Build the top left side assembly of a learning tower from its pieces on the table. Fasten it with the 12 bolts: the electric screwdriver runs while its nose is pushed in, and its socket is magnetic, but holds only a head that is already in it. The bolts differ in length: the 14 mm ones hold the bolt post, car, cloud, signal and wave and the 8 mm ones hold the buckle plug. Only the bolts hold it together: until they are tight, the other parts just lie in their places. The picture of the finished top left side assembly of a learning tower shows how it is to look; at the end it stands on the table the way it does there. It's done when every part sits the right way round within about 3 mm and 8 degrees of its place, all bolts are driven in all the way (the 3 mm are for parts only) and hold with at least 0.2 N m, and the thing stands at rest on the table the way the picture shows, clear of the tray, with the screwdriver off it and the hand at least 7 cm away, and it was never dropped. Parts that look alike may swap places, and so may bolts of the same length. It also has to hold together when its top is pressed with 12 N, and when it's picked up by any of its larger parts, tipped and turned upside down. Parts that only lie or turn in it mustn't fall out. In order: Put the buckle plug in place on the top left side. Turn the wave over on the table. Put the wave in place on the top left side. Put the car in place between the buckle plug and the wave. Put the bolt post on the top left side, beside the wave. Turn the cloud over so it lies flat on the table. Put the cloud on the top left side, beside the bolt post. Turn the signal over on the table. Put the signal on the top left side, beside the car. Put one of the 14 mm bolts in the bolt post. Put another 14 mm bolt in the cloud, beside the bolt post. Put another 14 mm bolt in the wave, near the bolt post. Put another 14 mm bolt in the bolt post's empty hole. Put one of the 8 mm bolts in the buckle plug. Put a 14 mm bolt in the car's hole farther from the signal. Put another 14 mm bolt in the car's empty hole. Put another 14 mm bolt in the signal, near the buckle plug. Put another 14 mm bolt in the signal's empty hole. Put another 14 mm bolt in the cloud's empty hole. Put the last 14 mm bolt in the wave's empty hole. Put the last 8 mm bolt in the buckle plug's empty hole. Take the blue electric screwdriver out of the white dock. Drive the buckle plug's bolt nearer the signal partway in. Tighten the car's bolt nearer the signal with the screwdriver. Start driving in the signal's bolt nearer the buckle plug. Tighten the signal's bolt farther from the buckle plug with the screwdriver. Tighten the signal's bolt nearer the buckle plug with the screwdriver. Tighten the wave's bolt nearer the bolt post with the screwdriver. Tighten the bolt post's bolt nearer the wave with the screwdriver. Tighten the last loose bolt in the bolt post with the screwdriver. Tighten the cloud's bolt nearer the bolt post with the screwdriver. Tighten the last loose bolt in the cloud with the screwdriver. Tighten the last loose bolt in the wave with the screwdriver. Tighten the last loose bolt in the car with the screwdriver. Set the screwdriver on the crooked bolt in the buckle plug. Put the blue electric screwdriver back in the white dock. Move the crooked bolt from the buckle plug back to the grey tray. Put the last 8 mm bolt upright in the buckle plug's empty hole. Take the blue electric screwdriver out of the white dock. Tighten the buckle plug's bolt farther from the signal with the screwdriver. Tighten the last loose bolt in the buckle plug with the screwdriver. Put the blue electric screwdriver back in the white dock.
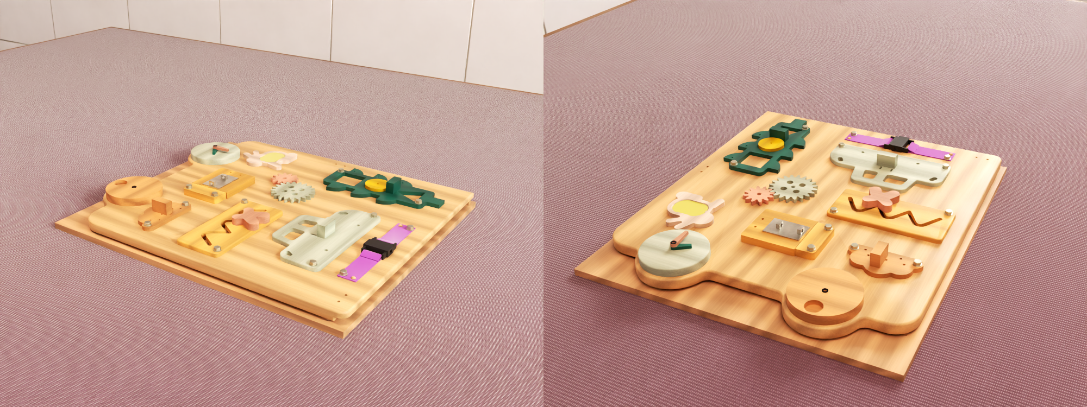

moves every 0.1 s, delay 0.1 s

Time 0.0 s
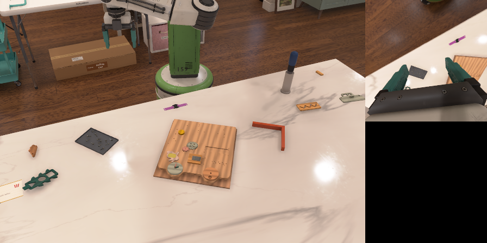C540 R439652546500600500600500507094e518612532

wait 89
R500500500500500500460
R503503500500502500460e505496500
R508508501500505500460
R516516500500510500500
R524525500500516500460e528510507
R532530501500521500460
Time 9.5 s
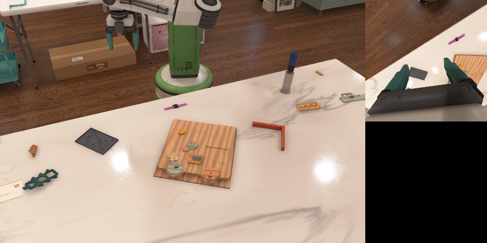C540 R442656546500600500600500499083e522613533

R536534503500523500467
R537536503500523500500
R536538502500523500500e540509519
R536538502500524500500
R536538502500524500500
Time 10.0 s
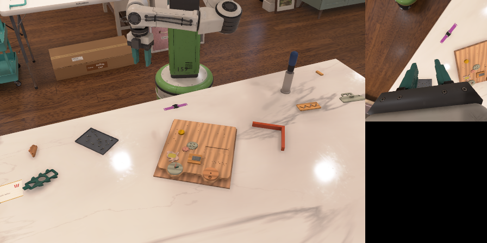C540 R462676547499600500590500456041e547620543

R537538502500524500500
R538538501500524499500
R537538501500524499500e529497519
R535538501500524500500
R534537500500523500500
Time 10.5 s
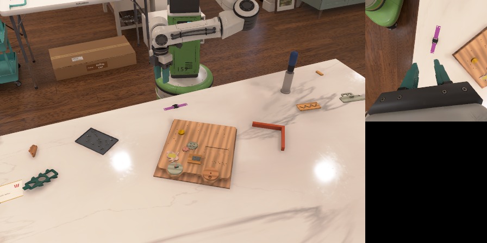C540 R481697548500600500563500422041e563621554

R533537499500522500500
R525536499500516500500
R515534501500509500500e503507506
R506527501500504500500
R502519500
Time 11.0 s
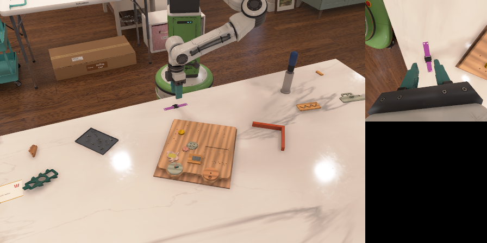C540 R493714548499600500539501408041e568622560

R500510500
hold
hold
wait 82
R499500499
R497504497
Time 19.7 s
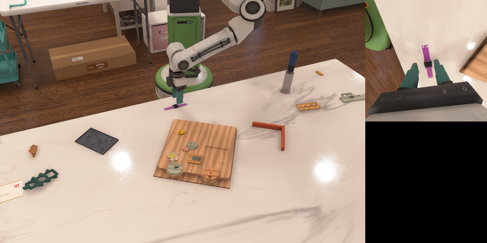C540 R494720547500600500538500407041e568625560

R495509496500501500500
R495513495
R496514496
R497513498
R499511499
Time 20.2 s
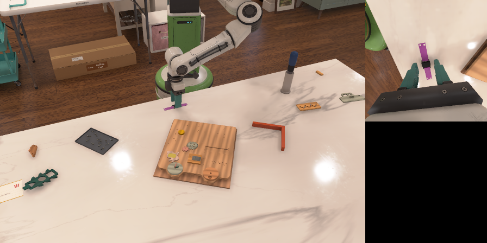C540 R492724545500600500537501407041e565628559

R500507500
hold
hold
R500499500500500500494
hold
hold
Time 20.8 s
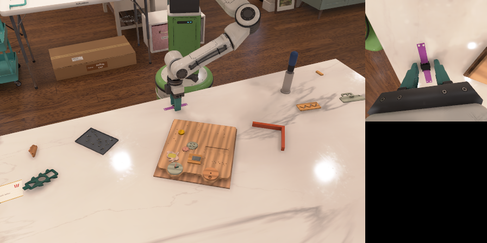C540 R492728545500600500537500407041e564630559

hold
R500500501500500500494
hold
R500500500500500500494
hold
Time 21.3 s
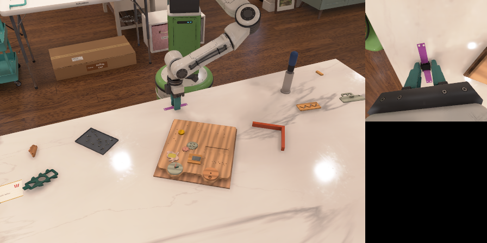C540 R492728545500600500537500407029e564630559

R500500500500500500494
hold
hold
hold
R500499500500500500494
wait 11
R500498500
R500493500
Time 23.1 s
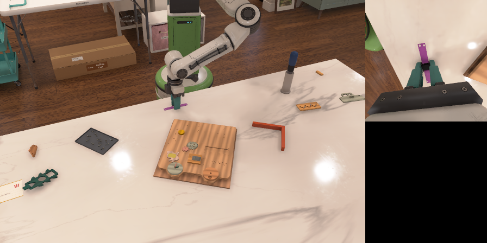C540 R492727545500600500537500407021e564630559

R500485500
R501476500
R503471498500501500500
R509472491500503500500
R516477483500507500500
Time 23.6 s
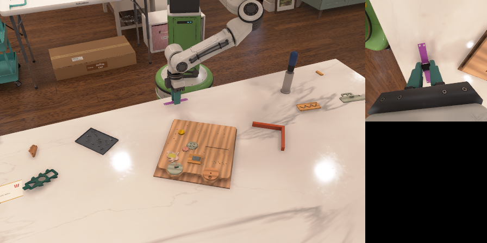C540 R492718545499600500536500407021e566625559

R524486474500511500500e511474499
R531495468500514500500
R534498464500515500500
R534498463500515500500
R534497464500515500500
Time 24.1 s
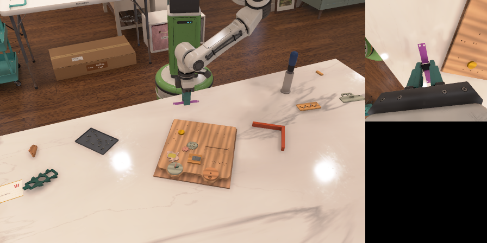C540 R505712531500600500517501401021e572613559

R534498466500515500500
R536498465499515500500
R535500465499514500500e503496502
R531502469500513500500
R523506475500511500500
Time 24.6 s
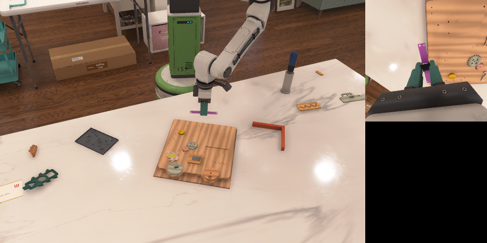C540 R524711512500600500491500400021e575610561

R513513485499507500500
R506517494
R501517499
R500513500500500500500
R500507500
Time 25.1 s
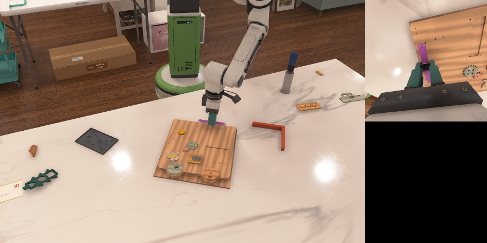C540 R530718505499600500480500402021e573615561

hold
hold
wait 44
R499502499
R499504499
R499505498
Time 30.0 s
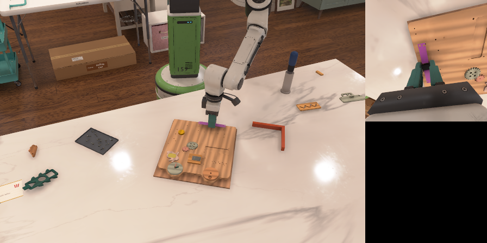C540 R530720505499600500480500402021e572616561

R500504498e496500496
R499504499
R500504500
R501504501
hold
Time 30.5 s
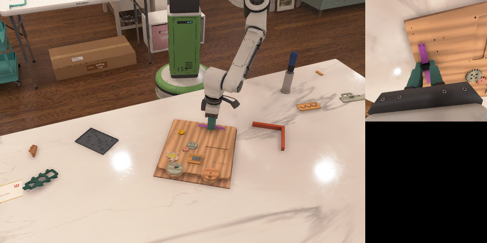C540 R530722504499600500480500402021e571617560

hold
R500501501500499500500
hold
hold
hold
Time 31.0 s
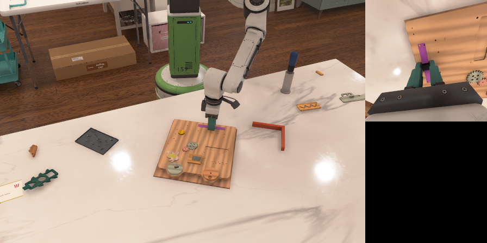C540 R530723505500600500481500402021e571618560

R500500500500500500515
R500499500500500500507
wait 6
R500500500
hold
hold
hold
hold
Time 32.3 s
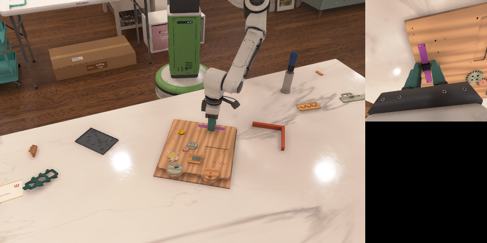C540 R530723505500600500481500402028e571618560

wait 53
R500494500
R500488500500500500529
R502479500500498500500
R506474502500495500500
R515478505500486500500
R524489509500475500500e516490514
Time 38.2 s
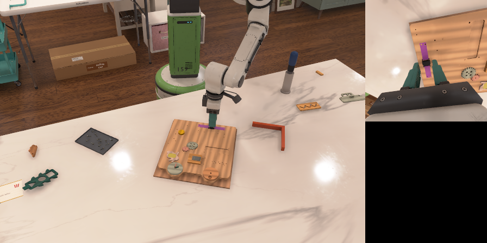C540 R532714505500600500486500401041e575612562

R529496512500469500500
R530497513500468500500
R531497512500467500500
R531499511501467500500e513498520
R531500511501467500500
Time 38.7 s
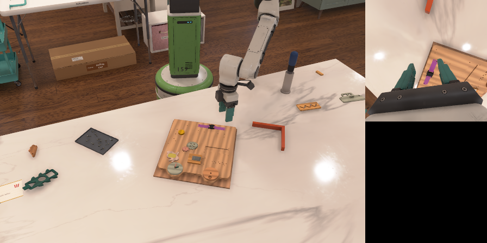C540 R546712510500600500536500407057e583610571

R530499511500468500500
R530499511499468500500e513500521
R530499510499468501500
R531499510498467501500
R532499510497467501500e510500524
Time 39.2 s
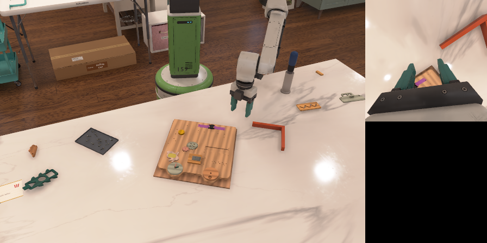C540 R563712516499600499585500448057e590610584

R531500510496468502500
R531499509495468502500
R532499510494468501500e509499526
R532499510493468499500
R531499511492469498500
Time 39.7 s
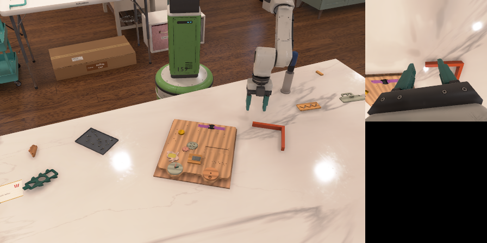C540 R578711521499600491600501499057e594611596

R531499510492469498500
R532499508491469497500
R532499508490469495500e504497517
R532498508490469493500
R533496509491470492500
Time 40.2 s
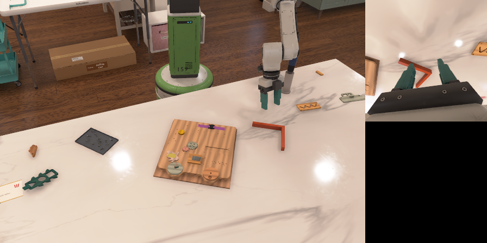C540 R595711526513597478585500553057e597610608

R533496510491470491500
R533497511492470490500
R532498512493470488500e498509502
R532498512494469487500
R532497512496469487500
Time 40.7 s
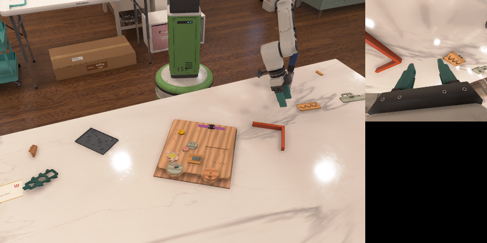C540 R612710531541589479545500589057e597613613

R532498513497470487500e495512485
R531497514499470486500
R530499515500471486500
R522508512501477490500
R512521508501486494500
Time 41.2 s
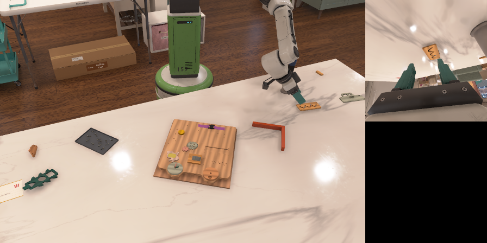C540 R629709538566575505492500600057e594619605

R504524504501494497500e490515484
R500519501
R500510500
hold
hold
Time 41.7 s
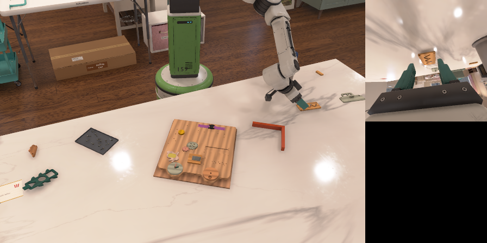C540 R632718540569571514480500598057e590626599

R499500500
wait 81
R500500500
R500504502
R500509504501499500500
R500511504
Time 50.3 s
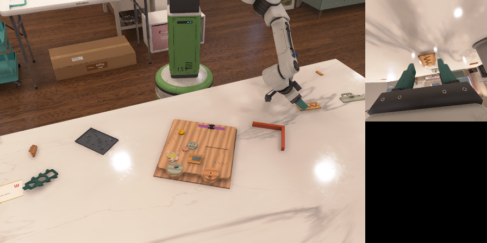C540 R632720541569571514480500598057e589627599

R499510502
R499508502
R500507501
R500505501
R500503500
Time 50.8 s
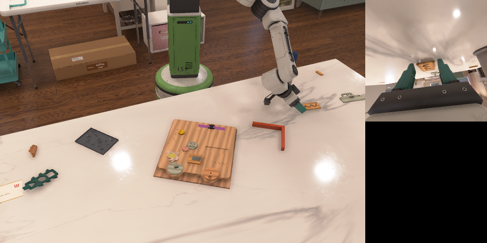C540 R632724542569571516479499598057e588630598

hold
R500500500
R500500500500500500497
R500500501500500500509
hold
R500499500
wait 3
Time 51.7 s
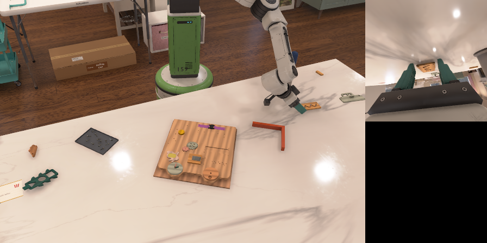C540 R632725542569571515479499598056e587631597

R500500500500500500497
hold
hold
R500499500500500500509
hold
R500499501500500500497
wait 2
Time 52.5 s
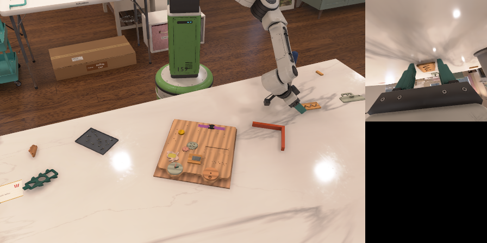C540 R632725542569571515479499598055e587631598

hold
R500500500500500500497
hold
R499500500500500500497
hold
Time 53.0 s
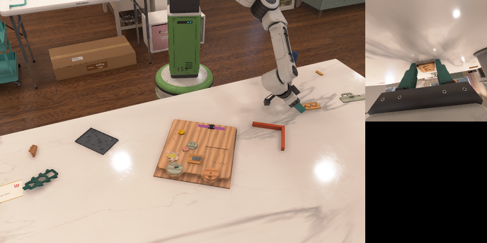C540 R632725542569571516479499598047e587631598

hold
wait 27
R500499500
R500494500
R500487500
R499477500500500501500e509484507
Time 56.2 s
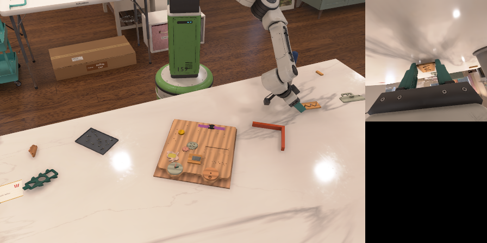C540 R632723542569571515479499598046e588630598

R498470500499500502500
R496471501498502508500
R493477502497505517500
R490485502496508525500e512484532
R488492503496509529500
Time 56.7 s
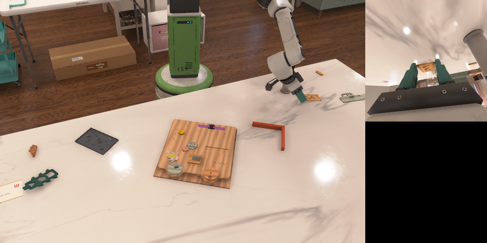C540 R630711542557582510484499599046e593622607

R487495503497511531500
R487495502498513532500
R487496502499516530500
R488496503501519528500
R489496504503523524500
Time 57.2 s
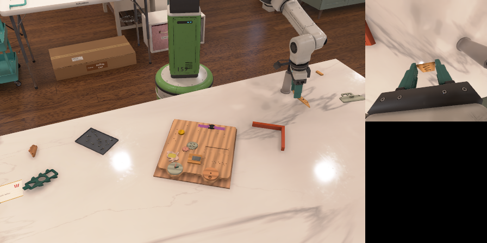C540 R623708544503600501512499599046e595622617

R491495504504526521500
R492496505505528518500
R494497505507529515500
R495497505508530513500
R496496506509530512500
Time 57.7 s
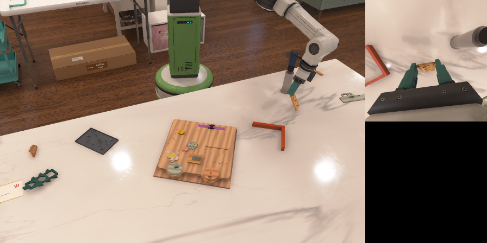C540 R619706546477596515554500584046e593623607

R497495507511529511500
R497495506512530510500
R498495506513530509500
R500495507514530507500
R501494507515530505500
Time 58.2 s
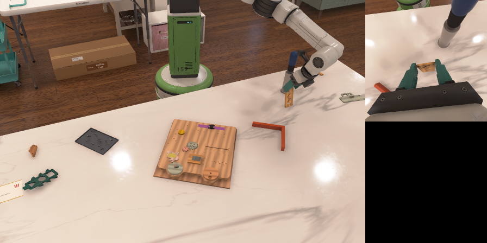C540 R618704550476585547590501545046e586622584

R501494507515530503500
R502494506516530502500
R504494505516530501500e492497486
R504494503516530499500
R505494504515529497500
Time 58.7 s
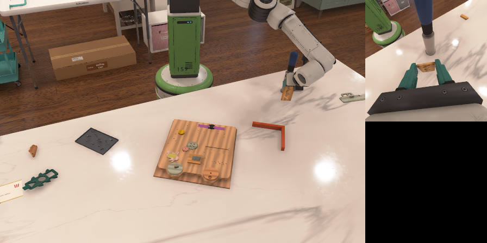C540 R619701553506566574600500492046e579621571

R504494503515529495500
R504495502514529494500
R503499500511524495500
R502505500508517496500
R501510500505510497500
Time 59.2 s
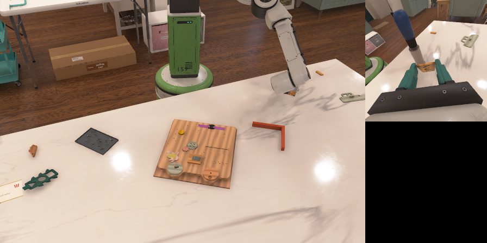C540 R621699554548546575584500446046e580618571

R500514500
R500514500
R499512500
R499508501
hold
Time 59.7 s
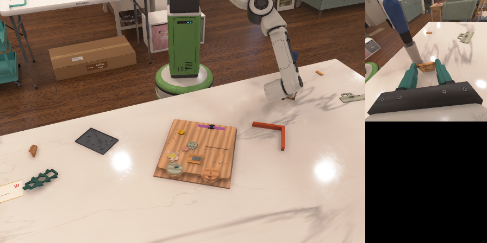C540 R621706554553543573581500441046e576623569

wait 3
R500501500
R499501498498500502500
R497503496495501504500
R496505493491500506500e509490507
R494507490488500509496
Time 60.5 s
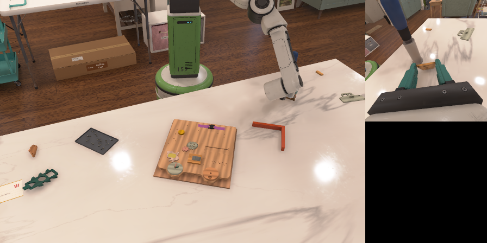C540 R620707552551550570581500441046e578622570

R492509487484500511509
R491510486482500512500
R491510486482500513500
R491511487482500513500
R491513489482500513500
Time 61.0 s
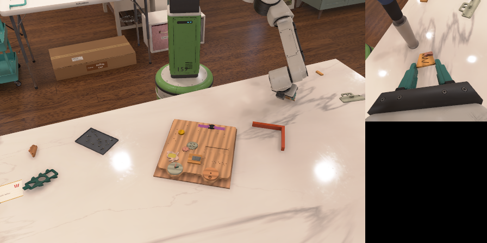C540 R616712546539575553581500441046e585618578

R492515490482500513500
R493516491482500513500e510505528
R494516492482500513500
R494516493482500513500
R495517494483500513500
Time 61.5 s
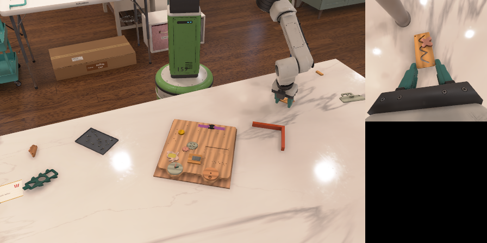C540 R612720540519595526581500441046e591620593

R496516495484500512500
R497514497485500511500
R498510499489500508500
R499506499493500505514
R500503499497500502512
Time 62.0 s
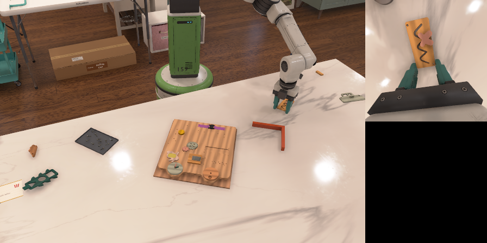C540 R610727538501600502581500441046e591628607

hold
hold
hold
hold
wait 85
R499495500
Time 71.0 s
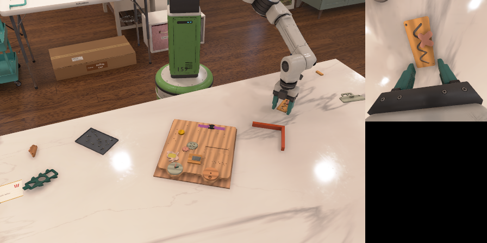C540 R611727538500600500581500441058e590630608

R500489500
R503480498
R505474495e508484501
R516473486
R527477478
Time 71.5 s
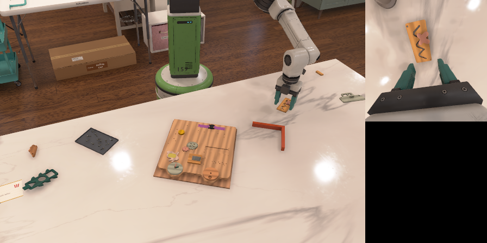C540 R612718537500600500581500441058e592625609

R532481474
R531484476
R524488481
R516493487
R508497494
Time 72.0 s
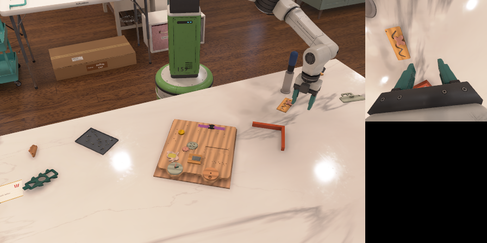C540 R627710525499600500581501441058e590622594

hold
hold
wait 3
B502501503
B507503509
B513505517
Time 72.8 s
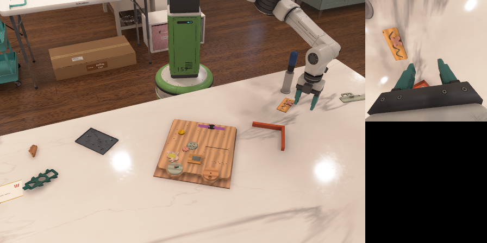C540 R629710524500600500581500441058e590622591

B518507523
B522509529
B526511536
B530513541
B533514545
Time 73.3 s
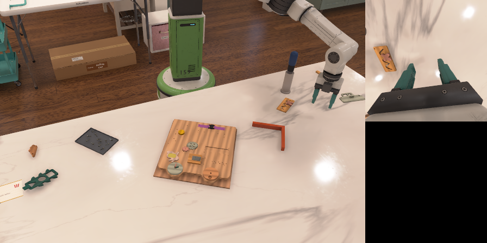C540 R651710528500600500586500449058e606621590

B536515549
B538517551
B538517552
B538517553
B538517552
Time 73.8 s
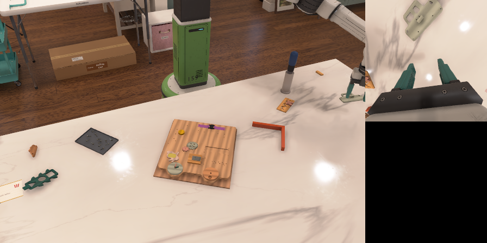C540 R692710540500600500594500466058e636621593

B537516550
B535515547
B532513543
B528512538
B524511533
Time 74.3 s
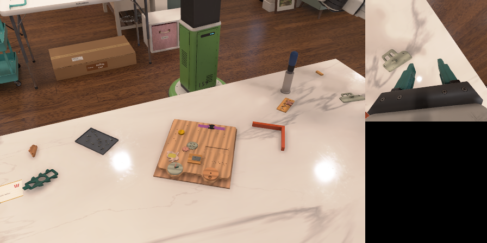C540 R730710559500600500599500484058e665621601

R500499500 B520508527
B515506520
B510504513
hold
hold
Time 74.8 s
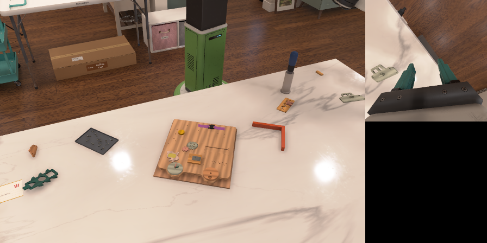C540 R747710572500600500600500494058e679621607

hold
hold
hold
hold
hold
hold
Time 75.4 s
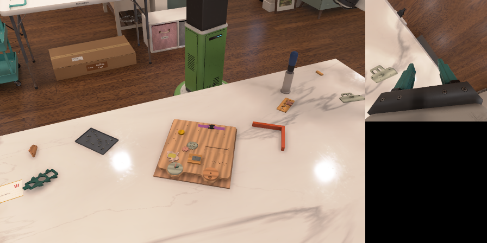C540 R747710572500600500600500493058e679621607

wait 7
R499500500500501500506
R497500498500504500500
R492500496500510500500
R486500492500518500500
R480500488500526500500
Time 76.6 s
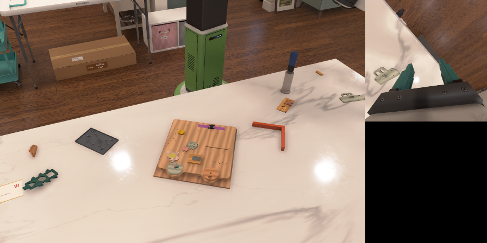C540 R745710570500600500599500483064e678622609

R477499485500531500500
R476498486500533500500e498496513
R476498486500533500500
R475499486500533501500
R475500485500533501500
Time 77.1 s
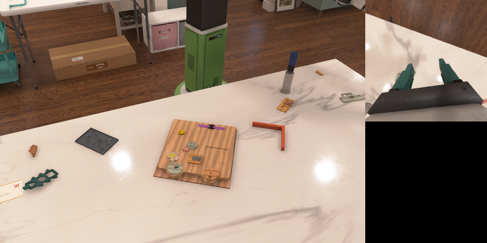C540 R731709562500600500570500428064e677620616

R475500485500533500500e500496505
R474500485500533500500
R472500486500533501500
R470500487499533501500
R468500488499533500500e499496506
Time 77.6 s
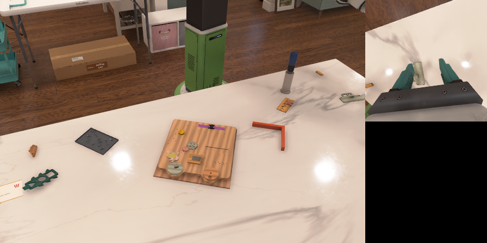C540 R717710555500600500516500401064e676619619

R465500489500533500500
R463501490500533500500
R460500491500533501500
R457499492500533501500e501493503
R455499492500533500500
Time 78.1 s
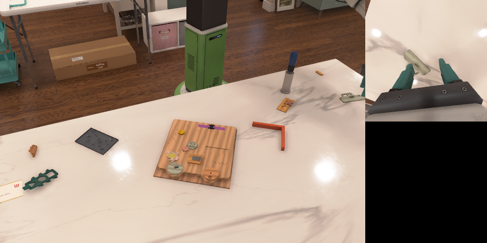C540 R700710550500600500462500407064e676617622

R455500493500533500500
R454500494500533500500
R452501494500533501500
R448500494500533501500
R446500495500532500500
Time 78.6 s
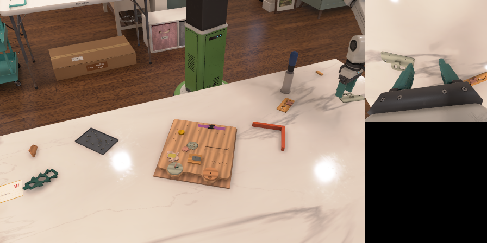C540 R672710546500600500413500451064e677614620

R445500496500532500500
R445500497501532500500
R446499497501531500500
R446499498500531501500
R446499498500531501500
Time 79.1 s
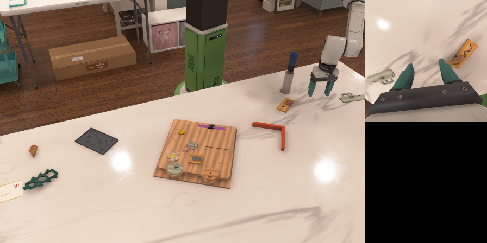C540 R646710545501600500400501501064e680613611

R446499497500531500500
R445499496500531500500
R448502497501530500500e498517451
R461513497500522500500
R476522499500513500500
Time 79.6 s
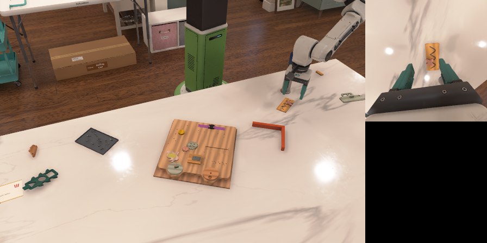C540 R619711543500600500415500553064e682618589

R490522500
R497516500500502501500e498504490
R500508500
hold
hold
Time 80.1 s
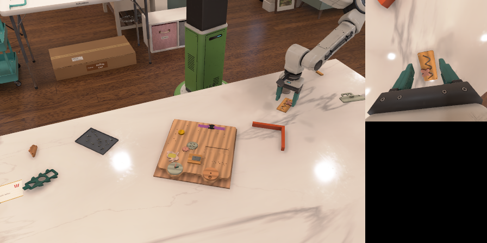C540 R615719543500600500420500560064e679624581

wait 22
R500500500
R500504502
R500509503500499500500
R500512503
R500513502
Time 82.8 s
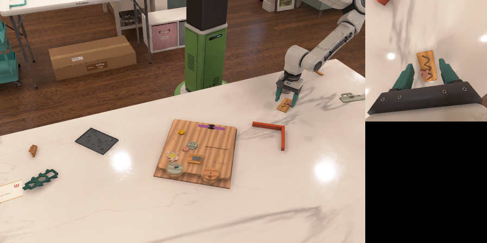C540 R615721544500600500419500559064e679625582

R499512502
R500511500
R500507500
R500502500
hold
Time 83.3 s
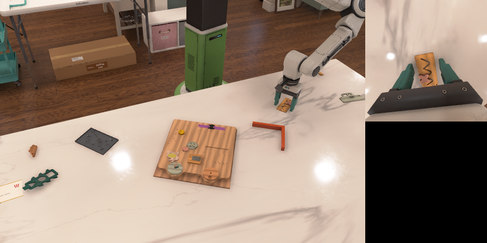C540 R615727544500600500419500559064e678628581

R500499500500500500494
hold
R500500500
hold
R500500500500500500494
hold
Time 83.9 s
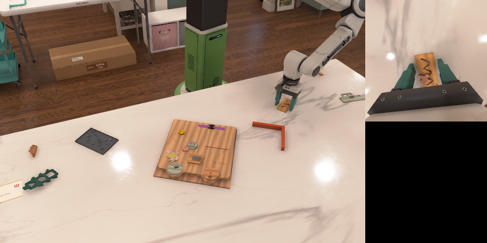C540 R615727544500600500419500559054e678628581

R500500500500500500494
hold
R500499500500500500494
hold
R500500500500500499494
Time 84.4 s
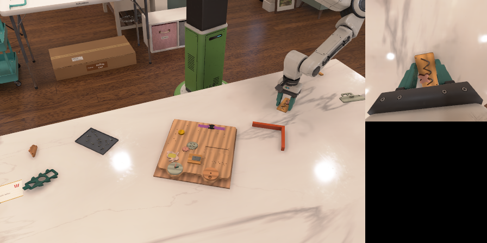C540 R615727544500600500419500559046e678628581

hold
hold
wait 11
R500495500
R499489500
R499480499e504490502
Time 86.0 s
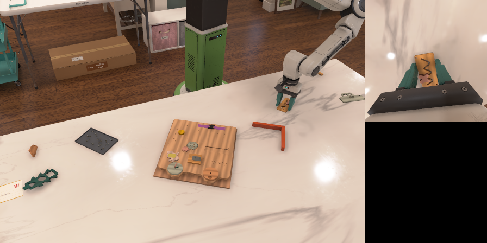C540 R615726544500600500419500559045e678628581

R499473497
R500472488500497500500
R501477476500494500500
R501485464501491500500e497501483
R500493455500489501500
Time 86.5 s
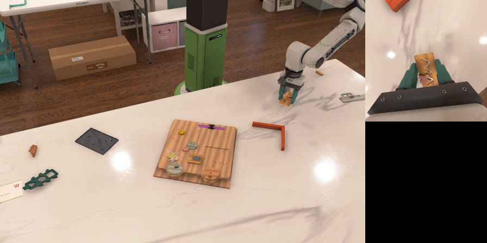C540 R615714539500600500417500556045e680622579

R501499450500488500500
R503500449500488500500
R504500448499488500500
R503501448499488500500
R500501449499486500500
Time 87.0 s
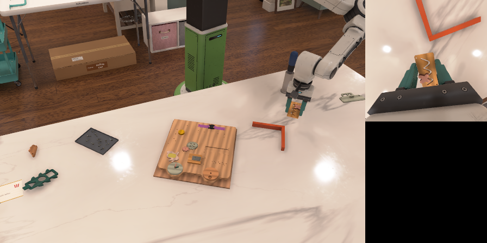C540 R616712514500600501407499537045e675626565

R495500450499484500500
R486499454499480499500
R475498460500476499500
R465497470500472500500
R457497480499470500500
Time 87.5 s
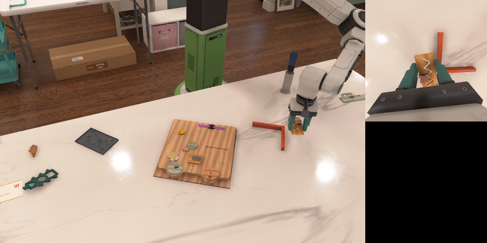C540 R611712489500600501400500505045e664632548

R452498488499469500500
R449498492499469500500
R449498494500470499500
R449498495500472499500
R450498493499473500500
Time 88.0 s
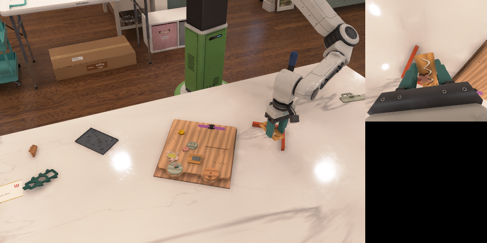C540 R586711482500600500413500451045e648641535

R450498491499474500500
R450499488499475500500
R450499486499476500500
R451498485499476500500
R452498485499476500500
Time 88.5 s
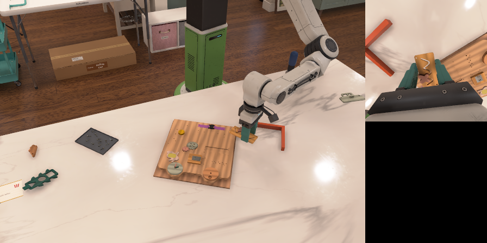C540 R557711476500600500448500415045e622647522

R455500486499478499500
R460504488499481499500e461496484
R472511491499487500500
R486517495499493501500
R496518498
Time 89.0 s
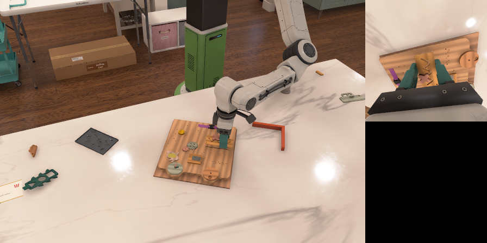C540 R538713470502600500477500403045e606646516

R499516499
R501510500
R500504500
hold
hold
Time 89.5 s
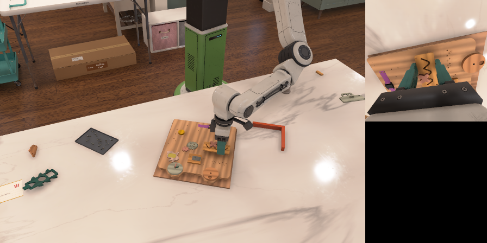C540 R537719470501600499479499402045e604648518

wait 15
R500501501
R501503501
R501505502500499499500
R501505502
R500505502
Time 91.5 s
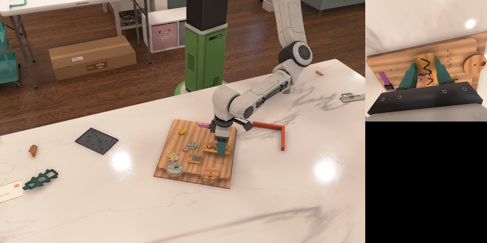C540 R538721470502600499480500402045e603649518

R500504502
R499503501
R499503500
R499502500
R500500500
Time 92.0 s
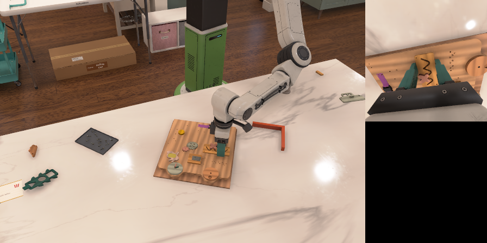C540 R538723470502600499480500402045e603650518

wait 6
R500500500500500500514
R500500500500500500508
hold
hold
hold
hold
hold
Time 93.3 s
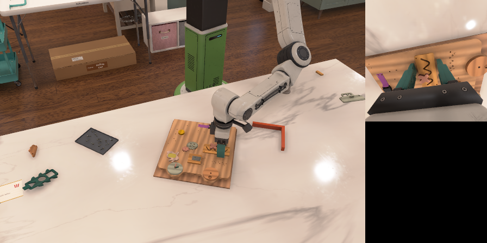C540 R538723470502600499480500402053e603650518

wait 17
R500499501500500500494
hold
hold
R500500500500500500494
R500500500500500500494
hold
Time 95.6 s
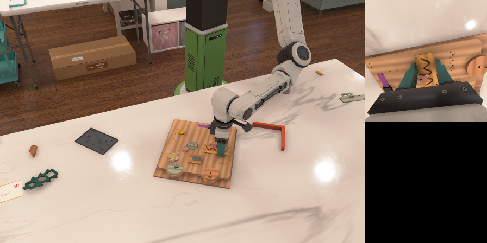C540 R538723470502600499480500402045e603650518

hold
R500500500500500500494
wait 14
R500499500
R500498500
R500496501
R500496501
hold
R500499500
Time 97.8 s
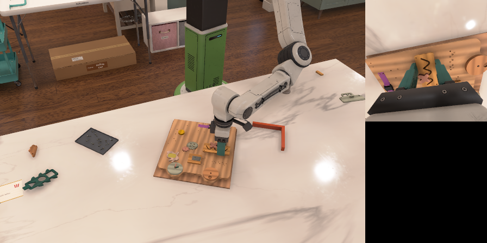C540 R538722471502600499480500402045e603649518

hold
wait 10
R500501500501500500500
R500503500501500499500
R500503500
R499503500
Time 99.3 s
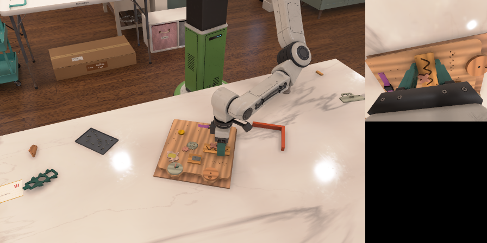C540 R538722471503600500480501402045e603649518

R500503500
R500503501
R500500500
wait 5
R500500501500500500514
R500500501501500500508
hold
hold
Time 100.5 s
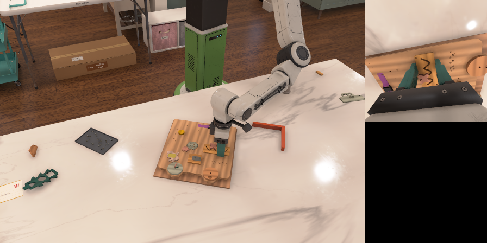C540 R538723470503600500480501402045e602649518

hold
hold
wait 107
R500499500
R500495500
R501489500499500500494
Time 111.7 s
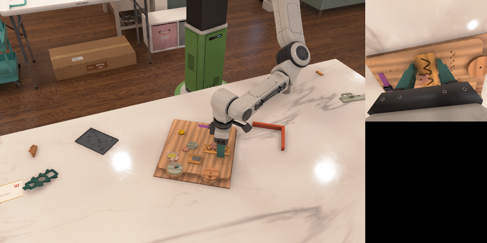C540 R538723471503600501480502402053e602649518

R503480501499499500500
R505473503500497500500
R514470508501491500500
R526471514501483500494
R535473519500478501500
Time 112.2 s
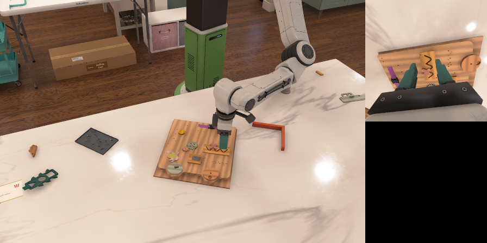C540 R540712472503600501485501401047e608648518

R538474521500475500494
R539474522500474500500e536506521
R540474523500474500494e541495515
R540474524501474500500e546485511
R540474524501474500495e547478510
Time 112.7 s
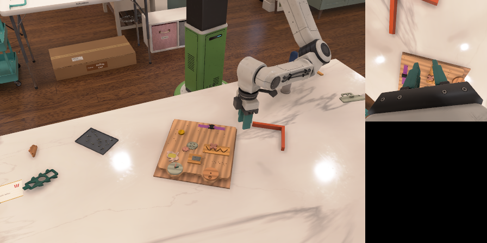C540 R560698483501600500529500404031e627651528

R540474524501475500500e547473511
R541475524501475500500e547468513
R540475523501474500500e547464515
R540476523501473500500e544465519
R542478523500473500500e542467525
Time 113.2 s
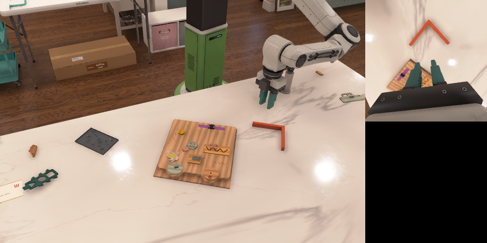C540 R581685495500600500568500427026e652637535

R544480524500472500500e539475534
R544483525501472501500e535482541
R544486526501472501500e533480545
R545490526500471500500
R546494525500471500500e523493555
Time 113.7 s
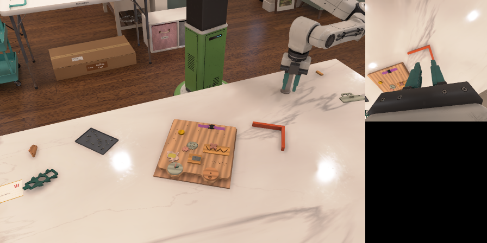C540 R603675508499600500595501469026e672624553

R547497524500471500500
R548499525501470500500
R546502526501471500500
R544505525500471500500
R543509525500471499500e497502557
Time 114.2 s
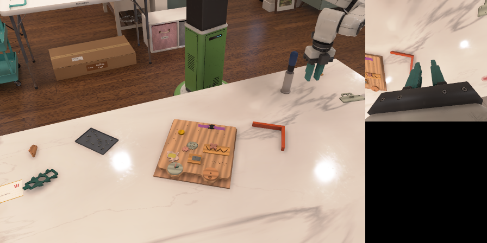C540 R628674521499600500598501522026e680623585

R544513525500472499500
R545517524500473499500
R544519523500473500500
R543520523500473500500
R542522523500473500500e485507535
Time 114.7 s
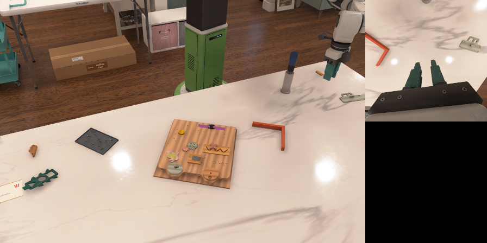C540 R651681533499600499574501567026e675626613

R541523523501474500500
R540523523501474500500
R539524523500474499500
R540525523500474499500
R541525523500475499500
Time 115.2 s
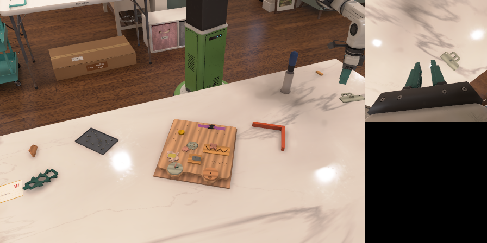C540 R672693546500600500534501594026e667632628

R541524522500475500500e484516509
R540524522500475500500
R538524521500475499500
R529526517500481499500
R517528510500489499500
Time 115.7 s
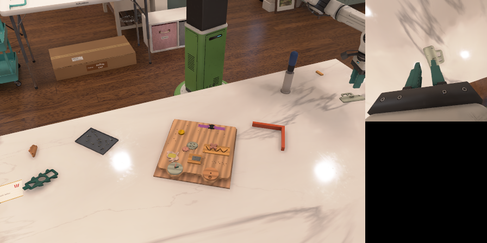C540 R694706557500600500489500599026e659639632

R508526504500495499500
R503520501e498506496
R501511500
R500504500
hold
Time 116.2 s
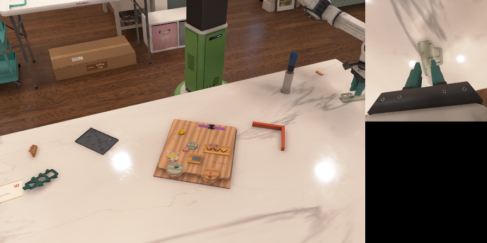C540 R699718560500600500478500598026e657644630

hold
hold
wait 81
R500504503
R500509506
R499513507
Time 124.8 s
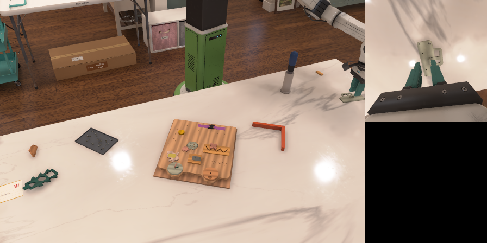C540 R698719561501600500479500598026e657644630

R500514506500501500500
R500513503
R500510501
R499506500
hold
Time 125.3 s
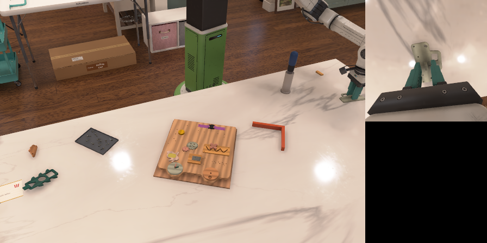C540 R698726563500600500479500598026e655646630

hold
R500499500500500500494
hold
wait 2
R500500500500500500494
R500500500500500500494
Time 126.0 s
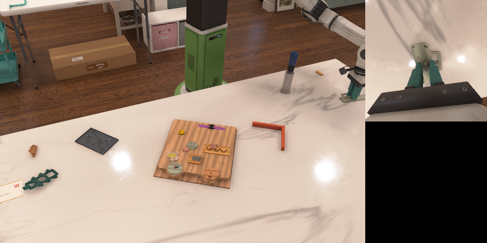C540 R698726563500600500479500598017e654647630

R500500500500500500494
R500499500500500500495
R500499500500500500497
R500500500500500500497
hold
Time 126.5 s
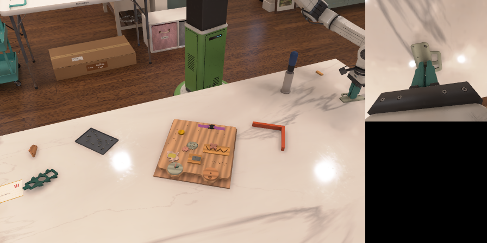C540 R698726563500600500479500598007e654647630

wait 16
R500498500
R500492500
R499485500
R498476500500501500500e505489507
R494472497500504500500
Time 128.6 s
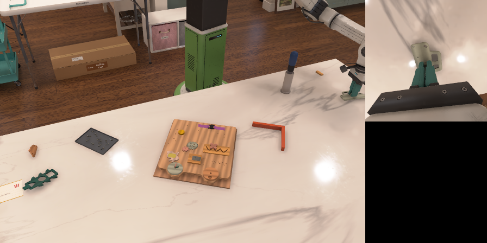C540 R698722563500600500479500598007e655646631

R483475490500511500500
R470483481500518500500
R462492476500524500500e506496495
R458498473500527501500
R457500471500529501500
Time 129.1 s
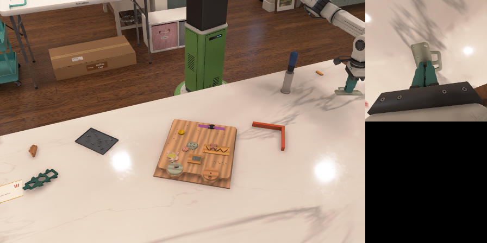C540 R685713555501600499508500600007e657641633

R456499470500529500500
R456498471500528500500e514498479
R456498471500528500500
R456498472500529500500
R455497472500529501500
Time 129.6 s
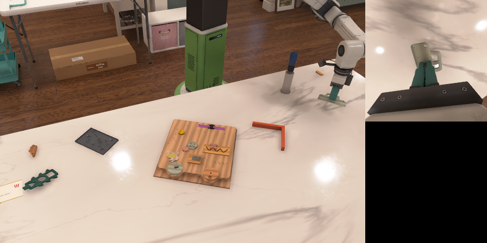C540 R662712539500600499557500582007e663641623

R455498473500528501500
R455498473500528500500
R454498474500529500500
R453498476500529500500e507500456
R452498477500529501500
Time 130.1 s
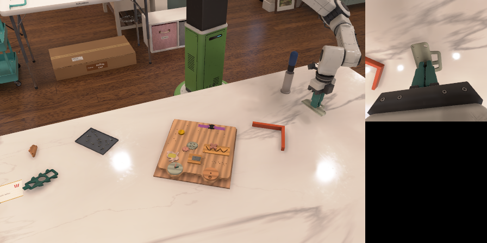C540 R638711525500600500591500542007e669642604

R452497478500529501500
R452498478499529500500
R451498479499529500500
R450498480500529500500
R449498482500530500500e487500445
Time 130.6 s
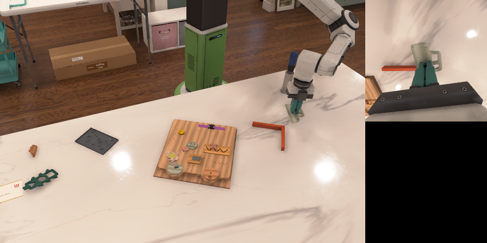C540 R610710513499600500599500485007e667644573

R449499483500530501500
R450499484499529501500
R449499484499529500500
R449499485500529500500
R448498486500529500500e468496451
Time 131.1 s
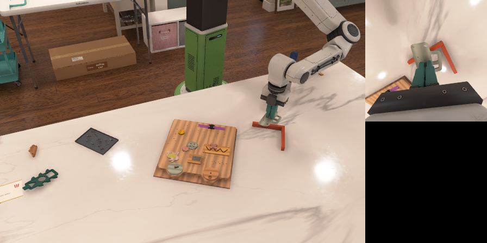C540 R586710505499600500580500440007e658644551

R448498488500529501500
R448499488499529501500
R448499489499529501500
R449499489500529500500
R449499489500529500500e456490465
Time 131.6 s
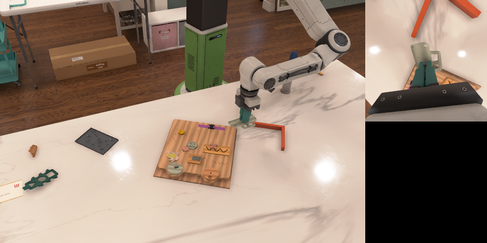C540 R559709499499600501538501408007e639642528

R449500490500529501500
R450501491499529501500
R454503491499526501500
R461507492500522500500
R476514495500513500500
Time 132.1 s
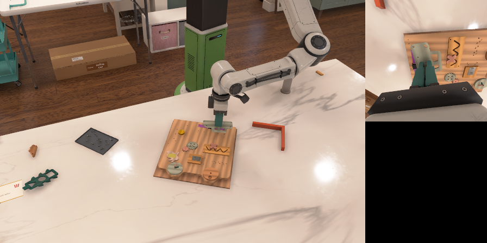C540 R533710494499600501489501401007e615638513

R489519497500506501500
R498519499e495505502
R500514500
R500506500499500500500
R500502500
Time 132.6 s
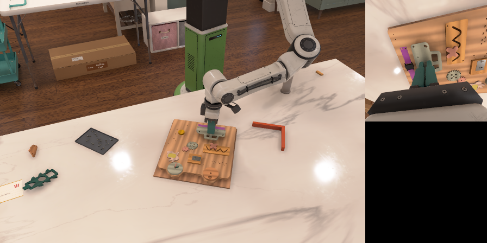C540 R529719492499600502480501402007e607639512

hold
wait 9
R500501500
R500504500
R500505501
R500505501500500499500
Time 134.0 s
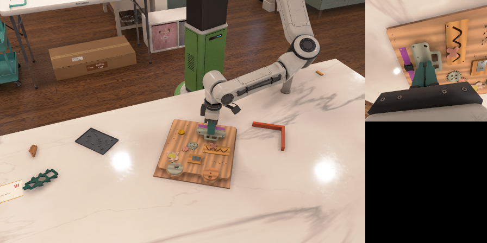C540 R529719492499600501480501402007e607640512

R500504500
R500504500
R500503500
hold
R500500500
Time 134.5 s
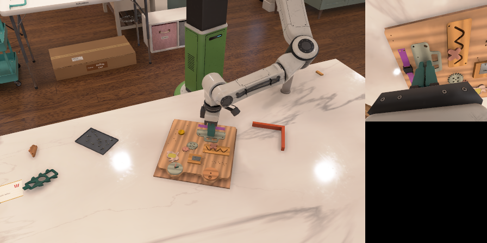C540 R529721492500600501480501402007e606641512

hold
hold
hold
hold
hold
hold
R499500500500500500509
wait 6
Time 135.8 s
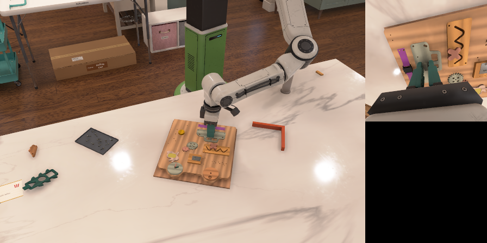C540 R529722492500600501480501402016e606641512

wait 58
R501495500
R501488500500500501540
R506481499500498500540
R513477498500495500540
R526481495500489500540
R540490492500483500500
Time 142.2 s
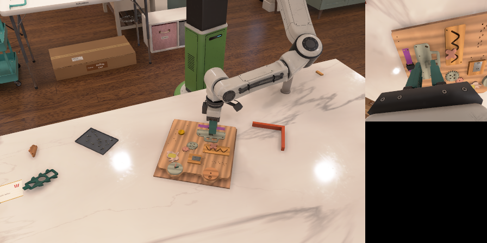C540 R531715492499600501483501401029e610639512

R549497491500479500500
R553500492500479500500e543500518
R554500492500479500500
R554500491500478499500
R554500492500478499500
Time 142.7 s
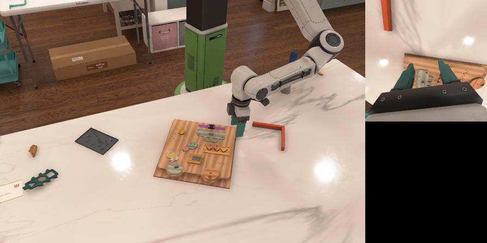C540 R556712487499600500518500402060e631638520

R554500495500478500500
R554499499500477500500e535499528
R554498502500477500500
R554497505500476500500
R553498510501476500500
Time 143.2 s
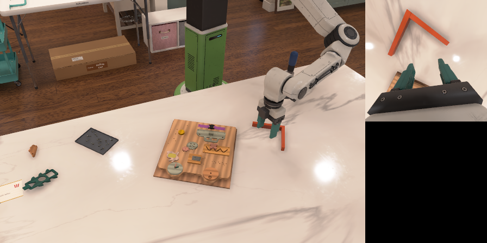C540 R584712486499600499556500417060e650639535

R552498514501476499500
R550497518500476499500e526499540
R549498521500475500500
R549499524500475500500
R548500528501476500500
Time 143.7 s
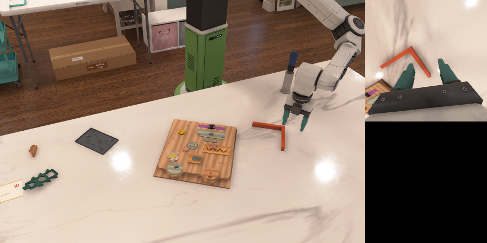C540 R614711495499600499589501454060e667640562

R547500530501476500500e515498549
R545500530500476500500
R544499531500476499500
R543499533501476500500
R543500533501476500500
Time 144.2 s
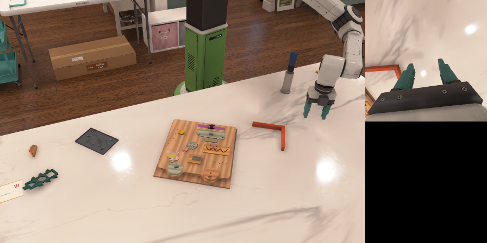C540 R636711509499600499600500492060e671640583

R542500534500476500500e500496546
R540500535500476500500
R537499538500475500500
R534499542501474500500
R532498544501473499500
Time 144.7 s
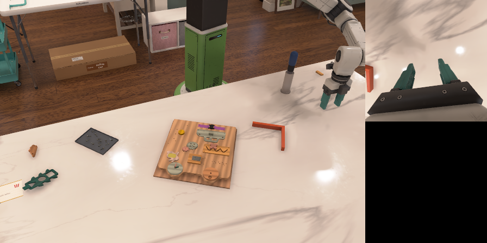C540 R657711527499600499593501536060e670639608

R530498545500472499500e484496545
R526499547500472500500
R521500550500472500500
R516500552500472500500
R512499553500472500500
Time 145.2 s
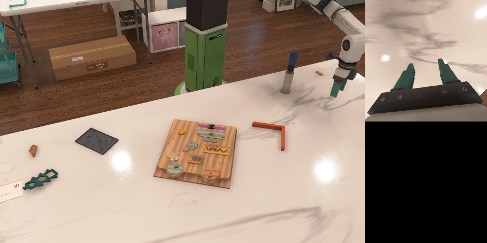C540 R672710551500600499564501577060e660638633

R508499553501473500500
R505500553501473500500
R503500553500473500500
R502500554500474500500e462494532
R501499554500474500500
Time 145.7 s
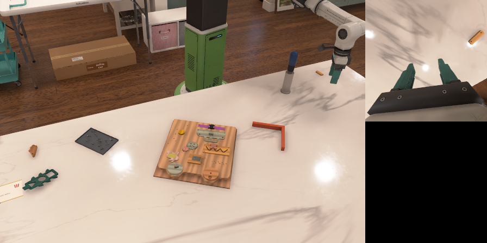C540 R676710582501600499514501599060e637636657

R500498554500474500500
R500498555500474501500
R500499555501474501500
R501508545501478500500
R501519530500486500500
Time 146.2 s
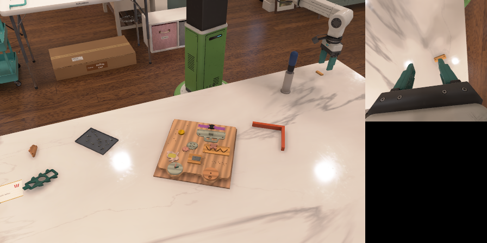C540 R676710608500600499472501596060e620634667

R501524515500493500500
R499520506
R499512501
R500505499
hold
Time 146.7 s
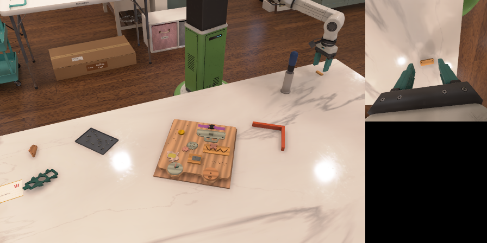C540 R676719616500600500459501591060e614638666

R500500500
hold
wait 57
R499504500500499500500
R499509501500498500500
R499513501500497500500
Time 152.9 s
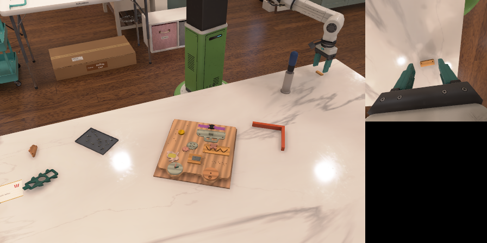C540 R676720616500600500458500591060e614639666

R499513501
R499512500
R500510500
R501507500
R500503500
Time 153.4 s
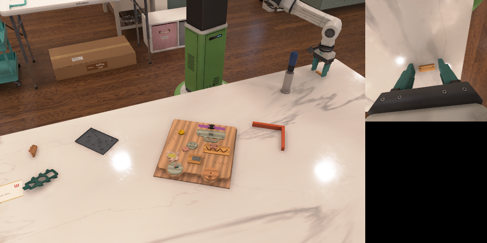C540 R676727617500600500456500590060e613642664

hold
R500499500500500500494
R500499500
hold
hold
R500500500
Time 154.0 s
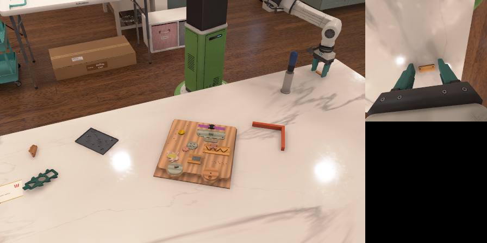C540 R676727617500600500456500590055e613642664

R500500500500500500494
hold
R500500500500500500494
hold
R500500500500500500494
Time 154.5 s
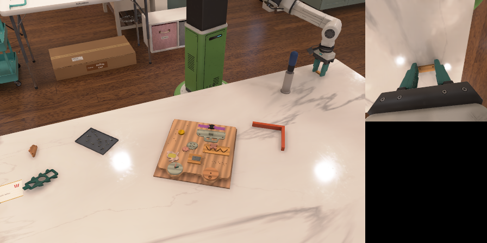C540 R676727617500600500456500590042e613642664

hold
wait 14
R500498500
R500493500
R500485500e502491506
R500476499
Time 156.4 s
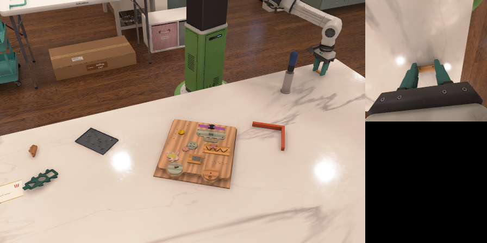C540 R676725617500600500456500590042e613642664

R502470495500502500500
R505473484500508500500
R509480471500514500500
R512488458500520500500
R513495450500524500500
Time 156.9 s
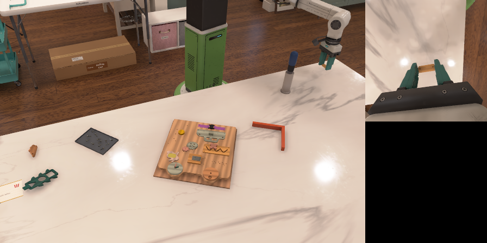C540 R679713608501600500469500595042e619637666

R514499447500526500500
R515499447500526500500e548499472
R512499447500526500500
R510499446500526500500
R505499446499526500500
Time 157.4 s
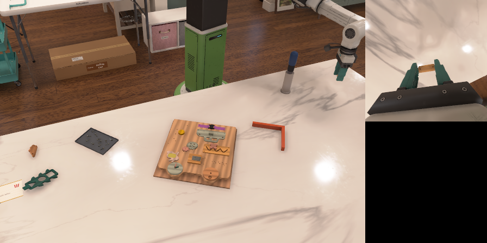C540 R686712580500600500516500599042e643637653

R500499446499526500500
R494499447499526499500e531498463
R490499446500525499500
R485499448500525500500
R481499450500524500500
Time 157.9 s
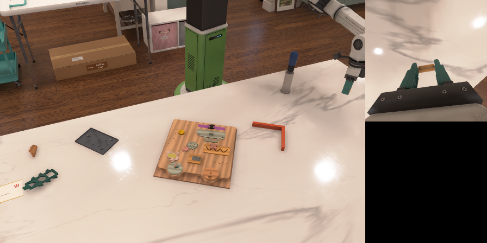C540 R684712552500600500559500581042e661636633

R478500452499523500500
R476500454499522500500
R473500454500522500500e514499457
R471499454500522500500
R471498454500522500500
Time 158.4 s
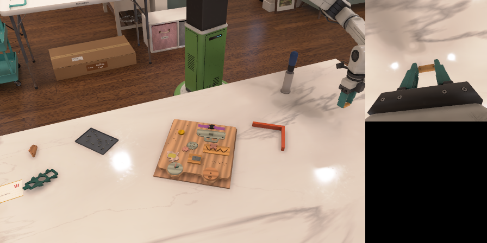C540 R671712527500600500587500550042e670637611

R472498455499522500500
R471499454499522500500e505498451
R470499454500521500500
R469498455500522500500
R467498457499522500500
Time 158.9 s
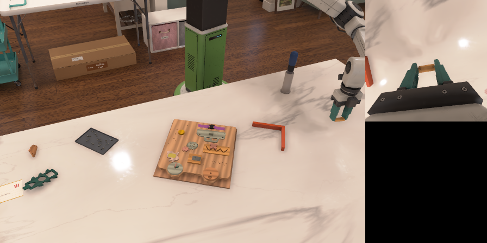C540 R656711503500600500599500512042e673636585

R464499459499522500500e492496452
R462500462500523500500
R459500465500523500500
R457499467499522500500
R455498470499522500500e483496458
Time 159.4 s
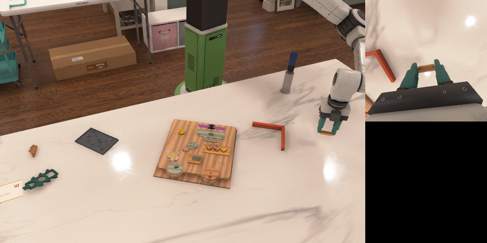C540 R636711483499600500596501471042e668635560

R454498473500522500500
R452498476500522500500
R451499479499521500500
R449500481499521500500e474497466
R448500483500521500500
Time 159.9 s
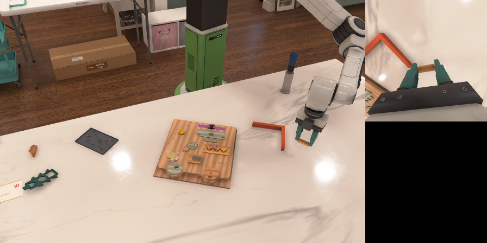C540 R609711469500600500575500433042e655634535

R448499486500520500500
R447498488500519500500
R447498491499518500500e468497472
R446498493499518500500
R446498495500518500500
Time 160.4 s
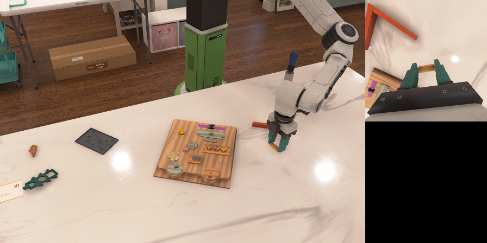C540 R584710463500600500550500413042e641632522

R445498496500518500500
R446498496500518500500
R447498495500518501500e459495480
R447499495500518501500
R446499495499518500500
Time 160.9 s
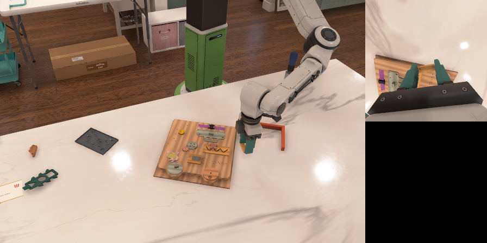C540 R555709461500600501519501402042e621631511

R445499495499518500500
R446500494499518500500
R449503494500517500500
R455506495500515500500
R470513497499510500500
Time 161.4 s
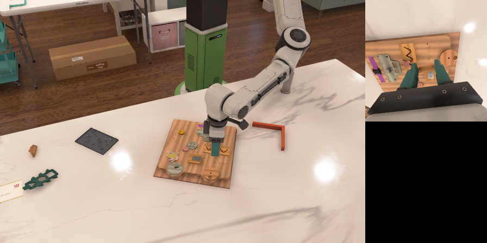C540 R528710458501600501487501401042e594629505

R486519498499505500500
R496520499
R499516500e492504503
R500509500
hold
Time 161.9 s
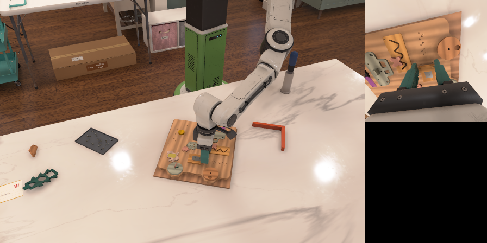C540 R522719457501600500480500402042e581631507

R500500500
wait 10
R500500500
R501503500500500501500
R501505500
R501505500
R500504500
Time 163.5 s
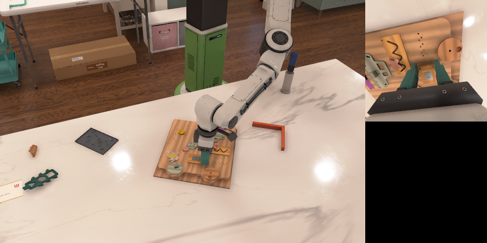C540 R522721457500600500480500402042e581632507

R500504500
R499503500
R499502500
R499502500
hold
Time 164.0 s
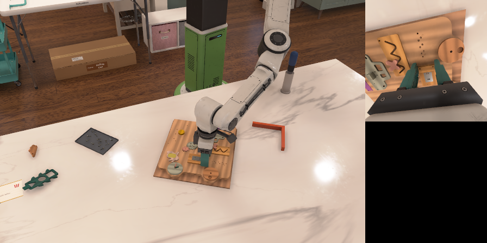C540 R522722457500600500480500402042e579633508

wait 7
R500500500500500500515
R500500500500500500506
hold
hold
hold
hold
hold
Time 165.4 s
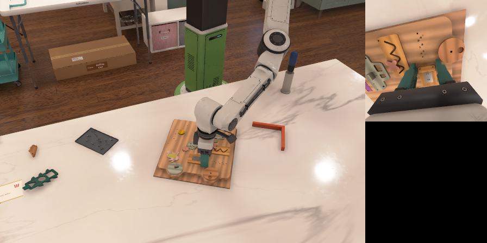C540 R522723457500600500480500402048e579633508

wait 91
R500497501
R500491500
R500483500
R500475500
R500473501
R500477501
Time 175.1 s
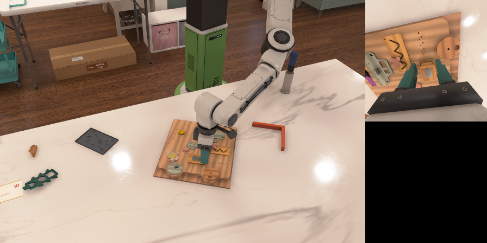C540 R522716457500600500480500402048e583631506

R500486501
R500494501
hold
hold
hold
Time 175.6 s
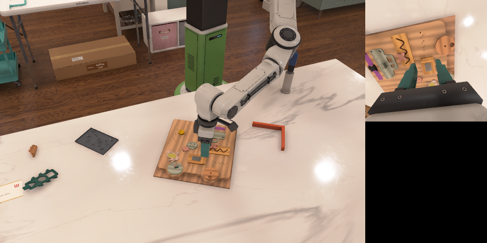C540 R522710457500600500480500402048e586628505

hold
B500499500
B499497500
B497494500
B495491500
B493488500
B492485500
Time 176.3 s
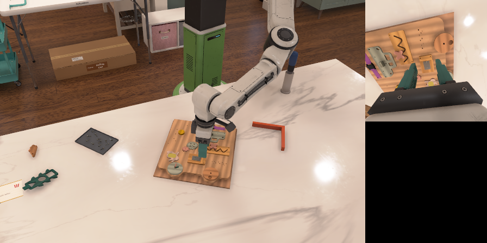C540 R519710457500600500480500402048e583628504

B490481500
B489478500
B488476500
B486473500
B484470500
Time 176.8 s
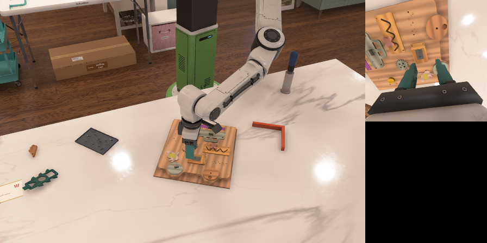C540 R507710455500600500480500402048e571628502

B483468500
B482466500
B481464499
B480461499
B479460500
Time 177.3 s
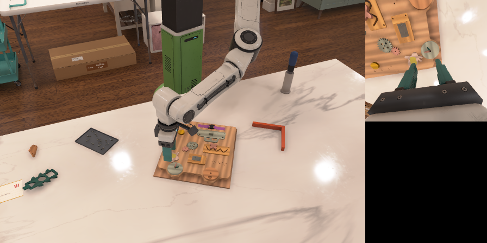C540 R487710452500600500480500402048e550628499

B478458500
R500499500 B478457500
B477456500
B476455500
B476454500
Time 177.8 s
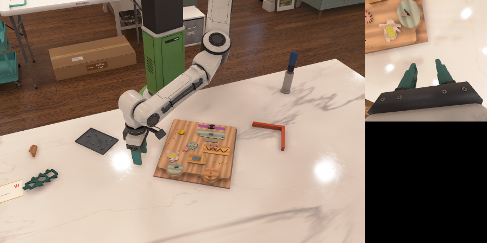C540 R461710448500600500480500402048e524628495

B476453499
B476454500
B476454500
B476453500
B476454500
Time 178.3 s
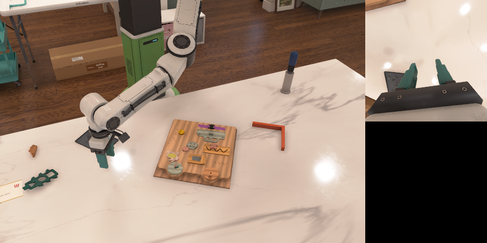C540 R432710444500600500480500402048e496628491

B476455499
B477456499
B478456500
B478458500
B479460500
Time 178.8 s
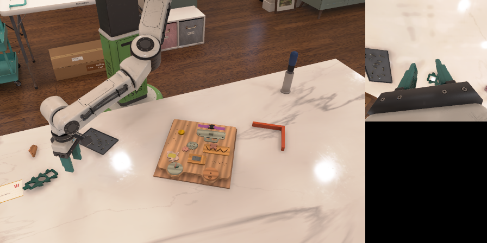C540 R404710439500600500480500402048e468628486

B480461500
B481463500
B481465500
B483467500
B485469500
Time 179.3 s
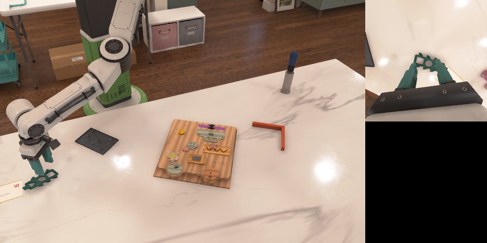C540 R381710436500600500480500402048e445628483

B485472500
B486475500
B488478500
B491481500
B492484499
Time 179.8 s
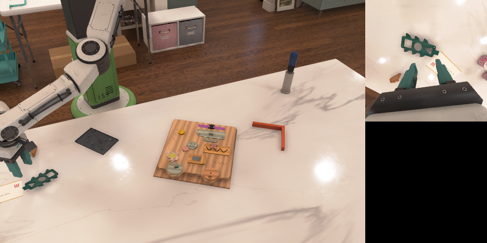C540 R363710433500600500480500402048e426628480

B493487499
B495490500
B496493500
hold
hold
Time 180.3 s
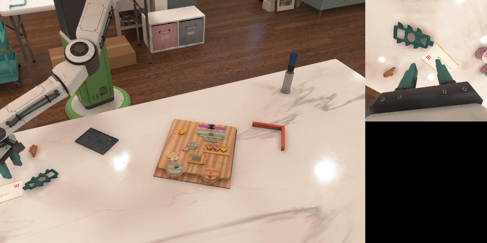C540 R357710432500600500480500402048e421628479

hold
hold
hold
hold
hold
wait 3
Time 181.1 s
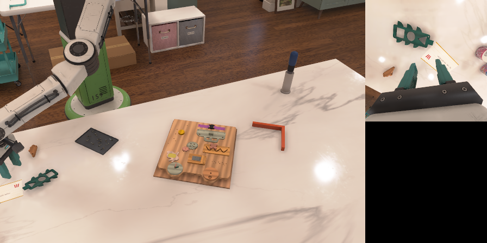C540 R357710432500600500479500402048e421628479

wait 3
R500500500500500500494
R500500501500497500500
R499499502500492500500
R499499503500484500500
R498500505500477500494
R498501507500471500494
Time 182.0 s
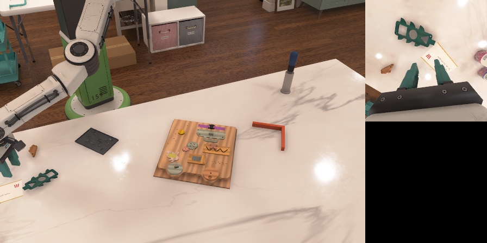C540 R356709433500600500491500400042e421629480

R498501507500468500494
R498500506500467500494
R497499506500467500494e501501500
R497499507500467500494
R498499507500467500494
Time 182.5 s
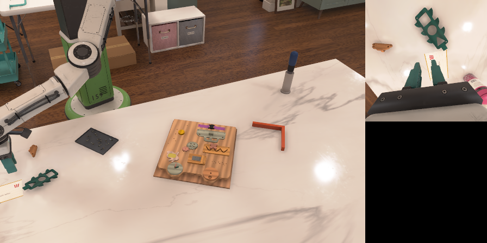C540 R355710436500600500546500411027e422631480

R498500507500467500496
R497501506500467500500
R497500506500467500500e500503502
R497500507500467500500
R498500507500467500500
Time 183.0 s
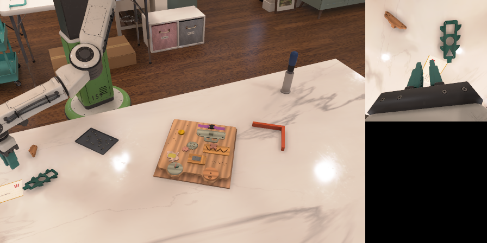C540 R354710439500600500588500453020e423633482

R497500507501467500500
R497499506500467500500e500504502
R497500506500467500500
R497500507500467500500
R497500507500467500500
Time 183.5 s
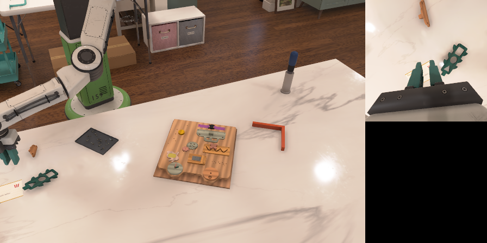C540 R352710443500600500599500511020e423636483

R497500507500467500500e501504503
R497500507500467500500
R498500506500467500500
R498500507500467500500
R498500507500467500500
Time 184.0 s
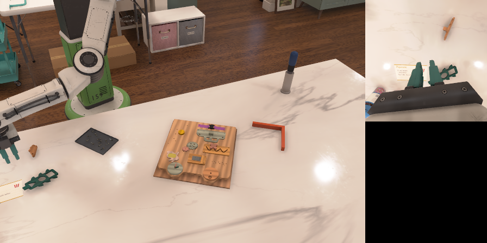C540 R351710446500600500576500566020e423639485

R497500508499467499500e499505503
R497500511498468496500
R497499515497469491500
R496499521496472485500
R495499526496475479500
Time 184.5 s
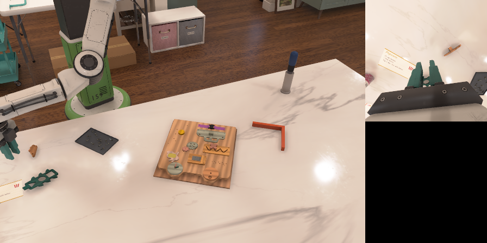C540 R350710452507600499527499596020e420642487

R494499531498479475500
R494500532500481474500
R495509526501486479500
R497519516501492487500
R499522507501496494500
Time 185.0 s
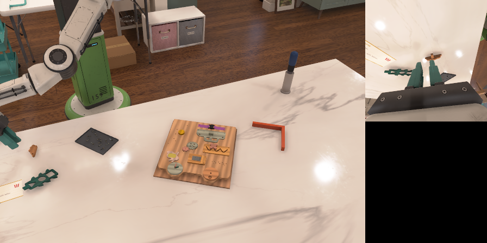C540 R347713467547588506488500599020e392638493

R499519503
R499511500
R500504500
hold
hold
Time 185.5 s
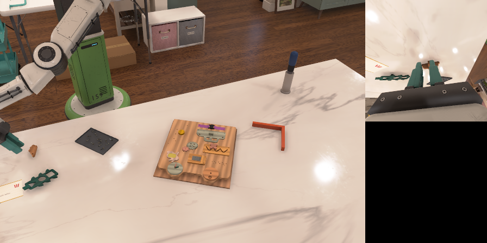C540 R346719468550586508486499599020e388638496

R500500500
hold
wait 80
R504503503
R508506505500499501500
R510509506500498502500e516508497
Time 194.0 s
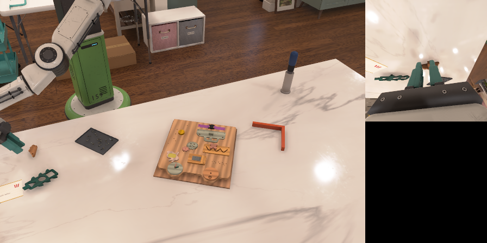C540 R347720469549587507486500599020e389639495

R509510505
R507509503499499500500
R505507502
R503505500
R502504500
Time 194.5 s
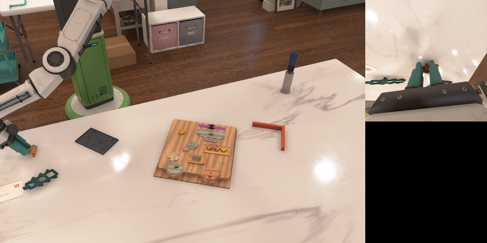C540 R351725470548587508484500599020e394642495

hold
hold
R500500500500500501495
hold
hold
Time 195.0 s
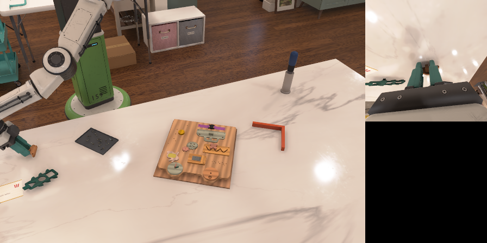C540 R351725470547588508484500599020e395643495

hold
R500499500500500499495
hold
R500500500500500500497
R500500500
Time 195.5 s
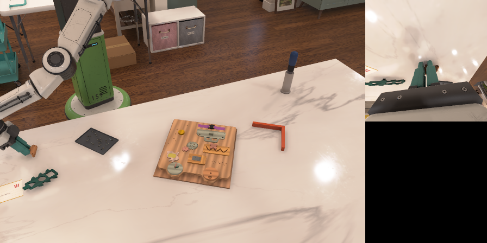C540 R351725470548587508484500599007e394643495

hold
hold
R500500500500500500497
hold
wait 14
R500495500
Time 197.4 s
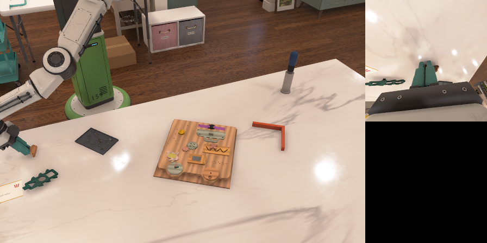C540 R351725470548587508484500599007e395643495

R500488500
R500479500500501500500
R500472500500502501500
R500475499500510502500
R500484499500520504500e519497490
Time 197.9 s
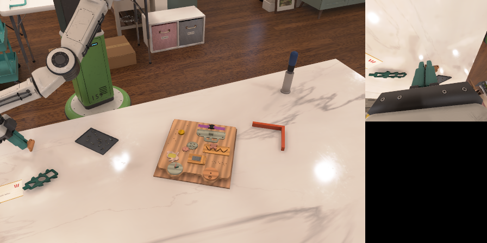C540 R351716470547588506487500599007e399642493

R499493500500527506500
R499497499501530507500
R498500500502531507500
R498501500503531507500
R498500500504532506500e523497494
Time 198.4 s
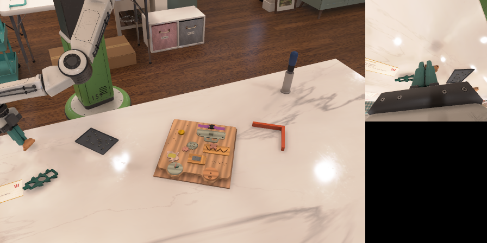C540 R351713470534593486537500593007e410642489

R498500500504532506500
R497500501505531506500
R498501503506531506500e521496495
R498500503506531505500
R499500503507531504500
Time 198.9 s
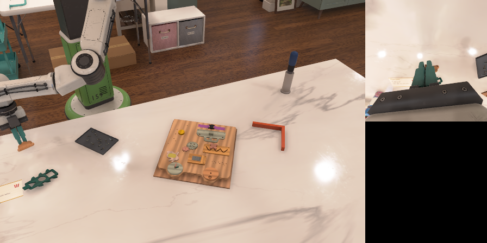C540 R350714471513597481582500558007e422641486

R498500504508531503500
R499500504509532503500e513494495
R499500504510531502500
R500500504510531501500
R500500505511531500500
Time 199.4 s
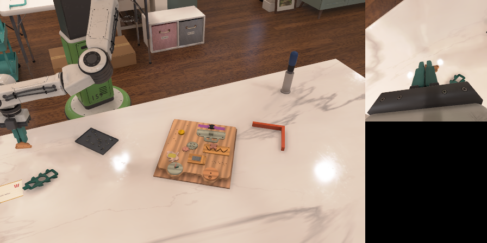C540 R349714473500600492600500504007e429638484

R501500505511531499500e495493496
R502500504511530497500
R503499504511530495500
R503499505512530494500
R503499505511530493500
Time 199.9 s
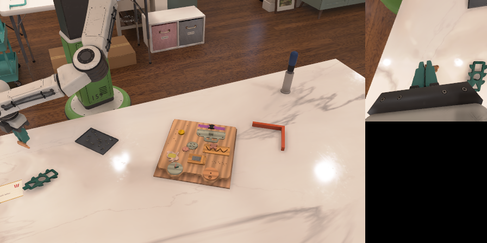C540 R350714475506599512587500451007e426635483

R504499504510530491500
R505498503510530490500e467488499
R505498502509529488500
R505497501508529487500
R505498501507529486500
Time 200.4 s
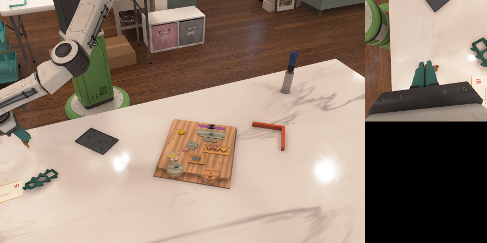C540 R352713476533593519550500413007e410631482

R505497500505529485500
R505497499503528484500
R505497498502528484500
R505497497500528483500
R503497497498528483500e470494513
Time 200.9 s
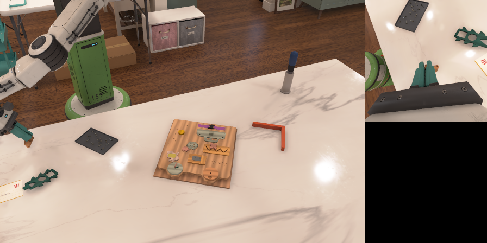C540 R355712476563578501500501400007e392628487

R502496497497528484500
R502496496496528484500
R501496495494528485500
R499497496492528485500
R499496496490528486500e483496512
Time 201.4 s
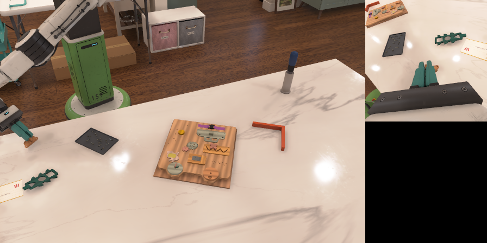C540 R356710474572556460451500413007e379626494

R498496496489528487500
R497500496490525490500
R497507498492521492500
R498515500494513495500
R500521500497506498500
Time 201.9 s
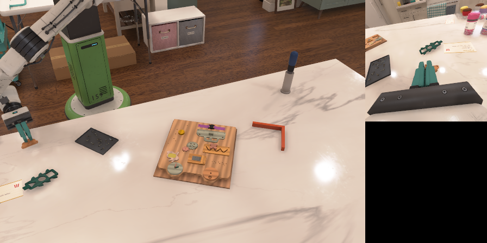C540 R355711472555533423419501442007e372626499

R500521500
R500517500
R500511500
R500505500
hold
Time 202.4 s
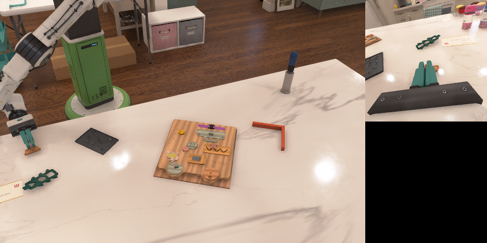C540 R355720472553532421417501444007e371634506

hold
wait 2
R500501500
R500503500
R500505501
R500505501
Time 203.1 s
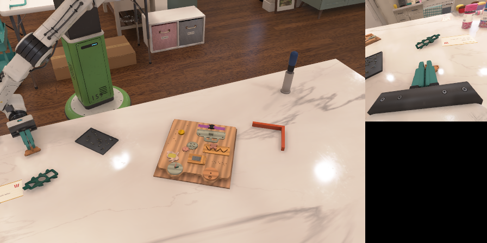C540 R355721472553532421417501444007e371635507

R500504500
R500503499500500500512
R500500500
hold
hold
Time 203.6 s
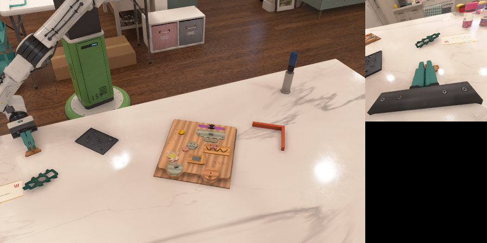C540 R355722472553531421417501444008e371636507

hold
hold
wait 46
R500496500
R500490501
R500482500
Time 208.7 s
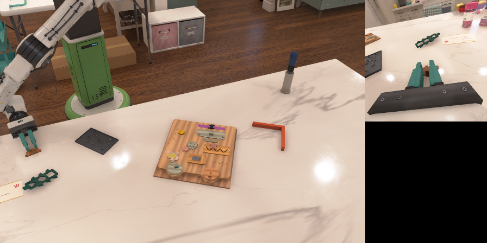C540 R355721472553532421417501444019e371635506

R500474500501500500500
R499471498505500503507
R500477498512500508500
R501487498519499513500e529465462
R502496499524499516500
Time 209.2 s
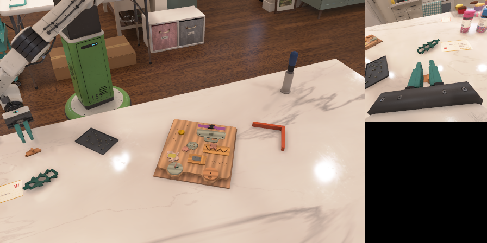C540 R354710472551541424417501445019e376624495

R501501499527500518500
R501503499528500519500
R501502500529500519500e560486473
R500501500529500519500
R499499501529500519500
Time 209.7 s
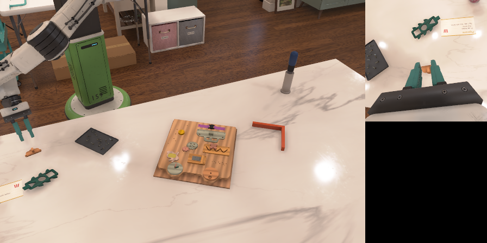C540 R355710471531584455417501445026e401612478

R499499501528500519500
R499504501525500517500
R499514500518500513500e532521505
R499521500510500508500
R500521500
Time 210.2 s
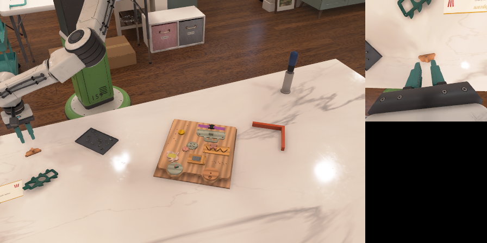C540 R355711472503600497416501445026e428617475

R500516500501500501500
hold
hold
hold
hold
hold
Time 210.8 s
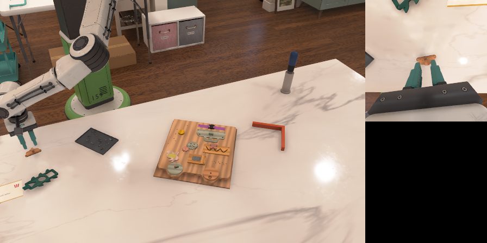C540 R355718472500600500416500445026e429622477

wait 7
R500501501
R500505502
R499510503501499500500
R499513503
R499514501
R499514501
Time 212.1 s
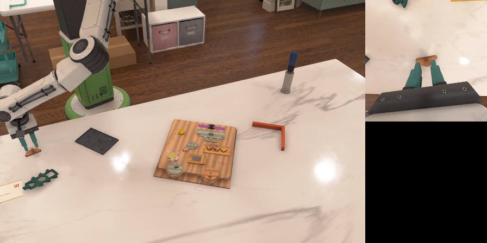C540 R354722473500600501417501444026e428625478

R499512500
hold
R500502501
hold
R500500500500500500494
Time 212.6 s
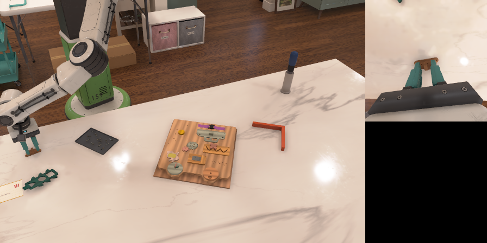C540 R354726473500600501417501444026e426628479

Re498497498
hold
hold
R500499501500500500494
hold
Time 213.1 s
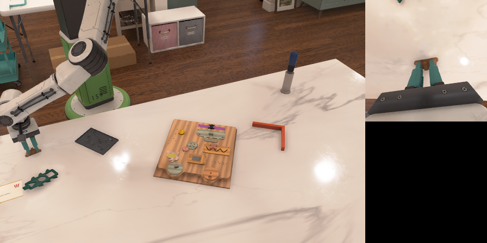C540 R354726473500600501417500444015e426627479

R500500500500500500495
hold
R500500500500500500497
hold
hold
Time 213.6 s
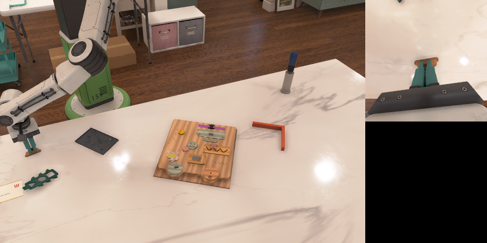C540 R354726473500600501417500444007e426627479

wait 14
R500495500
R500489500
R501480499
R504472499500499500500
R516473499500494500500
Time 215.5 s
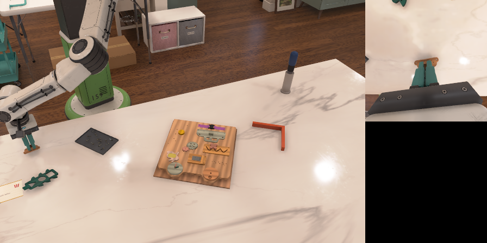C540 R354720473500600501417500444007e427625478

R530480498500489500500e532484496
R543489497500484500500
R549496495500481500500
R552500495501480500500
R552500494501480500500e547495511
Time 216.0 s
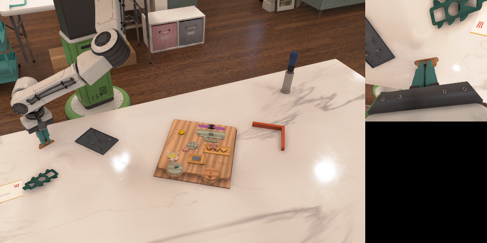C540 R376713471499600501436500423007e451619478

R552499493500480499500
R553499493500479499500
R553498493500479500500
R553498492500480500500
R552498493500480500500e540493522
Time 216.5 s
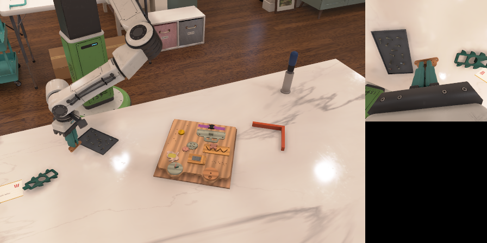C540 R401713467499600500466500406007e470617485

R553498494500480500500
R553497494501480500500
R552498494501480500500
R553499493500479499500e530494527
R554499493500479499500
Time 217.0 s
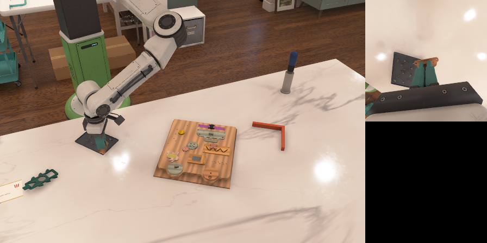C540 R429712464499600501502501400007e491614499

R554499493500480500500
R553500494500480500500e523496527
R552500494500480500500
R552499494500480500500
R552498493500479500500
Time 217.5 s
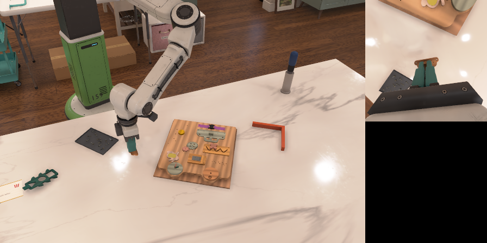C540 R460711460499600500542501409007e505612516

R552498493500479500500e512498520
R551499493500480500500
R552500493500480499500
R552500494500480499500
R553498495499480500500e506501512
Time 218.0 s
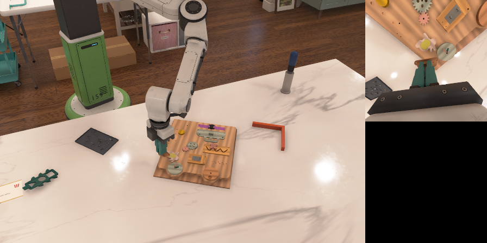C540 R484711457499600500570501428007e509612524

R553497494499479500500
R554498493500479499500
R553498493500480500500
R554498494500480500500
R551499495500481500500
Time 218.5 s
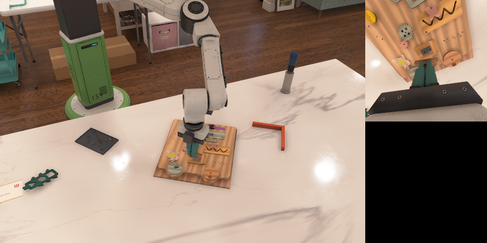C540 R515710453499600500593501462007e510615527

R546501495500482499500
R532508497499487499500
R517517499499493499500
R506520499e491511491
R501518499
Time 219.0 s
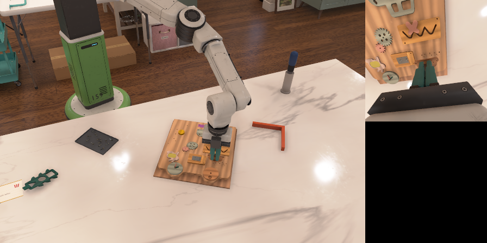C540 R530715452499600499598501481007e507620524

R500511500
hold
hold
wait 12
R501500500
R502501501
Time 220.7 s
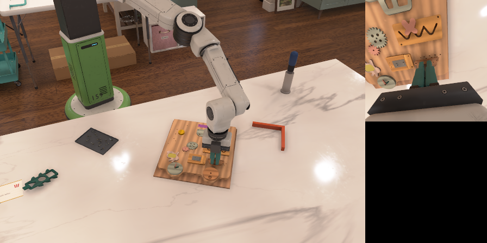C540 R530719452499600499598500481007e505623522

R504503502
R505503502
R505503501501500500500
R504503501
R503503501
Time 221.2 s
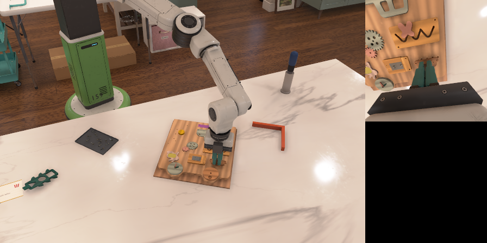C540 R532720453499600499598500481007e504624521

R502503501
R502503500
R500503500
R500502501
R500502501
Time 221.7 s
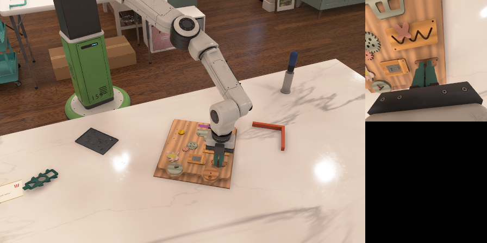C540 R533722453499600500598501481007e502625520

R500500500
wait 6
R500500500500500500509
hold
hold
hold
hold
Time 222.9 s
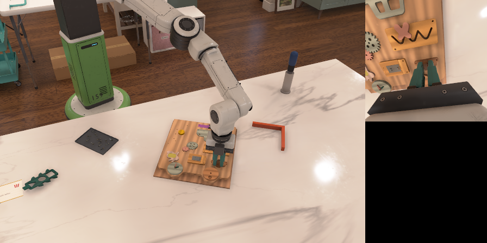C540 R533722453499600500598501481016e502626519

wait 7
R500497500
R500493500500500500514
R500489500
R500485500
R500485501
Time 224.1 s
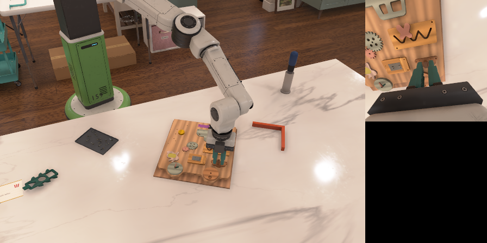C540 R533718453499600500598500481023e504623521

R501487501
R501492501
hold
hold
hold
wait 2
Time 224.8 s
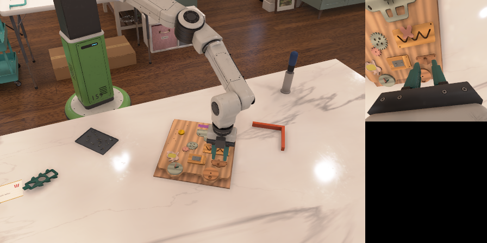C540 R534714453499600500598501481030e506621523

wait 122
B499499499
B496493495
B491484488
B486476481
B482468475
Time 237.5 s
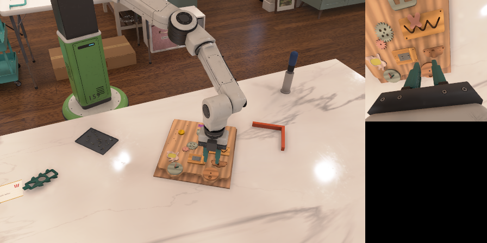C540 R523714448499600500598501478030e500621520

B478462470
B475458467
B474456465
B474455464
B474456465
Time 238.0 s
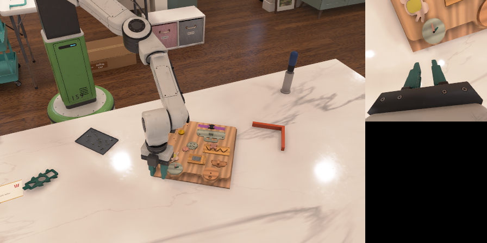C540 R475714431499600500594501466030e462621505

B476459468
B480465472
B484472478
B489480485
B494489492
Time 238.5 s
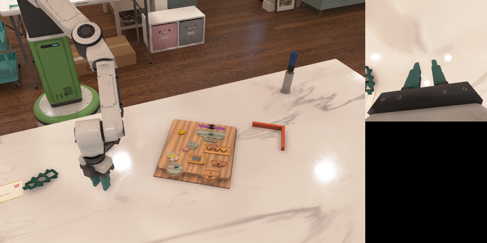C540 R432714420500600500590500457030e424621495

hold
hold
hold
hold
hold
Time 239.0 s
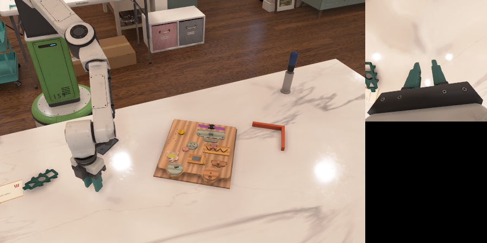C540 R428714420499600500590500456030e419621494

hold
hold
hold
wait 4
R499499500500499500520
R497499500499496500500
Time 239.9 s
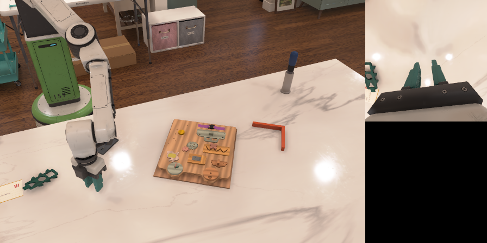C540 R428714420499600500590501456030e419621494

R493499500499492500500
R487498501498483501500
R481497501496476501500
R478497501495471501500
R476497501495469501500e509492507
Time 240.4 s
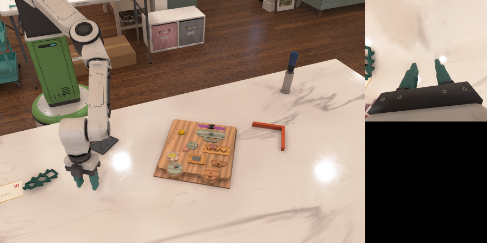C540 R422713420499600495598500483048e422620497

R476497501495468500500
R477496501495467500500
R477497501495467499500
R477497501495467498500e499490494
R477498502496468498500
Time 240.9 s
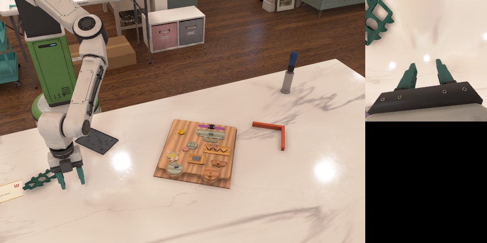C540 R410712420506599487592500540050e425616499

R478497502496467498500
R478497503496467497500e490493486
R478496502497467496500
R478496503497467495500
R477497504498467495500e482499481
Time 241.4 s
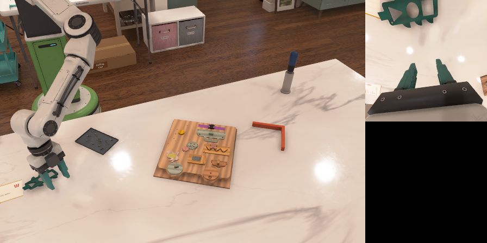C540 R398711421519597488554500584050e421612493

R477497504498468495500
R477496504499468495500
R478496504499467495500e476503482
R478496504500467495500
R477496505501468495500
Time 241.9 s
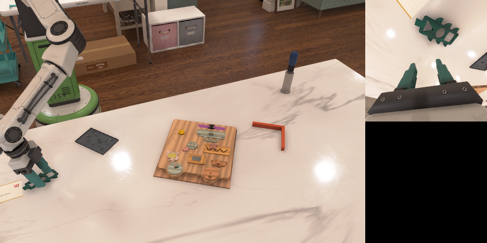C540 R387709423532595500498500600050e411613483

R476497506501468495500
R476496506502468495500e472507485
R475497506502467495500
R474497505503468496500
R476500505503470497500
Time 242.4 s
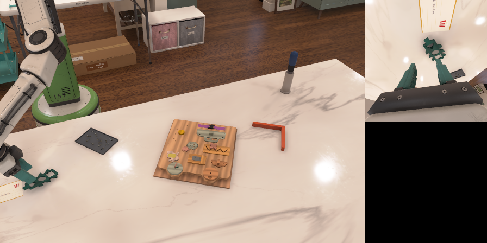C540 R374707426533591524442500582050e397617475

R482511504502478497500
R489522503501487498500
R495523501
R499517500500499500500
R501509500
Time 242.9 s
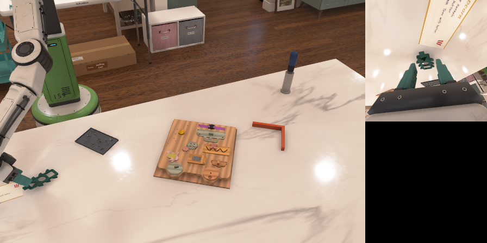C540 R367715428528589535422500562050e385625473

R500504500
hold
hold
hold
hold
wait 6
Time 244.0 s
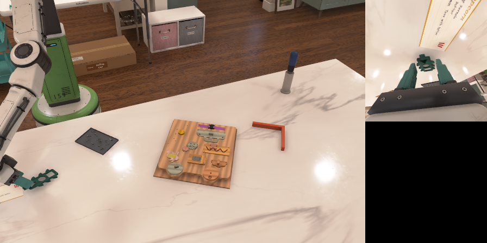C540 R367717428528589535422500562050e383626473

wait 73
R501500500
R503504501
R505508501499499500500
R504511501
R503511500
R501509500
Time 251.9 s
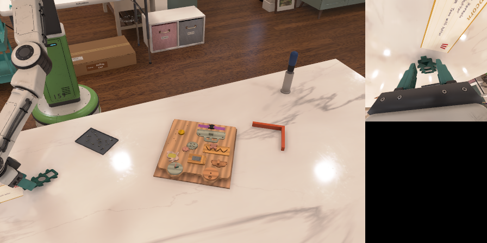C540 R369720428528590535421500562050e383628474

R500507500
R500505500
hold
R500501500
R500500500500500500497
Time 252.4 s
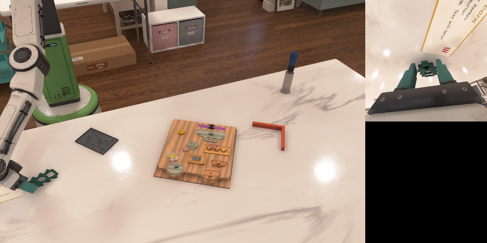C540 R369723428528590535421500562050e381630474

R499500500500500500509
hold
hold
hold
R500499501500500500497
hold
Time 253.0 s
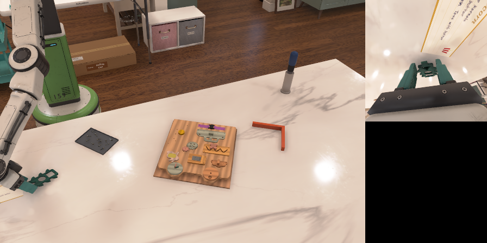C540 R369723428528590535421500562049e380630474

hold
hold
R500500500500500500497
hold
R500500500500500500497
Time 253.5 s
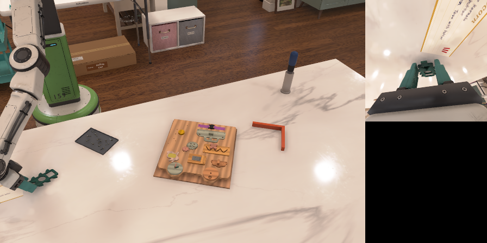C540 R369723428528590535421501562043e380630474

hold
R500499500500500500497
hold
hold
hold
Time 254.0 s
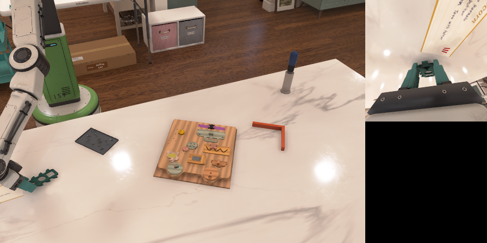C540 R369723428528590535421500562038e380630474

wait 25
R500499500
R500493501e506493498
R500485501
R501476500499502501500
R501472499498506502500
R501478499496515505500
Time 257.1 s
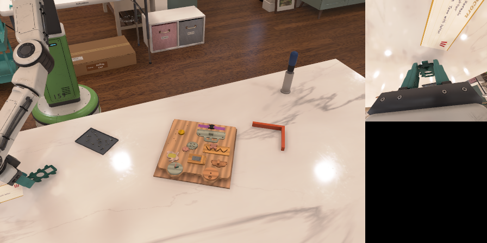C540 R369716428528590533423501563038e385626474

R501488499494524507500
R501495499493528510500e532488512
R500497499493530511500
R500498500495530512500
R499498500496531512500e527496516
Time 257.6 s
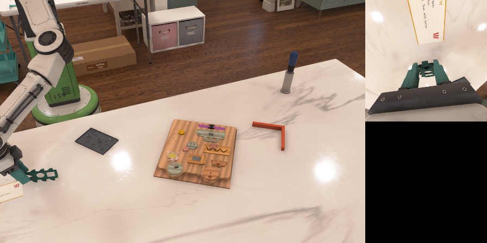C540 R369711427523597510459500591038e401619479

R498497500497531513500
R498497501498530513500
R498497502500530513500
R498497503502531513500e514503514
R498496503503531513500
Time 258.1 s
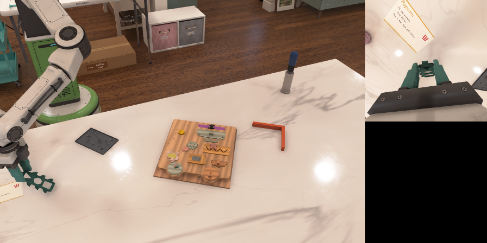C540 R368710428502600500513500599038e413619487

R499496503504530512500
R498496505506530512500
R499497506507531511500
R500496506508531511500e491504493
R500496506509531510500
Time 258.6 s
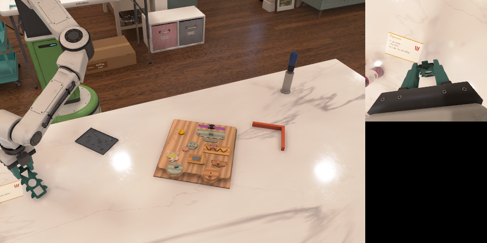C540 R368708430484598514564500577038e415623491

R501496506510531508500
R501496507511531507500
R502495507512531506500
R504495507512531504500
R504495506512531503500e465494477
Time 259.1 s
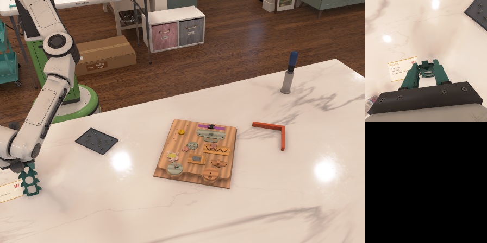C540 R369705434488589544597500526038e401623480

R505495506513531501500
R506495505513531499500
R506495505513531498500
R506494504512531497500
R507494503512531496500
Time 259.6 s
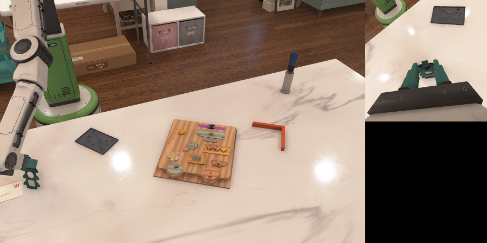C540 R372703436515577562597500476038e385622472

R508494502512531494500
R507494502511531493500
R507494501510531492500e482493494
R507494500509530491500
R507494498508530489500
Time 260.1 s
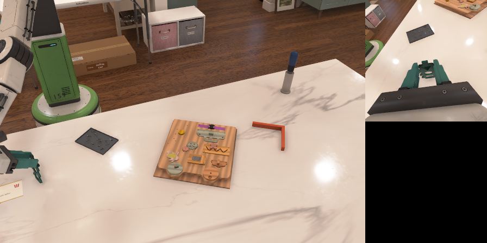C540 R376700437561559553565500424038e370619467

R507494498507531489500
R506493496506531488500e493487494
R505493496504531488500
R504493496503530487500
R503494496502529488500
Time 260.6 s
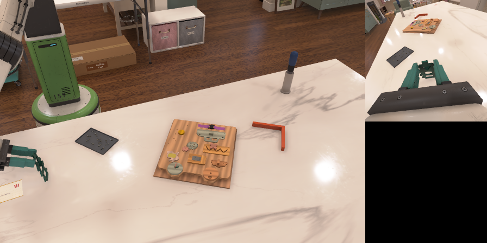C540 R379697436590540518520500402038e368615465

R502501497501523490500
R501506497500516493500
R500511499500508496500
R500514500500503499500e490511503
R499515501500501500500
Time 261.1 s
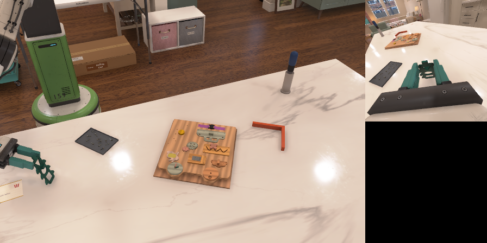C540 R380700434596528490489501401038e364615464

R499512501
R500508501
hold
hold
hold
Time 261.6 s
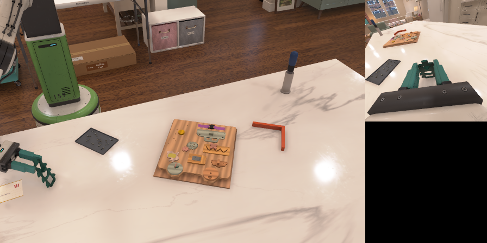C540 R379704434596528489489501401038e361619466

hold
R500500500
R498501500500500502500
R496502500500500506500
R492504501501500511500
R488506501502500515500e521490499
R485508501502500519500
R485509502502499521500e531492502
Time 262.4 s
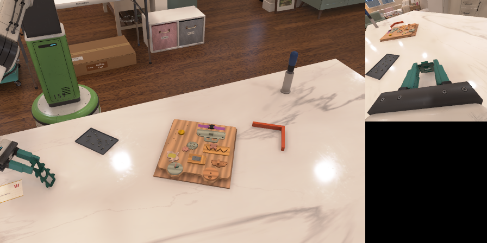C540 R376706435591541490489500401038e366616465

R485510502502499522500
R485512502502500522500
R486513502502500522500
R487514502503500522500
R489514502503500522500
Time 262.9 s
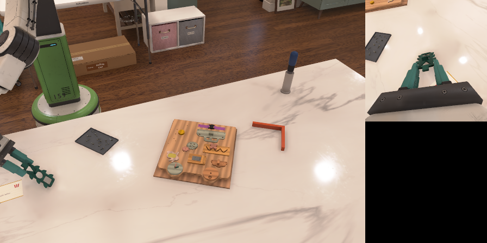C540 R368711435569572492489500401038e381612467

R489515501502500522500e530502513
R490515501502500522500
R490515501502500522500
R492515501503500522500
R494515501503500522500
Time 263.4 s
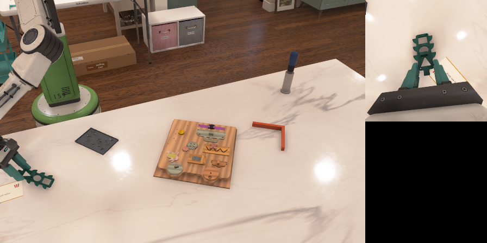C540 R362719436536593496489500401038e397615474

R496515502502500520500
R497514502502500518500
R498510501501500514500
R499507500500500509512
Re504502503
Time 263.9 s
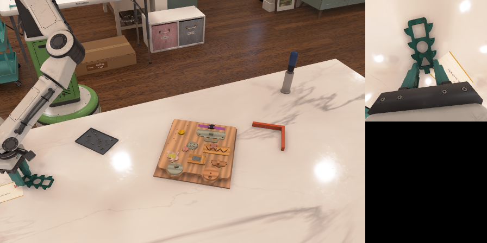C540 R360726436503600500489501401038e408624485

hold
hold
hold
hold
hold
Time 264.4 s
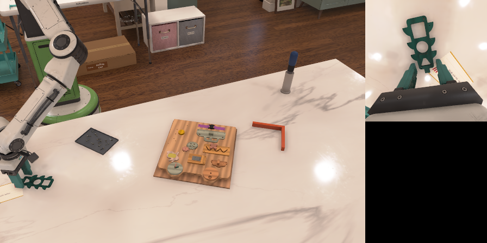C540 R360727436500600500489500401050e409624486

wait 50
R500497500
R500492500
R500484500
R500475500
R501470500501496500497
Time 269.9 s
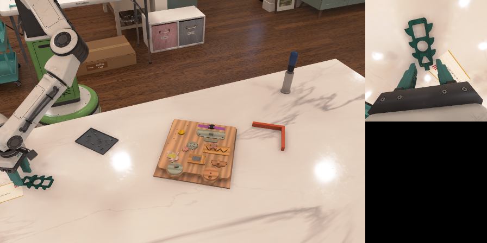C540 R360722436500600500489500401050e410622486

R503472499501489501509
R504480500500481500500e508488502
R505488499500474500500
R504494500500470500497
R505497500500468500500e503501504
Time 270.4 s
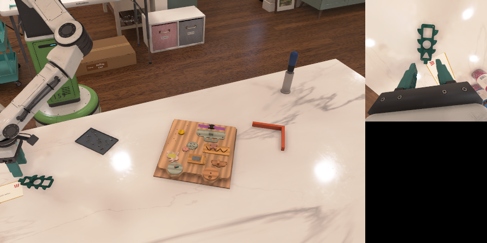C540 R362712436500600500520500402049e415616487

R505497500500469500500
R506497499500469500500
R506497499500469500509e504502504
R506496499500469500500
R505496500500469500500
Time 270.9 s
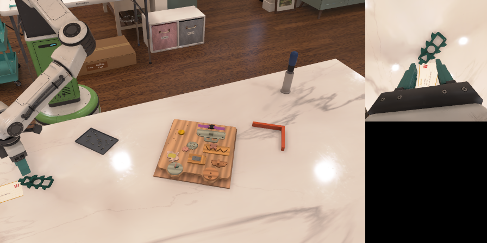C540 R365710435500600500574500433047e417617490

R505496500500468500497e503501504
R506497500500468500500
R506498500500469500500
R505505500500474500509
R503515500500483500500e497510501
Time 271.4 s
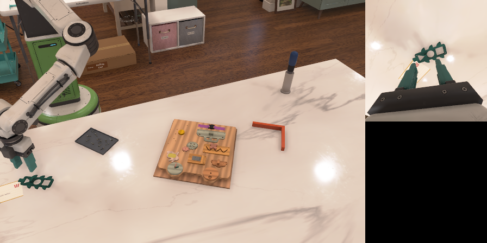C540 R368709435500600500597500477044e419619492

R502522500500491500497
R500520500
R500513500
R500506500
hold
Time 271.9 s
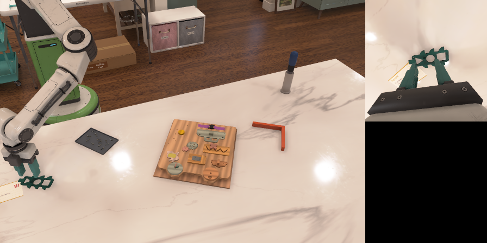C540 R368718435500600500599500489041e417624493

R500500500500500500497
hold
R500499500500500500497
hold
R500499501500500500497
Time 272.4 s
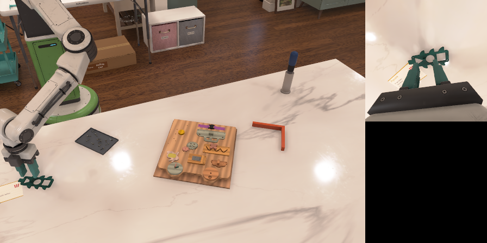C540 R368718435500600500599500489035e416624493

hold
R500500500500500500497
hold
R499500500500500500497
hold
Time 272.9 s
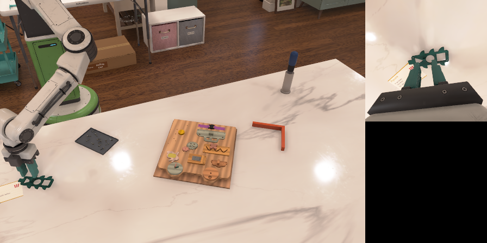C540 R368718435500600500599500489026e416624493

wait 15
R500501500
R499505500
R497510501
R497514501
R499514500
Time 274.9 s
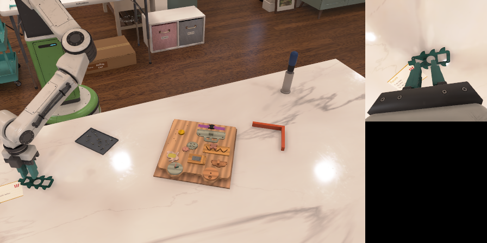C540 R367721436500600500599500489026e415627493

R501512500
R500509500
R500505500
hold
hold
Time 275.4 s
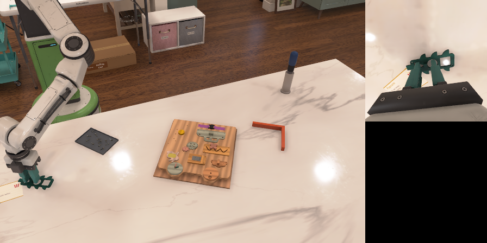C540 R367726435500600500599500489026e413629493

R500499500500500500494
Re500497498
hold
hold
hold
R500500500500500500494
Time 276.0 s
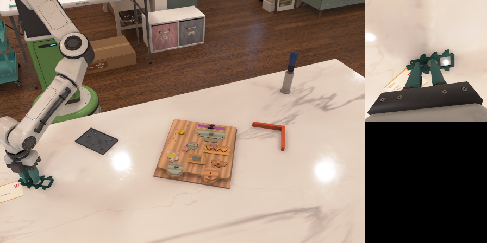C540 R367726435500600500599500489020e413629492

hold
R500499500500500500494
hold
R500499500500500500497
R500500501
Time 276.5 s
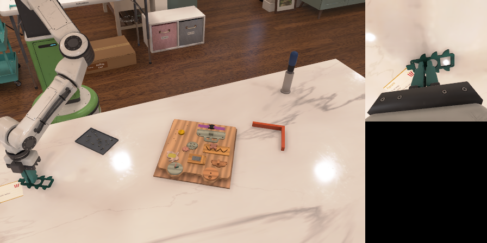C540 R367726435500600500599500489009e413629492

hold
hold
R500500500500500500497
hold
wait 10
R500497500
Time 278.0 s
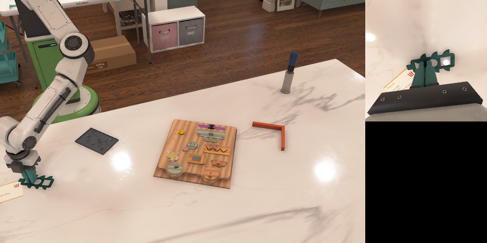C540 R367726436500600500599500489007e413629493

R500491500
R500482500
R502474500
R509472505500503500500e515481504
R522478512501509500500
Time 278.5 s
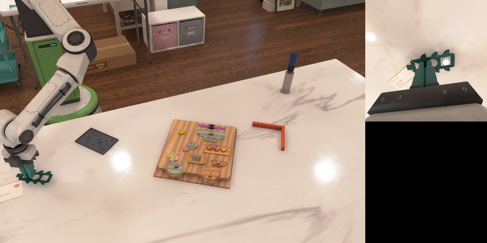C540 R368717436500600500599500489007e416625493

R535486519502513500500
R544492523502516500500e528487528
R548496525502517500500
R550498525502518499500
R550498524502518499500e522488531
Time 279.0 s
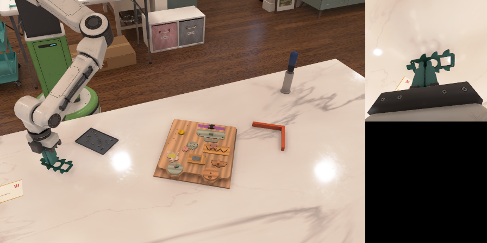C540 R389712446500600502593501463007e429617504

R549499525502518499500
R548499526502517499500e519488530
R546499526502517499500
R546498526501518499500
R547498525501518499500e513488530
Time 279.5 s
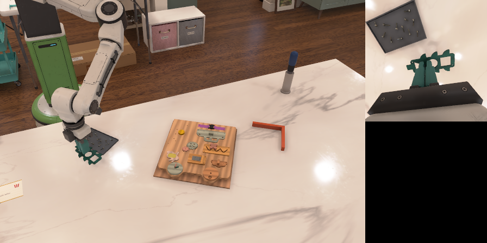C540 R414711459503600505577501436007e440612521

R549498524501518499500
R550498522501518499500
R550498523501518498500e507491526
R550498524501517498500
R549498524501518498500
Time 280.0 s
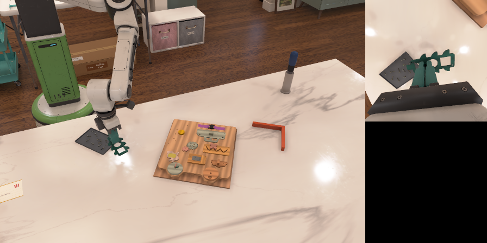C540 R440710472507600504552500414007e445607536

R548499524501518498500e504495523
R548497523501518498500
R548497524501518498500
R549498525500518498500e502500522
R549499525500518498500
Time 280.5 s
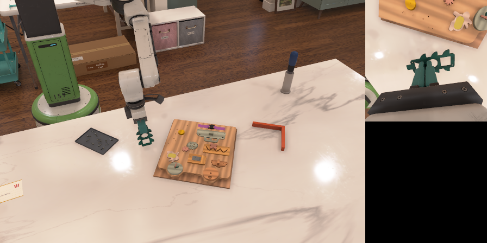C540 R468709486511599503519501402007e447604551

R549498524500517498500
R548498522500517498500e499506514
R547499521500518498500
R543501521500517498500
R534507518500513499500
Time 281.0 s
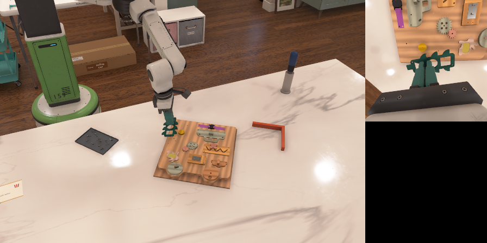C540 R491709496514599499490501400007e447607557

R521514510500508499500
R509519504
R501518500
R499513500e498507494
hold
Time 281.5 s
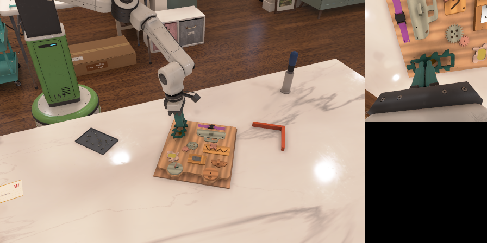C540 R498717500515599498481501402007e445616557

R500501500
hold
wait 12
R501500500
R502502500
R502503500
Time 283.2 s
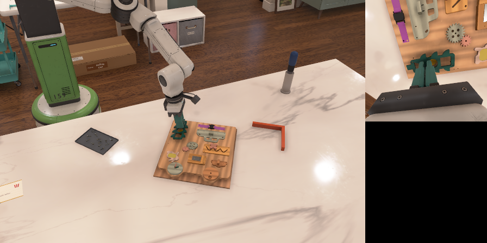C540 R498718500515599498481501402007e444616556

R501503500
R500503500
hold
R501501500
hold
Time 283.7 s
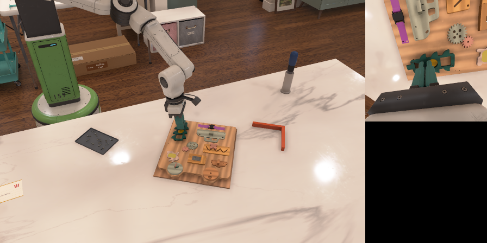C540 R499719500515599498481501402007e444618555

R502500500
R502500500
R502500500
R501500500
R502500500500500502500
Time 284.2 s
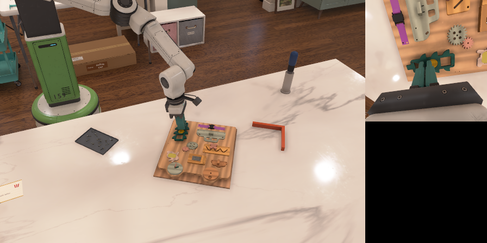C540 R499720500515599498481501402007e444618554

R502500500501500504500
R502500500501500505500
R502500499501500505500
R501500499501499504500
R501500500501499504500
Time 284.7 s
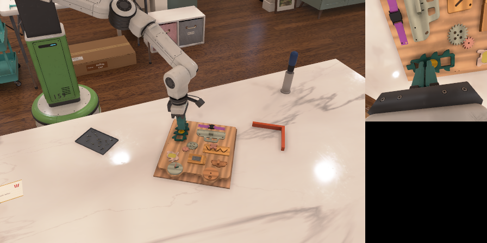C540 R500720500507600499480500402007e443621550

R501500500500500503500
R501500500500500502500
R500500500500500501500
hold
hold
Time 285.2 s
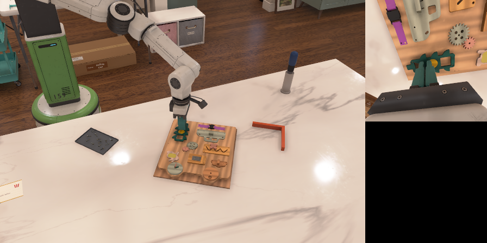C540 R500720500502600500480500402007e442623546

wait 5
R500500500
R500501500
R500502500
R500503500
hold
R500501500
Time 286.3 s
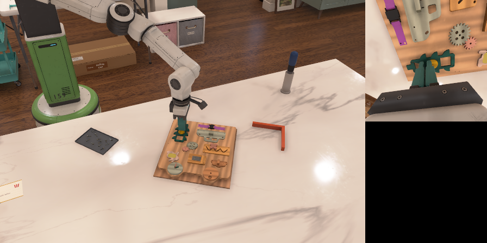C540 R500721500502600500480500402007e441624546

hold
hold
hold
R500501500500500500509
hold
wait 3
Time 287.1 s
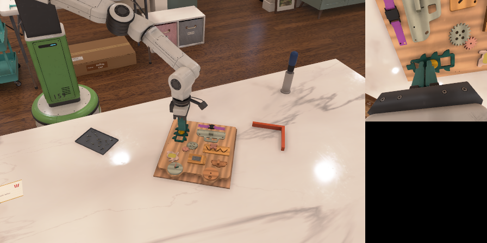C540 R500721500501600500480500402010e441624545

hold
R499499500
hold
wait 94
R500499500
R500495500
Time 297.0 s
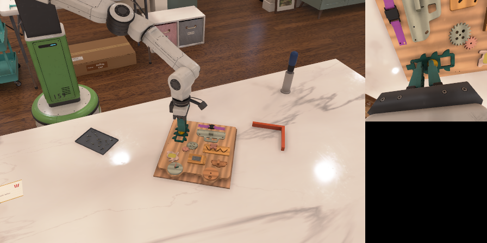C540 R500721500502600500480500402016e441624546

R500490500
R500482501
R500475500
R500476500500500501500
R499483499500500502500
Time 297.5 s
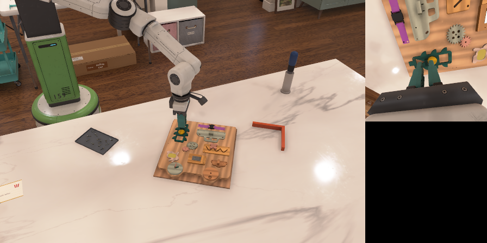C540 R500714500502600500480500402016e443619550

R499491500
hold
hold
hold
hold
hold
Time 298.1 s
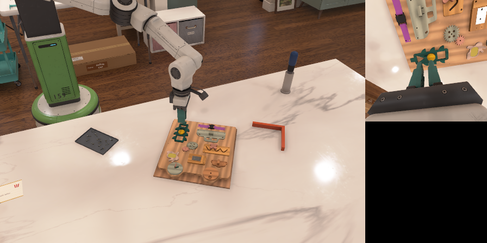C540 R500710500500600500480500402016e444617551

B500503499
B500509497
B501515495
B501520493
B501526491
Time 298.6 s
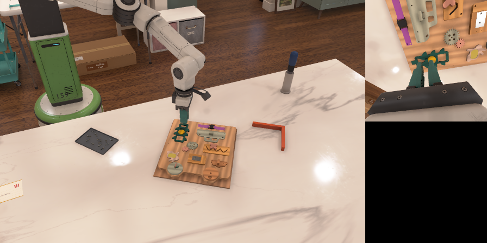C540 R503710499500600500479500402016e449617551

B502531490
B502536488
B502540486
B503544485
B503548484
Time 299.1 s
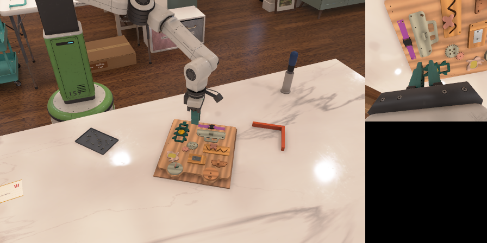C540 R515710498500600500475500403016e461617552

B503551483
B503553483
B504554482
B504555481
B503556481
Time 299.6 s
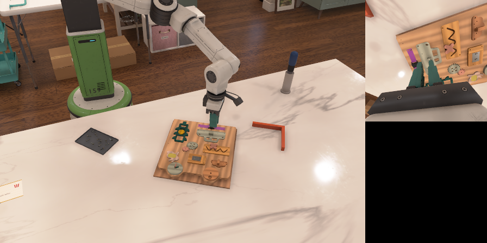C540 R533710493500600500468500405016e482617551

B503555482
B504554482
B504552483
B503549484
B502547484
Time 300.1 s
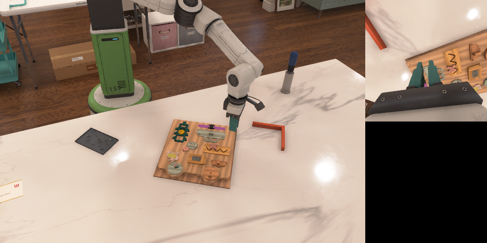C540 R552710488500600500462500407016e505617549

B502543485
B503539487
B502535489
B501530490
B501524492
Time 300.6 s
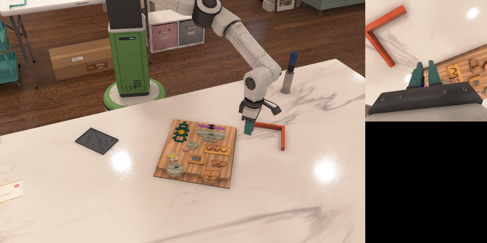C540 R565710483500600500458500409016e522617546

B501518494
B501513496
B501507498
hold
hold
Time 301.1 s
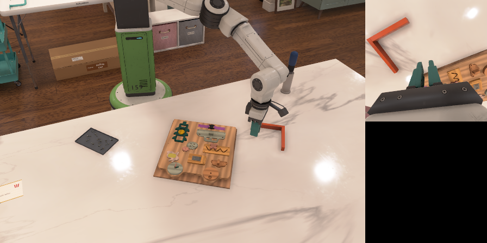C540 R569710481500600500456500410016e529617545

hold
hold
hold
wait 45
R498500500500500500497
R492500500500498500507
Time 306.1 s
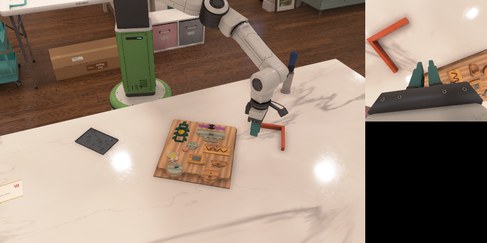C540 R569710481500600500456500410016e529617545

R483501499500496500500
R470502499500492500500
R459502498500489500500
R451502498500488500500e505490511
R449502499500487500500
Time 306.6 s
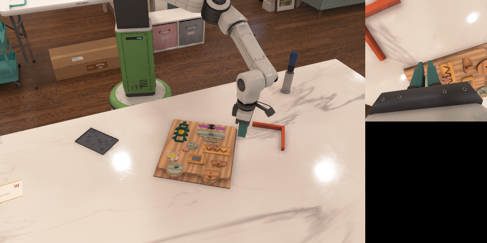C540 R555711480500600500468500405013e531615549

R447503499500487501500
R447503498500486501500e501495498
R446503497500486501500
R446503497500487500500
R447504497501487500500e497499486
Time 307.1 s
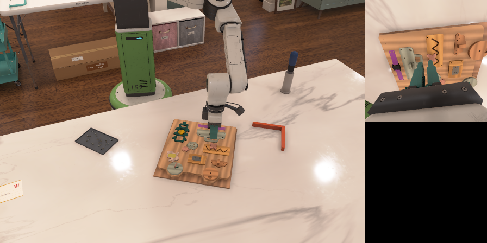C540 R524713479500600499494500400013e532611550

R448504498501486500500
R448504499500486499500
R448503500500486499500e493502480
R448502499501487498500
R448502498501487497500
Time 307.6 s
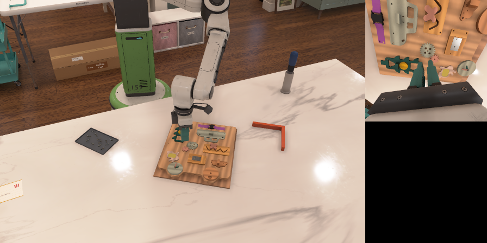C540 R500714478502600500516500401013e529612542

R448502498501486497500
R449500498501486497500
R450500498501486496500e480510467
R450501498502487495500
R450502498503487495500
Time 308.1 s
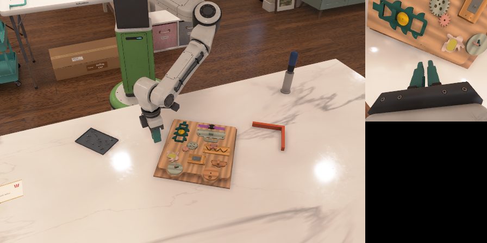C540 R473715477508600503539500408013e522616527

R448503499503486495500
R449504499503486495500
R449504499504487494500e461516466
R449503500504487494500
R448502500505487494500
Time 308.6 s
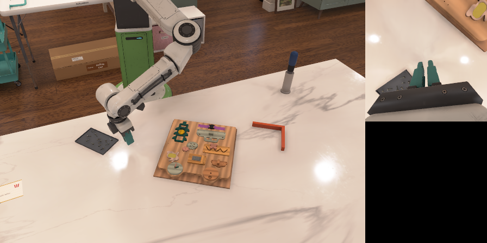C540 R446717477516598513560501420013e504625509

R449501501505487494500e453514473
R449502501505487495500
R448503500505486495500
R449504500506486495500e448512483
R451503501506488496500
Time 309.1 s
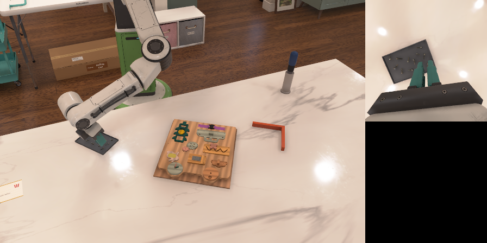C540 R417719477521593529580500440013e473634494

R457502501505490497500
R469502500503492498500
R482501500502495499500
R492500500
hold
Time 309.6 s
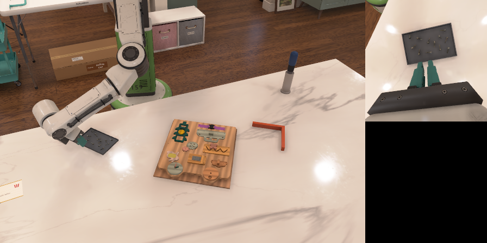C540 R403719477521591537586501450013e459637492

hold
hold
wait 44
R500495500
R500488500
R501482501503503498500
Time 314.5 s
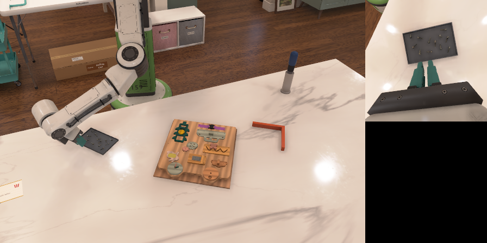C540 R402719477521591537586501449013e459637491

R502479504507507495500
R503484507512512491500
R506491509517517487500e460492491
R508495510519519484500e448489492
R509495509518520482500e442488495
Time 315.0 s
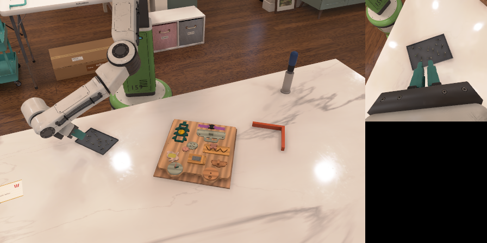C540 R404711480538581546577500436013e450633488

R507500507514517484500
R504510505510513487500
R503515503505508492500
R502515502
R501511500500501500500
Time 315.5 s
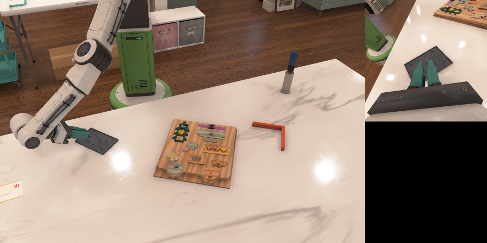C540 R407714483568556548557500418013e425634490

R500505500
hold
hold
hold
hold
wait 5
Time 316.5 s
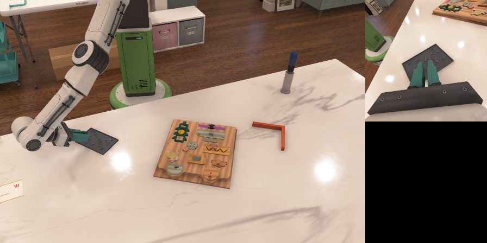C540 R407716483568556547557500418013e424635491

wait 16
R502501502
R505504505500502500500
R509508509500503500500e507501499
R512510512500505500500
R513510512500505500500
R512510511500504500500
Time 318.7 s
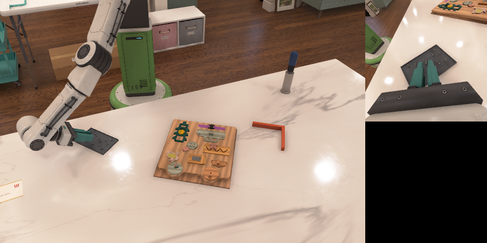C540 R410719486570556544553500415013e427636491

R510507508500502500500
R509505505
R506503503
hold
hold
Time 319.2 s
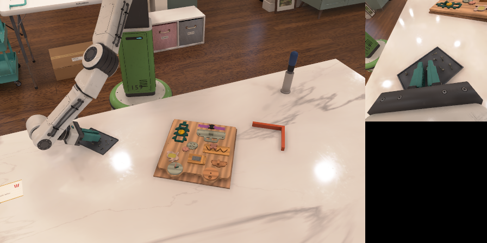C540 R415723490572556541550500413013e432638491

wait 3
R501500501
R501502501
R501503501
R500503501
R500503501
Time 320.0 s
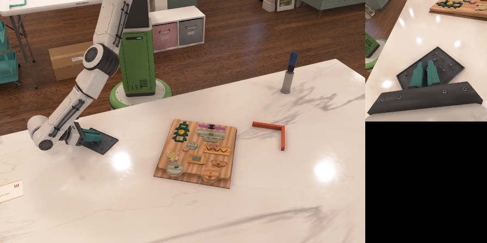C540 R416724490572556542550500413013e432638492

R500500500
hold
hold
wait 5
R500499501
R500499501500501500495
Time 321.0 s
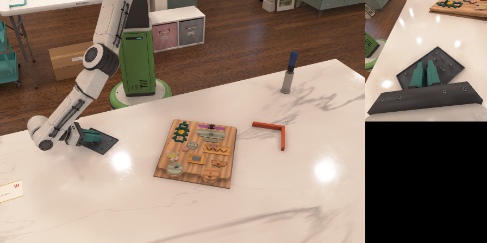C540 R416724490572556541550500413013e432638492

hold
R500500500500500500495
hold
R500500501500500500497
hold
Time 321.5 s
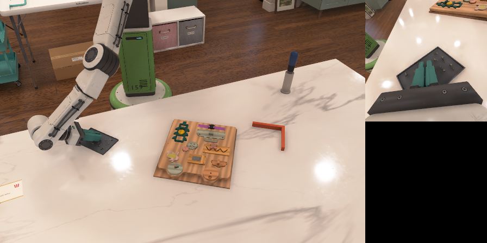C540 R416724490572556541550500413007e432638492

hold
hold
hold
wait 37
R500499500
R500495500
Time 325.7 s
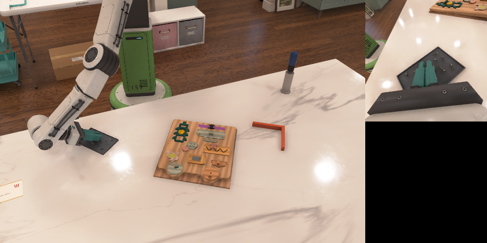C540 R416724491572556541549500413006e432638492

R500488500
R501476500
R504466499499499501500e522477485
R516470496495495507500e543468482
R531482493491490514500
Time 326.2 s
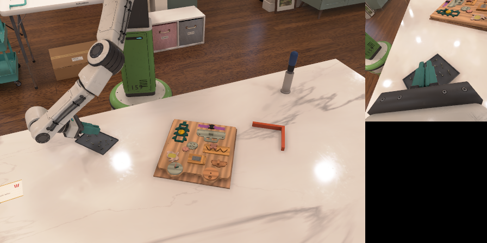C540 R417713490570558541550500413006e438633488

R542492489488486519500e586474499
R546498486486485520500
R547499484484485520500e591485526
R548499484482484519500
R549498484482484517500
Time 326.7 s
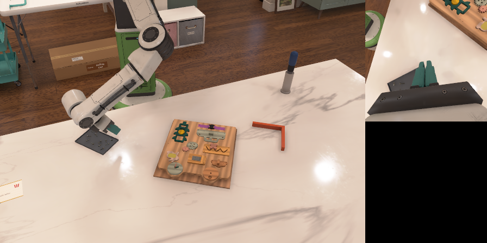C540 R439710484536586535570500428006e479620490

R550498485483485515500
R551498485484485512500
R551498484485485510500e549492550
R550498483486485508500
R550497484488485507500
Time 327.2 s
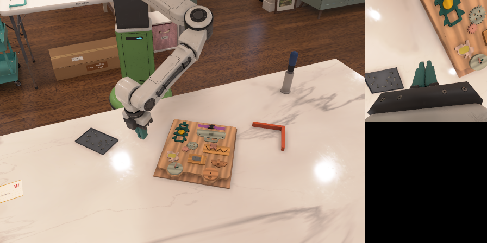C540 R466709475507599513587500450006e514616515

R550496484490485505500e523496539
R551496485492485503500
R551496485494485502500
R552497486496485501500
R553496486497485500500e506498513
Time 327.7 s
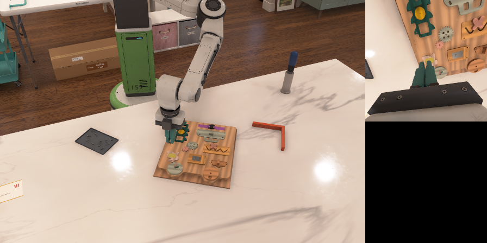C540 R495707466498600498598501479006e526615536

R554495487498485500500
R553496487498485500500
R551498488499485500500
R538509491499489500500e497506498
R524521495499493500500
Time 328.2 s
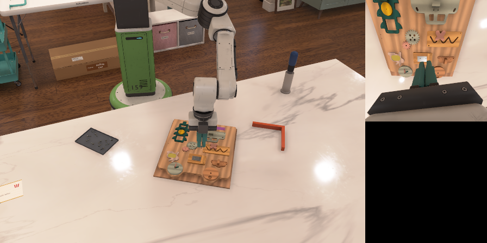C540 R520706460499600495600501503006e527615539

R510525498
R503520500
R500511501
hold
hold
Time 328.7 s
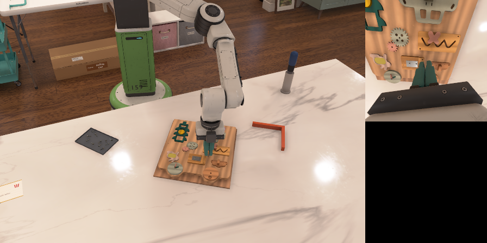C540 R524716460499600495600501507006e524621537

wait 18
R499500501
R499501502
R498502503
R498503503
R497503504
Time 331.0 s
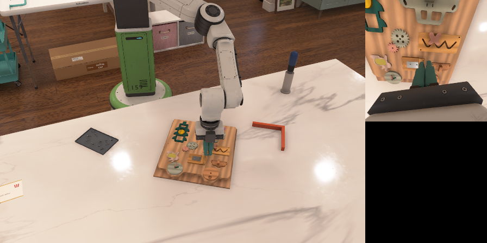C540 R523716460499600494600501507006e525622538

R498502504
R498502504
R497502504
R497502504
R498502503
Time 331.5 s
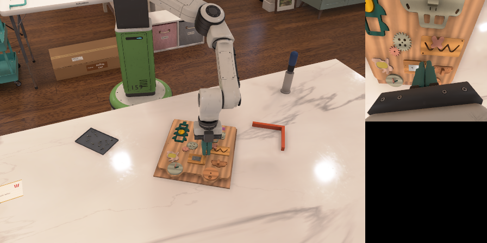C540 R522718462499600494600501507006e525622539

R499503502
R499503501
R500503501
hold
R500502500
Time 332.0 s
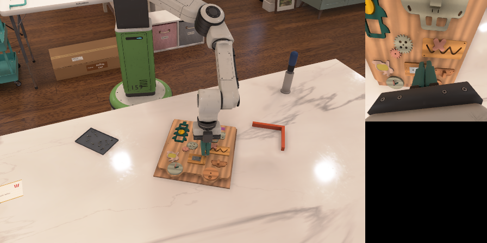C540 R521719463499600494600501507006e525623540

R500500500
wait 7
R500501500
R499501499
hold
R499502499
hold
R500500500499500500500
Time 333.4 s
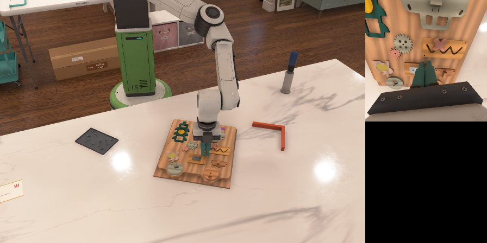C540 R521720463499600495600501507006e524624540

R500500500498500500500
R500500500497500500500
R501500500
R501499500498500500500
R501499500497500500500
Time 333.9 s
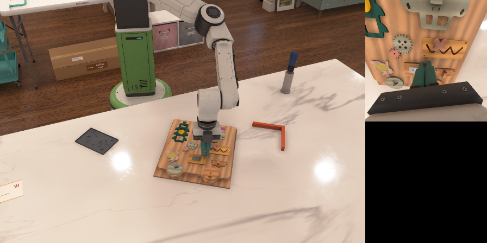C540 R521720463499600491600502506006e525624542

R501499500497500499500
R501499500498500499500
R501500500498500500500
R501500500497499500500
R500500500496499499500
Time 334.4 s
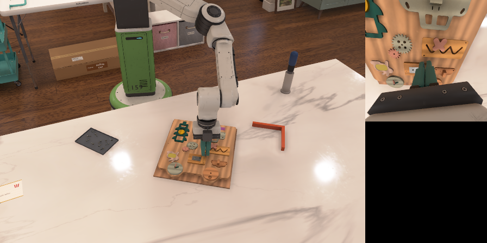C540 R521719463499599487600502506006e526624544

R500500500495500499500
R500501501492500499500
R501502501488500499500
R501502501486500499500
R501502501486500499500
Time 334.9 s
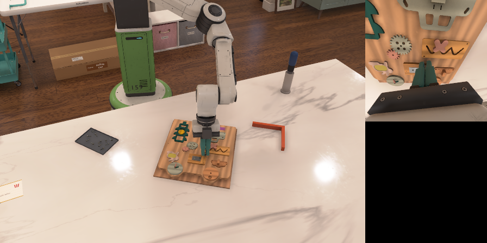C540 R521720463501597475600501507006e527626552

R500501501489500500500e500507522
R500500501491500500500
hold
hold
hold
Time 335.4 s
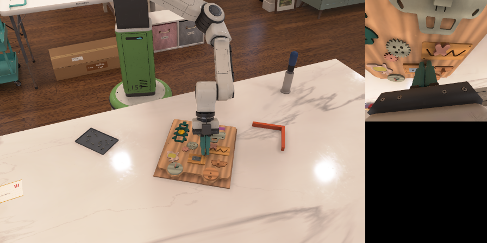C540 R522721464501590457600502506006e527630562

hold
hold
R500500500500500500505
hold
hold
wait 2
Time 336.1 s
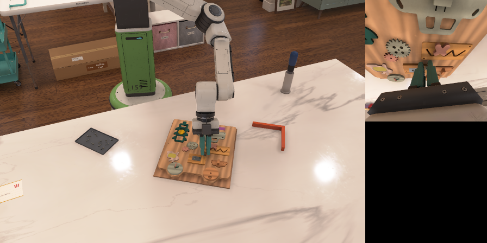C540 R522721464501590457600502506011e527630562

hold
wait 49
R500495501
R499489501500500500505
R495481501502499500500
R487477502506499500500
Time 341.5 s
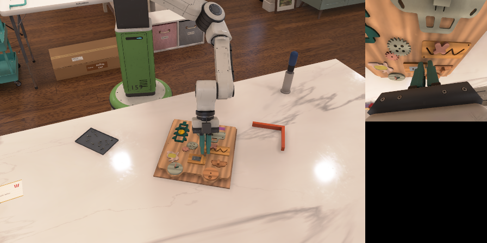C540 R521719464501590457600502506011e527629563

R472483504512499500500e506480478
R456494506518499501497
R447501507521498502500
R445501508522497502500e489496450
R445500510523496502507
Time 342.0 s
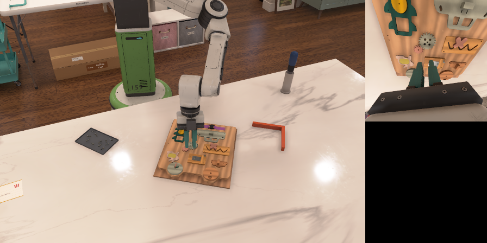C540 R505713466501598479600501509016e528622550

R445500511523496502500
R445500511523494503500e476507455
R446499511522491504500
R446498510522488505500
R445498509522486506500e469517468
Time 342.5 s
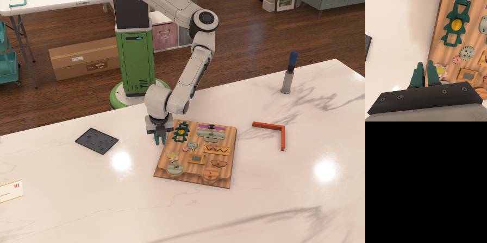C540 R474712472494597523598500522013e515626523

R444497509521484507500
R443497509520482508500
R441497508520480510500e472525488
R440496506519478511500
R441496505518477513500
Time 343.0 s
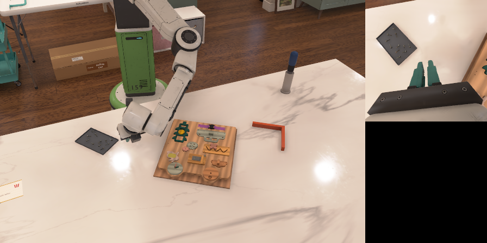C540 R447711476472582550588500548013e502635514

R443497503517478514500
R453504502513481513500e478527509
R466512502509486510500
R481516501504491506500
R492516501
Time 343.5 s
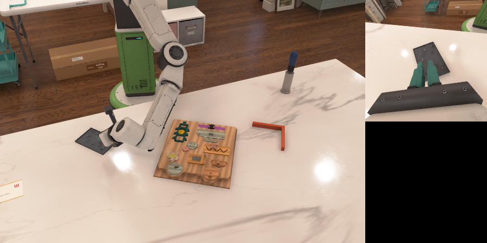C540 R421712478438558553565500576013e490650517

R499510500
R501504500500500500500
hold
hold
hold
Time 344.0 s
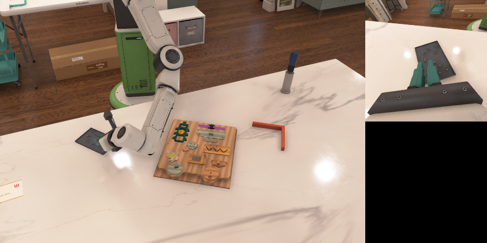C540 R419717478435556552563500578013e487652517

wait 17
R498501501
R495503502
R491506505500501500500
R486509508
R484510510500501500500
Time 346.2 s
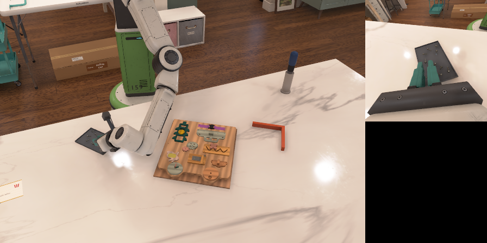C540 R417718479436556552563500577013e486653518

R484509509
R488507507
R492505507
R495503505
hold
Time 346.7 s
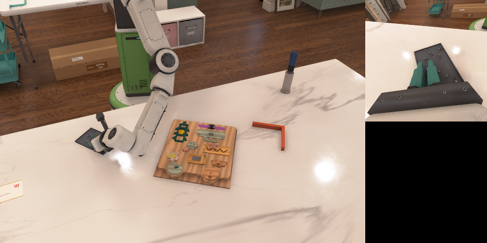C540 R410723483436556553564500577013e482657519

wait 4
R500501501
R499502501
R499504501
R499504501
R500504500
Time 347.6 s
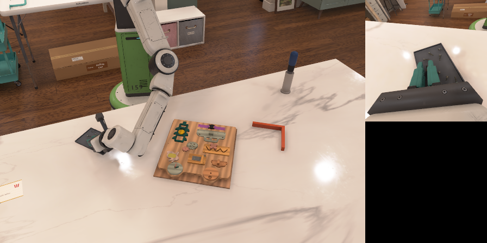C540 R410724484436556553564500577013e482657519

R500503500
R500500501
hold
hold
hold
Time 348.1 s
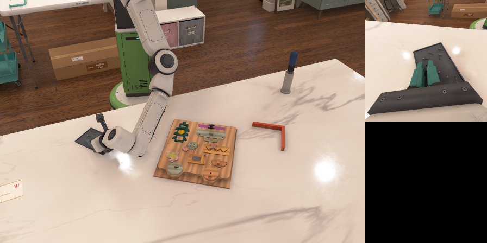C540 R410724484436556553564500577013e482657520

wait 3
R500499500
R500499500500501500495
hold
R499500499500500500495
hold
R500499500500500500497
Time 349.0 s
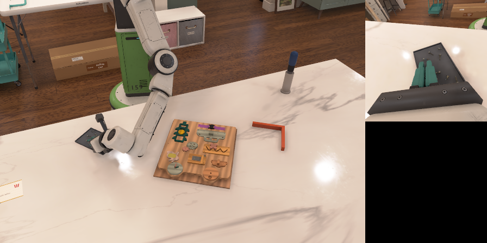C540 R409724484436556553564500577007e481657519

hold
hold
hold
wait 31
R499496500
R499490500
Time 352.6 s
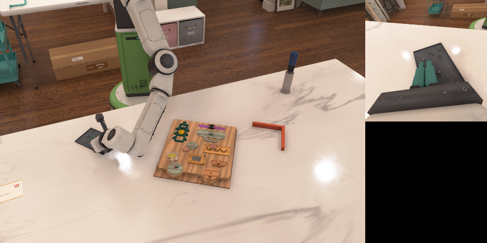C540 R410724484436556553564500577006e481657519

R500479500
R502467500499500499500
R513466497496503495500
R532477494491508490500e527473492
R547489490486512485500
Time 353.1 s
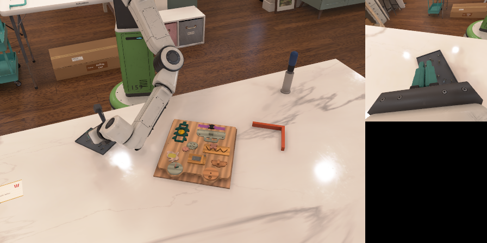C540 R411712483439559553565500576006e488654520

R555496488482514483500
R557499487480514483500
R557500485480515484500e529467500
R557500484480515486500
R557499484480515487500
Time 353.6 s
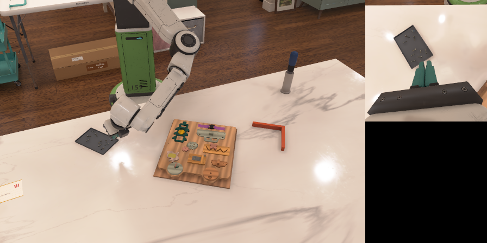C540 R442710476475589537583500555006e506634518

R557498484481514489500e527474513
R558497484483514491500
R558496485485514494500
R555495485487514495500e521481521
R553495486489515496500
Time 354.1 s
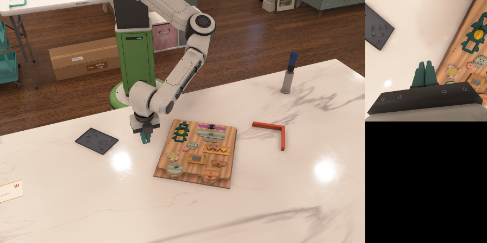C540 R472708468496599510595501532006e519622527

R553495487491515497500
R554496488493514499500
R553497487495514500500e510491514
R552497487497514500500
R552495487498514499500
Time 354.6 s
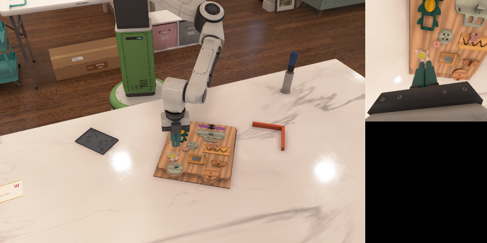C540 R497707462499600498600501509006e525618535

R552496487498514499500
R552498488498515500500
R543506491499512500500e497503495
R528518494499508500500
R514525496
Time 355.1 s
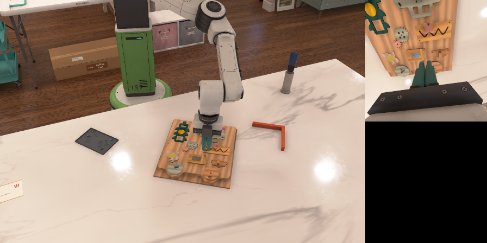C540 R523706455499600495599501484006e525618535

R505523499499502499500
R501515500
R500506500500500500500
hold
hold
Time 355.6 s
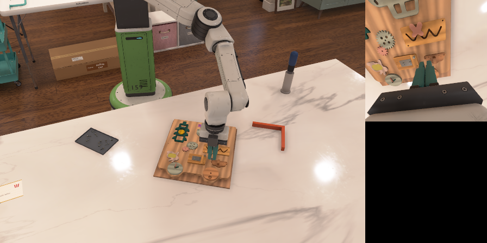C540 R527715454499600494598500480006e522623533

hold
hold
hold
hold
R500500500
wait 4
R500500501
R500501503
R501502504
R501503505
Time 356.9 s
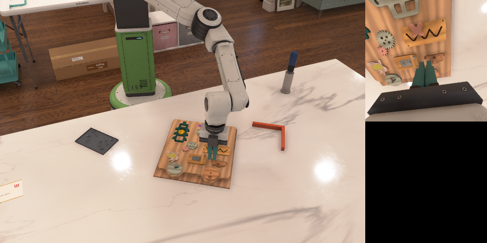C540 R527716455499600494598500480006e522623533

R502503505
R501503505
R501503505
R501503505
R502502504
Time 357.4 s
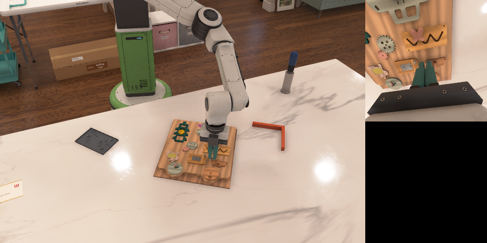C540 R528717457499600494598500480006e522624535

R501502503
R501502502
R500502501
R500502501
R499503500
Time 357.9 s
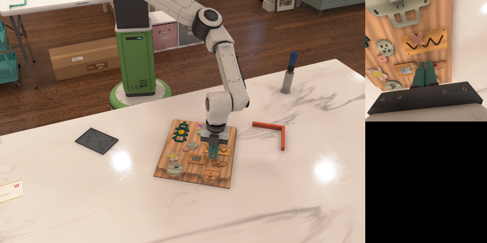C540 R529719459499600494598500480006e522625536

hold
R499502500
R500501500
R500500500
hold
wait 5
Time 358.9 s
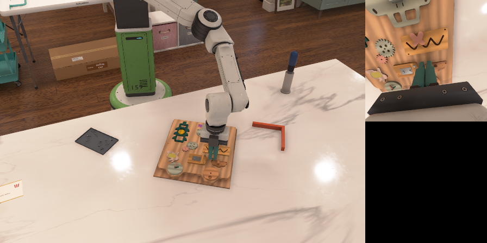C540 R528719459499600494598500480006e522626536

hold
hold
R500501499
hold
R499502499
hold
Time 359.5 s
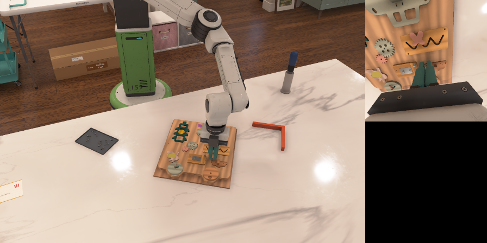C540 R528720458498600494598500480006e522626536

hold
R499500500499500500500
R500500500498500500500
R500500500498500500500
R500500500498500500500
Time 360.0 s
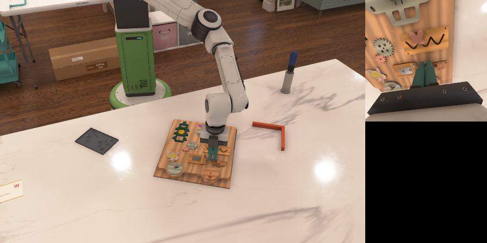C540 R528720458499600493598500480006e522626537

R501500500497500501500
R501500500497500501500
hold
R500500500498500500500
R500500500497500500500
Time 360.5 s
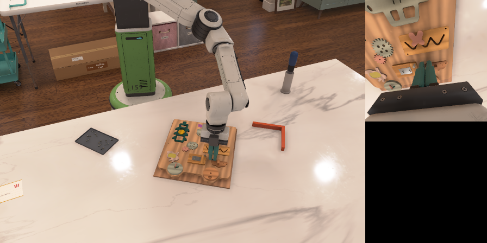C540 R528720458498599489598500480006e523627540

R500500500497500500500
R500500500496500501500
R500500501495500501500
R500501501491500502500
R500501502487500503500
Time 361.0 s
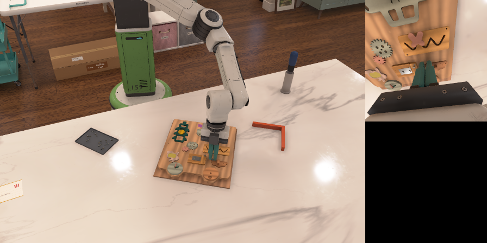C540 R528720458496598481598500480006e524630546

R500501502486500503500
R500501501487500502500
R500501501489500502500
R500501501492500502500
hold
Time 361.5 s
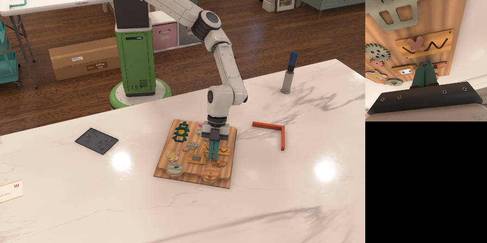C540 R529721459492592461598500480006e523636558

hold
hold
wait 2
R500500500500500500505
hold
hold
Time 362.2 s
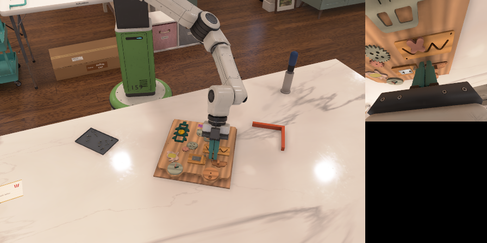C540 R528721459491590458598500480006e522638559

hold
hold
hold
hold
hold
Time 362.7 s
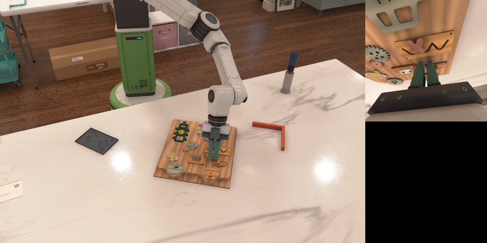C540 R528721459491590458598500480011e522638559

hold
hold
hold
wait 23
R500498500
R500492501e505493501
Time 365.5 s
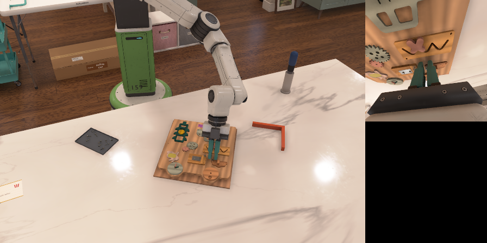C540 R528721459491590458598500480011e522638559

R499485501500500500505
R493479503502500499500
R482478505505501499500
R467486509509502498500
R454496513513503497497e506482483
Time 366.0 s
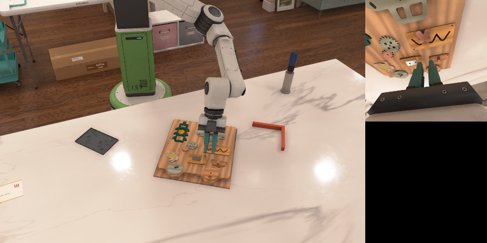C540 R524713461492592462598500480016e526632561

R448501515515503497500
R448500516515503497500
R448501516515503497507e497490468
R449502516516503496500
R449501515516504496500
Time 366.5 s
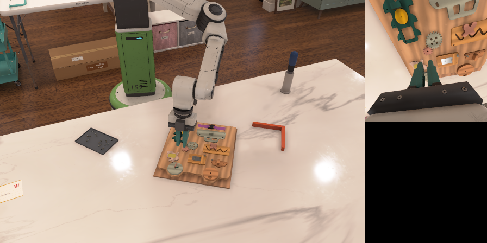C540 R497713469497599488597500474013e527625549

R448501516515505496500
R447500515515507496500
R447499515515509495500e477500454
R447498515514511494500
R449498515514512494500
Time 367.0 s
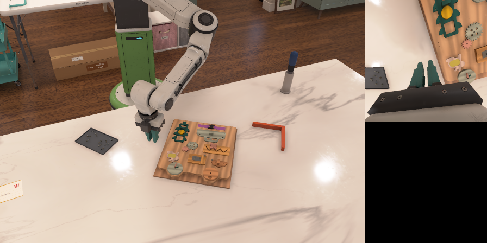C540 R470713476506599514593500463013e519624528

R449498514514513494500
R450497513513515493500e456504454
R451497513513518492500
R453497512512520491500
R452497512511521490500
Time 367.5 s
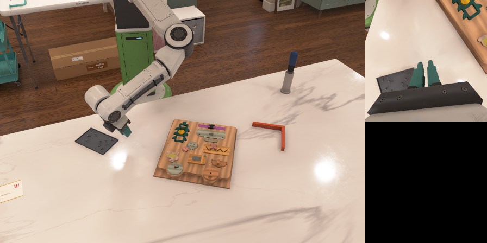C540 R444712484526591533579500438013e498626504

R452497512511522489500
R452496511510524488500e425500469
R452496511508526487500e417491471
R452497510507526487500e412490479
R452497509506526486500e408491490
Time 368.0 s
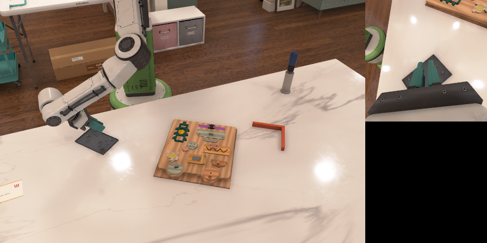C540 R419710489558576529545500411013e461627487

R452497507505526486500
R453499506503525486500e415502514
R461507506502520489500
R472513504500515492500
R486517502500508496500
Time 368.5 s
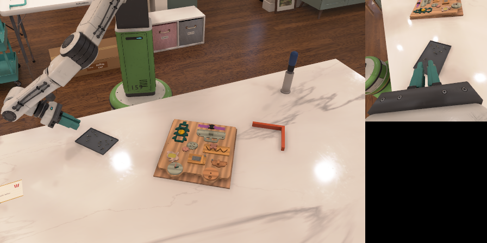C540 R396711493581558505506501400013e416627489

R495515501
R500509499
R500503500
hold
hold
R500500500
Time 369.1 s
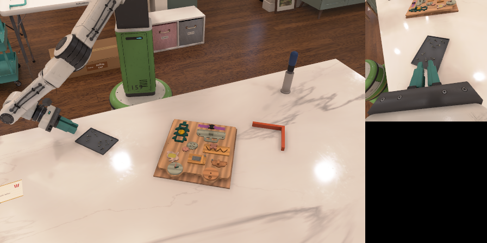C540 R394716493583556501501500400013e409631495

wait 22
R503502500500499500500
R508504500500498500500
R514508501500497500500
R517510502500496500500
R517511503500496500500
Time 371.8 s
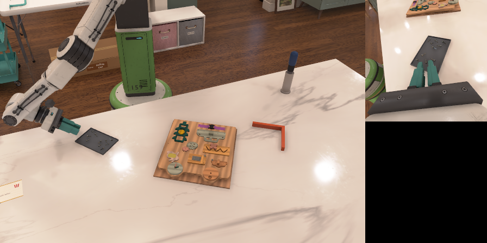C540 R397718493583556503504500400013e411632494

R515509502500496500500
R512506501e508501498
R509504501
R505502501
hold
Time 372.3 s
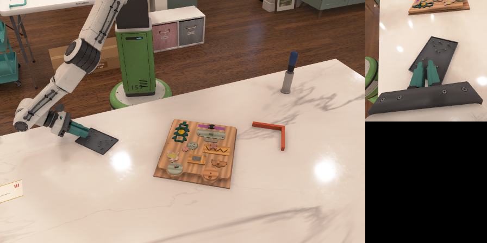C540 R404723494582556508509500400013e417634493

hold
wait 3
R501501500
R501503500
R501504500
R501504500
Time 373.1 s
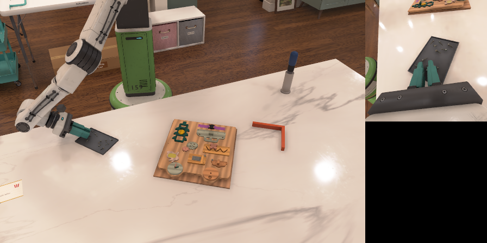C540 R405724494582556508509500400013e417635493

R501503500
R500500500
hold
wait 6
R501499500500500500495
hold
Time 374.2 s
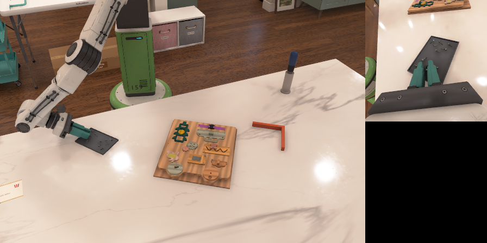C540 R405724494582556508509500400013e417635494

R501499500500500500495
hold
R500500500500500500496
hold
hold
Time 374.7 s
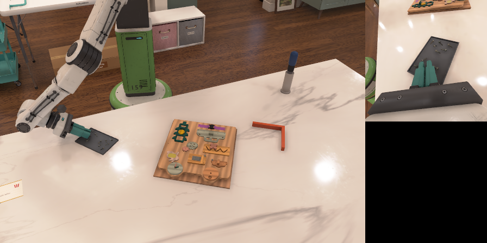C540 R405724494583556508509500400007e417635494

R500500501500500500497
hold
hold
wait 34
R500495500
R500489500
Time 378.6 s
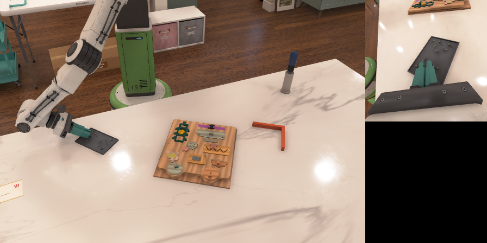C540 R405724494583556508509500400006e417635494

R501478500
R502467500500499501500
R515469499499491504500
R531479497499482507500e557482482
R543490495498476510500
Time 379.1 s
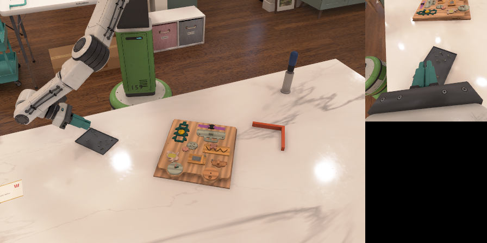C540 R409711494579559513517500401006e426628488

R546495495496473511500
R547498494495471511500
R548499493494470511500e581491512
R548500491493471510500
R549500490492471509500
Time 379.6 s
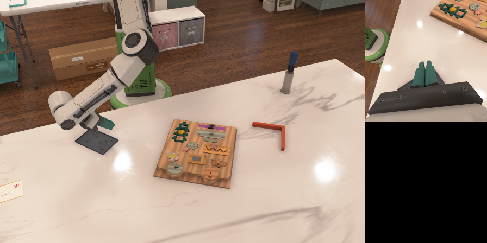C540 R433709490551576541562500422006e467623487

R548500489491471508500
R548500489490471507500e564491536
R548499489489472506500
R550498489488472505500
R551498489488472504500
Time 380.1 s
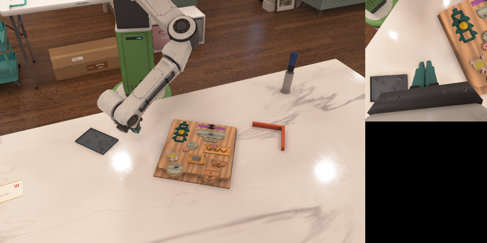C540 R459709485517588544593500463006e501619504

R551498488487472503500e540493545
R551497487487471501500
R551497487487471500500
R552498487488471498500
R552498486488472497500e517496535
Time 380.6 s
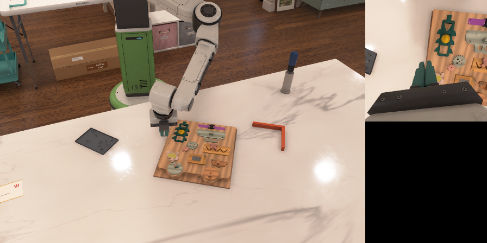C540 R486708478496597525599501515006e522617527

R553497486488472496500
R554496486488472495500
R554497487489472493500e510496523
R553498487489472492500
R542507490492478493500
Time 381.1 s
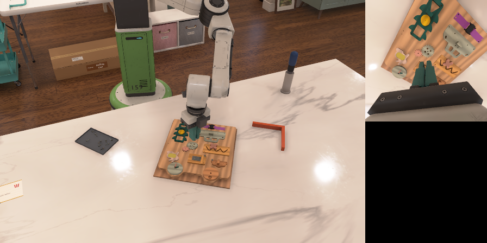C540 R514707471498600502579500562006e529615543

R526519494495486496500
R510525496498493498500e494512496
R503520498
R499511499
R499504500
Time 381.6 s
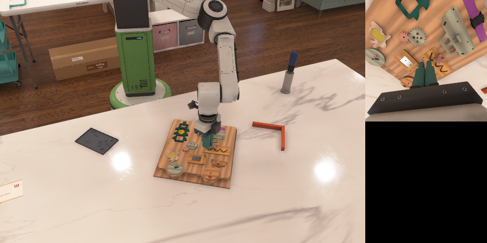C540 R524716468503600496565501576006e527619544

hold
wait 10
R499501501
R497502501
R496503502
R495503502
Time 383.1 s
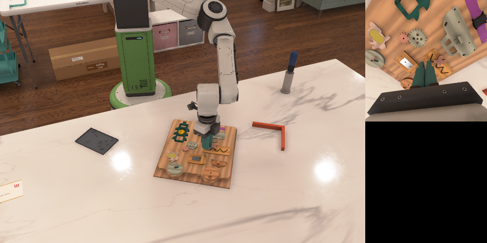C540 R523717468504600496566501575006e527621544

R495503503
R496503503
R496503503
R496503503
R496503502
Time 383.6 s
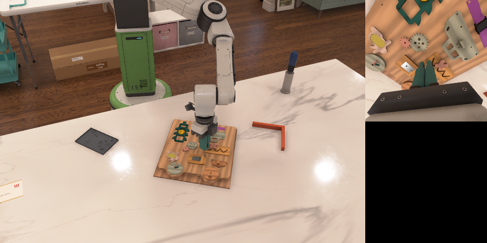C540 R521718470504600496566501575006e527622545

R497503502
R498502501
R499502501
R500502500
R500500500
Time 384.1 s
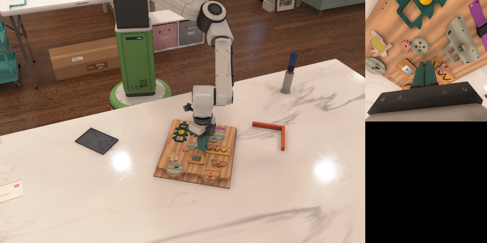C540 R520720470504600496566501576006e527622545

hold
hold
hold
hold
hold
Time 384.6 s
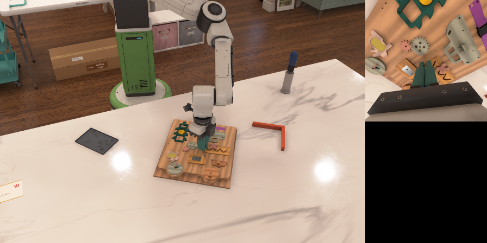C540 R520720470504600496566501576006e527622545

hold
hold
hold
R500501499
hold
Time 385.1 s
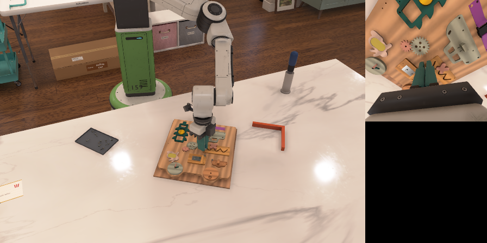C540 R520720470504600496566501575006e527622545

R500501500
R500500500
hold
R500500500499500499500
R500500500498500498500
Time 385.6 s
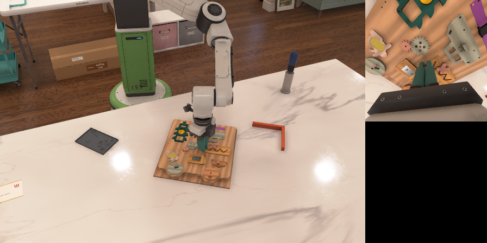C540 R520720470504600496566501575006e526623545

R500500501498500498500
R500500501498500498500
hold
R501500500499500498500
R501500501499500498500
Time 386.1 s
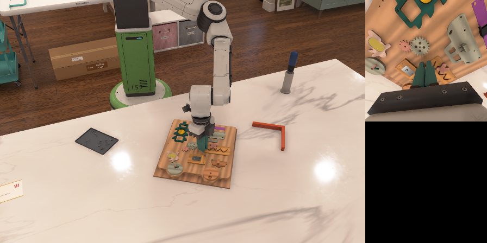C540 R520720470507600493566501575006e527622546

R501500501498500498500
R500500501
R500500501499500498500
R500500500498500497500
R499500500497500496500
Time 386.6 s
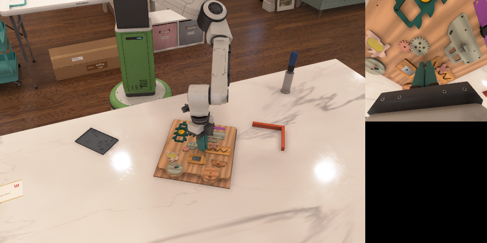C540 R520720470510599490566501575006e527622547

R500500500494500493500
R499500501492500490500
R499501501491500489500
R499501501491500490500
R499501501493500492500
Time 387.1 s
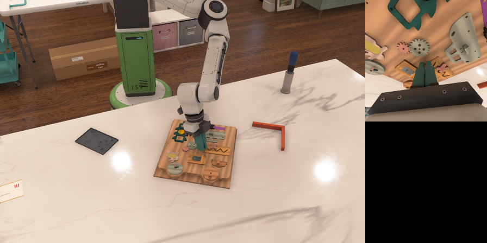C540 R519721470523595479566500575006e528621549

R500500500495500494500e500501503
R500500500497500497500
hold
hold
hold
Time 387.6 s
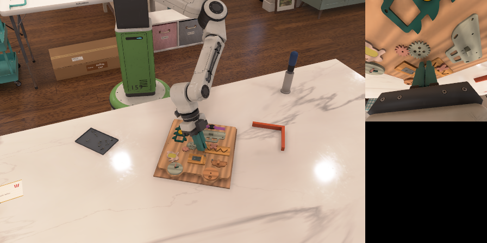C540 R519721471532590471566501575006e528622551

hold
R500500500500500500505
hold
hold
hold
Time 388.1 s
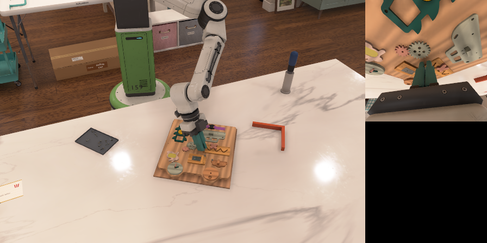C540 R519721471531591471566501575010e528622551

hold
hold
hold
hold
hold
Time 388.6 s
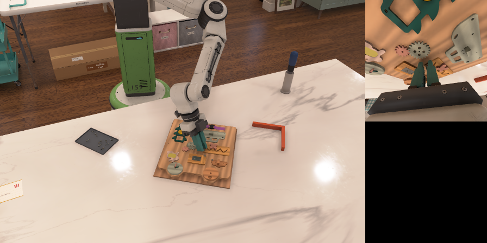C540 R519721471531591471566501575011e528623551

hold
hold
hold
hold
hold
hold
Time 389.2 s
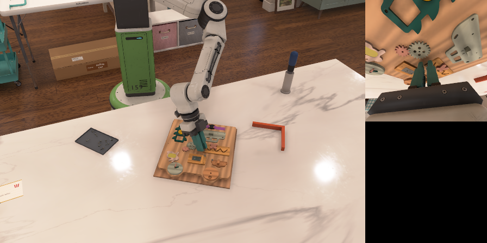C540 R519721471531591471566501575011e528623551

hold
hold
hold
hold
hold
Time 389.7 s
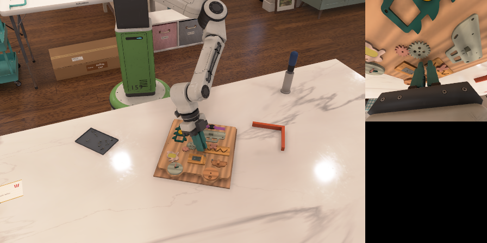C540 R519721471531591471566501575011e528623551

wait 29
R499498501
R500493501
R499487501500501500505
R493480501502503501500
R483477501504506504500
R467484502508512507500e503482489
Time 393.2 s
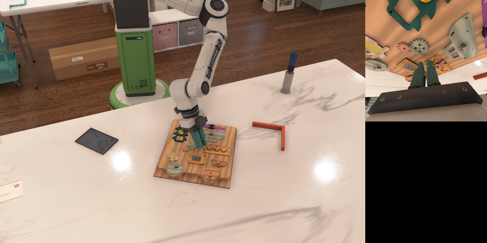C540 R518716471530591472567501574011e530620552

R451494502511517510505
R443501502514520511497
R442502504515521510500e491499468
R441501505516521509500
R441499505517521508500
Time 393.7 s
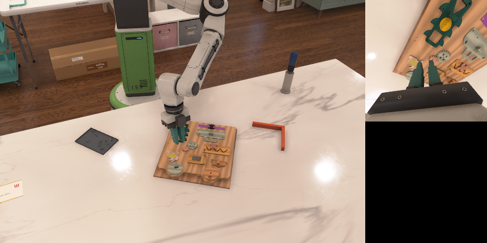C540 R494713472509599485586500551016e528615542

R442499505517520507500e479505458
R444499507517520506500
R445499507518520504500
R445498507518521503500
R446498505518521501500e457508452
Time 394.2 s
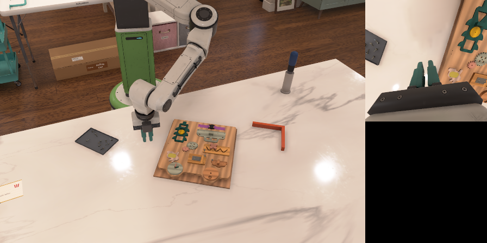C540 R464712475498599516599500516013e516618520

R449498505518520500500
R449499505518520498500
R449499506517521497500e437509459
R448499506517521496500
R450498505517520495500
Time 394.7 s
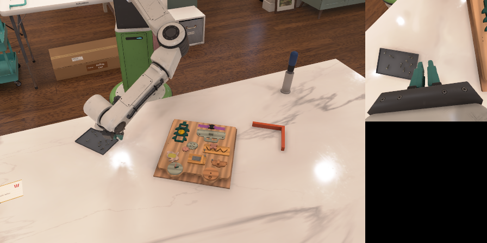C540 R437711478510588546598500478013e489623496

R450498504516520493500
R451497503516521492500e411508483
R452497502515520491500
R455497501513519491500
R464502501510516492500
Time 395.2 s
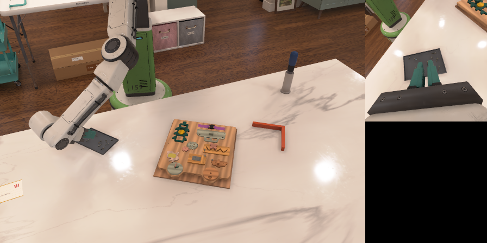C540 R411710480540569561583500444013e445628486

R474509501507512493500
R483514500504507495500
R491515500
R498513499500501500500
hold
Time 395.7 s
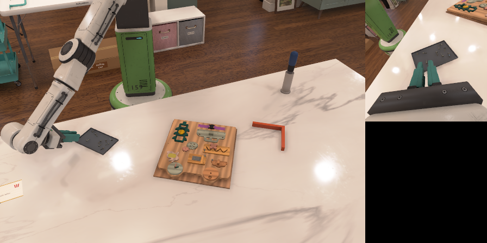C540 R398715480558556560572501430013e410637497

R500502499499501500500
hold
hold
hold
hold
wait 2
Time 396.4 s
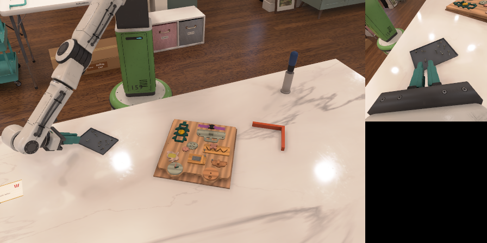C540 R398716480558556559571500429013e407638500

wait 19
R501501501
R503503503500499500500
R505505507500498500500
R509508511500498500500
R511510514500497500500
R511510514500497500500
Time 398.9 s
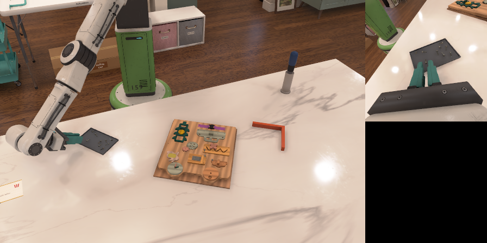C540 R400719483557556560572500431013e413638497

R510508512500498500500
R508506509
R506504506
hold
hold
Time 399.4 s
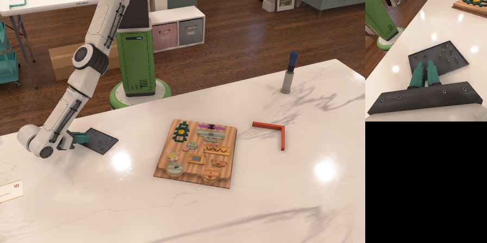C540 R405723488555556561574500433013e423640495

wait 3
R500500500
R500502501
R500503501
R500503501
R500503501
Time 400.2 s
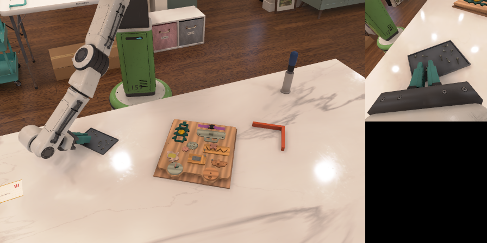C540 R405724488555556561574500433013e422640495

R500503501
R500500500
hold
hold
hold
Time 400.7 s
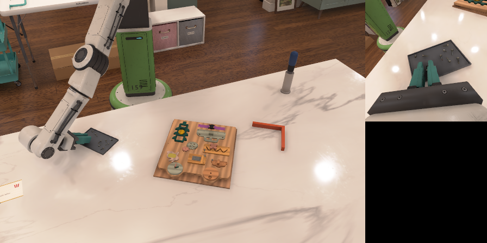C540 R405724489555556561574500433013e422641496

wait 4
R501499500500499500500
R501499500500499500495
hold
R500499500500500500495
hold
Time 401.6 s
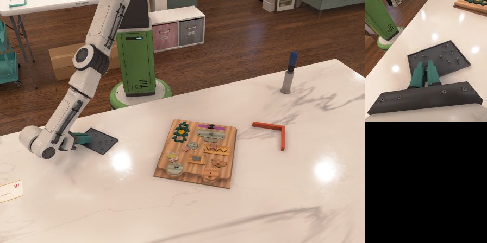C540 R405724488555556562575500434013e422641495

R500500500
R500500501500500500497
hold
R500500500
hold
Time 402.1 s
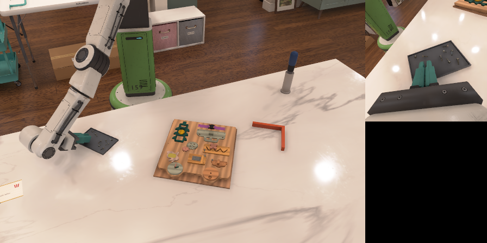C540 R405724489555556562575500434006e423641495

hold
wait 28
R500495500
R500488501
R500476500
R503467499499500501500
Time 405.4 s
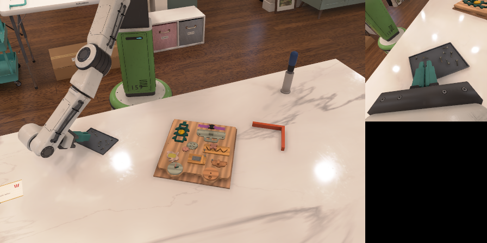C540 R405720489555556562575500434006e425639494

R516470494495501505500
R530480489489501510500e567474483
R541490486485500514500
R546497484484501516500
R547501483483501516500e577479509
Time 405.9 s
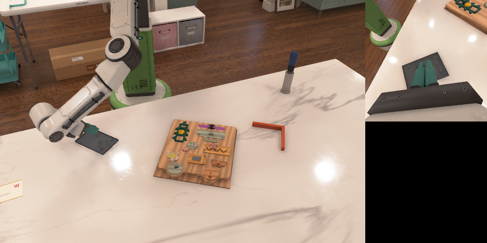C540 R419710484545574550574500433006e453628486

R547501483483501516500
R547499483483502516500
R547498483484502516500e568483530
R547497483486503514500
R547497483487504513500
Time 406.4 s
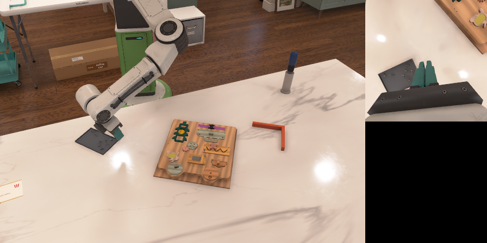C540 R443710475521595523572501430006e492618496

R547497483489505512500
R549496484490506510500e541490539
R549496485492506509500
R549496486493507508500
R549497486495509506500e522495531
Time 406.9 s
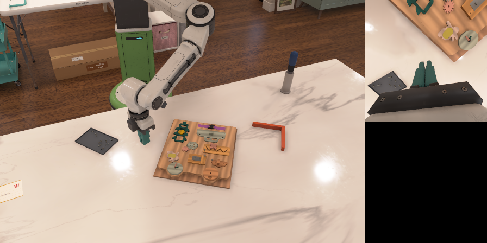C540 R468708466504600504564501423006e516613516

R550497487496510504500
R549498487497510503500
R549498487498511502500
R549497486499512501500e505498509
R549495486499512501500
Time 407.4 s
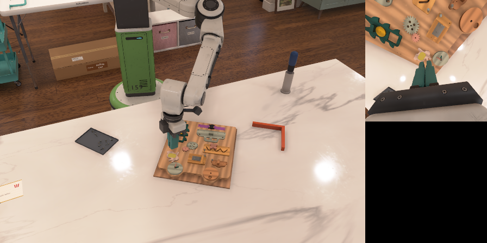C540 R495707459497600498549500413006e524612529

R550496486499511501500
R549500487499511501500
R536511490499508500500
R519522493499505500500e492514493
R507524497
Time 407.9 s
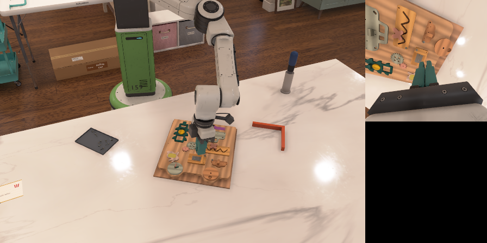C540 R517709453495600497533499405006e523615530

R502518500
R500509501
hold
hold
R500500500
hold
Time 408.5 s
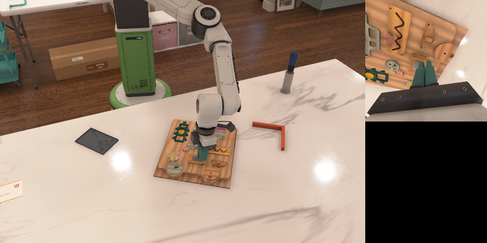C540 R518715452495600497532499405006e521620528

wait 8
R501500500
R503501501
R504502501
R505503501
R505503502
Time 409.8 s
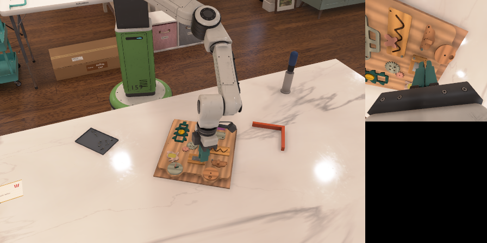C540 R519716453495600497531499405006e521620528

R504503502
R504503502
R504503501
R503502501
R502502501
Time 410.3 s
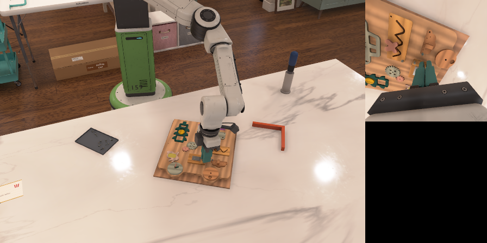C540 R522718453495600497532499405006e520621529

R501502501
R501502501
R500502500
R499503500
R500500500
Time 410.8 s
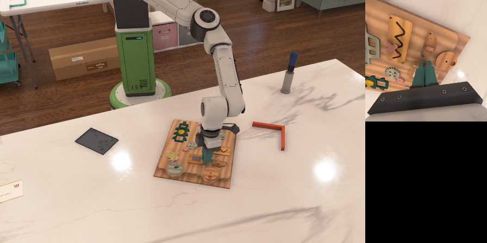C540 R522719454495600497532499405006e520622529

hold
hold
hold
hold
hold
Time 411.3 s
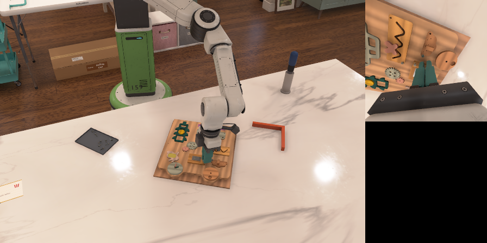C540 R522719454495600497532499405006e520622529

hold
R499500500
hold
R498501500
hold
R498501500
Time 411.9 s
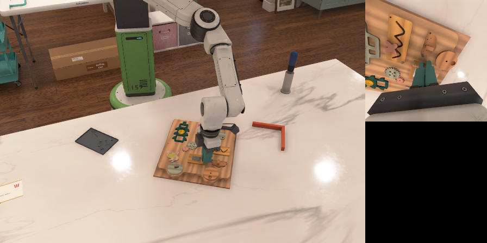C540 R522719454495600497532499405006e520622529

R499501500
hold
R500500500500500501500
R500500500499500502500
R500500500499500503500
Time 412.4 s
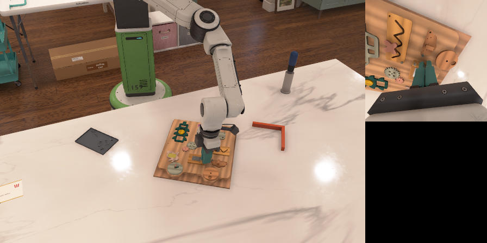C540 R522719454494600497531499405006e520623529

hold
R500500499499500502500
R500500499499500502500
R500500499499500503500
hold
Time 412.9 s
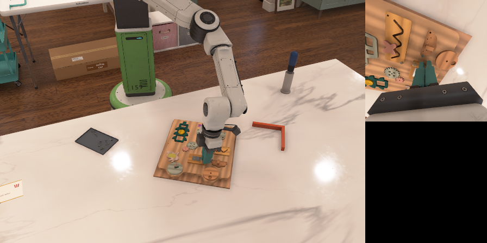C540 R522719454490599496532499405006e520624530

R500500500499500502500
R500500500499500502500
R500500500498500503500
R500500501498500505500
R500501501497500508500
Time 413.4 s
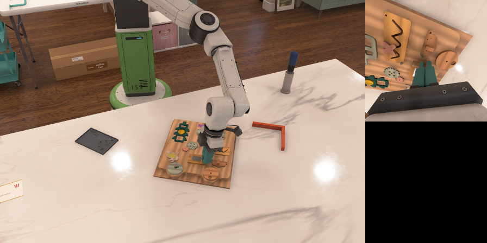C540 R522720454483598493531499405006e520627532

R501502501497500510500
R501501501496500511500
R501501501496500510500
R501500500497500508500
R500501500498500506500
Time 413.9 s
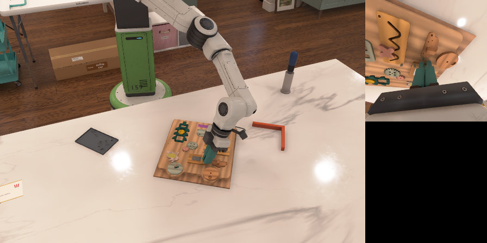C540 R522720454467593487532498405006e517633533

R500500500
hold
hold
hold
hold
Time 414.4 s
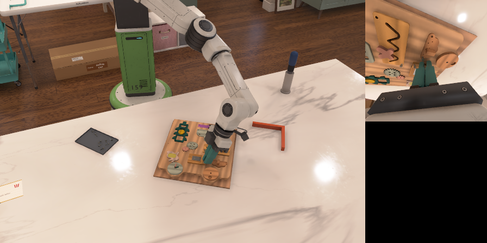C540 R522720454464592487532498405006e517633533

R500500500500500500505
hold
hold
hold
hold
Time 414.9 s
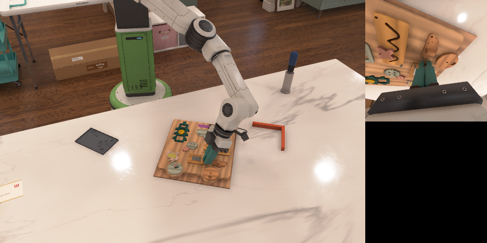C540 R522720454464592487532498405007e517633533

hold
hold
hold
hold
hold
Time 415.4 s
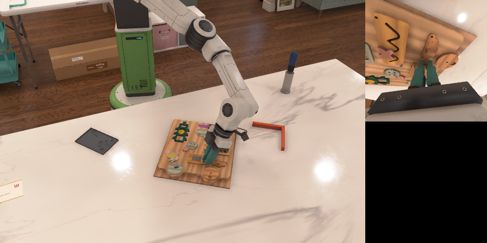C540 R522720454464592487532498405011e517633533

hold
hold
hold
hold
hold
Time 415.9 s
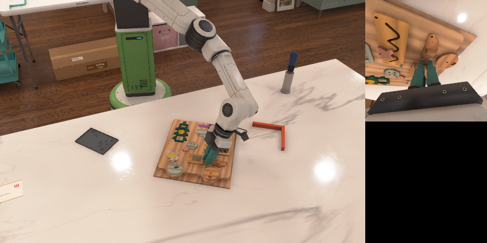C540 R522720454464592487532498405011e517633533

hold
hold
hold
hold
hold
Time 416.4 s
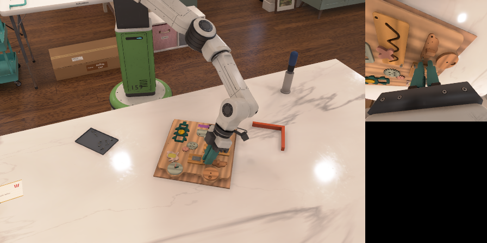C540 R522720454464592487532498405011e517633533

hold
hold
hold
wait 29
R500495500
R500488500500500500505
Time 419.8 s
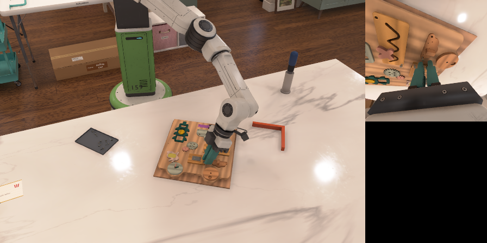C540 R522720454464592487532498405011e517633533

R495481501501499498500
R488476502502497494500e518479514
R477475505505493489500
R466479510507489485500
R458483513509487482497
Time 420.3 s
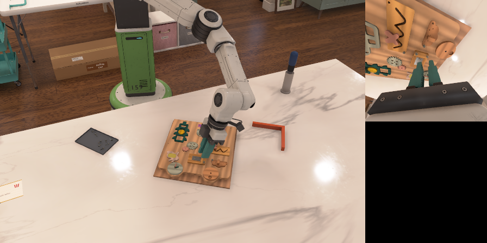C540 R515710455476596489538499408016e525622539

R456484516511486481500
R455483516512486481500e494462463
R455482517513486481500
R454483518514487482500
R452484519515487483500
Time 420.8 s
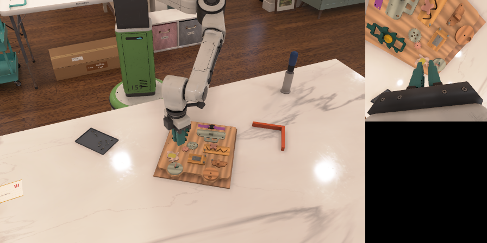C540 R495702463507600504558499418013e524607526

R452486518515488484500e464494450
R451489517515489485500
R450492517515490486500
R448494518515491488500e453513462
R448498518514492489500
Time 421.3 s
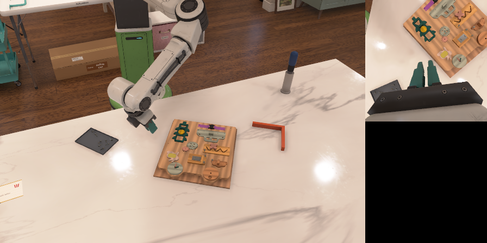C540 R470696472531589533573500432013e506605502

R447502517513493490500
R447506516512494491500e448524475
R448507516512495491500
R449510516511497492500
R450513515510498494500
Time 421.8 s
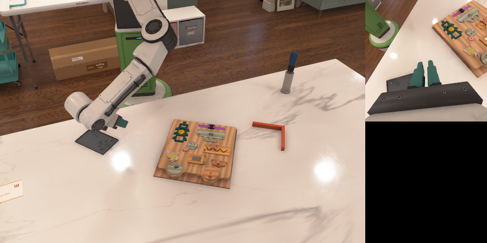C540 R443697481541572556581500441013e479616488

R452516514509498494500e446525494
R452517514508498494500
R452517514508499494500
R452516514508499495500
R457518513508498495500
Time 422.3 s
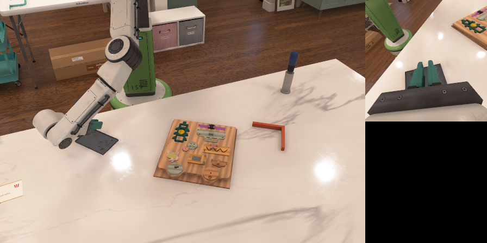C540 R417705488546557568583500444013e450630486

R466522510506499496500
R478524506504499498500
R490520502
R498513500
R501506500499501500500
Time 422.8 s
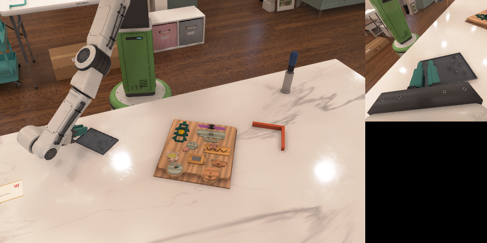C540 R402717493547547575584501446013e422642495

hold
hold
R500500499
hold
hold
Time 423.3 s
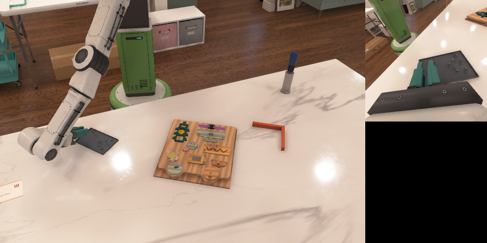C540 R402718492548547574584500445013e422642496

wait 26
R501501503
R503504507500501500500
R506507512500502500500e508500499
R508509516500503500500
R509509517500503500500
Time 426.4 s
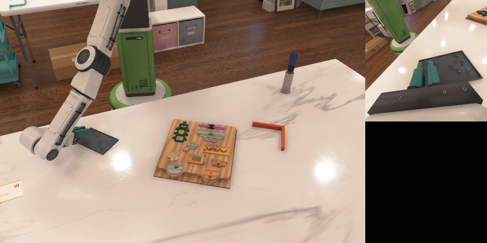C540 R403719495549547573583500444013e424642495

R508508516500503500500
R507504512
R505502508
R503501504
hold
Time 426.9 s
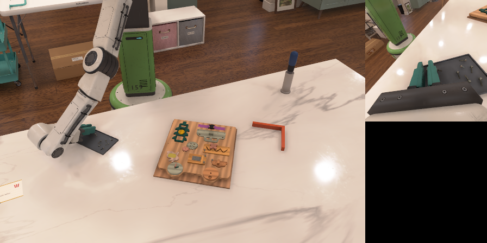C540 R407723502552547571581500441013e431643495

hold
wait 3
R501501501
R501503501
R500503500
R500503500
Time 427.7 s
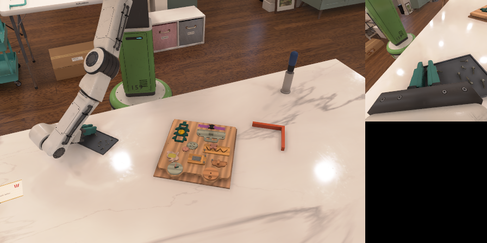C540 R408724503552547571581500441013e431644495

R500502500
R500500500
hold
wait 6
R500499501
R500499501500500500495
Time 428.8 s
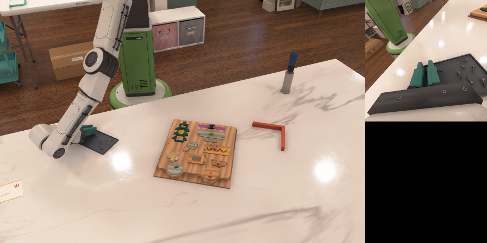C540 R407724502552547571581500441013e430644496

hold
R500499500500500500495
hold
R500500500500500500497
hold
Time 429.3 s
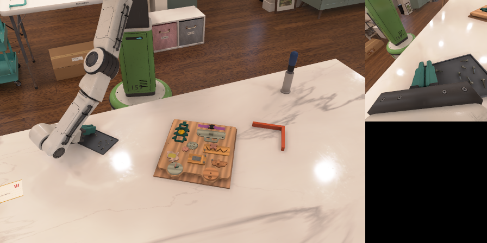C540 R407724503552547571581500441007e431644495

R500500500
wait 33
R500499500
R500493500
R500486500
R501474500
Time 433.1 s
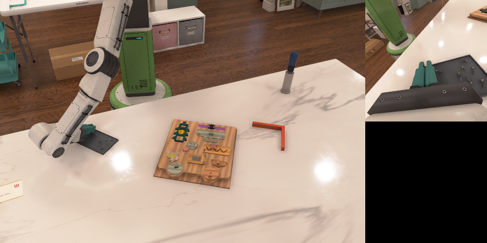C540 R407722503552547571581500441006e431643495

R504465500499498501500e528478483
R517469500496491503500e550474482
R532481502493484504500
R544491504491478505500
R548496504490476505500e589487516
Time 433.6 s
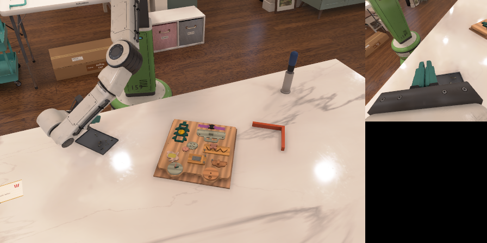C540 R417709503539555574589500453006e453634488

R551498504489476504500
R552498504489476503500
R552499504488477502500
R551500502488479501500
R551500500488482500500
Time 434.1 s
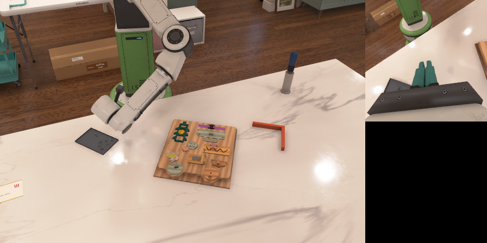C540 R443708505504572569600500494006e497627503

R552499500488484500500
R551498500488486499500
R550498501488488499500
R552498501488490498500e531481545
R554498501488491498500
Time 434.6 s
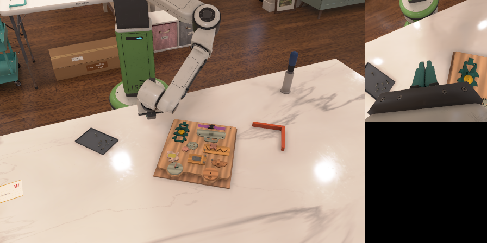C540 R470708505488585551598502521006e521619529

R555497501488494498500
R556497500488496497500e518481542
R556497500488497497500
R555497500488497497500
R554497501488497497500e508488538
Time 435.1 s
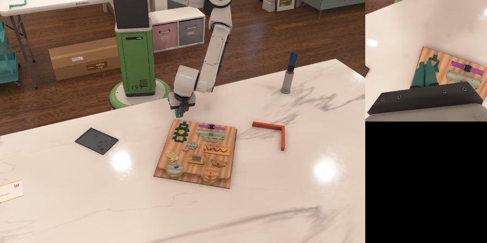C540 R499707505488595529595503530006e532610552

R551500502489497497500
R538511501492498498500
R521522500495499498500
R508524499
R502519499
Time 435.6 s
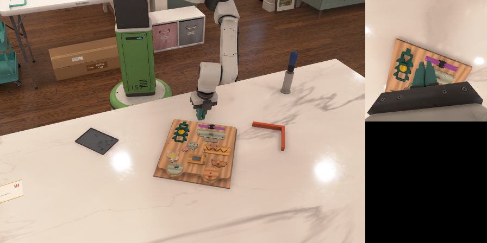C540 R518712506491598515594504533006e534610566

R500510499e499505497
R499504500
R500500500
hold
hold
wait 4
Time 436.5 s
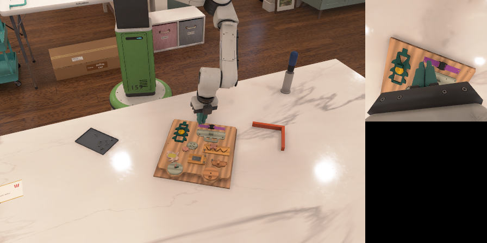C540 R519716505491599515594504533006e534613565

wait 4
R500500501
R500501502
R499502503
R499503504
R499503504499499501500
R499503505
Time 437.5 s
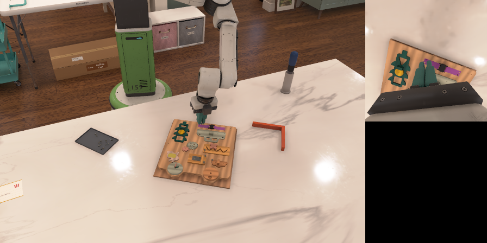C540 R518717507491599515594504533006e533613566

R498503505500500500500
R498503505
R498503504
R498503504
R498503504
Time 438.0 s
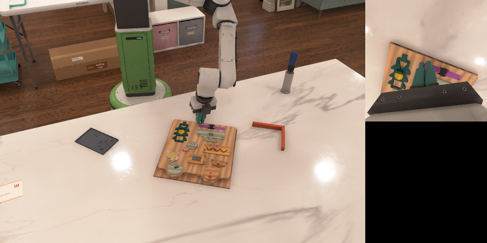C540 R518719509491599514594504533006e533614568

R498503505
R499502504
R499502503
R500503502
R500503502
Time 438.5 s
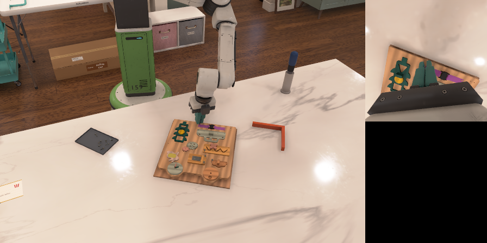C540 R517720511491599514594504533006e533615569

R500502501
R500502501
R500502500
R500502500
R500500500
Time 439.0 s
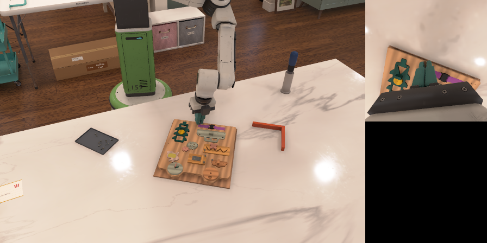C540 R517721511491599514594504533006e533616569

hold
hold
hold
hold
hold
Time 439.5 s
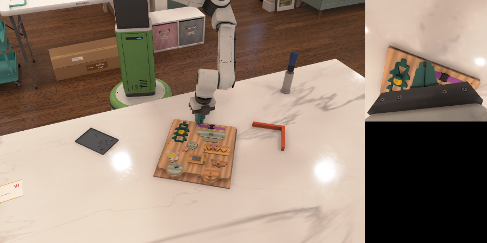C540 R517721511491599514594504533006e533616570

hold
hold
R500501499
hold
R499502498
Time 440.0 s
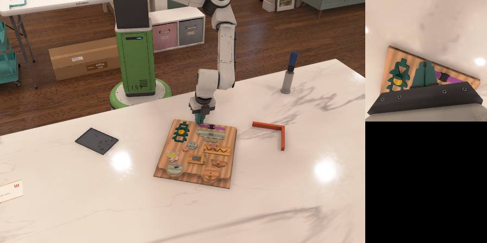C540 R517721511491599514594504533006e533616569

hold
R499501499
R499500499499500500500
R500500499498500499500
R500500499497500499500
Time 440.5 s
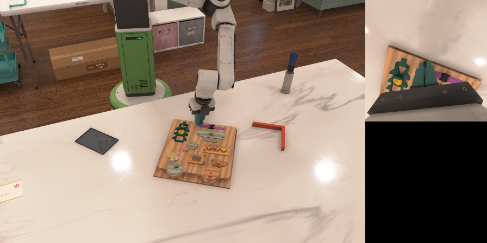C540 R517722511491599514594504533006e533616569

R501500499
R501500499498500500500
R501500499497500499500
R501500499497500499500
R501500500497500499500
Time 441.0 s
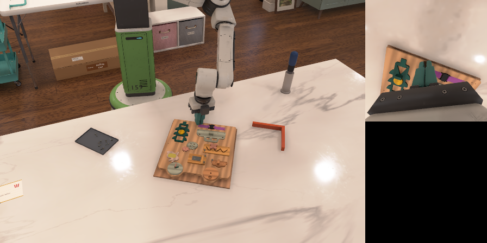C540 R517722511492599510594504533006e533616571

R501500500497500499500
R501500499497499499500
R501500499497499499500
R500501499496500498500
R500501499495500498500
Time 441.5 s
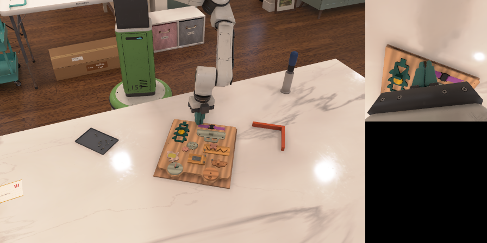C540 R517722511493600505594505533006e533616574

R500501500494500498500
R500501500494500498500
R500501500494500498500
R499501500495500498500
R499502501497500499500
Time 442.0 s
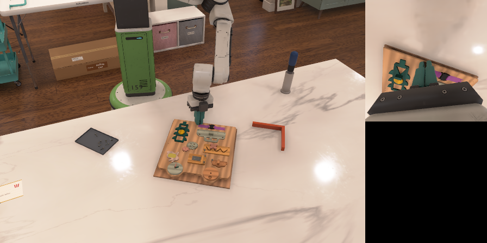C540 R517723511497600495594504533006e532617580

R500502501498500500500
hold
hold
hold
hold
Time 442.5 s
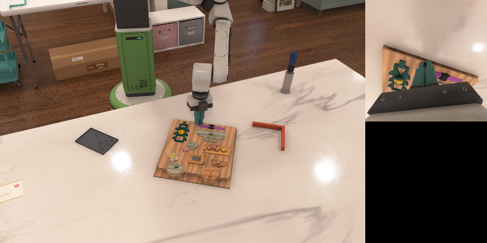C540 R517723511497600492594505532006e532617582

hold
hold
hold
hold
R500500500500500500505
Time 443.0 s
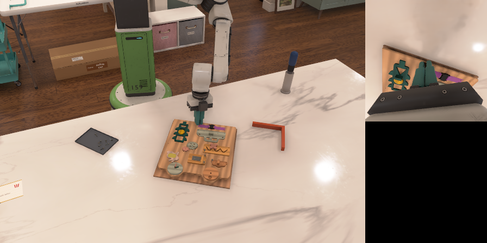C540 R517723511497600492594505532006e532617582

hold
hold
hold
hold
hold
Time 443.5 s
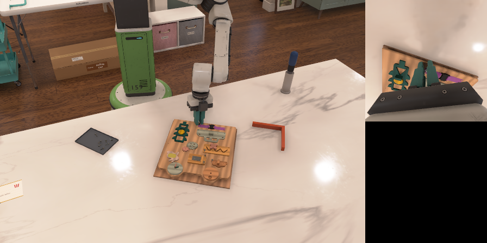C540 R517723511497600492594505532011e532617582

hold
hold
hold
hold
hold
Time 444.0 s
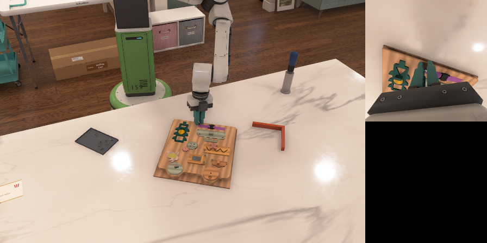C540 R517723511498600493594505532011e532617582

hold
hold
R500497500
R500492500500500500523
R500485501
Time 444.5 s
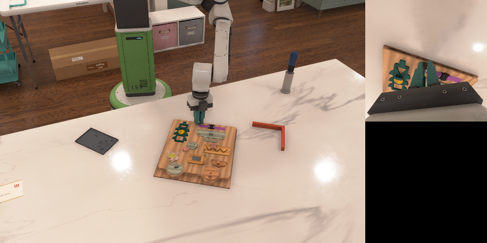C540 R517722511497600492594505532011e532617582

R500481501
R500483500e504486500
R500488499
R499494500
hold
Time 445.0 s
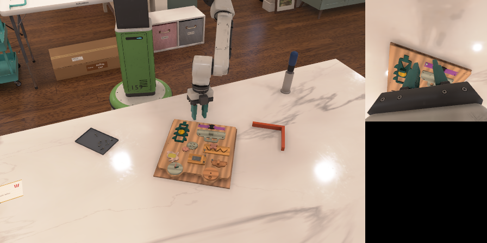C540 R517715511498600493595505532034e533611583

hold
R500500500
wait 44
R498499499501502500492
R494499498502505500500
R487499495504511500500
R475499492507519501500
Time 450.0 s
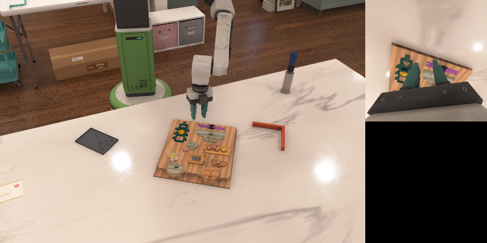C540 R516714511497600494595504529034e534610582

R467499488509525501500
R464500487511529499492
R464500487511531498500
R463499487511532497495e491497437
R463498487511531496500
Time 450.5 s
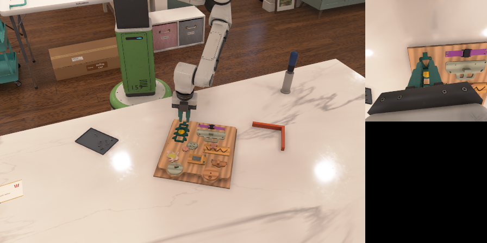C540 R500714505499599511599503485018e534610559

R463496488510531495500
R463496490509531494500
R463495491509532493500e471498438
R462496492508531492500
R462497492507531491500
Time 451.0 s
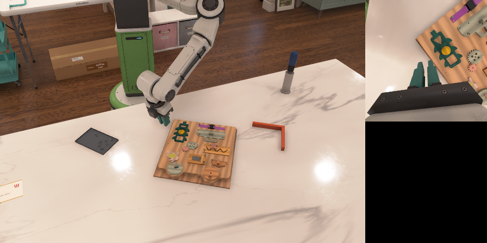C540 R481713500519595524575501434013e523609526

R461498494506531490500
R460499496505531490500e447505447
R460500498504531490500
R460499499502531489500
R458498501501531489500
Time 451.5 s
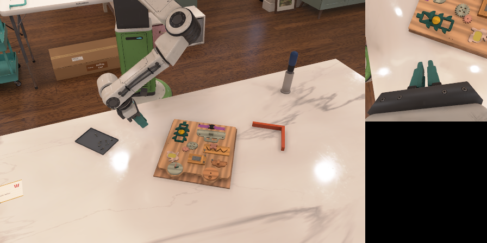C540 R460712497547587514528501404013e498612498

R456497503500531489500
R454497505499531489500
R452497507498531489500e420512482
R451498508496531489500
R452497508495531489500
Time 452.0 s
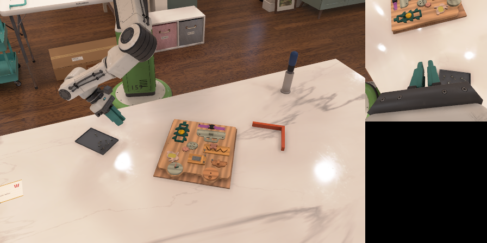C540 R434711499563574477466500406013e452619482

R453496509494531490500
R451495509493531491500
R453499509493529493500e430508516
R462507507494524495500
R474513505495516496500
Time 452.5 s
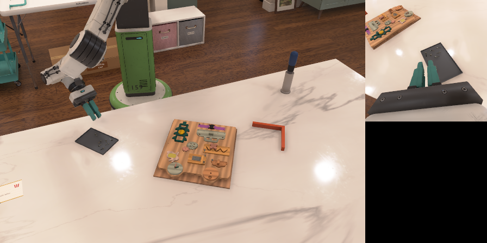C540 R412710503553560440425500434013e421624486

R487516503498508498500
R497514501
hold
hold
hold
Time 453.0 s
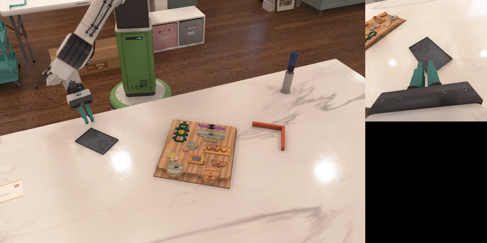C540 R405716504545556431416501446013e412629492

R500500500
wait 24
R500500500
R502502497500499500500
R505505493500498500500
R509509488500497500500
R510512486500497500500
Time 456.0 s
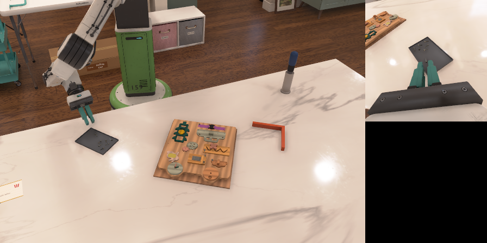C540 R406717503546556431417501445013e413629491

R510512486500497500500
R509509488500497500500
R507506490
R505504493
R503502496
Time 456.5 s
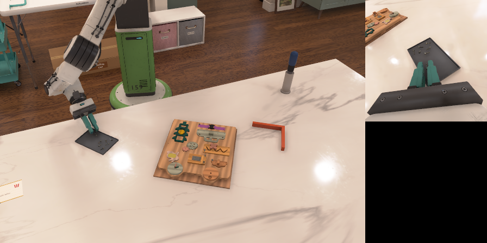C540 R411722496550556434420501440013e418630490

hold
hold
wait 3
R500501500
R500503499
R500504500
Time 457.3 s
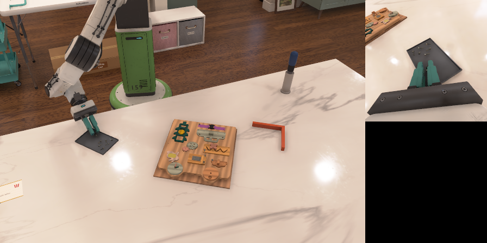C540 R412724495550556434420501440013e418630490

R500503500
R500503501
R500500500
hold
hold
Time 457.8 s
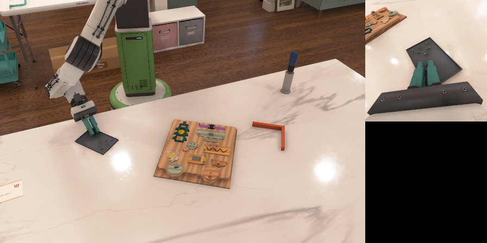C540 R411724495550556434420501441013e418631490

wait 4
R501499501
R501499501500500501495
hold
R500500500500500500495
hold
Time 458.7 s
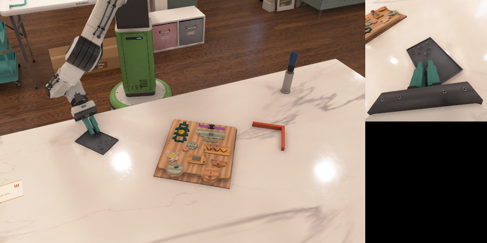C540 R412724495549557434420500440013e419630490

hold
R500499500500500500497
hold
hold
hold
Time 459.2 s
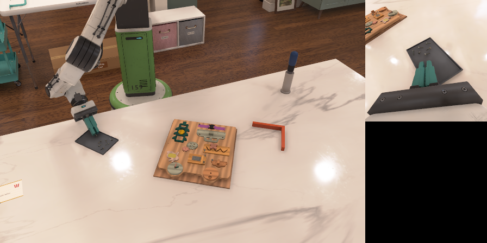C540 R412724495549556434420500440006e419630490

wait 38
R500497500
R500491500
R501480500
R502468500500499500500
R510467501501493501500
R521476502503483503500
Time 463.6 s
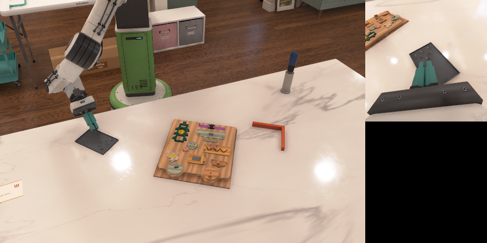C540 R412716495549557434420500440006e420625487

R532487503504474504500e544490488
R537494504505469505500
R539498504504468506500
R539499504503468507500
R538499503503468508500
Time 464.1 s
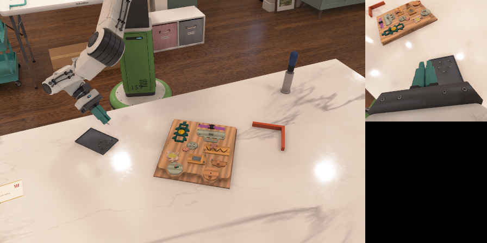C540 R428709497567565465453500412006e443620482

R537499503502468508500e562493508
R536499504501468508500
R534499504500468508500
R534499504499468508500
R533499503498468507500
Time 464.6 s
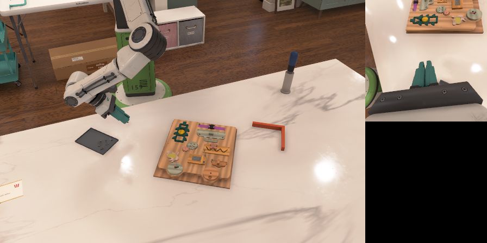C540 R447709499565576507510500400006e476618488

R534500502497468507500e555494531
R535500501496468508500
R539500500495469508500
R542500500494469508500
R545499498492471508500e548489552
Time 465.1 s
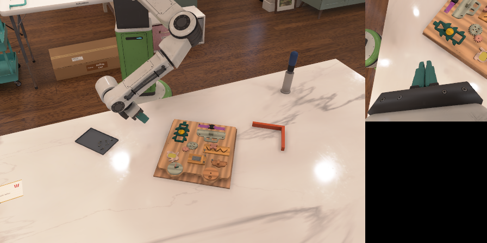C540 R465708499541585534563500422006e506615506

R548497497491474507500
R549497496490479506500
R549498496489482506500
R550498496489486505500
R552499496489489505500e519491547
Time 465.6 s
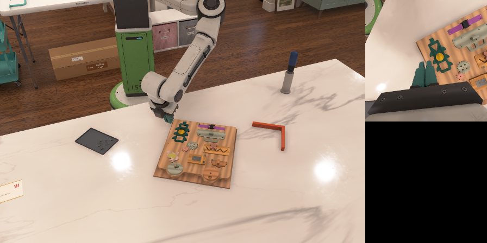C540 R490708498515594531590500457006e527610534

R553499496489491504500
R554498496488493504500
R553497495488494504500
R553497494488495503500e505500534
R553497493489495503500
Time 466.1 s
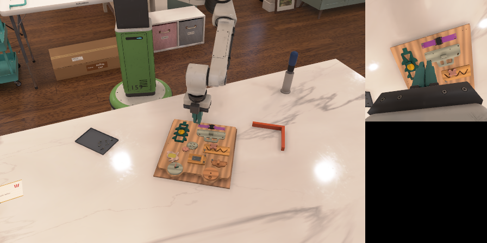C540 R518707495503599513596501472006e534608557

R553497493488495503500
R544504495490495502500
R528517498493497501500e496516508
R513524499
R504522500
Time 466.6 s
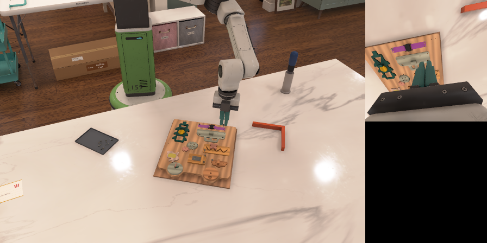C540 R541709492498600495598501480006e534613568

R500514500
R499506500
hold
R499500500
hold
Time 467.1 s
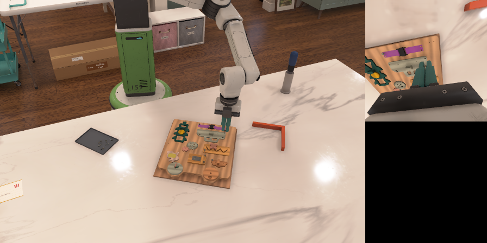C540 R543715492498600494598501480006e532617567

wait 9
R500500501
R501501503
R501503504
R501503504
R500503505
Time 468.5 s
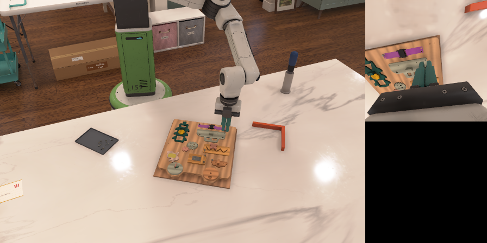C540 R543716494498600494598501480006e532617568

R501503505
R501503505
R501503504
R500503503
R500503502
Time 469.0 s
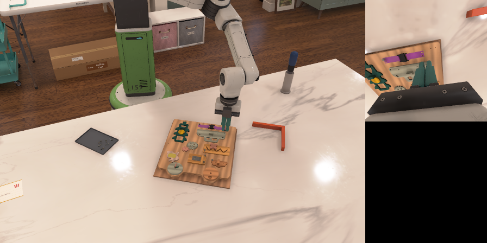C540 R543718496498600494598501480006e532618570

R500502502
R500502501
R500502500
R500503500
hold
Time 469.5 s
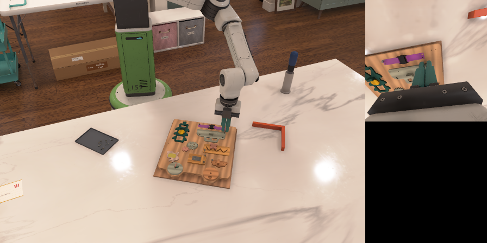C540 R543719496498600494598501480006e532619570

R500500500
hold
hold
hold
hold
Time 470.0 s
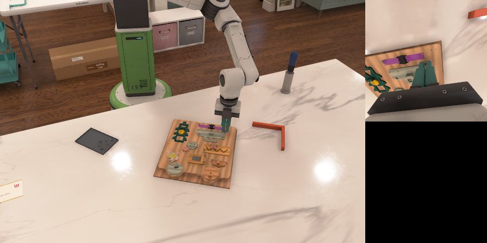C540 R543719496498600494598501480006e532619570

hold
hold
hold
R499501500
hold
R499502499500499500500
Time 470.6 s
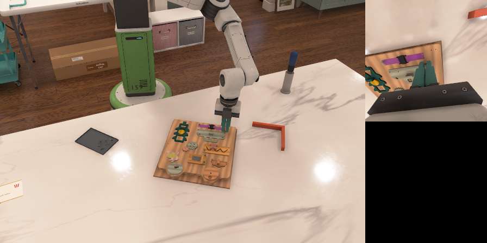C540 R543719496498600494598501480006e532619570

R498501499
hold
R498502500
R499501500499500500500
R500502500498500500500
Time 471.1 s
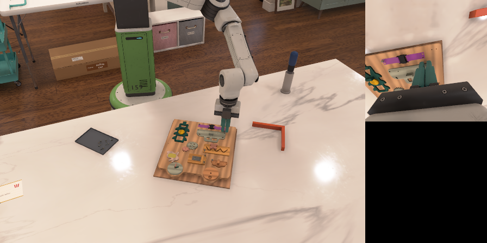C540 R543720496498600494598501481006e532620570

R500502500497500501500
R501500501497500501500
R501500500
R501500500498500500500
R501500500498500500500
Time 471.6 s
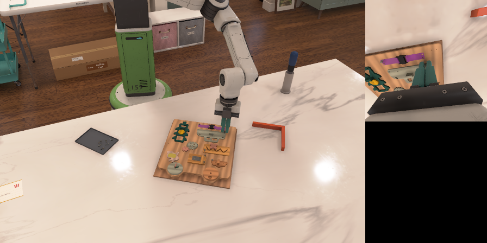C540 R543720496497599490598501481006e531621573

R501500500497500501500
hold
R500499501497500500500
R500499501496500500500
R499500501495500501500
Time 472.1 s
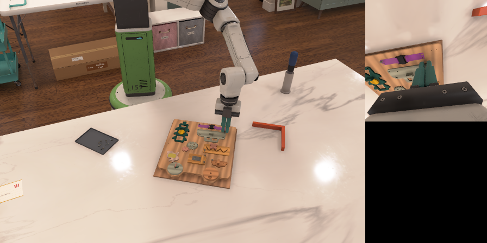C540 R543720496496599486598501481006e531622575

R500501501491500502500
R500501501488500502500
R500502502486500503500
R500502502487500503500
R500502502489500502500
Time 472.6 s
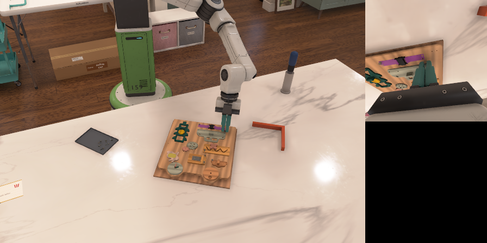C540 R543721497493595469598501480006e527628586

R500501501493500501500
R500500501497500500500
hold
R500500501500500500500
hold
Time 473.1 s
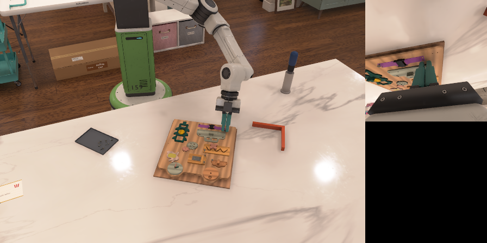C540 R543721497491590458598500480006e522634592

hold
hold
R500500501501500500505
hold
hold
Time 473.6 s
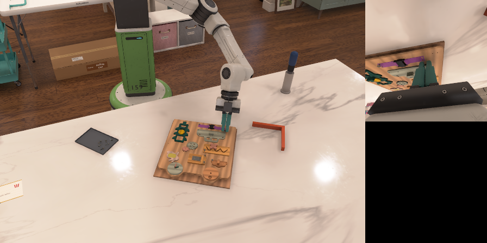C540 R543721497491590458598501480006e522634592

R500500501500500500500
hold
hold
hold
hold
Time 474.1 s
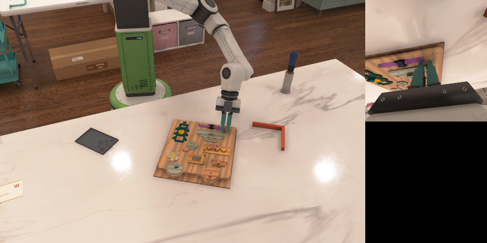C540 R543721497491590458598501480011e522634592

hold
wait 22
R500495500e503494500
R500489500500500500505
R495481499501500500500
R488477497503501499500
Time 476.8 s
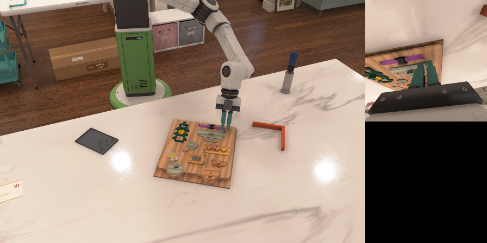C540 R542717497491590458598501480011e524631593

R475480495507502498500
R459490493512503498500e517473477
R450497491514503497497
R448499490515504496500
R449500490515504496500
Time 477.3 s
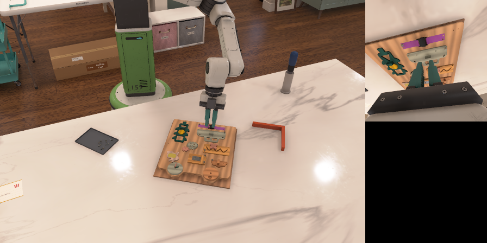C540 R525712494494596474597500476016e530620585

R449500490515503496500e505491446
R448499491515503496500
R447499491515504496500
R447500491515504496500
R447499490515503496500e484504435
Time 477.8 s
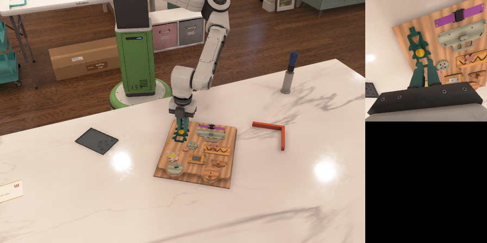C540 R498712489500600501595500470013e531617558

R448498490515503495500
R449498490515504495500
R448498491514504495500
R448498490514504495500e460508442
R449497490514504494500
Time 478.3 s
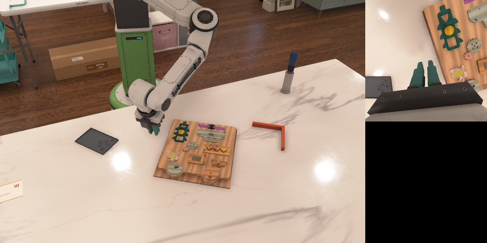C540 R470711484510596527593500464013e519621525

R448496490514503494500
R448497490514503494500
R448498490514504494500e440510458
R448498490513504494500
R448498490513504493500
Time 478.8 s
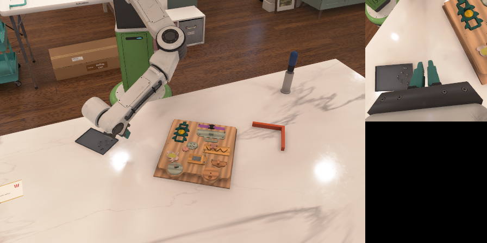C540 R443710478523584549591500458013e491626499

R449498490513504493500
R451497489513503493500
R457501489511503494500
R464510491509503495500
R477516495505502497500
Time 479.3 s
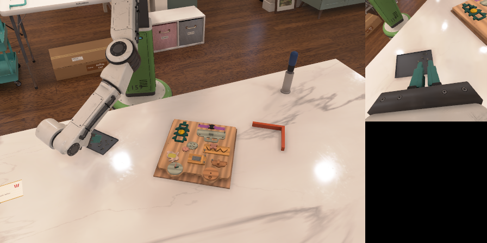C540 R418710472535567565588500452013e452631487

R491517498
R500513498
hold
hold
R501500500500500500500
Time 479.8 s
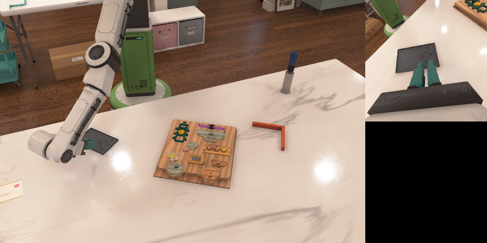C540 R414716472537564567587500451013e434636489

hold
hold
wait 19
R500501502
R502503505
R504508510
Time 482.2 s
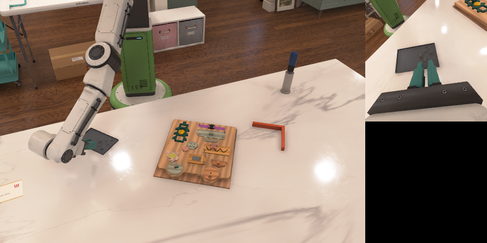C540 R415716472537564567587500451013e436636490

R506512516e515504502
R506513518
R506511515
R505509512
R505505509
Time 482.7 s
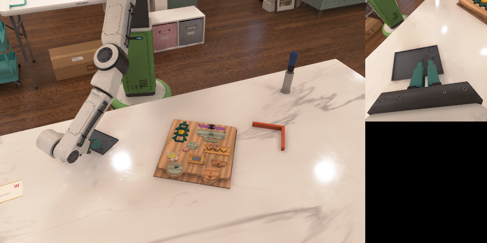C540 R417722479537564567587500451013e441638491

R504503506
hold
hold
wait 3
R500501500
R500502501
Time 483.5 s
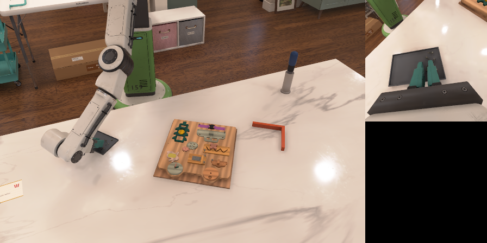C540 R419723481537564567587500451013e444639491

R500503501
R501503501
R500502500
R500503500
R500500500
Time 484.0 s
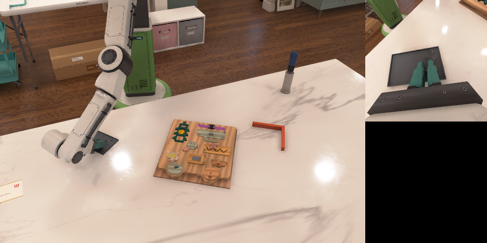C540 R419724482537564567587500451013e444640492

hold
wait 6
R500499500500500500495
hold
R500499500500500500495
hold
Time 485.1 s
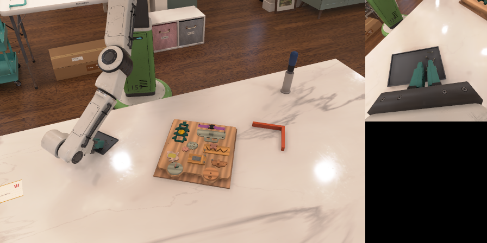C540 R419724482537564567587500451012e444640492

R500500500500500500497
hold
hold
hold
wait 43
R500497500
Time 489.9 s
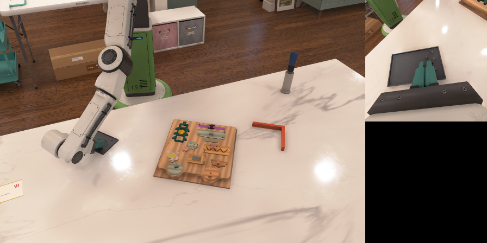C540 R419724481537564567587500451006e444640492

R500492500
R501483500
R502471501499499501500
R509467502496496502500
R523476503489491505500e566477500
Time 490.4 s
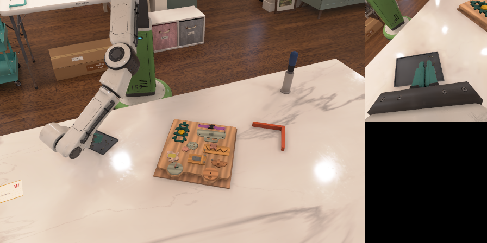C540 R420715482536566566588500452006e450637490

R536487505483485508500e584476511
R544495508479481508500
R546499509477480508500
R548500508476480506500
R549499506476479504500
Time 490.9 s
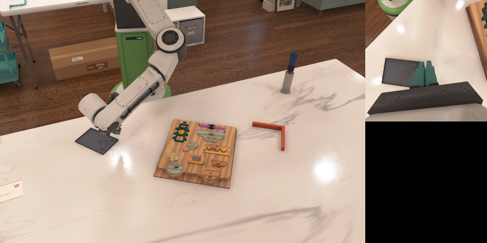C540 R440711485510589545598500479006e491627500

R549498507477479502500
R550497507479480501500
R551497509482480499500
R553496509484480497500
R555496508487480496500
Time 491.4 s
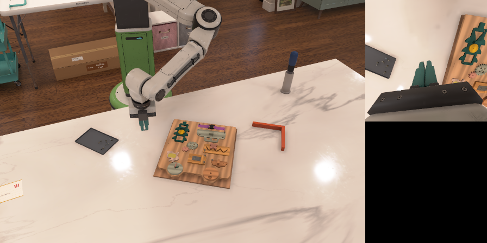C540 R469709489499600507598500520006e525622539

R555497507489480496500e520489553
R554497509492480497500
R553496511494480497500
R553496511495480496500e507491541
R553496511496480496500
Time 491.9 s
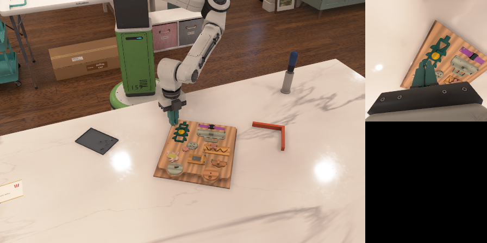C540 R497708494505600492584500554006e532617565

R553496511496481496500
R548500511497482497500e501497527
R533512508498487498500
R518522504499493499500
R507522501
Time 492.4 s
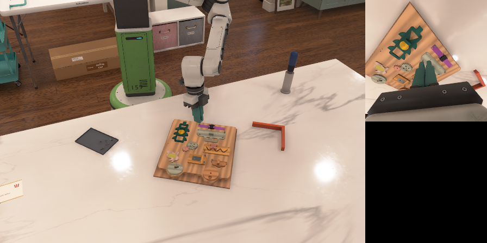C540 R517712498512599490567499574006e532618576

R502516500
R499508499
hold
hold
hold
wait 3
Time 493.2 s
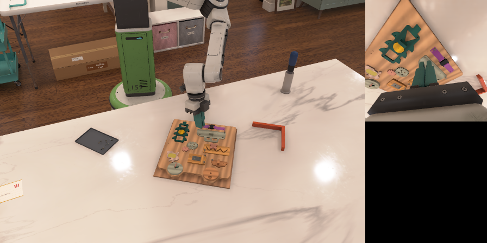C540 R518716498512599490567499575006e531621575

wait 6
R499501501
R498502502
R497502503
R497503503
R496503503
R496503503
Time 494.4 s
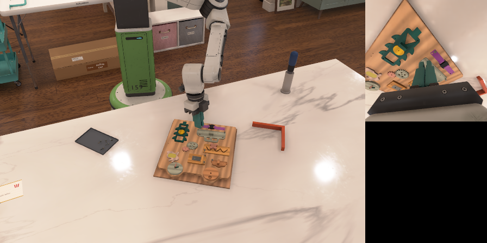C540 R517717499512599490567499575006e531622576

R496503503
R496503503
R497503502
R498503502
Re501499499
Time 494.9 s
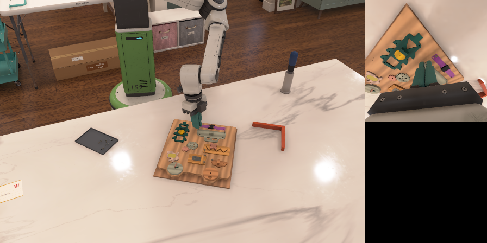C540 R515719501512599490567499575006e530623577

R499502501
R499502500
R499503500
R500502500
R500502501
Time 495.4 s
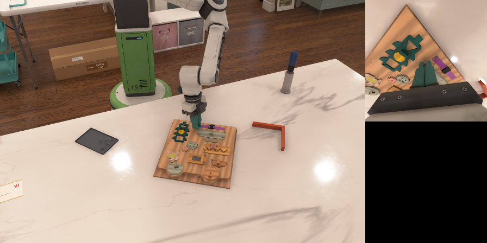C540 R515720501512599490567499575006e530623576

R500500500
hold
hold
hold
hold
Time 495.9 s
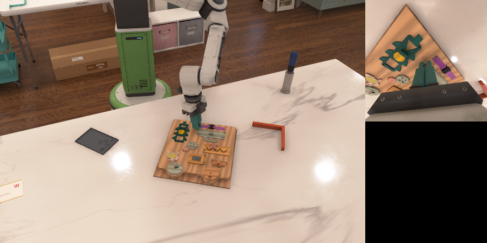C540 R515720501512599490567499575006e530623576

hold
hold
hold
R500501500
hold
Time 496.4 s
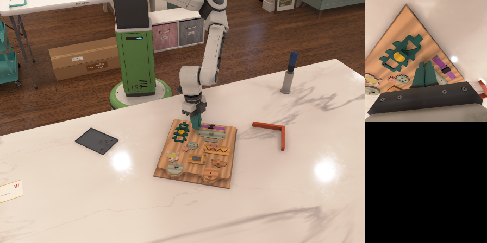C540 R515720501512599490567499575006e530623576

hold
R500501499
hold
R500501500499500499500
hold
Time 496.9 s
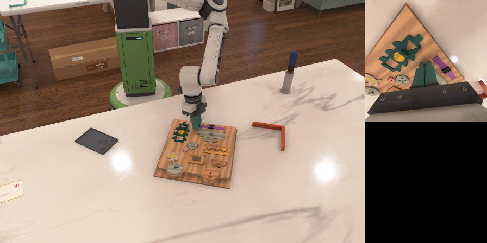C540 R515720501513599490567499575006e530624576

R501500500498500498500
R501500500498500498500
R501500500498500498500
hold
R501500500499500498500
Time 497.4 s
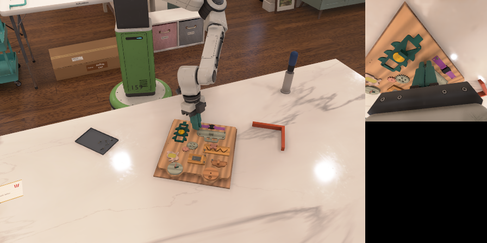C540 R515721501516598487567499575006e530624577

R501500500498500498500
R501500500498500498500
R501500500498500498500
R501500500498500497500
R501500500497499496500
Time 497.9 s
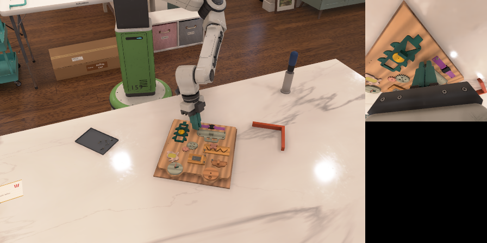C540 R515721501519597484567500575006e529625579

R500501500494500493500
R500501501492500490500
R499501501491500489500
R499501501491500490500
R499501501492500492500
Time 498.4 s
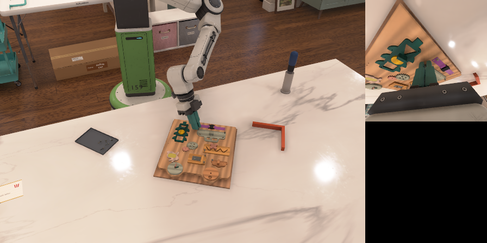C540 R515721501533590472566499575006e527629584

R499501501494500494500
R499500500497500496500
hold
hold
R500500500
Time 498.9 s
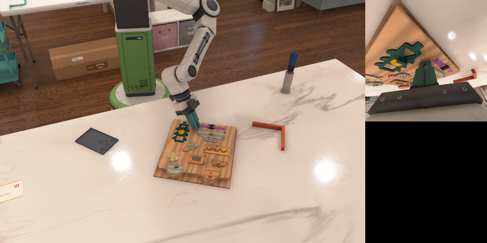C540 R515721501540585466566499575006e524633588

hold
R500500500500500500505
hold
hold
hold
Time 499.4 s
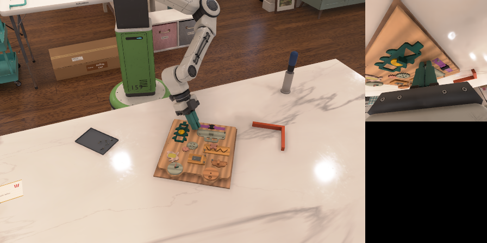C540 R515721501540585466566499575010e524633588

hold
hold
hold
hold
hold
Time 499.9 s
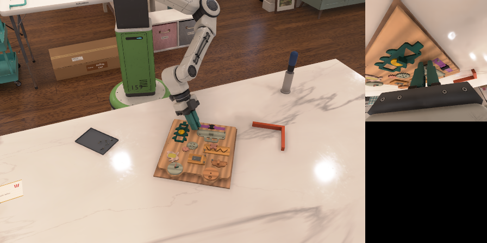C540 R515721501539585466566499575011e524633588

hold
hold
hold
hold
hold
hold
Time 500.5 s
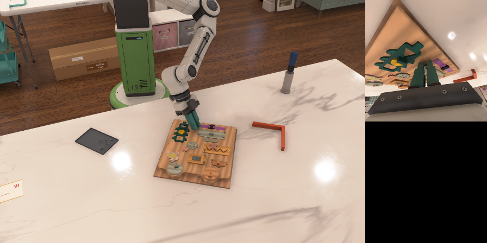C540 R515721501539585466566499575011e524633588

hold
hold
hold
hold
hold
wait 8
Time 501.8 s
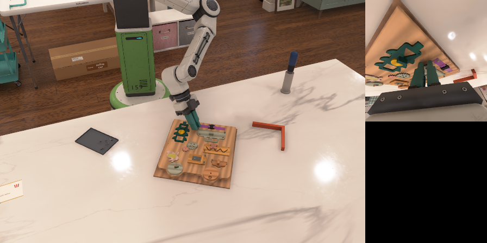C540 R515721501539585466566499575011e524633588

hold
hold
hold
hold
hold
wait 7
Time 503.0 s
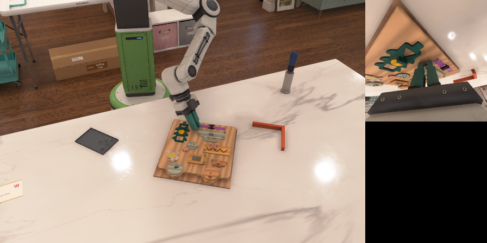C540 R515721501539585466566499575011e524633588

hold
hold
hold
hold
hold
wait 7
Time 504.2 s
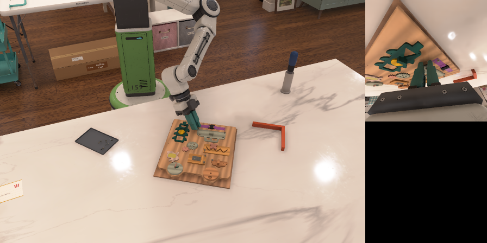C540 R515721501539585466566499575011e524633588

R500496500
R500489500500500500505e504492499
R497481500501500502500
R491475498503500504500
R478480494508500509500
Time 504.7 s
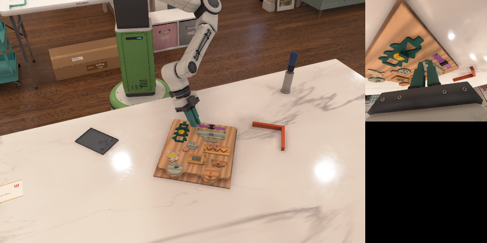C540 R514716501538587467566499575016e526630588

R460491490515501516497
R447499488519501522500e504503451
R442501488521501524500
R443500487521501524500
R444499486521501524500
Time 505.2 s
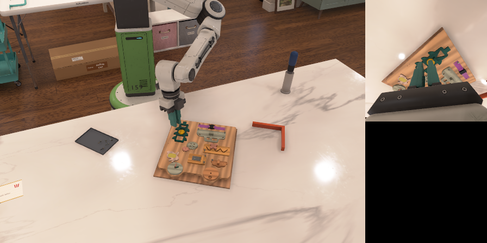C540 R488712495502600498568500574013e527631565

R444498486521501523500
R443498486521501523500e477521451
R443498486521501523500
R444497487521500523500
R444496487521500523500
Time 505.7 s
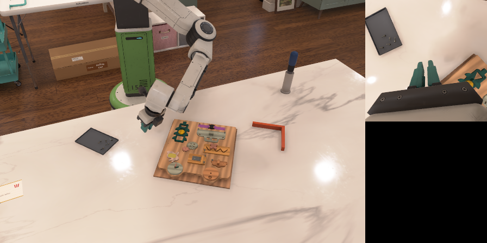C540 R461711488466589532569500572013e518640544

R445495487521500523500
R452500489519500520500e460517463
R463509492514500515500
R478515496508500509500
R490516499
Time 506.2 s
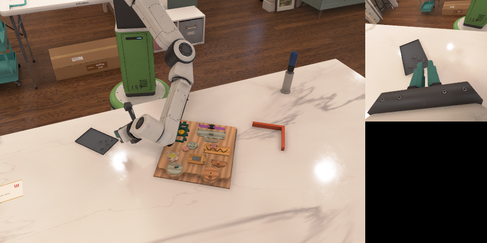C540 R437712483441558556569500572013e498650525

R499511500
R501506500
hold
hold
R500499500
hold
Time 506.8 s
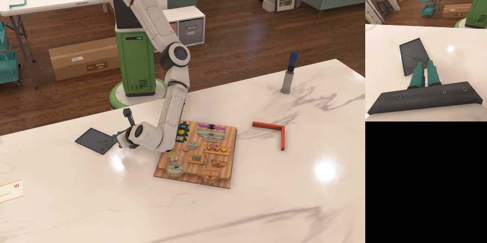C540 R436716483440556557569500572013e493652523

hold
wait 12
R499500501
R496502502
R492506505500501500500
R487509509500503500500
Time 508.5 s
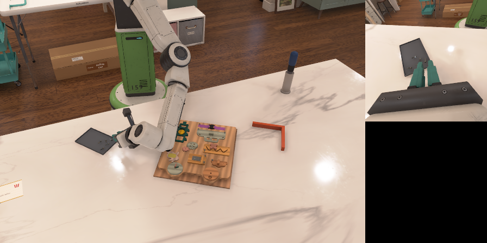C540 R436716483440556557569500572013e493653523

R485511512500503500500
R485510511500502500500
R487508509500501500500
R490505507500501500500
R494503506
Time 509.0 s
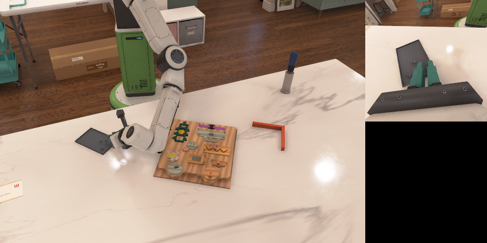C540 R429721488442556559572500570013e490656524

R497501503
hold
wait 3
R500500500
R500502501
R500503501
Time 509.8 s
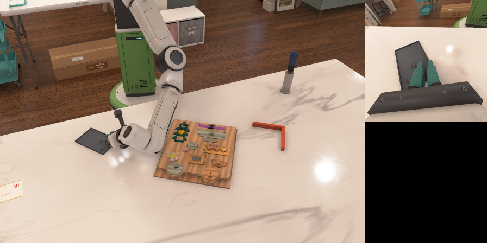C540 R427722489442556560572500569013e489657525

R500503500
hold
R500501500
hold
R500500500
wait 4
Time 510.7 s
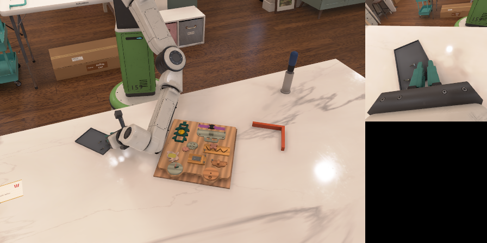C540 R427723489442556560572500569013e488657525

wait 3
R500499500500501500500
R500499500500502500500
R499499499500502500500
R498500499500502500500
R498500499500503500500
R498500499500503500500
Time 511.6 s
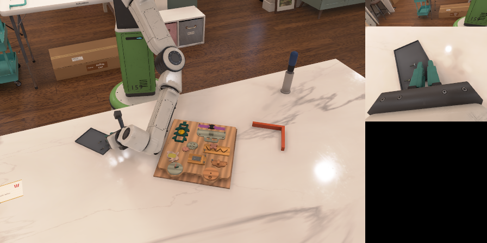C540 R427723489444556561574500567013e488657523

R498499498500503500500
R499499498
R501497497500501500500
R505495495500501500500
R509492492500502500500
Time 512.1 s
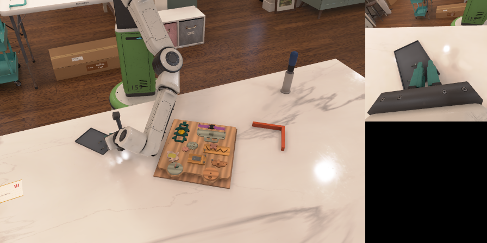C540 R426723488447556563577500564013e486656520

R512490489500503500500
R514489487500503500500
R513489487500504500500
R511491490
R507494494500502500500
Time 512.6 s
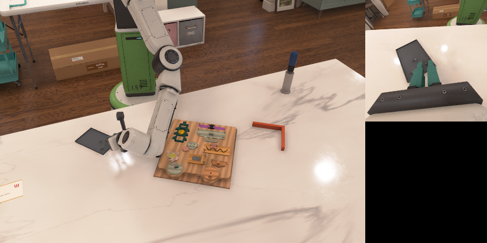C540 R432718482450556566580500560013e486651515

R504497497
hold
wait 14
R500499500500500500503
R498501502
R495504505
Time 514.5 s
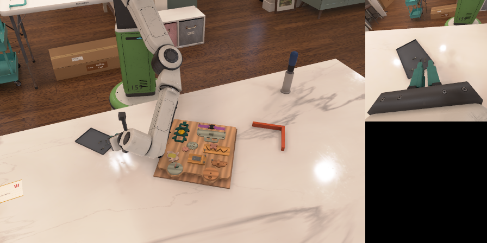C540 R434716481451556567581500559013e486650513

R491508510
R488510514500500500496
R488511515
R489510513
R492507509500500500506
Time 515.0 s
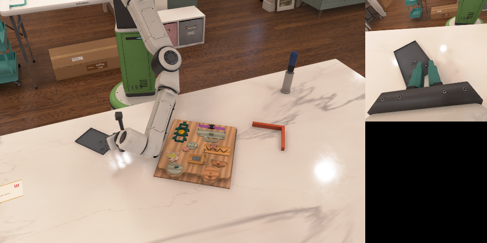C540 R430720486451556567581500559016e485653517

R494504507
R497502505
hold
hold
hold
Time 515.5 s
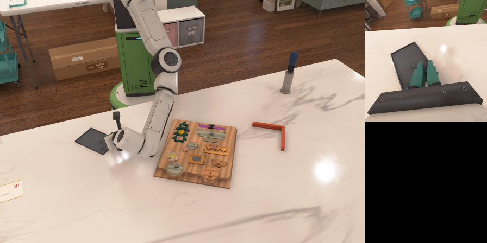C540 R427723489451556567581500559012e485656519

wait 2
R500501500
R499502500e500497497
R499503500
R500503500
R501503500
R500503500
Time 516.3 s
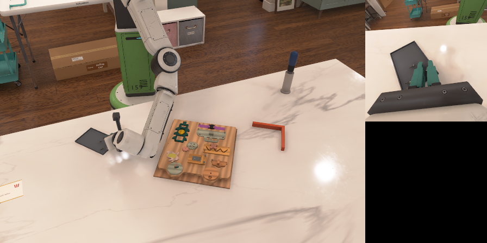C540 R427724489451556567581500559012e484655518

R500500500
hold
R500500501
hold
hold
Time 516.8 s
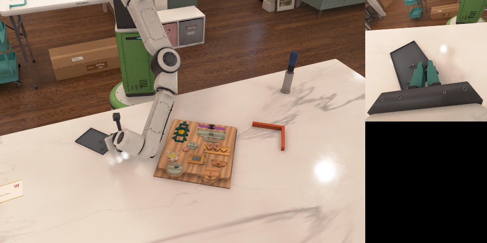C540 R427724489451556567581500559012e484655518

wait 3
R500499500499501500495
hold
R500499499500500500500
hold
hold
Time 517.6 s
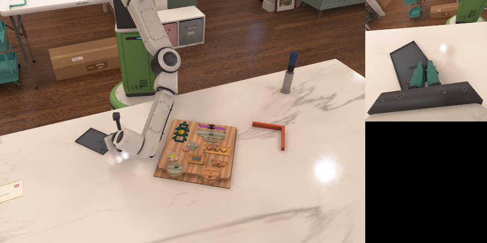C540 R427724489451556567581500558011e484655518

R500500501500500500497
hold
hold
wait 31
R499498500
R499493500
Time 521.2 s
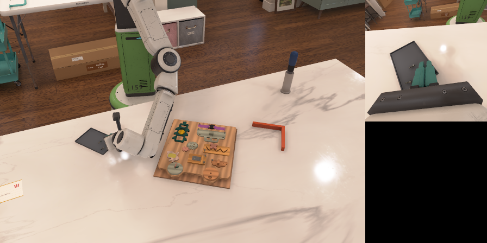C540 R427724489451556567581500558006e484655518

R500486500
R502474500
R507467502498502499500
R522471506494508496500
R537481510489514493500e533477506
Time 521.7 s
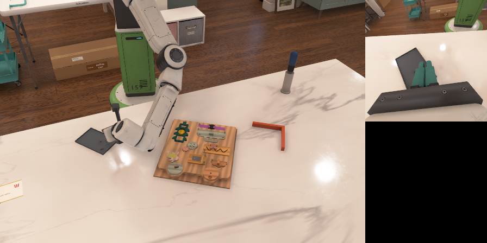C540 R429713490454558567583501556006e490653520

R549489512485519492500
R554495513483521492500
R556498512482521493500
R556499511481521494500e537472523
R554498511480522496500
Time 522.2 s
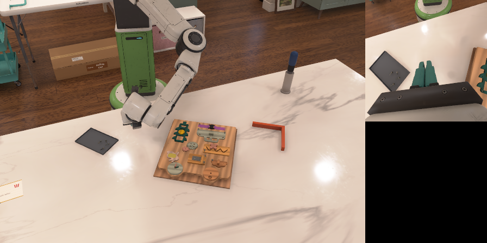C540 R455709496485581556597501526006e508641527

R551498510480522497500
R551498510480522499500
R551498510481521500500e530472547
R551496510481521502500
R549496510480521503500
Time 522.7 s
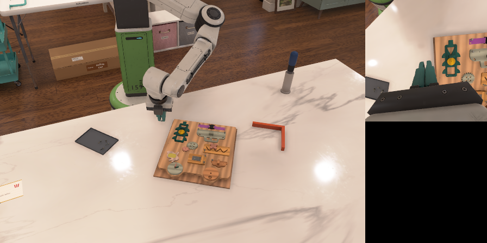C540 R482708501503597525599500486006e526627547

R548496510480521505500
R544499509483519505500
R532511506488514504500e501493541
R518521503493508503500
R507522501
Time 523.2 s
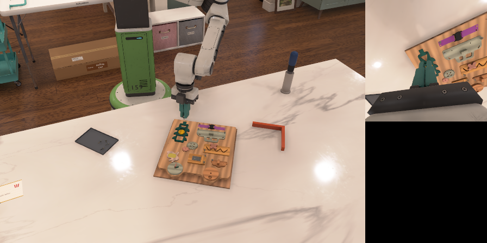C540 R503710505499600496590499456006e532617577

R502516501
R499508501
hold
hold
hold
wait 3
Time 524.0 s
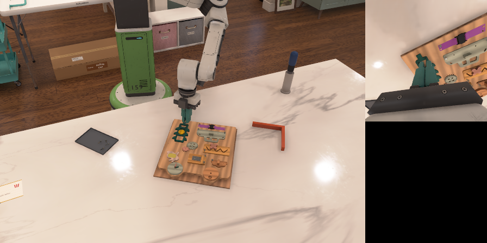C540 R504716506498600494589500455006e531621579

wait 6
R500500500
R501501501
R502502503
R502503504
R502503504
R502503504
R502503504
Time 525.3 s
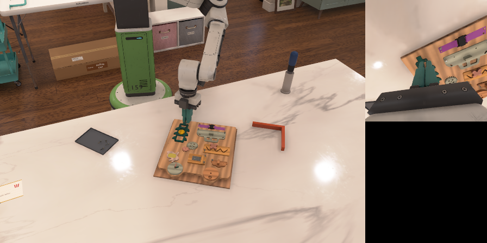C540 R505717507498600494589500455006e530621580

R502503504
R502503504
R501503504
R501503502
R501503501
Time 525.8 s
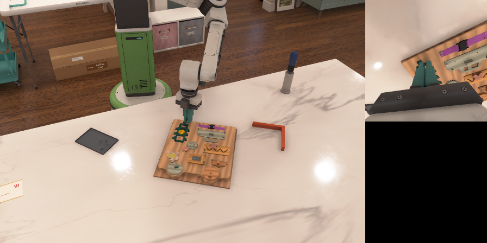C540 R506718509498600495589500455006e530621582

R500502501
R500502501
R500502501
R500500500
hold
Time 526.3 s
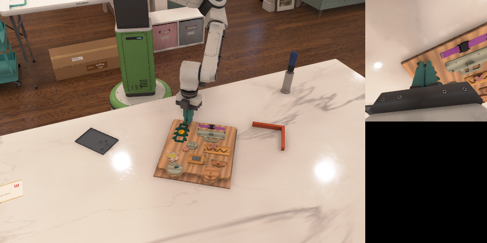C540 R506719509498600494589500455006e530622582

hold
hold
hold
hold
hold
hold
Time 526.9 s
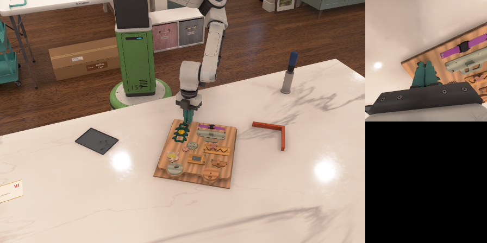C540 R506719509498600494589500455006e530622582

R500501500
hold
R499501499
hold
R499502499
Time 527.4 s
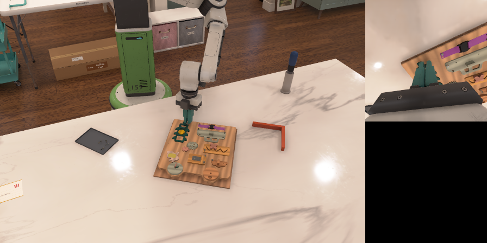C540 R506719509498600494589500455006e530622582

hold
R500500500499500500500
R500500500498500501500
R500500500498500501500
R500500500498500501500
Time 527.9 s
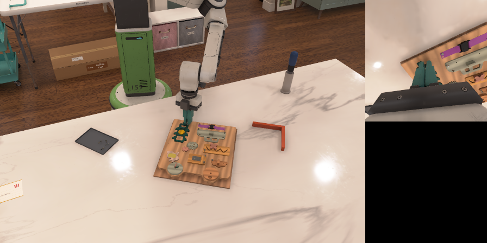C540 R506720509497600493589499455006e529622583

R501500500498500501500
R501500500498500501500
R500500500498500501500
R500500500498500501500
R499500501497500501500
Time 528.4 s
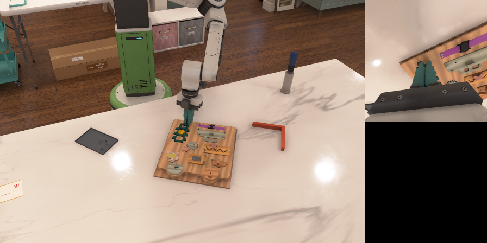C540 R506720509495599489589499455006e529623585

R499500501497500501500
R499500501497500502500
R500500500495500503500
R501500501491500504500
R501501501488500506500
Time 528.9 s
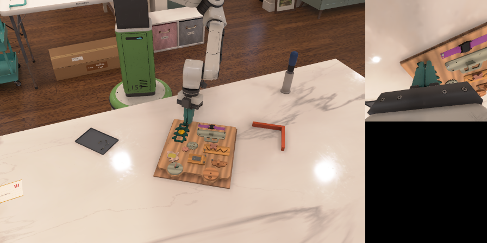C540 R506720509492598483589500455006e528624590

R501501502487500506500
R501501502488500506500
R500501501491500505500
R501501500494500503500
R501500500497500501500
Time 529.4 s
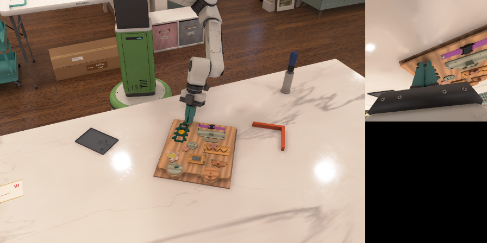C540 R506721510483592464589499455006e521628603

R500500501
hold
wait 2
R500500500500500500505
hold
hold
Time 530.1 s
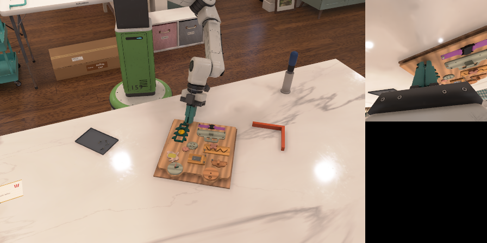C540 R506721510482590461589499455006e520628605

hold
hold
hold
hold
hold
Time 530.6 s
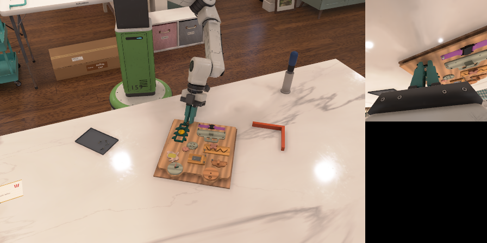C540 R506721510482590461589499455011e520628605

hold
hold
hold
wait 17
R500496500
R500489500500500500505
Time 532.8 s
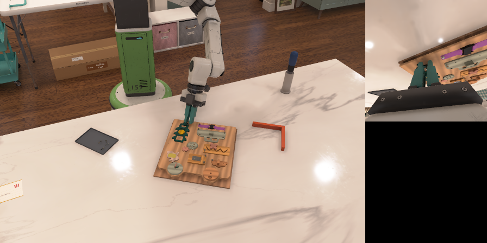C540 R506721510482590461589499455011e520628605

R498482499501503499500
R494477498503507499500
R488481495505515497500
R482491493508524494497
R478499491510529492500
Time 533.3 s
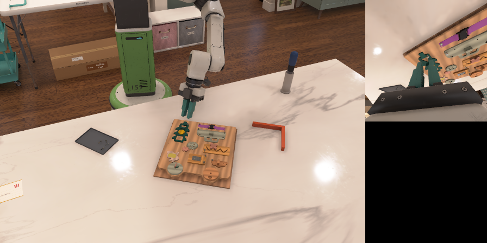C540 R502712508479594472578499438016e527620597

R477500490510530491500e519484442
R478500490508531490500
R479500491507531489500
R479500491506531488500
R479499489504530487500
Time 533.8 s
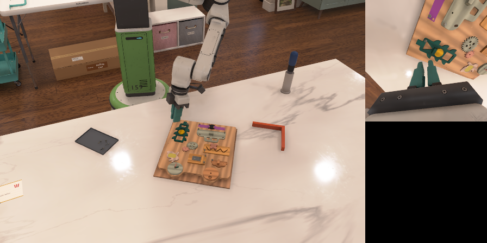C540 R491713504487599494538499408013e533615574

R479499489503530487500
R480500489502530487500
R479500489500531487500
R478499490498531487500
R477498491497530487500
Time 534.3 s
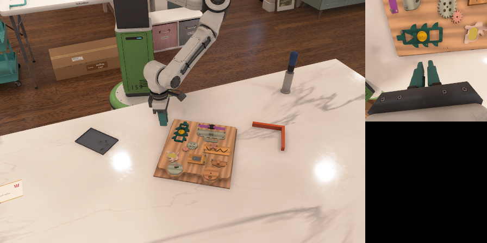C540 R479712497512599497477499403013e529610540

R477498492496530488500
R476498492494530488500
R476498493493531489500
R474499494492531490500
R474499494491530491500
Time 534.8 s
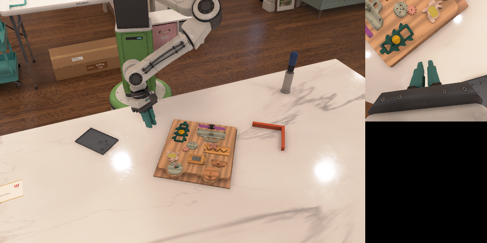C540 R467712493525594475429500430013e520609520

R472499495489530492500
R471498496489531493500
R469498498488531495500
R468498499487530496500
R467498501487530498500
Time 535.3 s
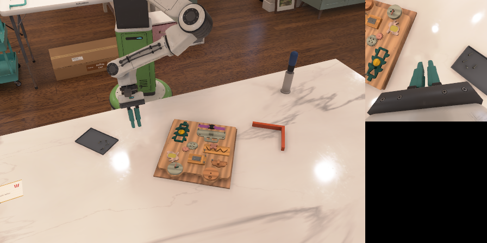C540 R453711492515584448404500473013e511611510

R466497502487530499500
R466497503487531500500e507514513
R466497504487531502500e531526547
R466497504487530504500e541530570
R465496504487531505500e535527571
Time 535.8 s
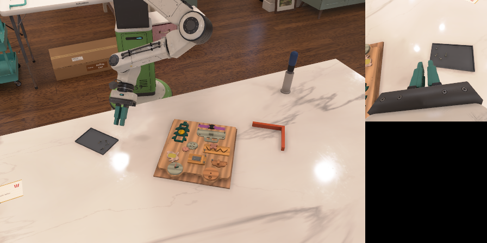C540 R433710493476568430405500532013e516622521

R469501504489528505500e523523563
R476509504492522505500e512524552
R485514503495514504500e504522539
R494517501e499520528
R499513500
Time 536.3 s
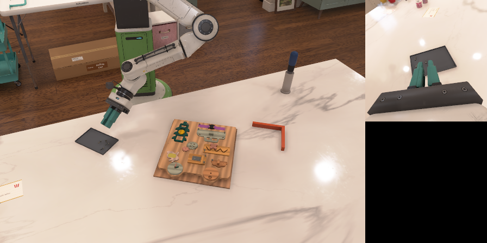C540 R422715495449556435421500561013e521634545

hold
hold
hold
hold
hold
R500500500
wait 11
R499502497
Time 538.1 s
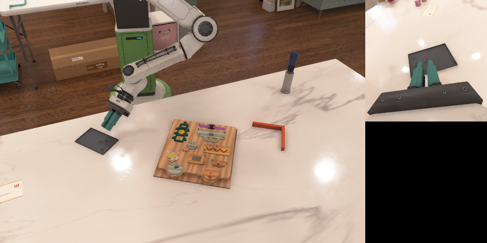C540 R422716495449556435421500561013e521635546

R497504493
R494508488
R492511485e490510490
R490511484
R491509486
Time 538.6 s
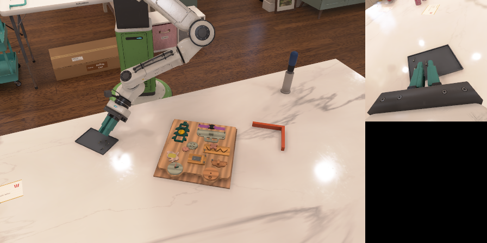C540 R420720489449556435421500561013e518637543

R493507490
R496504493
R497502496
hold
hold
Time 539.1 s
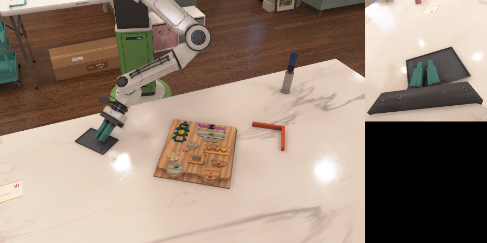C540 R417723485449556435421500561013e514640539

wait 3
R499501500
R499502499
R499503499
R500503500
R500503500
R500500500
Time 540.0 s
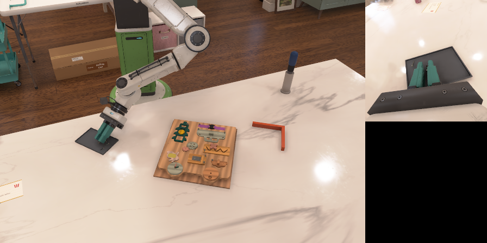C540 R417724485449556435421500561013e514641539

hold
hold
hold
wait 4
R500499501500501500500
R501499501500501500495
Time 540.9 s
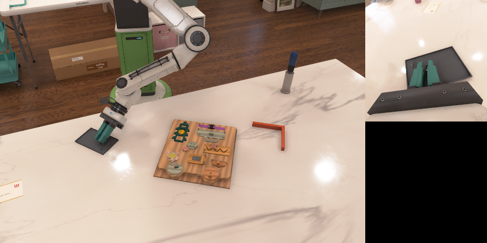C540 R417724485449556435421500561013e514641538

hold
R500499500500500500495
R499499500500500500496
hold
hold
R500500500500500500497
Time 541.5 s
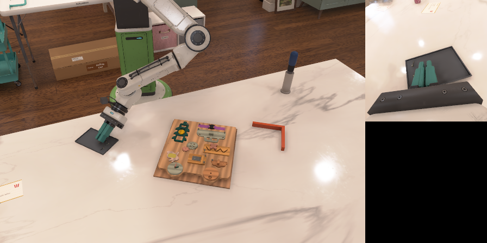C540 R417724485449556435422500562007e514641538

hold
hold
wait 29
R500497500
R499492501
R499483501
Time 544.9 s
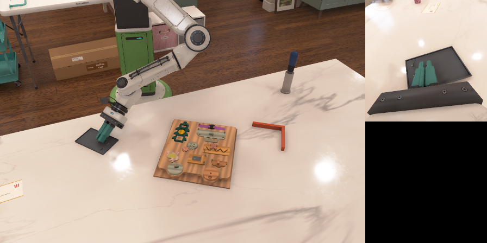C540 R417723485449556435422500562006e514640538

R501472501
R506468499503496498500
R515475495509490494500
R523486492515485490500
R530495492519481489500e495472467
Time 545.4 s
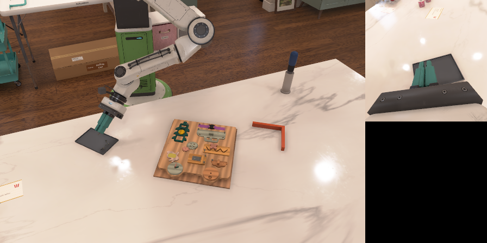C540 R419711484455562435418500557006e517630531

R534499492521478490500
R537500492520475492500
R539499492517473495500
R543498493513471498500e508495508
R546497494509469499500
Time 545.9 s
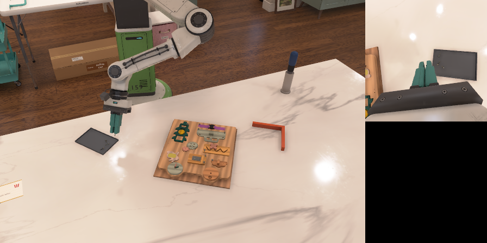C540 R437710480489586450402499520006e516618519

R548497495505468500500
R548497496503468500500
R548498498505468501500
R546497502508469503500
R543496506511471506500e512497525
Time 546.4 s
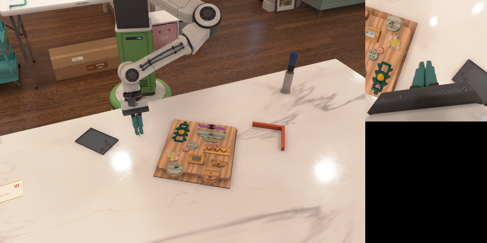C540 R462708478514591462407500463006e522618530

R540496510513473508500
R537497512514474511500
R535498512513475514500
R533499511512475516500
R528504509511479515500
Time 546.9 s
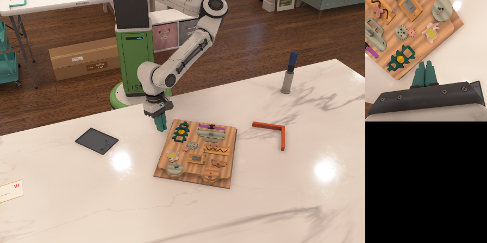C540 R483707483510599491436500423006e529616544

R518515505507486510500
R509522503503493505500
R503521501501497502500
R501514500
R499507499
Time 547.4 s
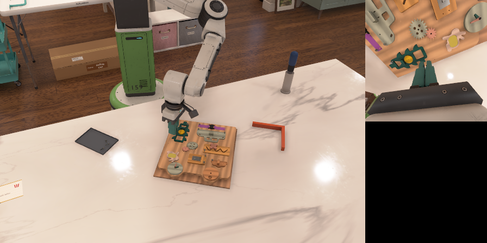C540 R491715485494600503456500410006e528623552

hold
hold
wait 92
R501500500
R503501499
R504502499
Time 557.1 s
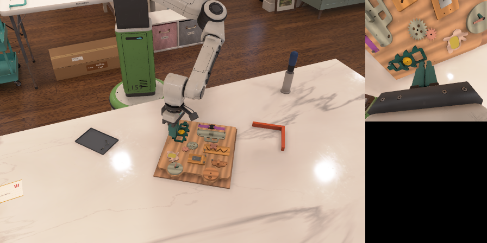C540 R491716485495600503455500410006e528624551

R503503499
R503503499
R504503498
R504503498
R504503498
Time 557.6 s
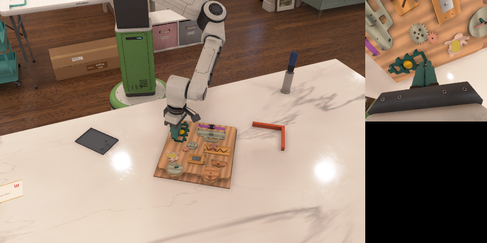C540 R493717484495600503455500410006e528624551

R503503499
R502503499
R501502500
R501502500
R501502500
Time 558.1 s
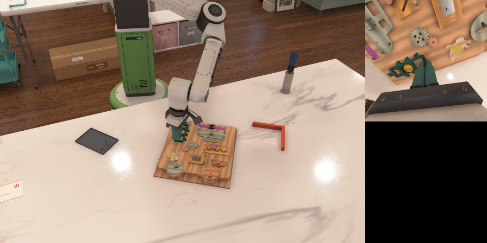C540 R495719484495600503456500410006e527625551

R500503500
R500500500
hold
hold
hold
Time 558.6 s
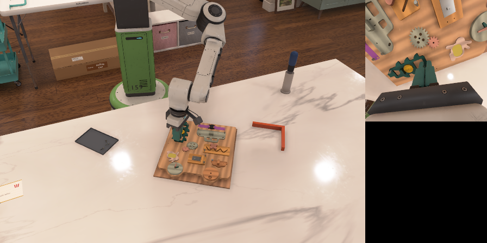C540 R495719484494600503455500410006e527625551

hold
hold
hold
hold
R499501500
hold
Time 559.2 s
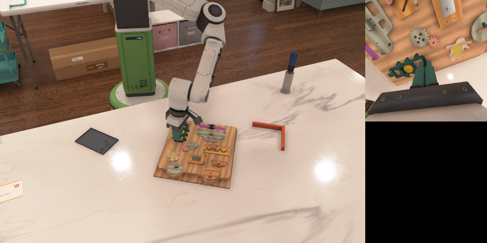C540 R495719484495600503456500410006e527625551

R499502501
hold
hold
hold
R498502501501500501500
R498502501501500502500
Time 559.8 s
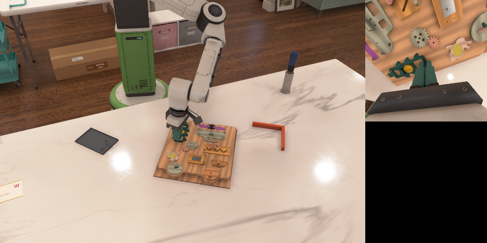C540 R495719484495600503456500410006e527626551

R498502500501500503500
R499502500501500503500
R500500499501500502500
R500500499501500502500
R500500499501500502500
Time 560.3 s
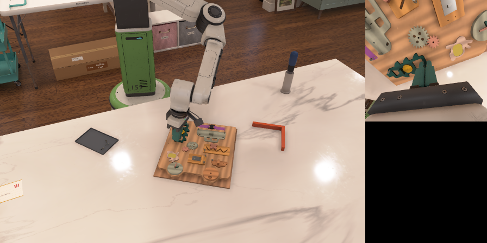C540 R494720484491599505456500410006e527627551

R500500500501500502500
R500500500501500502500
R500500500501500503500
R501500500502500504500
R501500500503500505500
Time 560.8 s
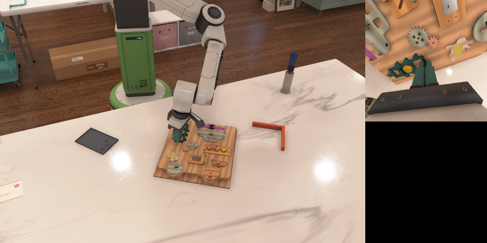C540 R495720483487599507455500410006e526628551

R501501500503500506500
R501501500503500507500
R500501500504500508500
R500501500503500507500
R500500500502500505500
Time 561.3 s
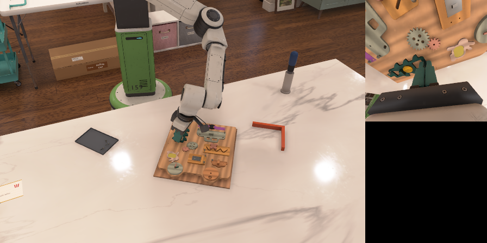C540 R495720483475596512455500410006e525630550

R500499500501500503500
hold
R500500500
hold
hold
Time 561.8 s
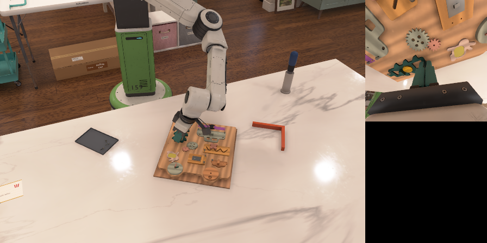C540 R495720483470594514455500411006e524632550

hold
hold
hold
hold
hold
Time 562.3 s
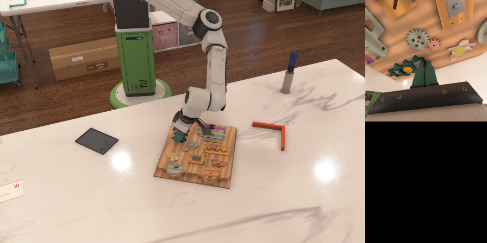C540 R495721483470594514455500411006e524632550

hold
hold
hold
hold
hold
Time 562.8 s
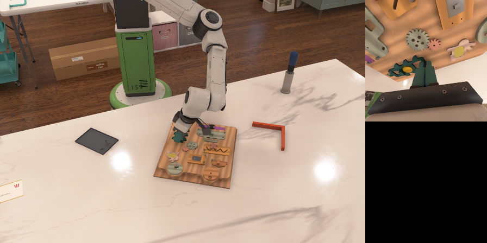C540 R495721483470594514455500411006e524632550

hold
hold
hold
hold
hold
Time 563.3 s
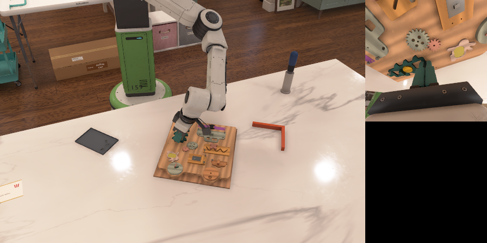C540 R495721483470594514455500411006e524632550

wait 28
R500500500501500500500
hold
hold
R501500500
hold
hold
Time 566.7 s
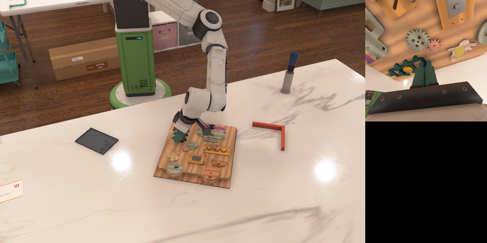C540 R495721483470594515455501411006e524632549

hold
hold
hold
R500499500
hold
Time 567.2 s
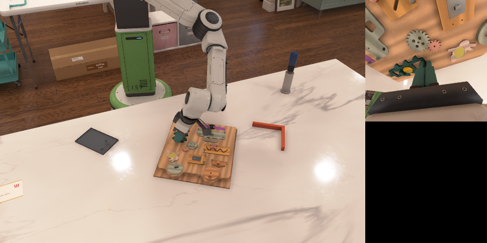C540 R495721483470594515455500411006e524632549

hold
hold
hold
hold
hold
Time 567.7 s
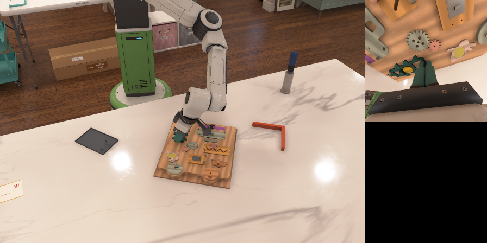C540 R495721483470594515455500411006e524632549

hold
hold
hold
hold
hold
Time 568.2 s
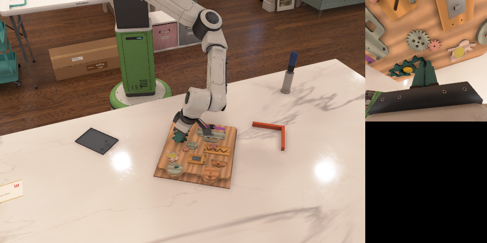C540 R495721483470594515455500411006e524632549

hold
hold
hold
hold
hold
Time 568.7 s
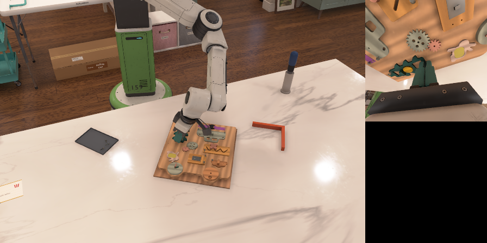C540 R495721483470594515455500411006e524632549

hold
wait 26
R500500500500500500505
hold
hold
hold
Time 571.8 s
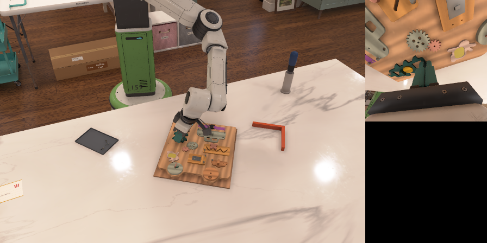C540 R495721483470594515455500411007e524632549

hold
hold
hold
hold
hold
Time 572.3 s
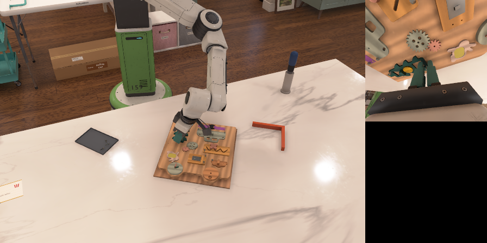C540 R495721483470594515455500411011e524632549

hold
hold
hold
hold
hold
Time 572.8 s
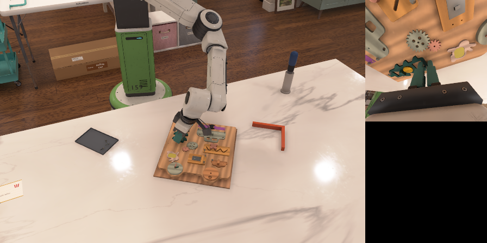C540 R495721483470594515455500411011e524632549

hold
hold
hold
hold
hold
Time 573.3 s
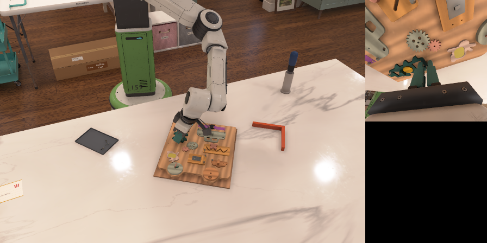C540 R495721483470594515455500411011e524632549

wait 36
R500498500
R500492500
R499485500499501499505
R495480500498505497500
R489481500496511494500e508481496
R481489501493519490500
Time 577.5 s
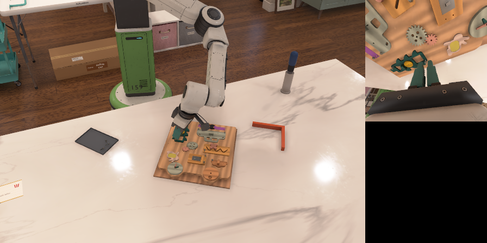C540 R494714483474595515451500413011e525629550

R476497502490524487504
R473500501488527487497
R472500500487527488500
R472500499486527489500
R472499499485527490500
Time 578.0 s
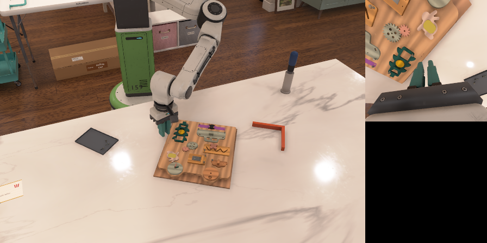C540 R481713484499600500418500443013e527621544

R471498497483527492500
R469499497483527494500
R468499497482527496500
R467498497482527498500
R466496498482526500500
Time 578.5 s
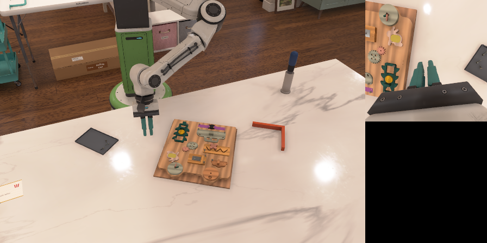C540 R465713482504595468401500489013e526620540

R466496499482526501500
R465497500482527503500
R463497500482527505500
R463496501483527506500e501506511
R463496502483527508500
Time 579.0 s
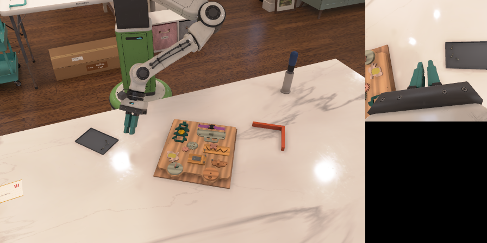C540 R444711482473577442409500541013e526623544

R464496502484527510500
R467499503486525510500
R473507503490520509500
R481514503493514507500
R491517502497507504500
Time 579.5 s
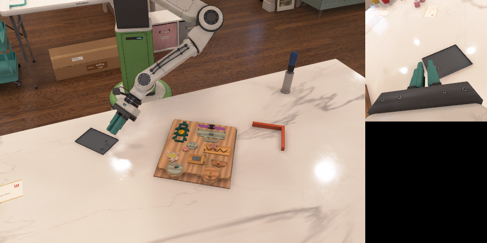C540 R429713483440557444432500573013e524628545

R498514501
R500507500
R500502500500500500500
hold
hold
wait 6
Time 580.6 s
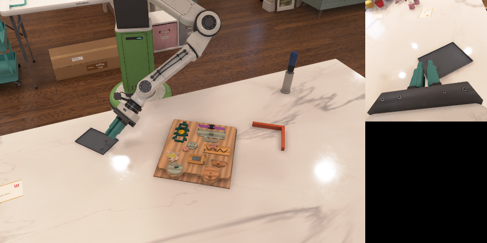C540 R428716483438556445433500575013e523630546

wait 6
R500500499
R498502497
R494504495500499500500
R490508491500498500500
R487511488500497500500
R487511488
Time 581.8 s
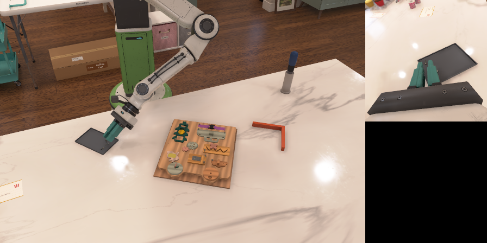C540 R425719480439556444432500573013e521633544

R489509490500499500500
R493507492500499500500
R494504494
R497502497
R499500499
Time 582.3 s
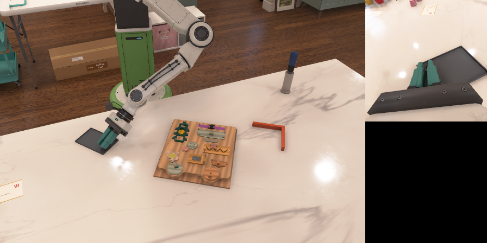C540 R421723476440556443431500572013e516639540

hold
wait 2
R499500500
R499502500
R500503499
R500503500
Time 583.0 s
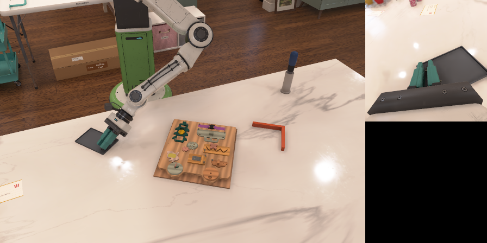C540 R421723476440556443431500572013e516639539

R500503500
hold
R500500500
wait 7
R500499500
R500499500500500500495
hold
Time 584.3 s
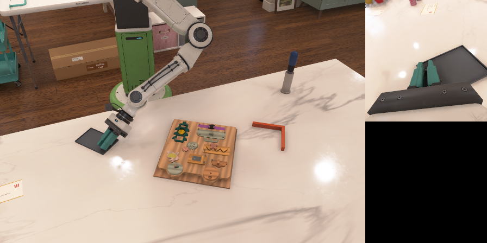C540 R421724475440556443431500572013e515639540

R500499500500500500495
hold
R500500500500500500497
hold
hold
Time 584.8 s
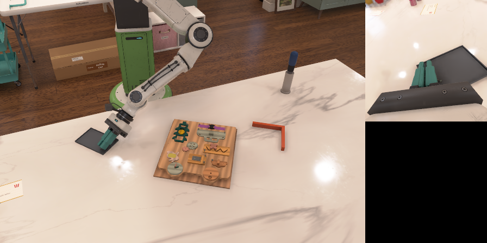C540 R421724475440556443431500572007e516639539

hold
hold
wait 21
R499497500
R499491500
R499481500
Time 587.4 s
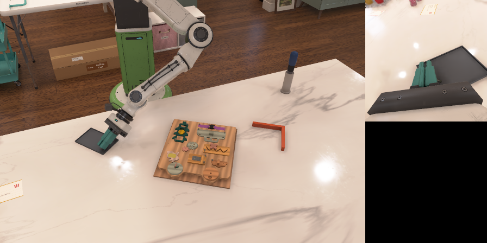C540 R421723475440556443431500572006e516639539

R501469500500499499500
R508466498503494497500
R520475494507485494500
R532487492511478492500e507488501
R539495492513473491500
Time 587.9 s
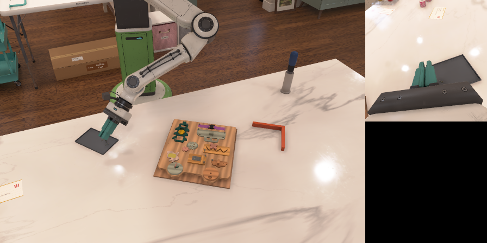C540 R426710474452563439421500561006e520629536

R542499493515472492500
R542500493516472493500
R542501493517471495500
R540501494517471496500e497498493
R539501494517471498500
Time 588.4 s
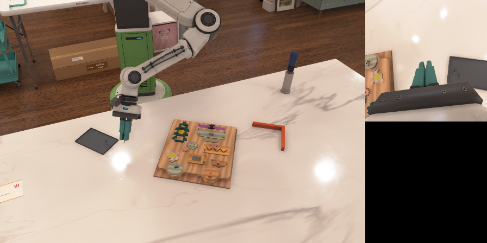C540 R450710470494585448400499510006e521625535

R539501495517471500500
R539500495517471502500
R538499495516471504500
R537499495514470505500
R537499495512469506500
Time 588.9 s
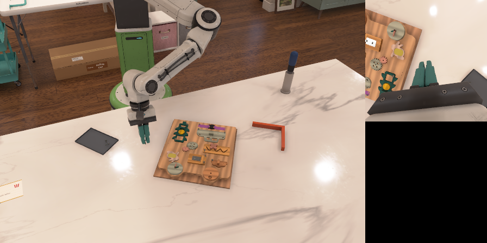C540 R470710468510597478409499458006e521624534

R537498494511469506500
R538499494509469506500
R538499493507469507500
R539499492505468507500
R540498491504467506500
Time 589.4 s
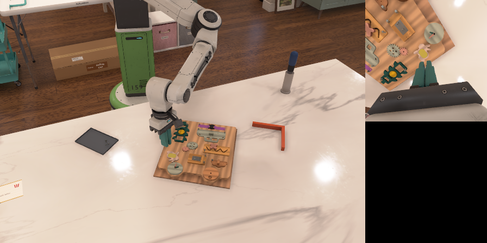C540 R488709464505600497442500419006e522626536

R540498490502467505500
R540498491501467504500
R540497492501467502500
R540496492500467502500
R540496491500467501500
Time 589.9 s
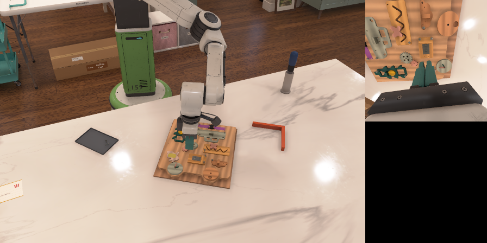C540 R509708460497600501499501400006e521629539

R540497490500467501500
R540496489500467501500
R540496490499467500500e499494490
R540496490499467500500
R535502490499472500500
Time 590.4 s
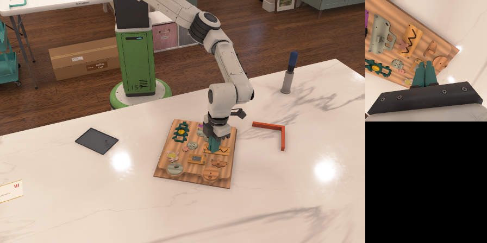C540 R530706455495600498556501417006e520628536

R523515493499481500500
R511523496500490500500
R504522498500496500500
R501515499
hold
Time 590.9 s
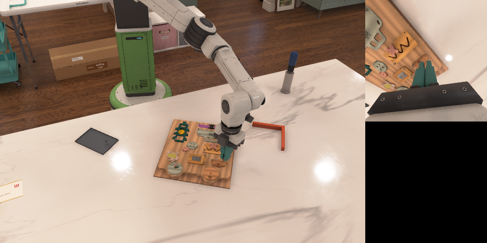C540 R539714452495600497575502434006e516630528

R500502501
hold
hold
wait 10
R501500500
R502501502
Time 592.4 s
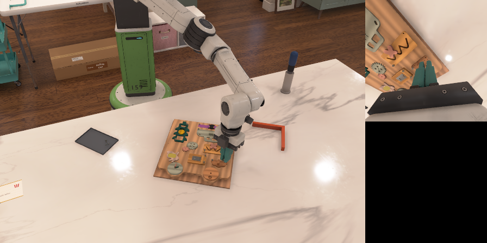C540 R539715452495600497575502434006e515630528

R502502503
R503503504
R503503503
R503503503
R503503503
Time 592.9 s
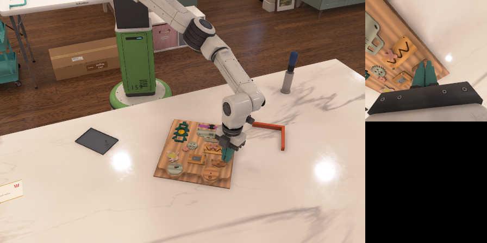C540 R540717454495600497575502434006e515631528

R503503504
R503503504
R502503503
R502503502
R501502502
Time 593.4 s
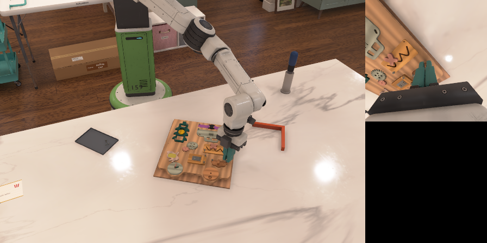C540 R542719455495600497575502434006e515632529

R500502501
R500502500
R500502500
R500500500
hold
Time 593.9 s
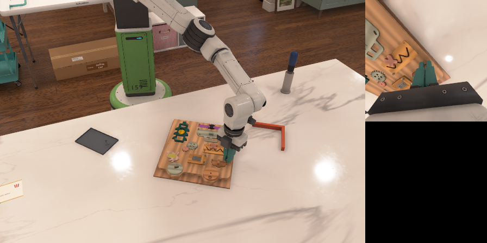C540 R542719456495600497575502434006e515632529

hold
hold
hold
hold
hold
R499500500
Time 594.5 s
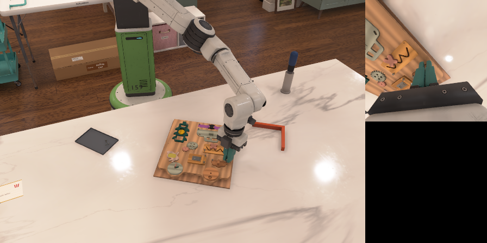C540 R542719456495600497575502434006e515632529

R499501499
R499502499
R499502499
R498502499
hold
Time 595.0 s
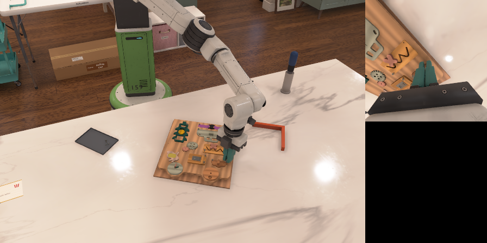C540 R542719455495600497575502434006e515632529

R499502500499500500500
hold
R500501500498500501500
R500501500498500502500
R500501500498500502500
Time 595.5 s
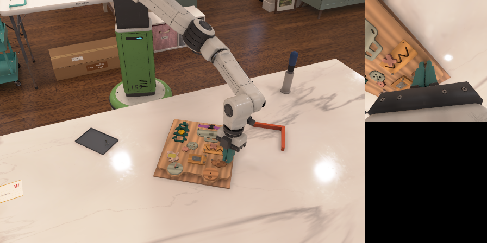C540 R542720455494600495575501434006e515633530

R500500499498500502500
hold
R501500499498500501500
R501500500498500501500
R500500500498500502500
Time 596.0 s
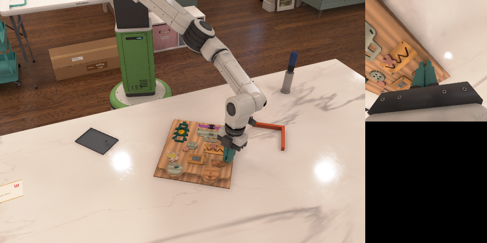C540 R542720455491599492575501434006e515634531

R500501500497500502500
R500501500496500503500
R501501501494500505500
R501501501492500507500
R501501502490500509500
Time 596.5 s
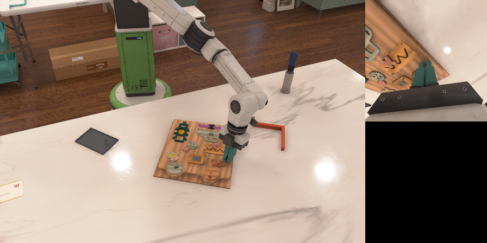C540 R542720455484598484575501434006e515635533

R501501501489500509500
R501501501491500508500
R501501500493500506500
R500501500496500503500
R500500500498500501500
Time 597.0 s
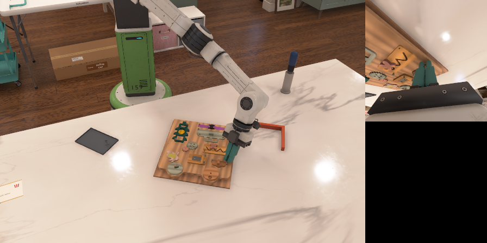C540 R542721456471591470575501433006e514640537

hold
hold
hold
R500500500500500500505
hold
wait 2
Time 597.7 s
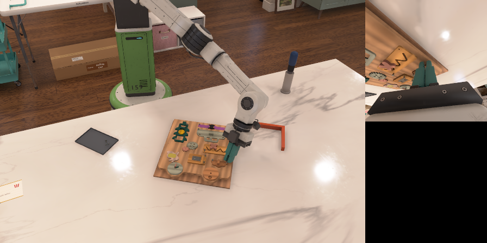C540 R542721456471590469575501433006e514640537

hold
hold
hold
hold
hold
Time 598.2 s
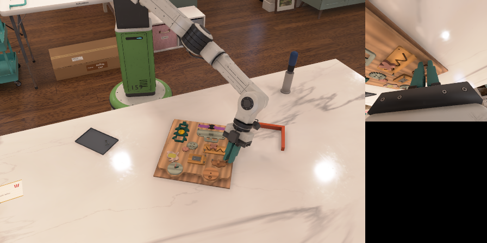C540 R542721456471590469575501433011e514640537

hold
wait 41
R500499501
R500494501
R500487500500500500505
R497480501501503499500
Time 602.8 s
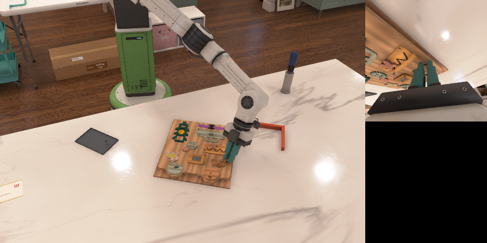C540 R542720456471590469575501433011e514640538

R492476504503507497500
R484483507506515493500
R477493511509523489497e508490503
R473500513510527487500
R473500514509528486500
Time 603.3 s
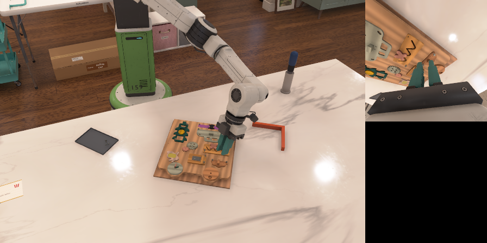C540 R535712459477596485556500417016e518637543

R473501513507528485500
R474500512505528484500
R475500511504528483500e507491504
R475499510502528483500
R475499509500528484500
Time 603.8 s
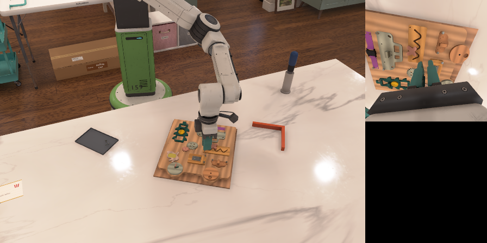C540 R521713465503600500508500400013e521634545

R475499509499528484500
R474499508497528484500
R473499506496528485500
R472499506494529486500
R471499505493529488500
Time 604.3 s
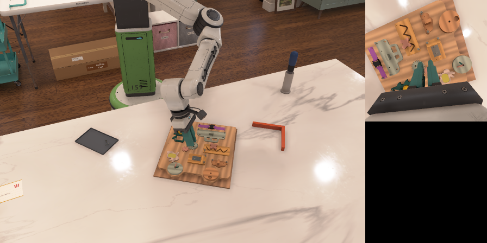C540 R508712470529595487457500409013e524630548

R470498505492529489500
R469498505492529490500
R468498505491530492500
R466499505490530494500
R464498506490531495500
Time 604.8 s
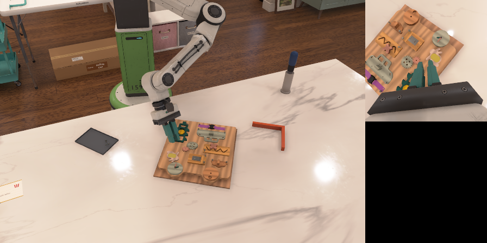C540 R491712472530584456417500444013e527626551

R463497507491531496500
R463497508491531497500
R462498508491531499500
R461497508492531500500
R460497509493532501500
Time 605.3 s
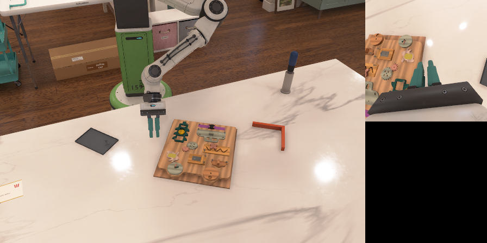C540 R472711476502574432400500498013e529621554

R460497511493532502500
R461498512493532502500e502491495
R461498513494532503500
R460499513494532504500
R460499514495532505500
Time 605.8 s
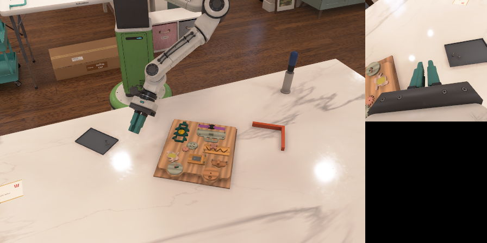C540 R451709482460564435415500553013e530615550

R461499514495532505500
R468505511496527504500
R476513508498520503500
R487517505499511502500
R495516502
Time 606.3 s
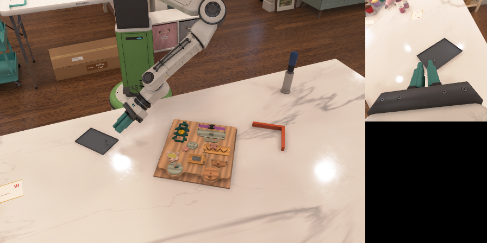C540 R434713488430557457448500585013e527616540

R500510501
hold
R501500500500500500500
hold
hold
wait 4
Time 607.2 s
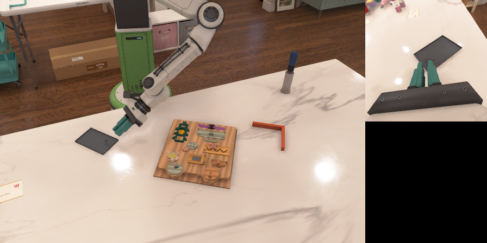C540 R434716488429556458449500586013e526621541

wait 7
R499500500500500500503
R497502498
R494505496500499500500
R489509492500498500500
R485511490500497500495
R485511489500497500500
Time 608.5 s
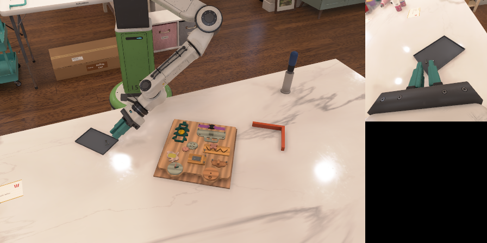C540 R431719486429556457448500585016e524623539

R487509491500497500500
R491507493
R493504496
R496502497
hold
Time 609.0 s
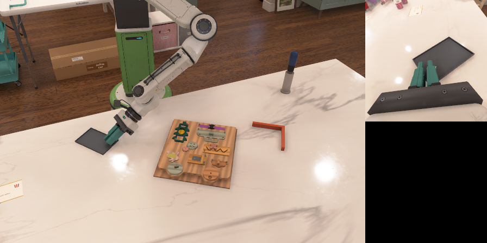C540 R425723482431556454445500584011e520629534

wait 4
R499501500
R499502500
R499503500
R499503500
R499503500
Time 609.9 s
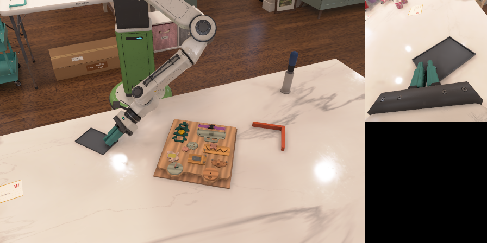C540 R425724482431556454445500584011e519630534

R500500500
hold
hold
hold
hold
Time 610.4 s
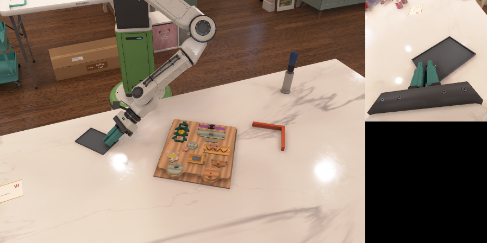C540 R425724482431556454445500584011e519630534

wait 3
R499499500
R499499500500500500496
hold
R500499500500500500496
hold
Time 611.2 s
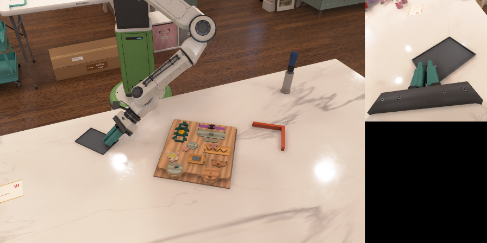C540 R425724482431556454445500584011e519630534

R500500500500500500497
hold
hold
hold
hold
hold
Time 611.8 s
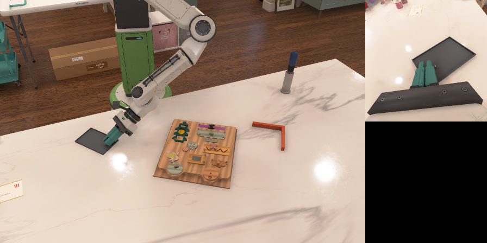C540 R425724482431556454445500584006e519630534

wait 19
R500498500
R500493500
R499486500
R500474501
R504467500501497499500
R516471497503488497500
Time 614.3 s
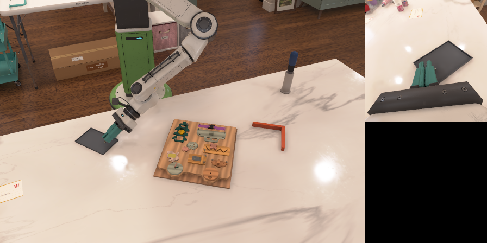C540 R425716482431556454445500583006e522621531

R529480494504479495500
R538490493506473494500
R542497493507471494500
R544500494508470494500e507498514
R546499495509469495500
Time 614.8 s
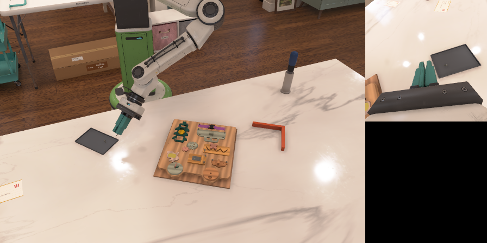C540 R440709479456566439418499558006e526615535

R545499496510469496500
R544500496510469497500e503500508
R543500496510469498500
R543500497510469499500
R543500498510469500500
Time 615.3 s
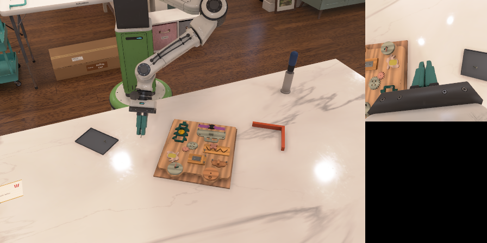C540 R463709477496579438400499506006e528614540

R543499498510469502500
R542499499509469503500e502499507
R542499499509470504500
R540500499509470505500
R540499499508469506500
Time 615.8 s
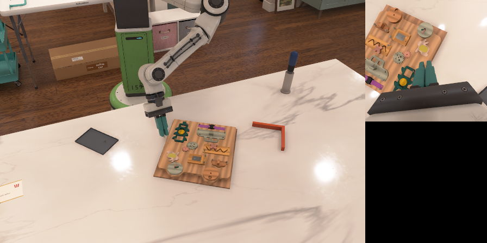C540 R485709476522589459412499452006e529613543

R539498500508469506500e502504508
R539497500507470507500
R537498499506470508500
R537498500504469508500
R537498500503469509500
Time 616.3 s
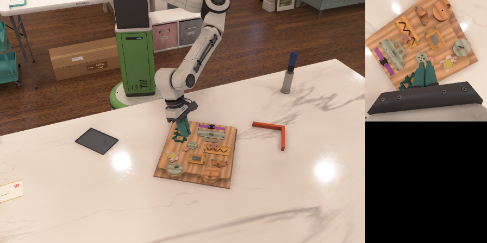C540 R508708476525596488456500410006e530615548

R538498500503470510500
R538498498502470510500
R537499497500470509500
R536498496499470509500
R536498497498470510500
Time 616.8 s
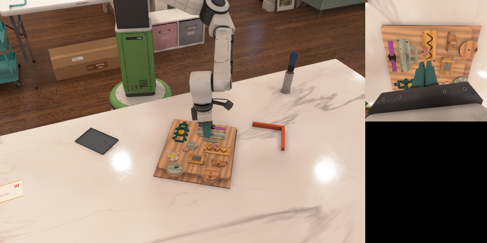C540 R525707475512599501505500400006e530619551

R535498496497470509500e498507501
R532502496496472508500
R522513496497480505500
R512523499498489503500
R504523499
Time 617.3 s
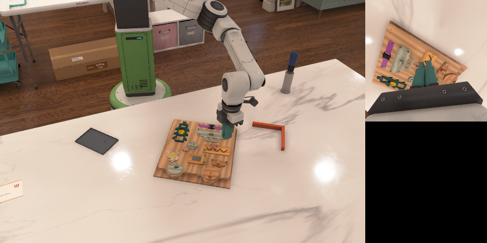C540 R542708473496600498552501415006e528624551

R501517500
R499508500
hold
hold
hold
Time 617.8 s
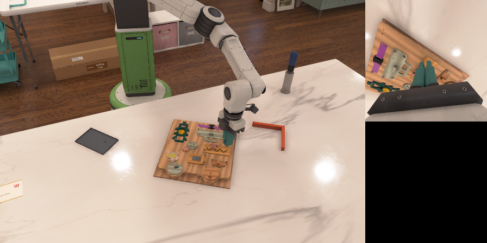C540 R543716473495600497555500416006e525628549

R500500500
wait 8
R500500501500499500500
R501501501
R503502502
R504502502
R504502502
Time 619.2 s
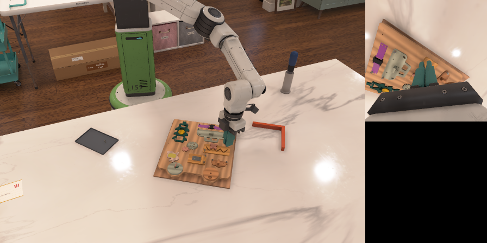C540 R544716473495600497556500417006e525629549

R503503502
R503503502
R504504502
R504504502
R503503502
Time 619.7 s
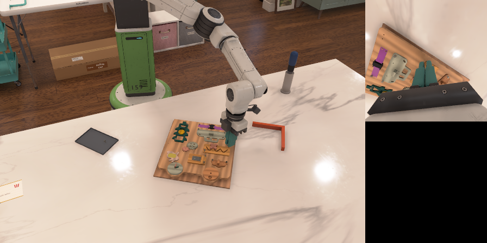C540 R546718474495600497556500417006e525629549

R502502502
R501502501
R500502500
R500502500
R500500500
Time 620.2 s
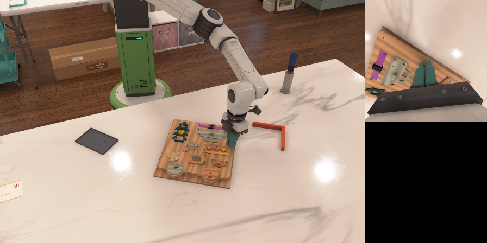C540 R547719475495600497556501417006e524630549

hold
hold
hold
hold
hold
hold
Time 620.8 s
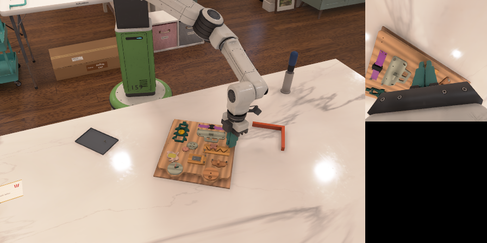C540 R547719475495600497556500417006e524630549

hold
R500501500
hold
R499501500
hold
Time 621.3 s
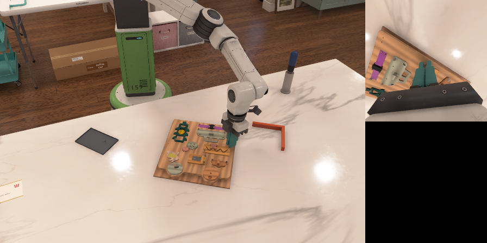C540 R547719475495600497556500417006e524630549

R498501500
R499501500500500501500
R500501500499500502500
hold
R500500499499500502500
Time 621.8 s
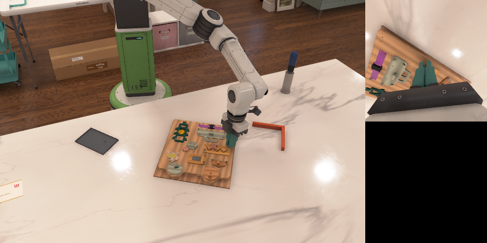C540 R546720475493600496555501417006e524631549

R500500499499500502500
R501500499498500502500
hold
R501500499498500502500
R500500499
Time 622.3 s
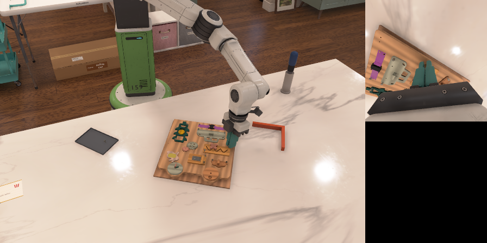C540 R547720475490599495555501417006e524632549

R500500500498500502500
R500500500498500502500
R500500500497500503500
R500500501496500506500
R501500501494500509500
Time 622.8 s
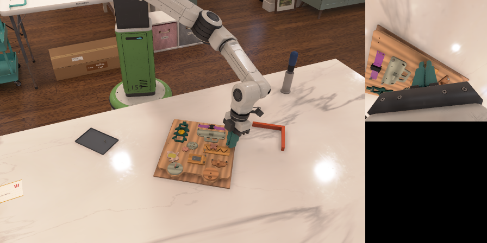C540 R547720475486599491555501417006e523633550

R502501501492500511500
R501502501492500512500
R501502500493500510500
R501501500495500507500
R501500500497500504500
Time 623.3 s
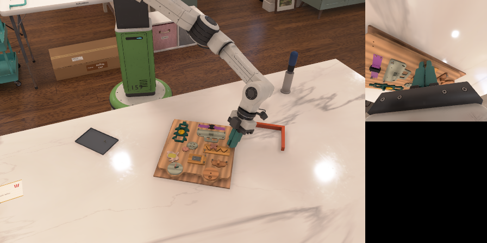C540 R547721475468592480555501416006e520637550

hold
hold
hold
hold
R500500500500499500505
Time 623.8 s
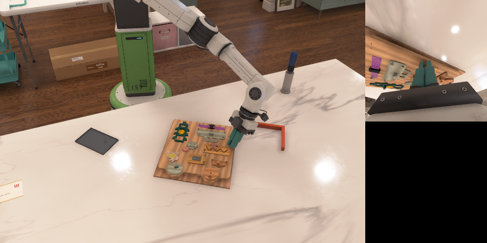C540 R547721475464591477555501416006e520638548

hold
hold
hold
hold
hold
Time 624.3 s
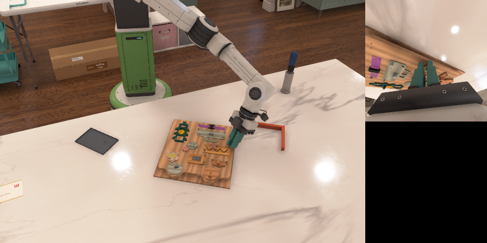C540 R547721475464591477555501417011e520638549

hold
hold
hold
hold
hold
hold
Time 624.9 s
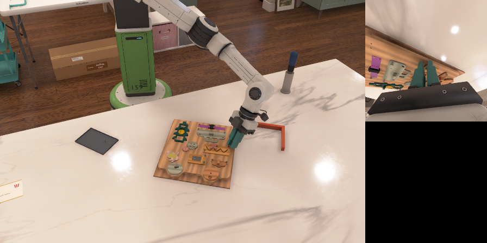C540 R547721475464591477555501417011e520638549

hold
hold
hold
hold
hold
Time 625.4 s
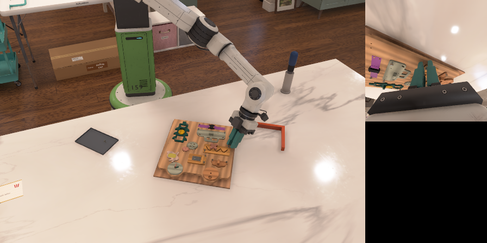C540 R547721475464591477555501417011e520638549

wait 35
R500499500
R501494500
R501487501500501500505
R495481503501503498500
R487478505502506496500
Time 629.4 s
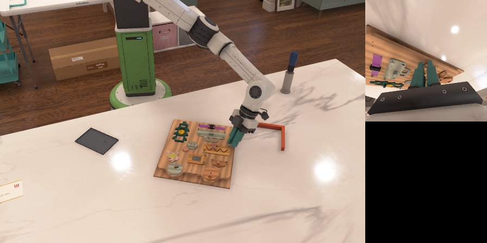C540 R547719475464591477555501417011e521637550

R473484509505512491500e511490526
R460495513507518487497
R451501514507521484500
R450501513506522483500
R451501512505522482507e507486502
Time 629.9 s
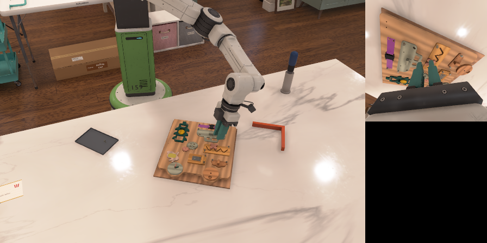C540 R529713481481598494530500405016e526633563

R450501511504522482500
R450501510502522481500
R450500510500522481500
R451500510499522482500
R452500509498522482500
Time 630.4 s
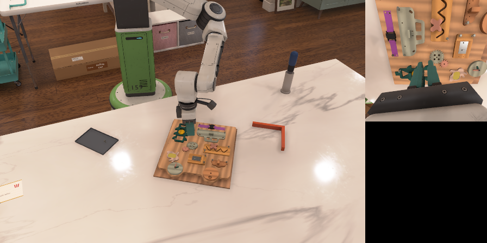C540 R506714486512599499494500400013e528628559

R451500508496522482500
R450500507494522482500
R449500507493522483500
R448500507492521484500
R447499506491521484500
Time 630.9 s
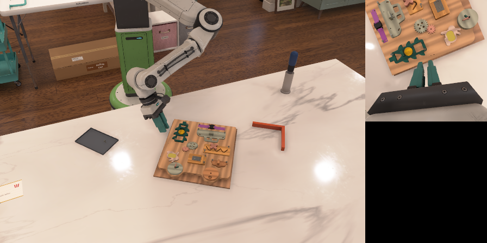C540 R477714490541588477452500412013e520631538

R447498506489522485500
R447498505488522486500e458524460
R447498505487521487500
R452498506487519489500
R458498506488517491500e466527492
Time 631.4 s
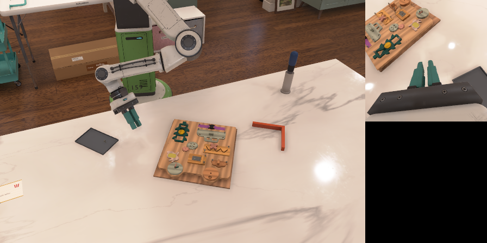C540 R452713493546571447425500434013e503641521

R462497505489515492500e481538525
R457496506487517493500e483543537
R449496506485519493500e476536526
R452503506486518494500e471525510
R463511505488515495500
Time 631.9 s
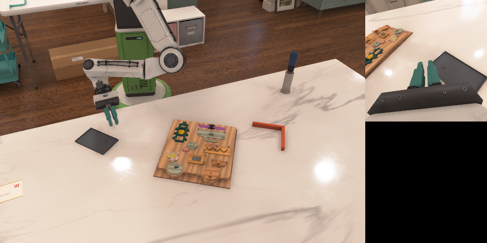C540 R429712496534549420408500461013e489658527

R479517503493509497500
R492517500
R499511499
hold
hold
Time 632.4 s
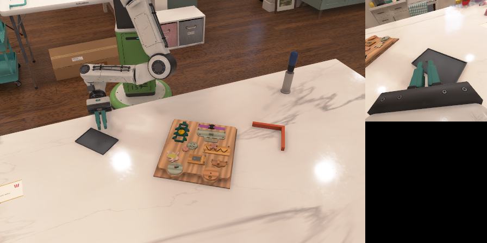C540 R419718497524538411403501474013e480663528

hold
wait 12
R501501499499499500500
R501502497499496500500
R502504493500491500500
R503505488500487500500
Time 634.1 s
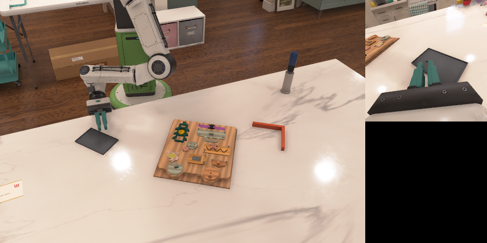C540 R419719497526537411404500472013e480664528

R504505484500484500500e487514516
R504505484500483500500
R504505486500484500500
R504505488500487500500
R504503490500492501500
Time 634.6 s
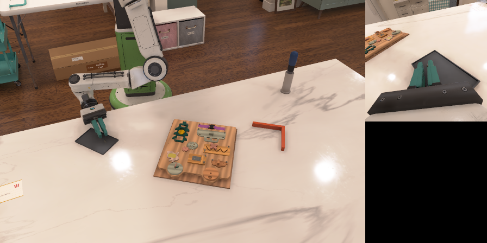C540 R421722489550538422415501447013e472671535

R505502491
R503501494
hold
hold
hold
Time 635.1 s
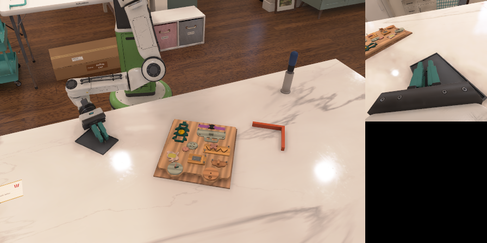C540 R423723485555538425419500441013e471672536

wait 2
R501501500
R501502499
R501503499e500501504
hold
R500500500
hold
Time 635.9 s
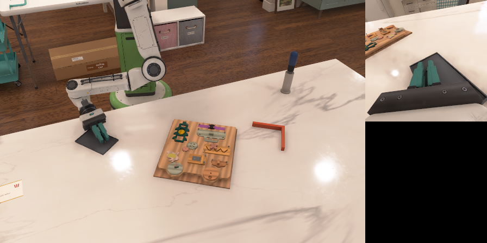C540 R423724485555538425419500441013e471672537

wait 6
R500499500
R500499501500500500495e500502504
hold
R500500501500500500495
hold
hold
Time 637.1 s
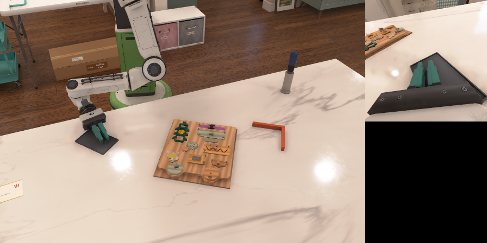C540 R423724485555538425419500441012e471672538

R500499500500500499497
hold
R500500500500500500500
hold
hold
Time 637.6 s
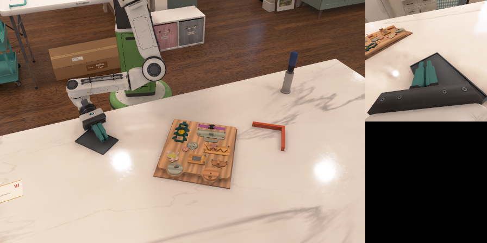C540 R423723485555538425419500441007e471672538

hold
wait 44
R500498500
R499492500
R500484500e505500504
R500473501e508501511
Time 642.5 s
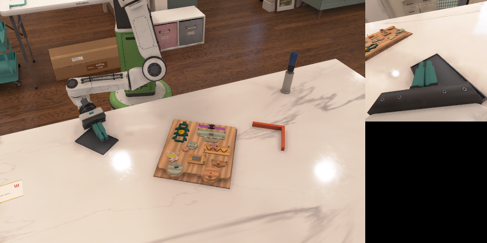C540 R423721485555538425419500441006e471672538

R504466504503499502500e513502519
R518471512510498508500e527496520
R532483520517496513500
R542494527522495517500e550482524
R545501530525494520500
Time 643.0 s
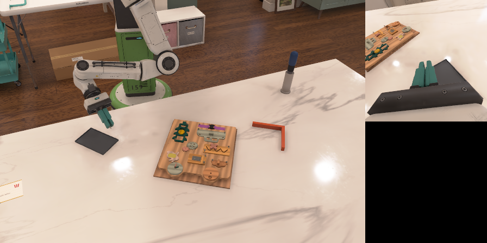C540 R432709491551557435421500438006e483670546

R546504532526494521500
R546504532525493522500e546472547
R547502530523491522500
R547500526520488521500e530473552
R547500520517485519500
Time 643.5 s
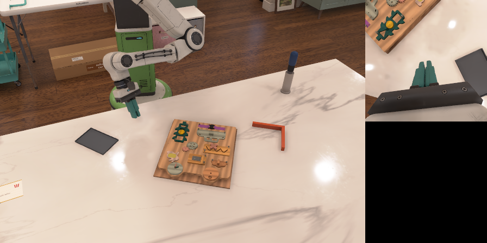C540 R456710507527592473430500429006e507657567

R547499516513481517500e511482543
R550498511509477513500
R552497505506473510500e498494531
R552497499503470505500
R551497494501468501500
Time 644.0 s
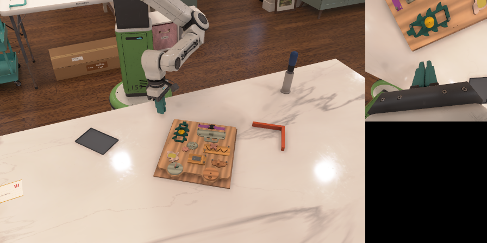C540 R481709513508600497464500407006e513648588

R549497490500467498500e493508500
R547498487500467496500
R546497487501467494500
R546496486501467494500
R545496487502467495500
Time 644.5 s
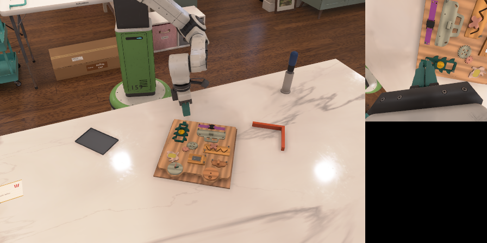C540 R509707506513599505529501404006e510652586

R543497487502467495500
R543498488503468495500
R543499489503468495500
R544499489504467496500
R541500489504470496500
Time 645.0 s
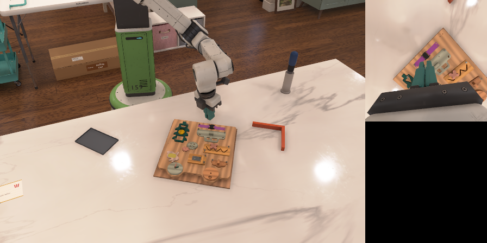C540 R530707501513598518574502432006e512652575

R530512491502478497500
R517522495501488498500
R507523498500495499500
R502517499500499499500
R500509500
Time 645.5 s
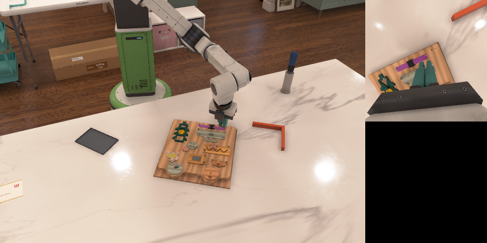C540 R541714498510596525590502456006e513651564

hold
R500500500
hold
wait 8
R500500501
R501501502
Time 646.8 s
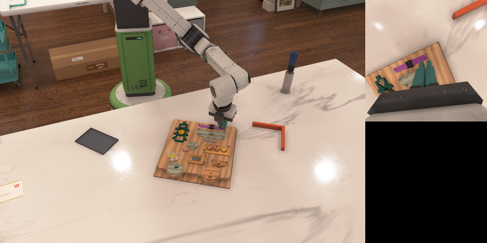C540 R541716498510596524590501456006e512652563

R502502503
R502502504
R502502505
R503502505
R503502505
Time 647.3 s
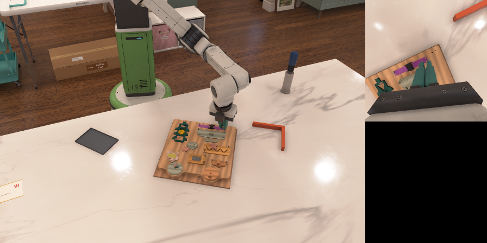C540 R542717500510596524590501456006e512652565

R502503504
R502503504
R502502504
R502502505
R502502505
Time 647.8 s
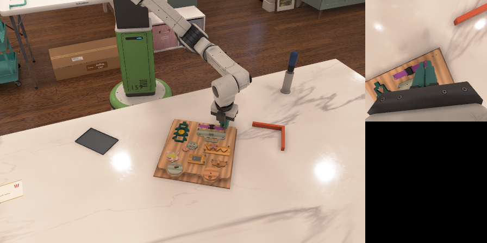C540 R543718502510596524590501456006e512653566

R501503504
R501503502
R500503501
R500503501
hold
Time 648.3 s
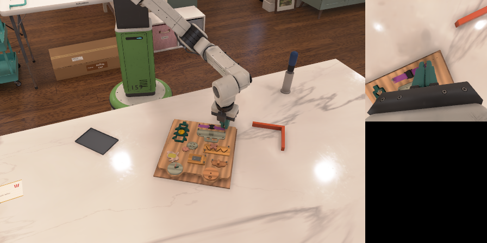C540 R544720503510596524590501456006e511653567

R500502500
R500502500
R500502500
R500500500
hold
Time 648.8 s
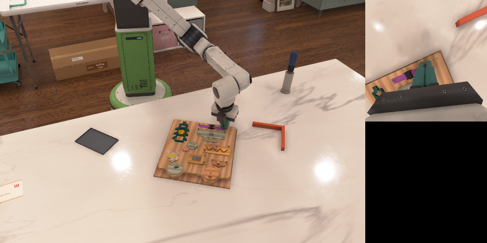C540 R544721503510596524590501456006e511653567

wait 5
R499500499
R499501499
hold
R499501499
R499502499
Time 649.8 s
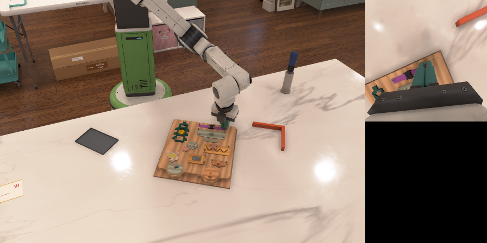C540 R544721503511596525590501456006e511653567

hold
R499502499499500501500
R499502498498500501500
R499503498497500501500
R499503498497500501500
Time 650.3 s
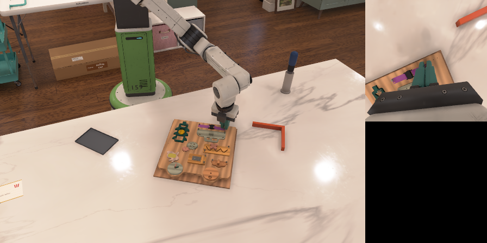C540 R544721503510597524590502456006e511654567

R499503498497500501500
R500502498497500501500
R500502498497500502500
R500502498497500502500
R501500500497500501500
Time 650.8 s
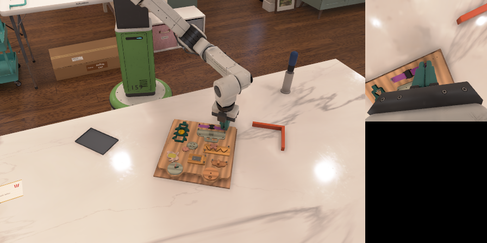C540 R544722503507598519590502456006e510655569

R500500500497500501500
R499500500497500501500
R499500500496500502500
R499501501494500503500
R500502501492500504500
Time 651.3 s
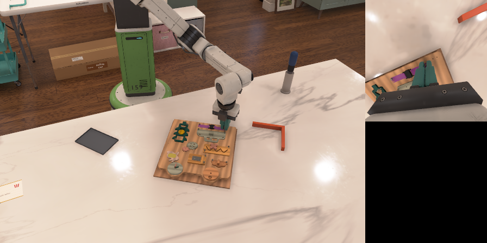C540 R544722503505599513590502456006e509656571

R500501501492500504500
R501501501492500504500
R501502501493500503500
R500502501494500502500
hold
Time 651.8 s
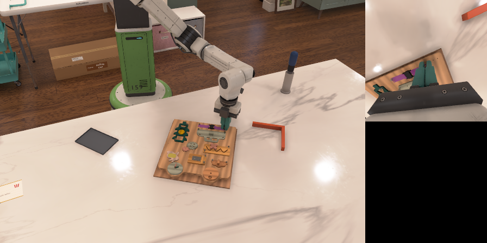C540 R544723503498600500590501456006e506658576

R500501501499500501500
hold
hold
hold
hold
R500501500499500501500
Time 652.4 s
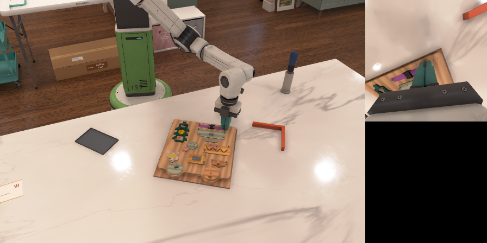C540 R544723503497600497590501456006e505659577

R500501500497500501500
R500501500496500502500
R500501500496500502500
hold
R500501500500500500505
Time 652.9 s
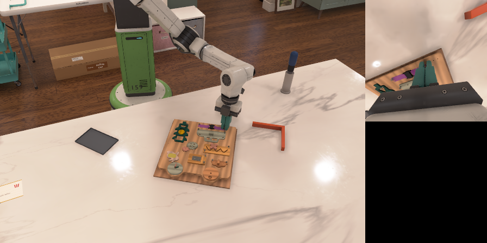C540 R544723503494599492590501456006e503660579

hold
R500501500500500500500
hold
hold
hold
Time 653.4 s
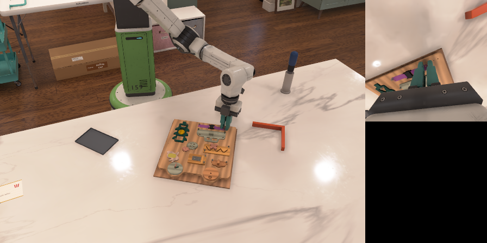C540 R544723503494599492590502456011e503660579

hold
hold
hold
hold
hold
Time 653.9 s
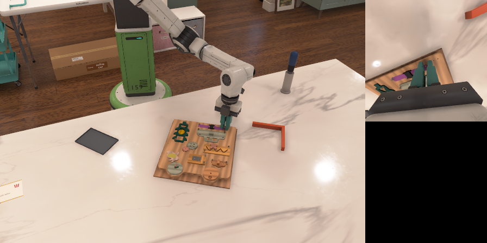C540 R544723503494599492590502456011e503660579

hold
R501501499500500500523
R501497499
R500491499
R499483497
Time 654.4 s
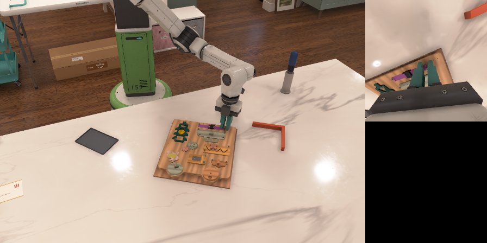C540 R544721503494599492590502456022e504660579

R498479494
R493484485
R488492475
R485497470
R486498470
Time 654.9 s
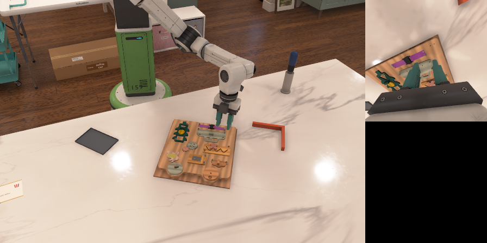C540 R540715495494599492590502456034e506658575

R488499476
R492499484
R496499493
hold
hold
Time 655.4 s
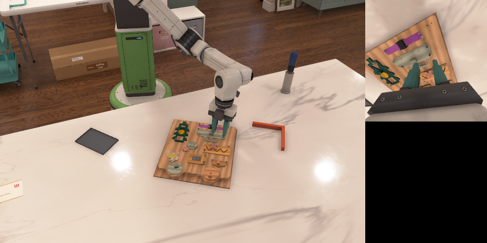C540 R536715486494599492590502456034e507658568

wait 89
R500499500
R499494500
R500486499e506494501
R508476494501500499500
R517468487502500498500
R523463480503500498500
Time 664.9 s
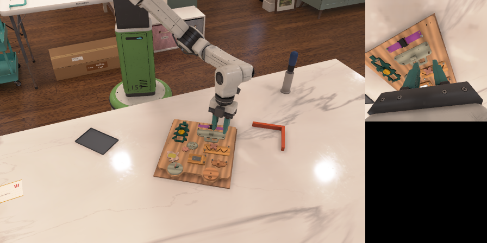C540 R537709486495600492590501456034e509655567

R526461476503500498500
R527461476504500498500
R524464479503500497500
R518473485502500498500
R511483491501500499500
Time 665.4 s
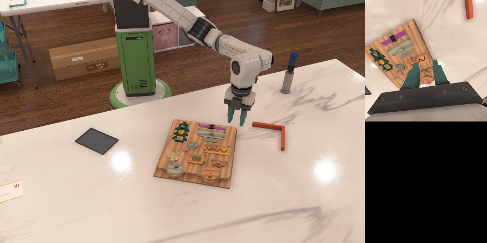C540 R551688474499600499590500456034e521637550

R506492495501500499500
hold
hold
hold
hold
hold
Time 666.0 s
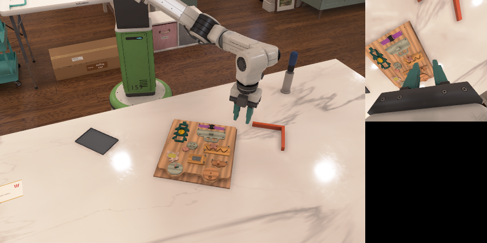C540 R553685472500600500590500456034e522635548

B499503500
B498509500
B496515500
B494521500
B493526500
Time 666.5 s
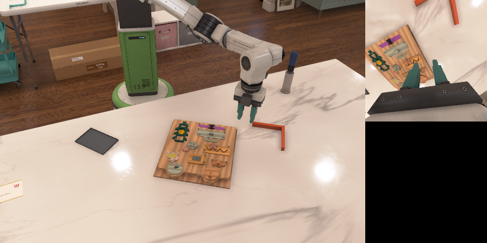C540 R558686473500600500590500456034e525635550

B492530500
B491535500
B490539500
B489542499
B488544499
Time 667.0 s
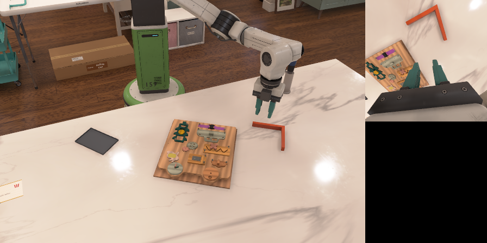C540 R576686480500600500590500456034e542635556

B487546500
B488546500
B488546500
B488545500
B488543500
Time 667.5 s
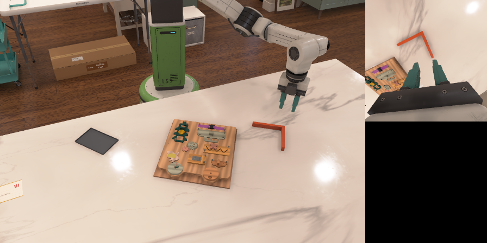C540 R600686490500600500590500456034e566635565

B489541500
B490538500
B491534500
B492529500
B494524500
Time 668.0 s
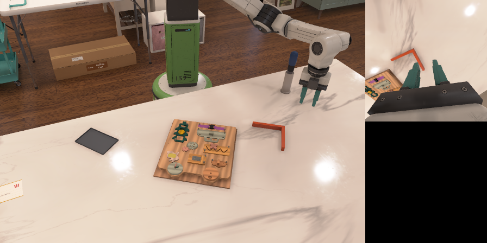C540 R620686497500600500590500456034e587635573

B495518500
B497512500
B498506500
hold
hold
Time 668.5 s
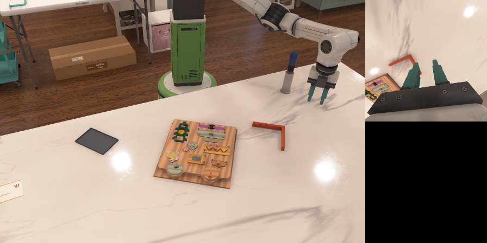C540 R626686500500600500590500456034e595635577

hold
hold
hold
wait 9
R500499502500501500528
R499497507500504500500
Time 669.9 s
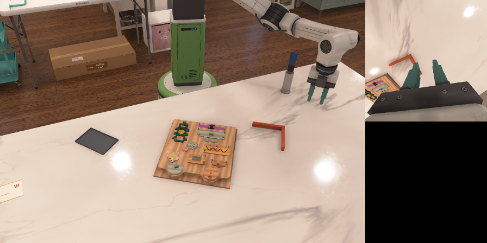C540 R626686500500600500590500456034e595635577

R499495515500509500500
R499492528500516500500
R499490539500523500500
R498488546500527500500
R498487549500529500500e507494549
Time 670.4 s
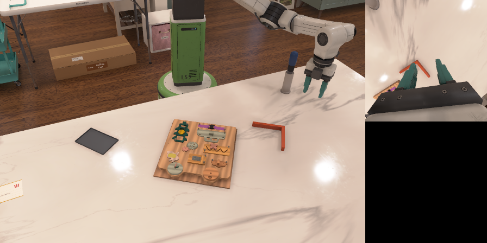C540 R626683511500600500578500437053e596637588

R499487550500530501500e511480553
R500487550501530501500e509477552
R499486549501530501500e503480550
R499486550500530501500e501477550
R499485551500530501500
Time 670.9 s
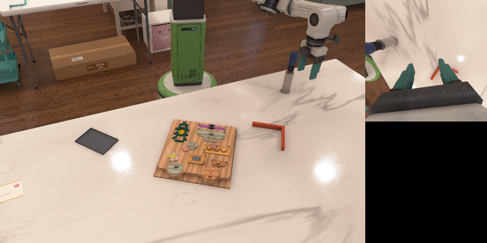C540 R625676536500600500534500406062e599630614

R498486552501530500500
R498487551501530500500
R499488551500529501500
R500487548500527501500e485483541
R499487541500524501500e488475537
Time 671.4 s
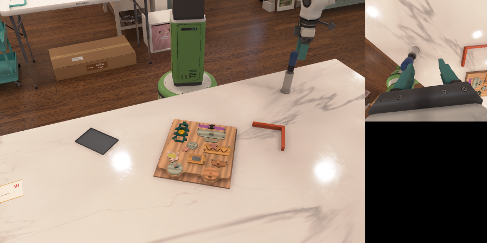C540 R625669563500600500481500402062e594622639

R500491529501517500500e493474527
R500495518501510500500
R500498508500505500500
hold
R500500500
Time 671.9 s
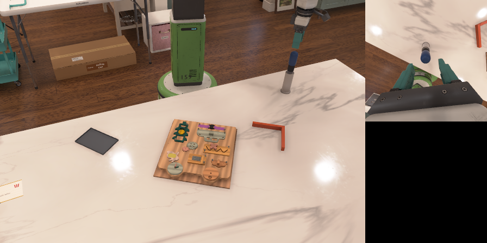C540 R624665577500600500455500411062e590614652

hold
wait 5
R500501500
R500505500
R500512501
R499521502
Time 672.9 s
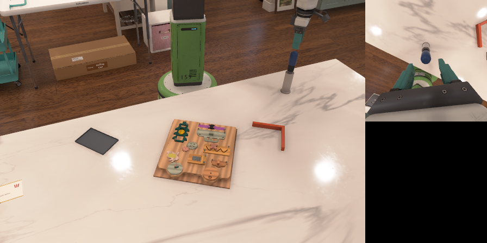C540 R624667577500600500455500411062e590614651

R498527501
R499529501
R500528500
R501527500
R500527500
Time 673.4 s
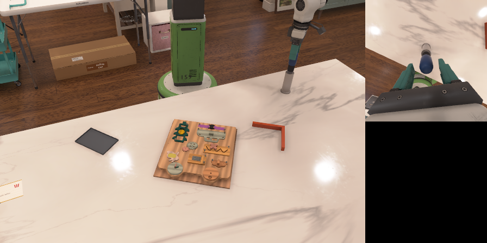C540 R624681577500600500455500411062e587621651

R500527500
R500525500e497509497
R500519500
R500513500
hold
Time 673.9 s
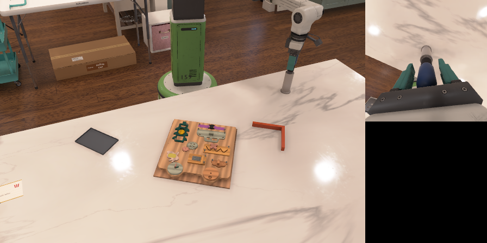C540 R624694577500600500455500411062e585627650

hold
R500499500500500500460
R500499500500500500460
R500500500500500500460
hold
R499500500500500500460
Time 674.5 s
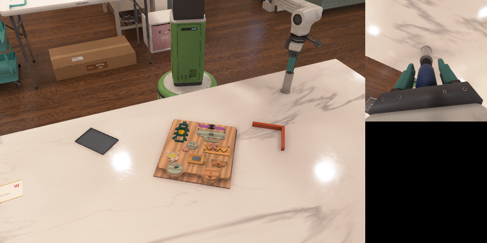C540 R624694577500600500455500411050e585628650

R499499500500500500460
R500499500500500500460
hold
hold
hold
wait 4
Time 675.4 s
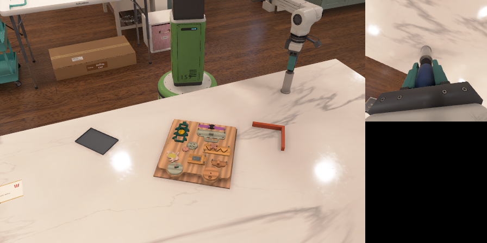C540 R624694577500600500455500411034e585628650

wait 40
R500496500
R500491499
R500482499
R499474500
R500464500
R501456500
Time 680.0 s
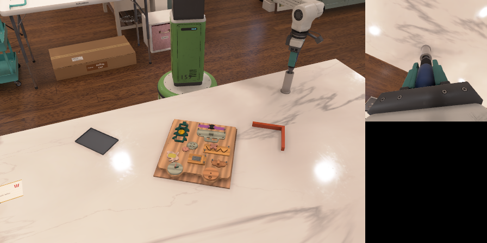C540 R624688577500600500455500411034e586625650

R501452500
R499452500
R496458494
R492465485500501501500
R485479473500503501500e515488483
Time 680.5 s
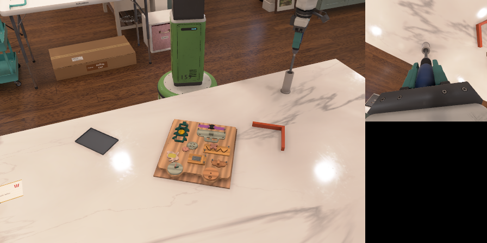C540 R624665576500600500455500411034e590614651

R478492462500505500500
R472500456500506500500
R470502455500505500500
R469503457500505500500
R468503458500506500500
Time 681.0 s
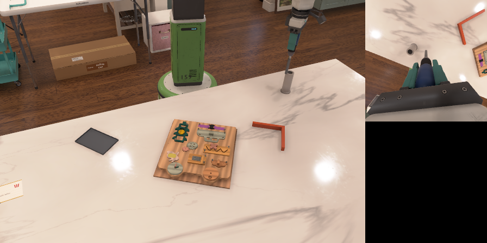C540 R612660557500600500448500414034e598612638

R465503462500506500500
R462504465500506500500e510504465
R460504468499506500500
R459504469499506500500e509493464
R457504470500506500500e509489461
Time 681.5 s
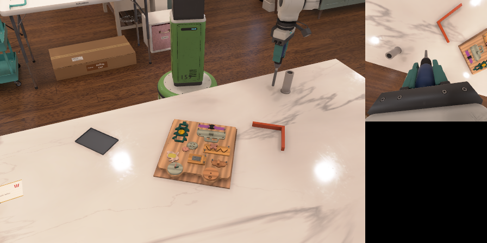C540 R591663536500600500439500421034e605614615

R456503471500506500500
R454504472500506501500
R453504474500506501500
R452504478500506500500e498505456
R451503481499506500500
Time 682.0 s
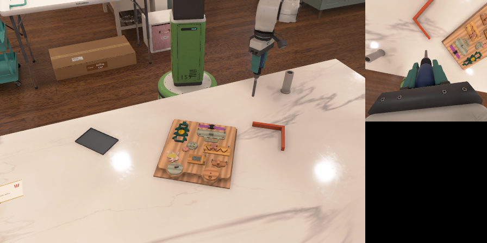C540 R570665522499600501431500428034e606615596

R450503485499506500500
R448502488500506500500
R447502492500506500500
R447502496500507500500
R447502498500507501500e483500457
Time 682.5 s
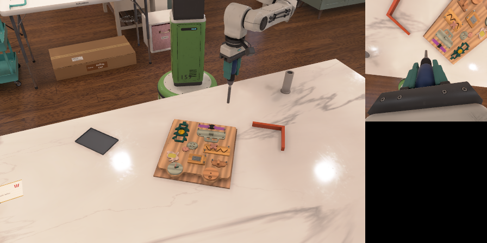C540 R543667515500600500424500436034e601618573

R448502498500506501500e483489453
R455507498500505500500
R465515498500504500500
R478524499500503501500
R490530499
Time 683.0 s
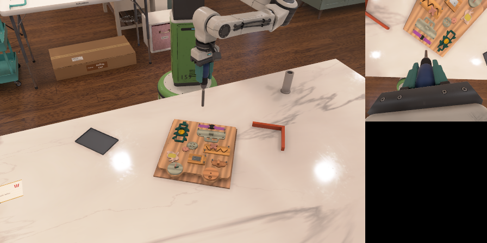C540 R518673514500600501417500444034e591620551

R497527499
R500520499e498506503
R500511500
hold
hold
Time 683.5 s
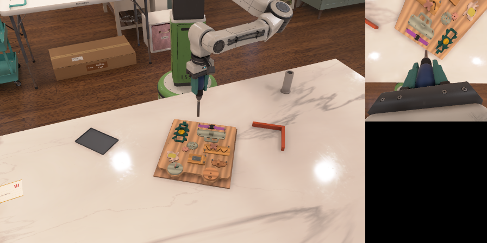C540 R516684513499600501417500445034e590624552

hold
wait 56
R500500499
R498504497
R496508495
R494511493
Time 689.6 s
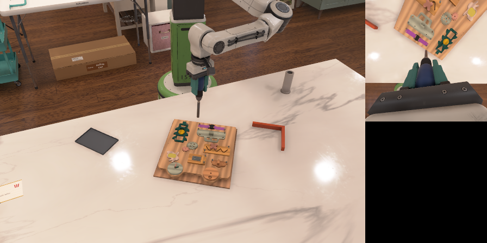C540 R516685513499600501417500445034e589625552

R493511493
R494509494
R496505496500500500500
hold
hold
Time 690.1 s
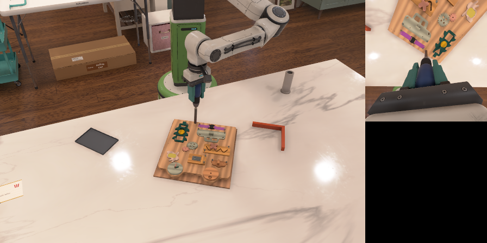C540 R513690510499600501417500445034e586628549

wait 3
R500499500
R499500500
R499502500
R499502500
R500502500
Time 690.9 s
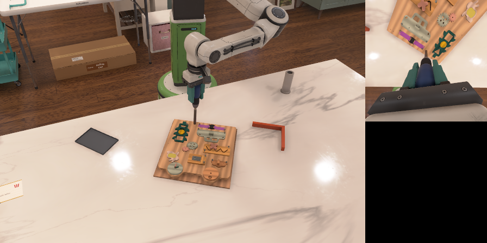C540 R513691509499600501417500445034e586628549

R500502500
R500502500
R500499500
hold
hold
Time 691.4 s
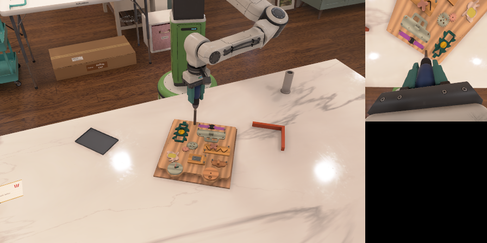C540 R513691509499600501417500445034e585628549

hold
hold
hold
hold
R500495500
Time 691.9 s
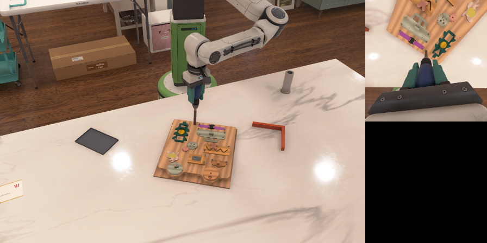C540 R513691509499600501417500445034e585628549

R500489500
R506488499
R514491498
R515496497
R509501498
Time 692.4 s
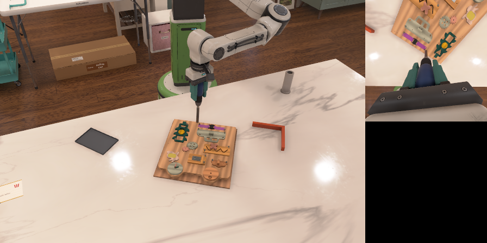C540 R517687508499600501417500445034e588626551

R503503500
hold
R500500500
hold
R500499500
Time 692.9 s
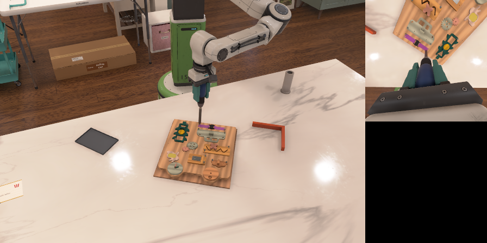C540 R518689508499600501417500445034e588626552

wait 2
R499500500
hold
R500500501
R500500501
R500500500
R500500500
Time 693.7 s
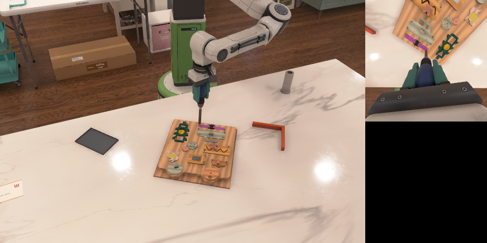C540 R518689508499600501417500445034e588626552

R500500500
R500500500
R500501500
hold
hold
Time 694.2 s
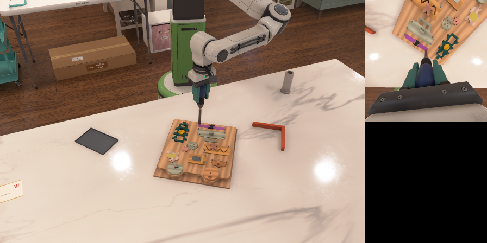C540 R518690508499600501417500445034e588626552

hold
hold
Re498507503
hold
hold
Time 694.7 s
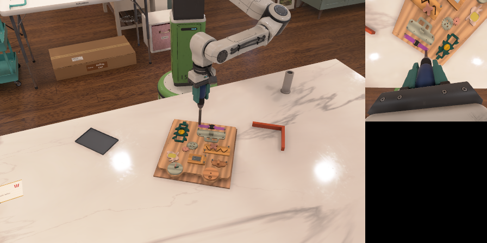C540 R518690508499600501417500445034e588628552

hold
hold
hold
hold
hold
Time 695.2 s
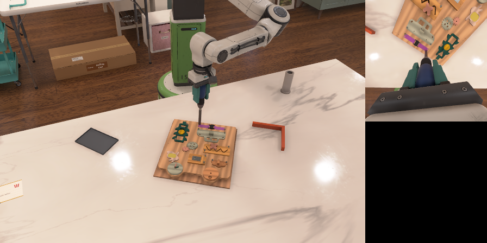C540 R518690508499600501417500445034e588629553

hold
hold
hold
hold
hold
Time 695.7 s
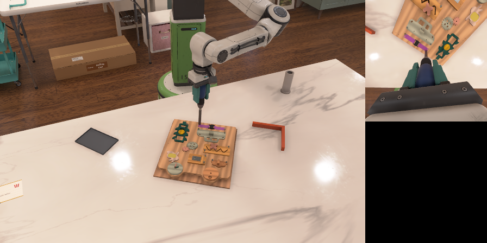C540 R518690508499600501417500445034e588629553

hold
hold
hold
hold
hold
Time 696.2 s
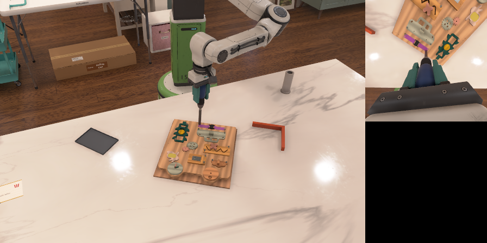C540 R518690508499600501417500445034e588629553

hold
hold
hold
hold
hold
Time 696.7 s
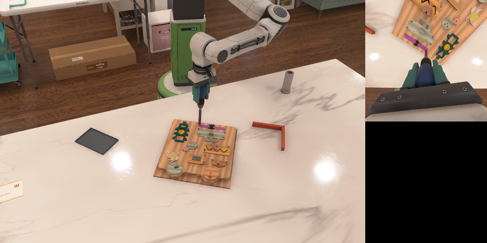C540 R518690508499600501417500445034e588629553

hold
hold
hold
hold
hold
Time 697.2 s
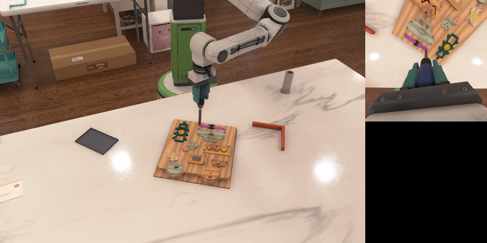C540 R518690508499600501417500445034e588629553

hold
hold
hold
hold
hold
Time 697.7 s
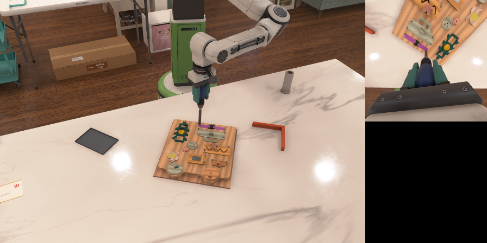C540 R518690508499600501417500445034e588629553

hold
hold
hold
hold
hold
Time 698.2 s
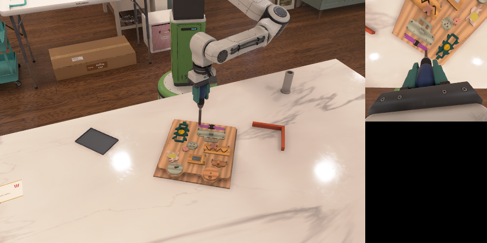C540 R518690508499600501417500445034e588629553

hold
hold
hold
hold
hold
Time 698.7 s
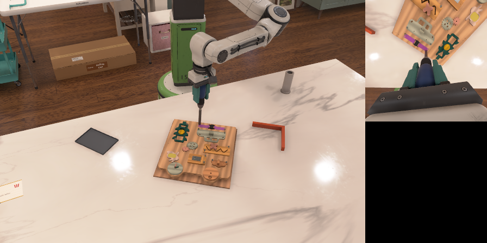C540 R518690508499600501417500445034e588629553

hold
hold
R500500500
hold
hold
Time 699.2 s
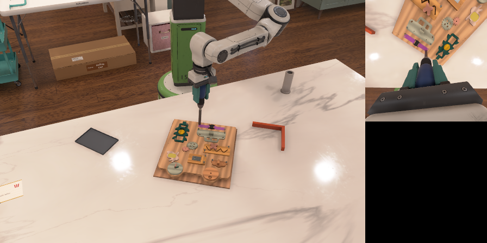C540 R518690508499600501417500445034e588629553

R500501500
hold
hold
hold
hold
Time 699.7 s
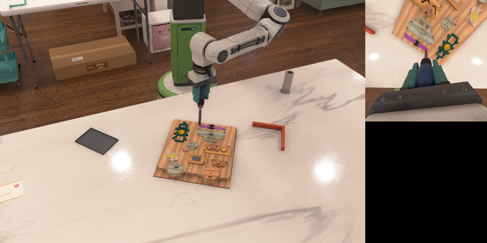C540 R518690508499600501417500445034e588629553

hold
hold
hold
hold
hold
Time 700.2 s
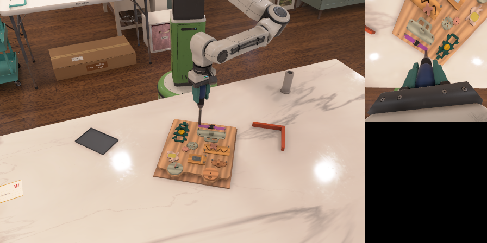C540 R518690508499600501417500445034e588629553

hold
hold
hold
R499502500
R499503500
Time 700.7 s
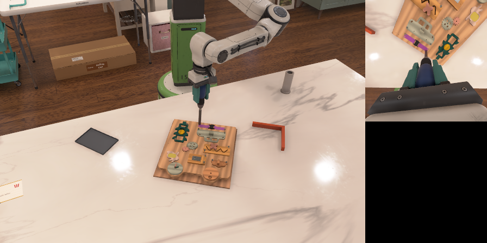C540 R518690508499600501417500445034e588629553

R499505500
R499506500
hold
R500504500
R500504500
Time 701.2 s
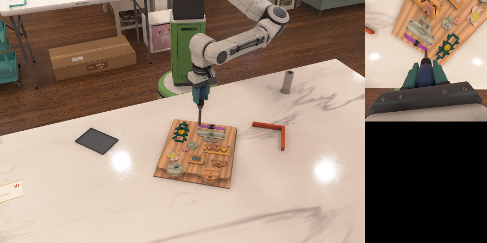C540 R518691508500600501417500445034e587629552

hold
hold
hold
hold
hold
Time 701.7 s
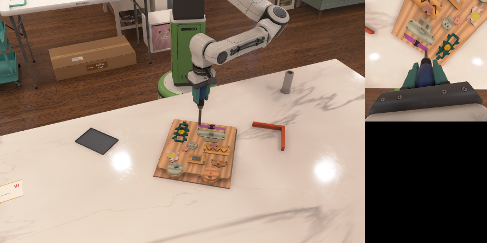C540 R518691508500600501417500445034e587629553

hold
hold
R500502501
R500500501
R499499501
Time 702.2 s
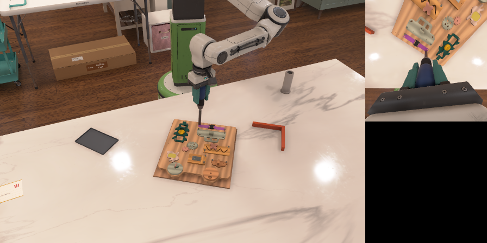C540 R518691508500600501417500445034e588629553

R499498500
hold
hold
hold
hold
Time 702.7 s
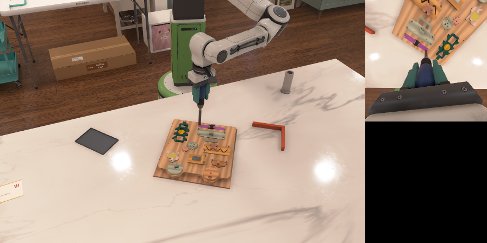C540 R518691508500600501417500445034e588629553

hold
hold
R500499500
R501498500500499500500
R501497500500497500500
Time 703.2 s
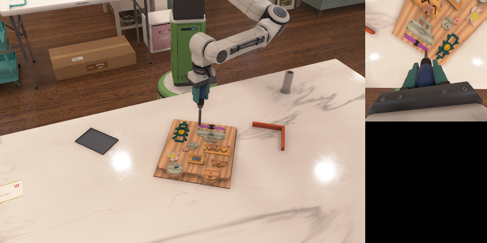C540 R518691508500600501417500445034e588629553

R501496500500496500500
R501495500500496500500
hold
R500497500
R500496500
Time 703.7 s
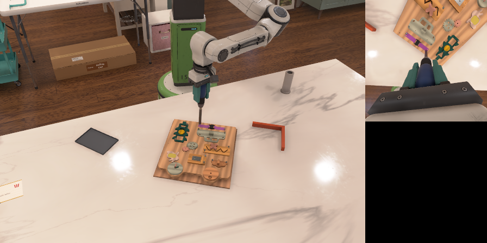C540 R518689508499600501420500440034e588629553

hold
R500497501
hold
hold
hold
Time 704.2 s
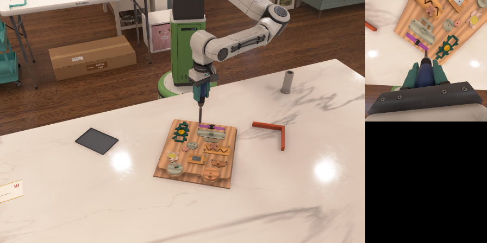C540 R518688509500600501420500441034e588628553

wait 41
R499497500
R500492500
R498488496500501500500
R494488489500503500500
R492491485501504500500
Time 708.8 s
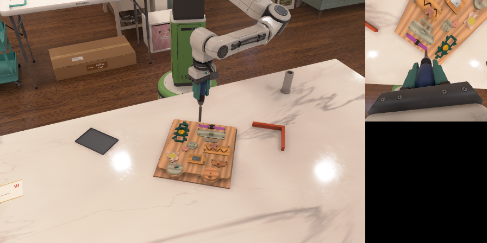C540 R518685507499600501419500441034e588627552

R492496486500503500500
R494499490500502500500
R497500495
hold
hold
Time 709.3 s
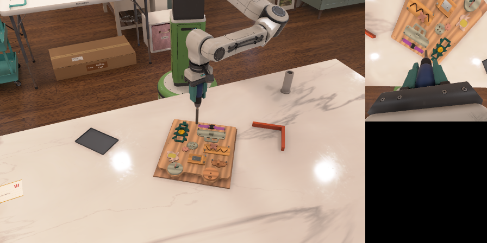C540 R515684502500600502417501445034e584626546

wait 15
R502500497
R506503493
R506505493
R504507495
R501505498
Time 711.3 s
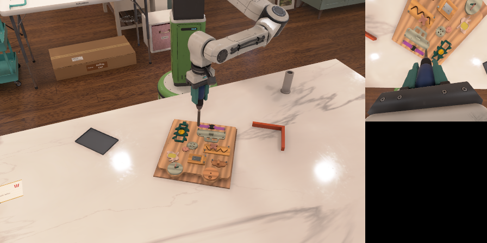C540 R517686500500600502417500445034e585626546

hold
hold
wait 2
R500499500
R500501500
R500503500
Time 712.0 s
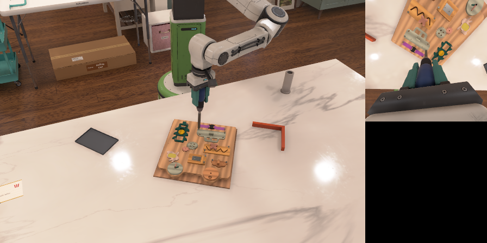C540 R517688499500600501417500445034e584627547

R499504500
R499504500
R500505500499500500500
hold
hold
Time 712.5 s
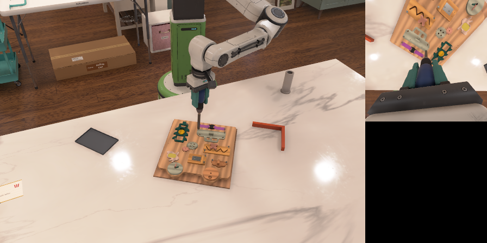C540 R517689499499600501417499445034e584628547

hold
R500502500
R501503500
R501503499
R500503499
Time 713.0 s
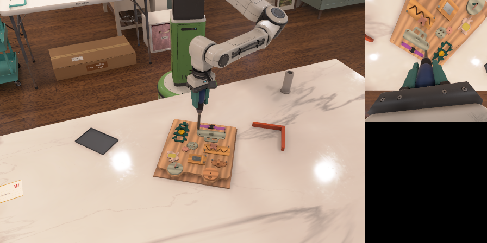C540 R517689499499600501417499445034e584628547

hold
R499503500
hold
R500503500
hold
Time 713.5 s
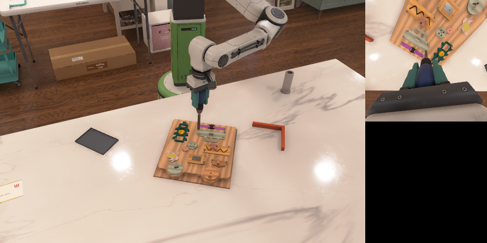C540 R517690499499600501417500445034e584628547

R500504500
hold
hold
hold
hold
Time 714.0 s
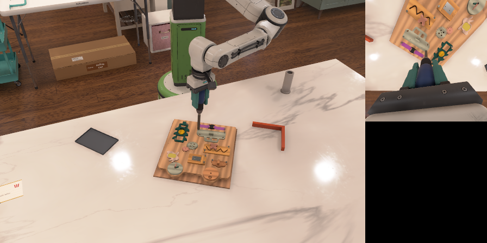C540 R517690499499600501417500445034e584628547

hold
hold
hold
R500503500
R499504500
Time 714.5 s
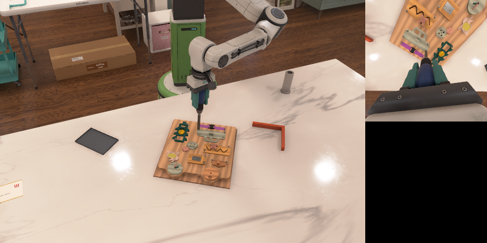C540 R517690499499600501417500445034e584628547

hold
hold
R500504500
hold
hold
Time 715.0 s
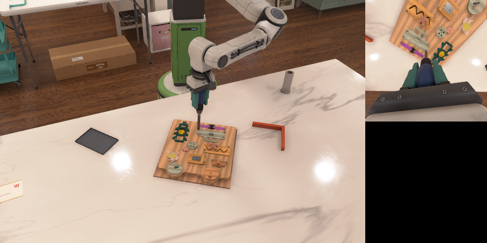C540 R517690499499600501417500445034e584628547

hold
R500504500
hold
hold
hold
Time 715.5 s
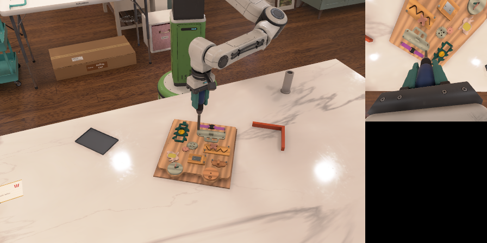C540 R517691499499600501417500445034e584628547

R499504500
hold
hold
R500504500
hold
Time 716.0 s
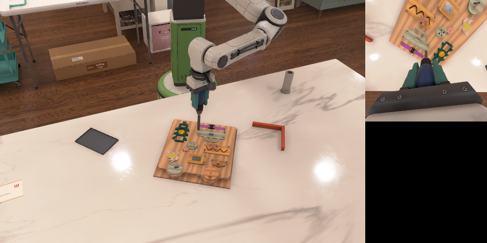C540 R516691499499600501417500445034e584628547

R500504500
hold
hold
R500505500
hold
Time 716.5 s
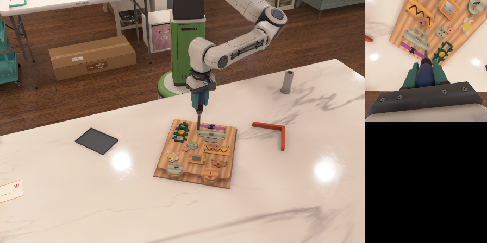C540 R517691499499600501417500445034e584629547

R500504500
hold
hold
hold
R499504500
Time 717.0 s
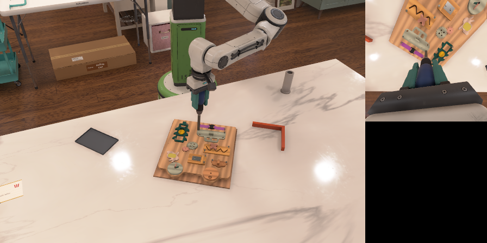C540 R517691499499600501417500445034e584629547

hold
R500504500
R500504500
hold
hold
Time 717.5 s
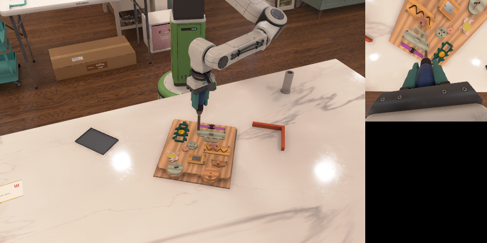C540 R516691500499600501417500444034e584629547

R500505500500501500500
hold
R500504500
hold
hold
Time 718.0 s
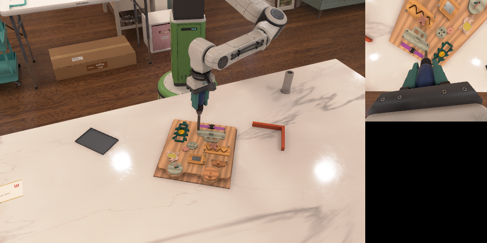C540 R516691500499600501417500445034e584629547

hold
hold
hold
hold
R500505500
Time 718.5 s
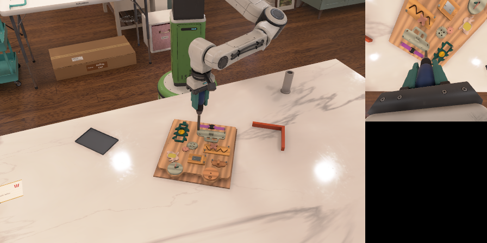C540 R516691500499600501417500445034e584629547

hold
hold
hold
hold
R500504500
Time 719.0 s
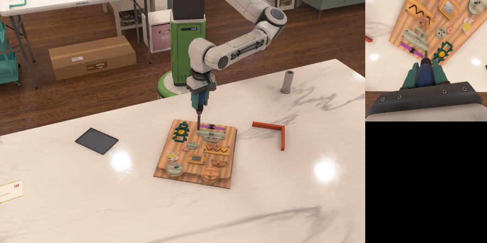C540 R516691499499600501417500445034e584629547

R500501500
R499498500
R499496500500499500500
R499497500500498500500
R499497500500497500500
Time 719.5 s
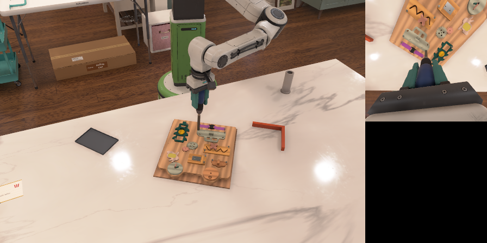C540 R516690499499600501417500444034e584628547

R499496500500496500500
R500496500
R500496500
R500496500
R500496500
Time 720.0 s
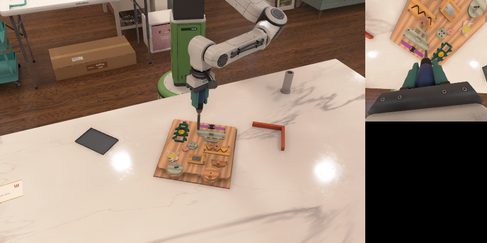C540 R516689499499600501419500441034e584628547

R500497500
R500497500
hold
hold
hold
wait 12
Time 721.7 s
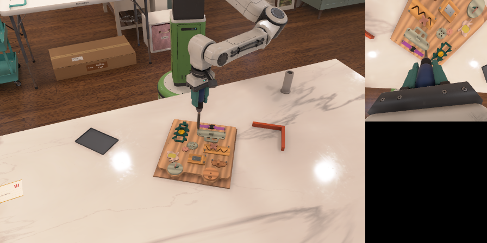C540 R516688499499600501419500441034e584628547

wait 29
R500496501
R500491501
R495488505
R485489511500501500500
R477493518500503500500
R473498522500504500500
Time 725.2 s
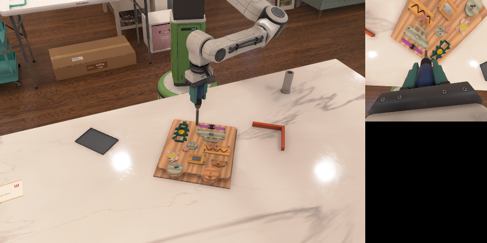C540 R514684502499600501419500441034e584627546

R476501519
R483501513500502500500
R491499508
hold
R499499501
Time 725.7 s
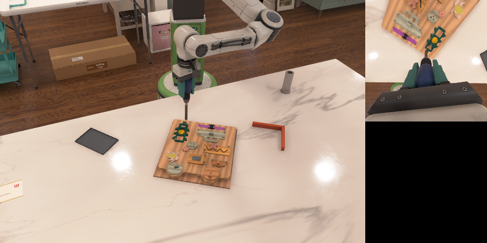C540 R503684510500600501416500445034e579629542

hold
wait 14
R499499500500500499500
R497500500499500498500
R494501500498500495500
R491502500497500491500
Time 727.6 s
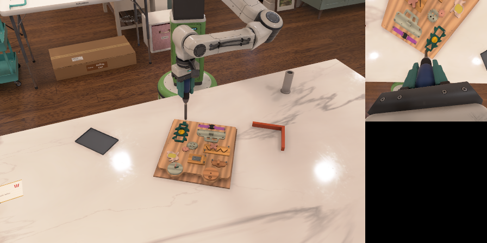C540 R503685510501600501416501445034e579629541

R490503499497500490500e479492475
R491503499497500491500e481489477
R495503500498500494500e487489484
R498504500e494490491
R500504500
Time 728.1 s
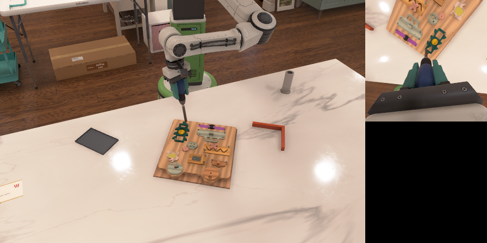C540 R499687510516599496417511445034e570625531

hold
R500499500
hold
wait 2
R500500500
R501502500
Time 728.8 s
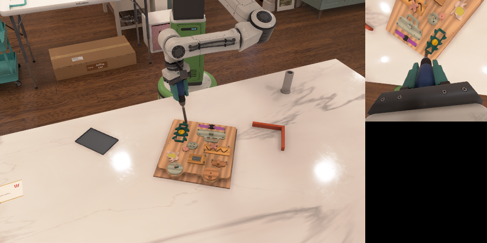C540 R499688509516599496417511445034e570624531

R501504500
R501504500
R501504500
hold
hold
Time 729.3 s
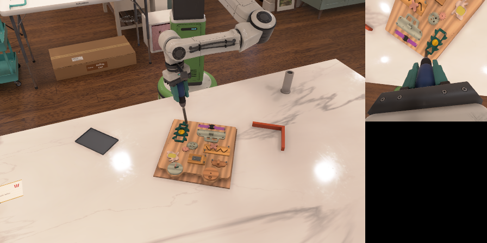C540 R499689509516599496417511445034e570625531

R500503500
hold
R501503500
hold
R500503500
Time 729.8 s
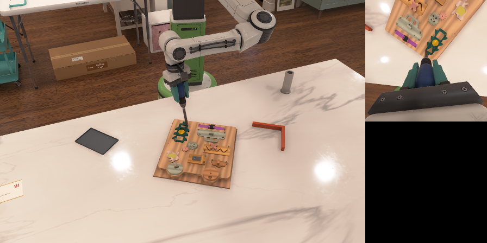C540 R499690509516599496417511445034e570625531

hold
hold
R500503501
hold
R500503501
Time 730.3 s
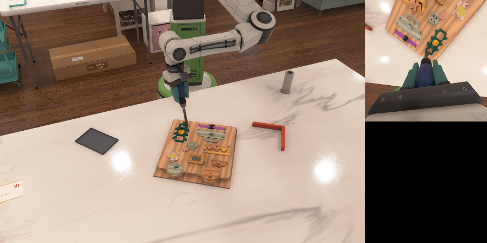C540 R499690509516599496418511444034e570625531

R500503500
hold
hold
R500503500500500500500
hold
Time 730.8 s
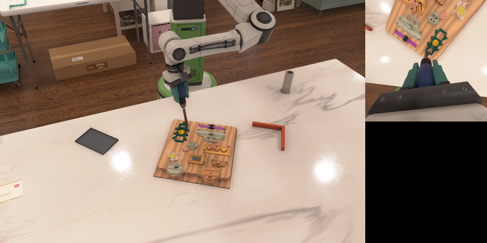C540 R499690509516599496417511445034e570625531

hold
Re500513507
R501500501
R501498501
R501498500500499500500
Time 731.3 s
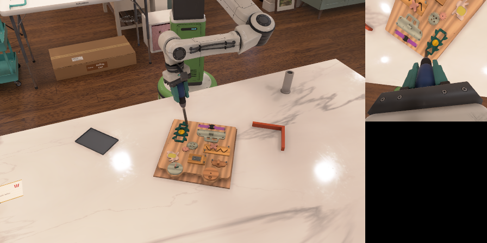C540 R499690509516599496417511445034e570628532

R500498500500498500500
R500498500500497499500
R500497500500496499500
R500496500
R500496500
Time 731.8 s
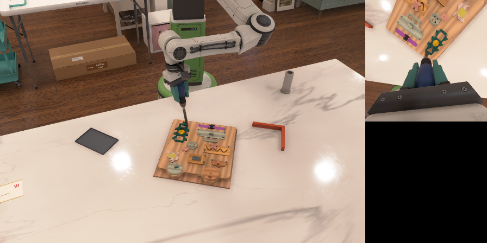C540 R499689509516599496420511441034e570628533

R500496500
R499497500
R499497500e501495498
R500497500e501492496
hold
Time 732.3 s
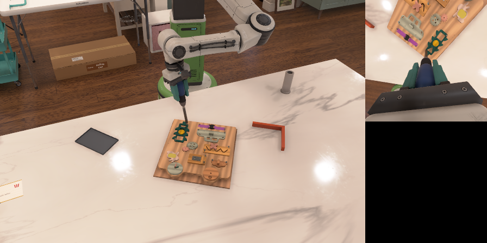C540 R499688509517599496420511441034e570626531

hold
hold
hold
hold
R500498501
R499494501
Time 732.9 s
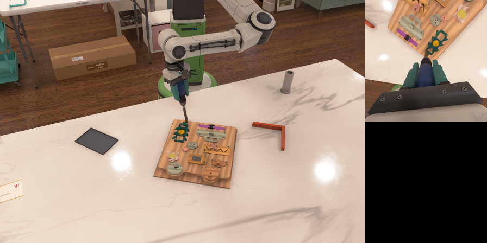C540 R499688509517599497420511441034e570626531

R499490499500500501500
R497490489501500503500
R494492478501501504500
R490496469502501506500
R488499465502502507500
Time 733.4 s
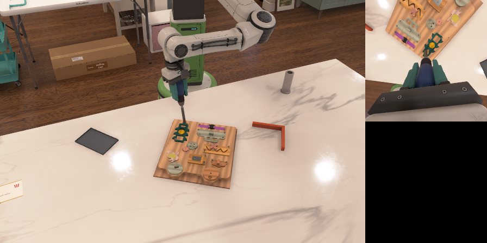C540 R497684503512599498419508442034e569624530

R488501465502502508500
R490501469501502507500
R493500477501501505500
R495499485500501504500e495497496
R497499493
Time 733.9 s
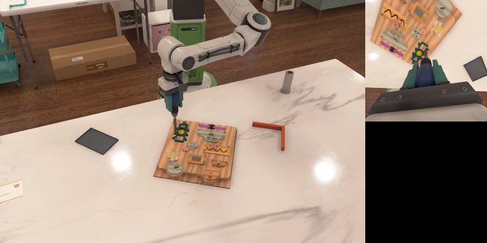C540 R492685487501600501417501444034e565625527

hold
hold
hold
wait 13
R500499500499500499500
R499500501498500498500
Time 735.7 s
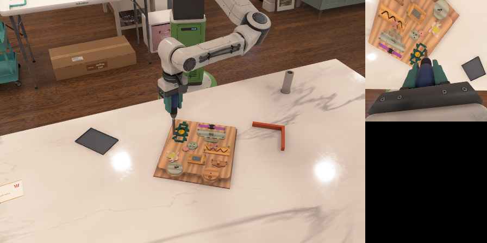C540 R492685486499600501417500444034e564624527

R498502503496500497500
R498503504494500496500
R498504502494500496500
R499505501
R500504500
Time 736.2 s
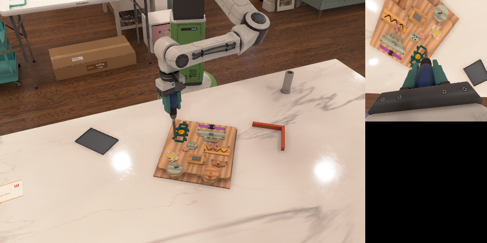C540 R491687487505600492417500444034e563624526

R501501500
hold
hold
R500499500499500500500
hold
hold
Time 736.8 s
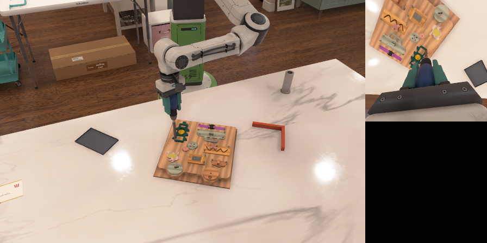C540 R491688487505600492417500444034e563625526

hold
R499500501
R499502501
R499504501
R500504500
R500504500
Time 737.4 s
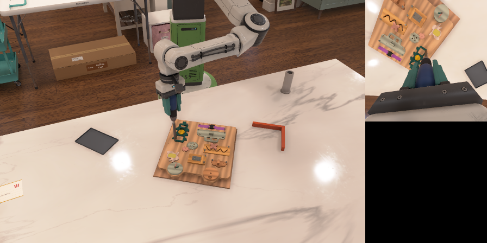C540 R491689487506599491417500444034e563625526

R500505500
hold
hold
hold
hold
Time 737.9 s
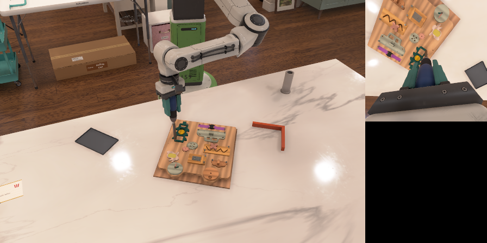C540 R491690487506599491417500444034e563625526

R500504500
hold
hold
hold
hold
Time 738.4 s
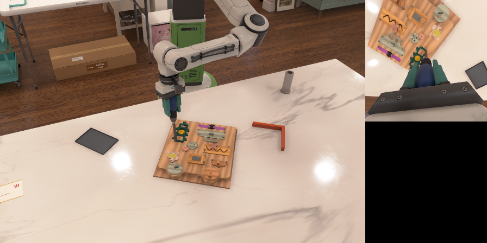C540 R491690487506599491417500444034e563626526

R500504501
hold
hold
hold
hold
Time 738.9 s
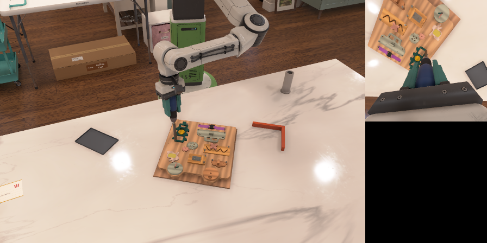C540 R491690487506599491417500444034e563626526

hold
hold
hold
R500503500
R501502498502500502500
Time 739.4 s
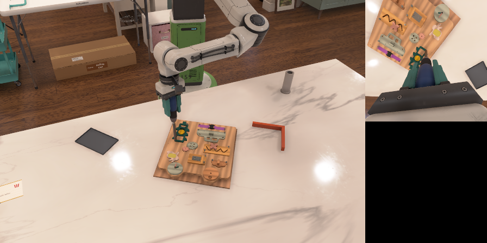C540 R491690487506599491417500444034e563626526

R503501497504500503500
R503501495504500503500
R503501496504500503500
R503501495504500503500
R504502496504501503500
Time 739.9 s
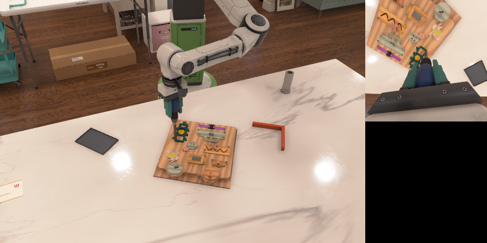C540 R492690485501600498417500444034e563626527

R502502497
hold
hold
hold
Re493534515
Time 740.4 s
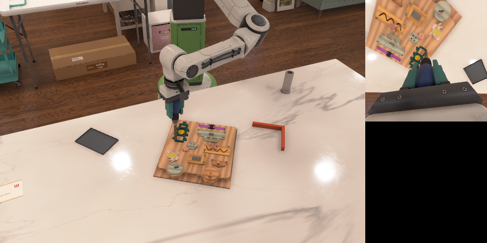C540 R493690484499600501417500445034e564626527

hold
R501504500
R501504500500499501500
hold
R500504500
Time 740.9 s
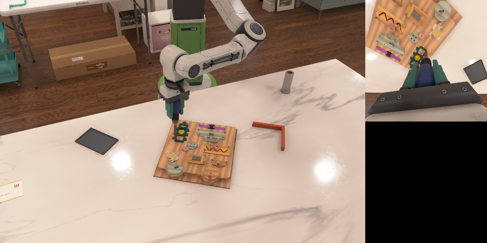C540 R493690484499600501417500444034e562635531

hold
R500504500
R500504500
hold
R500504500
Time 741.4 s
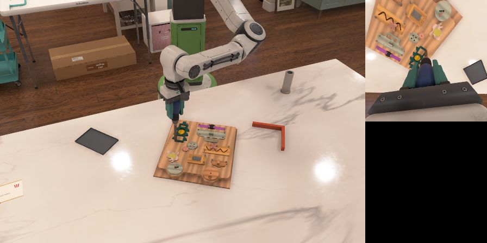C540 R493690484499600501417500444034e562635531

R500505500
hold
hold
hold
hold
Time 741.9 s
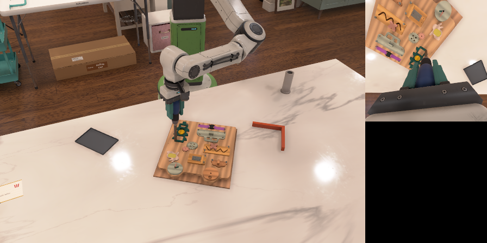C540 R493691484499600501417500444034e562635531

R500505500
hold
hold
hold
hold
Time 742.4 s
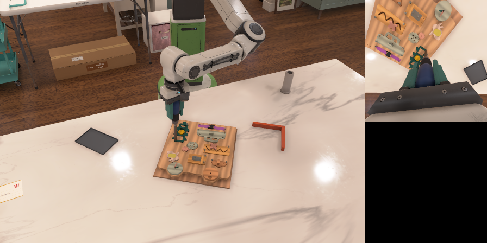C540 R493691484499600501417500444034e561635531

hold
hold
R500505500
hold
hold
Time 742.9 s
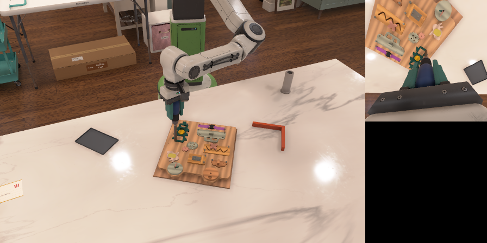C540 R493691484499600501417500444034e561635531

hold
hold
hold
R500505500
hold
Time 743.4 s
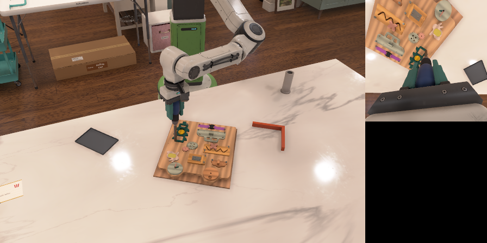C540 R493691484499600501417500444034e561635531

hold
hold
hold
hold
hold
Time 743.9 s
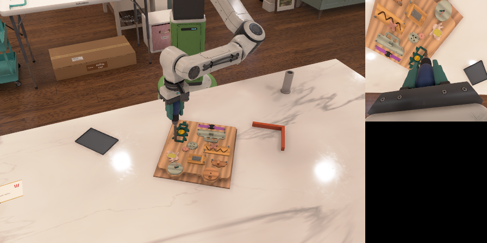C540 R493691484499600501417500444034e561636531

hold
hold
Re485537519
hold
R501502500
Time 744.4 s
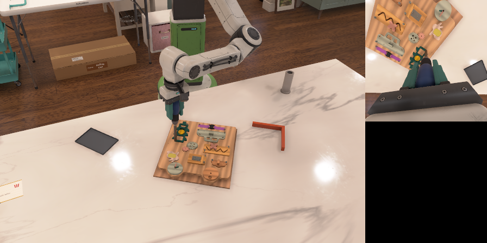C540 R493691484500600501417500444034e559640533

R501498499
R501498499
R501498499499498500500
R501498500499497500500
R500498500499496500500
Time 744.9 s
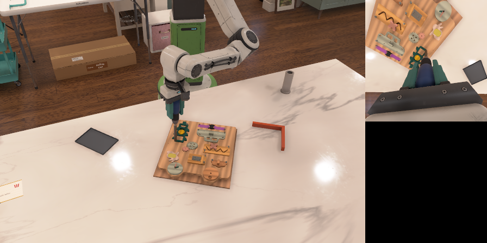C540 R493690484498600501418499442034e558644535

R500497500
R500496499
R500495500e502494496
R500496500
R500497501e504491495
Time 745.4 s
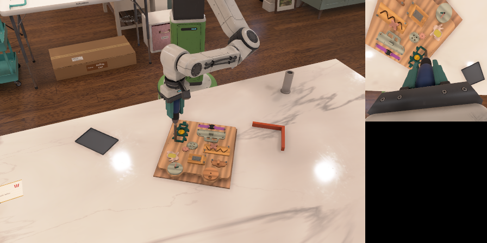C540 R493689484499600501420499440034e558644535

hold
hold
R500499500
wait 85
R500497500
R500492501
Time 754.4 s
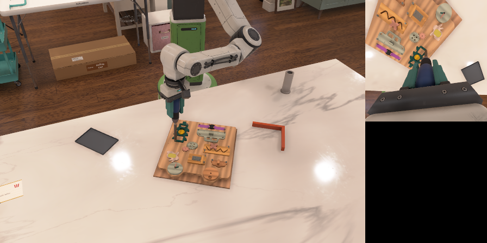C540 R493689484499600500420499440034e559641534

R501487505e505490496
R506487515e515485500
R511491527501501500500e523487507
R514496536501502500500e528489513
R515499540501503500500
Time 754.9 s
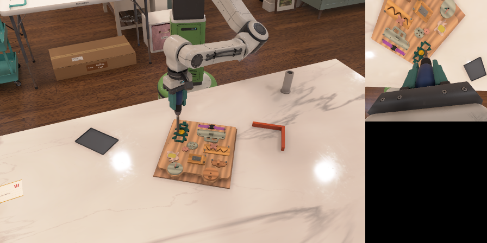C540 R496684492499600501419499441034e565637535

R515500539e523500521
R512500535501502500500e521495517
R509499526e517490510
R506499517501501500500
R503499509e505495502
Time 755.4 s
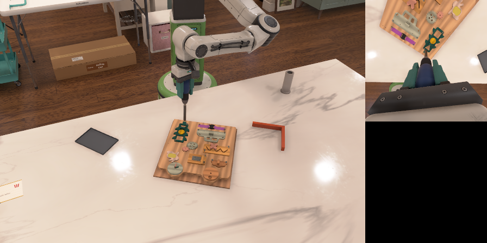C540 R503684509499600501417500444034e577634544

R501499503
hold
hold
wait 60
R501500498
R503502494
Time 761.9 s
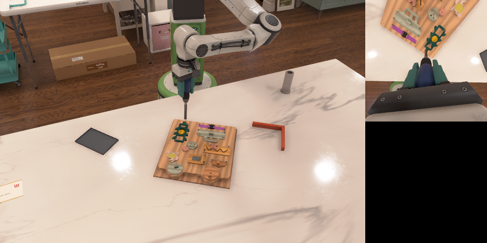C540 R503684510499600502417500444034e579633544

R505505492500500499500
R504506494
R501506498
hold
hold
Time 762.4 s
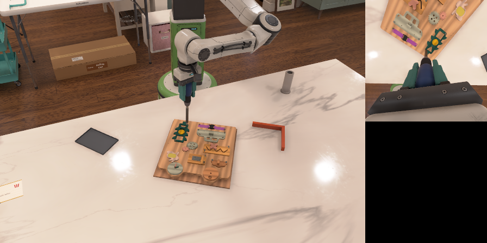C540 R505687508499600502417501444034e578633544

hold
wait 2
R500500500
R500501500
R500503500
R500504500
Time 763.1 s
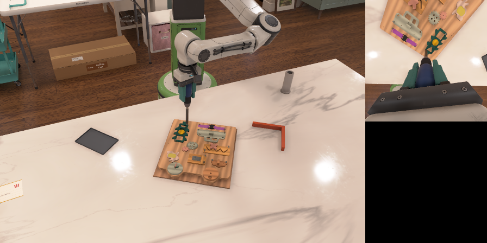C540 R505688507499600502417501444034e578634544

R500505500
hold
hold
hold
R501503500
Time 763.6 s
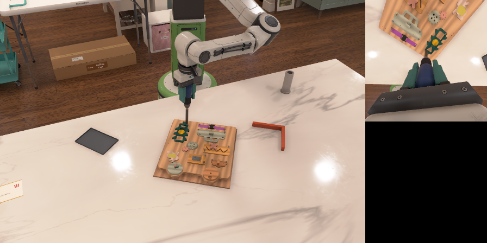C540 R505689507499600502417500444034e578634545

hold
R500503500
R500503500
R499504500
hold
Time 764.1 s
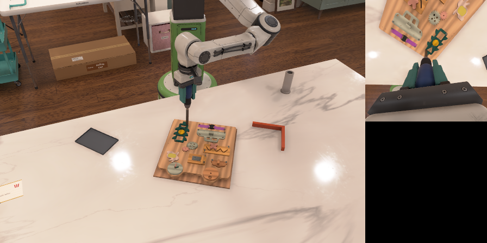C540 R505689507499600502417501444034e578634545

hold
hold
R500503501
hold
hold
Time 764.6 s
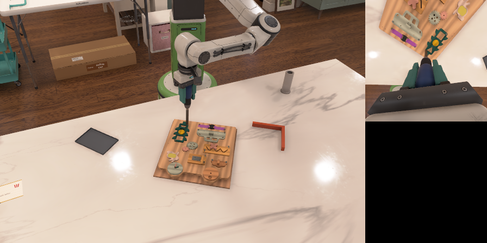C540 R505690507500600502417501444034e578634545

hold
hold
hold
hold
Re497510505
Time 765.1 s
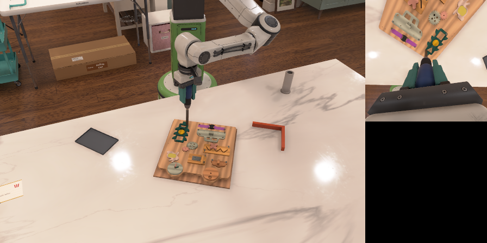C540 R505690507500600502417501444034e578634545

R500503500
R500504500
R501504500
hold
hold
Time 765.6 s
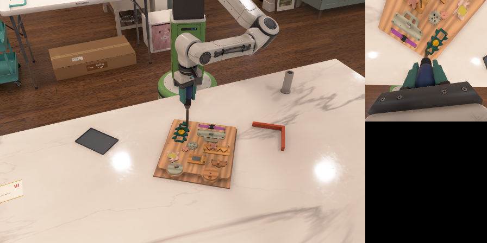C540 R505690507499600502417500444034e578637546

R500504500
hold
hold
R500504501
hold
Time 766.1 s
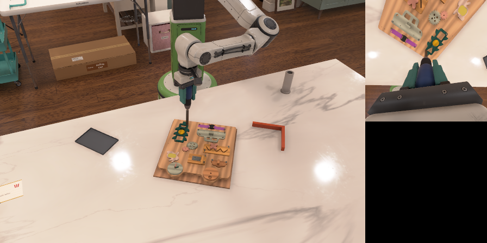C540 R505690507499600502417500444034e578637546

hold
R500504500
hold
hold
hold
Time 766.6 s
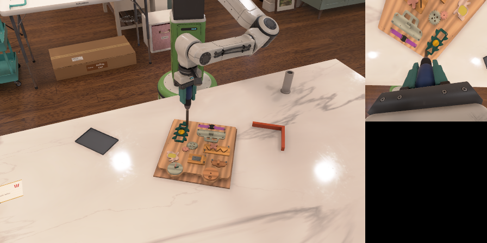C540 R505691507499600502417500444034e578637546

R500504500
hold
R500505501
hold
R500504500
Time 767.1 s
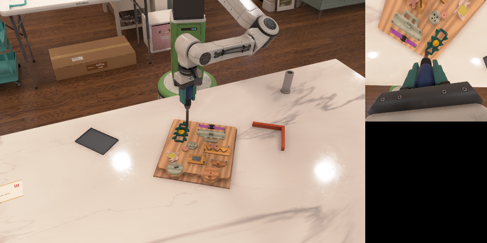C540 R505691507499600502417500444034e578637546

hold
hold
R501504501
hold
hold
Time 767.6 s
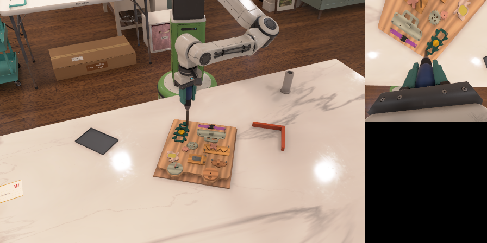C540 R505691507499600502417500444034e578637546

R500504500
R500505500
hold
hold
hold
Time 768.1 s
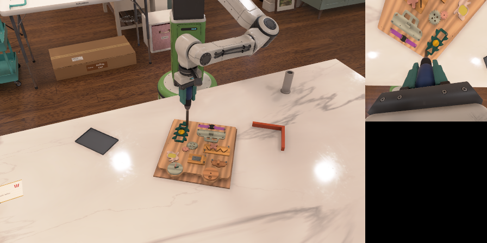C540 R505691507499600502417500444034e578637547

hold
hold
hold
hold
hold
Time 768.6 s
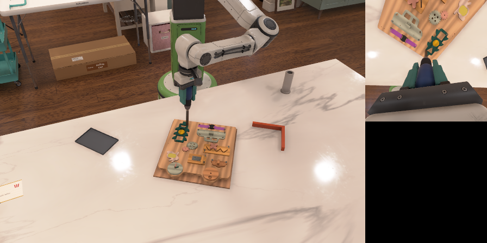C540 R505691507499600502417500444034e578637547

hold
hold
hold
hold
hold
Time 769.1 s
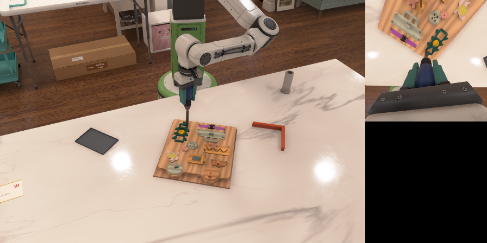C540 R505691507499600502417500444034e578637547

hold
hold
hold
Re496510506
R500501501
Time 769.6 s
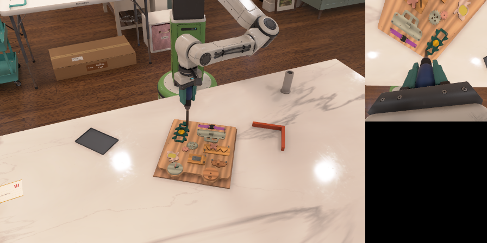C540 R505691507499600502417500444034e578637547

R500497501
R500496500500499500500
R500497500500497500500
R500497500500496500500
R500496500500497500500
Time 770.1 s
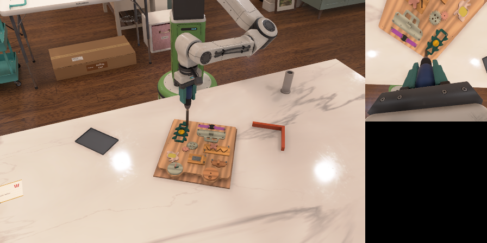C540 R505690507499600502419500442034e577639548

R500495500
R500495500
hold
R500497501
hold
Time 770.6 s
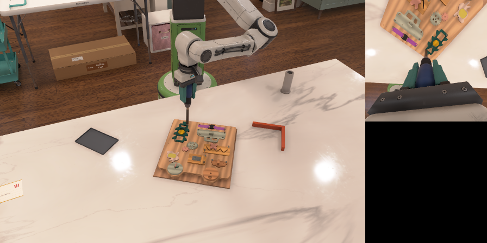C540 R505688507499600502420500440034e577639548

hold
R500499500
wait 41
R500497500
R500492500e504487492
R501488495e506479487
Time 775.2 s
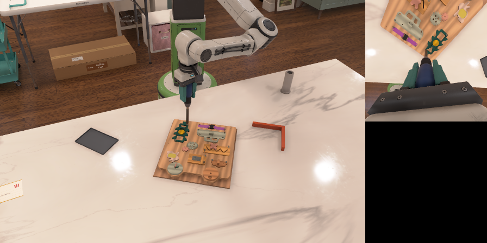C540 R505688507499600502420500440034e577639547

R507488482
R512491470500501500500
R515496463
R516499460500502500500
R518500458
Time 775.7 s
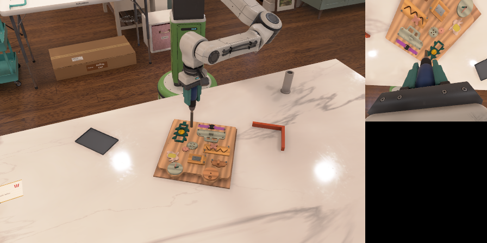C540 R510684495499600502419501441034e578631542

R518500458499502500500
R516500460
R514499464499501500500
R510499473499501500500
R506499484e496492493
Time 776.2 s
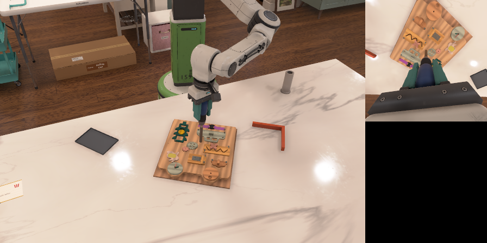C540 R518684474499600502417500444034e574626535

R502499493
R501498498
hold
hold
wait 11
R502500500500500501500
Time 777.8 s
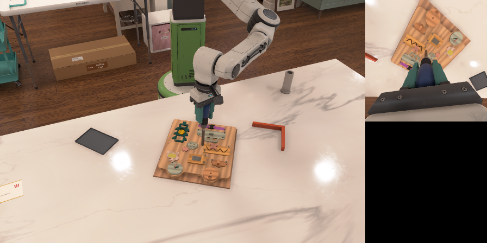C540 R519684471499600502417500444034e573624533

R504500499500500502500
R509501497500500505500
R513502496499500507500
R514503497498500507500
R511503498499500506500
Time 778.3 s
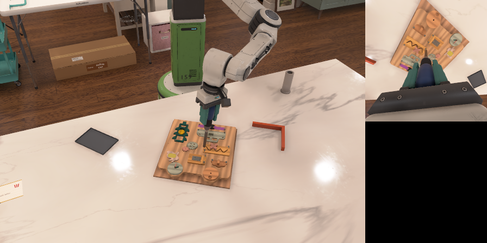C540 R524685470491600501417493444034e576626536

R506503498499500504500
R502504499
R499503500
hold
hold
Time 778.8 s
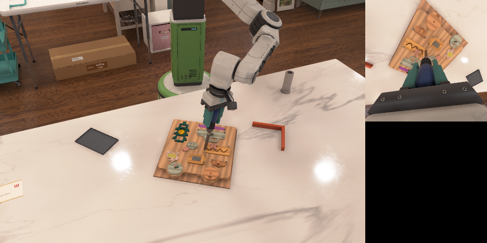C540 R526688469487599499418489444034e577628540

hold
R500499500
hold
R500501501
R500504501
R500505501
R500505500
R499504500
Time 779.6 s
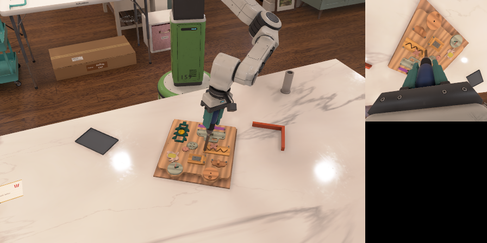C540 R526689469486599499418488444034e577629540

R499504501
R500503501
hold
R500504500
R500504500
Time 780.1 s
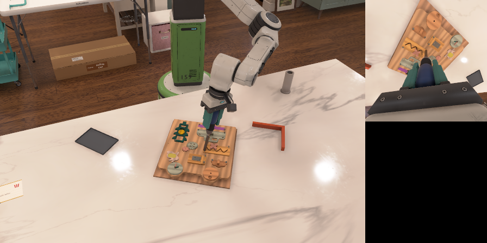C540 R525690469486599499418488444034e577630540

hold
R500504500
hold
R500504500
R500504501500501499500
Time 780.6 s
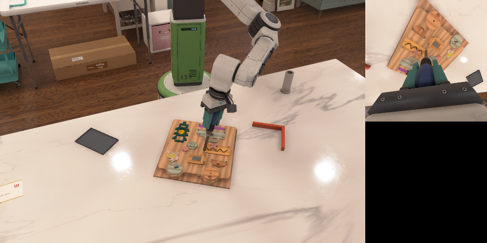C540 R525690469486599500418488444034e577630540

hold
hold
hold
hold
hold
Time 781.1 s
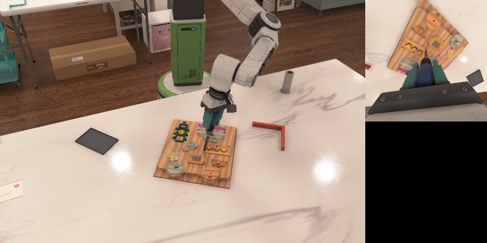C540 R525690469486599500418488445034e577630540

hold
hold
Re482535509
hold
R498504501500499498500
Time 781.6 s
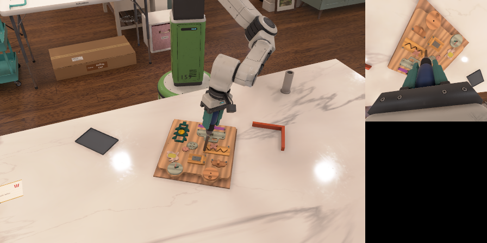C540 R525690469487599500417489445034e572638542

R497501500501500497500
R495502499501500495500
R495501500501500495500
R495501500501500495500
R495502500501500495500
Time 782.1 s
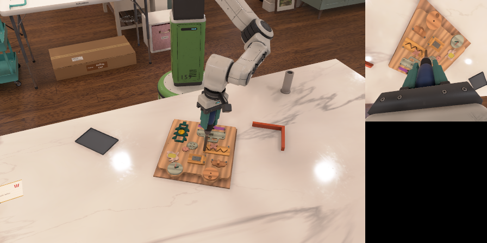C540 R523690469492600501417494444034e571637540

R495502500501500495500
R496501500500500496500
R497501501
R499502501500500499500
hold
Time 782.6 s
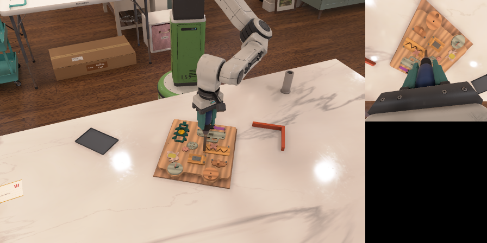C540 R521689469499600501417499444034e569635537

hold
Re494511502
hold
R499503500
R500504500
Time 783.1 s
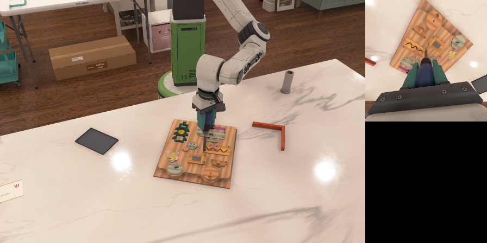C540 R521689469499600501417500444034e567638537

hold
R500504501
R500504501
R500505501
hold
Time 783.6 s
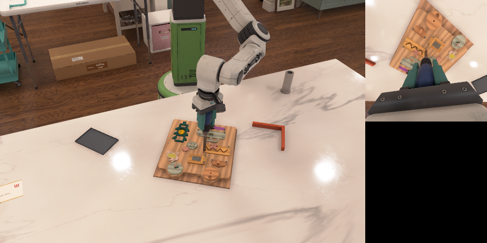C540 R521690469499600501417500444034e567638537

hold
hold
R500505501
hold
hold
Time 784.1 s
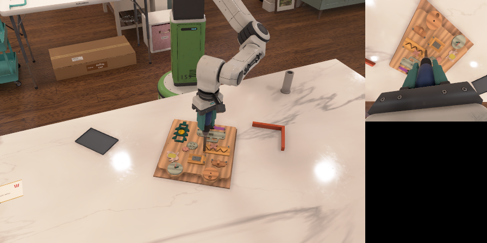C540 R521690469499600501417499444034e567638537

hold
hold
R500505500
hold
hold
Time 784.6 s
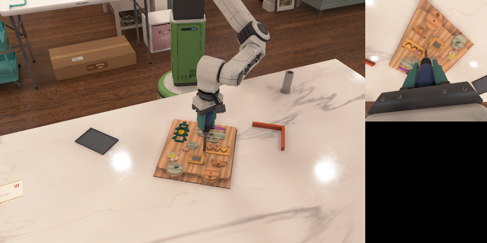C540 R521691469499600501417500444034e567638537

R500505501
hold
hold
hold
hold
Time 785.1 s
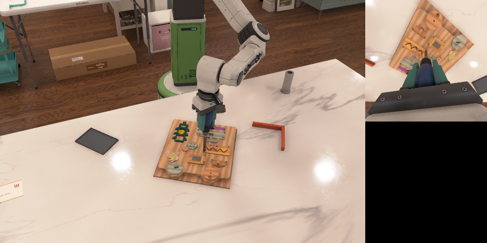C540 R521691469499600501417500444034e567638537

hold
R500505501
hold
hold
hold
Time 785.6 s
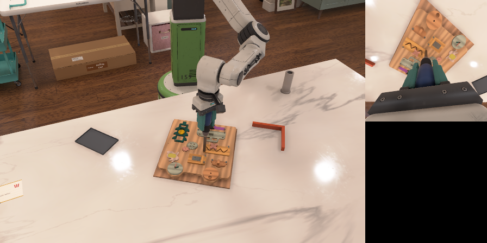C540 R521691469499600501417499444034e567639537

hold
R500505501
hold
hold
hold
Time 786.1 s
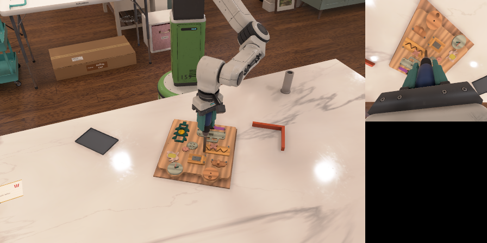C540 R521691469499600501417499444034e567639538

R500505500
hold
hold
R500505501
hold
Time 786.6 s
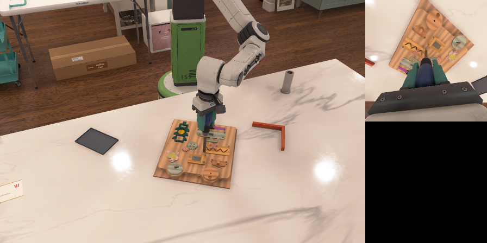C540 R521691469499600501417500444034e567639537

hold
hold
hold
Re479530510
R500504501
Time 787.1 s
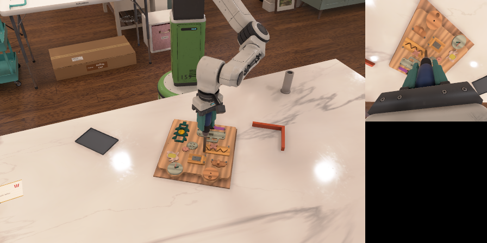C540 R521691469499600501417500444034e567639537

R500502501
R500498500
R500498500500499500500
R500499500500498500500
R500498500500496500500
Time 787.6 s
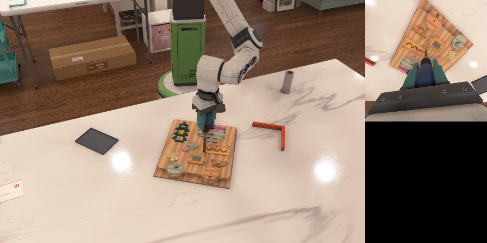C540 R521690469499600501418500443034e562645539

R500498500500496500500
R499497500
R500496500
R500495500500500500500
R500495500
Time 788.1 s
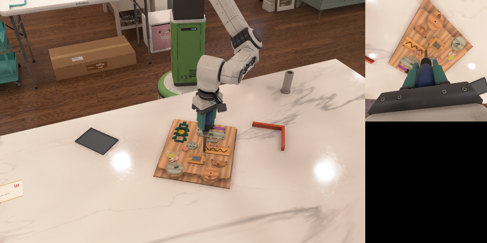C540 R521689469499600501420500440034e562645539

R500497500
hold
hold
hold
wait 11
R500498500
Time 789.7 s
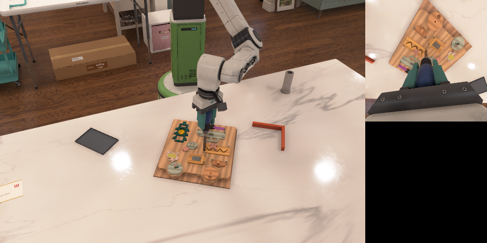C540 R521689469499600501420500440034e562645539

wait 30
R500495500
R500491499e505491496
R499488494500502500500e506484491
R498489490500503500500
R496493488500503500500
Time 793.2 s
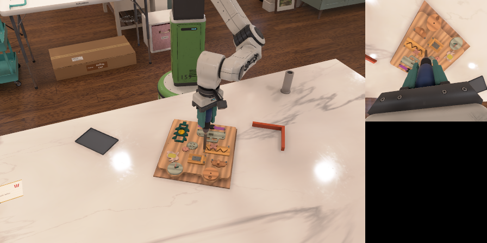C540 R521685467499600502419500442034e563642537

R496498490500503500500
R499499494
hold
hold
hold
hold
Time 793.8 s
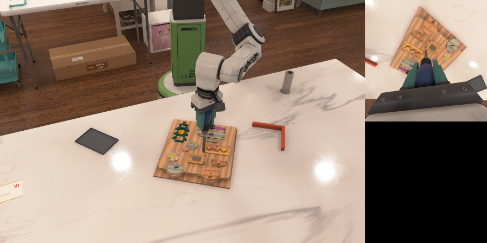C540 R520685463499600502417500444034e562639534

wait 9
R501499497501500501500
R504500493503500502500
R507500488505500503500
R509501485506500503500
R508502487505500503500
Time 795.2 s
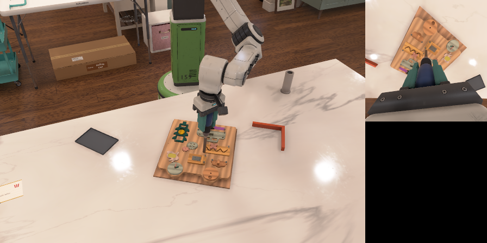C540 R522685461496600506417500444034e560637531

R504504494
R502504499
R500501501500500500500
hold
R500498500
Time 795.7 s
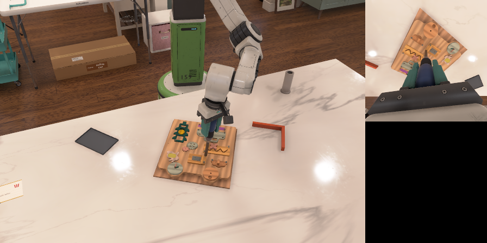C540 R524687458493599511417500444034e558634528

hold
R500499500
R500501501
R500504501
R500505501
R500506501
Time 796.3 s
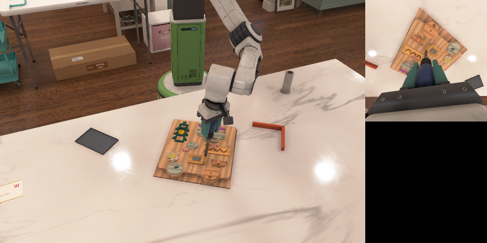C540 R524688458493599511417500444034e558635528

hold
hold
hold
R500504500
R500504501
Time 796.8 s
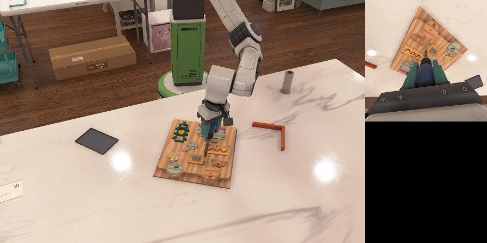C540 R524689458493599511417500444034e558635529

R500504500
R500504500
R500505500
hold
hold
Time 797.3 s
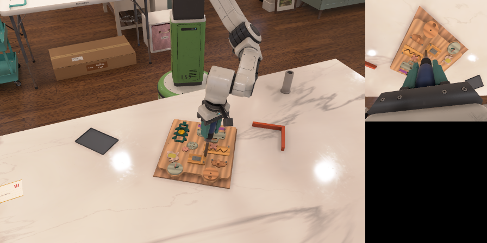C540 R524689458493599512417500444034e557635529

hold
hold
R500505500
hold
hold
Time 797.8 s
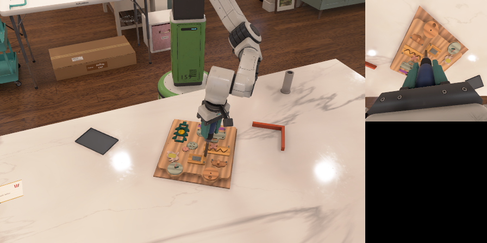C540 R524689458493599512417500444034e557635528

hold
hold
hold
hold
Re490516505
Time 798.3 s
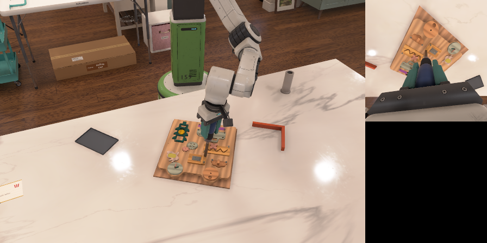C540 R524690458493599512417500444034e557635528

hold
R499504501
R499502503497500498500
R498502505495500497500
R497502506495500497500
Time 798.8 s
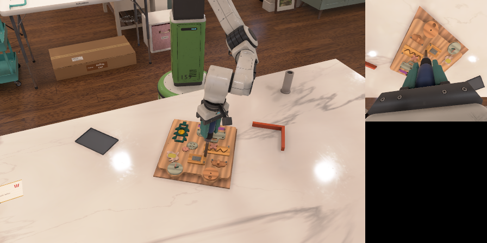C540 R523689459494599509417501444034e555639530

R497502505495500497500
R497502505495500497500
R498502505496500498500
hold
hold
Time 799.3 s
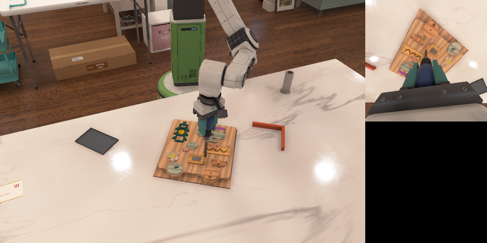C540 R522689461499600501417500444034e557643534

R500502500
hold
hold
R500503500
R500504500
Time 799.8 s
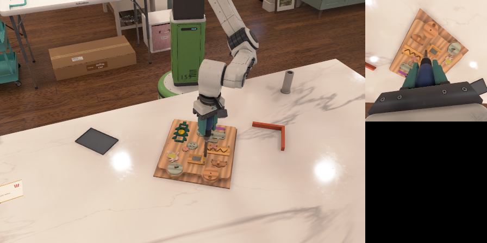C540 R522689461499600501417500444034e557643535

R500504501
R500504501
R500505501
hold
hold
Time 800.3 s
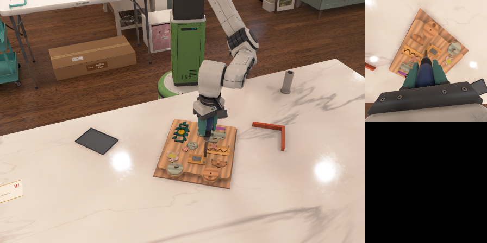C540 R522690461498600501417499444034e557644535

R500504500
R500505500
hold
hold
R500505501
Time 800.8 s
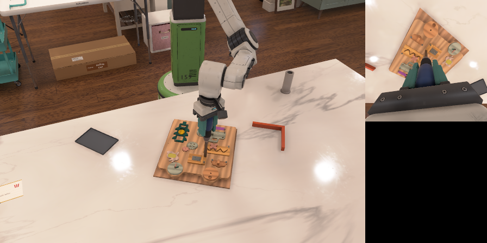C540 R522690461498600502417500444034e557644535

hold
hold
R500505500500500499500
hold
hold
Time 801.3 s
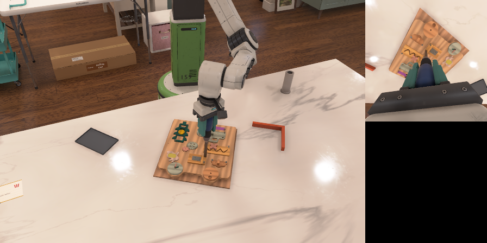C540 R522690461499600502417500444034e557644535

R500505501
hold
hold
hold
hold
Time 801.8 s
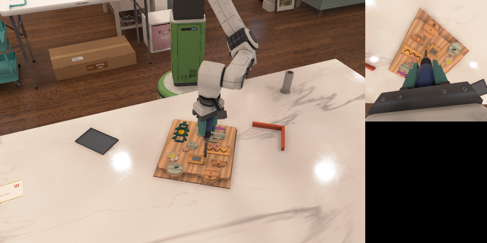C540 R522690461499600501417500444034e557644535

R500506500
hold
R500505501
hold
hold
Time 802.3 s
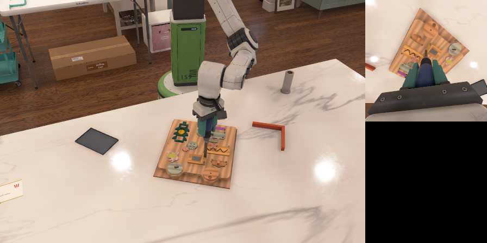C540 R522690461499600501417500444034e557644535

hold
hold
hold
R501505500
hold
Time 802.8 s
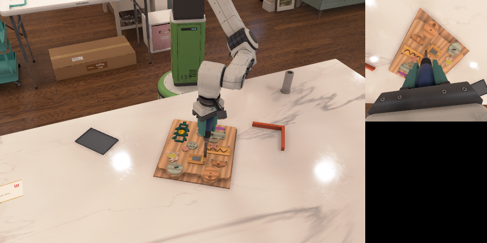C540 R522690461499600501417500444034e557644535

hold
Re488514505
R500503501
R500500500
R500498500
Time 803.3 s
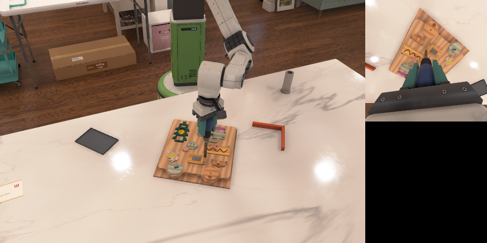C540 R521690461499600501417500444034e554647535

R500498500500499500500
R500499500500497499500
R500498500500496500500
R500497500500497500500
R500496501
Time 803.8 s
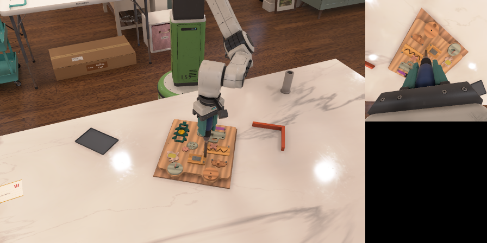C540 R522689461499600502419500441034e554647535

R500495501
R500495500
R500497500
R499497500
hold
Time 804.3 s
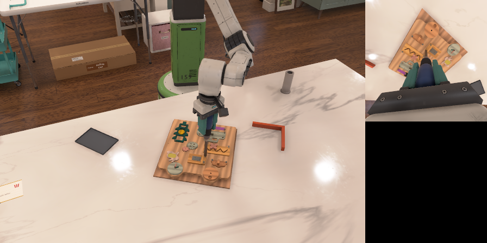C540 R522688461499600502420500440034e554646535

hold
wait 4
R500496501
R500491500
R497489495500501500500
R493491488500503500500
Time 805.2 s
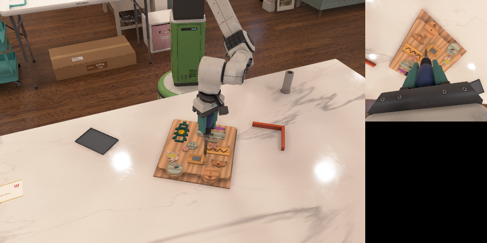C540 R521686461499600502420500440034e554646535

R492495487500504500500
R494497489499503500500
R497498494
R499499498
hold
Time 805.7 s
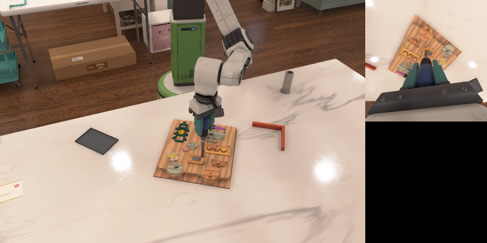C540 R519684456499600501417500444034e552642530

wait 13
R501500498
R504502494
R505504493
R504505495
R501504498
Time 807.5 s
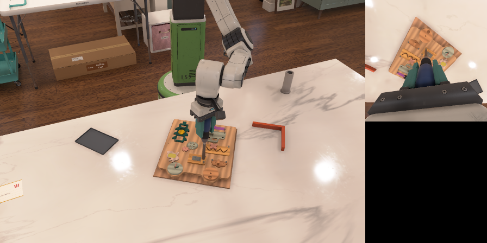C540 R520686454499600501417500444034e551641529

hold
hold
hold
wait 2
R500501500
R500503500
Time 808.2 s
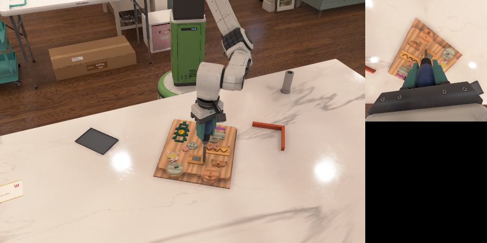C540 R520687453499600501417500444034e551641529

R500505500
R500505501
R500504501
R500504501
R500504501501500500500
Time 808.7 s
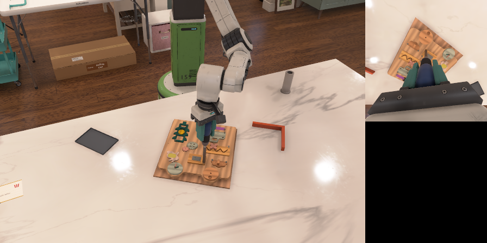C540 R520688453499600501417500444034e551641529

R501504501
hold
R501504501
R500505501
hold
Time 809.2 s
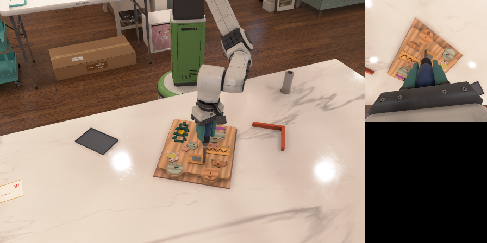C540 R520689453498600501417499444034e551641529

hold
R500504501
hold
R500505501
hold
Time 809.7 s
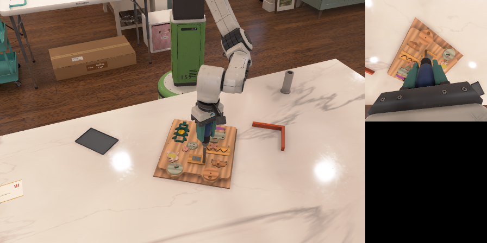C540 R520689453499600501417500444034e551641529

hold
hold
hold
hold
hold
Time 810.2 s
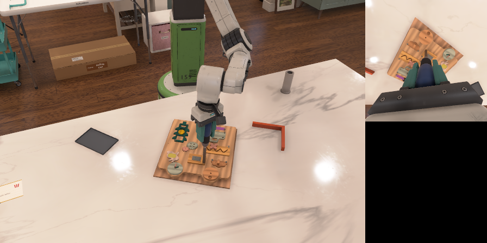C540 R520689453499600501417500444034e551641529

hold
hold
hold
R500505501
hold
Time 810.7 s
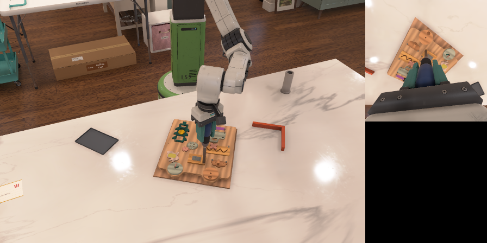C540 R520689453499600501417500444034e551641529

R500505501
R500505501
R500506501
hold
hold
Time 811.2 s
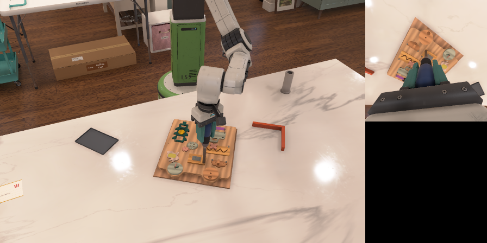C540 R520690453499600502417500444034e551641529

hold
hold
hold
hold
R500506501
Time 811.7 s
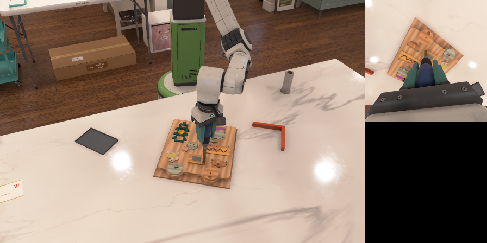C540 R520690453499600502417500444034e550642529

hold
hold
R500505501
hold
hold
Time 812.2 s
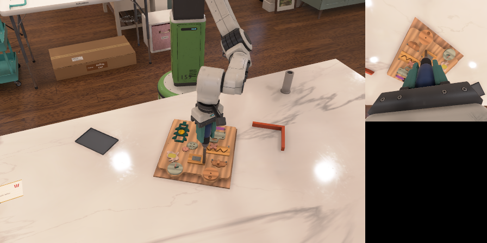C540 R520690453499600502417500444034e550642529

R500505501
R500506501
hold
hold
hold
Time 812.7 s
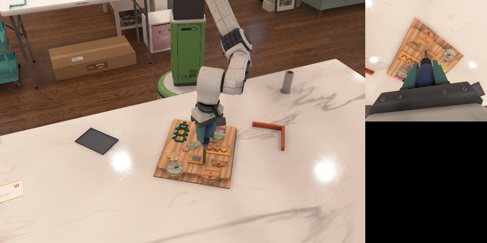C540 R520690453499600502417500444034e550642529

hold
hold
hold
hold
hold
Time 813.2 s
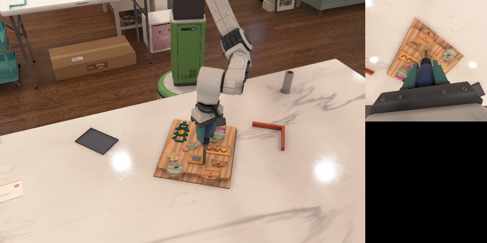C540 R520690453499600502417500444034e550642529

hold
R500506501
hold
hold
hold
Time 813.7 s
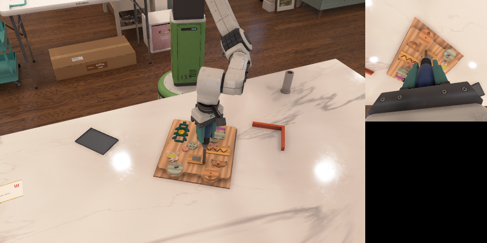C540 R520690453499600502417500444034e550642529

R500505501
hold
hold
hold
hold
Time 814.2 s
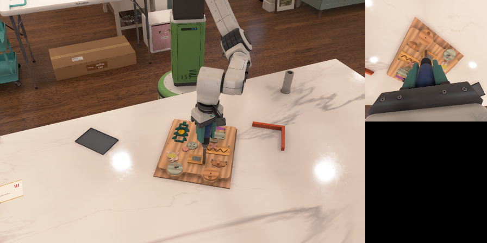C540 R520690453499600502417500444034e550642529

hold
hold
Re488514505
hold
R500502501
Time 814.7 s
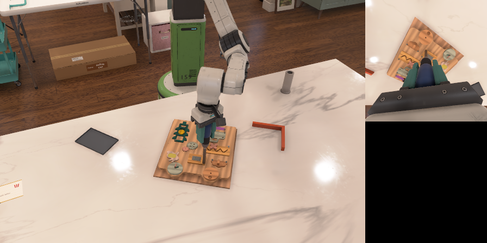C540 R520690453499600502417500444034e549643530

R500498500
R500497500500498500500
R500498500500496499500
R500499501500496500500
R500498501500497500500
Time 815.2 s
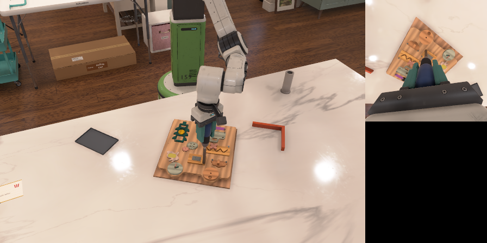C540 R520689453499600502419500441034e547645530

R500496501
R500495500
R500495500
R500496500
hold
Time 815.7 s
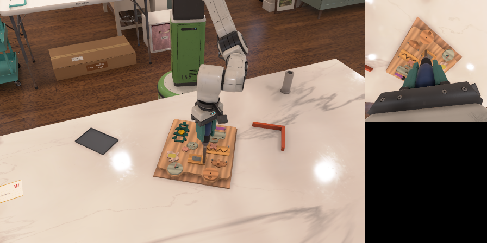C540 R520688453499600502420500440034e547644530

hold
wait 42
R500498500
R500494500
R501489502
R508490509500502500500
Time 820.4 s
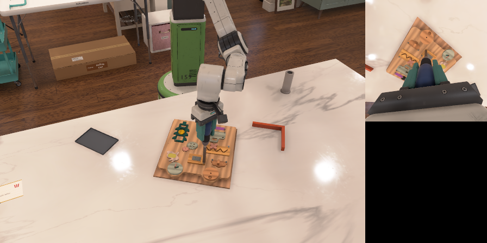C540 R520687453499600502420500440034e548644530

R516494515500504500500
R517497515500504500500
R512498511e513502509
R505499506501501500500
R502499502
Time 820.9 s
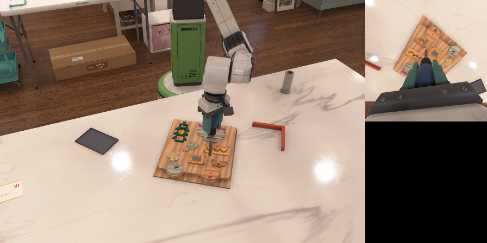C540 R526685459499600501417500444034e553646534

R500499501
hold
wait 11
R501499499
R503501495499500500500
R505504492
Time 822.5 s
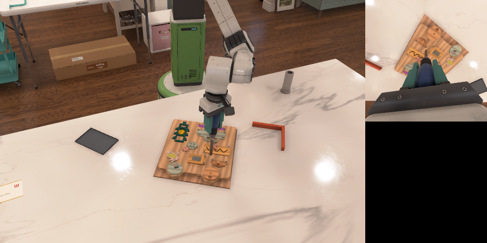C540 R527685458499600502417500444034e554646534

R504505494
R502505497
R501502499
hold
hold
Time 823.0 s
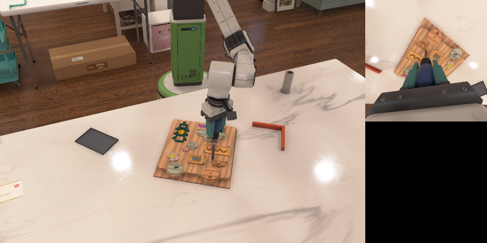C540 R528688457499600501417500444034e554645534

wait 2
R500500501
R499502500
R499504500
R499505500
R500506501
hold
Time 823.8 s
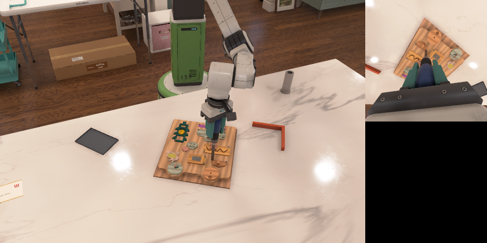C540 R528689456499600501417500444034e553646534

hold
hold
R500503501
R500504501
R500505500
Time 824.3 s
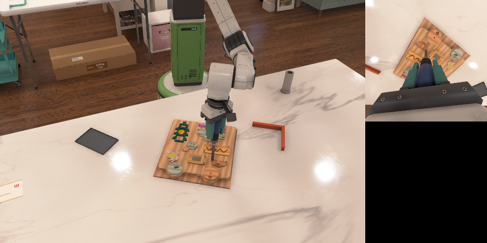C540 R528689457499600501417500444034e553646534

hold
hold
hold
R499504501
hold
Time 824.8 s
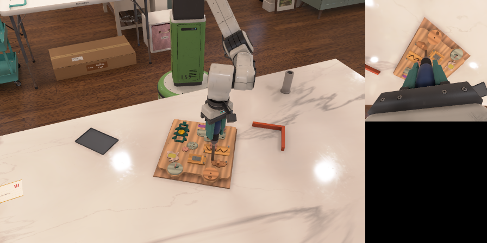C540 R528690456499600501417500444034e553646534

R500505501
hold
hold
hold
hold
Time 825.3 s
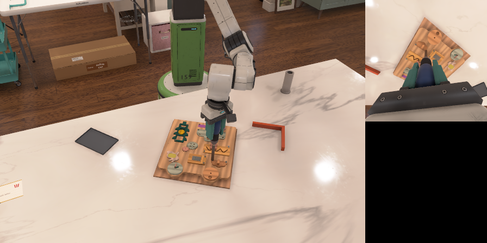C540 R528690457499600501417500444034e553646534

hold
hold
hold
hold
R500505500
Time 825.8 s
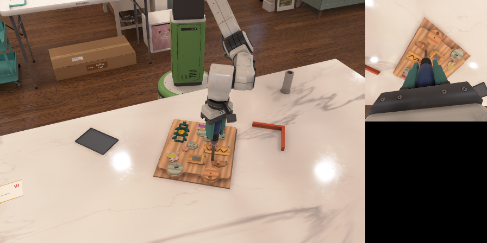C540 R528690457499600501417500444034e553646534

hold
hold
R500505501
hold
hold
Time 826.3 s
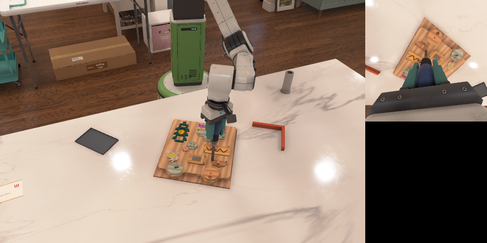C540 R528690456499600501417500444034e553646534

R500505500
R500506500
hold
hold
hold
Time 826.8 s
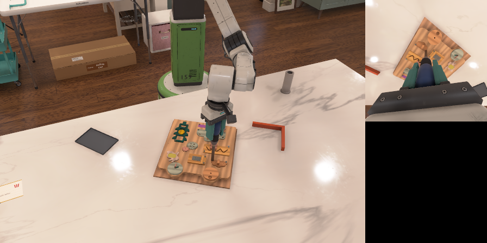C540 R528691456499600502417500444034e553646534

hold
hold
hold
R500506501
hold
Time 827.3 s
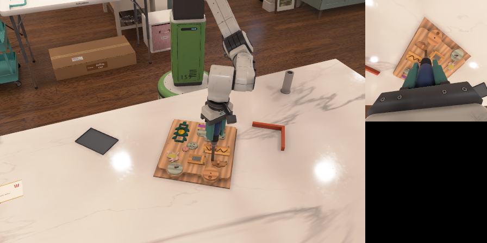C540 R528691456499600502417500444034e553646534

hold
hold
hold
hold
hold
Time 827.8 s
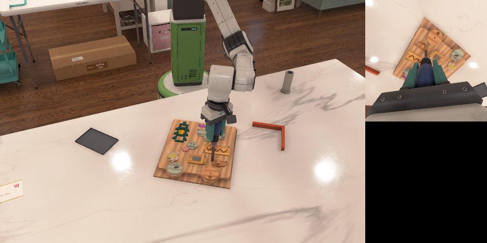C540 R528691456499600501417500444034e553646534

hold
R500506501
hold
hold
hold
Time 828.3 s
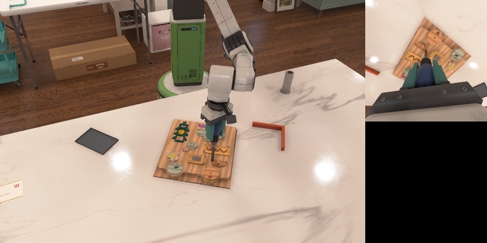C540 R528691456499600501417500444034e553646534

hold
hold
hold
R500506500
hold
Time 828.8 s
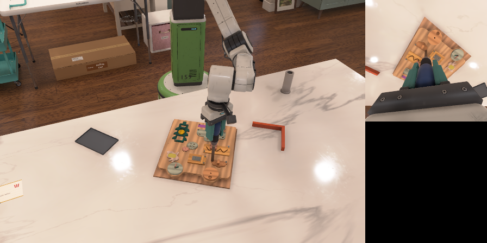C540 R528691456499600501417500444034e553646534

hold
hold
R500505501
hold
hold
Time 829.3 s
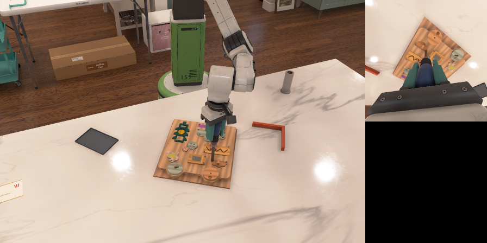C540 R528691456499600502417500444034e553646534

hold
hold
hold
hold
Re494506503
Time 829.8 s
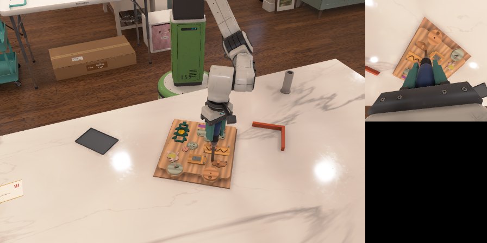C540 R528691456499600501417500444034e553646534

R500503501
R500499501
R500498500500499500500
R500498500500497500500
R499498500500496500500
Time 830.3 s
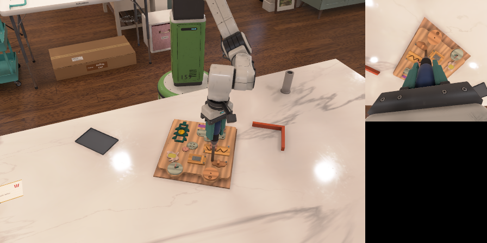C540 R528690457499600501417499444034e552647535

R500497501500497500500
R500496501
R500495500500499500500
R500496500
R500497500
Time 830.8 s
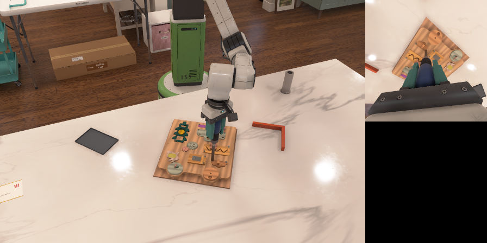C540 R528689457499600501420500440034e552647535

hold
hold
hold
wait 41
R500496501
R500491501
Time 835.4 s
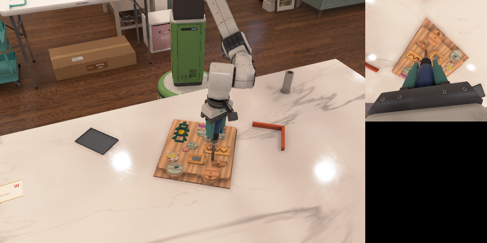C540 R528689457499600501420500440034e552647534

R506487500500501500500
R519489499500503500500
R527494499500504500500
R525498500500503500500
R516499500500502500500
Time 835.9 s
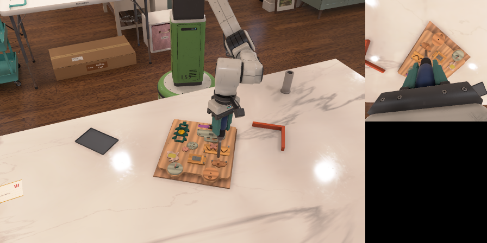C540 R536685456499600501418500443034e556645535

R508499500
hold
hold
hold
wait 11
R502499497
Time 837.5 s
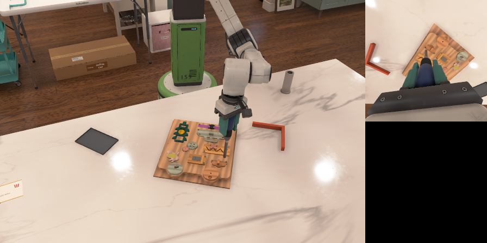C540 R539685456499600501417500444034e557644535

R504501494
R504503494
R503506497
R502504499
hold
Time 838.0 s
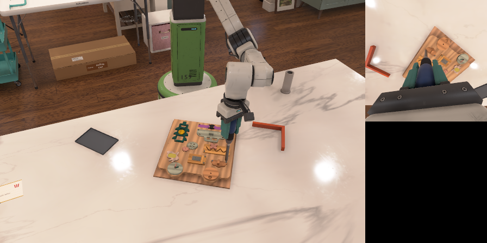C540 R541687454499600501417500444034e557643534

R500499500
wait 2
R500499500501500500500
R500501500
R499503500
R499505500
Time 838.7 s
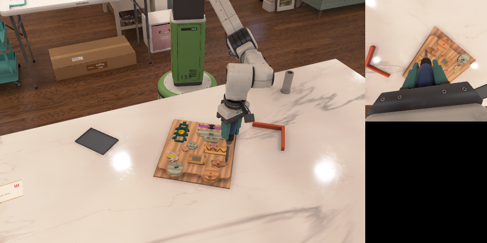C540 R541688454499600502417500444034e556643534

R499505500
R500506501
hold
hold
hold
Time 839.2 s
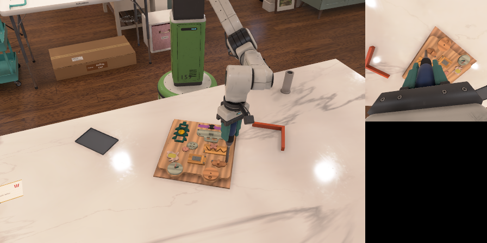C540 R541689454499600502417500444034e556643534

R500504501
R500504501
hold
R499504501
hold
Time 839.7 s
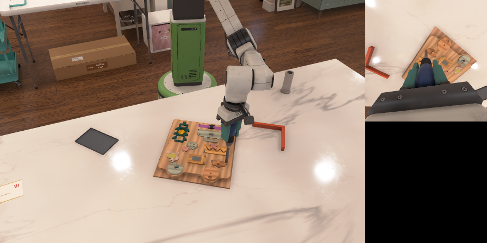C540 R541689454499600502417500444034e556644534

R499505501
hold
hold
hold
hold
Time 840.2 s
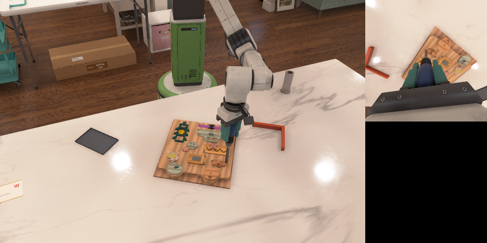C540 R541690454499600502417500444034e556644534

hold
hold
R499504501
hold
hold
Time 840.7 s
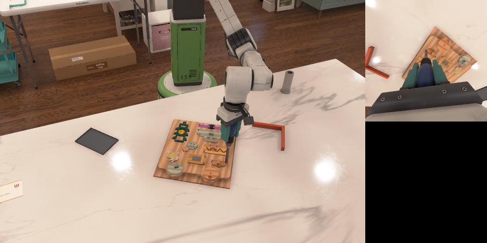C540 R541690454499600502417500444034e556644534

hold
R500505501
hold
R500505502
hold
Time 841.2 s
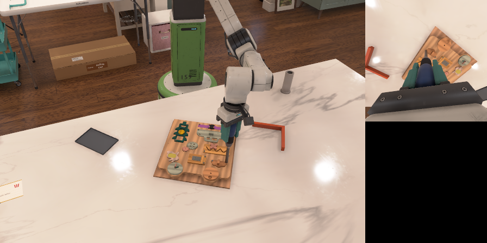C540 R541690454499600502417500444034e556644534

R499505501
R499505501
R499505501
hold
R500506501
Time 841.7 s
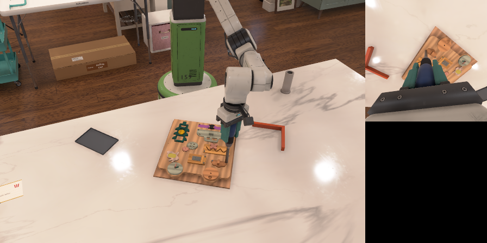C540 R541690454499600502417500444034e556644534

hold
hold
hold
hold
hold
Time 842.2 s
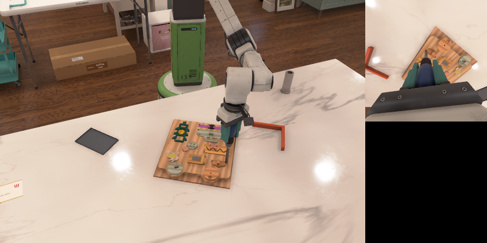C540 R541691454499600502417500444034e556644534

hold
hold
hold
R499506502
hold
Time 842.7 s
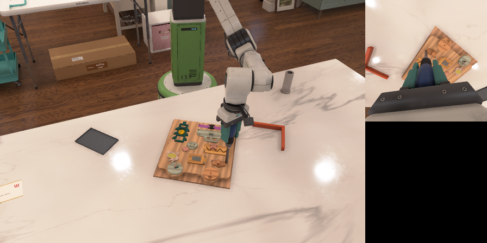C540 R541691454499600502417500444034e556644534

hold
hold
hold
hold
hold
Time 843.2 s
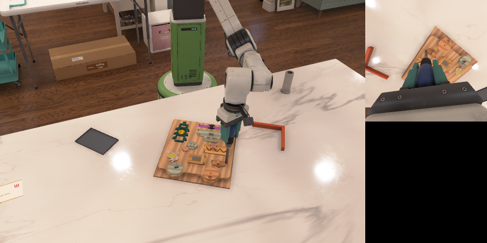C540 R541691454499600501417500444034e556644534

hold
hold
R500506501
hold
hold
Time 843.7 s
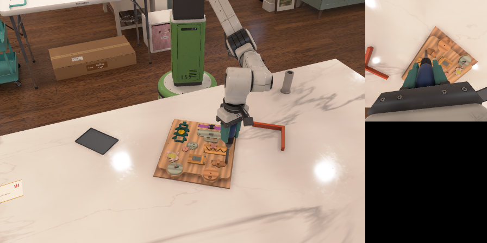C540 R541691454499600501417500444034e556644534

hold
hold
hold
hold
hold
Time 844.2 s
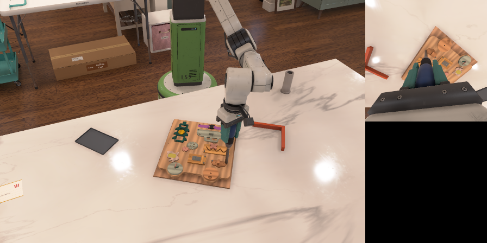C540 R541691454499600502417500444034e556644534

hold
hold
hold
hold
hold
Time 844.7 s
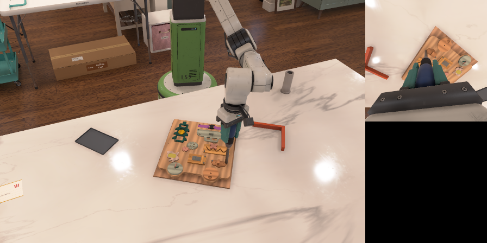C540 R541691454499600502417500444034e556644534

hold
Re495506502
R499505501
R499502501
R500499501
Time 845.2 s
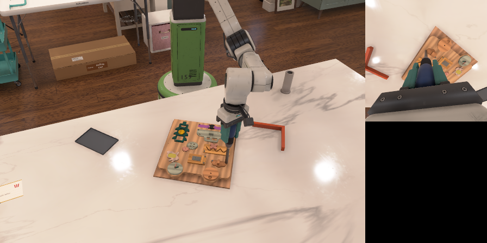C540 R541691454499600502417500444034e555645534

R500498501
R500499501500498500500
R500499501500496500500
R501499501500496500500
R501497501
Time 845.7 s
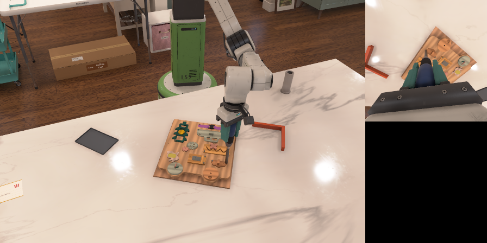C540 R541690454499600501419500442034e555645534

R501496500501499500500
R500495500
R500495500
R500497500
hold
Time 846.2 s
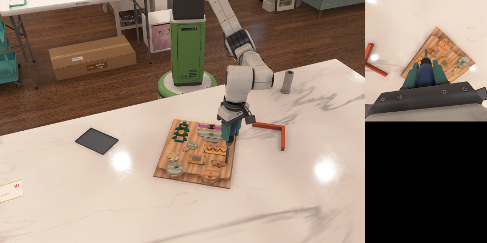C540 R541689454499600502420500440034e555645534

R500498501
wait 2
R500499500
hold
R500497500
R500493500
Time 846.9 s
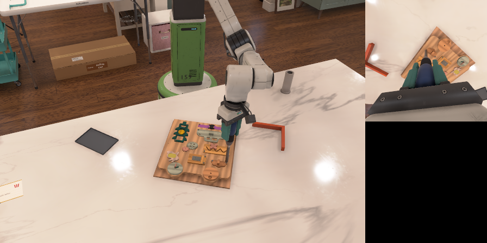C540 R541689454499600502420500440034e555645534

R501489502
R501488511500501500500
R502490521e513507515
R502495531500502500500e521509523
R503499536500503500500e524509527
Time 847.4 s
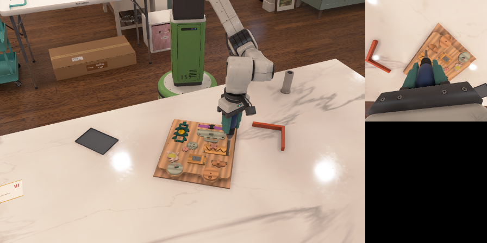C540 R542684460499600501419500441034e558646537

R503501537e524507528
R503500533501502501500e522503524
R502500524e517501517
R501500515
hold
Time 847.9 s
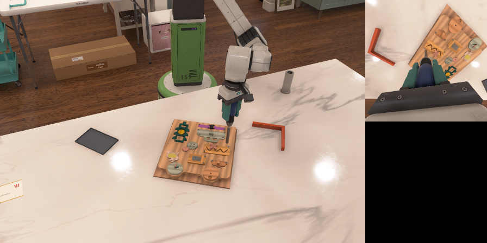C540 R543685475499600502417500444034e569649550

hold
hold
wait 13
R501499499e503496499
R503501496
R505503494e505492497
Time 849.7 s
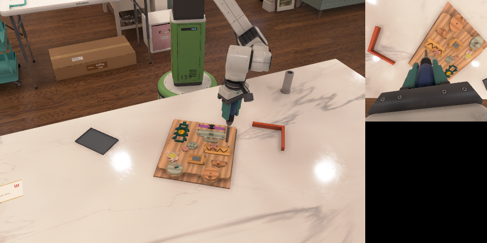C540 R543685476499600502417500444034e570648550

R504505495500501500500
R502505497e505495499
hold
hold
hold
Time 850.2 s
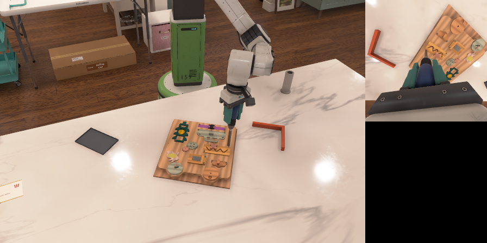C540 R545687474499600502417500445034e572646550

R500499501
hold
R500500500
R501502500
R501504500
R500504500
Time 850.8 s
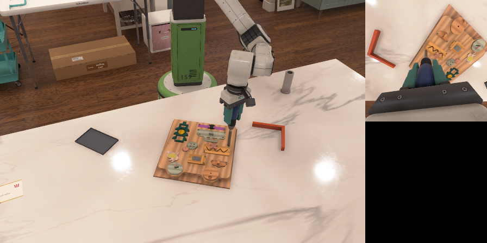C540 R545688474499600502417500445034e572646550

R499504500
R499505501
hold
R500503501
hold
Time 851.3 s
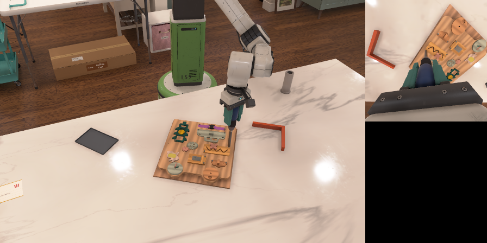C540 R545689474499600501417500445034e572647550

R500504500
hold
R499504500
hold
R499504500
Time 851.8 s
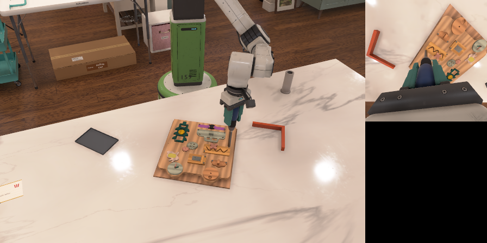C540 R545689474499600502417500445034e572647550

hold
R499504501
hold
hold
hold
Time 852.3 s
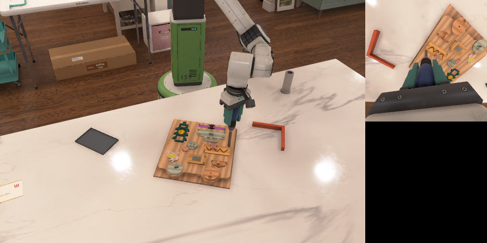C540 R545689474499600502417500445034e572647550

hold
hold
hold
hold
Re494506502
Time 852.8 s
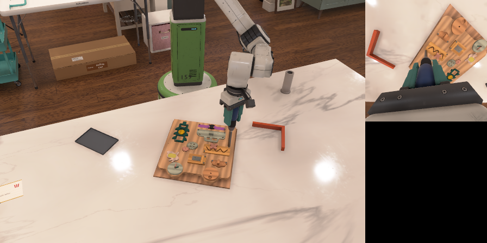C540 R545689474499600502417500445034e572647550

R500505500
R500505499
hold
R500505500
hold
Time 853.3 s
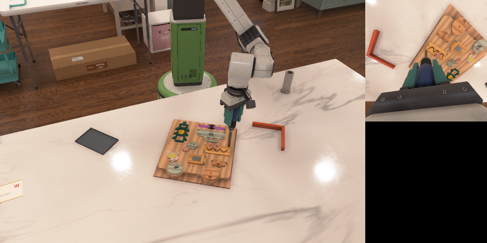C540 R545690474499600502417500445034e570648550

hold
hold
R500504501
R501505501
hold
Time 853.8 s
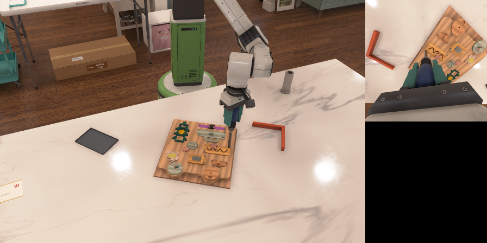C540 R545690474498600500417498444034e570649551

R498505500
R498505500
hold
R500506501
hold
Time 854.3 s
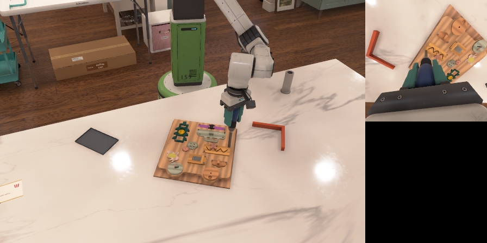C540 R545690474499600502417500445034e570648550

hold
R500505501
hold
hold
hold
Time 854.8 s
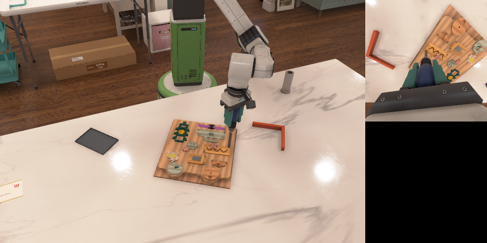C540 R545690474499600502417500445034e570648550

R499505501
hold
hold
R500506500
hold
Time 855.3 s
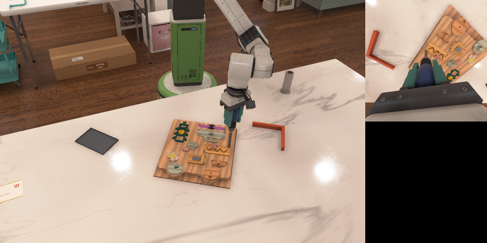C540 R545690474499600502417500445034e570648550

R500505501
hold
hold
hold
R499505500
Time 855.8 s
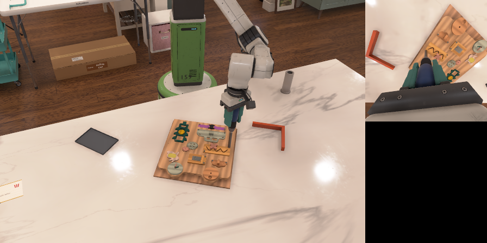C540 R545690474499600501417500445034e570648551

hold
hold
R500505501
hold
hold
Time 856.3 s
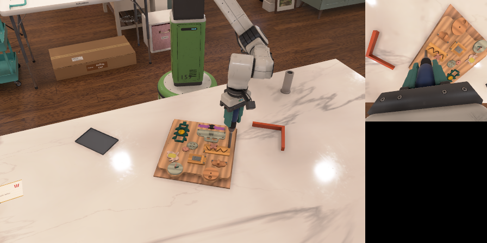C540 R545691474499600502417500445034e570648550

hold
R499505501
hold
R500506501
hold
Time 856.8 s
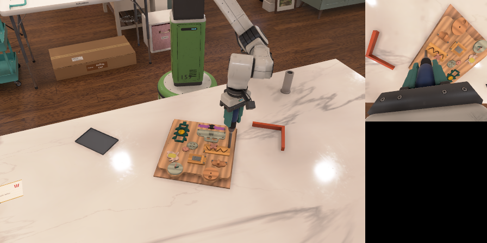C540 R545691474499600502417500445034e570648551

R500505500
hold
hold
R499505501
hold
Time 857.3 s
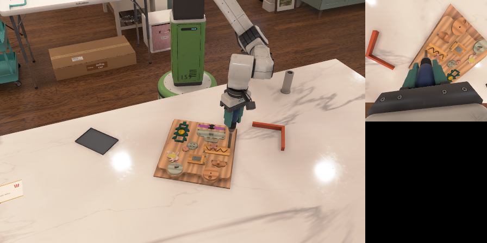C540 R545691474499600502417500445034e570648550

hold
R500505501
hold
hold
hold
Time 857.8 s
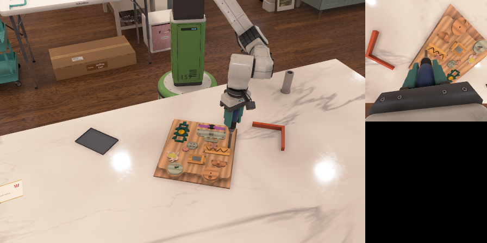C540 R545691474499600501417500445034e570649551

hold
hold
hold
hold
R499505500
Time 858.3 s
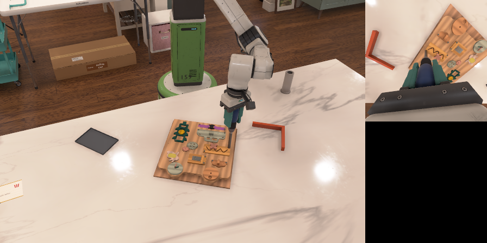C540 R545691474499600501417500445034e570649551

hold
hold
R500505501500500500500
hold
hold
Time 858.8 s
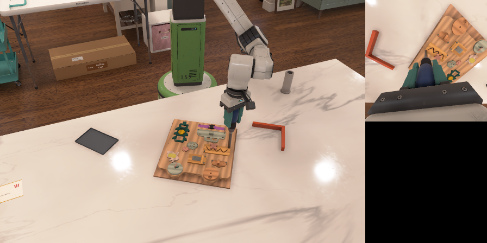C540 R545691474499600502417500444034e570649551

hold
hold
hold
hold
hold
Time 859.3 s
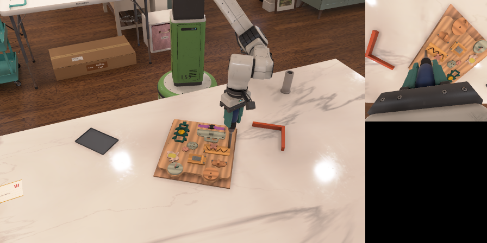C540 R545691474499600501417500444034e570649551

hold
hold
Re489512502
R500504500
R499500500e498502500
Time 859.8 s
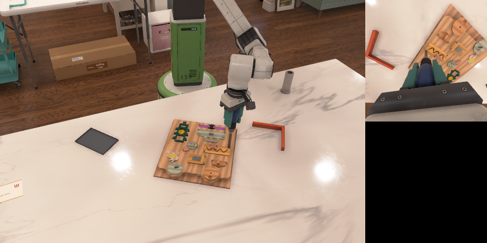C540 R545691474499600502417500444034e569650551

R500498500500499500500e505494499
R500499500500498500500
R500500500500497500500e505495500
R500499500500496500500
R500498501e506494499
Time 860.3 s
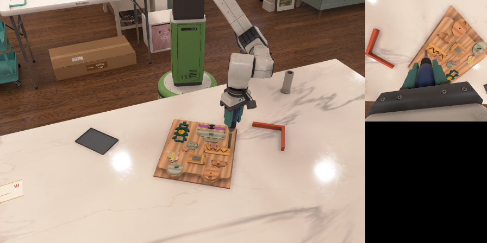C540 R545690474499600502419500442034e570649550

R500497501
R501495500e507492498
R500494500
Re507491497
R499498500
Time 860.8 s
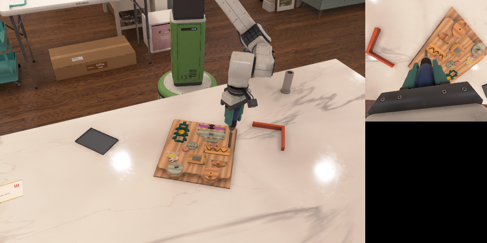C540 R545689474499600502420500440034e573645550

R500498500500499500500e504494499
hold
hold
hold
hold
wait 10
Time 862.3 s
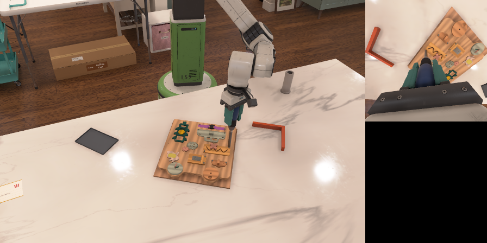C540 R545689474499600502420500440034e574644549

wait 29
R500497500
R500493500e504494498
R500489504e509491500
R498488514500501500500e513491506
R496491524500502500500e517493513
R494495532500502500500e520492519
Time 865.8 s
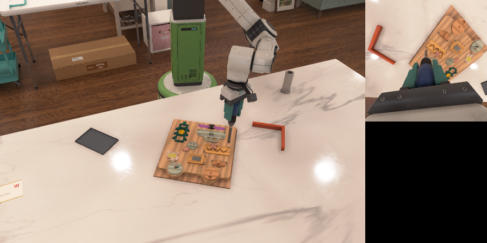C540 R544685477499600501420500441034e577641550

R494499537501502500500e522490522
R494500538501502500500e522487521
R495500533501502500500e520486518
R496499523e515488512
R498498513500501501500
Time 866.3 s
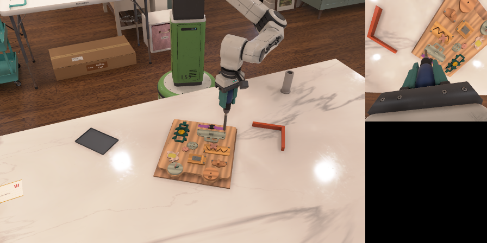C540 R542685495499600502417500444034e588636561

R499498506
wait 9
R500499500
hold
hold
hold
hold
hold
R500499500
R502501497
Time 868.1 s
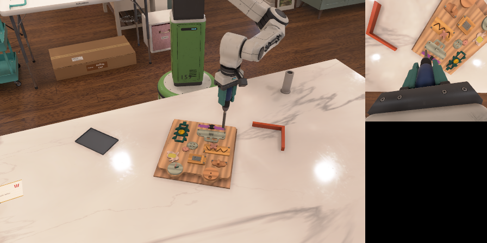C540 R541685497499600502417500444034e590635563

R505503493
R505505493
R503506496e500497497
R501504499
hold
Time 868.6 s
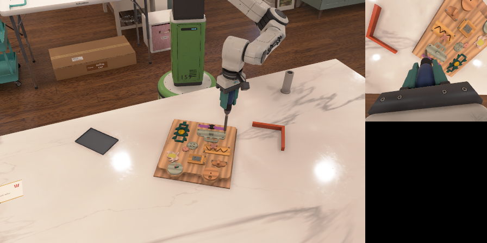C540 R543687494499600502417500444034e590634562

hold
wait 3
R500500500
R499502500
R499503500
R499504500
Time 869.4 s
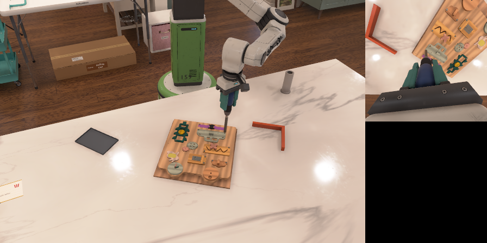C540 R543688494499600502417500444034e590634562

R500504500
R500505500
hold
hold
R500503501
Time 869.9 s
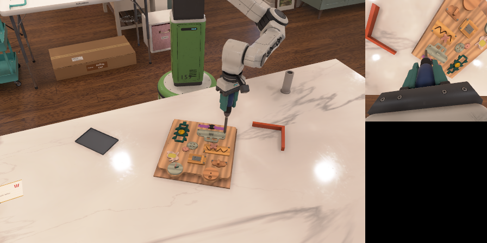C540 R543689494499600502417500444034e589635562

R500503500
R500503500
R500503500
hold
R499503500
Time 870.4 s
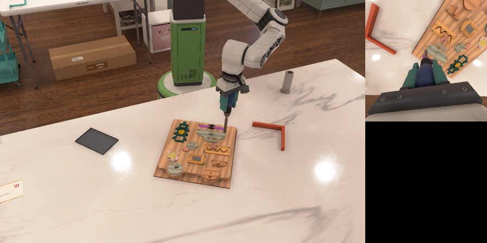C540 R543690494499600502417500444034e589635562

R499503500
hold
R500504501500500500500
hold
hold
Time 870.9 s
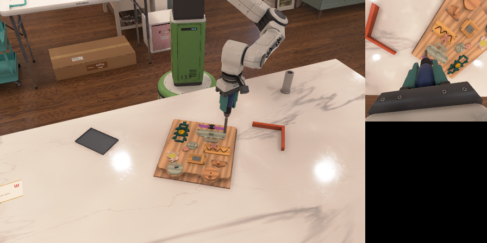C540 R543690494499600502417500444034e589635562

hold
hold
hold
hold
Re492515504
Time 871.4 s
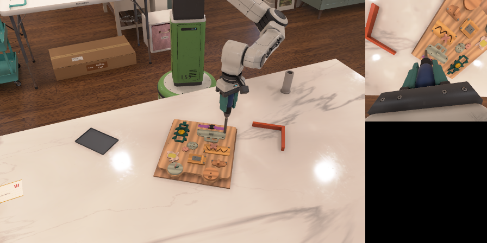C540 R543690494499600502417500444034e589635562

hold
hold
R500504501
hold
R500504501
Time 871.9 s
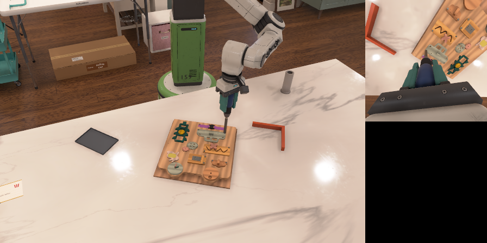C540 R543690494499600502417500444034e587639563

R500504500
hold
R500504501
R500504501
hold
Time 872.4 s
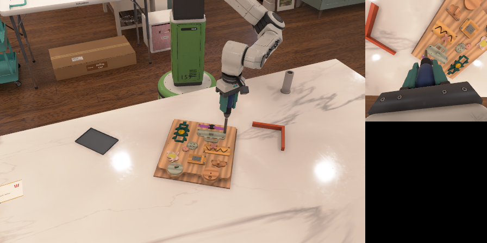C540 R543691494499600502417500444034e587639563

R500505500
hold
hold
R500504501
hold
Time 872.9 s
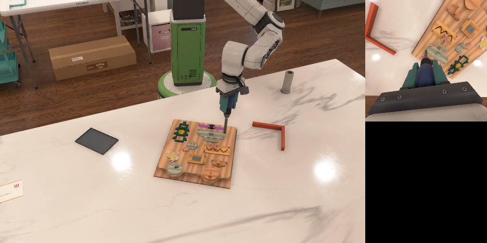C540 R543691494499600502417500444034e587639563

hold
R500505501
hold
hold
hold
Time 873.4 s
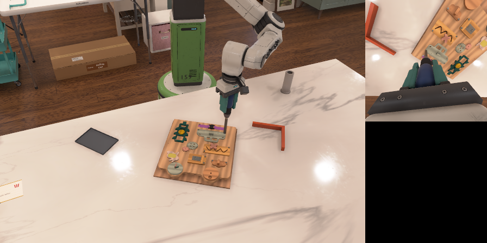C540 R543691494499600502417500444034e587639563

hold
hold
hold
hold
hold
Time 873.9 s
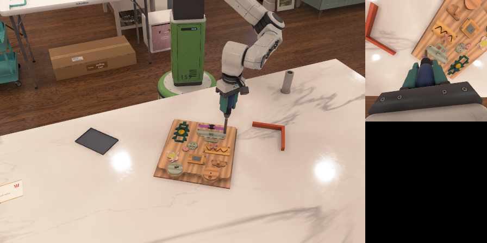C540 R543691494499600502417500444034e587639563

hold
R500505501
hold
hold
hold
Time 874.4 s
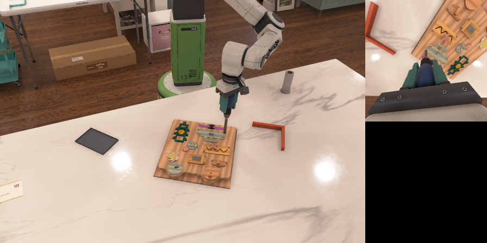C540 R543691494499600502418500443034e587639564

hold
R500504500
hold
hold
hold
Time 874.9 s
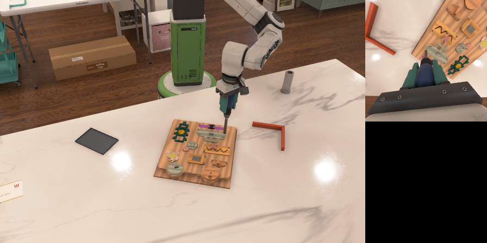C540 R543691494499600502417500444034e587639563

hold
hold
Re490516505
hold
R500500500
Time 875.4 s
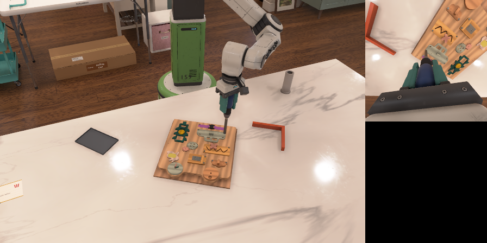C540 R543691494499600502417500444034e586641564

R500497500
R500497500500498500500e503496498
R500498500500496500500e504494498
R500497500500496500500e505492498
R500496501
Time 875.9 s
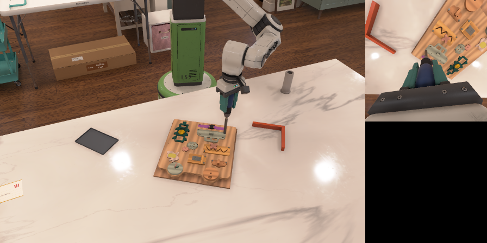C540 R543690494499600502419500441034e586641564

R500495501e504494498
R500495501
R500496500
hold
R500498500
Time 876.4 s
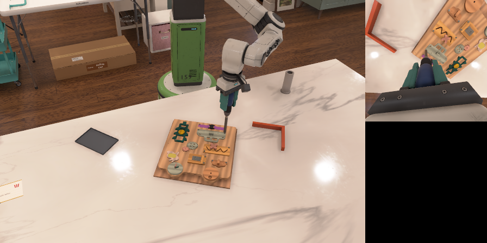C540 R543688494499600502420500440034e587639563

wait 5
R500496500
R499490500e503493497
R498488506500501500500e509485499
R495491520500502500500e512487508
R494495527500503500500
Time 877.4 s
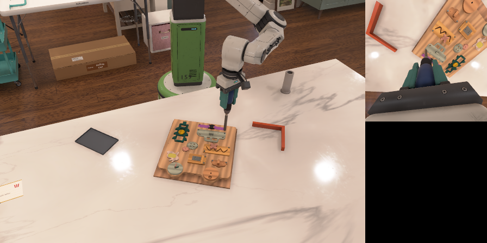C540 R542686495499600502420500441034e589636562

R495498524500503500500
R497499515501503500500
R499499507
R500499502500500500500
hold
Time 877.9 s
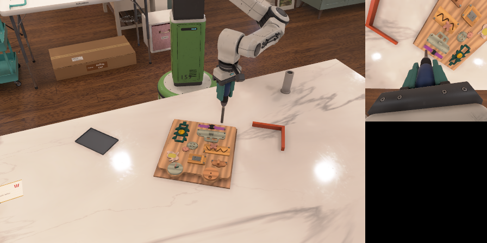C540 R540685505499600503417501445034e592635568

hold
hold
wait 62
R501495500e502494498
R502491500501500501500e505488497
R511495496506500504500e507483495
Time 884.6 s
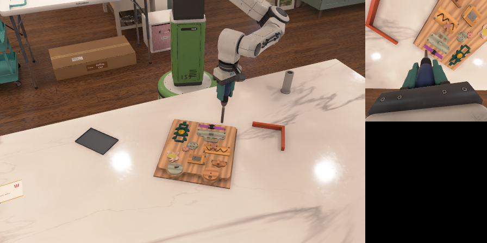C540 R541684505499600502417500444034e592635568

R523503491511500508500
R530508487514499511500
R530508486513498513500
R526507487509498514500
R522507489506499514500
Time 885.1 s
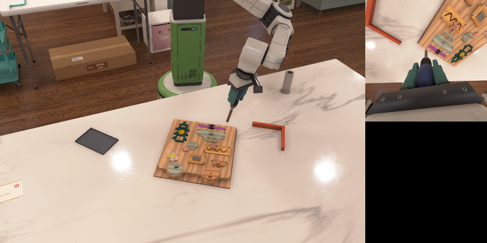C540 R552686500484597520418498443034e593630564

R518506489503499515500
R517505489502498517500
R518504489501498518500
R518504489500499517500
R515504491500499514500
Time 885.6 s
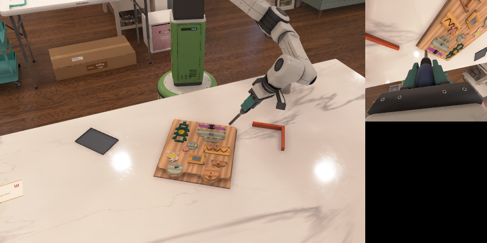C540 R562689494456586526423478440034e590633561

R511502494499499510500
R505500496499500506500
hold
R500499500
hold
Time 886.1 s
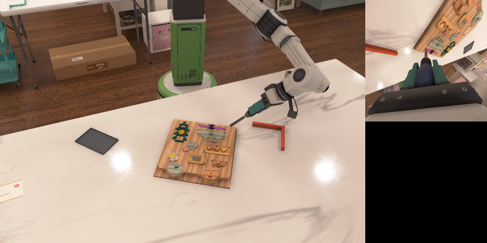C540 R567690491442577525428465440034e587634557

hold
R500499500
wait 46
R498501500
R497502501501500500500
R497503501
R498503501
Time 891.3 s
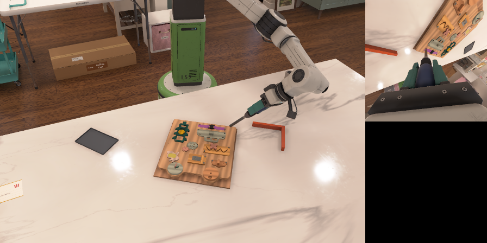C540 R566691491442578525428466440034e587634557

R497503501
R497503501
R497503501
R497503501e501500501
R497503501
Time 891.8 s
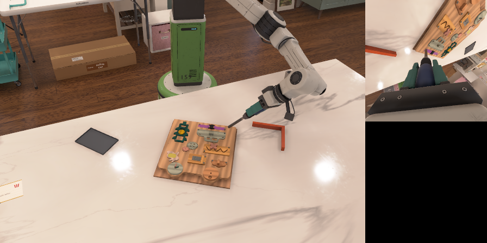C540 R565693491442578526428466440034e586636557

R497503501
R497503502
R497503502
R497503501
hold
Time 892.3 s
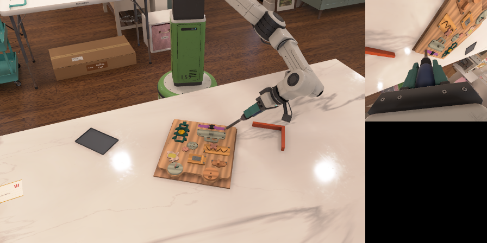C540 R563695492442578526428466440034e586636558

R499500500
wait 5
R500499501
R500500501
R499501501
hold
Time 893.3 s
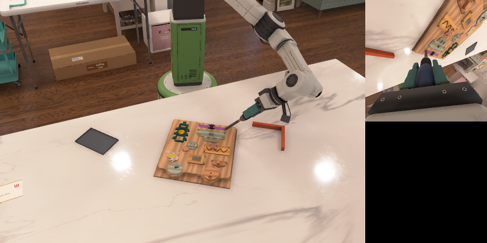C540 R563696492442578526428466440034e586637558

R499500500
R499500500501498500500
R498500500505492498500
R499500501509487496500
R499501501511485495500
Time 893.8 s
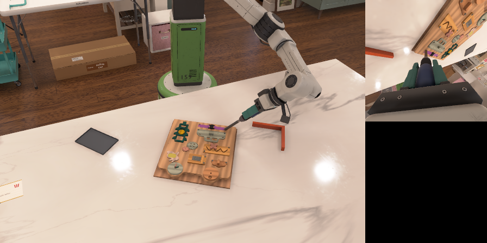C540 R562697492442578525432471433034e586638559

R499501501512485495500
R500500500512485495500
R500500500511484495500
R499500500511484495500
R500500500511485495500
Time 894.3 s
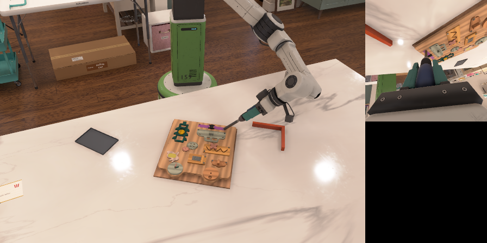C540 R562697493441577525450490414034e585638559

R500499500511485495500
R500499501511484495500
R499500501511484495500
R499500500511485495500
R499501500512485495500
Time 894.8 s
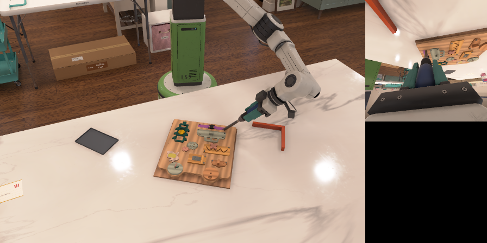C540 R562698493441577524477512403034e585639560

R499500500512485496500
R499500501511485495500
R499500501509486495500
R500500501506492497500
hold
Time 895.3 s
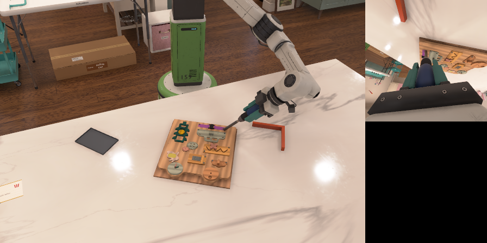C540 R561698493441578523507533406034e585640560

hold
hold
Re467538499
hold
hold
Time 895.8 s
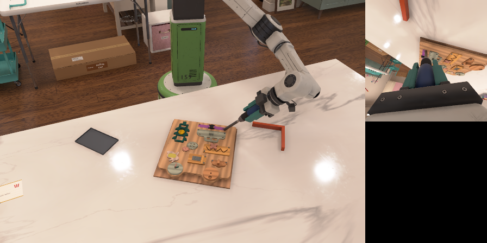C540 R561697492442578523506533406034e578647559

hold
hold
hold
hold
hold
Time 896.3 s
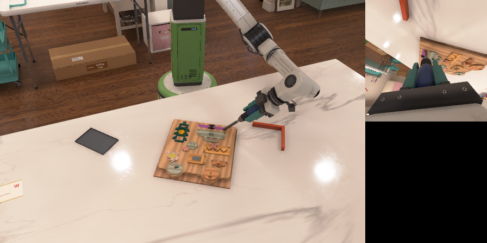C540 R562698493441577523507534406034e577649559

hold
hold
hold
hold
hold
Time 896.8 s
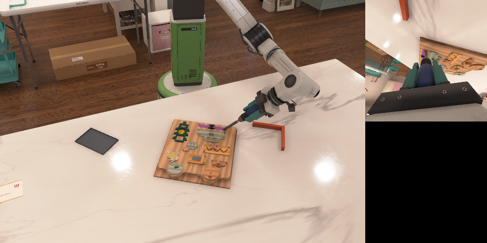C540 R561698493441577523507534406034e577649559

hold
hold
hold
hold
hold
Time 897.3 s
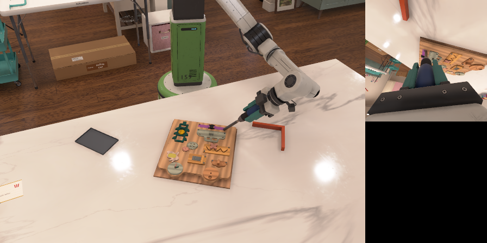C540 R561698493441577523507534406034e577649559

hold
hold
hold
hold
hold
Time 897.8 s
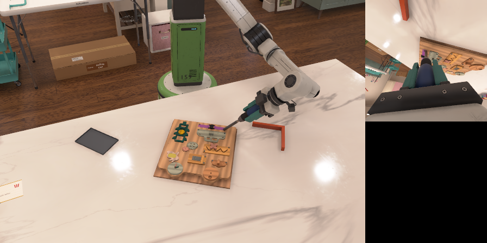C540 R561698493441577523507534406034e577649559

hold
hold
hold
hold
hold
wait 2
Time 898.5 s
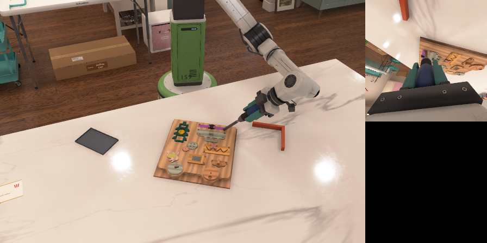C540 R561698493441577523507534406034e577649560

hold
hold
hold
hold
hold
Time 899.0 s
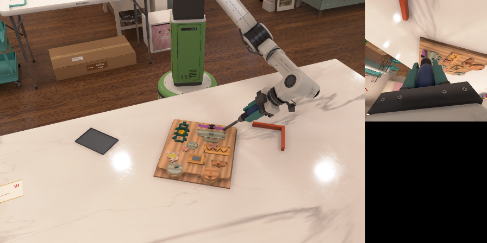C540 R561698493441577523507534406034e577649560

hold
hold
hold
hold
hold
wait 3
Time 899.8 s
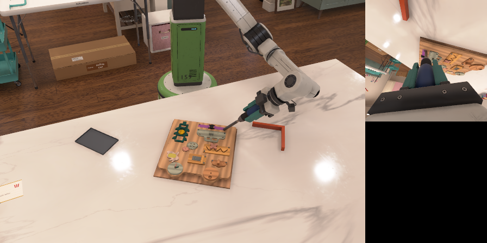C540 R561698493441577523507534406034e577649560

hold
hold
hold
hold
hold
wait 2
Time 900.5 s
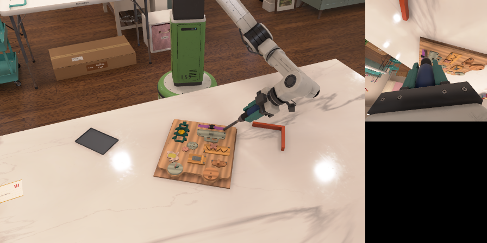C540 R561698493441577523507534406034e577649560

hold
hold
hold
hold
hold
hold
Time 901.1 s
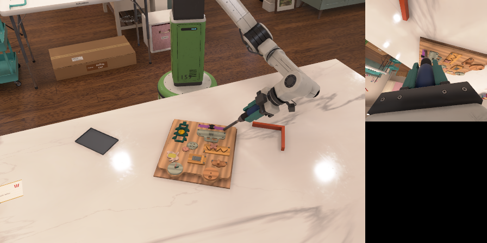C540 R561698493441577523507534406034e577649560

hold
hold
hold
hold
hold
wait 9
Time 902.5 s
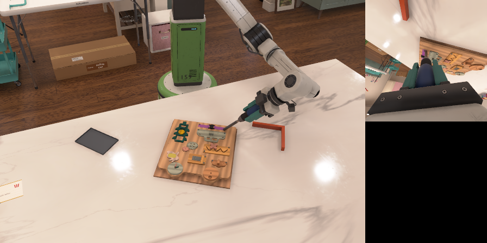C540 R561698493441577523507534406034e577649560

hold
hold
hold
hold
hold
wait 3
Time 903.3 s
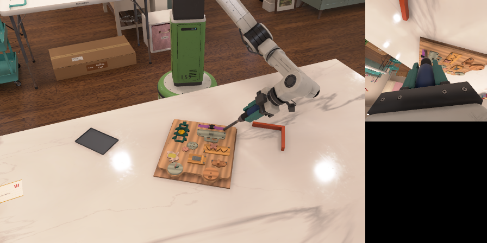C540 R561698493441577523507534406034e577649560

hold
hold
hold
hold
hold
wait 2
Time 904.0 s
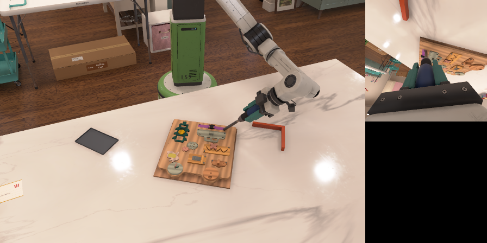C540 R561698493441577523507534406034e577649560

hold
hold
hold
hold
hold
hold
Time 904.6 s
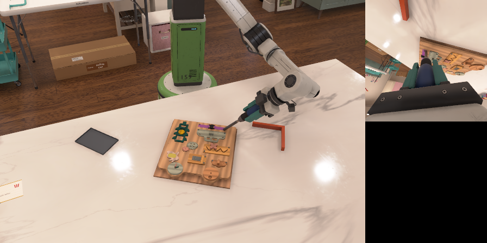C540 R561698493441577523507534406034e577649560

hold
R501499500e503496500
R502497499
R503494499e506492499
R505490498
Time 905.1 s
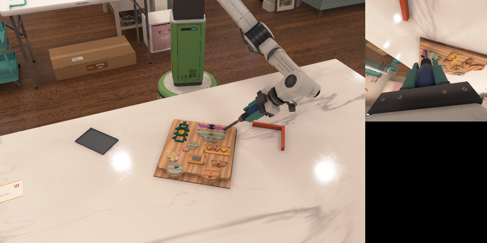C540 R562697492442578524507534406034e577648559

R508486498e511486499
R507485498499502499500
R504485500498505498500e511486499
R495489504496513495500e512486501
R489493509494521491500e516482503
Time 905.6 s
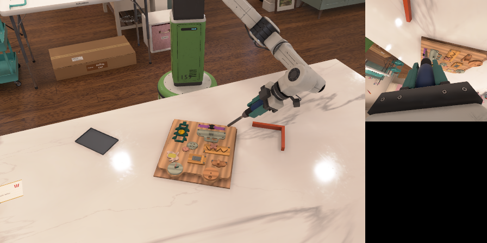C540 R564691492447581526500531405034e584641559

R484495512493525489500e518478503
R482495512492525490500e517476503
R481494512490525491500e514478503
R481493511489525491500e513478502
R481493511488525492500
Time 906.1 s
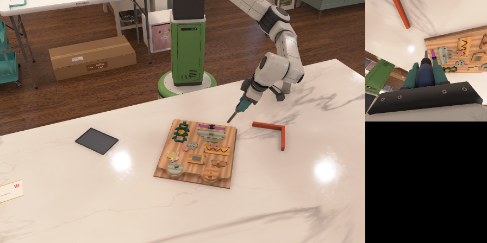C540 R554688498477593529461519410034e592629560

R482494510488525493500
R481494509488524494500e506491504
R481493508487523494500
R482493508487522496500
R483493507488520497500
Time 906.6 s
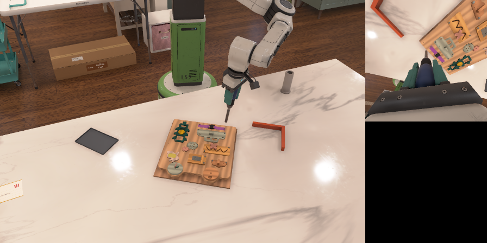C540 R545686503498599511428506431034e595625563

R487494505491515498500
R491496503494510499500
R495498502497505500500
hold
hold
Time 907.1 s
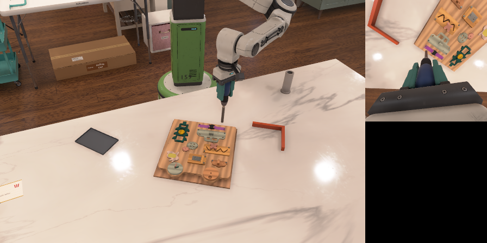C540 R540684505501600501417501444034e596624565

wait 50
R501496500
R501491502499500499500
R507494510495501497500
R515503522490503494500
R518509527486504496500
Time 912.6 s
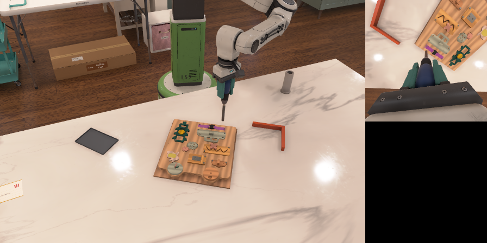C540 R542683506503600498417501444034e598623567

R515509525484503499500
R511508521482502505500
R508506519480502512500
R507505518480501516500
R506504516480500516500
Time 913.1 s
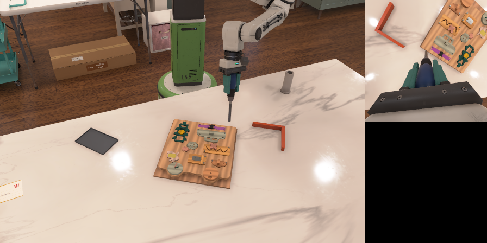C540 R549688518498595468415482450034e602627601

R505502513483499514500
R504500509488499510500
R503500505494499506500
hold
hold
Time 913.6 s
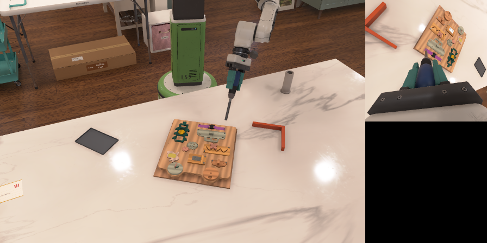C540 R551689524480581445423453458034e595628632

hold
hold
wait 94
R501500500
R501502498
R501503497500501501500
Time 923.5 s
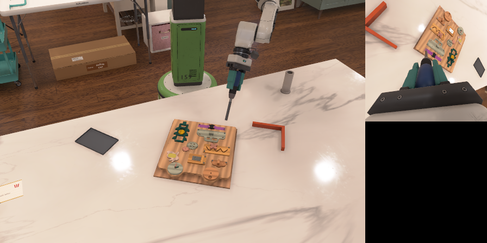C540 R552689524480581445423452458034e595628632

R500503497500501502500
R501502497
R500502497500500501500
R501502497501500501500
R501503497501500502500
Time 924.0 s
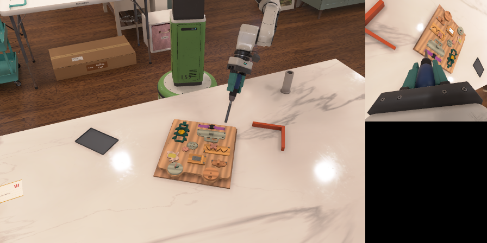C540 R552691522477581446424451458034e596628630

R501503497
R500503497500501501500
R501502497500501501500
R501502497500501502500
R501503497
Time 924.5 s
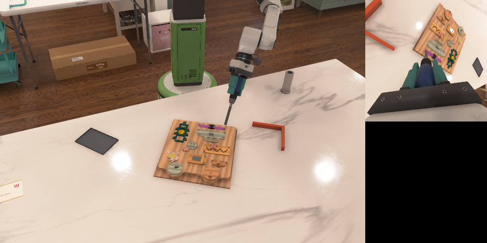C540 R552693520475581447425449458034e596629627

R501503497501500501500
R500502497501500501500
R500502497500500501500
hold
hold
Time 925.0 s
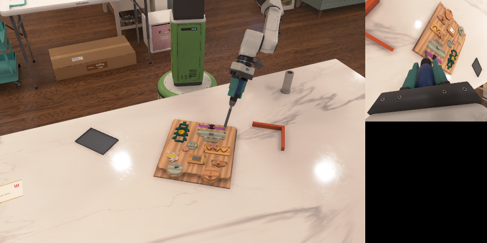C540 R552695519473581448426448458034e597629625

hold
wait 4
R500500500500501501500
hold
R500501499500500500500
hold
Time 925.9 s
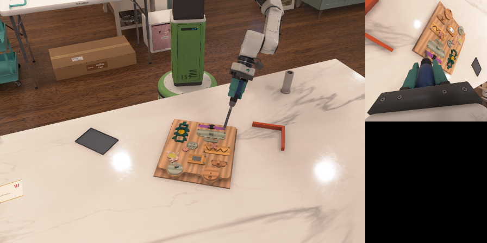C540 R552695519472581448426447459034e597629625

R499500499
hold
R499500500
hold
hold
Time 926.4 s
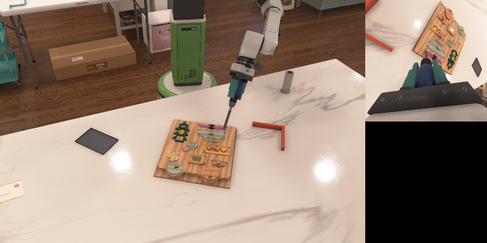C540 R552696518472581448426448459034e597630624

hold
hold
hold
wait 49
R500500500
R499500500
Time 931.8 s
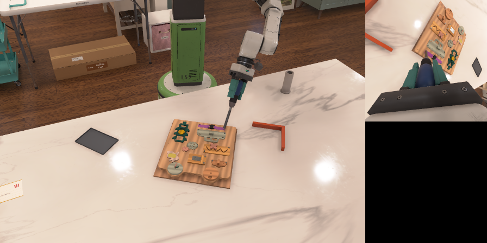C540 R552696518472581448426448459034e597630624

hold
hold
hold
R500500499
hold
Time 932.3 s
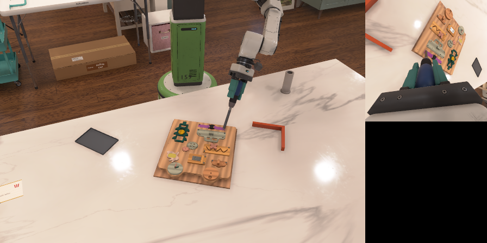C540 R552696518472581448426447459034e597630624

hold
hold
hold
hold
hold
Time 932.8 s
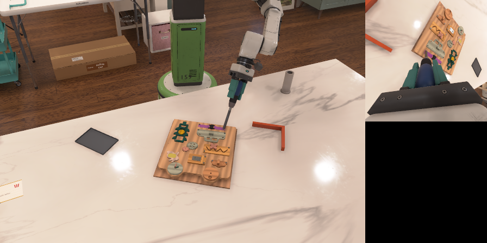C540 R552696518472580447426447459034e597630624

hold
hold
hold
hold
hold
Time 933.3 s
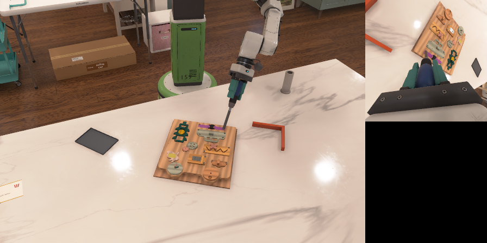C540 R552696518472580447426447459034e597630624

hold
hold
hold
hold
hold
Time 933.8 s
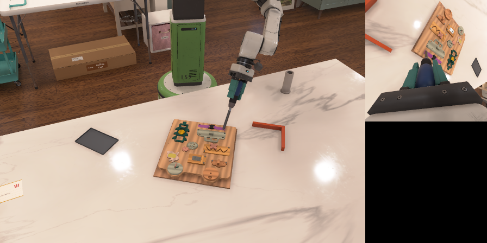C540 R552696518472580447426447459034e597630624

hold
hold
hold
hold
hold
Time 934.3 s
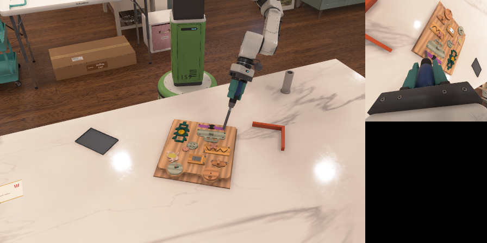C540 R552696518472580447426447459034e597630624

hold
hold
hold
hold
hold
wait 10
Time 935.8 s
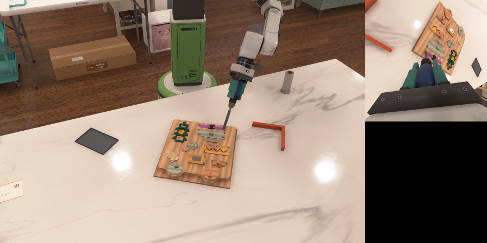C540 R552696518472580447426447459034e597630624

hold
hold
hold
hold
hold
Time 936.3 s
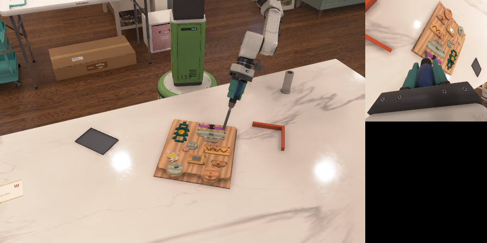C540 R552696518472580447426447459034e597630624

hold
hold
hold
hold
hold
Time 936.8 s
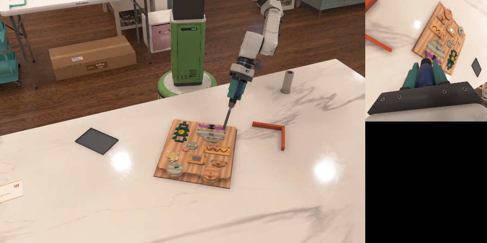C540 R552696518472580447426447459034e597630624

hold
hold
hold
hold
hold
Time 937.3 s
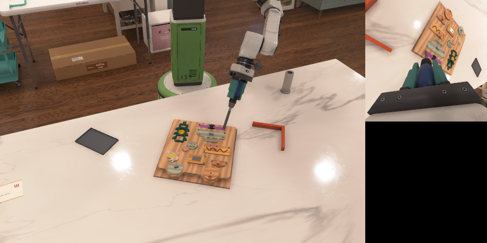C540 R552696518472580447426447459034e597630624

hold
hold
R498499500501500498500
R494498499502499495500
R491497497503498493500
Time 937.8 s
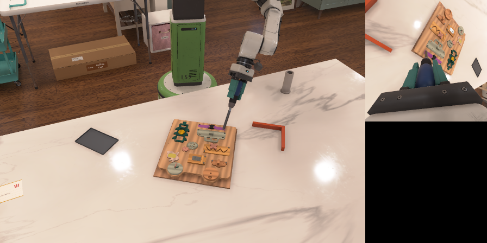C540 R552696518473580447425448459034e597630624

R490496497504498492500
R492497498504498492500
hold
hold
hold
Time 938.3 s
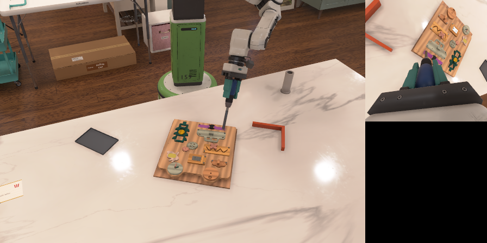C540 R548694517484585450421458455034e597633618

hold
R500500501
hold
hold
hold
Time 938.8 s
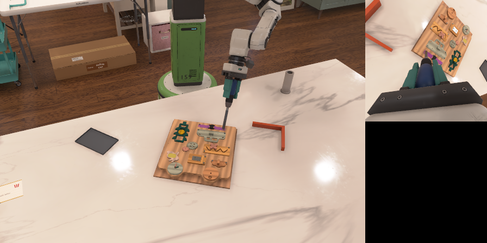C540 R548694517484585450421458455034e597633618

hold
hold
hold
hold
hold
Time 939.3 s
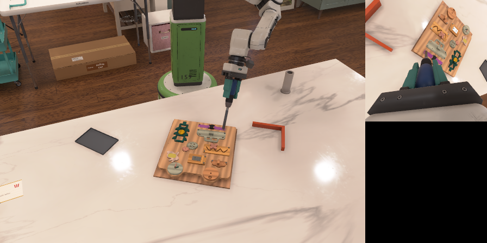C540 R548694517484585450421458455034e597633618

hold
hold
hold
hold
hold
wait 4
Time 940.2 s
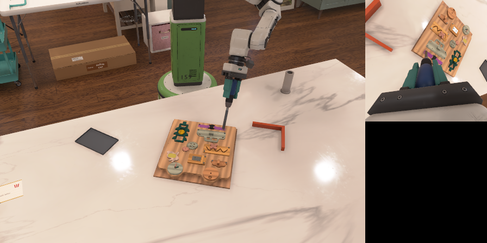C540 R548694517484585450421458455034e597633618

hold
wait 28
R500500500
R500499500
hold
R500497501
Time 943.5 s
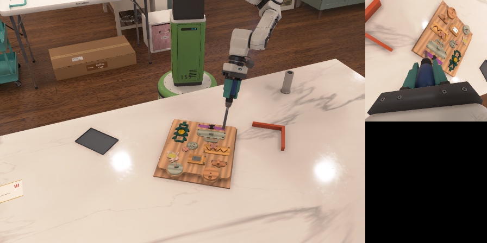C540 R548694517484585450421458454034e597633618

R501496502
R501494502
R501491504
R502487507
R502487508
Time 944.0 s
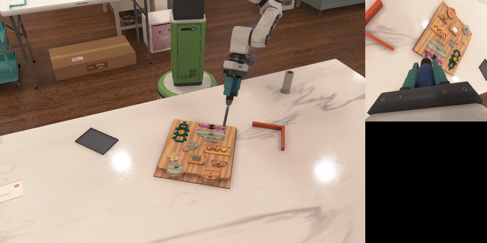C540 R548692518484586451421459454034e598631619

R502488507
R501492505
R501496502
hold
hold
hold
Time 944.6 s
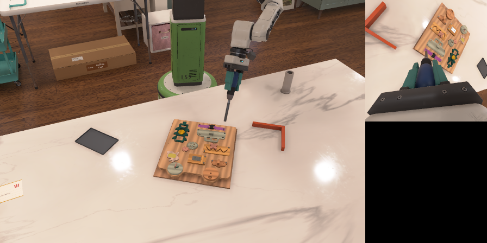C540 R549688521484586451421459454034e599628622

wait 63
R500495501
R500488501
R501480500
R502472500500500499500e506489497
R508471502503496497500
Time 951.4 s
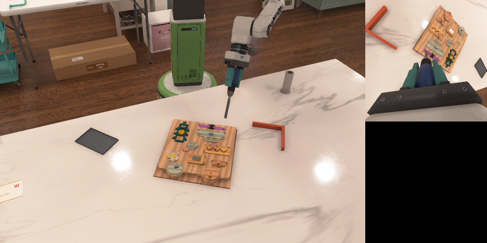C540 R549682521484586451421459454034e600625621

R517476505508490494500
R527484507513484492500
R534491510516480492500
R538495512517477493500
R539496515517474494500
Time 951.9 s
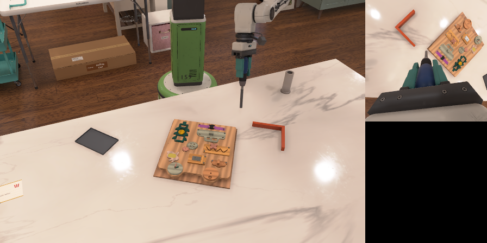C540 R561673525504595468432479430034e605617613

R540496517515472496500
R542495520512470498500
R542494523508469499500
R541493526504468500500
R540492528502468500500
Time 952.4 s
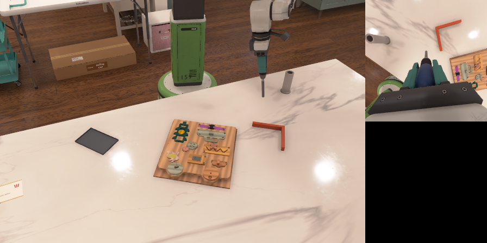C540 R582671535517598495477499403034e607610612

R540493529501468500500
R538494529500468501500
R535494532500468502500
R534493534499469503500
R533493536498469504500
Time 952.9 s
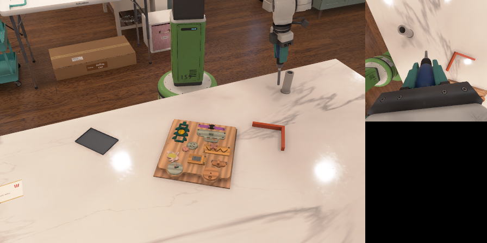C540 R602668550514599505534500406034e603610628

R533495538497469504500
R532496538496469505500
R529495538496470505500
R526493536496472504500
R520493529496478502500
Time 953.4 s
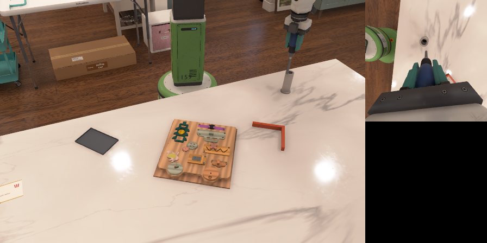C540 R620665572502600503582500442034e592614648

R514495520497485501500
R508497510499492501500
hold
R500499501500499500500
hold
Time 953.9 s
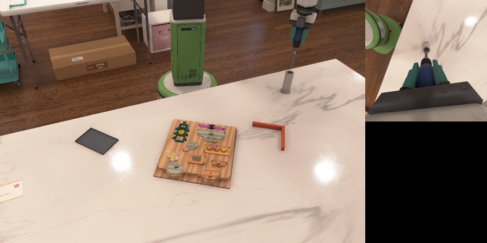C540 R624664577500600500589500455034e590614651

R500499500
hold
hold
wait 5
R500502500
R500507500
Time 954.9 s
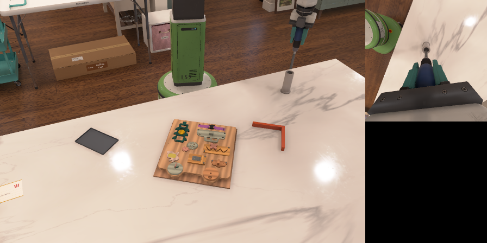C540 R624664577500600500589500455034e590614652

R500513500
R500517500e497506500
R500520500
R500521501
R500521500
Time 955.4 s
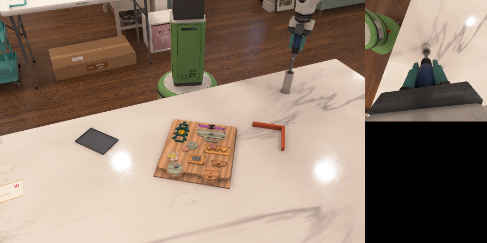C540 R624672577500600500589500455034e588618651

R500520500
R500520500
R500520500
R499520500
R500521500
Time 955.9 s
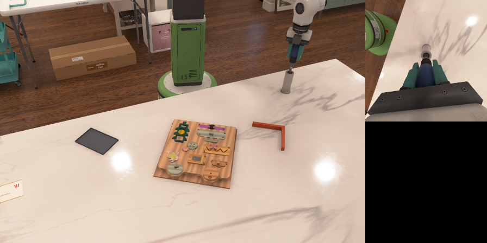C540 R624684577500600500589500455034e586624651

R500519500
R500515500
R500509500
hold
hold
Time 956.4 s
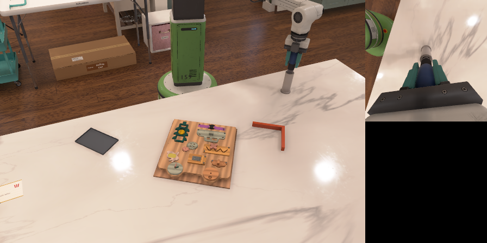C540 R624692577500600500589500455034e585628650

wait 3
R500501500
R500503500
R500504500
R500503500
R499503500
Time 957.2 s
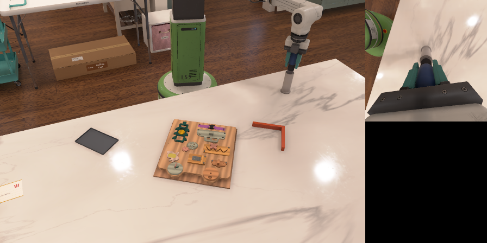C540 R624694577500600500589500455034e584629649

R500504500500500500500
R500505500
R500499500
hold
hold
hold
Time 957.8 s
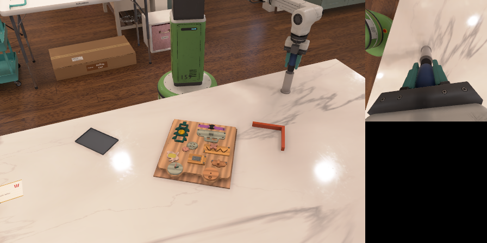C540 R624694577500600500589500455034e584629649

hold
hold
R500500500500500500526
hold
hold
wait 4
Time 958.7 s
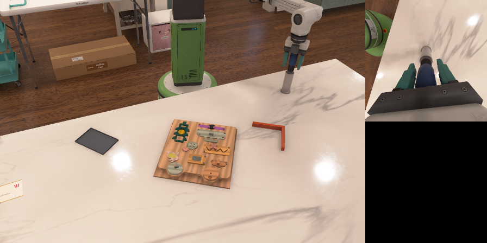C540 R624694577500600500589500455059e584629649

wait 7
R500499500
R500496500
R500491500
R500481500
R499472500
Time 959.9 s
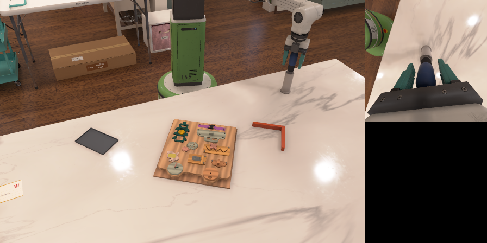C540 R624691577500600500589500455060e584629649

R499464500
R499460500
R500460499
R499465499
R499475500
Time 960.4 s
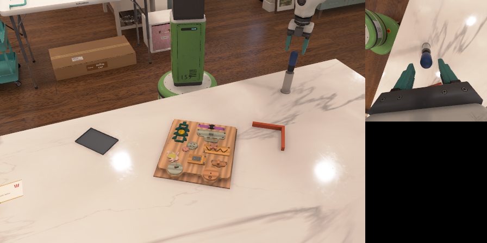C540 R624672577500600500589500455060e587621651

R499484501e504488501
R500492500
hold
hold
hold
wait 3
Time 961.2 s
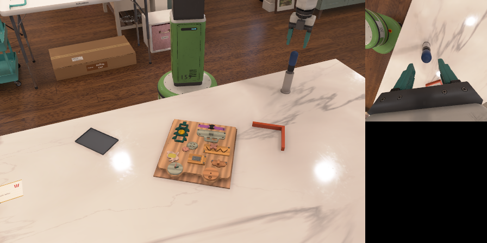C540 R624667577500600500589500455060e589616651

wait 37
R499499500500501500474
R495499496500504500500
R490499491500508500500
R480499482500515500500
R471499475500521500500
R465499469500526500500
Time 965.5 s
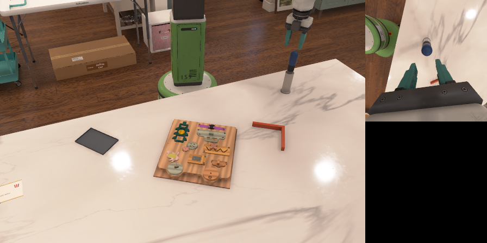C540 R618666572500600500581500441043e590616650

R463498466500528500500
R461498465500529500500
R460499465500529501500
R461503465500529501500e516499467
R462507465500528500500
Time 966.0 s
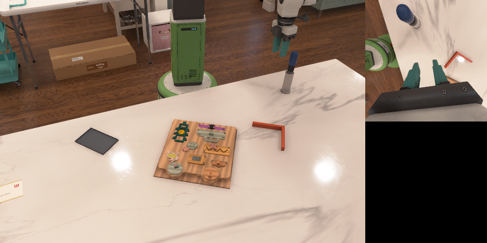C540 R596666552500600501537501407034e599616634

R464510466500528500500
R464514466499528501500
R465517466499527501500
R464520467500526500500
R465523468500526500500
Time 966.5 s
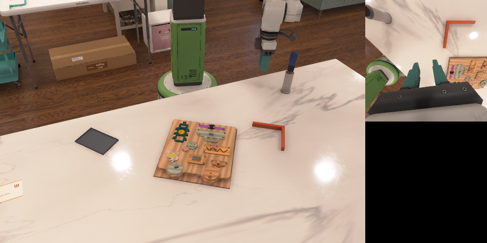C540 R579673536500600501492500400034e603619617

R467527470499525500500
R468529472499523500500
R468531473500523500500
R468531473500523500500
R469530473499523500500
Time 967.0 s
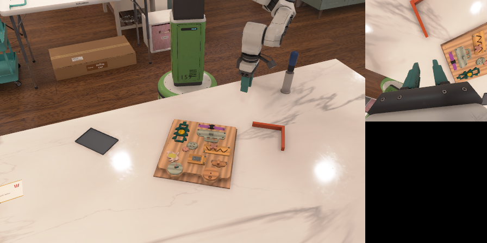C540 R562688521500600501450501413034e603625594

R469530472499523500500
R470531472500522500500
R470530474500522500500
R472529477499520500500
R480528484499514501500
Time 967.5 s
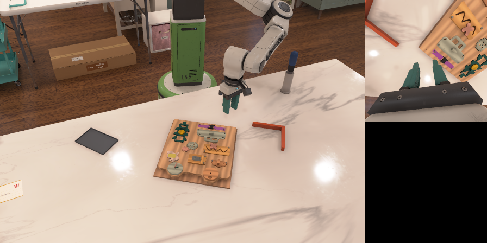C540 R546704506500600501420501440034e596631573

R490526491499508500500
R496521497
R498515499500501500500
R500508500
hold
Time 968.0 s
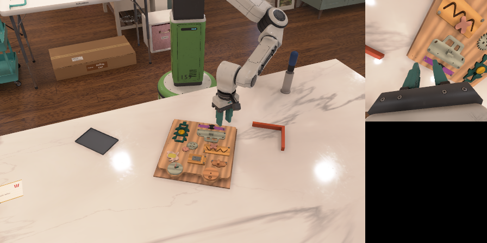C540 R542715503500600501414501449034e591637566

hold
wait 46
R500500500500500500478
R500501500500502500500
R500502500500503500500
R500503500500505500500
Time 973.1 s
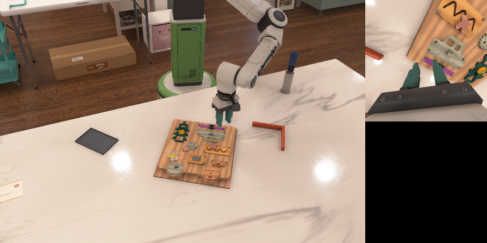C540 R542716503500600501413500451031e590637567

R500504500500505500500
R500505500500506500500
R500505499500506500500
R500505499500506500500
R500504499500506500500
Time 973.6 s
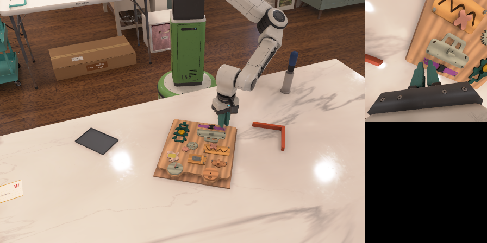C540 R542719503500600501408500461012e590637565

R500504500499505500500
R500504500
R500505500500501500500
R500505500
R500504500
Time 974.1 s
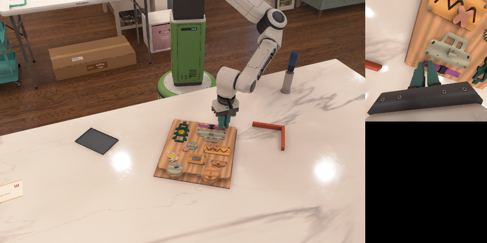C540 R542721502500600500406500465012e590637565

R500503500
hold
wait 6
R500501501
hold
R500501500
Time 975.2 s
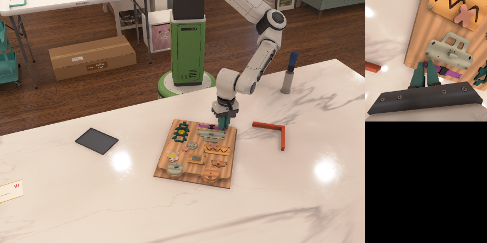C540 R542722502500600500406500465012e589638565

R500501500
R499502500
R500502500
R500500500
hold
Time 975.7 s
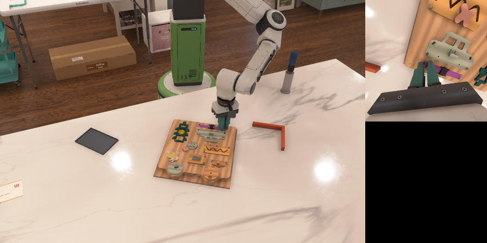C540 R542723502500600500406500465012e589638565

hold
hold
hold
hold
hold
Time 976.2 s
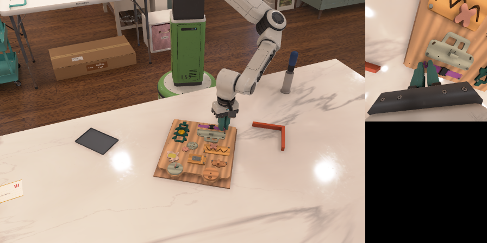C540 R542723502500600500406500465012e589638565

R499499500
R499499500500500500497
hold
hold
hold
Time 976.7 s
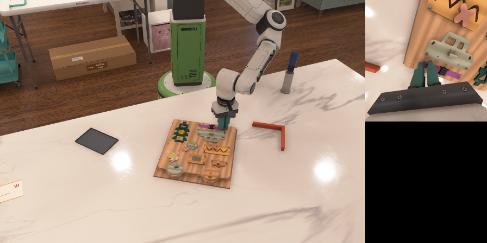C540 R542723502500600500406500465012e589638565

R500500500500500500497
hold
hold
hold
hold
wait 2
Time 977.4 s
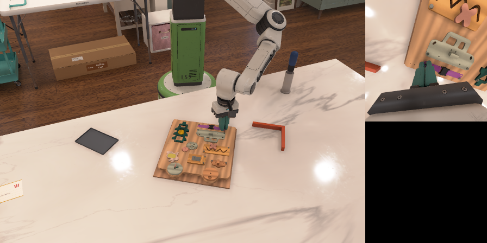C540 R542723502500600500406501465006e589638565

hold
hold
hold
hold
hold
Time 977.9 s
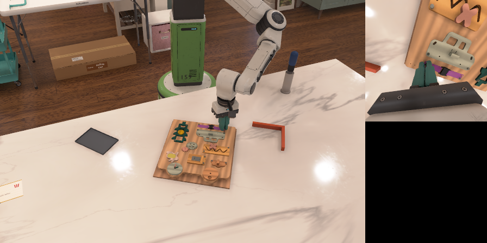C540 R542723502500600500406500465006e589638565

hold
hold
hold
hold
hold
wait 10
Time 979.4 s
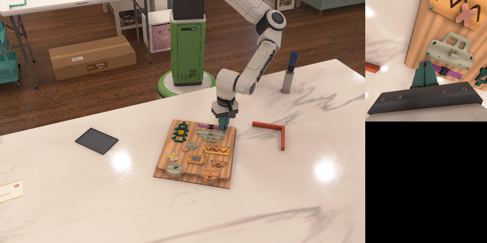C540 R542723502500600500406500465006e589638565

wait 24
R500499501
hold
R500499501
hold
hold
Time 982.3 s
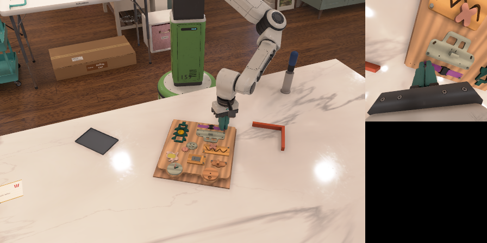C540 R542722503500600500406500465006e589638565

hold
hold
hold
hold
hold
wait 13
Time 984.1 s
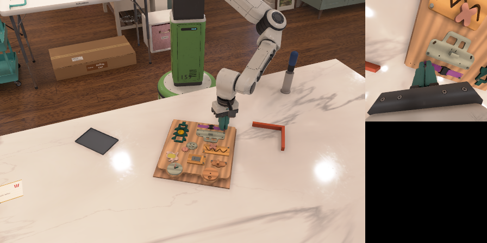C540 R542722503500600500406500465006e589638565

hold
hold
hold
hold
hold
hold
hold
hold
hold
hold
hold
hold
hold
hold
hold
hold
hold
hold
hold
hold
hold
hold
hold
hold
hold
hold
hold
hold
hold
hold
hold
hold
R500500501
hold
R499499501
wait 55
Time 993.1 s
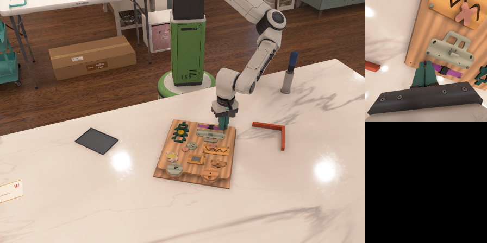C540 R542722503500600500406500465006e589638565

hold
hold
hold
hold
hold
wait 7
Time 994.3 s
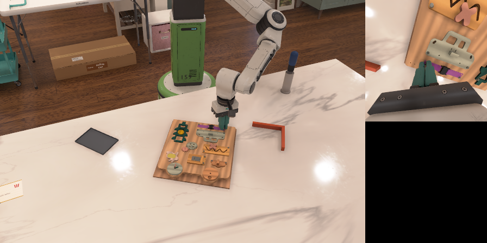C540 R542722503500600500406500465006e589638565

hold
hold
hold
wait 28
R500499501
R500499502
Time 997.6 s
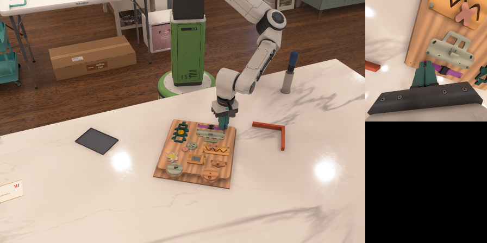C540 R542722503500600500406500465006e589638566

R500499502
R500499502
R500497502
R501496502
R501493502
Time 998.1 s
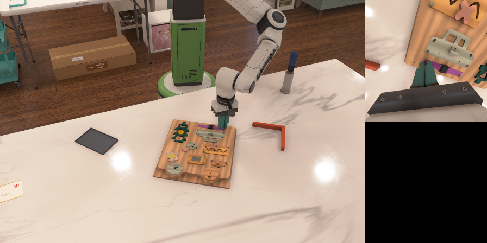C540 R541722504500600500406500465006e590638566

R500490503
R499488504
R500487505
R500490503
hold
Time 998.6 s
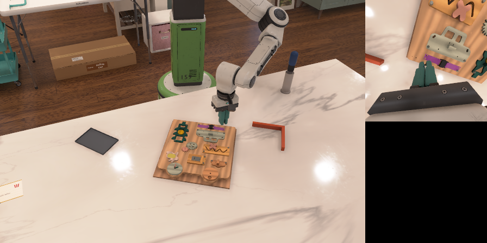C540 R542717506500600500406500465006e592635567

hold
hold
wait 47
R500498501
R499493500
R496489499
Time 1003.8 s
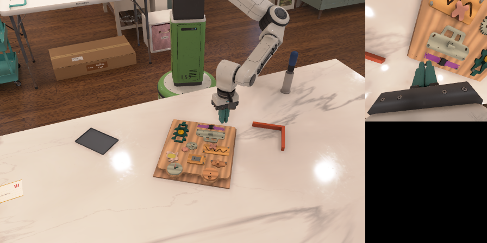C540 R542715506500600500406500465006e592634568

R482491497500501500500
R467496495
R455500493500502500500
R450502493500503500500
R446504494
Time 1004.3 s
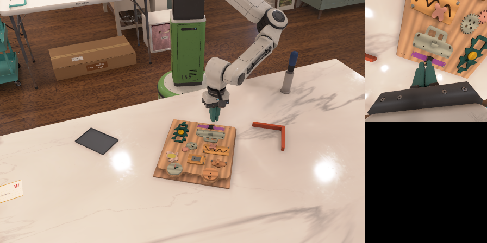C540 R530712504500600500406500467006e588636560

R445504495500502500500
R447503495500503500500
R447502495
R447502494500502500500
R446502493500503501500
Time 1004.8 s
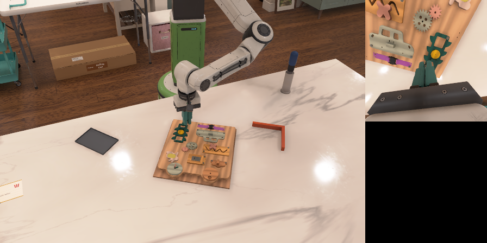C540 R502714501500600501404500471006e571642544

R446502492499503501500
R446503493499502500500
R446503493499502500500
R447503493500503500500
R448503493500503501500
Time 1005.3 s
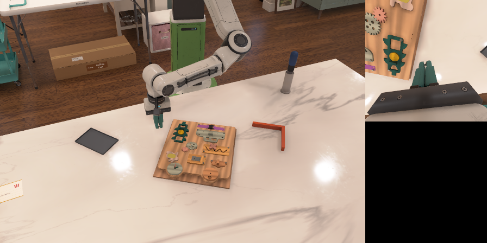C540 R473716497500600501403500475006e548645530

R448503494499503501500
R448503494499502500500
R447503493499502500500e448492488
R447502492500502501500
R447501492500503501500
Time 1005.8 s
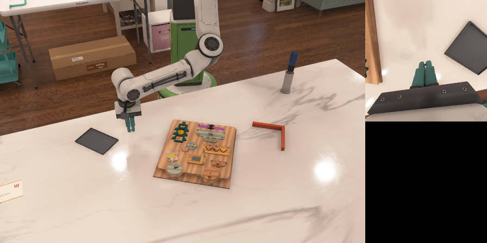C540 R443718493500600501402501480006e516642522

R447502493499503500500
R449503494499503500500
R457505495
R467508495499501501500
R482511497499501501500
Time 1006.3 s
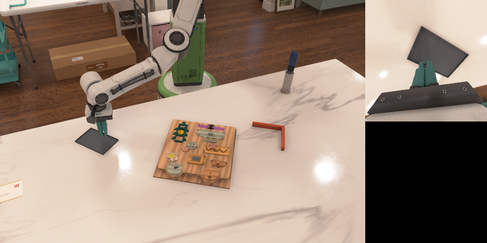C540 R419720491501600501401501484006e491638523

R494512498
R500508498
hold
hold
hold
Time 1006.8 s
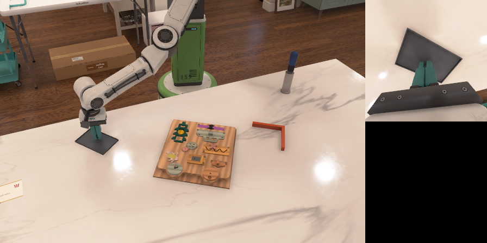C540 R415724490500600501401500485006e484637526

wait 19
R500501500
R500502500
R500503500
R500503500
R500503500
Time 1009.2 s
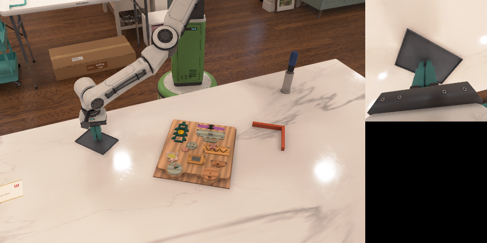C540 R415725490500600500401500485006e483638526

R500502500
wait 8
R500500500500500500507
hold
hold
hold
hold
hold
hold
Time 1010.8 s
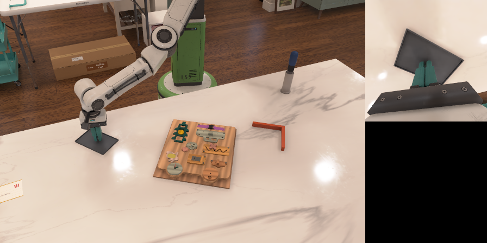C540 R415726490500600500401500485007e483638527

hold
R500499501
hold
hold
R500500500
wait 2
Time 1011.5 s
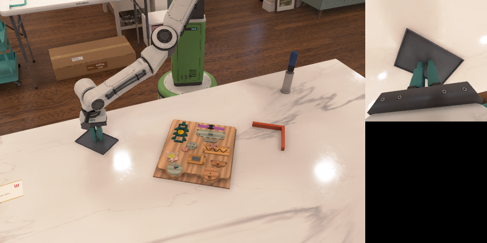C540 R415726490500600500401500485013e483638527

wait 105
R500495500
R500489500
R501480500499500500500
R501472501498500500500
R502473502491501498500
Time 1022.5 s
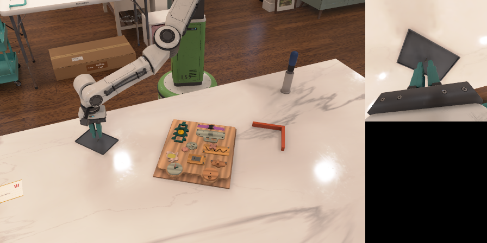C540 R415720490500600499401500485013e485637525

R504482504481502497500
R505491507473503496500
R506497508469504496500
R505498508468506497500e505499498
R504498508469510498500
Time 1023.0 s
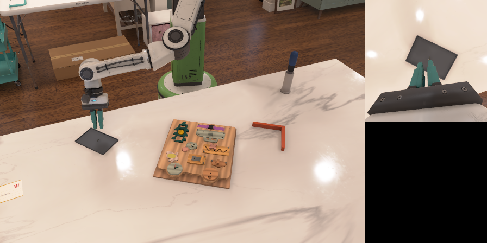C540 R417713493504591459400500490013e494636521

R503497508470514499500
R501498508471517501500
R500497508473519503500
R500497509474520504500
R500502508477518505500
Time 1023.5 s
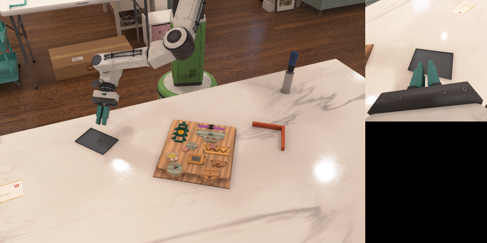C540 R418712497484558420402499519013e497637521

R499510507482514505500
R499515505489509503500
R499516503
R500512500499501500500
hold
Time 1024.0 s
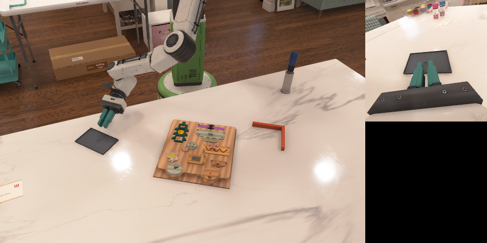C540 R418718499466538414407500537013e498641523

hold
hold
hold
hold
R500500500
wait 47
R500500498
R499502494500501500500
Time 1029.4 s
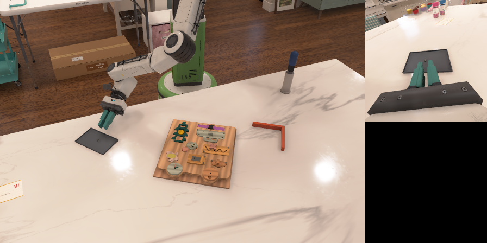C540 R418719499466538414407500537013e497642524

R497504489500503500500e498496497
R496507483500505500500
R495508481500505500500
R495507482500504500500
R495504485
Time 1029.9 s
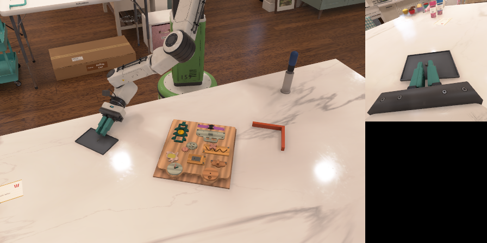C540 R416722492461538416409500542013e497641523

R495502489
R497500494
R498500498500501500500
hold
hold
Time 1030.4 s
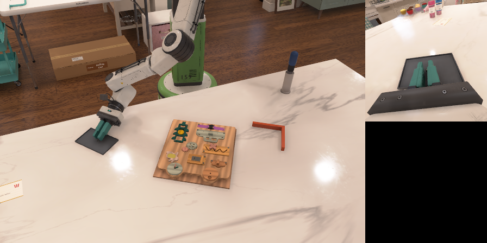C540 R414723487459538417410500544013e496640523

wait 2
R500500500
R500501500
R500502499
R500503500
R500503500
R500500500
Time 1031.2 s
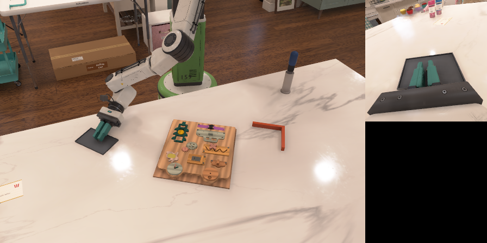C540 R414724487459538417410500544013e496641523

hold
hold
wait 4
R500500501
R500499501
R500499501
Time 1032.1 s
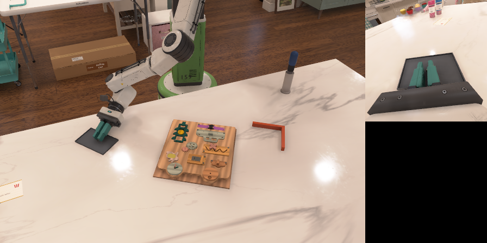C540 R414724487459538417410500544013e496641523

hold
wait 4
R500499501500500500495
hold
R500500500500500500495
hold
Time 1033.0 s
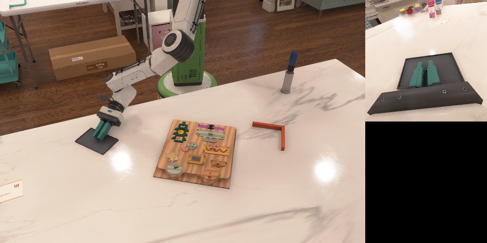C540 R414723488459538417410500544013e496640523

hold
R500500501500500500497
hold
hold
R500500500
hold
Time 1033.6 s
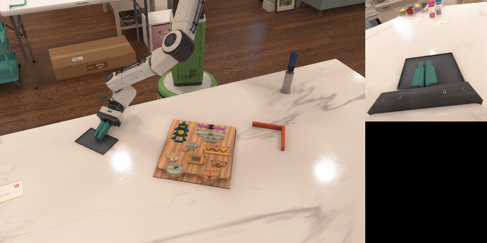C540 R414724487459538417410500544006e496641523

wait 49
R500499500
R500494500
R500487500
R501475500
R503464500502499500500
R516468500509497496500
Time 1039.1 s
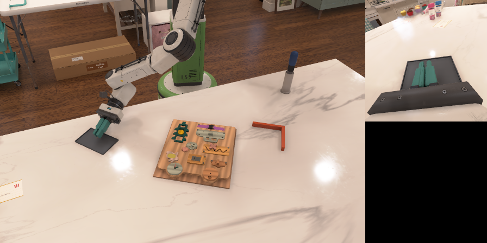C540 R415716488459538417410500544006e499635519

R534481501517495492500
R549492502524494490500e538465480
R556499504527493489500
R558501506529493489500
R559501508530492489500
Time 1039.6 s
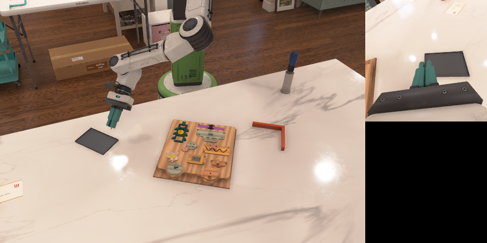C540 R433709489473566430407500536006e514621511

R560500508530490491500
R559501508529489492500
R559500507527485495500
R558499506525481497500
R556499504521476499500
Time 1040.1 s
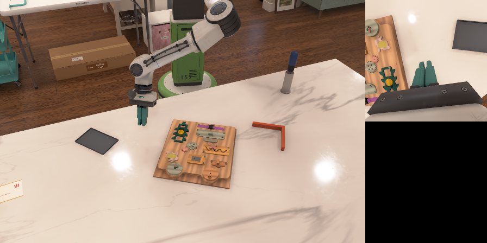C540 R466709493496596473401499514006e541608511

R552499503516472500500e540500514
R546499503511469501500
R540499502506468501500
R535499501501467500500
R531499501499467499500e521499511
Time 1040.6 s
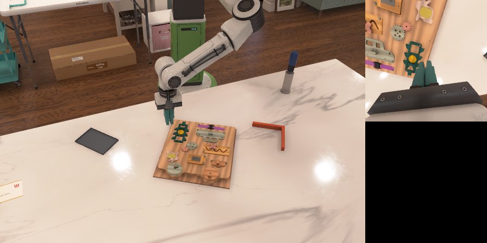C540 R489708494501600494405499468006e557608517

R528499501498467498500
R528498501497467497500
R528498501497466497500
R528498501498466497500
R528499502498467497500e513501509
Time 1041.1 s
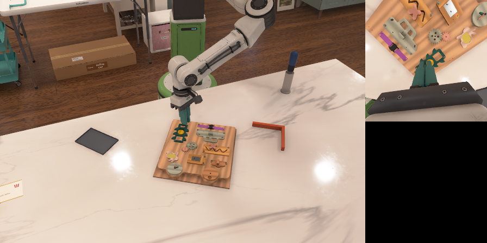C540 R504708495509599493441499420006e567609523

R528498502498467496500
R528497502499467496500
R529497502500467497500
R529498502500467497500
R528498502500467496500e510502510
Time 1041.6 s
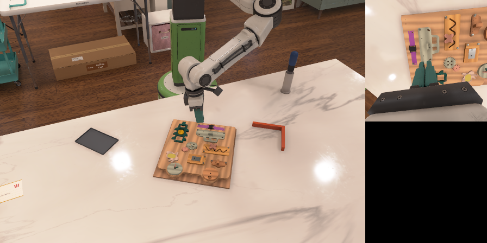C540 R519707496517599499497499400006e575610529

R527498503501466496500
R527498503501466496500
R527498504502467497500e511504511
R525499503502468497500
R520508502502475498500
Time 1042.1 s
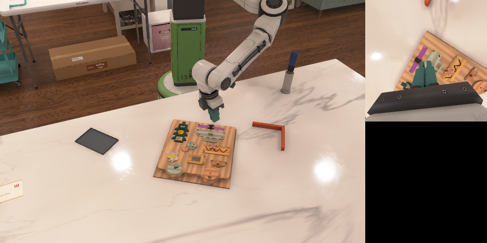C540 R534706497520597512555499417006e581612535

R512520502501485498500
R505523502500493499500
R501519501
R500511501500500500500
hold
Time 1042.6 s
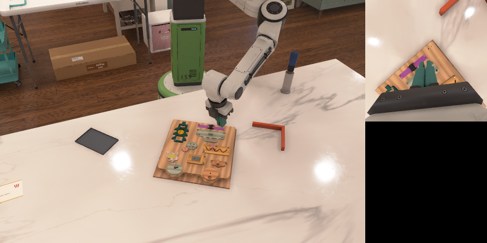C540 R540714498518596519575499434006e581619538

hold
hold
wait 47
R500501501
R501502502
R503502503
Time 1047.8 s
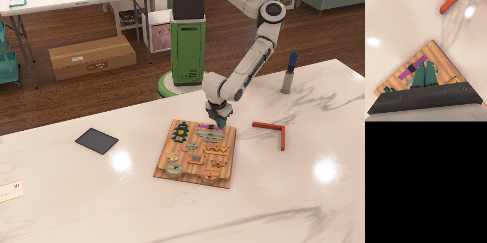C540 R540715499519596519575499434006e581620538

R503502503
R503503503
R503503504
R503503504
R503503503e501499501
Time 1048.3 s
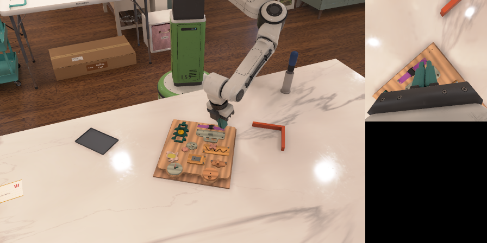C540 R541717500519596519575499434006e582620540

R503504503
R503503503
R503503504
R503503504
R503503503
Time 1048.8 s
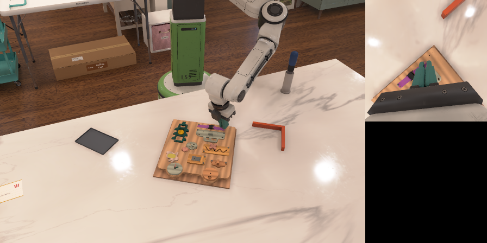C540 R543719502519596519575499434006e583621541

R502503502
R501503501
R501503501
R500502500
R500502500
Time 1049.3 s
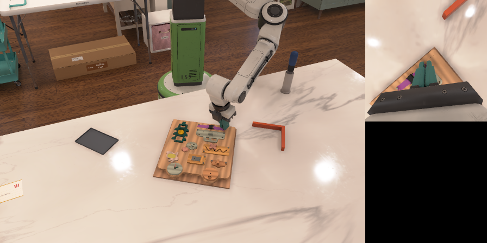C540 R544721503519596519575499434006e583621541

R500502500
R500500500
R500499501
hold
hold
R500500500
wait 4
R499501500
hold
R499502500
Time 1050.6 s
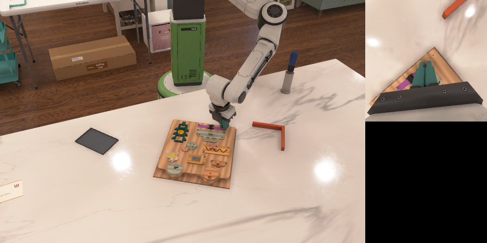C540 R544721502519596519575499434006e583622541

R499501500
hold
R500499500499500501500
hold
R500500500498500502500
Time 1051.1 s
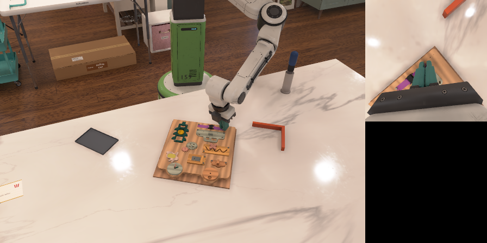C540 R543721502518597519575499434006e583622541

R500500499
R501500499498500502500
hold
R500500500498500502500
hold
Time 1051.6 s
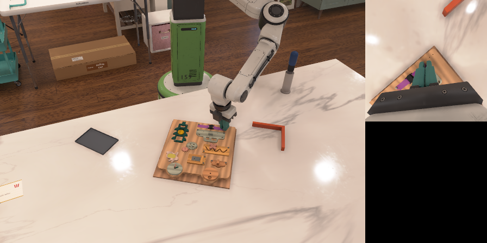C540 R544721502515598516575499434006e584622543

R500500500498499502500
R500500500498500502500
R500500501497500502500
R500500501496500503500
R501501501495500504500
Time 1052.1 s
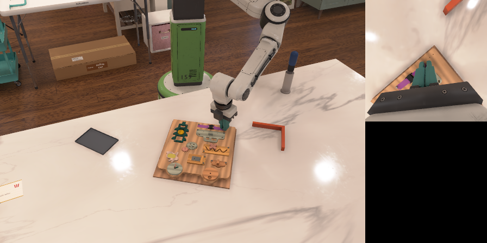C540 R543721502512599511575499434006e587623547

R501501501494500506500
R501501501493500506500
R501501501493500506500
R500502501494500505500
R500502501495500504500
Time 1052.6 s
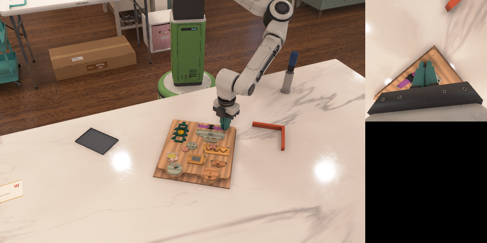C540 R544722503503600501575499434006e592624555

hold
hold
R500501500
hold
hold
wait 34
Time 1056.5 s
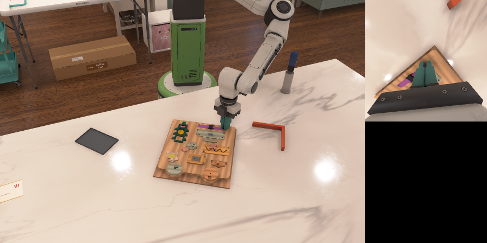C540 R544722503499600497575499434006e593625559

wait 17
R500500500
R500499500
R500499501
hold
R500499501
R500499501
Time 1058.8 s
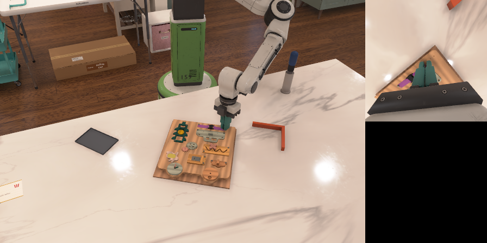C540 R544722503499600497575498434006e593624559

hold
hold
hold
hold
hold
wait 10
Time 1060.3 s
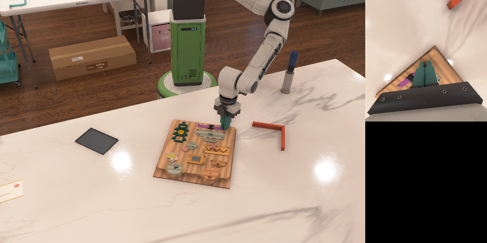C540 R544722503499600496575498434006e593624559

hold
hold
hold
hold
hold
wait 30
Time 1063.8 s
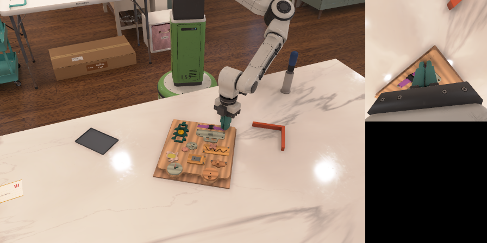C540 R544722503499600496575498434006e593624559

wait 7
R500500500
hold
hold
R500500500
R500501500
hold
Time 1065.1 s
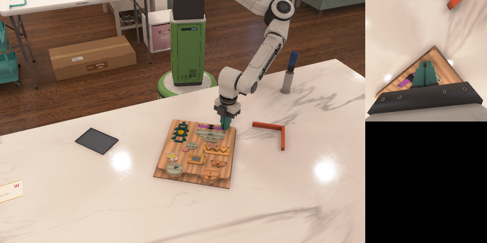C540 R544722503499600497575499434006e593624559

hold
R500501500
hold
hold
hold
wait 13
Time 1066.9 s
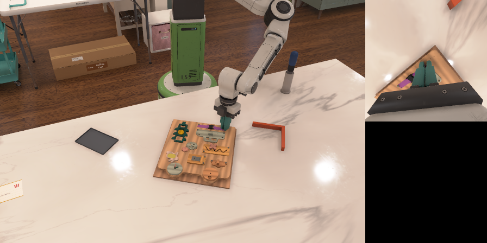C540 R544723503499600497575499434006e593625559

hold
hold
hold
hold
hold
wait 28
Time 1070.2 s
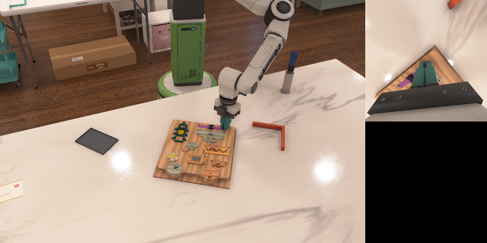C540 R544723503499600497575499434006e593625559

hold
hold
hold
hold
hold
hold
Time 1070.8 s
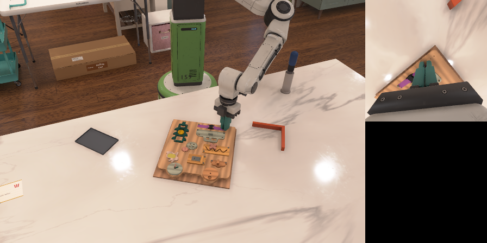C540 R544723503499600497575499434006e593625559

hold
hold
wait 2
R500500500501500501500
R500501500501499503500
R500501500500499504500
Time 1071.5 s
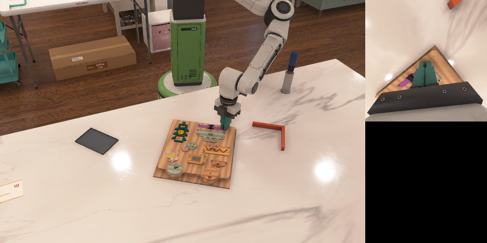C540 R544723503498600498575500434006e593625559

R500501500499500503500
R500501500499500502500
R500500500499500501500
R500500500499500501500
hold
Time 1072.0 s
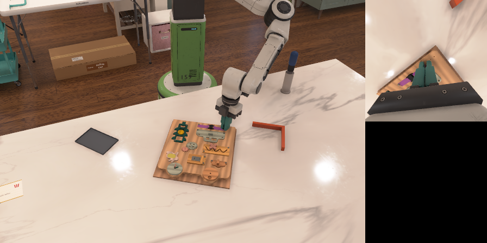C540 R544723503493600496575503434006e594626561

hold
hold
hold
hold
hold
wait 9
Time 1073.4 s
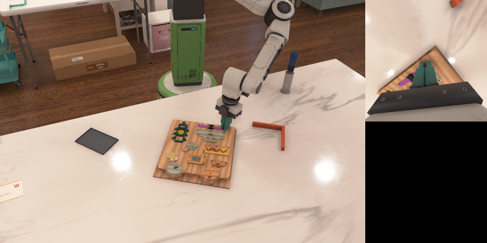C540 R544723503493600496575503434006e594626562

hold
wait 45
R500500501499500500500
hold
R500500500499500501500
R500500500499500501500
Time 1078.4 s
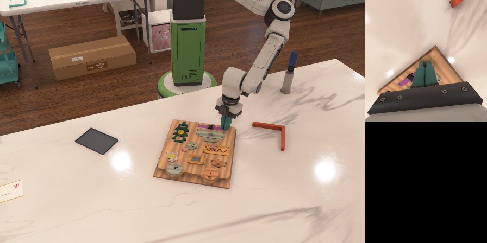C540 R544723503493600495575502434006e595626562

R500500500499500501500
hold
hold
hold
hold
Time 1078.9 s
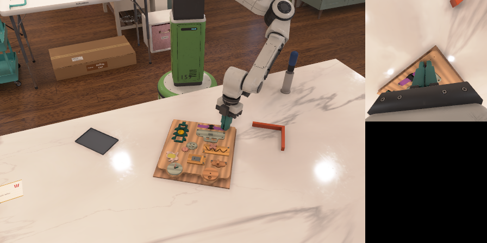C540 R544723503491599494575503434006e595626564

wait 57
R500500500500500500508
hold
hold
hold
hold
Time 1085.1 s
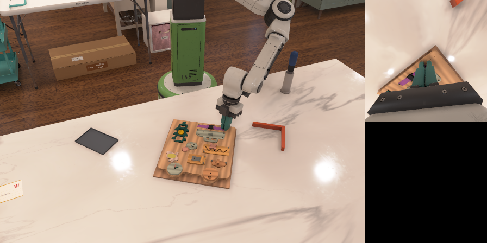C540 R544723503491599494575503434008e595626564

hold
hold
hold
hold
hold
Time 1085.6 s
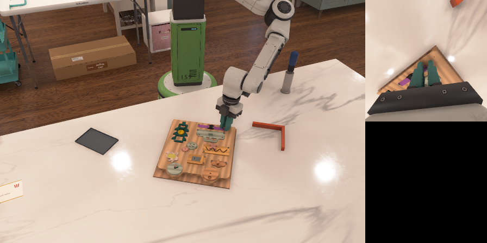C540 R544723503491599494575503434014e595626564

hold
hold
hold
hold
hold
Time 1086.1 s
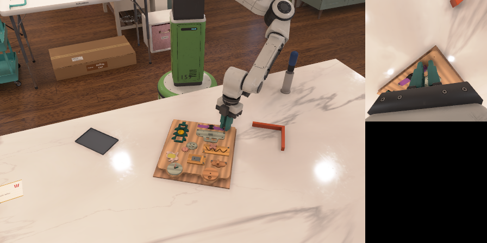C540 R544723503491599494575503434014e595626564

hold
hold
hold
hold
hold
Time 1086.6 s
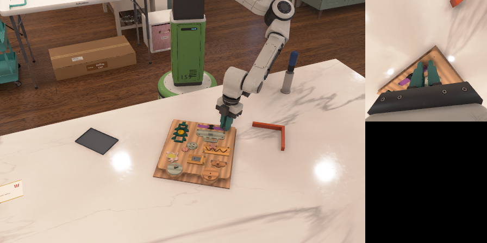C540 R544723503491599494575503434014e595626564

hold
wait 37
R500498501
R500495501500500500520e502494499
R500488500
R498481499
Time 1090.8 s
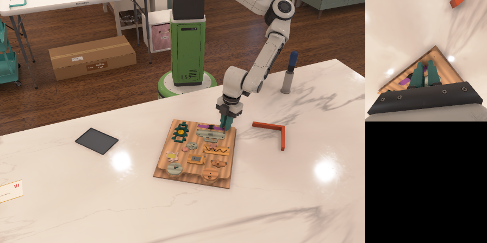C540 R544722503491599494575503434014e595625564

R491482491
R483488481
R477495474
R476497472
R480498477
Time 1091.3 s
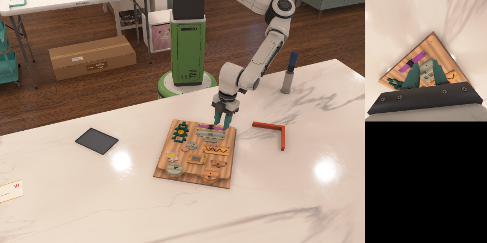C540 R538715496491599494575503434034e593623556

R486499484
R493499492e495498491
hold
hold
hold
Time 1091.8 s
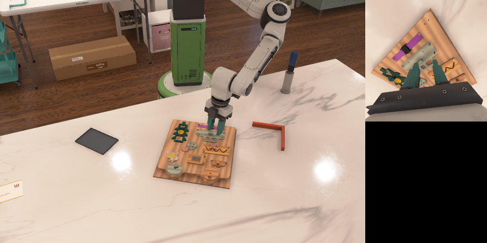C540 R532715489491599494575503434034e588624549

hold
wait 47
R500499500500499500528
R502498504500496500500
R504496510500491500500
R509492521500483499500
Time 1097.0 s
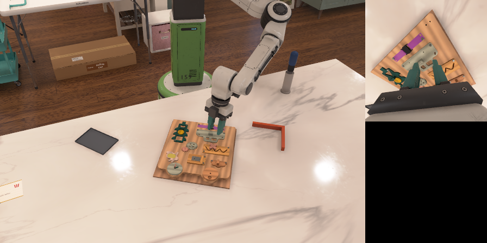C540 R533714491492599494579503439034e589624551

R513488529501476499500
R515486533502471499500
R515486534502468499500e517496531
R516486536502467499500
R516485537502467499500
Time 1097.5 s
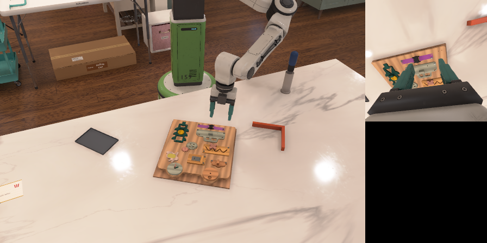C540 R539708506497600493598502481062e596622563

R515486537502467500500
R515486538502467500500e512500540
R517486538502467500500
R518485537502467500500
R518485535502467501500
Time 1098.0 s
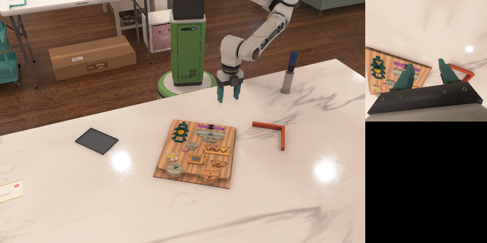C540 R548700525501600495592501540062e603622584

R519486534502468501500
R521486532502468501500e501496545
R523485530502467501500
R525485529502467500500
R526486528501467500500
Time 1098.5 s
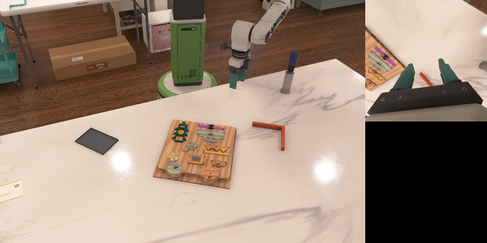C540 R559693542501600498553501585062e604622609

R527486527501467501500
R528486526501468501500
R530486524500468500500e488493540
R531486522500467500500
R533486521500467501500
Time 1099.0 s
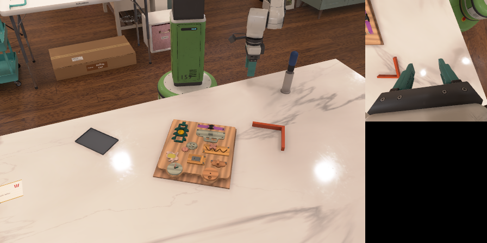C540 R574685556501600499496501600062e598620633

R534486519500468501500
R534485517500468500500
R535485516501467500500e491493518
R536486515501467500500
R537486514500467500500
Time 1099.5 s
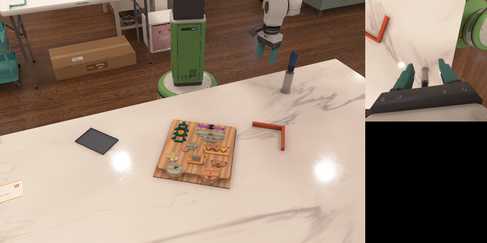C540 R592678565500600500440500580062e592617647

R538486513500468499500
R539486513500468499500e498495506
R538486513500467500500
R537487514500467500500
R535488513500469500500
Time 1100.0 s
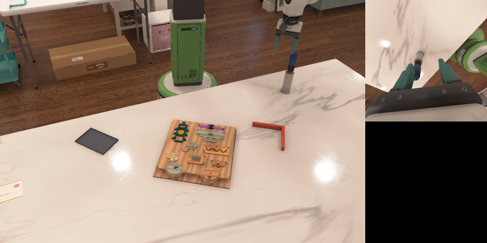C540 R612670572500600500405500532062e589615651

R531489512500472499500e501493501
R523491509500480499500
R514493506501487499500
R507497503500494500500
R503498501500498500500
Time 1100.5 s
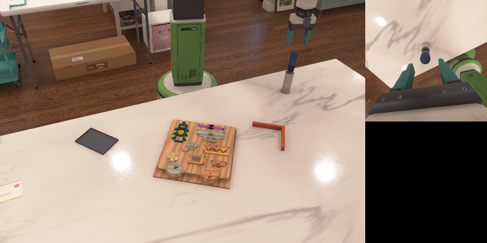C540 R624666577500600500400500494062e590613652

hold
hold
R499500500
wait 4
R500501500
R500504500
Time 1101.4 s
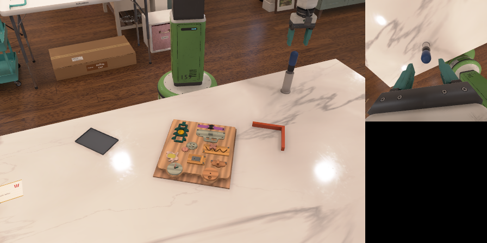C540 R624666577500600500400500494062e590613652

R500509500
R500517501
R500524501
R500527500
R500527499e497512498
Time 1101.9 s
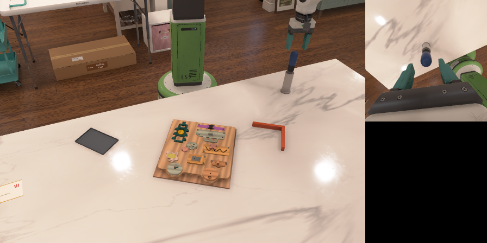C540 R624672577500600500400500494062e589617652

R500528499
R499528500
R500528501
R500527501e496511498
R500522500
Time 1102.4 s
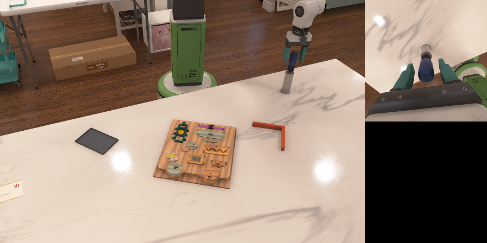C540 R625689577500600500400500494062e586626650

R500514500
R500507500
hold
hold
R500499500500500500460
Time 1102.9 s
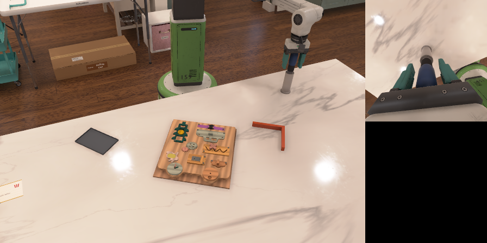C540 R625694577500600500400500494062e585627649

R500499500500500500460
R500499500500500500460
R500500500
hold
R500500500500500500460
R500500500500500500460
R500500500500500500463
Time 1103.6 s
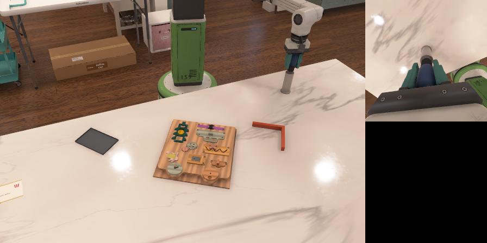C540 R625694577500600500400500494035e585627649

hold
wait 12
R501497501
R501492501
R501484501
R500476500
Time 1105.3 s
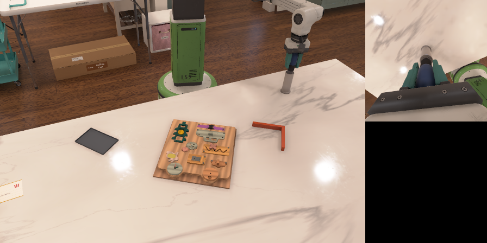C540 R625693577500600500400500494034e585627650

R500467500e505483504
R499459500
R499455500
R498453500e507476504
R496455498500502500500
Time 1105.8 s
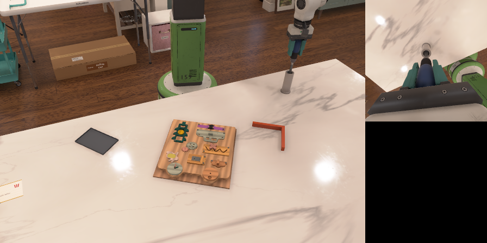C540 R624673577500600500400500494034e589616652

R491461491500507500500
R483473482500513500500
R473488472500521500500e512492485
R465500465500527500500
R463505462500529500500
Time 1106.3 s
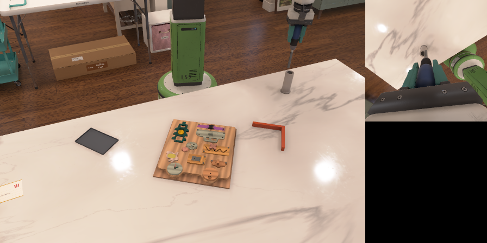C540 R617659570500600500401500512034e593610649

R463506462500529500500e516502470
R463506462500528501500
R462506462500528501500
R462505462500529500500e515502461
R462504463500529500500
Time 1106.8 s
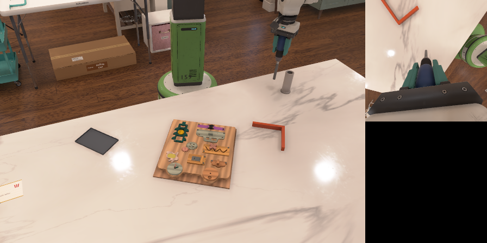C540 R598663550500600500420500560034e601612632

R463503463500528500500
R463504462499528500500e510500452
R463503462499529500500
R464502463500529500500
R464503463500529501500
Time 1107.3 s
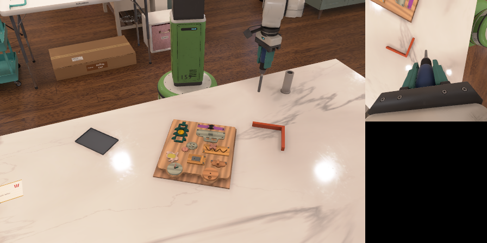C540 R578665531500600500461500592034e607612608

R463504462500528501500e498498446
R463503462500528500500
R463502463499529500500
R463503463499529500500
R466506466499526500500
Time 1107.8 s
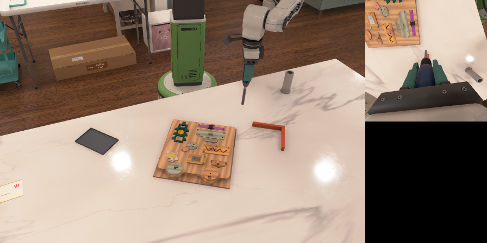C540 R559668511500600500513500599034e605612579

R471514473500521500500e486503462
R480522483500514500500
R490528491500507500500
R498528497
R501522500
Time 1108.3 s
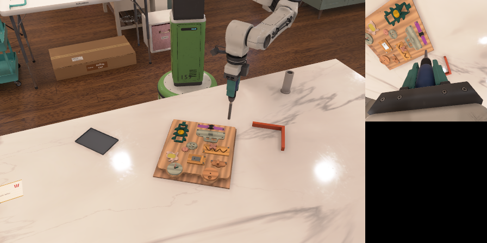C540 R546677499500600500544500590034e598615562

R500513501e500505502
R500505500
hold
hold
hold
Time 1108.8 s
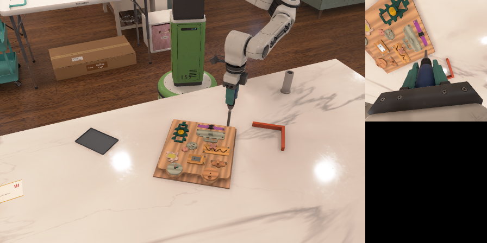C540 R546684498500600500545500590034e598619563

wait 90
R500503501
R501508502499500500500
R501512503499500499500
R501513504499500499500
R501511503
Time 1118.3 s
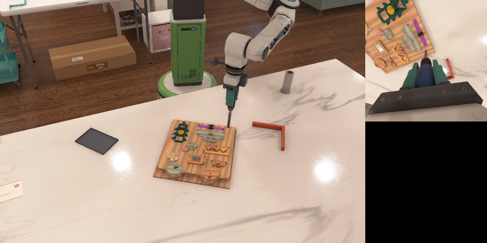C540 R547687499501600499544500590034e598620564

hold
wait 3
R500499500
hold
R500501500
R499502500
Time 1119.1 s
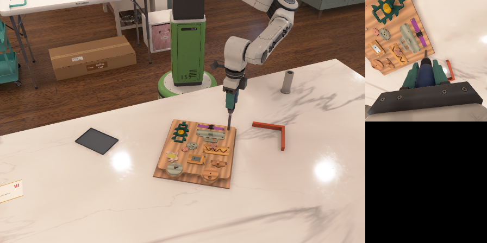C540 R547690500501600499544501590034e597622565

R499502500
R500502501
R500502501
R500502501
R500499500
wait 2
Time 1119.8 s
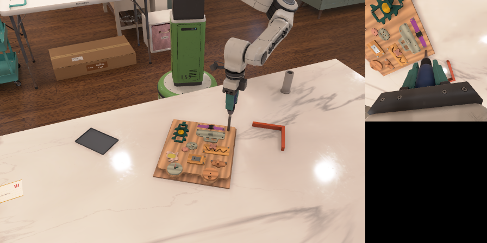C540 R547691500501600499544501590034e597623565

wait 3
R499499500
R499495500
R499490500
R497488501
R492489502
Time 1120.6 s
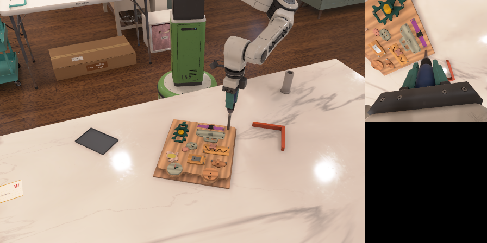C540 R547689500501600499544501590034e597622565

R488493502
R489499502
R492503502
R496504501
R499503501
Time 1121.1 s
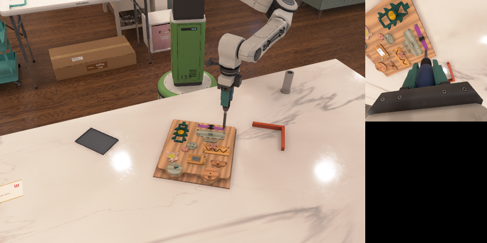C540 R542688501501600499544501590034e596623563

hold
R500499500
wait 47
R500500500
hold
R499500501
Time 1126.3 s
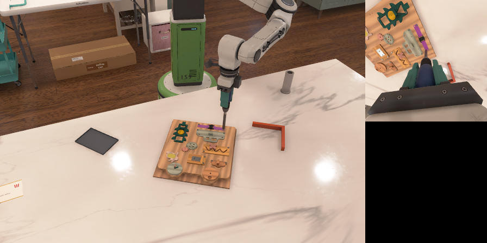C540 R542689501501600499544501590034e596623563

R500500501
R500501500
hold
R500501500
hold
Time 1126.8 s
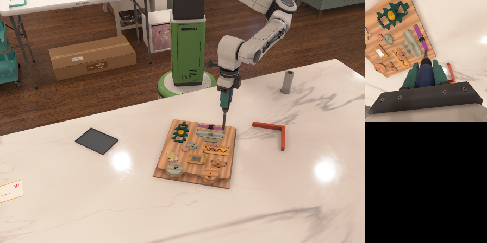C540 R542690501501600499544501590034e596623563

R500500500
hold
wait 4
Re487539514
hold
hold
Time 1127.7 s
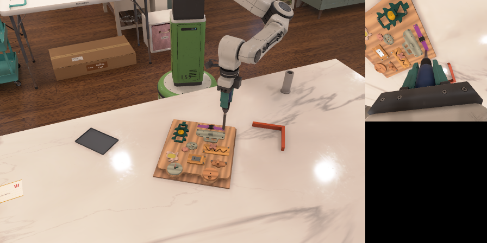C540 R542690501501600499544501590034e594629565

hold
hold
hold
hold
hold
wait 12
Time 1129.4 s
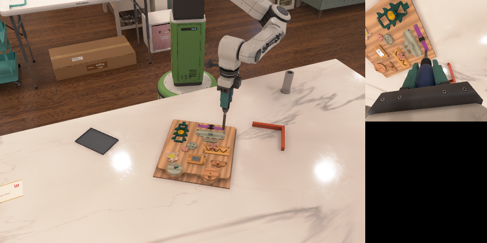C540 R542690501501600499544501590034e593633566

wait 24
R500501500
R500503500
R500505501
R500506501
hold
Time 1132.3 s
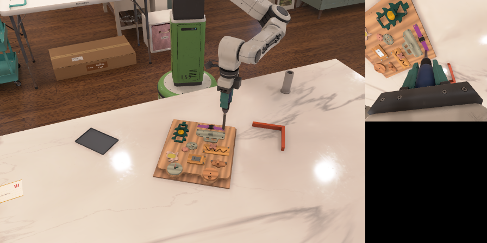C540 R542690501501600499544501590034e592634566

hold
R500503500
hold
hold
hold
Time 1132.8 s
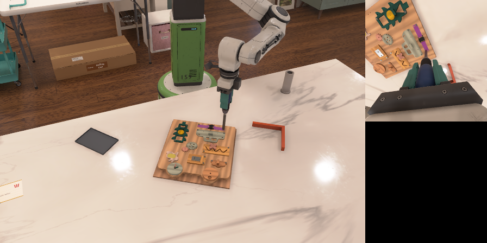C540 R542691501501600499544501590034e592634567

R500503500
hold
R500503500
hold
R500502500
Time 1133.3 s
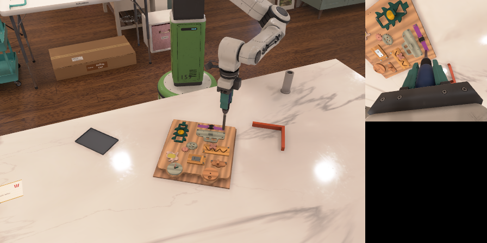C540 R542691501501600499544501590034e592634567

R500500500
R501498500
R501498500
R500498500
hold
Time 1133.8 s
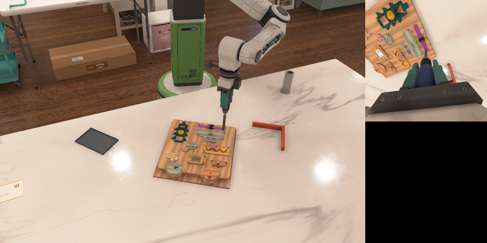C540 R542690501501600499545501590034e592634567

hold
hold
hold
hold
hold
hold
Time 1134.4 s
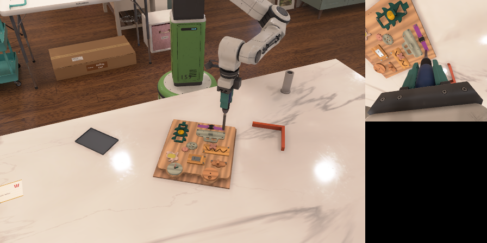C540 R542690501501600499544501590034e592634567

hold
hold
hold
hold
hold
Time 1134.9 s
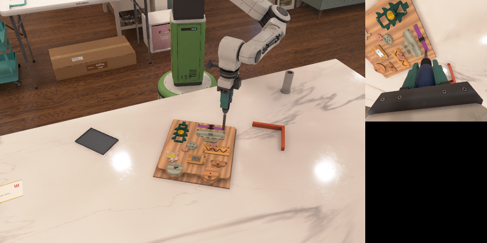C540 R542690501501600499544501590034e592634567

hold
hold
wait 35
R500501500
R500504500
R500506500
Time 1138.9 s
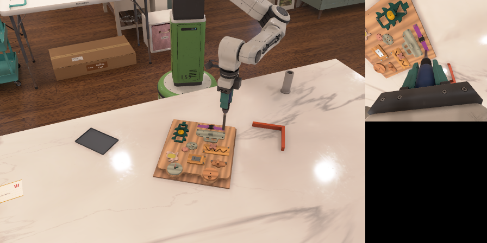C540 R542690501501600499544501590034e592634567

R500506500
hold
hold
hold
R500504500
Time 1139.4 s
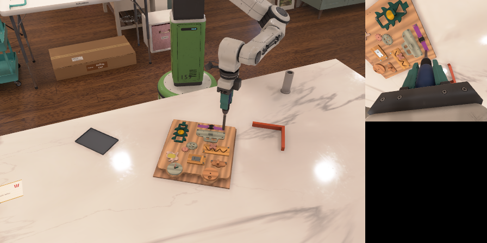C540 R542691501501600499544500590034e592634567

R500505500
hold
hold
hold
hold
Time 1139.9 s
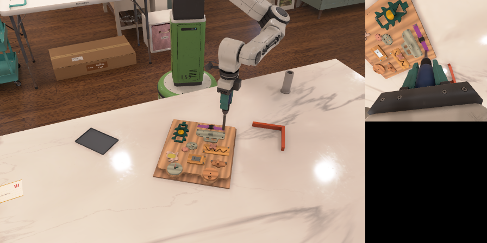C540 R542692501501600499545500590034e592634567

R500505500
hold
hold
hold
hold
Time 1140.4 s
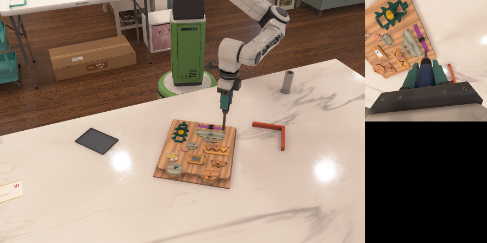C540 R542692501501600499545500590034e592635567

hold
hold
hold
hold
Re461563520
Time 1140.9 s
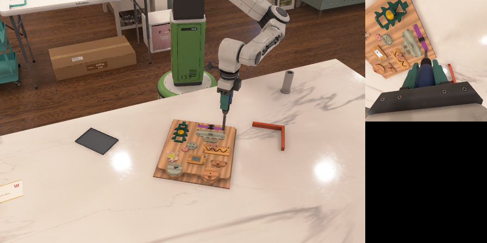C540 R542692501501600499544500590034e592635567

hold
hold
R501505501
hold
hold
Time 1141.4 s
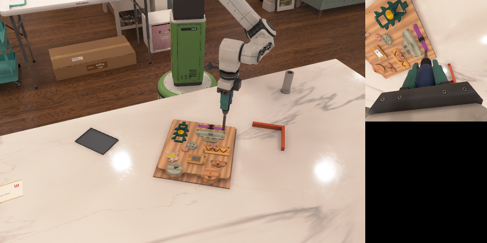C540 R542692501501600499544501590034e582650572

hold
hold
hold
hold
hold
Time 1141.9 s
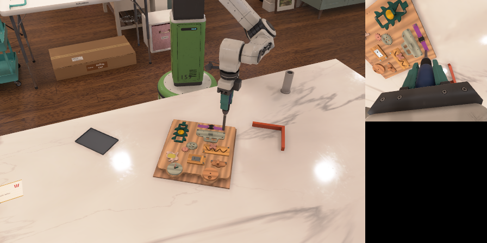C540 R542692501501600499544501590034e582650572

hold
hold
Re483520506
R500504500
R499501500e496505501
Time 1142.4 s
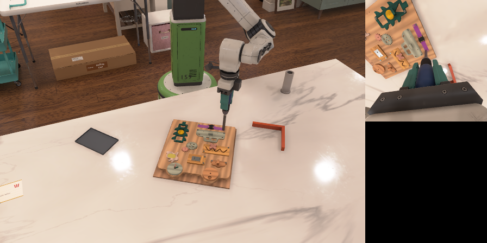C540 R542692501501600499545501589034e580653572

R500498500500500500500e506493498
R499498500e507492498
R500498501500498499500e506493499
R500498501500496500500e506493499
R500497500500496500500e506493498
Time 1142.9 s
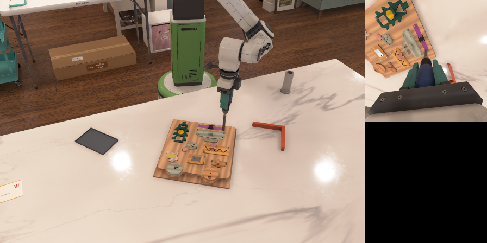C540 R542691501501600499543500590034e582651571

R500496500e507492497
R500496500500499500500e507491497
R500496500e507490497
R499496500e507490497
Re507491497
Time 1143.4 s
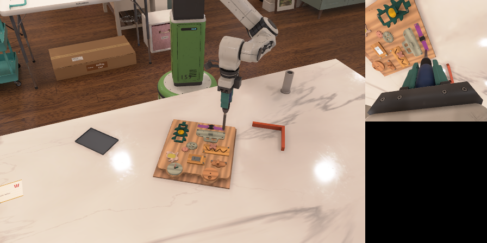C540 R542690501501600499540501592034e584647570

R500497501
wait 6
R500499500
hold
hold
R500499500
hold
hold
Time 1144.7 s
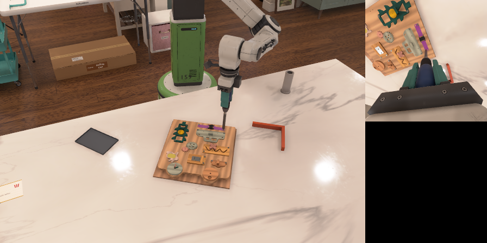C540 R542689501501600499540500592034e586645570

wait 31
Re502496499
R500495500
R499490500e506488496
R493487502e509484492
R486486505500501500500e509480488
R474490507500502500500e506480483
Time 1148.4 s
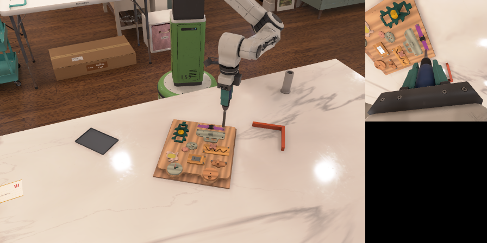C540 R541686501501600499540500592034e588641568

R466495509500503500500e502480479
R463499510e496489479
R467500509500502500500
R476500507
R485500505500501501500
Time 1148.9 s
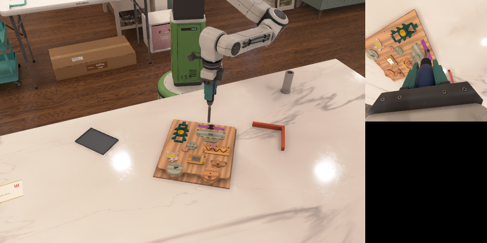C540 R524684506502600499544500590034e587635557

R493499502
R497499501500501500500
hold
R500499500
hold
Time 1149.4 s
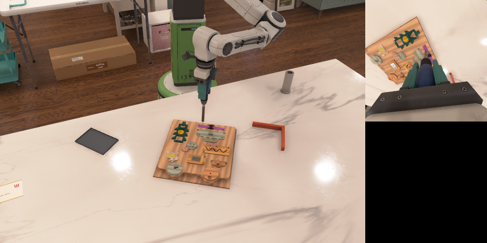C540 R521684507501600499545501589034e586635557

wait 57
R498501501
R495504503
R491507505
R490509506500500499500
R493508505
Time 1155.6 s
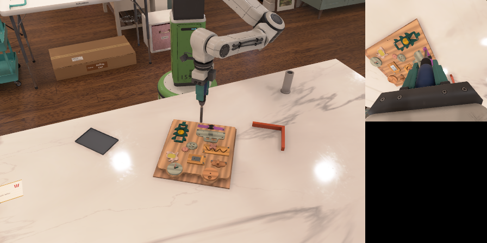C540 R519687508501600499545500589034e585637556

R497506502
R499503500
R499501500
hold
hold
hold
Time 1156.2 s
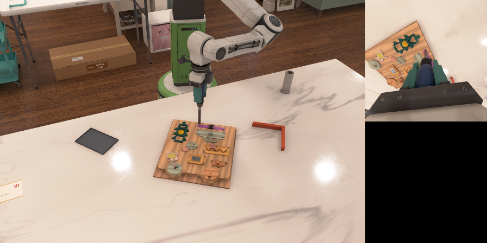C540 R517690509502600499545500589034e584639556

hold
R500500500
R500502500
R500504500
R500504500
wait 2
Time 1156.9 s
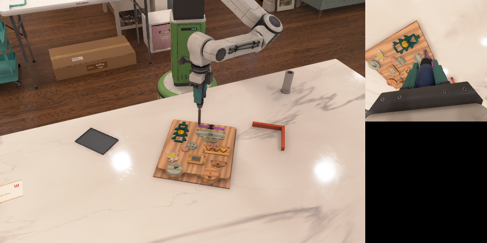C540 R517690508502600498545500589034e584639557

R500503500501500500500
hold
hold
R500502501
hold
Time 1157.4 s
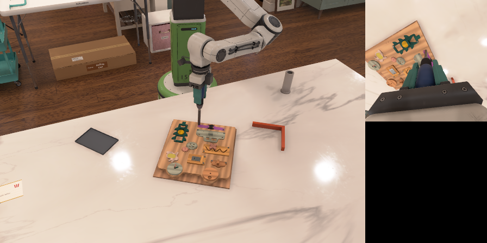C540 R517691508502600499545500589034e583639557

R500503501
hold
R501503501
hold
hold
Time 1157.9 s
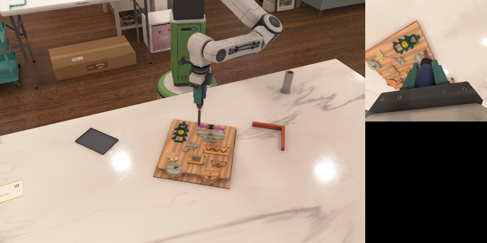C540 R517691508501600499545501589034e584640557

hold
R500503501
hold
hold
hold
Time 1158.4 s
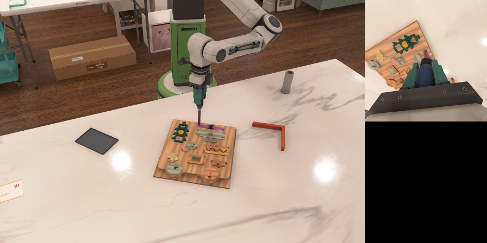C540 R517691508502600499545501589034e584640557

hold
Re463560529
hold
R501504501
hold
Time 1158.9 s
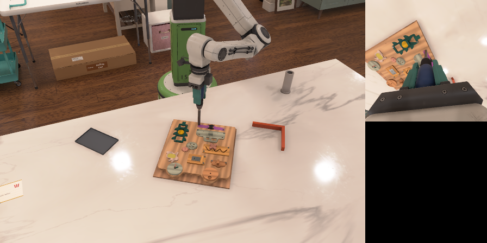C540 R517691508502600499545500589034e576652563

R501504500
R500504501
hold
hold
R500504501
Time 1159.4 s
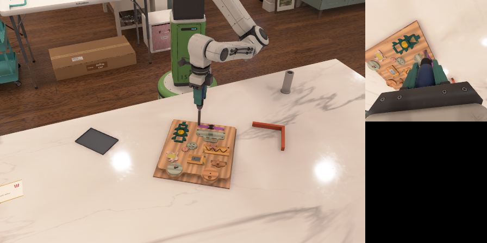C540 R517692508501600499545501589034e574655564

hold
hold
R500504500
hold
hold
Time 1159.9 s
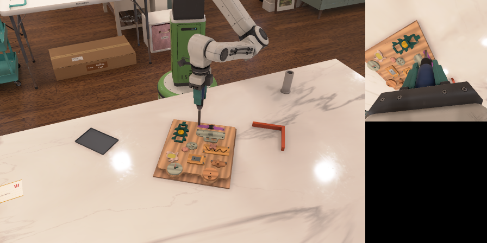C540 R517692508502600499545500589034e574655564

R500504501
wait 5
Re471531517
hold
R499500500e490510504
R500497499501499501500e505494495
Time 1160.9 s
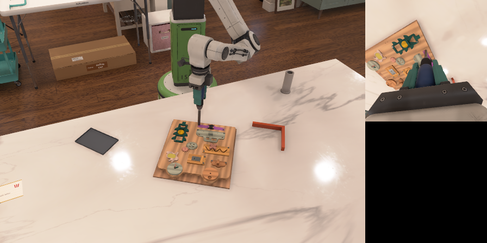C540 R517692508503600498545500589034e567662568

R499497500501497500500
R499498500500496500500e503496497
R499497500500496500500e505494497
R499496500e506493496
R499494500e507492495
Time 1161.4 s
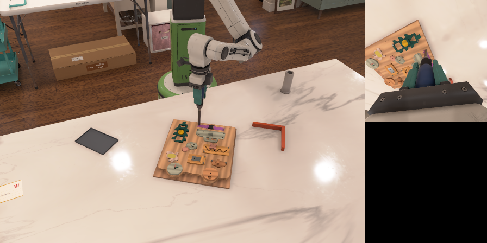C540 R517691508502600499541499591034e569659566

R500495501e508492496
R501496501e508492496
hold
R500498500e504496498
hold
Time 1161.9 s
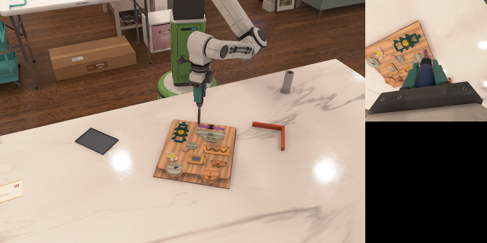C540 R517689508502600500540500592034e572656564

hold
hold
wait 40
R500497500
R500491500e505493495
R501483500e510485489
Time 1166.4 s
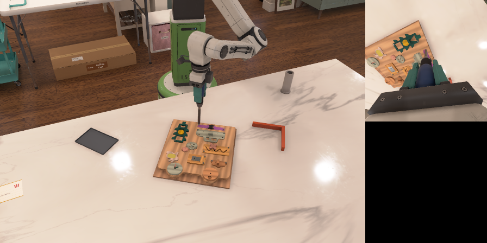C540 R517689508502600500540500592034e573655563

R501474500e516474483
R505470503e522466484
R515473510500502500500e530462496
R526480517500504500500e537460512
R535487523500506500500e543456526
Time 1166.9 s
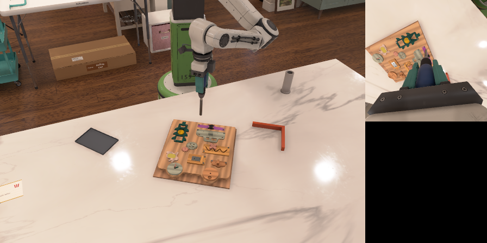C540 R521676511502600499542500591034e587637559

R541493527500506500500e544451536
R544495529501506500500e538460546
R544494530501507500500
R545494529500507500500e521482559
R545493529500507500500
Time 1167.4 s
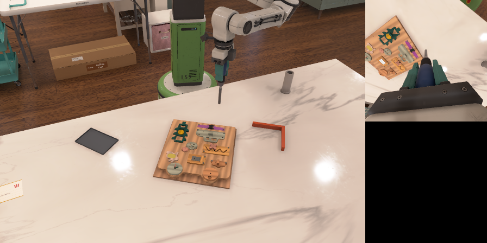C540 R543673525502600499552500585034e604620584

R545493528501507500500
R543494528501507500500
R543495528500506500500e502482557
R543494529500506500500
R543494528500506500500
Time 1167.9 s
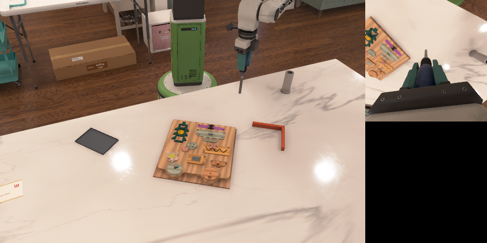C540 R564670538502600499561500579034e607613609

R543495528500507500500
R543497528500507499500
R543497528500506499500
R543495527501506500500
R543494526500507500500
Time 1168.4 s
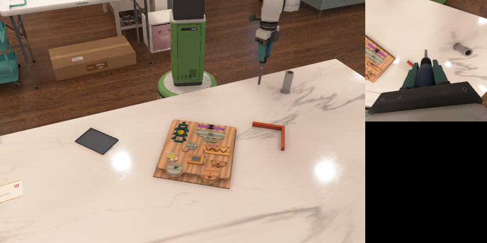C540 R589668555502600498571500570034e600605639

R543494527500507499500
R543493528500507499500
R543493528500507500500
R541493528500506500500
R539494526500506499500
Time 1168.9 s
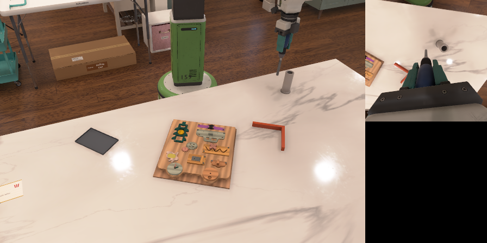C540 R609666567501600498579500562034e594602650

R533495522500505499500
R523497516500504500500
R514498510e499495502
hold
hold
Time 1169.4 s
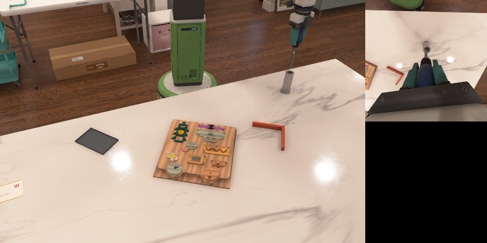C540 R624664577501600498583500555034e591600655

hold
R500499500
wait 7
R500503500
R499509500499500500500
R500514499
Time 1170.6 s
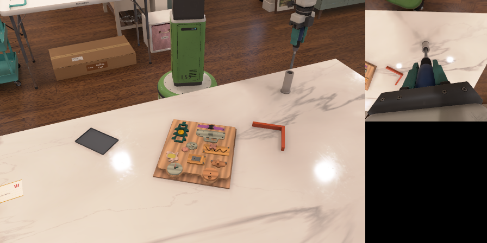C540 R624665578501600498583500555034e591600654

R500517499
R501519499
R500521500
R500521500
R500521500
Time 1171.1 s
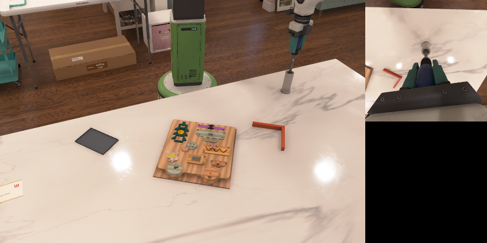C540 R624674577501600497583501555034e590606654

R500521501e498509498
R500521501
R500522500
R500521500
R500517500
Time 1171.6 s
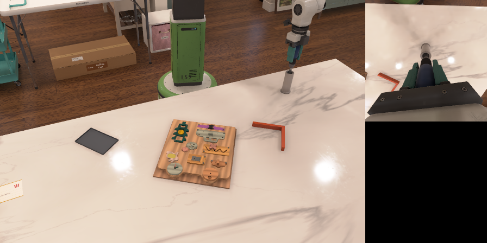C540 R624686577501600497583501555034e589612653

R500513500
R500508500
hold
hold
hold
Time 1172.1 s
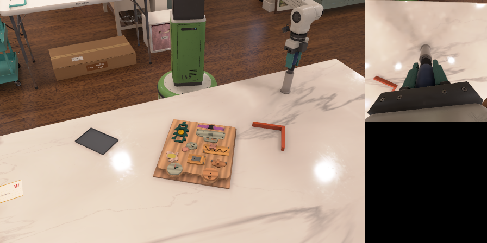C540 R625693577501600497583501555034e589616652

hold
R500499500
R500501500
R500502500
R500503500
R500504500
R500504500
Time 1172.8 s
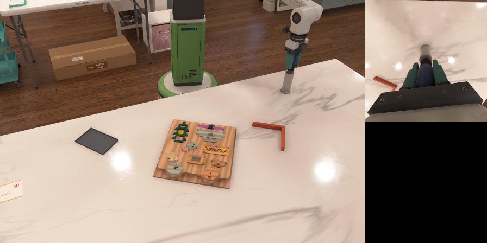C540 R624694577501600497583501555034e589617652

R500504501
R500499500500500500500
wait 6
R501500501500500499525
hold
hold
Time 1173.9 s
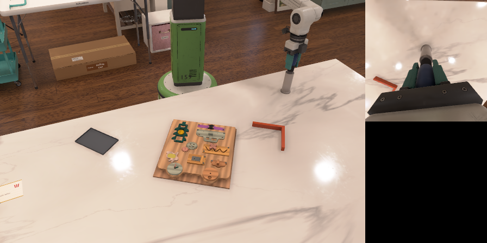C540 R624694577501600496583501555034e589617651

hold
hold
hold
hold
hold
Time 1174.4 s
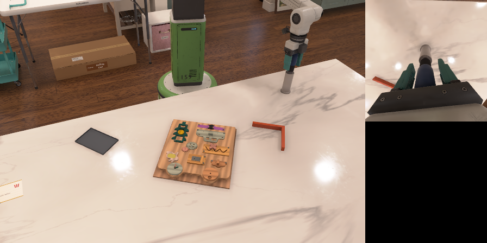C540 R625694577501600497583501555059e588617652

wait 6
R500496500
R499491500
R499482500
R500474499
R501465500
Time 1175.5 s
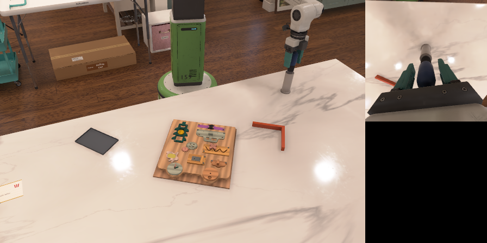C540 R624689577502600497583501555059e589616652

R501460500
R501460501e504476504
R500464500
R499472499
R499481499
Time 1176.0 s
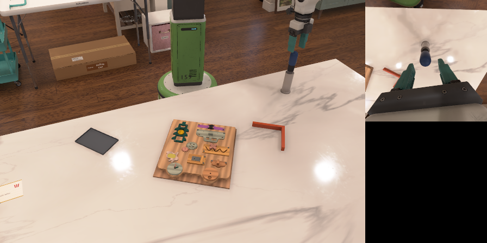C540 R625670577502600497583500555059e590605654

R500491500
hold
hold
R499500500
hold
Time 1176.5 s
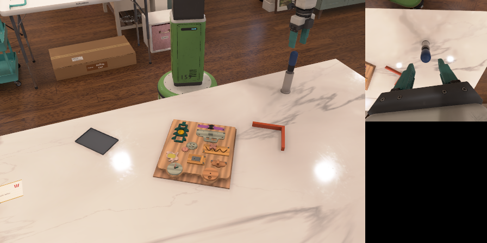C540 R625666577502600497583501555059e591603654

hold
hold
hold
hold
hold
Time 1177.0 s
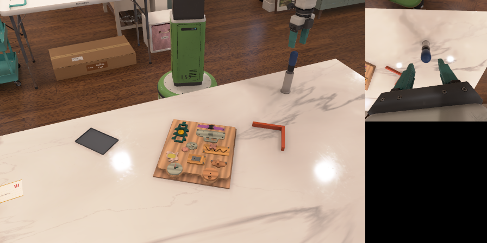C540 R625666577501600497583501555059e591603654

done
